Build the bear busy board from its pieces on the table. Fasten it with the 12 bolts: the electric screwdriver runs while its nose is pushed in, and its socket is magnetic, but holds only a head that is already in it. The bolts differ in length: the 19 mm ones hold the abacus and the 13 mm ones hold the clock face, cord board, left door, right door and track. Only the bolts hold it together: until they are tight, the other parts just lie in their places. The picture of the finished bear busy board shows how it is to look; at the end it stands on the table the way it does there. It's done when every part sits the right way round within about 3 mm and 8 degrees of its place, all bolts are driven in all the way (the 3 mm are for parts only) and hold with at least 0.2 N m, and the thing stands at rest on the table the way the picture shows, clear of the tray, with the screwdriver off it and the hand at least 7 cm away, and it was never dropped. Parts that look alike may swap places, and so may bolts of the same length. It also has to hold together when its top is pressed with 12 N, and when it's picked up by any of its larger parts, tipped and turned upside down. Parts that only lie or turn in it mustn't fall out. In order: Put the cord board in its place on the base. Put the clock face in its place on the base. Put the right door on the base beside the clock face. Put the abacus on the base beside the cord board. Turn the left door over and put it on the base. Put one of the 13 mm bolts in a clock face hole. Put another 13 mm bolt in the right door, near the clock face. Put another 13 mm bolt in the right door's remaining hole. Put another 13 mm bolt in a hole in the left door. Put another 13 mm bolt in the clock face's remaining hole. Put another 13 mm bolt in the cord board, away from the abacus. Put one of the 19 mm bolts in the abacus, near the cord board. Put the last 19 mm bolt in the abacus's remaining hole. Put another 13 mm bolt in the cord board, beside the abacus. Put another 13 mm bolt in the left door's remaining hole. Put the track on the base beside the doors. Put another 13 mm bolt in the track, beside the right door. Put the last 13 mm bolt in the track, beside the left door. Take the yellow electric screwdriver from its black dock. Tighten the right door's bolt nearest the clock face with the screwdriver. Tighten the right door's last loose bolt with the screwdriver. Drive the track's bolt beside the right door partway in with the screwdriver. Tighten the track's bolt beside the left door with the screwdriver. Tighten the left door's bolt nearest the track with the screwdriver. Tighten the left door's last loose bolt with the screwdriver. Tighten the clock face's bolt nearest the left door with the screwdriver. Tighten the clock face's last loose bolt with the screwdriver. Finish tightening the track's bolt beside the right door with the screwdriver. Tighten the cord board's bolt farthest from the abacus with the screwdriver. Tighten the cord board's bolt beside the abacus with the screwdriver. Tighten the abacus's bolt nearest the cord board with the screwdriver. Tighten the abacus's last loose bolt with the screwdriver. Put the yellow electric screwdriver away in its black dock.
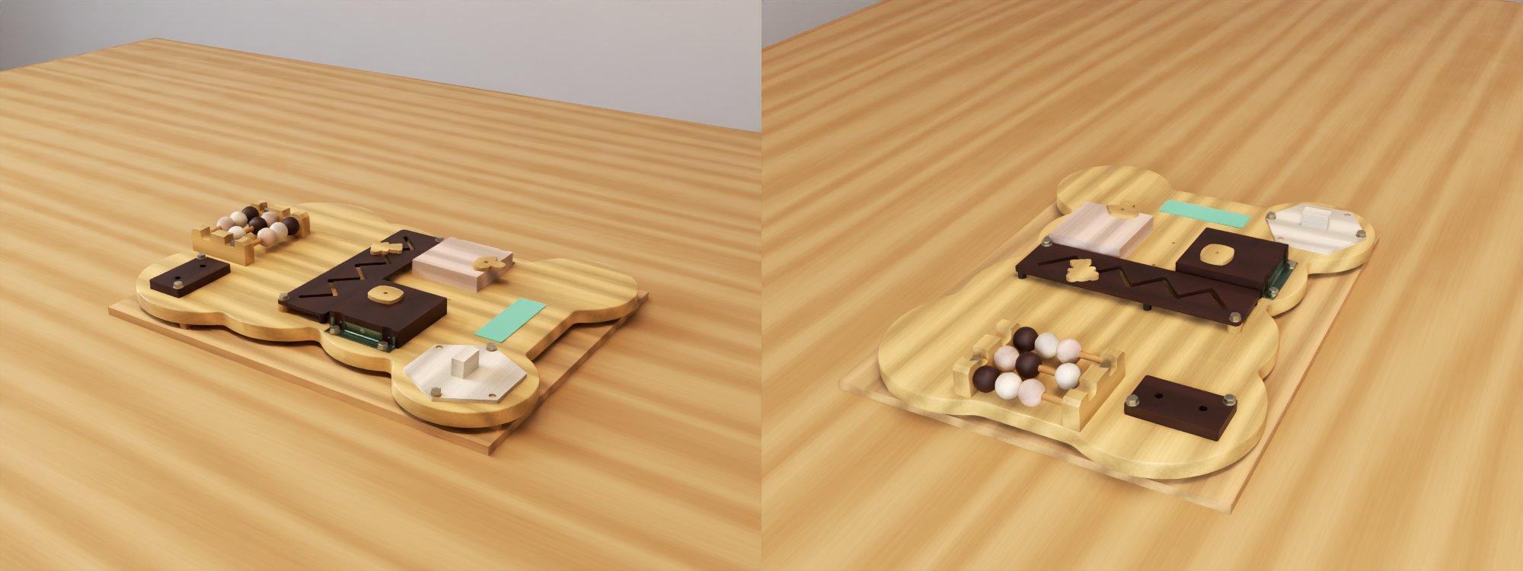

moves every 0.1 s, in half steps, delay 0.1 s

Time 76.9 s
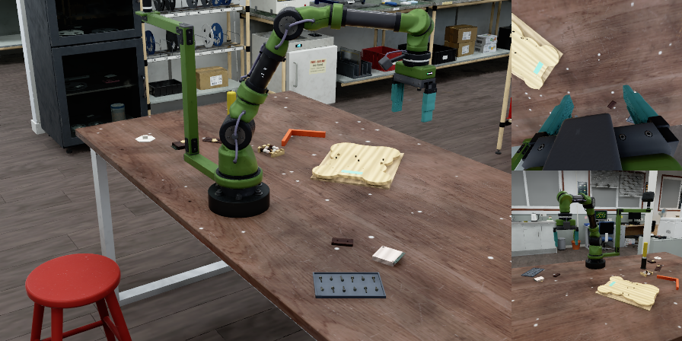C522 R598623652500600500553500415094e521566662

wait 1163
R498500499
R489500488500506500500
R475502475500512500484
R459510460500520500500
R447520448500526500466
R440532441500530500500
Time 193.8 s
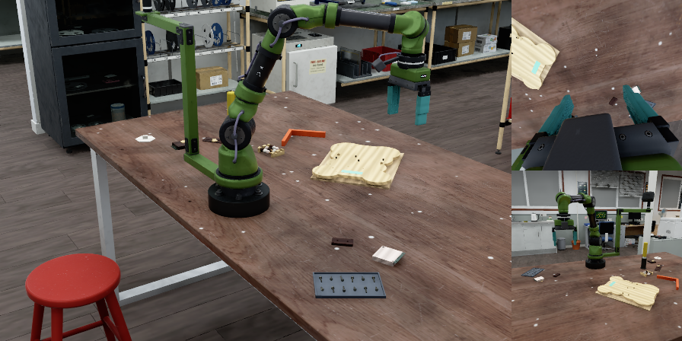C522 R591624645500600500543500410084e514563661

R438542440500530500471
R440548441500528500500
R442554445500526500496
R445560449499524502500
R445564452499522502500
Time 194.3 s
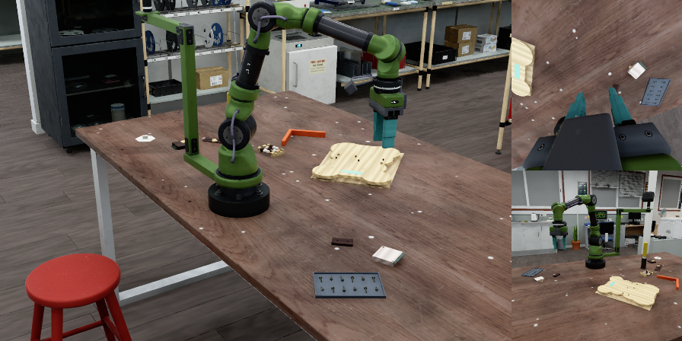C522 R576636630500600500520500402044e506561660

R450568455500522500500
R454572457500520500500
R454576460500520500500
R457578464500518500500
R462582467499518502500
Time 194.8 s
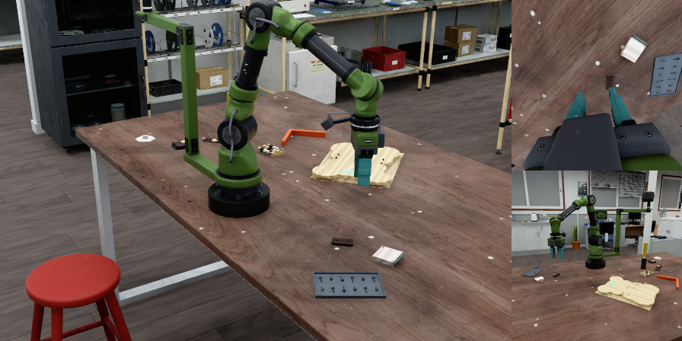C522 R562656618500600500499500400044e506561657

R467586470500518500500e544516483
R471584475500516500500
R477578481500512500500
R485564486498510499500e540522480
R493546493498506499500
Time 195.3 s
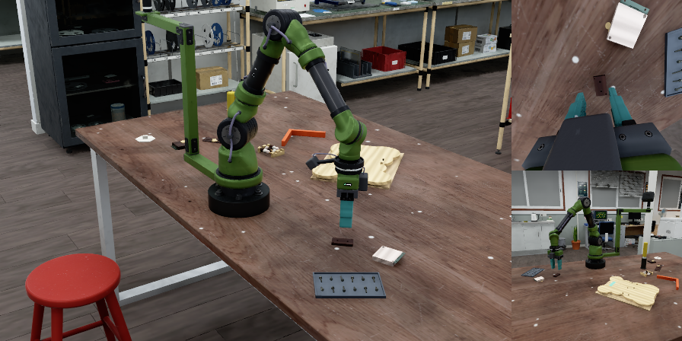C522 R553679610500600501484501401044e517566651

R497524498
hold
hold
R500500500
hold
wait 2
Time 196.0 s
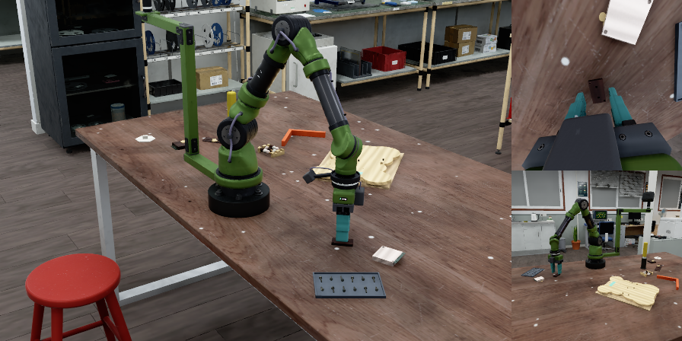C522 R552685609500600500481500402044e522568649

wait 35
R500508500
R501520498499502502500
R499522497
R500518500500500500460
R500510500500500500460
R500502500500500500460
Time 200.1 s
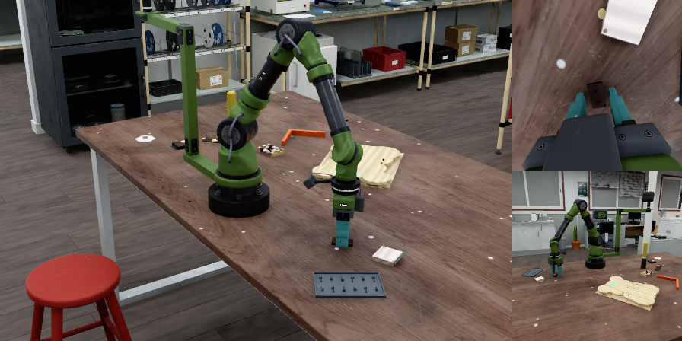C522 R552690609499600500481499402044e525570647

R500500500500500500462
hold
hold
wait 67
R500496500
R500488500
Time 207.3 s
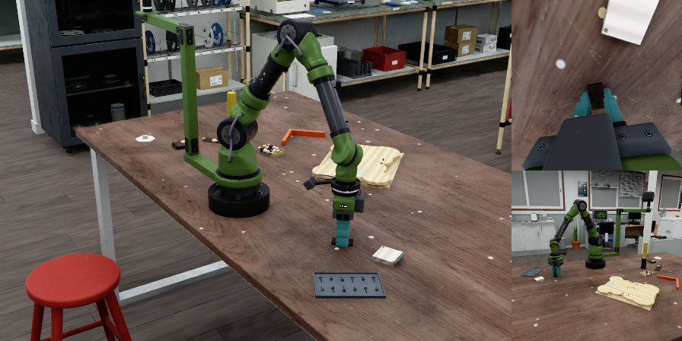C522 R552690609499600500480499402027e525570647

R504476505e491490518
R516464524500502500500
R529460549
R539466567500504500500
R545472580
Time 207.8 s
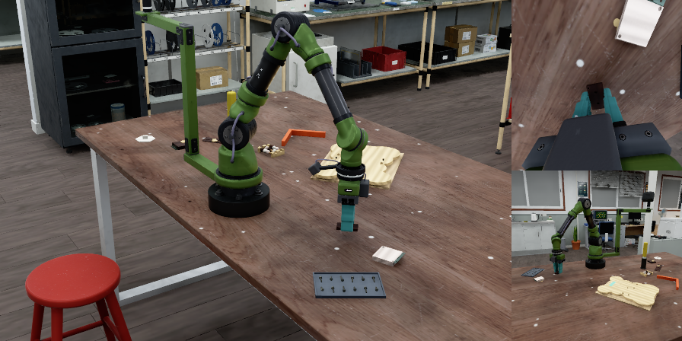C522 R557681617500600499479499402027e521567654

R545478587502502501500
R541484589502504501500
R540486591
R539488593501502498500
R536490593
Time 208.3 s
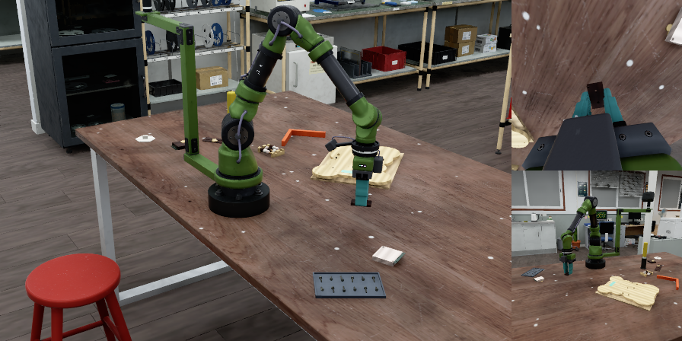C522 R569676641499600499476499403027e519565664

R533490594500502500500
R532492596
R528494598502502501500
R524496598503502499500
R520496597501502498500
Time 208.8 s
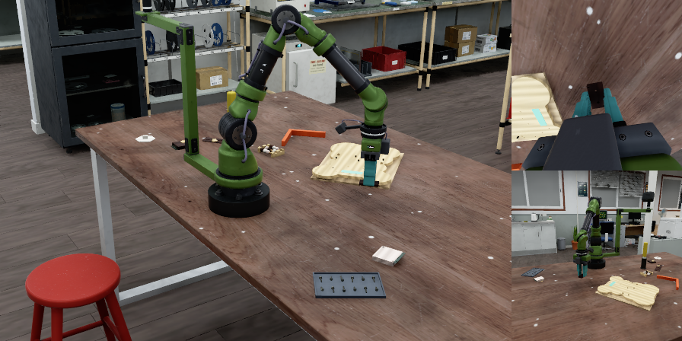C522 R577674668499600500474499403027e519565673

R516498599500502500500
R515498601500502500500
R513498600
R509500600502502501500
R507502599
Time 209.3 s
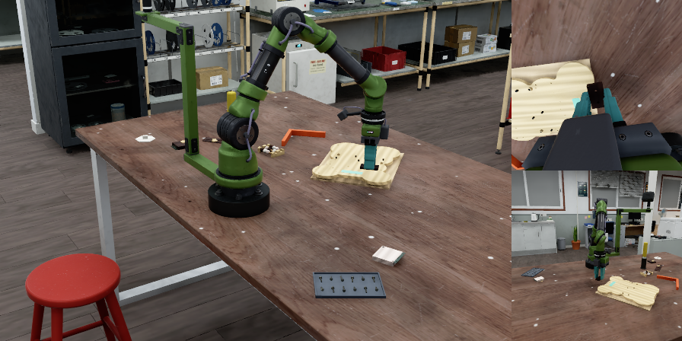C522 R582673696499600499472499404027e521568683

R504502599501502498500
R500504602501502498500
R499504600500502500500
R495504598500502500500
R491506598501502498500
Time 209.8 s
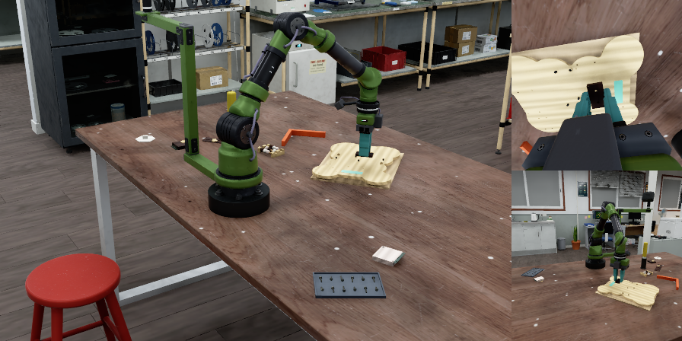C522 R582674724499600499470499405027e524573695

R487508600503502499500
R483510598502502501500
R482510597500502500500
R481512594500504500500
R477516589
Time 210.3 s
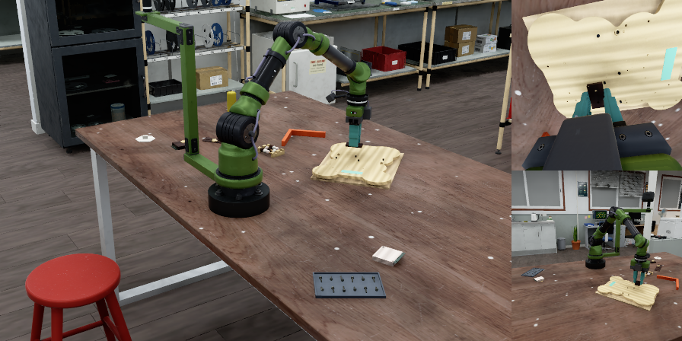C522 R577677754499600499467499405027e524584711

R477520578503502499500
R483520558
R489516536500502500500
hold
R501500503
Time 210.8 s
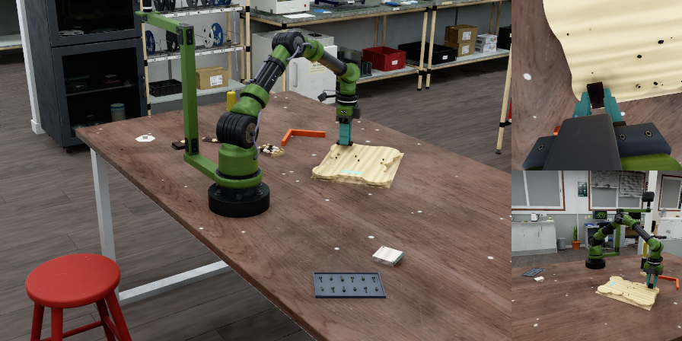C522 R573681767499600500466499406027e523590718

R500500500
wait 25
R500504500
R497510501499498497500
R497514501
R497510501
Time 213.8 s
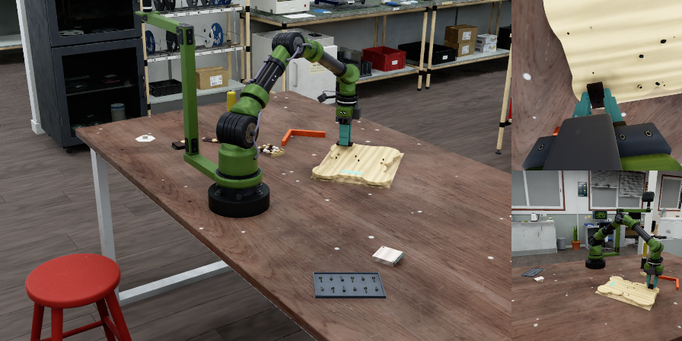C522 R573683767500600500467500406027e523591718

R500506500
R500504500
hold
R500502500
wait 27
R500502500500500500515
R500502500500500500506
hold
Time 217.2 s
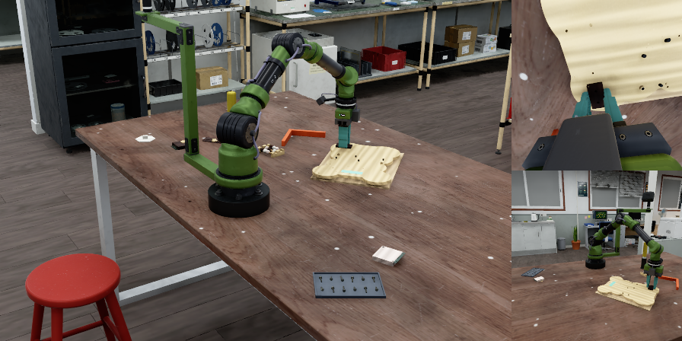C522 R573684767500600500467500406027e523591719

hold
hold
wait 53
R500498500
R500486500
R497472501
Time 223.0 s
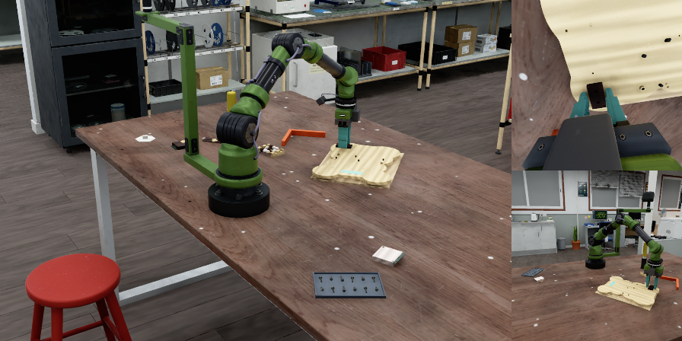C522 R573684767500600499467500406033e523591719

R478466512502496504500
R455466526504492509503
R433474539503492511500
R419480546503492511497
R411484548503492511500
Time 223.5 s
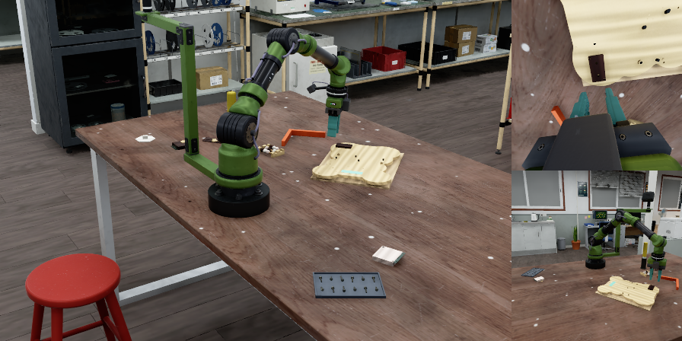C522 R561676774494600501472500404033e520588718

R408488546504492509496
R410492543504494509500
R410494543504494509500
R408494542502494508500
R406494538502494508500
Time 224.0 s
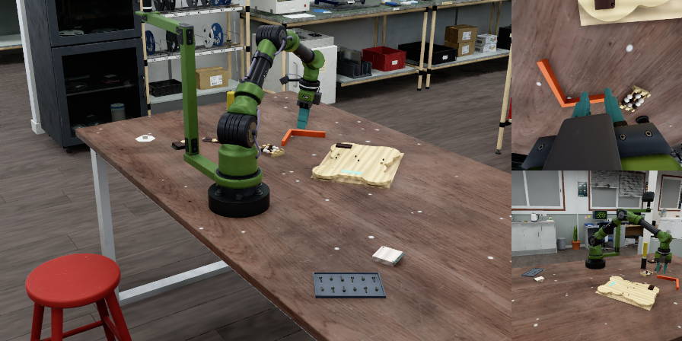C522 R536673786485599504478500402029e511586720

R403496534502494508500
R404496532502496508497
R403498531502496508507
R404498529502494508500
R403500527500494507500
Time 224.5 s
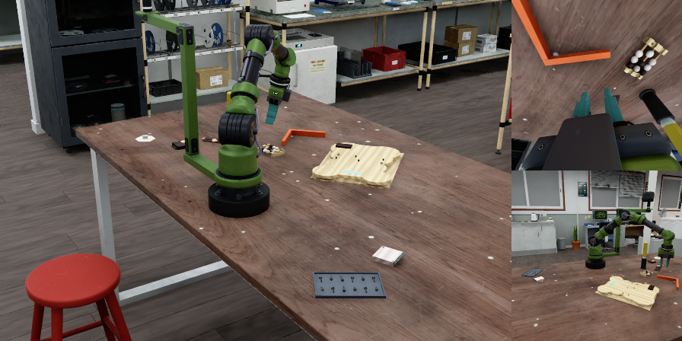C522 R509672796477597504483500401026e503586724

R400500525500494507500
R401500523502494508500
R402502521502496508500
R401504518502496508500
R401504516502494508503e478514512
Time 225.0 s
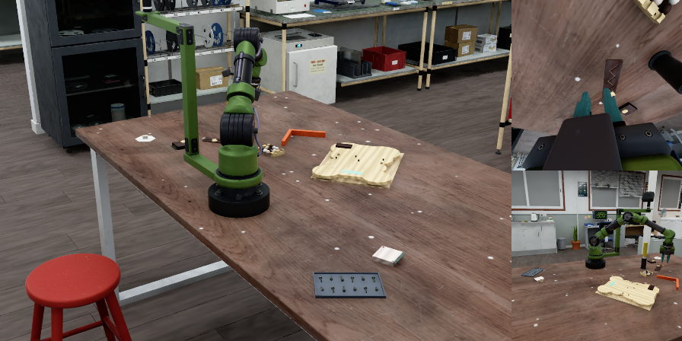C522 R481672802470595504488500401026e494589727

R399504515500494507500e490518513
R400502513500494507495e493520515
R399504510502494508500e490522515
R399506507502496508500e489526517
R398506505502496508505e488532519
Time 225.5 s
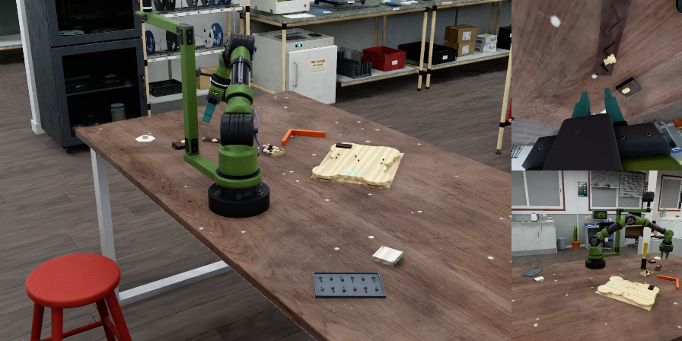C522 R453673805463593503494500400029e489594731

R400506506502494508500e486538522
R399506503501494510500e482544522
R398508500501494510500e477548521
R401512500501494510500e473552521
R402514498501494510500e467556519
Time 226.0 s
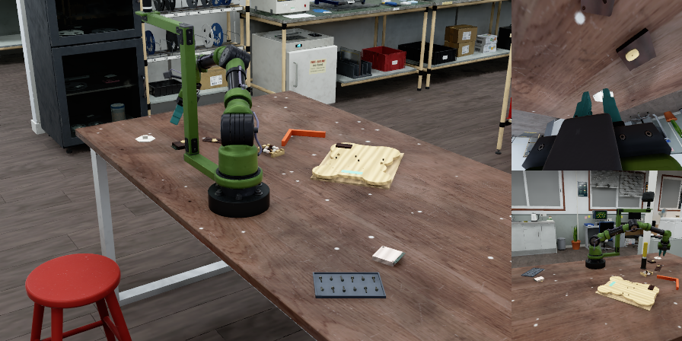C522 R425675806456590501499500400024e484605737

R404518495501494510500e464560515
R410520493501494510500e459560512
R430520494501494510500e469558509
R452518494500494507500e486556508
R478512498
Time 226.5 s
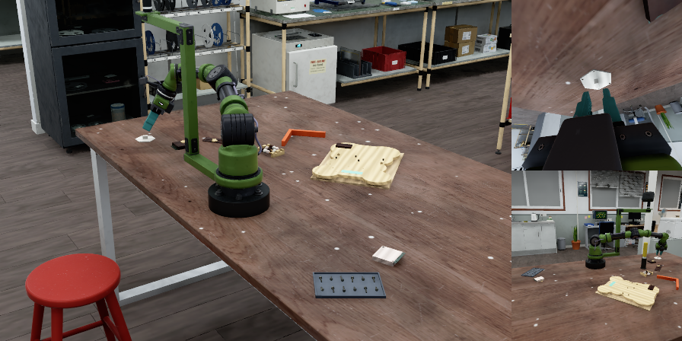C522 R402681805448586498505500400024e474621741

R494504501
hold
hold
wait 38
R500506500
R499520497499502502500
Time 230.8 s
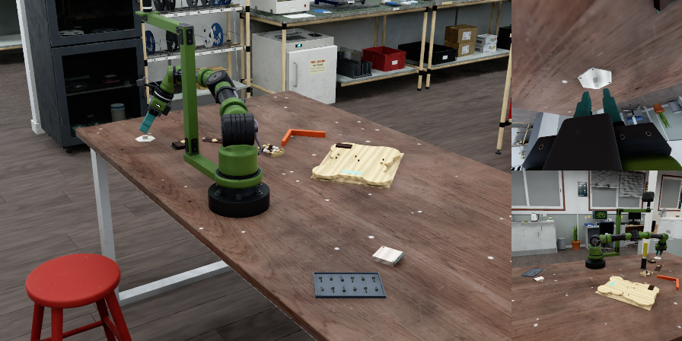C522 R400681805448585497506501400024e473626741

R499528497
R500524500
R500516500500500500476
hold
hold
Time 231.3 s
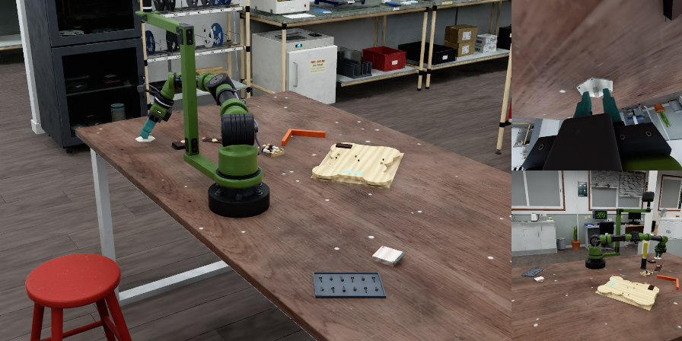C522 R400687804447585497505500400024e474628742

hold
hold
hold
hold
hold
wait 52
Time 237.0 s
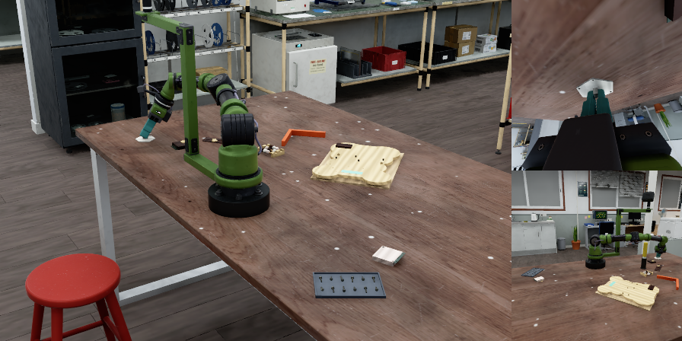C522 R400687804447585497505500400007e474628742

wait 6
R500498500
R500488500
R504480500503498499500
R517476503505490496500
R532474508510480492500
R549474512512472489500
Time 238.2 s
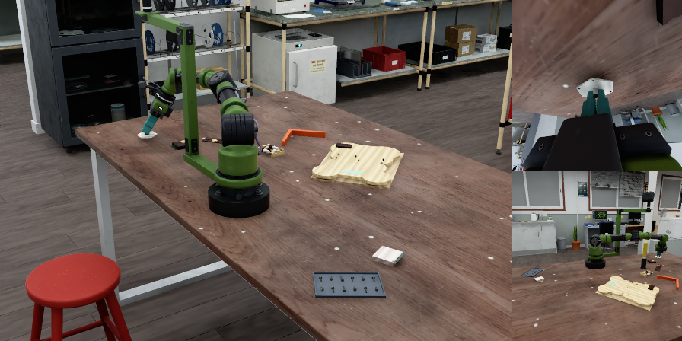C522 R403683805449586497511503401007e475626742

R567476514515470488500
R577478513515468488500
R587482512513468487500
R593482509510468487500
R598484505510468487500
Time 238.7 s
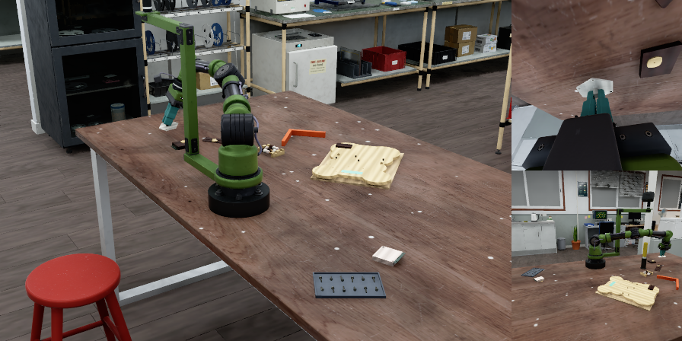C522 R423677808460592495540513409007e480620742

R602484500510468487500
R603484498507468488500
R604488496506468490500
R602490491506468490500
R601490485506468490500e556476486
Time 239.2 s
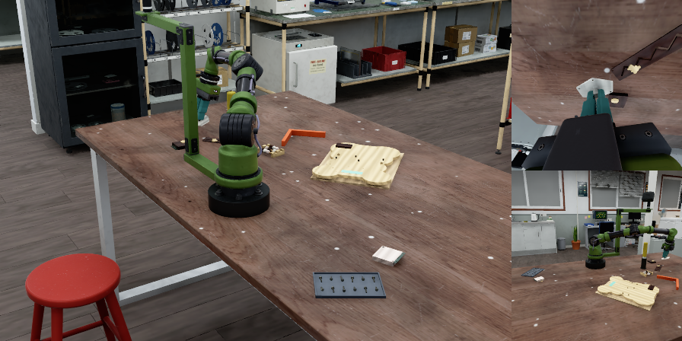C522 R452672808472596493567515427007e494613740

R599490482505470489500
R598492479505470489500
R597492473505468489500
R597494469502468489500
R597496466501470491500e552476469
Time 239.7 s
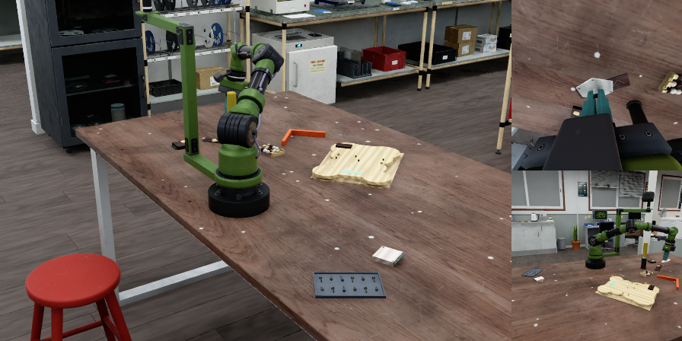C522 R479670802484598492587510452007e509605734

R594496459501470491500
R592496454499468490500
R590496450499468490500
R587498448499468490500e543472454
R584498444497466489500
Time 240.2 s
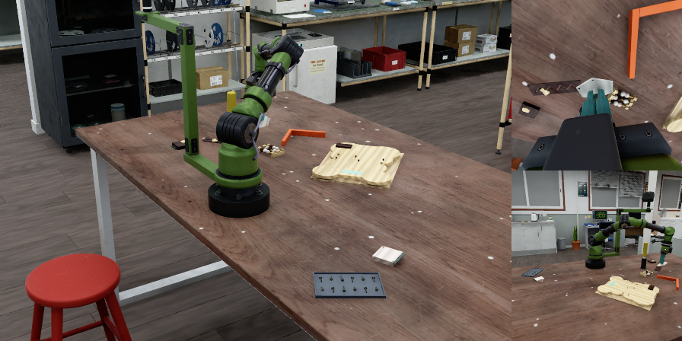C522 R505669790496599489598502480007e522596723

R582500440497466489500
R580502437496466491500
R576502434495466490500
R572500430495466490500e523472444
R567502426494464491500
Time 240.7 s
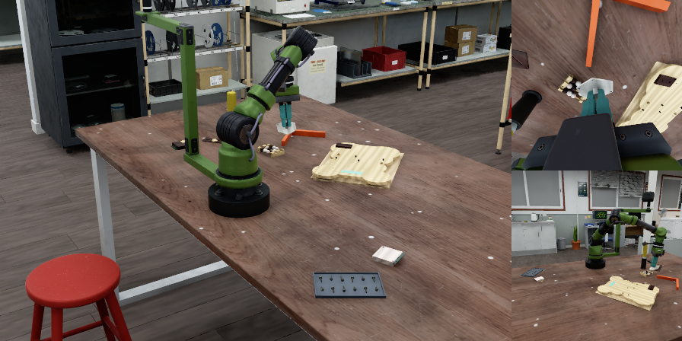C522 R527669772509599487599492513007e531587708

R560504427492464490500
R554504425492466490500
R548504426491468492500e502474447
R544504426489466491500
R537504426487466490500
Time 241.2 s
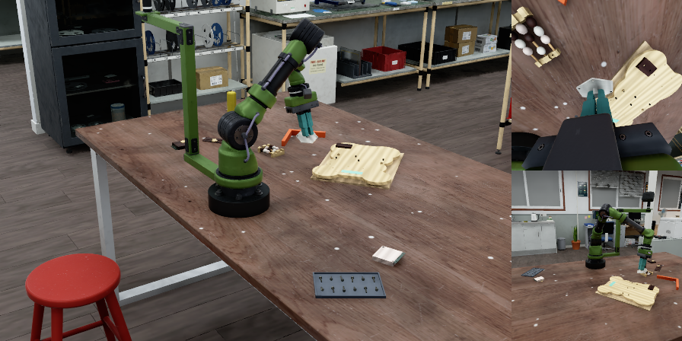C522 R544670750524596486586486549007e534578689

R533506429486466492500
R529508431486466492500e490480459
R522510434486468492500
R518512438486468492500
R515512441485468493500
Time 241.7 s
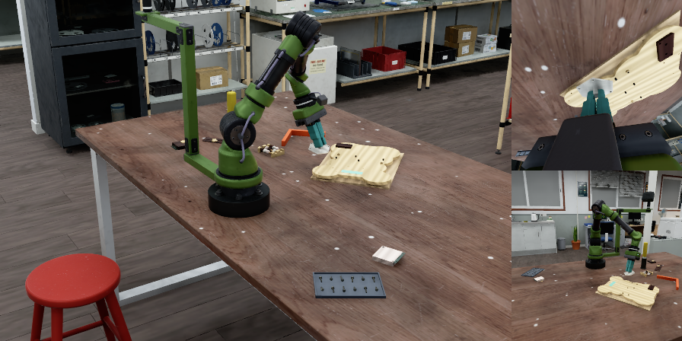C522 R551673732535592484567487574007e531573680

R513514445484468492500
R510514447484470492500
R507514455484472492500
R505516465485474493500
R501516475487480494500
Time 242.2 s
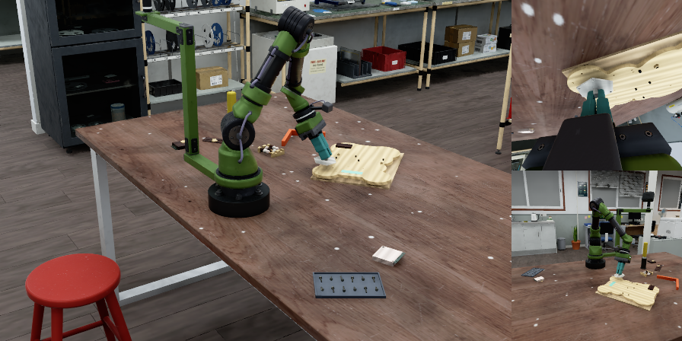C522 R554677718547587482542496591007e526569676

R501512484492488497500
R500506493496494500500
hold
hold
hold
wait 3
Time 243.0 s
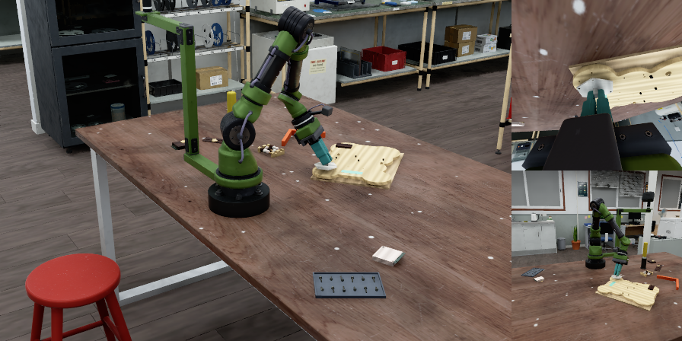C522 R554679715550585482534500594007e526569677

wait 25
R500502500
R501512498
R502518497503500499500
R499514497
R499508497
R500506500
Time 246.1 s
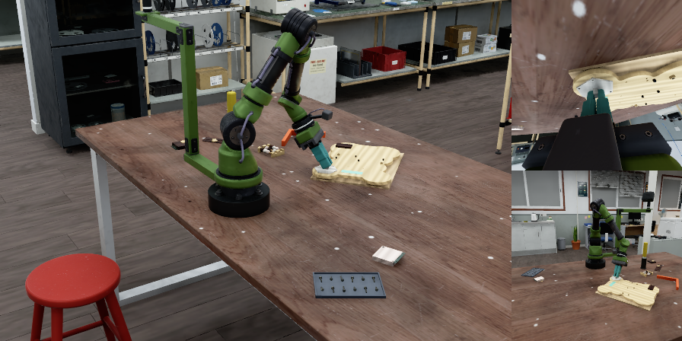C522 R554682715550585483534499594007e528571678

R500506500
hold
hold
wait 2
Re479490515
hold
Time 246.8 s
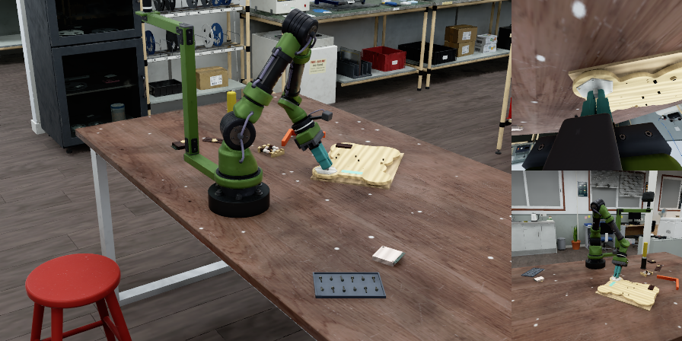C522 R554682715550585483534499594007e529571678

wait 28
R500502500500500500514
R500502500500500500506
hold
hold
hold
hold
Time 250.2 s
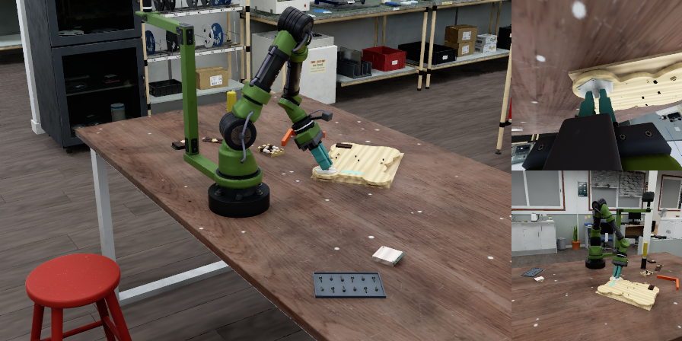C522 R554682715550585483534499594013e526570680

hold
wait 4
Re477490514
hold
hold
hold
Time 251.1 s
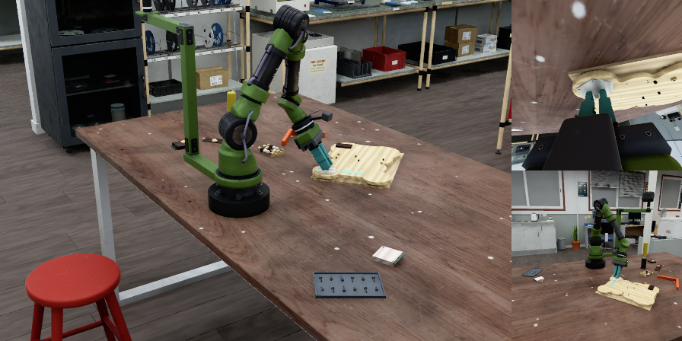C522 R554682715550585483534499594013e523569682

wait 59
R500496500
R500482500
R499464502499500502500
R497446505498498503500
R493430507497496505505
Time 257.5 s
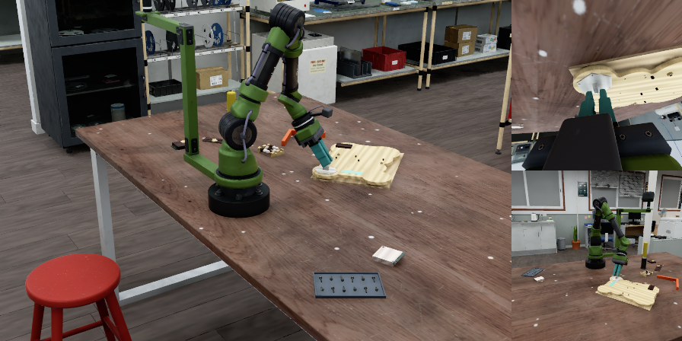C522 R554678715550585482534500594013e519566680

R488414516497492508500
R480406525496490510507
R472408534495490511500
R465412542496490514509
R461418547496488514500
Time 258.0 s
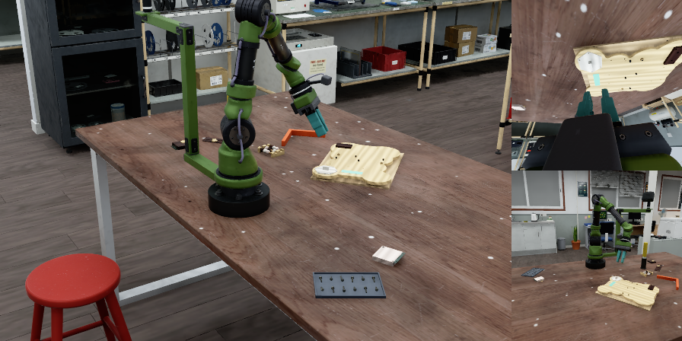C522 R549655721545588483527505596020e497559673

R455424550496488514509
R447432554496486514500
R442440558496486514509
R439450561496488514500
R432458564496486514509
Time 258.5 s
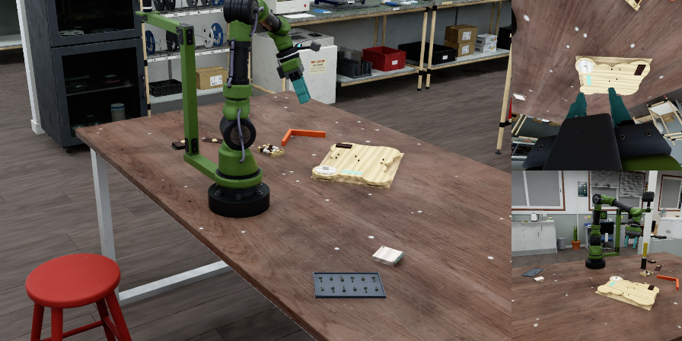C522 R536634735535593485514511599045e492559673

R429466564497486512500
R428472563499486513506
R421480562499486513500e551520551
R418488560499486513505
R417496557499486513500
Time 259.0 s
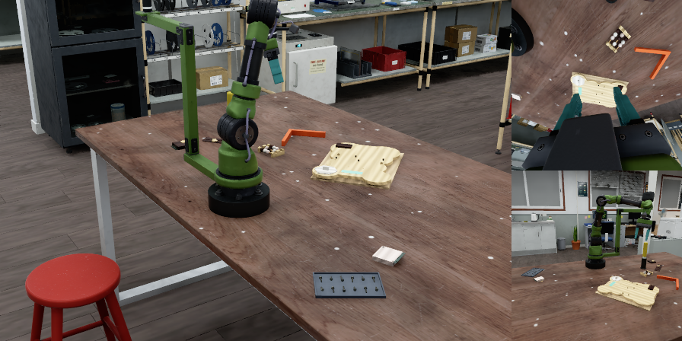C522 R515625753525596487499514599060e506562683

R414504555499488513503
R412510551500488514500
R411516548501486513500
R412524546501486513500
R413530545501486513500
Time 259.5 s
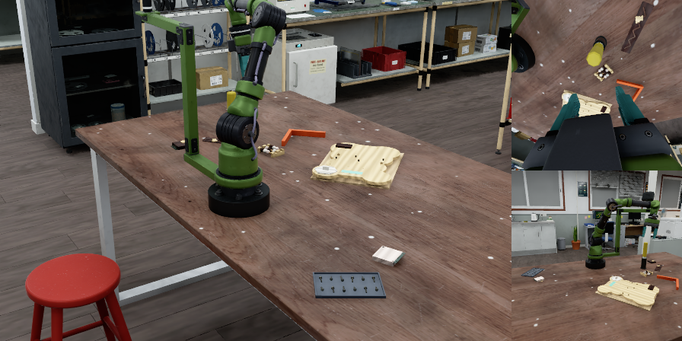C522 R489627769513598488483514598068e508572704

R414536540501486513500
R414544536501486513500e488538556
R417552531503488511500
R419556527504488512500
R423564525504488512500
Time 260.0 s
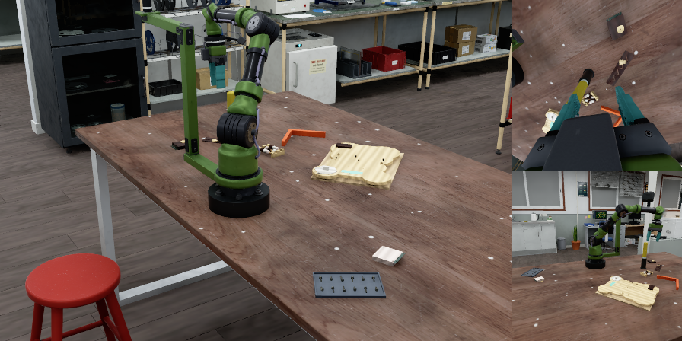C522 R467637778505599490471511595068e504580717

R429570524504488512500
R435576521503488511500
R440582517503488511500e493552541
R445586513504488512500
R453588511504490512500
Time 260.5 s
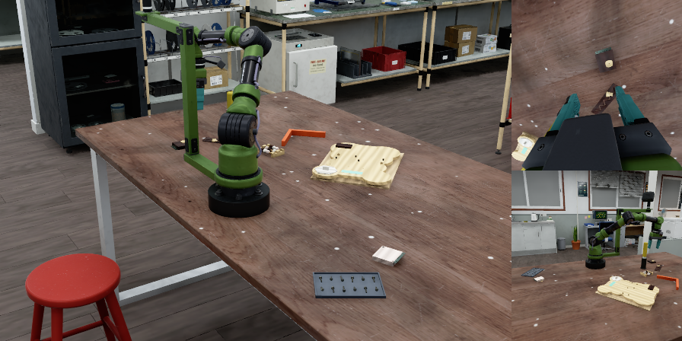C522 R447658784496600491459506591068e500592729

R462588507504492509500
R471582505503492507500
R482566503501494506500
R492546502
R497522501502500501500
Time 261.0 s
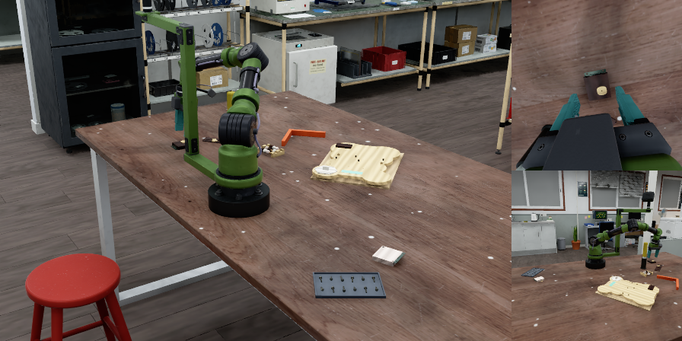C522 R438680785489599493451501587068e498605736

hold
hold
hold
hold
hold
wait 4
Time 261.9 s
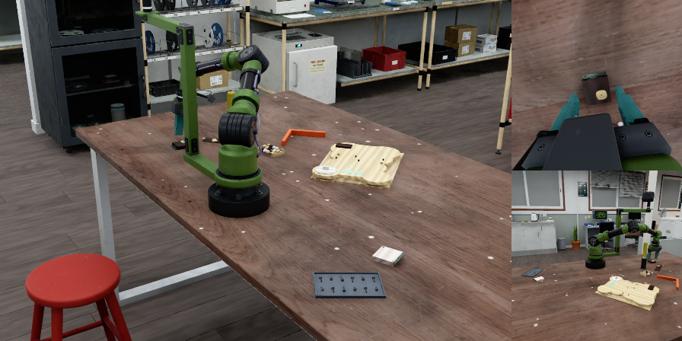C522 R437683785488599494451500587068e498606737

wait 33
R498506499
R497522501500498500500
R497532501499498502500
R500526500
R502516501500500500460
R500506500500500500460
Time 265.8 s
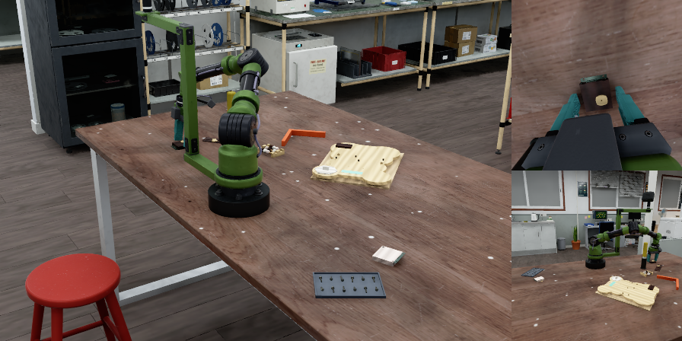C522 R437688785487599493450500587068e498609738

R500502500500500500460
hold
R500500500
R500500500500500500460
R500500500500500500490
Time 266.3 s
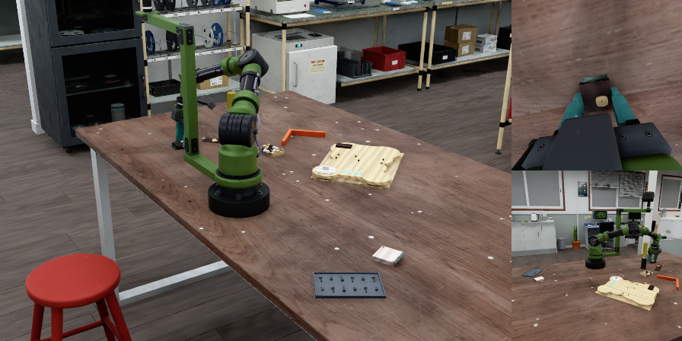C522 R437689785488599493450500587051e498609738

R500500500500500500490
R500500500500500500490
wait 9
Re471464489
hold
hold
hold
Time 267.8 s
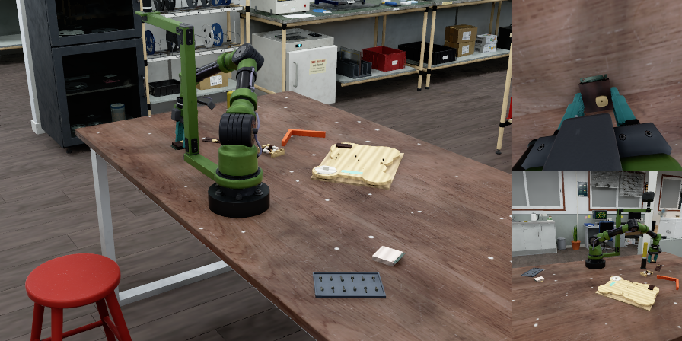C522 R437689785488599493450500587051e494605737

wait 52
R500492500
R500482500
R511462502500504500500
R526444504500508500500
R546434510500512500500
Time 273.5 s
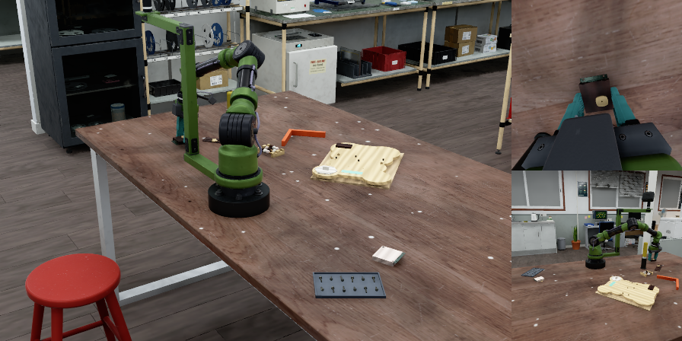C522 R440681786487599494453500588051e496600734

R565432512500514500500
R578436511498514499500
R585444508498514499500
R590452507500516500500
R594460504500514500500e548480469
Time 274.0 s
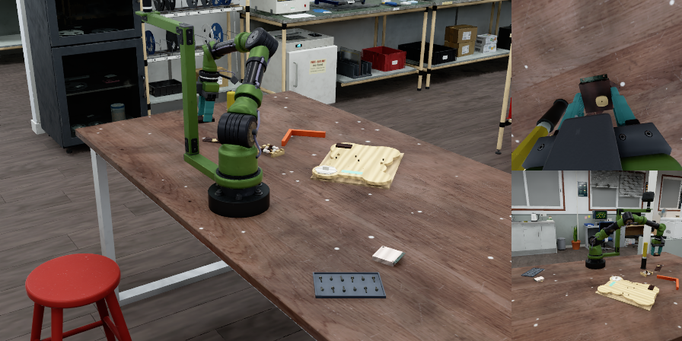C522 R461664789487599496466500594051e507590725

R596468501498514499500
R598472495500514500500
R598474490500512500500
R597478488498512499500
R599484482498514499500
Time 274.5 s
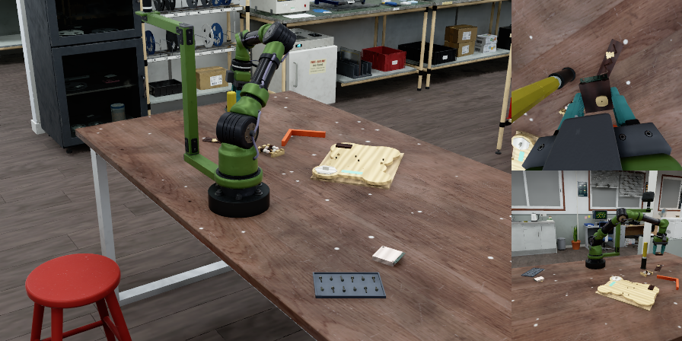C522 R486657787486599497477500597051e517586717

R598488476500514500500
R596490471501514498500
R597492466500514500500
R595494461500512500500
R593498457498512499500e531492454
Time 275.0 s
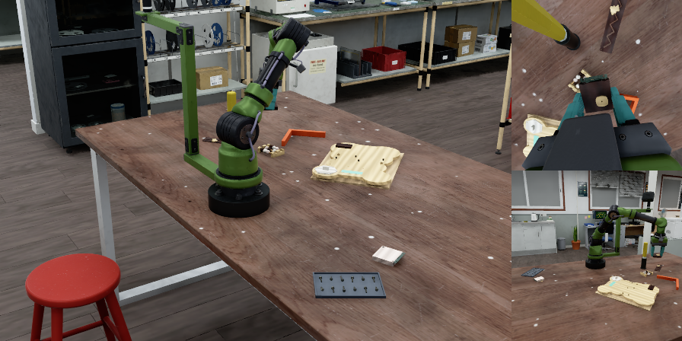C522 R515654778485599499491499600051e528580702

R591502453498514499500
R587508448500514500500
R584512444500514500500
R582514440498516499500
R577518437498516499500
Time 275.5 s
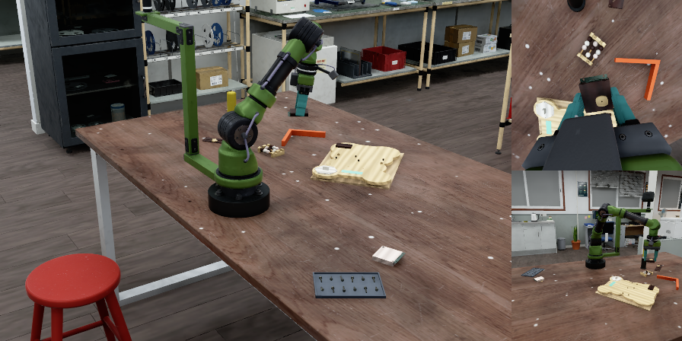C522 R540656763486599501505500600051e534578689

R572522434500514500500
R568528429500514500500
R564532427498516499500
R559540428498518499500
R552548429500518500500e518508457
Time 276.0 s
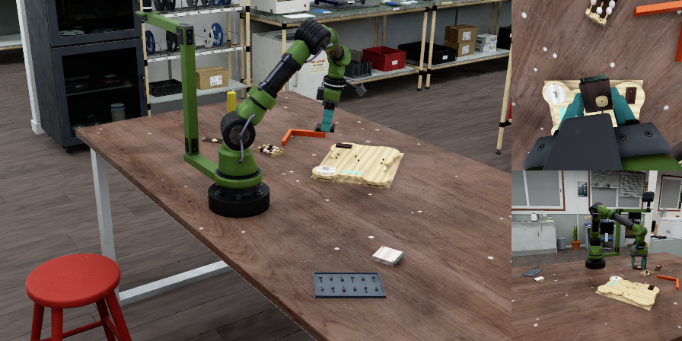C522 R557663746486599503519500598051e537577679

R543556435500516500500
R535562444500516500500
R524556458500512500500
R513544475499508497500
R506526490
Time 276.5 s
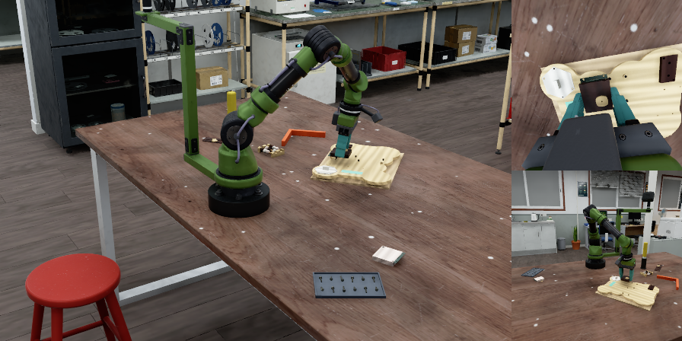C522 R566679731487599505532500595051e542581670

R502508497500502500500
hold
hold
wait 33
R500502500
R500512500500498500500
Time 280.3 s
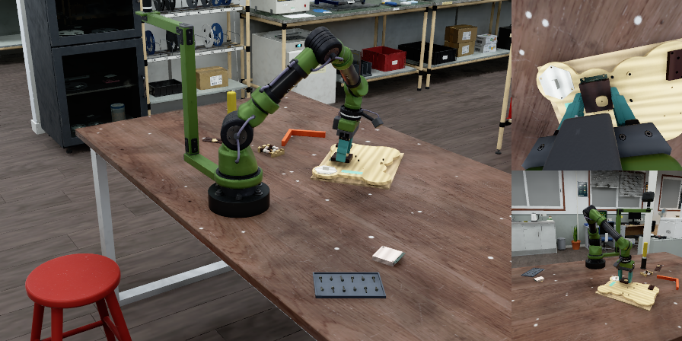C522 R567681730487599505534500594051e543581670

R502518501
R499514502
R500506500
R500504500
R500504500
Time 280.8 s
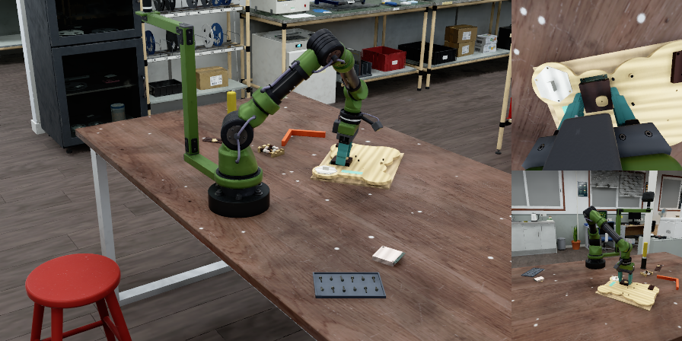C522 R567684730487599505533500594051e545583670

hold
hold
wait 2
Re497498505
hold
R500502500500500500500
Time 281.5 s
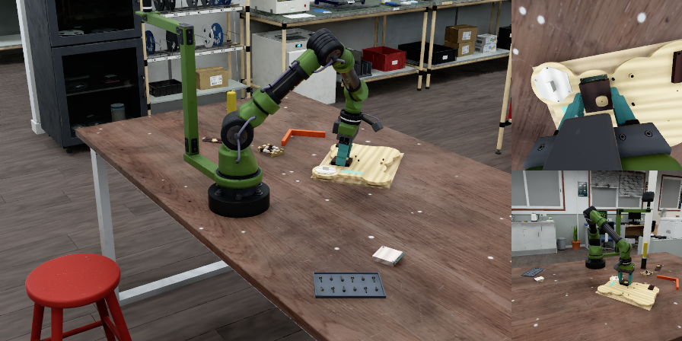C522 R567684730487599505533500594051e544583671

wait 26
R500502500500500500514
R500502500500500500506
hold
hold
hold
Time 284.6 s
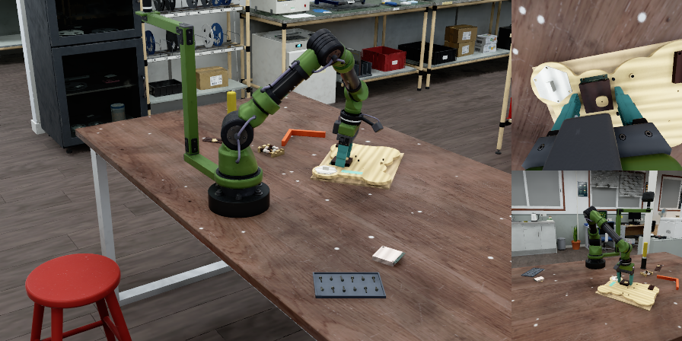C522 R567684730487599505533500594061e544583671

hold
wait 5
Re492492509
hold
hold
hold
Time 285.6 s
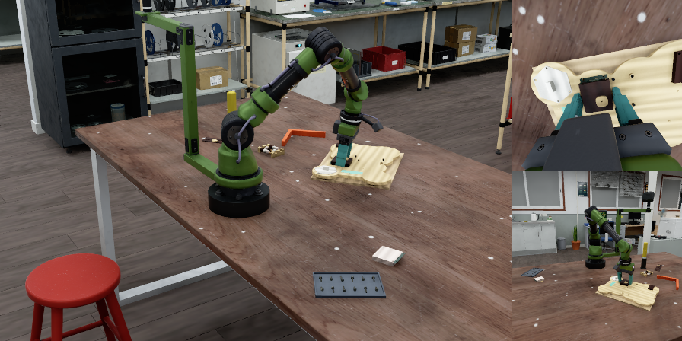C522 R567684730487599505533500594057e543582672

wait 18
R500488500
R500472500
R494464506500494500500
R484466511499484497509
R468470520499474497500
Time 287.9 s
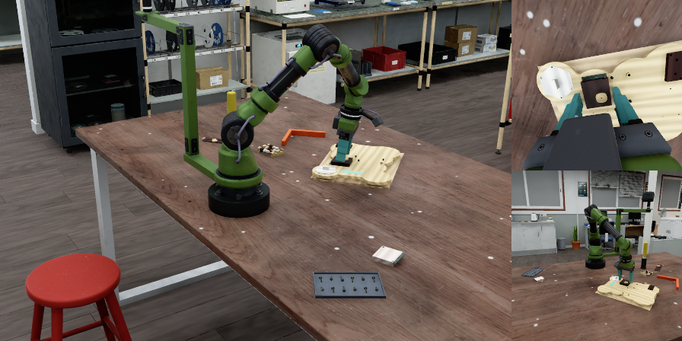C522 R566679731487599505531500595057e541580671

R454474532499468497520
R444480541499466494500
R435486544499464494517
R430490548500464496500
R429494550500466496505
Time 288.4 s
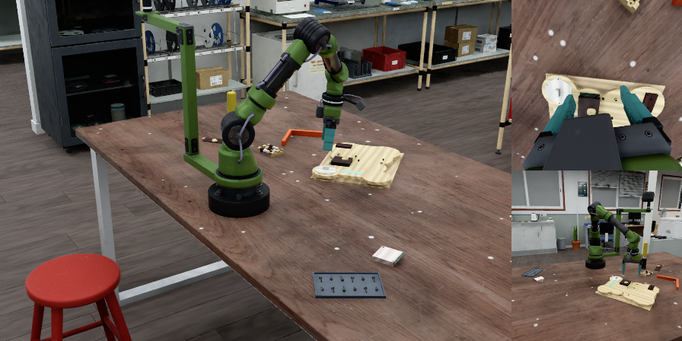C522 R553673740490600500502500600085e536576677

R426500550500466496500
R425502552500466496500
R426506550502466497500
R427510549502464497500
R429516545502464497500
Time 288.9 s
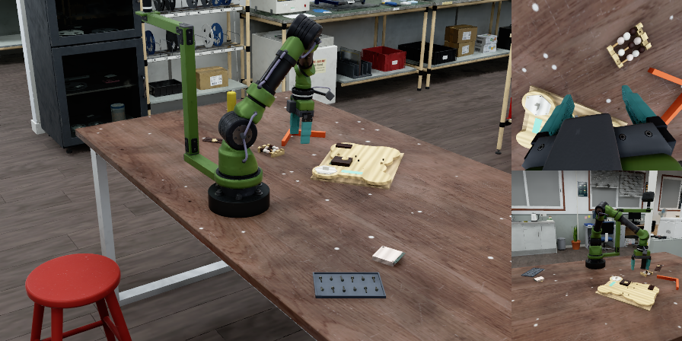C522 R532673754495600498469500595090e532576688

R433520543502466497500
R441524538502468497500
R449528532504468498500
R465528523504474498500
R480526513502484497500
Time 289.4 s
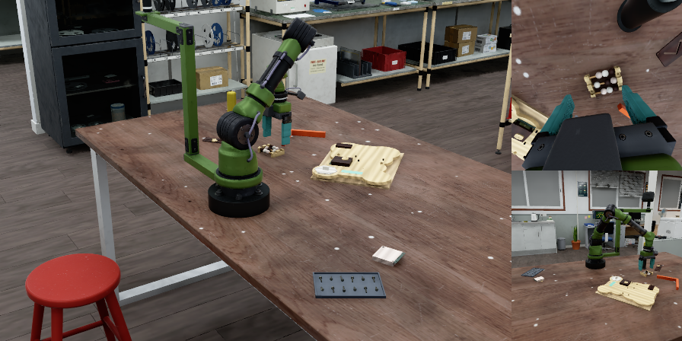C522 R515679765499600499439500580090e530581701

R490516508501492498500
R496506502
hold
hold
hold
hold
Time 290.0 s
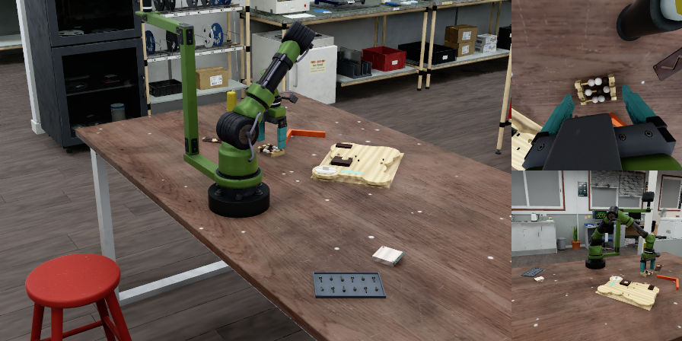C522 R512682767500600500433500574090e529583704

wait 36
R500506500
R498520499
R498530499
R500526500
R501516498500500500460
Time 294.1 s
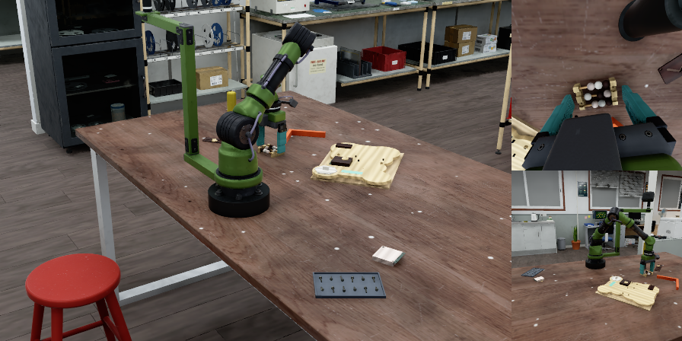C522 R512687767500600500433500574090e530584706

R501506498500500500460
R500502500500500500460
hold
R500500500500500500460
R500500500500500500460
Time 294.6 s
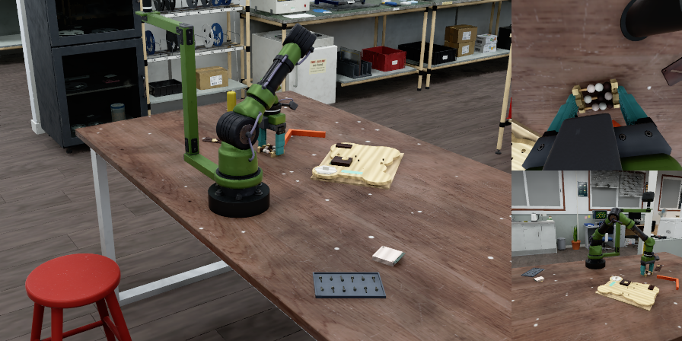C522 R512688767500600500433500574074e530585707

R500500500500500500490
R500500500500500500490
R500500500500500500490
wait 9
Re485488502
hold
hold
hold
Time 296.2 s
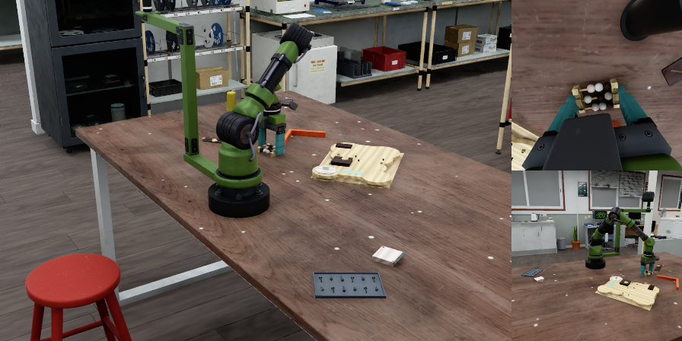C522 R512688767500600500433500574074e528584707

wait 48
R500494500
R500484500
R503478499500504500500
R507478500500516500500
R514476500500526500500
R519476500500532500500
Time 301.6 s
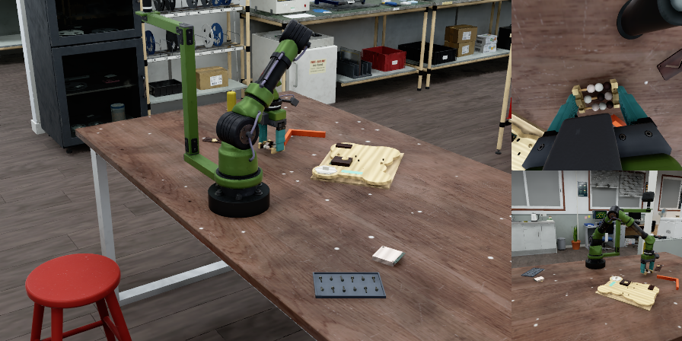C522 R513684767500600500437500578074e527582705

R523478500500534500500
R529480499500536500500
R532482499500536500500
R533484500500536500500
R535486501500536500500
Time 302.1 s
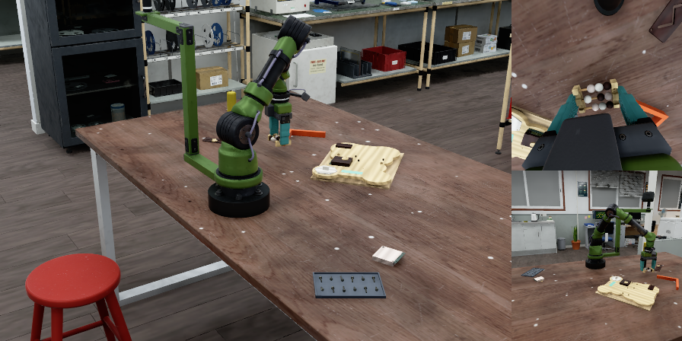C522 R520678767500600500469500595074e526578701

R538488500500536500500
R540488499500536500500
R543488499500534500500
R542490500500534500500
R542492500500536500500
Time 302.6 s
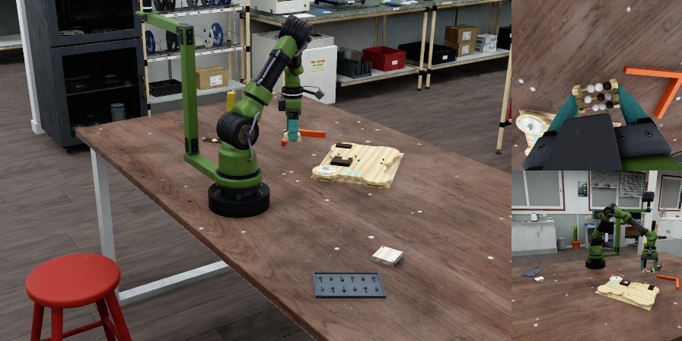C522 R530675767500600500500500600074e527578699

R543494499501536498500
R544494497501536498500
R546492498500536500500
R546494498500536500500
R545496500500534500500
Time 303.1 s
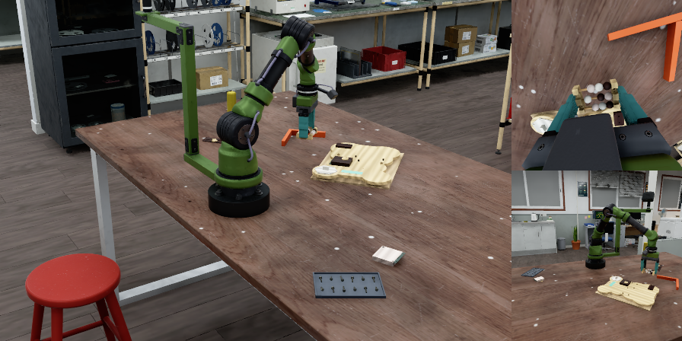C522 R543673766500600500535500594074e529579699

R545498500500534500500
R543500499500536500500
R546500498500536500500
R547500496498536499500
R544500497498536499500
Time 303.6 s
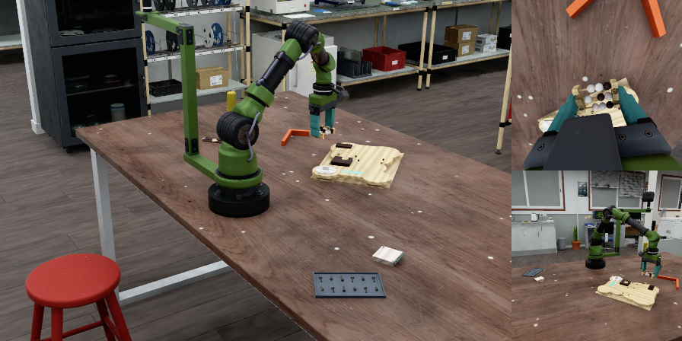C522 R555672766500600500564500577074e532581699

R543500499501534498500
R544502497501534498500
R544504497500536500500
R542504498500536500500
R540506497500536500500
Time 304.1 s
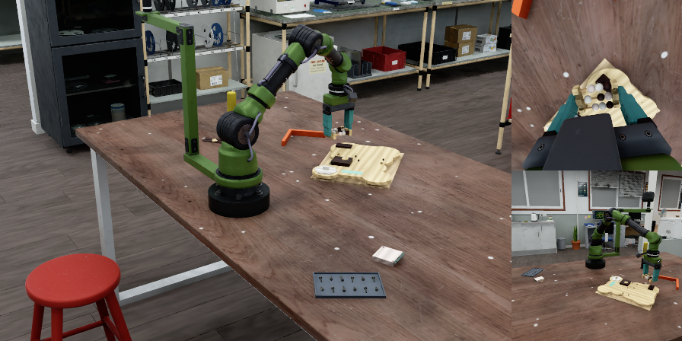C522 R569673765500600499588500547074e535586702

R542506498500536500500
R539506498500536500500
R539506498501536498500
R537510497501534498500
R537510497500534500500
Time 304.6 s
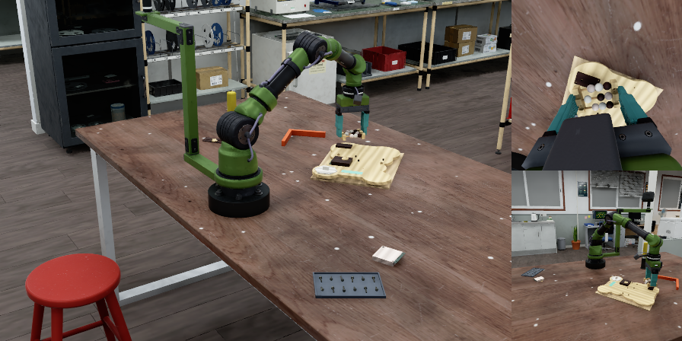C522 R579674764501600499599500517074e538590704

R534510498500536500500
R532512499500536500500
R529514499500534500500
R524514499500532500500
R518512497500528500500
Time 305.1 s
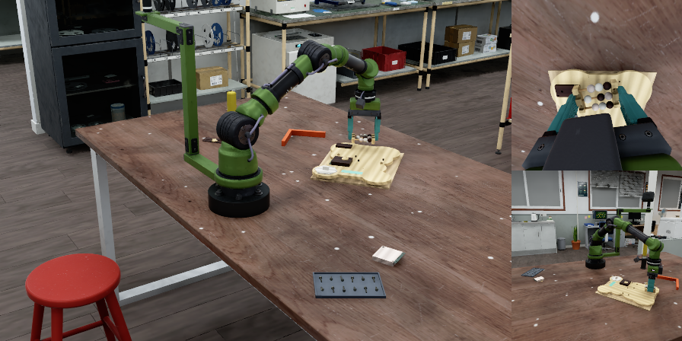C522 R588678764500600499599500483074e541597707

R513512499500520500500
R507508500501512498500
R504504500
hold
hold
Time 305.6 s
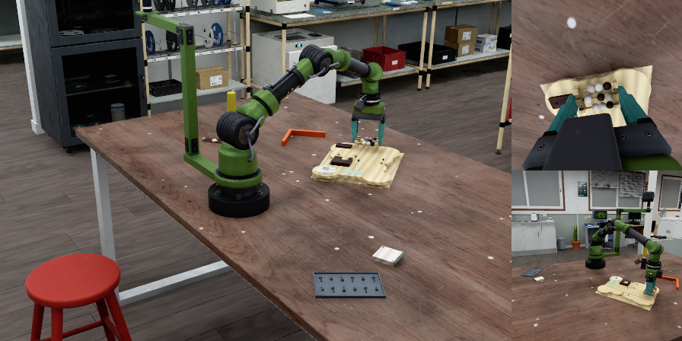C522 R591680763501600500594499467074e542599708

hold
hold
R500500500499500502500
hold
hold
hold
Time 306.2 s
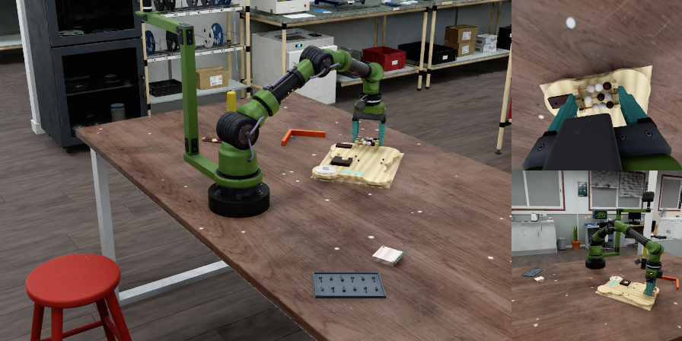C522 R591680763500600499594500467074e542600708

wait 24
R500504500
R500512500
R499516502502502501500
R499512502
R500506500
R500504500
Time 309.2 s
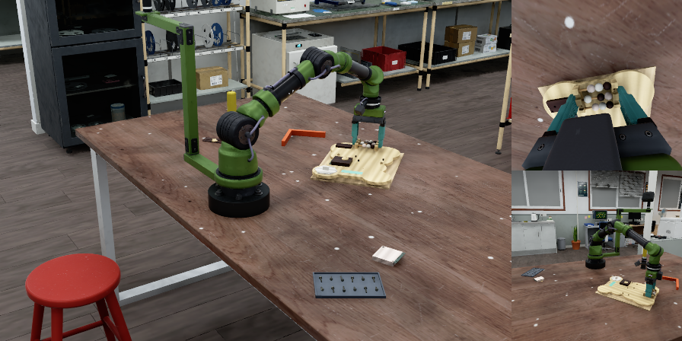C522 R591683764499600500594501466074e543601708

R500504500
hold
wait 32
R500502500500500500514
R500502500500500500506
hold
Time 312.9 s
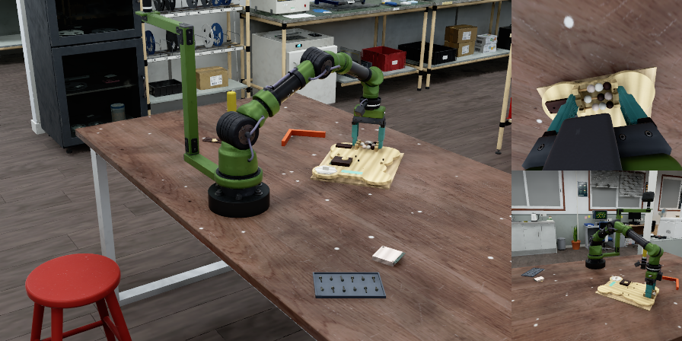C522 R591683764500600500594500466074e543601708

hold
hold
hold
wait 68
R500496500
R500482500
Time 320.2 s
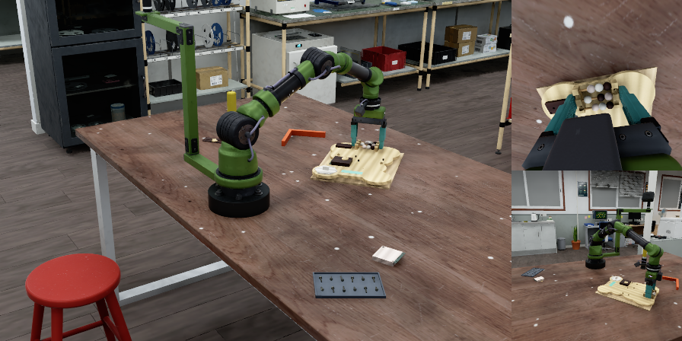C522 R591684764500600500594500466080e543601708

R500470496501502498500
R504470482504512498500
R511474464506522499503
R516478444508528498500
R519482425509532496497
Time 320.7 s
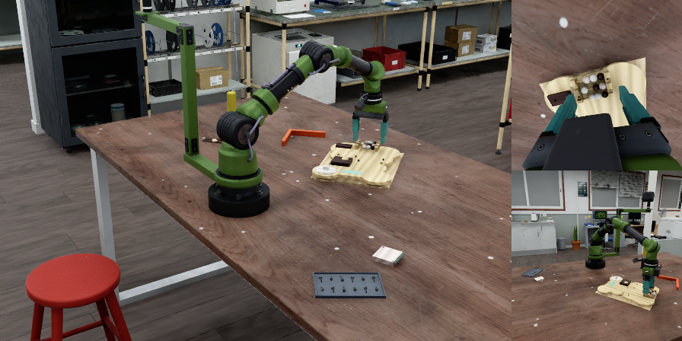C522 R593677758501600503590500456080e542592701

R520486411509534496500
R519488406507532497495
R517490402507530497500
R514492402506528494500
R513492404506526494500
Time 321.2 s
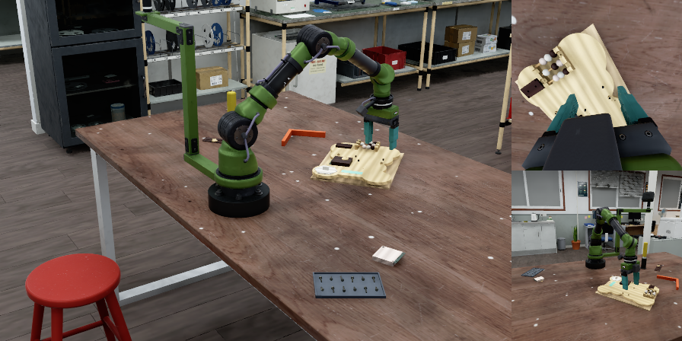C522 R598673735506599510574502433075e539581687

R513494404505526496497
R509496402505526496507
R505496402505526496500
R503496401503524495500
R500498401503524495500
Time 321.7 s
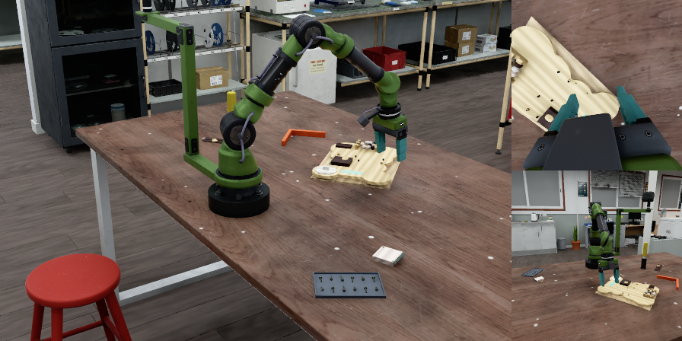C522 R600672708514598513555503416072e532573674

R498500402503524495500
R496500401503524495497
R494498400503524495500
R491496400501524494496
R488498403501524494500
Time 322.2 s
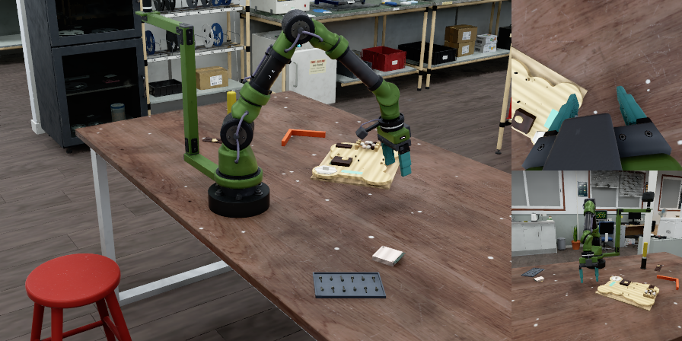C522 R600671680523597512534504406070e526568664

R488500403503526492500
R486502402503526492500
R483502402501524494500
R479504402501526494500
R477506401500526493500e488496485
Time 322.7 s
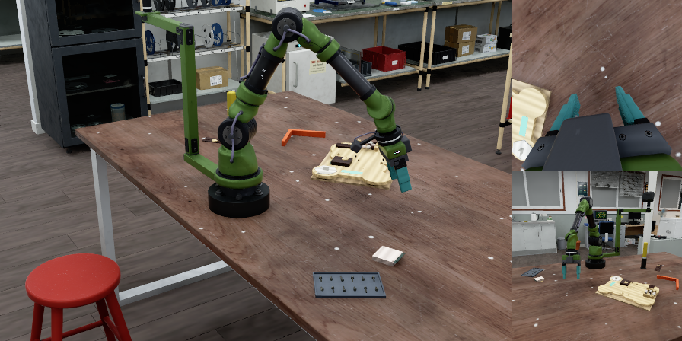C522 R596671653531595507511504401068e520566656

R474506401500526493500e493498496
R474506406500526493500e496500495
R469508405500528493500e498500492
R467510406498530492500e500502488
R466512408498530492500e504504486
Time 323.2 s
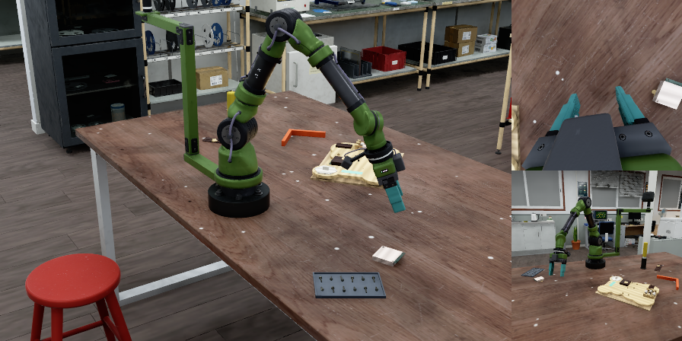C522 R588673626539592499485505401068e518565653

R463514408498532492500e507506485
R462514413496534491500e508508484
R463514420496534491500e511508483
R468516430496532491500e512510484
R474518444495528492500e512510484
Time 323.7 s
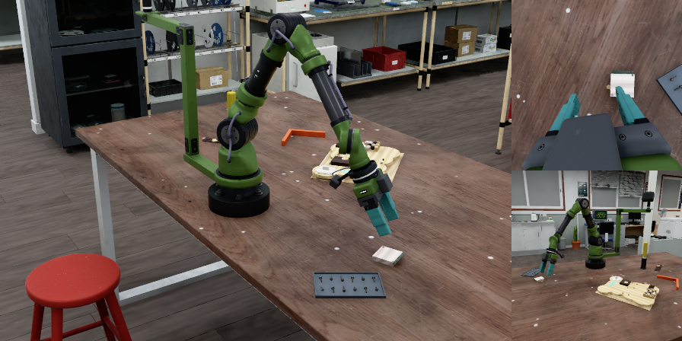C522 R577677599544588482453506412068e520568648

R481516462497522493500
R489512479498514496500
R495506492e507504500
R498500499500502500500
hold
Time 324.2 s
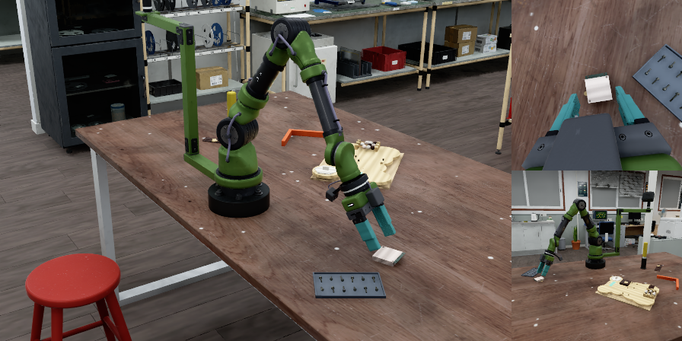C522 R574680592545586474442506419068e522569646

R502500501
hold
hold
hold
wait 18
R501506498
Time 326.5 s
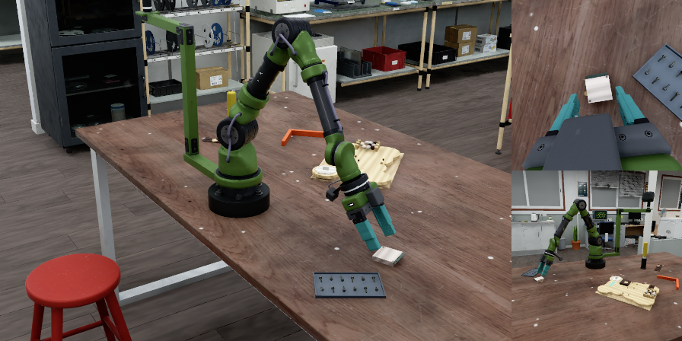C522 R574680592544586474441506419068e522569646

R503516495
R503524495501500498500
R503528495
R503524495
R502516497
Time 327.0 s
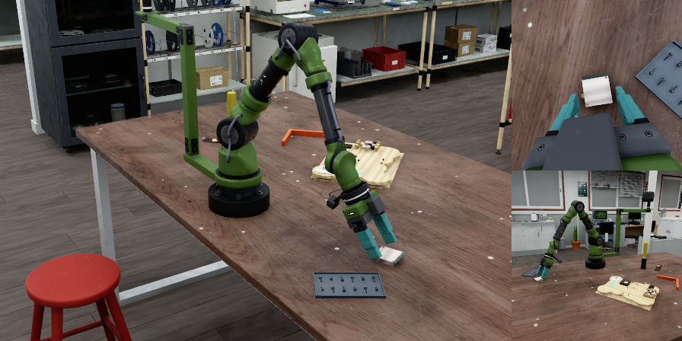C522 R574686591545586474441507419068e525572643

R502510501500500500460
R502504501500500500460
R500502500500500500460
hold
R500500500500500500460
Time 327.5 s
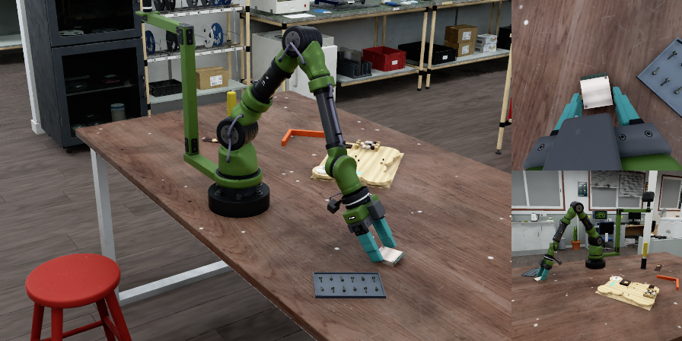C522 R575688591545586474441507419052e528574643

R500500500500500500490
R500500500500500500490
R500500500500500500490
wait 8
Re531510533
hold
hold
hold
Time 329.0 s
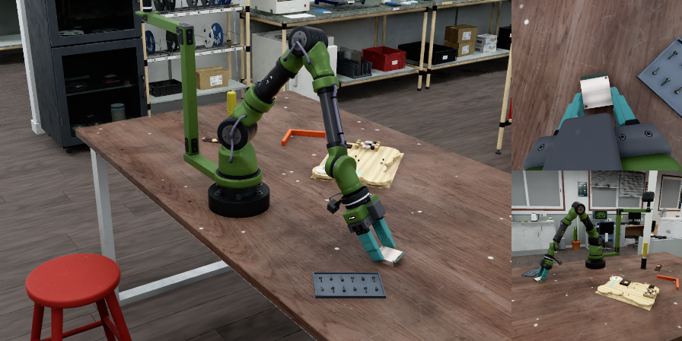C522 R575688591545586475442507419051e532575647

hold
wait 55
R500492500
R500482500
R500476504507506497500
R502474508514510492500
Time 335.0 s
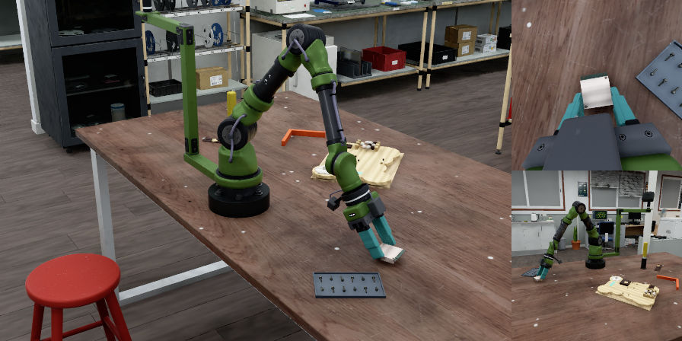C522 R575685591545586475441507420051e530574647

R505474515520514487500
R508474521526518485500e488490511
R509476527527518486500
R511478531527518486500
R512480533529518487500
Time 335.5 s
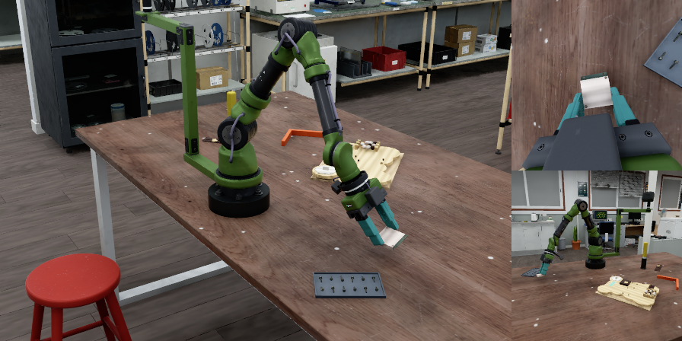C522 R577678597552584486432531434051e525570649

R513480536529518487500
R512482538529518487500
R512484541529516487500
R514488542531516489500
R514488542531518491500
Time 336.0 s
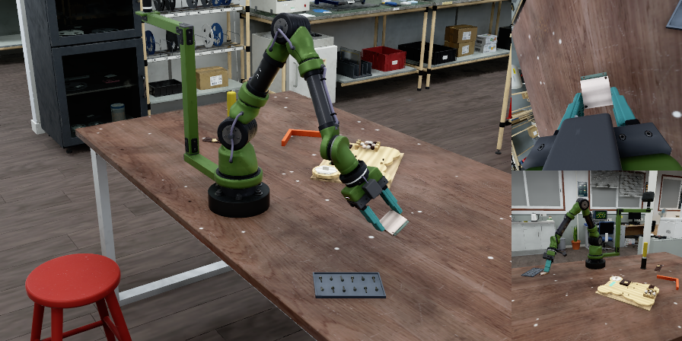C522 R580673607561579499427555459051e521568651

R513490543531516491500
R515492545531516491500
R515492545531516491500
R515492547530514493500
R514494546532514494500
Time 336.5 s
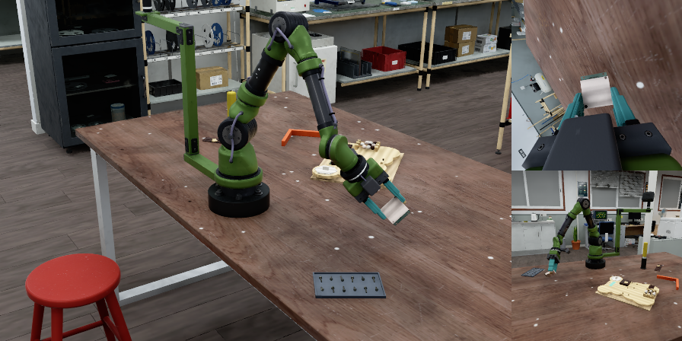C522 R584671619568573512428569490051e520567652

R514496546532514494500
R513496548532514494500
R513498548534514495500
R514500546534512495500
R515500547534512495500
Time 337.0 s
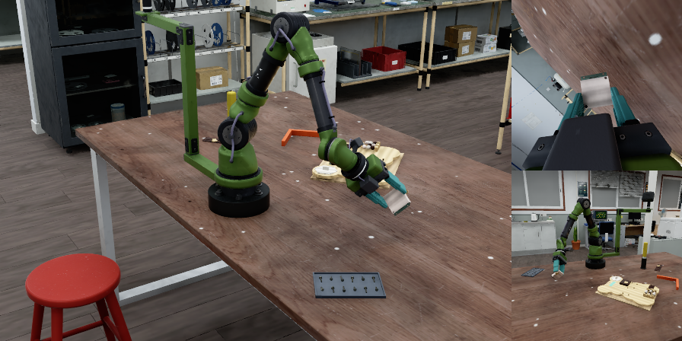C522 R588670634574562525433570525051e522567652

R514500546534512498500
R514500546534510498500
R512502545534510498500
R512504545534510498500
R513506543536510499500
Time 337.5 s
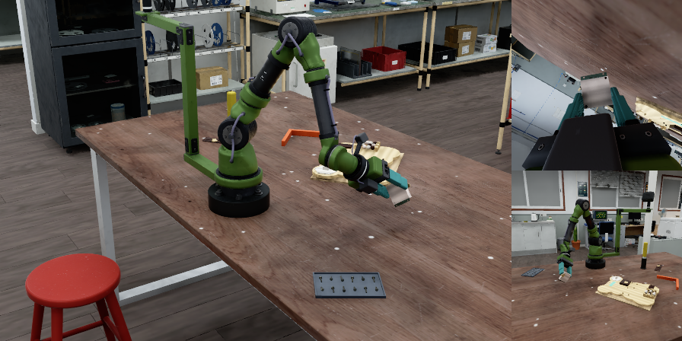C522 R592670646578552534438560551051e525569652

R514506542535508501500
R511506542535508501500
R510506541535508501500
R509508539535506501500
R510510537535506501500
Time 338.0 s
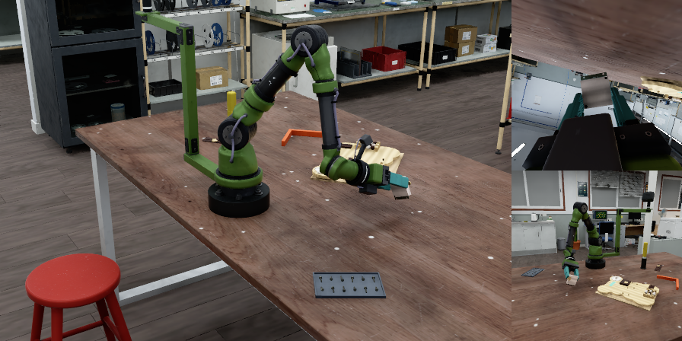C522 R595672658581539543443538573051e533574650

R511512535537506502500
R510514532537504502500
R506514528534502502500
R504512524531502503500
R504512519525502501500
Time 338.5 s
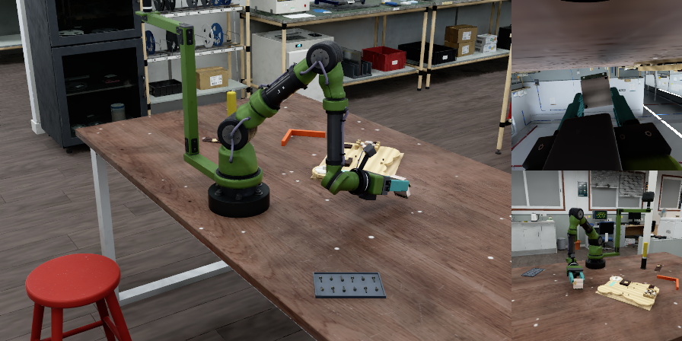C522 R597675666583525551446510583051e542583646

R503512514518502502500
R500508507509500501500
hold
hold
R500500500500500500500
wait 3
R500500500500500500509
R501506498
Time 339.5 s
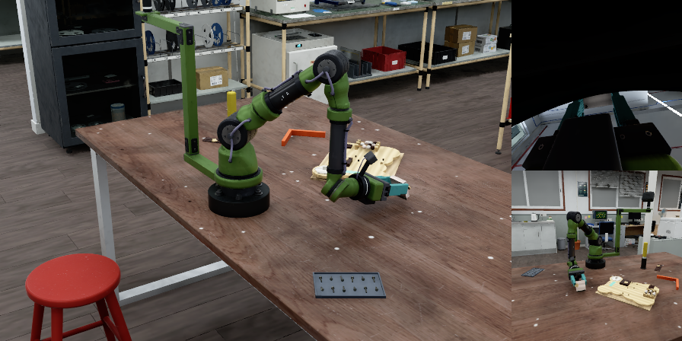C522 R598677669583519553446500584051e546589644

R501512498
R501512498
R500512500
R497510498500502500500
R493506496
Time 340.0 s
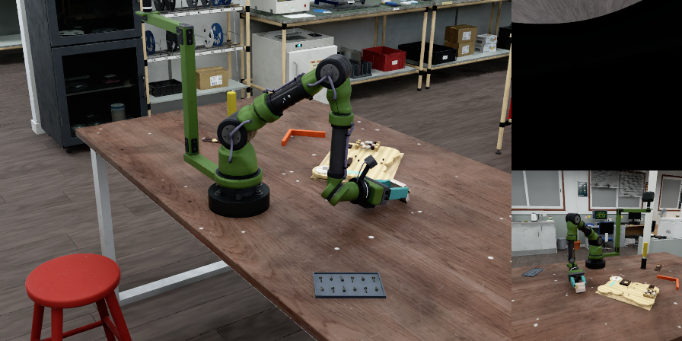C522 R598680669583519552447500585052e547592642

R491506492499500502509
R491506492498500503500
R490506494492500514500
R490506494484500525500
R488506493481500531500
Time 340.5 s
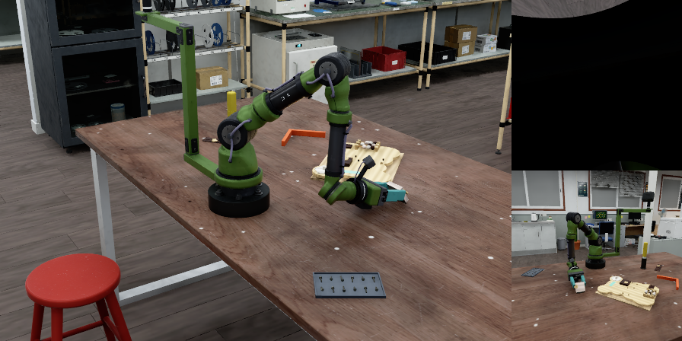C522 R595682667581527551447500585052e546590643

R488506493481500531500
R490508494481500531500
R490508494481500531500
R490508494481500531500
R490508494481500531500
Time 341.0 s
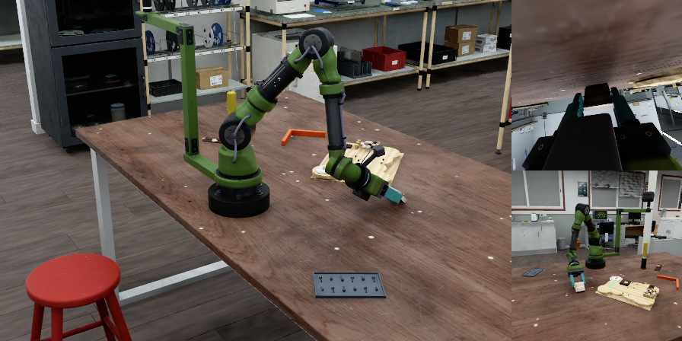C522 R592684665569558544447500585052e537577656

R490508496481500531500
R490508496481500531500
R492508495480500532500
R492510495480500532500
R494510494481502531500
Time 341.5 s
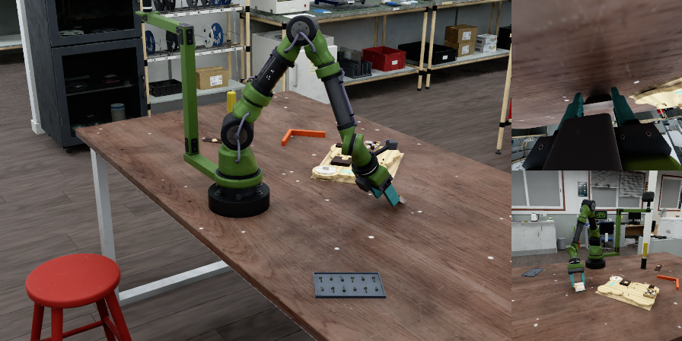C522 R590686664548582530446500584052e530571663

R495510497482502529500
R495510497481502531500
R495510497481500531500
R493510496481500531500
R493510496481502531500
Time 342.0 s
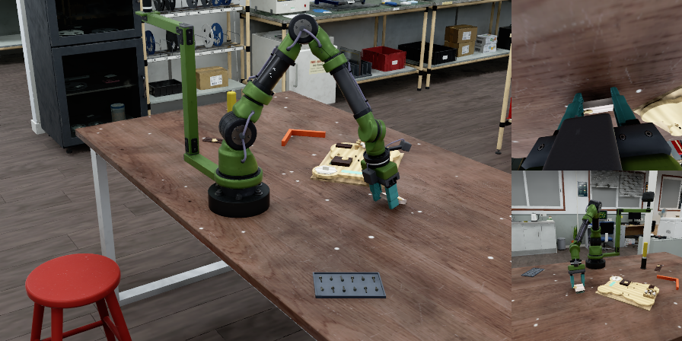C522 R588688662522596514446500584052e531572674

R497510498481502531500
R497510498482500529500
R497506498488500519500
hold
hold
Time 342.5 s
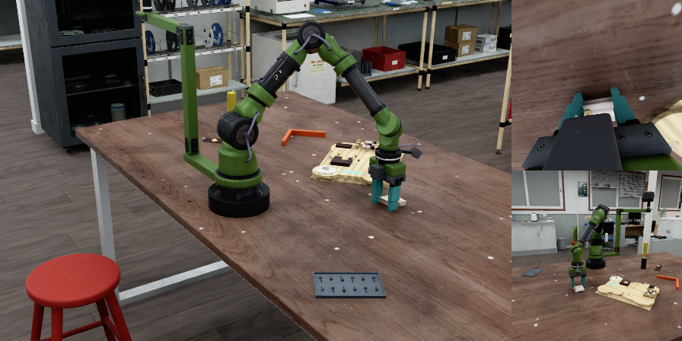C522 R587690662500600499447500585052e537580688

hold
Re502512527
hold
hold
R500500500500500500516
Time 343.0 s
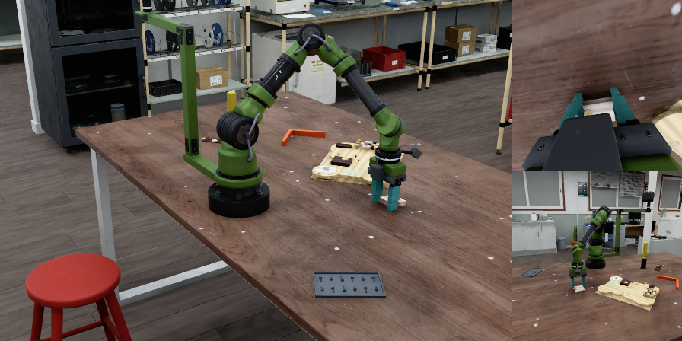C522 R587690662500600500447500585052e537582691

hold
hold
hold
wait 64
R502494501
R502486501500498500500
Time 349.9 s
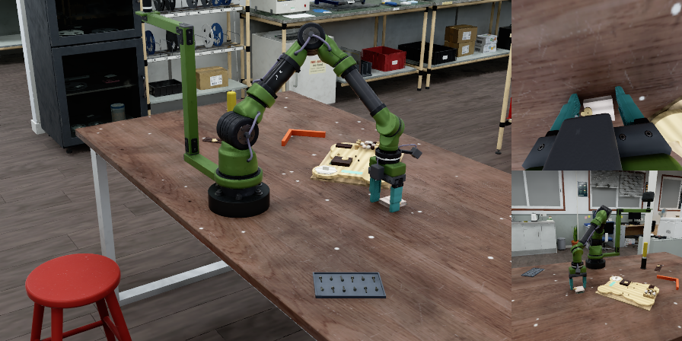C522 R587690662500600500447500585068e537581691

R502476501504490498500
R502468501507482493500
R502466501507472493500
R503468502507466493504
R505472503504464493500
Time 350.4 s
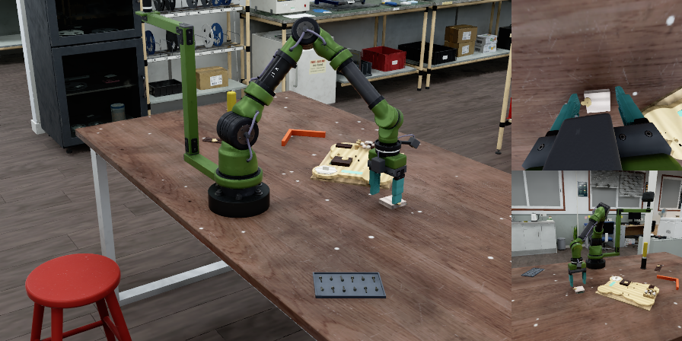C522 R588682662504600504433499574068e532575686

R504478505501462494500
R505482503500462496500
R506484501499464494500
R505488503498464496500
R507492504498464496500
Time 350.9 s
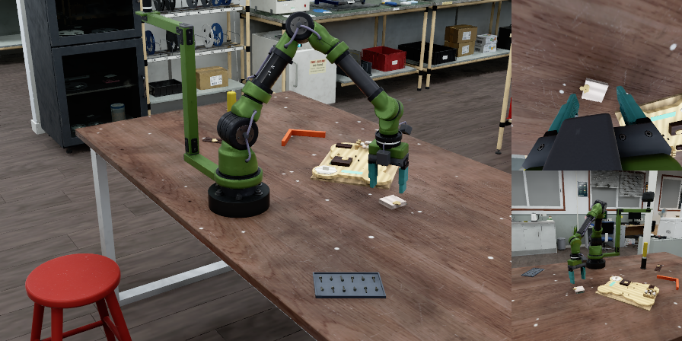C522 R589677663507599507413503549072e529572682

R507496504497464498500
R504498505497462498503
R505500503497462498500
R505500503496464500500
R505502503494464499500
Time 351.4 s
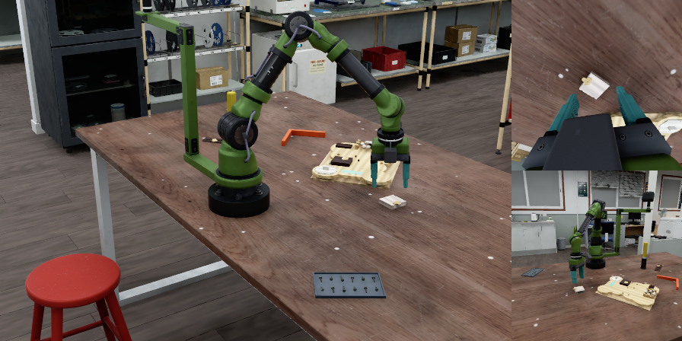C522 R591676664507599507401506515072e528571680

R505506503496462500503
R505508503494464501496
R505510503494464501500
R505514503494462501500
R505516503494464501506
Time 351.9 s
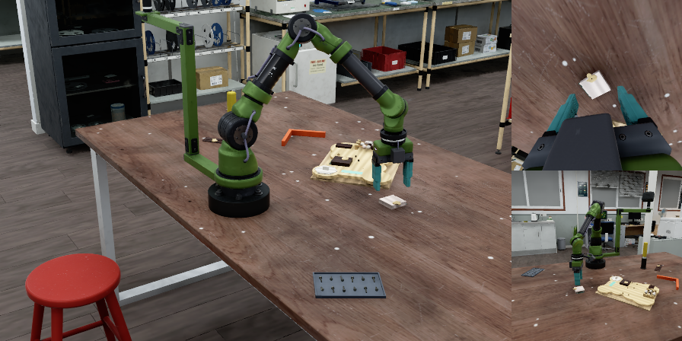C522 R592678665505600504402505479075e531572679

R503516502495466504500
R502518501495468504500
R503516502496474502500
R502514501498482503500
R500510500
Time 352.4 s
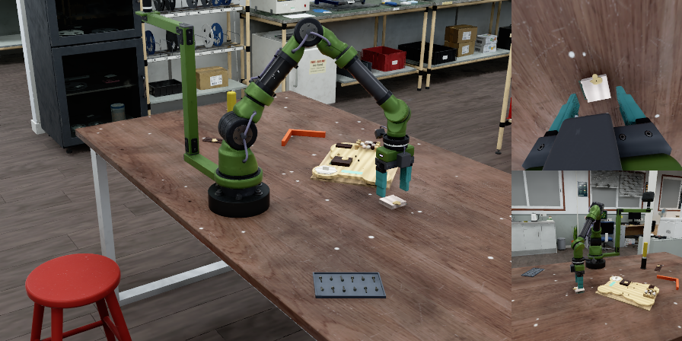C522 R593682666501600500414501448071e535576679

hold
R500500500500500500500
hold
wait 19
R500502500
R502514501
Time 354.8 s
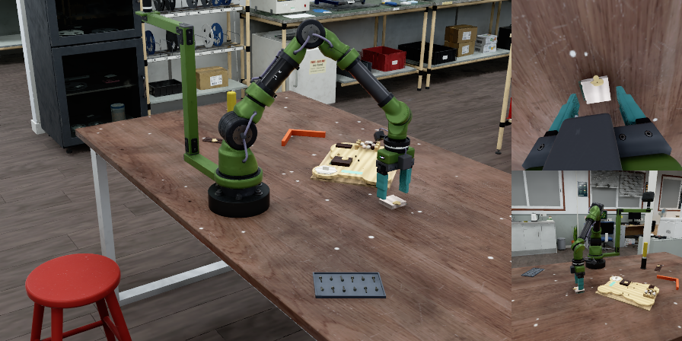C522 R593683666500600500415500447071e535576679

R504528500
R503528499498500499500
R500518500499500497460
R499508502500500500460
R500502500500500500460
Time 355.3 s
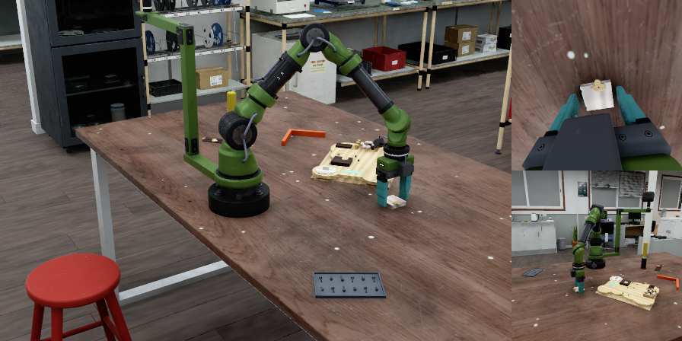C522 R594689666501600500415500447071e538578679

hold
hold
R500500500500500500460
R500500500500500500490
R500500500500500500490
R500500500500500500490
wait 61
R500498500
R500488500
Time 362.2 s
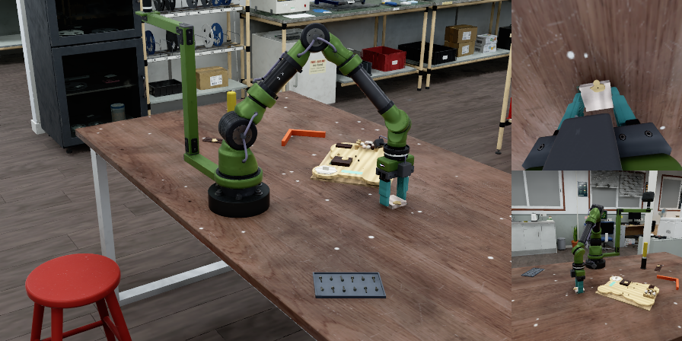C522 R594689666501600500415500447052e538578680

R501476503500504500500
R499464513500512500500
R498454529500520500500
R497454550500528500500
R496458566500532500500
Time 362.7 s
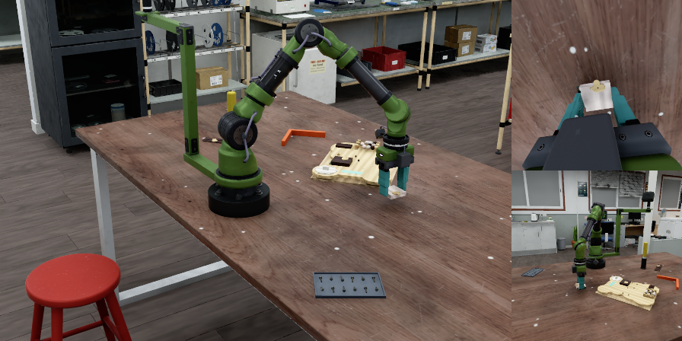C522 R594680670501600499410501457052e532574683

R495468577499534502500
R493476583499534502500
R493486587500534500500
R493492590500534500500
R492498589502534501500
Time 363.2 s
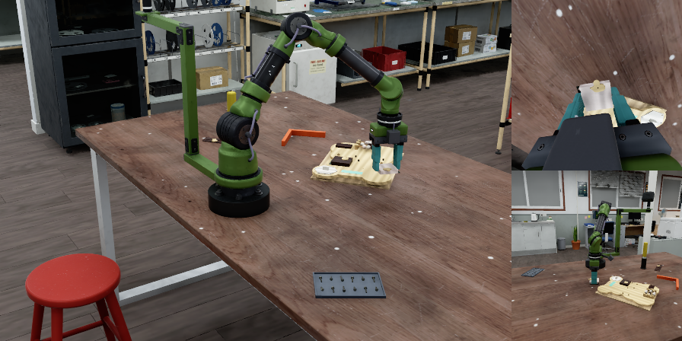C522 R592673690500600499401500485052e526574692

R491504586501534498500
R490512584500534500500
R491518579500532500500
R492524566500530500500
R493528552500528500500
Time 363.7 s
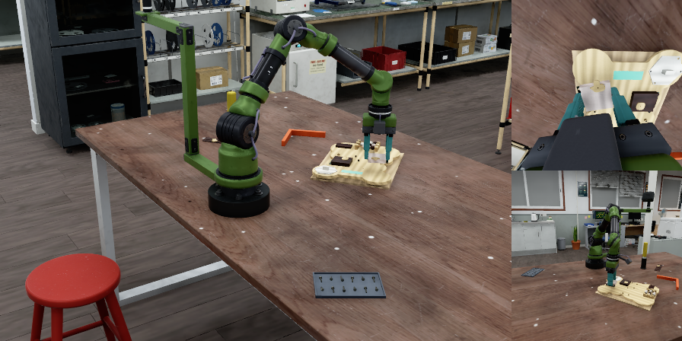C522 R590675714500600498401500517052e523578704

R498526534503520499500
R498518518501512498500
R499508506500506500500
R501502503
hold
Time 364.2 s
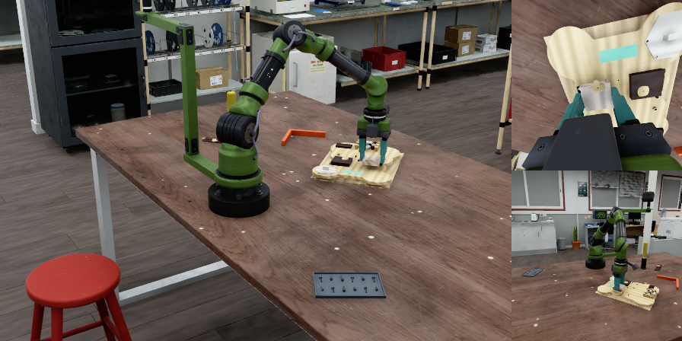C522 R589681722500600499406500534052e524583710

R500500500
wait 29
R500502500
R500510500
R498518499501500498500
R499514497
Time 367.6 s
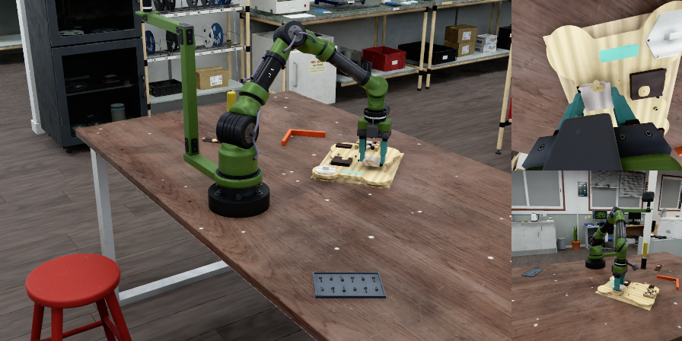C522 R589682723500600499406500533052e524583710

R500508500
R500506500
R500504500
hold
hold
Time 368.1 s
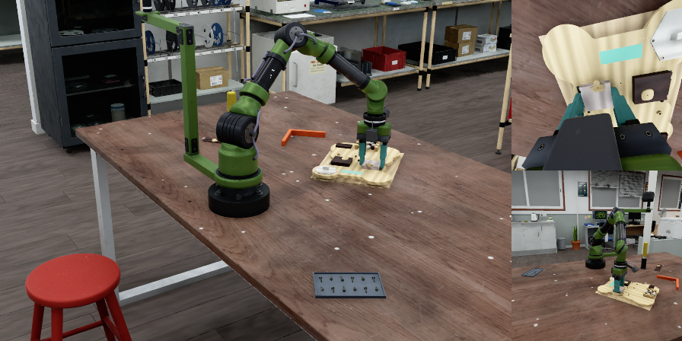C522 R589684722500600499406501533052e524584710

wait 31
R500502500500500500515
R500502500500500500508
hold
hold
hold
hold
hold
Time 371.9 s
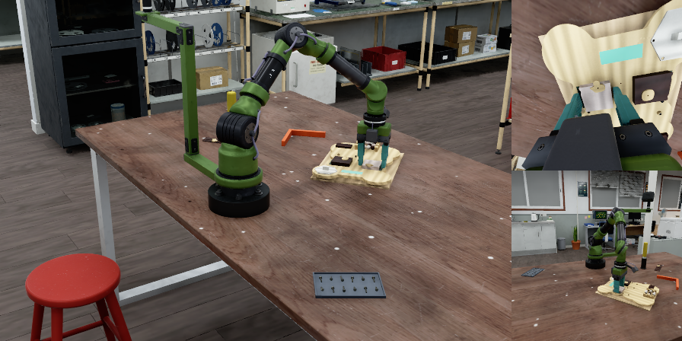C522 R589684722500600499406501533060e525584710

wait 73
R500494500
R500478500
R501470498501496498500
R503476492506486499500
R502482482508478498500
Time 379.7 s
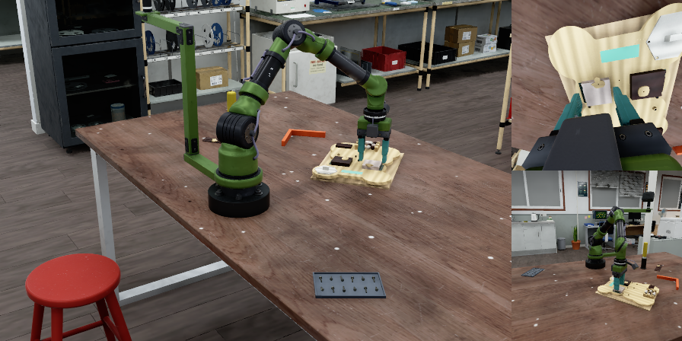C522 R589679722501600501404501529060e523581708

R504484474511472497500
R506486468513466499503
R505490465513466499500
R504492460513466499496
R504492455512466500500
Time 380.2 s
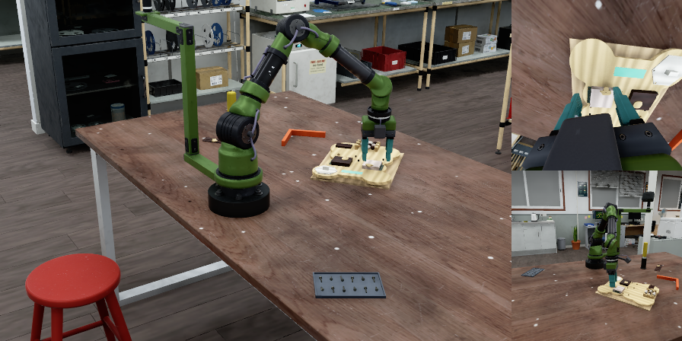C522 R590676714501599512400501502060e525576699

R505492451512466503490
R504492448512466503500
R505492447512466503497
R503494446512466503500
R501494442511466505497
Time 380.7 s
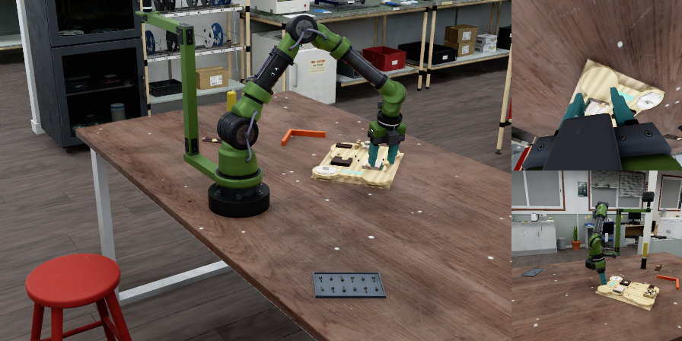C522 R591674700493597523405500470050e530574686

R500494439511466505500
R501496437510464506497
R497498437512464507500
R496496434512466507497
R496498434509466508500
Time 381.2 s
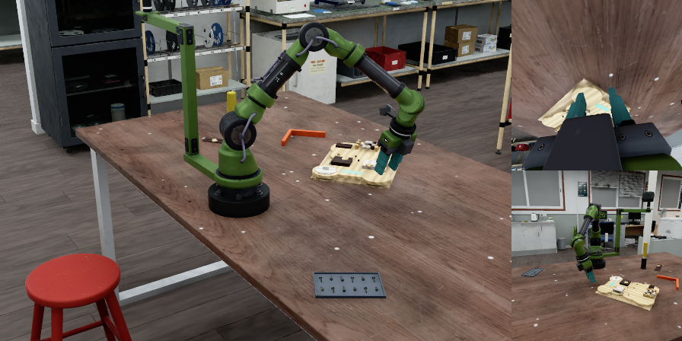C522 R591672680477593529422501438041e539578673

R496498434508466510497
R495498433508466510500
R493498432508466510497
R491498431508466510500
R491498431505466510500
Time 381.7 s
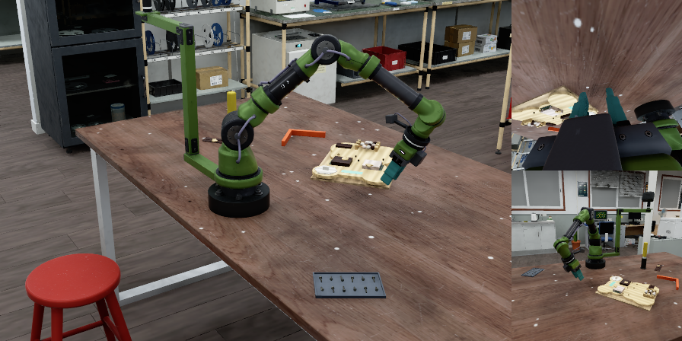C522 R589672664461588527444500417035e545583665

R489500432504466512500
R487502430504466512496
R485500429504466512500
R485500429504464512500
R484502431503464511500
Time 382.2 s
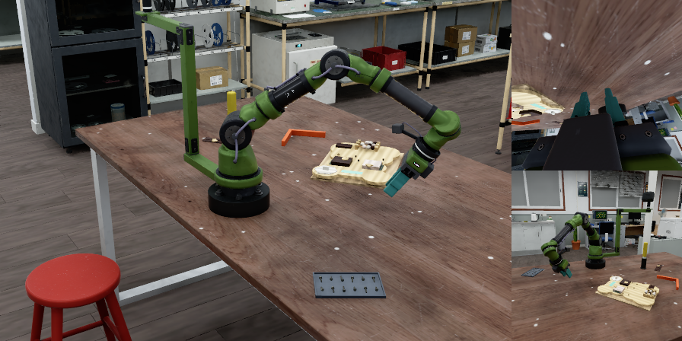C522 R586672644445582515473500404031e550590657

R481502432501466513500
R481502432500466514500
R482502434499466513503
R480502433500466512500
R478502434499466513500
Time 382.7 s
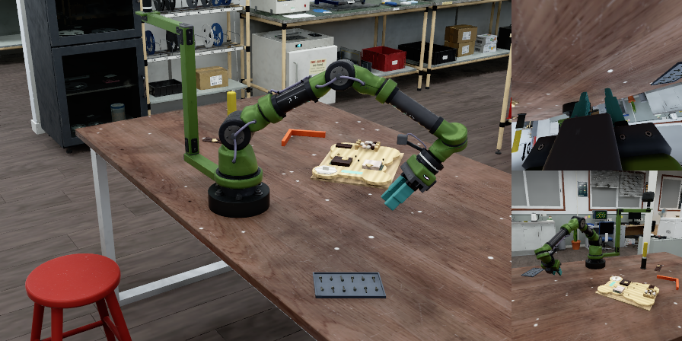C522 R581672625433574496506500400031e553596653

R476502436497466512496
R477504439497466512500
R477504439495466511500
R474504439495464511500
R474504439494466510500
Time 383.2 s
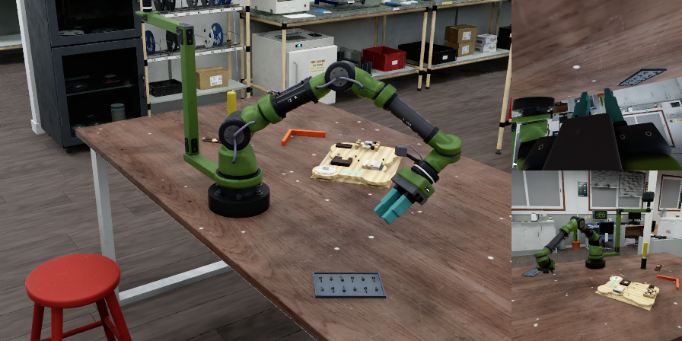C522 R573673606430565469542501409029e553596652

R475504442493466512500
R473504445493466512500
R473504448492466509500
R475504449492466509500
R474506451490466508500
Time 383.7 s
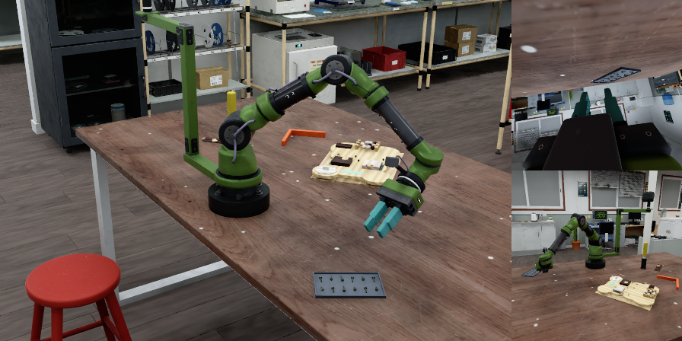C522 R566674590439555443569501427029e550592652

R475506454490466508500
R475508456490466508500
R474508458489466507500
R476508459489466507500
R478510463490466505500
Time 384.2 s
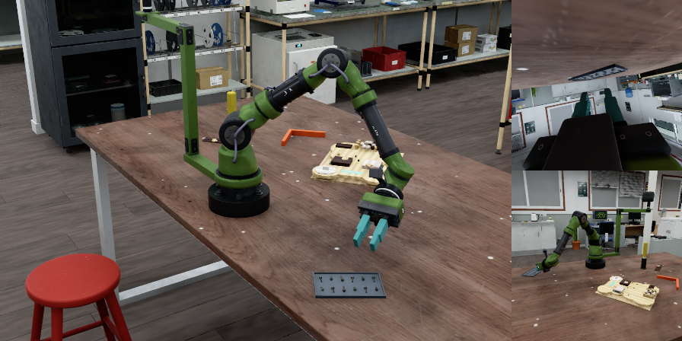C522 R560676579456545422587500451029e549589654

R478510467488466504500
R479510473488468504500
R485512479491472504500
R489510484493480500500
R492506490496488500500
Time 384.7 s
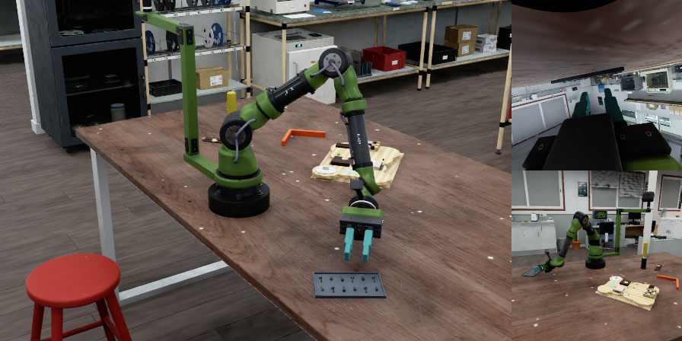C522 R555679571479535409598501478029e550590657

hold
hold
R500500500
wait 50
R499502497500498500482
R497510489500496500500
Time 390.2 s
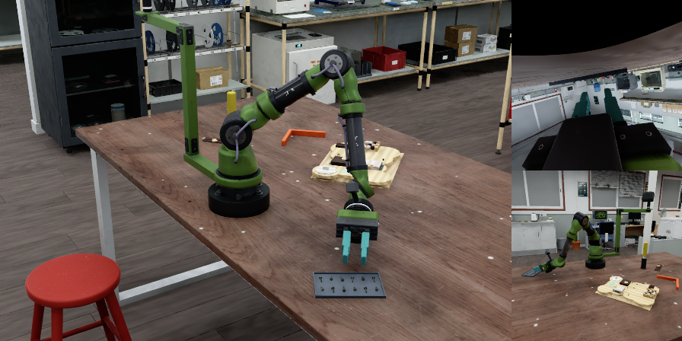C522 R554680570482534408598500481029e551591657

R496516481500494500500
R495518478500492500500
R496520481500492500500
R496516488
R499510494
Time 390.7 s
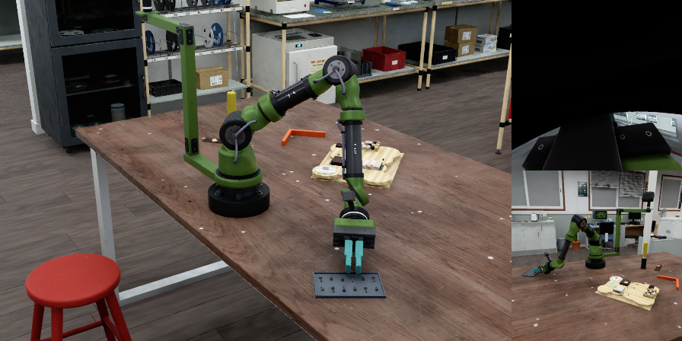C522 R553684566488534407599500487011e553595654

R499508497
R501506498
hold
R500500500500500500489
hold
hold
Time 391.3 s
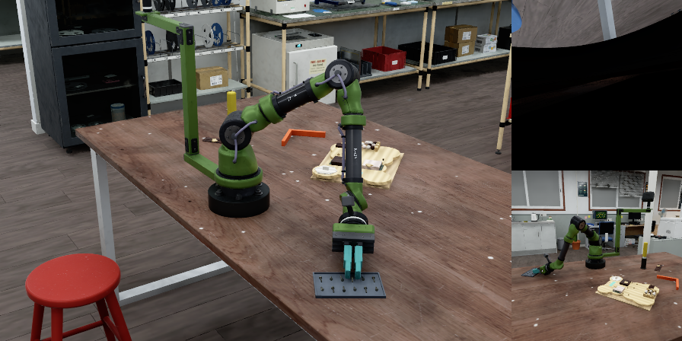C522 R552686565488534407599500487011e554597653

hold
hold
hold
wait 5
Re514516535
hold
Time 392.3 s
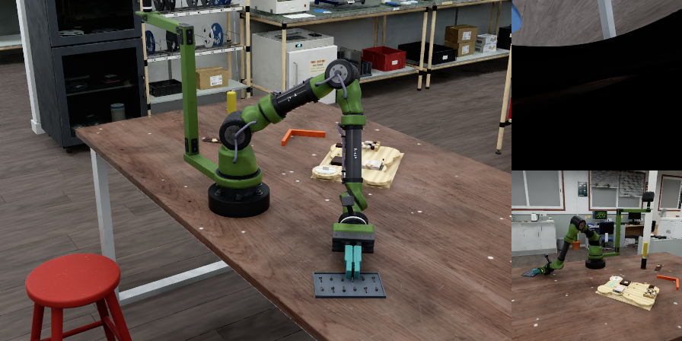C522 R552686565488534407599500487006e554597653

hold
hold
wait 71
R500492500
R501482503502500501500
R507472516511498502500
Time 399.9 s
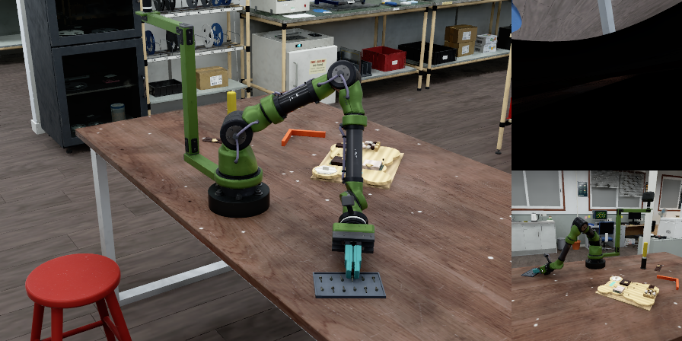C522 R552685565488534407599500487006e555599657

R515464533518498504500
R527462555525498506500
R535464576529496506500
R538470587529496506500
R535476591529496506500
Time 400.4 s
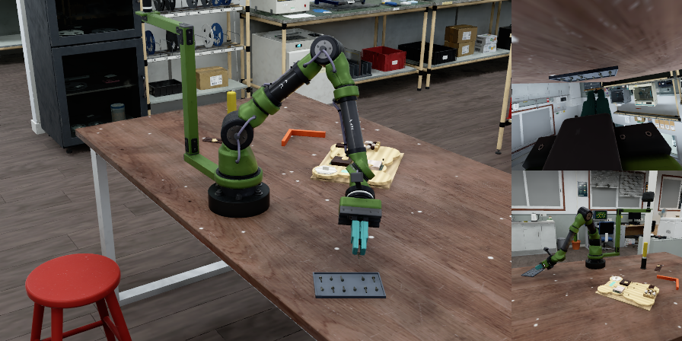C522 R558676577489550414599506491006e543582662

R533480591527496505500
R531484595526496504500
R528488598523496505500
R526488599523496505500
R521490598524496503500
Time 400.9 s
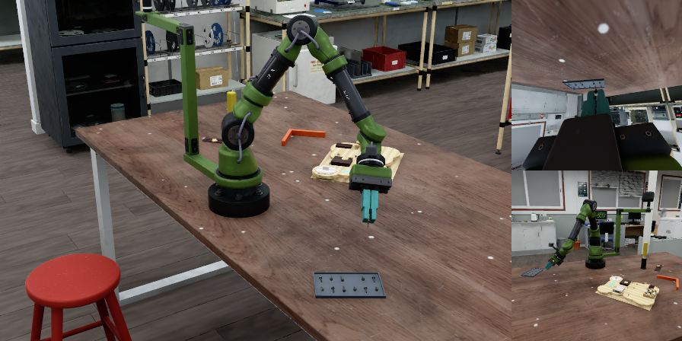C522 R568670605490571430599513498006e527569667

R518494599524496503500
R515496601523496505500
R512496602523496505500
R510496601522494502500
R507498601522494502500
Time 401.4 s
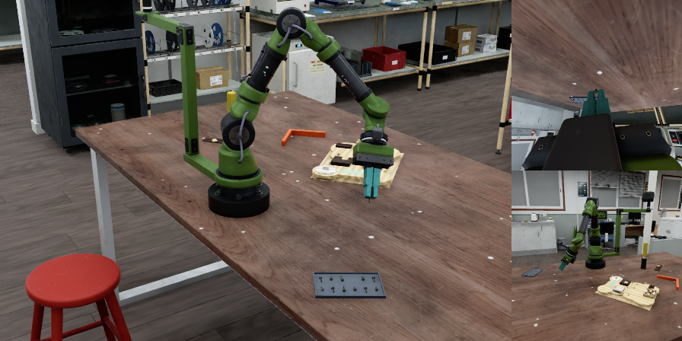C522 R572668630490583445599516505006e522566669

R503500601522496502500
R497500602525494501500
R494500600525494501500
R491502601525494501500
R490504602525494501500
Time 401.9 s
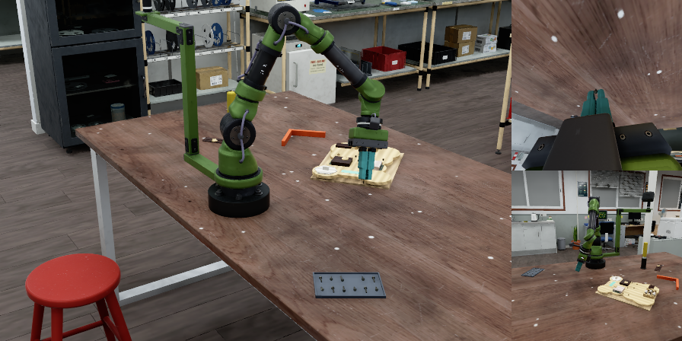C522 R572668659491593464598515514006e518565671

R487508600525494501500
R483508598526492500500
R481510599527492498500
R476512598529492499500
R476514596532490499500
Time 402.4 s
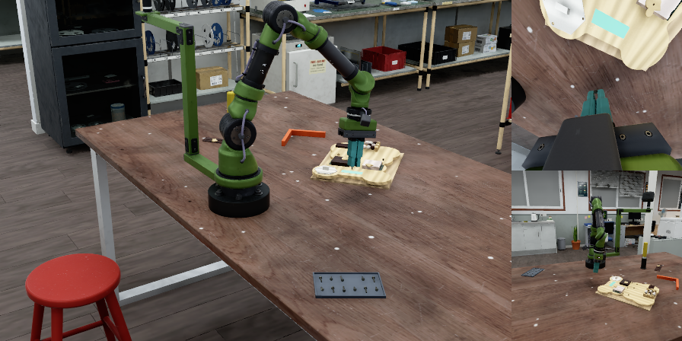C522 R568670687493599486597510524006e515564673

R476516587533490497500
R476520572532492499500
R483520550524492499500
R490516531518494497500
R493510515
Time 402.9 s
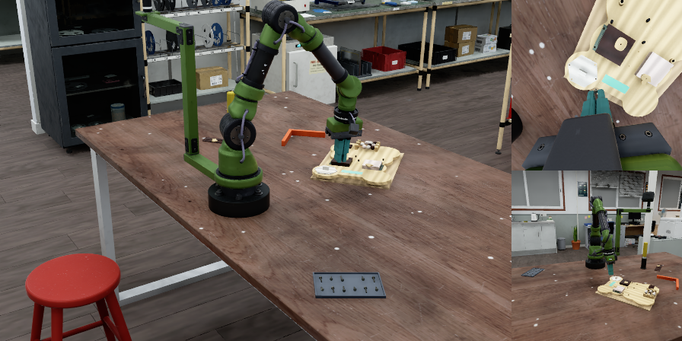C522 R562675708494599513594501534006e516564673

hold
R500500500
hold
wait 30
R500508500
R501520498
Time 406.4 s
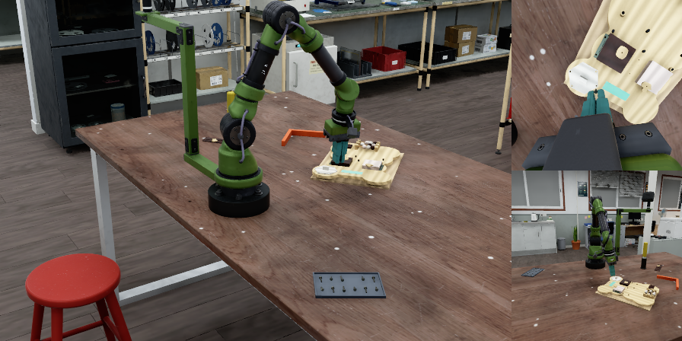C522 R561676710495598517594499535006e516564673

R501526498502500501500
R500524500
R500516500
hold
hold
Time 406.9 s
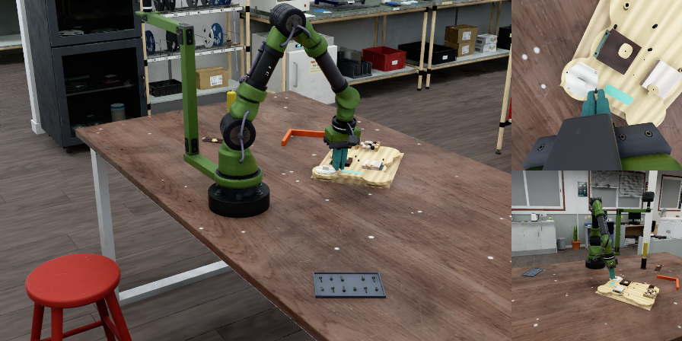C522 R561681710495598518594499535006e521566673

hold
hold
hold
hold
hold
hold
hold
R500502500
hold
R500500500
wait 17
R500502500
R500504500
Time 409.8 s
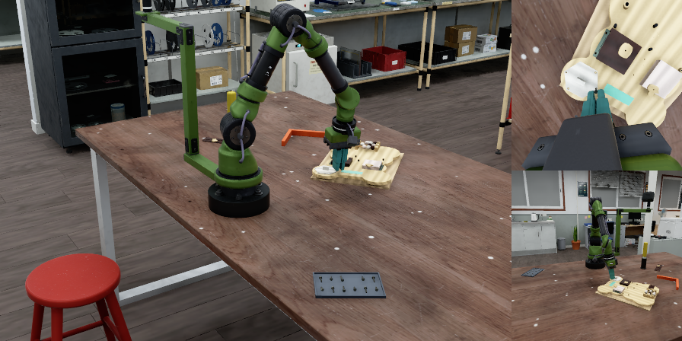C522 R561681710495598518594499535006e521566673

R500504500
R500504500
R500506500
R500506500
R500506500
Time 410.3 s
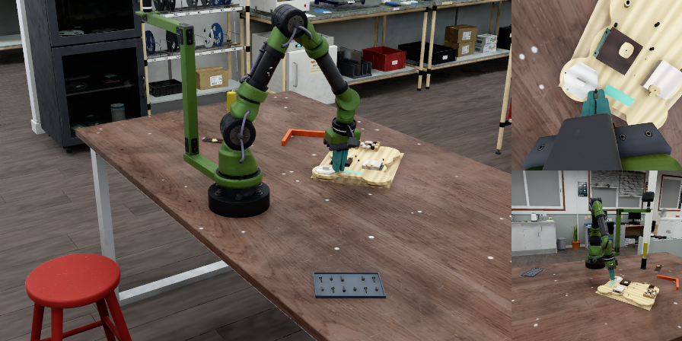C522 R561683710495598518594499535006e522567674

R500506500
R500506500
R500506500
hold
hold
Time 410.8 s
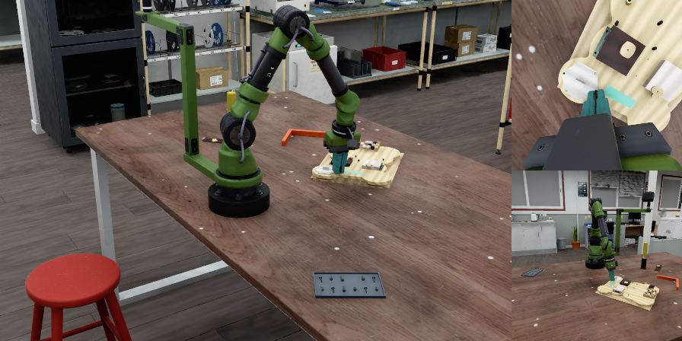C522 R561684710494598518594499535006e523567674

hold
hold
Re506502490
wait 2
R500502500500500500514
R500502500500500500505
hold
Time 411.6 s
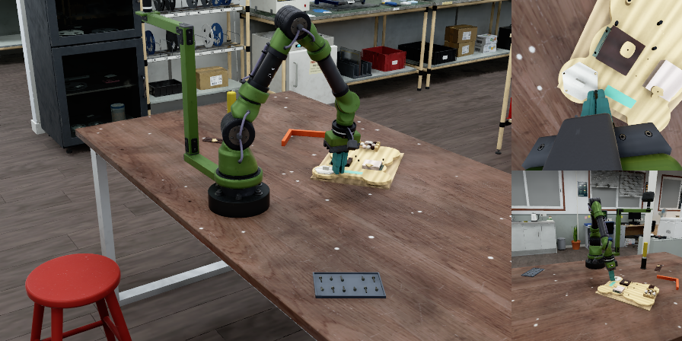C522 R561684710494598518594499535006e523567672

hold
hold
hold
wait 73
R500498500
R500486500
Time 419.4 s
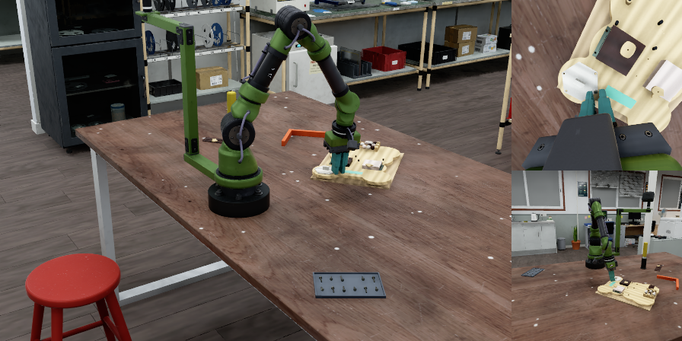C522 R561684710494598518594499535011e524567672

R501476494497500498500
R507472478487504494500
R512472458478506493503
R518472433472508492500
R522474412469510490506
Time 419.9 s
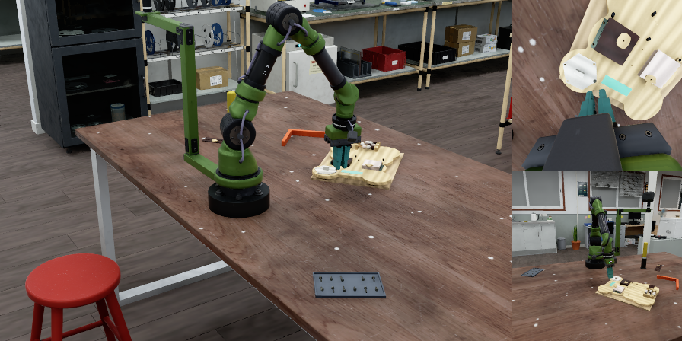C522 R562678705498600509594499533011e517565673

R523482403470508491500
R520486400471508494509
R517488397471508494500
R515492396474506493500
R511494396475506494500
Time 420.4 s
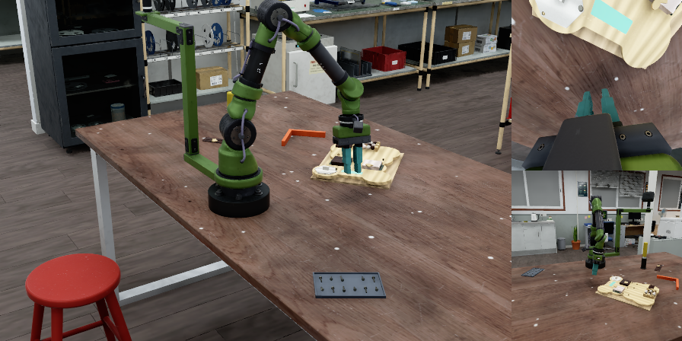C522 R568673679506598481597499525020e512562672

R506496395477506495505
R502496395477506495500
R498494393477506495500
R496496394477506495500
R494498397476506497500
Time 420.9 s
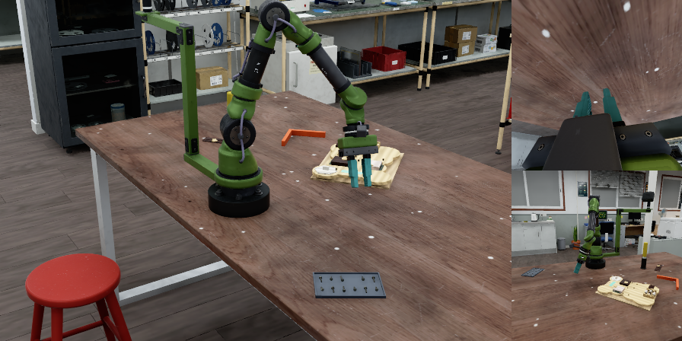C522 R570672650509591460598499520025e512562669

R488500398478506498500
R484500398479506496503
R481502398479506496500
R479502397478506498500
R476504398476506497500
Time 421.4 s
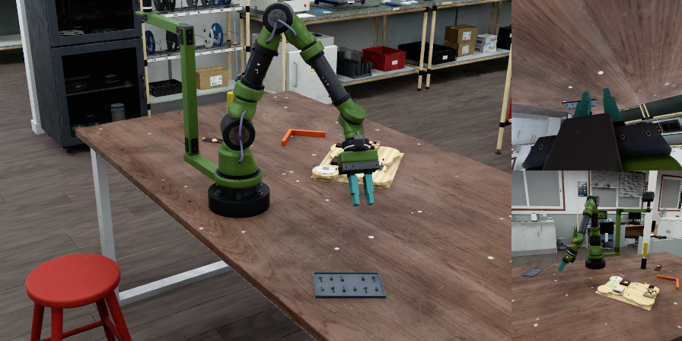C522 R566672621509581442599500514025e515563667

R471506399476506497500e535516486
R468506400478506498500
R467506402478506498500
R465508405475506499500
R461510407473506497500
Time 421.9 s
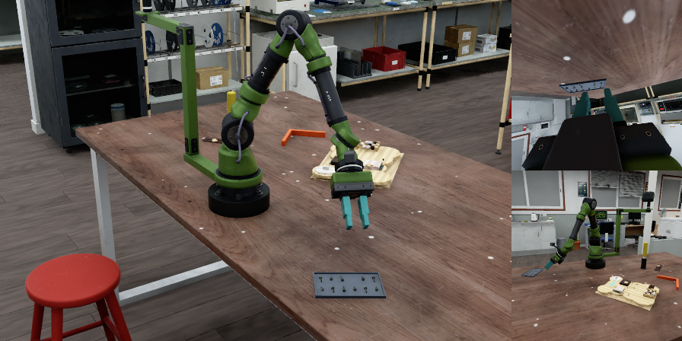C522 R558673593506567426600500509028e525568663

R456512409473508497500
R453516409472508499500
R454520415471508498500
R458520427472508499500
R468518449478506501500
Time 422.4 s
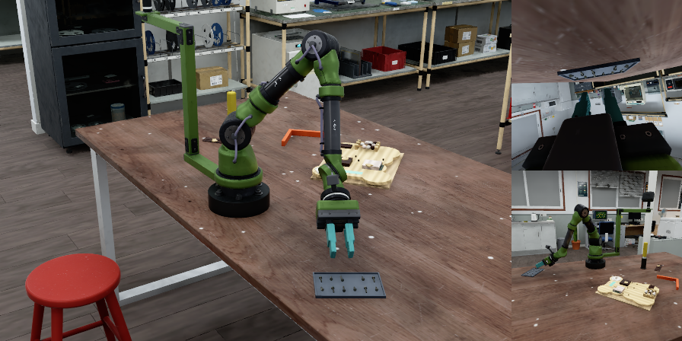C522 R545678566500543410600500501028e544585651

R479516470486504500500
R490508486491502499500
R498502496
hold
hold
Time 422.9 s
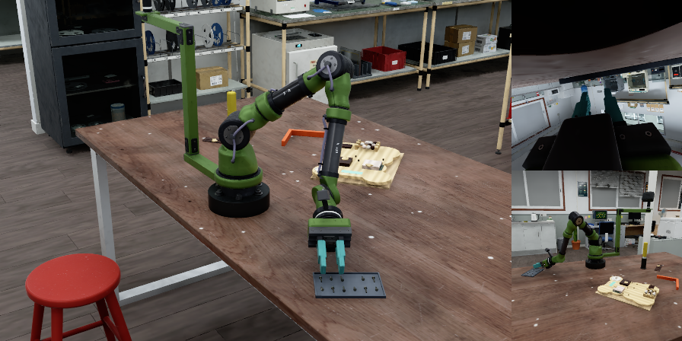C522 R541680560498534406600500498028e549591648

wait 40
R500500500500498500483
R500508493500496500500
R499516483500492500500
R499520478502490501500
R500520481502490501500
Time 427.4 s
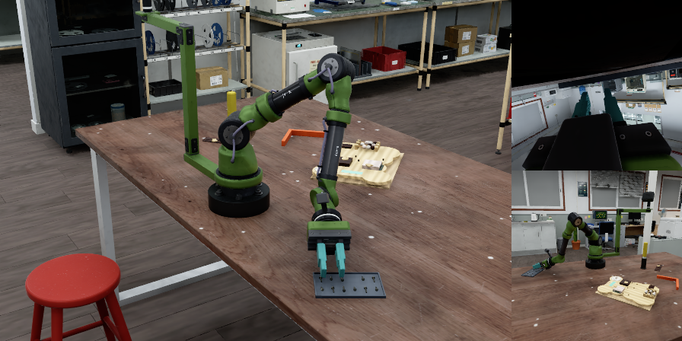C522 R541682558501534406600500501028e549593646

R500514486500494500500
R501512491
R500508496
R500506500
hold
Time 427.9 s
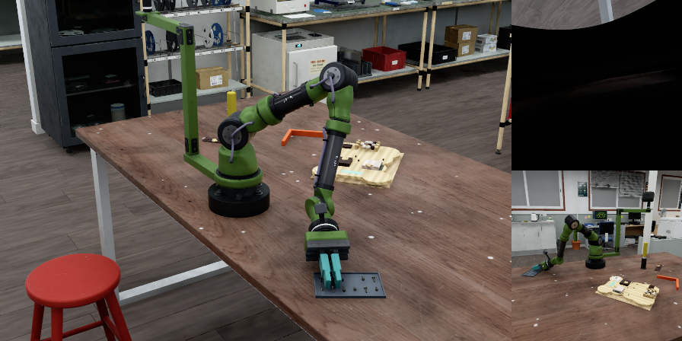C522 R541686555505535406600501506011e550597641

R500500500500500500489
hold
hold
hold
hold
hold
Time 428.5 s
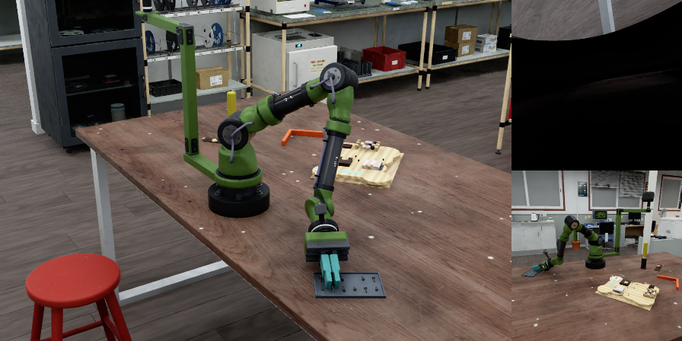C522 R541686555505535406600501506006e550597641

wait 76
R500496500
R500488500
R503480507503500495500
R511474516508504486500
R520472529514508481500
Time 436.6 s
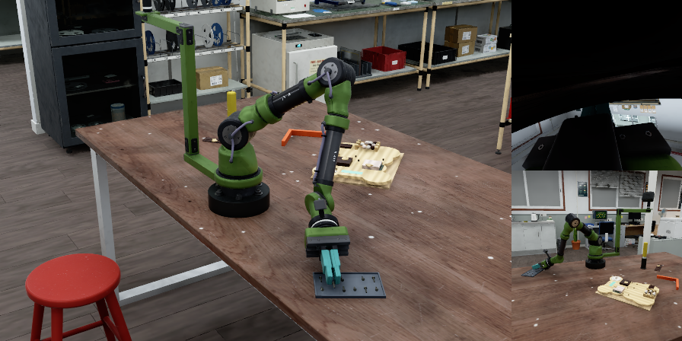C522 R541683556506536407600498506006e549594642

R529472544518508476500
R537472558520510472500
R542476569520512472500
R543480579521514473500
R543482586520514475500
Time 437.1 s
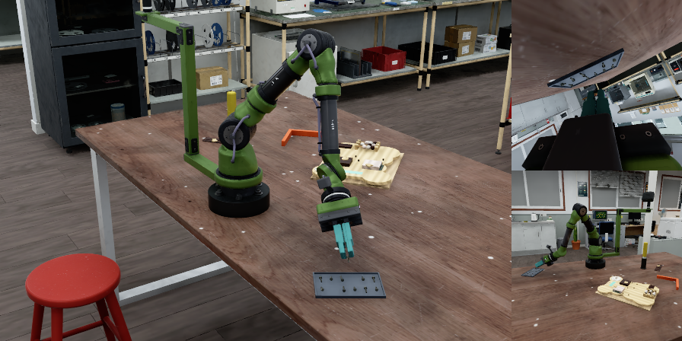C522 R551675571508550414596473493006e537577651

R541482589520514475500
R539486593519514477500
R538488594518516478500
R533490594518516478500
R529490596519516481500
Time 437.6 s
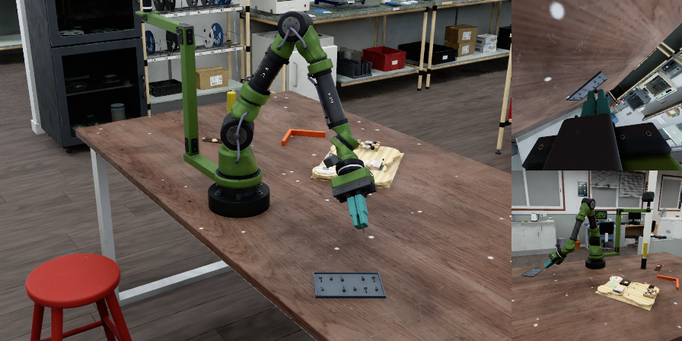C522 R562671597510563423585455474006e525568662

R527492597518516483500
R527494597516516482500
R521494598516516482500
R516494599518516483500
R516494599519518484500
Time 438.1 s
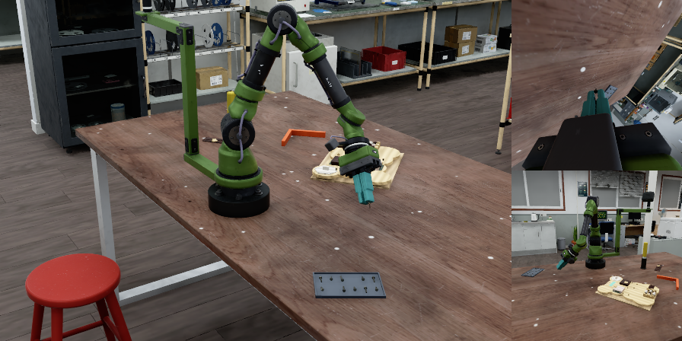C522 R568669624511574433571447454006e517564668

R513496600518518483500
R509500600517518485500
R506500600518518486500
R502498603518520486500
R497498602518520486500
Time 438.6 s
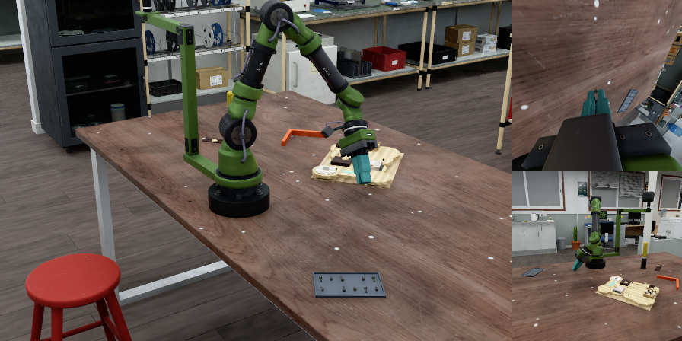C522 R571668653513582445553447434006e513563672

R496500601520520487500
R494502600520520487500
R490504600520522487500
R486506602520522487500
R481506602522524488500
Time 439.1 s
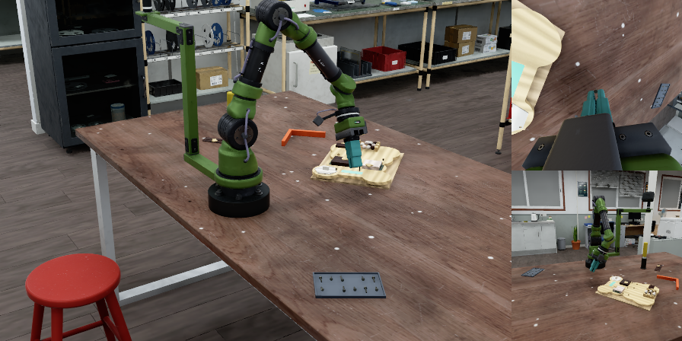C522 R569668681515589458530455416006e512563677

R481506599524524489500
R477506597524524489500
R475508593522526490500
R473510589522528490500
R472512582524528492500
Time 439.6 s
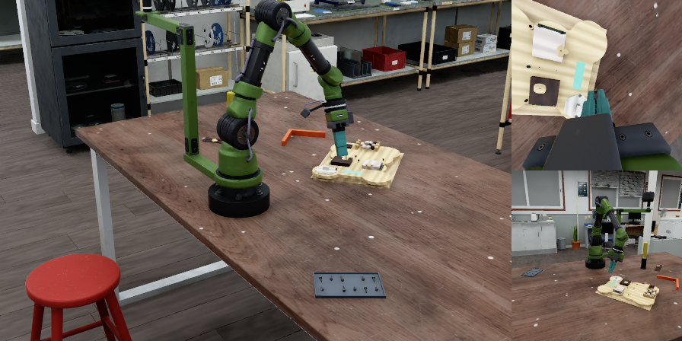C522 R563670708516595473504473404006e512564682

R475514574524526492500
R477516563523526493500
R478516554524526496500
R481514542521522497500
R486514529514516497500
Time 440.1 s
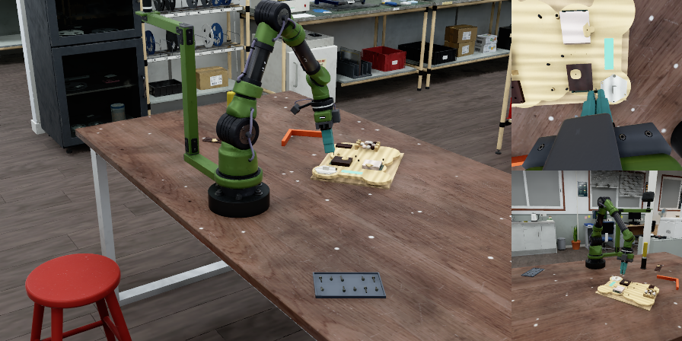C522 R555674727518598492476496403006e511565686

R491510518508510498500
hold
hold
R500500500
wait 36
R500508500
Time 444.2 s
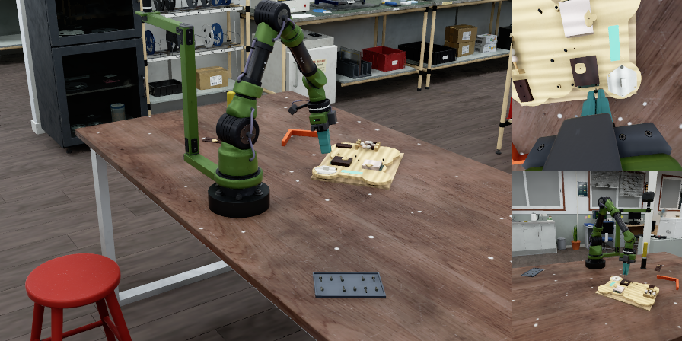C522 R554676730518598495472500404006e511565687

R500520500502500501500
R503526499
R503526499
R500520500501500498500
hold
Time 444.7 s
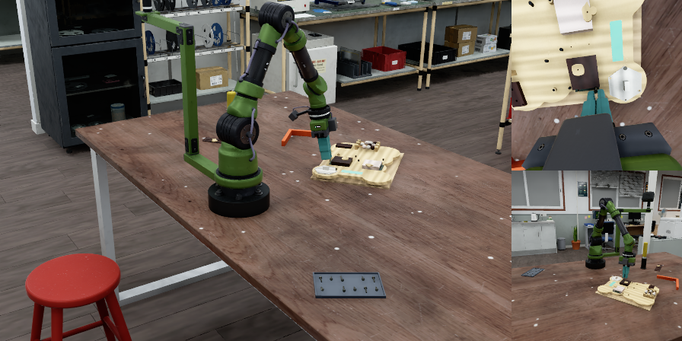C522 R554681729518598495472501404006e514567690

hold
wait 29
R500502500
hold
R500502500
R500504500
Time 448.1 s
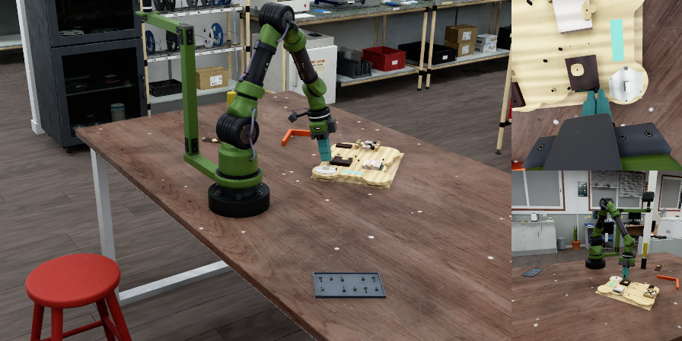C522 R554682729519598496472501404006e514567690

R500506500
R500506500
R500506500
R500506500
R500504500
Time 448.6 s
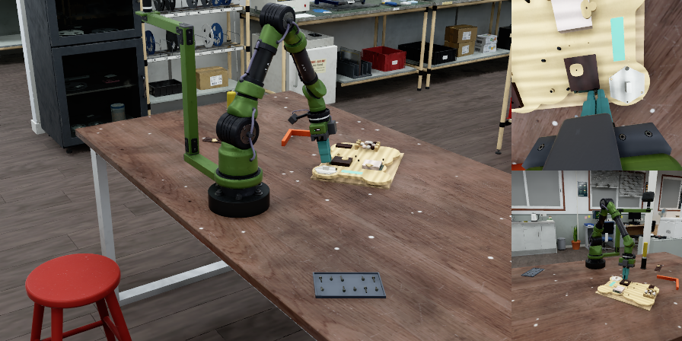C522 R554684730519598496472501404006e515568691

R500504500
R500506500
hold
hold
hold
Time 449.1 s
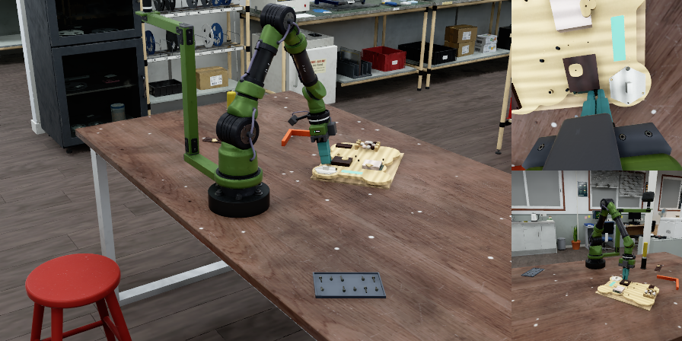C522 R554684730519598496472501404006e515568692

hold
Re490500513
hold
hold
R500502500499500502515
R500502500499500502505
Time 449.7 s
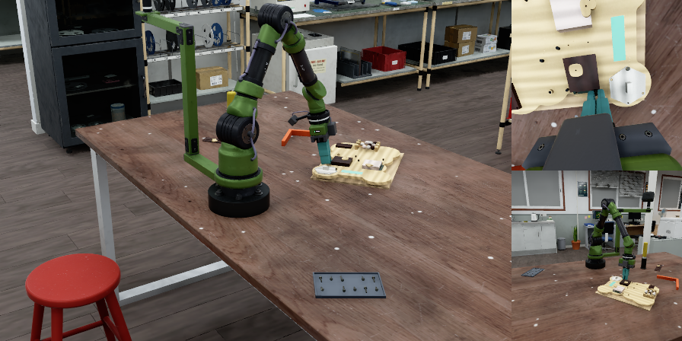C522 R554684730519598495472501404006e513568693

R500502500502500501500
hold
hold
hold
hold
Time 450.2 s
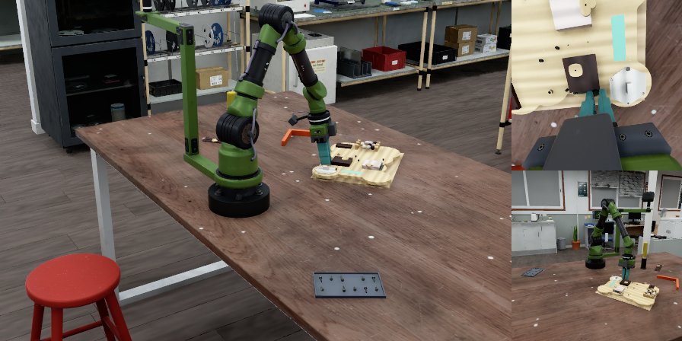C522 R554685730518598496472501404011e514568693

hold
hold
hold
hold
Re493500507
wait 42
R500496500
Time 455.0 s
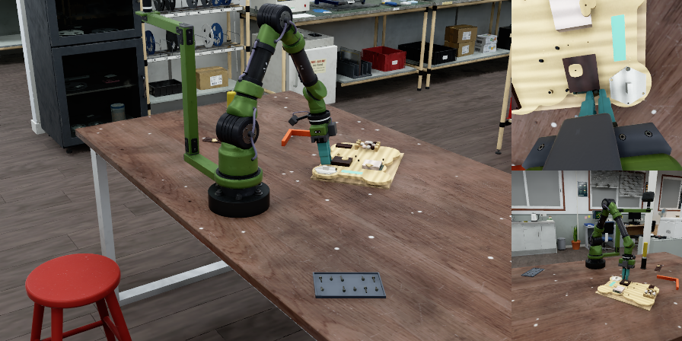C522 R554685730518598496472501404011e513568694

R500484500
R502476497501496503500
R508474486501488510500
R515476472501482517504
R521478454501476522500
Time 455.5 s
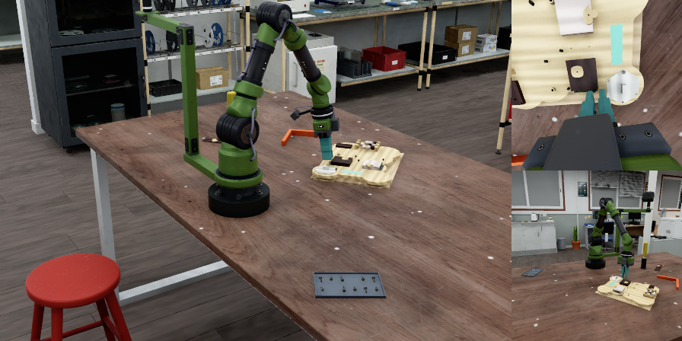C522 R556680727513599497478500403011e512566690

R527480441500472523500
R532482433499472525500
R533486424496472526506
R534488415494470525500
R534490408492470524503
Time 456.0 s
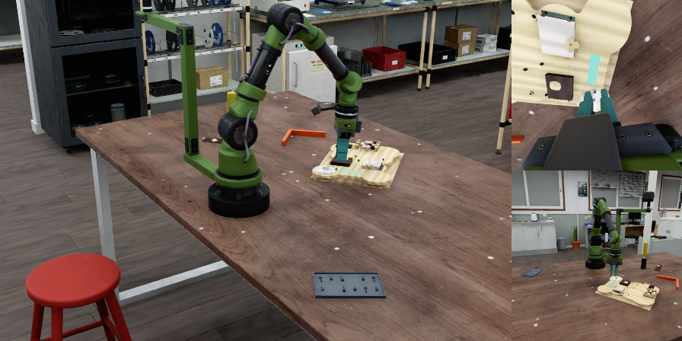C522 R565674706488599495506496400017e521567678

R533490405492472524500
R531492401493474522500
R529494400492474521500
R525494400490474520504
R523496399488476519500
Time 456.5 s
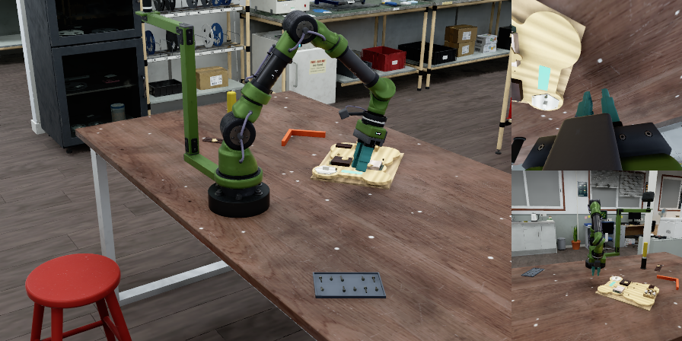C522 R572672682472595485530493405024e528570673

R520496400487476518500
R516498399487476518500
R512498397488476516503
R509500395488476516500
R506500395486476515500
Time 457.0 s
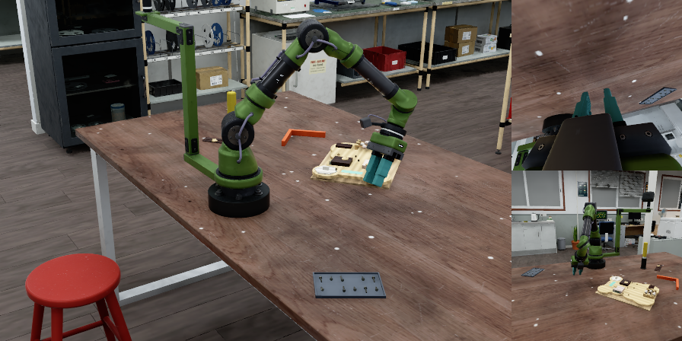C522 R577671653462586467552490415027e536575669

R503500398484476514500
R501500397484478514500
R496504396484478514500e514512478
R494506397483476513500
R491506398481476512500
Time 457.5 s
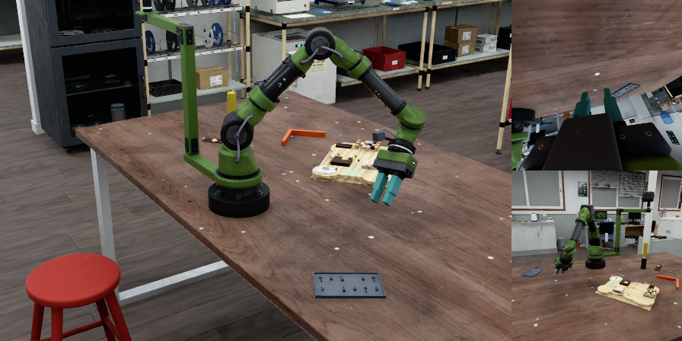C522 R577672624460575447571488430027e540579664

R490506399482476510500
R485508399482474510500
R480510400479474511500
R479510402478474510500
R476510402477472507500
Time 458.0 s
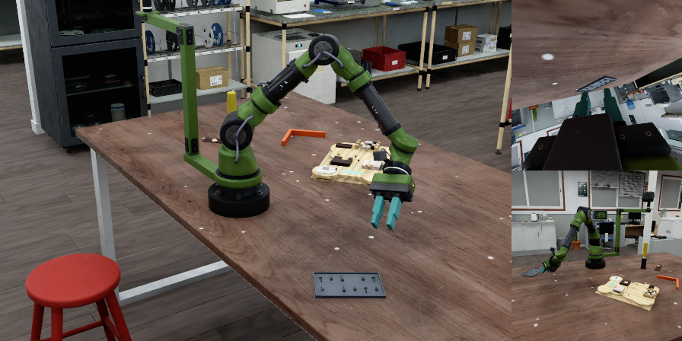C522 R573674596468559425587486452027e543582660

R473512408475472506500e513516487
R473516419475472506500
R474516432476474504500
R480516450482476503500
R486516465487482501500
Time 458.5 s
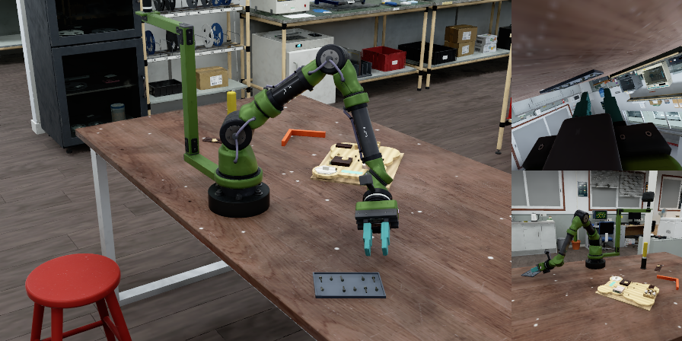C522 R566678573487539409596484479027e548588657

R491512480491490499500
R497506493496496500500
hold
hold
hold
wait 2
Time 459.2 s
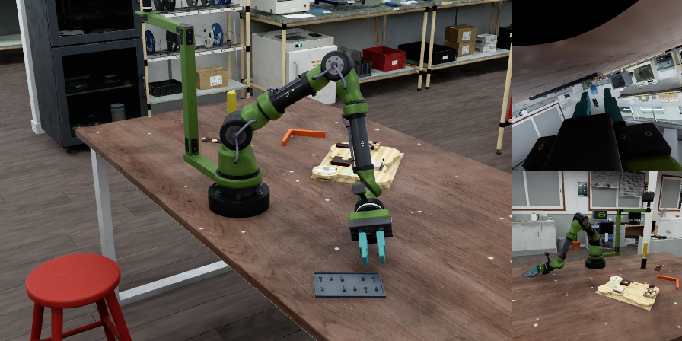C522 R564680570493534406598483487027e551592657

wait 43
R498500499500500500484
R498506492500496500500
R496514483500490500500
R496518481500486500500
R497518482500486500500
R498516485500492500500
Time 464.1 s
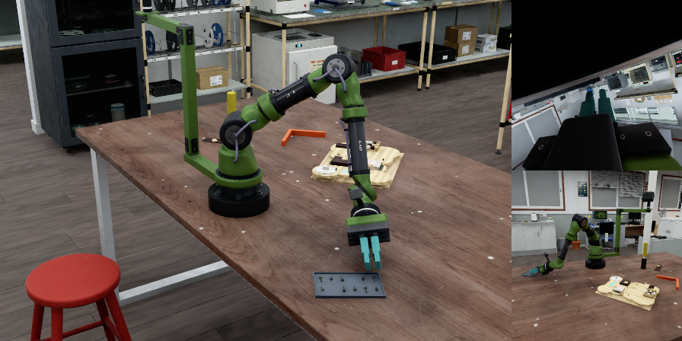C522 R564682567499534406598483493011e552594655

R499512490
R502508497
R500506500
hold
R500502500500500500489
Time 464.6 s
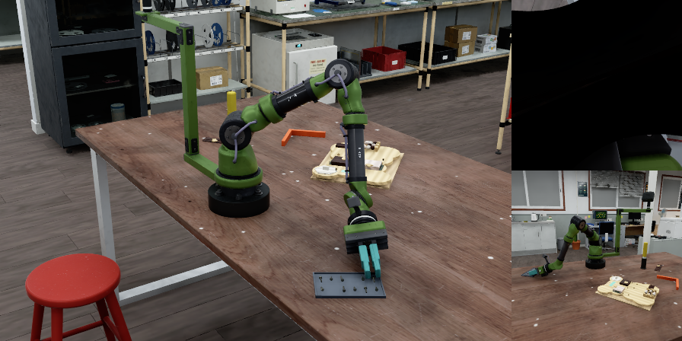C522 R563686565502534406599483497011e554597653

hold
R500500500
hold
hold
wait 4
Re510512525
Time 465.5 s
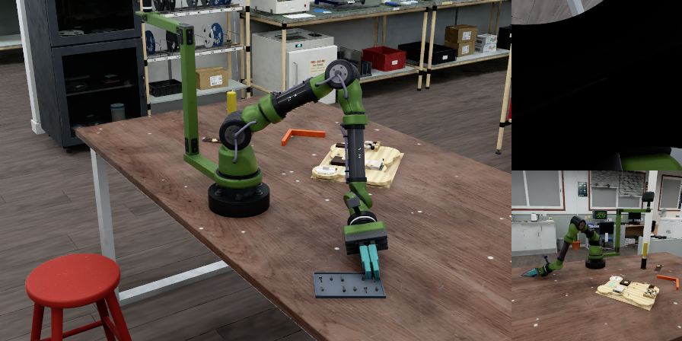C522 R563686565502534406599483497006e554597653

hold
hold
hold
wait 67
R500492500
R500482500
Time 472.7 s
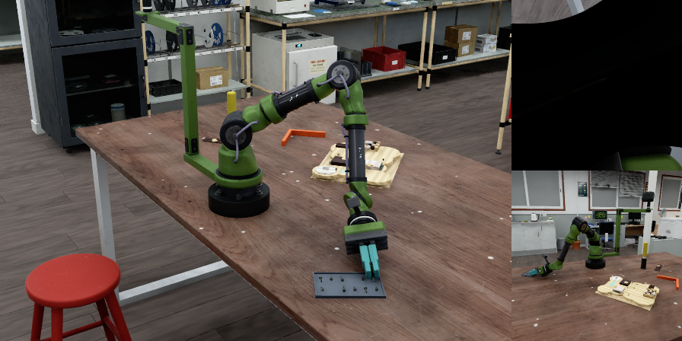C522 R563686565502534406599483497006e555598656

R505476510505502492500
R510472525511504483500
R519470545517506477500
R526470561520510475500
R531474576521512473500
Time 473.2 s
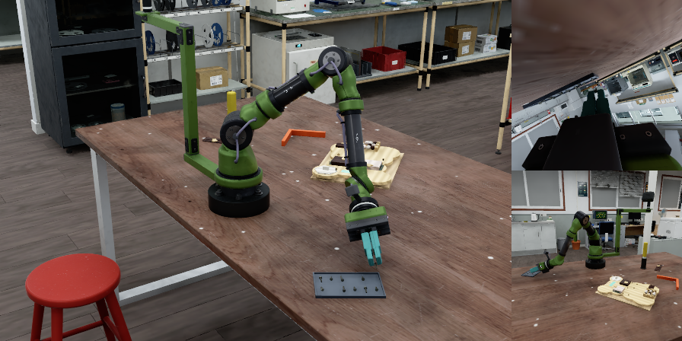C522 R566679570504541409596473492006e549588658

R531478586521514473500
R532480593521514473500
R531480597520514475500
R527484600519514477500
R524488602518514478500
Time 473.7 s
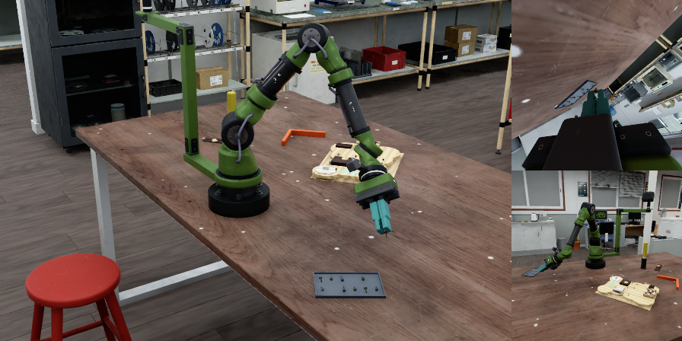C522 R575672597506558419583451471006e533573666

R519490602519514481500
R517492600519514481500
R515494601519514481500
R512494602518516483500
R506494603518516483500
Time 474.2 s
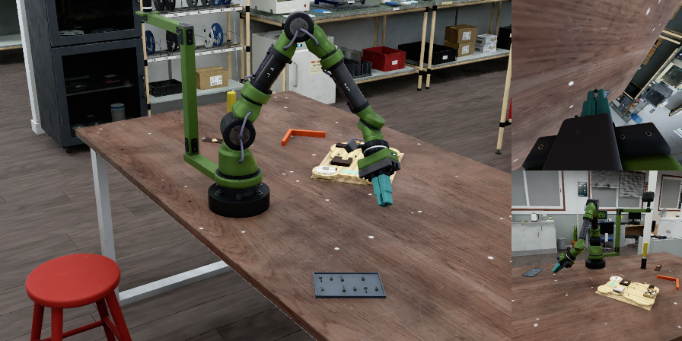C522 R580670623508569429569444454006e527569671

R504494604518516483500
R502496603517516485500
R499498603518516486500
R495498603518518486500
R493498602518518486500
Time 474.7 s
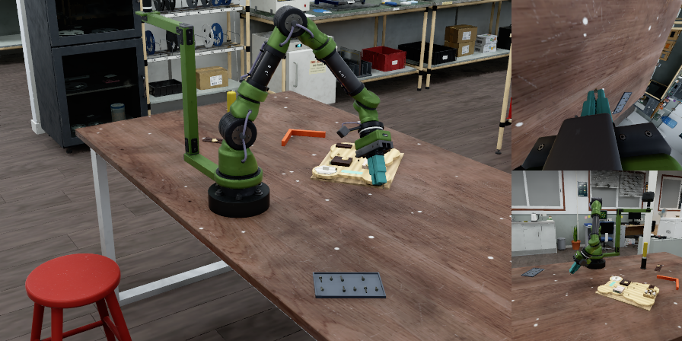C522 R581668652510579440551444435006e522567676

R490500602518518486500
R488500603518518486500
R485502604520518487500
R482504604520520487500e498502511
R479506602521520489500
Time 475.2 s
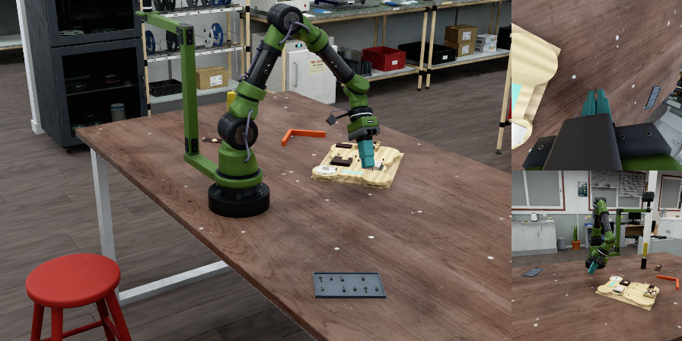C522 R577668681512587453531451418006e519566681

R476506598521520489500
R472506598522522488500
R469506599524524489500
R467508595525524490500
R465510594525526490500
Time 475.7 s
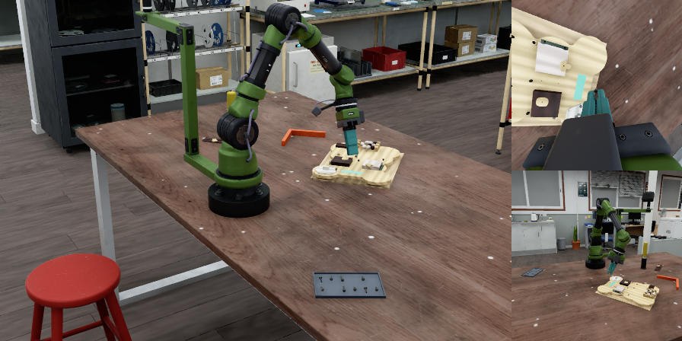C522 R570669709514594468507467406006e518567685

R465514587524526492500
R466516580526526493500
R468514570526526493500
R471514557523524493500
R479516541518520497500
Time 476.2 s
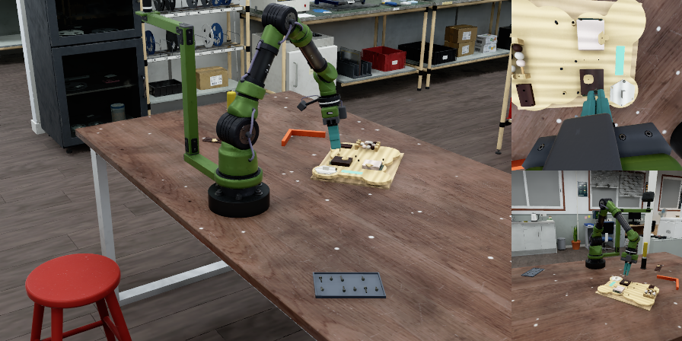C522 R561673732517598487481491402006e516568690

R487514525513514499500
R493508512508508498500
hold
R500500500
hold
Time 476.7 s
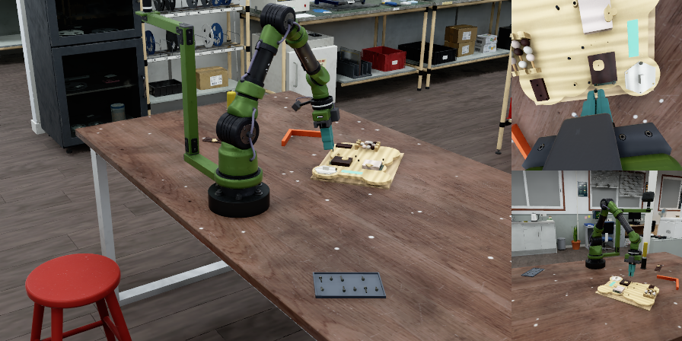C522 R557676738518598496469502405006e515568692

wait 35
R500506500
R500516500
R500526500
R500526500
R500520500
R498512499
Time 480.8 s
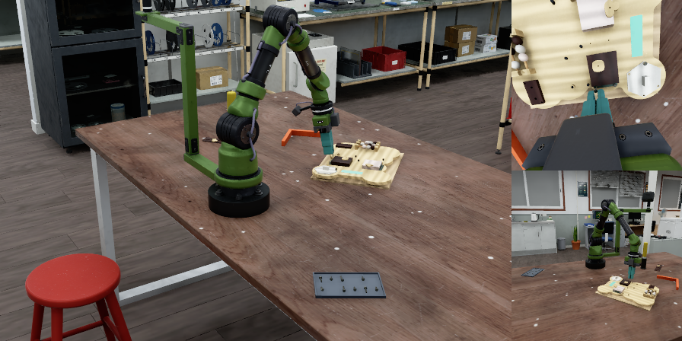C522 R557681738518598496469501405006e517570694

hold
hold
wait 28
R500502500
R500504500
R500506500
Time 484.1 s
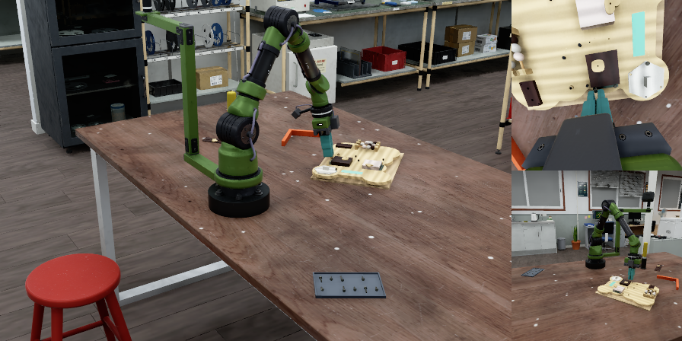C522 R557682738518598496469502405006e517570695

R500506500
R500506500
R500506500
R500506500
R500506500
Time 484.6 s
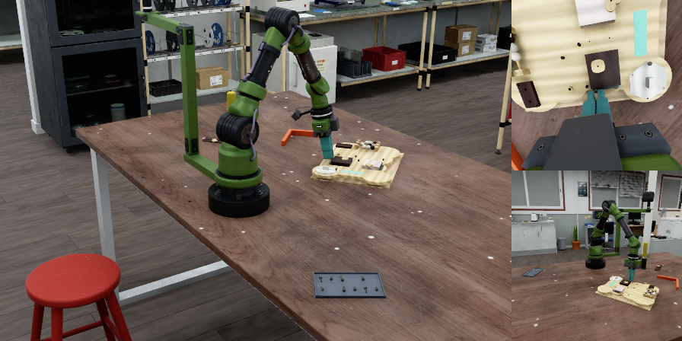C522 R557684738518598496469502405006e518571696

R500506500
hold
hold
hold
hold
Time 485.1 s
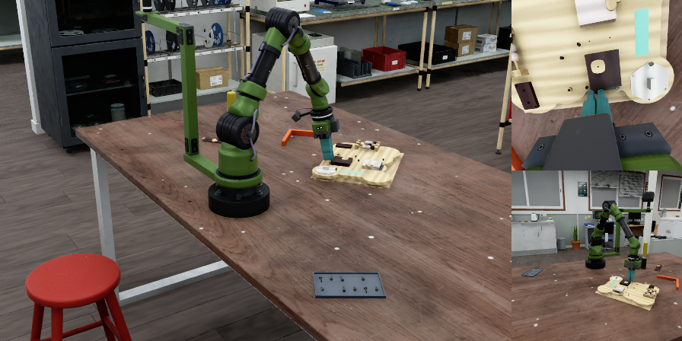C522 R557685738518598496469502405006e518571696

Re484500514
hold
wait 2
R500502500500500500514
R500502500500500500505
hold
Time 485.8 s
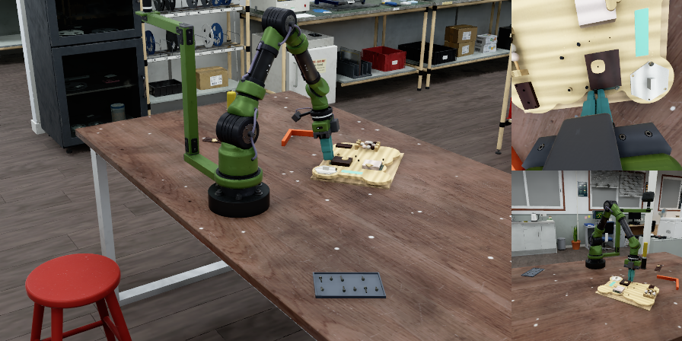C522 R557685738518598496469502405006e516571698

hold
hold
hold
hold
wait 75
R500490500
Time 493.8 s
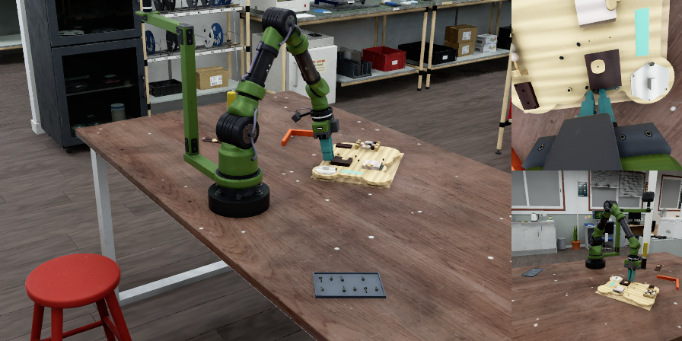C522 R557685738518598496469502405011e516571698

R500478500502498501500
R504474493501492506500
R510476480503484511504
R517478466504478517500
R522480453503472521503
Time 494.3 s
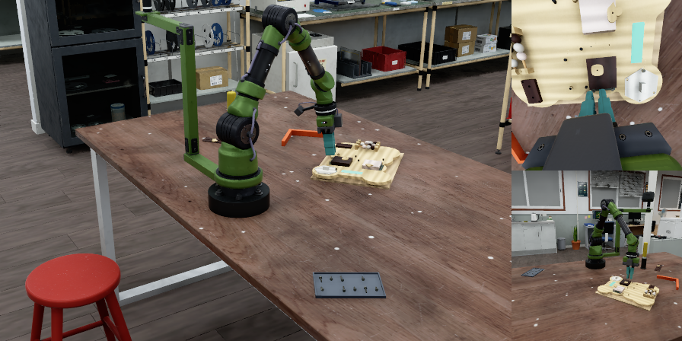C522 R559679735513599499478502403011e516569693

R527482441502470523500
R528484433502470523500
R531486425501470522500
R533488417498468522505
R533492410496468521500
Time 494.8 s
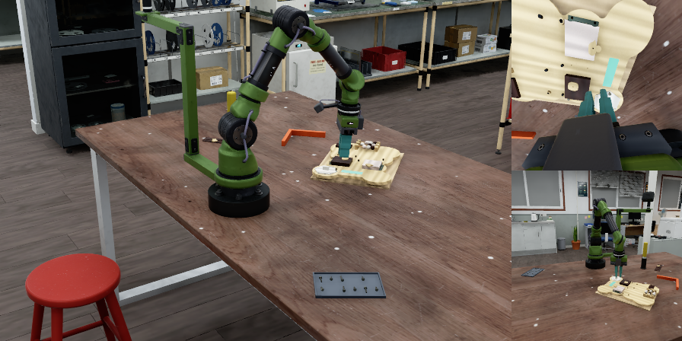C522 R567674717491600501505502400014e523568680

R532492404496470521507
R529492400494470520500
R526494401494472520500
R523496399493472519500
R521496398491472518504
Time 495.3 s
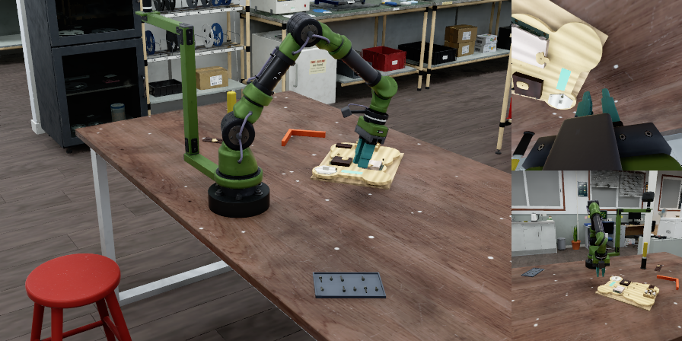C522 R575672690472596492532502405021e531572672

R517498397491474518500
R515498396492474516500
R512498397490474515500
R509500395489474514500
R505500397489474514500
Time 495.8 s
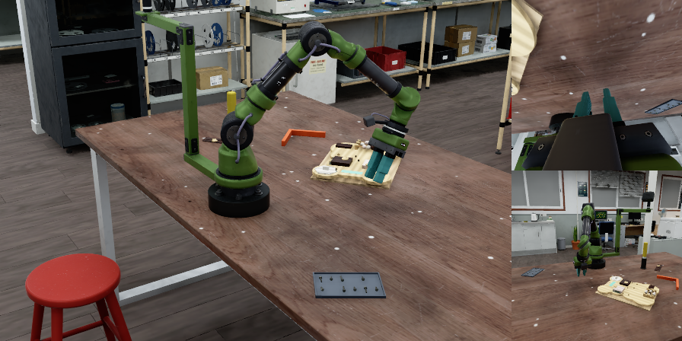C522 R579672661461589476555502416025e537576666

R503500398487476513503
R499500396487476513500
R496500396487474513500
R493502399485474512500
R490502399485476512500
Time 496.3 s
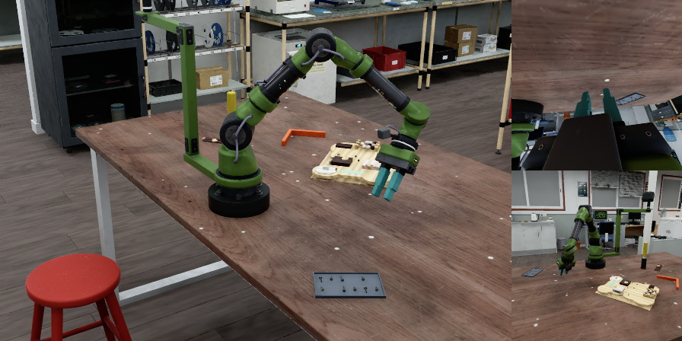C522 R579672632458580457573501432028e540579661

R488502398485476512500
R485504399485474509500
R481506398483472508500
R478506399482474510500
R475508400480474509500e499504478
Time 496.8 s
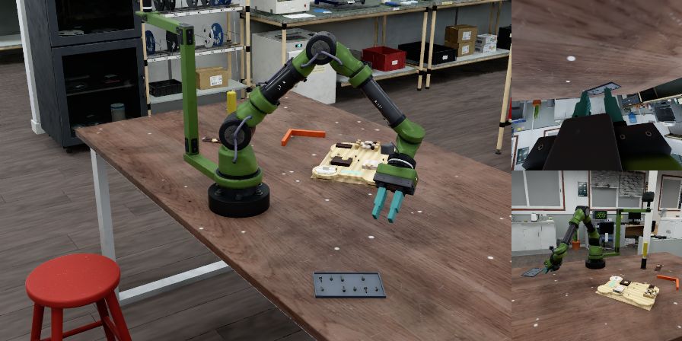C522 R574673601464566434589501454028e541581656

R474508401481472507500
R471508404480470506500
R467510406478470505500
R465512412479470503500
R465512419479470503500
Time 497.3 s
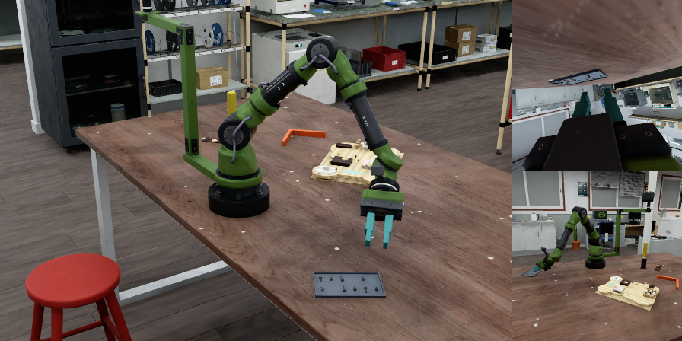C522 R566675576480551417597501477028e542582652

R467512432477470502500e516522482
R471516444480472502500
R479516458484478499500
R487512475489484498500
R494506487
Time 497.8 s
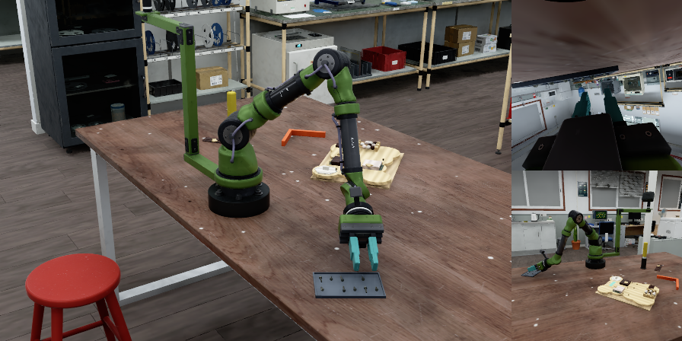C522 R558679561501536407600501501028e546588647

R498502496498496499500
R500500500
hold
hold
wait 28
R500504496500502500483
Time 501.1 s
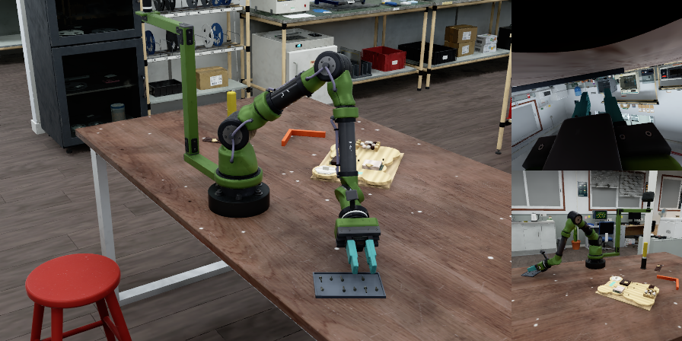C522 R558680560504534406600500504028e547590645

R500514486500504500500
R501520479500504500500
R501520479500504500500
R500516481500504500500
R500512488
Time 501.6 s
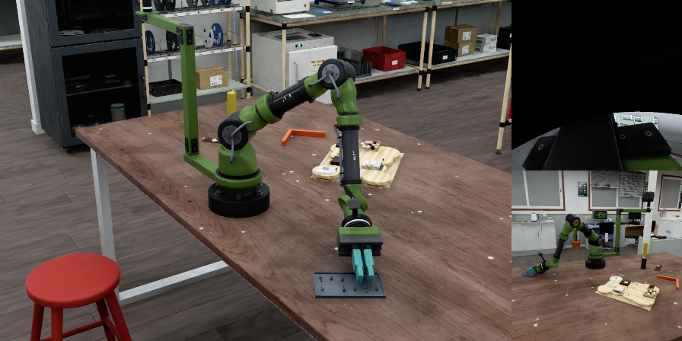C522 R558684555500534406600500500011e549594643

R500510496
R501506498
R501504498
R500502500
R500500500500500500489
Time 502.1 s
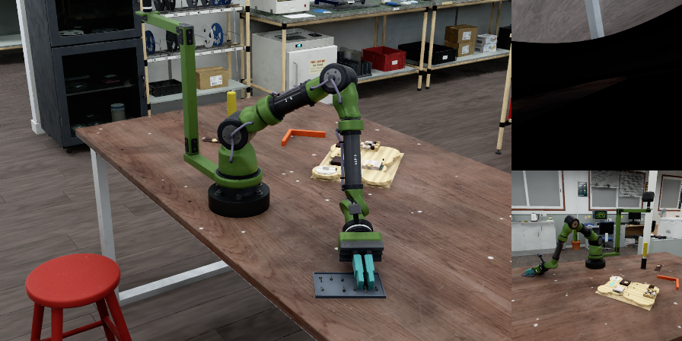C522 R558686554500534406600500500011e550596641

hold
R500500500
hold
hold
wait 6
Re525518539
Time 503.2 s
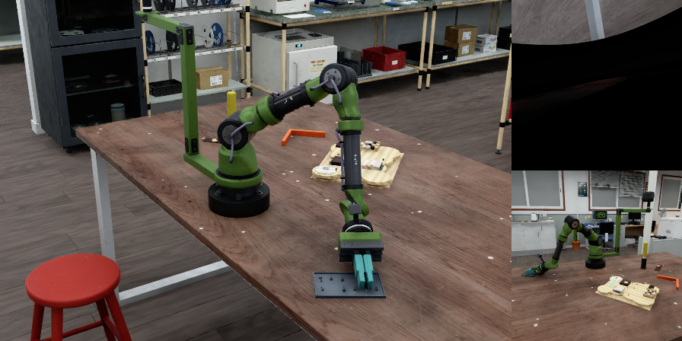C522 R558686554500534406600500500006e550596641

hold
hold
hold
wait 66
R500498500
R500488500
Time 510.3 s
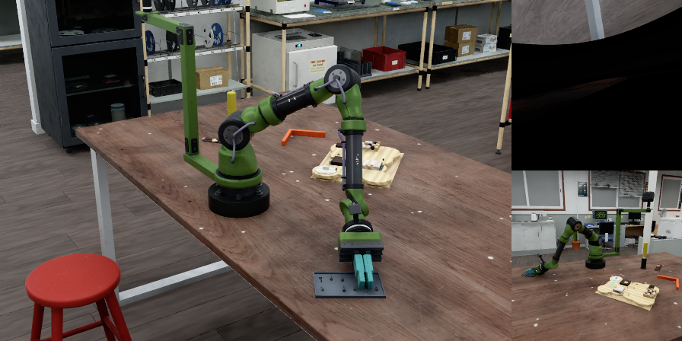C522 R558686554500534406600500500006e553599646

R502478504502498501500
R511472516509492501500
R520470532516486501500
R535468550523482500500
R543468567527478503500
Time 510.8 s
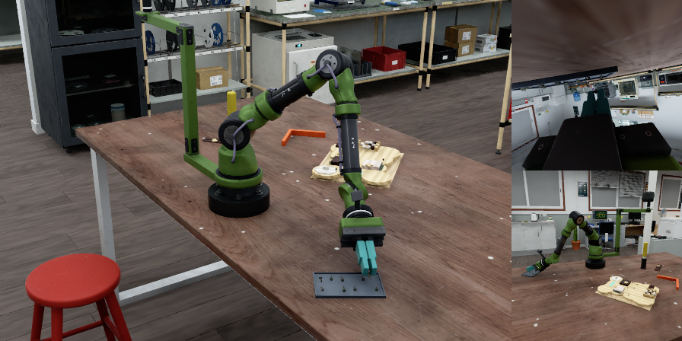C522 R561679559507542410600501508006e548590649

R546472578526478504500
R548478582525478506500
R549482585525480506500
R548484586523482505500
R544486589520482506500
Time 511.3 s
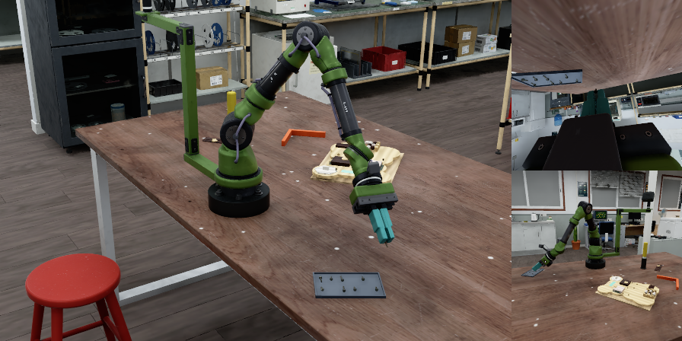C522 R574672582521563425596501528006e534574659

R543488590519482507500
R540490591521484508500
R538494594521484508500
R535496595518482509500
R532496593517482511500
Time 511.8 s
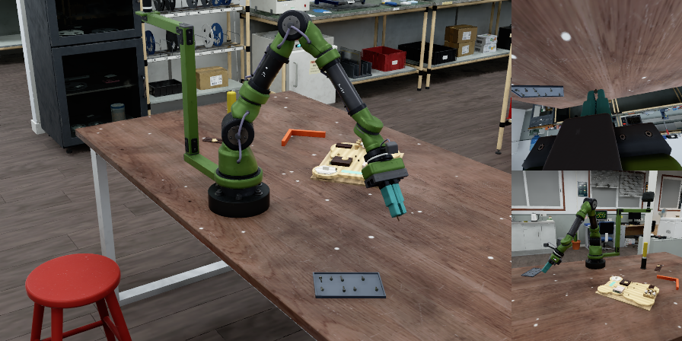C522 R586669608527577443590500543006e525568665

R529496593517484511500
R528496595518484509500
R524498598517484511500
R523498599517484511500
R521500598516484512500
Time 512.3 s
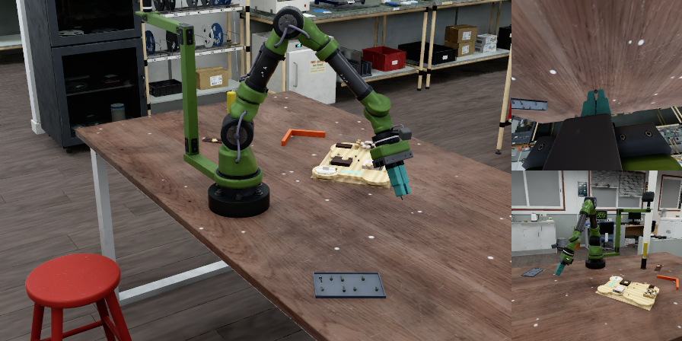C522 R593668634527588460582501557006e521566664

R517502598516484512500
R514502598516482512500
R514504598518482513500
R511504599517482515500
R509506600515482514500
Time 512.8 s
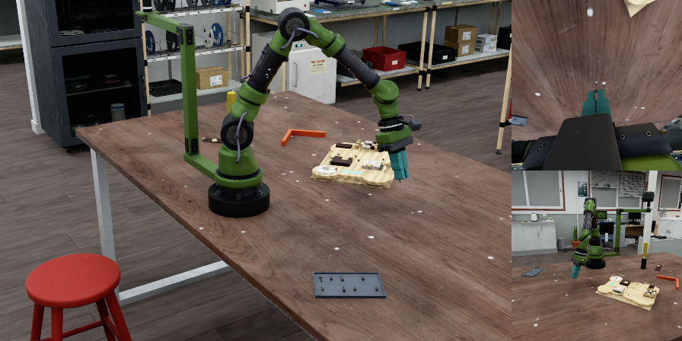C522 R598669662521595478572500570006e524567666

R506506600514482516500
R503508601515482517500
R501508600514482518500
R500510599516480519500
R495514598515478521500
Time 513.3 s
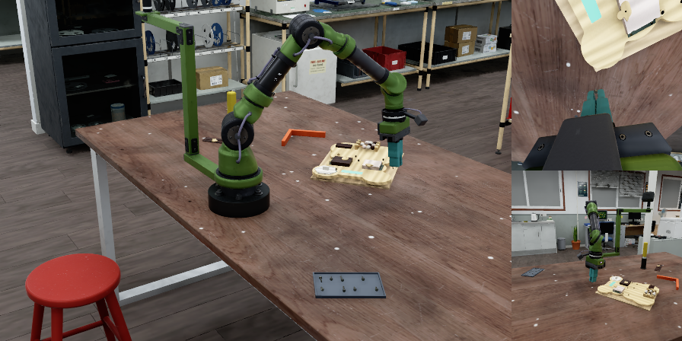C522 R599671690507600494558501581006e532572669

R494516593514478523500
R493516583514478523500
R493516564512482519500
R494516543508486514500
R497512527505490510500
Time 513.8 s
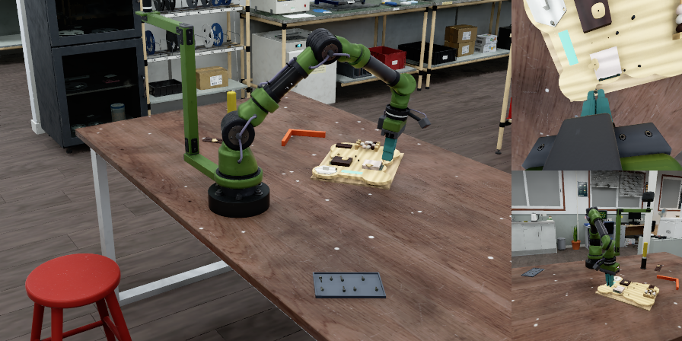C522 R597675712486599505541501591006e544583674

R500506512
hold
hold
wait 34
R500502500
R500514500
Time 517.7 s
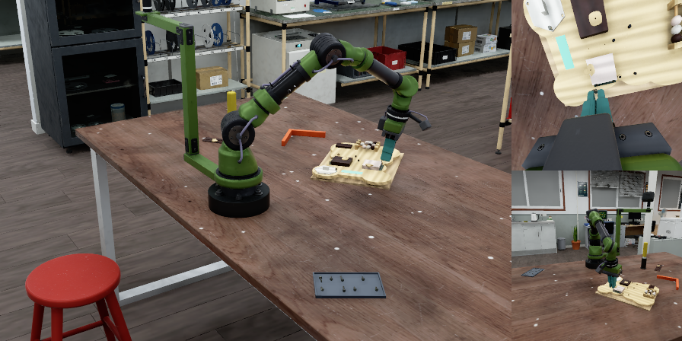C522 R597676714483598506538501592006e546586675

R499524502
R499526502502500501500
R500522500
R500512500
hold
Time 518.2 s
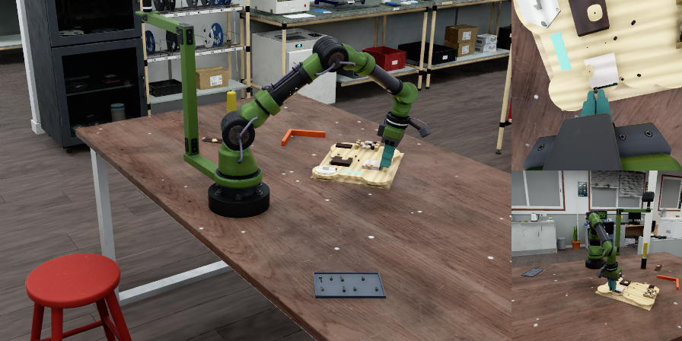C522 R597682714483598507538500592006e548588675

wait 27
R500502500
R500504500
R500504500
R500506500
R500506500
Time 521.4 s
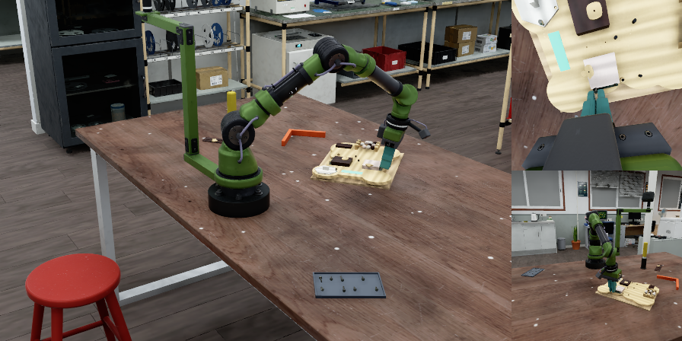C522 R597683714483598507538500592006e549588675

R500506500
R500506500
R500506500
R500506500
hold
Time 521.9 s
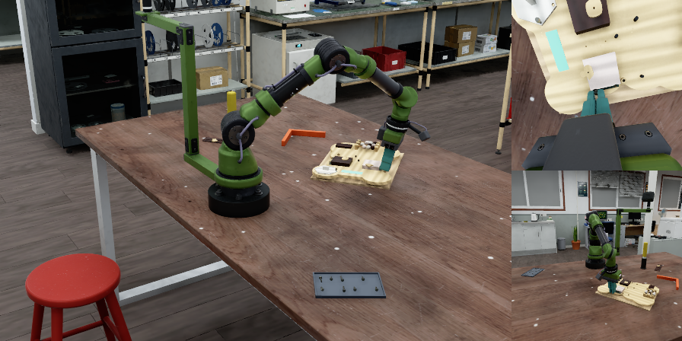C522 R597684714483598507538500592006e549589675

R500502500
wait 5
R500502500501500498514
R500502500501500498505
hold
hold
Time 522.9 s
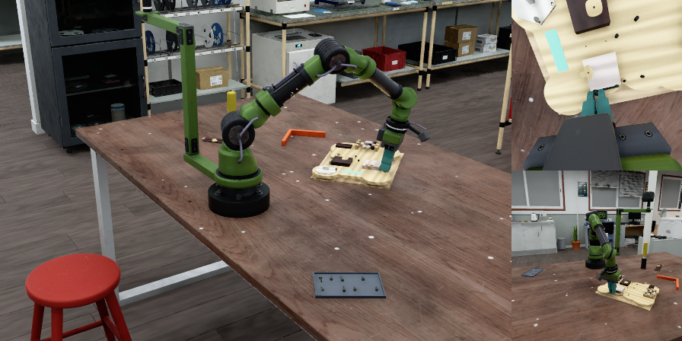C522 R597685714483598508538499592014e549589675

hold
hold
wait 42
R500496500
R500486500
R500476496497502501500
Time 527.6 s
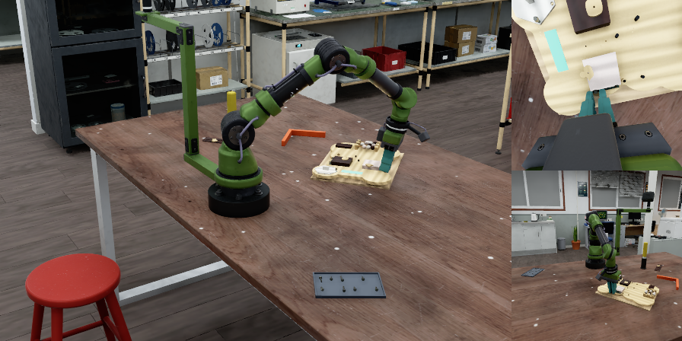C522 R597685714483598508538499592011e549589675

R500472481490506501500
R498470461482512498505
R498472435478518498500
R496476415473520497500
R493480406473518497500
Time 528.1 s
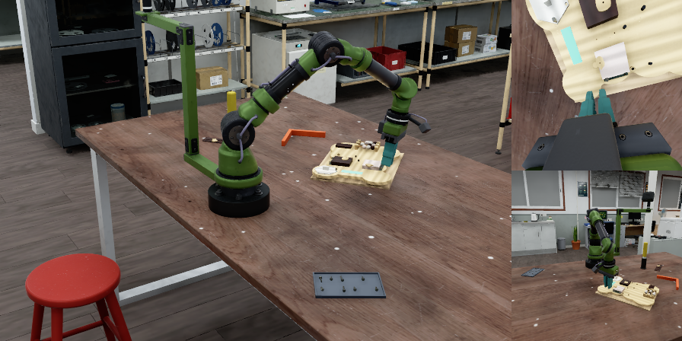C522 R596677706484599497546510588011e545584675

R489484404476518497507
R487488400476516497500
R485490399478516498503
R483492400479516496500
R480492400480514494500
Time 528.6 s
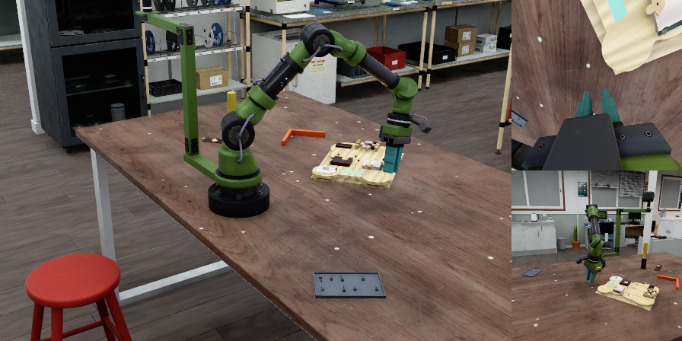C522 R593673676485596476562528573021e537576670

R476492402480512494500
R473494403480512494504
R472496405481514493500
R469496405481514493500
R467498406481512493500
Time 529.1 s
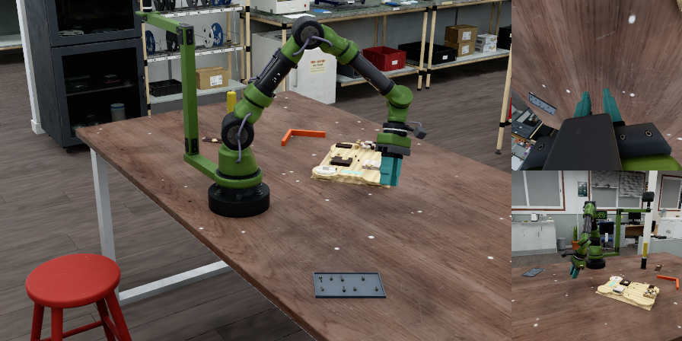C522 R587671651487591462572535560025e532572667

R464500407481512493500
R461500407481512493500e484490481
R458498408482512491503
R456500409482512491500
R455502410480512490500
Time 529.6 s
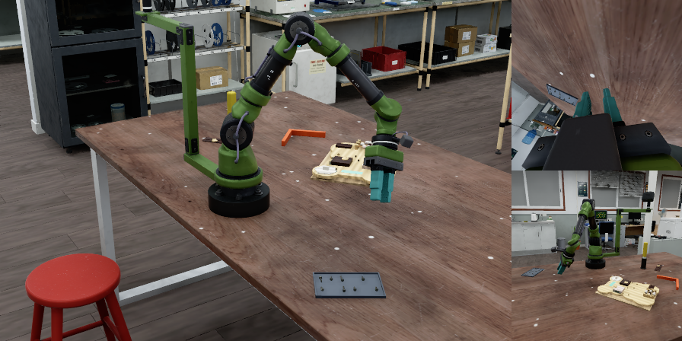C522 R576671625488584448581539544025e527569663

R451504413480510490500
R447504415480510490500
R446504417480512487500
R445504418480512487500
R442506419480512487500
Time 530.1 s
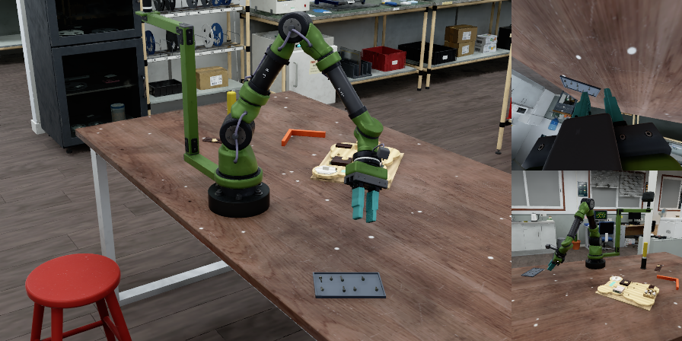C522 R562672601490575434589536528028e525568660

R439508420478512486500
R437512423476512485500
R437514428476512482500e531524477
R440516434474510481500
R448518444476510482500
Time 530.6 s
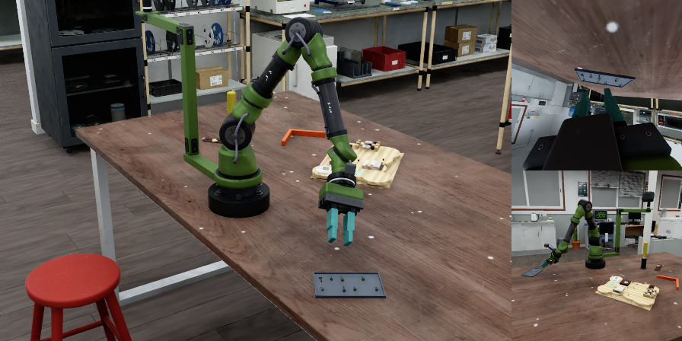C522 R545675579491561421596528511028e530572656

R467518463482506484500
R480514478487504490500
R492508490
hold
hold
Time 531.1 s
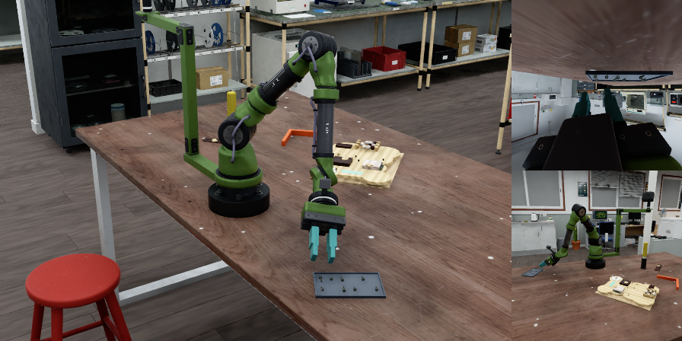C522 R536679570493550414598518502028e538579649

hold
R500500500
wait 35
R500500500498500499483
R500506496498498499500
R498512492500494500500
R496516488501492498500
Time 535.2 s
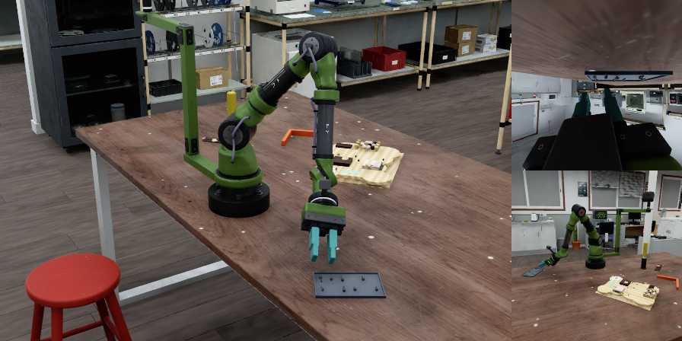C522 R536680569494549413598517503020e539580648

R497516486501492498500
R499516487500492500500
R499516487500494500500
R497512489500496500500
R500510493
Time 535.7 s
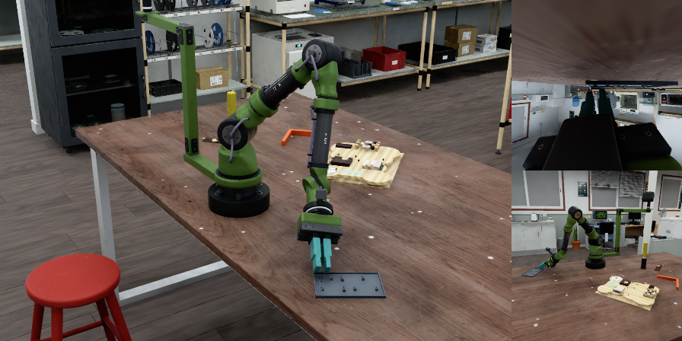C522 R536684565500550413598517510011e540583642

R500510496
hold
R500502500
R502502501500500500489
hold
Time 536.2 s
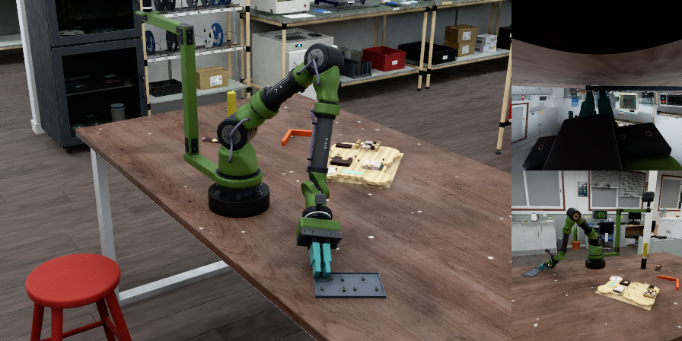C522 R536686565500549413598517510011e541585641

R500500500
hold
hold
hold
hold
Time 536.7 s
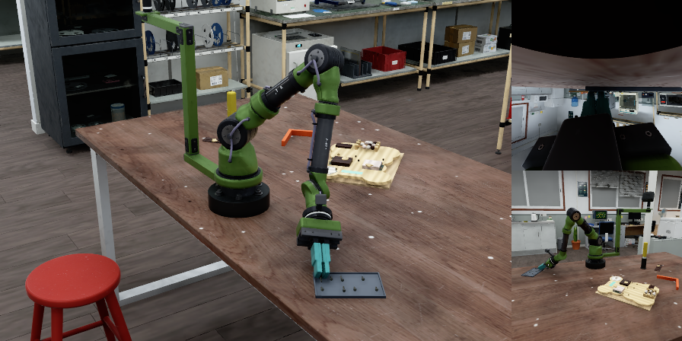C522 R536686565500549413598517510006e541585641

hold
hold
hold
hold
Re506502506
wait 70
R500498500
R499490502
R501482503501500498500
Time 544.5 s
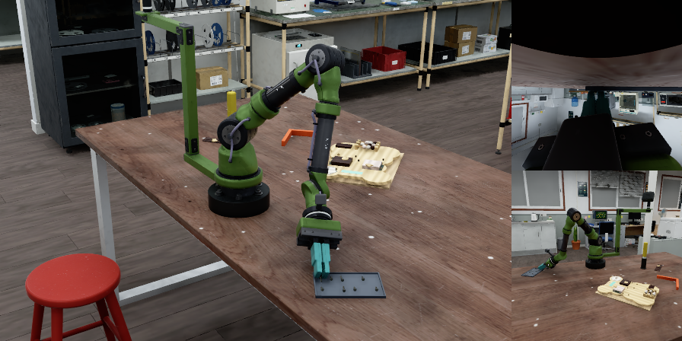C522 R536686565500549413598517510006e542585642

R506476509504504490500
R511474516506508483500
R517476529510512476500
R524476541511516471500
R529478549512516470500
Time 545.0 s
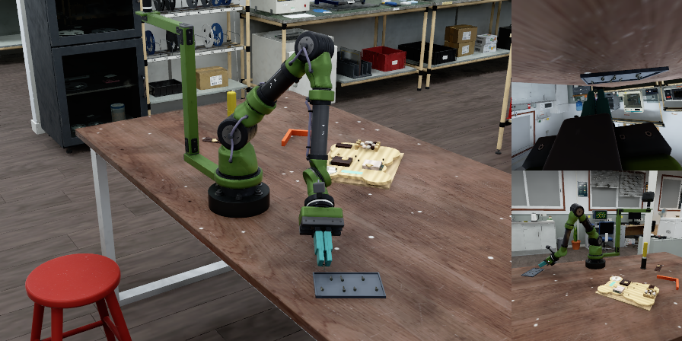C522 R538680569502554416600504505006e534577646

R531480557514516471500
R532480562514518471500
R534482566514518471500
R533486572513518472500
R532488577513518472500
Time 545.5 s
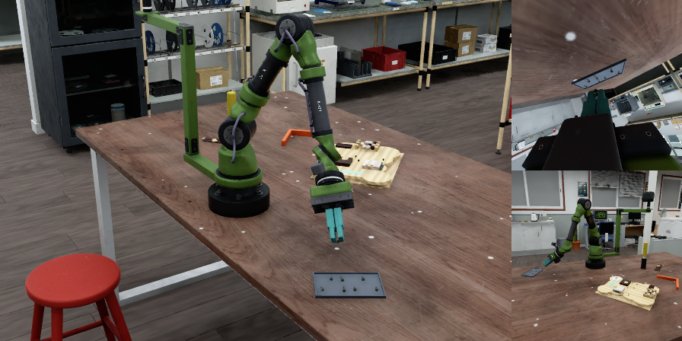C522 R547674585505562422596476487006e523567655

R532488581513520472500
R530490585514520473500
R526492587516520475500
R522492589516520475500
R520492593514522473500
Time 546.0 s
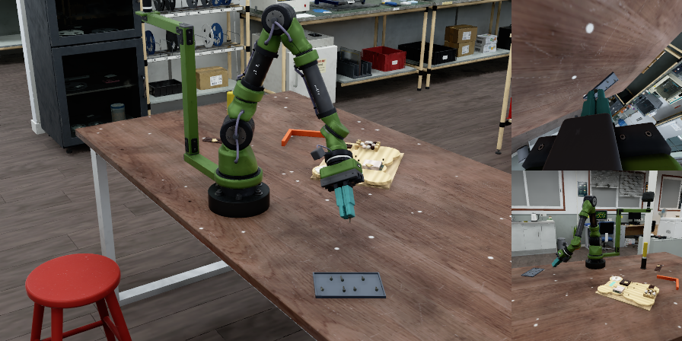C522 R556670611509571430581454464006e512562664

R519494594516522475500
R516496595515522476500
R511496596515524476500
R508496597517524477500
R505498598517524477500
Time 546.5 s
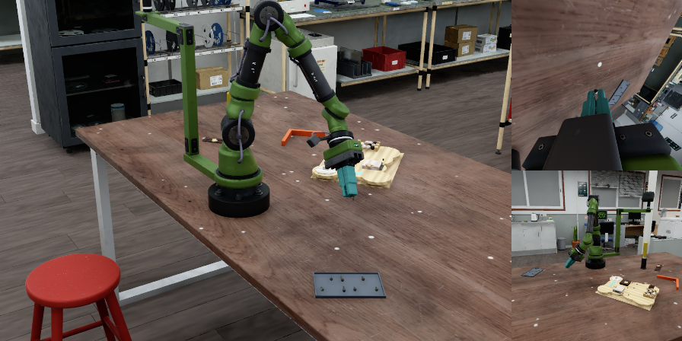C522 R559669635512577437561444443006e507561668

R501498597517524477500
R497498595517524477500
R494500593517524480500
R492502592517526480500
R490504591517526480500
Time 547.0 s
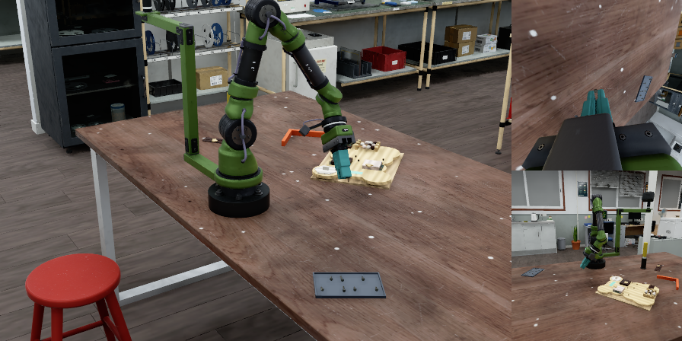C522 R559668661516583447533445424006e504560672

R486504586519526481500
R486504583519526481500
R482504581518526483500
R480506577518526483500
R479508574518526483500
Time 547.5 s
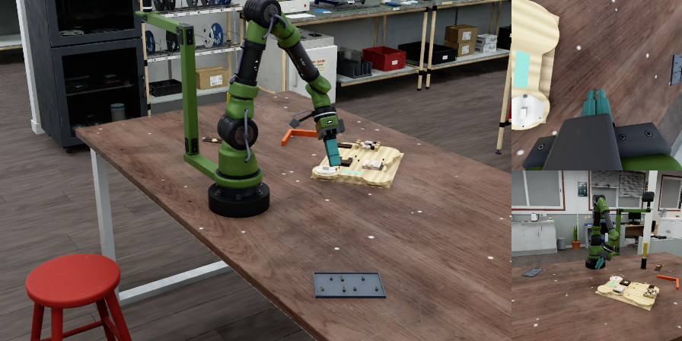C522 R554669688520588458499457410006e505561677

R479508572519526484500
R479508567521526485500
R478510562520528487500
R477512559518528486500
R478512554520528487500
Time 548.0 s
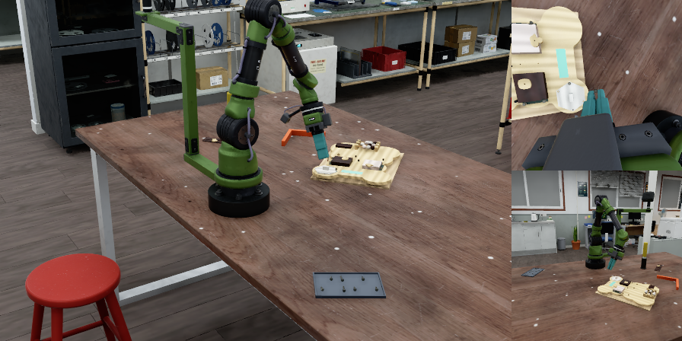C522 R549671705524591467473474407006e505562680

R479512548520528487500
R482512540519526488500
R484512533518524490500
R488512523514518492500
R492510516510512495500
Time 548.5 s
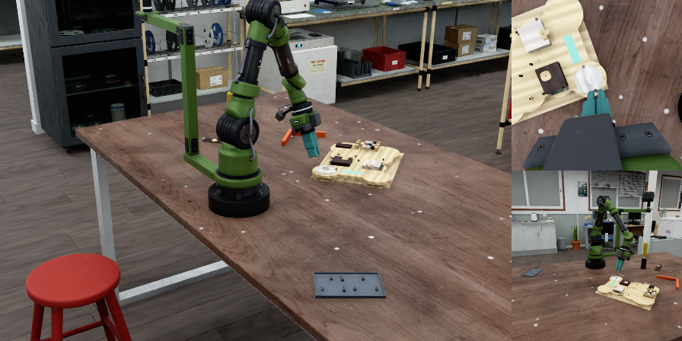C522 R544675718528593477448495415006e505563684

R496506510
R499502502502502501500
hold
hold
hold
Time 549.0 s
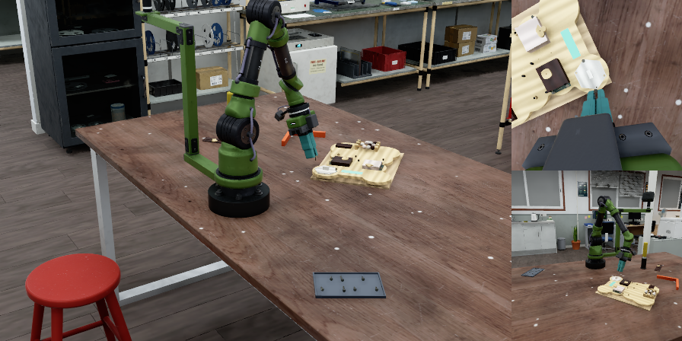C522 R542676720528594480443500418006e505563685

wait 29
R500508500501500498500
R502520501
R502526501498500499500
R500526500
R500518500501500498500
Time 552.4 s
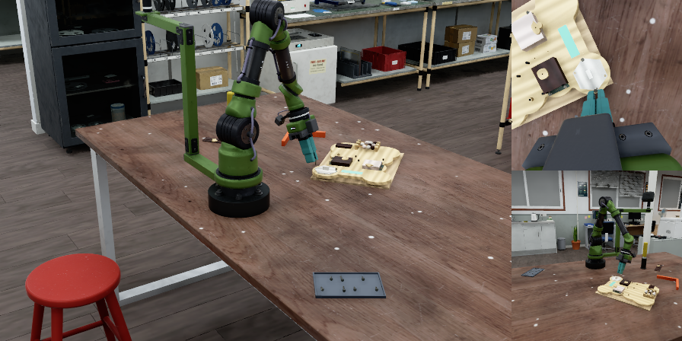C522 R543680720529594480443500418006e508564688

hold
R500502500
hold
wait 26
R500502500499500502500
hold
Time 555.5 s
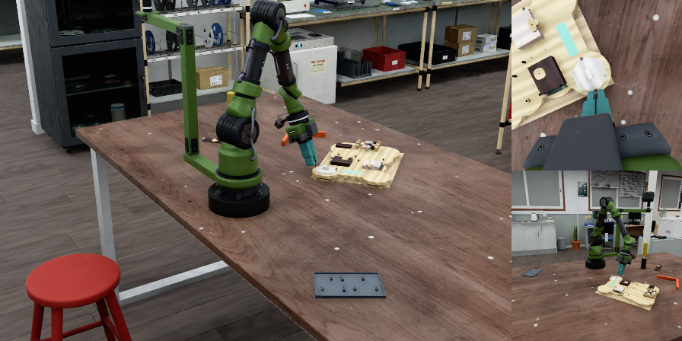C522 R543682720529593480443501418006e509565689

hold
R500502500
R500504500
R498506499
R500506500
R500506500
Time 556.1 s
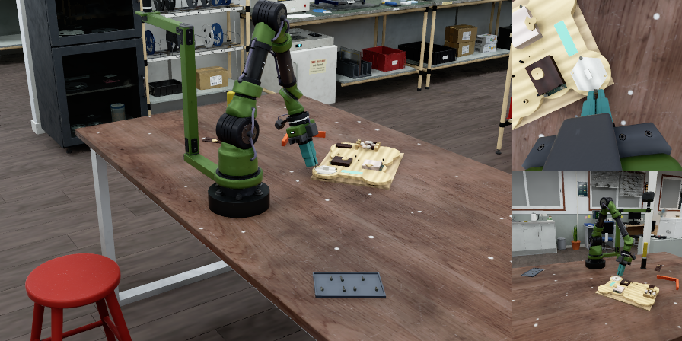C522 R543683720529594480443500418006e509565690

R500506500
R500506500
R500506500
hold
hold
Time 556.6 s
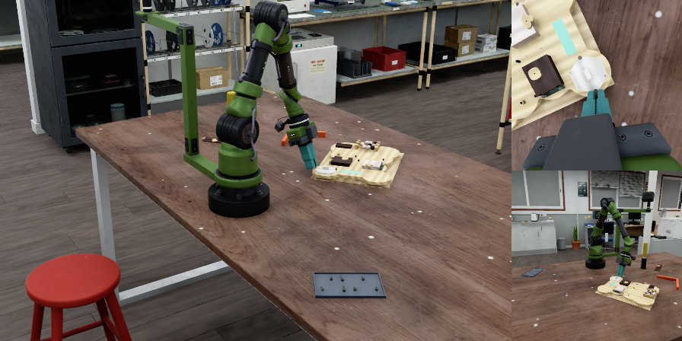C522 R543685720529593480443500418006e510566691

hold
hold
Re485500509
hold
hold
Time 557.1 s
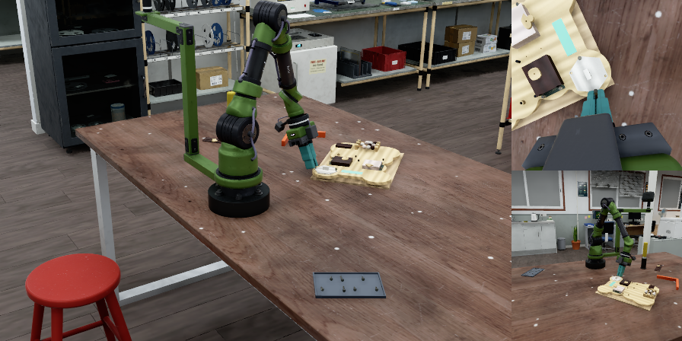C522 R543685720529593480443500418006e509566692

R500502500500500500515
R500502500500500500505
hold
hold
hold
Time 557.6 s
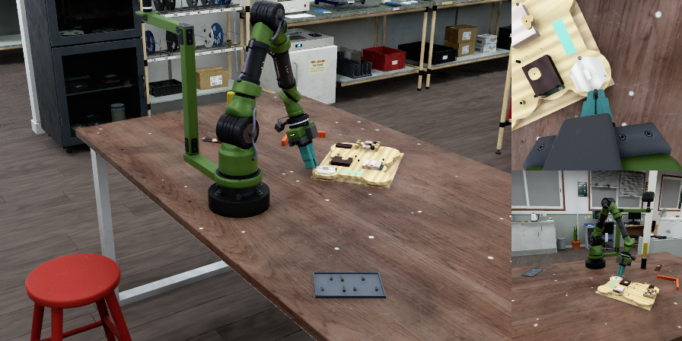C522 R543685720529593479443500418013e508566693

hold
hold
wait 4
Re492500505
hold
hold
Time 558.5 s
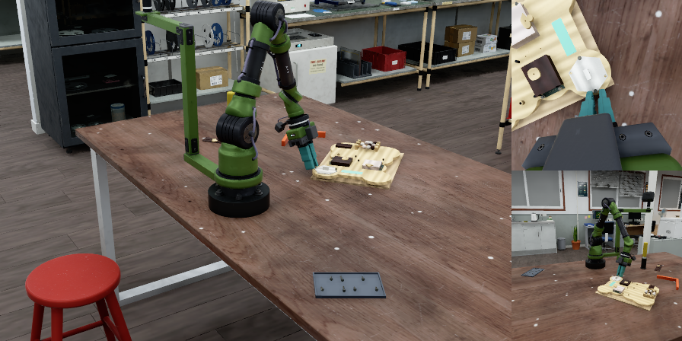C522 R543685720529593479443500418011e508566693

hold
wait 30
R500494500
R500482500
R501476498502506501500
R504480493502516501500
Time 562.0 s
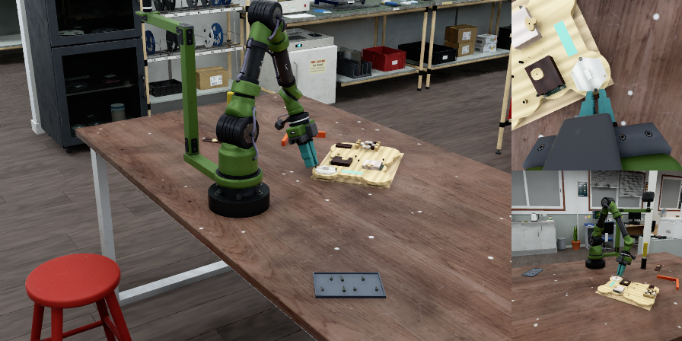C522 R543682719528594479441500419011e506565691

R507486488502528501500
R511488486501534503500
R514488481502536504500
R515490476503538502505
R516492475502538501500
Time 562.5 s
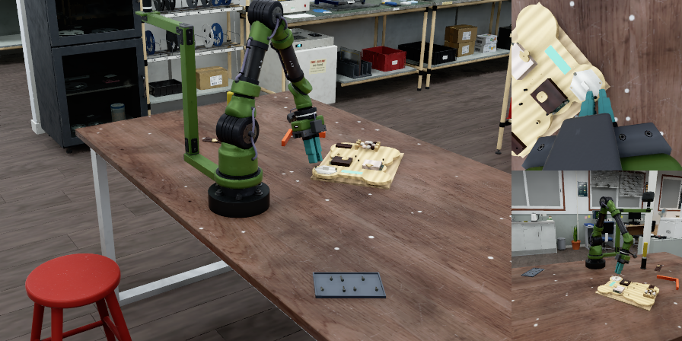C522 R545678715520595474421500438011e507564689

R515492472502536501503
R516492470503536502500
R518494467503538502503
R519494465503538499500
R519494462503536499500
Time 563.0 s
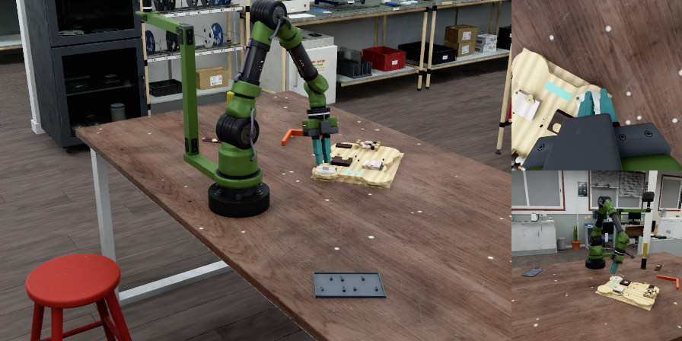C522 R550676707509596472404500471014e509564686

R520494461502536501503
R521496459502536501504
R522496457503536499500
R521496454504536500506
R520496453503538499500
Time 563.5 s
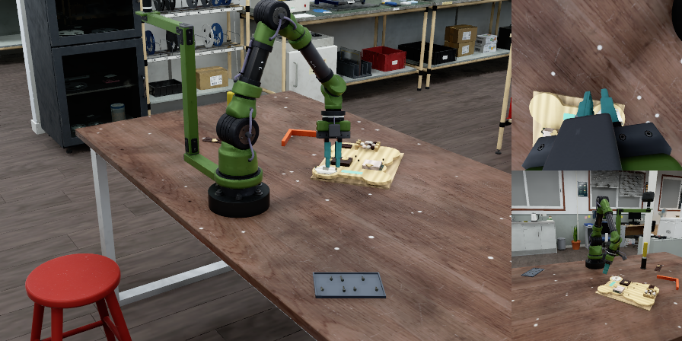C522 R556675696499596473400500505020e511564683

R521496452503538499500
R519496451503536499500
R518496448504536498500
R518496448504536498500
R519496446501536498504
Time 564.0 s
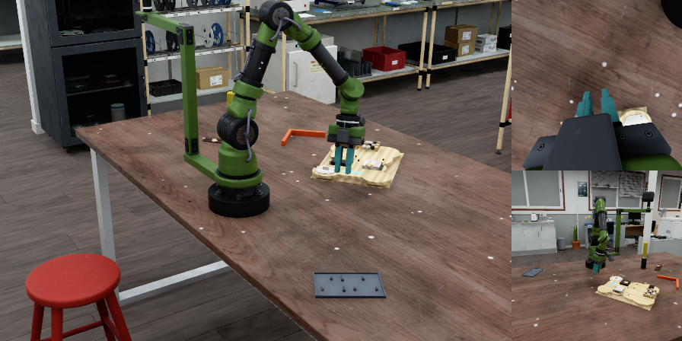C522 R561674682491597479409500541020e513564679

R519498443501536498500
R517500442504538498505
R515500441502538497500
R514498440501536498500
R514498440501536498500
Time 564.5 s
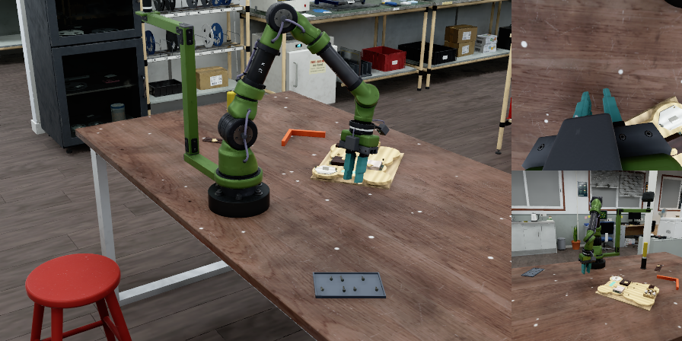C522 R566674666486598485429500570025e517564675

R512500439502536497500
R512500439502536497500
R510500438502536497505
R511500436500538496500
R510500435499538497503
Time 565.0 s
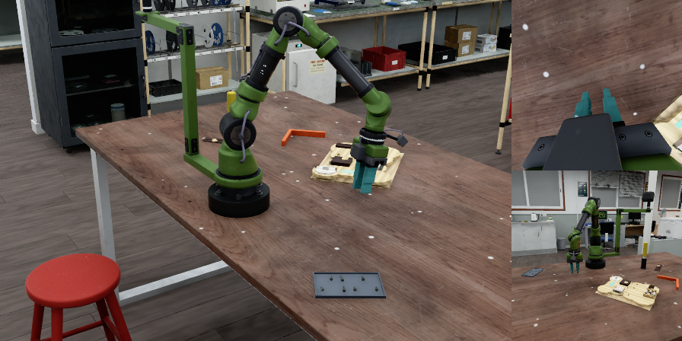C522 R569673648485599493458500591027e521566670

R507500436501536498500e517508473
R504502437502536497500
R504502437500536496500
R503500436498536496500
R500500436499538497500
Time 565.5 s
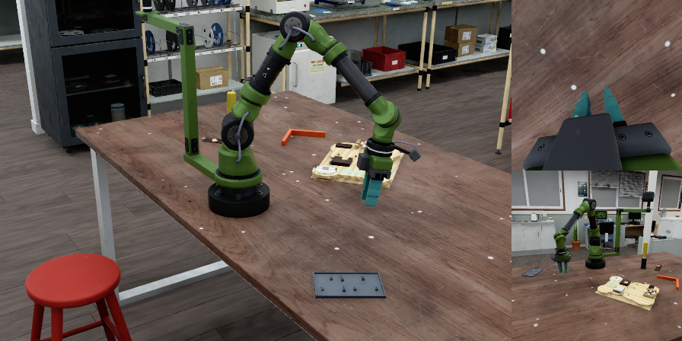C522 R571674631486599499492500600028e526569664

R498502435499538497500
R498504435499536497500
R497504437499536497500
R495504436498536496500
R494504437498536496500
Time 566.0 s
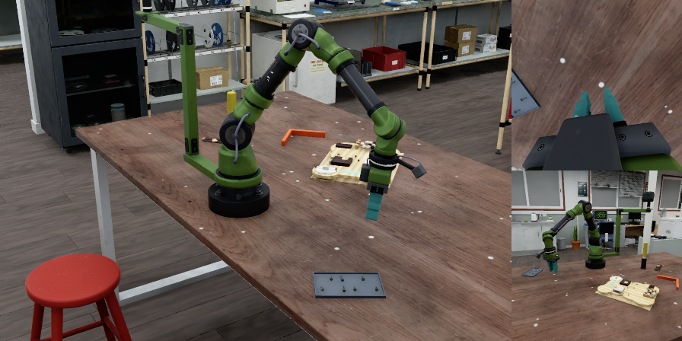C522 R570675611489599503531500595028e532573656

R493504439498536496500
R493504439498538496500
R490506440498538496500
R489506441498536496500
R489504441498536496500
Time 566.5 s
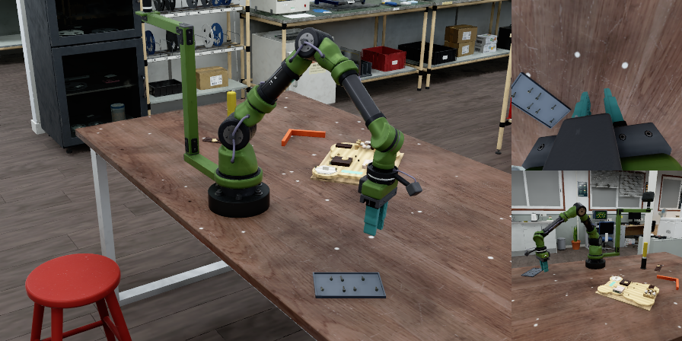C522 R568676596494600504560500580028e536577650

R490504444497536498500
R488506448497536498500
R487508449497538498500
R487508449497538498500e519526481
R486508451497536498500e526532488
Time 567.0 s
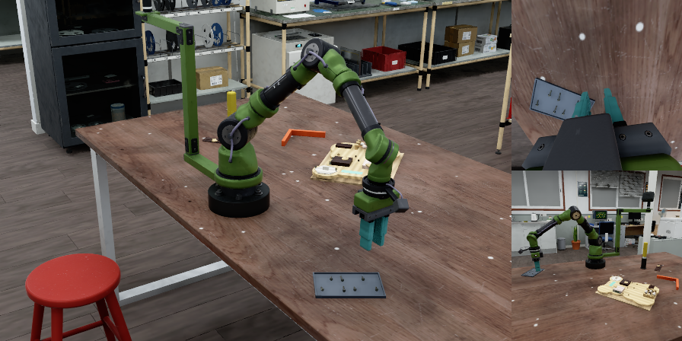C522 R565677581497600503585501553028e539583642

R486508454497536498500
R486508458497536498500e525534490
R485508460496538500500e532542494
R488508462496536500500e529542495
R488510467496534500500
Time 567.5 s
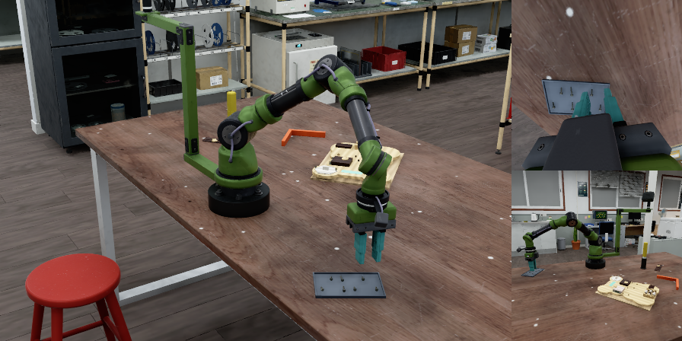C522 R560680567499600501599501517028e548595639

R487512471497534501500e520538491
R489510476497530501500e520538494
R494510482498520499500
R495506490498512499500e508518498
R496502495
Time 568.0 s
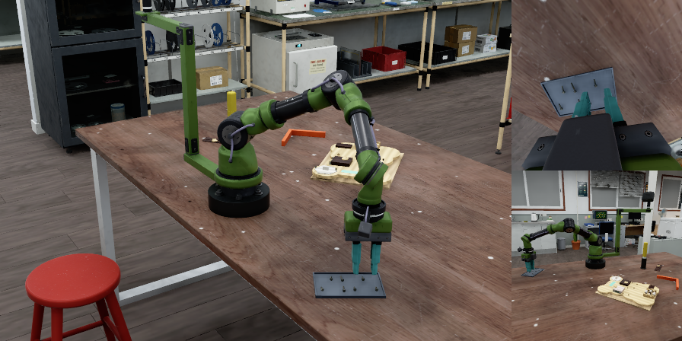C522 R558682562499600499600500494028e551601637

hold
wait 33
R500502500500500500483
R502510501500498500500
R502518501500494500500
R502522501500492500500
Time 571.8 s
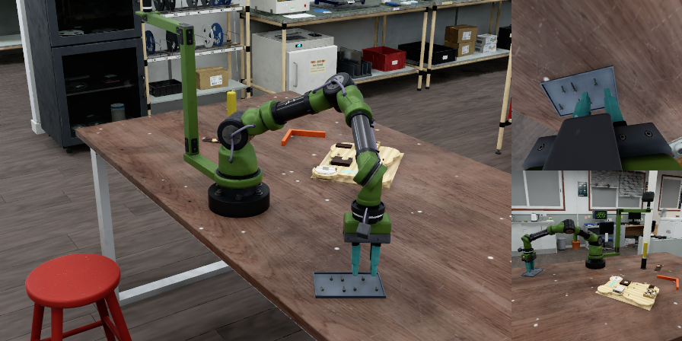C522 R558683562499600498600501494028e552603637

R502524501500494500500
R502518501500496500500
R500512500
R500508500
R500506500
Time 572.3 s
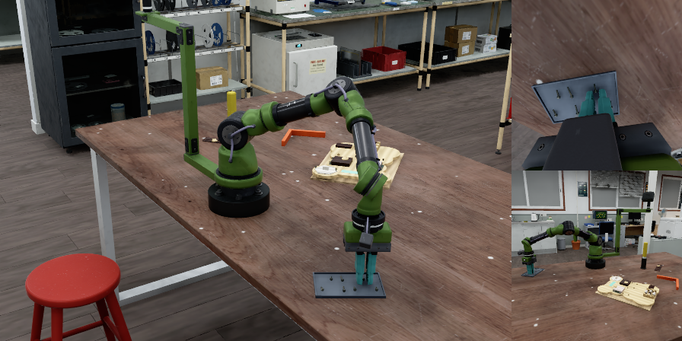C522 R558689562499600498600501499011e553606636

hold
R500500500500500500489
hold
hold
hold
hold
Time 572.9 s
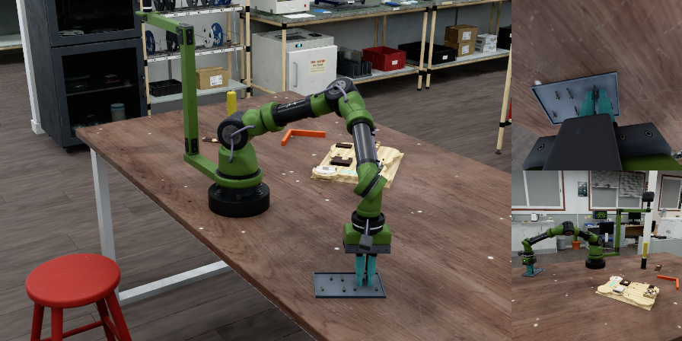C522 R558689562499600498600501499009e553606636

hold
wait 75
R500496500
R500488500
R503480502501498498500
R507472511505488496500
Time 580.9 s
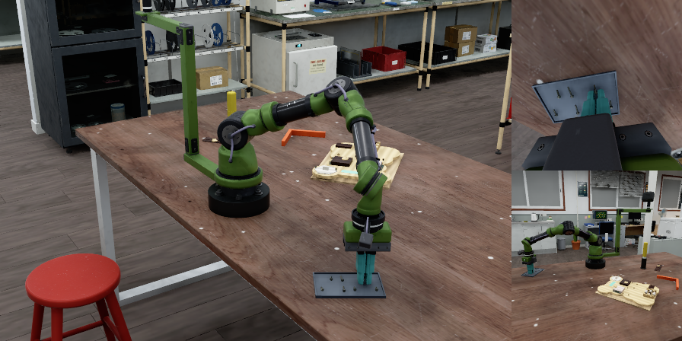C522 R558688562500600498600500499006e553605636

R514466523510480492500
R520466536512474489500
R527466547513468487500
R532468558511468486500
R534470566512468484500
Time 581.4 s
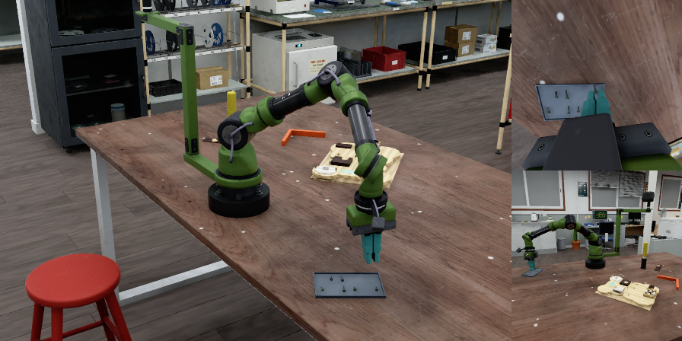C522 R564678571508599509597490522006e549596638

R536472574512468484500
R537472580511468483500
R538476587509468482500
R537480592509470482500
R536482593509470482500
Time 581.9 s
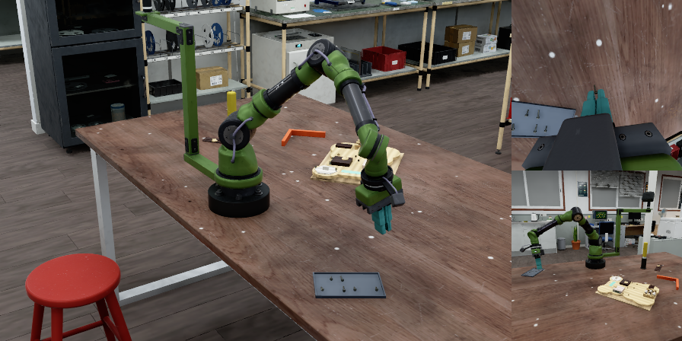C522 R574671593520595522583472548006e543584647

R534484597507472481500
R530486599508472479500
R528486598506472480500
R526486599506474480500
R522490601506476480500
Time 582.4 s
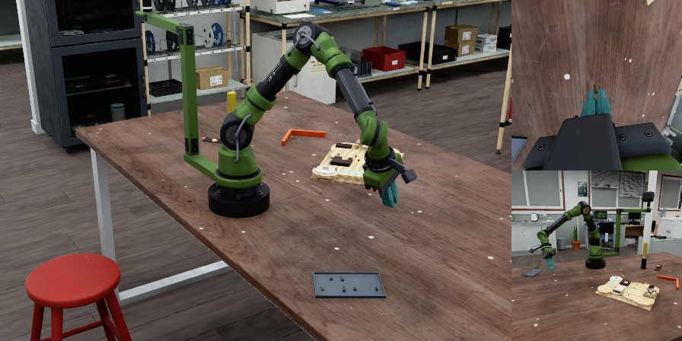C522 R583667621530589535560454566006e535575657

R518492599504476479500
R517492600504476479500
R516494602504478479500
R514496603502478478500
R511496603502478478500
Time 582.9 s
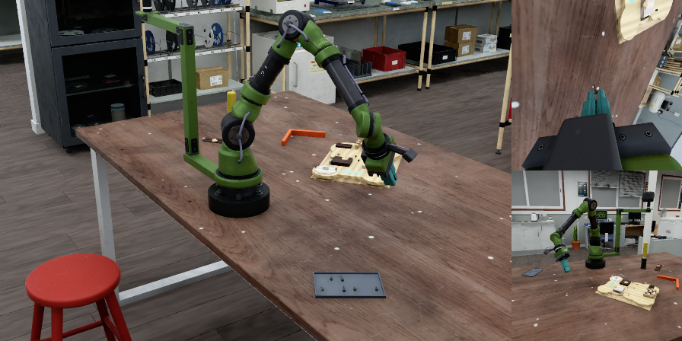C522 R588665652539580546531442575006e524567666

R508496604502480478500
R504496604501480475500
R501496604501480475500
R498498605499480476500
R496498604500480474500
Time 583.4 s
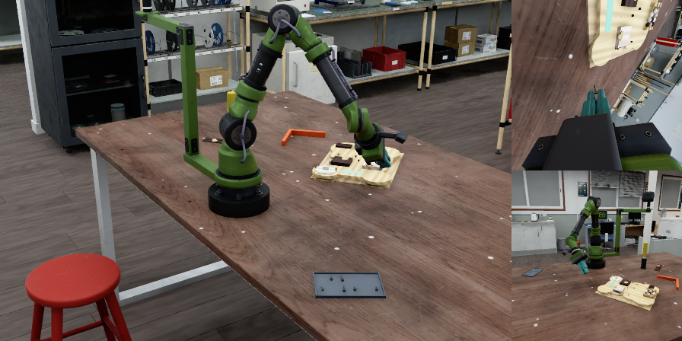C522 R589664678546571554504437578006e519565670

R494498605500482474500
R490498602500482474500
R486498602499482471500
R483500603499484471500
R481502602497484470500
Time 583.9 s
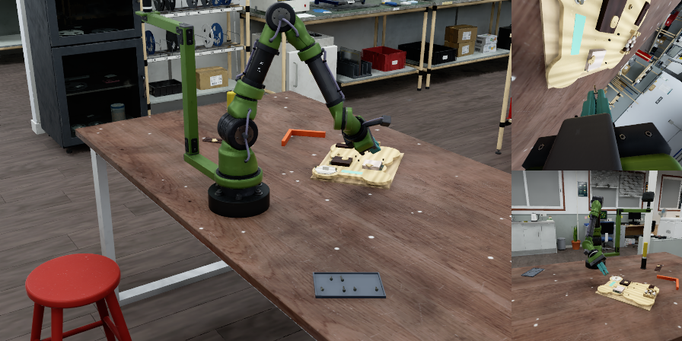C522 R587664707552558562474441577006e516564676

R480504600499484468500
R475504600497484467500
R475504597497484467500
R474506595498486466500
R473508592496486465500
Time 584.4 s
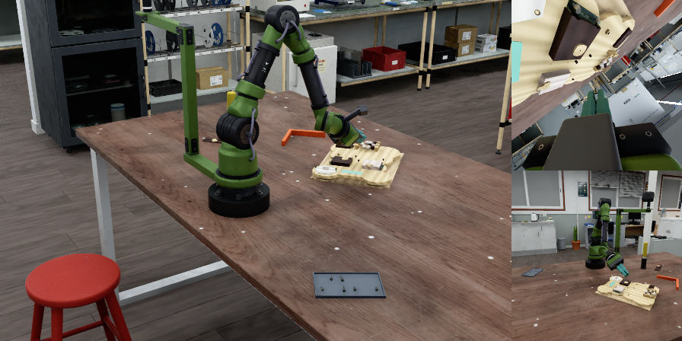C522 R580665735557544569447455572006e517568688

R472510586494488464500
R469510580494490464500
R469512573494490464500
R472512567496490465500
R476514558495492466500
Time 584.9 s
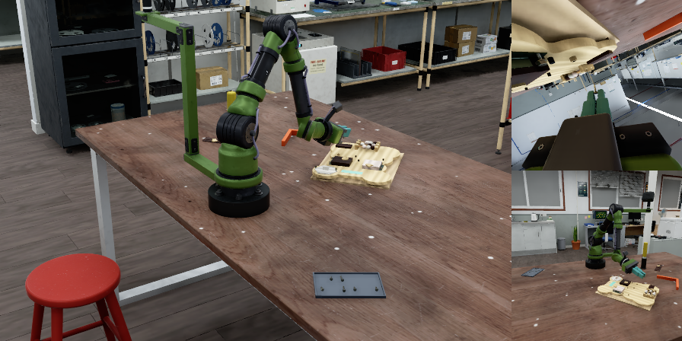C522 R572668758562526574428481567006e517577707

R479512546496494469500
R484510533496496476500
R489510521498498485500
R494506510
hold
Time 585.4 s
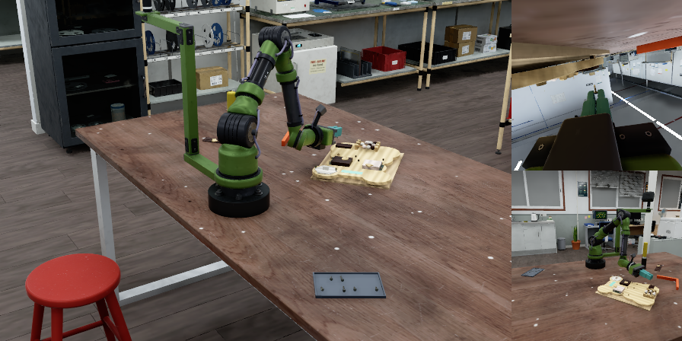C522 R567671768563514576423500564006e514587720

hold
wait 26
R500510500498500499500
R500522500
R499524502
R499522502
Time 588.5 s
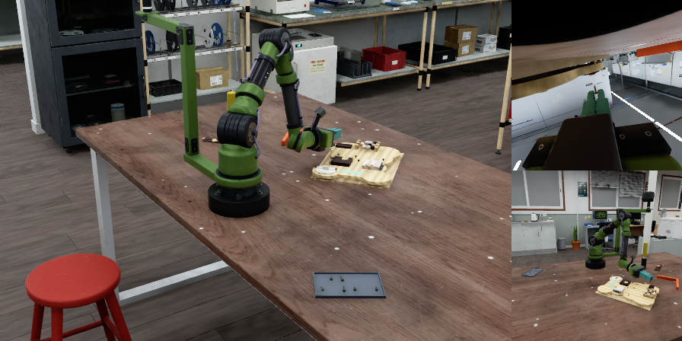C522 R567674768563515576423500564006e514589722

R500514500
R500506500
hold
hold
hold
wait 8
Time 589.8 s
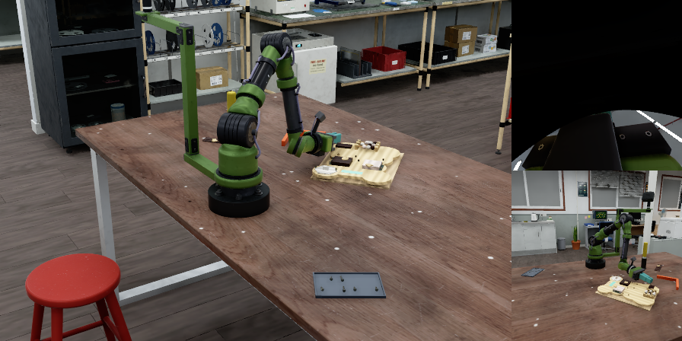C522 R567677768563515576423500564006e515592724

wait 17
R500502500
hold
R500504500
R500506500
R500506500
R500506500
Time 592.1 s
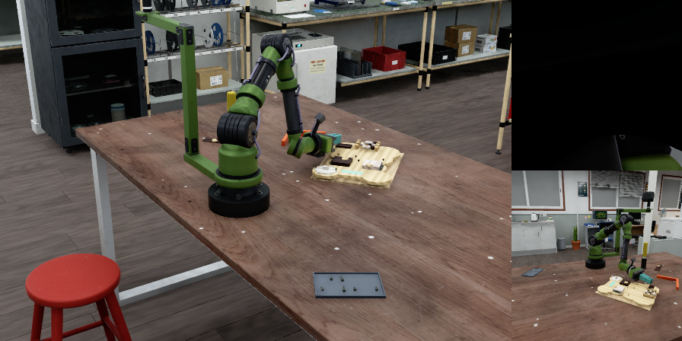C522 R567678768563515576423500564006e515593724

R500506500
R500506500
R500504500
R500502500
hold
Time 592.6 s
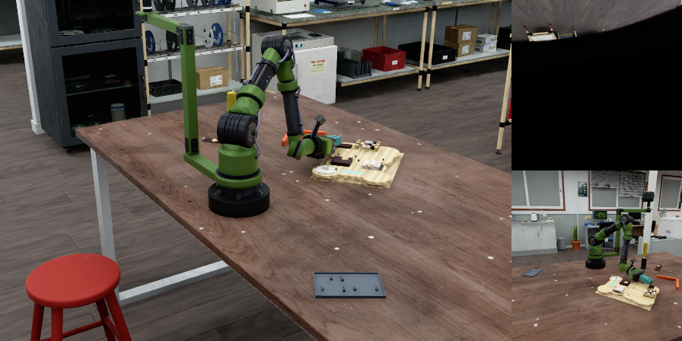C522 R567679768563515576423500564006e516595725

hold
Re532494480
hold
hold
R499500502500498500514
R500500500500500500505
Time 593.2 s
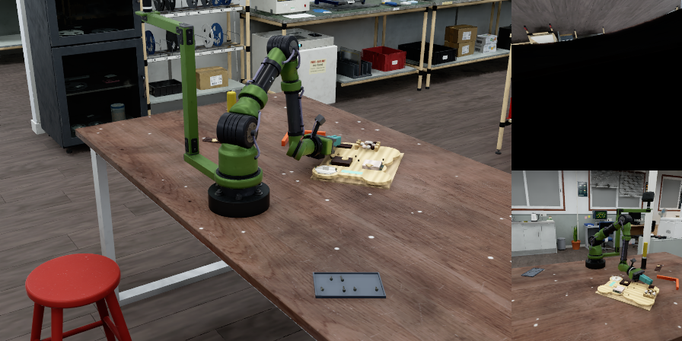C522 R567679768563515576423500564006e520594723

hold
hold
hold
hold
hold
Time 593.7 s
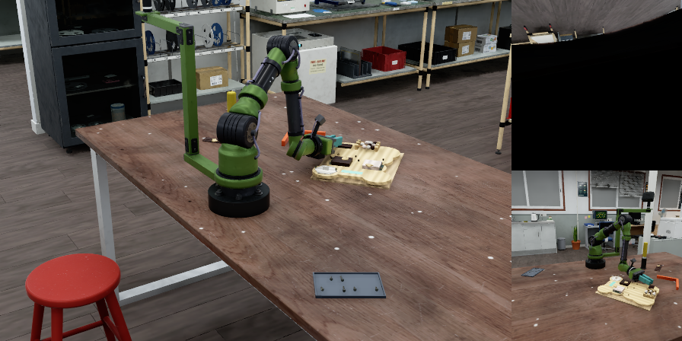C522 R567679768563515576423500564011e520594723

hold
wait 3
Re516498489
hold
hold
hold
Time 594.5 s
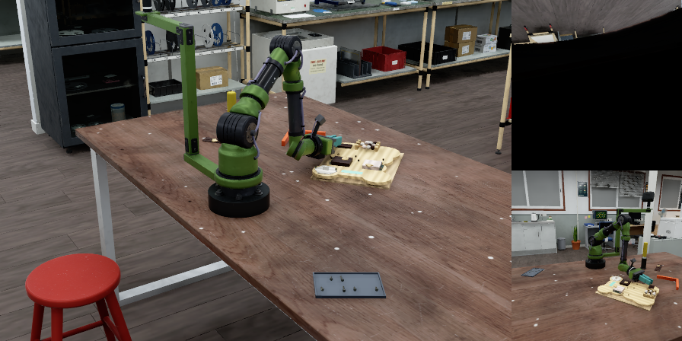C522 R567679768563515576423500564011e522594721

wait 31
R500490500
R501478498
R509472482494494506500
R517472461486490510505
R529476435482488514500
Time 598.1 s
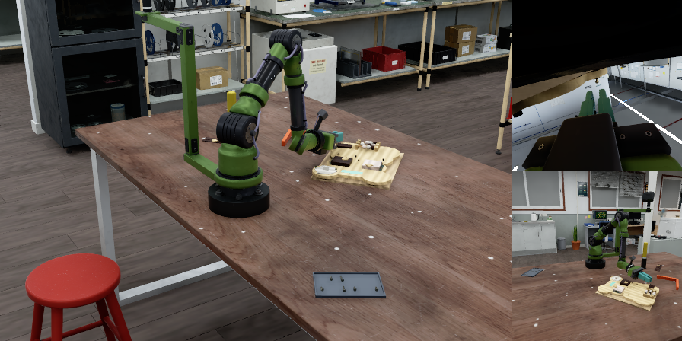C522 R569674765561519577421500562011e521589717

R533482417479486515504
R535488406480486513500
R533492402483488513500
R528492402484490511500
R525494403483490508504
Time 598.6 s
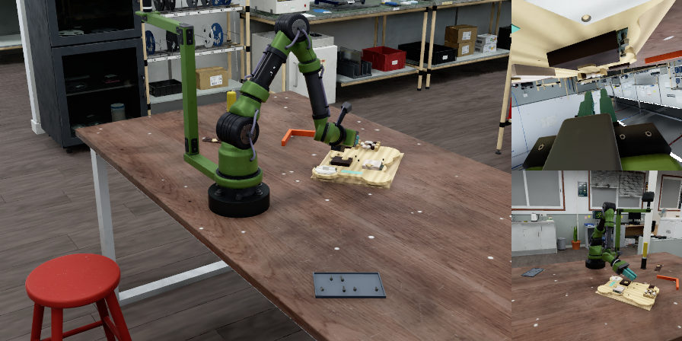C522 R577670741548540578415500552015e525575696

R523494403483490508500
R519494401485490509506
R518494400485490509500
R515496401485490509507
R513498400484490507500
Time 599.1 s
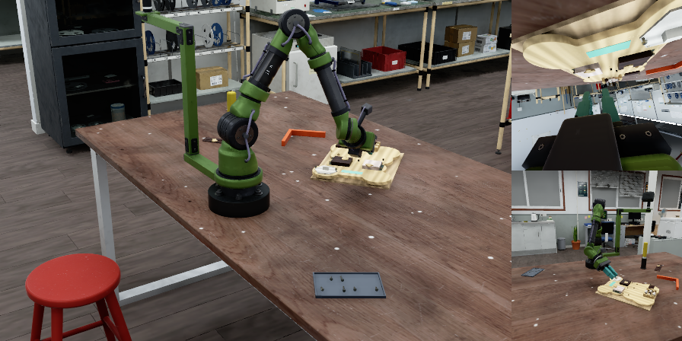C522 R583668713537555575410500544022e525569681

R509498399484490507500
R507500398486490508500
R504500399487490506503
R501502400485492505500
R497502399485492505500
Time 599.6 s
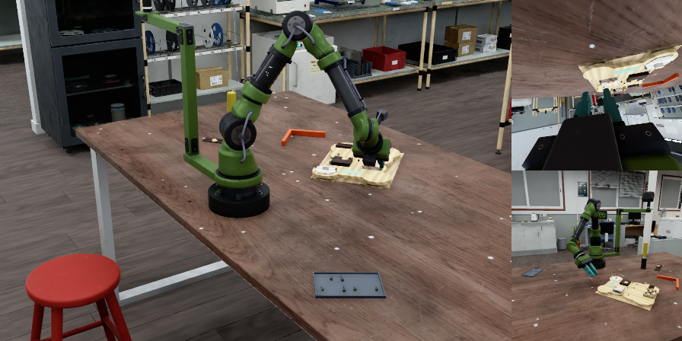C522 R585668682526568568406500535025e528570670

R494502400485492505500
R493502399485492505500
R490502399485490505500
R487502400485490505503
R483504400483492504500
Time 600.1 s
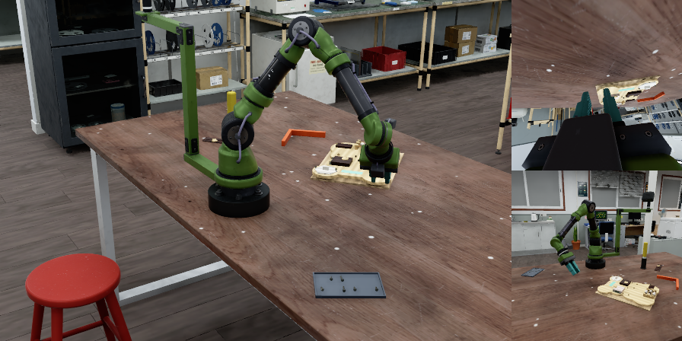C522 R582669653517578560404500527025e533573662

R480502400483492504500
R480502400485492505500
R478504399483492504500
R474508401483490504500
R471508404483490504500
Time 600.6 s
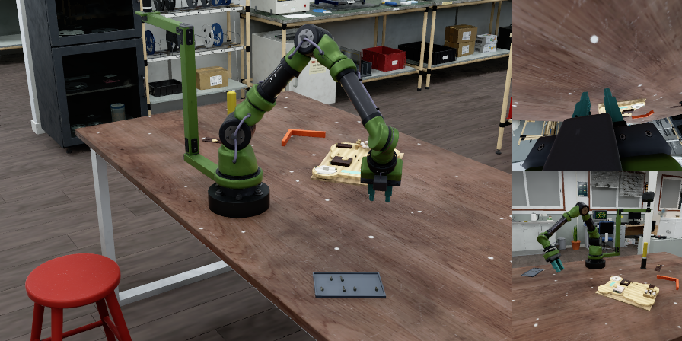C522 R577669628510586549402500520028e535576654

R468508404482492503500
R468508404482492503500e511518471
R465508405482490503500
R459512406482490503500
R457514410480490502500
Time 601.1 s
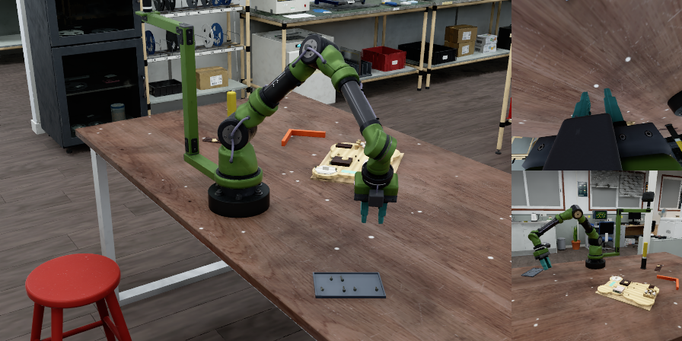C522 R567672601503594535401499511028e538581645

R456514411478488501500e506518475
R452516411478488501500e514524481
R451520413477488500500e521530485
R451526420476488501500
R453528428474488500500e516526489
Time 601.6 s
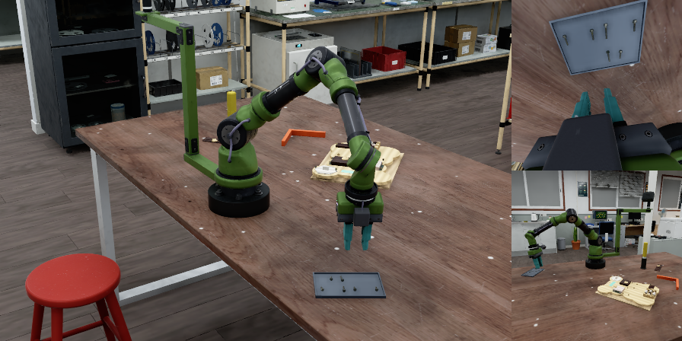C522 R554677577500599516400500500028e541587638

R463528446479490499500
R476524466486492500500
R489514484491496499500
hold
R500500500
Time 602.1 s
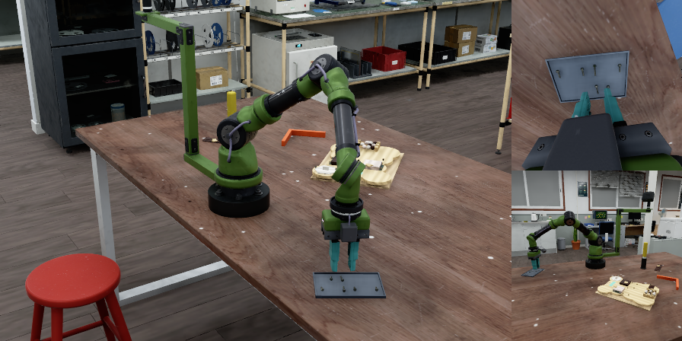C522 R547682566499600502400500493028e543591635

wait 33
R500500500500500500483
R500506500500498500500
R499518502
R499524502
R499524502501498498500
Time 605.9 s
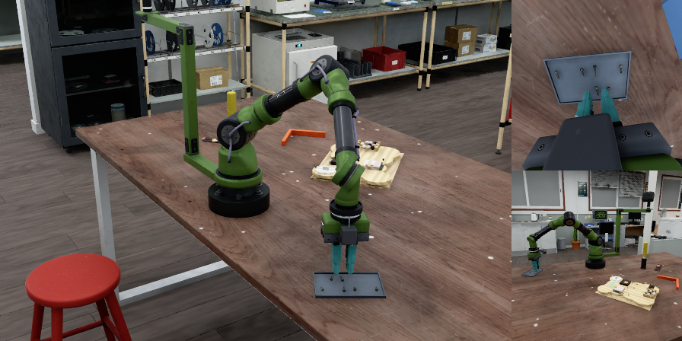C522 R547685566499600502400499492013e543592634

R500520500
R500514500
R500508500
R500504500
R500502500
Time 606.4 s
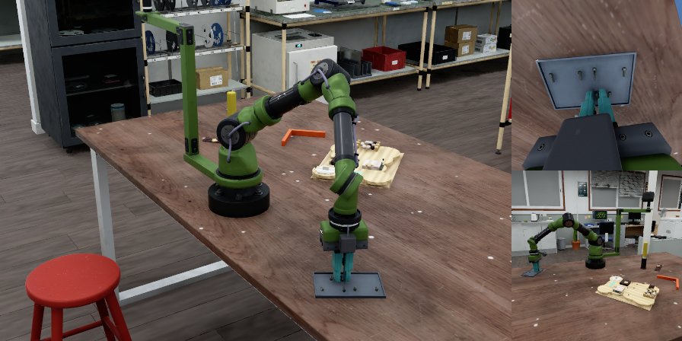C522 R547689566500600502400500491011e544594633

R500502500500500500489
R500500500
hold
hold
hold
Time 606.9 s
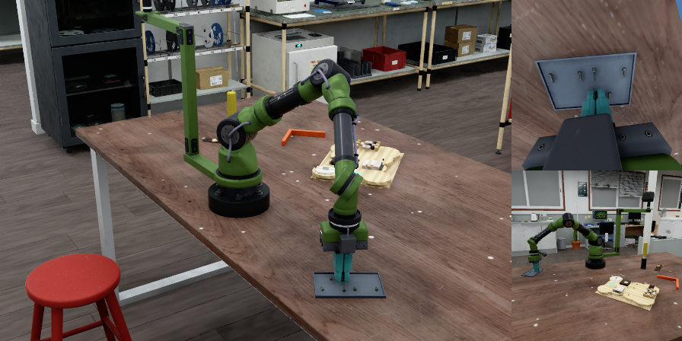C522 R547689566500600502400500491006e544594633

hold
hold
hold
hold
Re475480487
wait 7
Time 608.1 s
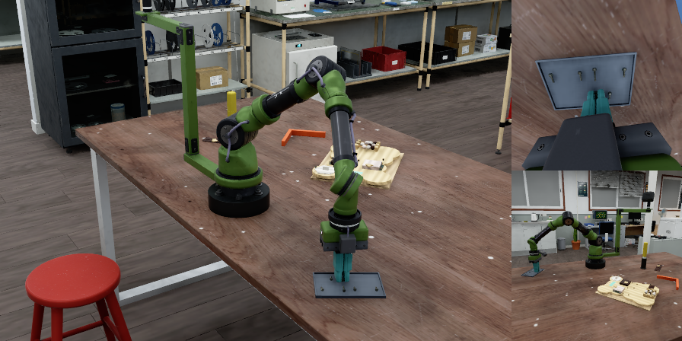C522 R547689566500600502400500491006e541591631

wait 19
R500498500
R500492500
R500486500497500501500e507500511
R500484500
R500488500497480501500e512504515
R500494500499446502500e519512514
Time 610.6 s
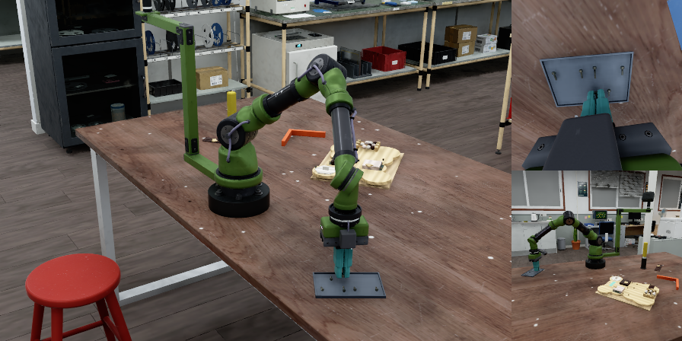C522 R547686566500600501401500489006e542591633

R500498500500424500500e517514511
R500500500500418500500e507506504
R500500500500416500500e498498499
R500500500500416500500e498498499
R500500500500416500500e502502501
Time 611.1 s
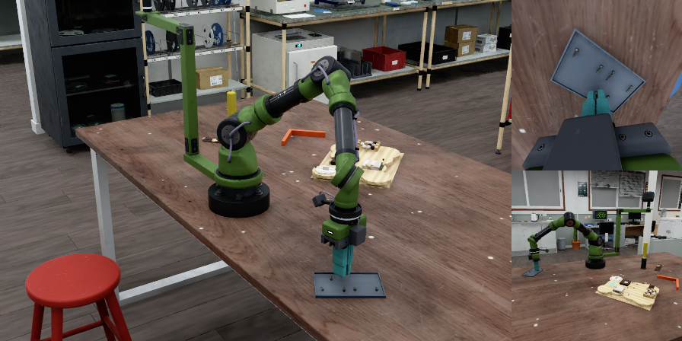C522 R547686566499600500434500425006e544592635

R500500500500416500500e500500500
R500500500500416500500e500500500
R500500500500416500500e503504502
R500500500500416500500e502500501
R500500500500416500500e498498499
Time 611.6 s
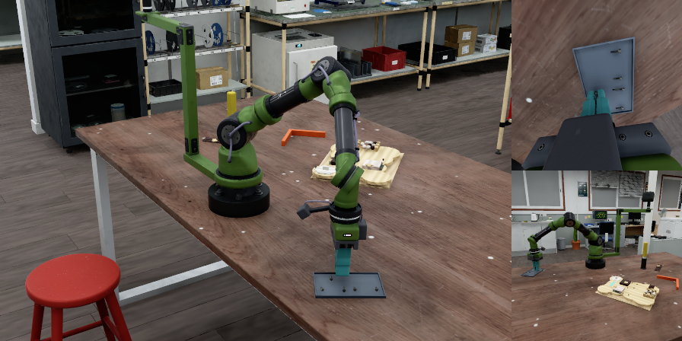C522 R547686566499600500508500400006e545593635

R500500500500418500500
R500500500500418500500
R510500495500436500500
R531502489500470500500e509514494
R540504485500492500500e526532500
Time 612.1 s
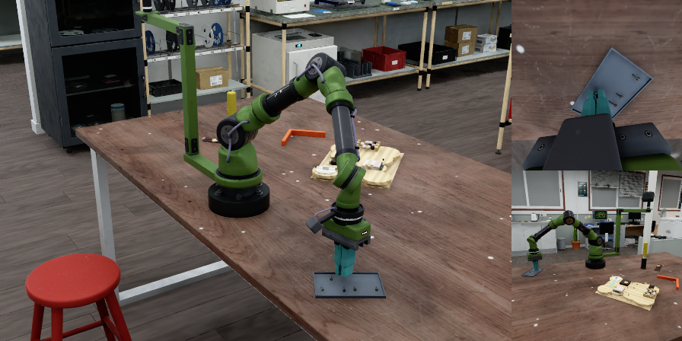C522 R549686565499600500569501428006e541590633

R537504486
R525502490
R512500496
hold
hold
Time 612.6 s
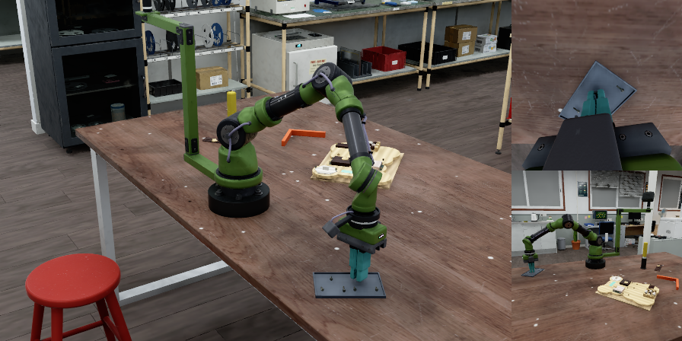C522 R556686563499600500570500429006e545595632

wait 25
R500504500
R500510500
R501514498
R499512497
R498508499
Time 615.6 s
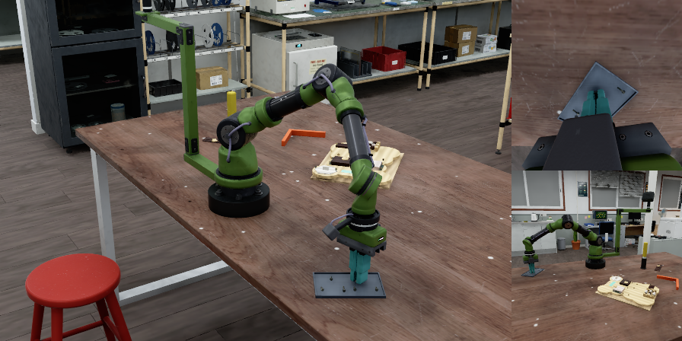C522 R556688563499600500570501429006e545596632

hold
hold
R500500500501500498500
hold
Re488490493
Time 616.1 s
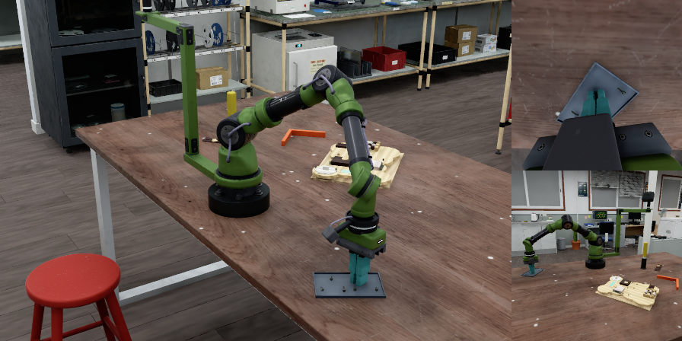C522 R555689563500600500570500429006e545597631

hold
hold
hold
R500500500500500500514
R500500500500500500505
hold
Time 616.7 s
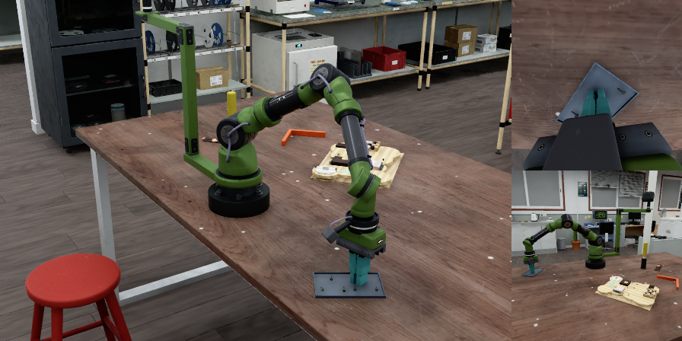C522 R555689563500600500570500429007e544595630

hold
hold
hold
hold
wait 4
Re476482485
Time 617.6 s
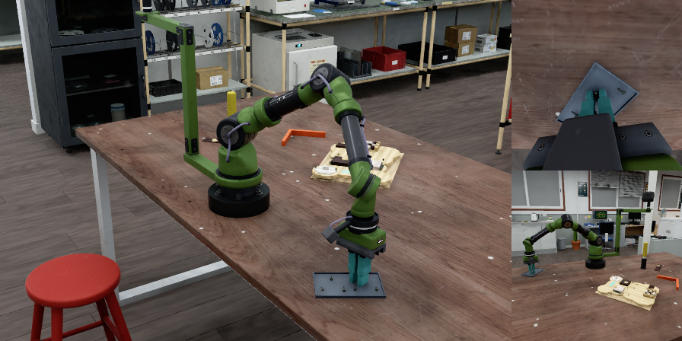C522 R555689563500600500570500429011e544595630

hold
hold
hold
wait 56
R500496500
R500486500
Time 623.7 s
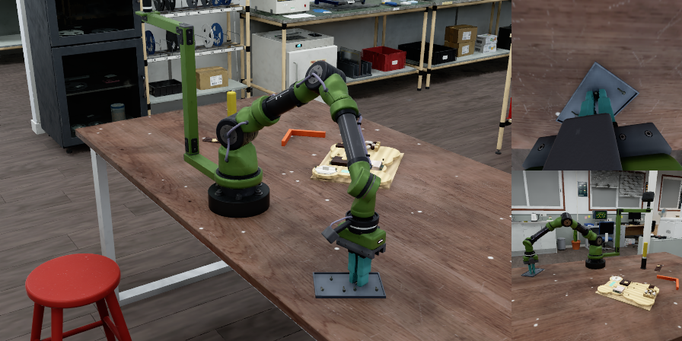C522 R555689563500600500570500429011e541593628

R500476500494500506500e515498526
R502468501487500513504
R502466504481500519500
R502464504478500524508
R504468505477500526500
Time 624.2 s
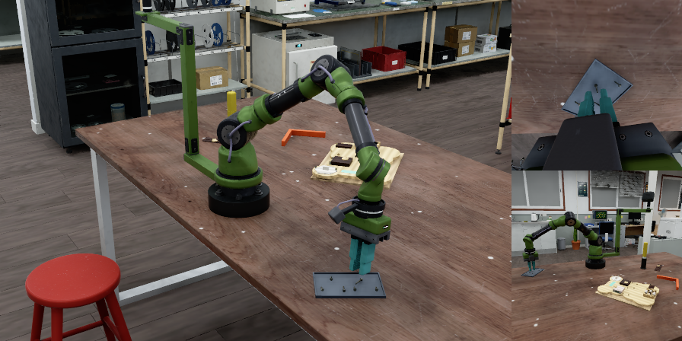C522 R556680563487598487570500429019e546592639

R505474503474500526505
R505480503474500526500e538528557
R504484505477500526503
R504488505475500525500
R507492504474500526500
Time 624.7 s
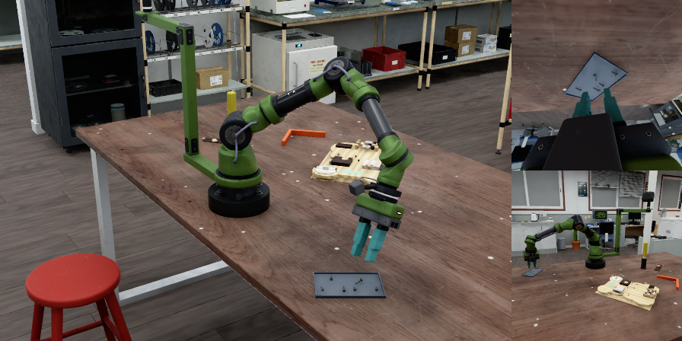C522 R557675564466588467570500429027e553597651

R507496504474500526500
R506500506475500525500
R504502505477500526500
R505504503477500526504e524572536
R507510504475500525500
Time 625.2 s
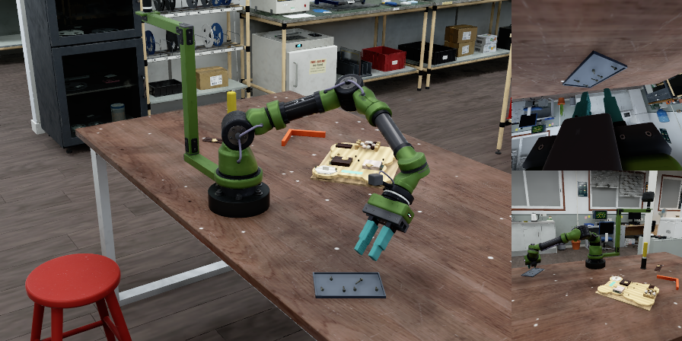C522 R559674565447567448570500429027e561611663

R504514505474500526500
R502516504475500525500
R503516502478500524497
R503516502481500519500
R501516503487500513500
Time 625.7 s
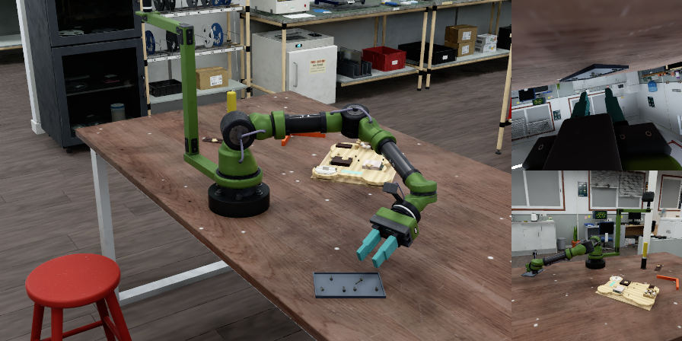C522 R560678566434540436570501429031e565632670

R499510502493500507500
hold
hold
hold
hold
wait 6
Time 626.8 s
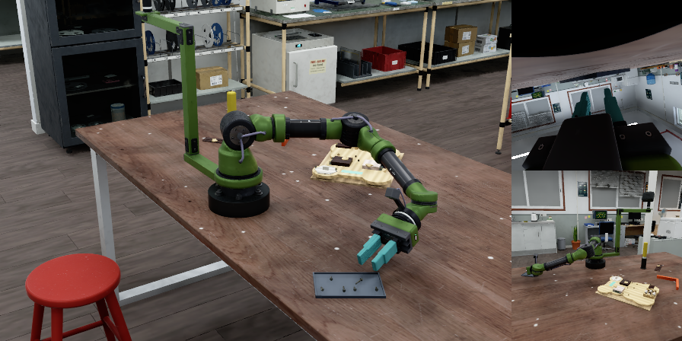C522 R560680567433533434570500429028e565638671

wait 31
R499504497500500500483
R494512491500502500500
R487520487501502498500
R484522488
R486518489
R491514492502502501500
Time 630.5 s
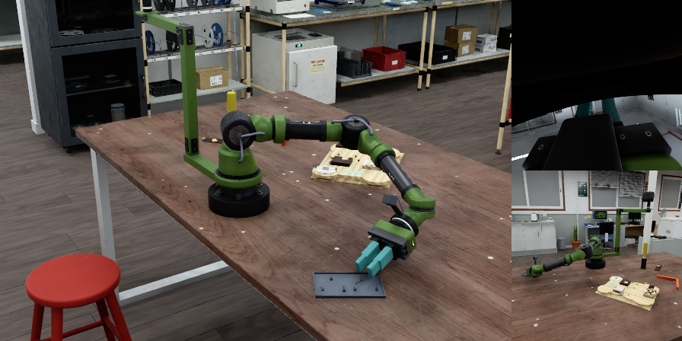C522 R557684564432534435570500428011e566640669

R495510497
R498506499500500500500
R500504500
hold
R500500500500500500489
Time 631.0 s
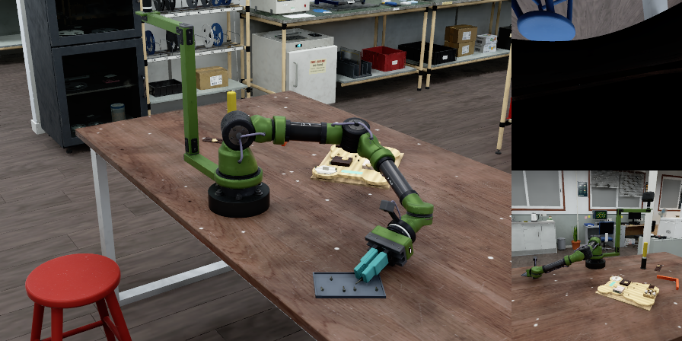C522 R556686563432534435569501428011e566641668

hold
hold
hold
hold
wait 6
Re500426467
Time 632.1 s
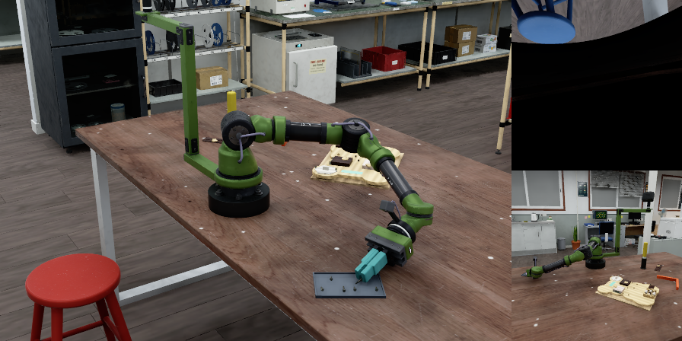C522 R556686563432534435569501428006e566641668

hold
hold
hold
hold
hold
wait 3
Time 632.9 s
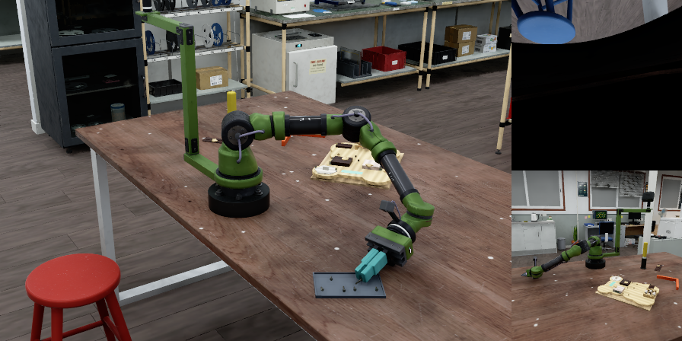C522 R556686563432534435569501428006e566632663

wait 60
R500496500
R500486500
R508472510503498495500
R521462527510498487500
R533456549517498485500
R542458569518498483500
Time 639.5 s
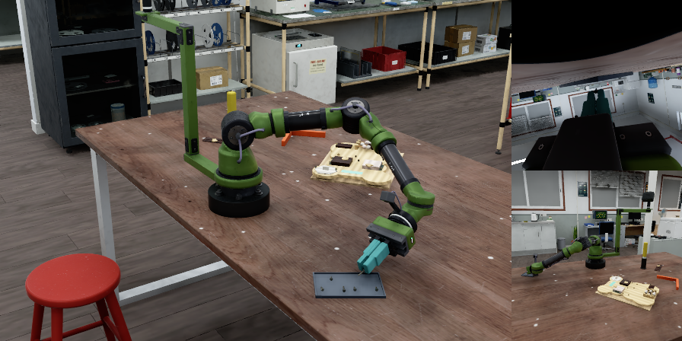C522 R558680566434540436570500428006e565624666

R548464582518496483500
R548472589518496483500
R546478592517498485500e475450543
R543480593516498486500
R543482593516498486500
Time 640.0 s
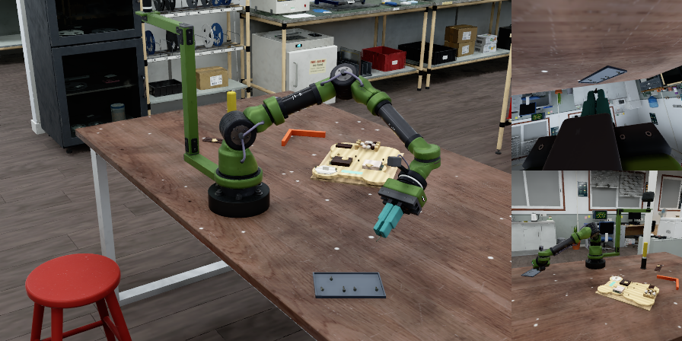C522 R571671589445560442572500431006e558606678

R543484593516498486500
R539486595515498488500
R536488598515498488500e475476536
R535490599513498487500
R532492600512498489500
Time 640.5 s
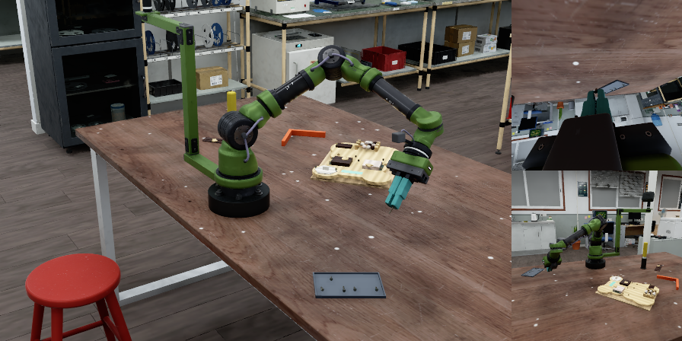C522 R582667615455574450574500433006e551596688

R527494600514498490500
R525494600515498488500
R521494603514498490500
R518496603514498490500
R515498604514498490500e472490530
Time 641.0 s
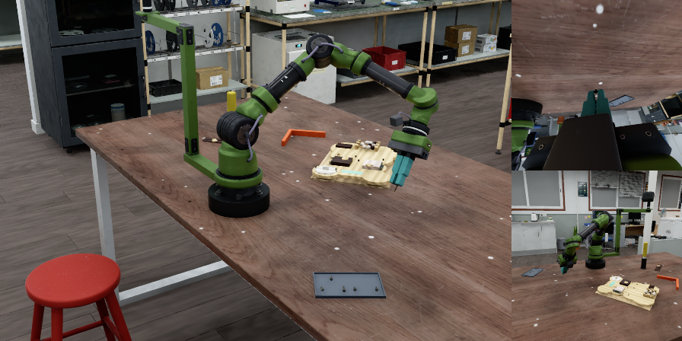C522 R590665647466585460576500435006e541589697

R514496603514498490500
R514496603514498490500
R511498603514498490500
R505502605514498490500
R504502604515498488500
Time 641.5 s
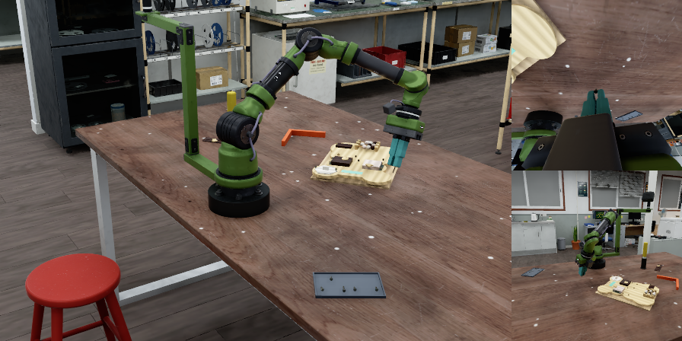C522 R594664673475592470577500436006e535587703

R501502604515498488500e471496527
R498502605514498490500
R496504604514498490500
R495504606515498488500
R493504606515498488500
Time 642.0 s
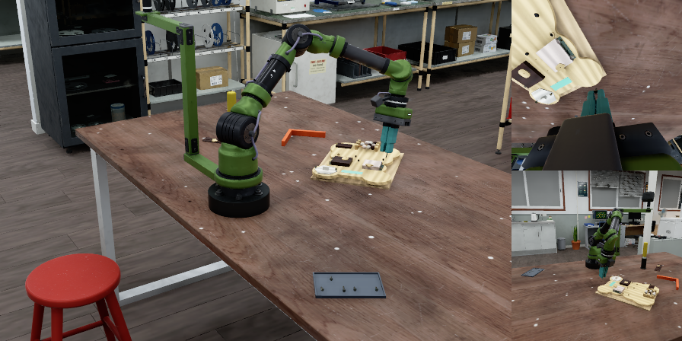C522 R593665705487598483578500438006e526585710

R487504607515496488500
R482506604517496487500e466500524
R481508602517498487500
R481510599517498487500
R478512599518496486500
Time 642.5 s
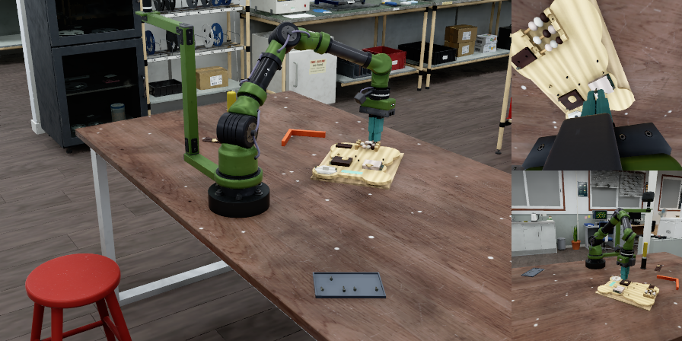C522 R590666731498600496580500440006e519585715

R475514597521496485500
R472516593521496485500
R476516577520498487500e467500515
R481514554516498489500
R488510530509498494500
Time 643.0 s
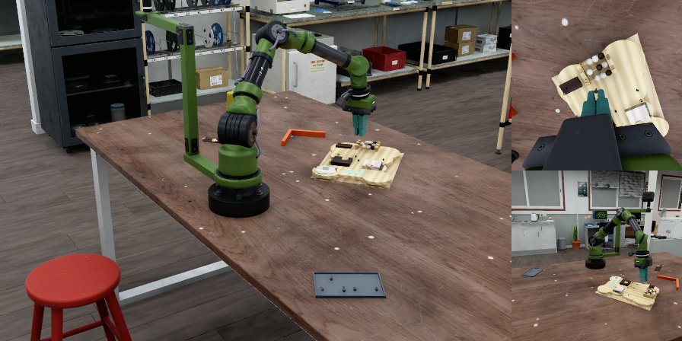C522 R583670757511598515582500442006e511585720

R496504514
hold
hold
hold
hold
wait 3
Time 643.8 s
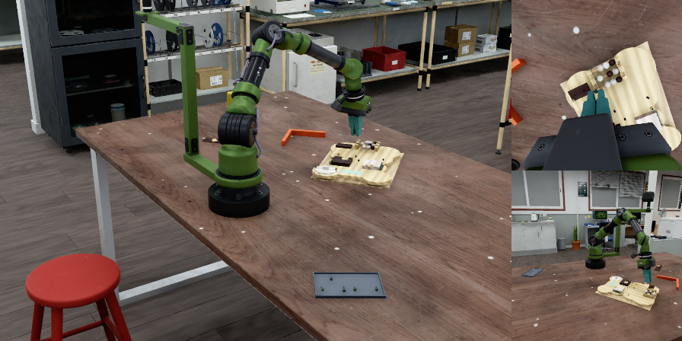C522 R582672761513597519582500443006e509585720

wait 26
R498508499501500498500
R498520499
R499526502
R499526502502500501500
R497518501
R500506500
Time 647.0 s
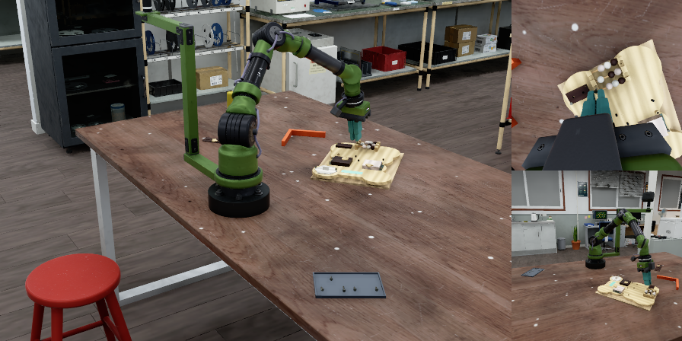C522 R581677761514597520582500443006e510586721

hold
hold
Re510490487
hold
hold
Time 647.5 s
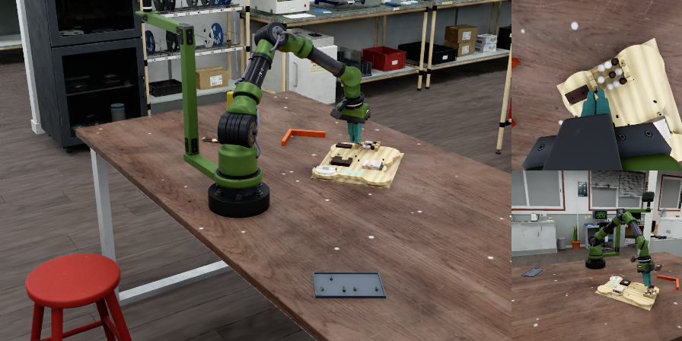C522 R581678761514597520582500443006e512585720

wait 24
R500502500
R500504500
R500506500
R500506500
R500506500
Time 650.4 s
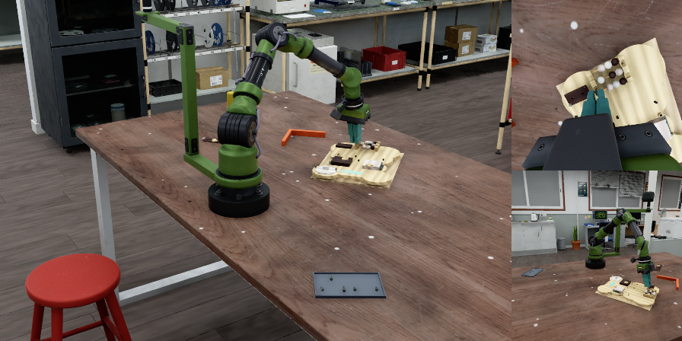C522 R581679761514597520582500443006e512586720

R500506500
R500506500
R500504500
hold
hold
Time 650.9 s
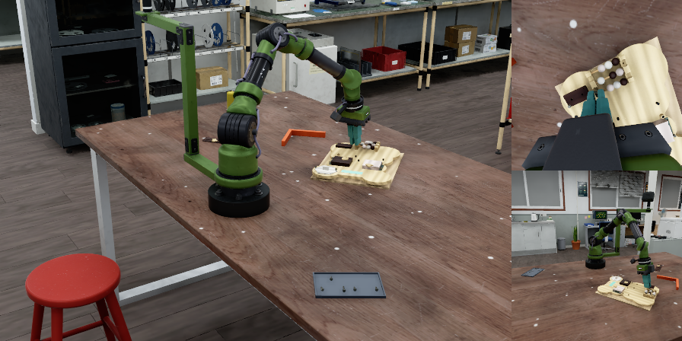C522 R581680761514597520582500443006e512586720

hold
hold
Re519486477
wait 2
R497502501500500500515
R500502500500500500505
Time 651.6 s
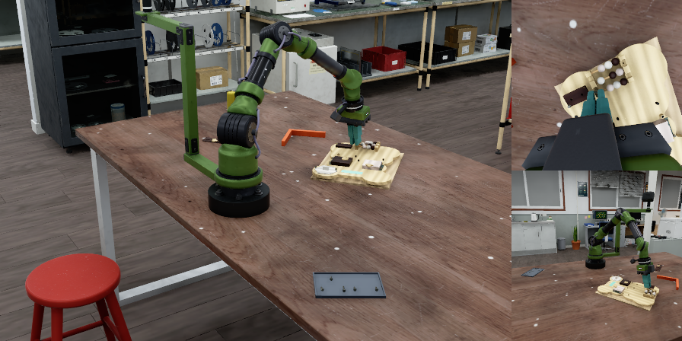C522 R581680761514597520582500443006e515584717

R500500500
hold
hold
hold
hold
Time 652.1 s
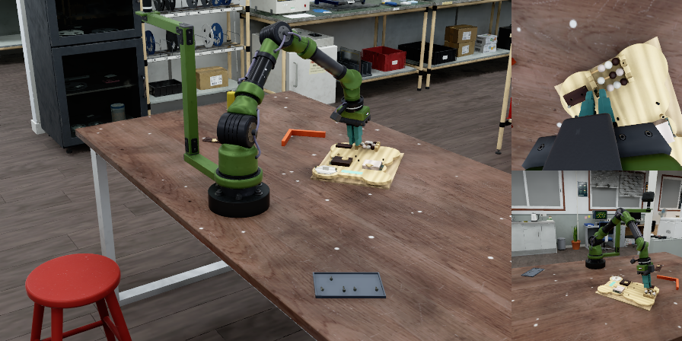C522 R581680761514597520582500443011e515584717

hold
hold
hold
hold
Re514492485
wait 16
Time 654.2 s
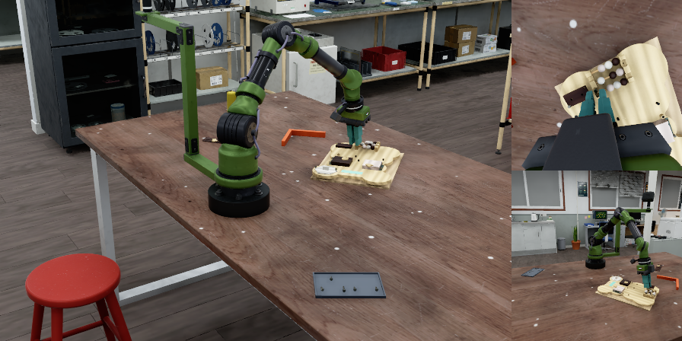C522 R581680761514597520582500443011e516584716

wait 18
R500498500
R500488500
R501478498500502500500
R505478489500510500500
R509480475497520501500
R512482458496530502500
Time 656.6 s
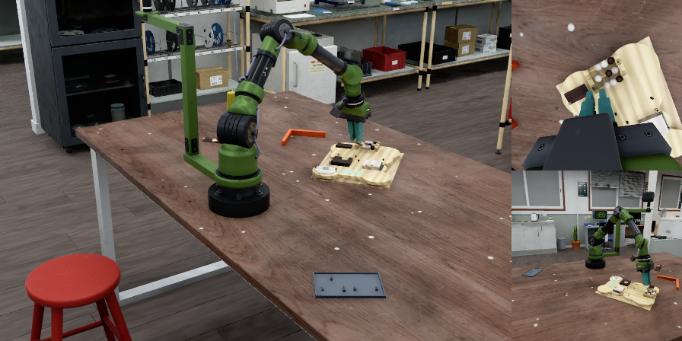C522 R582676759515597519579500439011e515582714

R517484447498536503505
R519488432498536503500
R520488423498536503504
R522490412496536502500
R523490406496536502506
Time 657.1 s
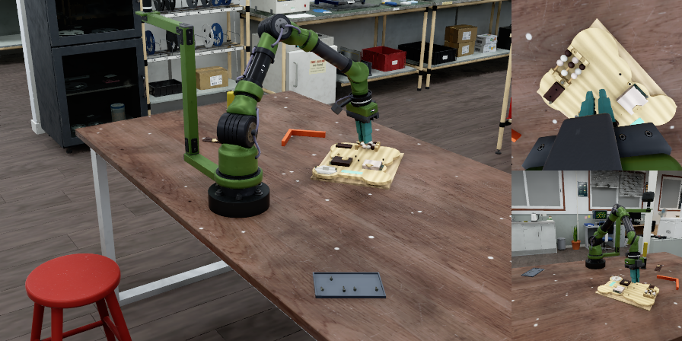C522 R587671739517598510551500414016e513577710

R520492404498536503500
R517494402498536503504e503490483
R514494398498534503500
R511496399499532502500
R510496398501532503500
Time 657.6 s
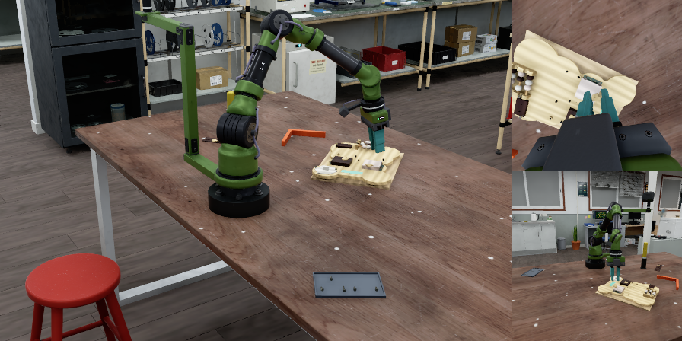C522 R592670714517598504523500403019e515575705

R507496398500532504504
R504496399498530503500
R501496400498530503500e513498482
R498498397501530503500
R495500398501530503500
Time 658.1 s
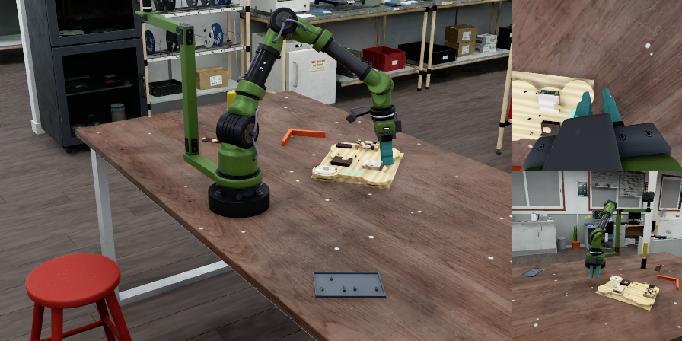C522 R593669685514599499493500400023e518572698

R495500398499530502500
R493500399498528503503
R488500398500528504500
R485502399501528503504e526506476
R483504400501530503500
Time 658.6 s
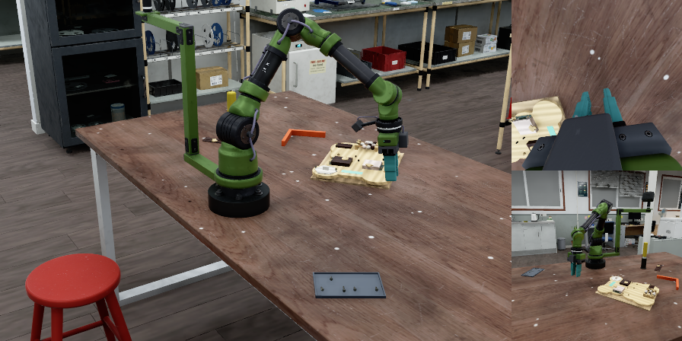C522 R590669657511599496465500406027e524572691

R480502400501530503500
R477502401502530501500
R474504401501528503500
R473506403501528503500
R472506402501530503500
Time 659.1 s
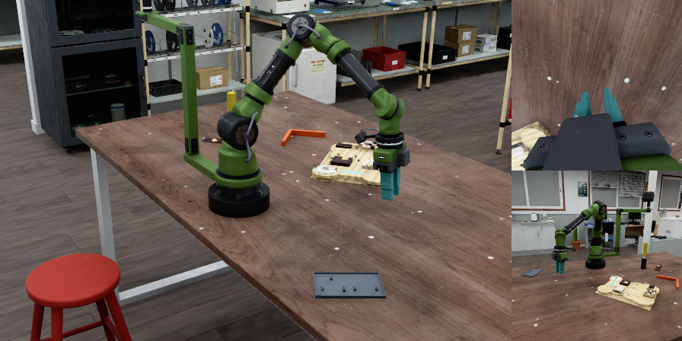C522 R584670629507600495441500420027e532574682

R470504401501532503500
R466504403502532501500e532522456
R463506404502530501500
R461508405501532503500
R457508407502534501500
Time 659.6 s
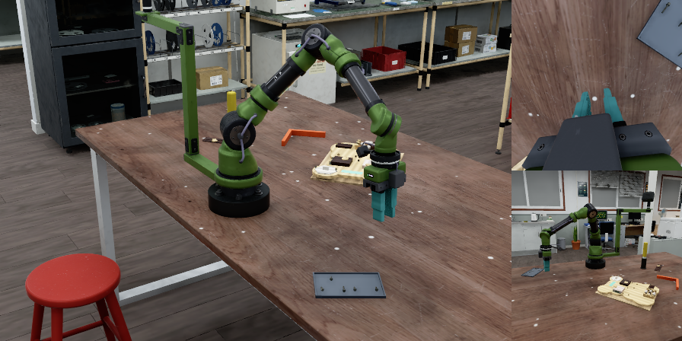C522 R575671602503600495419500441027e541579669

R455508410502534501500
R452510411503534502500
R451512413503536502500
R452516418502536501500
R453518424502536501500
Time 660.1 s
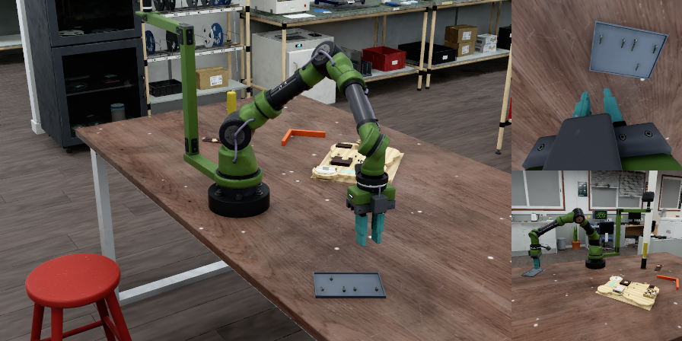C522 R561674577500600498404499472027e546586651

R455520429503536499500e507540440
R455520436503536499500
R460520447502534501500
R466520455502532501500
R476520466501524498500e505534470
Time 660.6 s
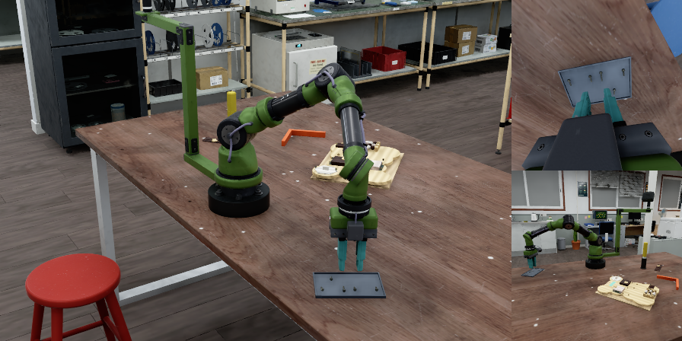C522 R549680560499600501400499505027e547597634

R483516478501516498500
R492510490500508500500e509520494
hold
hold
hold
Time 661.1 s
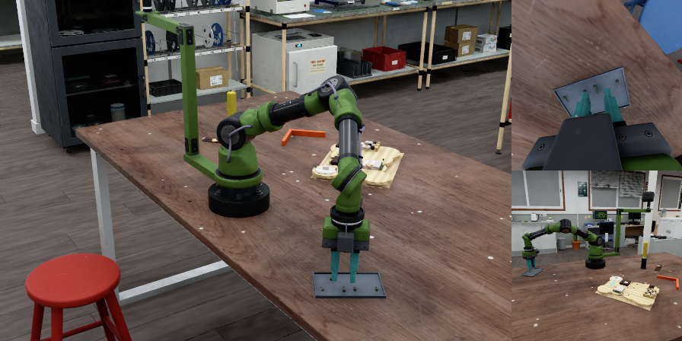C522 R546683556500600501401500516027e548603629

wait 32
R500500500500500500484
R500506500500496500500
R501516498500490500500
R501522498500486500500
R501522498500484500500
R500518500501488498500
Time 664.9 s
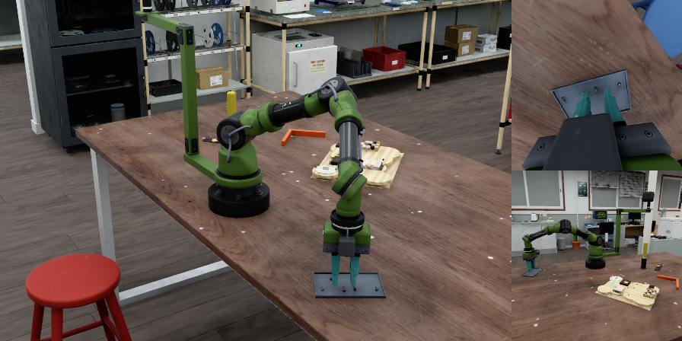C522 R547686556500600501400500509026e548604629

R500512500
R500508500500498500500
hold
R500502500
R500502500500500500489
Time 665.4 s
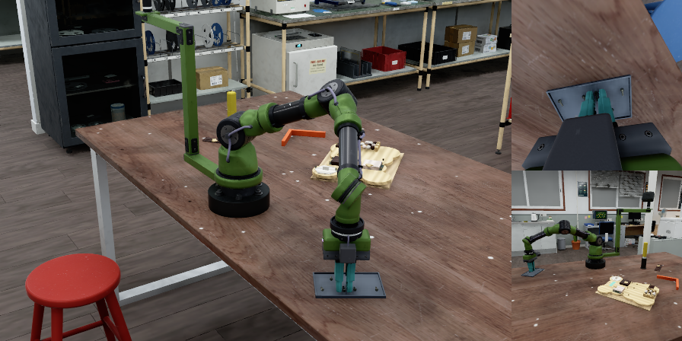C522 R547689556500600502400500503011e548605628

hold
hold
hold
hold
hold
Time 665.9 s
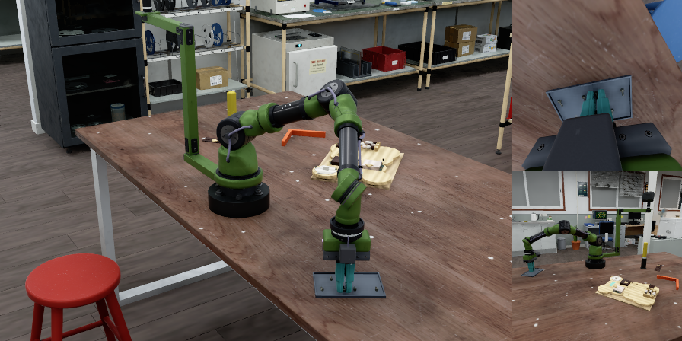C522 R547689556500600502400500503006e548605628

hold
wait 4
Re464458482
hold
hold
hold
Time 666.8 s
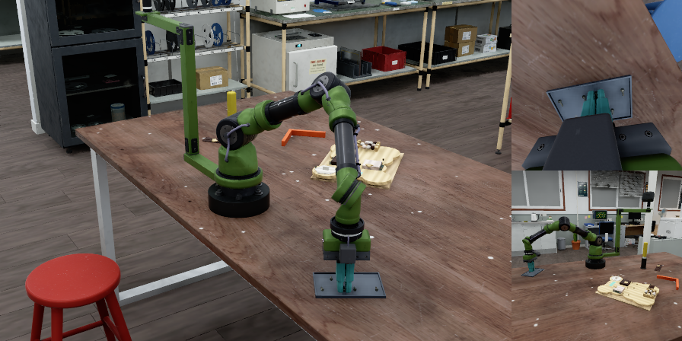C522 R547689556500600502400500503006e543600625

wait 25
R500494500
R500488500e505500508
R500484500497500501500
R502484501497494501500e512502515
R500490500497462501500e519516514
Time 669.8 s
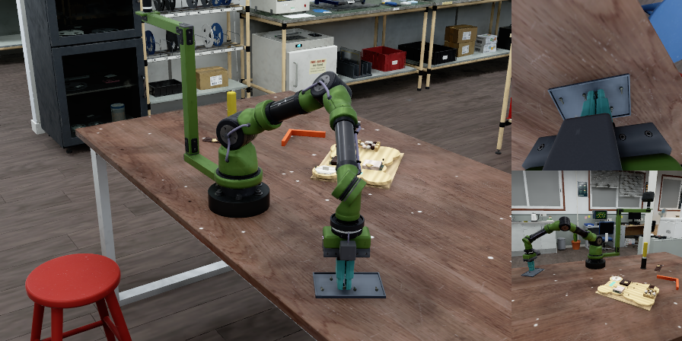C522 R547687556500600501400500503006e544599627

R500498500499426502500e523526512
R500500500500412500500e516522508
R500500500500408500500e508512503
R500500500500408500500e504506500
R500500500500408500500e500502500
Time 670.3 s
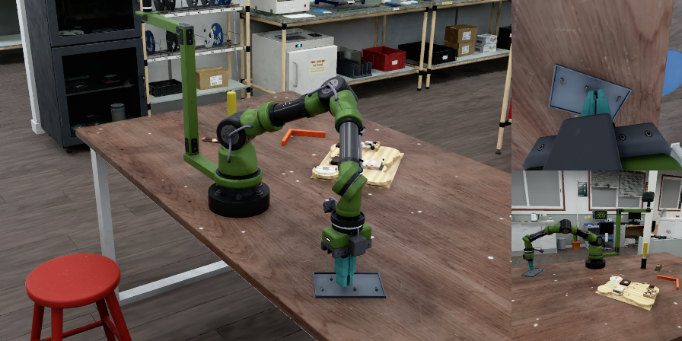C522 R547686556499600500418499443006e549604629

R500500500500408500500e500500500
R500500500500408500500e500500500
R500500500500408500500e498498499
R500500500500408500500e498498499
R500500500500408500500
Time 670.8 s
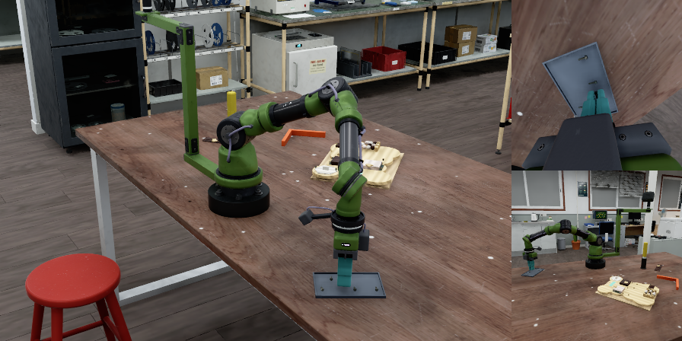C522 R547686556500600500492500400006e549604629

R502500501500416500500e486480496
R507502516500448500500
R513504532
R515504536
R513504529500500500500
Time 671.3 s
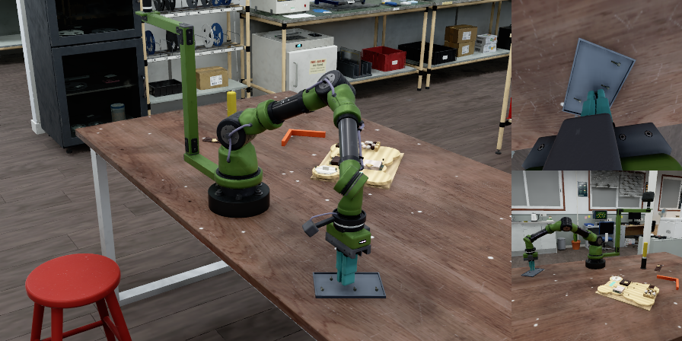C522 R548686559500600500549500413006e547600631

R507502516
hold
R500500500
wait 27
R500502500
R499508502
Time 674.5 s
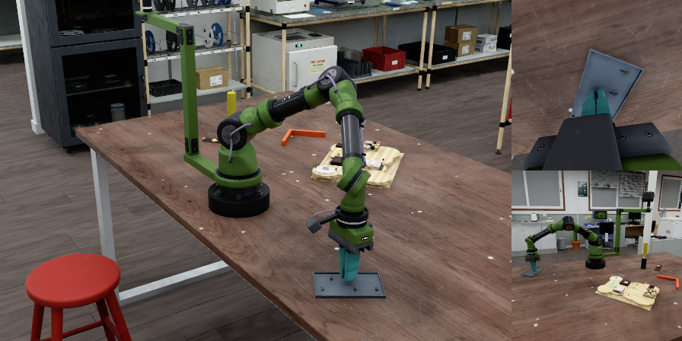C522 R550687563500600500549500413006e548598634

R499512502
R500512500500498500500
R500510500
hold
hold
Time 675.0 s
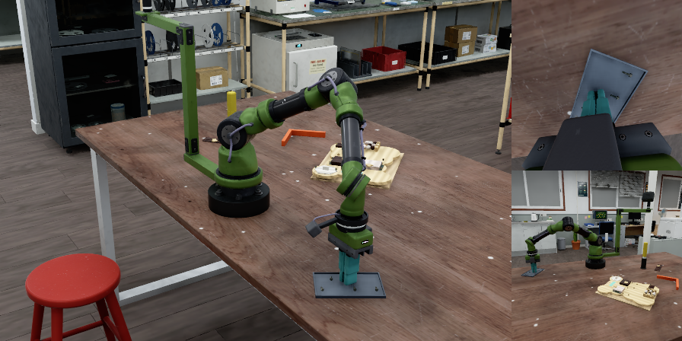C522 R550689563500600500549500413006e549599634

hold
hold
Re481480488
hold
hold
R500500500500500500515
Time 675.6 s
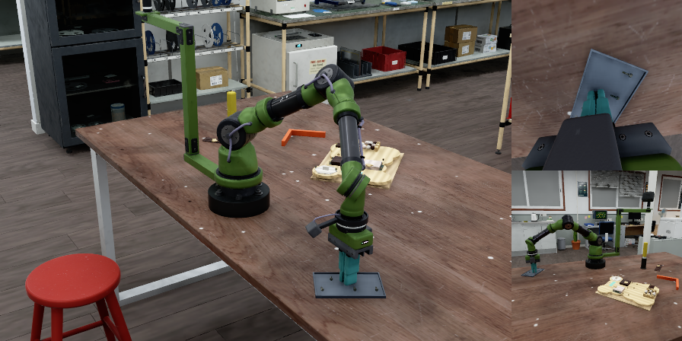C522 R550689563500600500549500413006e546597633

R500500500500500500505
hold
hold
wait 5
Re480482487
hold
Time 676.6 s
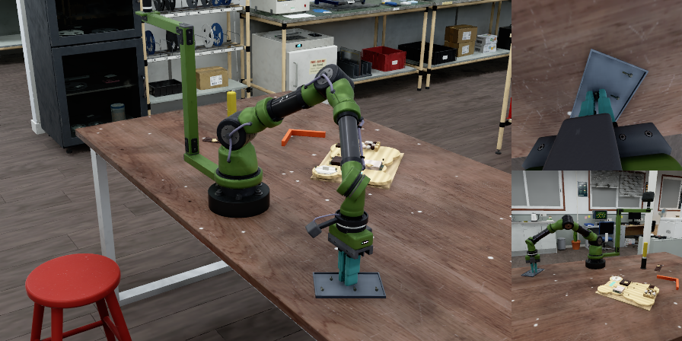C522 R550689563500600500549500413011e546597633

hold
hold
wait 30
R500498500
R498490499e501498506
R500478500498500503500e509500515
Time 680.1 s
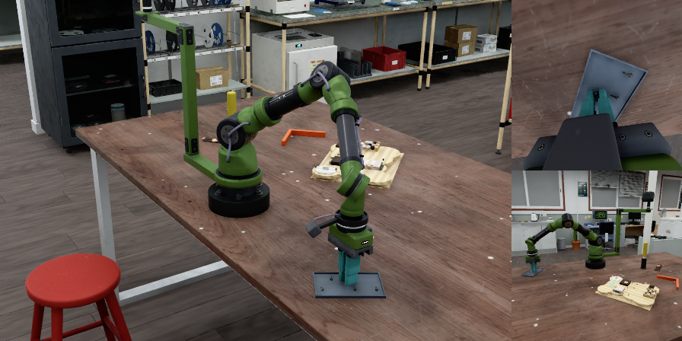C522 R550689563500600500550500413011e544594631

R502470501494500510500e520504532
R502466501488500519504
R503466502486500527500
R505468503484500530508
R505472503483500532500
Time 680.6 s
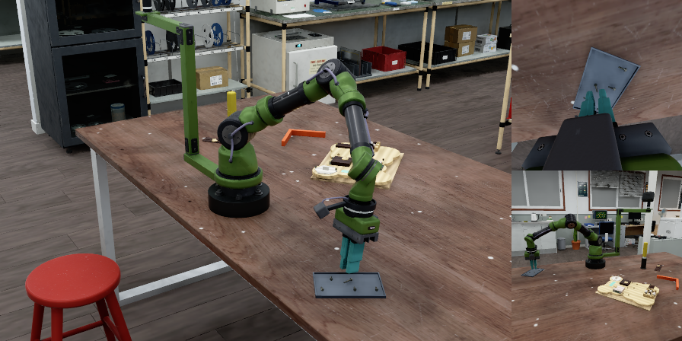C522 R550680564484598491550500413011e550596642

R505476503483500532507
R505482503483500532500
R505488503483500532503e533548535
R507492504483500532500
R508494503483500532500
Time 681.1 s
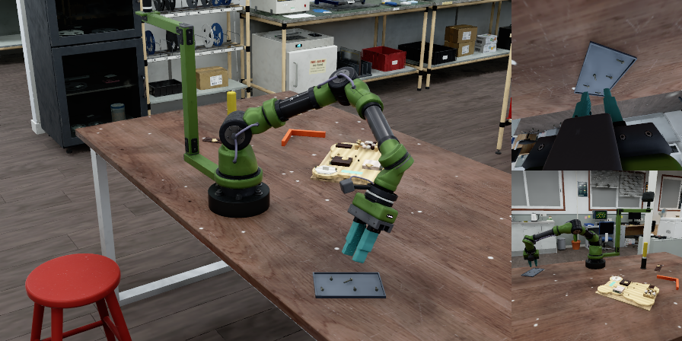C522 R552675564458588476550500413026e557604651

R506498501483500532500
R505500503483500532500
R507504504484500530500
R505508503484500530505
R505512503483500532500e513572513
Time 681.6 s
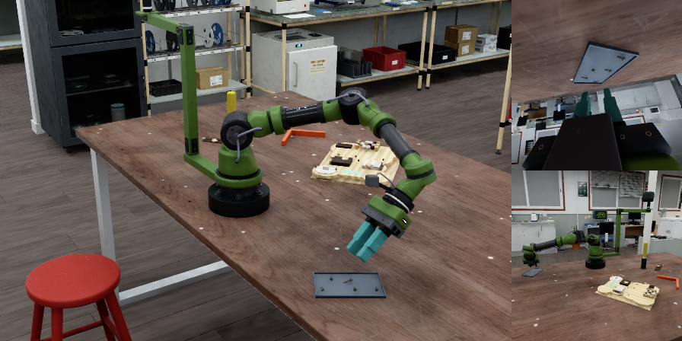C522 R554674565433564462550500413026e564623658

R505514503481500531500
R505516503483500527497
R503518502487500525500
R500516500490502520500
R500512500493500512507
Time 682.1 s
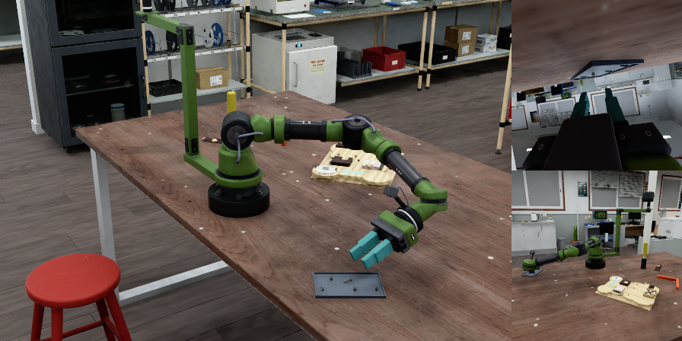C522 R555679566419537454549500413031e565639658

hold
R500502500500500500500
hold
R500500500
hold
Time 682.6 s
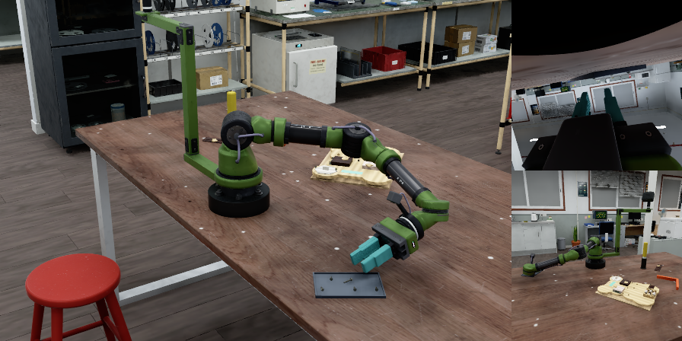C522 R555680566418534454549500413028e565641658

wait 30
R500502500500500500483
R493508496
R485516493500498500500
R482520491502496501500
R484522492
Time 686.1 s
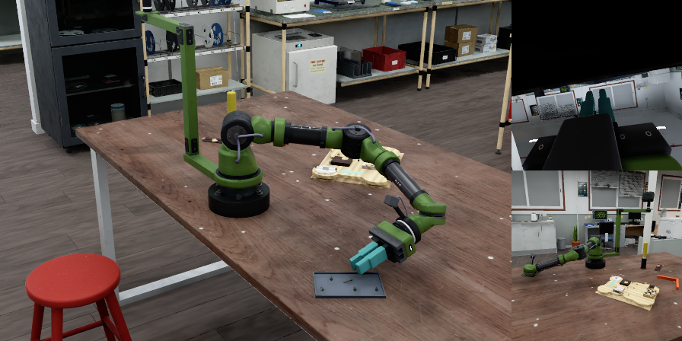C522 R553682565419534453550500414011e565642658

R487518494500498500500
R493512496
R498508499
R498506499
hold
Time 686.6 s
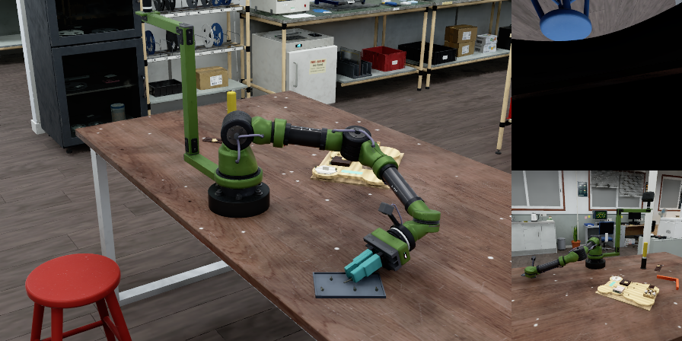C522 R551686564419534452551501414011e565643658

R500500500500500500489
hold
hold
hold
hold
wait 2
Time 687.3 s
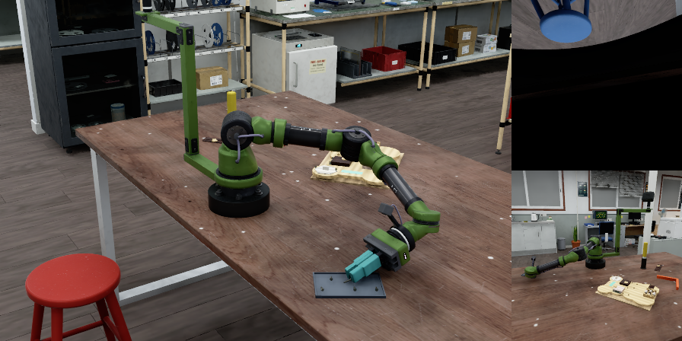C522 R551686564419534452551501414006e565643658

hold
hold
hold
hold
Re498424466
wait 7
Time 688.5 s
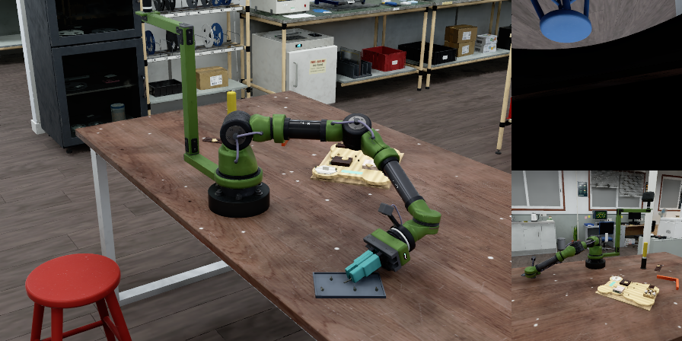C522 R551686564419534452551501414006e565634654

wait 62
R500498500
R500490500
R502478504503500499500
R511470512513498499500
R520466524522494499500
R531466541529492499500
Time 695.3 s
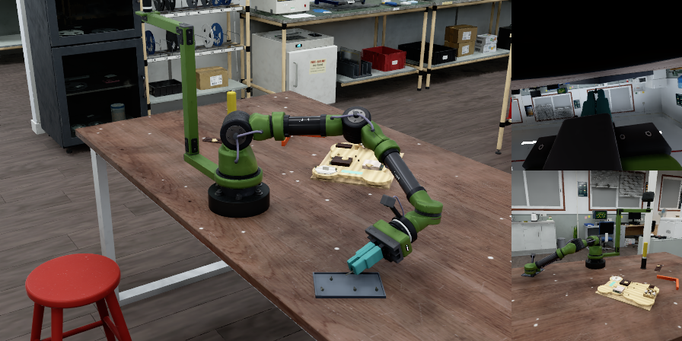C522 R552681566420538453553506415006e565630655

R543466555533492497500
R552466568533490497500
R555470574533488497500
R555476579532488499500
R552480579530490497500e491472530
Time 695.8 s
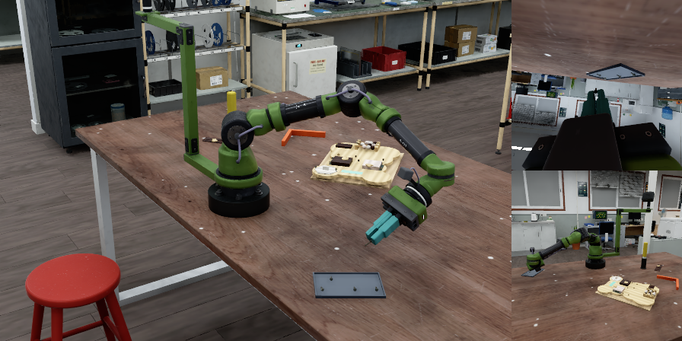C522 R565672583426553459561529426006e562614662

R552482582528490496500
R552484587525488497500
R549488587525488497500
R545490587524490496500
R544490589524490496500
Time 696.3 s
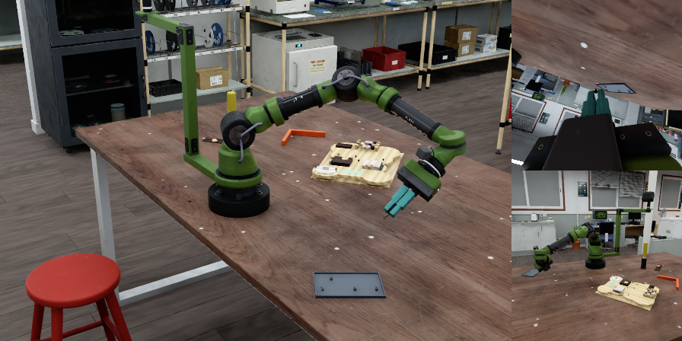C522 R581667609432566467571545445006e559605671

R543492590524488496500
R543492590522488495500
R539492593521488497500e495494527
R536494593521488497500
R534496592520488494500
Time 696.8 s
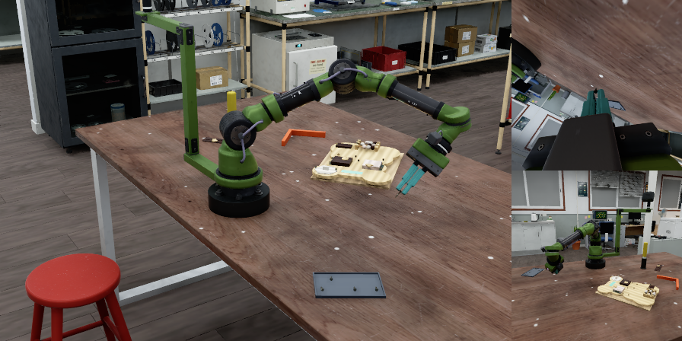C522 R591665632438574473577551462006e557603676

R532496593520488494500
R529498596520486494500
R527500597519486493500
R525500596519486493500
R523500595519486496500
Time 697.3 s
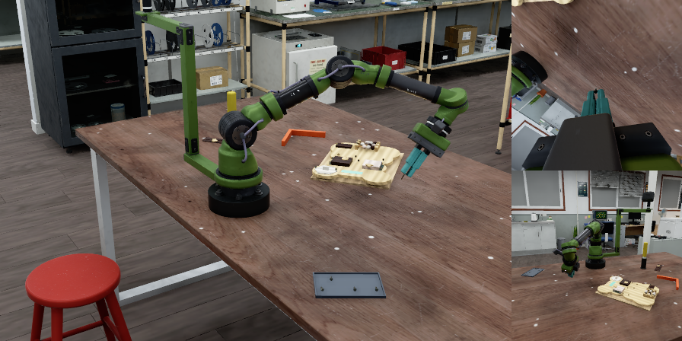C522 R599665659446582480584551483006e556602683

R521498598518486494500e497510527
R518500599519486493500
R516502599519486493500
R512500597519486493500
R510500598518484490500
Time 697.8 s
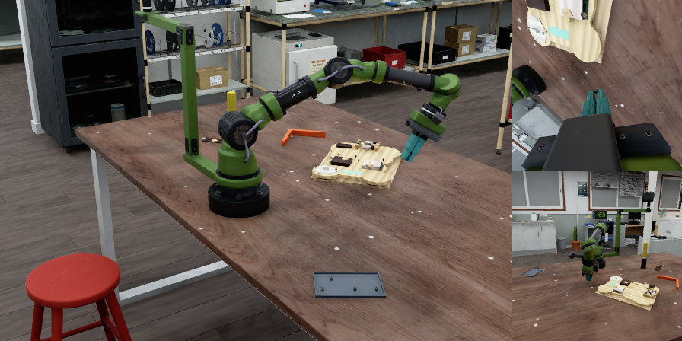C522 R605665689454588489588547506006e554604690

R509502600518484490500
R509502600517484492500
R507504599518484490500
R502506598518484490500
R499506600518482490500
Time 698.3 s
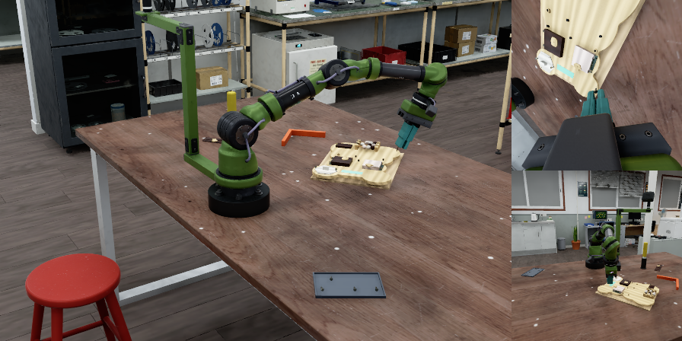C522 R607665714462593496589537525006e553607696

R496508601519480488500
R494508600518480486500
R491508601518480486500
R490512600518478486500e482510536
R488514594519476484500
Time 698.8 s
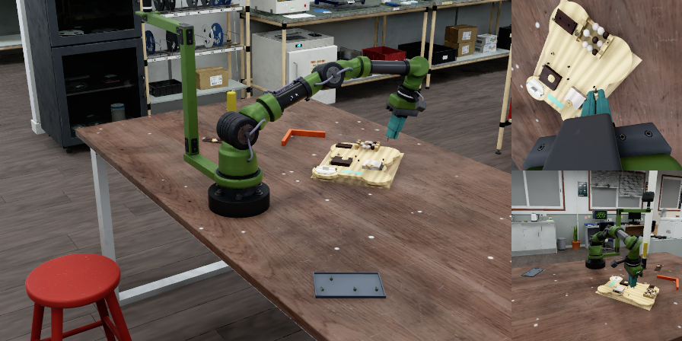C522 R605668742473596506586521547006e550610704

R489516582519478484500
R491514567517480485500
R494514548512484489500
R495510530507490493500
R498504511503496495500
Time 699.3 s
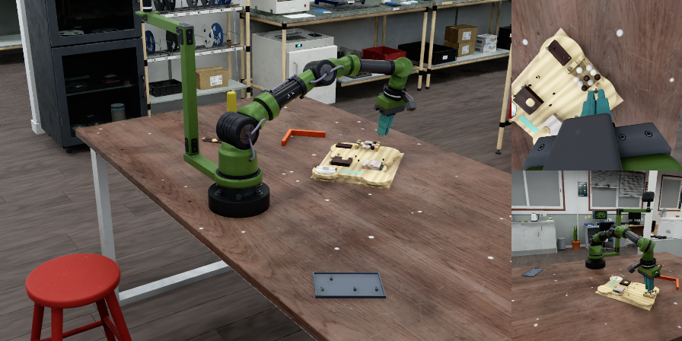C522 R602672761484597516577502564006e545609711

R499500502
hold
hold
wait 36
R500508500
R500520500
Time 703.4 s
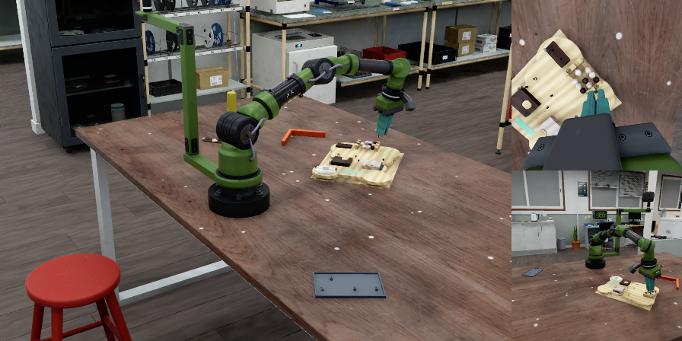C522 R602672762485597517576501565006e544608712

R500526500502500501500
R501524498
R501516498
hold
hold
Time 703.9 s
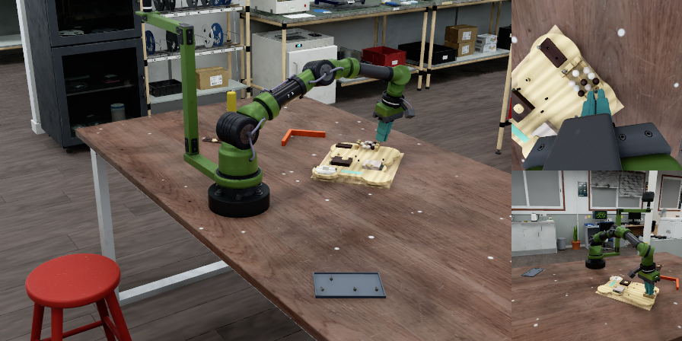C522 R602678761485597517576500565006e545609712

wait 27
R500502500
R500504500
R500504500
R500504500
R500506500
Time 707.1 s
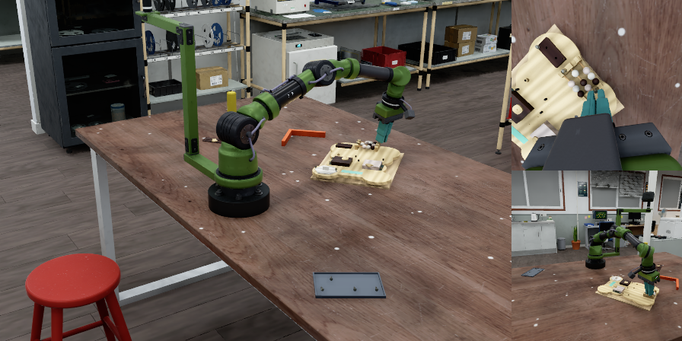C522 R602678761485597517576500565006e545610712

R500506500
R500506500
R500506500
hold
hold
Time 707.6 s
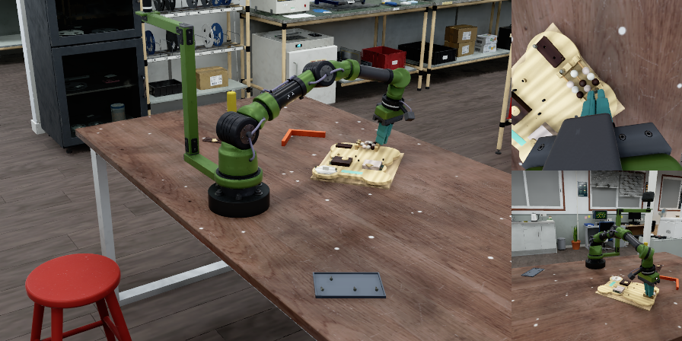C522 R602680761485597517576500565006e545610712

hold
hold
Re511500486
Re511500486
Re511500486
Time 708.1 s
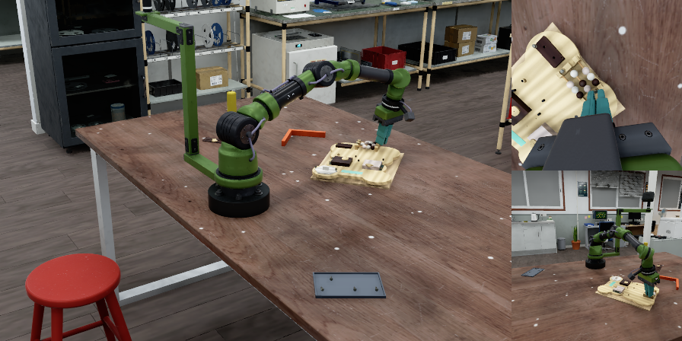C522 R602680761485597517576500565006e545610712

Re511500486
R500500500500500500515
R500500500500500500505
hold
hold
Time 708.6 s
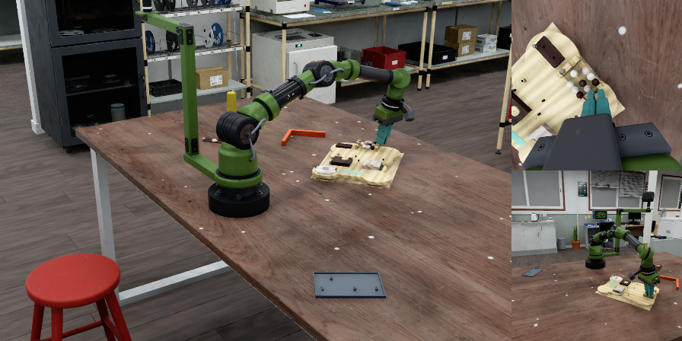C522 R602680761485597517576500565006e545610712

hold
hold
hold
hold
hold
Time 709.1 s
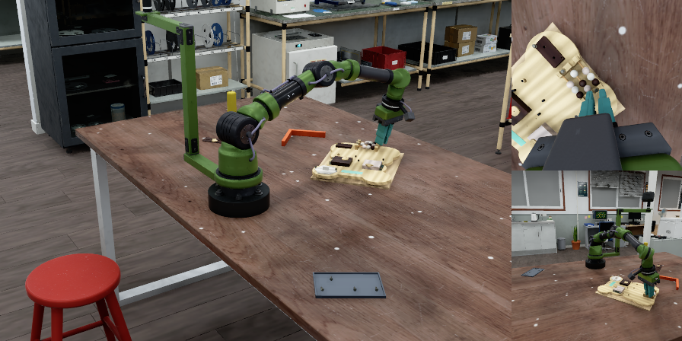C522 R602680761485597517576500565011e545610712

hold
hold
Re515500479
Re515500479
Re515500479
Re515500479
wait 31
R500492500
R500480500
R503476492500508500500
R503480483500518500500
R505484473498528499500
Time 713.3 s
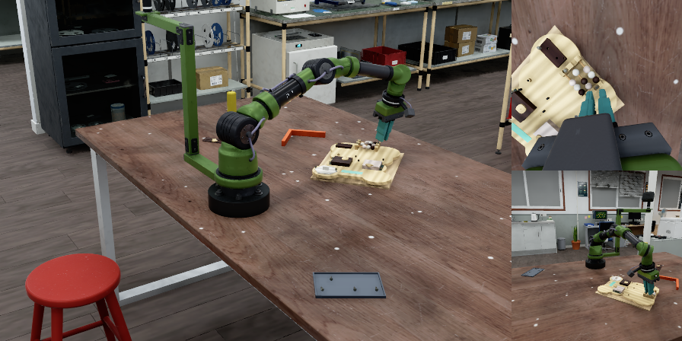C522 R602676760485597518579500561011e544608711

R506486464499534497504
R509488456499536497500
R508490449497536498500
R508492441497536498500
R506492438498536496500
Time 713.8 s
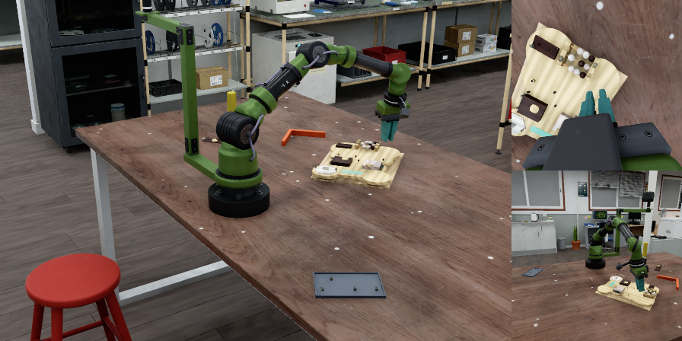C522 R604672747495598520596499529015e539593706

R506492433498538496500
R507492429498538499500
R504492425497536501500e482472487
R504494422496536500503
R500496420497536498500
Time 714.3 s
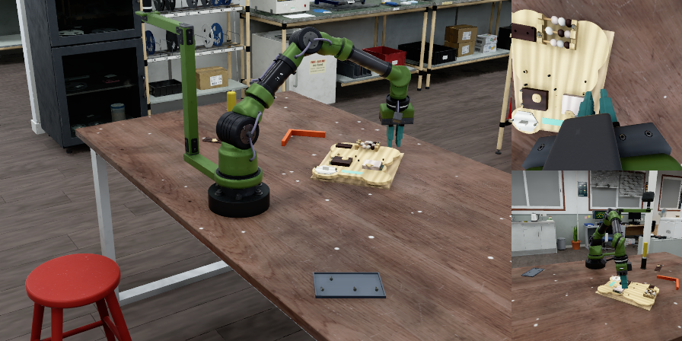C522 R606670727504598518600497494018e533584702

R498496416497536498500
R497496414496536500500
R496498412497536501503
R495496410497538501500
R492496408496538500500
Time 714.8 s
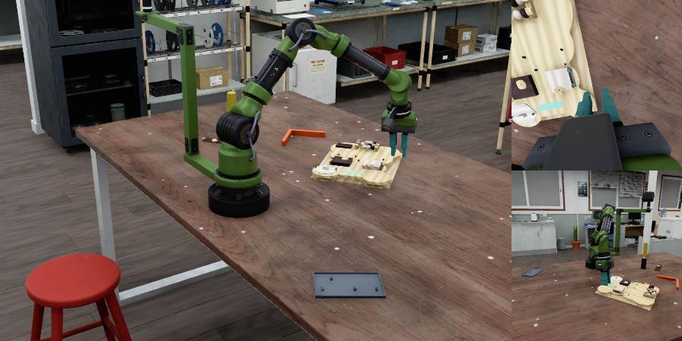C522 R605670705510599514593496463021e530578697

R488498405496536500500e490486486
R488498405496536500503
R487498404497536501500
R482498404497536501500
R481498406496536500500
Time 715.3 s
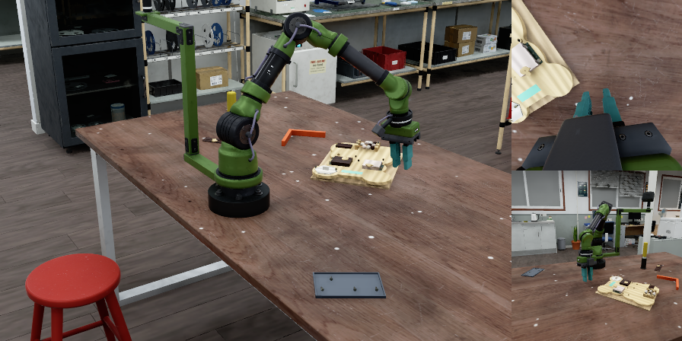C522 R602669678514599506574494433024e528574691

R479500405494536501500
R477500405496538502500
R474500406497538501503e507500488
R471500407497536501500
R468502407496536502500
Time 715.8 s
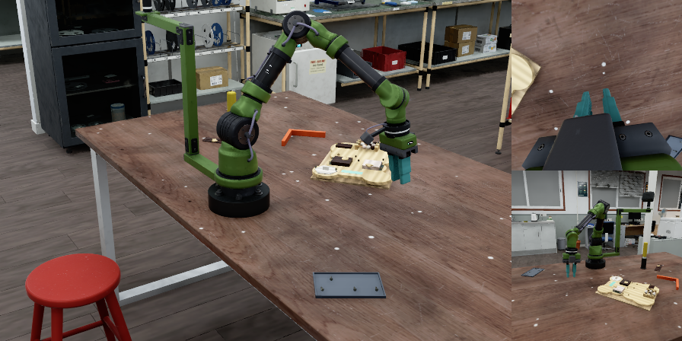C522 R595669652514599498545492411024e528573686

R466502411496536502500
R464502411498536503500
R462504413498538503500
R461504415496538502500e521512485
R459504415496536502500
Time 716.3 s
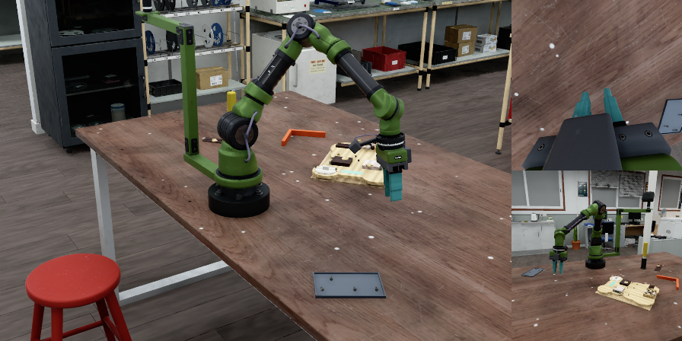C522 R585669627510599491511490401027e532574681

R456504416499536502500
R457504419499536502504
R457504421498536503500
R455504425498538503500e530522474
R456506428498538503500
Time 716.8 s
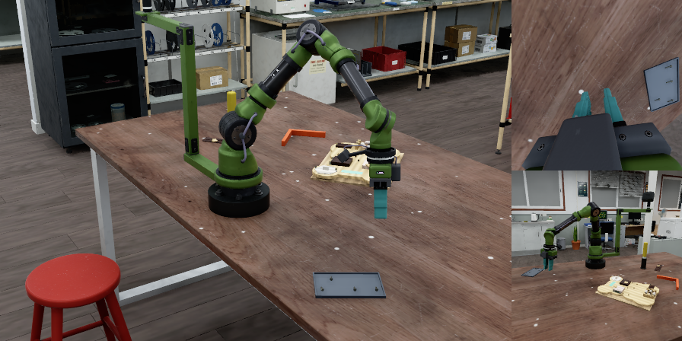C522 R573670604504599487477489403027e538577673

R456508430498536503497
R454508434500536504500
R453508435501536503500
R453508435499536502500
R455508439498538503500
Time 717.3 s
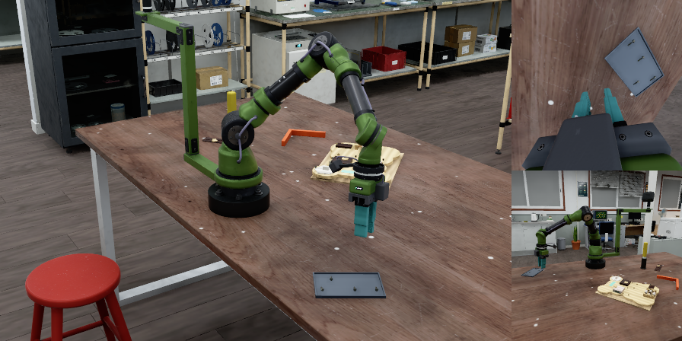C522 R560673585496599487445487418028e545583663

R455508444500538504500e523534460
R456510446501536503500
R457512447501536503500
R457512452501536503500
R459512456501536503500
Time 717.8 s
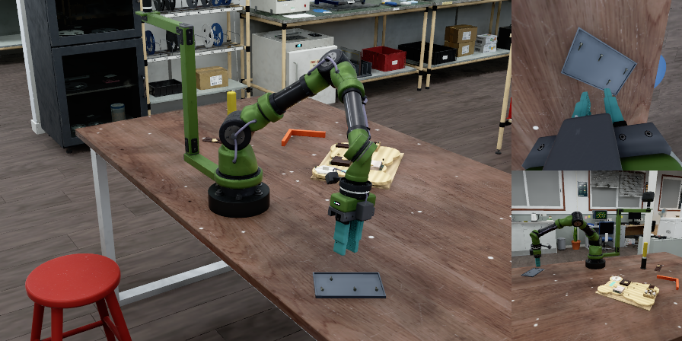C522 R548675570489599490420485442028e550592650

R463514458501536503500
R463516461501536503500
R466516467501536503500
R472516473501534503500e504534467
R479516480501528503500
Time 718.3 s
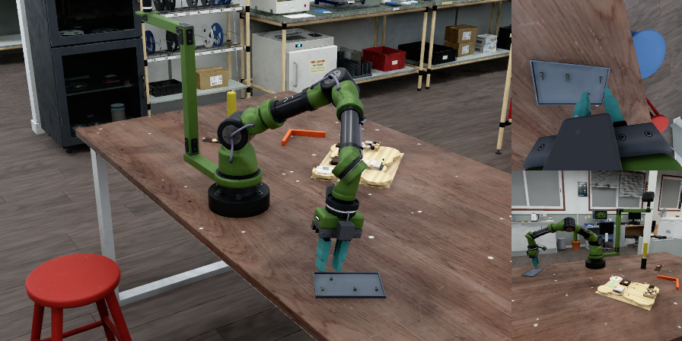C522 R537680559483599497404483476028e551602635

R485514486500518500500
R492510490500510500500
hold
hold
hold
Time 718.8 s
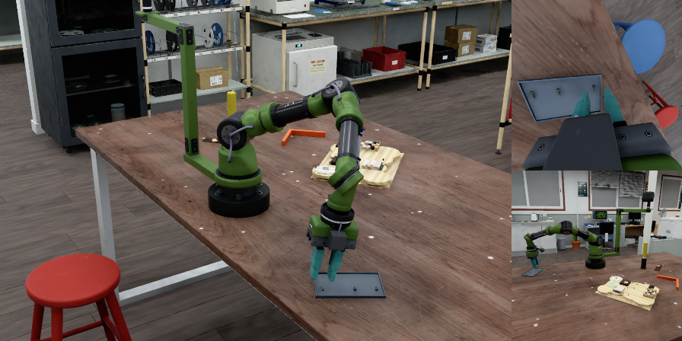C522 R535682557482598499403482485028e551605632

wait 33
R500502500500502500483
R500510500500506500500
R500520500499508497500
R500524500499510497500
R500522500500510500500
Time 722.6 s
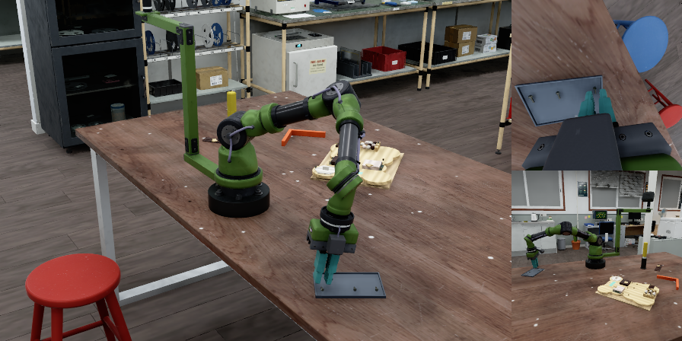C522 R535685557483599499402483490011e551606632

R500516500500506500500
R500510500
R500506500
R500504500
hold
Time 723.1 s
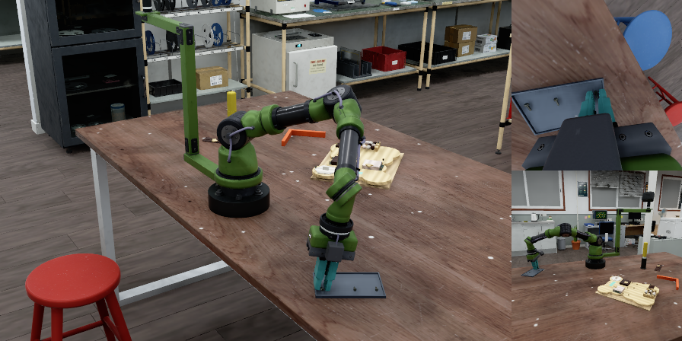C522 R535689557483599500402483494011e552609631

R500502500500500500489
hold
hold
hold
hold
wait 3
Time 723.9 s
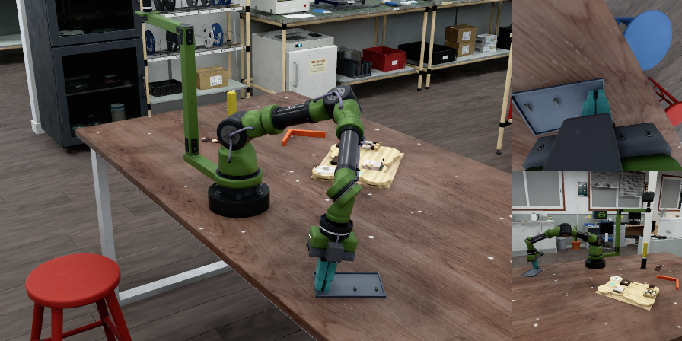C522 R535689557483599500402483494006e552609630

hold
Re462444481
hold
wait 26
R500498500
R500494500
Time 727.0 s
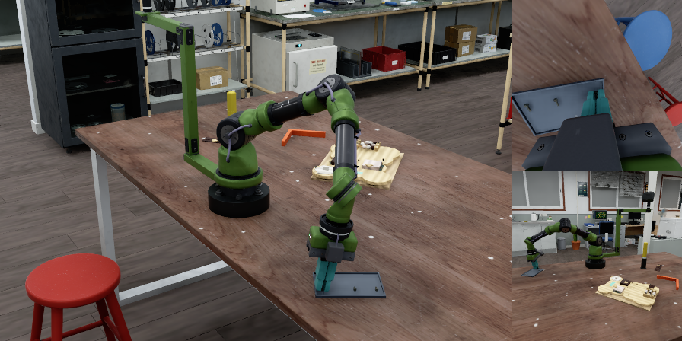C522 R535689557483599500402483494006e547602628

R500488500499500497500e504502505
R500488500500500488500e501498503
R500490500501500479500e494490499
R498490499499500478500
R500492500499488483500e492490497
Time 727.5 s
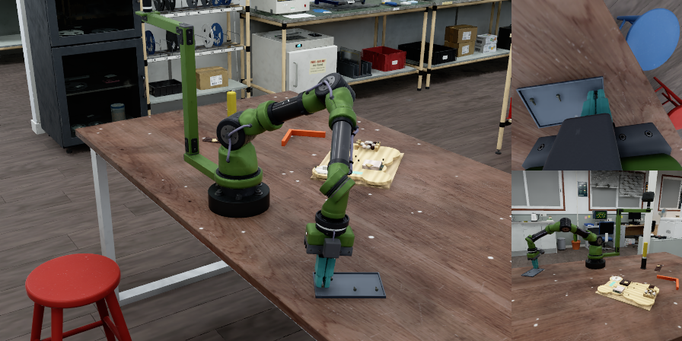C522 R535686557492600500401492494006e546601629

R500496500501454491500e506508501
R500500500501424498500e515520502
R500500500500414500500e514520504
R500500500500412500500e506510501
R498502499500410500500e501504498
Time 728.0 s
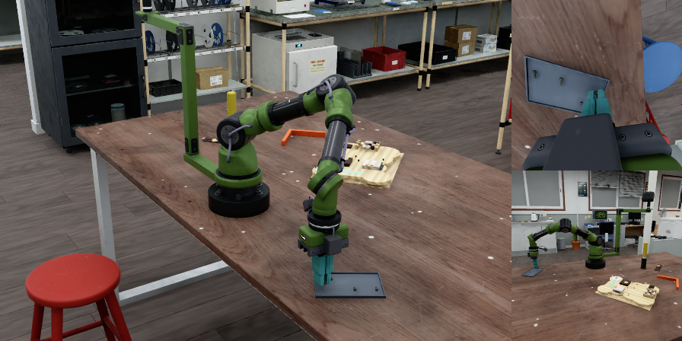C522 R535685557500600500415500448006e548602629

R498502499500410500500e500502500
R500500500500412500500e502500501
R500500500500412500500e497496501
R500500500499410502500e499498502
R498500499499410502500e494490499
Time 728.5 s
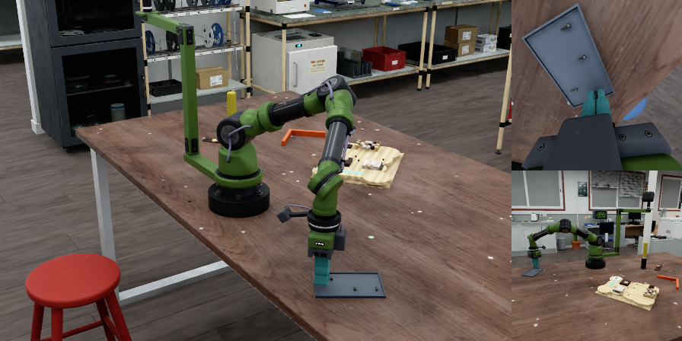C522 R535686557500600501483501401006e548603629

R500500500500412500500
R505498503500422500500e483476497
R521500511500456500500
R536502518
R545504523
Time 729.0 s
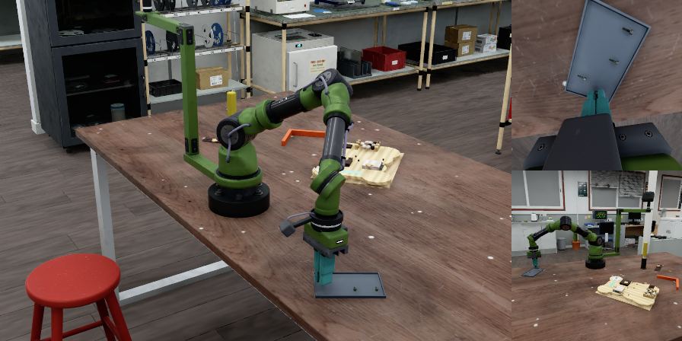C522 R537685558499600500551501414006e545598629

R546504524500500500500
R539502520
R527500514
R514500508
Re505506503
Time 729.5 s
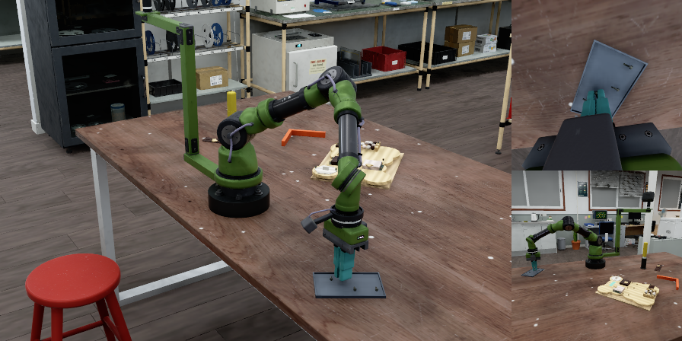C522 R547686563499600500552501415006e549599635

hold
hold
hold
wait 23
R500502500
R501506498
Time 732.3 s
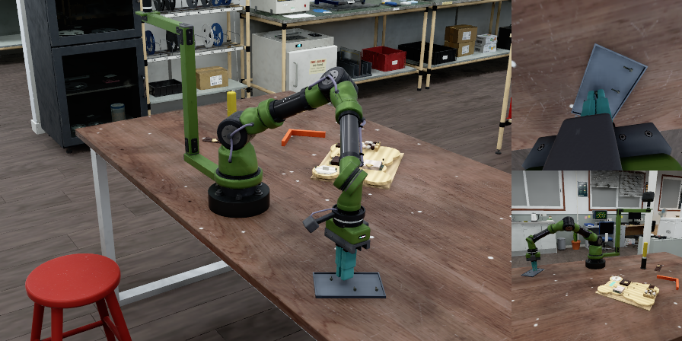C522 R548686563499600500552501415006e549599635

R499512497
R498512499501500498500
R500510500
hold
R500502500
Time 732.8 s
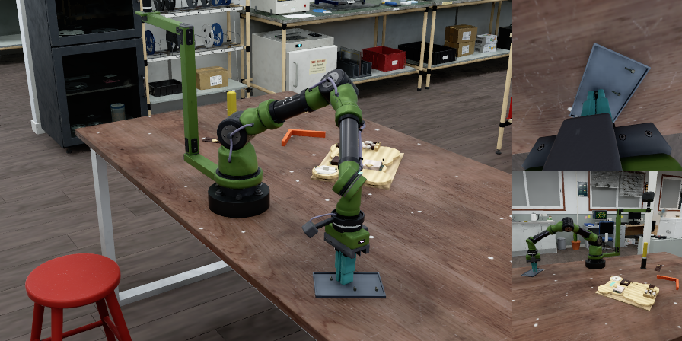C522 R548689563500600501552501414006e549600634

hold
hold
Re480476490
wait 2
R500500500500498500514
R500502500500500500505
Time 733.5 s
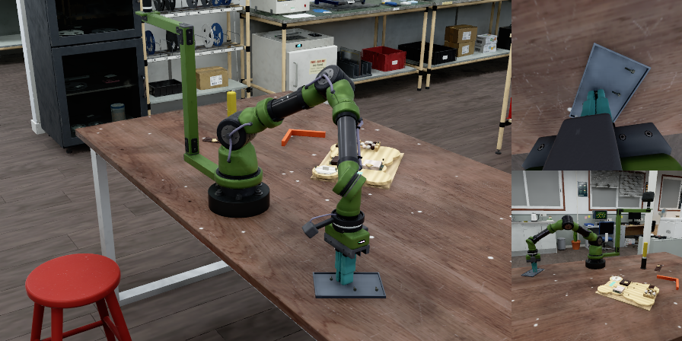C522 R548689563500600501552501415006e547597633

hold
hold
hold
hold
hold
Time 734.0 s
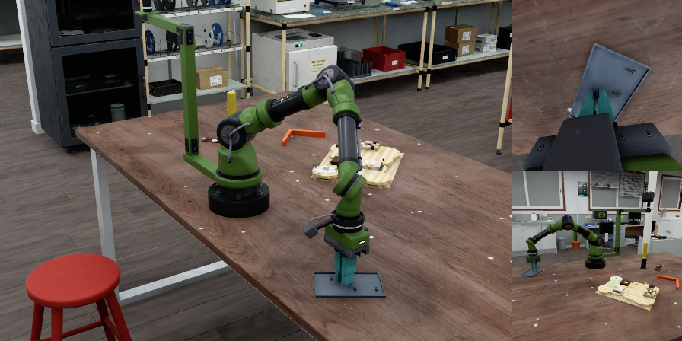C522 R548689563500600501552501415011e547598633

hold
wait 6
Re479478489
hold
hold
hold
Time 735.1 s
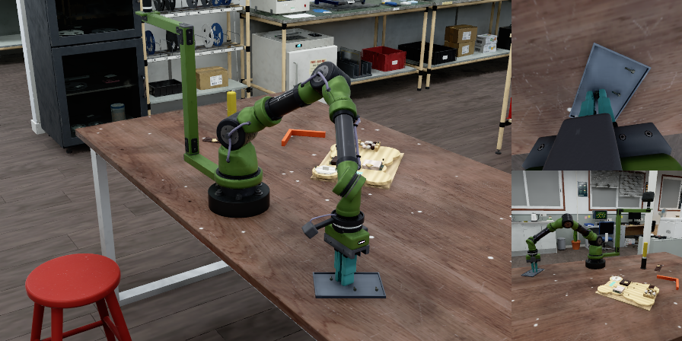C522 R548689563500600501552501414011e544595631

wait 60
R500496500
R500486500e503498507
R500478500498500503500e512502519
R502470501493500512500
R502466501487500520504e526506542
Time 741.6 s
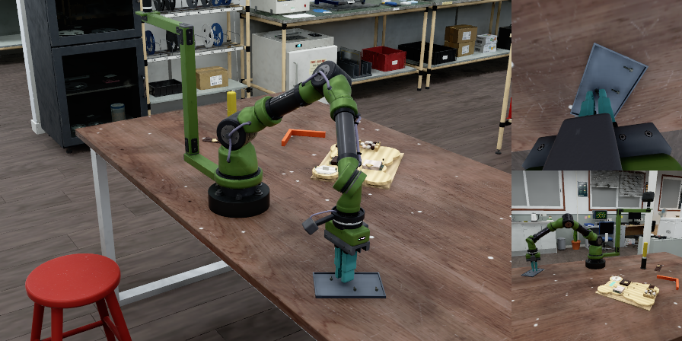C522 R548686563499600500552500414011e545595633

R503466502484500525500
R505470503482500529509
R506474501481502531500
R506478501483502532504
R505482503483502532500
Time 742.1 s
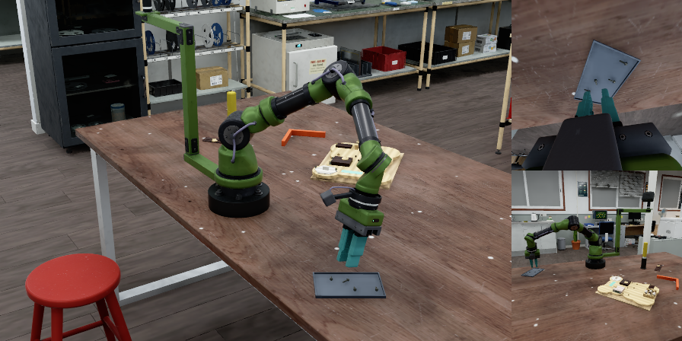C522 R549678564475596485551500414020e553598646

R505488503483502532503e532550539
R507492504483500532500
R508494503481500531500
R505498503481502531500
R505504503483502532500
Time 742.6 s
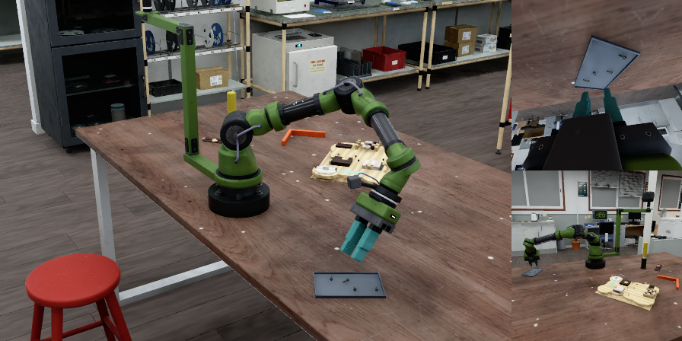C522 R551674565448580470550500414027e561611655

R507506504483500532500
R505508503484500530504
R505510503484502530500
R503514502484502530500e508574505
R503516502484500530500
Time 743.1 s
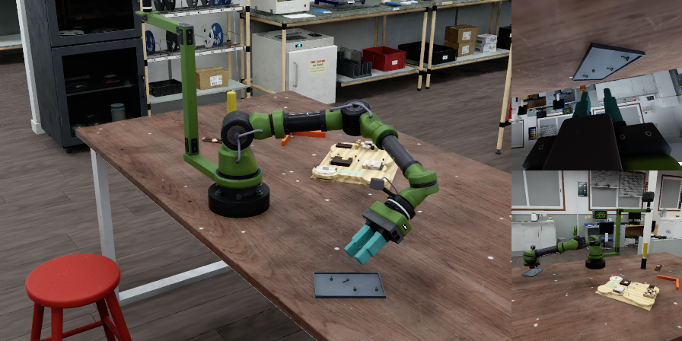C522 R552676566427555459549500413027e565628659

R502516501487500525497
R502516501489502517500
R500512500494500510500
R500506500497500505500
hold
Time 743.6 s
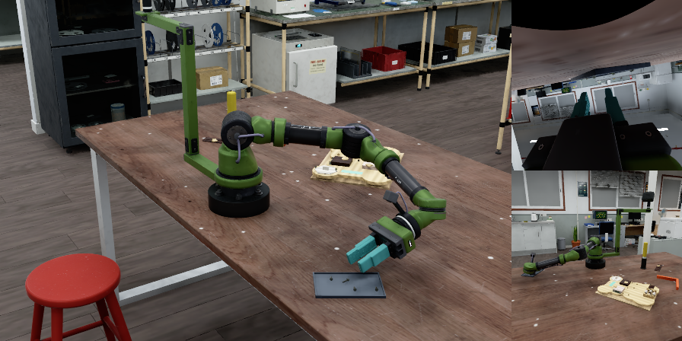C522 R553680566418535454549500413028e565642659

hold
hold
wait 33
R497504498500498500483
R490512494500496500500
R485518490503494499500
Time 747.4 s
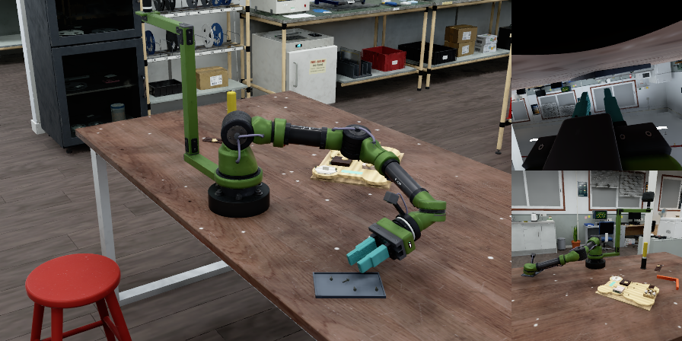C522 R552680566418534453549500413028e565643660

R482520491503492499500
R486520492500492500500
R492516495
R495510497
R498506499
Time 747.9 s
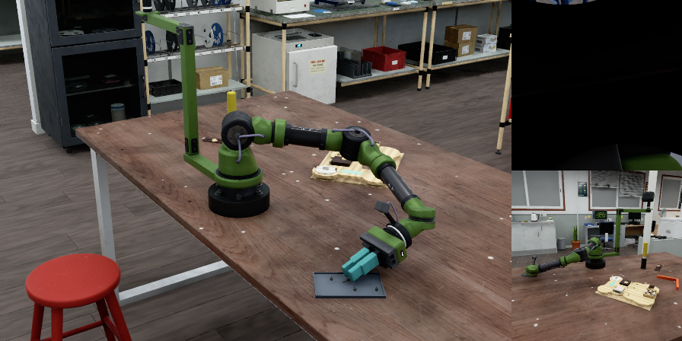C522 R549685564421534450554501416011e565645661

R500504500
R500502500
R500502500500500500489
hold
hold
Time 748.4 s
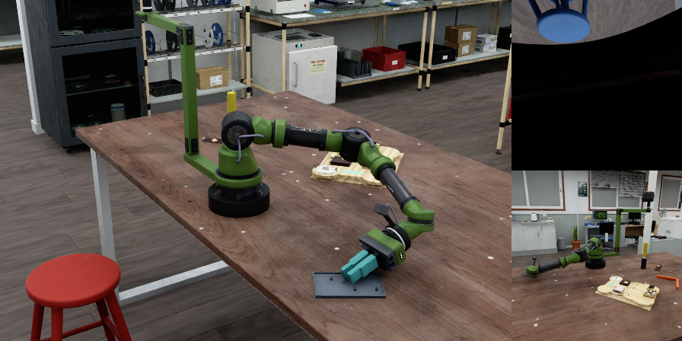C522 R549686563421534450554501416011e565645661

hold
hold
hold
hold
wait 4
Re501408465
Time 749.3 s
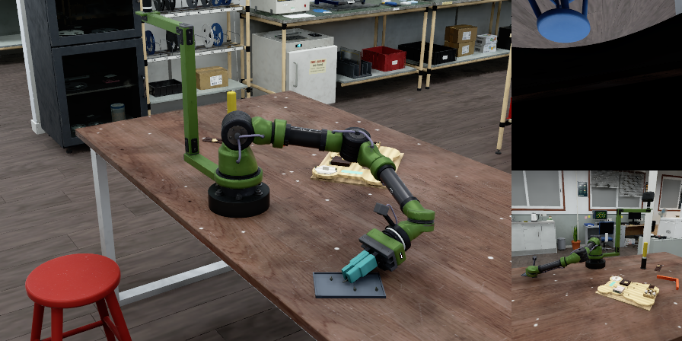C522 R549686563421534450554501416006e565645661

hold
hold
hold
hold
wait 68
R500496500
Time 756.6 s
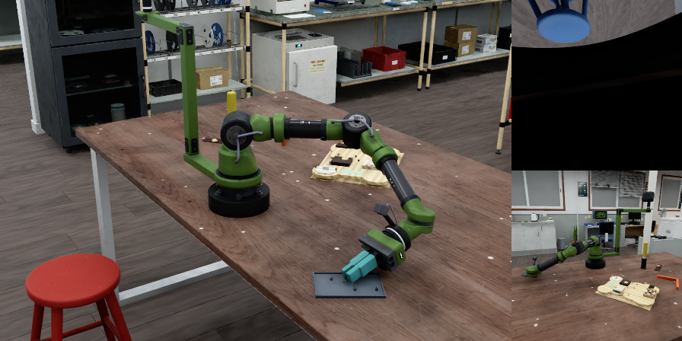C522 R549686563421534450554501416006e565634657

R500486500
R506474509503500495500
R519466526507498488500
R532462546511496483500
R546464566513496480500
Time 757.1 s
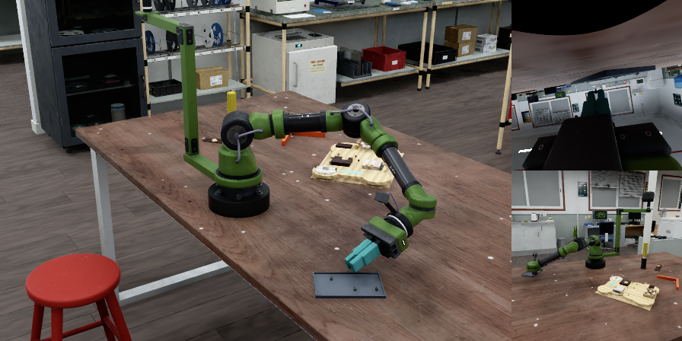C522 R552680567424541450555500416006e565627659

R552470579515496479500e486438553
R551474584514498481500
R549478587511498483500
R547484591511498486500
R544486591511498486500
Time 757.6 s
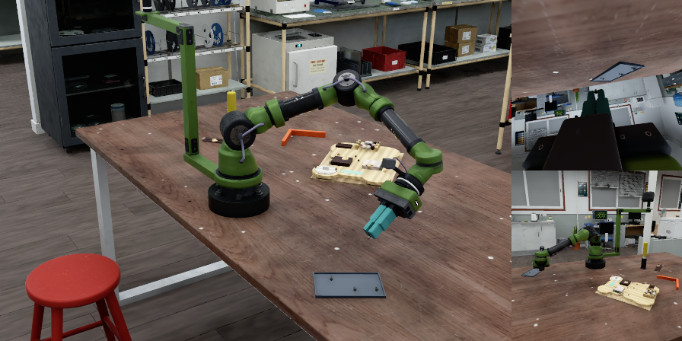C522 R566672590435560453558500419006e561610674

R544486591511498486500
R543488593511498486500e477470545
R539490595511498486500
R535492595510498487500
R533492594510498487500
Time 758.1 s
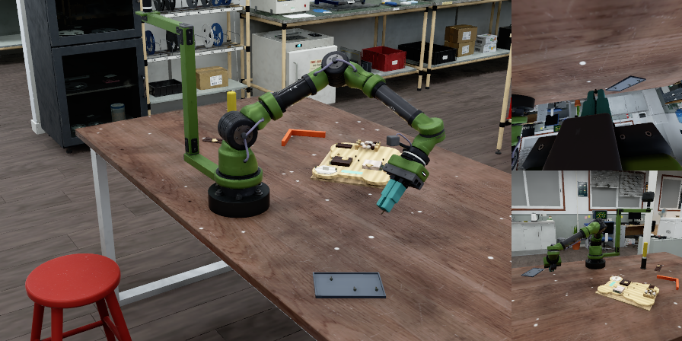C522 R577669616446573459560500420006e554600686

R532492593510498487500
R528494595510498487500e472482537
R526496599510498487500
R523496599510498487500
R521498598510498487500
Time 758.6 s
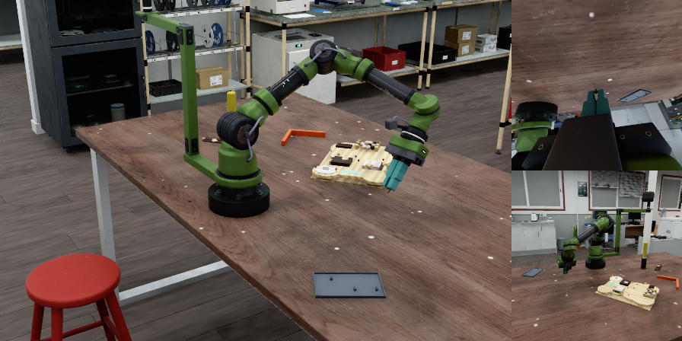C522 R586667646457583465563500422006e545593698

R517500600510498487500
R515500601510498487500e470492533
R512500602510498487500
R510500601509498489500
R507500601509496489500
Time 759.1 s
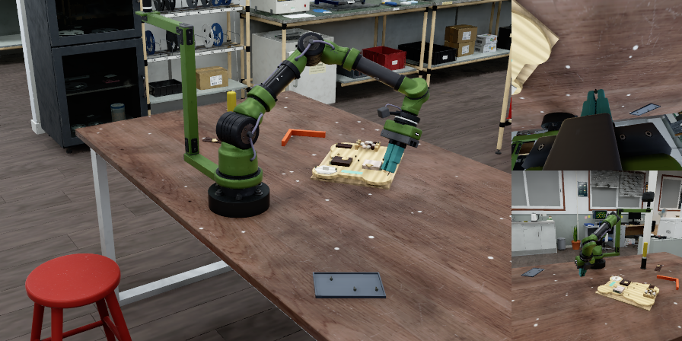C522 R590667671467590472564499423006e538591705

R505500602510496487500
R503500601512498489500e469496528
R500500602512498489500
R497500602510498487500
R495502603511498486500
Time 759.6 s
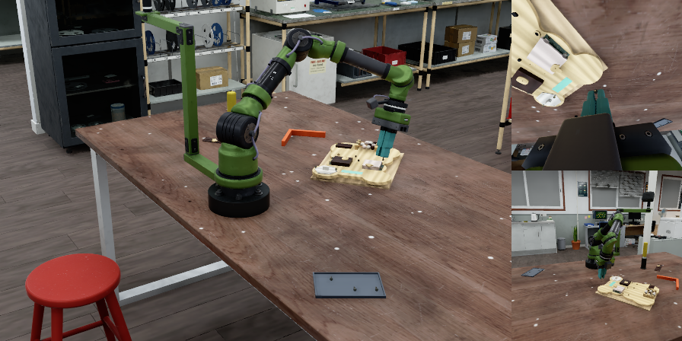C522 R590667700478596480566499425006e529589712

R492504603513498487500e467502527
R488504603512496489500
R486506602512496489500
R484508601513498487500
R481508599514498485500e461506525
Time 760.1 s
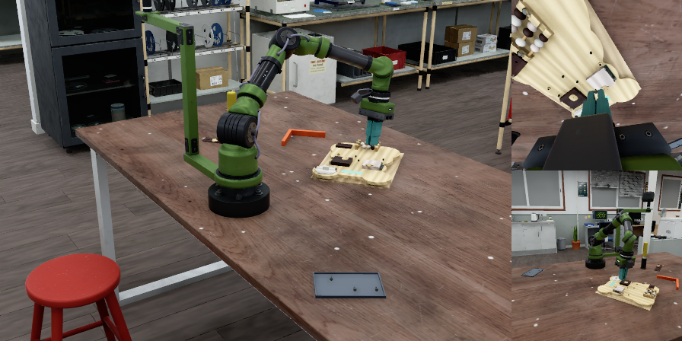C522 R587668728491599490568499427006e520590719

R476508598514496485500
R474510599514496485500
R473514596515496483500
R473516589516496482500
R475516574515496483500e459506517
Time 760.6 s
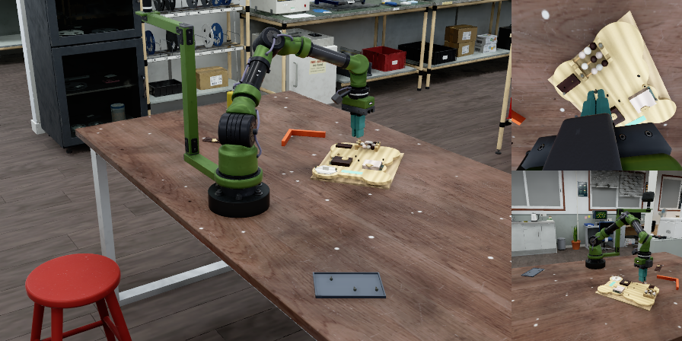C522 R580672758508600505570498429006e507591726

R479516553512498489500
R486512534510498492500
hold
hold
R500500500
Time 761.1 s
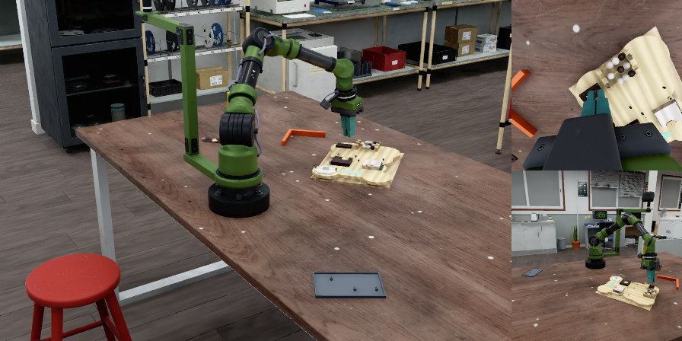C522 R577674766514598512571499430006e502592728

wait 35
R500508500
R502520501
R502526501
R502526501
R501518498
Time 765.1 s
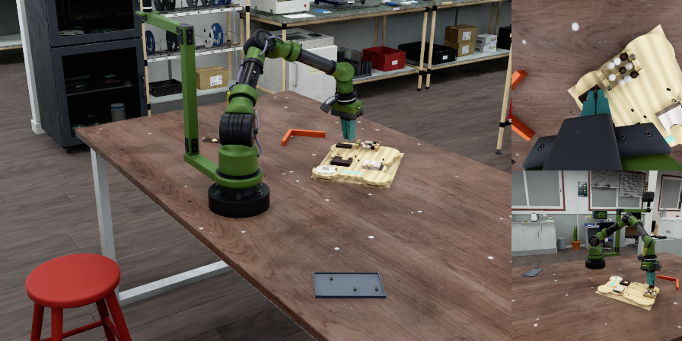C522 R577678766514598512572499430006e503593729

hold
hold
R500500500
Re512488489
hold
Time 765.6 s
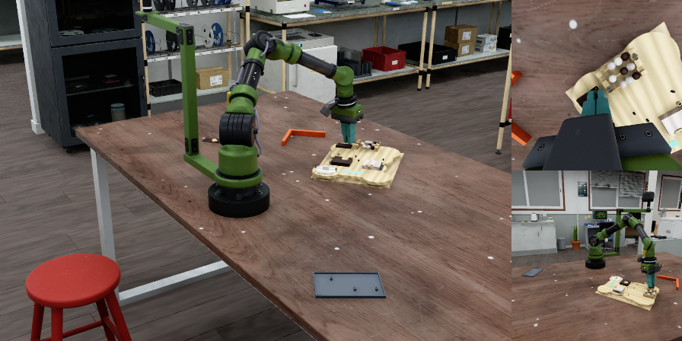C522 R577681766514598512572499430006e503594729

hold
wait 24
R500502500
R500504500
R500506500
R500506500
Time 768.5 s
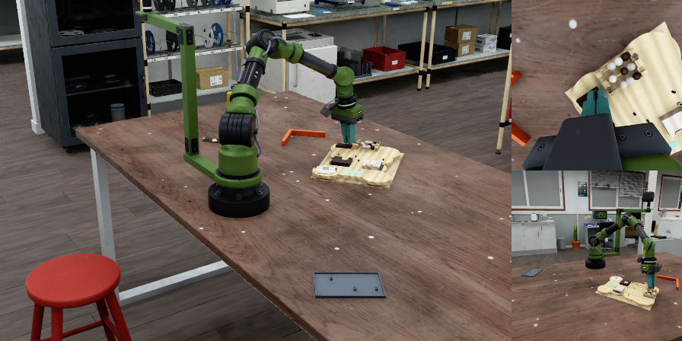C522 R577681766514598512572499430006e505593728

R500506500
R499506502
R499506502
R500506500
hold
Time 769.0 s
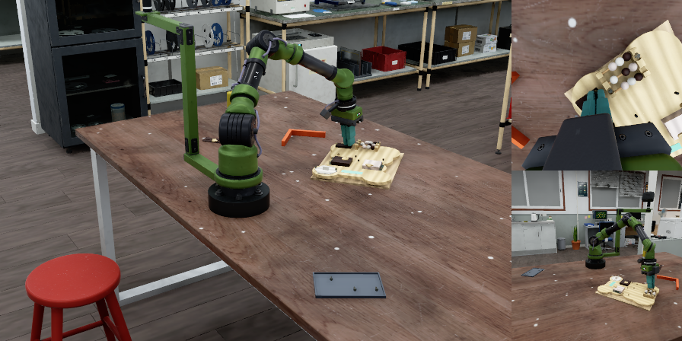C522 R577683766514598512571499430006e505593728

hold
hold
hold
Re525478475
hold
R500498500502500501500
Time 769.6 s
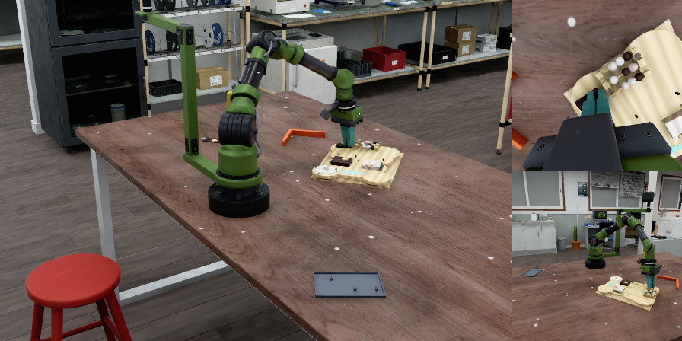C522 R577683766514598512572498430006e507592726

R497500501502500501515
R500500500500500500505
hold
hold
hold
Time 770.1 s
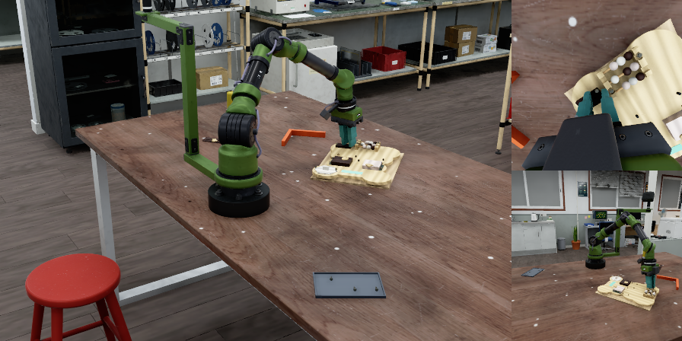C522 R576683766513598513572499430021e508591725

hold
hold
hold
hold
hold
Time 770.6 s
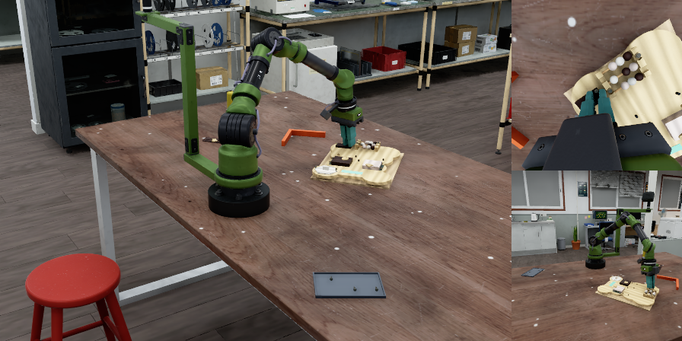C522 R577683766514598513572499430011e509591725

hold
Re516488486
hold
hold
hold
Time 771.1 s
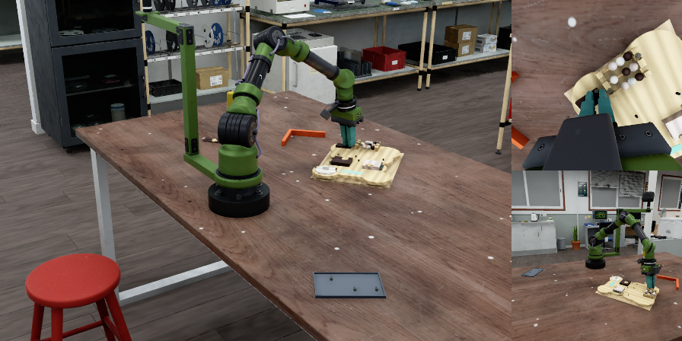C522 R577683766514598513572499430011e510589724

R500500500
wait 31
R500490500
R500478500
R505474489500510500500
R510478473499520502504
R517482454498528503500
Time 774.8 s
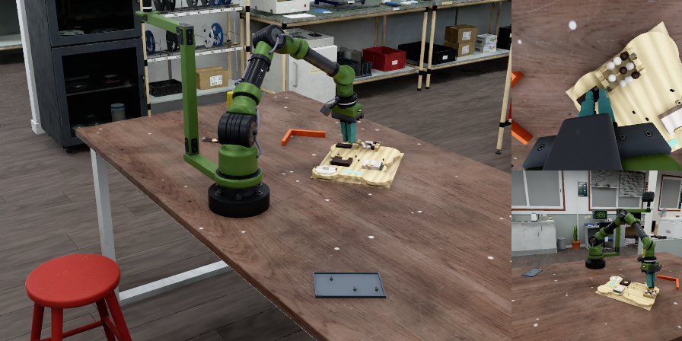C522 R577679765514598512569499428011e510587722

R523482437498534503503
R528484421498538503500
R528488409498538503505
R528490402499536502500
R528490399499532502504e510486480
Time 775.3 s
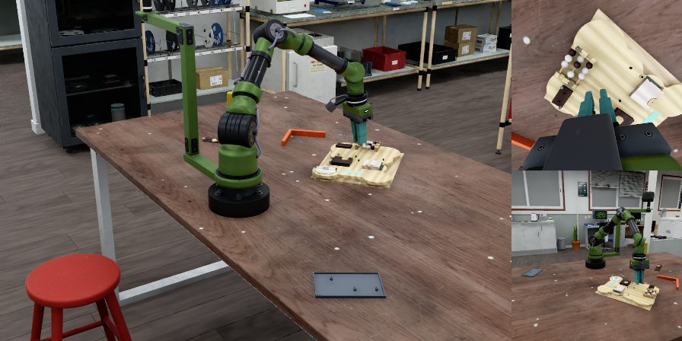C522 R584674746514599506543499410014e511583718

R526492398498530503500
R521494398498530503500
R518496396499530502500
R516496395501530503504
R514496395501528503500
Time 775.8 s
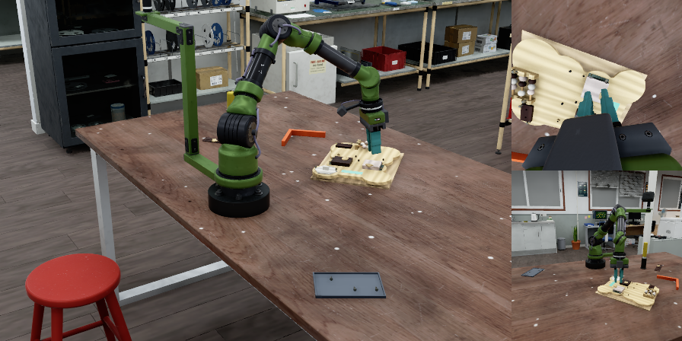C522 R590672718513599501514499401018e514579711

R511496396499526502500e520494479
R508496397498526503500
R505498397498526503503
R504498396501526503500
R499500396501526503500
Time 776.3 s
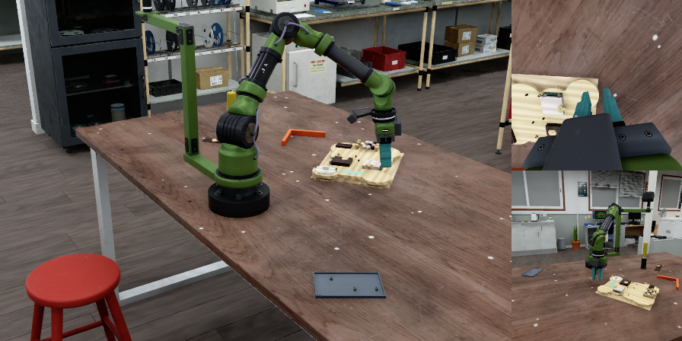C522 R593671689510599498488499401025e520577704

R496500396499526502500
R495498398499526502500
R491500398501526503500e530504471
R489500397502526501503
R487502395500526500500
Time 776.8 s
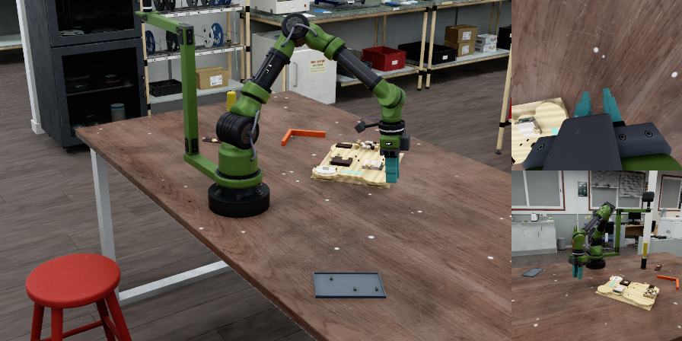C522 R591671657507600497461500408025e530576693

R483502395499526502500
R480502396501526503500
R478502396501526503500
R475504397501526503500e534516457
R471504399502526501500
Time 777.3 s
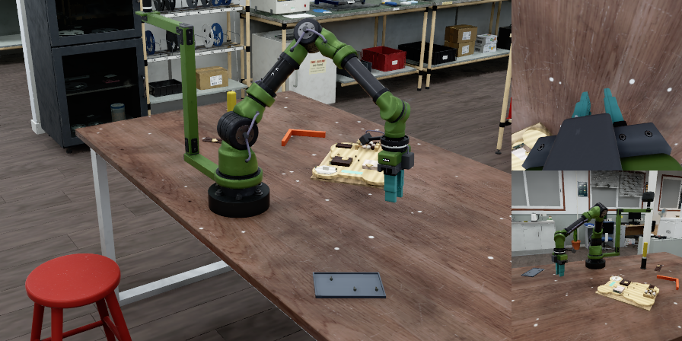C522 R587672631505600496441500419028e537578683

R470504401502526501500
R467504402501528503500
R464506402499528502500
R462508403500528500500
R458510405502530501500e522528438
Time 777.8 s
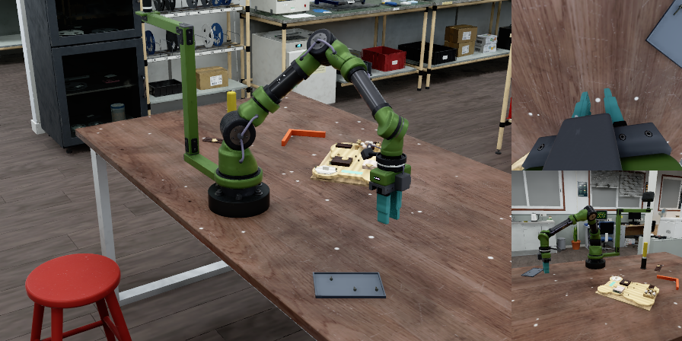C522 R578673603502600497422499437028e545583668

R457510407502532501500
R454510408502532501500
R451512408502532501500
R449514412502534501500
R449518416503536499500
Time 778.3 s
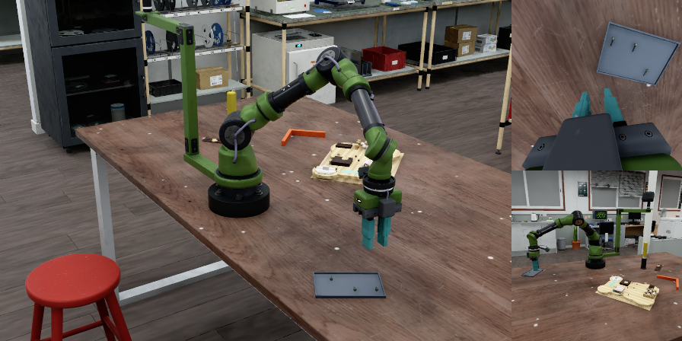C522 R565676577500600499407500464028e549591648

R454520426503536499500e500540436
R461520438502534501500
R472516454502528501500
R480514471500520500500
R490510486
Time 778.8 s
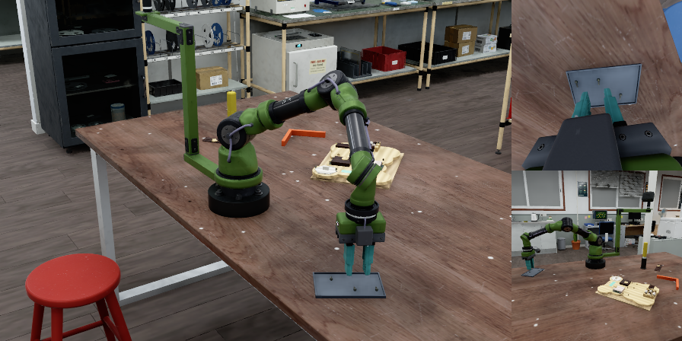C522 R553681558499600502400500495028e548601631

hold
R500500500500500500500
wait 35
R500502500500500500483
R501512498
R503522499500502500500
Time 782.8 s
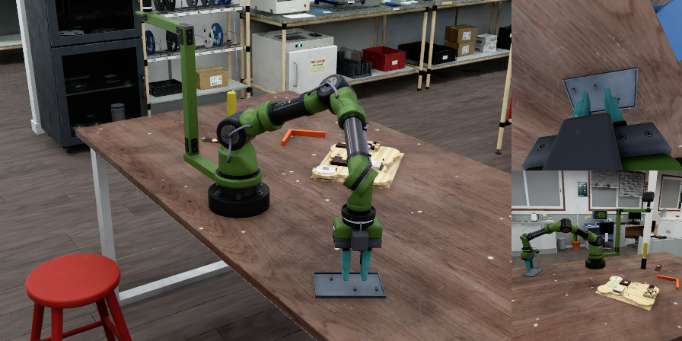C522 R552683556500600502400500499028e548602630

R503524499
R501522498499500497500
R500516500
R500512500
R500508500
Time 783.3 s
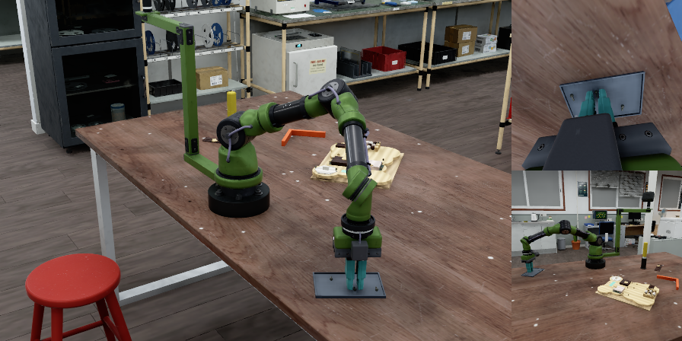C522 R552688556501600502400501500011e549605628

R500504500
hold
R500500500500500500489
R500500500
hold
hold
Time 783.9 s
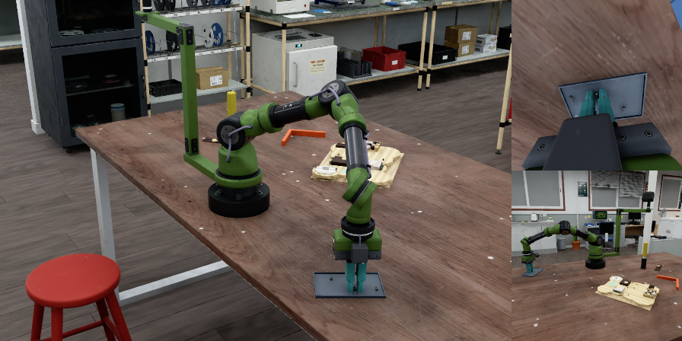C522 R552689556501600502400501500011e549605628

hold
hold
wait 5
Re462458481
hold
hold
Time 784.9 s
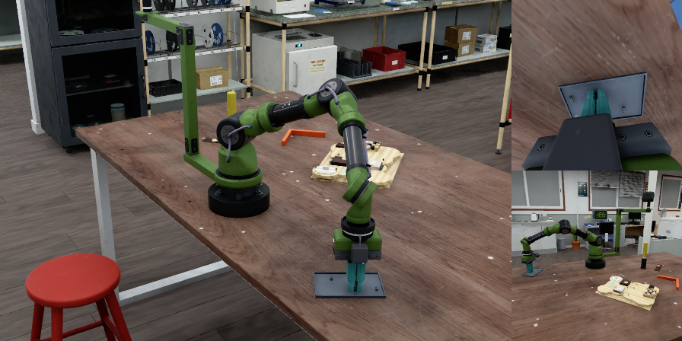C522 R552689556501600502400501500006e546602627

hold
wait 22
R500498500
R500492500
R500488500499500502500e506500509
R500484500
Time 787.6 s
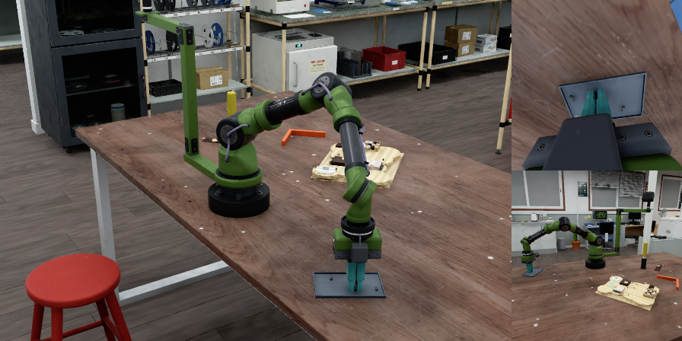C522 R552689556501600502400501500006e544600626

R500486500497490501500e510504514
R500490500497454501500e517512515
R502498501500424500500e519518512
R500500500500412500500e516520508
R500502500500410500500e513516506
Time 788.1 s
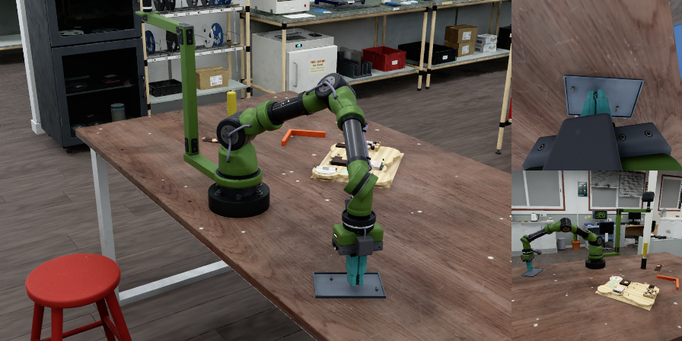C522 R552686556500600500405500469006e547602629

R500500500500410500500e505508503
R500500500500410500500e498498499
R500500500500410500500e498498499
R500500500500410500500e503504502
R500500500500410500500e502502501
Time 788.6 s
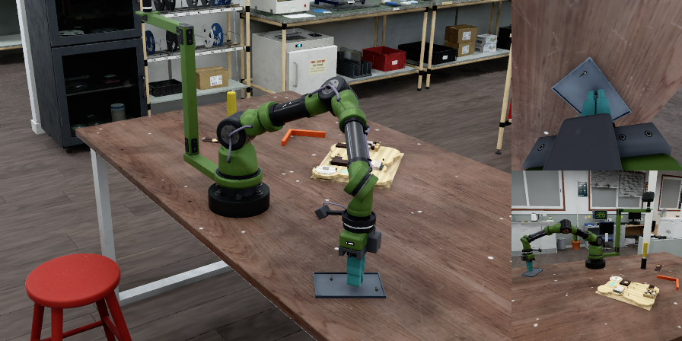C522 R552686556500600500462500407006e549604630

R500500500500410500500e500498500
R500500500500410500500e495492497
R500500500500422500500e497496501
R495504504500456500500
R493508507
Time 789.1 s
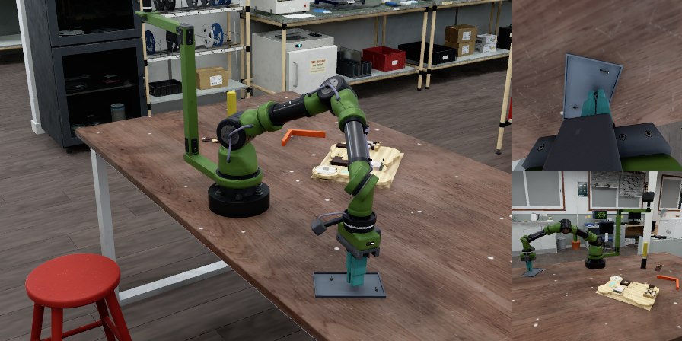C522 R552686556499600500543501410006e548603630

hold
R500502500500500500500
R500500500
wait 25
R500504500
R500510500
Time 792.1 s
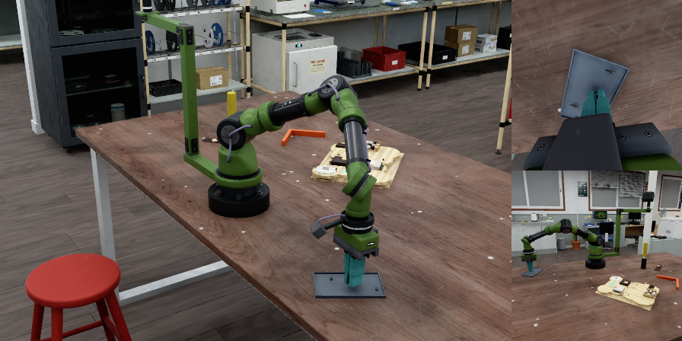C522 R552687557499600500548501412006e549603630

R500512500
R500512500499500497500
R500508500
hold
hold
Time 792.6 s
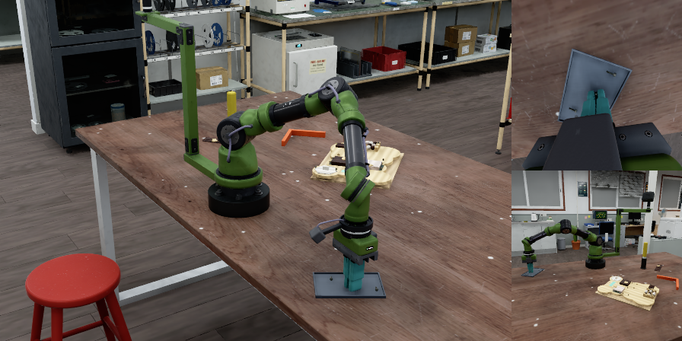C522 R552689557500600500548500412006e549604630

hold
Re485482490
hold
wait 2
R500502500500498500514
R500502500500498500505
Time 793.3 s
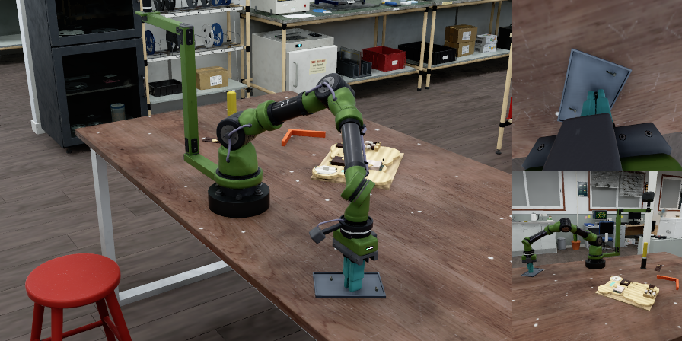C522 R552689557500600500548500412006e547601629

hold
hold
hold
hold
hold
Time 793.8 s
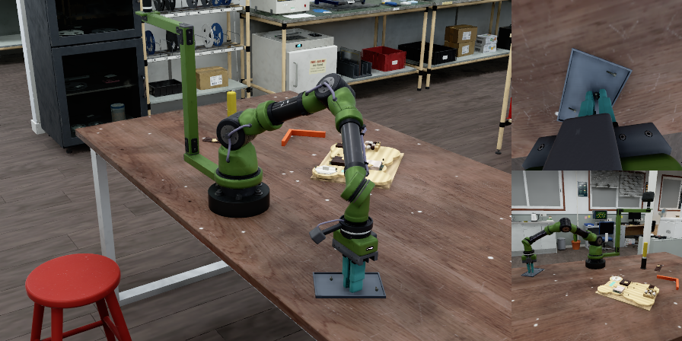C522 R551689557500600500549500413011e547601629

hold
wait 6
Re482482491
hold
hold
R500500500
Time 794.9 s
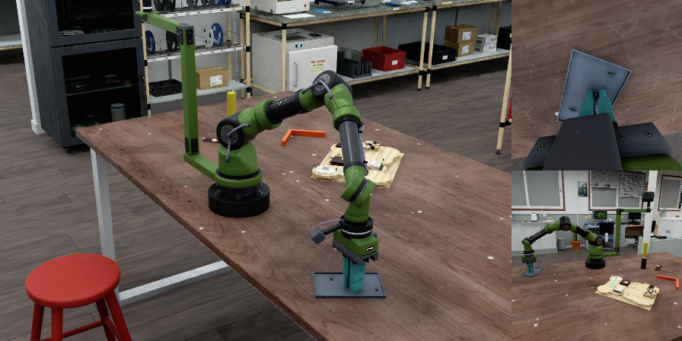C522 R552689557500600500549500413011e544599627

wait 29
R500498500
R500490500
R500480500498500503500e509500513
R500470500494500510500e521506527
R502466501490500520504
R503466502486500527500
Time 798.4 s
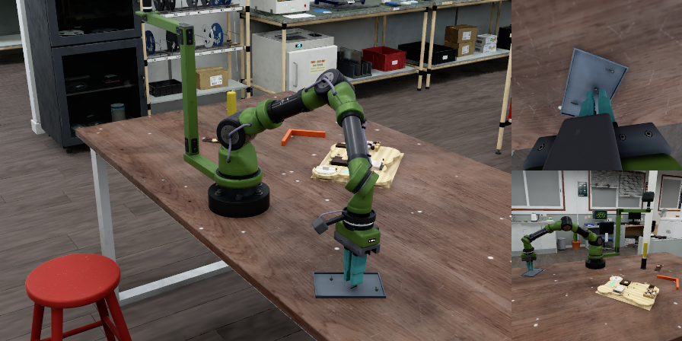C522 R552684557495600497549500413011e546599630

R505468503484500530508
R505472503483500532500
R505476503483500532505
R505482503483500532500
R505486503483500532503e529544532
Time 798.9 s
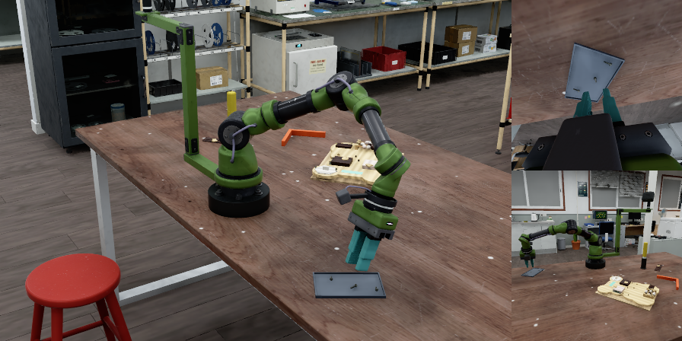C522 R553676558467592481549500413024e554603641

R507490504484500530500
R507494504484500530500
R505498503483500532500
R508500503483500532500
R506504501483500532500
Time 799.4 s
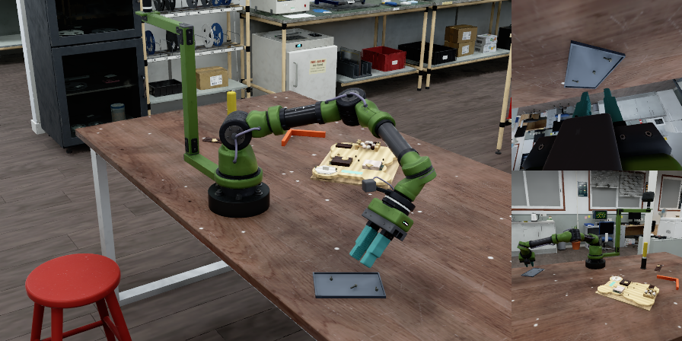C522 R555674559442574467549500413027e561616649

R505508503483500532504
R505510503483500532500e511568512
R505512503484498530500
R503516502485498528500
R502518501486500527504
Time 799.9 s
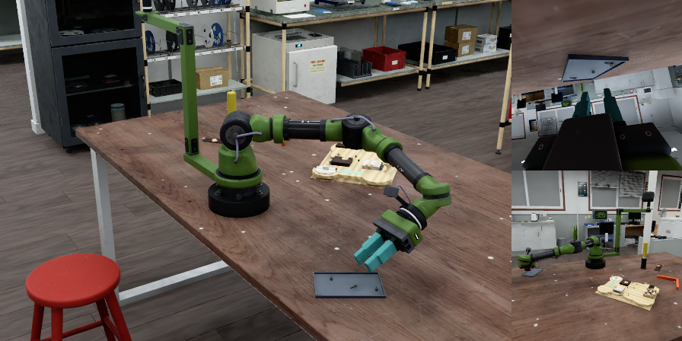C522 R556677560424548456550500413031e564633652

R502518501488500519497
R500514500493500512500
R500506500
hold
hold
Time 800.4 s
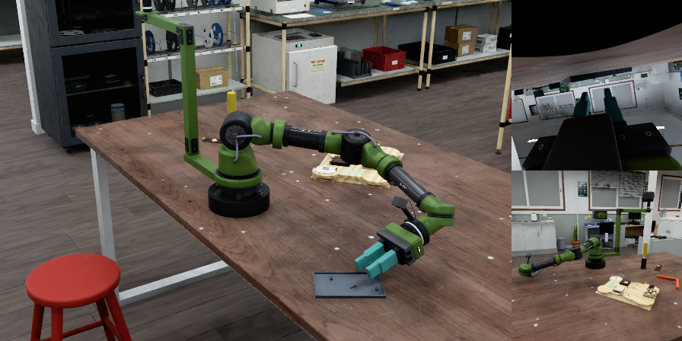C522 R557680560418534453550500413028e564643651

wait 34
R498502499500500500483
R492510495
R484518492500502500500
R482520491
R485520490502502501500
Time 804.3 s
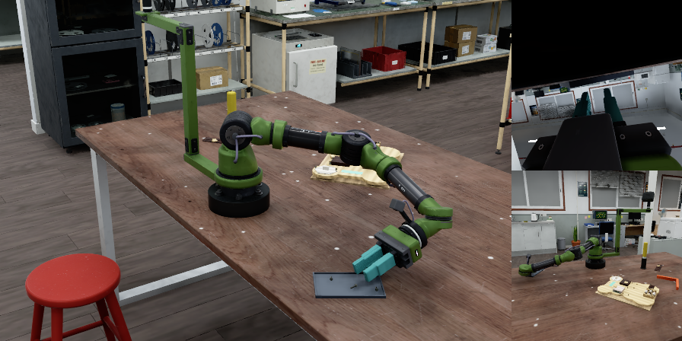C522 R555682559418534454549500413020e564644651

R488516493
R493512496
R498508499
R500504500
R500502500
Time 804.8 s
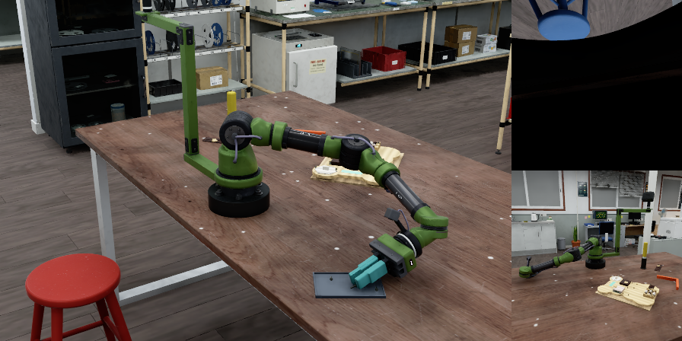C522 R552686557418534455548501412011e563646649

R500502500500500500489
R500500500
hold
hold
hold
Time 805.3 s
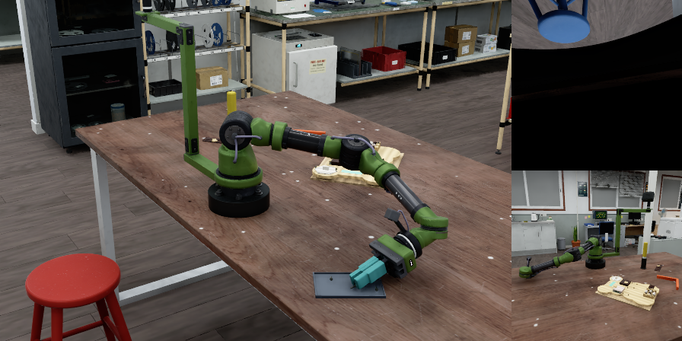C522 R552686557418534455548501412006e563646649

hold
hold
hold
hold
Re499440478
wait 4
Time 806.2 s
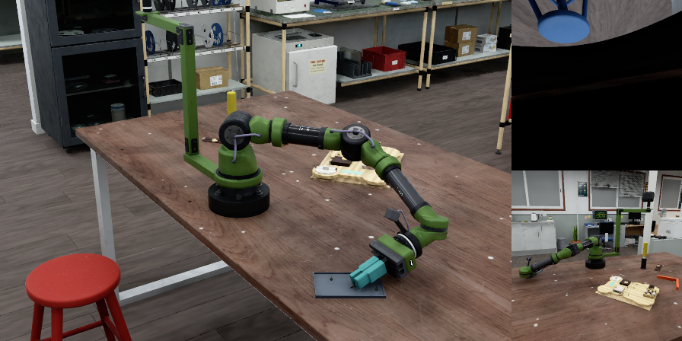C522 R552686557418534455548501413006e563638646

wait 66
R500494500
R500484500
R506476506507498500500
R514474516516494501500
R522474528526490500500
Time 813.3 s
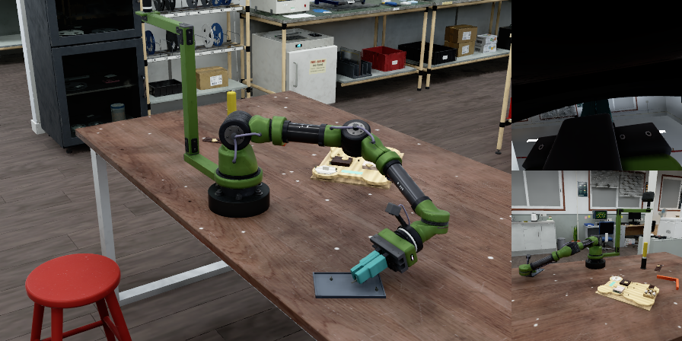C522 R553682558418536455549504413006e563636647

R528472539532490501500
R533472549534488502500
R539476558535486501500
R542480561535486501500
R546482566535486501500
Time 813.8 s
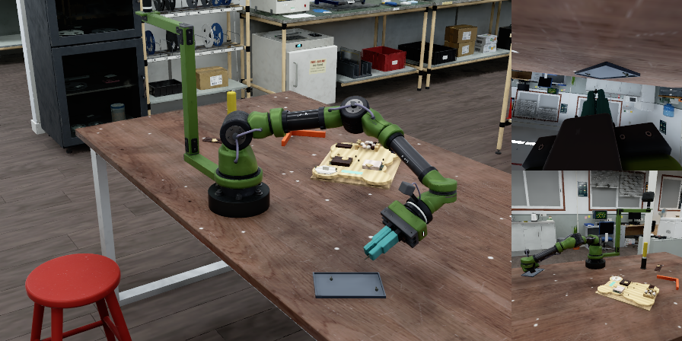C522 R562675571423549459559530425006e563622654

R548484575535484501500
R547484579533484500500
R547488584533484497500e494468536
R548488586533482497500
R544490591532480499500
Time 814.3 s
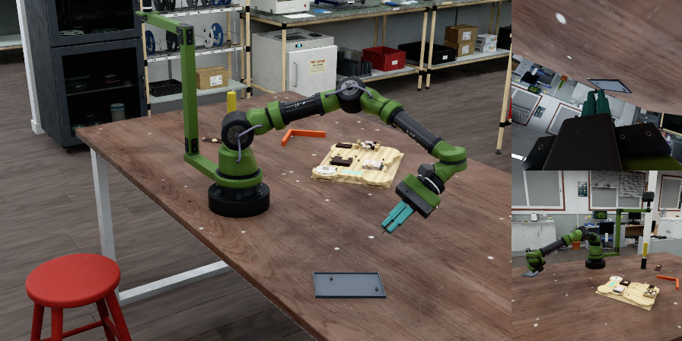C522 R577671596431563466571552452006e561610664

R543490593532480499500
R542492595530482497500
R541494596528480496500
R537496596528478496500
R531496597529480495500e487480532
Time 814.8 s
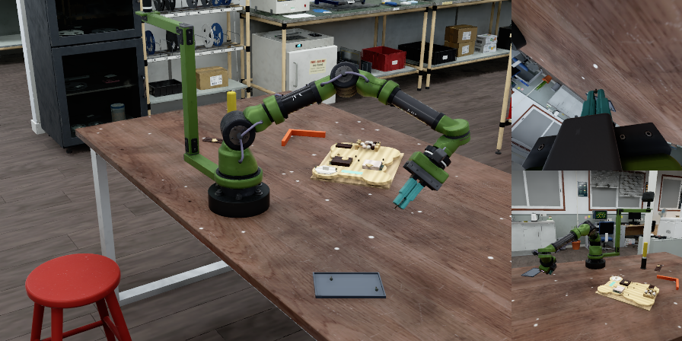C522 R587669619438573471578559480006e558604671

R530496599529480495500
R529498601526478495500
R528500602525476494500
R525500603525476494500
R522502601526476493500
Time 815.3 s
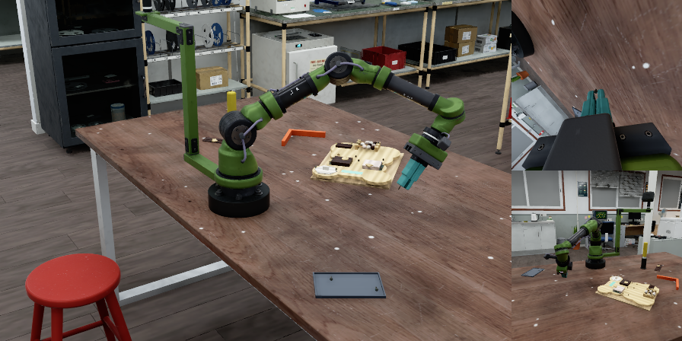C522 R595668648447582479582556513006e555599679

R517504600526476493500
R516504602526474493500
R515504604524472492500e484490530
R512504602522472490500
R510506598522472490500
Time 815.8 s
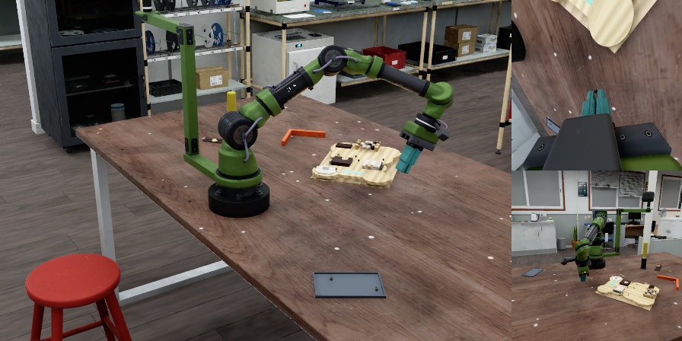C522 R600669676458590487578543546006e550595687

R505506598524472489500
R502508595524472489500
R500508590521472489500
R500510583519472488500e482492524
R499510577520470487500
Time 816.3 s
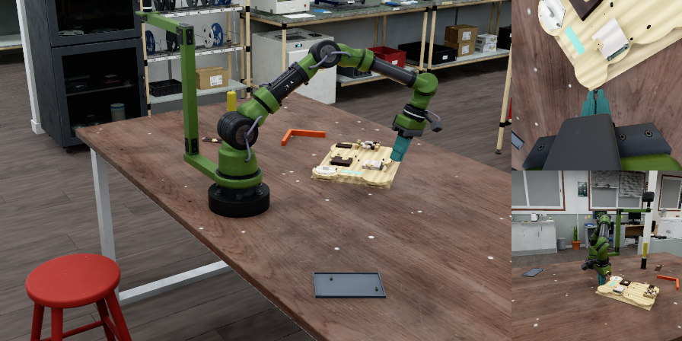C522 R601671702469595496565524573006e546592693

R496512571520470487500
R496514563517472487500
R496516556516472486500e489486498
R495514542512478489500
R497510527508484491500e497492489
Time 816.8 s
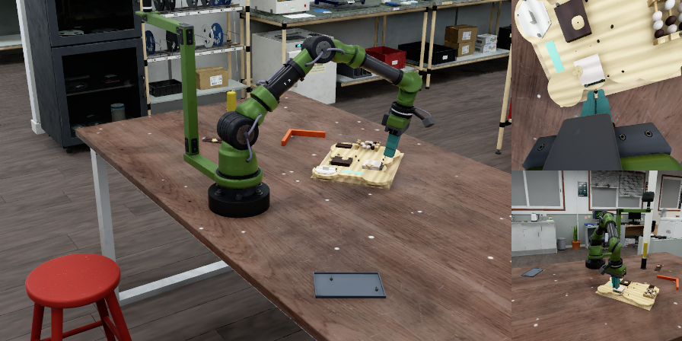C522 R600676721482598506542502591006e542589696

R499508516506490494500
hold
hold
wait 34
R500502500
R500512500
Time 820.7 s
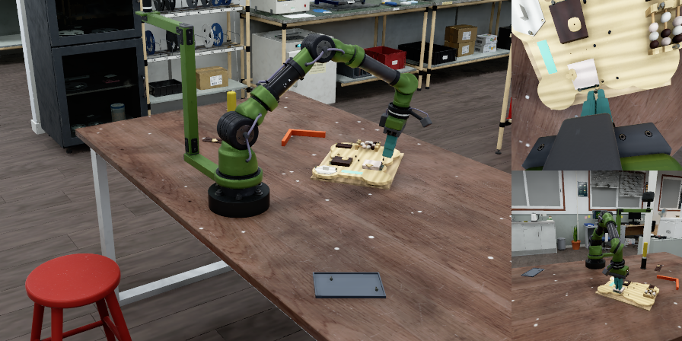C522 R600677723484598508538499592006e542588694

R500522500
R500524500
R500522500501500503500
hold
hold
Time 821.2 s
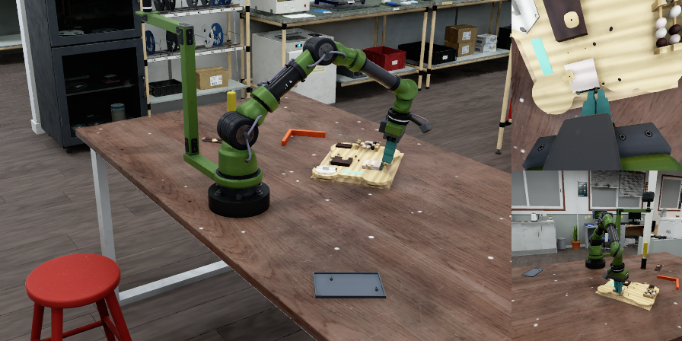C522 R600682723483598508538499592006e544590695

R499500502
hold
Re503498488
hold
hold
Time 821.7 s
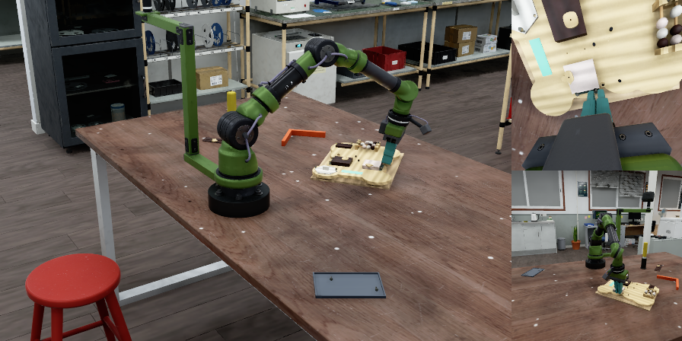C522 R600682723483598508538499592006e544591694

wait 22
R501502498501500498500
hold
R502502501
hold
R500504500
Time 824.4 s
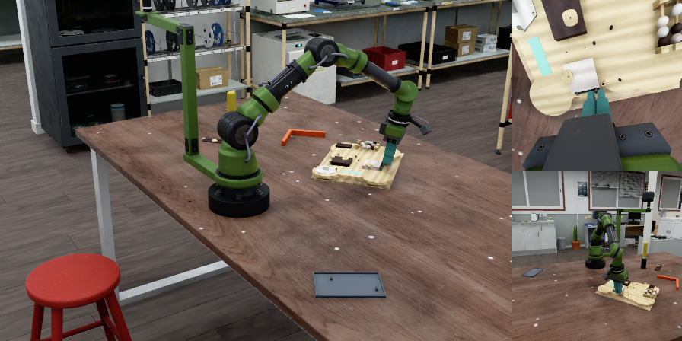C522 R600682723484598508538498592006e545590693

R500506500
R498506499
R500506500
R500506500
R500506500
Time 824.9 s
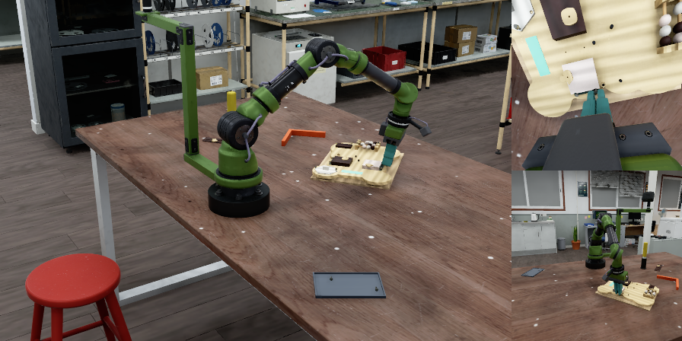C522 R600684723484598508538498592006e545591693

R500506500
R500504500
hold
hold
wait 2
Re514500471
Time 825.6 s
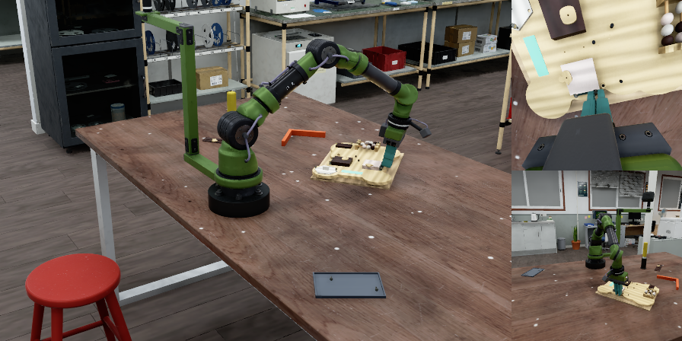C522 R600684723484598508538498592006e545591693

hold
R500504500500500500514
R500504500500500500505
hold
R500502500
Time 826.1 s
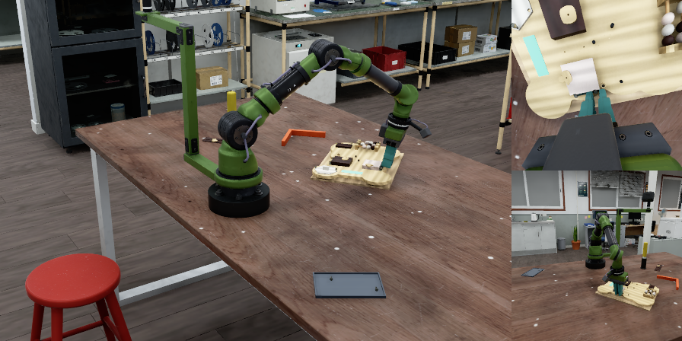C522 R600685723483598508538499592014e547591690

hold
hold
hold
hold
hold
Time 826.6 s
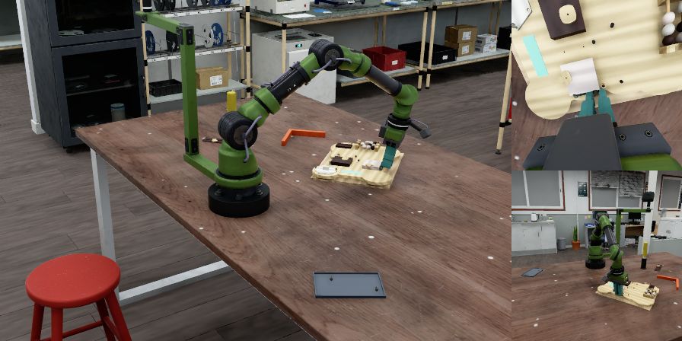C522 R600685723484598508538499592011e547592690

Re503500492
hold
hold
hold
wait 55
R500490500
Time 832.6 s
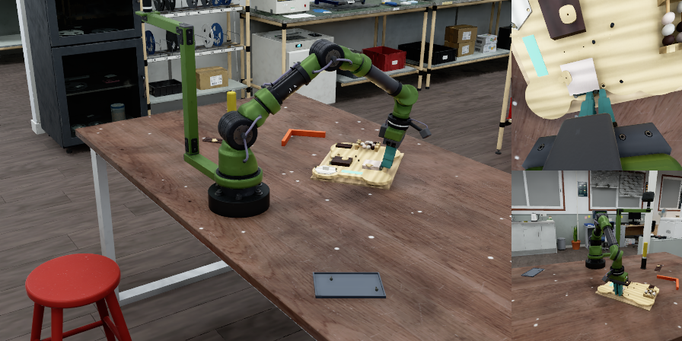C522 R600685723484598508538499592011e547592689

R499478502500500500504
R486470515498500499500
R468468532498498496508
R450472549
R439478561498498496508
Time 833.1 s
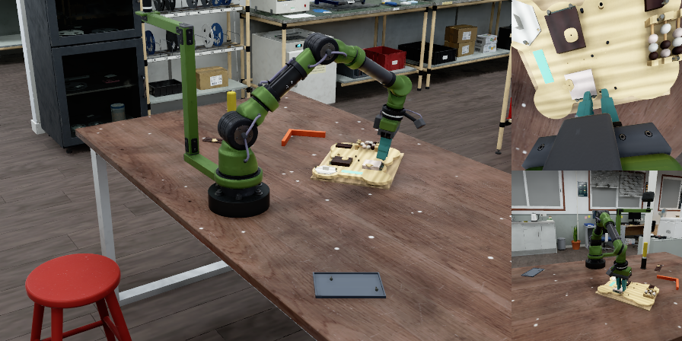C522 R593678730485599507537499593019e541586691

R431484565
R428488566499500497507
R426492565499500497500
R424494561499498497506
R422496560498498499500
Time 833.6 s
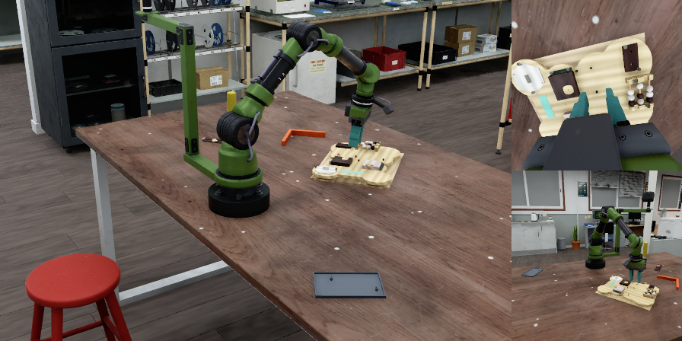C522 R575675746488599506537499593040e533580696

R421496559497498498505
R422498557
R420498556499500497505
R418498552499498497500
R415500549499498497503
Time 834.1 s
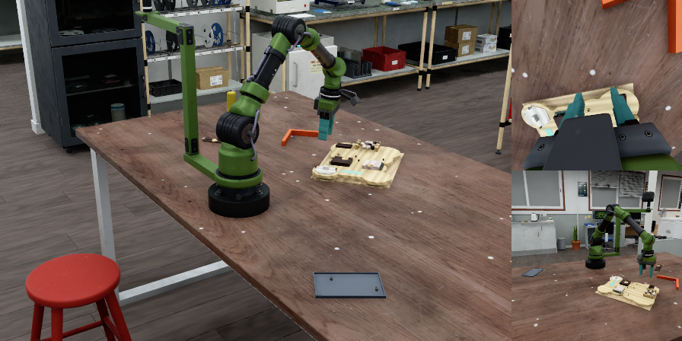C522 R553674762491600504535499594050e523577703

R415502549
R415502549499498497500
R415502546e459502528
R413502545499500497500
R412504542499500497500
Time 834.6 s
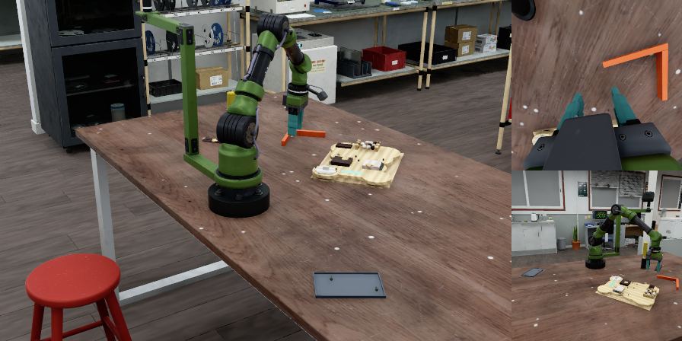C522 R529674775493600503534499594053e512577710

R412504539498498499505
R410506538498498499500
R409508535499498497500
R409510533499498497500
R410512531499500497497
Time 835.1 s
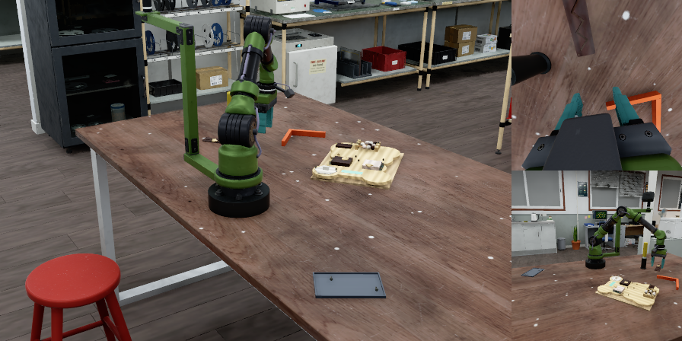C522 R504676786496600502533500594058e502579717

R408516530499500497500
R409518528499498497500
R414522521499498497500e466526528
R420526518499498497500e481530526
R439528514499498497500e494530525
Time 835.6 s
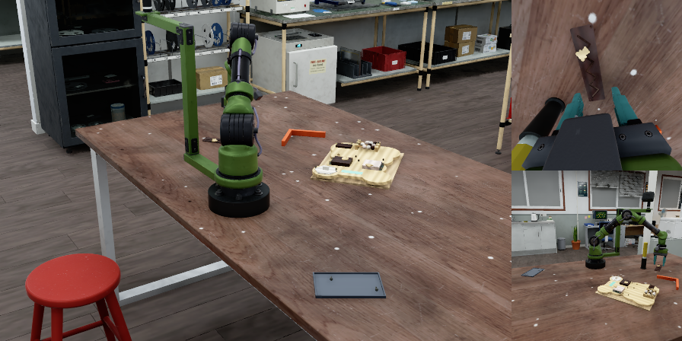C522 R480681793499600500532500595055e491585724

R459524510e499526521
R478514505
R493506500500500500500
hold
R500500500
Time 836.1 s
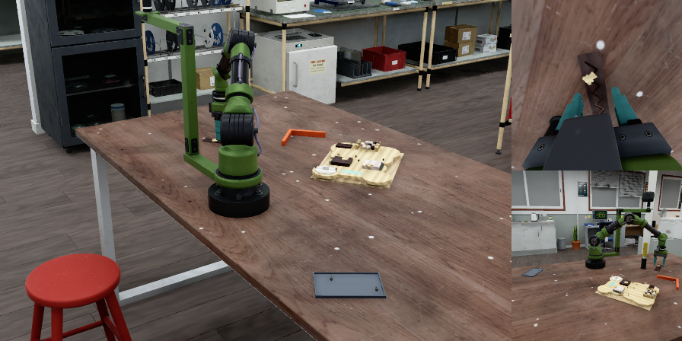C522 R472686795500600500531500595055e489590729

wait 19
R500504500
R497514501502502504500
R497520501
R498516499
R498512499502500501500
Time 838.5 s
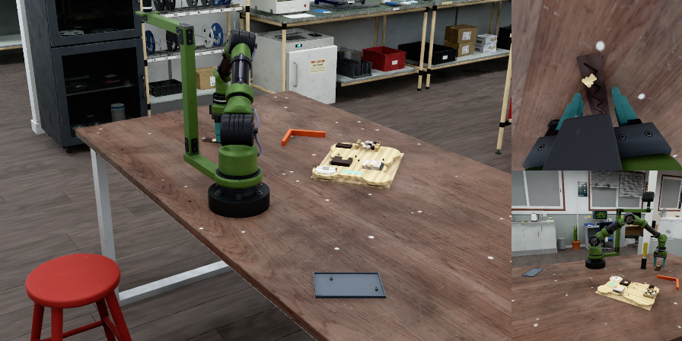C522 R471688795499600501532500595055e490591729

R500510500
R500506500500500500460
R499502502500500500460
R499502502500500500460
R499502502500500500460
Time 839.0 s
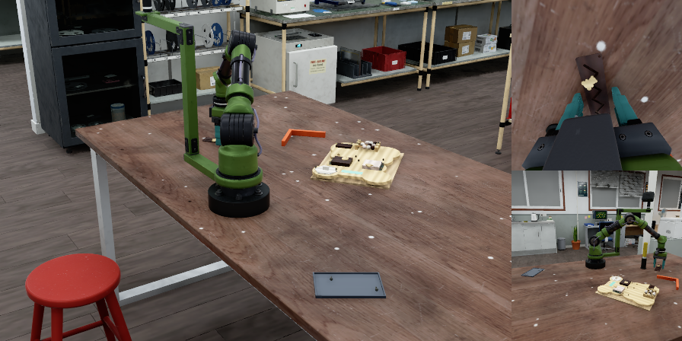C522 R471690795498600501532500595051e490592730

R500502500500500500490
R500502500502500501490
R500502500502500501490
hold
R500502500500500500500
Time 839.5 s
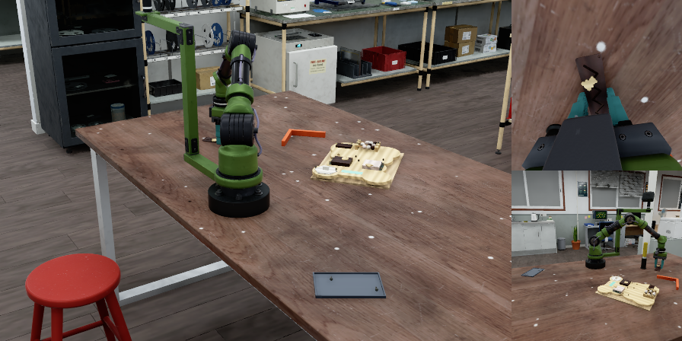C522 R471690795498600501532500595037e490592730

hold
hold
hold
hold
hold
hold
hold
Re509502501
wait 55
R500494500
R500484500
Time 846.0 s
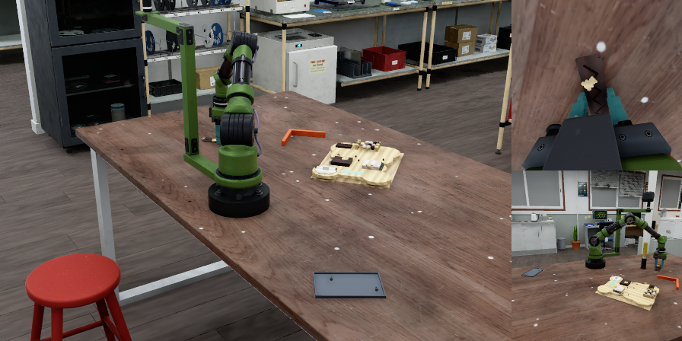C522 R471690795498600501532500595037e491592730

R506476499500510500500
R513476499500520500500
R521478497500528500500
R528478494500534500500
R533480492498536499500
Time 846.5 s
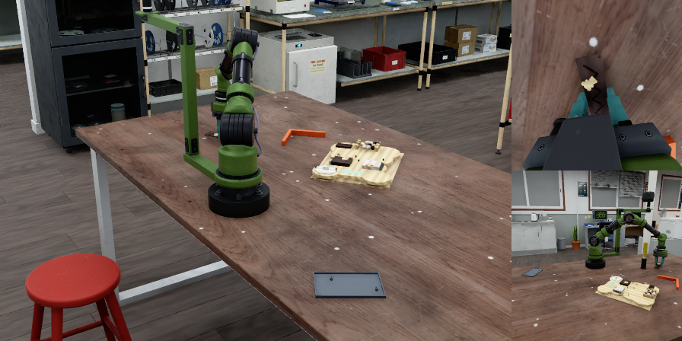C522 R474685794498600502545499590037e491589728

R536482492498536499500
R540482489500538500500
R545484488500538500500
R548486487498536499500
R548486487498536499500
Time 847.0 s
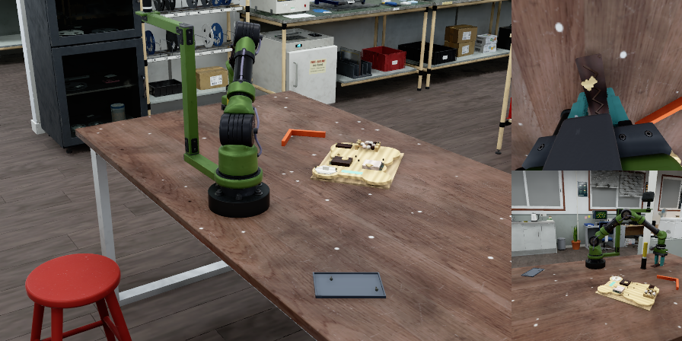C522 R484680792499600502573500568037e494584723

R549488486500536500500
R553488483500538500500
R554490482498536499500
R554490482498536499500
R555492480500536500500
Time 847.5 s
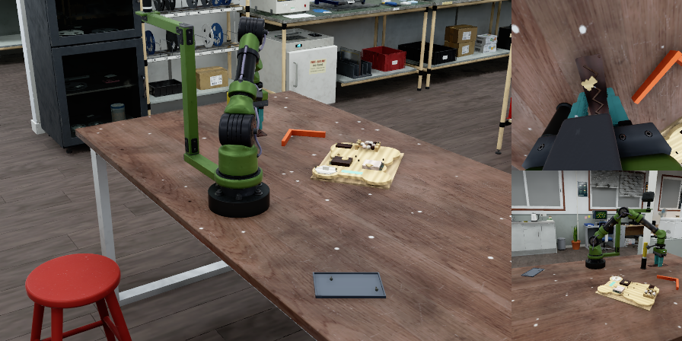C522 R499676787500600501592499538037e497580719

R558492479500538500500
R556492478500538500500
R558494475498536499500
R558494475500536500500
R558496475500536500500
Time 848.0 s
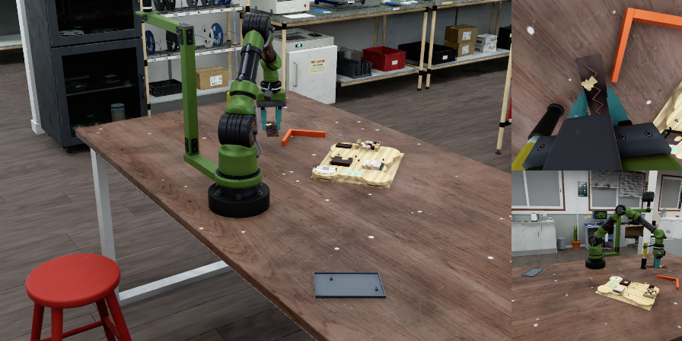C522 R514674781501600501600499503037e501577715

R556498474498536499500
R556496474498538499500
R556496474500538500500
R556498471500536500500
R557500469500536500500
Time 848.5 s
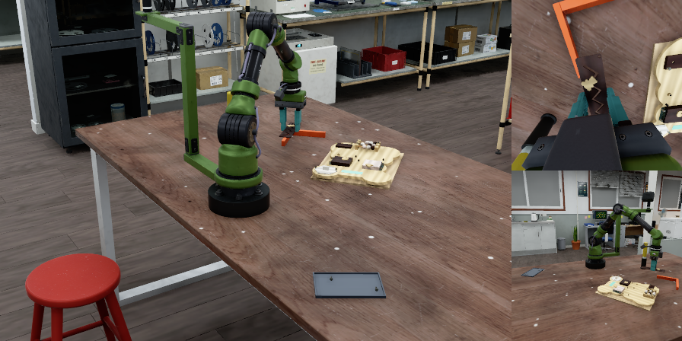C522 R532673773501600500593499464037e506575711

R556500471500536500500
R554500470500536500500
R553500467500538500500
R551502468500536500500
R551502468500536500500
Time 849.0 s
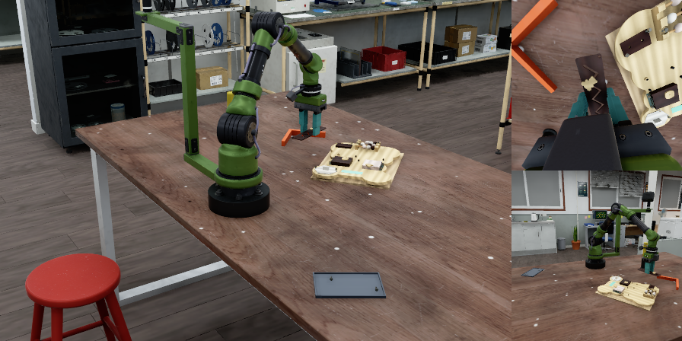C522 R545673765501600500577499436037e509575709

R548504469500536500500
R549504467500536500500
R546504468500536500500
R546504468500538500500
R545504469500538500500
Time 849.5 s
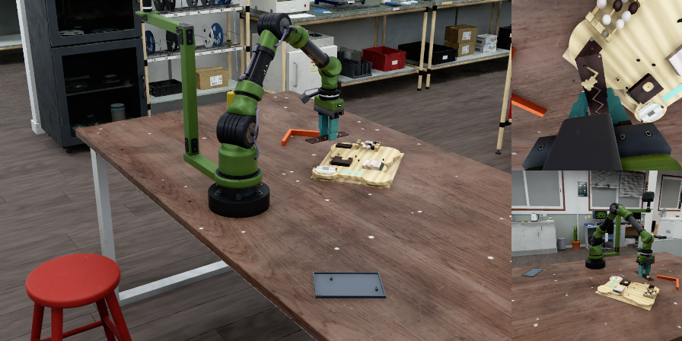C522 R559674756501600500551500414037e513576708

R542506470499536502500
R541508469499536502500
R538508469500536500500
R537508471501536498500
R535510470500538500500
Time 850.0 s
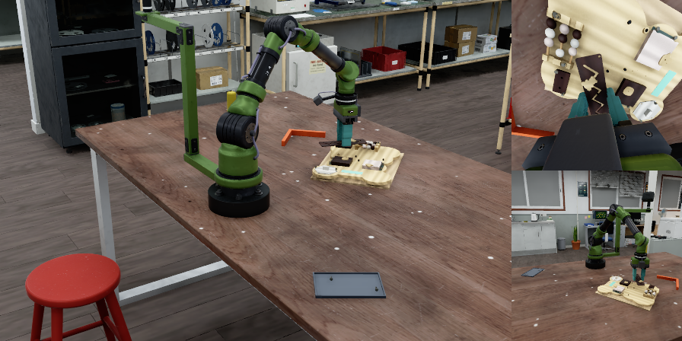C522 R571676748500600500517500401037e518578707

R532510471500538500500
R529510476500536500500
R525512478500534500500
R522512480500532500500
R517510485500526500500
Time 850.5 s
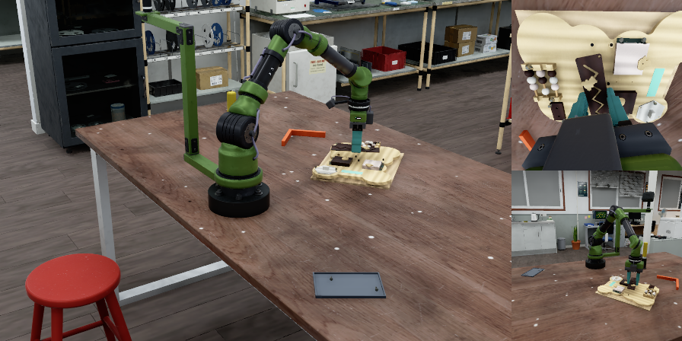C522 R579679740499600500481500402037e522580708

R511510490500520500500
R506506494
hold
R500500500500500500500
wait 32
R500506500
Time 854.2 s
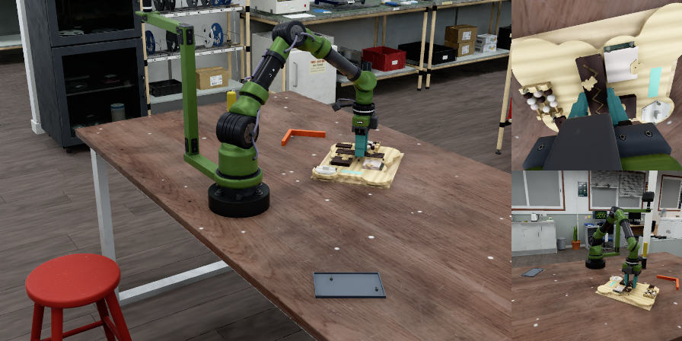C522 R582681738500600500467500406037e523582709

R500516500498502499500
R501518498
hold
R500502500
hold
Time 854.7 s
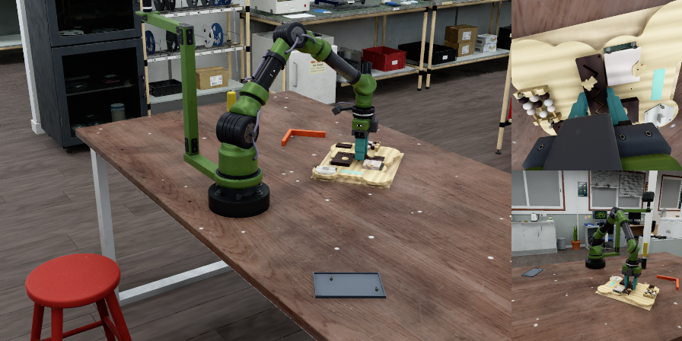C522 R582683738500600499466499406037e524583710

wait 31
R500502500
R500504500
R500504500
R500504500
R500504500
hold
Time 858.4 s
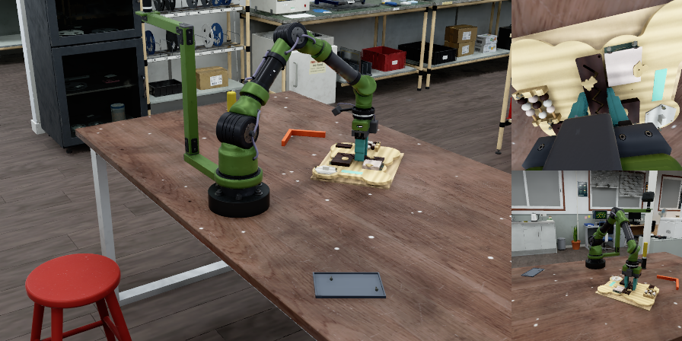C522 R582684738500600499466499406037e524583710

hold
hold
hold
hold
hold
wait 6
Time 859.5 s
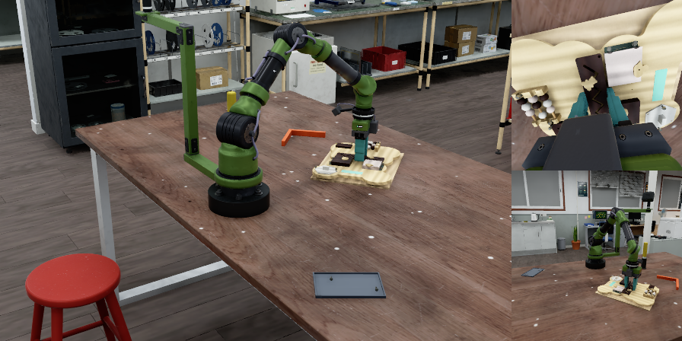C522 R582684738500600499466499406037e524583710

hold
hold
hold
hold
hold
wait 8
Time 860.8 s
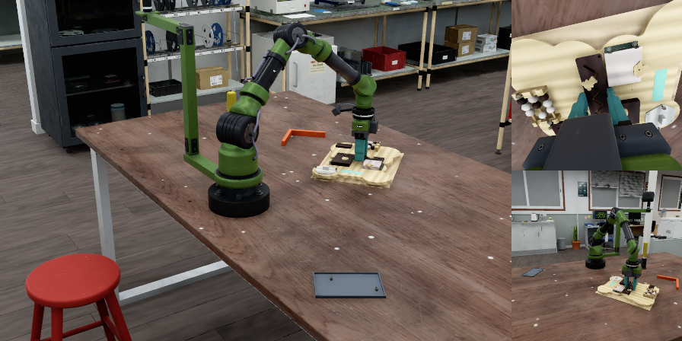C522 R582684738500600499466499406037e524583710

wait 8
R500502500500500500514
R500502500500500500506
hold
hold
hold
hold
hold
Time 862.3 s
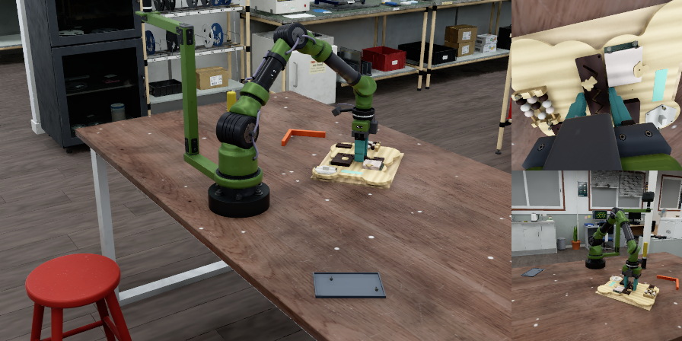C522 R582685738500600499466499406043e524584710

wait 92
R500496500
R500484500
R501472498499498497500
R501474494497492493500
R502480485494484487500
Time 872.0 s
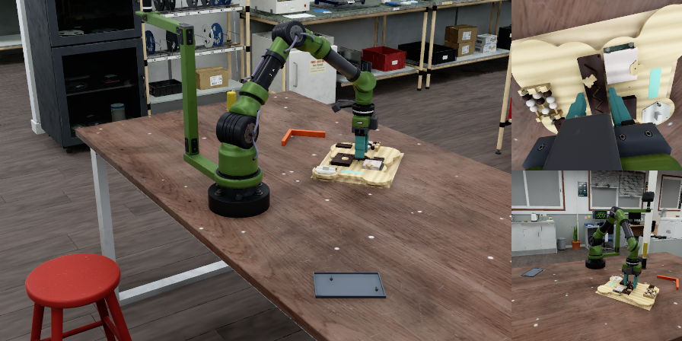C522 R582680737501600499467499405043e523582709

R504486474490478482500
R507486469488474481500
R507488462486472482500
R509490451486472482503
R510490443486472482500
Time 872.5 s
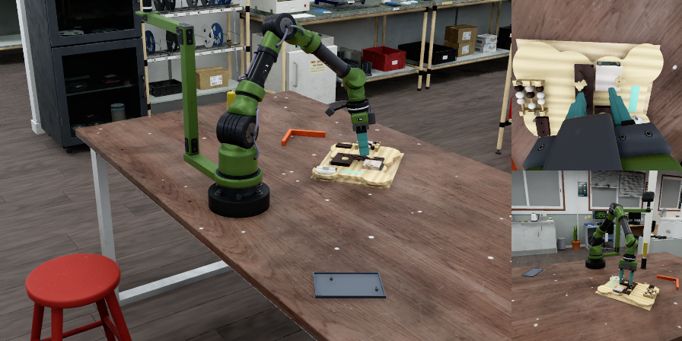C522 R584676729519598491490493401043e516576707

R512488432485472483496
R509490421483472485500
R508490411483472485490
R508492404487474487500
R506494400489476488489
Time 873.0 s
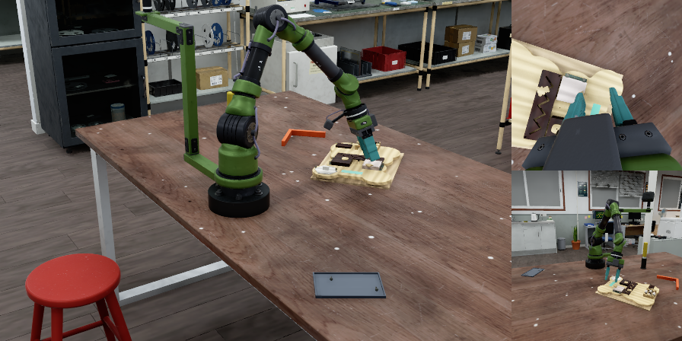C522 R587674708538591485515478404043e510570700

R504494396489480491500
R503496398491484492500
R500498398493488493500
R495498398494490494496
R491498398496492495500
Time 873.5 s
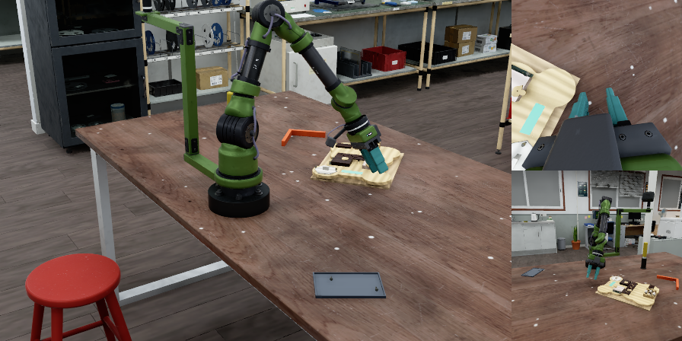C522 R587672679547587485528469409031e508565688

R488500398496494495500
R487500400496494495500
R484500401496496495500
R481500398494496494500
R478502399493496496497
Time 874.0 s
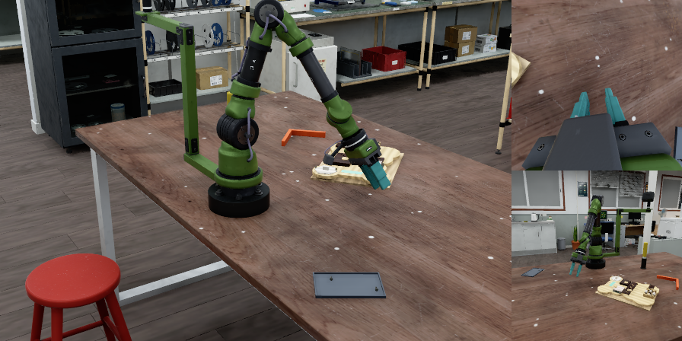C522 R583672651552584485532464412031e509562674

R475500400494498499507
R471500399494498499500
R470500401491496499500
R466502403490494501500
R464504402491494504500
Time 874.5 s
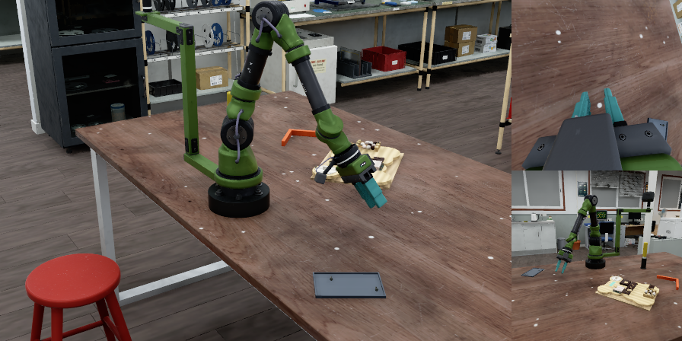C522 R576673624555582482536458417028e509561662

R463504401490492505500
R461504405489488507500e527512472
R457506407489484510500
R456508409489480514500
R452508411489476517500e538524465
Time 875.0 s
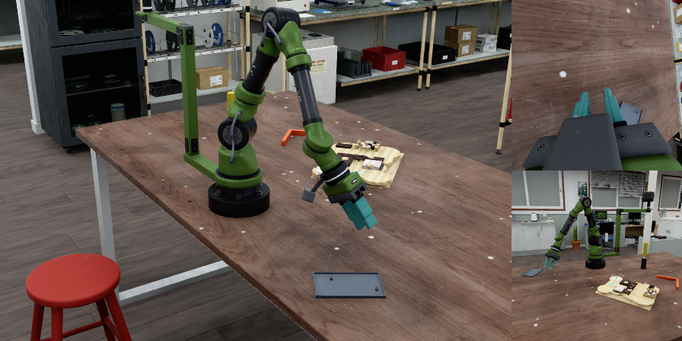C522 R564674597551584481549454426028e515564653

R454510419490474520500
R456510430492472521500e549532471
R460508440493472522500e550536477
R466508448493472522500e547538478
R470510453496472521500e543538477
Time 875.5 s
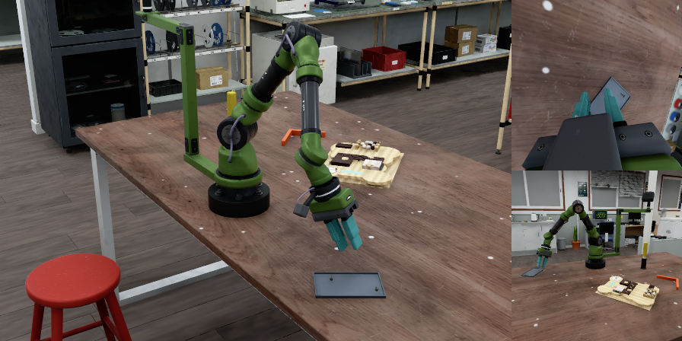C522 R552677577538591487574461446028e527573645

R472510459498472522500
R475508465500472523500e539540482
R477508469500472523500
R481510474500474523500
R480512476501474524500
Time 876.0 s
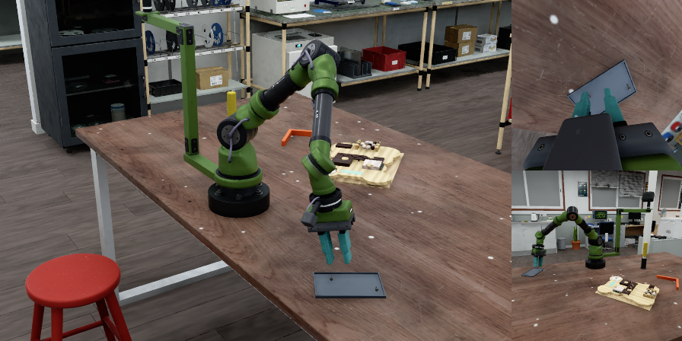C522 R545679567520598494593479470028e538583638

R484510481501474524500
R486510484502478523500
R490510486503484518500e520530491
R492508490503488511500
R498504496501494506500
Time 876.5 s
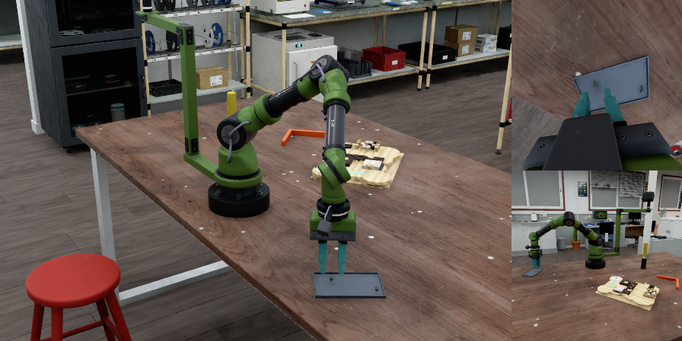C522 R541682563501600499599499489028e543592634

hold
hold
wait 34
R500504500498500499482
R500514500498498499500
R501522498
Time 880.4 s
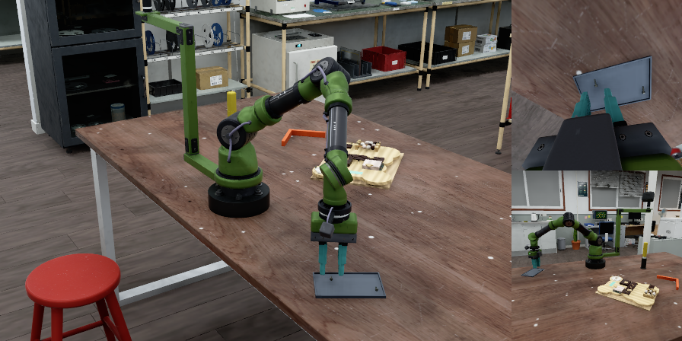C522 R540683562499600498600500490028e544593634

R501524498500498500500
R501520498
R500514500
R500508500
R500506500
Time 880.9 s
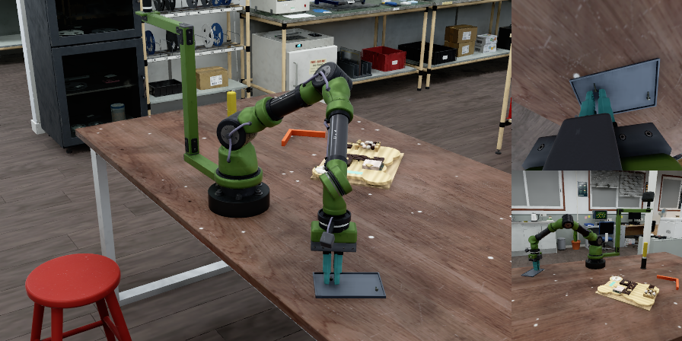C522 R541688562500600498600500492010e545596632

R500504500
hold
R500500500500500500489
hold
hold
hold
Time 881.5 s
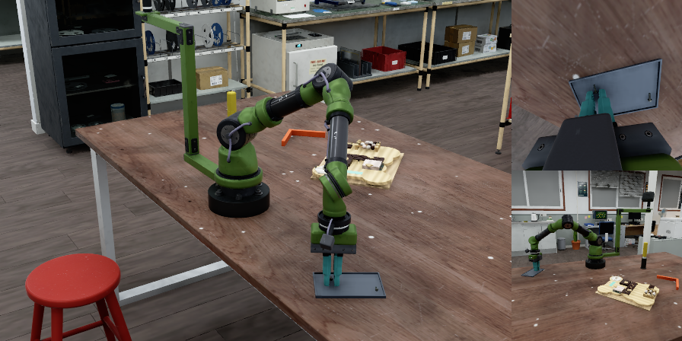C522 R541689562500600498600500492010e545596632

hold
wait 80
R500496500e505504503
R500488500
R503478502501496498500e504496509
R514468508504488493500
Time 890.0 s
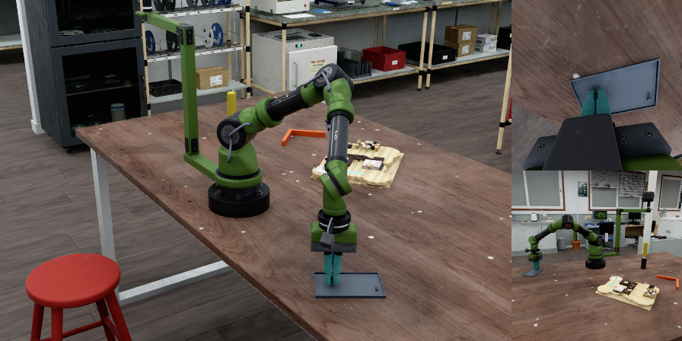C522 R541687562500600498600500492006e546596633

R529462518506482490500e491478511
R544460528507476485500
R558460536507470481500
R567462544507468481500
R573466553507470481500
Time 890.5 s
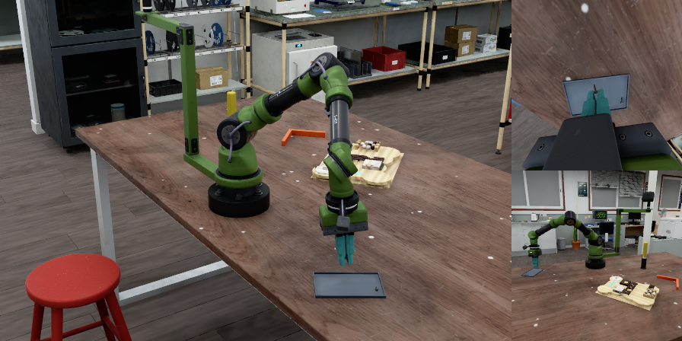C522 R552677569513599505598487514006e542588638

R576470559506472480500
R574472563506472480500
R572474566504472482500
R569478571503474480500
R564482575501476479500
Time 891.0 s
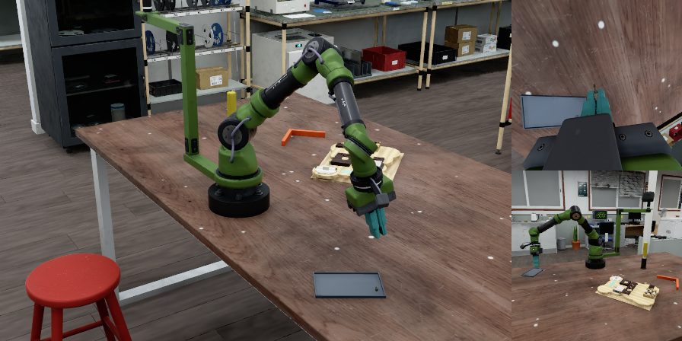C522 R573669586528595515587469539006e539580647

R562484579500476481500
R558484581500478481500
R553486585500478481500
R548488586500478481500
R544490589498478480500
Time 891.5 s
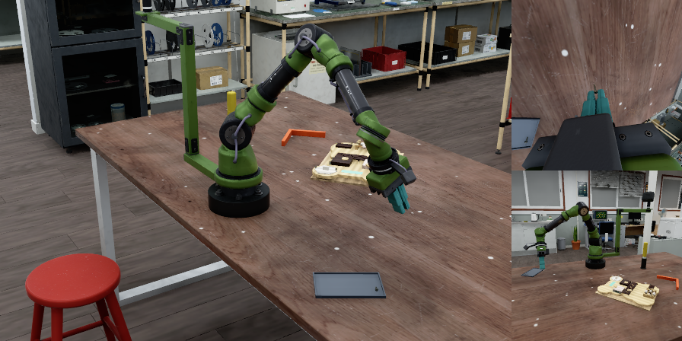C522 R587665607540589522571455555006e535575655

R541490589498480480500
R537492592498480480500
R532492596497480479500
R526492599497482479500
R523494599497482479500
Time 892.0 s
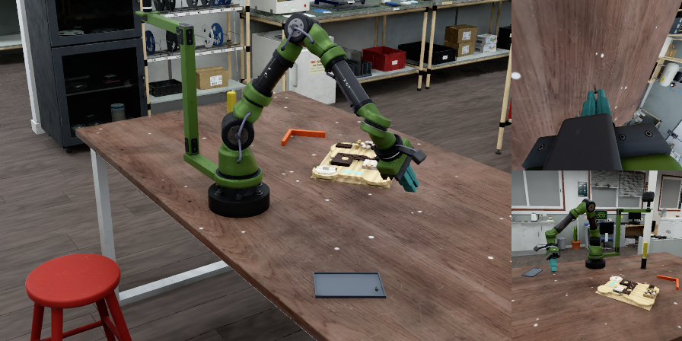C522 R598662632551581529548445568006e529570664

R520496600496480481500
R513496600494482480500
R507498601495482478500
R503498601495482478500
R499498600493484477500
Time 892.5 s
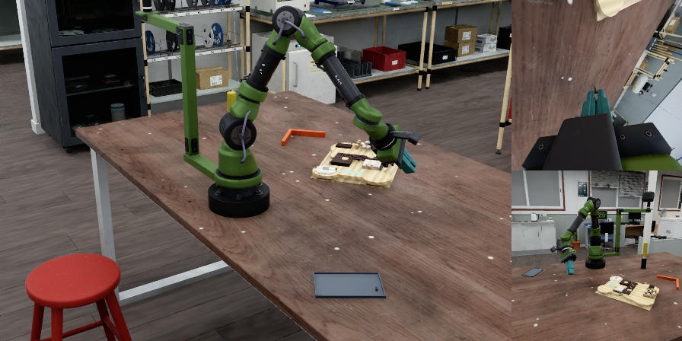C522 R603661660561571535524441577006e521566670

R493500602493484477500
R487500600492484476500
R482502600492484476500
R480502600492484476500
R476504598490486475500
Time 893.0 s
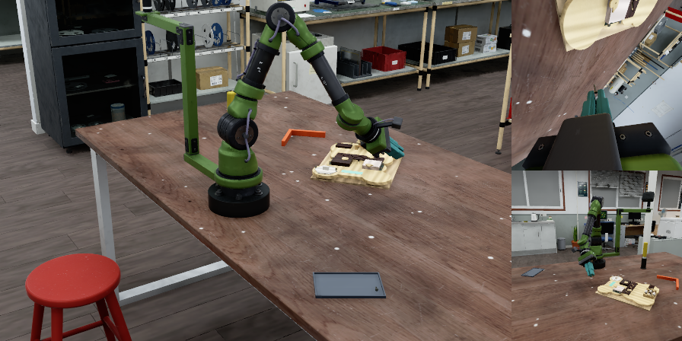C522 R600661689570559540499445583006e516564676

R470504597490486475500
R465506594491486473500
R461508593489486472500
R456508590487488471500
R453508586487490471500
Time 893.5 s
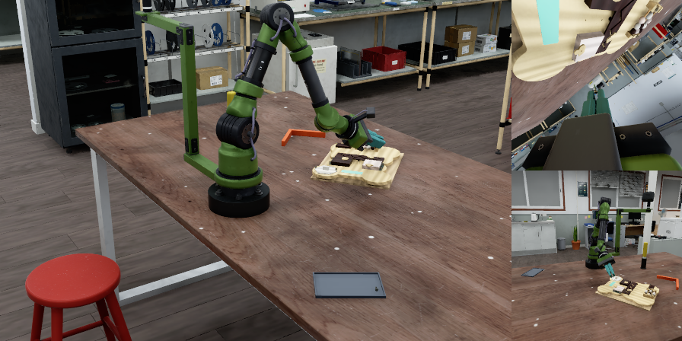C522 R591663716577545545474457586006e514567689

R449510581487490471500e475532581
R445512577487490468500
R446514572485490467500
R448516564487492468500
R453518553489494469500
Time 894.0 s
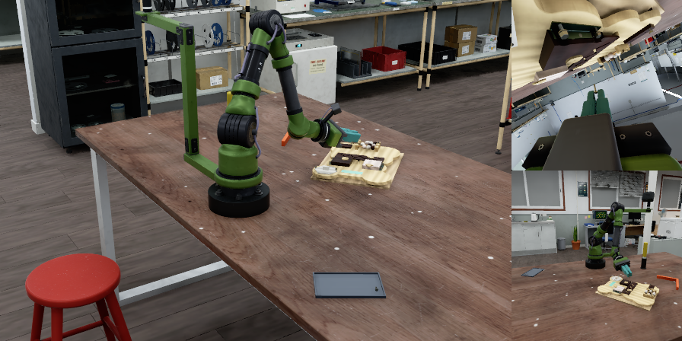C522 R577666738583528549456479587006e507576711

R461518539488496474500
R473516528491496480500
R482512517494498487500
R492506509
hold
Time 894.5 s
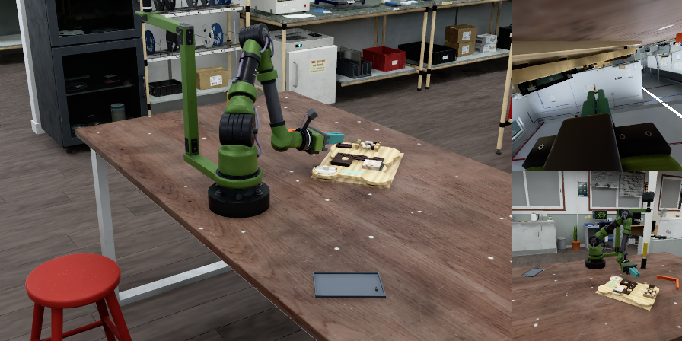C522 R567670748585514550449498586006e499587725

hold
hold
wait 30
R498504499
R498516499
R500526500
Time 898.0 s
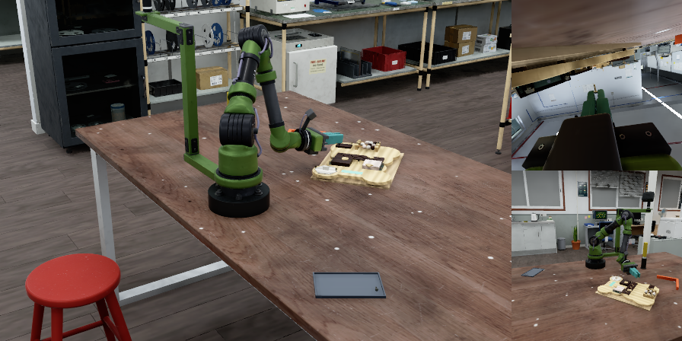C522 R567671749585514550450498586006e499588726

R501526498499500502500
R499520497
hold
hold
hold
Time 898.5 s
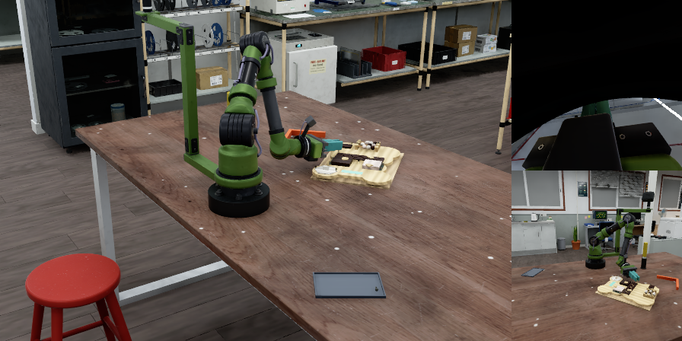C522 R567676748585514550449498586006e500593730

hold
Re487506506
hold
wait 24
R500502500
R502502501
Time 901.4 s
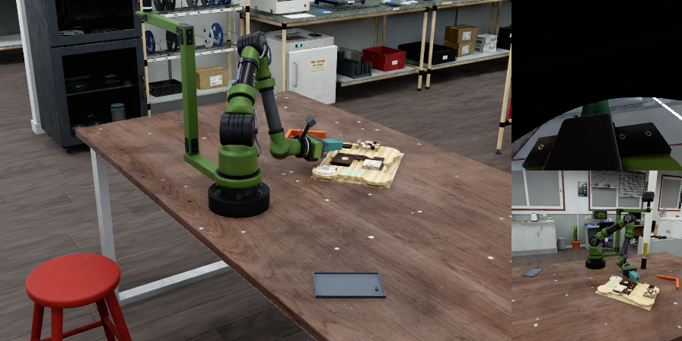C522 R567676748585514550449498586006e498594730

R501502503
R500502500
R500504500
R500504500
R500506500
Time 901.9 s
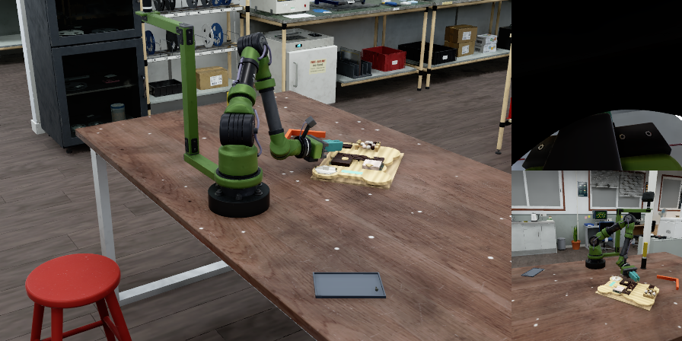C522 R567677748585515550449498586006e498594731

R500506500
R500506500
R500506500
R500506500
R500506500
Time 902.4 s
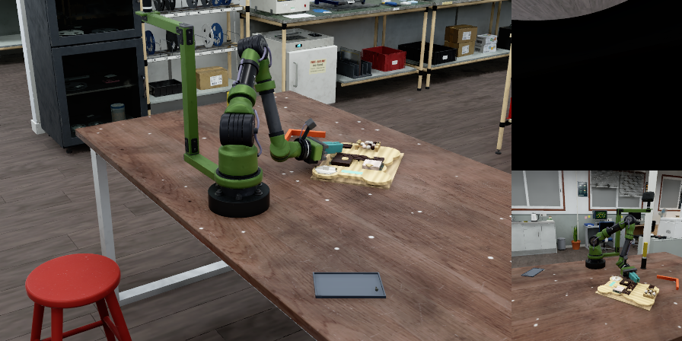C522 R567679748585515550450498586006e498596732

hold
hold
hold
hold
Re441526520
hold
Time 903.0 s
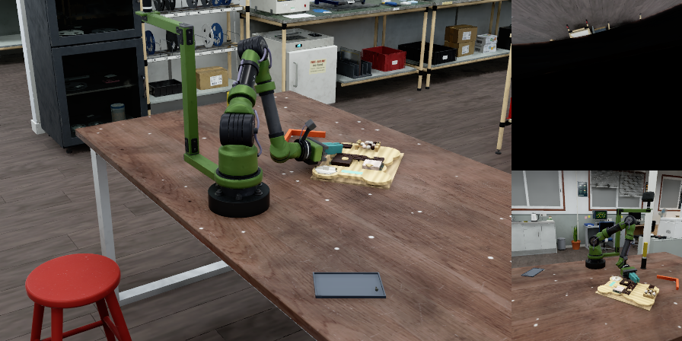C522 R567679748585514550450498586006e498597732

hold
R500502500500500500514
R500502500500500500505
hold
hold
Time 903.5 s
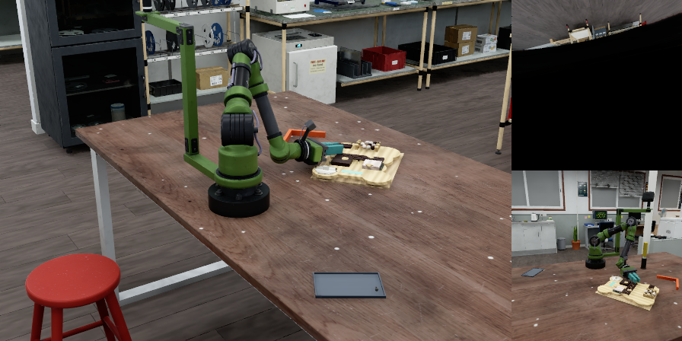C522 R567679748585514550449498586020e490600735

hold
R500500500
hold
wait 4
Re470514507
hold
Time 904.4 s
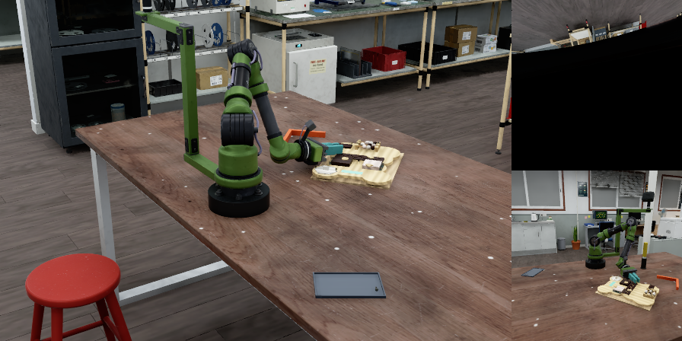C522 R567679748585514550449498586011e490600735

hold
hold
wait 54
R500496500
R500484500e509476489
R501478498502502504500e520462479
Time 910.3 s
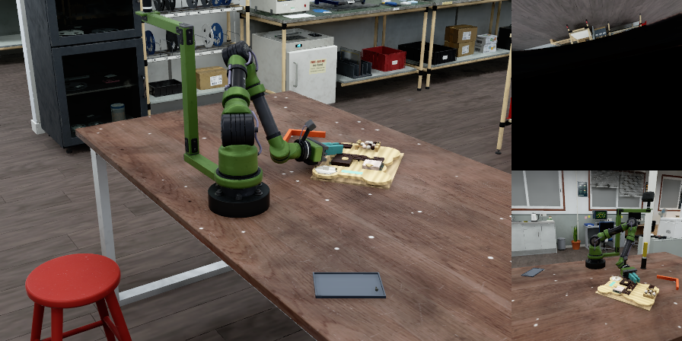C522 R567679748585514550449498586011e488600735

R503482492510506511500e531456472
R507486485518512516500e541454469
R509486482522516518500e537456467
R511488479522518521500
R511492474524520522500
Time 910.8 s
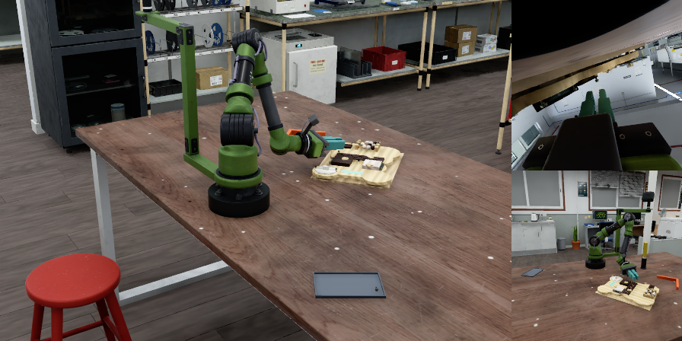C522 R568674746588518545458483589011e495590728

R513494472524520522504
R514494471522520521500
R515494469523522519500
R514494466523522519500
R514494466523522519505
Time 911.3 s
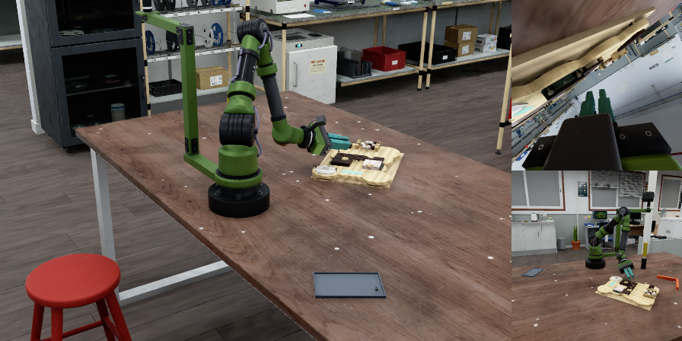C522 R572672738591527532482456588012e499582720

R514494466524524518500
R513494464523524517500
R514496462523524517500
R514496462523524517500
R512496462524524515500
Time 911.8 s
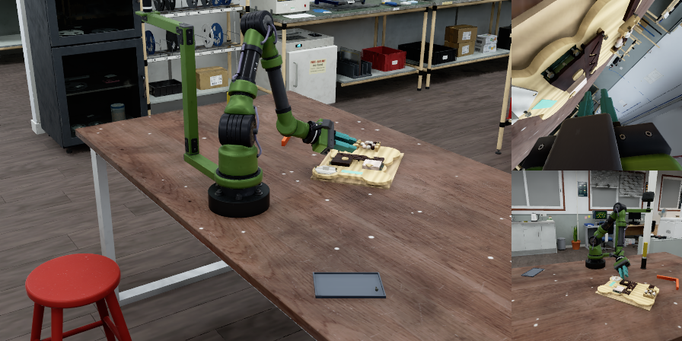C522 R576670728591537519510436576017e502575712

R513496461524524515500
R514496459524524515500
R514498459525524513500
R512498458525526513500
R512496458525526513505
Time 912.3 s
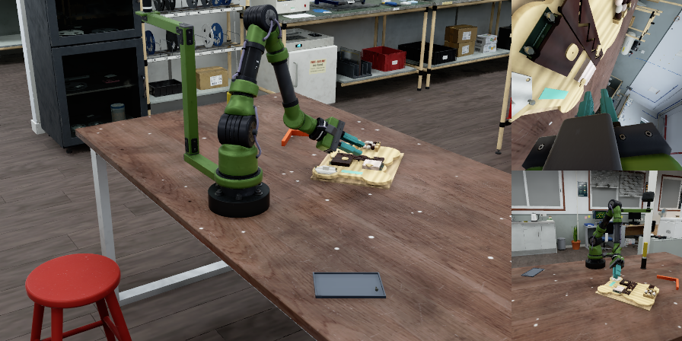C522 R579670717588547508535424555017e504570703

R512498458523526512500
R512498458523526512503
R512496458524526510500
R510496457524526510500
R510498457524528510500
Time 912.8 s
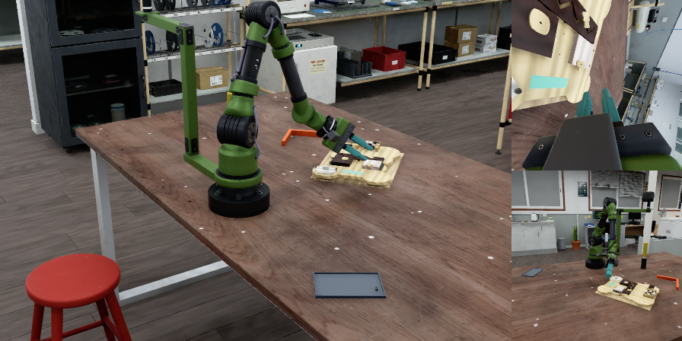C522 R583669705583556499555420524020e505566694

R510498457524528508500
R510500454524528508500
R508500453524528508500
R509498451524528508505
R507498450522528507503
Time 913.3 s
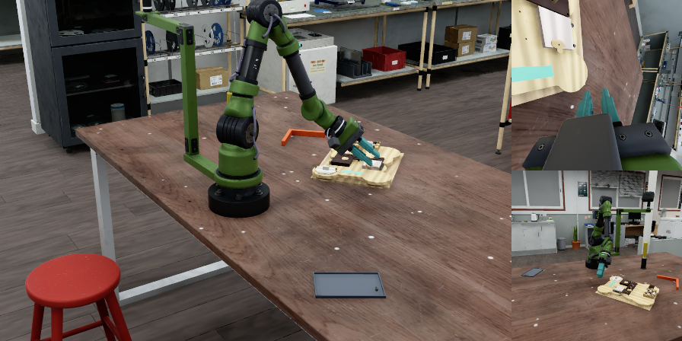C522 R585668692576564491563423490020e506563687

R507500450522528507500
R507500450522528507500
R506500449523530505500
R505500451523530505500
R504500448521530504500
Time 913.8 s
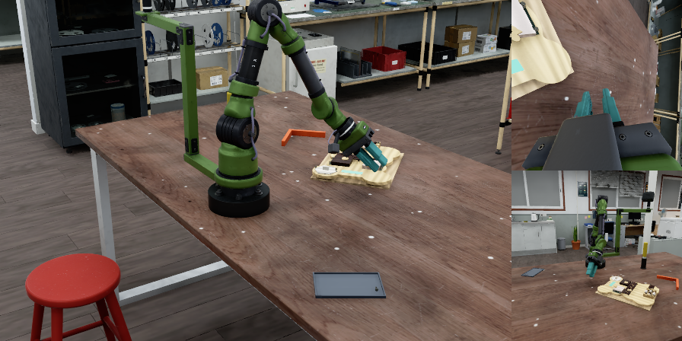C522 R587668678569571486560433456023e506562681

R504500448521530504500
R504500448521530504500
R503500446520530503503
R502500444520532503500
R501502446520532503504
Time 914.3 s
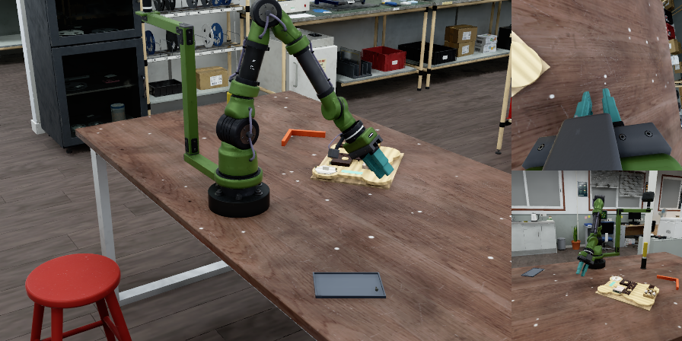C522 R588668664562577482545447428023e507561677

R501502446520530503500
R501500442520532503500
R499500441518532502500
R498502442519532500500
R496502439519532500500e521508511
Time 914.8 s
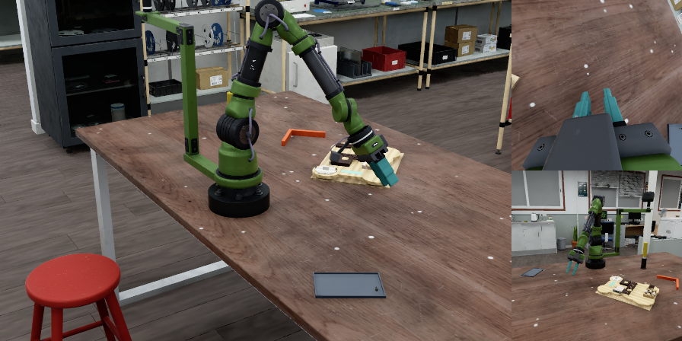C522 R589668648554582479521463409027e510562676

R495502440518532502500e528512520
R497502441516532501500
R494504437516534501500
R493504436518534502500
R493502436516534501500
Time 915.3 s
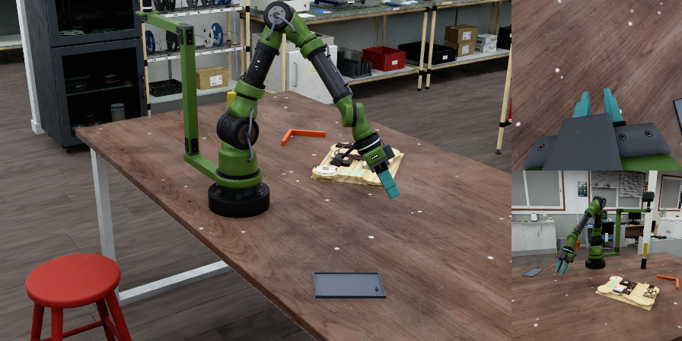C522 R587669631547586478491480402027e517565679

R491502435516534501500
R488504436516532501500
R486504435517534499500
R486504435517534499500
R486504435514534500500
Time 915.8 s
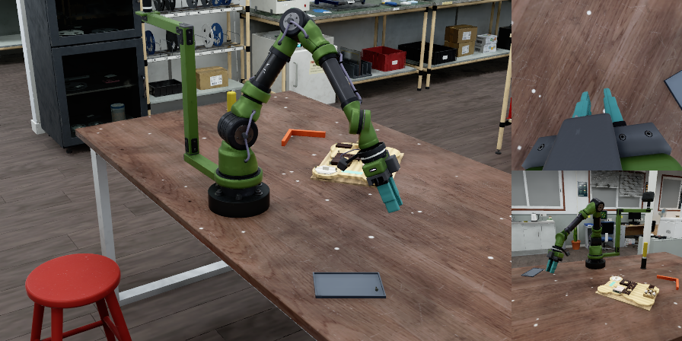C522 R584670613539590479459496409027e528570676

R485504434513534501500e543528480
R485506434516534501500
R484506436516532501500
R481508436514532500500
R479508435514534500500
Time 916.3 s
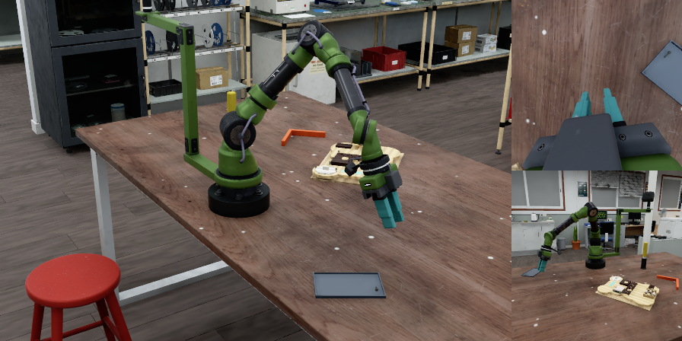C522 R579672593531593482430509429027e541579666

R479508435515534502500
R478510437515534502500
R475512437514534500500
R474512439516534501500e521538447
R476512440515534502500
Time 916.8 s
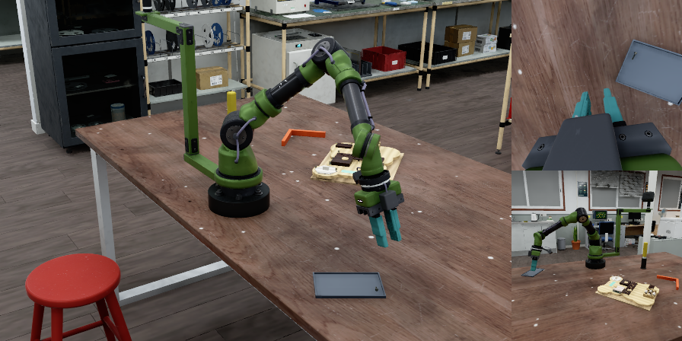C522 R573675576525596486411517458027e548589652

R477516443515532502500
R476518447517532503500
R478518453517532503500
R479516458517530503500
R482516465515526502500
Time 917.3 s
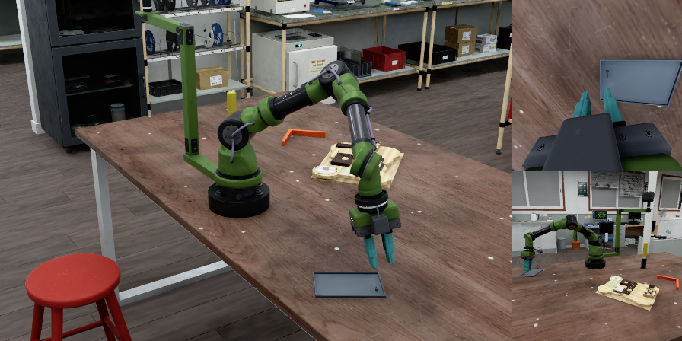C522 R567679561519598496402518491027e550599636

R488516474511518502500
R493514484506510501500
R497506493502504501500
hold
R500500500500500500500
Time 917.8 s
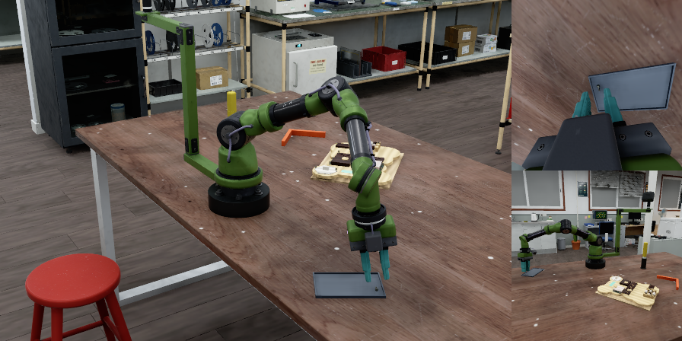C522 R564682556517599501402517505027e549604630

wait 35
R500500500500500500484
R500506500
R499518502
R499524502
R502522501498498499500
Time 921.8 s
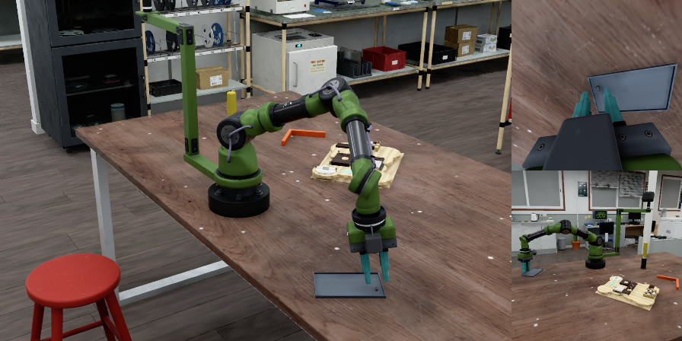C522 R564685556517599501402517505016e549605630

R500518500
R500512500
R500508500
R500506500
hold
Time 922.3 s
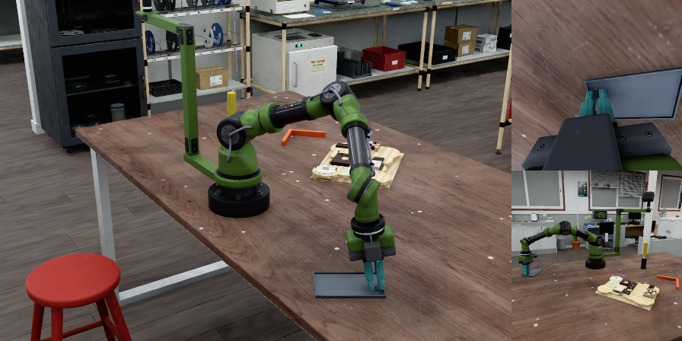C522 R564688556517599500402517504011e550606629

R500500500500500500489
hold
hold
hold
hold
hold
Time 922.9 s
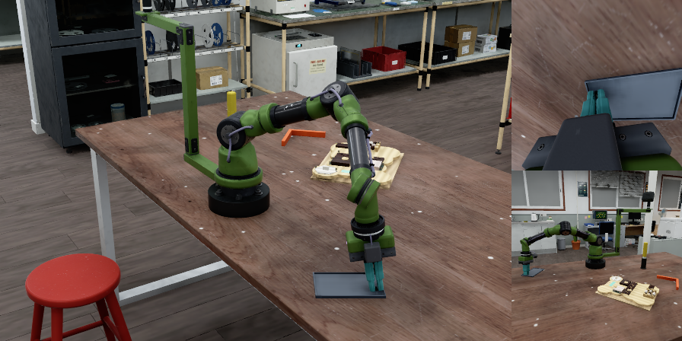C522 R564689556517599500402517504006e550606629

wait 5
Re458454476
hold
hold
hold
hold
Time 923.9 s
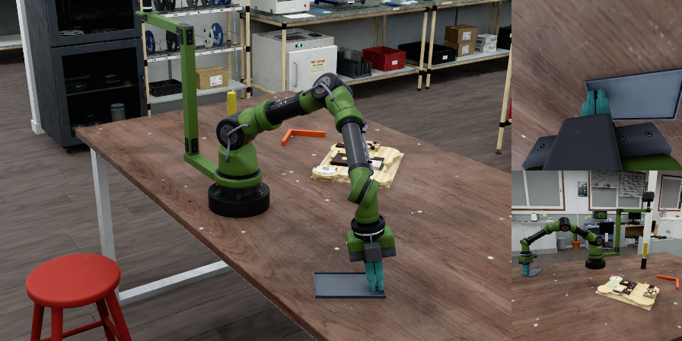C522 R564689556517599500402517504006e545600626

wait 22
R500496500
R500490500e506504506
R500488500501500510500
R500490500499500521500e528530515
R500490500500500523500e532538517
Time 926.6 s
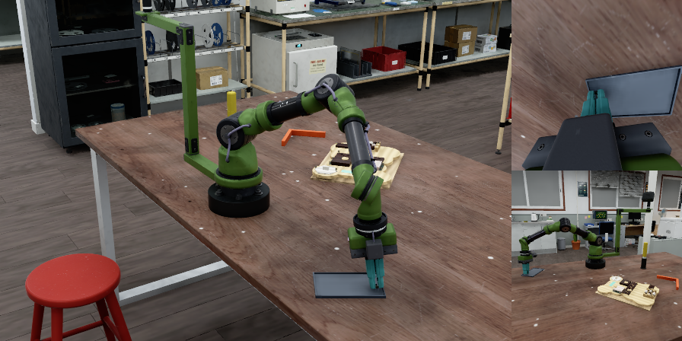C522 R564687556512599500401512504006e546601627

R500492500499498521500
R500496500499470513500
R500498500500432504500e498500499
R501498498500412500500e497498498
R502500501500408500500e500498500
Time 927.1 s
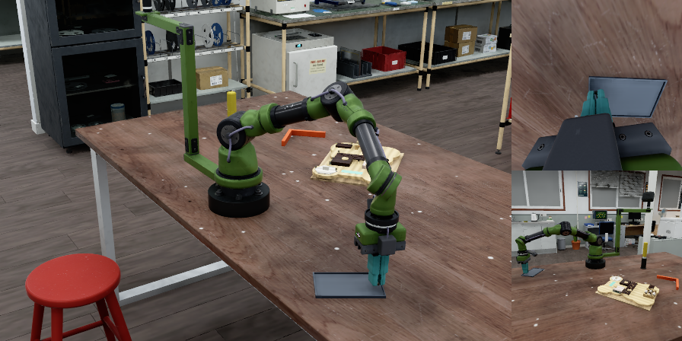C522 R564685556499600500405499470006e550607630

R500500500500408500500e498498499
R500500500500408500500e498498499
R500500500500410500500e502502501
R500500500500410500500e502502501
R500500500500408500500e500500500
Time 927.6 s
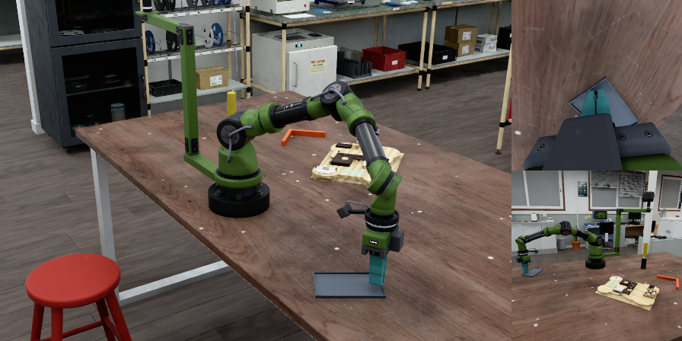C522 R564685556499600500462500407006e550606630

R500500500500408500500e500502500
R500502500500408500500e500500500
R499500502500410500500e498498499
R489500510500440500500
R480504521500478500500
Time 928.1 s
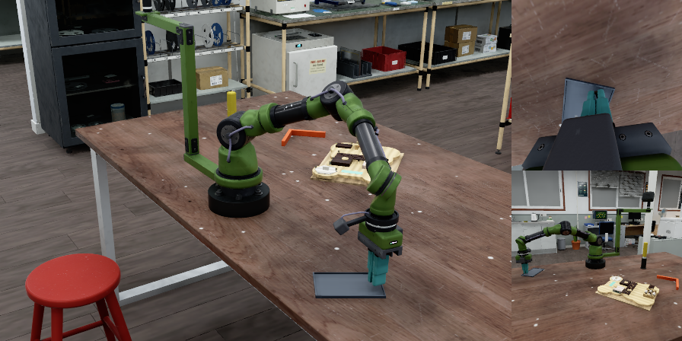C522 R564685556499600500544500410006e550606630

R479506522500496500500
R481502519
R487502513
hold
hold
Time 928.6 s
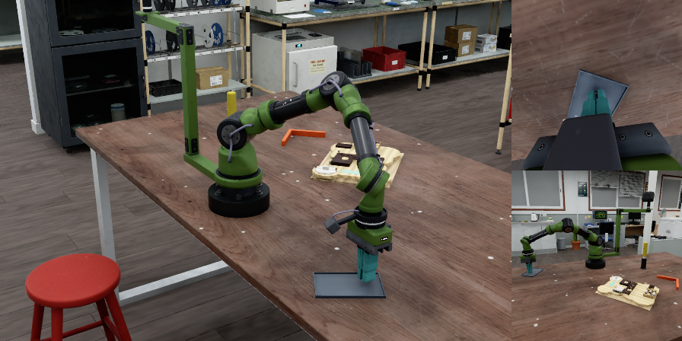C522 R559686561500600500548500413006e550601634

hold
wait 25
R500504500
R500510500
R498512499501498498500
R498510499
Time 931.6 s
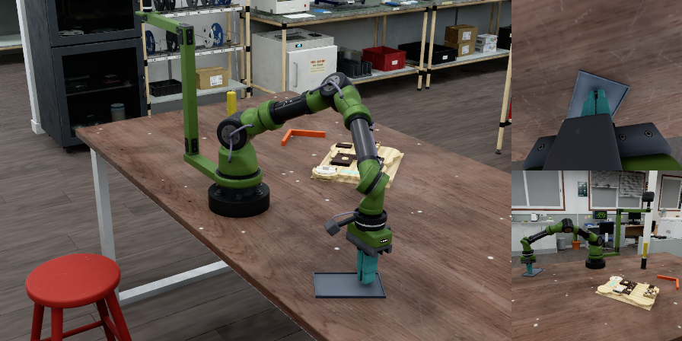C522 R559688561500600500549500413006e550602633

R500506500
hold
hold
hold
Re486484492
hold
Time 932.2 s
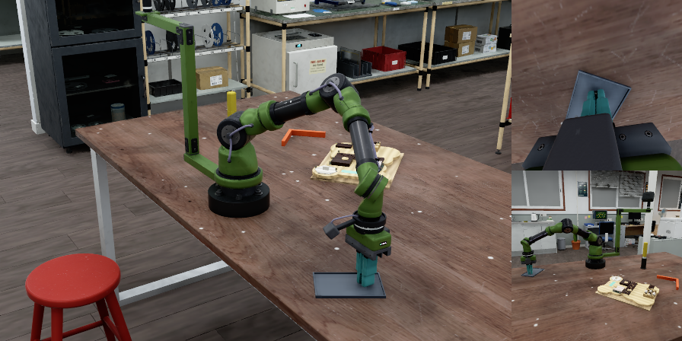C522 R559689561500600500549500413006e550602633

hold
R500500500500500500514
R500500500500500500505
hold
hold
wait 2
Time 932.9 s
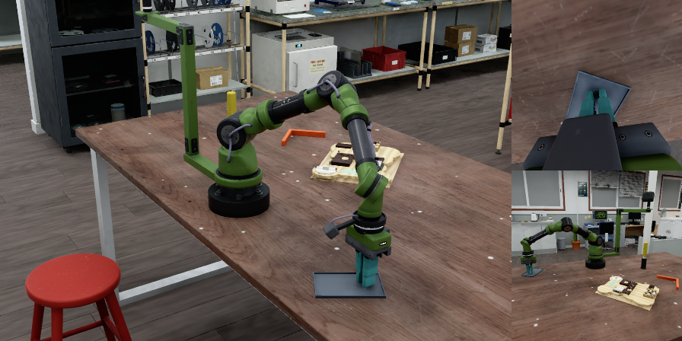C522 R559689561500600500549500413011e548600631

hold
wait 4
Re475476484
hold
hold
hold
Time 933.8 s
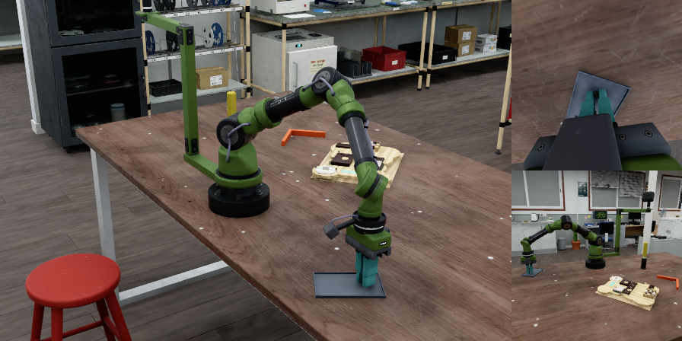C522 R559689561500600500549500413011e545597629

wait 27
R500498500
R500490500
R500482500499500502500e507498511
R502472501494500510500e521508527
R503464502489500521505e531514541
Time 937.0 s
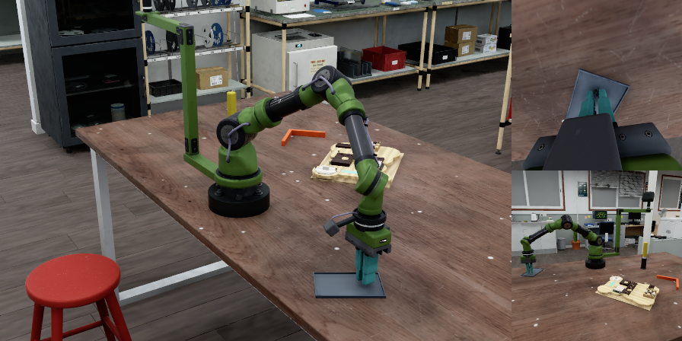C522 R559687561500600500549500413011e545597631

R504462500485500528500
R506466501483500532510
R505472503483500532500
R505476503482500533514
R505484503482500533500
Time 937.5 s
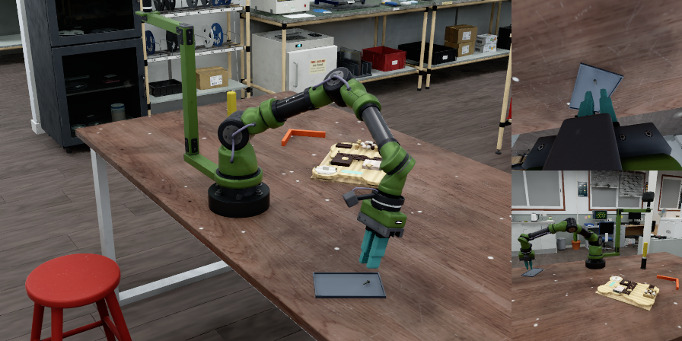C522 R560677562475596486549500413021e553601641

R507490504482500533503e530548531
R507494504482500533500
R507496504482500533500
R507500504483500532500
R507504504483500532500
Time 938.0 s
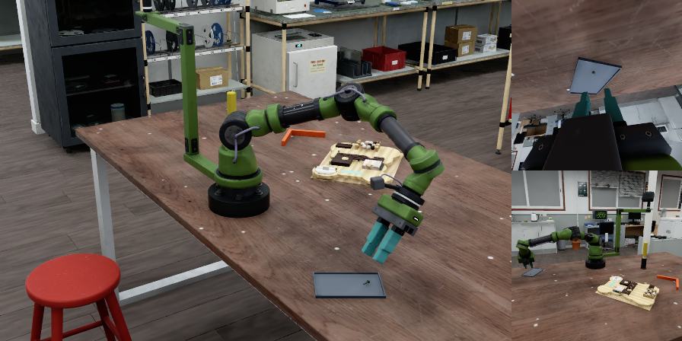C522 R562674563446579470549500413028e561614649

R505510503482500533500
R505512503482500533500
R505516503483498532500
R503518502485498528500
R502516501489500521500
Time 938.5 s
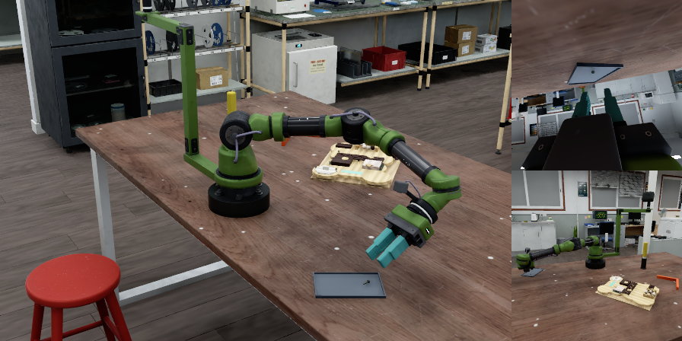C522 R564677564426552458550500413028e564630651

R500514500492500514500
R500508500496500507500
hold
R500500500
hold
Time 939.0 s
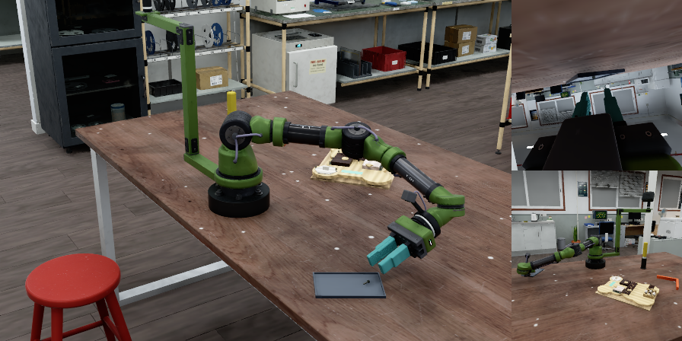C522 R564679564420540455550500413028e564638650

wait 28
R497504498500500500483
R489514495500498500500
R484522492500496500500
R482522491500496500500
R485520493501496498500
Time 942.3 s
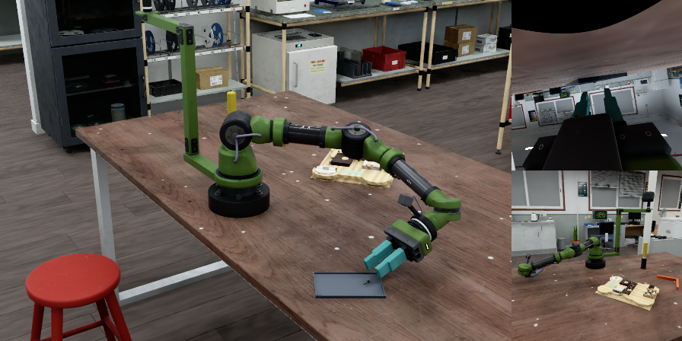C522 R562682563421540454551500414026e564639651

R492516495
R495510497
R498508499
R500504500
hold
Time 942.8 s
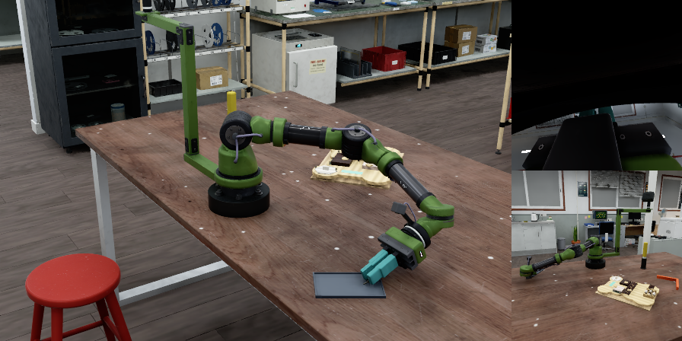C522 R559686561422541452552500415011e564640652

R500500500500500500489
hold
hold
hold
hold
hold
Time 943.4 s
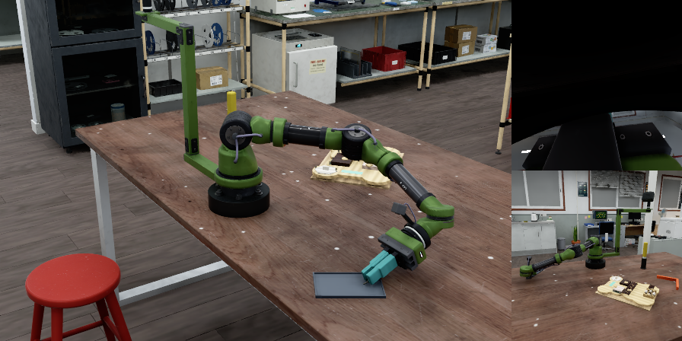C522 R559686561422541452552500415006e564640652

hold
hold
hold
hold
hold
Re495448474
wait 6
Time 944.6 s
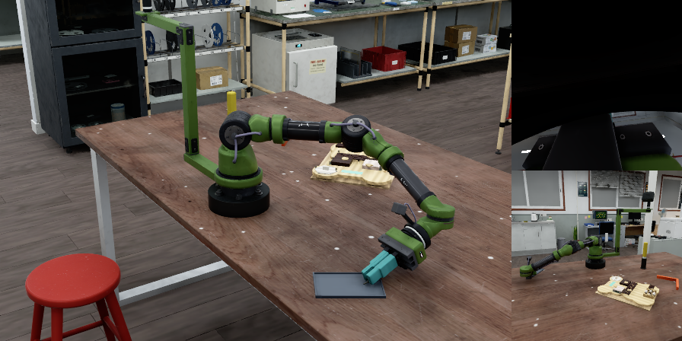C522 R559686561422541452552500415006e564633648

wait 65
R500496500
R500488500
R502478504501496498500
R509472513503486495500
R518470523506478490500
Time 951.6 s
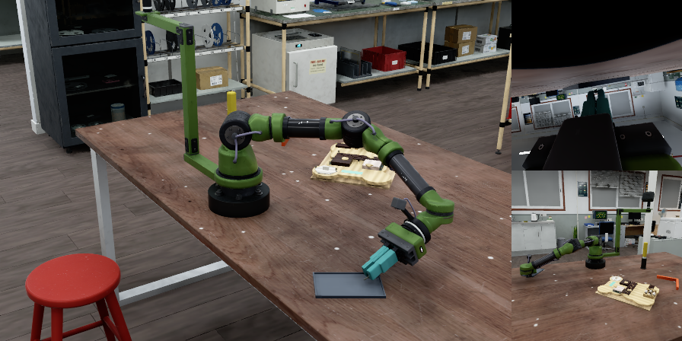C522 R560682563426543449557500418006e564628653

R525470535510472487500
R530472547513470487500
R534474554513468487500
R537476561515468488500
R539478569516468489500
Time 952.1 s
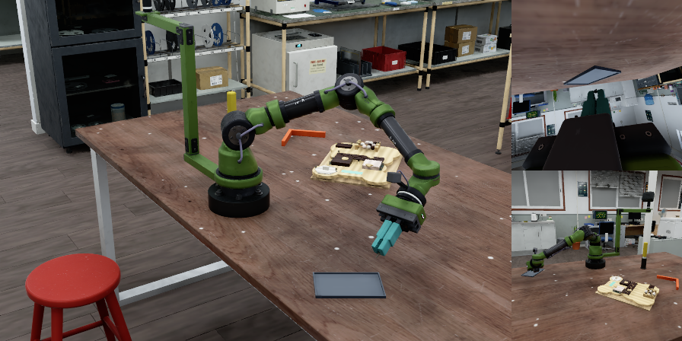C522 R568675574446556437576500435006e561611667

R541482575516468489500
R541484578515468491500
R542484583517470492500
R542486588519470493500e454448540
R543488590518468494500
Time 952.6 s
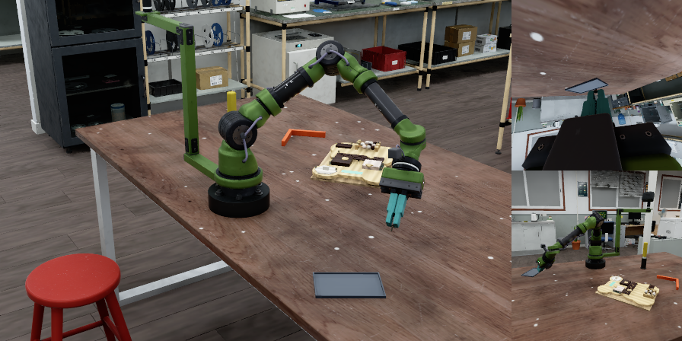C522 R579670596473571435592501462006e550592681

R541488594518468494500
R538490597519468496500
R536492598518470497500
R534494597518470497500
R531496597519470500500
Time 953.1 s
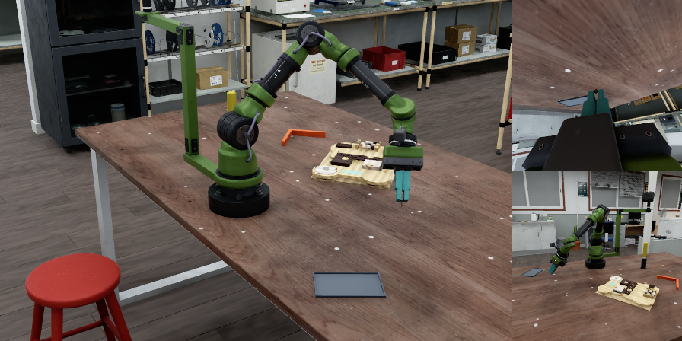C522 R590667623495582443600501492006e537580688

R529496601519468500500
R528498602518468502500
R525500600520470503500
R519498602518470504500
R516498602518468504500
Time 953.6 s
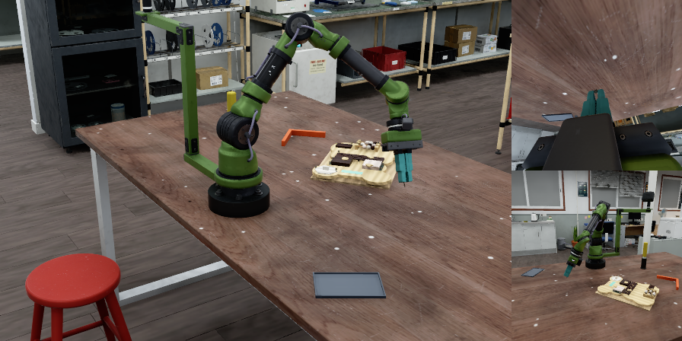C522 R598666651508591459598501522006e529574688

R516500602518468504500e491496504
R513502600519468507500
R507506601518468509500
R507504599518468509500
R505506598517468511500
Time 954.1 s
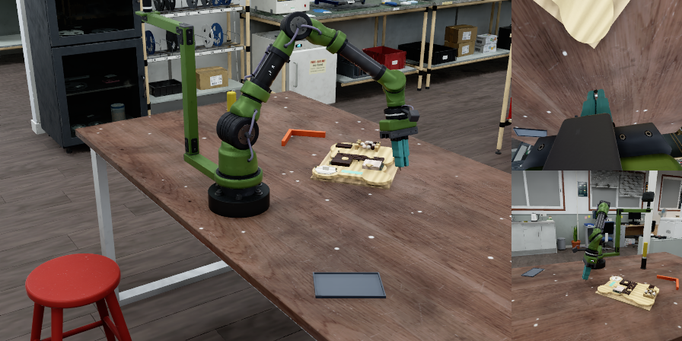C522 R601667679512597478586501551006e527573688

R502506595514468511500
R498508593514468511500
R499510589516468512500
R497510583515468514500
R495510580512468515500
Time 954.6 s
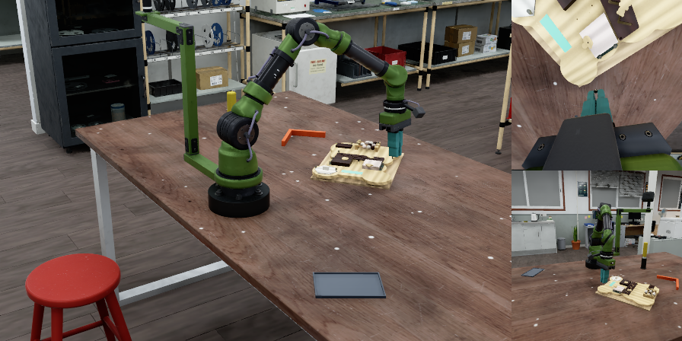C522 R601669705504600495566501575006e531576690

R494512574511468516500e526530519
R495514565511468516500
R493514557509470515500
R494514543507476511500
R495514530506482509500
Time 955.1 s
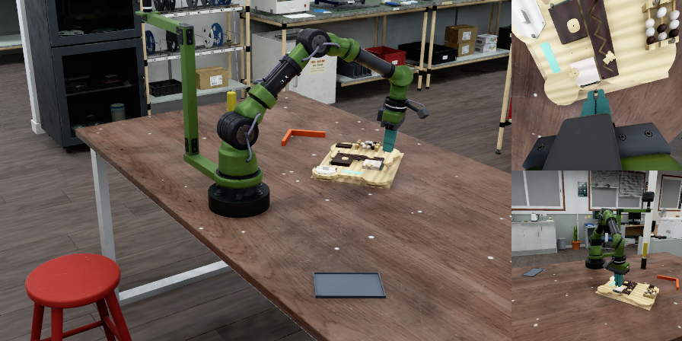C522 R599673723489599504541501591006e539584694

R498510518503488507500
R499504509
hold
hold
hold
hold
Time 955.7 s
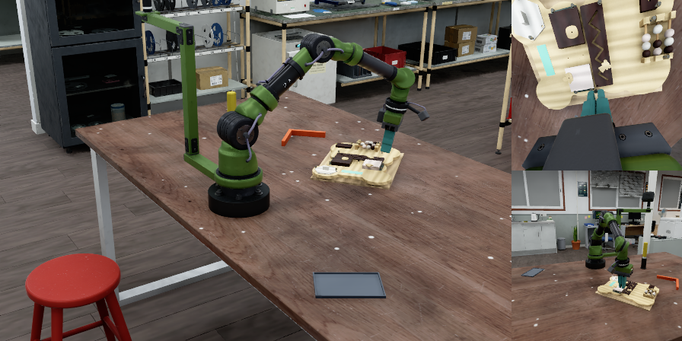C522 R599674727485599505534501594006e541588695

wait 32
R500502500
R500512500
R500524500
R502526501502498501500
R502524501
R502514501500500500500
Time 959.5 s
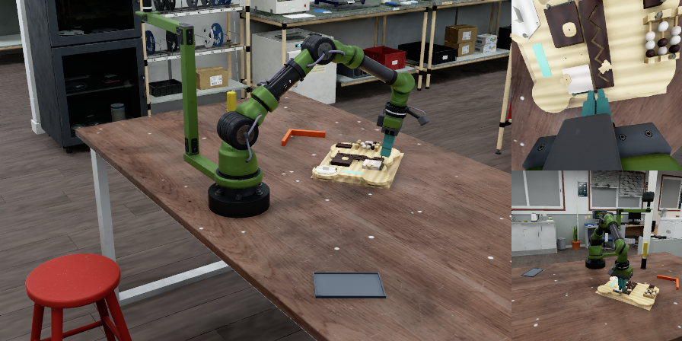C522 R599678727485599505534501594006e543590696

hold
hold
hold
Re503498492
hold
hold
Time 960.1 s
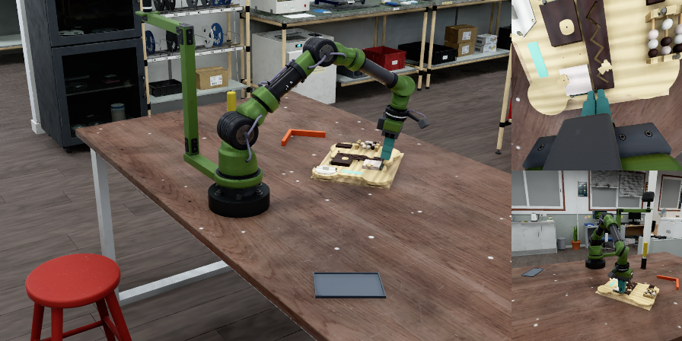C522 R599680727485599505534501594006e544591695

hold
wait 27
R500502500
hold
R499502502
R499504502
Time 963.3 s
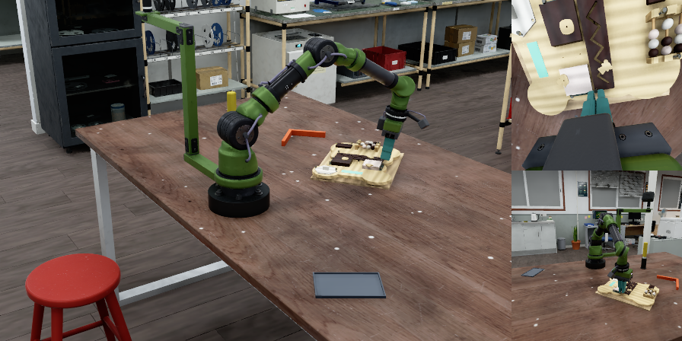C522 R599680727485599505534500594006e544591695

R500506500
R500506500
R500506500
R500506500
R500504500
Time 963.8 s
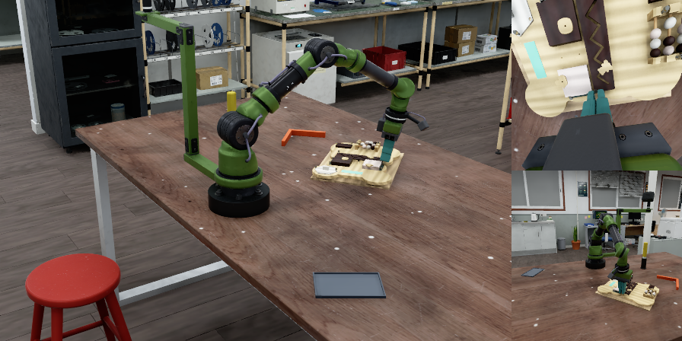C522 R599682727485599505534501594006e544591695

R500502500
hold
hold
hold
Re510500476
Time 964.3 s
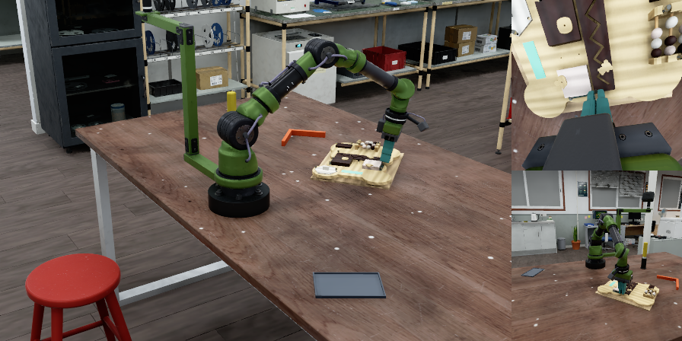C522 R599682727485599505534501594006e544592695

hold
hold
R500500500500500500514
R500500500500500500505
hold
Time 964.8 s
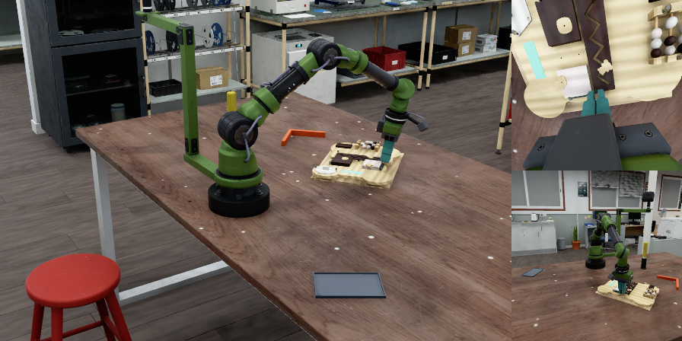C522 R599682727485599505534500594006e546592692

hold
hold
hold
hold
hold
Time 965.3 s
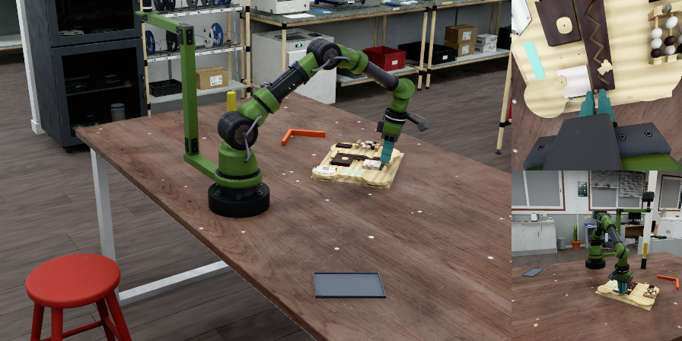C522 R599682727485599505534500594011e546592692

hold
hold
hold
Re505500489
hold
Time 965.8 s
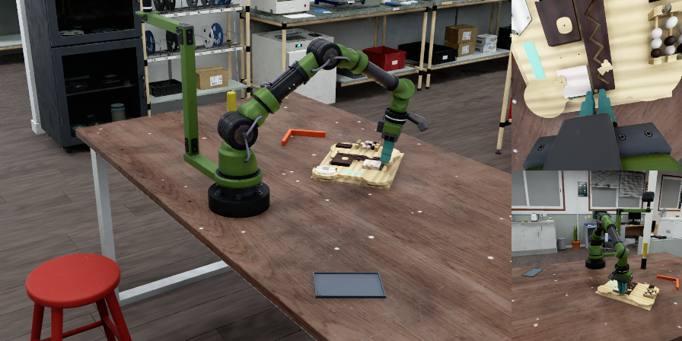C522 R599682728485599505534500594011e546592692

hold
R500500500
hold
hold
hold
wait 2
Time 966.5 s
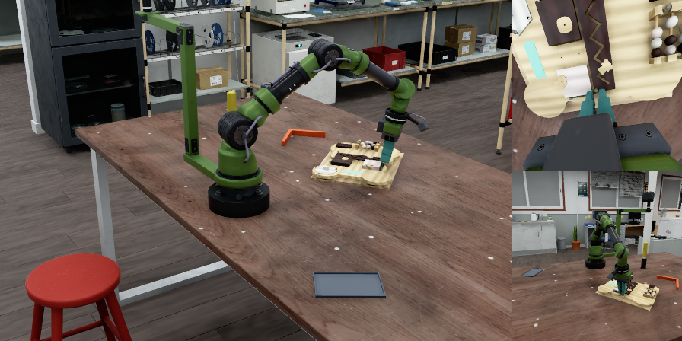C522 R599682727485599505534500594011e547592691

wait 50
R500492500
R500480500
R495460504500502500500
R489440507500506500505
R479424515500510500500
R467414522500512500506
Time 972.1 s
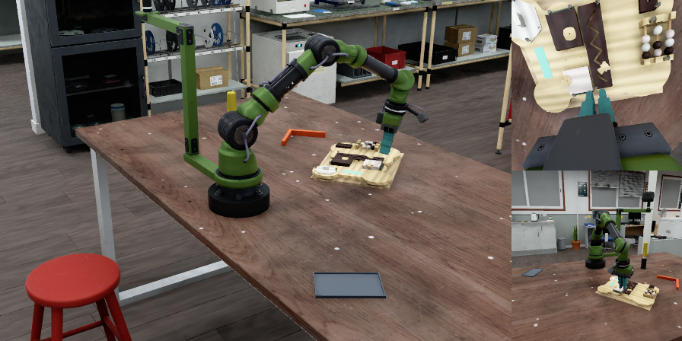C522 R598674728485599506536500593011e544588690

R456412529500514500500
R447418533500516500511
R439426537500516500500
R433434539499516502506
R428440540499516502500
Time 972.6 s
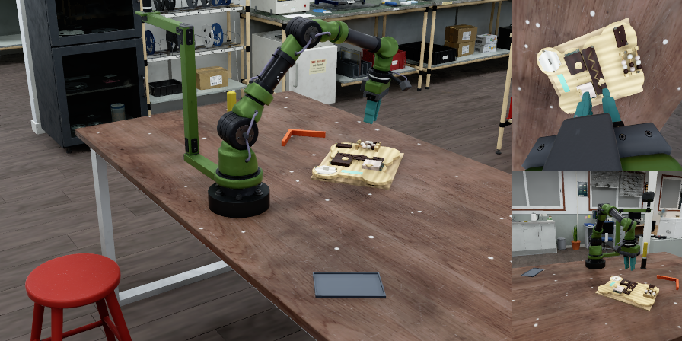C522 R585651736487599508549500587023e530575689

R422448538500516500506
R417454538500516500500
R415458539500516500504
R411464536500516500500
R409472535499516502505
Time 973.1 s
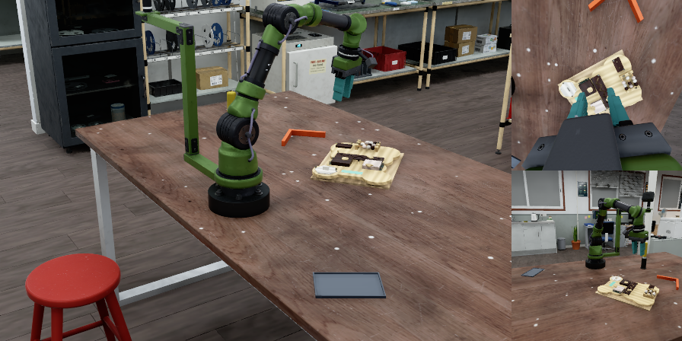C522 R563636747488599510562500579039e515567688

R405478535499516502500
R403480534500518500500
R403484531500518500500
R400488527500516500500
R400490525500518500500
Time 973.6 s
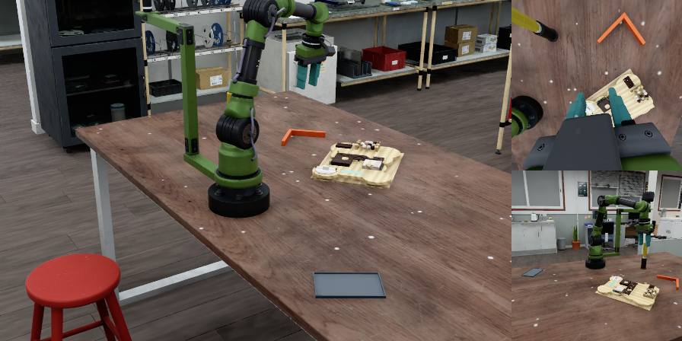C522 R537630757490599511574500567044e503562684

R399494522500518500505
R401498518499518502500
R401502516499520502500
R398508512500520500500
R399510510500520500497
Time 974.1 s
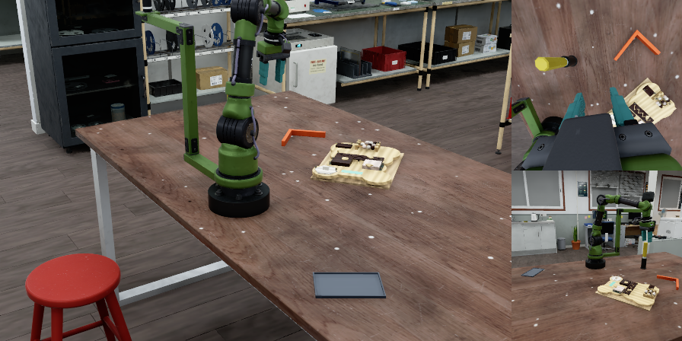C522 R506629763493599512586500552049e493560680

R403514508500522500500
R410520505500524500500
R430522503499522502507
R452522501499516502500
R472514499500510500500
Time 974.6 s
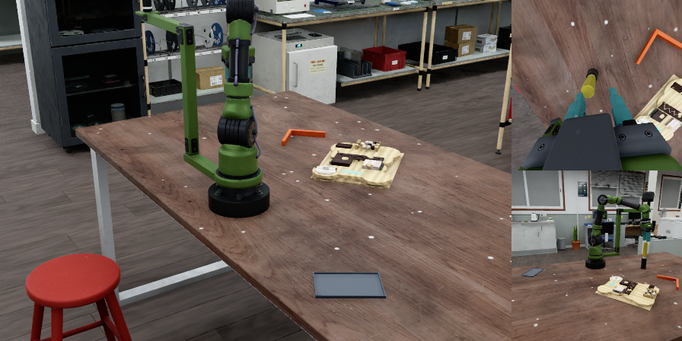C522 R484634764496599513594499535046e490560681

hold
hold
hold
hold
hold
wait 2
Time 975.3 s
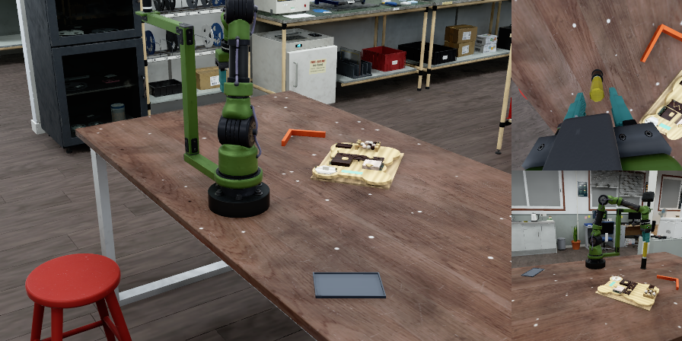C522 R480635764496599513595499531046e490560681

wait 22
R500502500
R500516500
R500534500
R497546501
R497554501
R500558500
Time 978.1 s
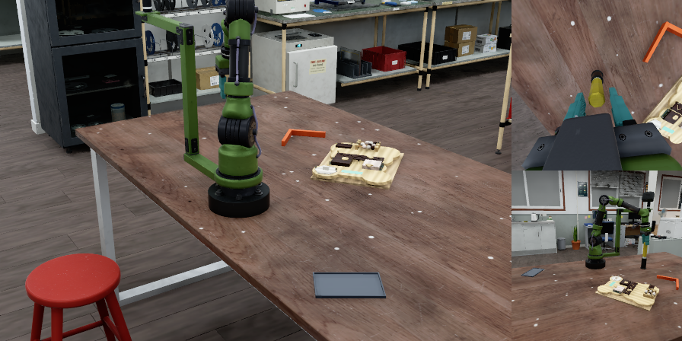C522 R480643764496599513595500531046e491561684

R500556500
R500546500
R500532500499502502460
R500516500499502502460
R500506500500500500460
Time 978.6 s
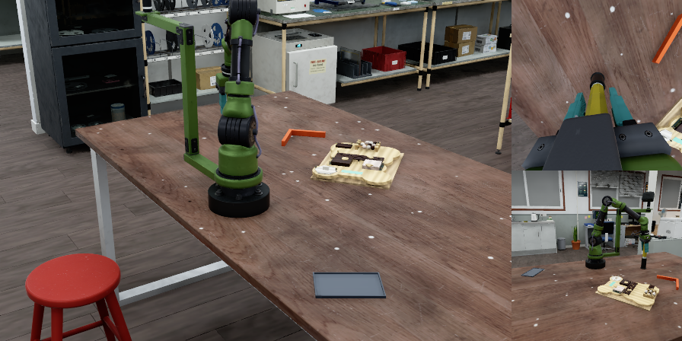C522 R480656764496599513595500530046e492562689

hold
hold
hold
hold
R500498500500500500468
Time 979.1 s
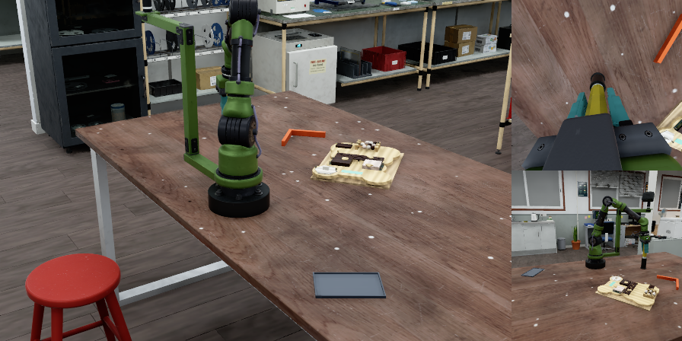C522 R480656764496599513595500530033e492562689

hold
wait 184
R498496499
R498484499
R501470498
R503452499
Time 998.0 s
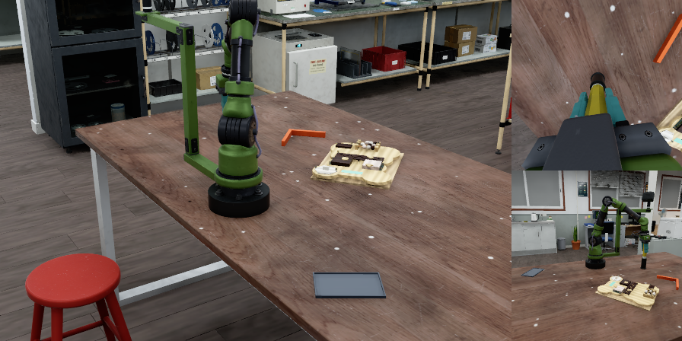C522 R480655764496599513595500530032e492562688

R502442501
R500440500
R500440500
R500438500
R506440499500502500500
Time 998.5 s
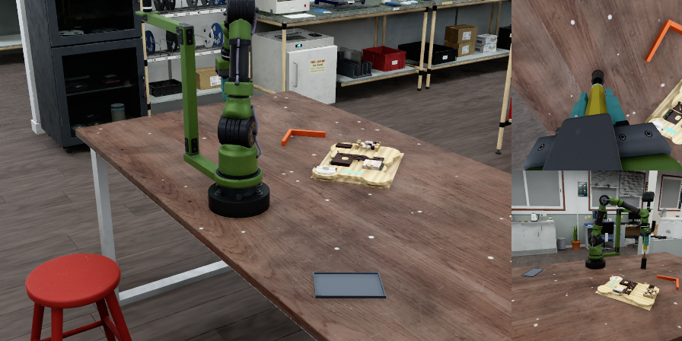C522 R480640764496599513595500530032e490560683

R524446492502512501500
R547456482500520500500
R572468472500526500500
R591476465500528500500
R595484461500526500500
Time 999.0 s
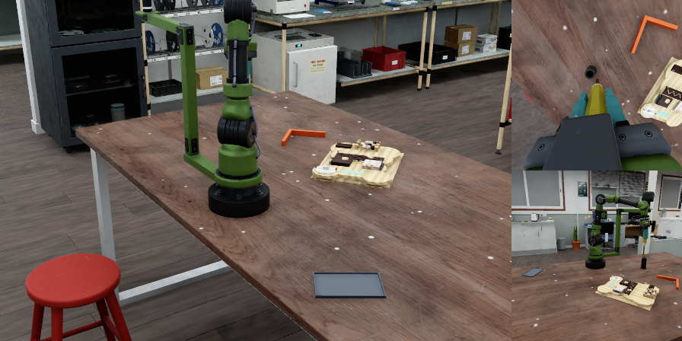C522 R493626759498599514599500514032e489559673

R595490461500524500500
R595496461498524499500
R595500458499524497500
R595506458501524498500
R595510458500522500500
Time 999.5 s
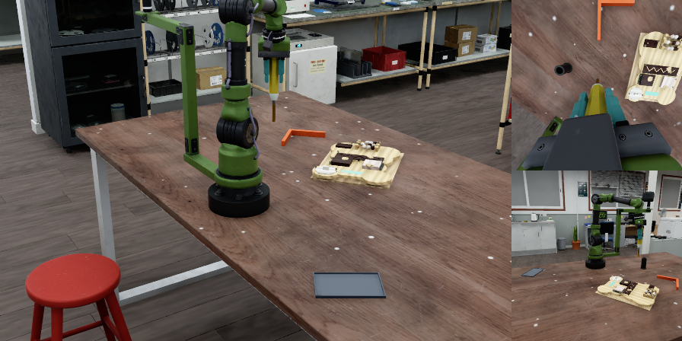C522 R517625749501599514600500493032e488558669

R593516457498522499500
R591522456498524499500
R589532456500524500500
R584540460500524500500
R574550464500524500500
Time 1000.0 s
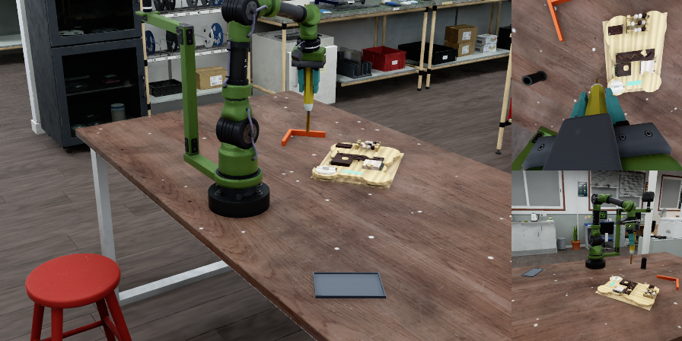C522 R542631737504599513596500471032e492559670

R561556470500522500500
R542550479500518500500
R524538489499512497500
R509518496
R501504498500500500500
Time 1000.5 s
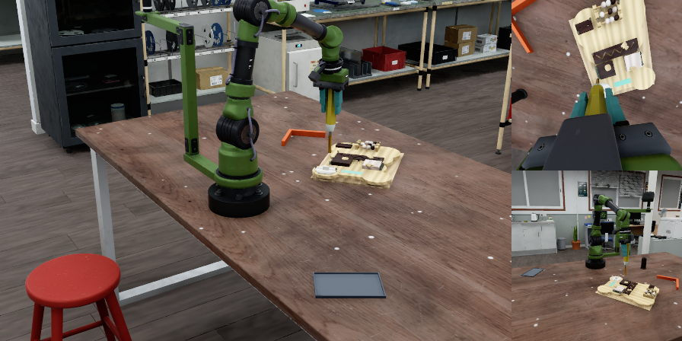C522 R557645730506599512589500454032e498560675

R500498500
hold
hold
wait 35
R500500500
R500508500
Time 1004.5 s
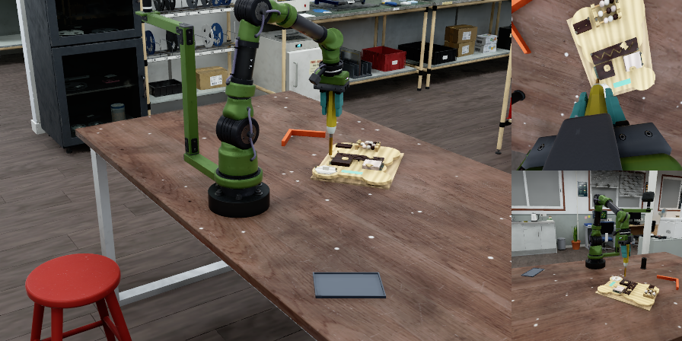C522 R557645730506599512589500454032e499560675

R499516497
R499520497
R498518499
R500510500
R500506500
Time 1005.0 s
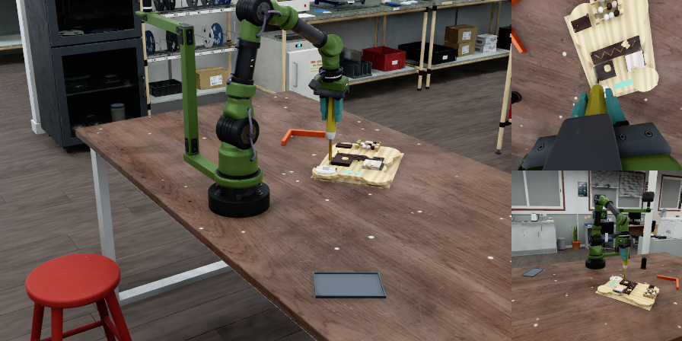C522 R557650729506599512589500454032e500560677

R500504500
R500504500
hold
hold
hold
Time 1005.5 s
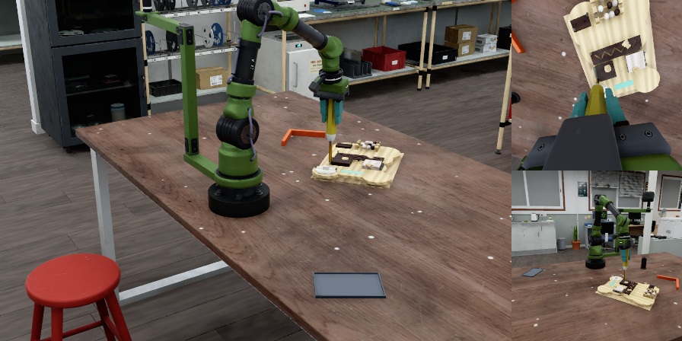C522 R557651729506599512589500454032e500560677

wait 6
R500500500
hold
R500502500
R498504499
R498508499
R498510499
R500510500
hold
hold
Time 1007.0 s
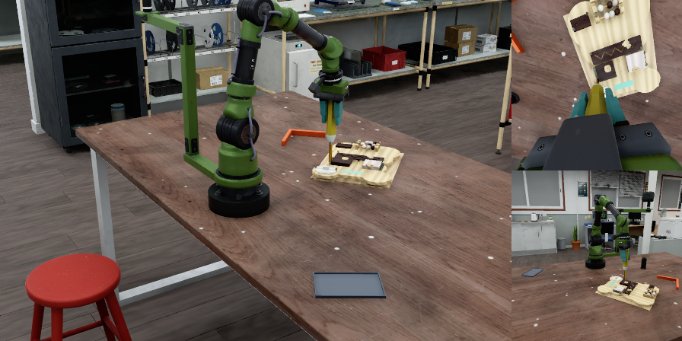C522 R557652729507599512589500454032e500560677

R498508499
hold
hold
hold
hold
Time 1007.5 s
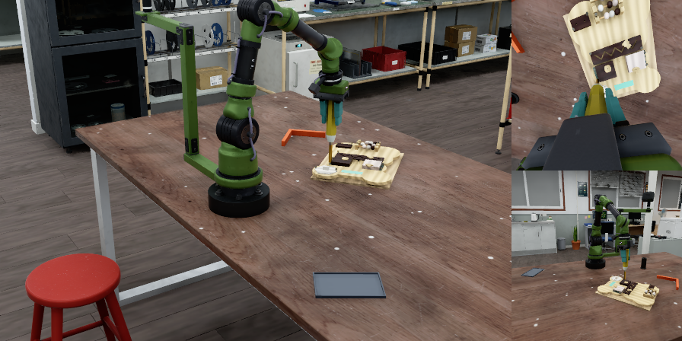C522 R557652729507599512589500454032e500560677

R500508500
hold
R498508499
hold
hold
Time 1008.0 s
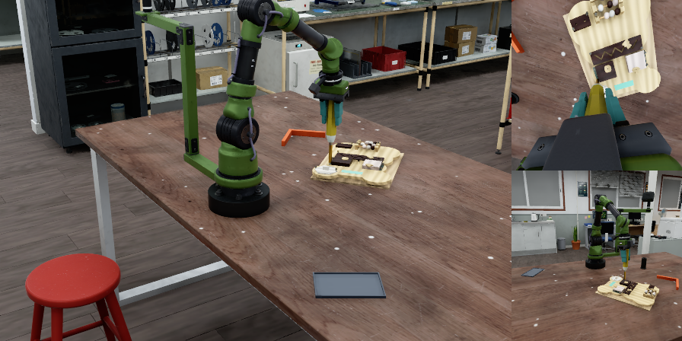C522 R557652729507599512589500454032e500560677

hold
hold
R500508500
hold
hold
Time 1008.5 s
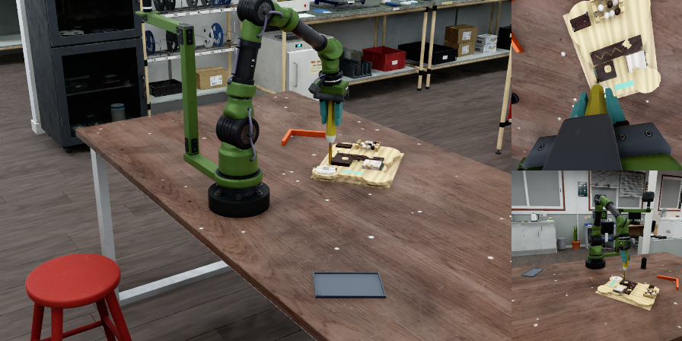C522 R557652729507599512589500454032e500560677

R498508499
hold
hold
hold
hold
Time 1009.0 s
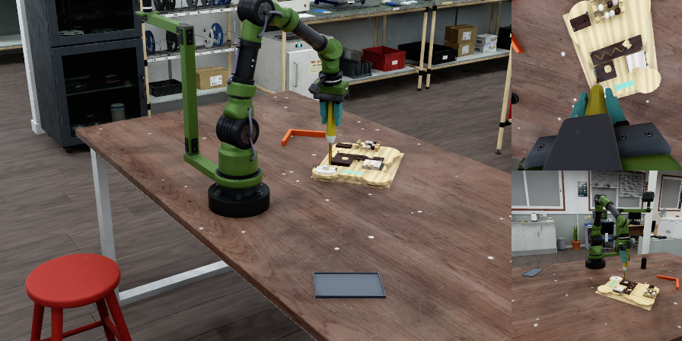C522 R557652729507599512589500454032e500560677

R498508499
hold
hold
R500508500
hold
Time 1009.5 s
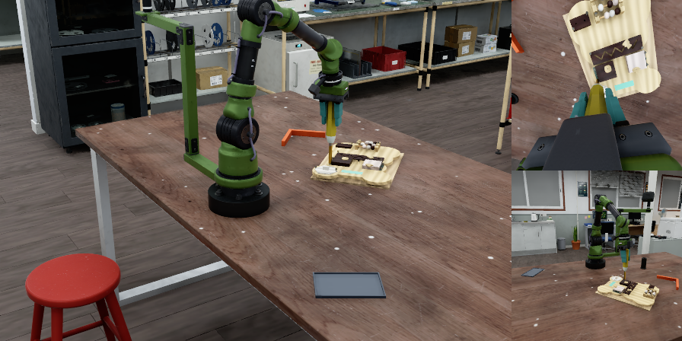C522 R557653729507599512589500454032e500560677

hold
R498508499
hold
hold
hold
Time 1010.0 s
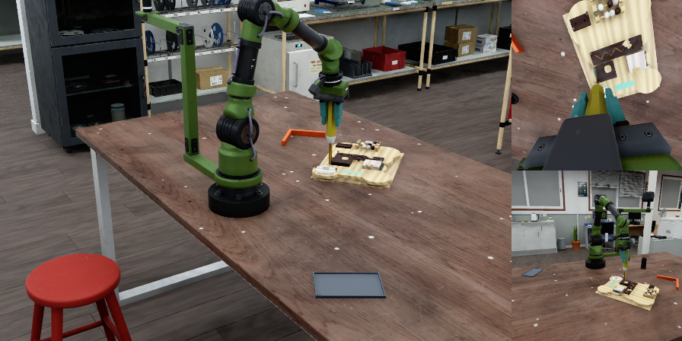C522 R557653729507599512589500454032e501560677

hold
hold
R498508499
hold
hold
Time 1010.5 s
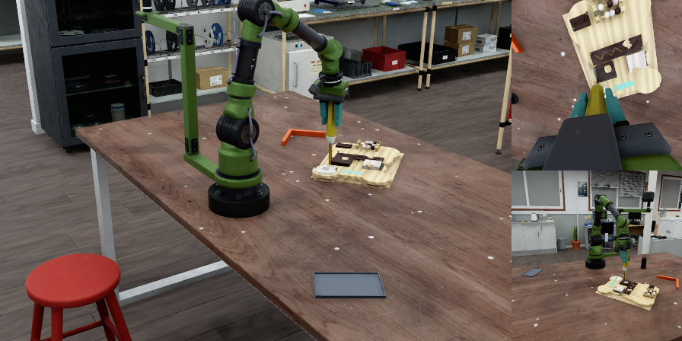C522 R557653729507599512589500454032e501560677

R500508500
hold
hold
hold
hold
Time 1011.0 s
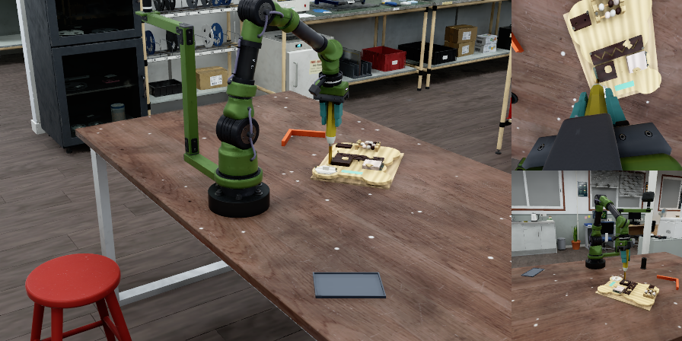C522 R557653729506599512589500454032e501560678

hold
hold
hold
hold
Re508500495
hold
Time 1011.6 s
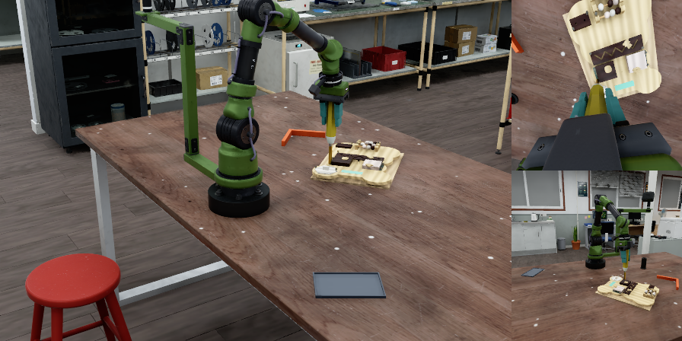C522 R557653729506599512589500454032e501560678

hold
hold
hold
hold
hold
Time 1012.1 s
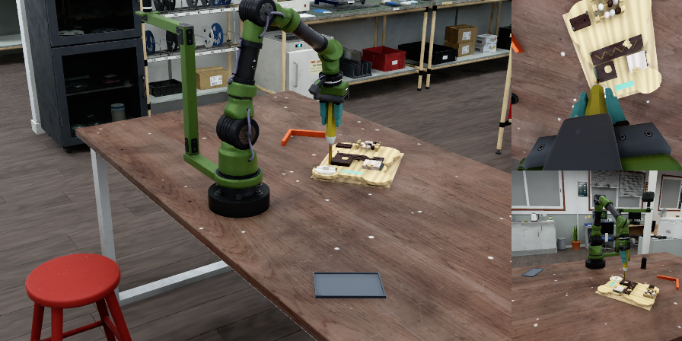C522 R557653729506599512589500454032e501560677

hold
hold
hold
hold
hold
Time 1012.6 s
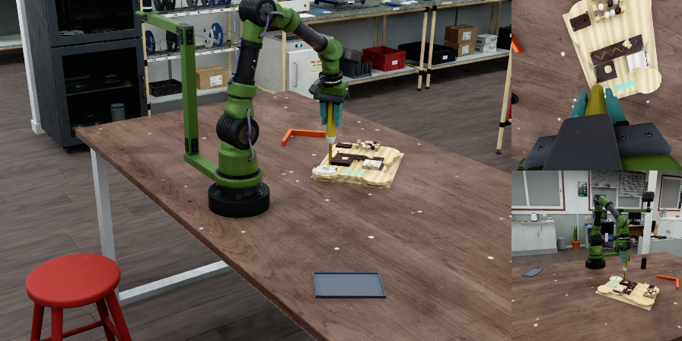C522 R557653729506599512589500454032e501560677

hold
hold
hold
hold
hold
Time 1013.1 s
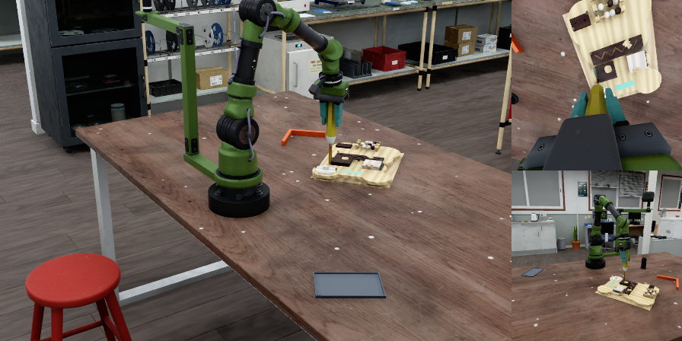C522 R557653729506599512589500454032e501560677

hold
R500502500500496500500
R500494500500490500500
R500494500500490500500
hold
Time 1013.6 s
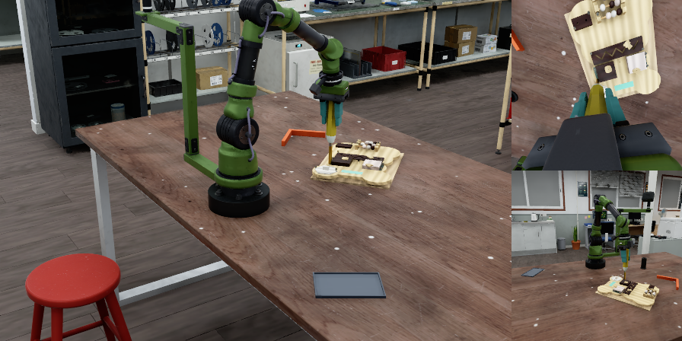C522 R557652729506599512590500457032e501560677

R500494500
R500492500
R500490500
R500492500
hold
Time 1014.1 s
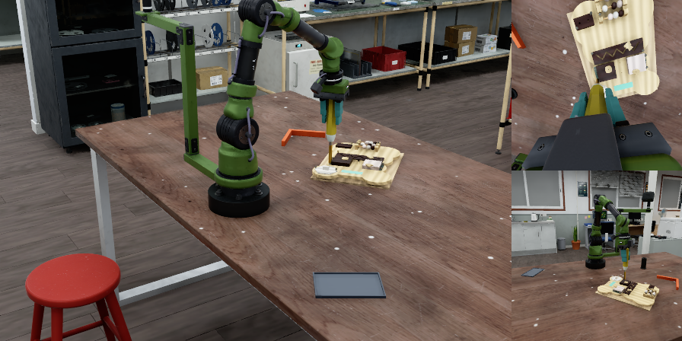C522 R557651729506599512591500459032e501560676

hold
R500498500
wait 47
R500494500
R500486500
R502476504
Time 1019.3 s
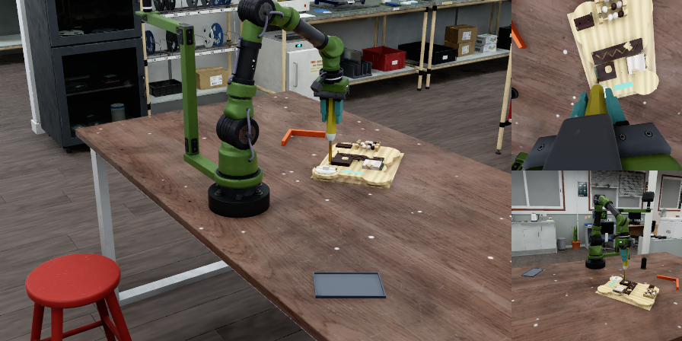C522 R557650729506599512591500459032e501560676

R504466512500502500500
R507466523500504500500
R511478535500506500500
R513494536500508500500
R509506527
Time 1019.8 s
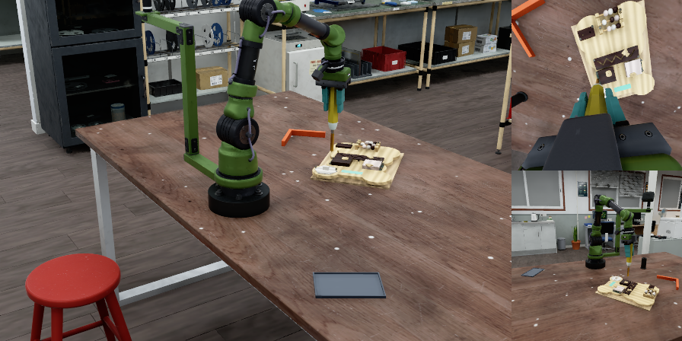C522 R559644735506599512590500455032e502560677

R505510515501502498500
R501506506500502500500
hold
hold
hold
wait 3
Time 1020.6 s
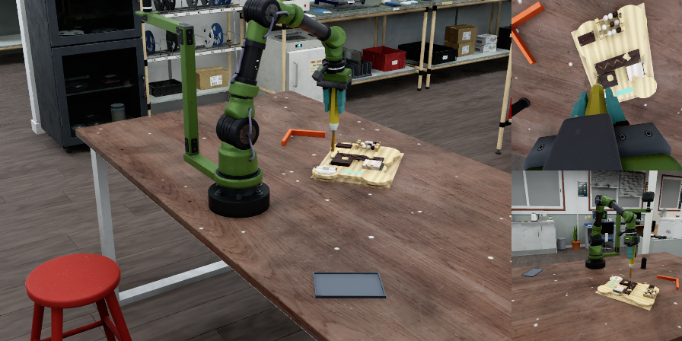C522 R560645738506599512588500453032e504561680

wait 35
R501506498
R501516498
R501520498
R500518500
R500512500
R500506500
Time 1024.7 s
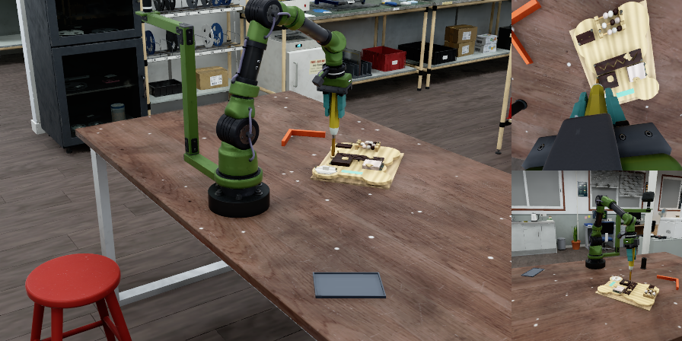C522 R560650738506599512588500453032e506562681

R500504500
R500504500
hold
hold
hold
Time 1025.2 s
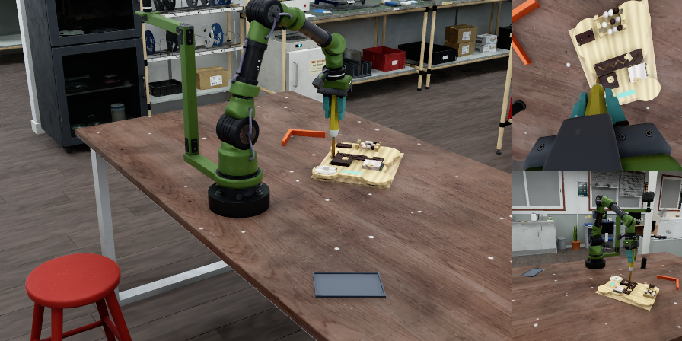C522 R561651738506599512588500453032e506562681

hold
hold
hold
hold
hold
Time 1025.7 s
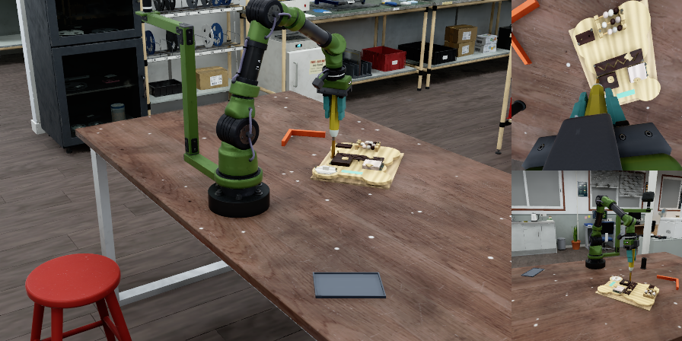C522 R560651738506599512588500453032e506562681

hold
hold
R497502501
R496500500
hold
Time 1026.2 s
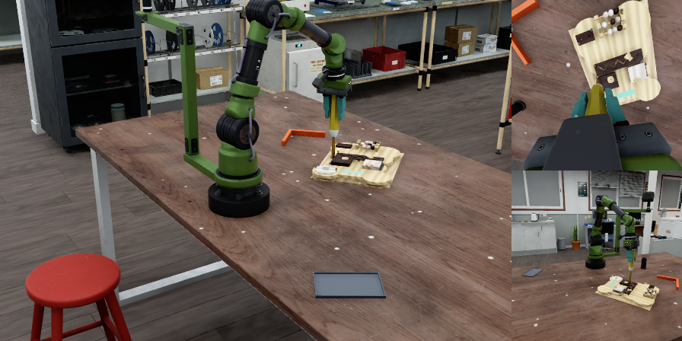C522 R560651738507599512588500453032e506562681

R499500497
hold
R502500497
R503500499500500500500
R503500499
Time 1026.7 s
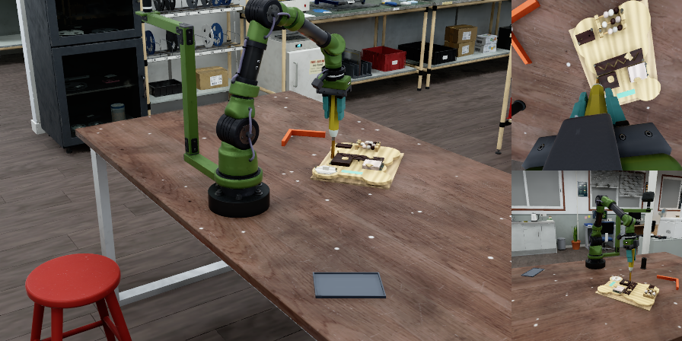C522 R560651738507599512588500453032e505562681

R503500502
hold
R501500503
hold
R498500503
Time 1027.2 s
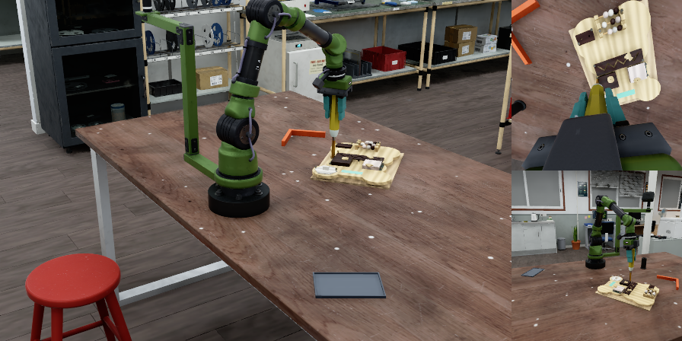C522 R561651738506599512588500453032e506562681

hold
R497500501
hold
R500498500
R503500499
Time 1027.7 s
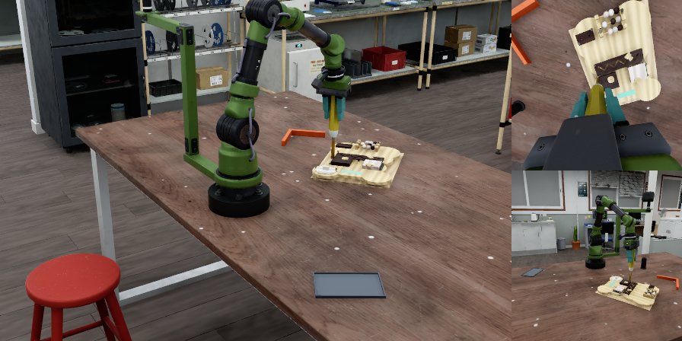C522 R560651738507599512588499453032e506562681

hold
hold
hold
hold
hold
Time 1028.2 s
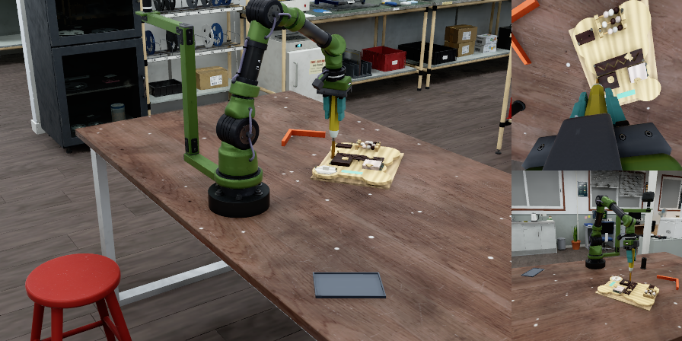C522 R560651738506599512588500453032e506562681

hold
hold
hold
hold
hold
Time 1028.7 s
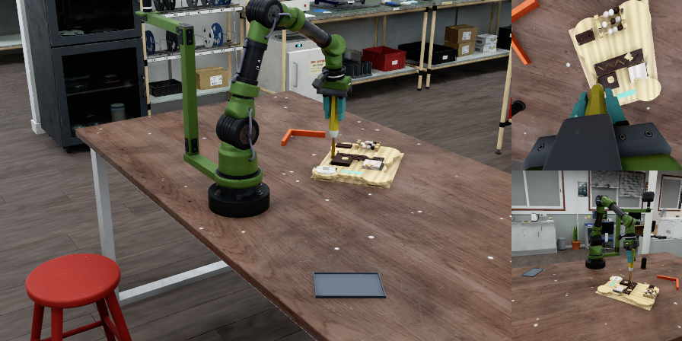C522 R560651738507599512588500453032e506562681

R500500500
R500504500
R498506499
R498508499
R500510500
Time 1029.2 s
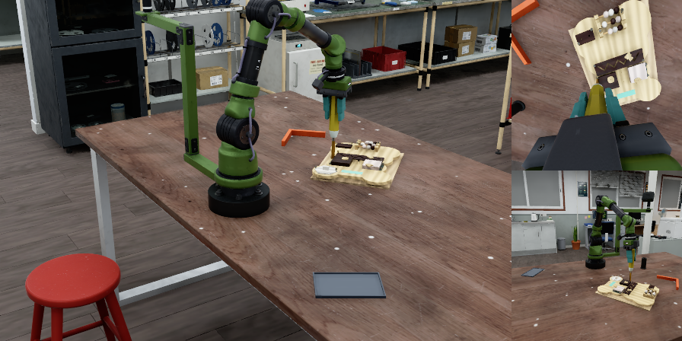C522 R560651738507599512588500453032e506562681

R500510500
hold
hold
hold
R500508500
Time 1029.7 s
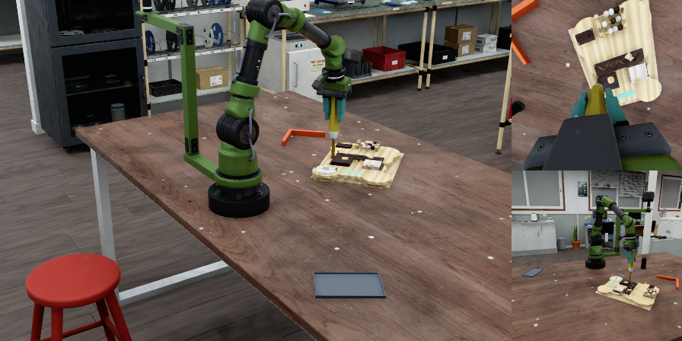C522 R560652738507599512588500453032e506562681

hold
hold
hold
R498508499
hold
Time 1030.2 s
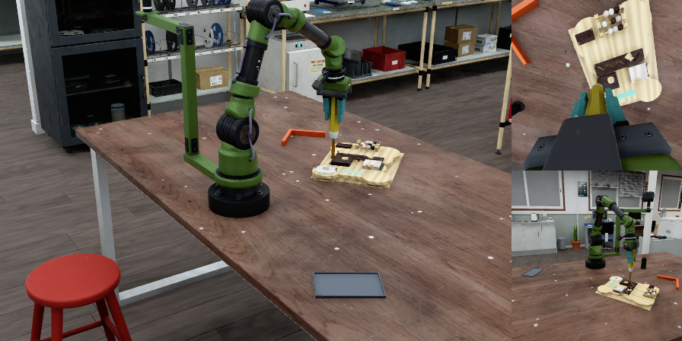C522 R560652738507599512588500453032e506562681

R500508500
R500508500
hold
hold
hold
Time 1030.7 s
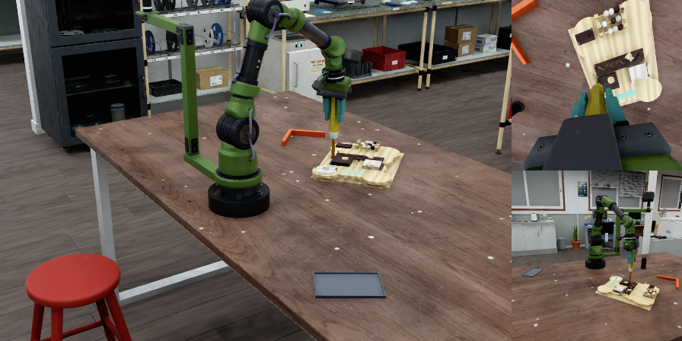C522 R560652738507599512588500453032e506562681

hold
R500508500
hold
hold
R498508499
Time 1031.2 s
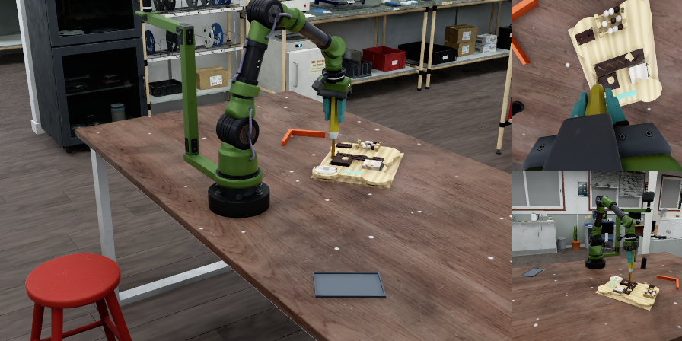C522 R560652738507599512588500453032e506562682

hold
hold
R500508500
hold
hold
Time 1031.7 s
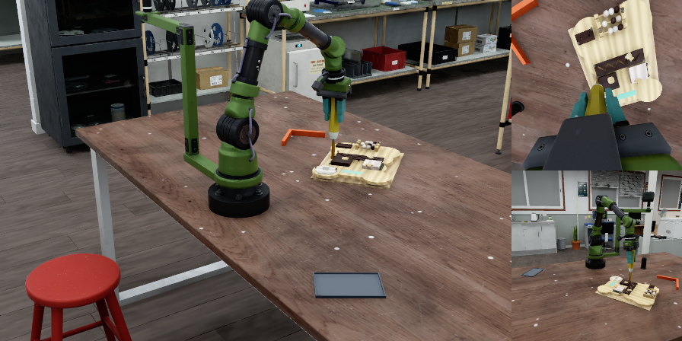C522 R560653738507599512588500453032e506562681

hold
hold
R500508500
hold
R498508499
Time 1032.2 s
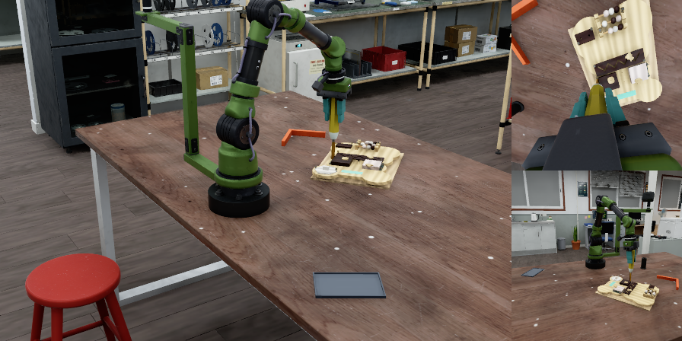C522 R560653738507599512588500453032e506562682

hold
R500508500
R500508500
hold
hold
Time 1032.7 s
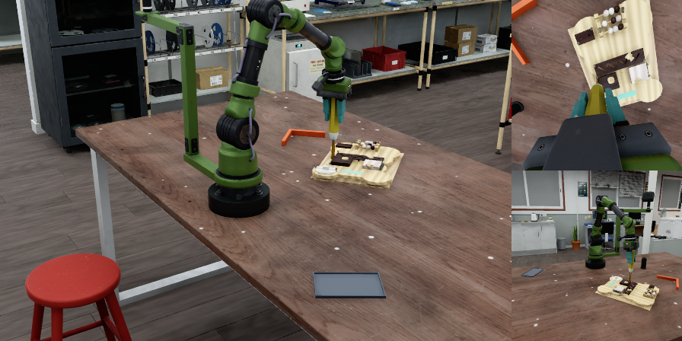C522 R560653738507599512588500453032e506562682

hold
hold
R500508500
hold
hold
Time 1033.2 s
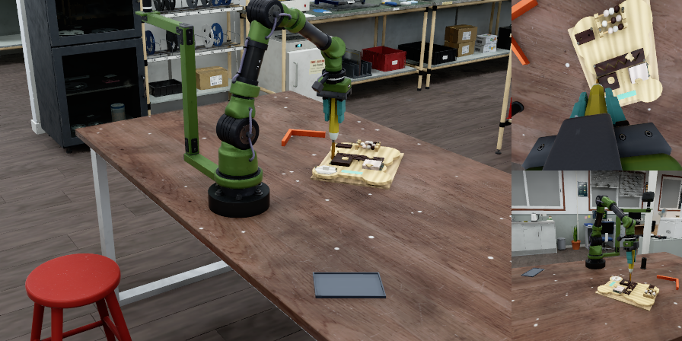C522 R560653738507599512588500453032e506562682

hold
hold
hold
R498508499
hold
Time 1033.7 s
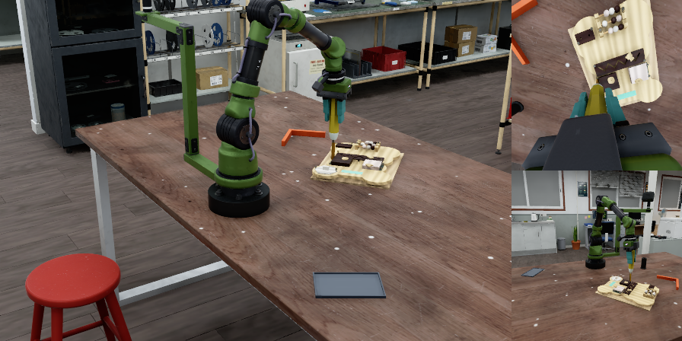C522 R560653738507599512589500453032e506562682

hold
hold
hold
hold
hold
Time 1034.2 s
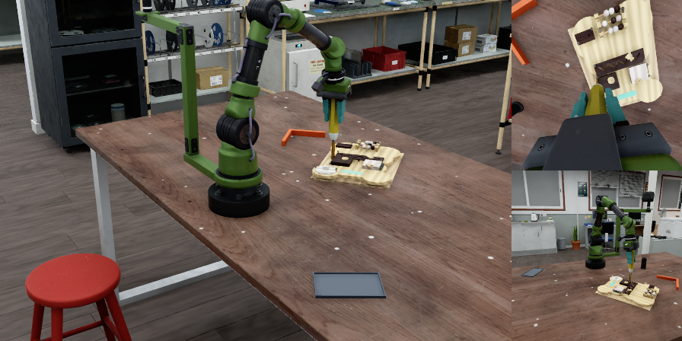C522 R560653738507599512588500453032e506562682

hold
hold
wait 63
R500504500500496500500
R500496500500490500500
R502494501500488500500
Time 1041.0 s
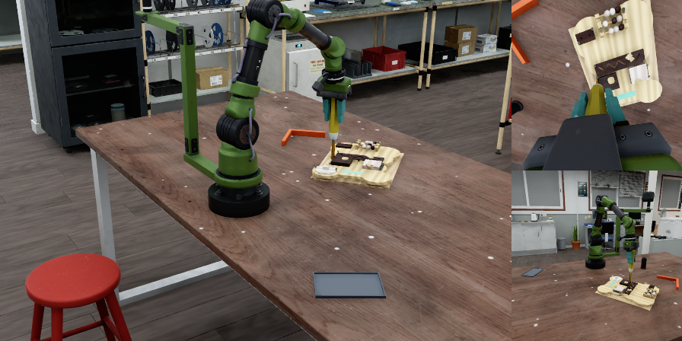C522 R560653738507599512590500456032e506562682

hold
R500494500
R500490500
R500484500
R500482500
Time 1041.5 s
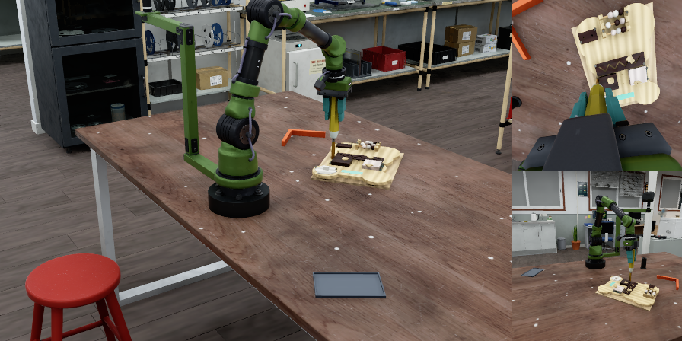C522 R560651738506599513591500459032e506562681

R502472504
R507458511500502500500
R515456526500506500500
R523468543500508500500
R524488545500506500500
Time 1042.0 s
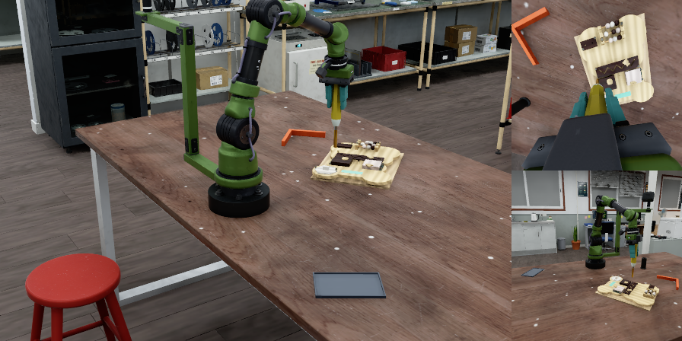C522 R563642742506599512590500456032e506562681

R517508534500504500500
R510512518500504500500
R505506508
hold
hold
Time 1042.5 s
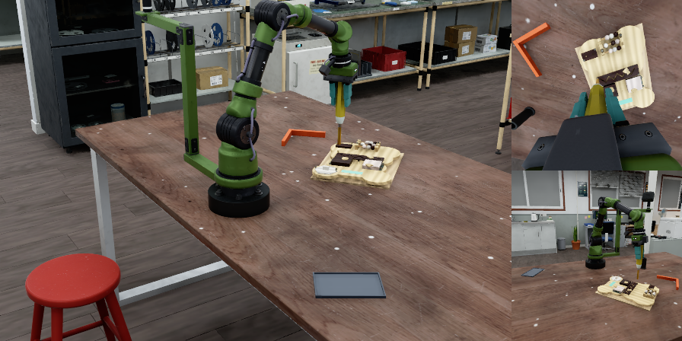C522 R566643749507599512588500453032e511565687

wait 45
R493502500499500494500
R480506502497500486500
R475510503497500482500
R478514505498500485500
R483514504499500487500
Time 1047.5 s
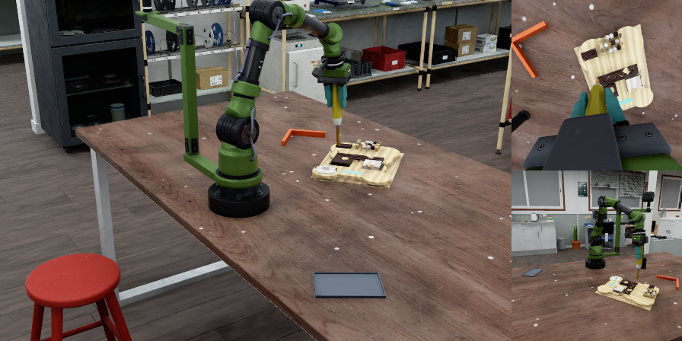C522 R563645749515598510588491453032e507564686

R487514501499498490500
R493510500500500493500
R497504501499500497500
R501502498
R503504499
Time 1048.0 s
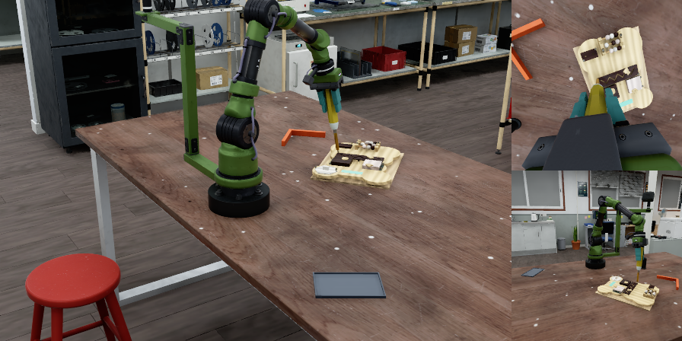C522 R560649749523597509587483454032e504563686

hold
R500500500
R503500499501500503500
R511500497502500508500
R518498497501500513500
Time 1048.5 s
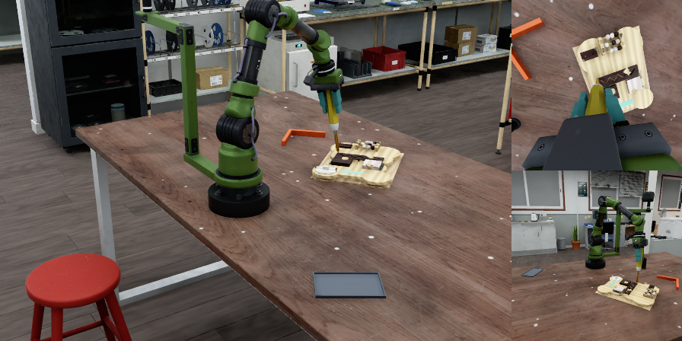C522 R560649749522597510587485454032e505563686

R518500497501500513500
R518500497501500513500
R519500496503500514500
R517500496504500509500
R507500500501500503500
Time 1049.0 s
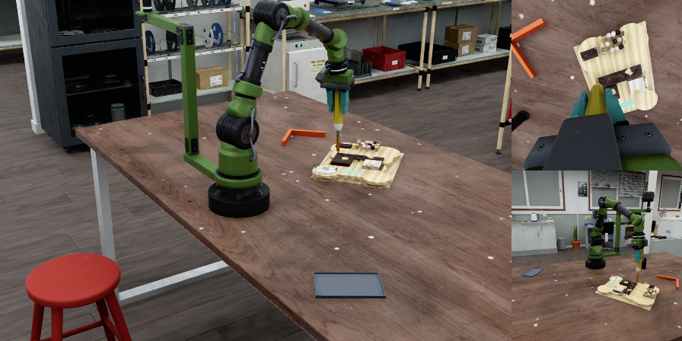C522 R566649748507599512589499454032e512566688

hold
hold
hold
hold
hold
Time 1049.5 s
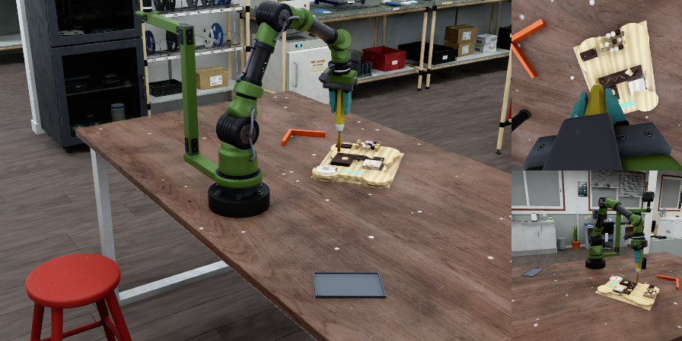C522 R566649748507599512589500454032e512566688

hold
hold
Re506500494
hold
hold
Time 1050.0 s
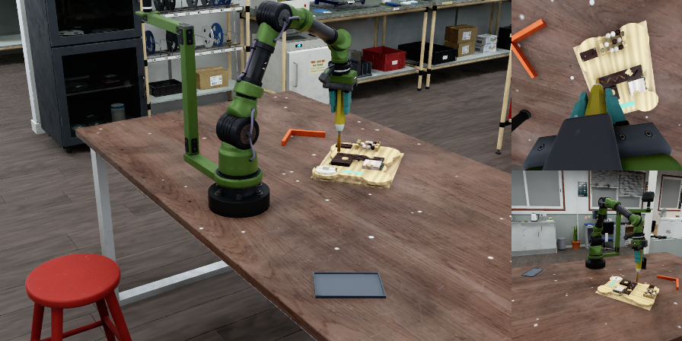C522 R566649748507599512589499454032e513566687

hold
R500500500
R500504500
R498506499
R499508497
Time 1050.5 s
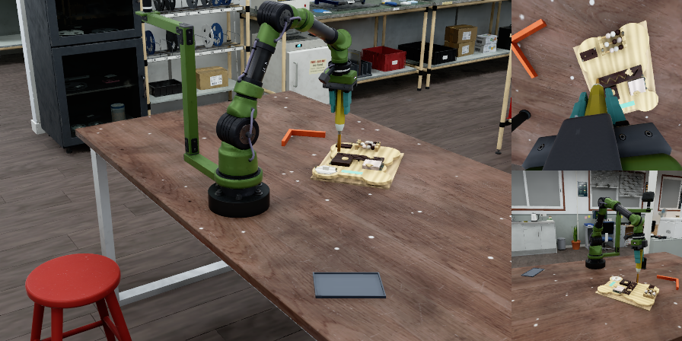C522 R566649748507599512589499454032e513566687

R498510499
R500512500
hold
hold
hold
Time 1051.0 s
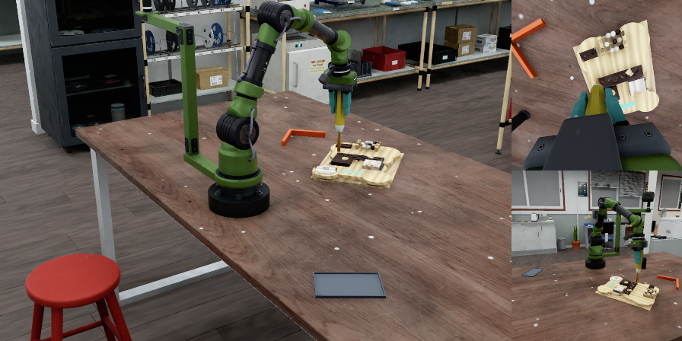C522 R566650748507599512589499454032e513566687

hold
hold
hold
hold
hold
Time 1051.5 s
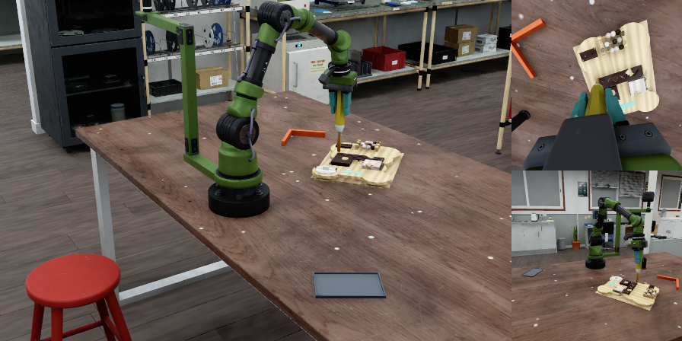C522 R566650748507599512589499454032e513566687

hold
hold
hold
hold
hold
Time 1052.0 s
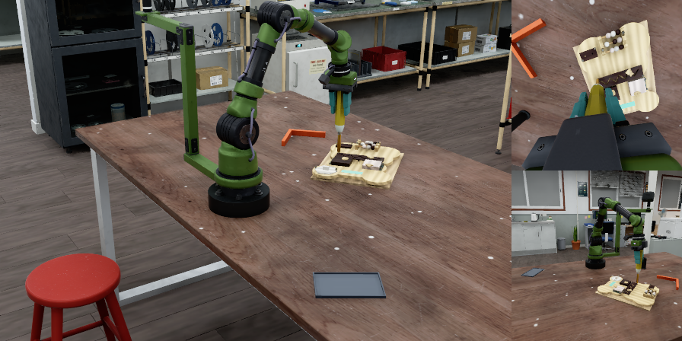C522 R566650748507599512589499454032e513566687

hold
hold
hold
hold
hold
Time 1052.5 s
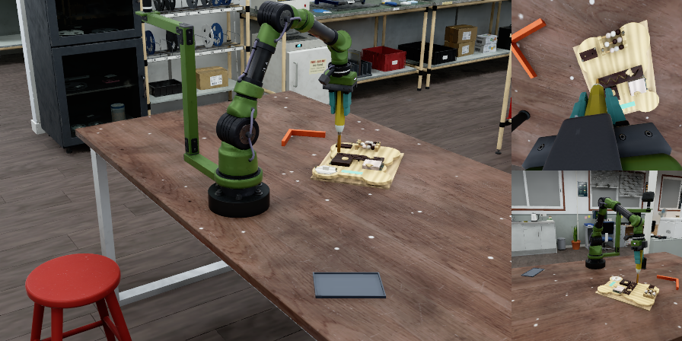C522 R566650748507599512589499454032e513566687

hold
hold
hold
hold
hold
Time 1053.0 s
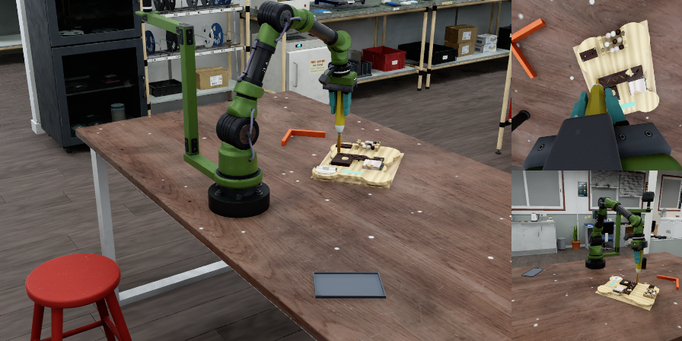C522 R566650748507599512589499454032e513566687

hold
hold
hold
hold
hold
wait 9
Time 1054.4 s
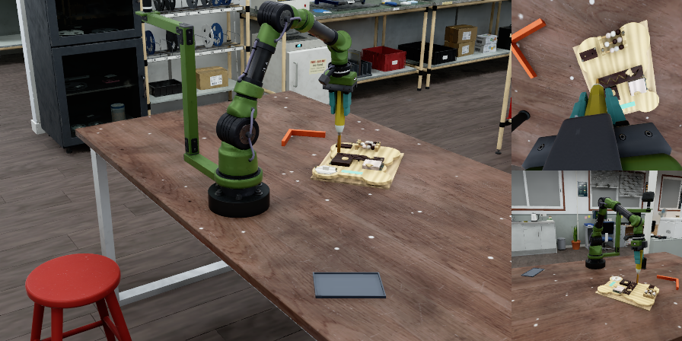C522 R566650748507599512589499454032e513566687

hold
hold
hold
hold
hold
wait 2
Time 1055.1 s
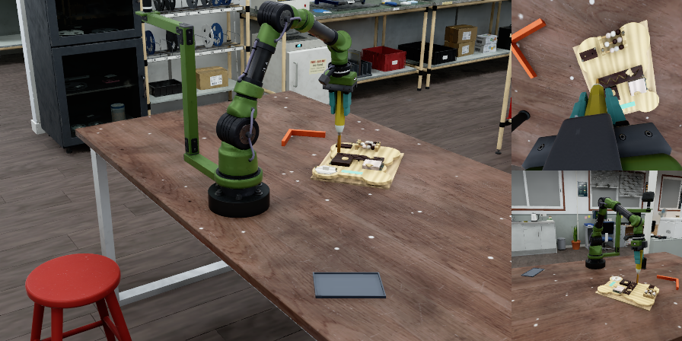C522 R566650748507599512589499454032e513566687

hold
hold
hold
hold
hold
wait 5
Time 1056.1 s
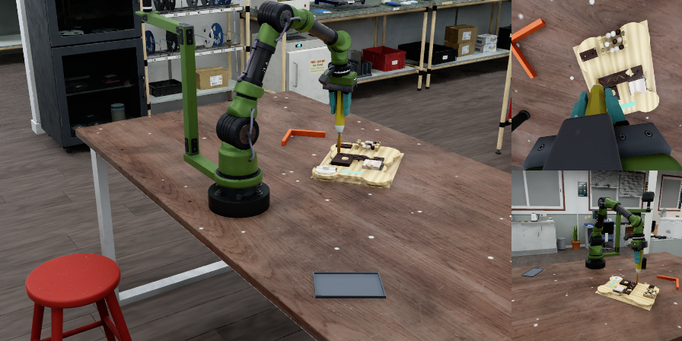C522 R566650748507599512589499454032e513566687

hold
hold
hold
hold
hold
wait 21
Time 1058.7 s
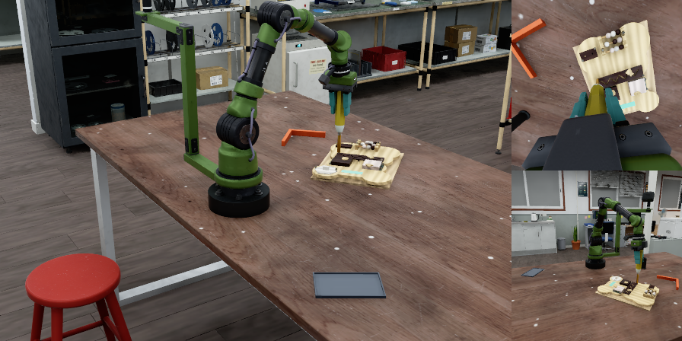C522 R566650748507599512589499454032e513566687

hold
hold
hold
hold
hold
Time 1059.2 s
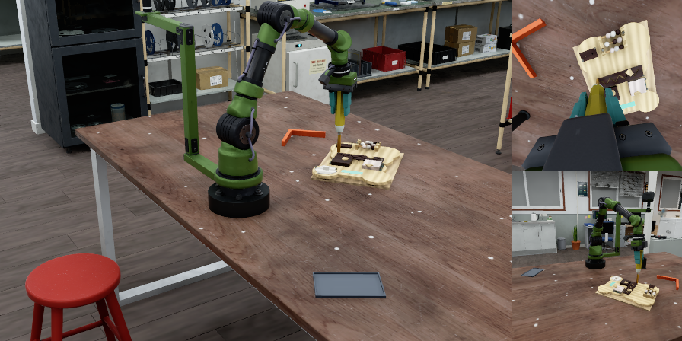C522 R566650748507599512589499454032e513566687

hold
hold
hold
hold
hold
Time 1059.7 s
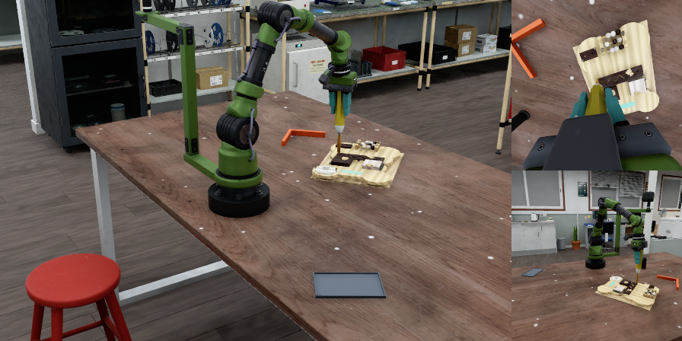C522 R566650748507599512589499454032e513566687

hold
hold
hold
hold
hold
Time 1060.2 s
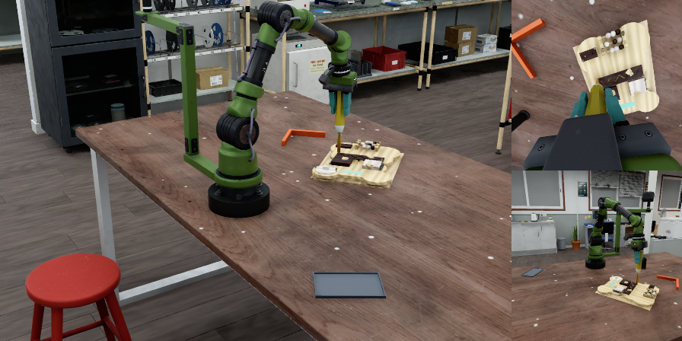C522 R566650748507599512589499454032e513566687

hold
hold
hold
hold
R500502500500496500500
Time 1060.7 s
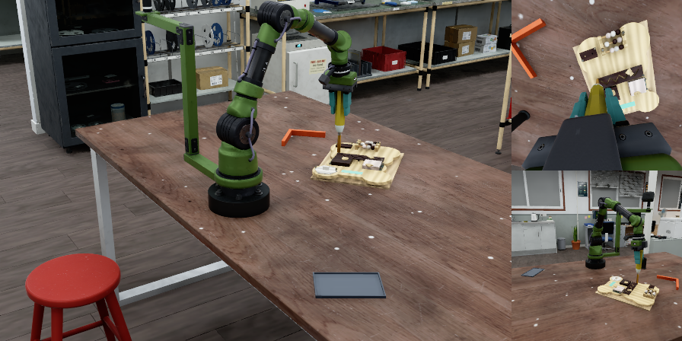C522 R566650748507599512589499454032e513566687

R500494500500490500500
R500494500500490500500
hold
R500492500
R500488500
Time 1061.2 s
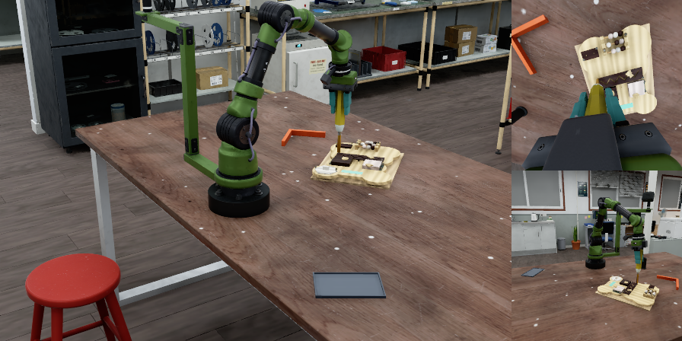C522 R566650748506599512591499459032e513566687

R500482500
R502480501
R510466495500494500500
R523450486500486500500
R542448474500478500500
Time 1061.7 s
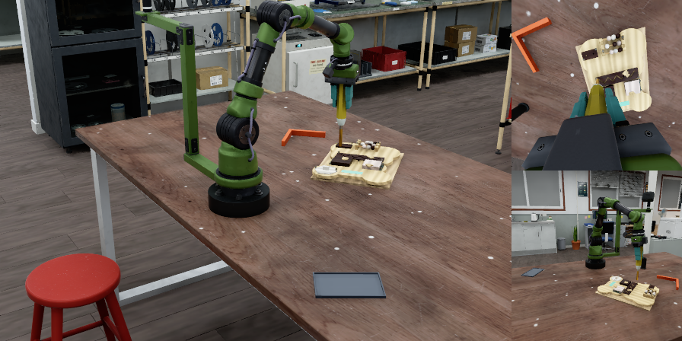C522 R568643747506599512592499462032e513565686

R562458461500472500500
R577476452500470500500
R582492448500470500500
R578510450500470500500
R571524455499472497500
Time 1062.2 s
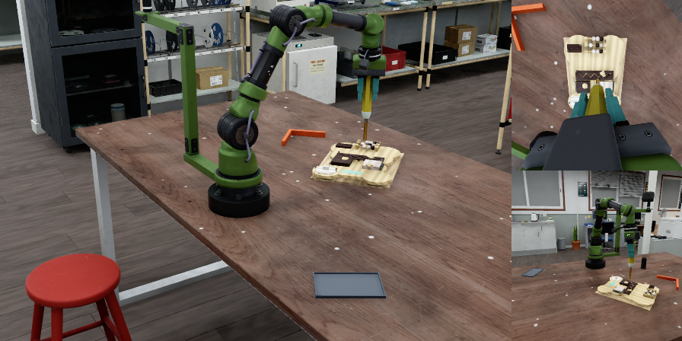C522 R587636735502599513599500488032e521568684

R552532466499478497500
R530532479500484500500
R515522491500490500500
hold
hold
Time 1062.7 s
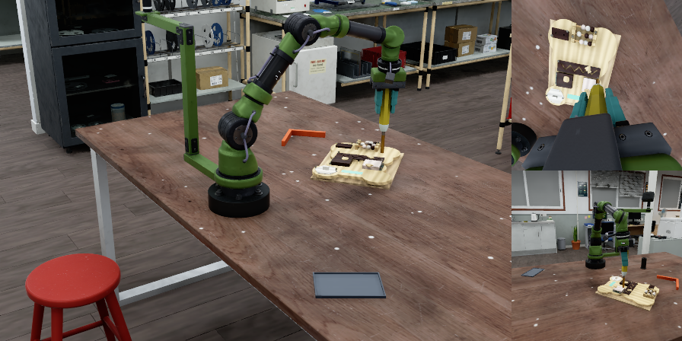C522 R597644729500599513600500504032e530573683

hold
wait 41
R501500503497500501500
R506504513492500505500
R510508518489500507500
R510510518489500507500
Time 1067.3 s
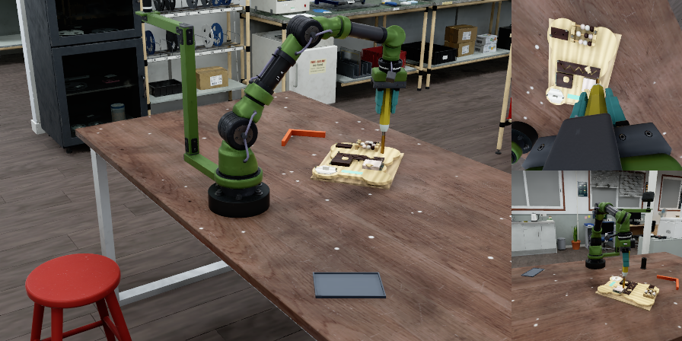C522 R598644731498600509600502504032e532575685

R509512515489500507500
R508512514490500505500
R505512510491500504500
R503510507493500503500
R502506504496500502500
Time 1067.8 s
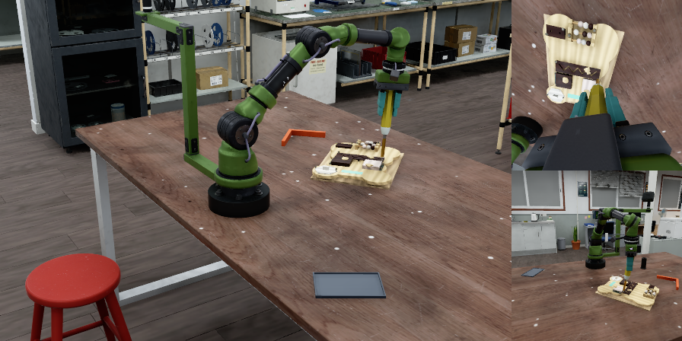C522 R600648734492600499600508503032e539584693

R502504501
R500504500
R500504500
R500502500
hold
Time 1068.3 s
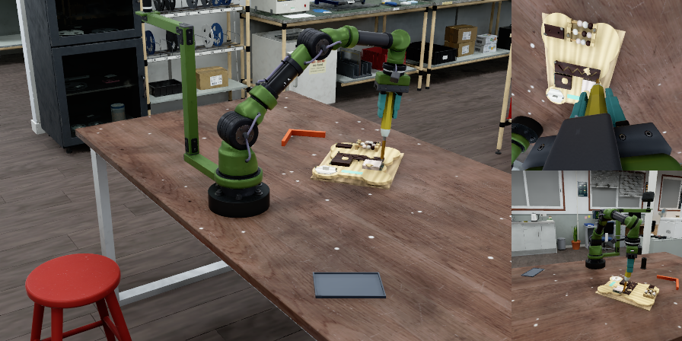C522 R600650735492600498600508503032e540585694

R498500496503500499500
R495500490508500495500
R492496483511500493500
R492496483513500494500
R492496483513500494500
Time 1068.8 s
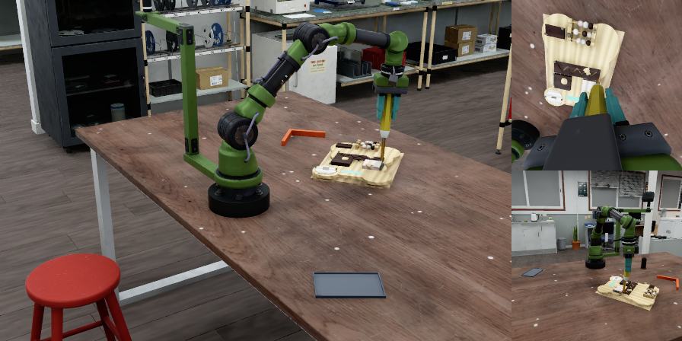C522 R598650732495600505600505504032e537580689

R490496482511500493500
R491498485510500495500
R495498492507500497500
hold
hold
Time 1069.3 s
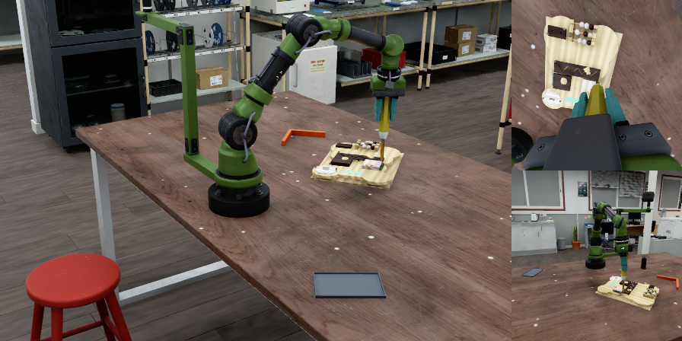C522 R597649729500599514600500504032e531574683

hold
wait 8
R500500500
R500502500
R498506499
R498508499
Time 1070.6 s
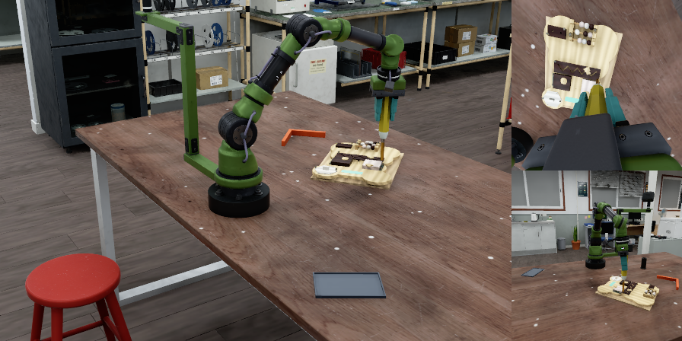C522 R597649729500599514600500504032e531574683

R498510499
R499510502
R499510502
hold
R498510499
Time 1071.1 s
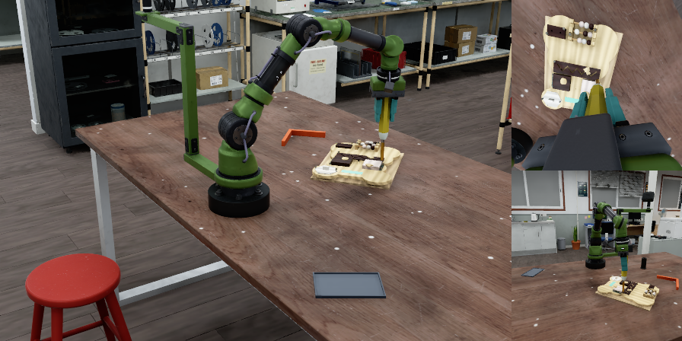C522 R597650729500599514600499504032e531574683

hold
hold
hold
hold
hold
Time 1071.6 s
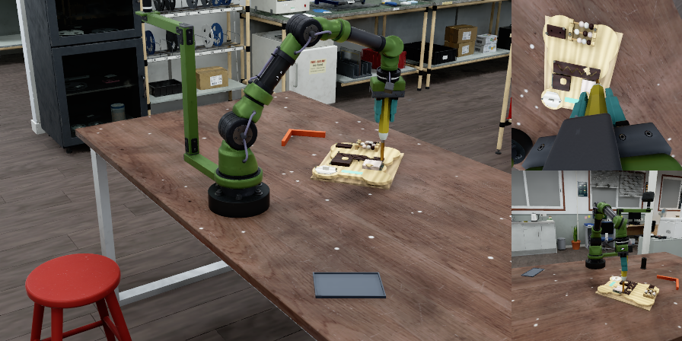C522 R597650729500599514600499504032e531574683

hold
hold
hold
R498510499
hold
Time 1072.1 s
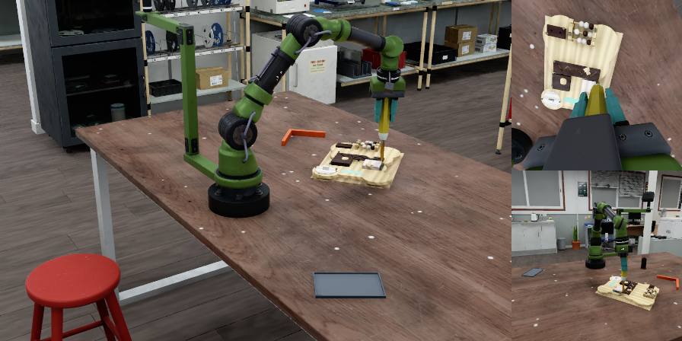C522 R597650729500599514600499504032e531574683

hold
hold
hold
R499510502
hold
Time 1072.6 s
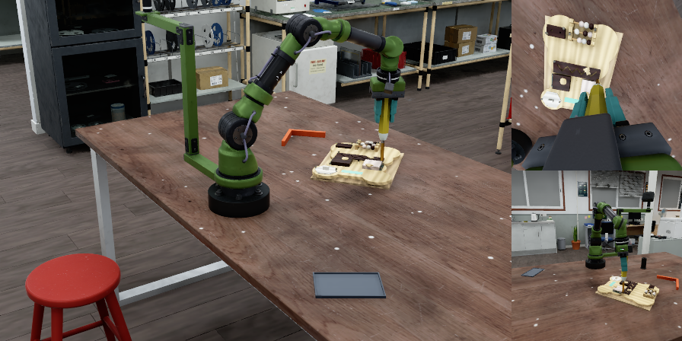C522 R597650729500599514600499504032e531574683

hold
hold
hold
hold
hold
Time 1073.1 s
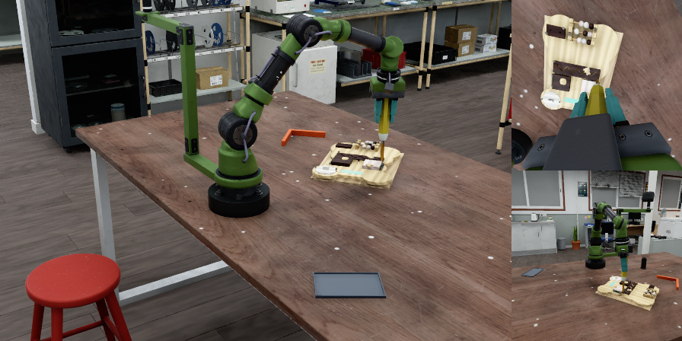C522 R597651729500599514600499504032e532574683

R498510499
hold
hold
hold
hold
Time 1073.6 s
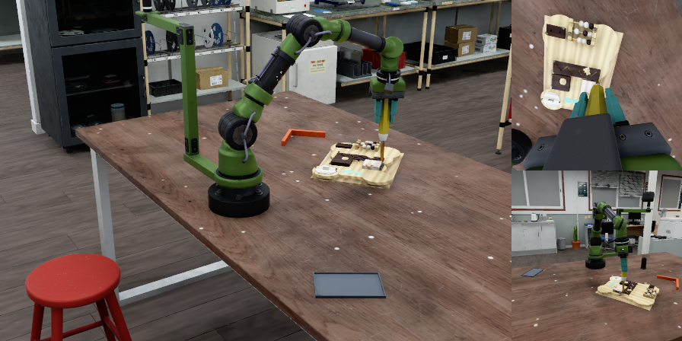C522 R597651729500599514600499504032e531574683

hold
hold
hold
hold
R500510500
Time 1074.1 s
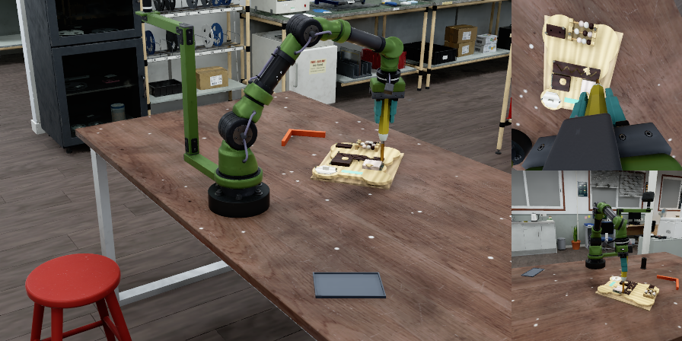C522 R597651729500599514600499504032e532574683

hold
hold
hold
hold
hold
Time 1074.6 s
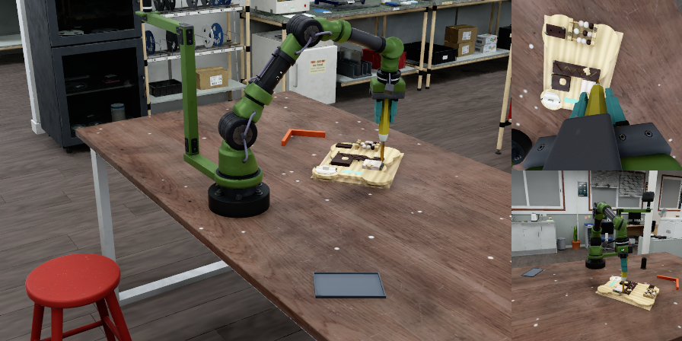C522 R597651729500599514600499504032e532574683

hold
hold
hold
hold
hold
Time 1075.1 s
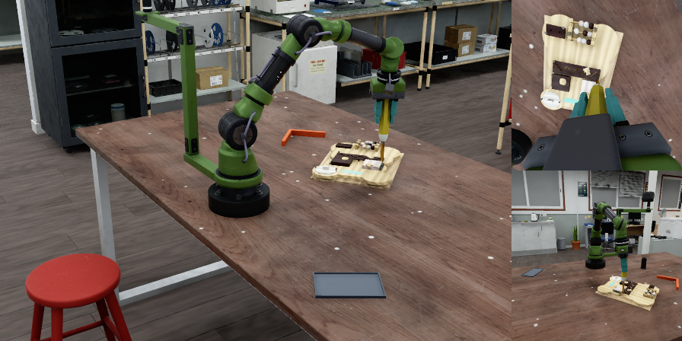C522 R597651729500599514600500504032e532574683

hold
R497508501
hold
hold
hold
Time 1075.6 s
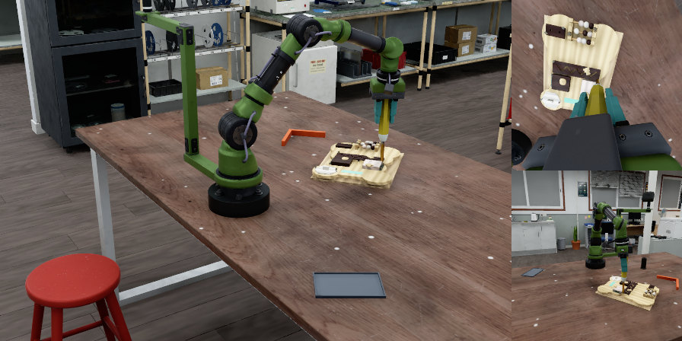C522 R597651729500599514600499504032e532574683

hold
hold
hold
hold
hold
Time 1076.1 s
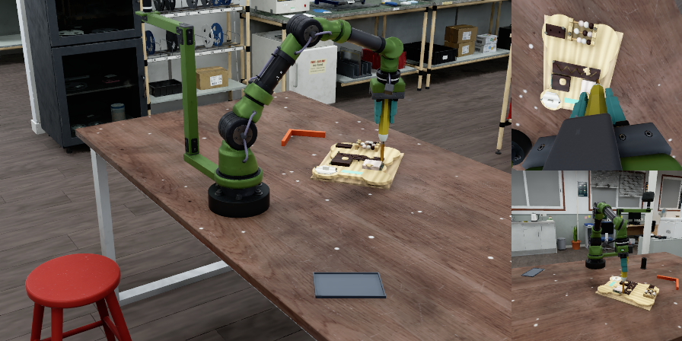C522 R597651729500599514600499504032e532574683

hold
hold
hold
hold
hold
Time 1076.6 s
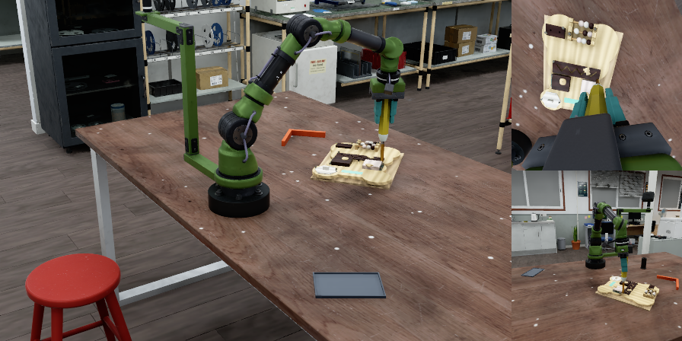C522 R597651729500599514600499504032e532574683

hold
hold
hold
hold
hold
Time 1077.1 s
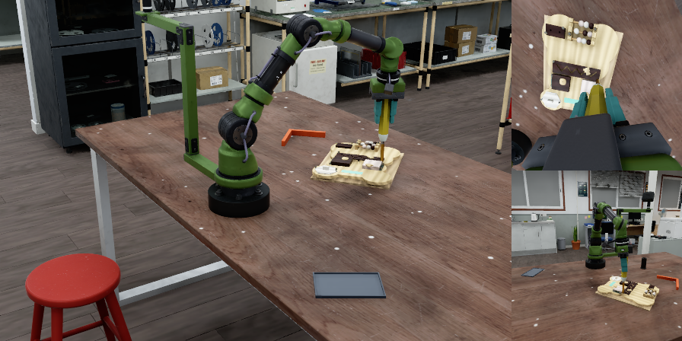C522 R597651729500599514600499504032e532574683

hold
hold
hold
hold
hold
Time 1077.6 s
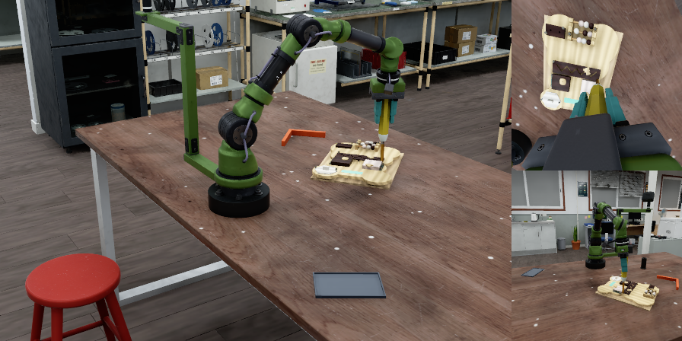C522 R597651729500599514600499504032e532574683

hold
hold
hold
hold
hold
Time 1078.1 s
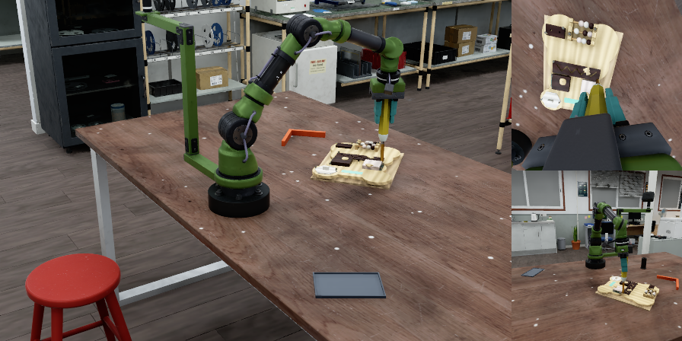C522 R597651729500599514600499504032e532574683

hold
hold
hold
hold
hold
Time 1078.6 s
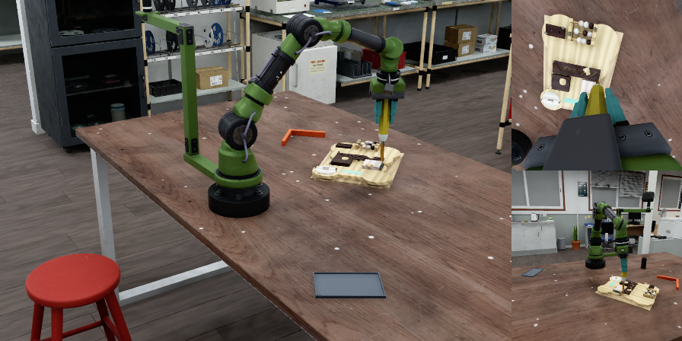C522 R597651729500599514600499504032e532574683

hold
hold
hold
hold
hold
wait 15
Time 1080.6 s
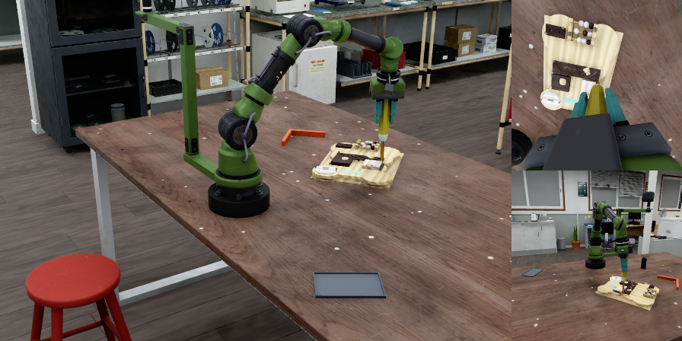C522 R597651729500599514600499504032e532574683

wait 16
R498506499499498502500
R500500500499492502500
R500496500500488500500
R500496500500492500500
R500496500
R500492500
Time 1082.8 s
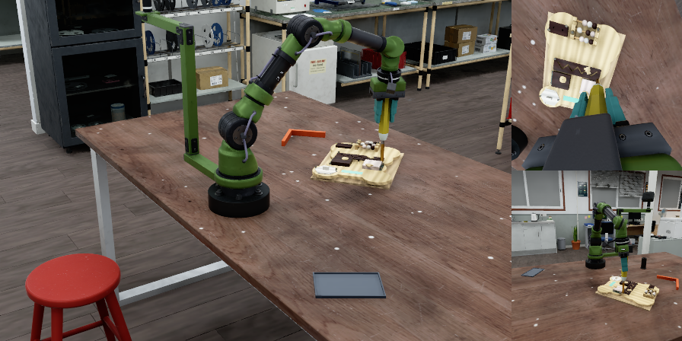C522 R597651729499599514600500510032e532574683

R500488500
R500482500
R501480498
R501476491500502500500
R502476482500506500500
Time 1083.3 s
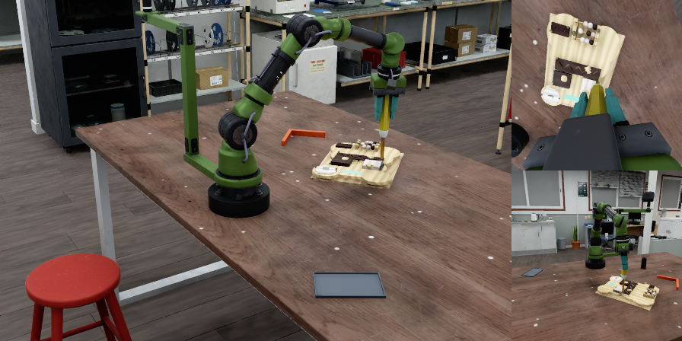C522 R597648729499599514600500510032e532574682

R502488482500508500500
R502500485500508500500
R502502489
R500500496
hold
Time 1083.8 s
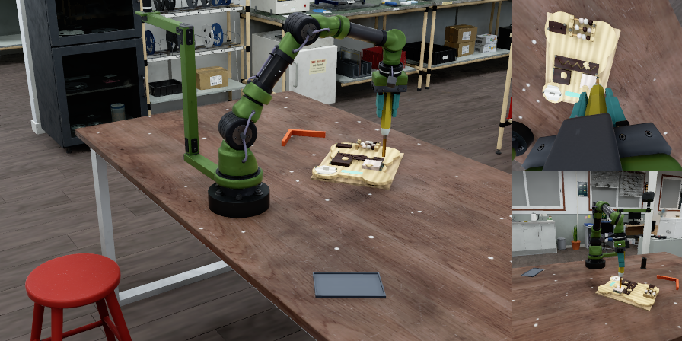C522 R597645725500599514600499504032e530572681

hold
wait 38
R500500500
R500508500
R500518500
R501520498
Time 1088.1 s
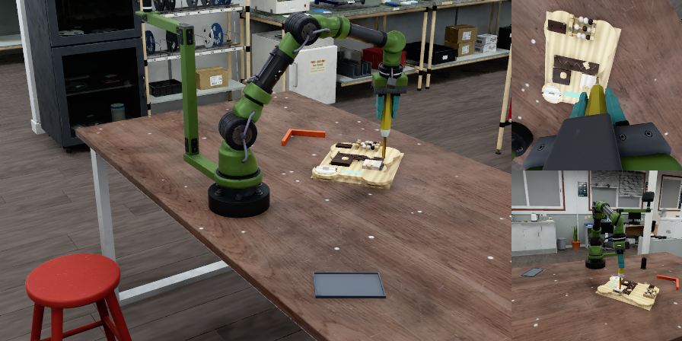C522 R597648725500599514600500504032e530573681

R501516498
R500510500
R500506500
R500504500
R500504500
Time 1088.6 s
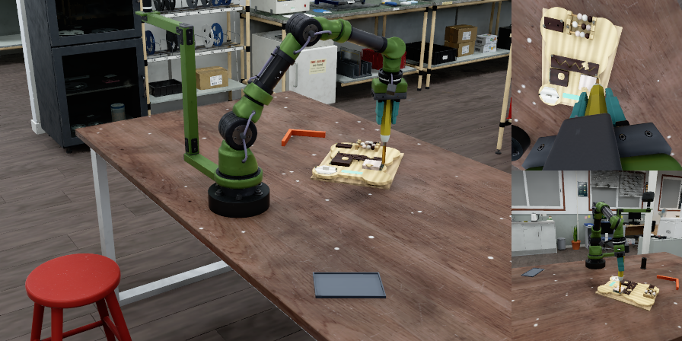C522 R597651725500599514600499504032e531573681

hold
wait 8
R500500500
R498502499
R498504499
R498506499
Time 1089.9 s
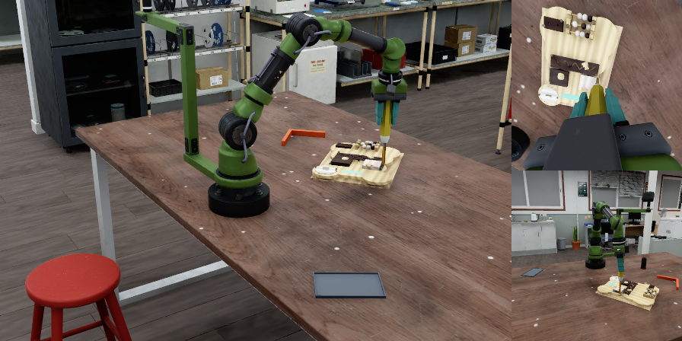C522 R597651725500599514600499504032e531573681

R500508500
R500510500
R498510499
R498510499
hold
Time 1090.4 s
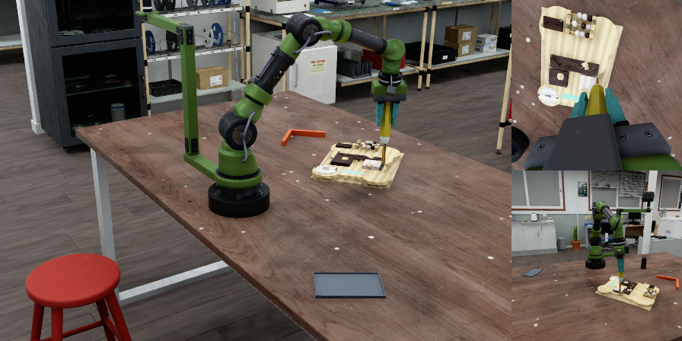C522 R597652725500599514600499504032e531573681

hold
hold
hold
hold
hold
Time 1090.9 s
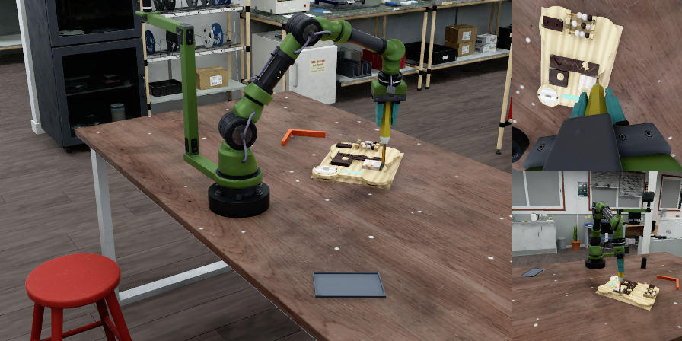C522 R597652725500599514600499504032e531573681

R500510500
hold
hold
hold
hold
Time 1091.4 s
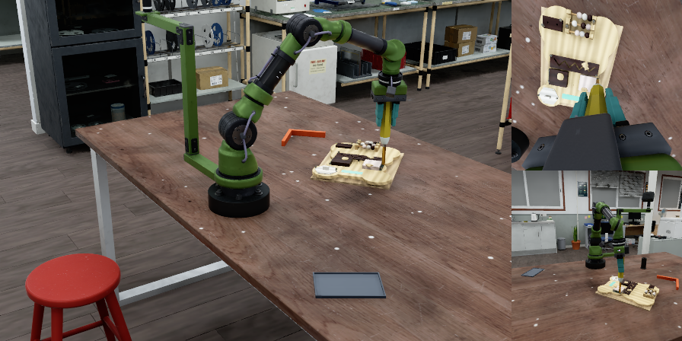C522 R597652725500599514600499504032e531573681

hold
hold
hold
R498510499
hold
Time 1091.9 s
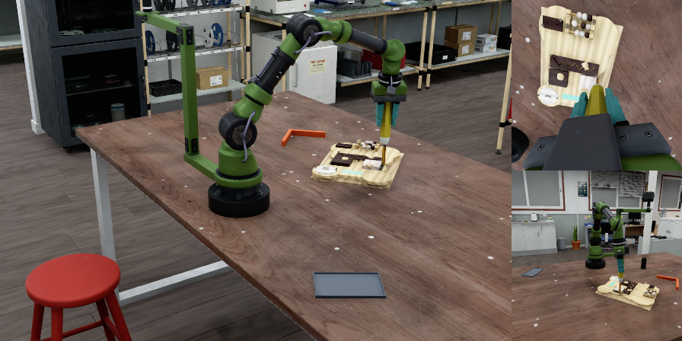C522 R597652725500599514600499504032e531573681

hold
hold
hold
hold
hold
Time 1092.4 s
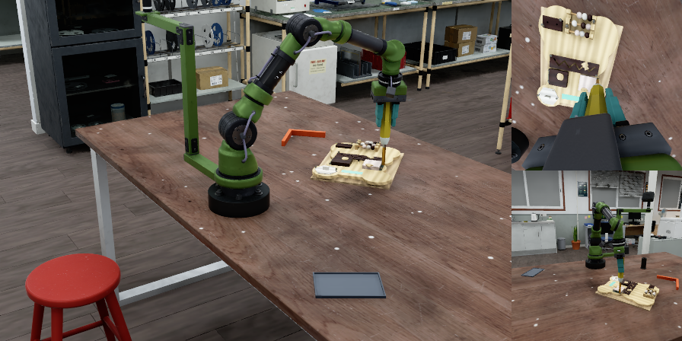C522 R597652725500599514600499504032e531573681

hold
R500510500
hold
hold
hold
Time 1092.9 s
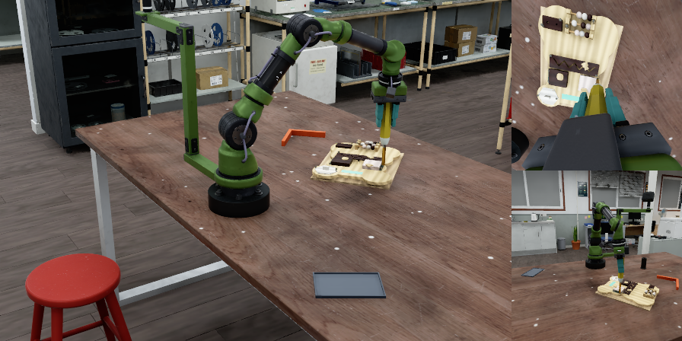C522 R597653725500599514600499504032e532574681

hold
hold
hold
R498510499
hold
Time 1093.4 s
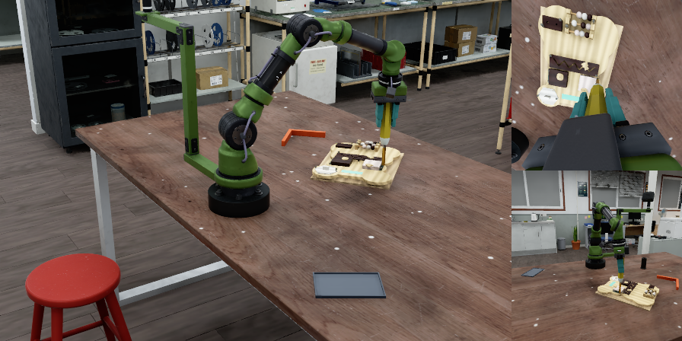C522 R597653725500599514600499504032e532574681

hold
hold
hold
hold
hold
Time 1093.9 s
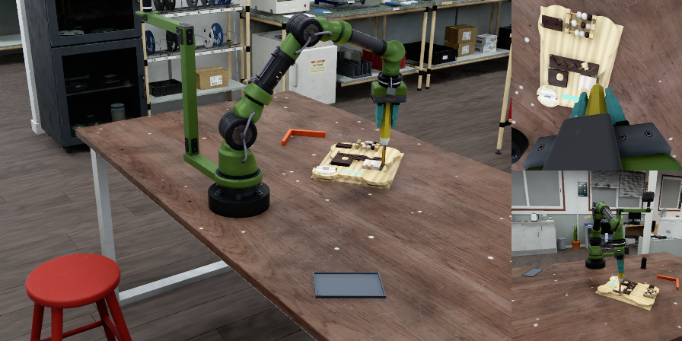C522 R597653725500599514600499504032e531573681

hold
hold
hold
hold
hold
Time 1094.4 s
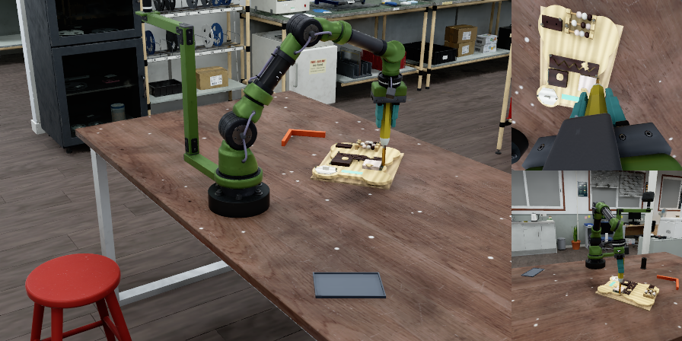C522 R597653725500599514600499505032e531574681

hold
hold
hold
hold
hold
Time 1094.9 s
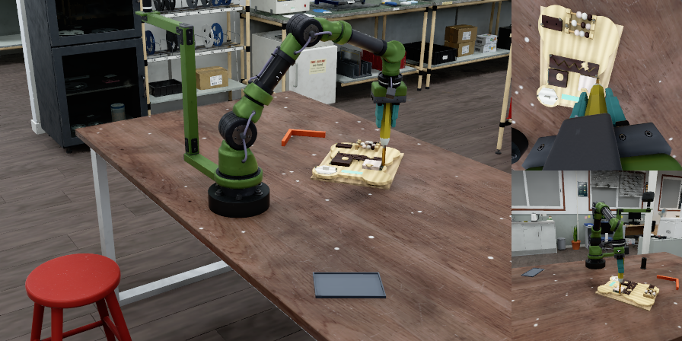C522 R597653725500599514600499504032e531574681

hold
hold
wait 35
R500504500499496502500
R500496500499490502500
R500496500500490500500
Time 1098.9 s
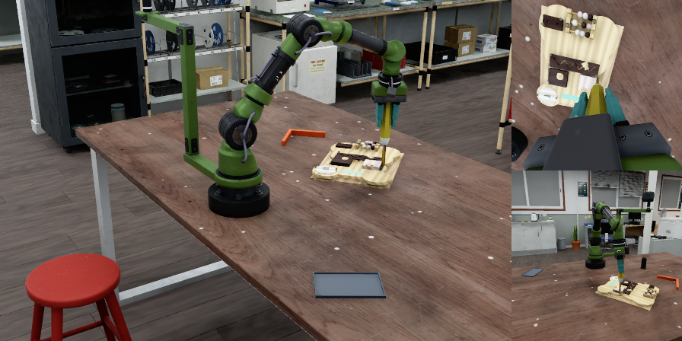C522 R597653725499599514600500507032e532574681

R500496500
R500494500
R500490500
R500482500
R500478500
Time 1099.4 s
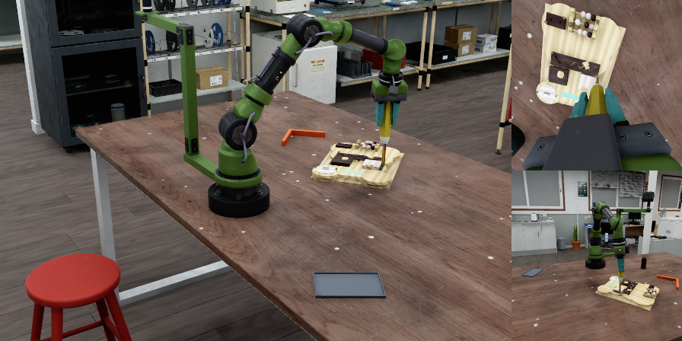C522 R597651725499599514600499510032e532574681

R499474494
R496464488500504500500
R492468476500506500500
R487482464500506500500
R488496467500506500500
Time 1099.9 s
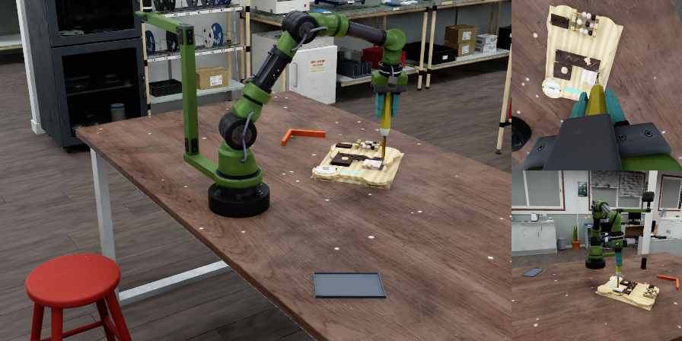C522 R596644721500599514600499507032e529571679

R490508478498506499500
R496508488
R499502494
hold
hold
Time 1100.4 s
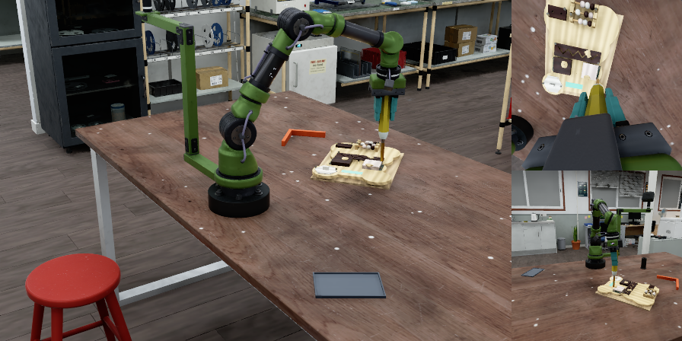C522 R594645716500599513600499504032e525569677

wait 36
R500500500
R500508500502500501500
R500516500
R500518500
R500518500
R500512500
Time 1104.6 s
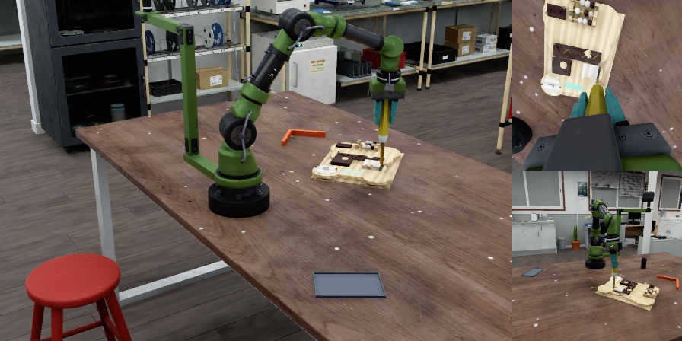C522 R594649716500599514600499504032e527570677

R500506500
R500504500
R498506499
hold
hold
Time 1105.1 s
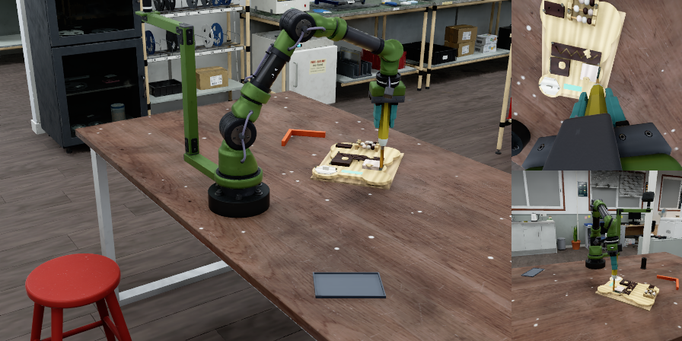C522 R594651716500599514600499504032e527570677

R500504500
hold
hold
hold
hold
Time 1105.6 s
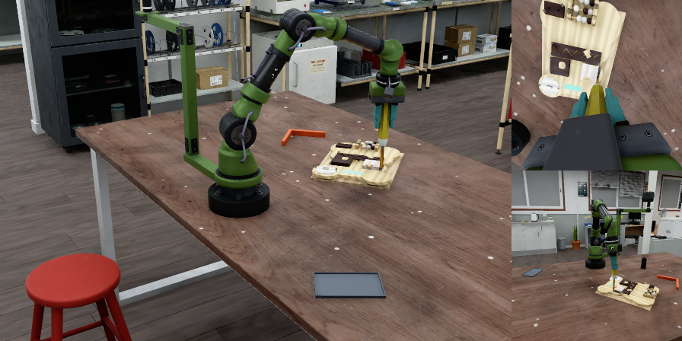C522 R594651716500599514600499504032e527570677

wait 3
R498502499
R497502498
hold
R499502497
R501500498
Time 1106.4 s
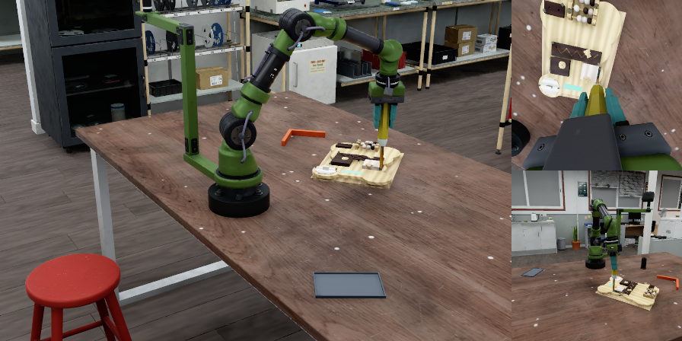C522 R594651716501599514600499504032e526569677

R503500499
R504498500
R503498502
hold
R501498503500500500500
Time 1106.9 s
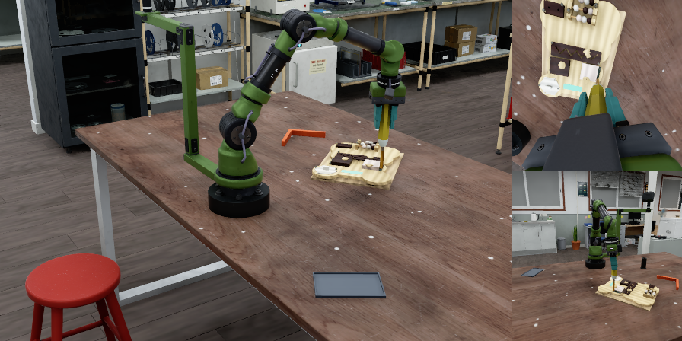C522 R594651716499599514600500504032e527570677

R498498503
hold
R497498501
R496498500
R497498498
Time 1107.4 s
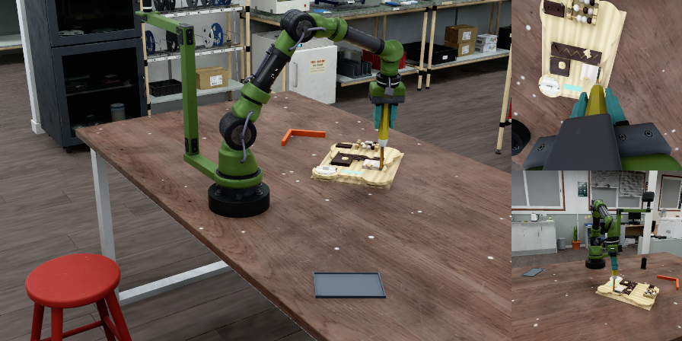C522 R594651716500599513600500504032e527570677

hold
R500500500
R502502501
R502500501
hold
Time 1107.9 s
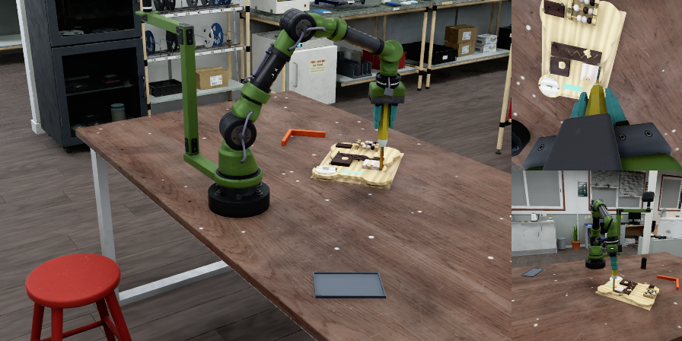C522 R594651716500599514600499504032e527570677

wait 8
R500500500
R500502500
R498504499
R498506499
R498510499
R500510500
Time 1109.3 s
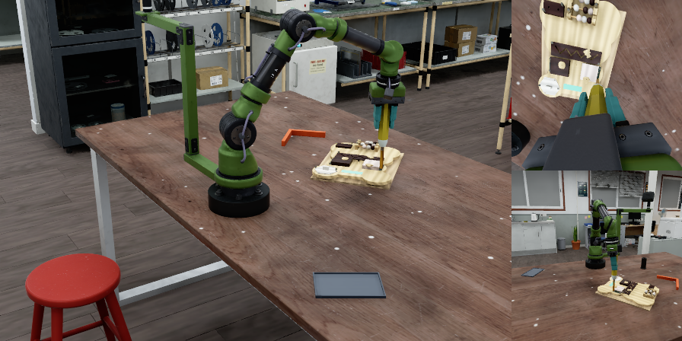C522 R594651716500599514600499504032e527570677

R500510500
hold
hold
hold
R497510501
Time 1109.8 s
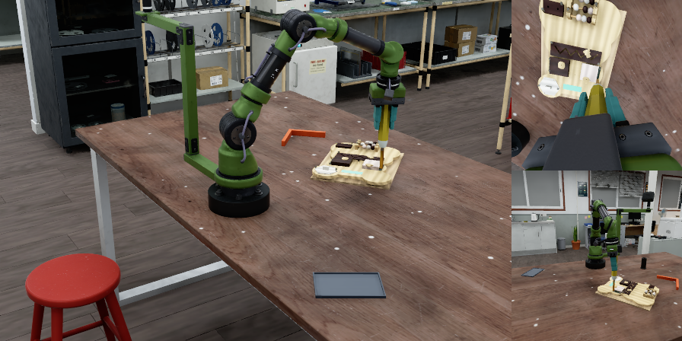C522 R594652716500599514600500504032e527570677

hold
hold
hold
hold
hold
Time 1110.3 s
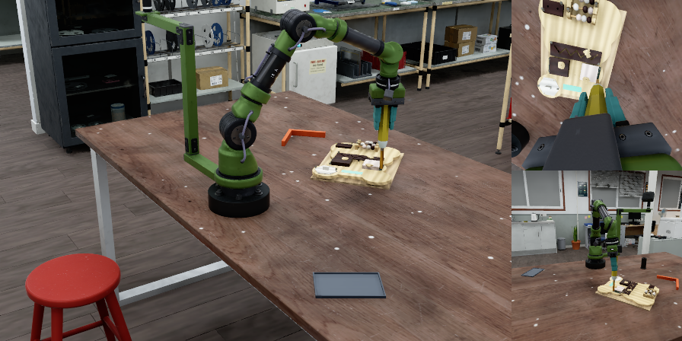C522 R594652716500599514600499504032e527570677

hold
hold
hold
R500510500
hold
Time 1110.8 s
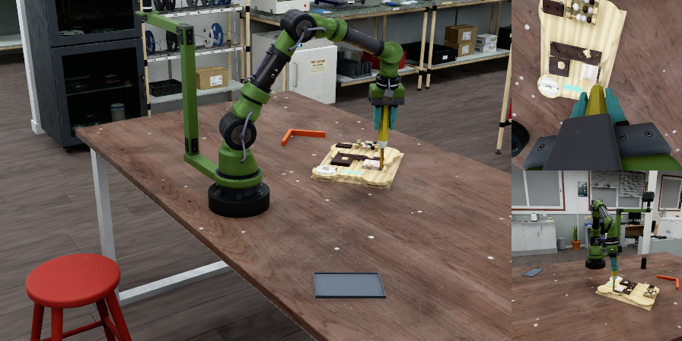C522 R594652716500599514600499504032e527570677

hold
hold
hold
hold
hold
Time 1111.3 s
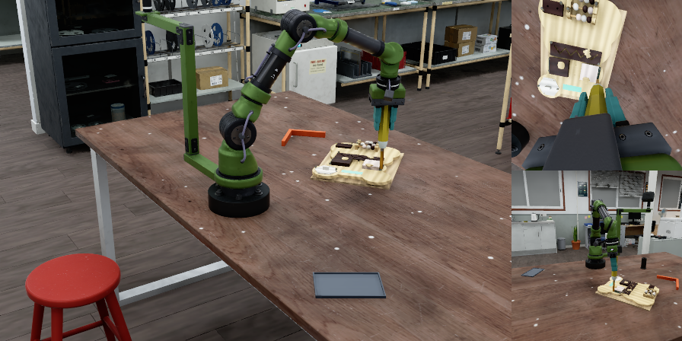C522 R594652716500599514600500504032e528570677

hold
hold
R498510499
hold
hold
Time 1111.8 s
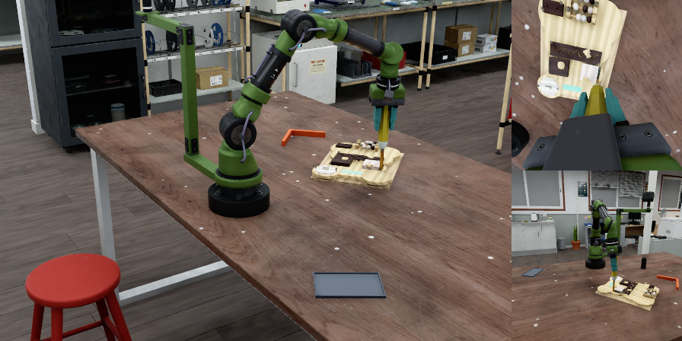C522 R594653716500599514600500504032e528570677

hold
hold
hold
hold
hold
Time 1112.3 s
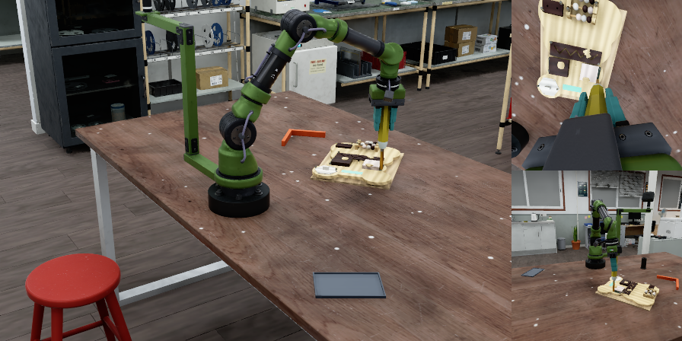C522 R594653716500599514600500504032e527570677

hold
hold
R497510501
hold
hold
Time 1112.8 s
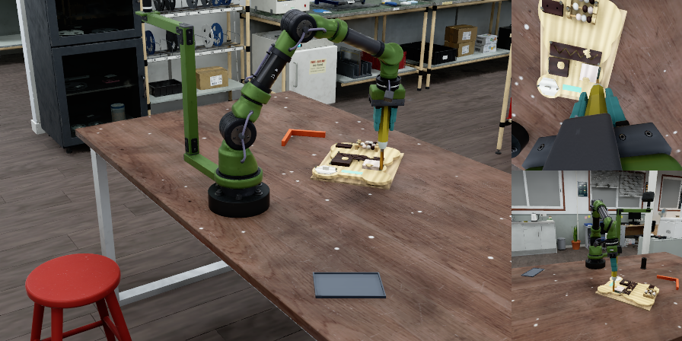C522 R594653716500599514600499504032e527570677

hold
hold
hold
hold
hold
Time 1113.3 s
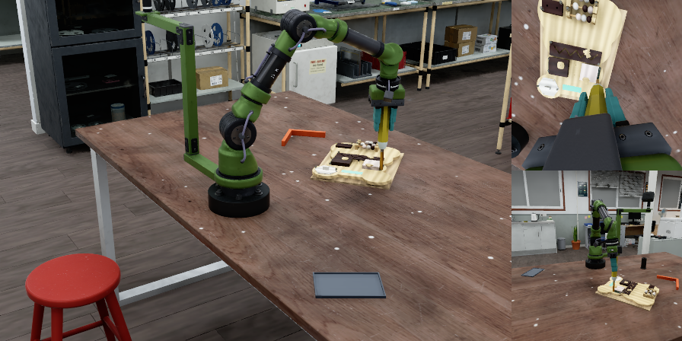C522 R594653716500599514600499504032e527570677

hold
R500508500
hold
hold
hold
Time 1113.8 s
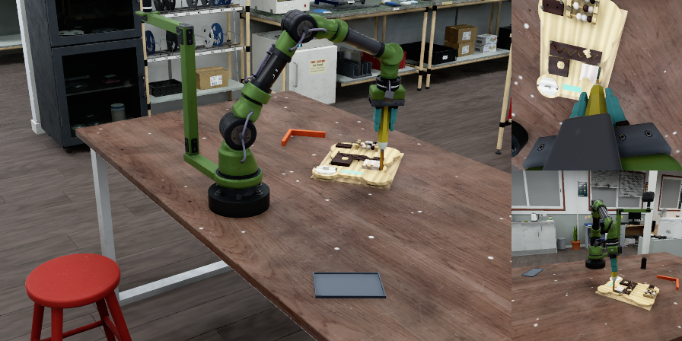C522 R594653716500599514600500504032e528570677

hold
hold
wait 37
R498506499500498500500
R500498500500490500500
R500494500500488500500
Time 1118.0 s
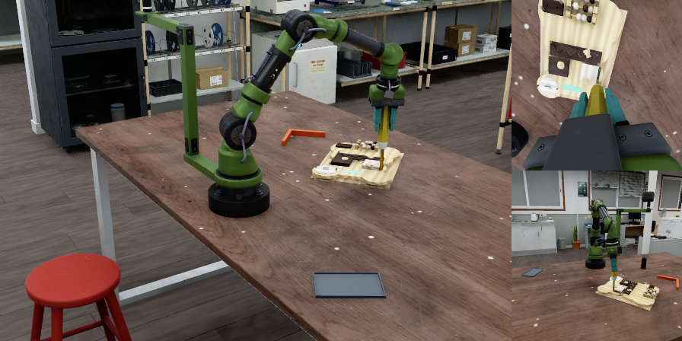C522 R594652716499599514600500507032e528570677

R500498500
R500496500500498500500
R500492500
R500486500
R500480500
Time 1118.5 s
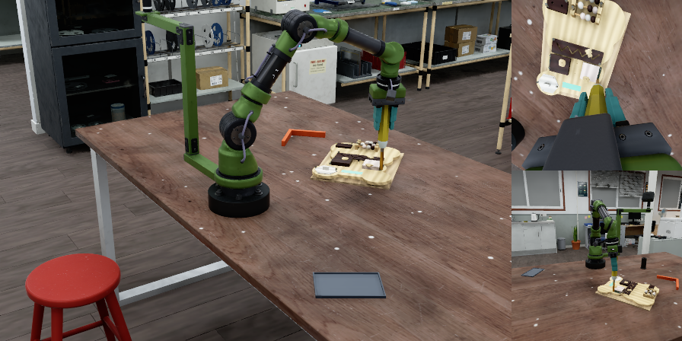C522 R594651716499599514599500510032e528570677

R496472500500502500500
R485456498500506500500
R466444498500512500500
R440446498500518500500
R420460495500520500500
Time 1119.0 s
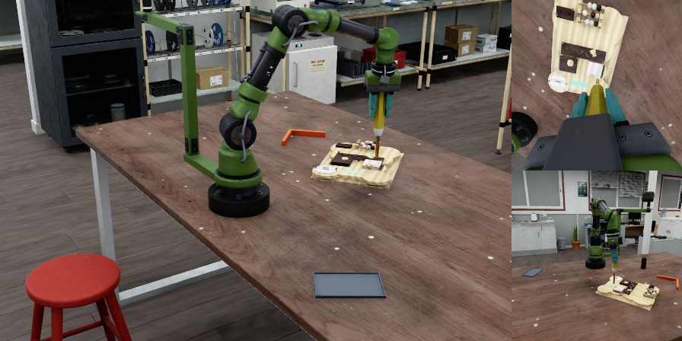C522 R586640716500599514600499501032e518565675

R408480492499520502500
R408500492499522502500
R414518494500522500500
R429530496500518500500
R455534496499512502500
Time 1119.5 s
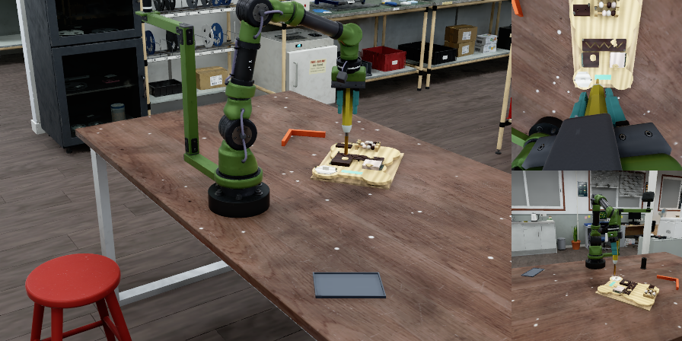C522 R565640714504599514599499483032e499559671

R476528497499508502500
R489512498
hold
R500498500
hold
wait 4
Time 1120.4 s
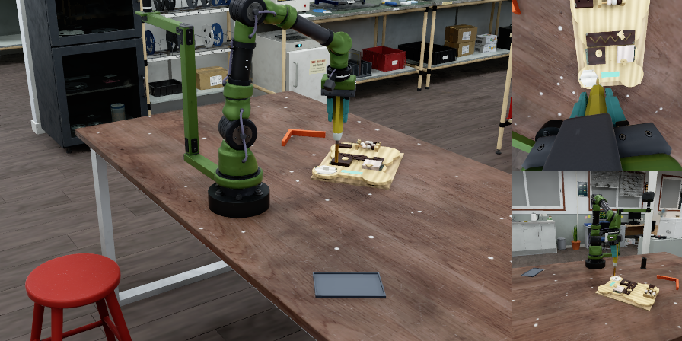C522 R560645714504599513598499478032e495559670

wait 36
R500504500
R502512501502500501500
R502518501
R500518500
R500514500
R500508500
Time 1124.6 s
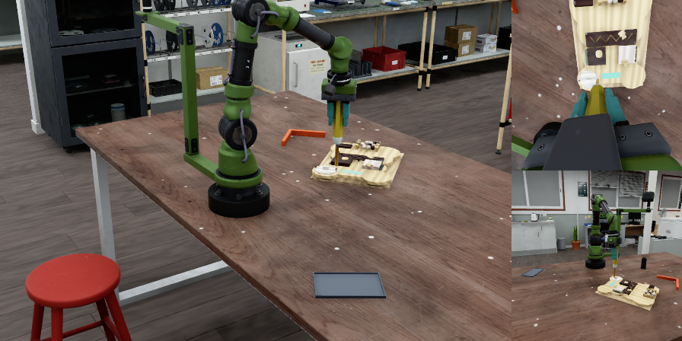C522 R560649714503599514598500478032e497559670

R500506500
R500506500
hold
hold
R500500500
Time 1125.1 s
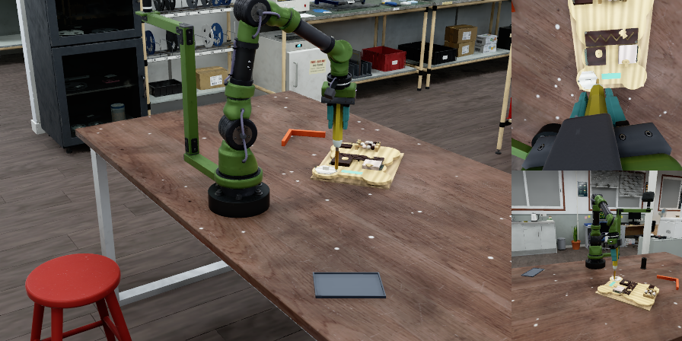C522 R560651714503599513598500478032e498559671

hold
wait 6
R498502499
hold
R499504497
R498508499
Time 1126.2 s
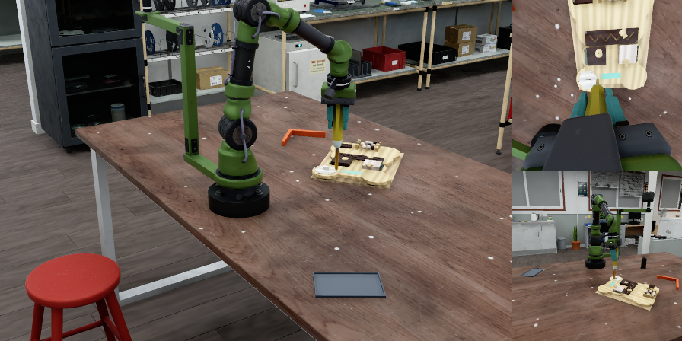C522 R560651714504599514598500478032e498559670

R498510499
R498510499
R498510499
hold
hold
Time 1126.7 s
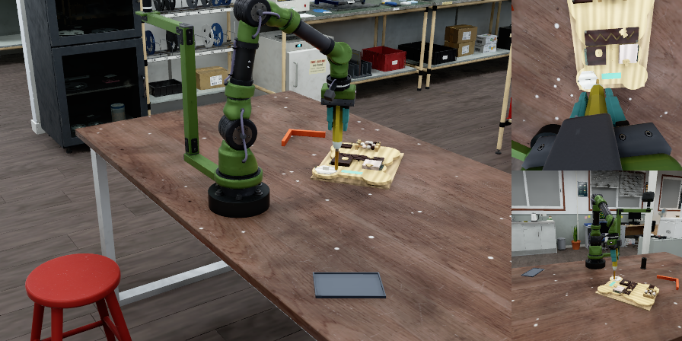C522 R560651713503599514598500478032e498559671

hold
hold
R500508500
hold
hold
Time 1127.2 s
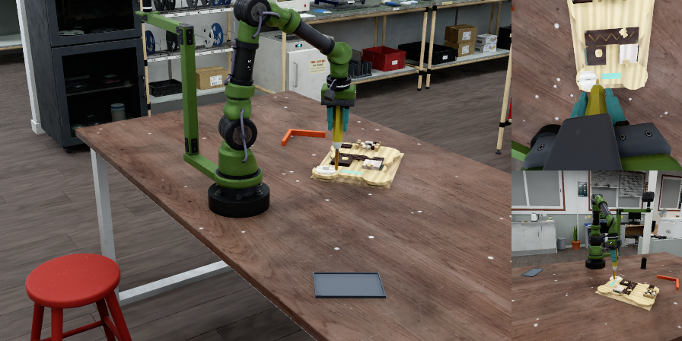C522 R560652713503599514598500478032e498559671

R498508499
hold
hold
hold
hold
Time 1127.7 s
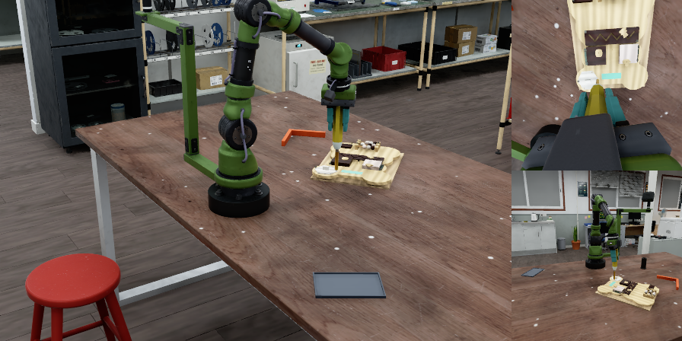C522 R560652713503599514598500478032e498559671

R498508499
hold
hold
hold
R498508499
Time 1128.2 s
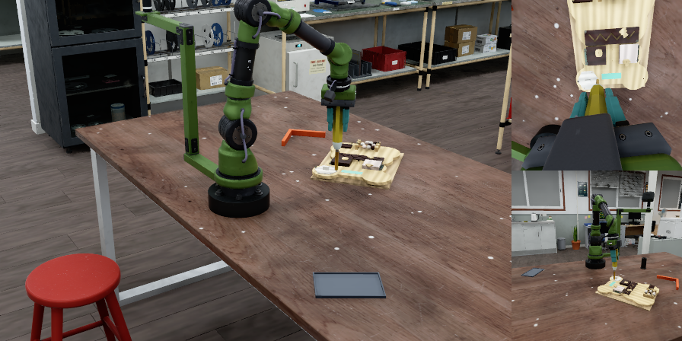C522 R560652713503599514598500478032e498559671

hold
hold
hold
R500508500
hold
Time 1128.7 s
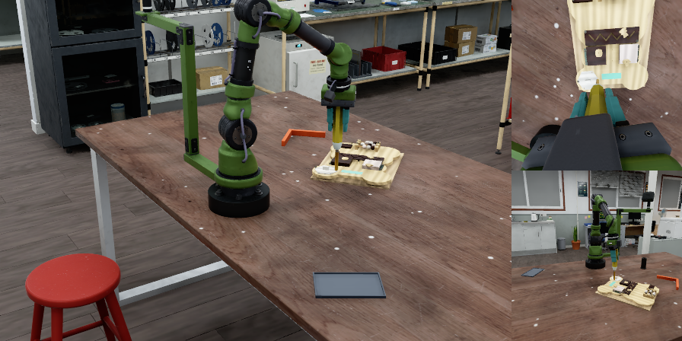C522 R560652713503599514598500478032e498559671

R498508499
hold
hold
hold
hold
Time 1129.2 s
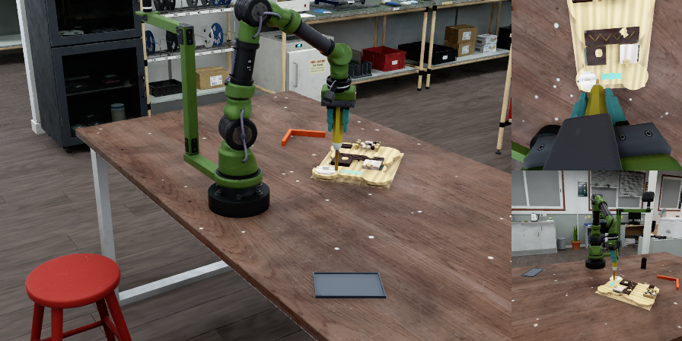C522 R560652713503599514598500478032e498559671

hold
R498508499
hold
hold
R500508500
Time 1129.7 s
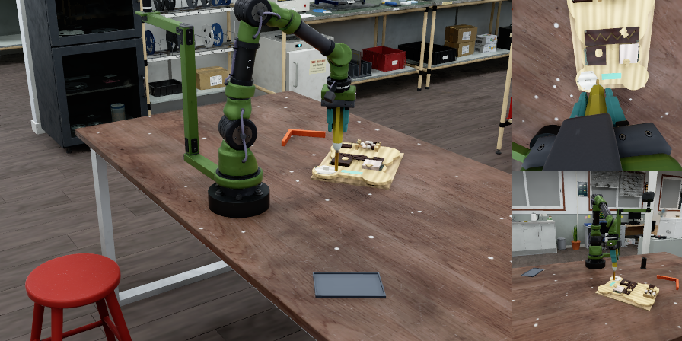C522 R560652713503599514598500478032e498559671

hold
hold
R498508499
hold
hold
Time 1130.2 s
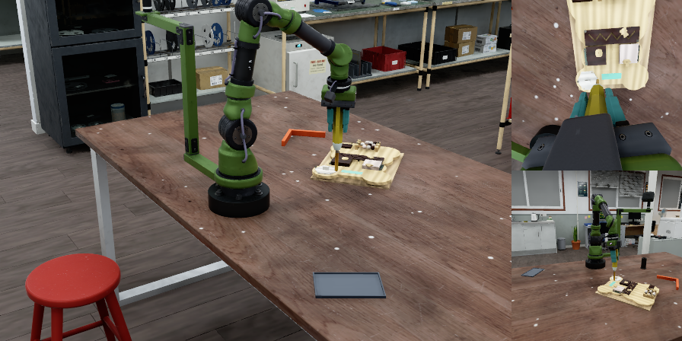C522 R560653713503599514598500478032e499559671

hold
hold
hold
hold
hold
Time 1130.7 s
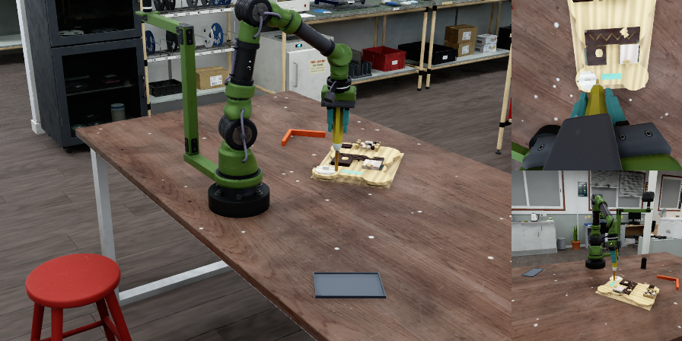C522 R560653713503599514598500479032e499559671

hold
hold
hold
hold
hold
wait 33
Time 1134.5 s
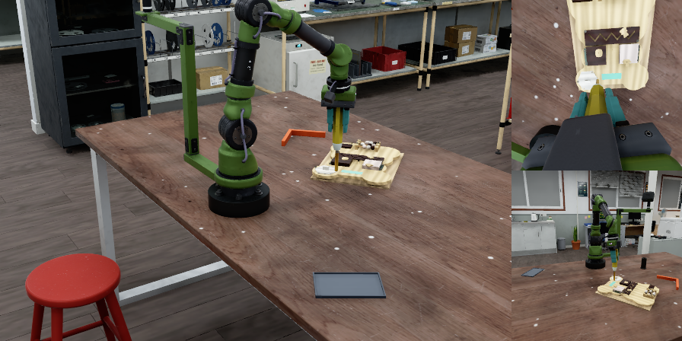C522 R560653713503599514598500478032e499559671

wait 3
R500504500500496500500
R500498500500490500500
R500494500500490500500
R500498500500494500500
R500496500
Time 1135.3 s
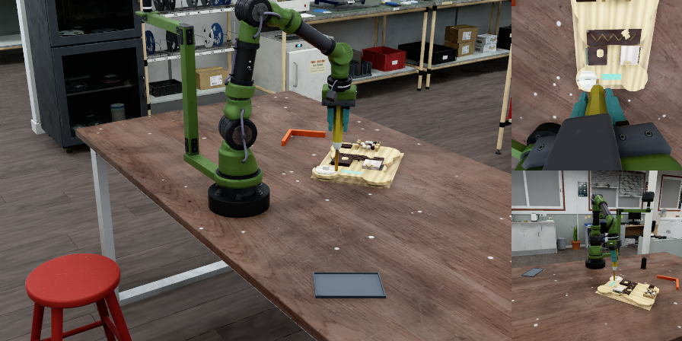C522 R560652713502599514599500483032e499559671

R500492500
R500486500
R500480500
R493470503500496500500
R480454509500490500500
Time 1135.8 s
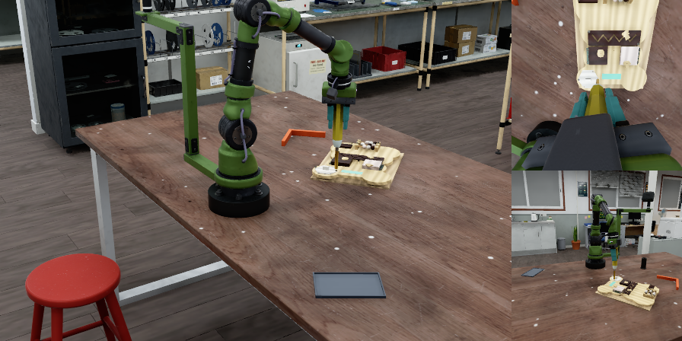C522 R560649713502599514599500484032e497559670

R459454517500484500500
R437474525500480500500
R437498522500480500500
R455516515500482500500
R476518508500488500500
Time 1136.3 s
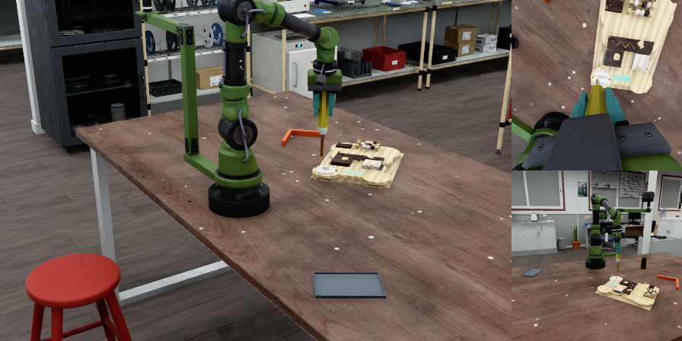C522 R547643718500599514600499501032e487558667

R491510504
hold
hold
hold
hold
hold
R500498500
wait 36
R500504500
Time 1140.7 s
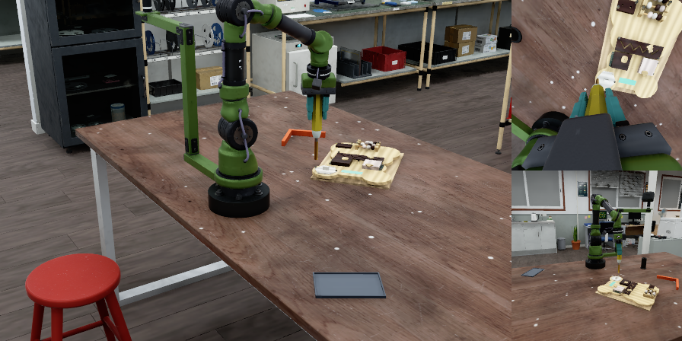C522 R545645719500599514600500504032e487558668

R500512500
R500518500
R500518500
R500514500
R500508500
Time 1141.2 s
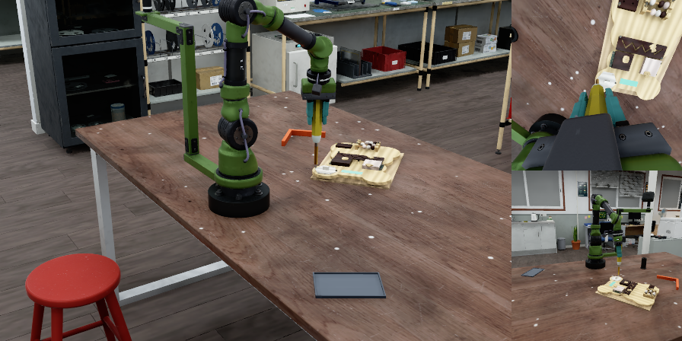C522 R545649719500599514600500504032e489558668

R500506500
R500506500
hold
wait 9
R499504497
R498502496
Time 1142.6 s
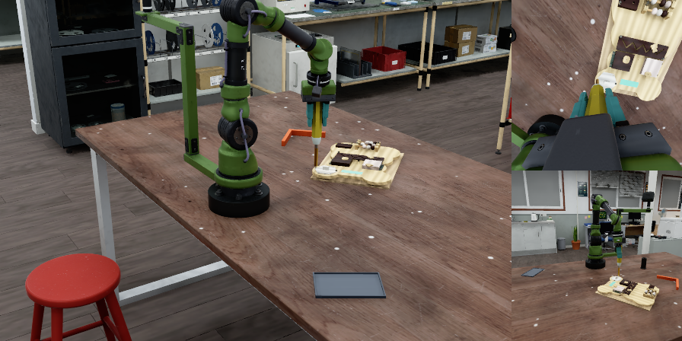C522 R545650719500599514600500504032e490558669

hold
R499502494
R502502497499500502500
hold
R502500501
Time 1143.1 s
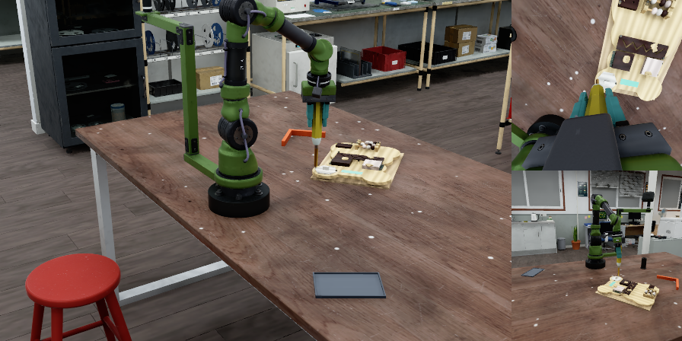C522 R545650719499599515600500504032e489558668

hold
R501500503
R499500502
R498500503
R497500501
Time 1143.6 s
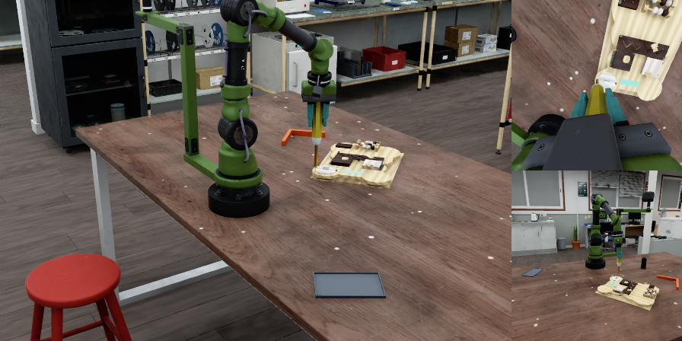C522 R545650719499599514600500504032e490558669

R497500501
R497500498
hold
R498500496
R499500497
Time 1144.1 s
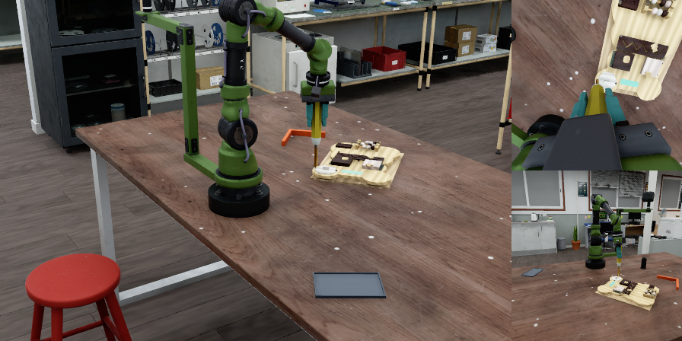C522 R545650719500599514600499504032e489558668

R501502498
R502502501
hold
hold
hold
hold
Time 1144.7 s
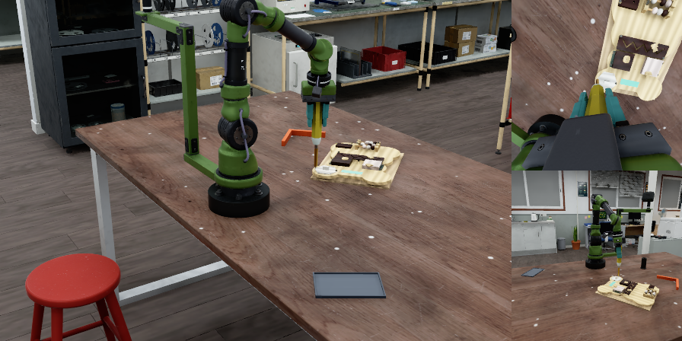C522 R545650719500599514600500504032e490558668

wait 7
R497502501
R497500498
hold
R499500497
R500500496
R502500497
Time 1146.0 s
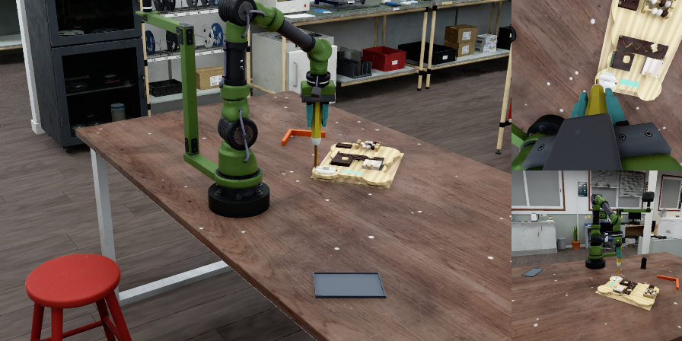C522 R545650719500599515600499504032e489558668

R503500499
hold
R503500502
R502500504
hold
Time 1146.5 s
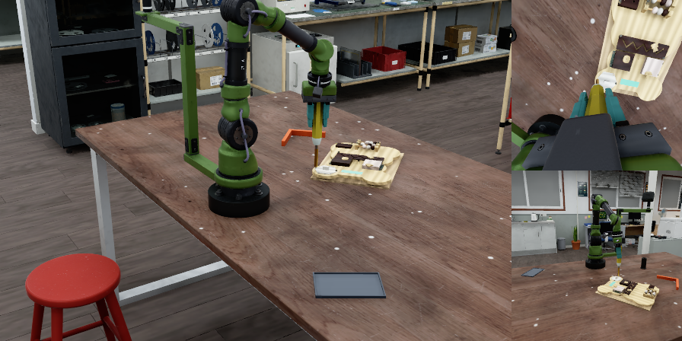C522 R545651719499599514600500504032e490558669

R498498503
R496498502
hold
R496498500
R497498498
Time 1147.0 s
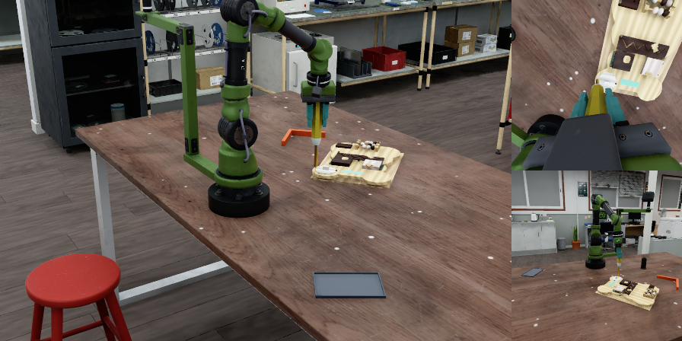C522 R545651719500599513600500504032e490558669

R498498496
hold
R501498498
R502498497
R503498499
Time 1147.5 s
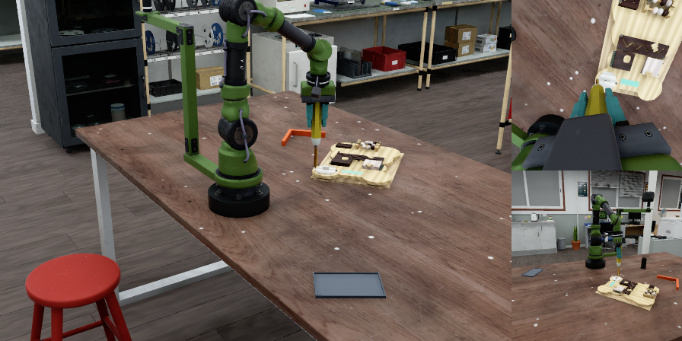C522 R545650719500599514600499504032e489558668

hold
R502500501
hold
R499500502
hold
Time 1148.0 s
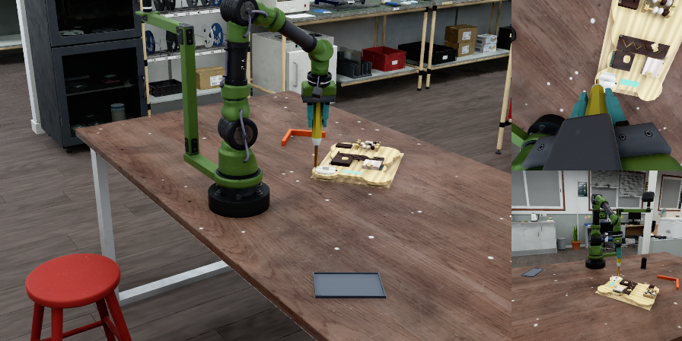C522 R545651719499599514600500504032e490558669

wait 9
R500500500
R498502499
R498504499
R498506499
R498508499
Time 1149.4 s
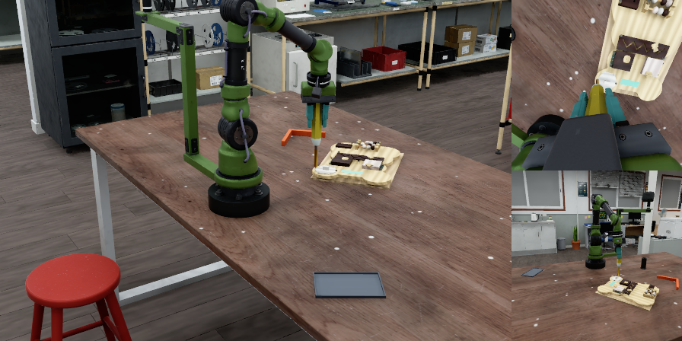C522 R545651719500599514600500504032e490558669

R498510499
R498510499
hold
R498508499
hold
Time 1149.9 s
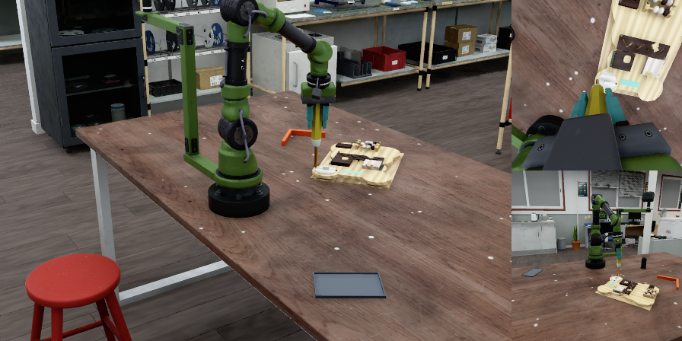C522 R545651719500599514600500504032e490558669

hold
R498508499
hold
hold
hold
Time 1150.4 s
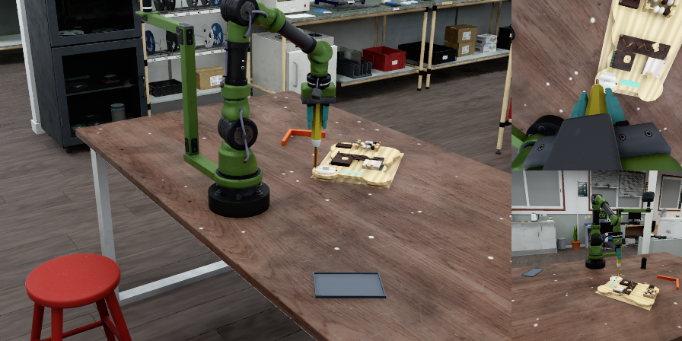C522 R545652719500599514600500504032e490558669

R498508499
hold
hold
hold
hold
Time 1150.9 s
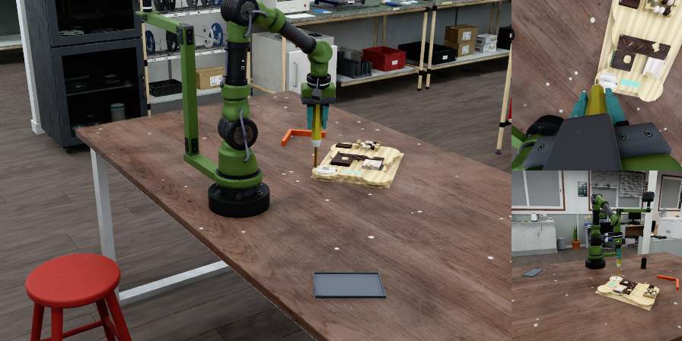C522 R545652719500599514600500504032e490558669

R498508499
hold
hold
R498508499
hold
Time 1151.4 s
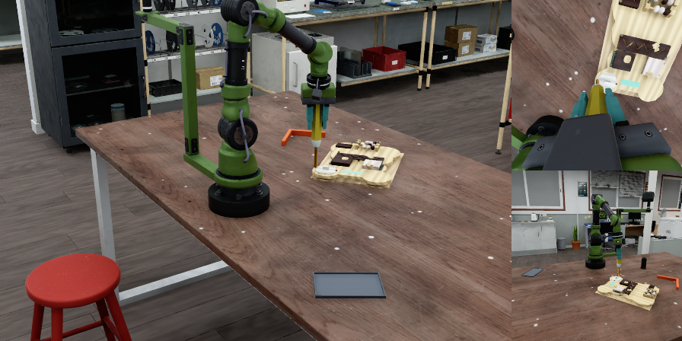C522 R545652719500599514600500504032e490558669

hold
R498508499
hold
hold
R498508499
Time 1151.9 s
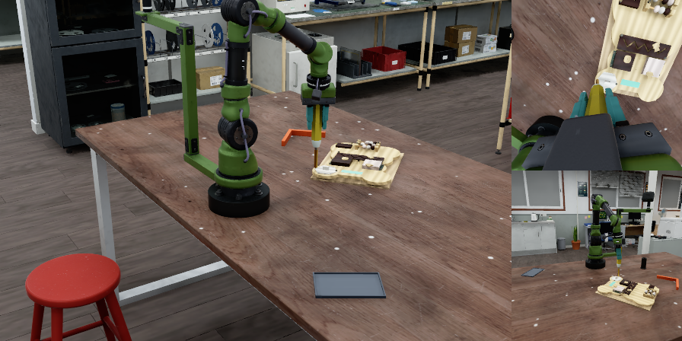C522 R545652719500599514600500504032e490558669

hold
hold
R498508499
hold
hold
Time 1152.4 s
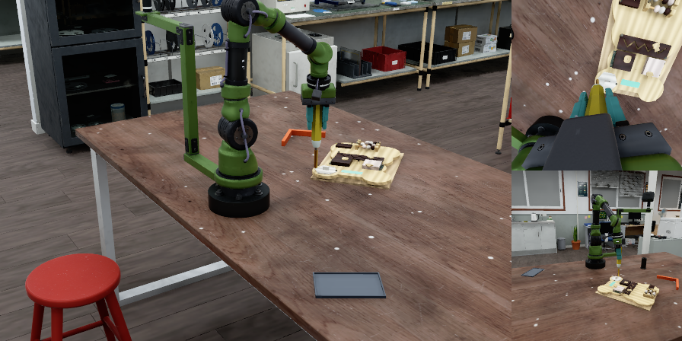C522 R545652719500599514600500504032e491558669

R498508499
hold
hold
R498508499
hold
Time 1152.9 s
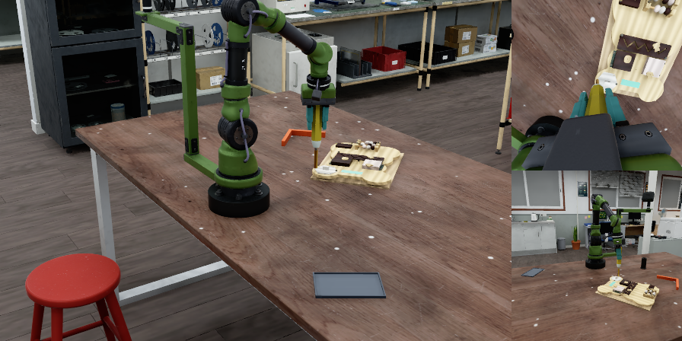C522 R545652719500599514600500504032e491558669

hold
R498508499
hold
hold
hold
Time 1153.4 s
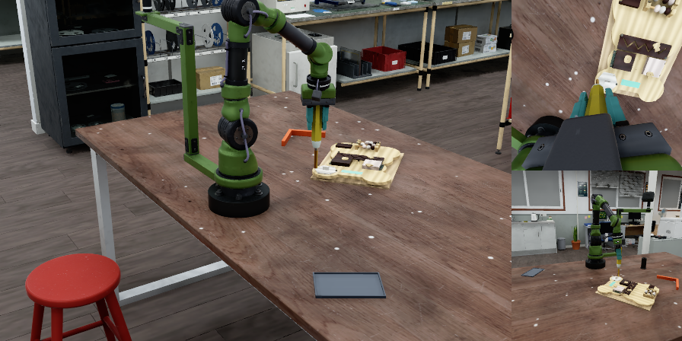C522 R545653719500599514600500504032e491558669

hold
hold
hold
hold
hold
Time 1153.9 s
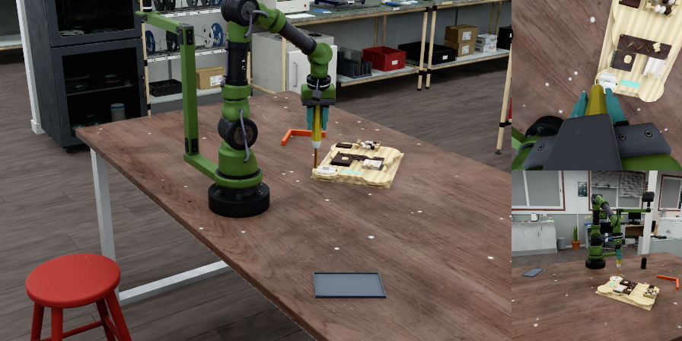C522 R545653719500599514600500504032e491558669

hold
hold
hold
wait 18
R500504500499496502500
R500496500499490502500
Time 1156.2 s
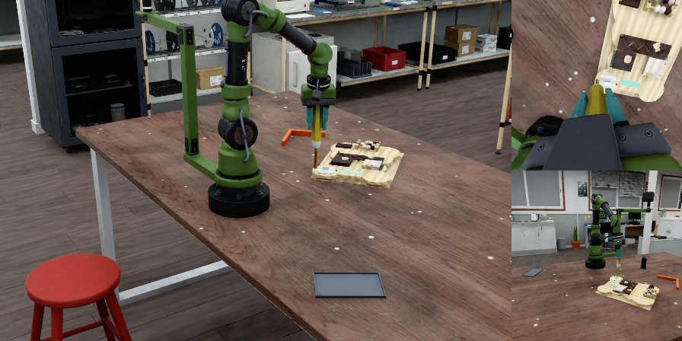C522 R545653719500599514600500505032e491558669

R500494500500490500500
hold
R500496500
R500494500
R500492500
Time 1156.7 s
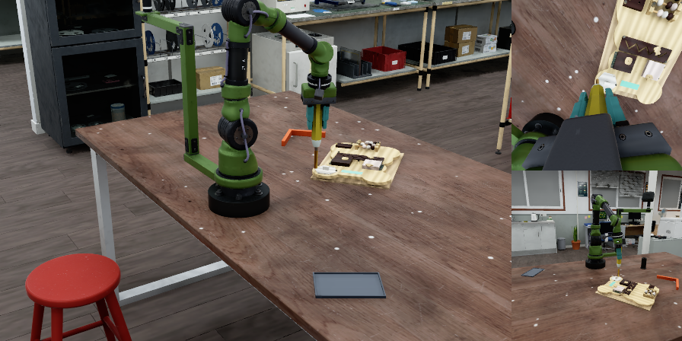C522 R545652719499599514600500510032e491558669

R500490500
R500492500
hold
hold
hold
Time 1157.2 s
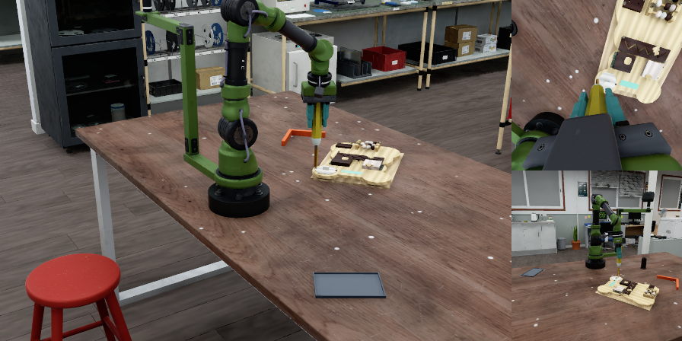C522 R545651719499599514600500510032e490558669

hold
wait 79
R500490500
R502480501
R506464509500508500500
R513452520500516500500
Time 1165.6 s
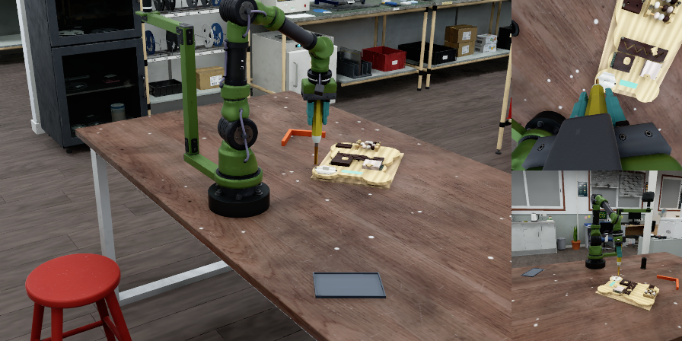C522 R545648719499599514600500509032e490558668

R524450536500524500500
R536454551500528500500
R545466561500530500500
R548482567500532500500
R548498567500532500500
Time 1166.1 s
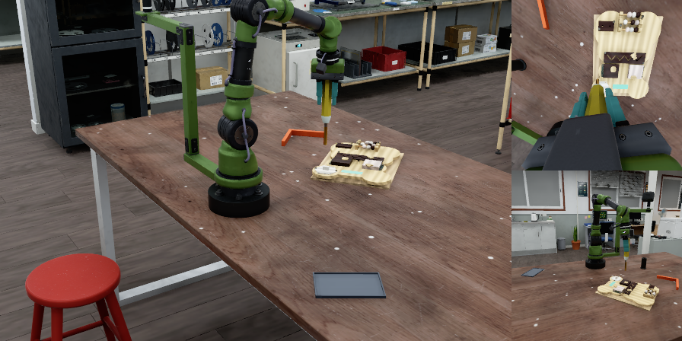C522 R556636734502599513598500481032e500560674

R545510564501532498500
R539520558501530498500
R532528546501526498500
R521530530501520498500
R513524517500514500500
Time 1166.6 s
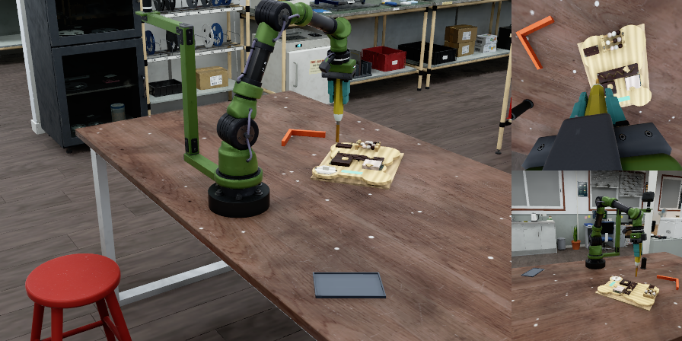C522 R565641747506599512590500457032e512564683

R506512506
R502504501
hold
hold
Re490498505
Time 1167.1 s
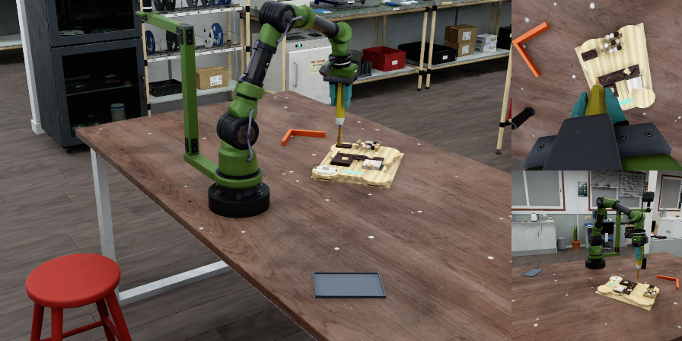C522 R566644749506599511588500453032e514565685

hold
hold
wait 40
R500500500
R500508500503500499500
R501518498
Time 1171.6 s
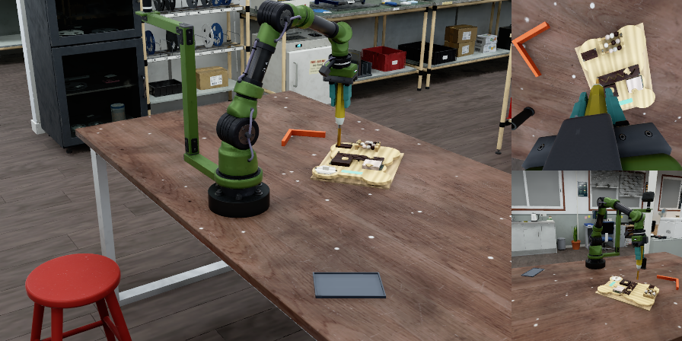C522 R566644749506599511589500454032e513565686

R501518498
R498516499
R500510500
R500506500
R500504500
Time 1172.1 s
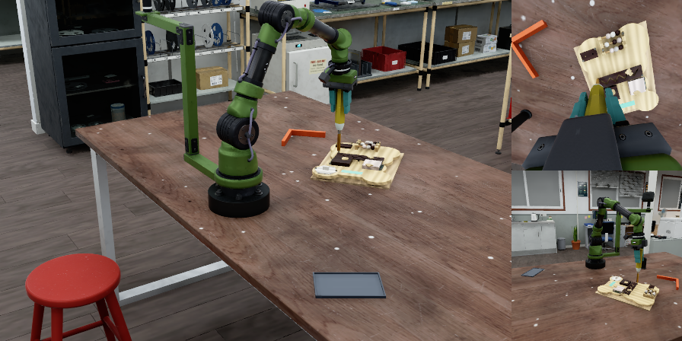C522 R566649748507599513589500454032e514566686

R500504500
hold
hold
hold
hold
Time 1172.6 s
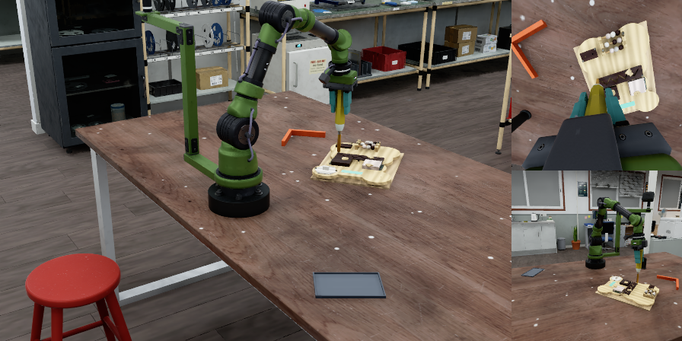C522 R566649748507599513589500454032e514566686

hold
hold
hold
hold
hold
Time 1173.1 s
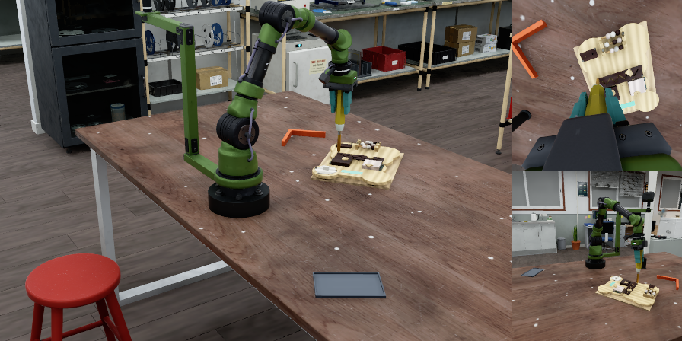C522 R566649748507599513589500454032e514566686

hold
R499502497
hold
hold
hold
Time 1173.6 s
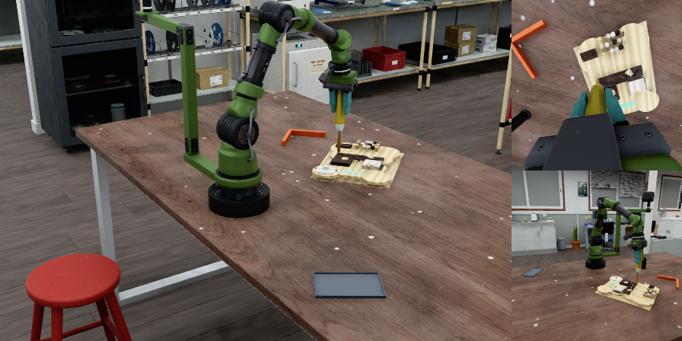C522 R566649748507599513589500454032e514566686

hold
R502502501
hold
hold
R499502502
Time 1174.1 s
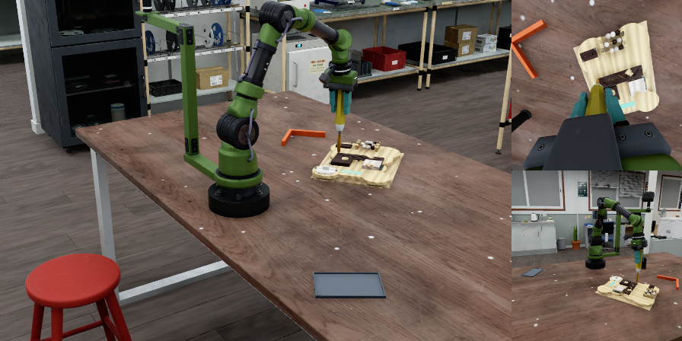C522 R566649748506599513589500454032e514566686

hold
R497502501
hold
hold
R498502499
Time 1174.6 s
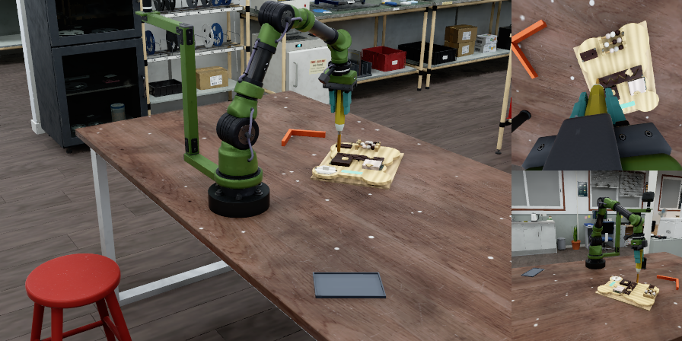C522 R566649748507599513589500453032e514566686

hold
R499502497
R500504500
R502504501
hold
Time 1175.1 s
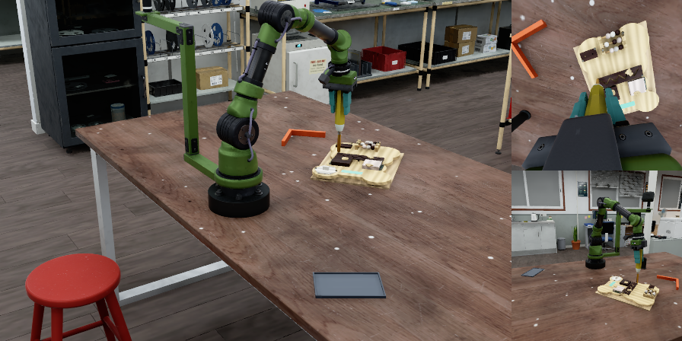C522 R566650748507599513589500454032e514566686

hold
hold
hold
hold
hold
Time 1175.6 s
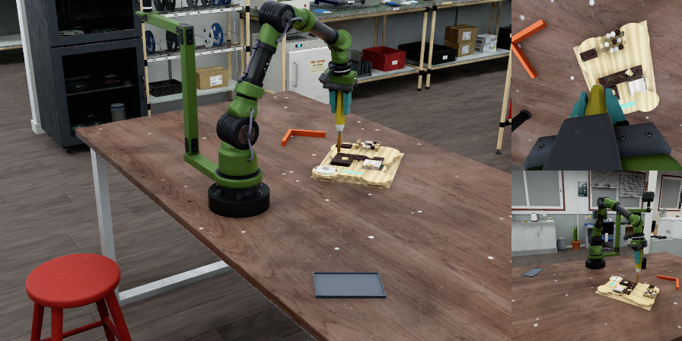C522 R566650748507599513589500454032e514566686

hold
hold
hold
hold
R499504502
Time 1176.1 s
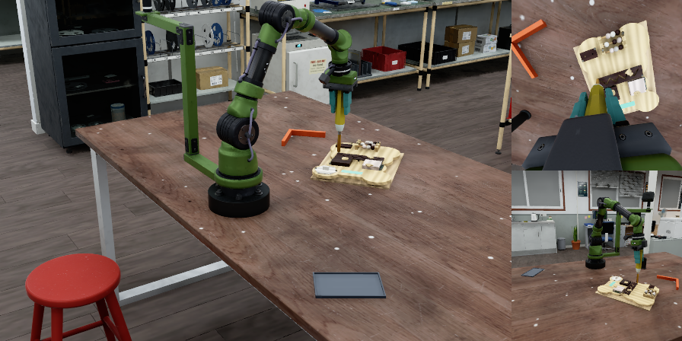C522 R566650748507599513589500454032e514566686

R500506500
R500508500
R498510499
R498510499
R500512500
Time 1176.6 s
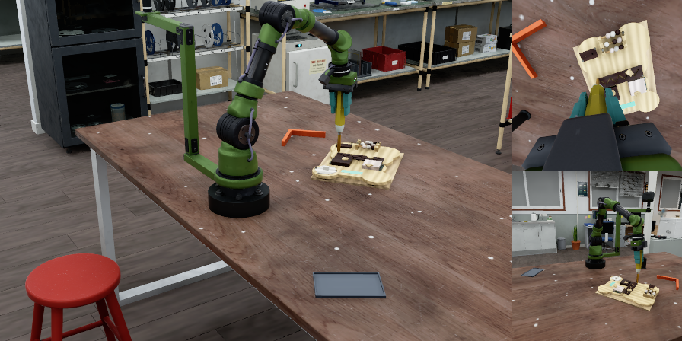C522 R566650748507599513589500453032e514566686

hold
hold
hold
hold
hold
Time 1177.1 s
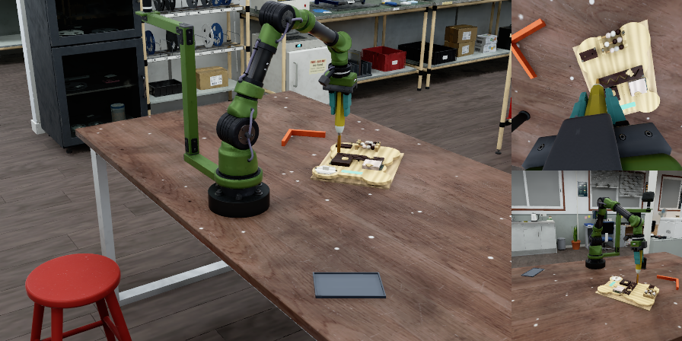C522 R566651748507599513589500454032e514566686

R498508499
hold
hold
R500508500
hold
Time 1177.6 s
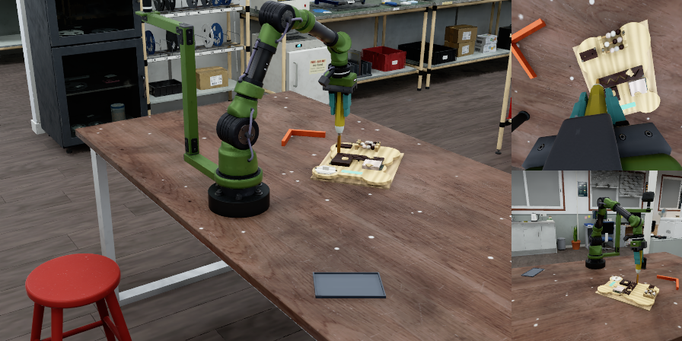C522 R566651748507599513589500454032e514566686

hold
hold
hold
hold
hold
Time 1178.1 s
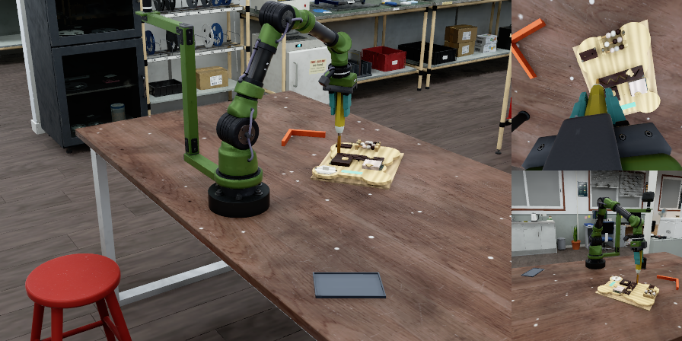C522 R566651748507599513589500454032e514566686

R500508500
hold
hold
hold
hold
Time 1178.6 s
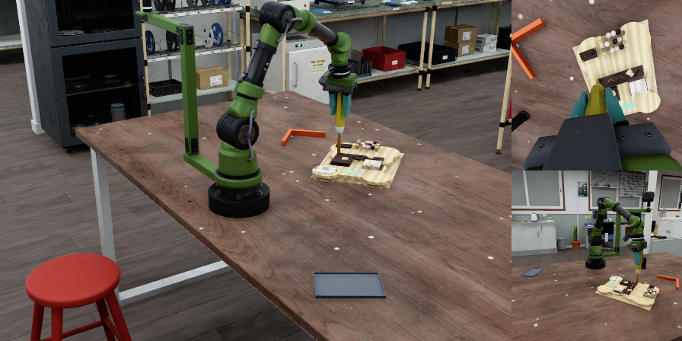C522 R566651748507599513589500454032e514566686

hold
hold
hold
hold
hold
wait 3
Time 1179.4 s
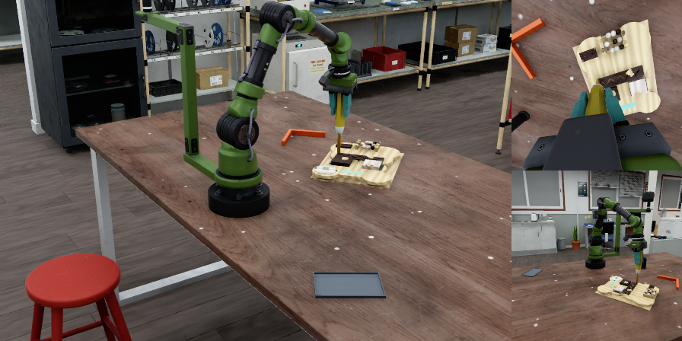C522 R566651748507599513589500454032e514566686

Re497502508
hold
hold
hold
hold
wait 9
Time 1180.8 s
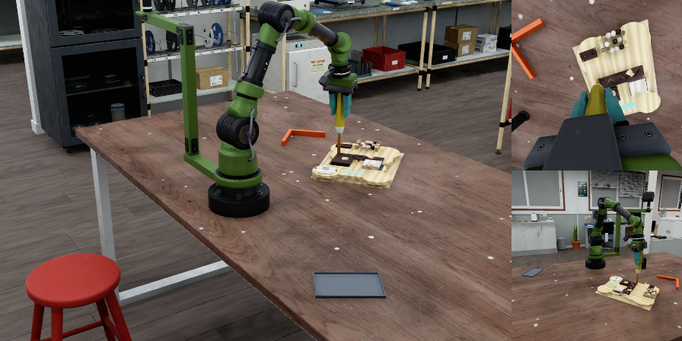C522 R566651748507599513589500454032e514566687

hold
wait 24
R499504502500496500500
R499496502500490500500
R500494500500490500500
R500498500
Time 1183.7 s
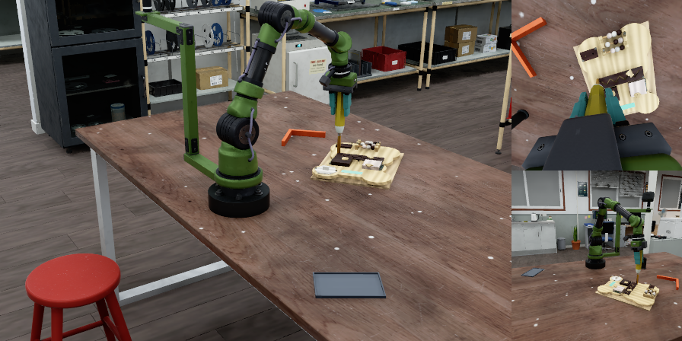C522 R566651748507599513590500457032e514566687

R500496500
R502492501
R502484501
R500478500
R500472507
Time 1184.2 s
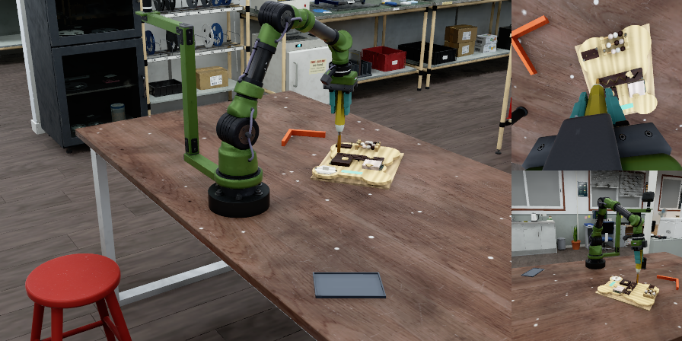C522 R566649748506599513591500459032e514566687

R501460517
R500458538500502500500
R502468558500506500500
R502486565500506500500
R501502562500504500500
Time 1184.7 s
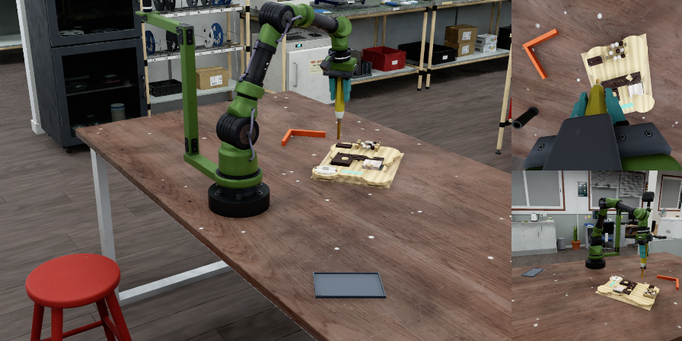C522 R566640756506599512590500456032e515567690

R500514549500504500500
R500520531
R502514515501502498500
R501504506
R500500500
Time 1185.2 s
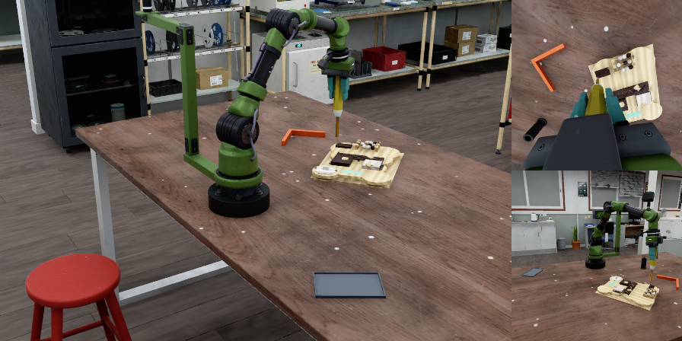C522 R567644768507599512589499454032e518572698

hold
hold
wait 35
R500500500
R498508499
R499516497
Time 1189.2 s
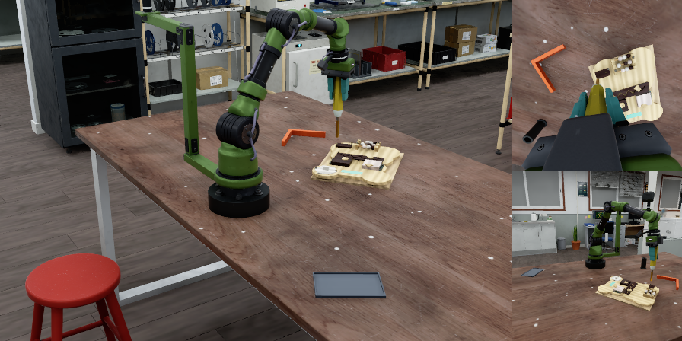C522 R567644768507599512589499453032e518572698

R499518497
R500518500
R500512500
R500506500
R500502500
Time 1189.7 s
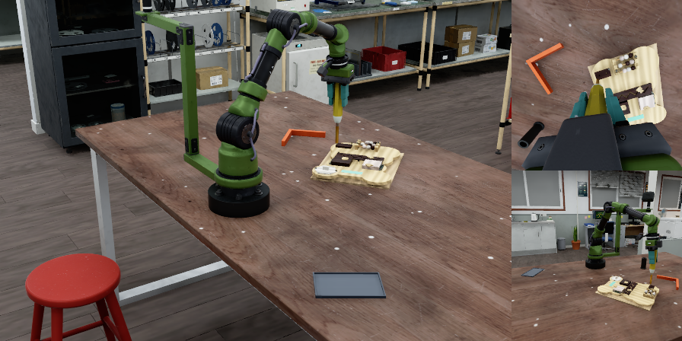C522 R567649767507599512589499454032e519573698

R500504500
hold
hold
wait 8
R497502501
hold
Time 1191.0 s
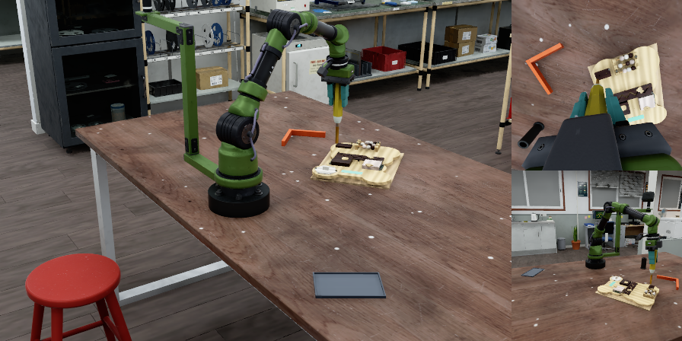C522 R567649767507599512589499453032e519573698

hold
R498502499
R499500497
R500500496501500503500
R504500498
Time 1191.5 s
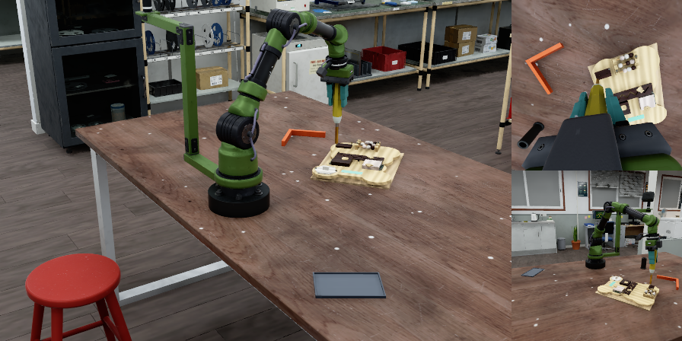C522 R566649767507599512589499453032e519573698

hold
R502498501
R502498501
R502498501
R501498503
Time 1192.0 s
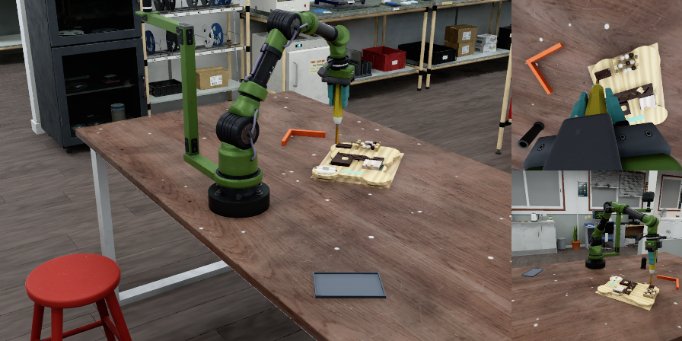C522 R567650767506599513589500453032e520573698

hold
R498498503
R496498502
R496498500
R498498499
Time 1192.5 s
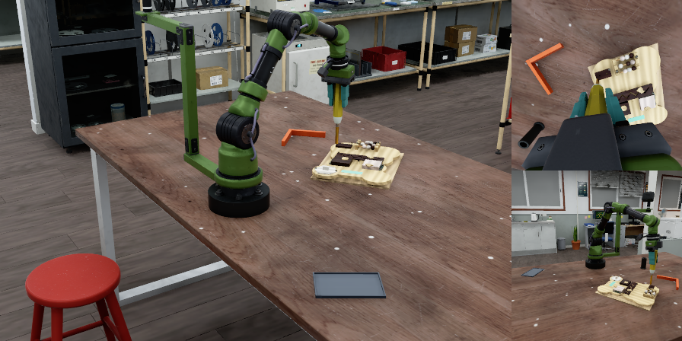C522 R566650768507599512589500454032e519573699

R501500498
hold
hold
hold
hold
hold
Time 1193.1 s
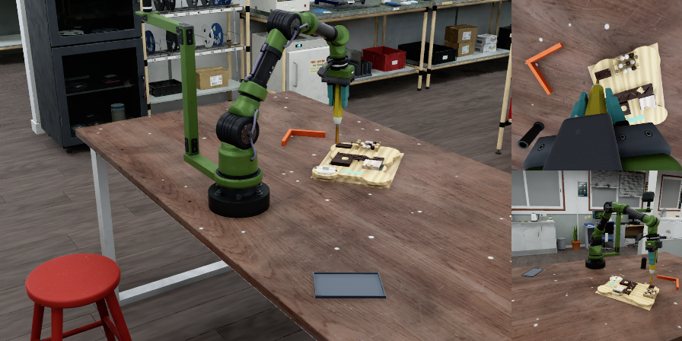C522 R567650767507599512589500453032e519573699

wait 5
R500500500
hold
R498504499
R498506499
R498508499
R500510500
R500512500
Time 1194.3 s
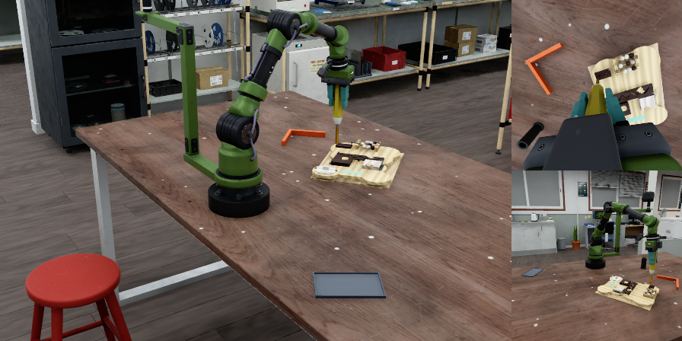C522 R567650767507599513589500453032e519573698

hold
hold
hold
hold
hold
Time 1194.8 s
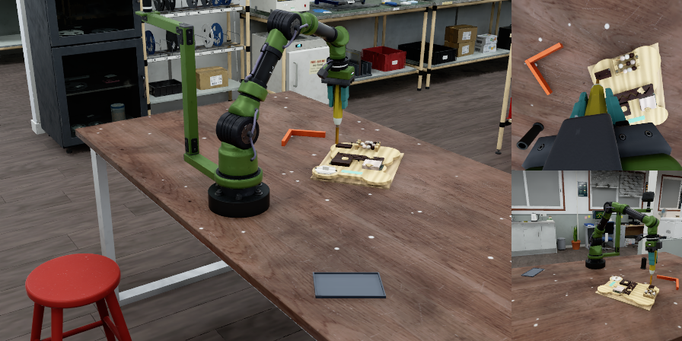C522 R567650767507599512589500453032e520573699

hold
R498510499
hold
hold
hold
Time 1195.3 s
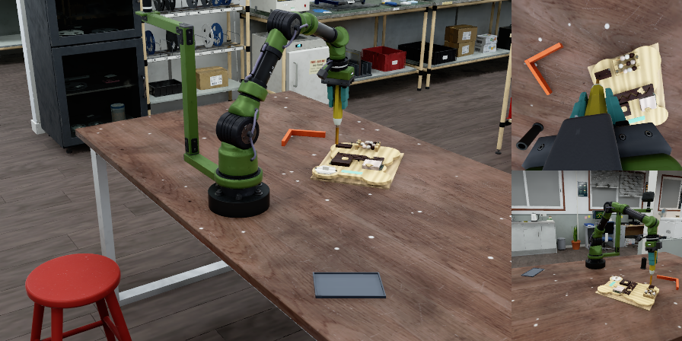C522 R567651767507599513589500453032e519573699

hold
hold
hold
hold
hold
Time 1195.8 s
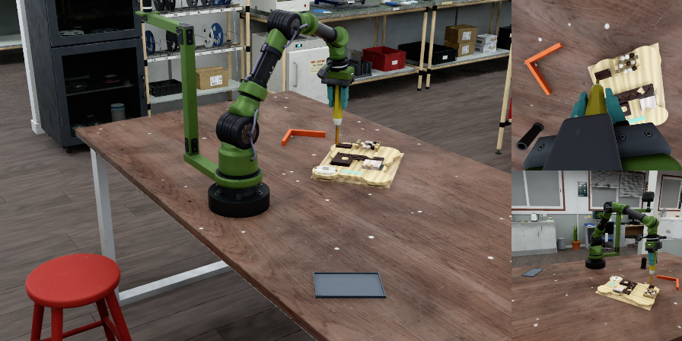C522 R567651767507599513589500453032e519573699

R500510500
hold
hold
hold
hold
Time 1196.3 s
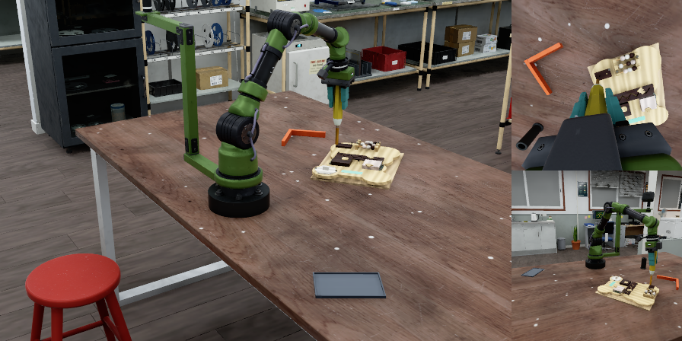C522 R567651767507599512589500453032e520573699

hold
R498510499
hold
hold
hold
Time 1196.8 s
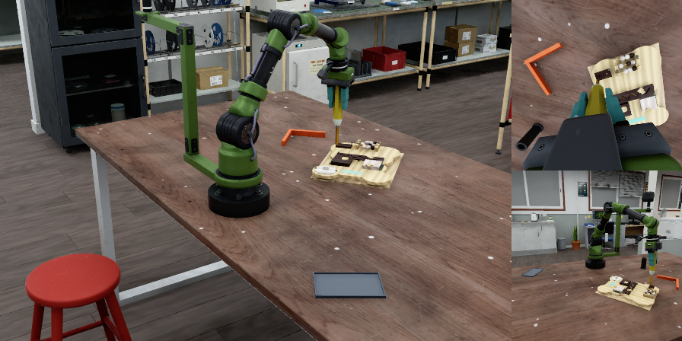C522 R567651767507599513589500453032e520573699

hold
hold
hold
hold
hold
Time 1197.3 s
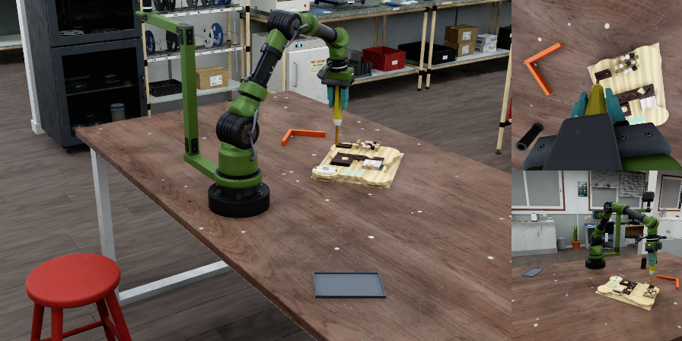C522 R567651767507599513589500453032e520573699

R500510500
hold
hold
hold
hold
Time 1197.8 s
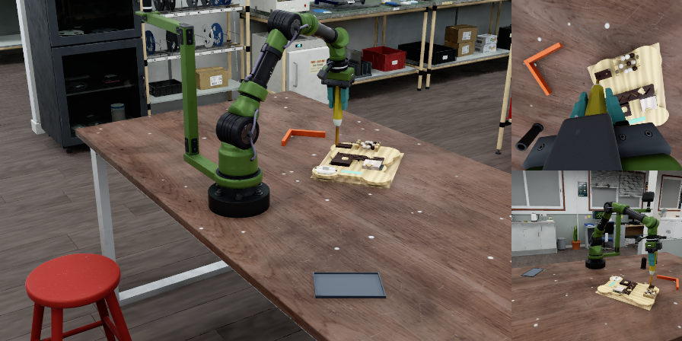C522 R567651767507599512589500453032e520573699

hold
R498510499
hold
hold
hold
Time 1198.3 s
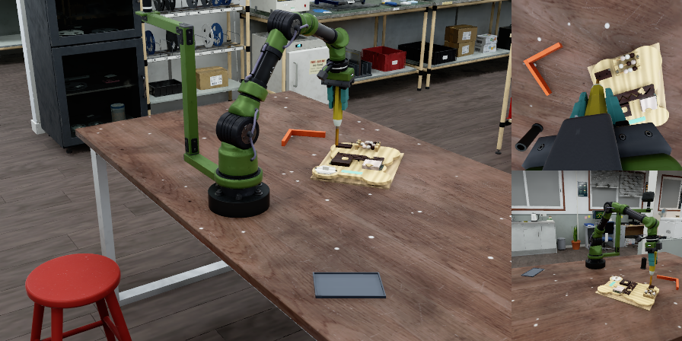C522 R567652767507599513588500453032e520573699

hold
hold
hold
hold
hold
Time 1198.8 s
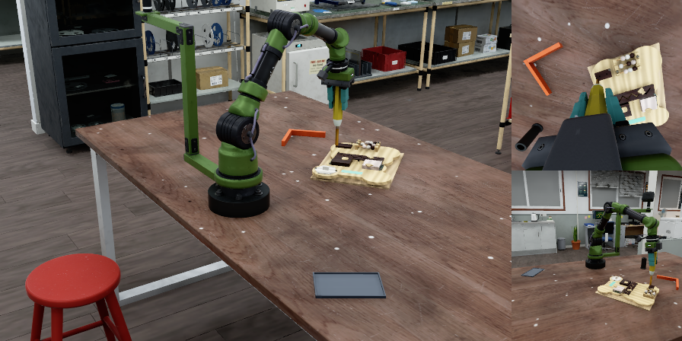C522 R567652767507599513589500454032e520573699

hold
Re495502508
hold
hold
hold
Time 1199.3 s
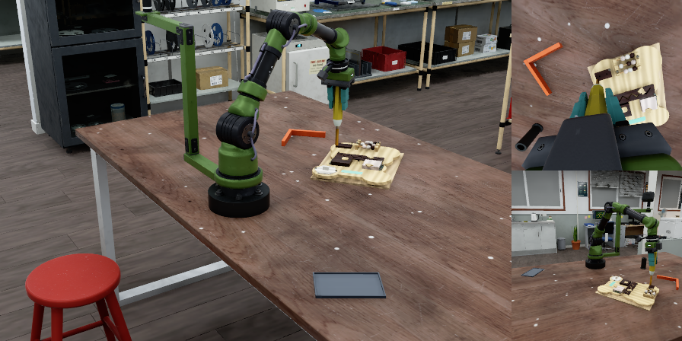C522 R567652767507599513589500453032e519573699

hold
hold
hold
hold
hold
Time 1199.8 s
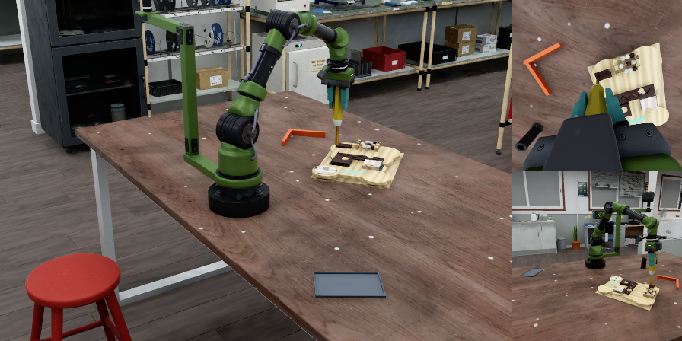C522 R567652767507599513588500453032e519573699

hold
hold
hold
hold
hold
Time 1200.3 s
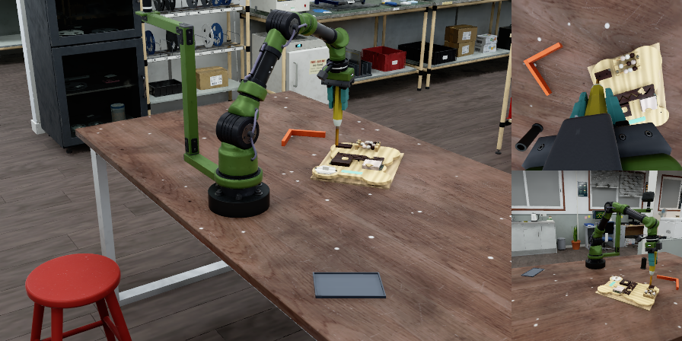C522 R567652767507599513588500453032e519573699

hold
hold
hold
hold
hold
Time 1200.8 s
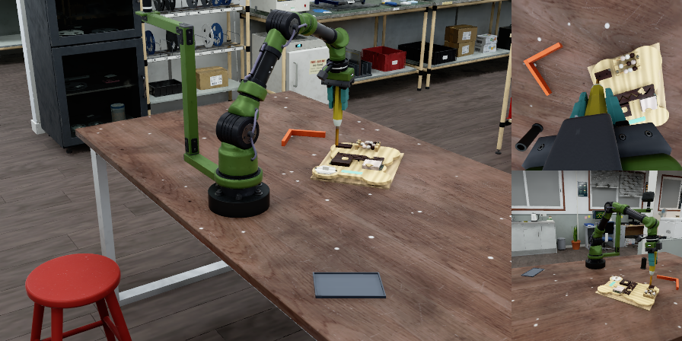C522 R567652767507599513588500453032e519573700

hold
hold
hold
hold
hold
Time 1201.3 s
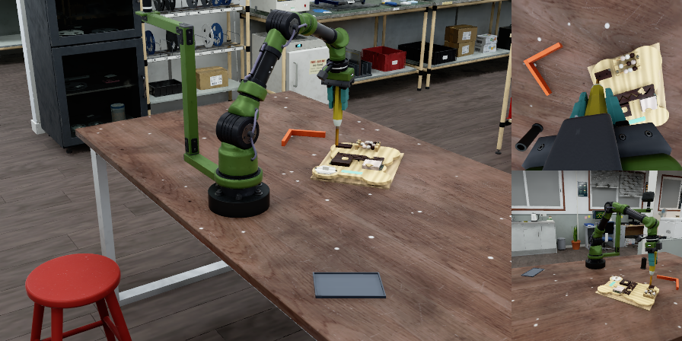C522 R567652767507599513588500453032e519573699

hold
hold
hold
hold
hold
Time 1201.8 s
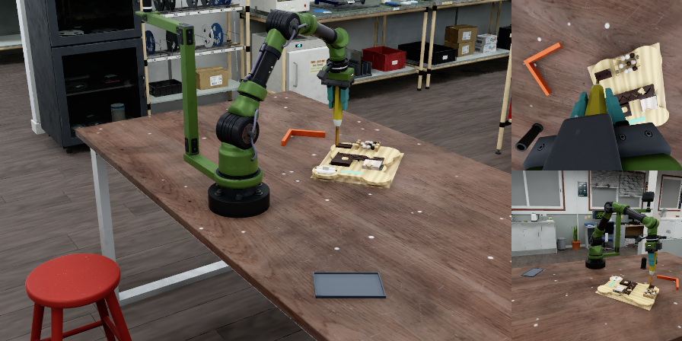C522 R567652767507599513588500453032e519573699

hold
hold
hold
hold
hold
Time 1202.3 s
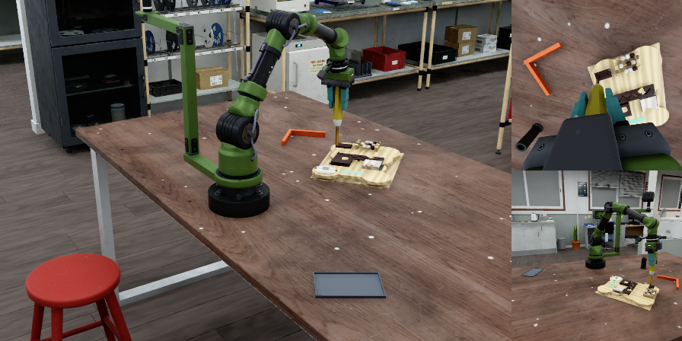C522 R567652767507599513588500453032e519573699

hold
hold
hold
R500502500500494500500
R500496500500488500500
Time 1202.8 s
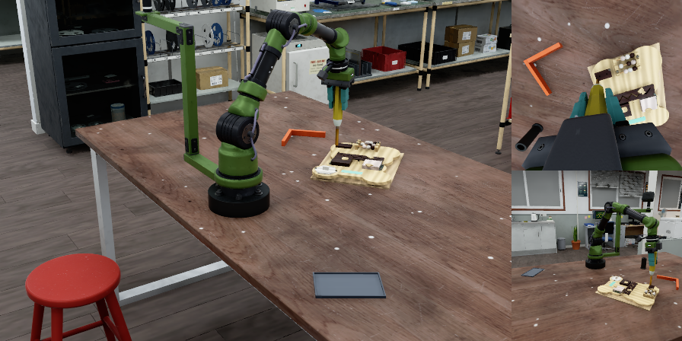C522 R567652767507599513588500453032e519573699

R500496500500490500500
R500498500
R500494500
R500490500
R500482500
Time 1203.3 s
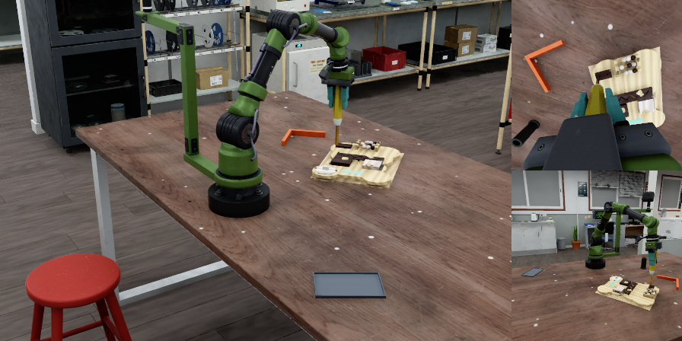C522 R567651767506599513591500459032e519573699

R502478501
R511470502500502500500
R522458502500504500500
R537466504500506500500
R552484507500506500500
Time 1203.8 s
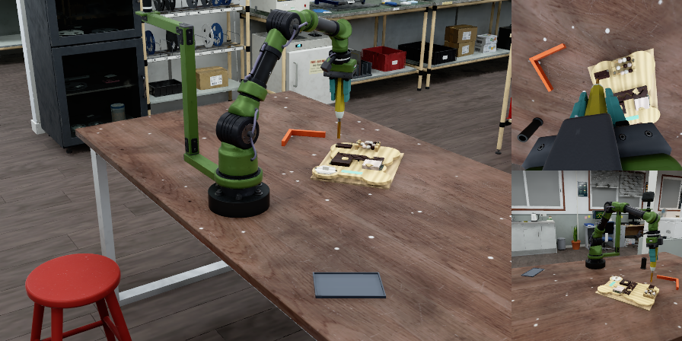C522 R569644768506599513591500458032e519573699

R547502504500506500500
R531512503498504499500
R515510502
hold
hold
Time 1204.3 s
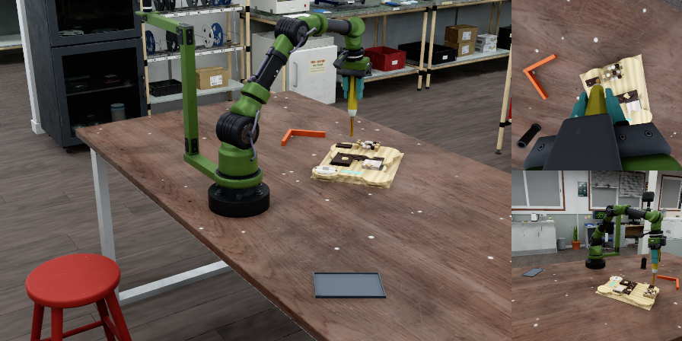C522 R579644769507599511589499454032e525579703

hold
hold
R500500500
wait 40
R504500500501502503500
R513506501502502508500
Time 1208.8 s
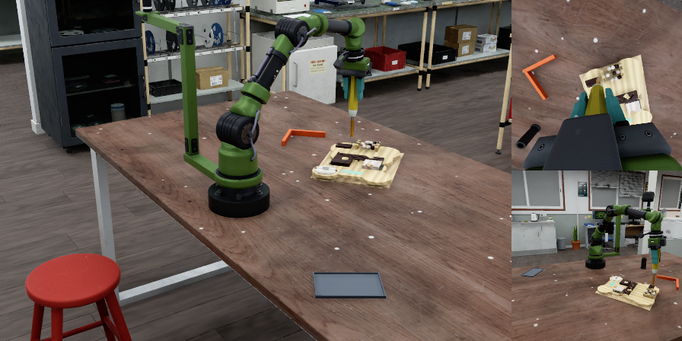C522 R579644769507599512589499454032e525579703

R516512501500500512500
R514516500500500512500
R512514500502500508500
R508512498501500506500
R506508499500500504500
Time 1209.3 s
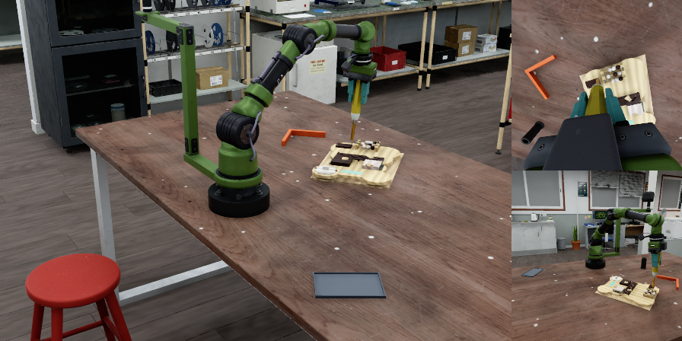C522 R582647769498599512588508453032e531584705

R500504500
R500504500
R499502502
R497502501
hold
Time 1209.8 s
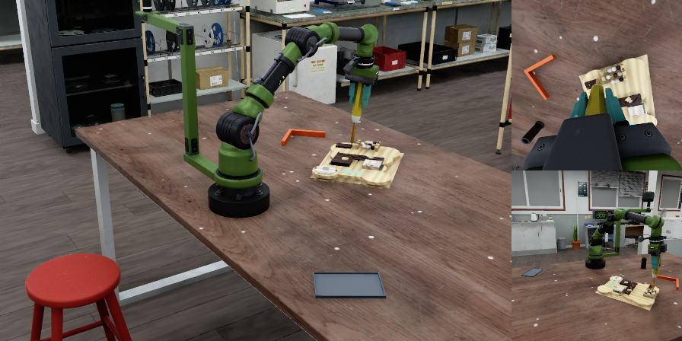C522 R583649769496599512588509453032e532586705

R496498500500500496500
R488498500501500491500
R484498499501500487500
R484498499501500487500
R488498500501500491500
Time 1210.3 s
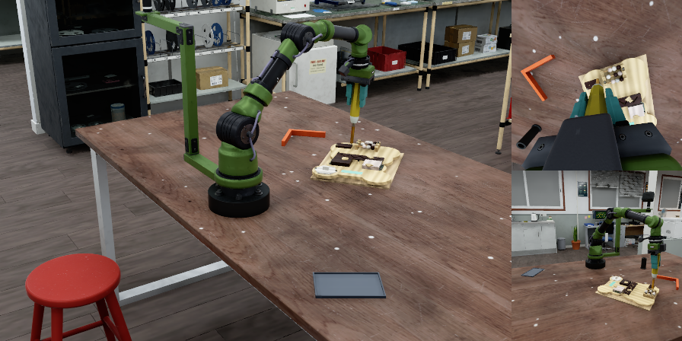C522 R580650769504599512588502453032e527580703

hold
hold
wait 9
R500500500
R498502499
R498504499
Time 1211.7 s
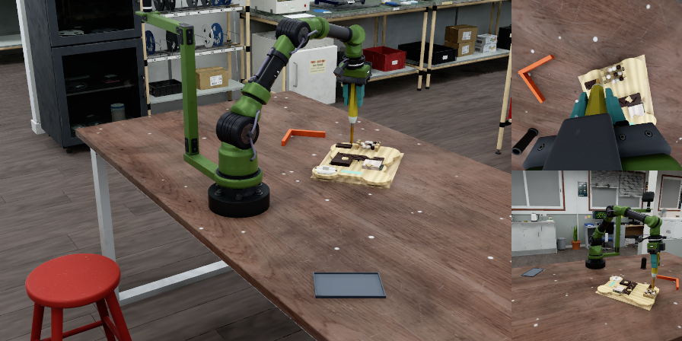C522 R579650769506599512588500453032e526579703

R498506499
R500510500
R500512500
hold
hold
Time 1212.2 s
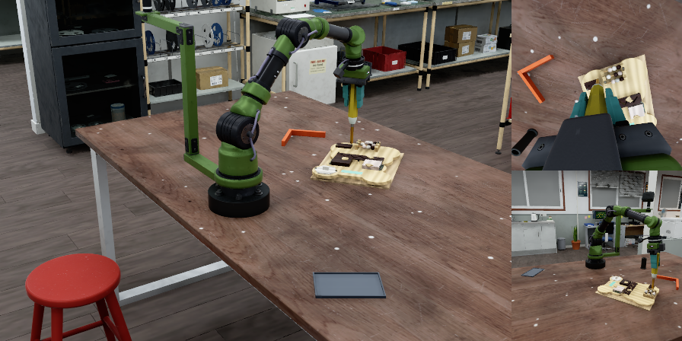C522 R579650769507599513588500453032e526579703

hold
hold
R497510501
hold
hold
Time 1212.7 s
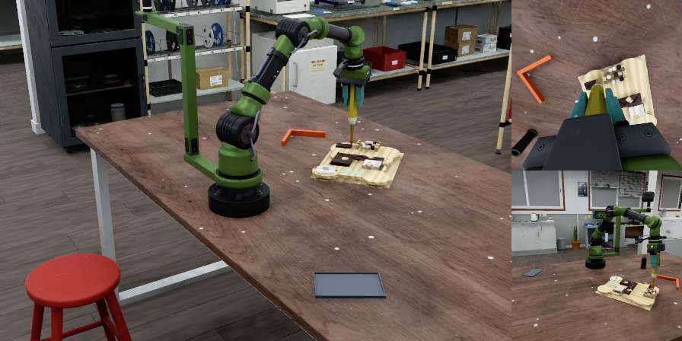C522 R579650769507599513588500453032e526579703

hold
hold
hold
hold
hold
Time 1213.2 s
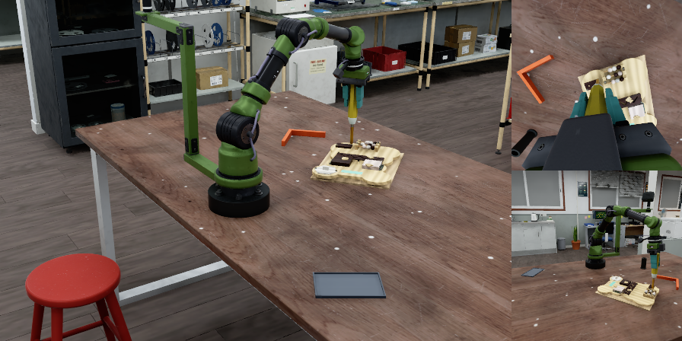C522 R579650769507599513588500453032e525579703

R498510499
hold
hold
hold
hold
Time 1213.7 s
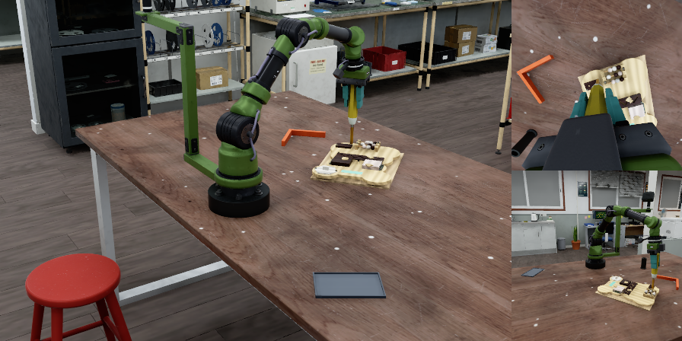C522 R579651769507599513588500453032e525579703

hold
R500510500
hold
hold
hold
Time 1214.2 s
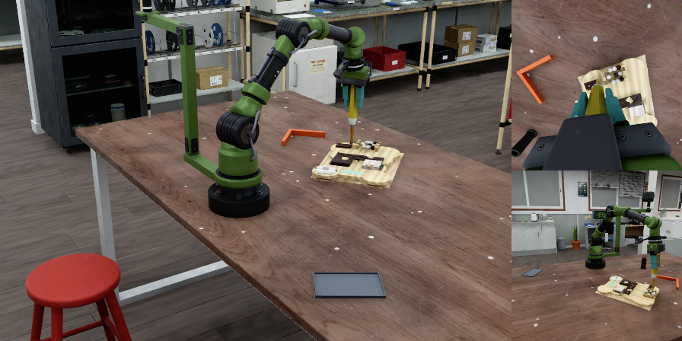C522 R579651769507599513588500453032e526579703

hold
hold
R498510499
hold
hold
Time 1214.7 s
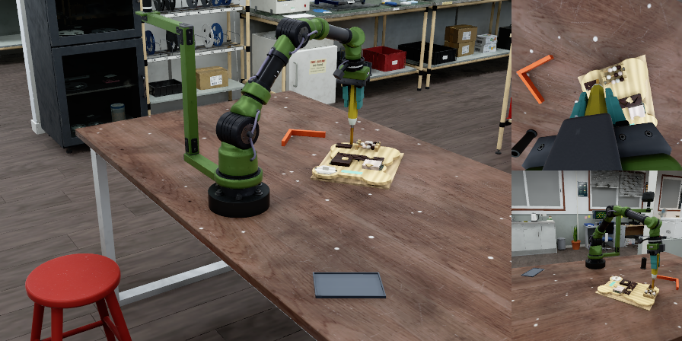C522 R579651769507599513589500453032e526579703

hold
hold
hold
hold
hold
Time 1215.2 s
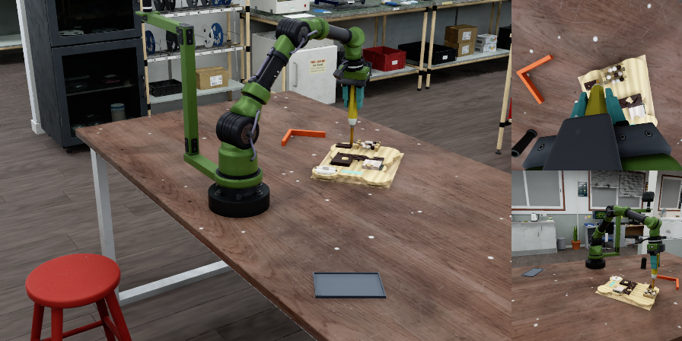C522 R579651769507599513588500453032e526579703

R498510499
hold
hold
hold
hold
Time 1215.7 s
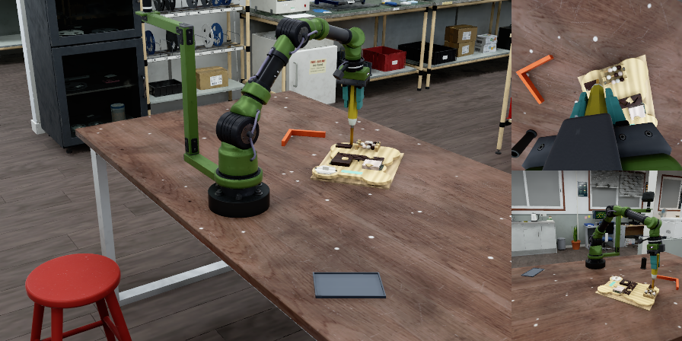C522 R579651769507599513589500453032e526579703

hold
hold
hold
hold
hold
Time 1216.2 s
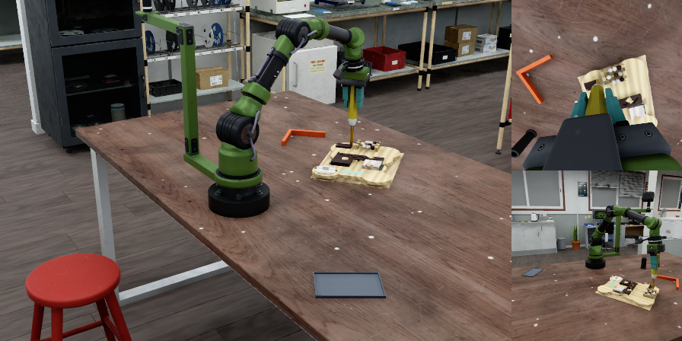C522 R579651769507599513589500454032e526579703

hold
hold
hold
hold
hold
hold
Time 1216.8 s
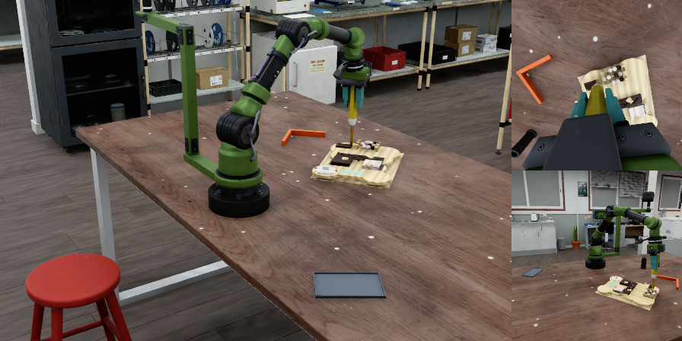C522 R579651769507599513589500454032e526579703

hold
hold
hold
hold
hold
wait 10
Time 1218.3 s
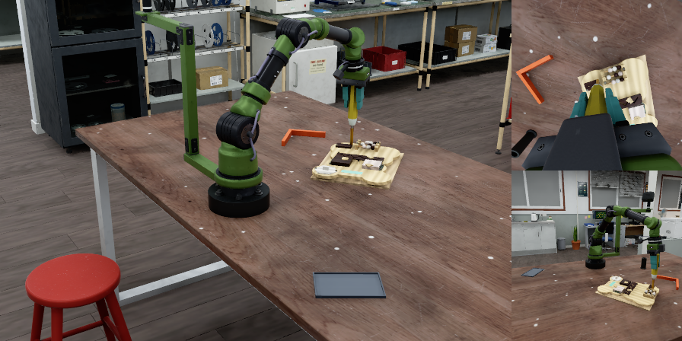C522 R579651769507599513588500453032e526579703

hold
hold
hold
hold
hold
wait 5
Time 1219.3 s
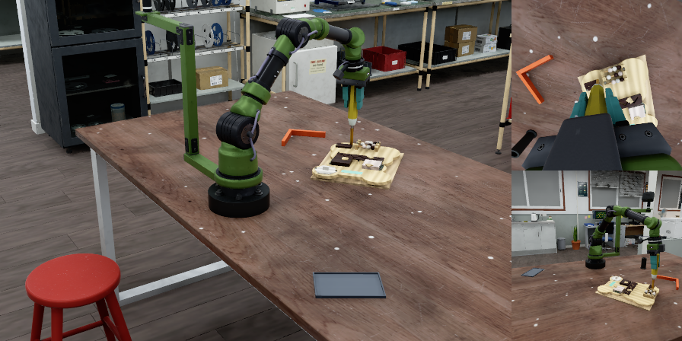C522 R579651769507599513588500453032e526579703

hold
hold
hold
hold
hold
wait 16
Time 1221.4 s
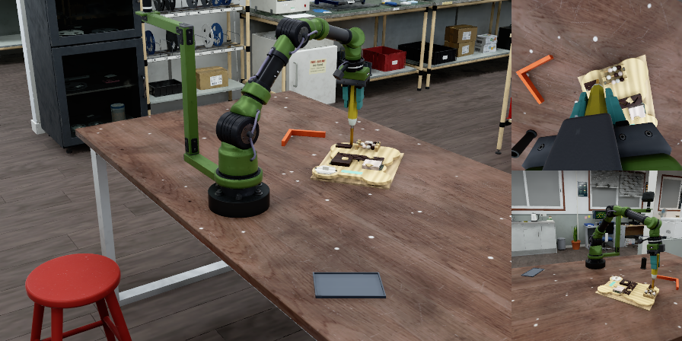C522 R579651769507599513588500453032e526579703

hold
hold
hold
hold
hold
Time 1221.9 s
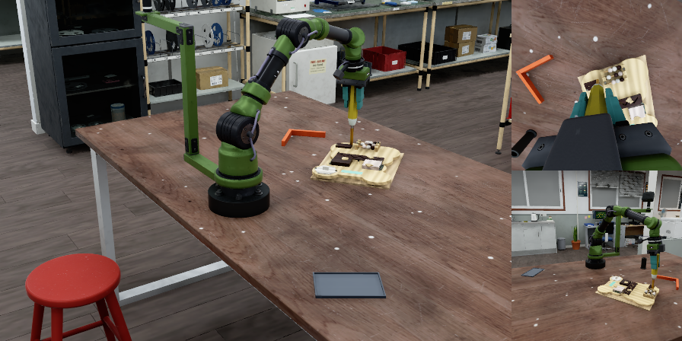C522 R579651769507599513589500454032e526579703

hold
hold
hold
hold
hold
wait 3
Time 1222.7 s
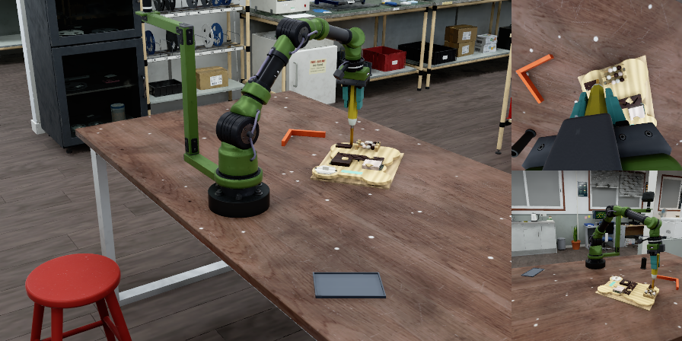C522 R579651769507599513589500454032e526579703

hold
hold
hold
hold
hold
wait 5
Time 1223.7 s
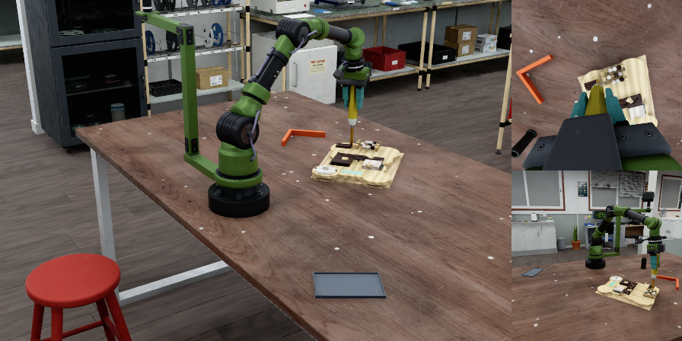C522 R579651769507599513589500453032e526579703

hold
hold
hold
hold
hold
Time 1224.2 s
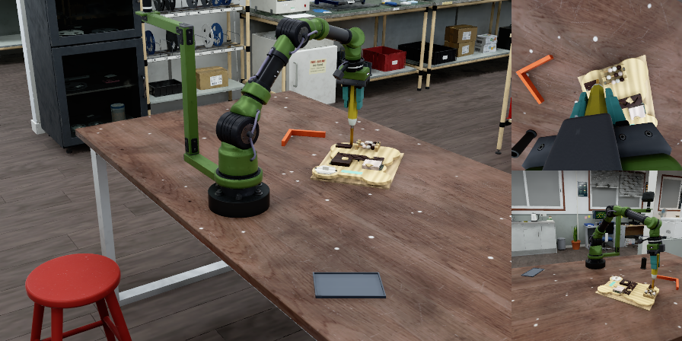C522 R579651769507599513589500454032e526579703

hold
hold
hold
hold
hold
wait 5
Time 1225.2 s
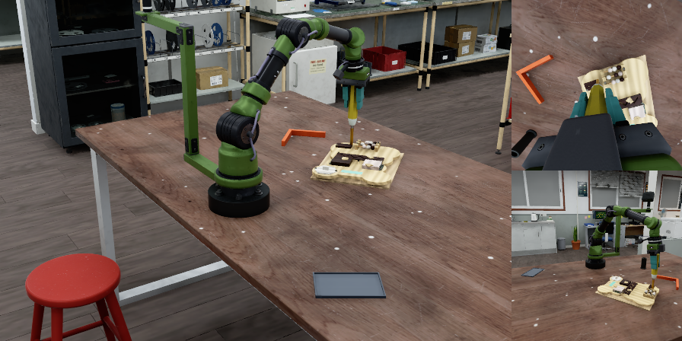C522 R579651769507599513589500453032e526579703

hold
hold
hold
hold
hold
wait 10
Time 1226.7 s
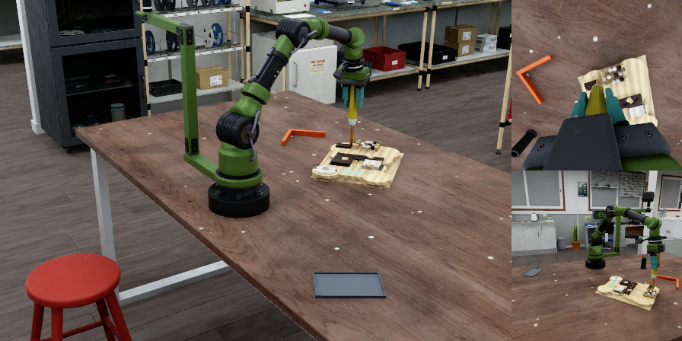C522 R579651769507599513589500453032e526579703

R500506500500498500500
R499500502500492500500
R501494503499490502500
R502496501502492501500
R500494500
R499490502500500500500
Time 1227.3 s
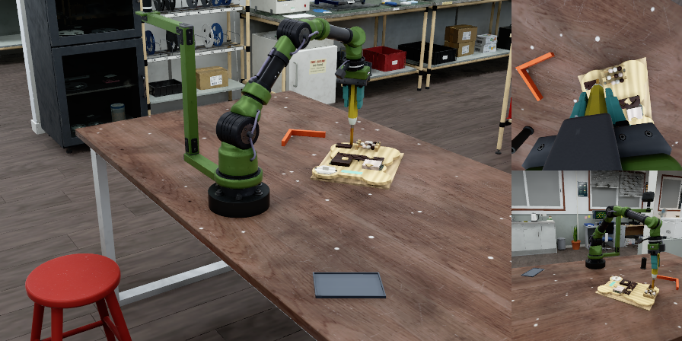C522 R579651769506599513591500459032e526580703

R499484502
R500482500
R504476498
R508460491500504500500
R515456483500506500500
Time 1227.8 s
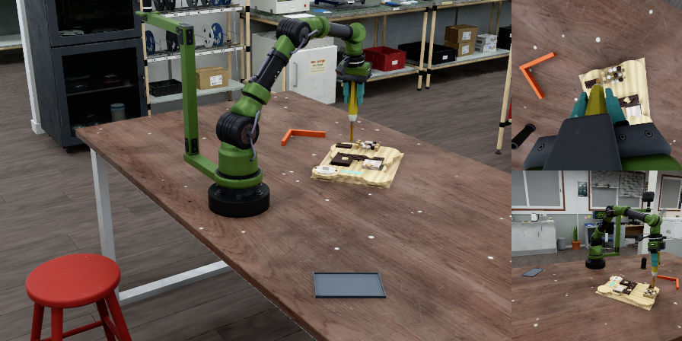C522 R579647769506599513591500459032e526579703

R518476478500508500500
R517498480498508499500
R509504489
hold
hold
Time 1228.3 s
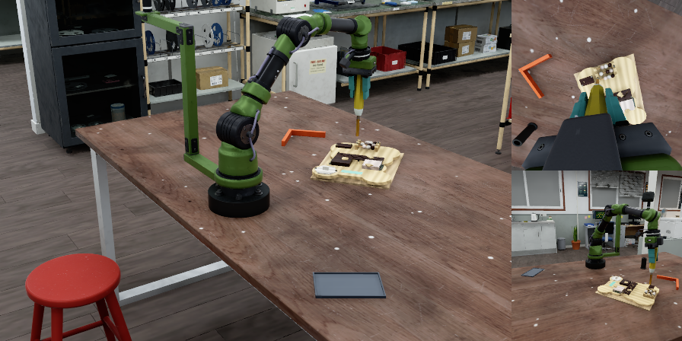C522 R583642764507599512588500453032e526578701

R500498500
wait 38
R498504499
R498514499
R501518498503500499500
R501518498
R500514500
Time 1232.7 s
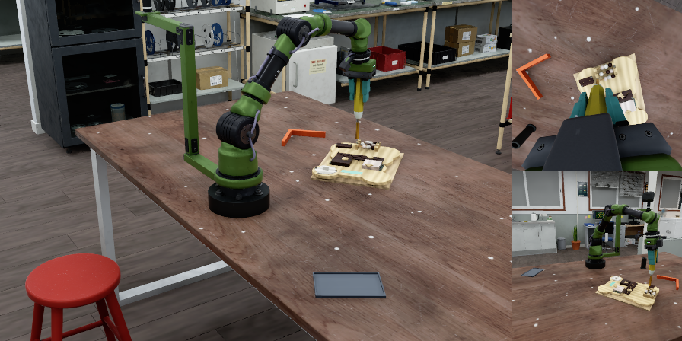C522 R583645764507599512588500453032e526578700

R498508499
R498504499
R500504500
hold
R500502500
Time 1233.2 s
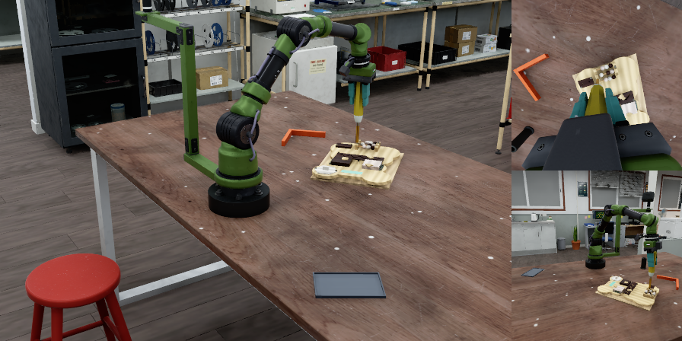C522 R583648764507599513588500453032e526578700

hold
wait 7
R501502498
R502502497
R502500497
R503500499
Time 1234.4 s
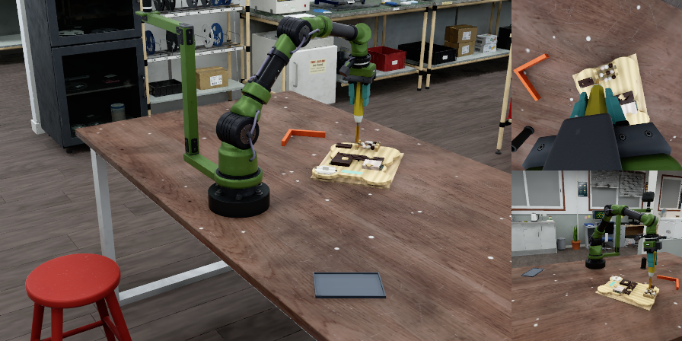C522 R583647764507599513588500453032e526578700

hold
R501500503
R500500504
R498500503
R497500501
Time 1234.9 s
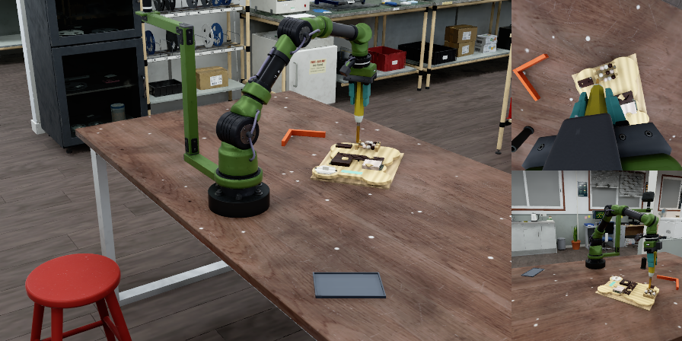C522 R583647764507599513588500453032e527578701

R496500500
hold
R498500499
R499500497
R500500496
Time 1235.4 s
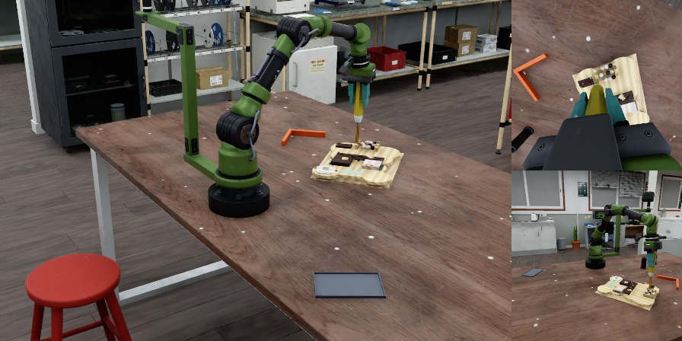C522 R583647764507599513588499453032e526578700

R502500497
hold
R502502501
hold
R501504503
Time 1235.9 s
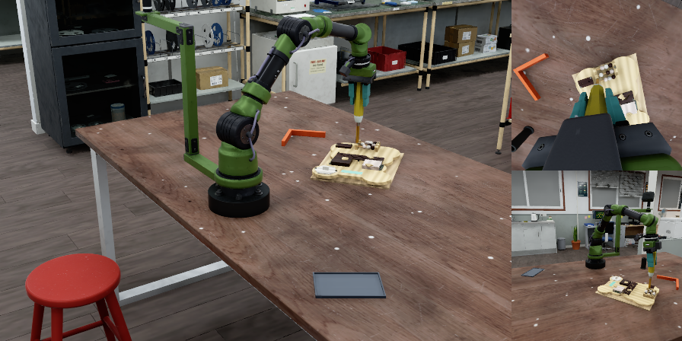C522 R583647764507599513588500453032e526578700

hold
hold
hold
hold
hold
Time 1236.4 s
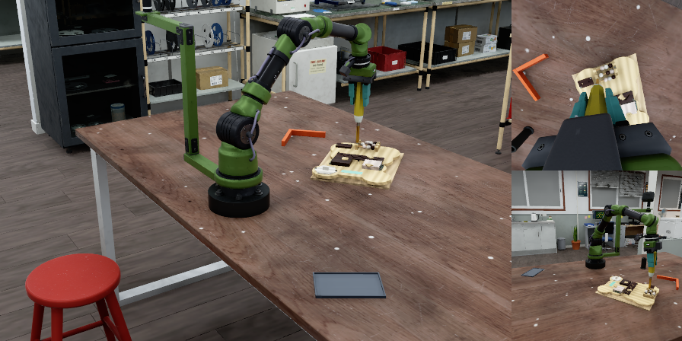C522 R583648764507599513588500453032e526578700

hold
hold
hold
hold
R500502500
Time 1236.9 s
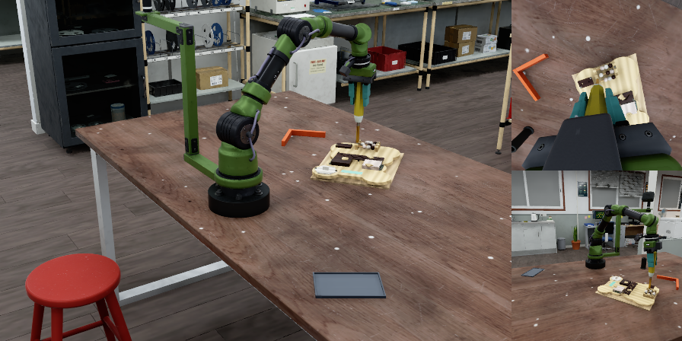C522 R583648764507599513588500453032e526578700

R497500501
R496500500
R497500498
R499500497
R502500497
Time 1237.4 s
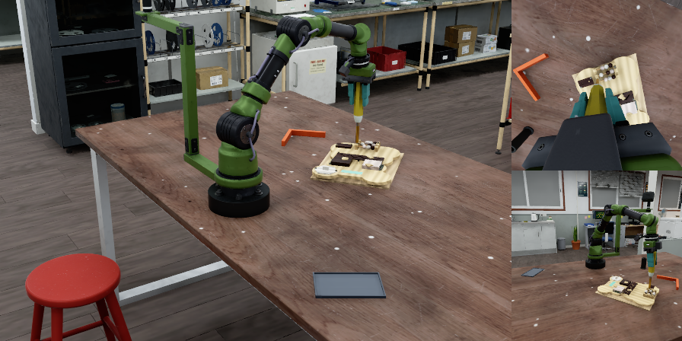C522 R583647764507599513588500453032e526578700

hold
R503500499
R504500500
R503500502
R502500504
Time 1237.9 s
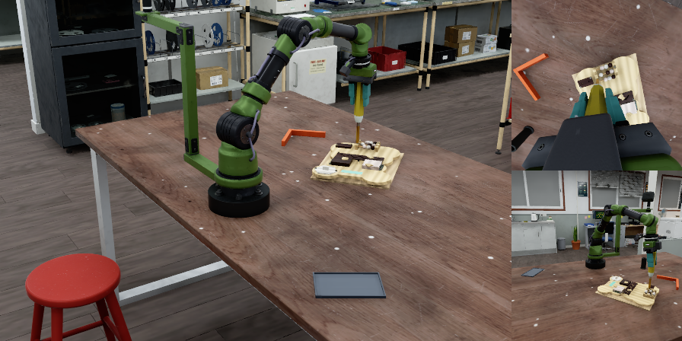C522 R583647764507599513588500453032e527578700

R500500504
R498500503
R496498502
hold
R497498501
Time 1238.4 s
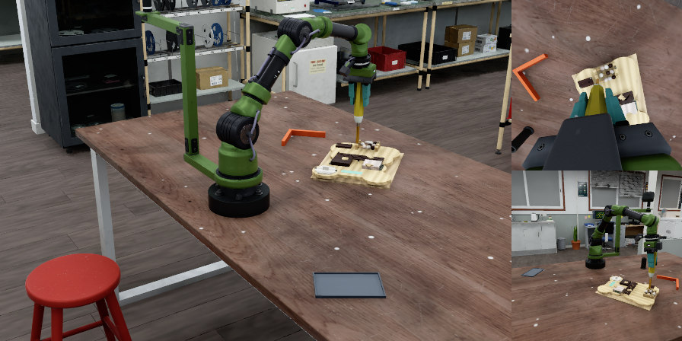C522 R583648764507599512588500453032e527578701

R497498498
hold
R499498497
hold
R501498498
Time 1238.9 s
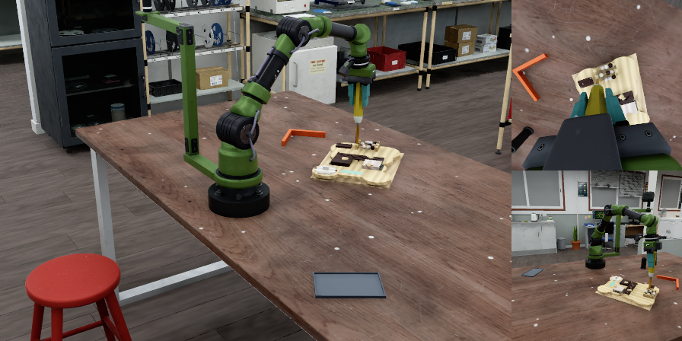C522 R583648764507599513588500453032e526578700

R503498499
R503498499
hold
R502498501
R501500503
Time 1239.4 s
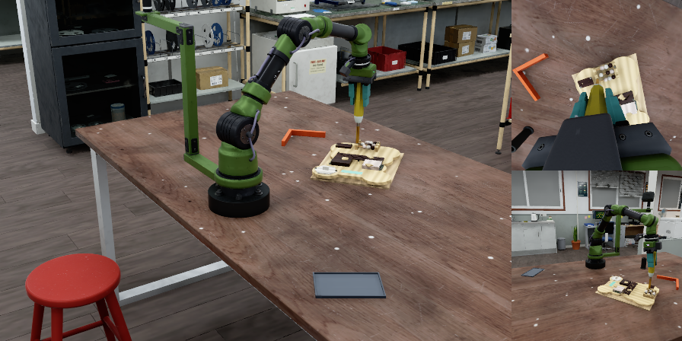C522 R583648764507599513588500453032e527578700

R499500502
hold
hold
hold
hold
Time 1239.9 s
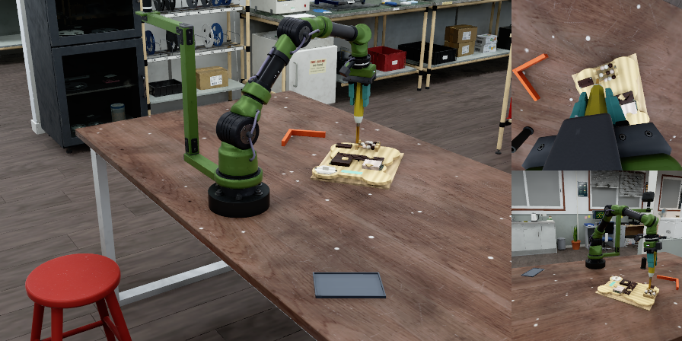C522 R583648764507599513588500453032e527578701

hold
hold
hold
hold
hold
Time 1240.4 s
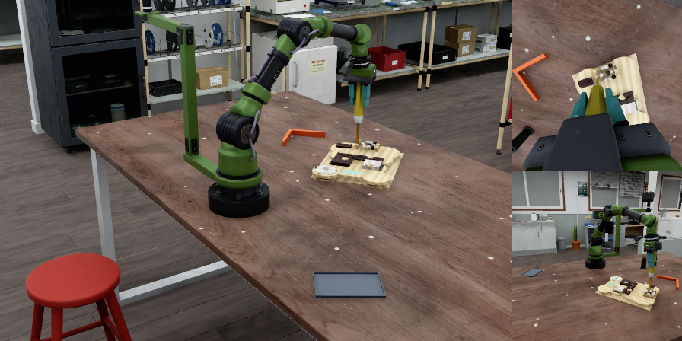C522 R583648764507599513588500453032e527578701

R500500500
R500502500
R498504499
R498506499
R500508500
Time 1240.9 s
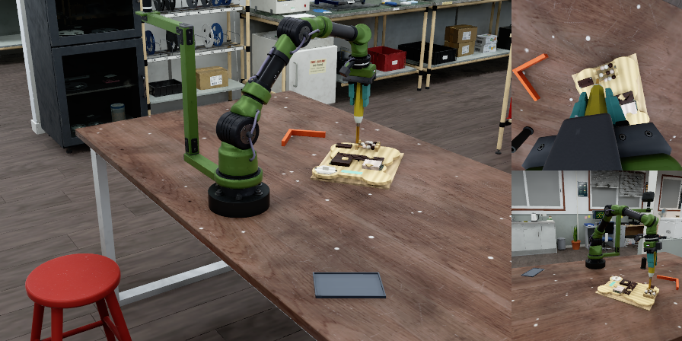C522 R583648764507599513588500453032e526578700

R500512500
hold
R498510499
hold
hold
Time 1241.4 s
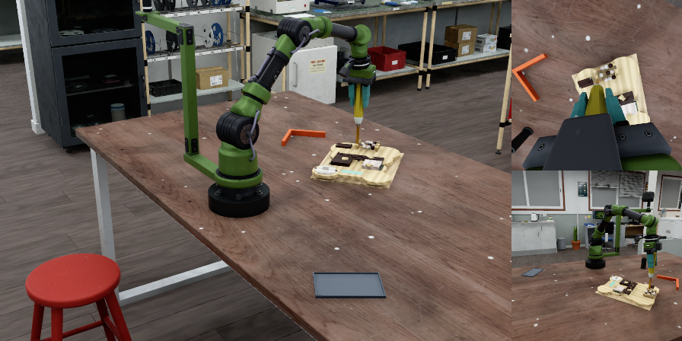C522 R583649764507599513588500453032e526578700

R500510500
hold
hold
hold
hold
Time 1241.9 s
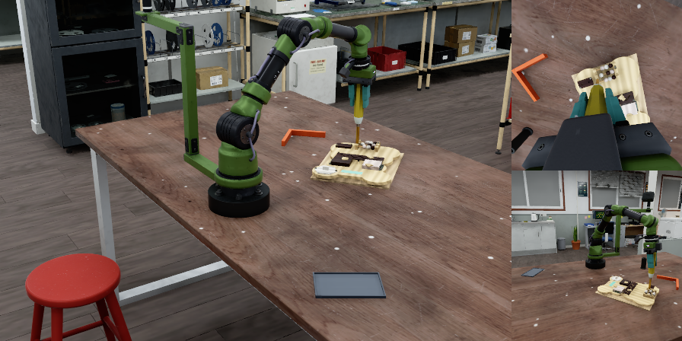C522 R583649764507599513588500453032e527578700

hold
hold
R498510499
hold
hold
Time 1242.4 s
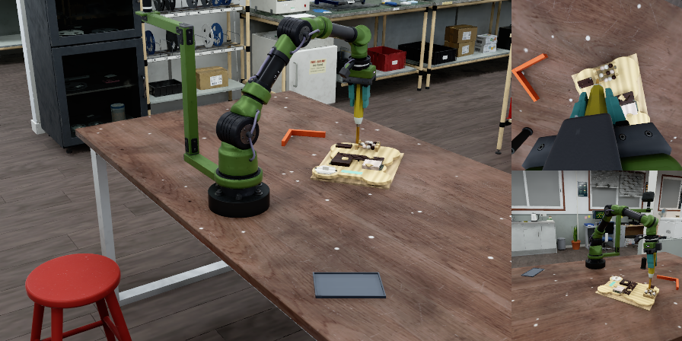C522 R583649764507599513588500453032e526578700

R500510500
hold
hold
hold
hold
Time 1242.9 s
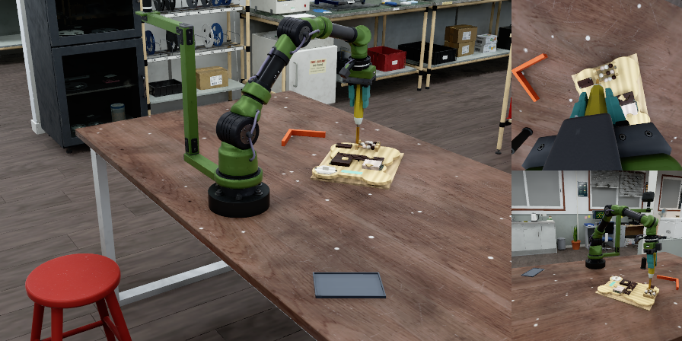C522 R583649764507599513588500453032e527578700

hold
hold
R498510499
hold
R500510500
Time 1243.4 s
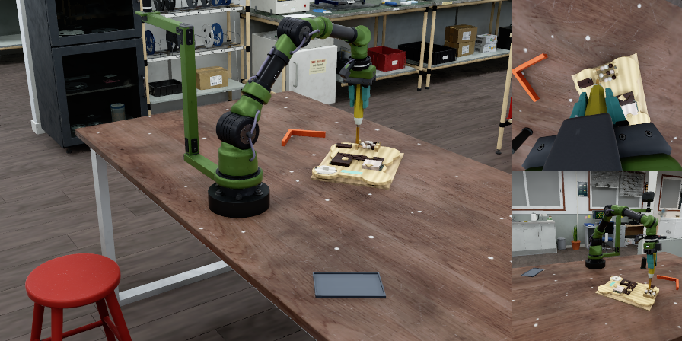C522 R583649764507599513588500453032e527578700

hold
hold
hold
hold
R498510499
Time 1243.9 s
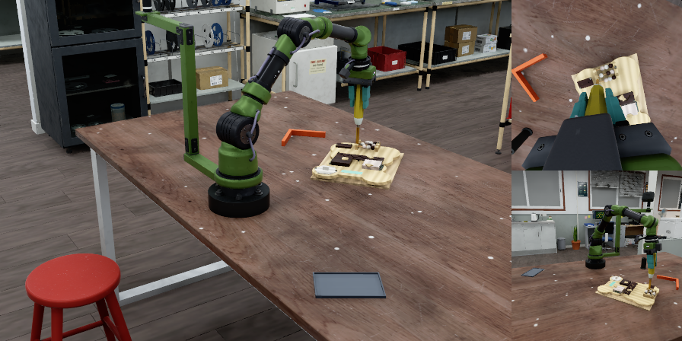C522 R583649764507599513588500453032e527578700

hold
hold
R500510500
hold
hold
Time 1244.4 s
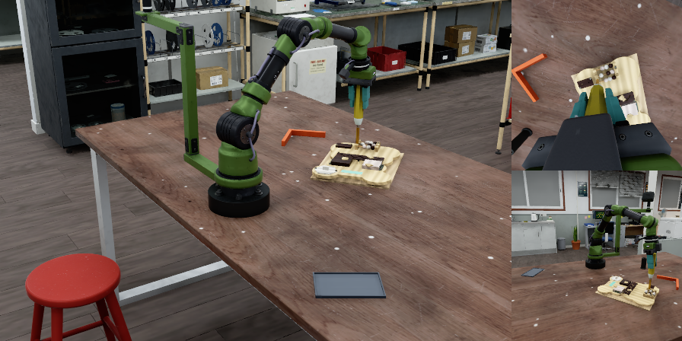C522 R583650764507599513588500453032e527578700

hold
hold
hold
hold
R498510499
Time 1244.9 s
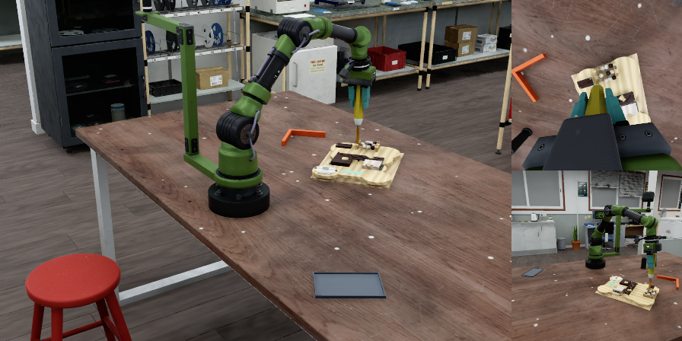C522 R583650764507599513588500453032e527578700

hold
hold
R500510500
hold
hold
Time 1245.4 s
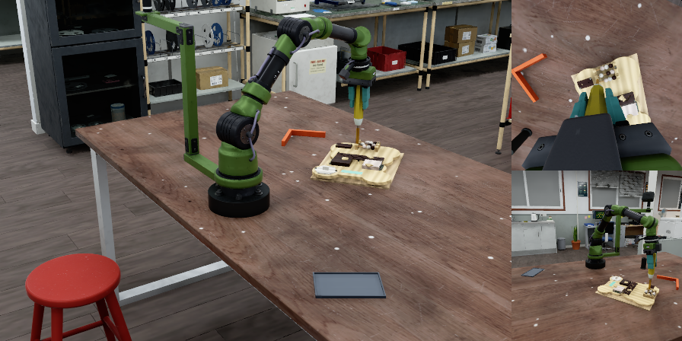C522 R583650764507599513588500453032e527578700

hold
hold
hold
hold
R498510499
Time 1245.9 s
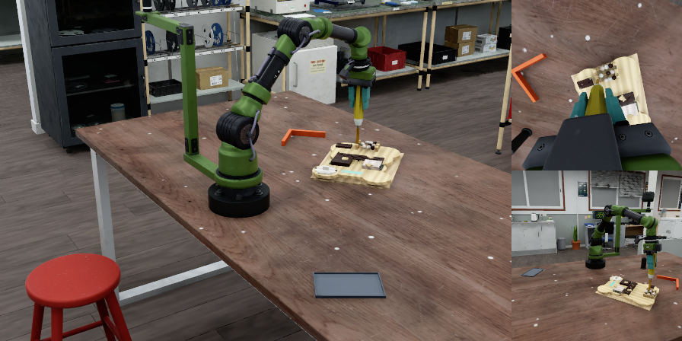C522 R583650764507599513588500453032e527578700

hold
hold
hold
hold
hold
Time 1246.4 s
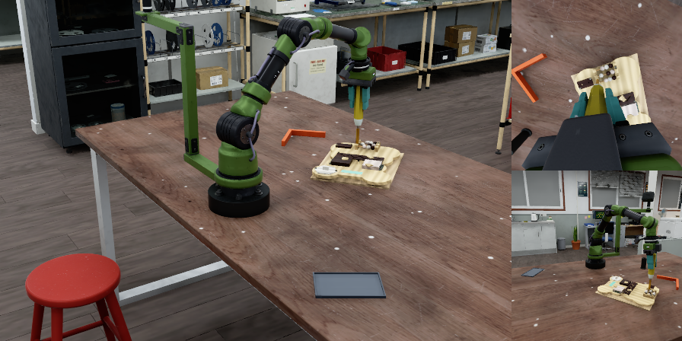C522 R583650764507599513588500453032e527578700

hold
hold
hold
hold
hold
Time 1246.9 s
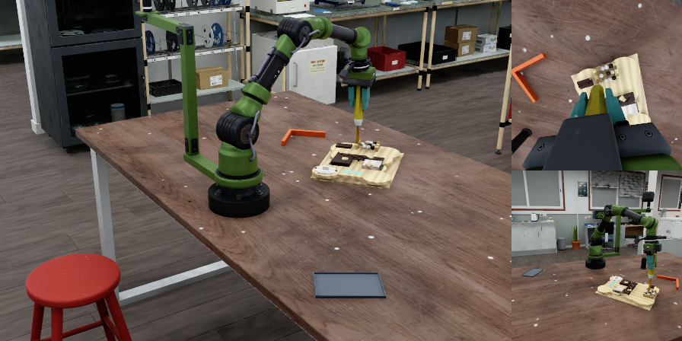C522 R583650764507599513589500454032e527578700

hold
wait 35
R500506500499498502500
R500500500499492502500
R500496500500488500500
R500496500
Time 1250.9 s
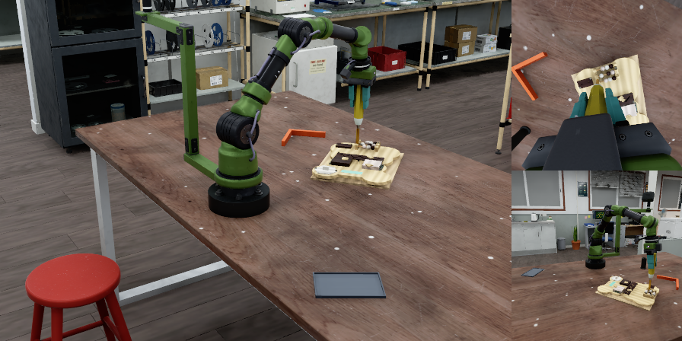C522 R583650764506599513591500458032e527579700

hold
R500492500
R500486500
R500480500
R504474500
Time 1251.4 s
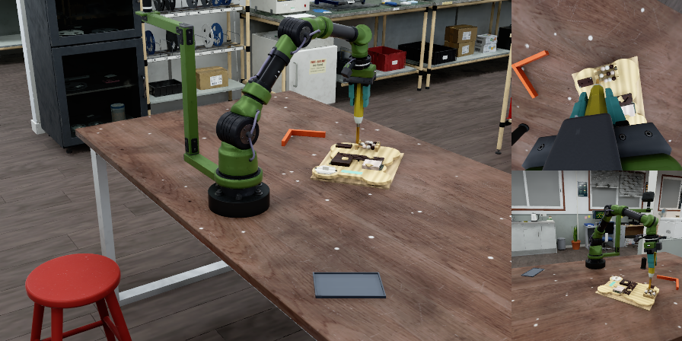C522 R583647764506599513591500459032e527578700

R521458501500502500500
R540454499500504500500
R564468500500506500500
R573490501500508500500
R557512500500506500500
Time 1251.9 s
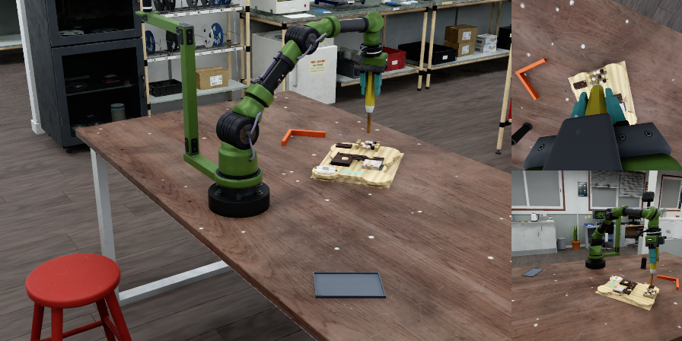C522 R596639764506599513589500455032e535587704

R535518501
R515510502501502498500
R504502500
hold
hold
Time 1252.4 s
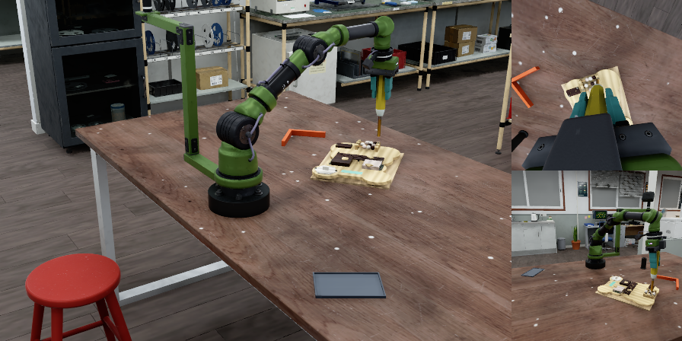C522 R600642764507599513588500453032e538592706

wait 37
R500502500
R500512500
R501518498
R499518497
R501514498
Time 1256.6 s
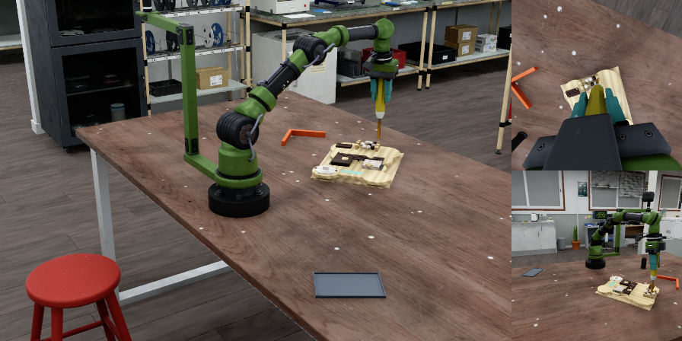C522 R600645764507599513588500453032e538591706

R500508500
R500504500
R500504500
R500504500
hold
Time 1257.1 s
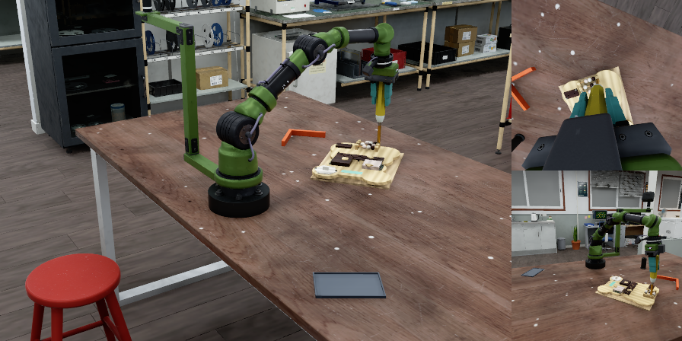C522 R600647764507599513588500453032e538591705

hold
hold
hold
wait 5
R499502502
R496500502
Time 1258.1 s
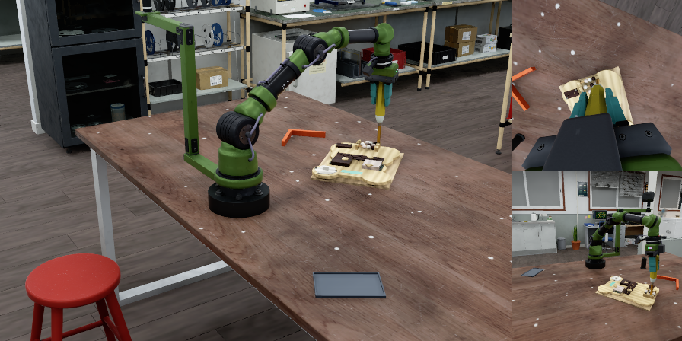C522 R600648764507599513588500453032e538591705

R497500501
R498500499
R499500497
R499500497499500502500
R501500498
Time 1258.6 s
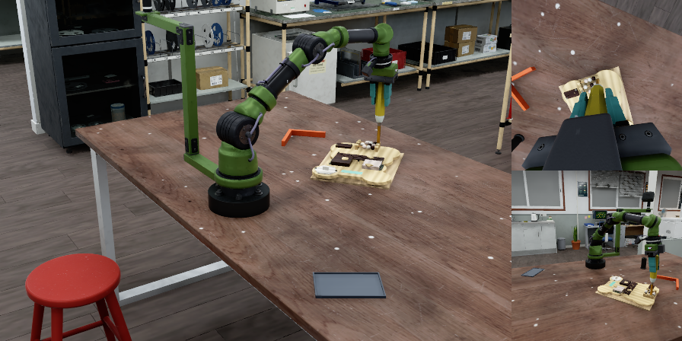C522 R600648764508599513588499453032e537590705

R503500499
hold
R503500499
R502500501
R501500503
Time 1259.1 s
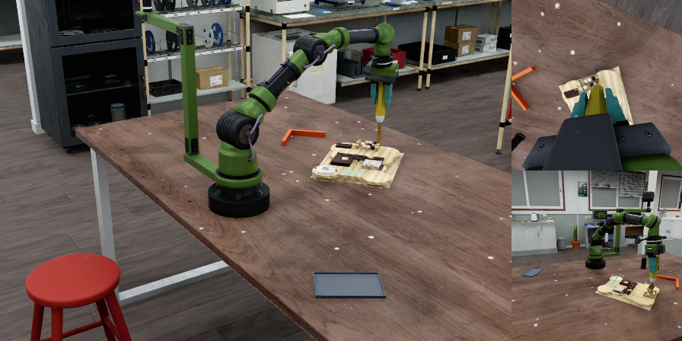C522 R601648764506599513588500453032e538592705

R498500503
hold
R497500501
R496500500
R498500499
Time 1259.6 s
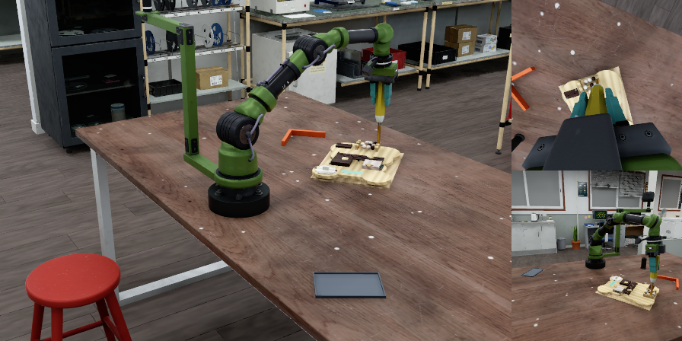C522 R600648764507599512588499453032e537591706

R501502498
hold
hold
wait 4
Re496502507
hold
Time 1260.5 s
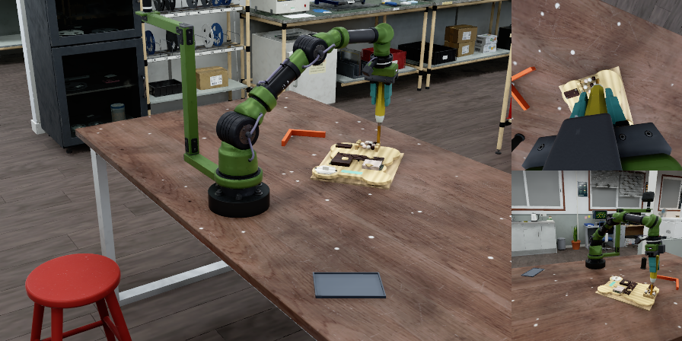C522 R600648764507599512588500453032e538591705

hold
hold
R499500502
R501500503
R499500502
R497500501
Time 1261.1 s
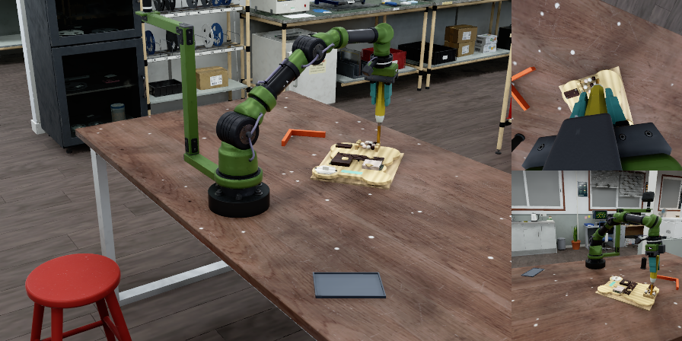C522 R600648764507599512588500453032e537592707

R496500500
hold
R497500498
R498500496
R500500496
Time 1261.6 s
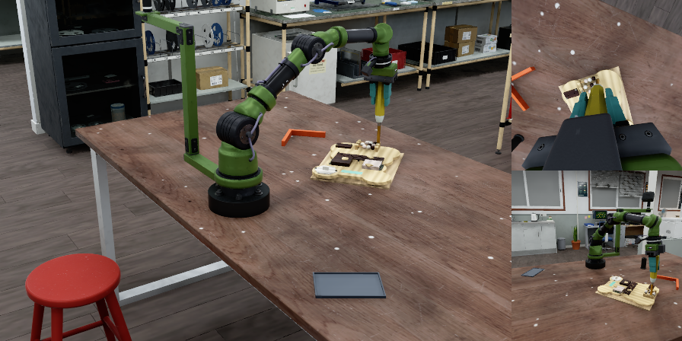C522 R600648764508599513588499453032e536590706

R502500497
R504500498
hold
R503500499
R503500502
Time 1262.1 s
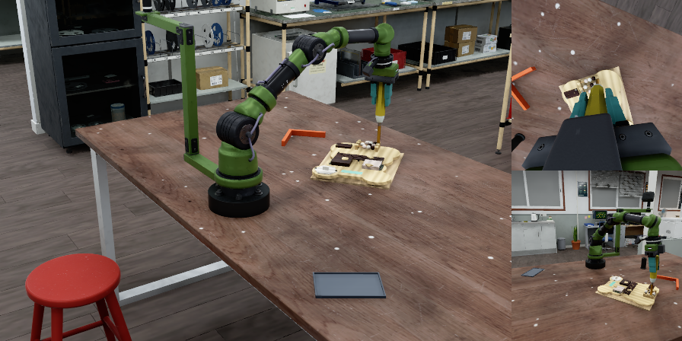C522 R600648764507599513588500453032e537592706

R501500503
R500500504
R498500503
R496500502
R496500500
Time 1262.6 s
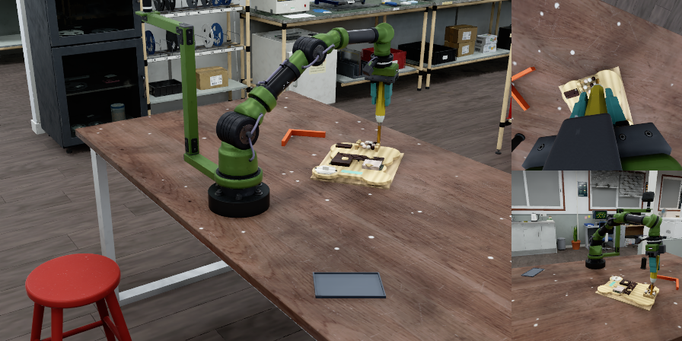C522 R601648764507599512588499453032e537592707

hold
R498500499
R499500497
hold
R501500498
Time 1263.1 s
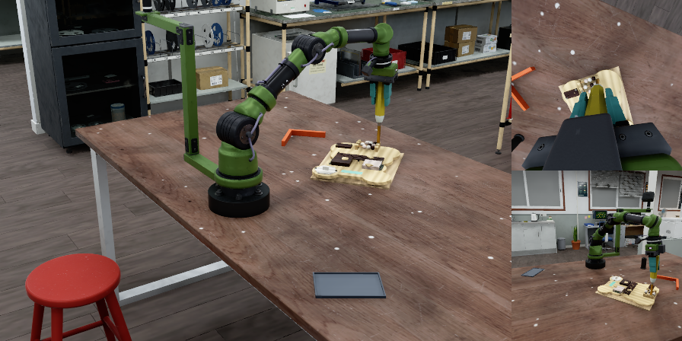C522 R600648764507599512588499453032e537591706

hold
R500502500
hold
hold
R500502500
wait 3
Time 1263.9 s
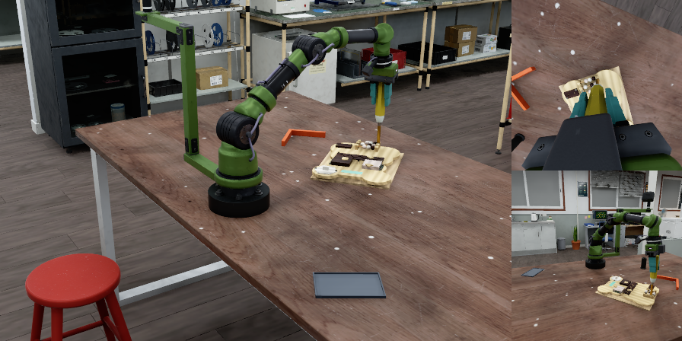C522 R600648764507599512588500453032e537591706

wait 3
R500500500
R500490500
R500480500
R500470500
R500470500
R502480501
hold
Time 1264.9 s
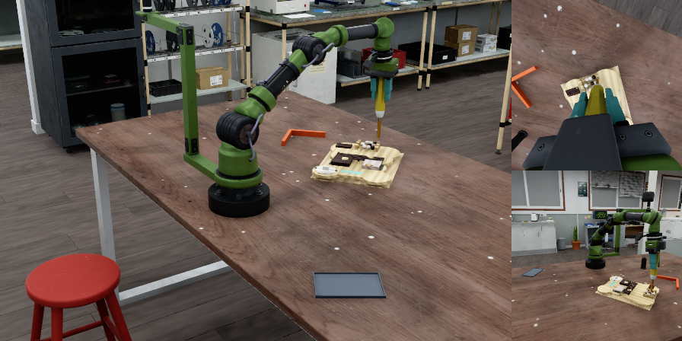C522 R600643764507599512588500453032e537592707

R500498500
hold
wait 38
R500500500
R500508500
R498516499
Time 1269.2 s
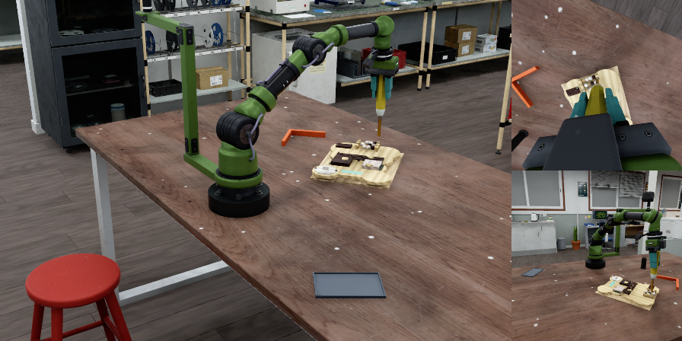C522 R600642764507599512588500453032e537592707

R499520497
R501518498
R500512500
R497506501
R500504500
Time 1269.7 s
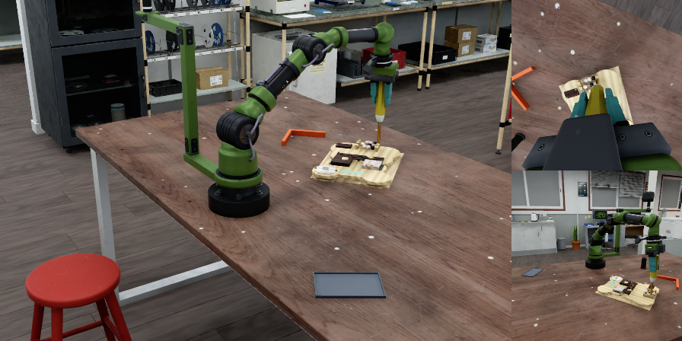C522 R600647764507599512588500453032e537592706

R500504500
hold
hold
hold
hold
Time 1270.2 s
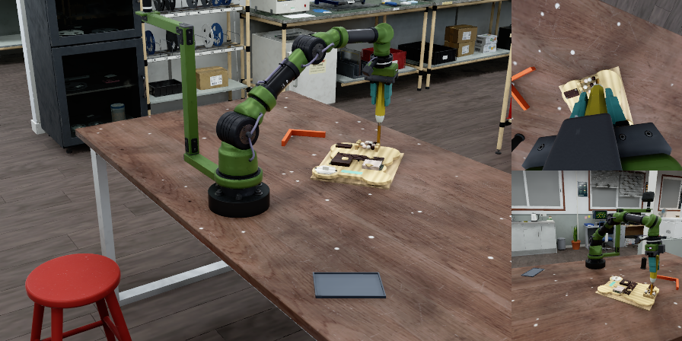C522 R600648764507599513588500453032e537591706

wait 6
R499502502
R498500503
hold
R498500499502500501500
hold
R499498497
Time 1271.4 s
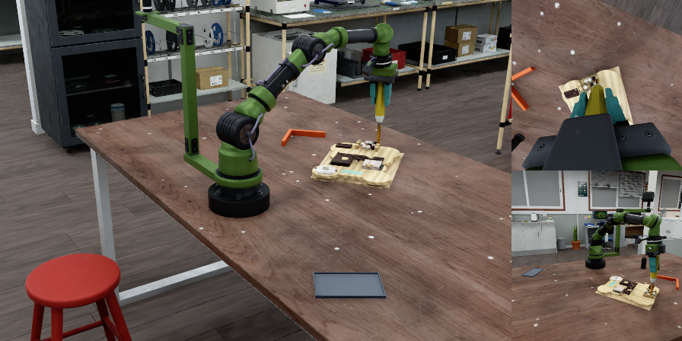C522 R600648764507599513588500453032e537591706

R499496497
hold
R501496498
R503496499
hold
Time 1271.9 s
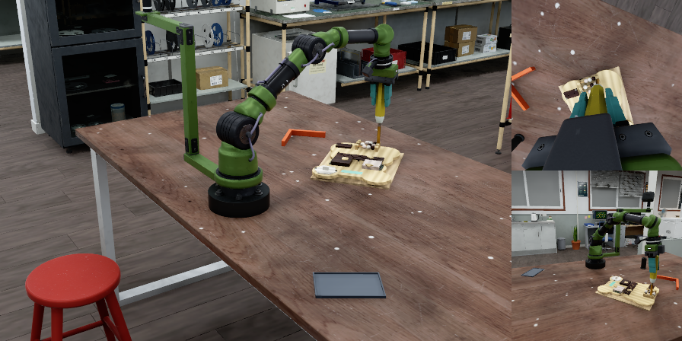C522 R600648764507599513588500453032e537591706

R502496501
R501496503
R498496503
hold
hold
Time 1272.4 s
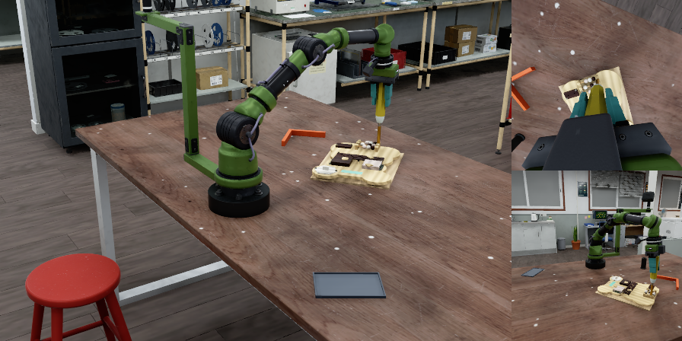C522 R601648764507599512588500453032e537592706

R498498499
hold
R500498500
hold
hold
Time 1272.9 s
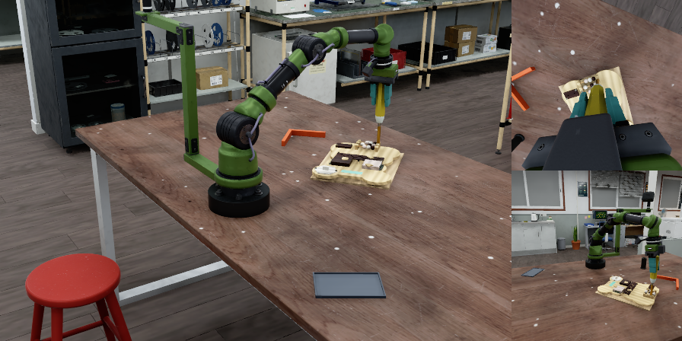C522 R600648764507599513588500453032e537592706

hold
hold
hold
hold
hold
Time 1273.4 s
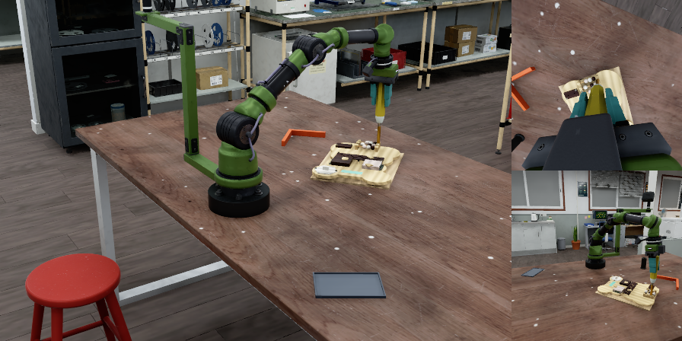C522 R600648764507599513588500453032e537592706

hold
R500500500
hold
hold
hold
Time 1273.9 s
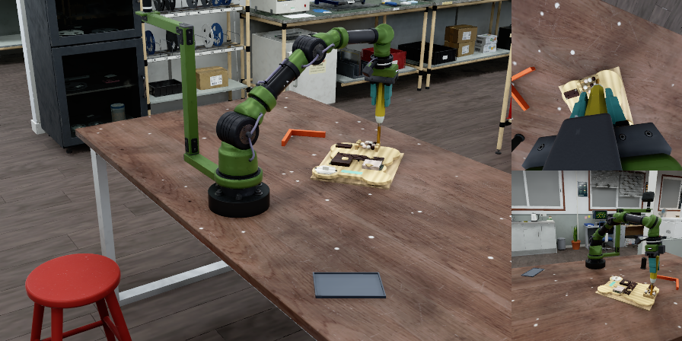C522 R600648764507599513588500453032e537592706

hold
hold
hold
hold
hold
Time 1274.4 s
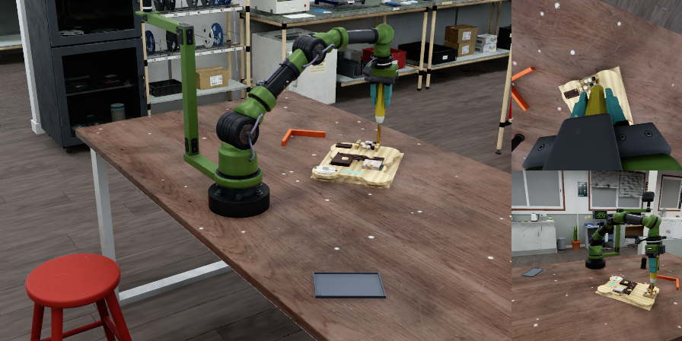C522 R600648764507599513588500453032e537592706

hold
hold
hold
R500502500
R498502499
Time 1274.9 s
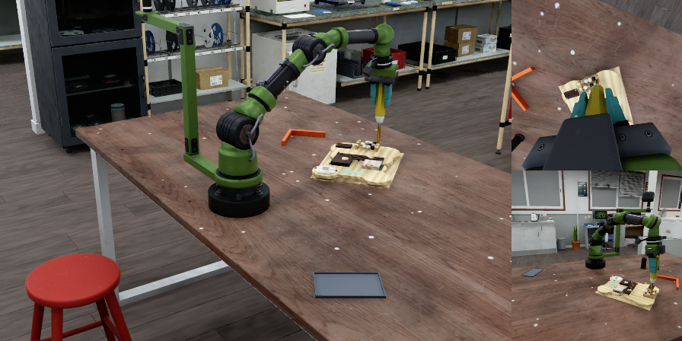C522 R600648764507599513588500453032e537592706

R498504499
R498508499
R500510500
R500510500
R500510500
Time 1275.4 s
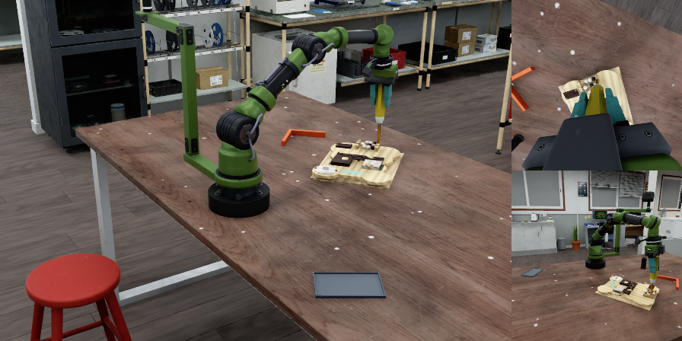C522 R600648764507599513588500453032e537591706

R498510499
hold
hold
hold
R500510500
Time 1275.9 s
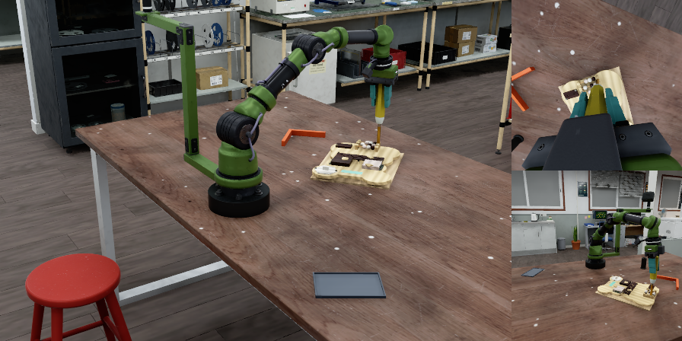C522 R600649764507599513588500453032e537591706

hold
hold
hold
hold
hold
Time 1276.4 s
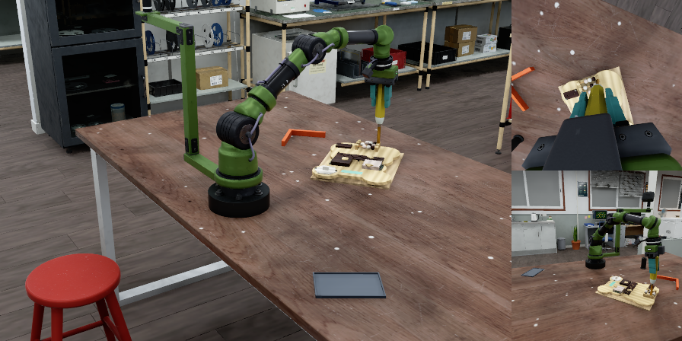C522 R600649764507599513588500453032e537591706

hold
hold
R500510500
hold
hold
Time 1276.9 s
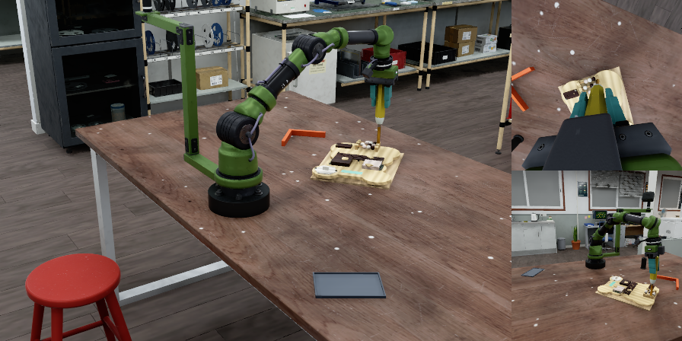C522 R600649764507599513588500453032e537591706

hold
hold
hold
R498510499
hold
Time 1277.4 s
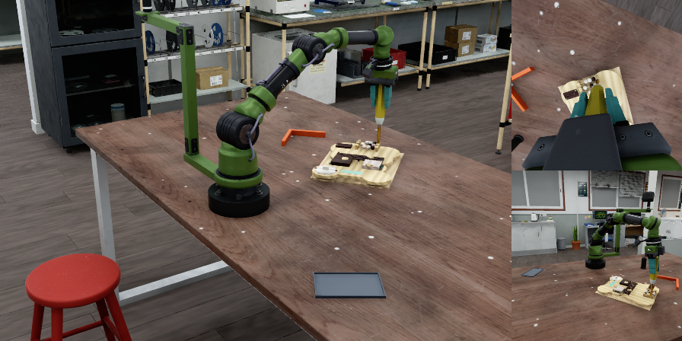C522 R600649764507599513588500453032e537591706

hold
hold
R500510500
hold
hold
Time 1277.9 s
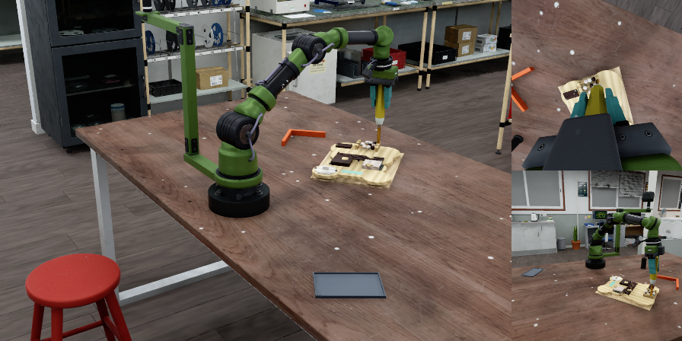C522 R600650764507599513588500453032e537591706

hold
hold
hold
hold
R500510500
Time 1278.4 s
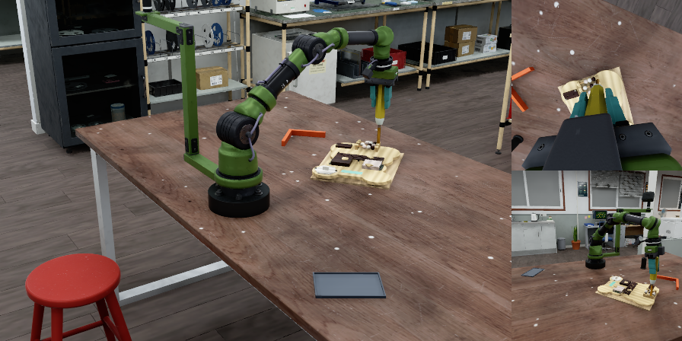C522 R600650764507599513588500453032e537591706

hold
hold
hold
hold
R498510499
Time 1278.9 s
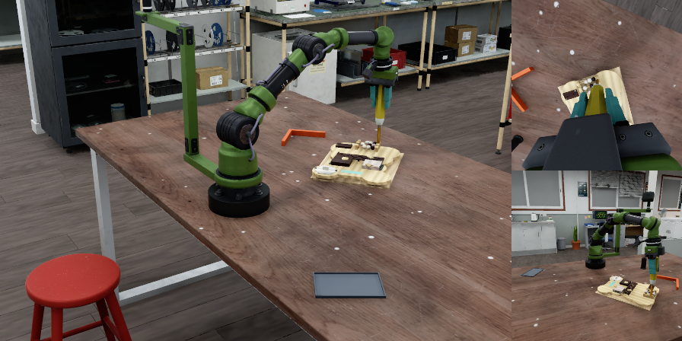C522 R600650764507599513588500453032e537591706

hold
hold
hold
hold
R500510500
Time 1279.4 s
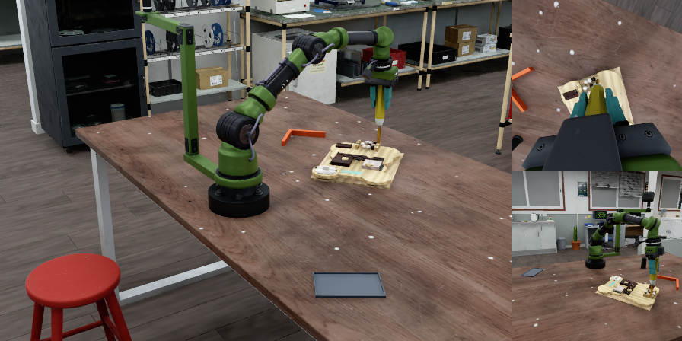C522 R600650764507599513588500453032e537591706

hold
hold
hold
hold
hold
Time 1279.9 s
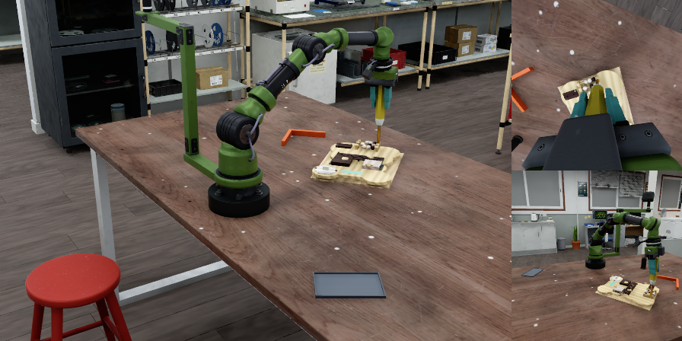C522 R600650764507599513588500453032e537591706

hold
R498510499
hold
hold
hold
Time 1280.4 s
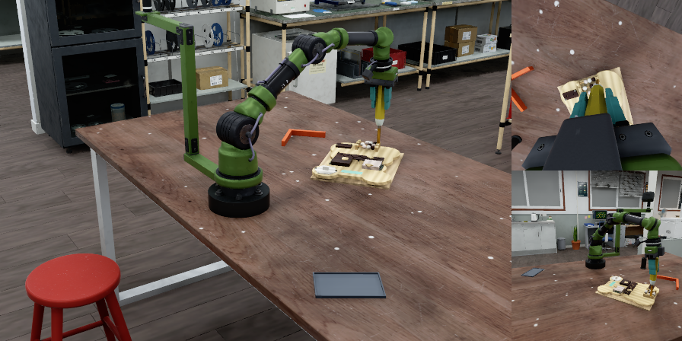C522 R600650764507599513589500454032e537591706

hold
hold
hold
hold
hold
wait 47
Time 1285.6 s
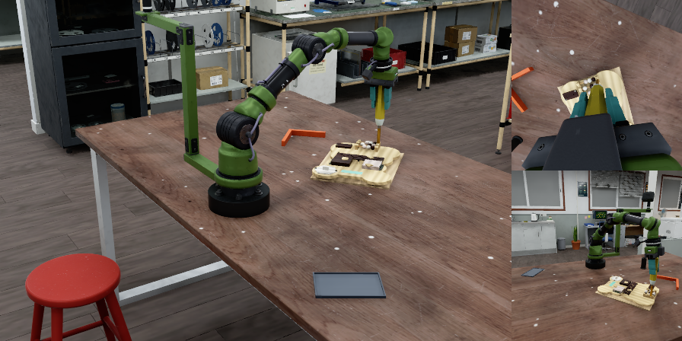C522 R600650764507599513588500453032e537591706

hold
hold
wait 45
R500504500499496502500
R500496500499488502500
R500496500500488500500
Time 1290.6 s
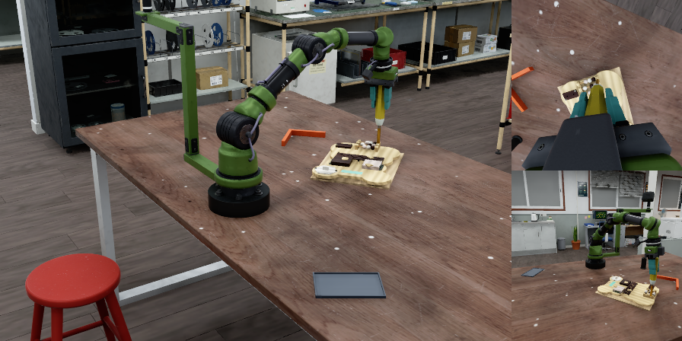C522 R600650764507599513589500454032e537591706

R500498500
R500494500
R500490500
R500484500
R500478500
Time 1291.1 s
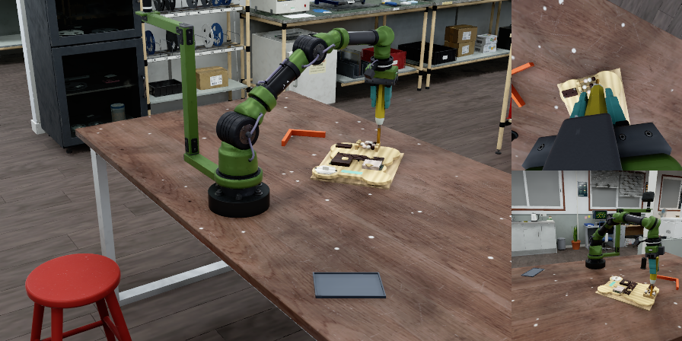C522 R600649764506599513591500459032e537591706

R488468500500496500500
R471452501500490500500
R447444505500486500500
R424446504499484502500
R410452505500482500500
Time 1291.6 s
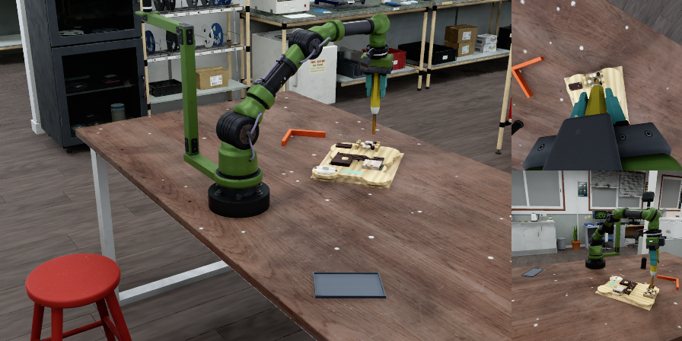C522 R594639764505599514594500465032e533586704

R404460503500482500500
R399468503499484502500
R399474503499486502500
R399478503500484500500
R397482502500484500500
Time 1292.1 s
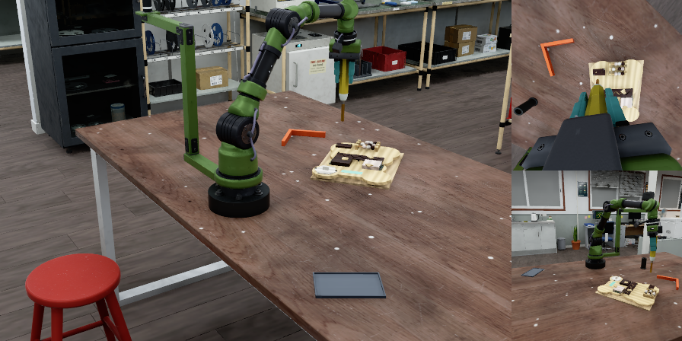C522 R567629765503599514598500480032e517571696

R396486501499486502500
R396488501499486502500
R398490500500486500500
R397494499500486500500
R397496499499484502500
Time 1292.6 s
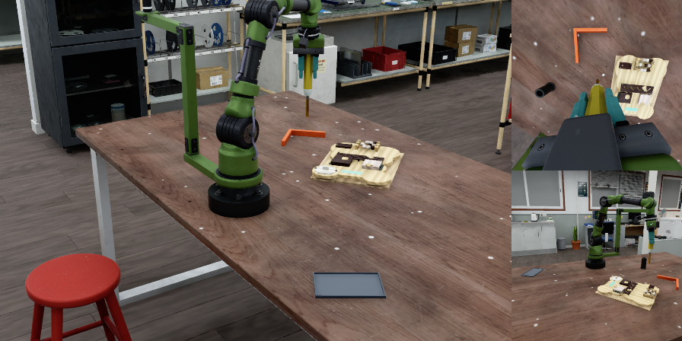C522 R539625766501599515600499495032e503563688

R397498499499484502500
R397502499500484500500
R398504497500484500500
R398506497500484500500
R398510497500484500500
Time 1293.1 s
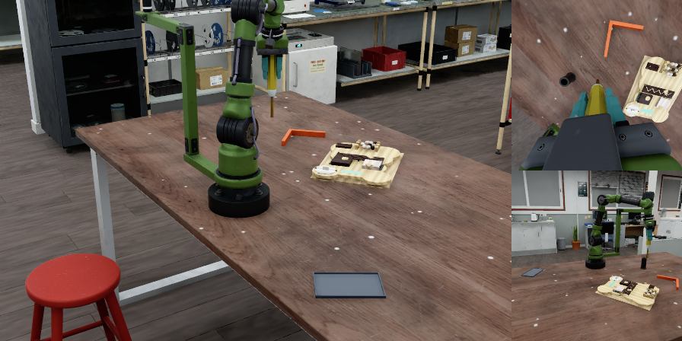C522 R510626765499599514600500510032e494560681

R399514496500482500500
R406518496499482502500
R425520496499484502500
R447522498500486500500
R469514500500492500500
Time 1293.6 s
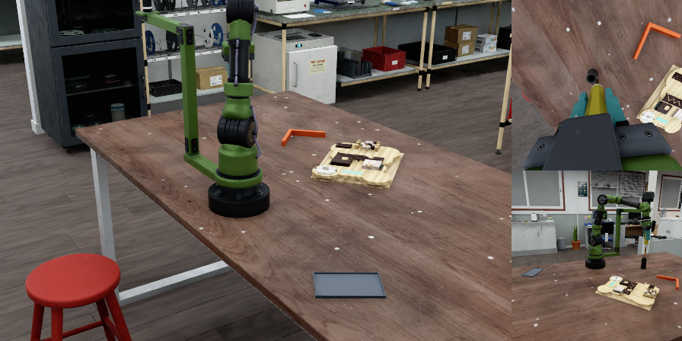C522 R484631764497599514597499526032e490560680

R488506500
R498500499
hold
hold
hold
hold
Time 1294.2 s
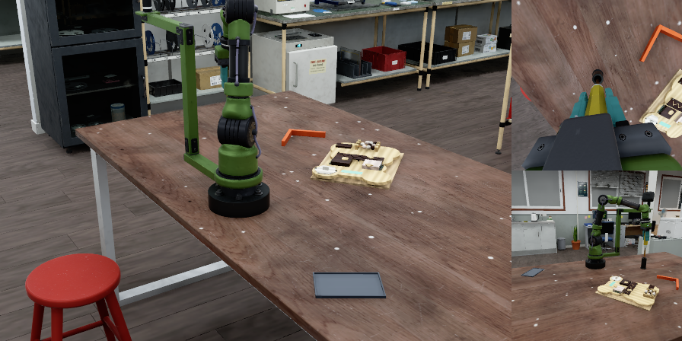C522 R480633764496599514596499529032e490560681

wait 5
R500508500
R500520500
R500532500
R500540500500498500500
R500544500
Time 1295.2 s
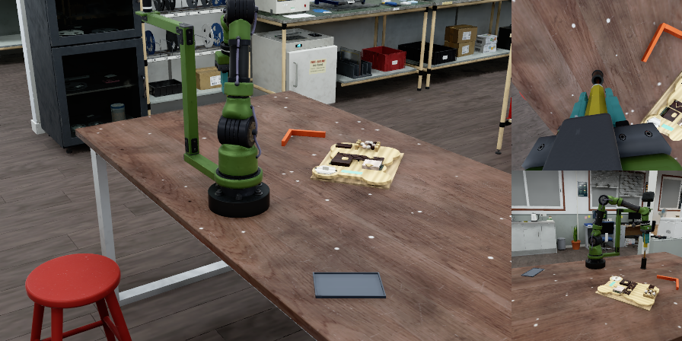C522 R480638764496599514596499530032e490560682

R498544499
R498544499
R500544500
R501540498
R500532500
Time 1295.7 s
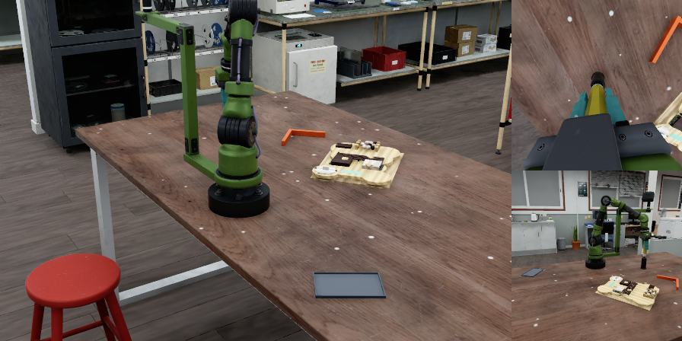C522 R480651764496599514595500530032e492561686

R500522500
R502514501
R501506498
R498502499500500500514
R498502499
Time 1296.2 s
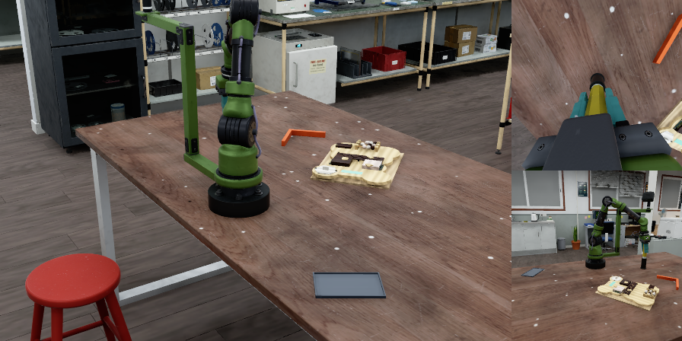C522 R480656764496599514595499530032e493562689

hold
hold
hold
hold
hold
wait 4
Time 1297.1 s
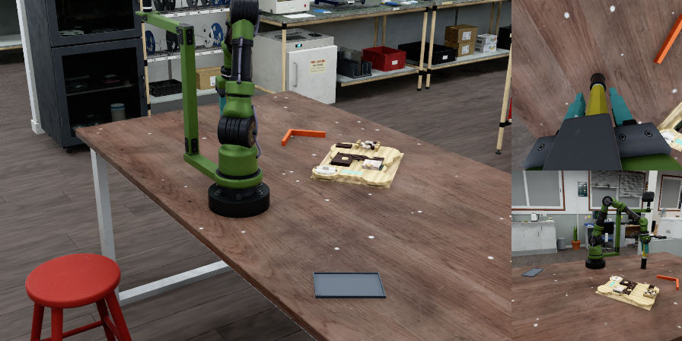C522 R480656764496599514595499530046e493562689

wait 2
R500488500
R500472500
R500456500
R500446500
R500442500
R500444500
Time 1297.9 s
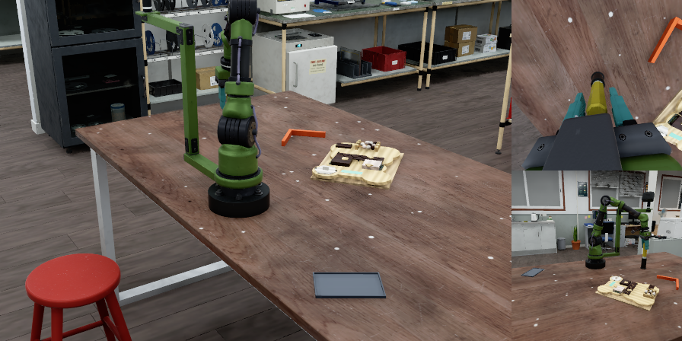C522 R480647764496599514595499530046e491561685

R500452500
R500462500
R500476500
hold
hold
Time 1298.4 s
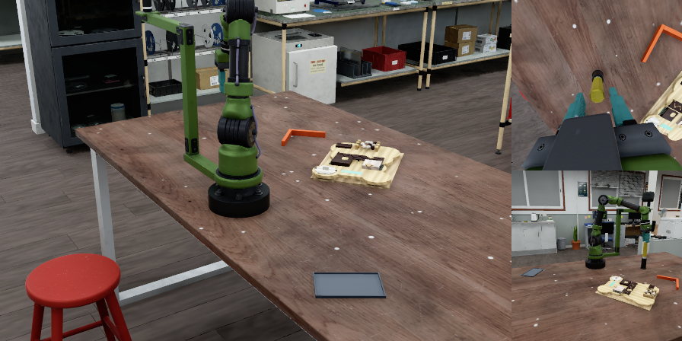C522 R480636764496599514595499530046e490560681

hold
hold
hold
hold
hold
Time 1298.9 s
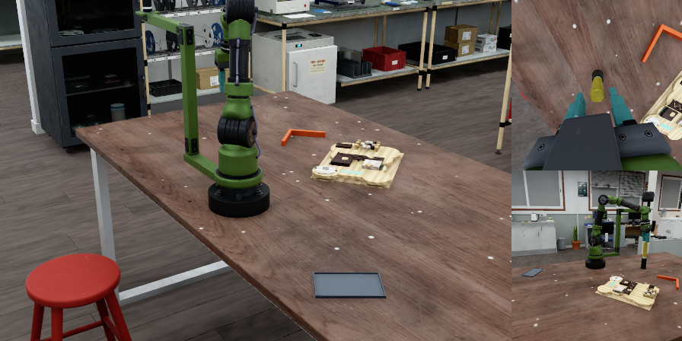C522 R480635764496599514595499530046e490560681

hold
hold
hold
hold
hold
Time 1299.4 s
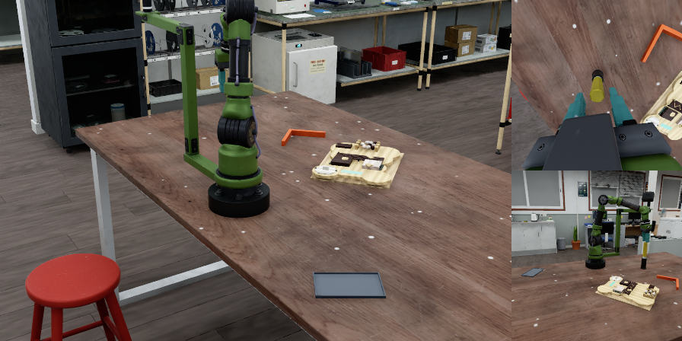C522 R480636764496599514595499530046e490560681

done
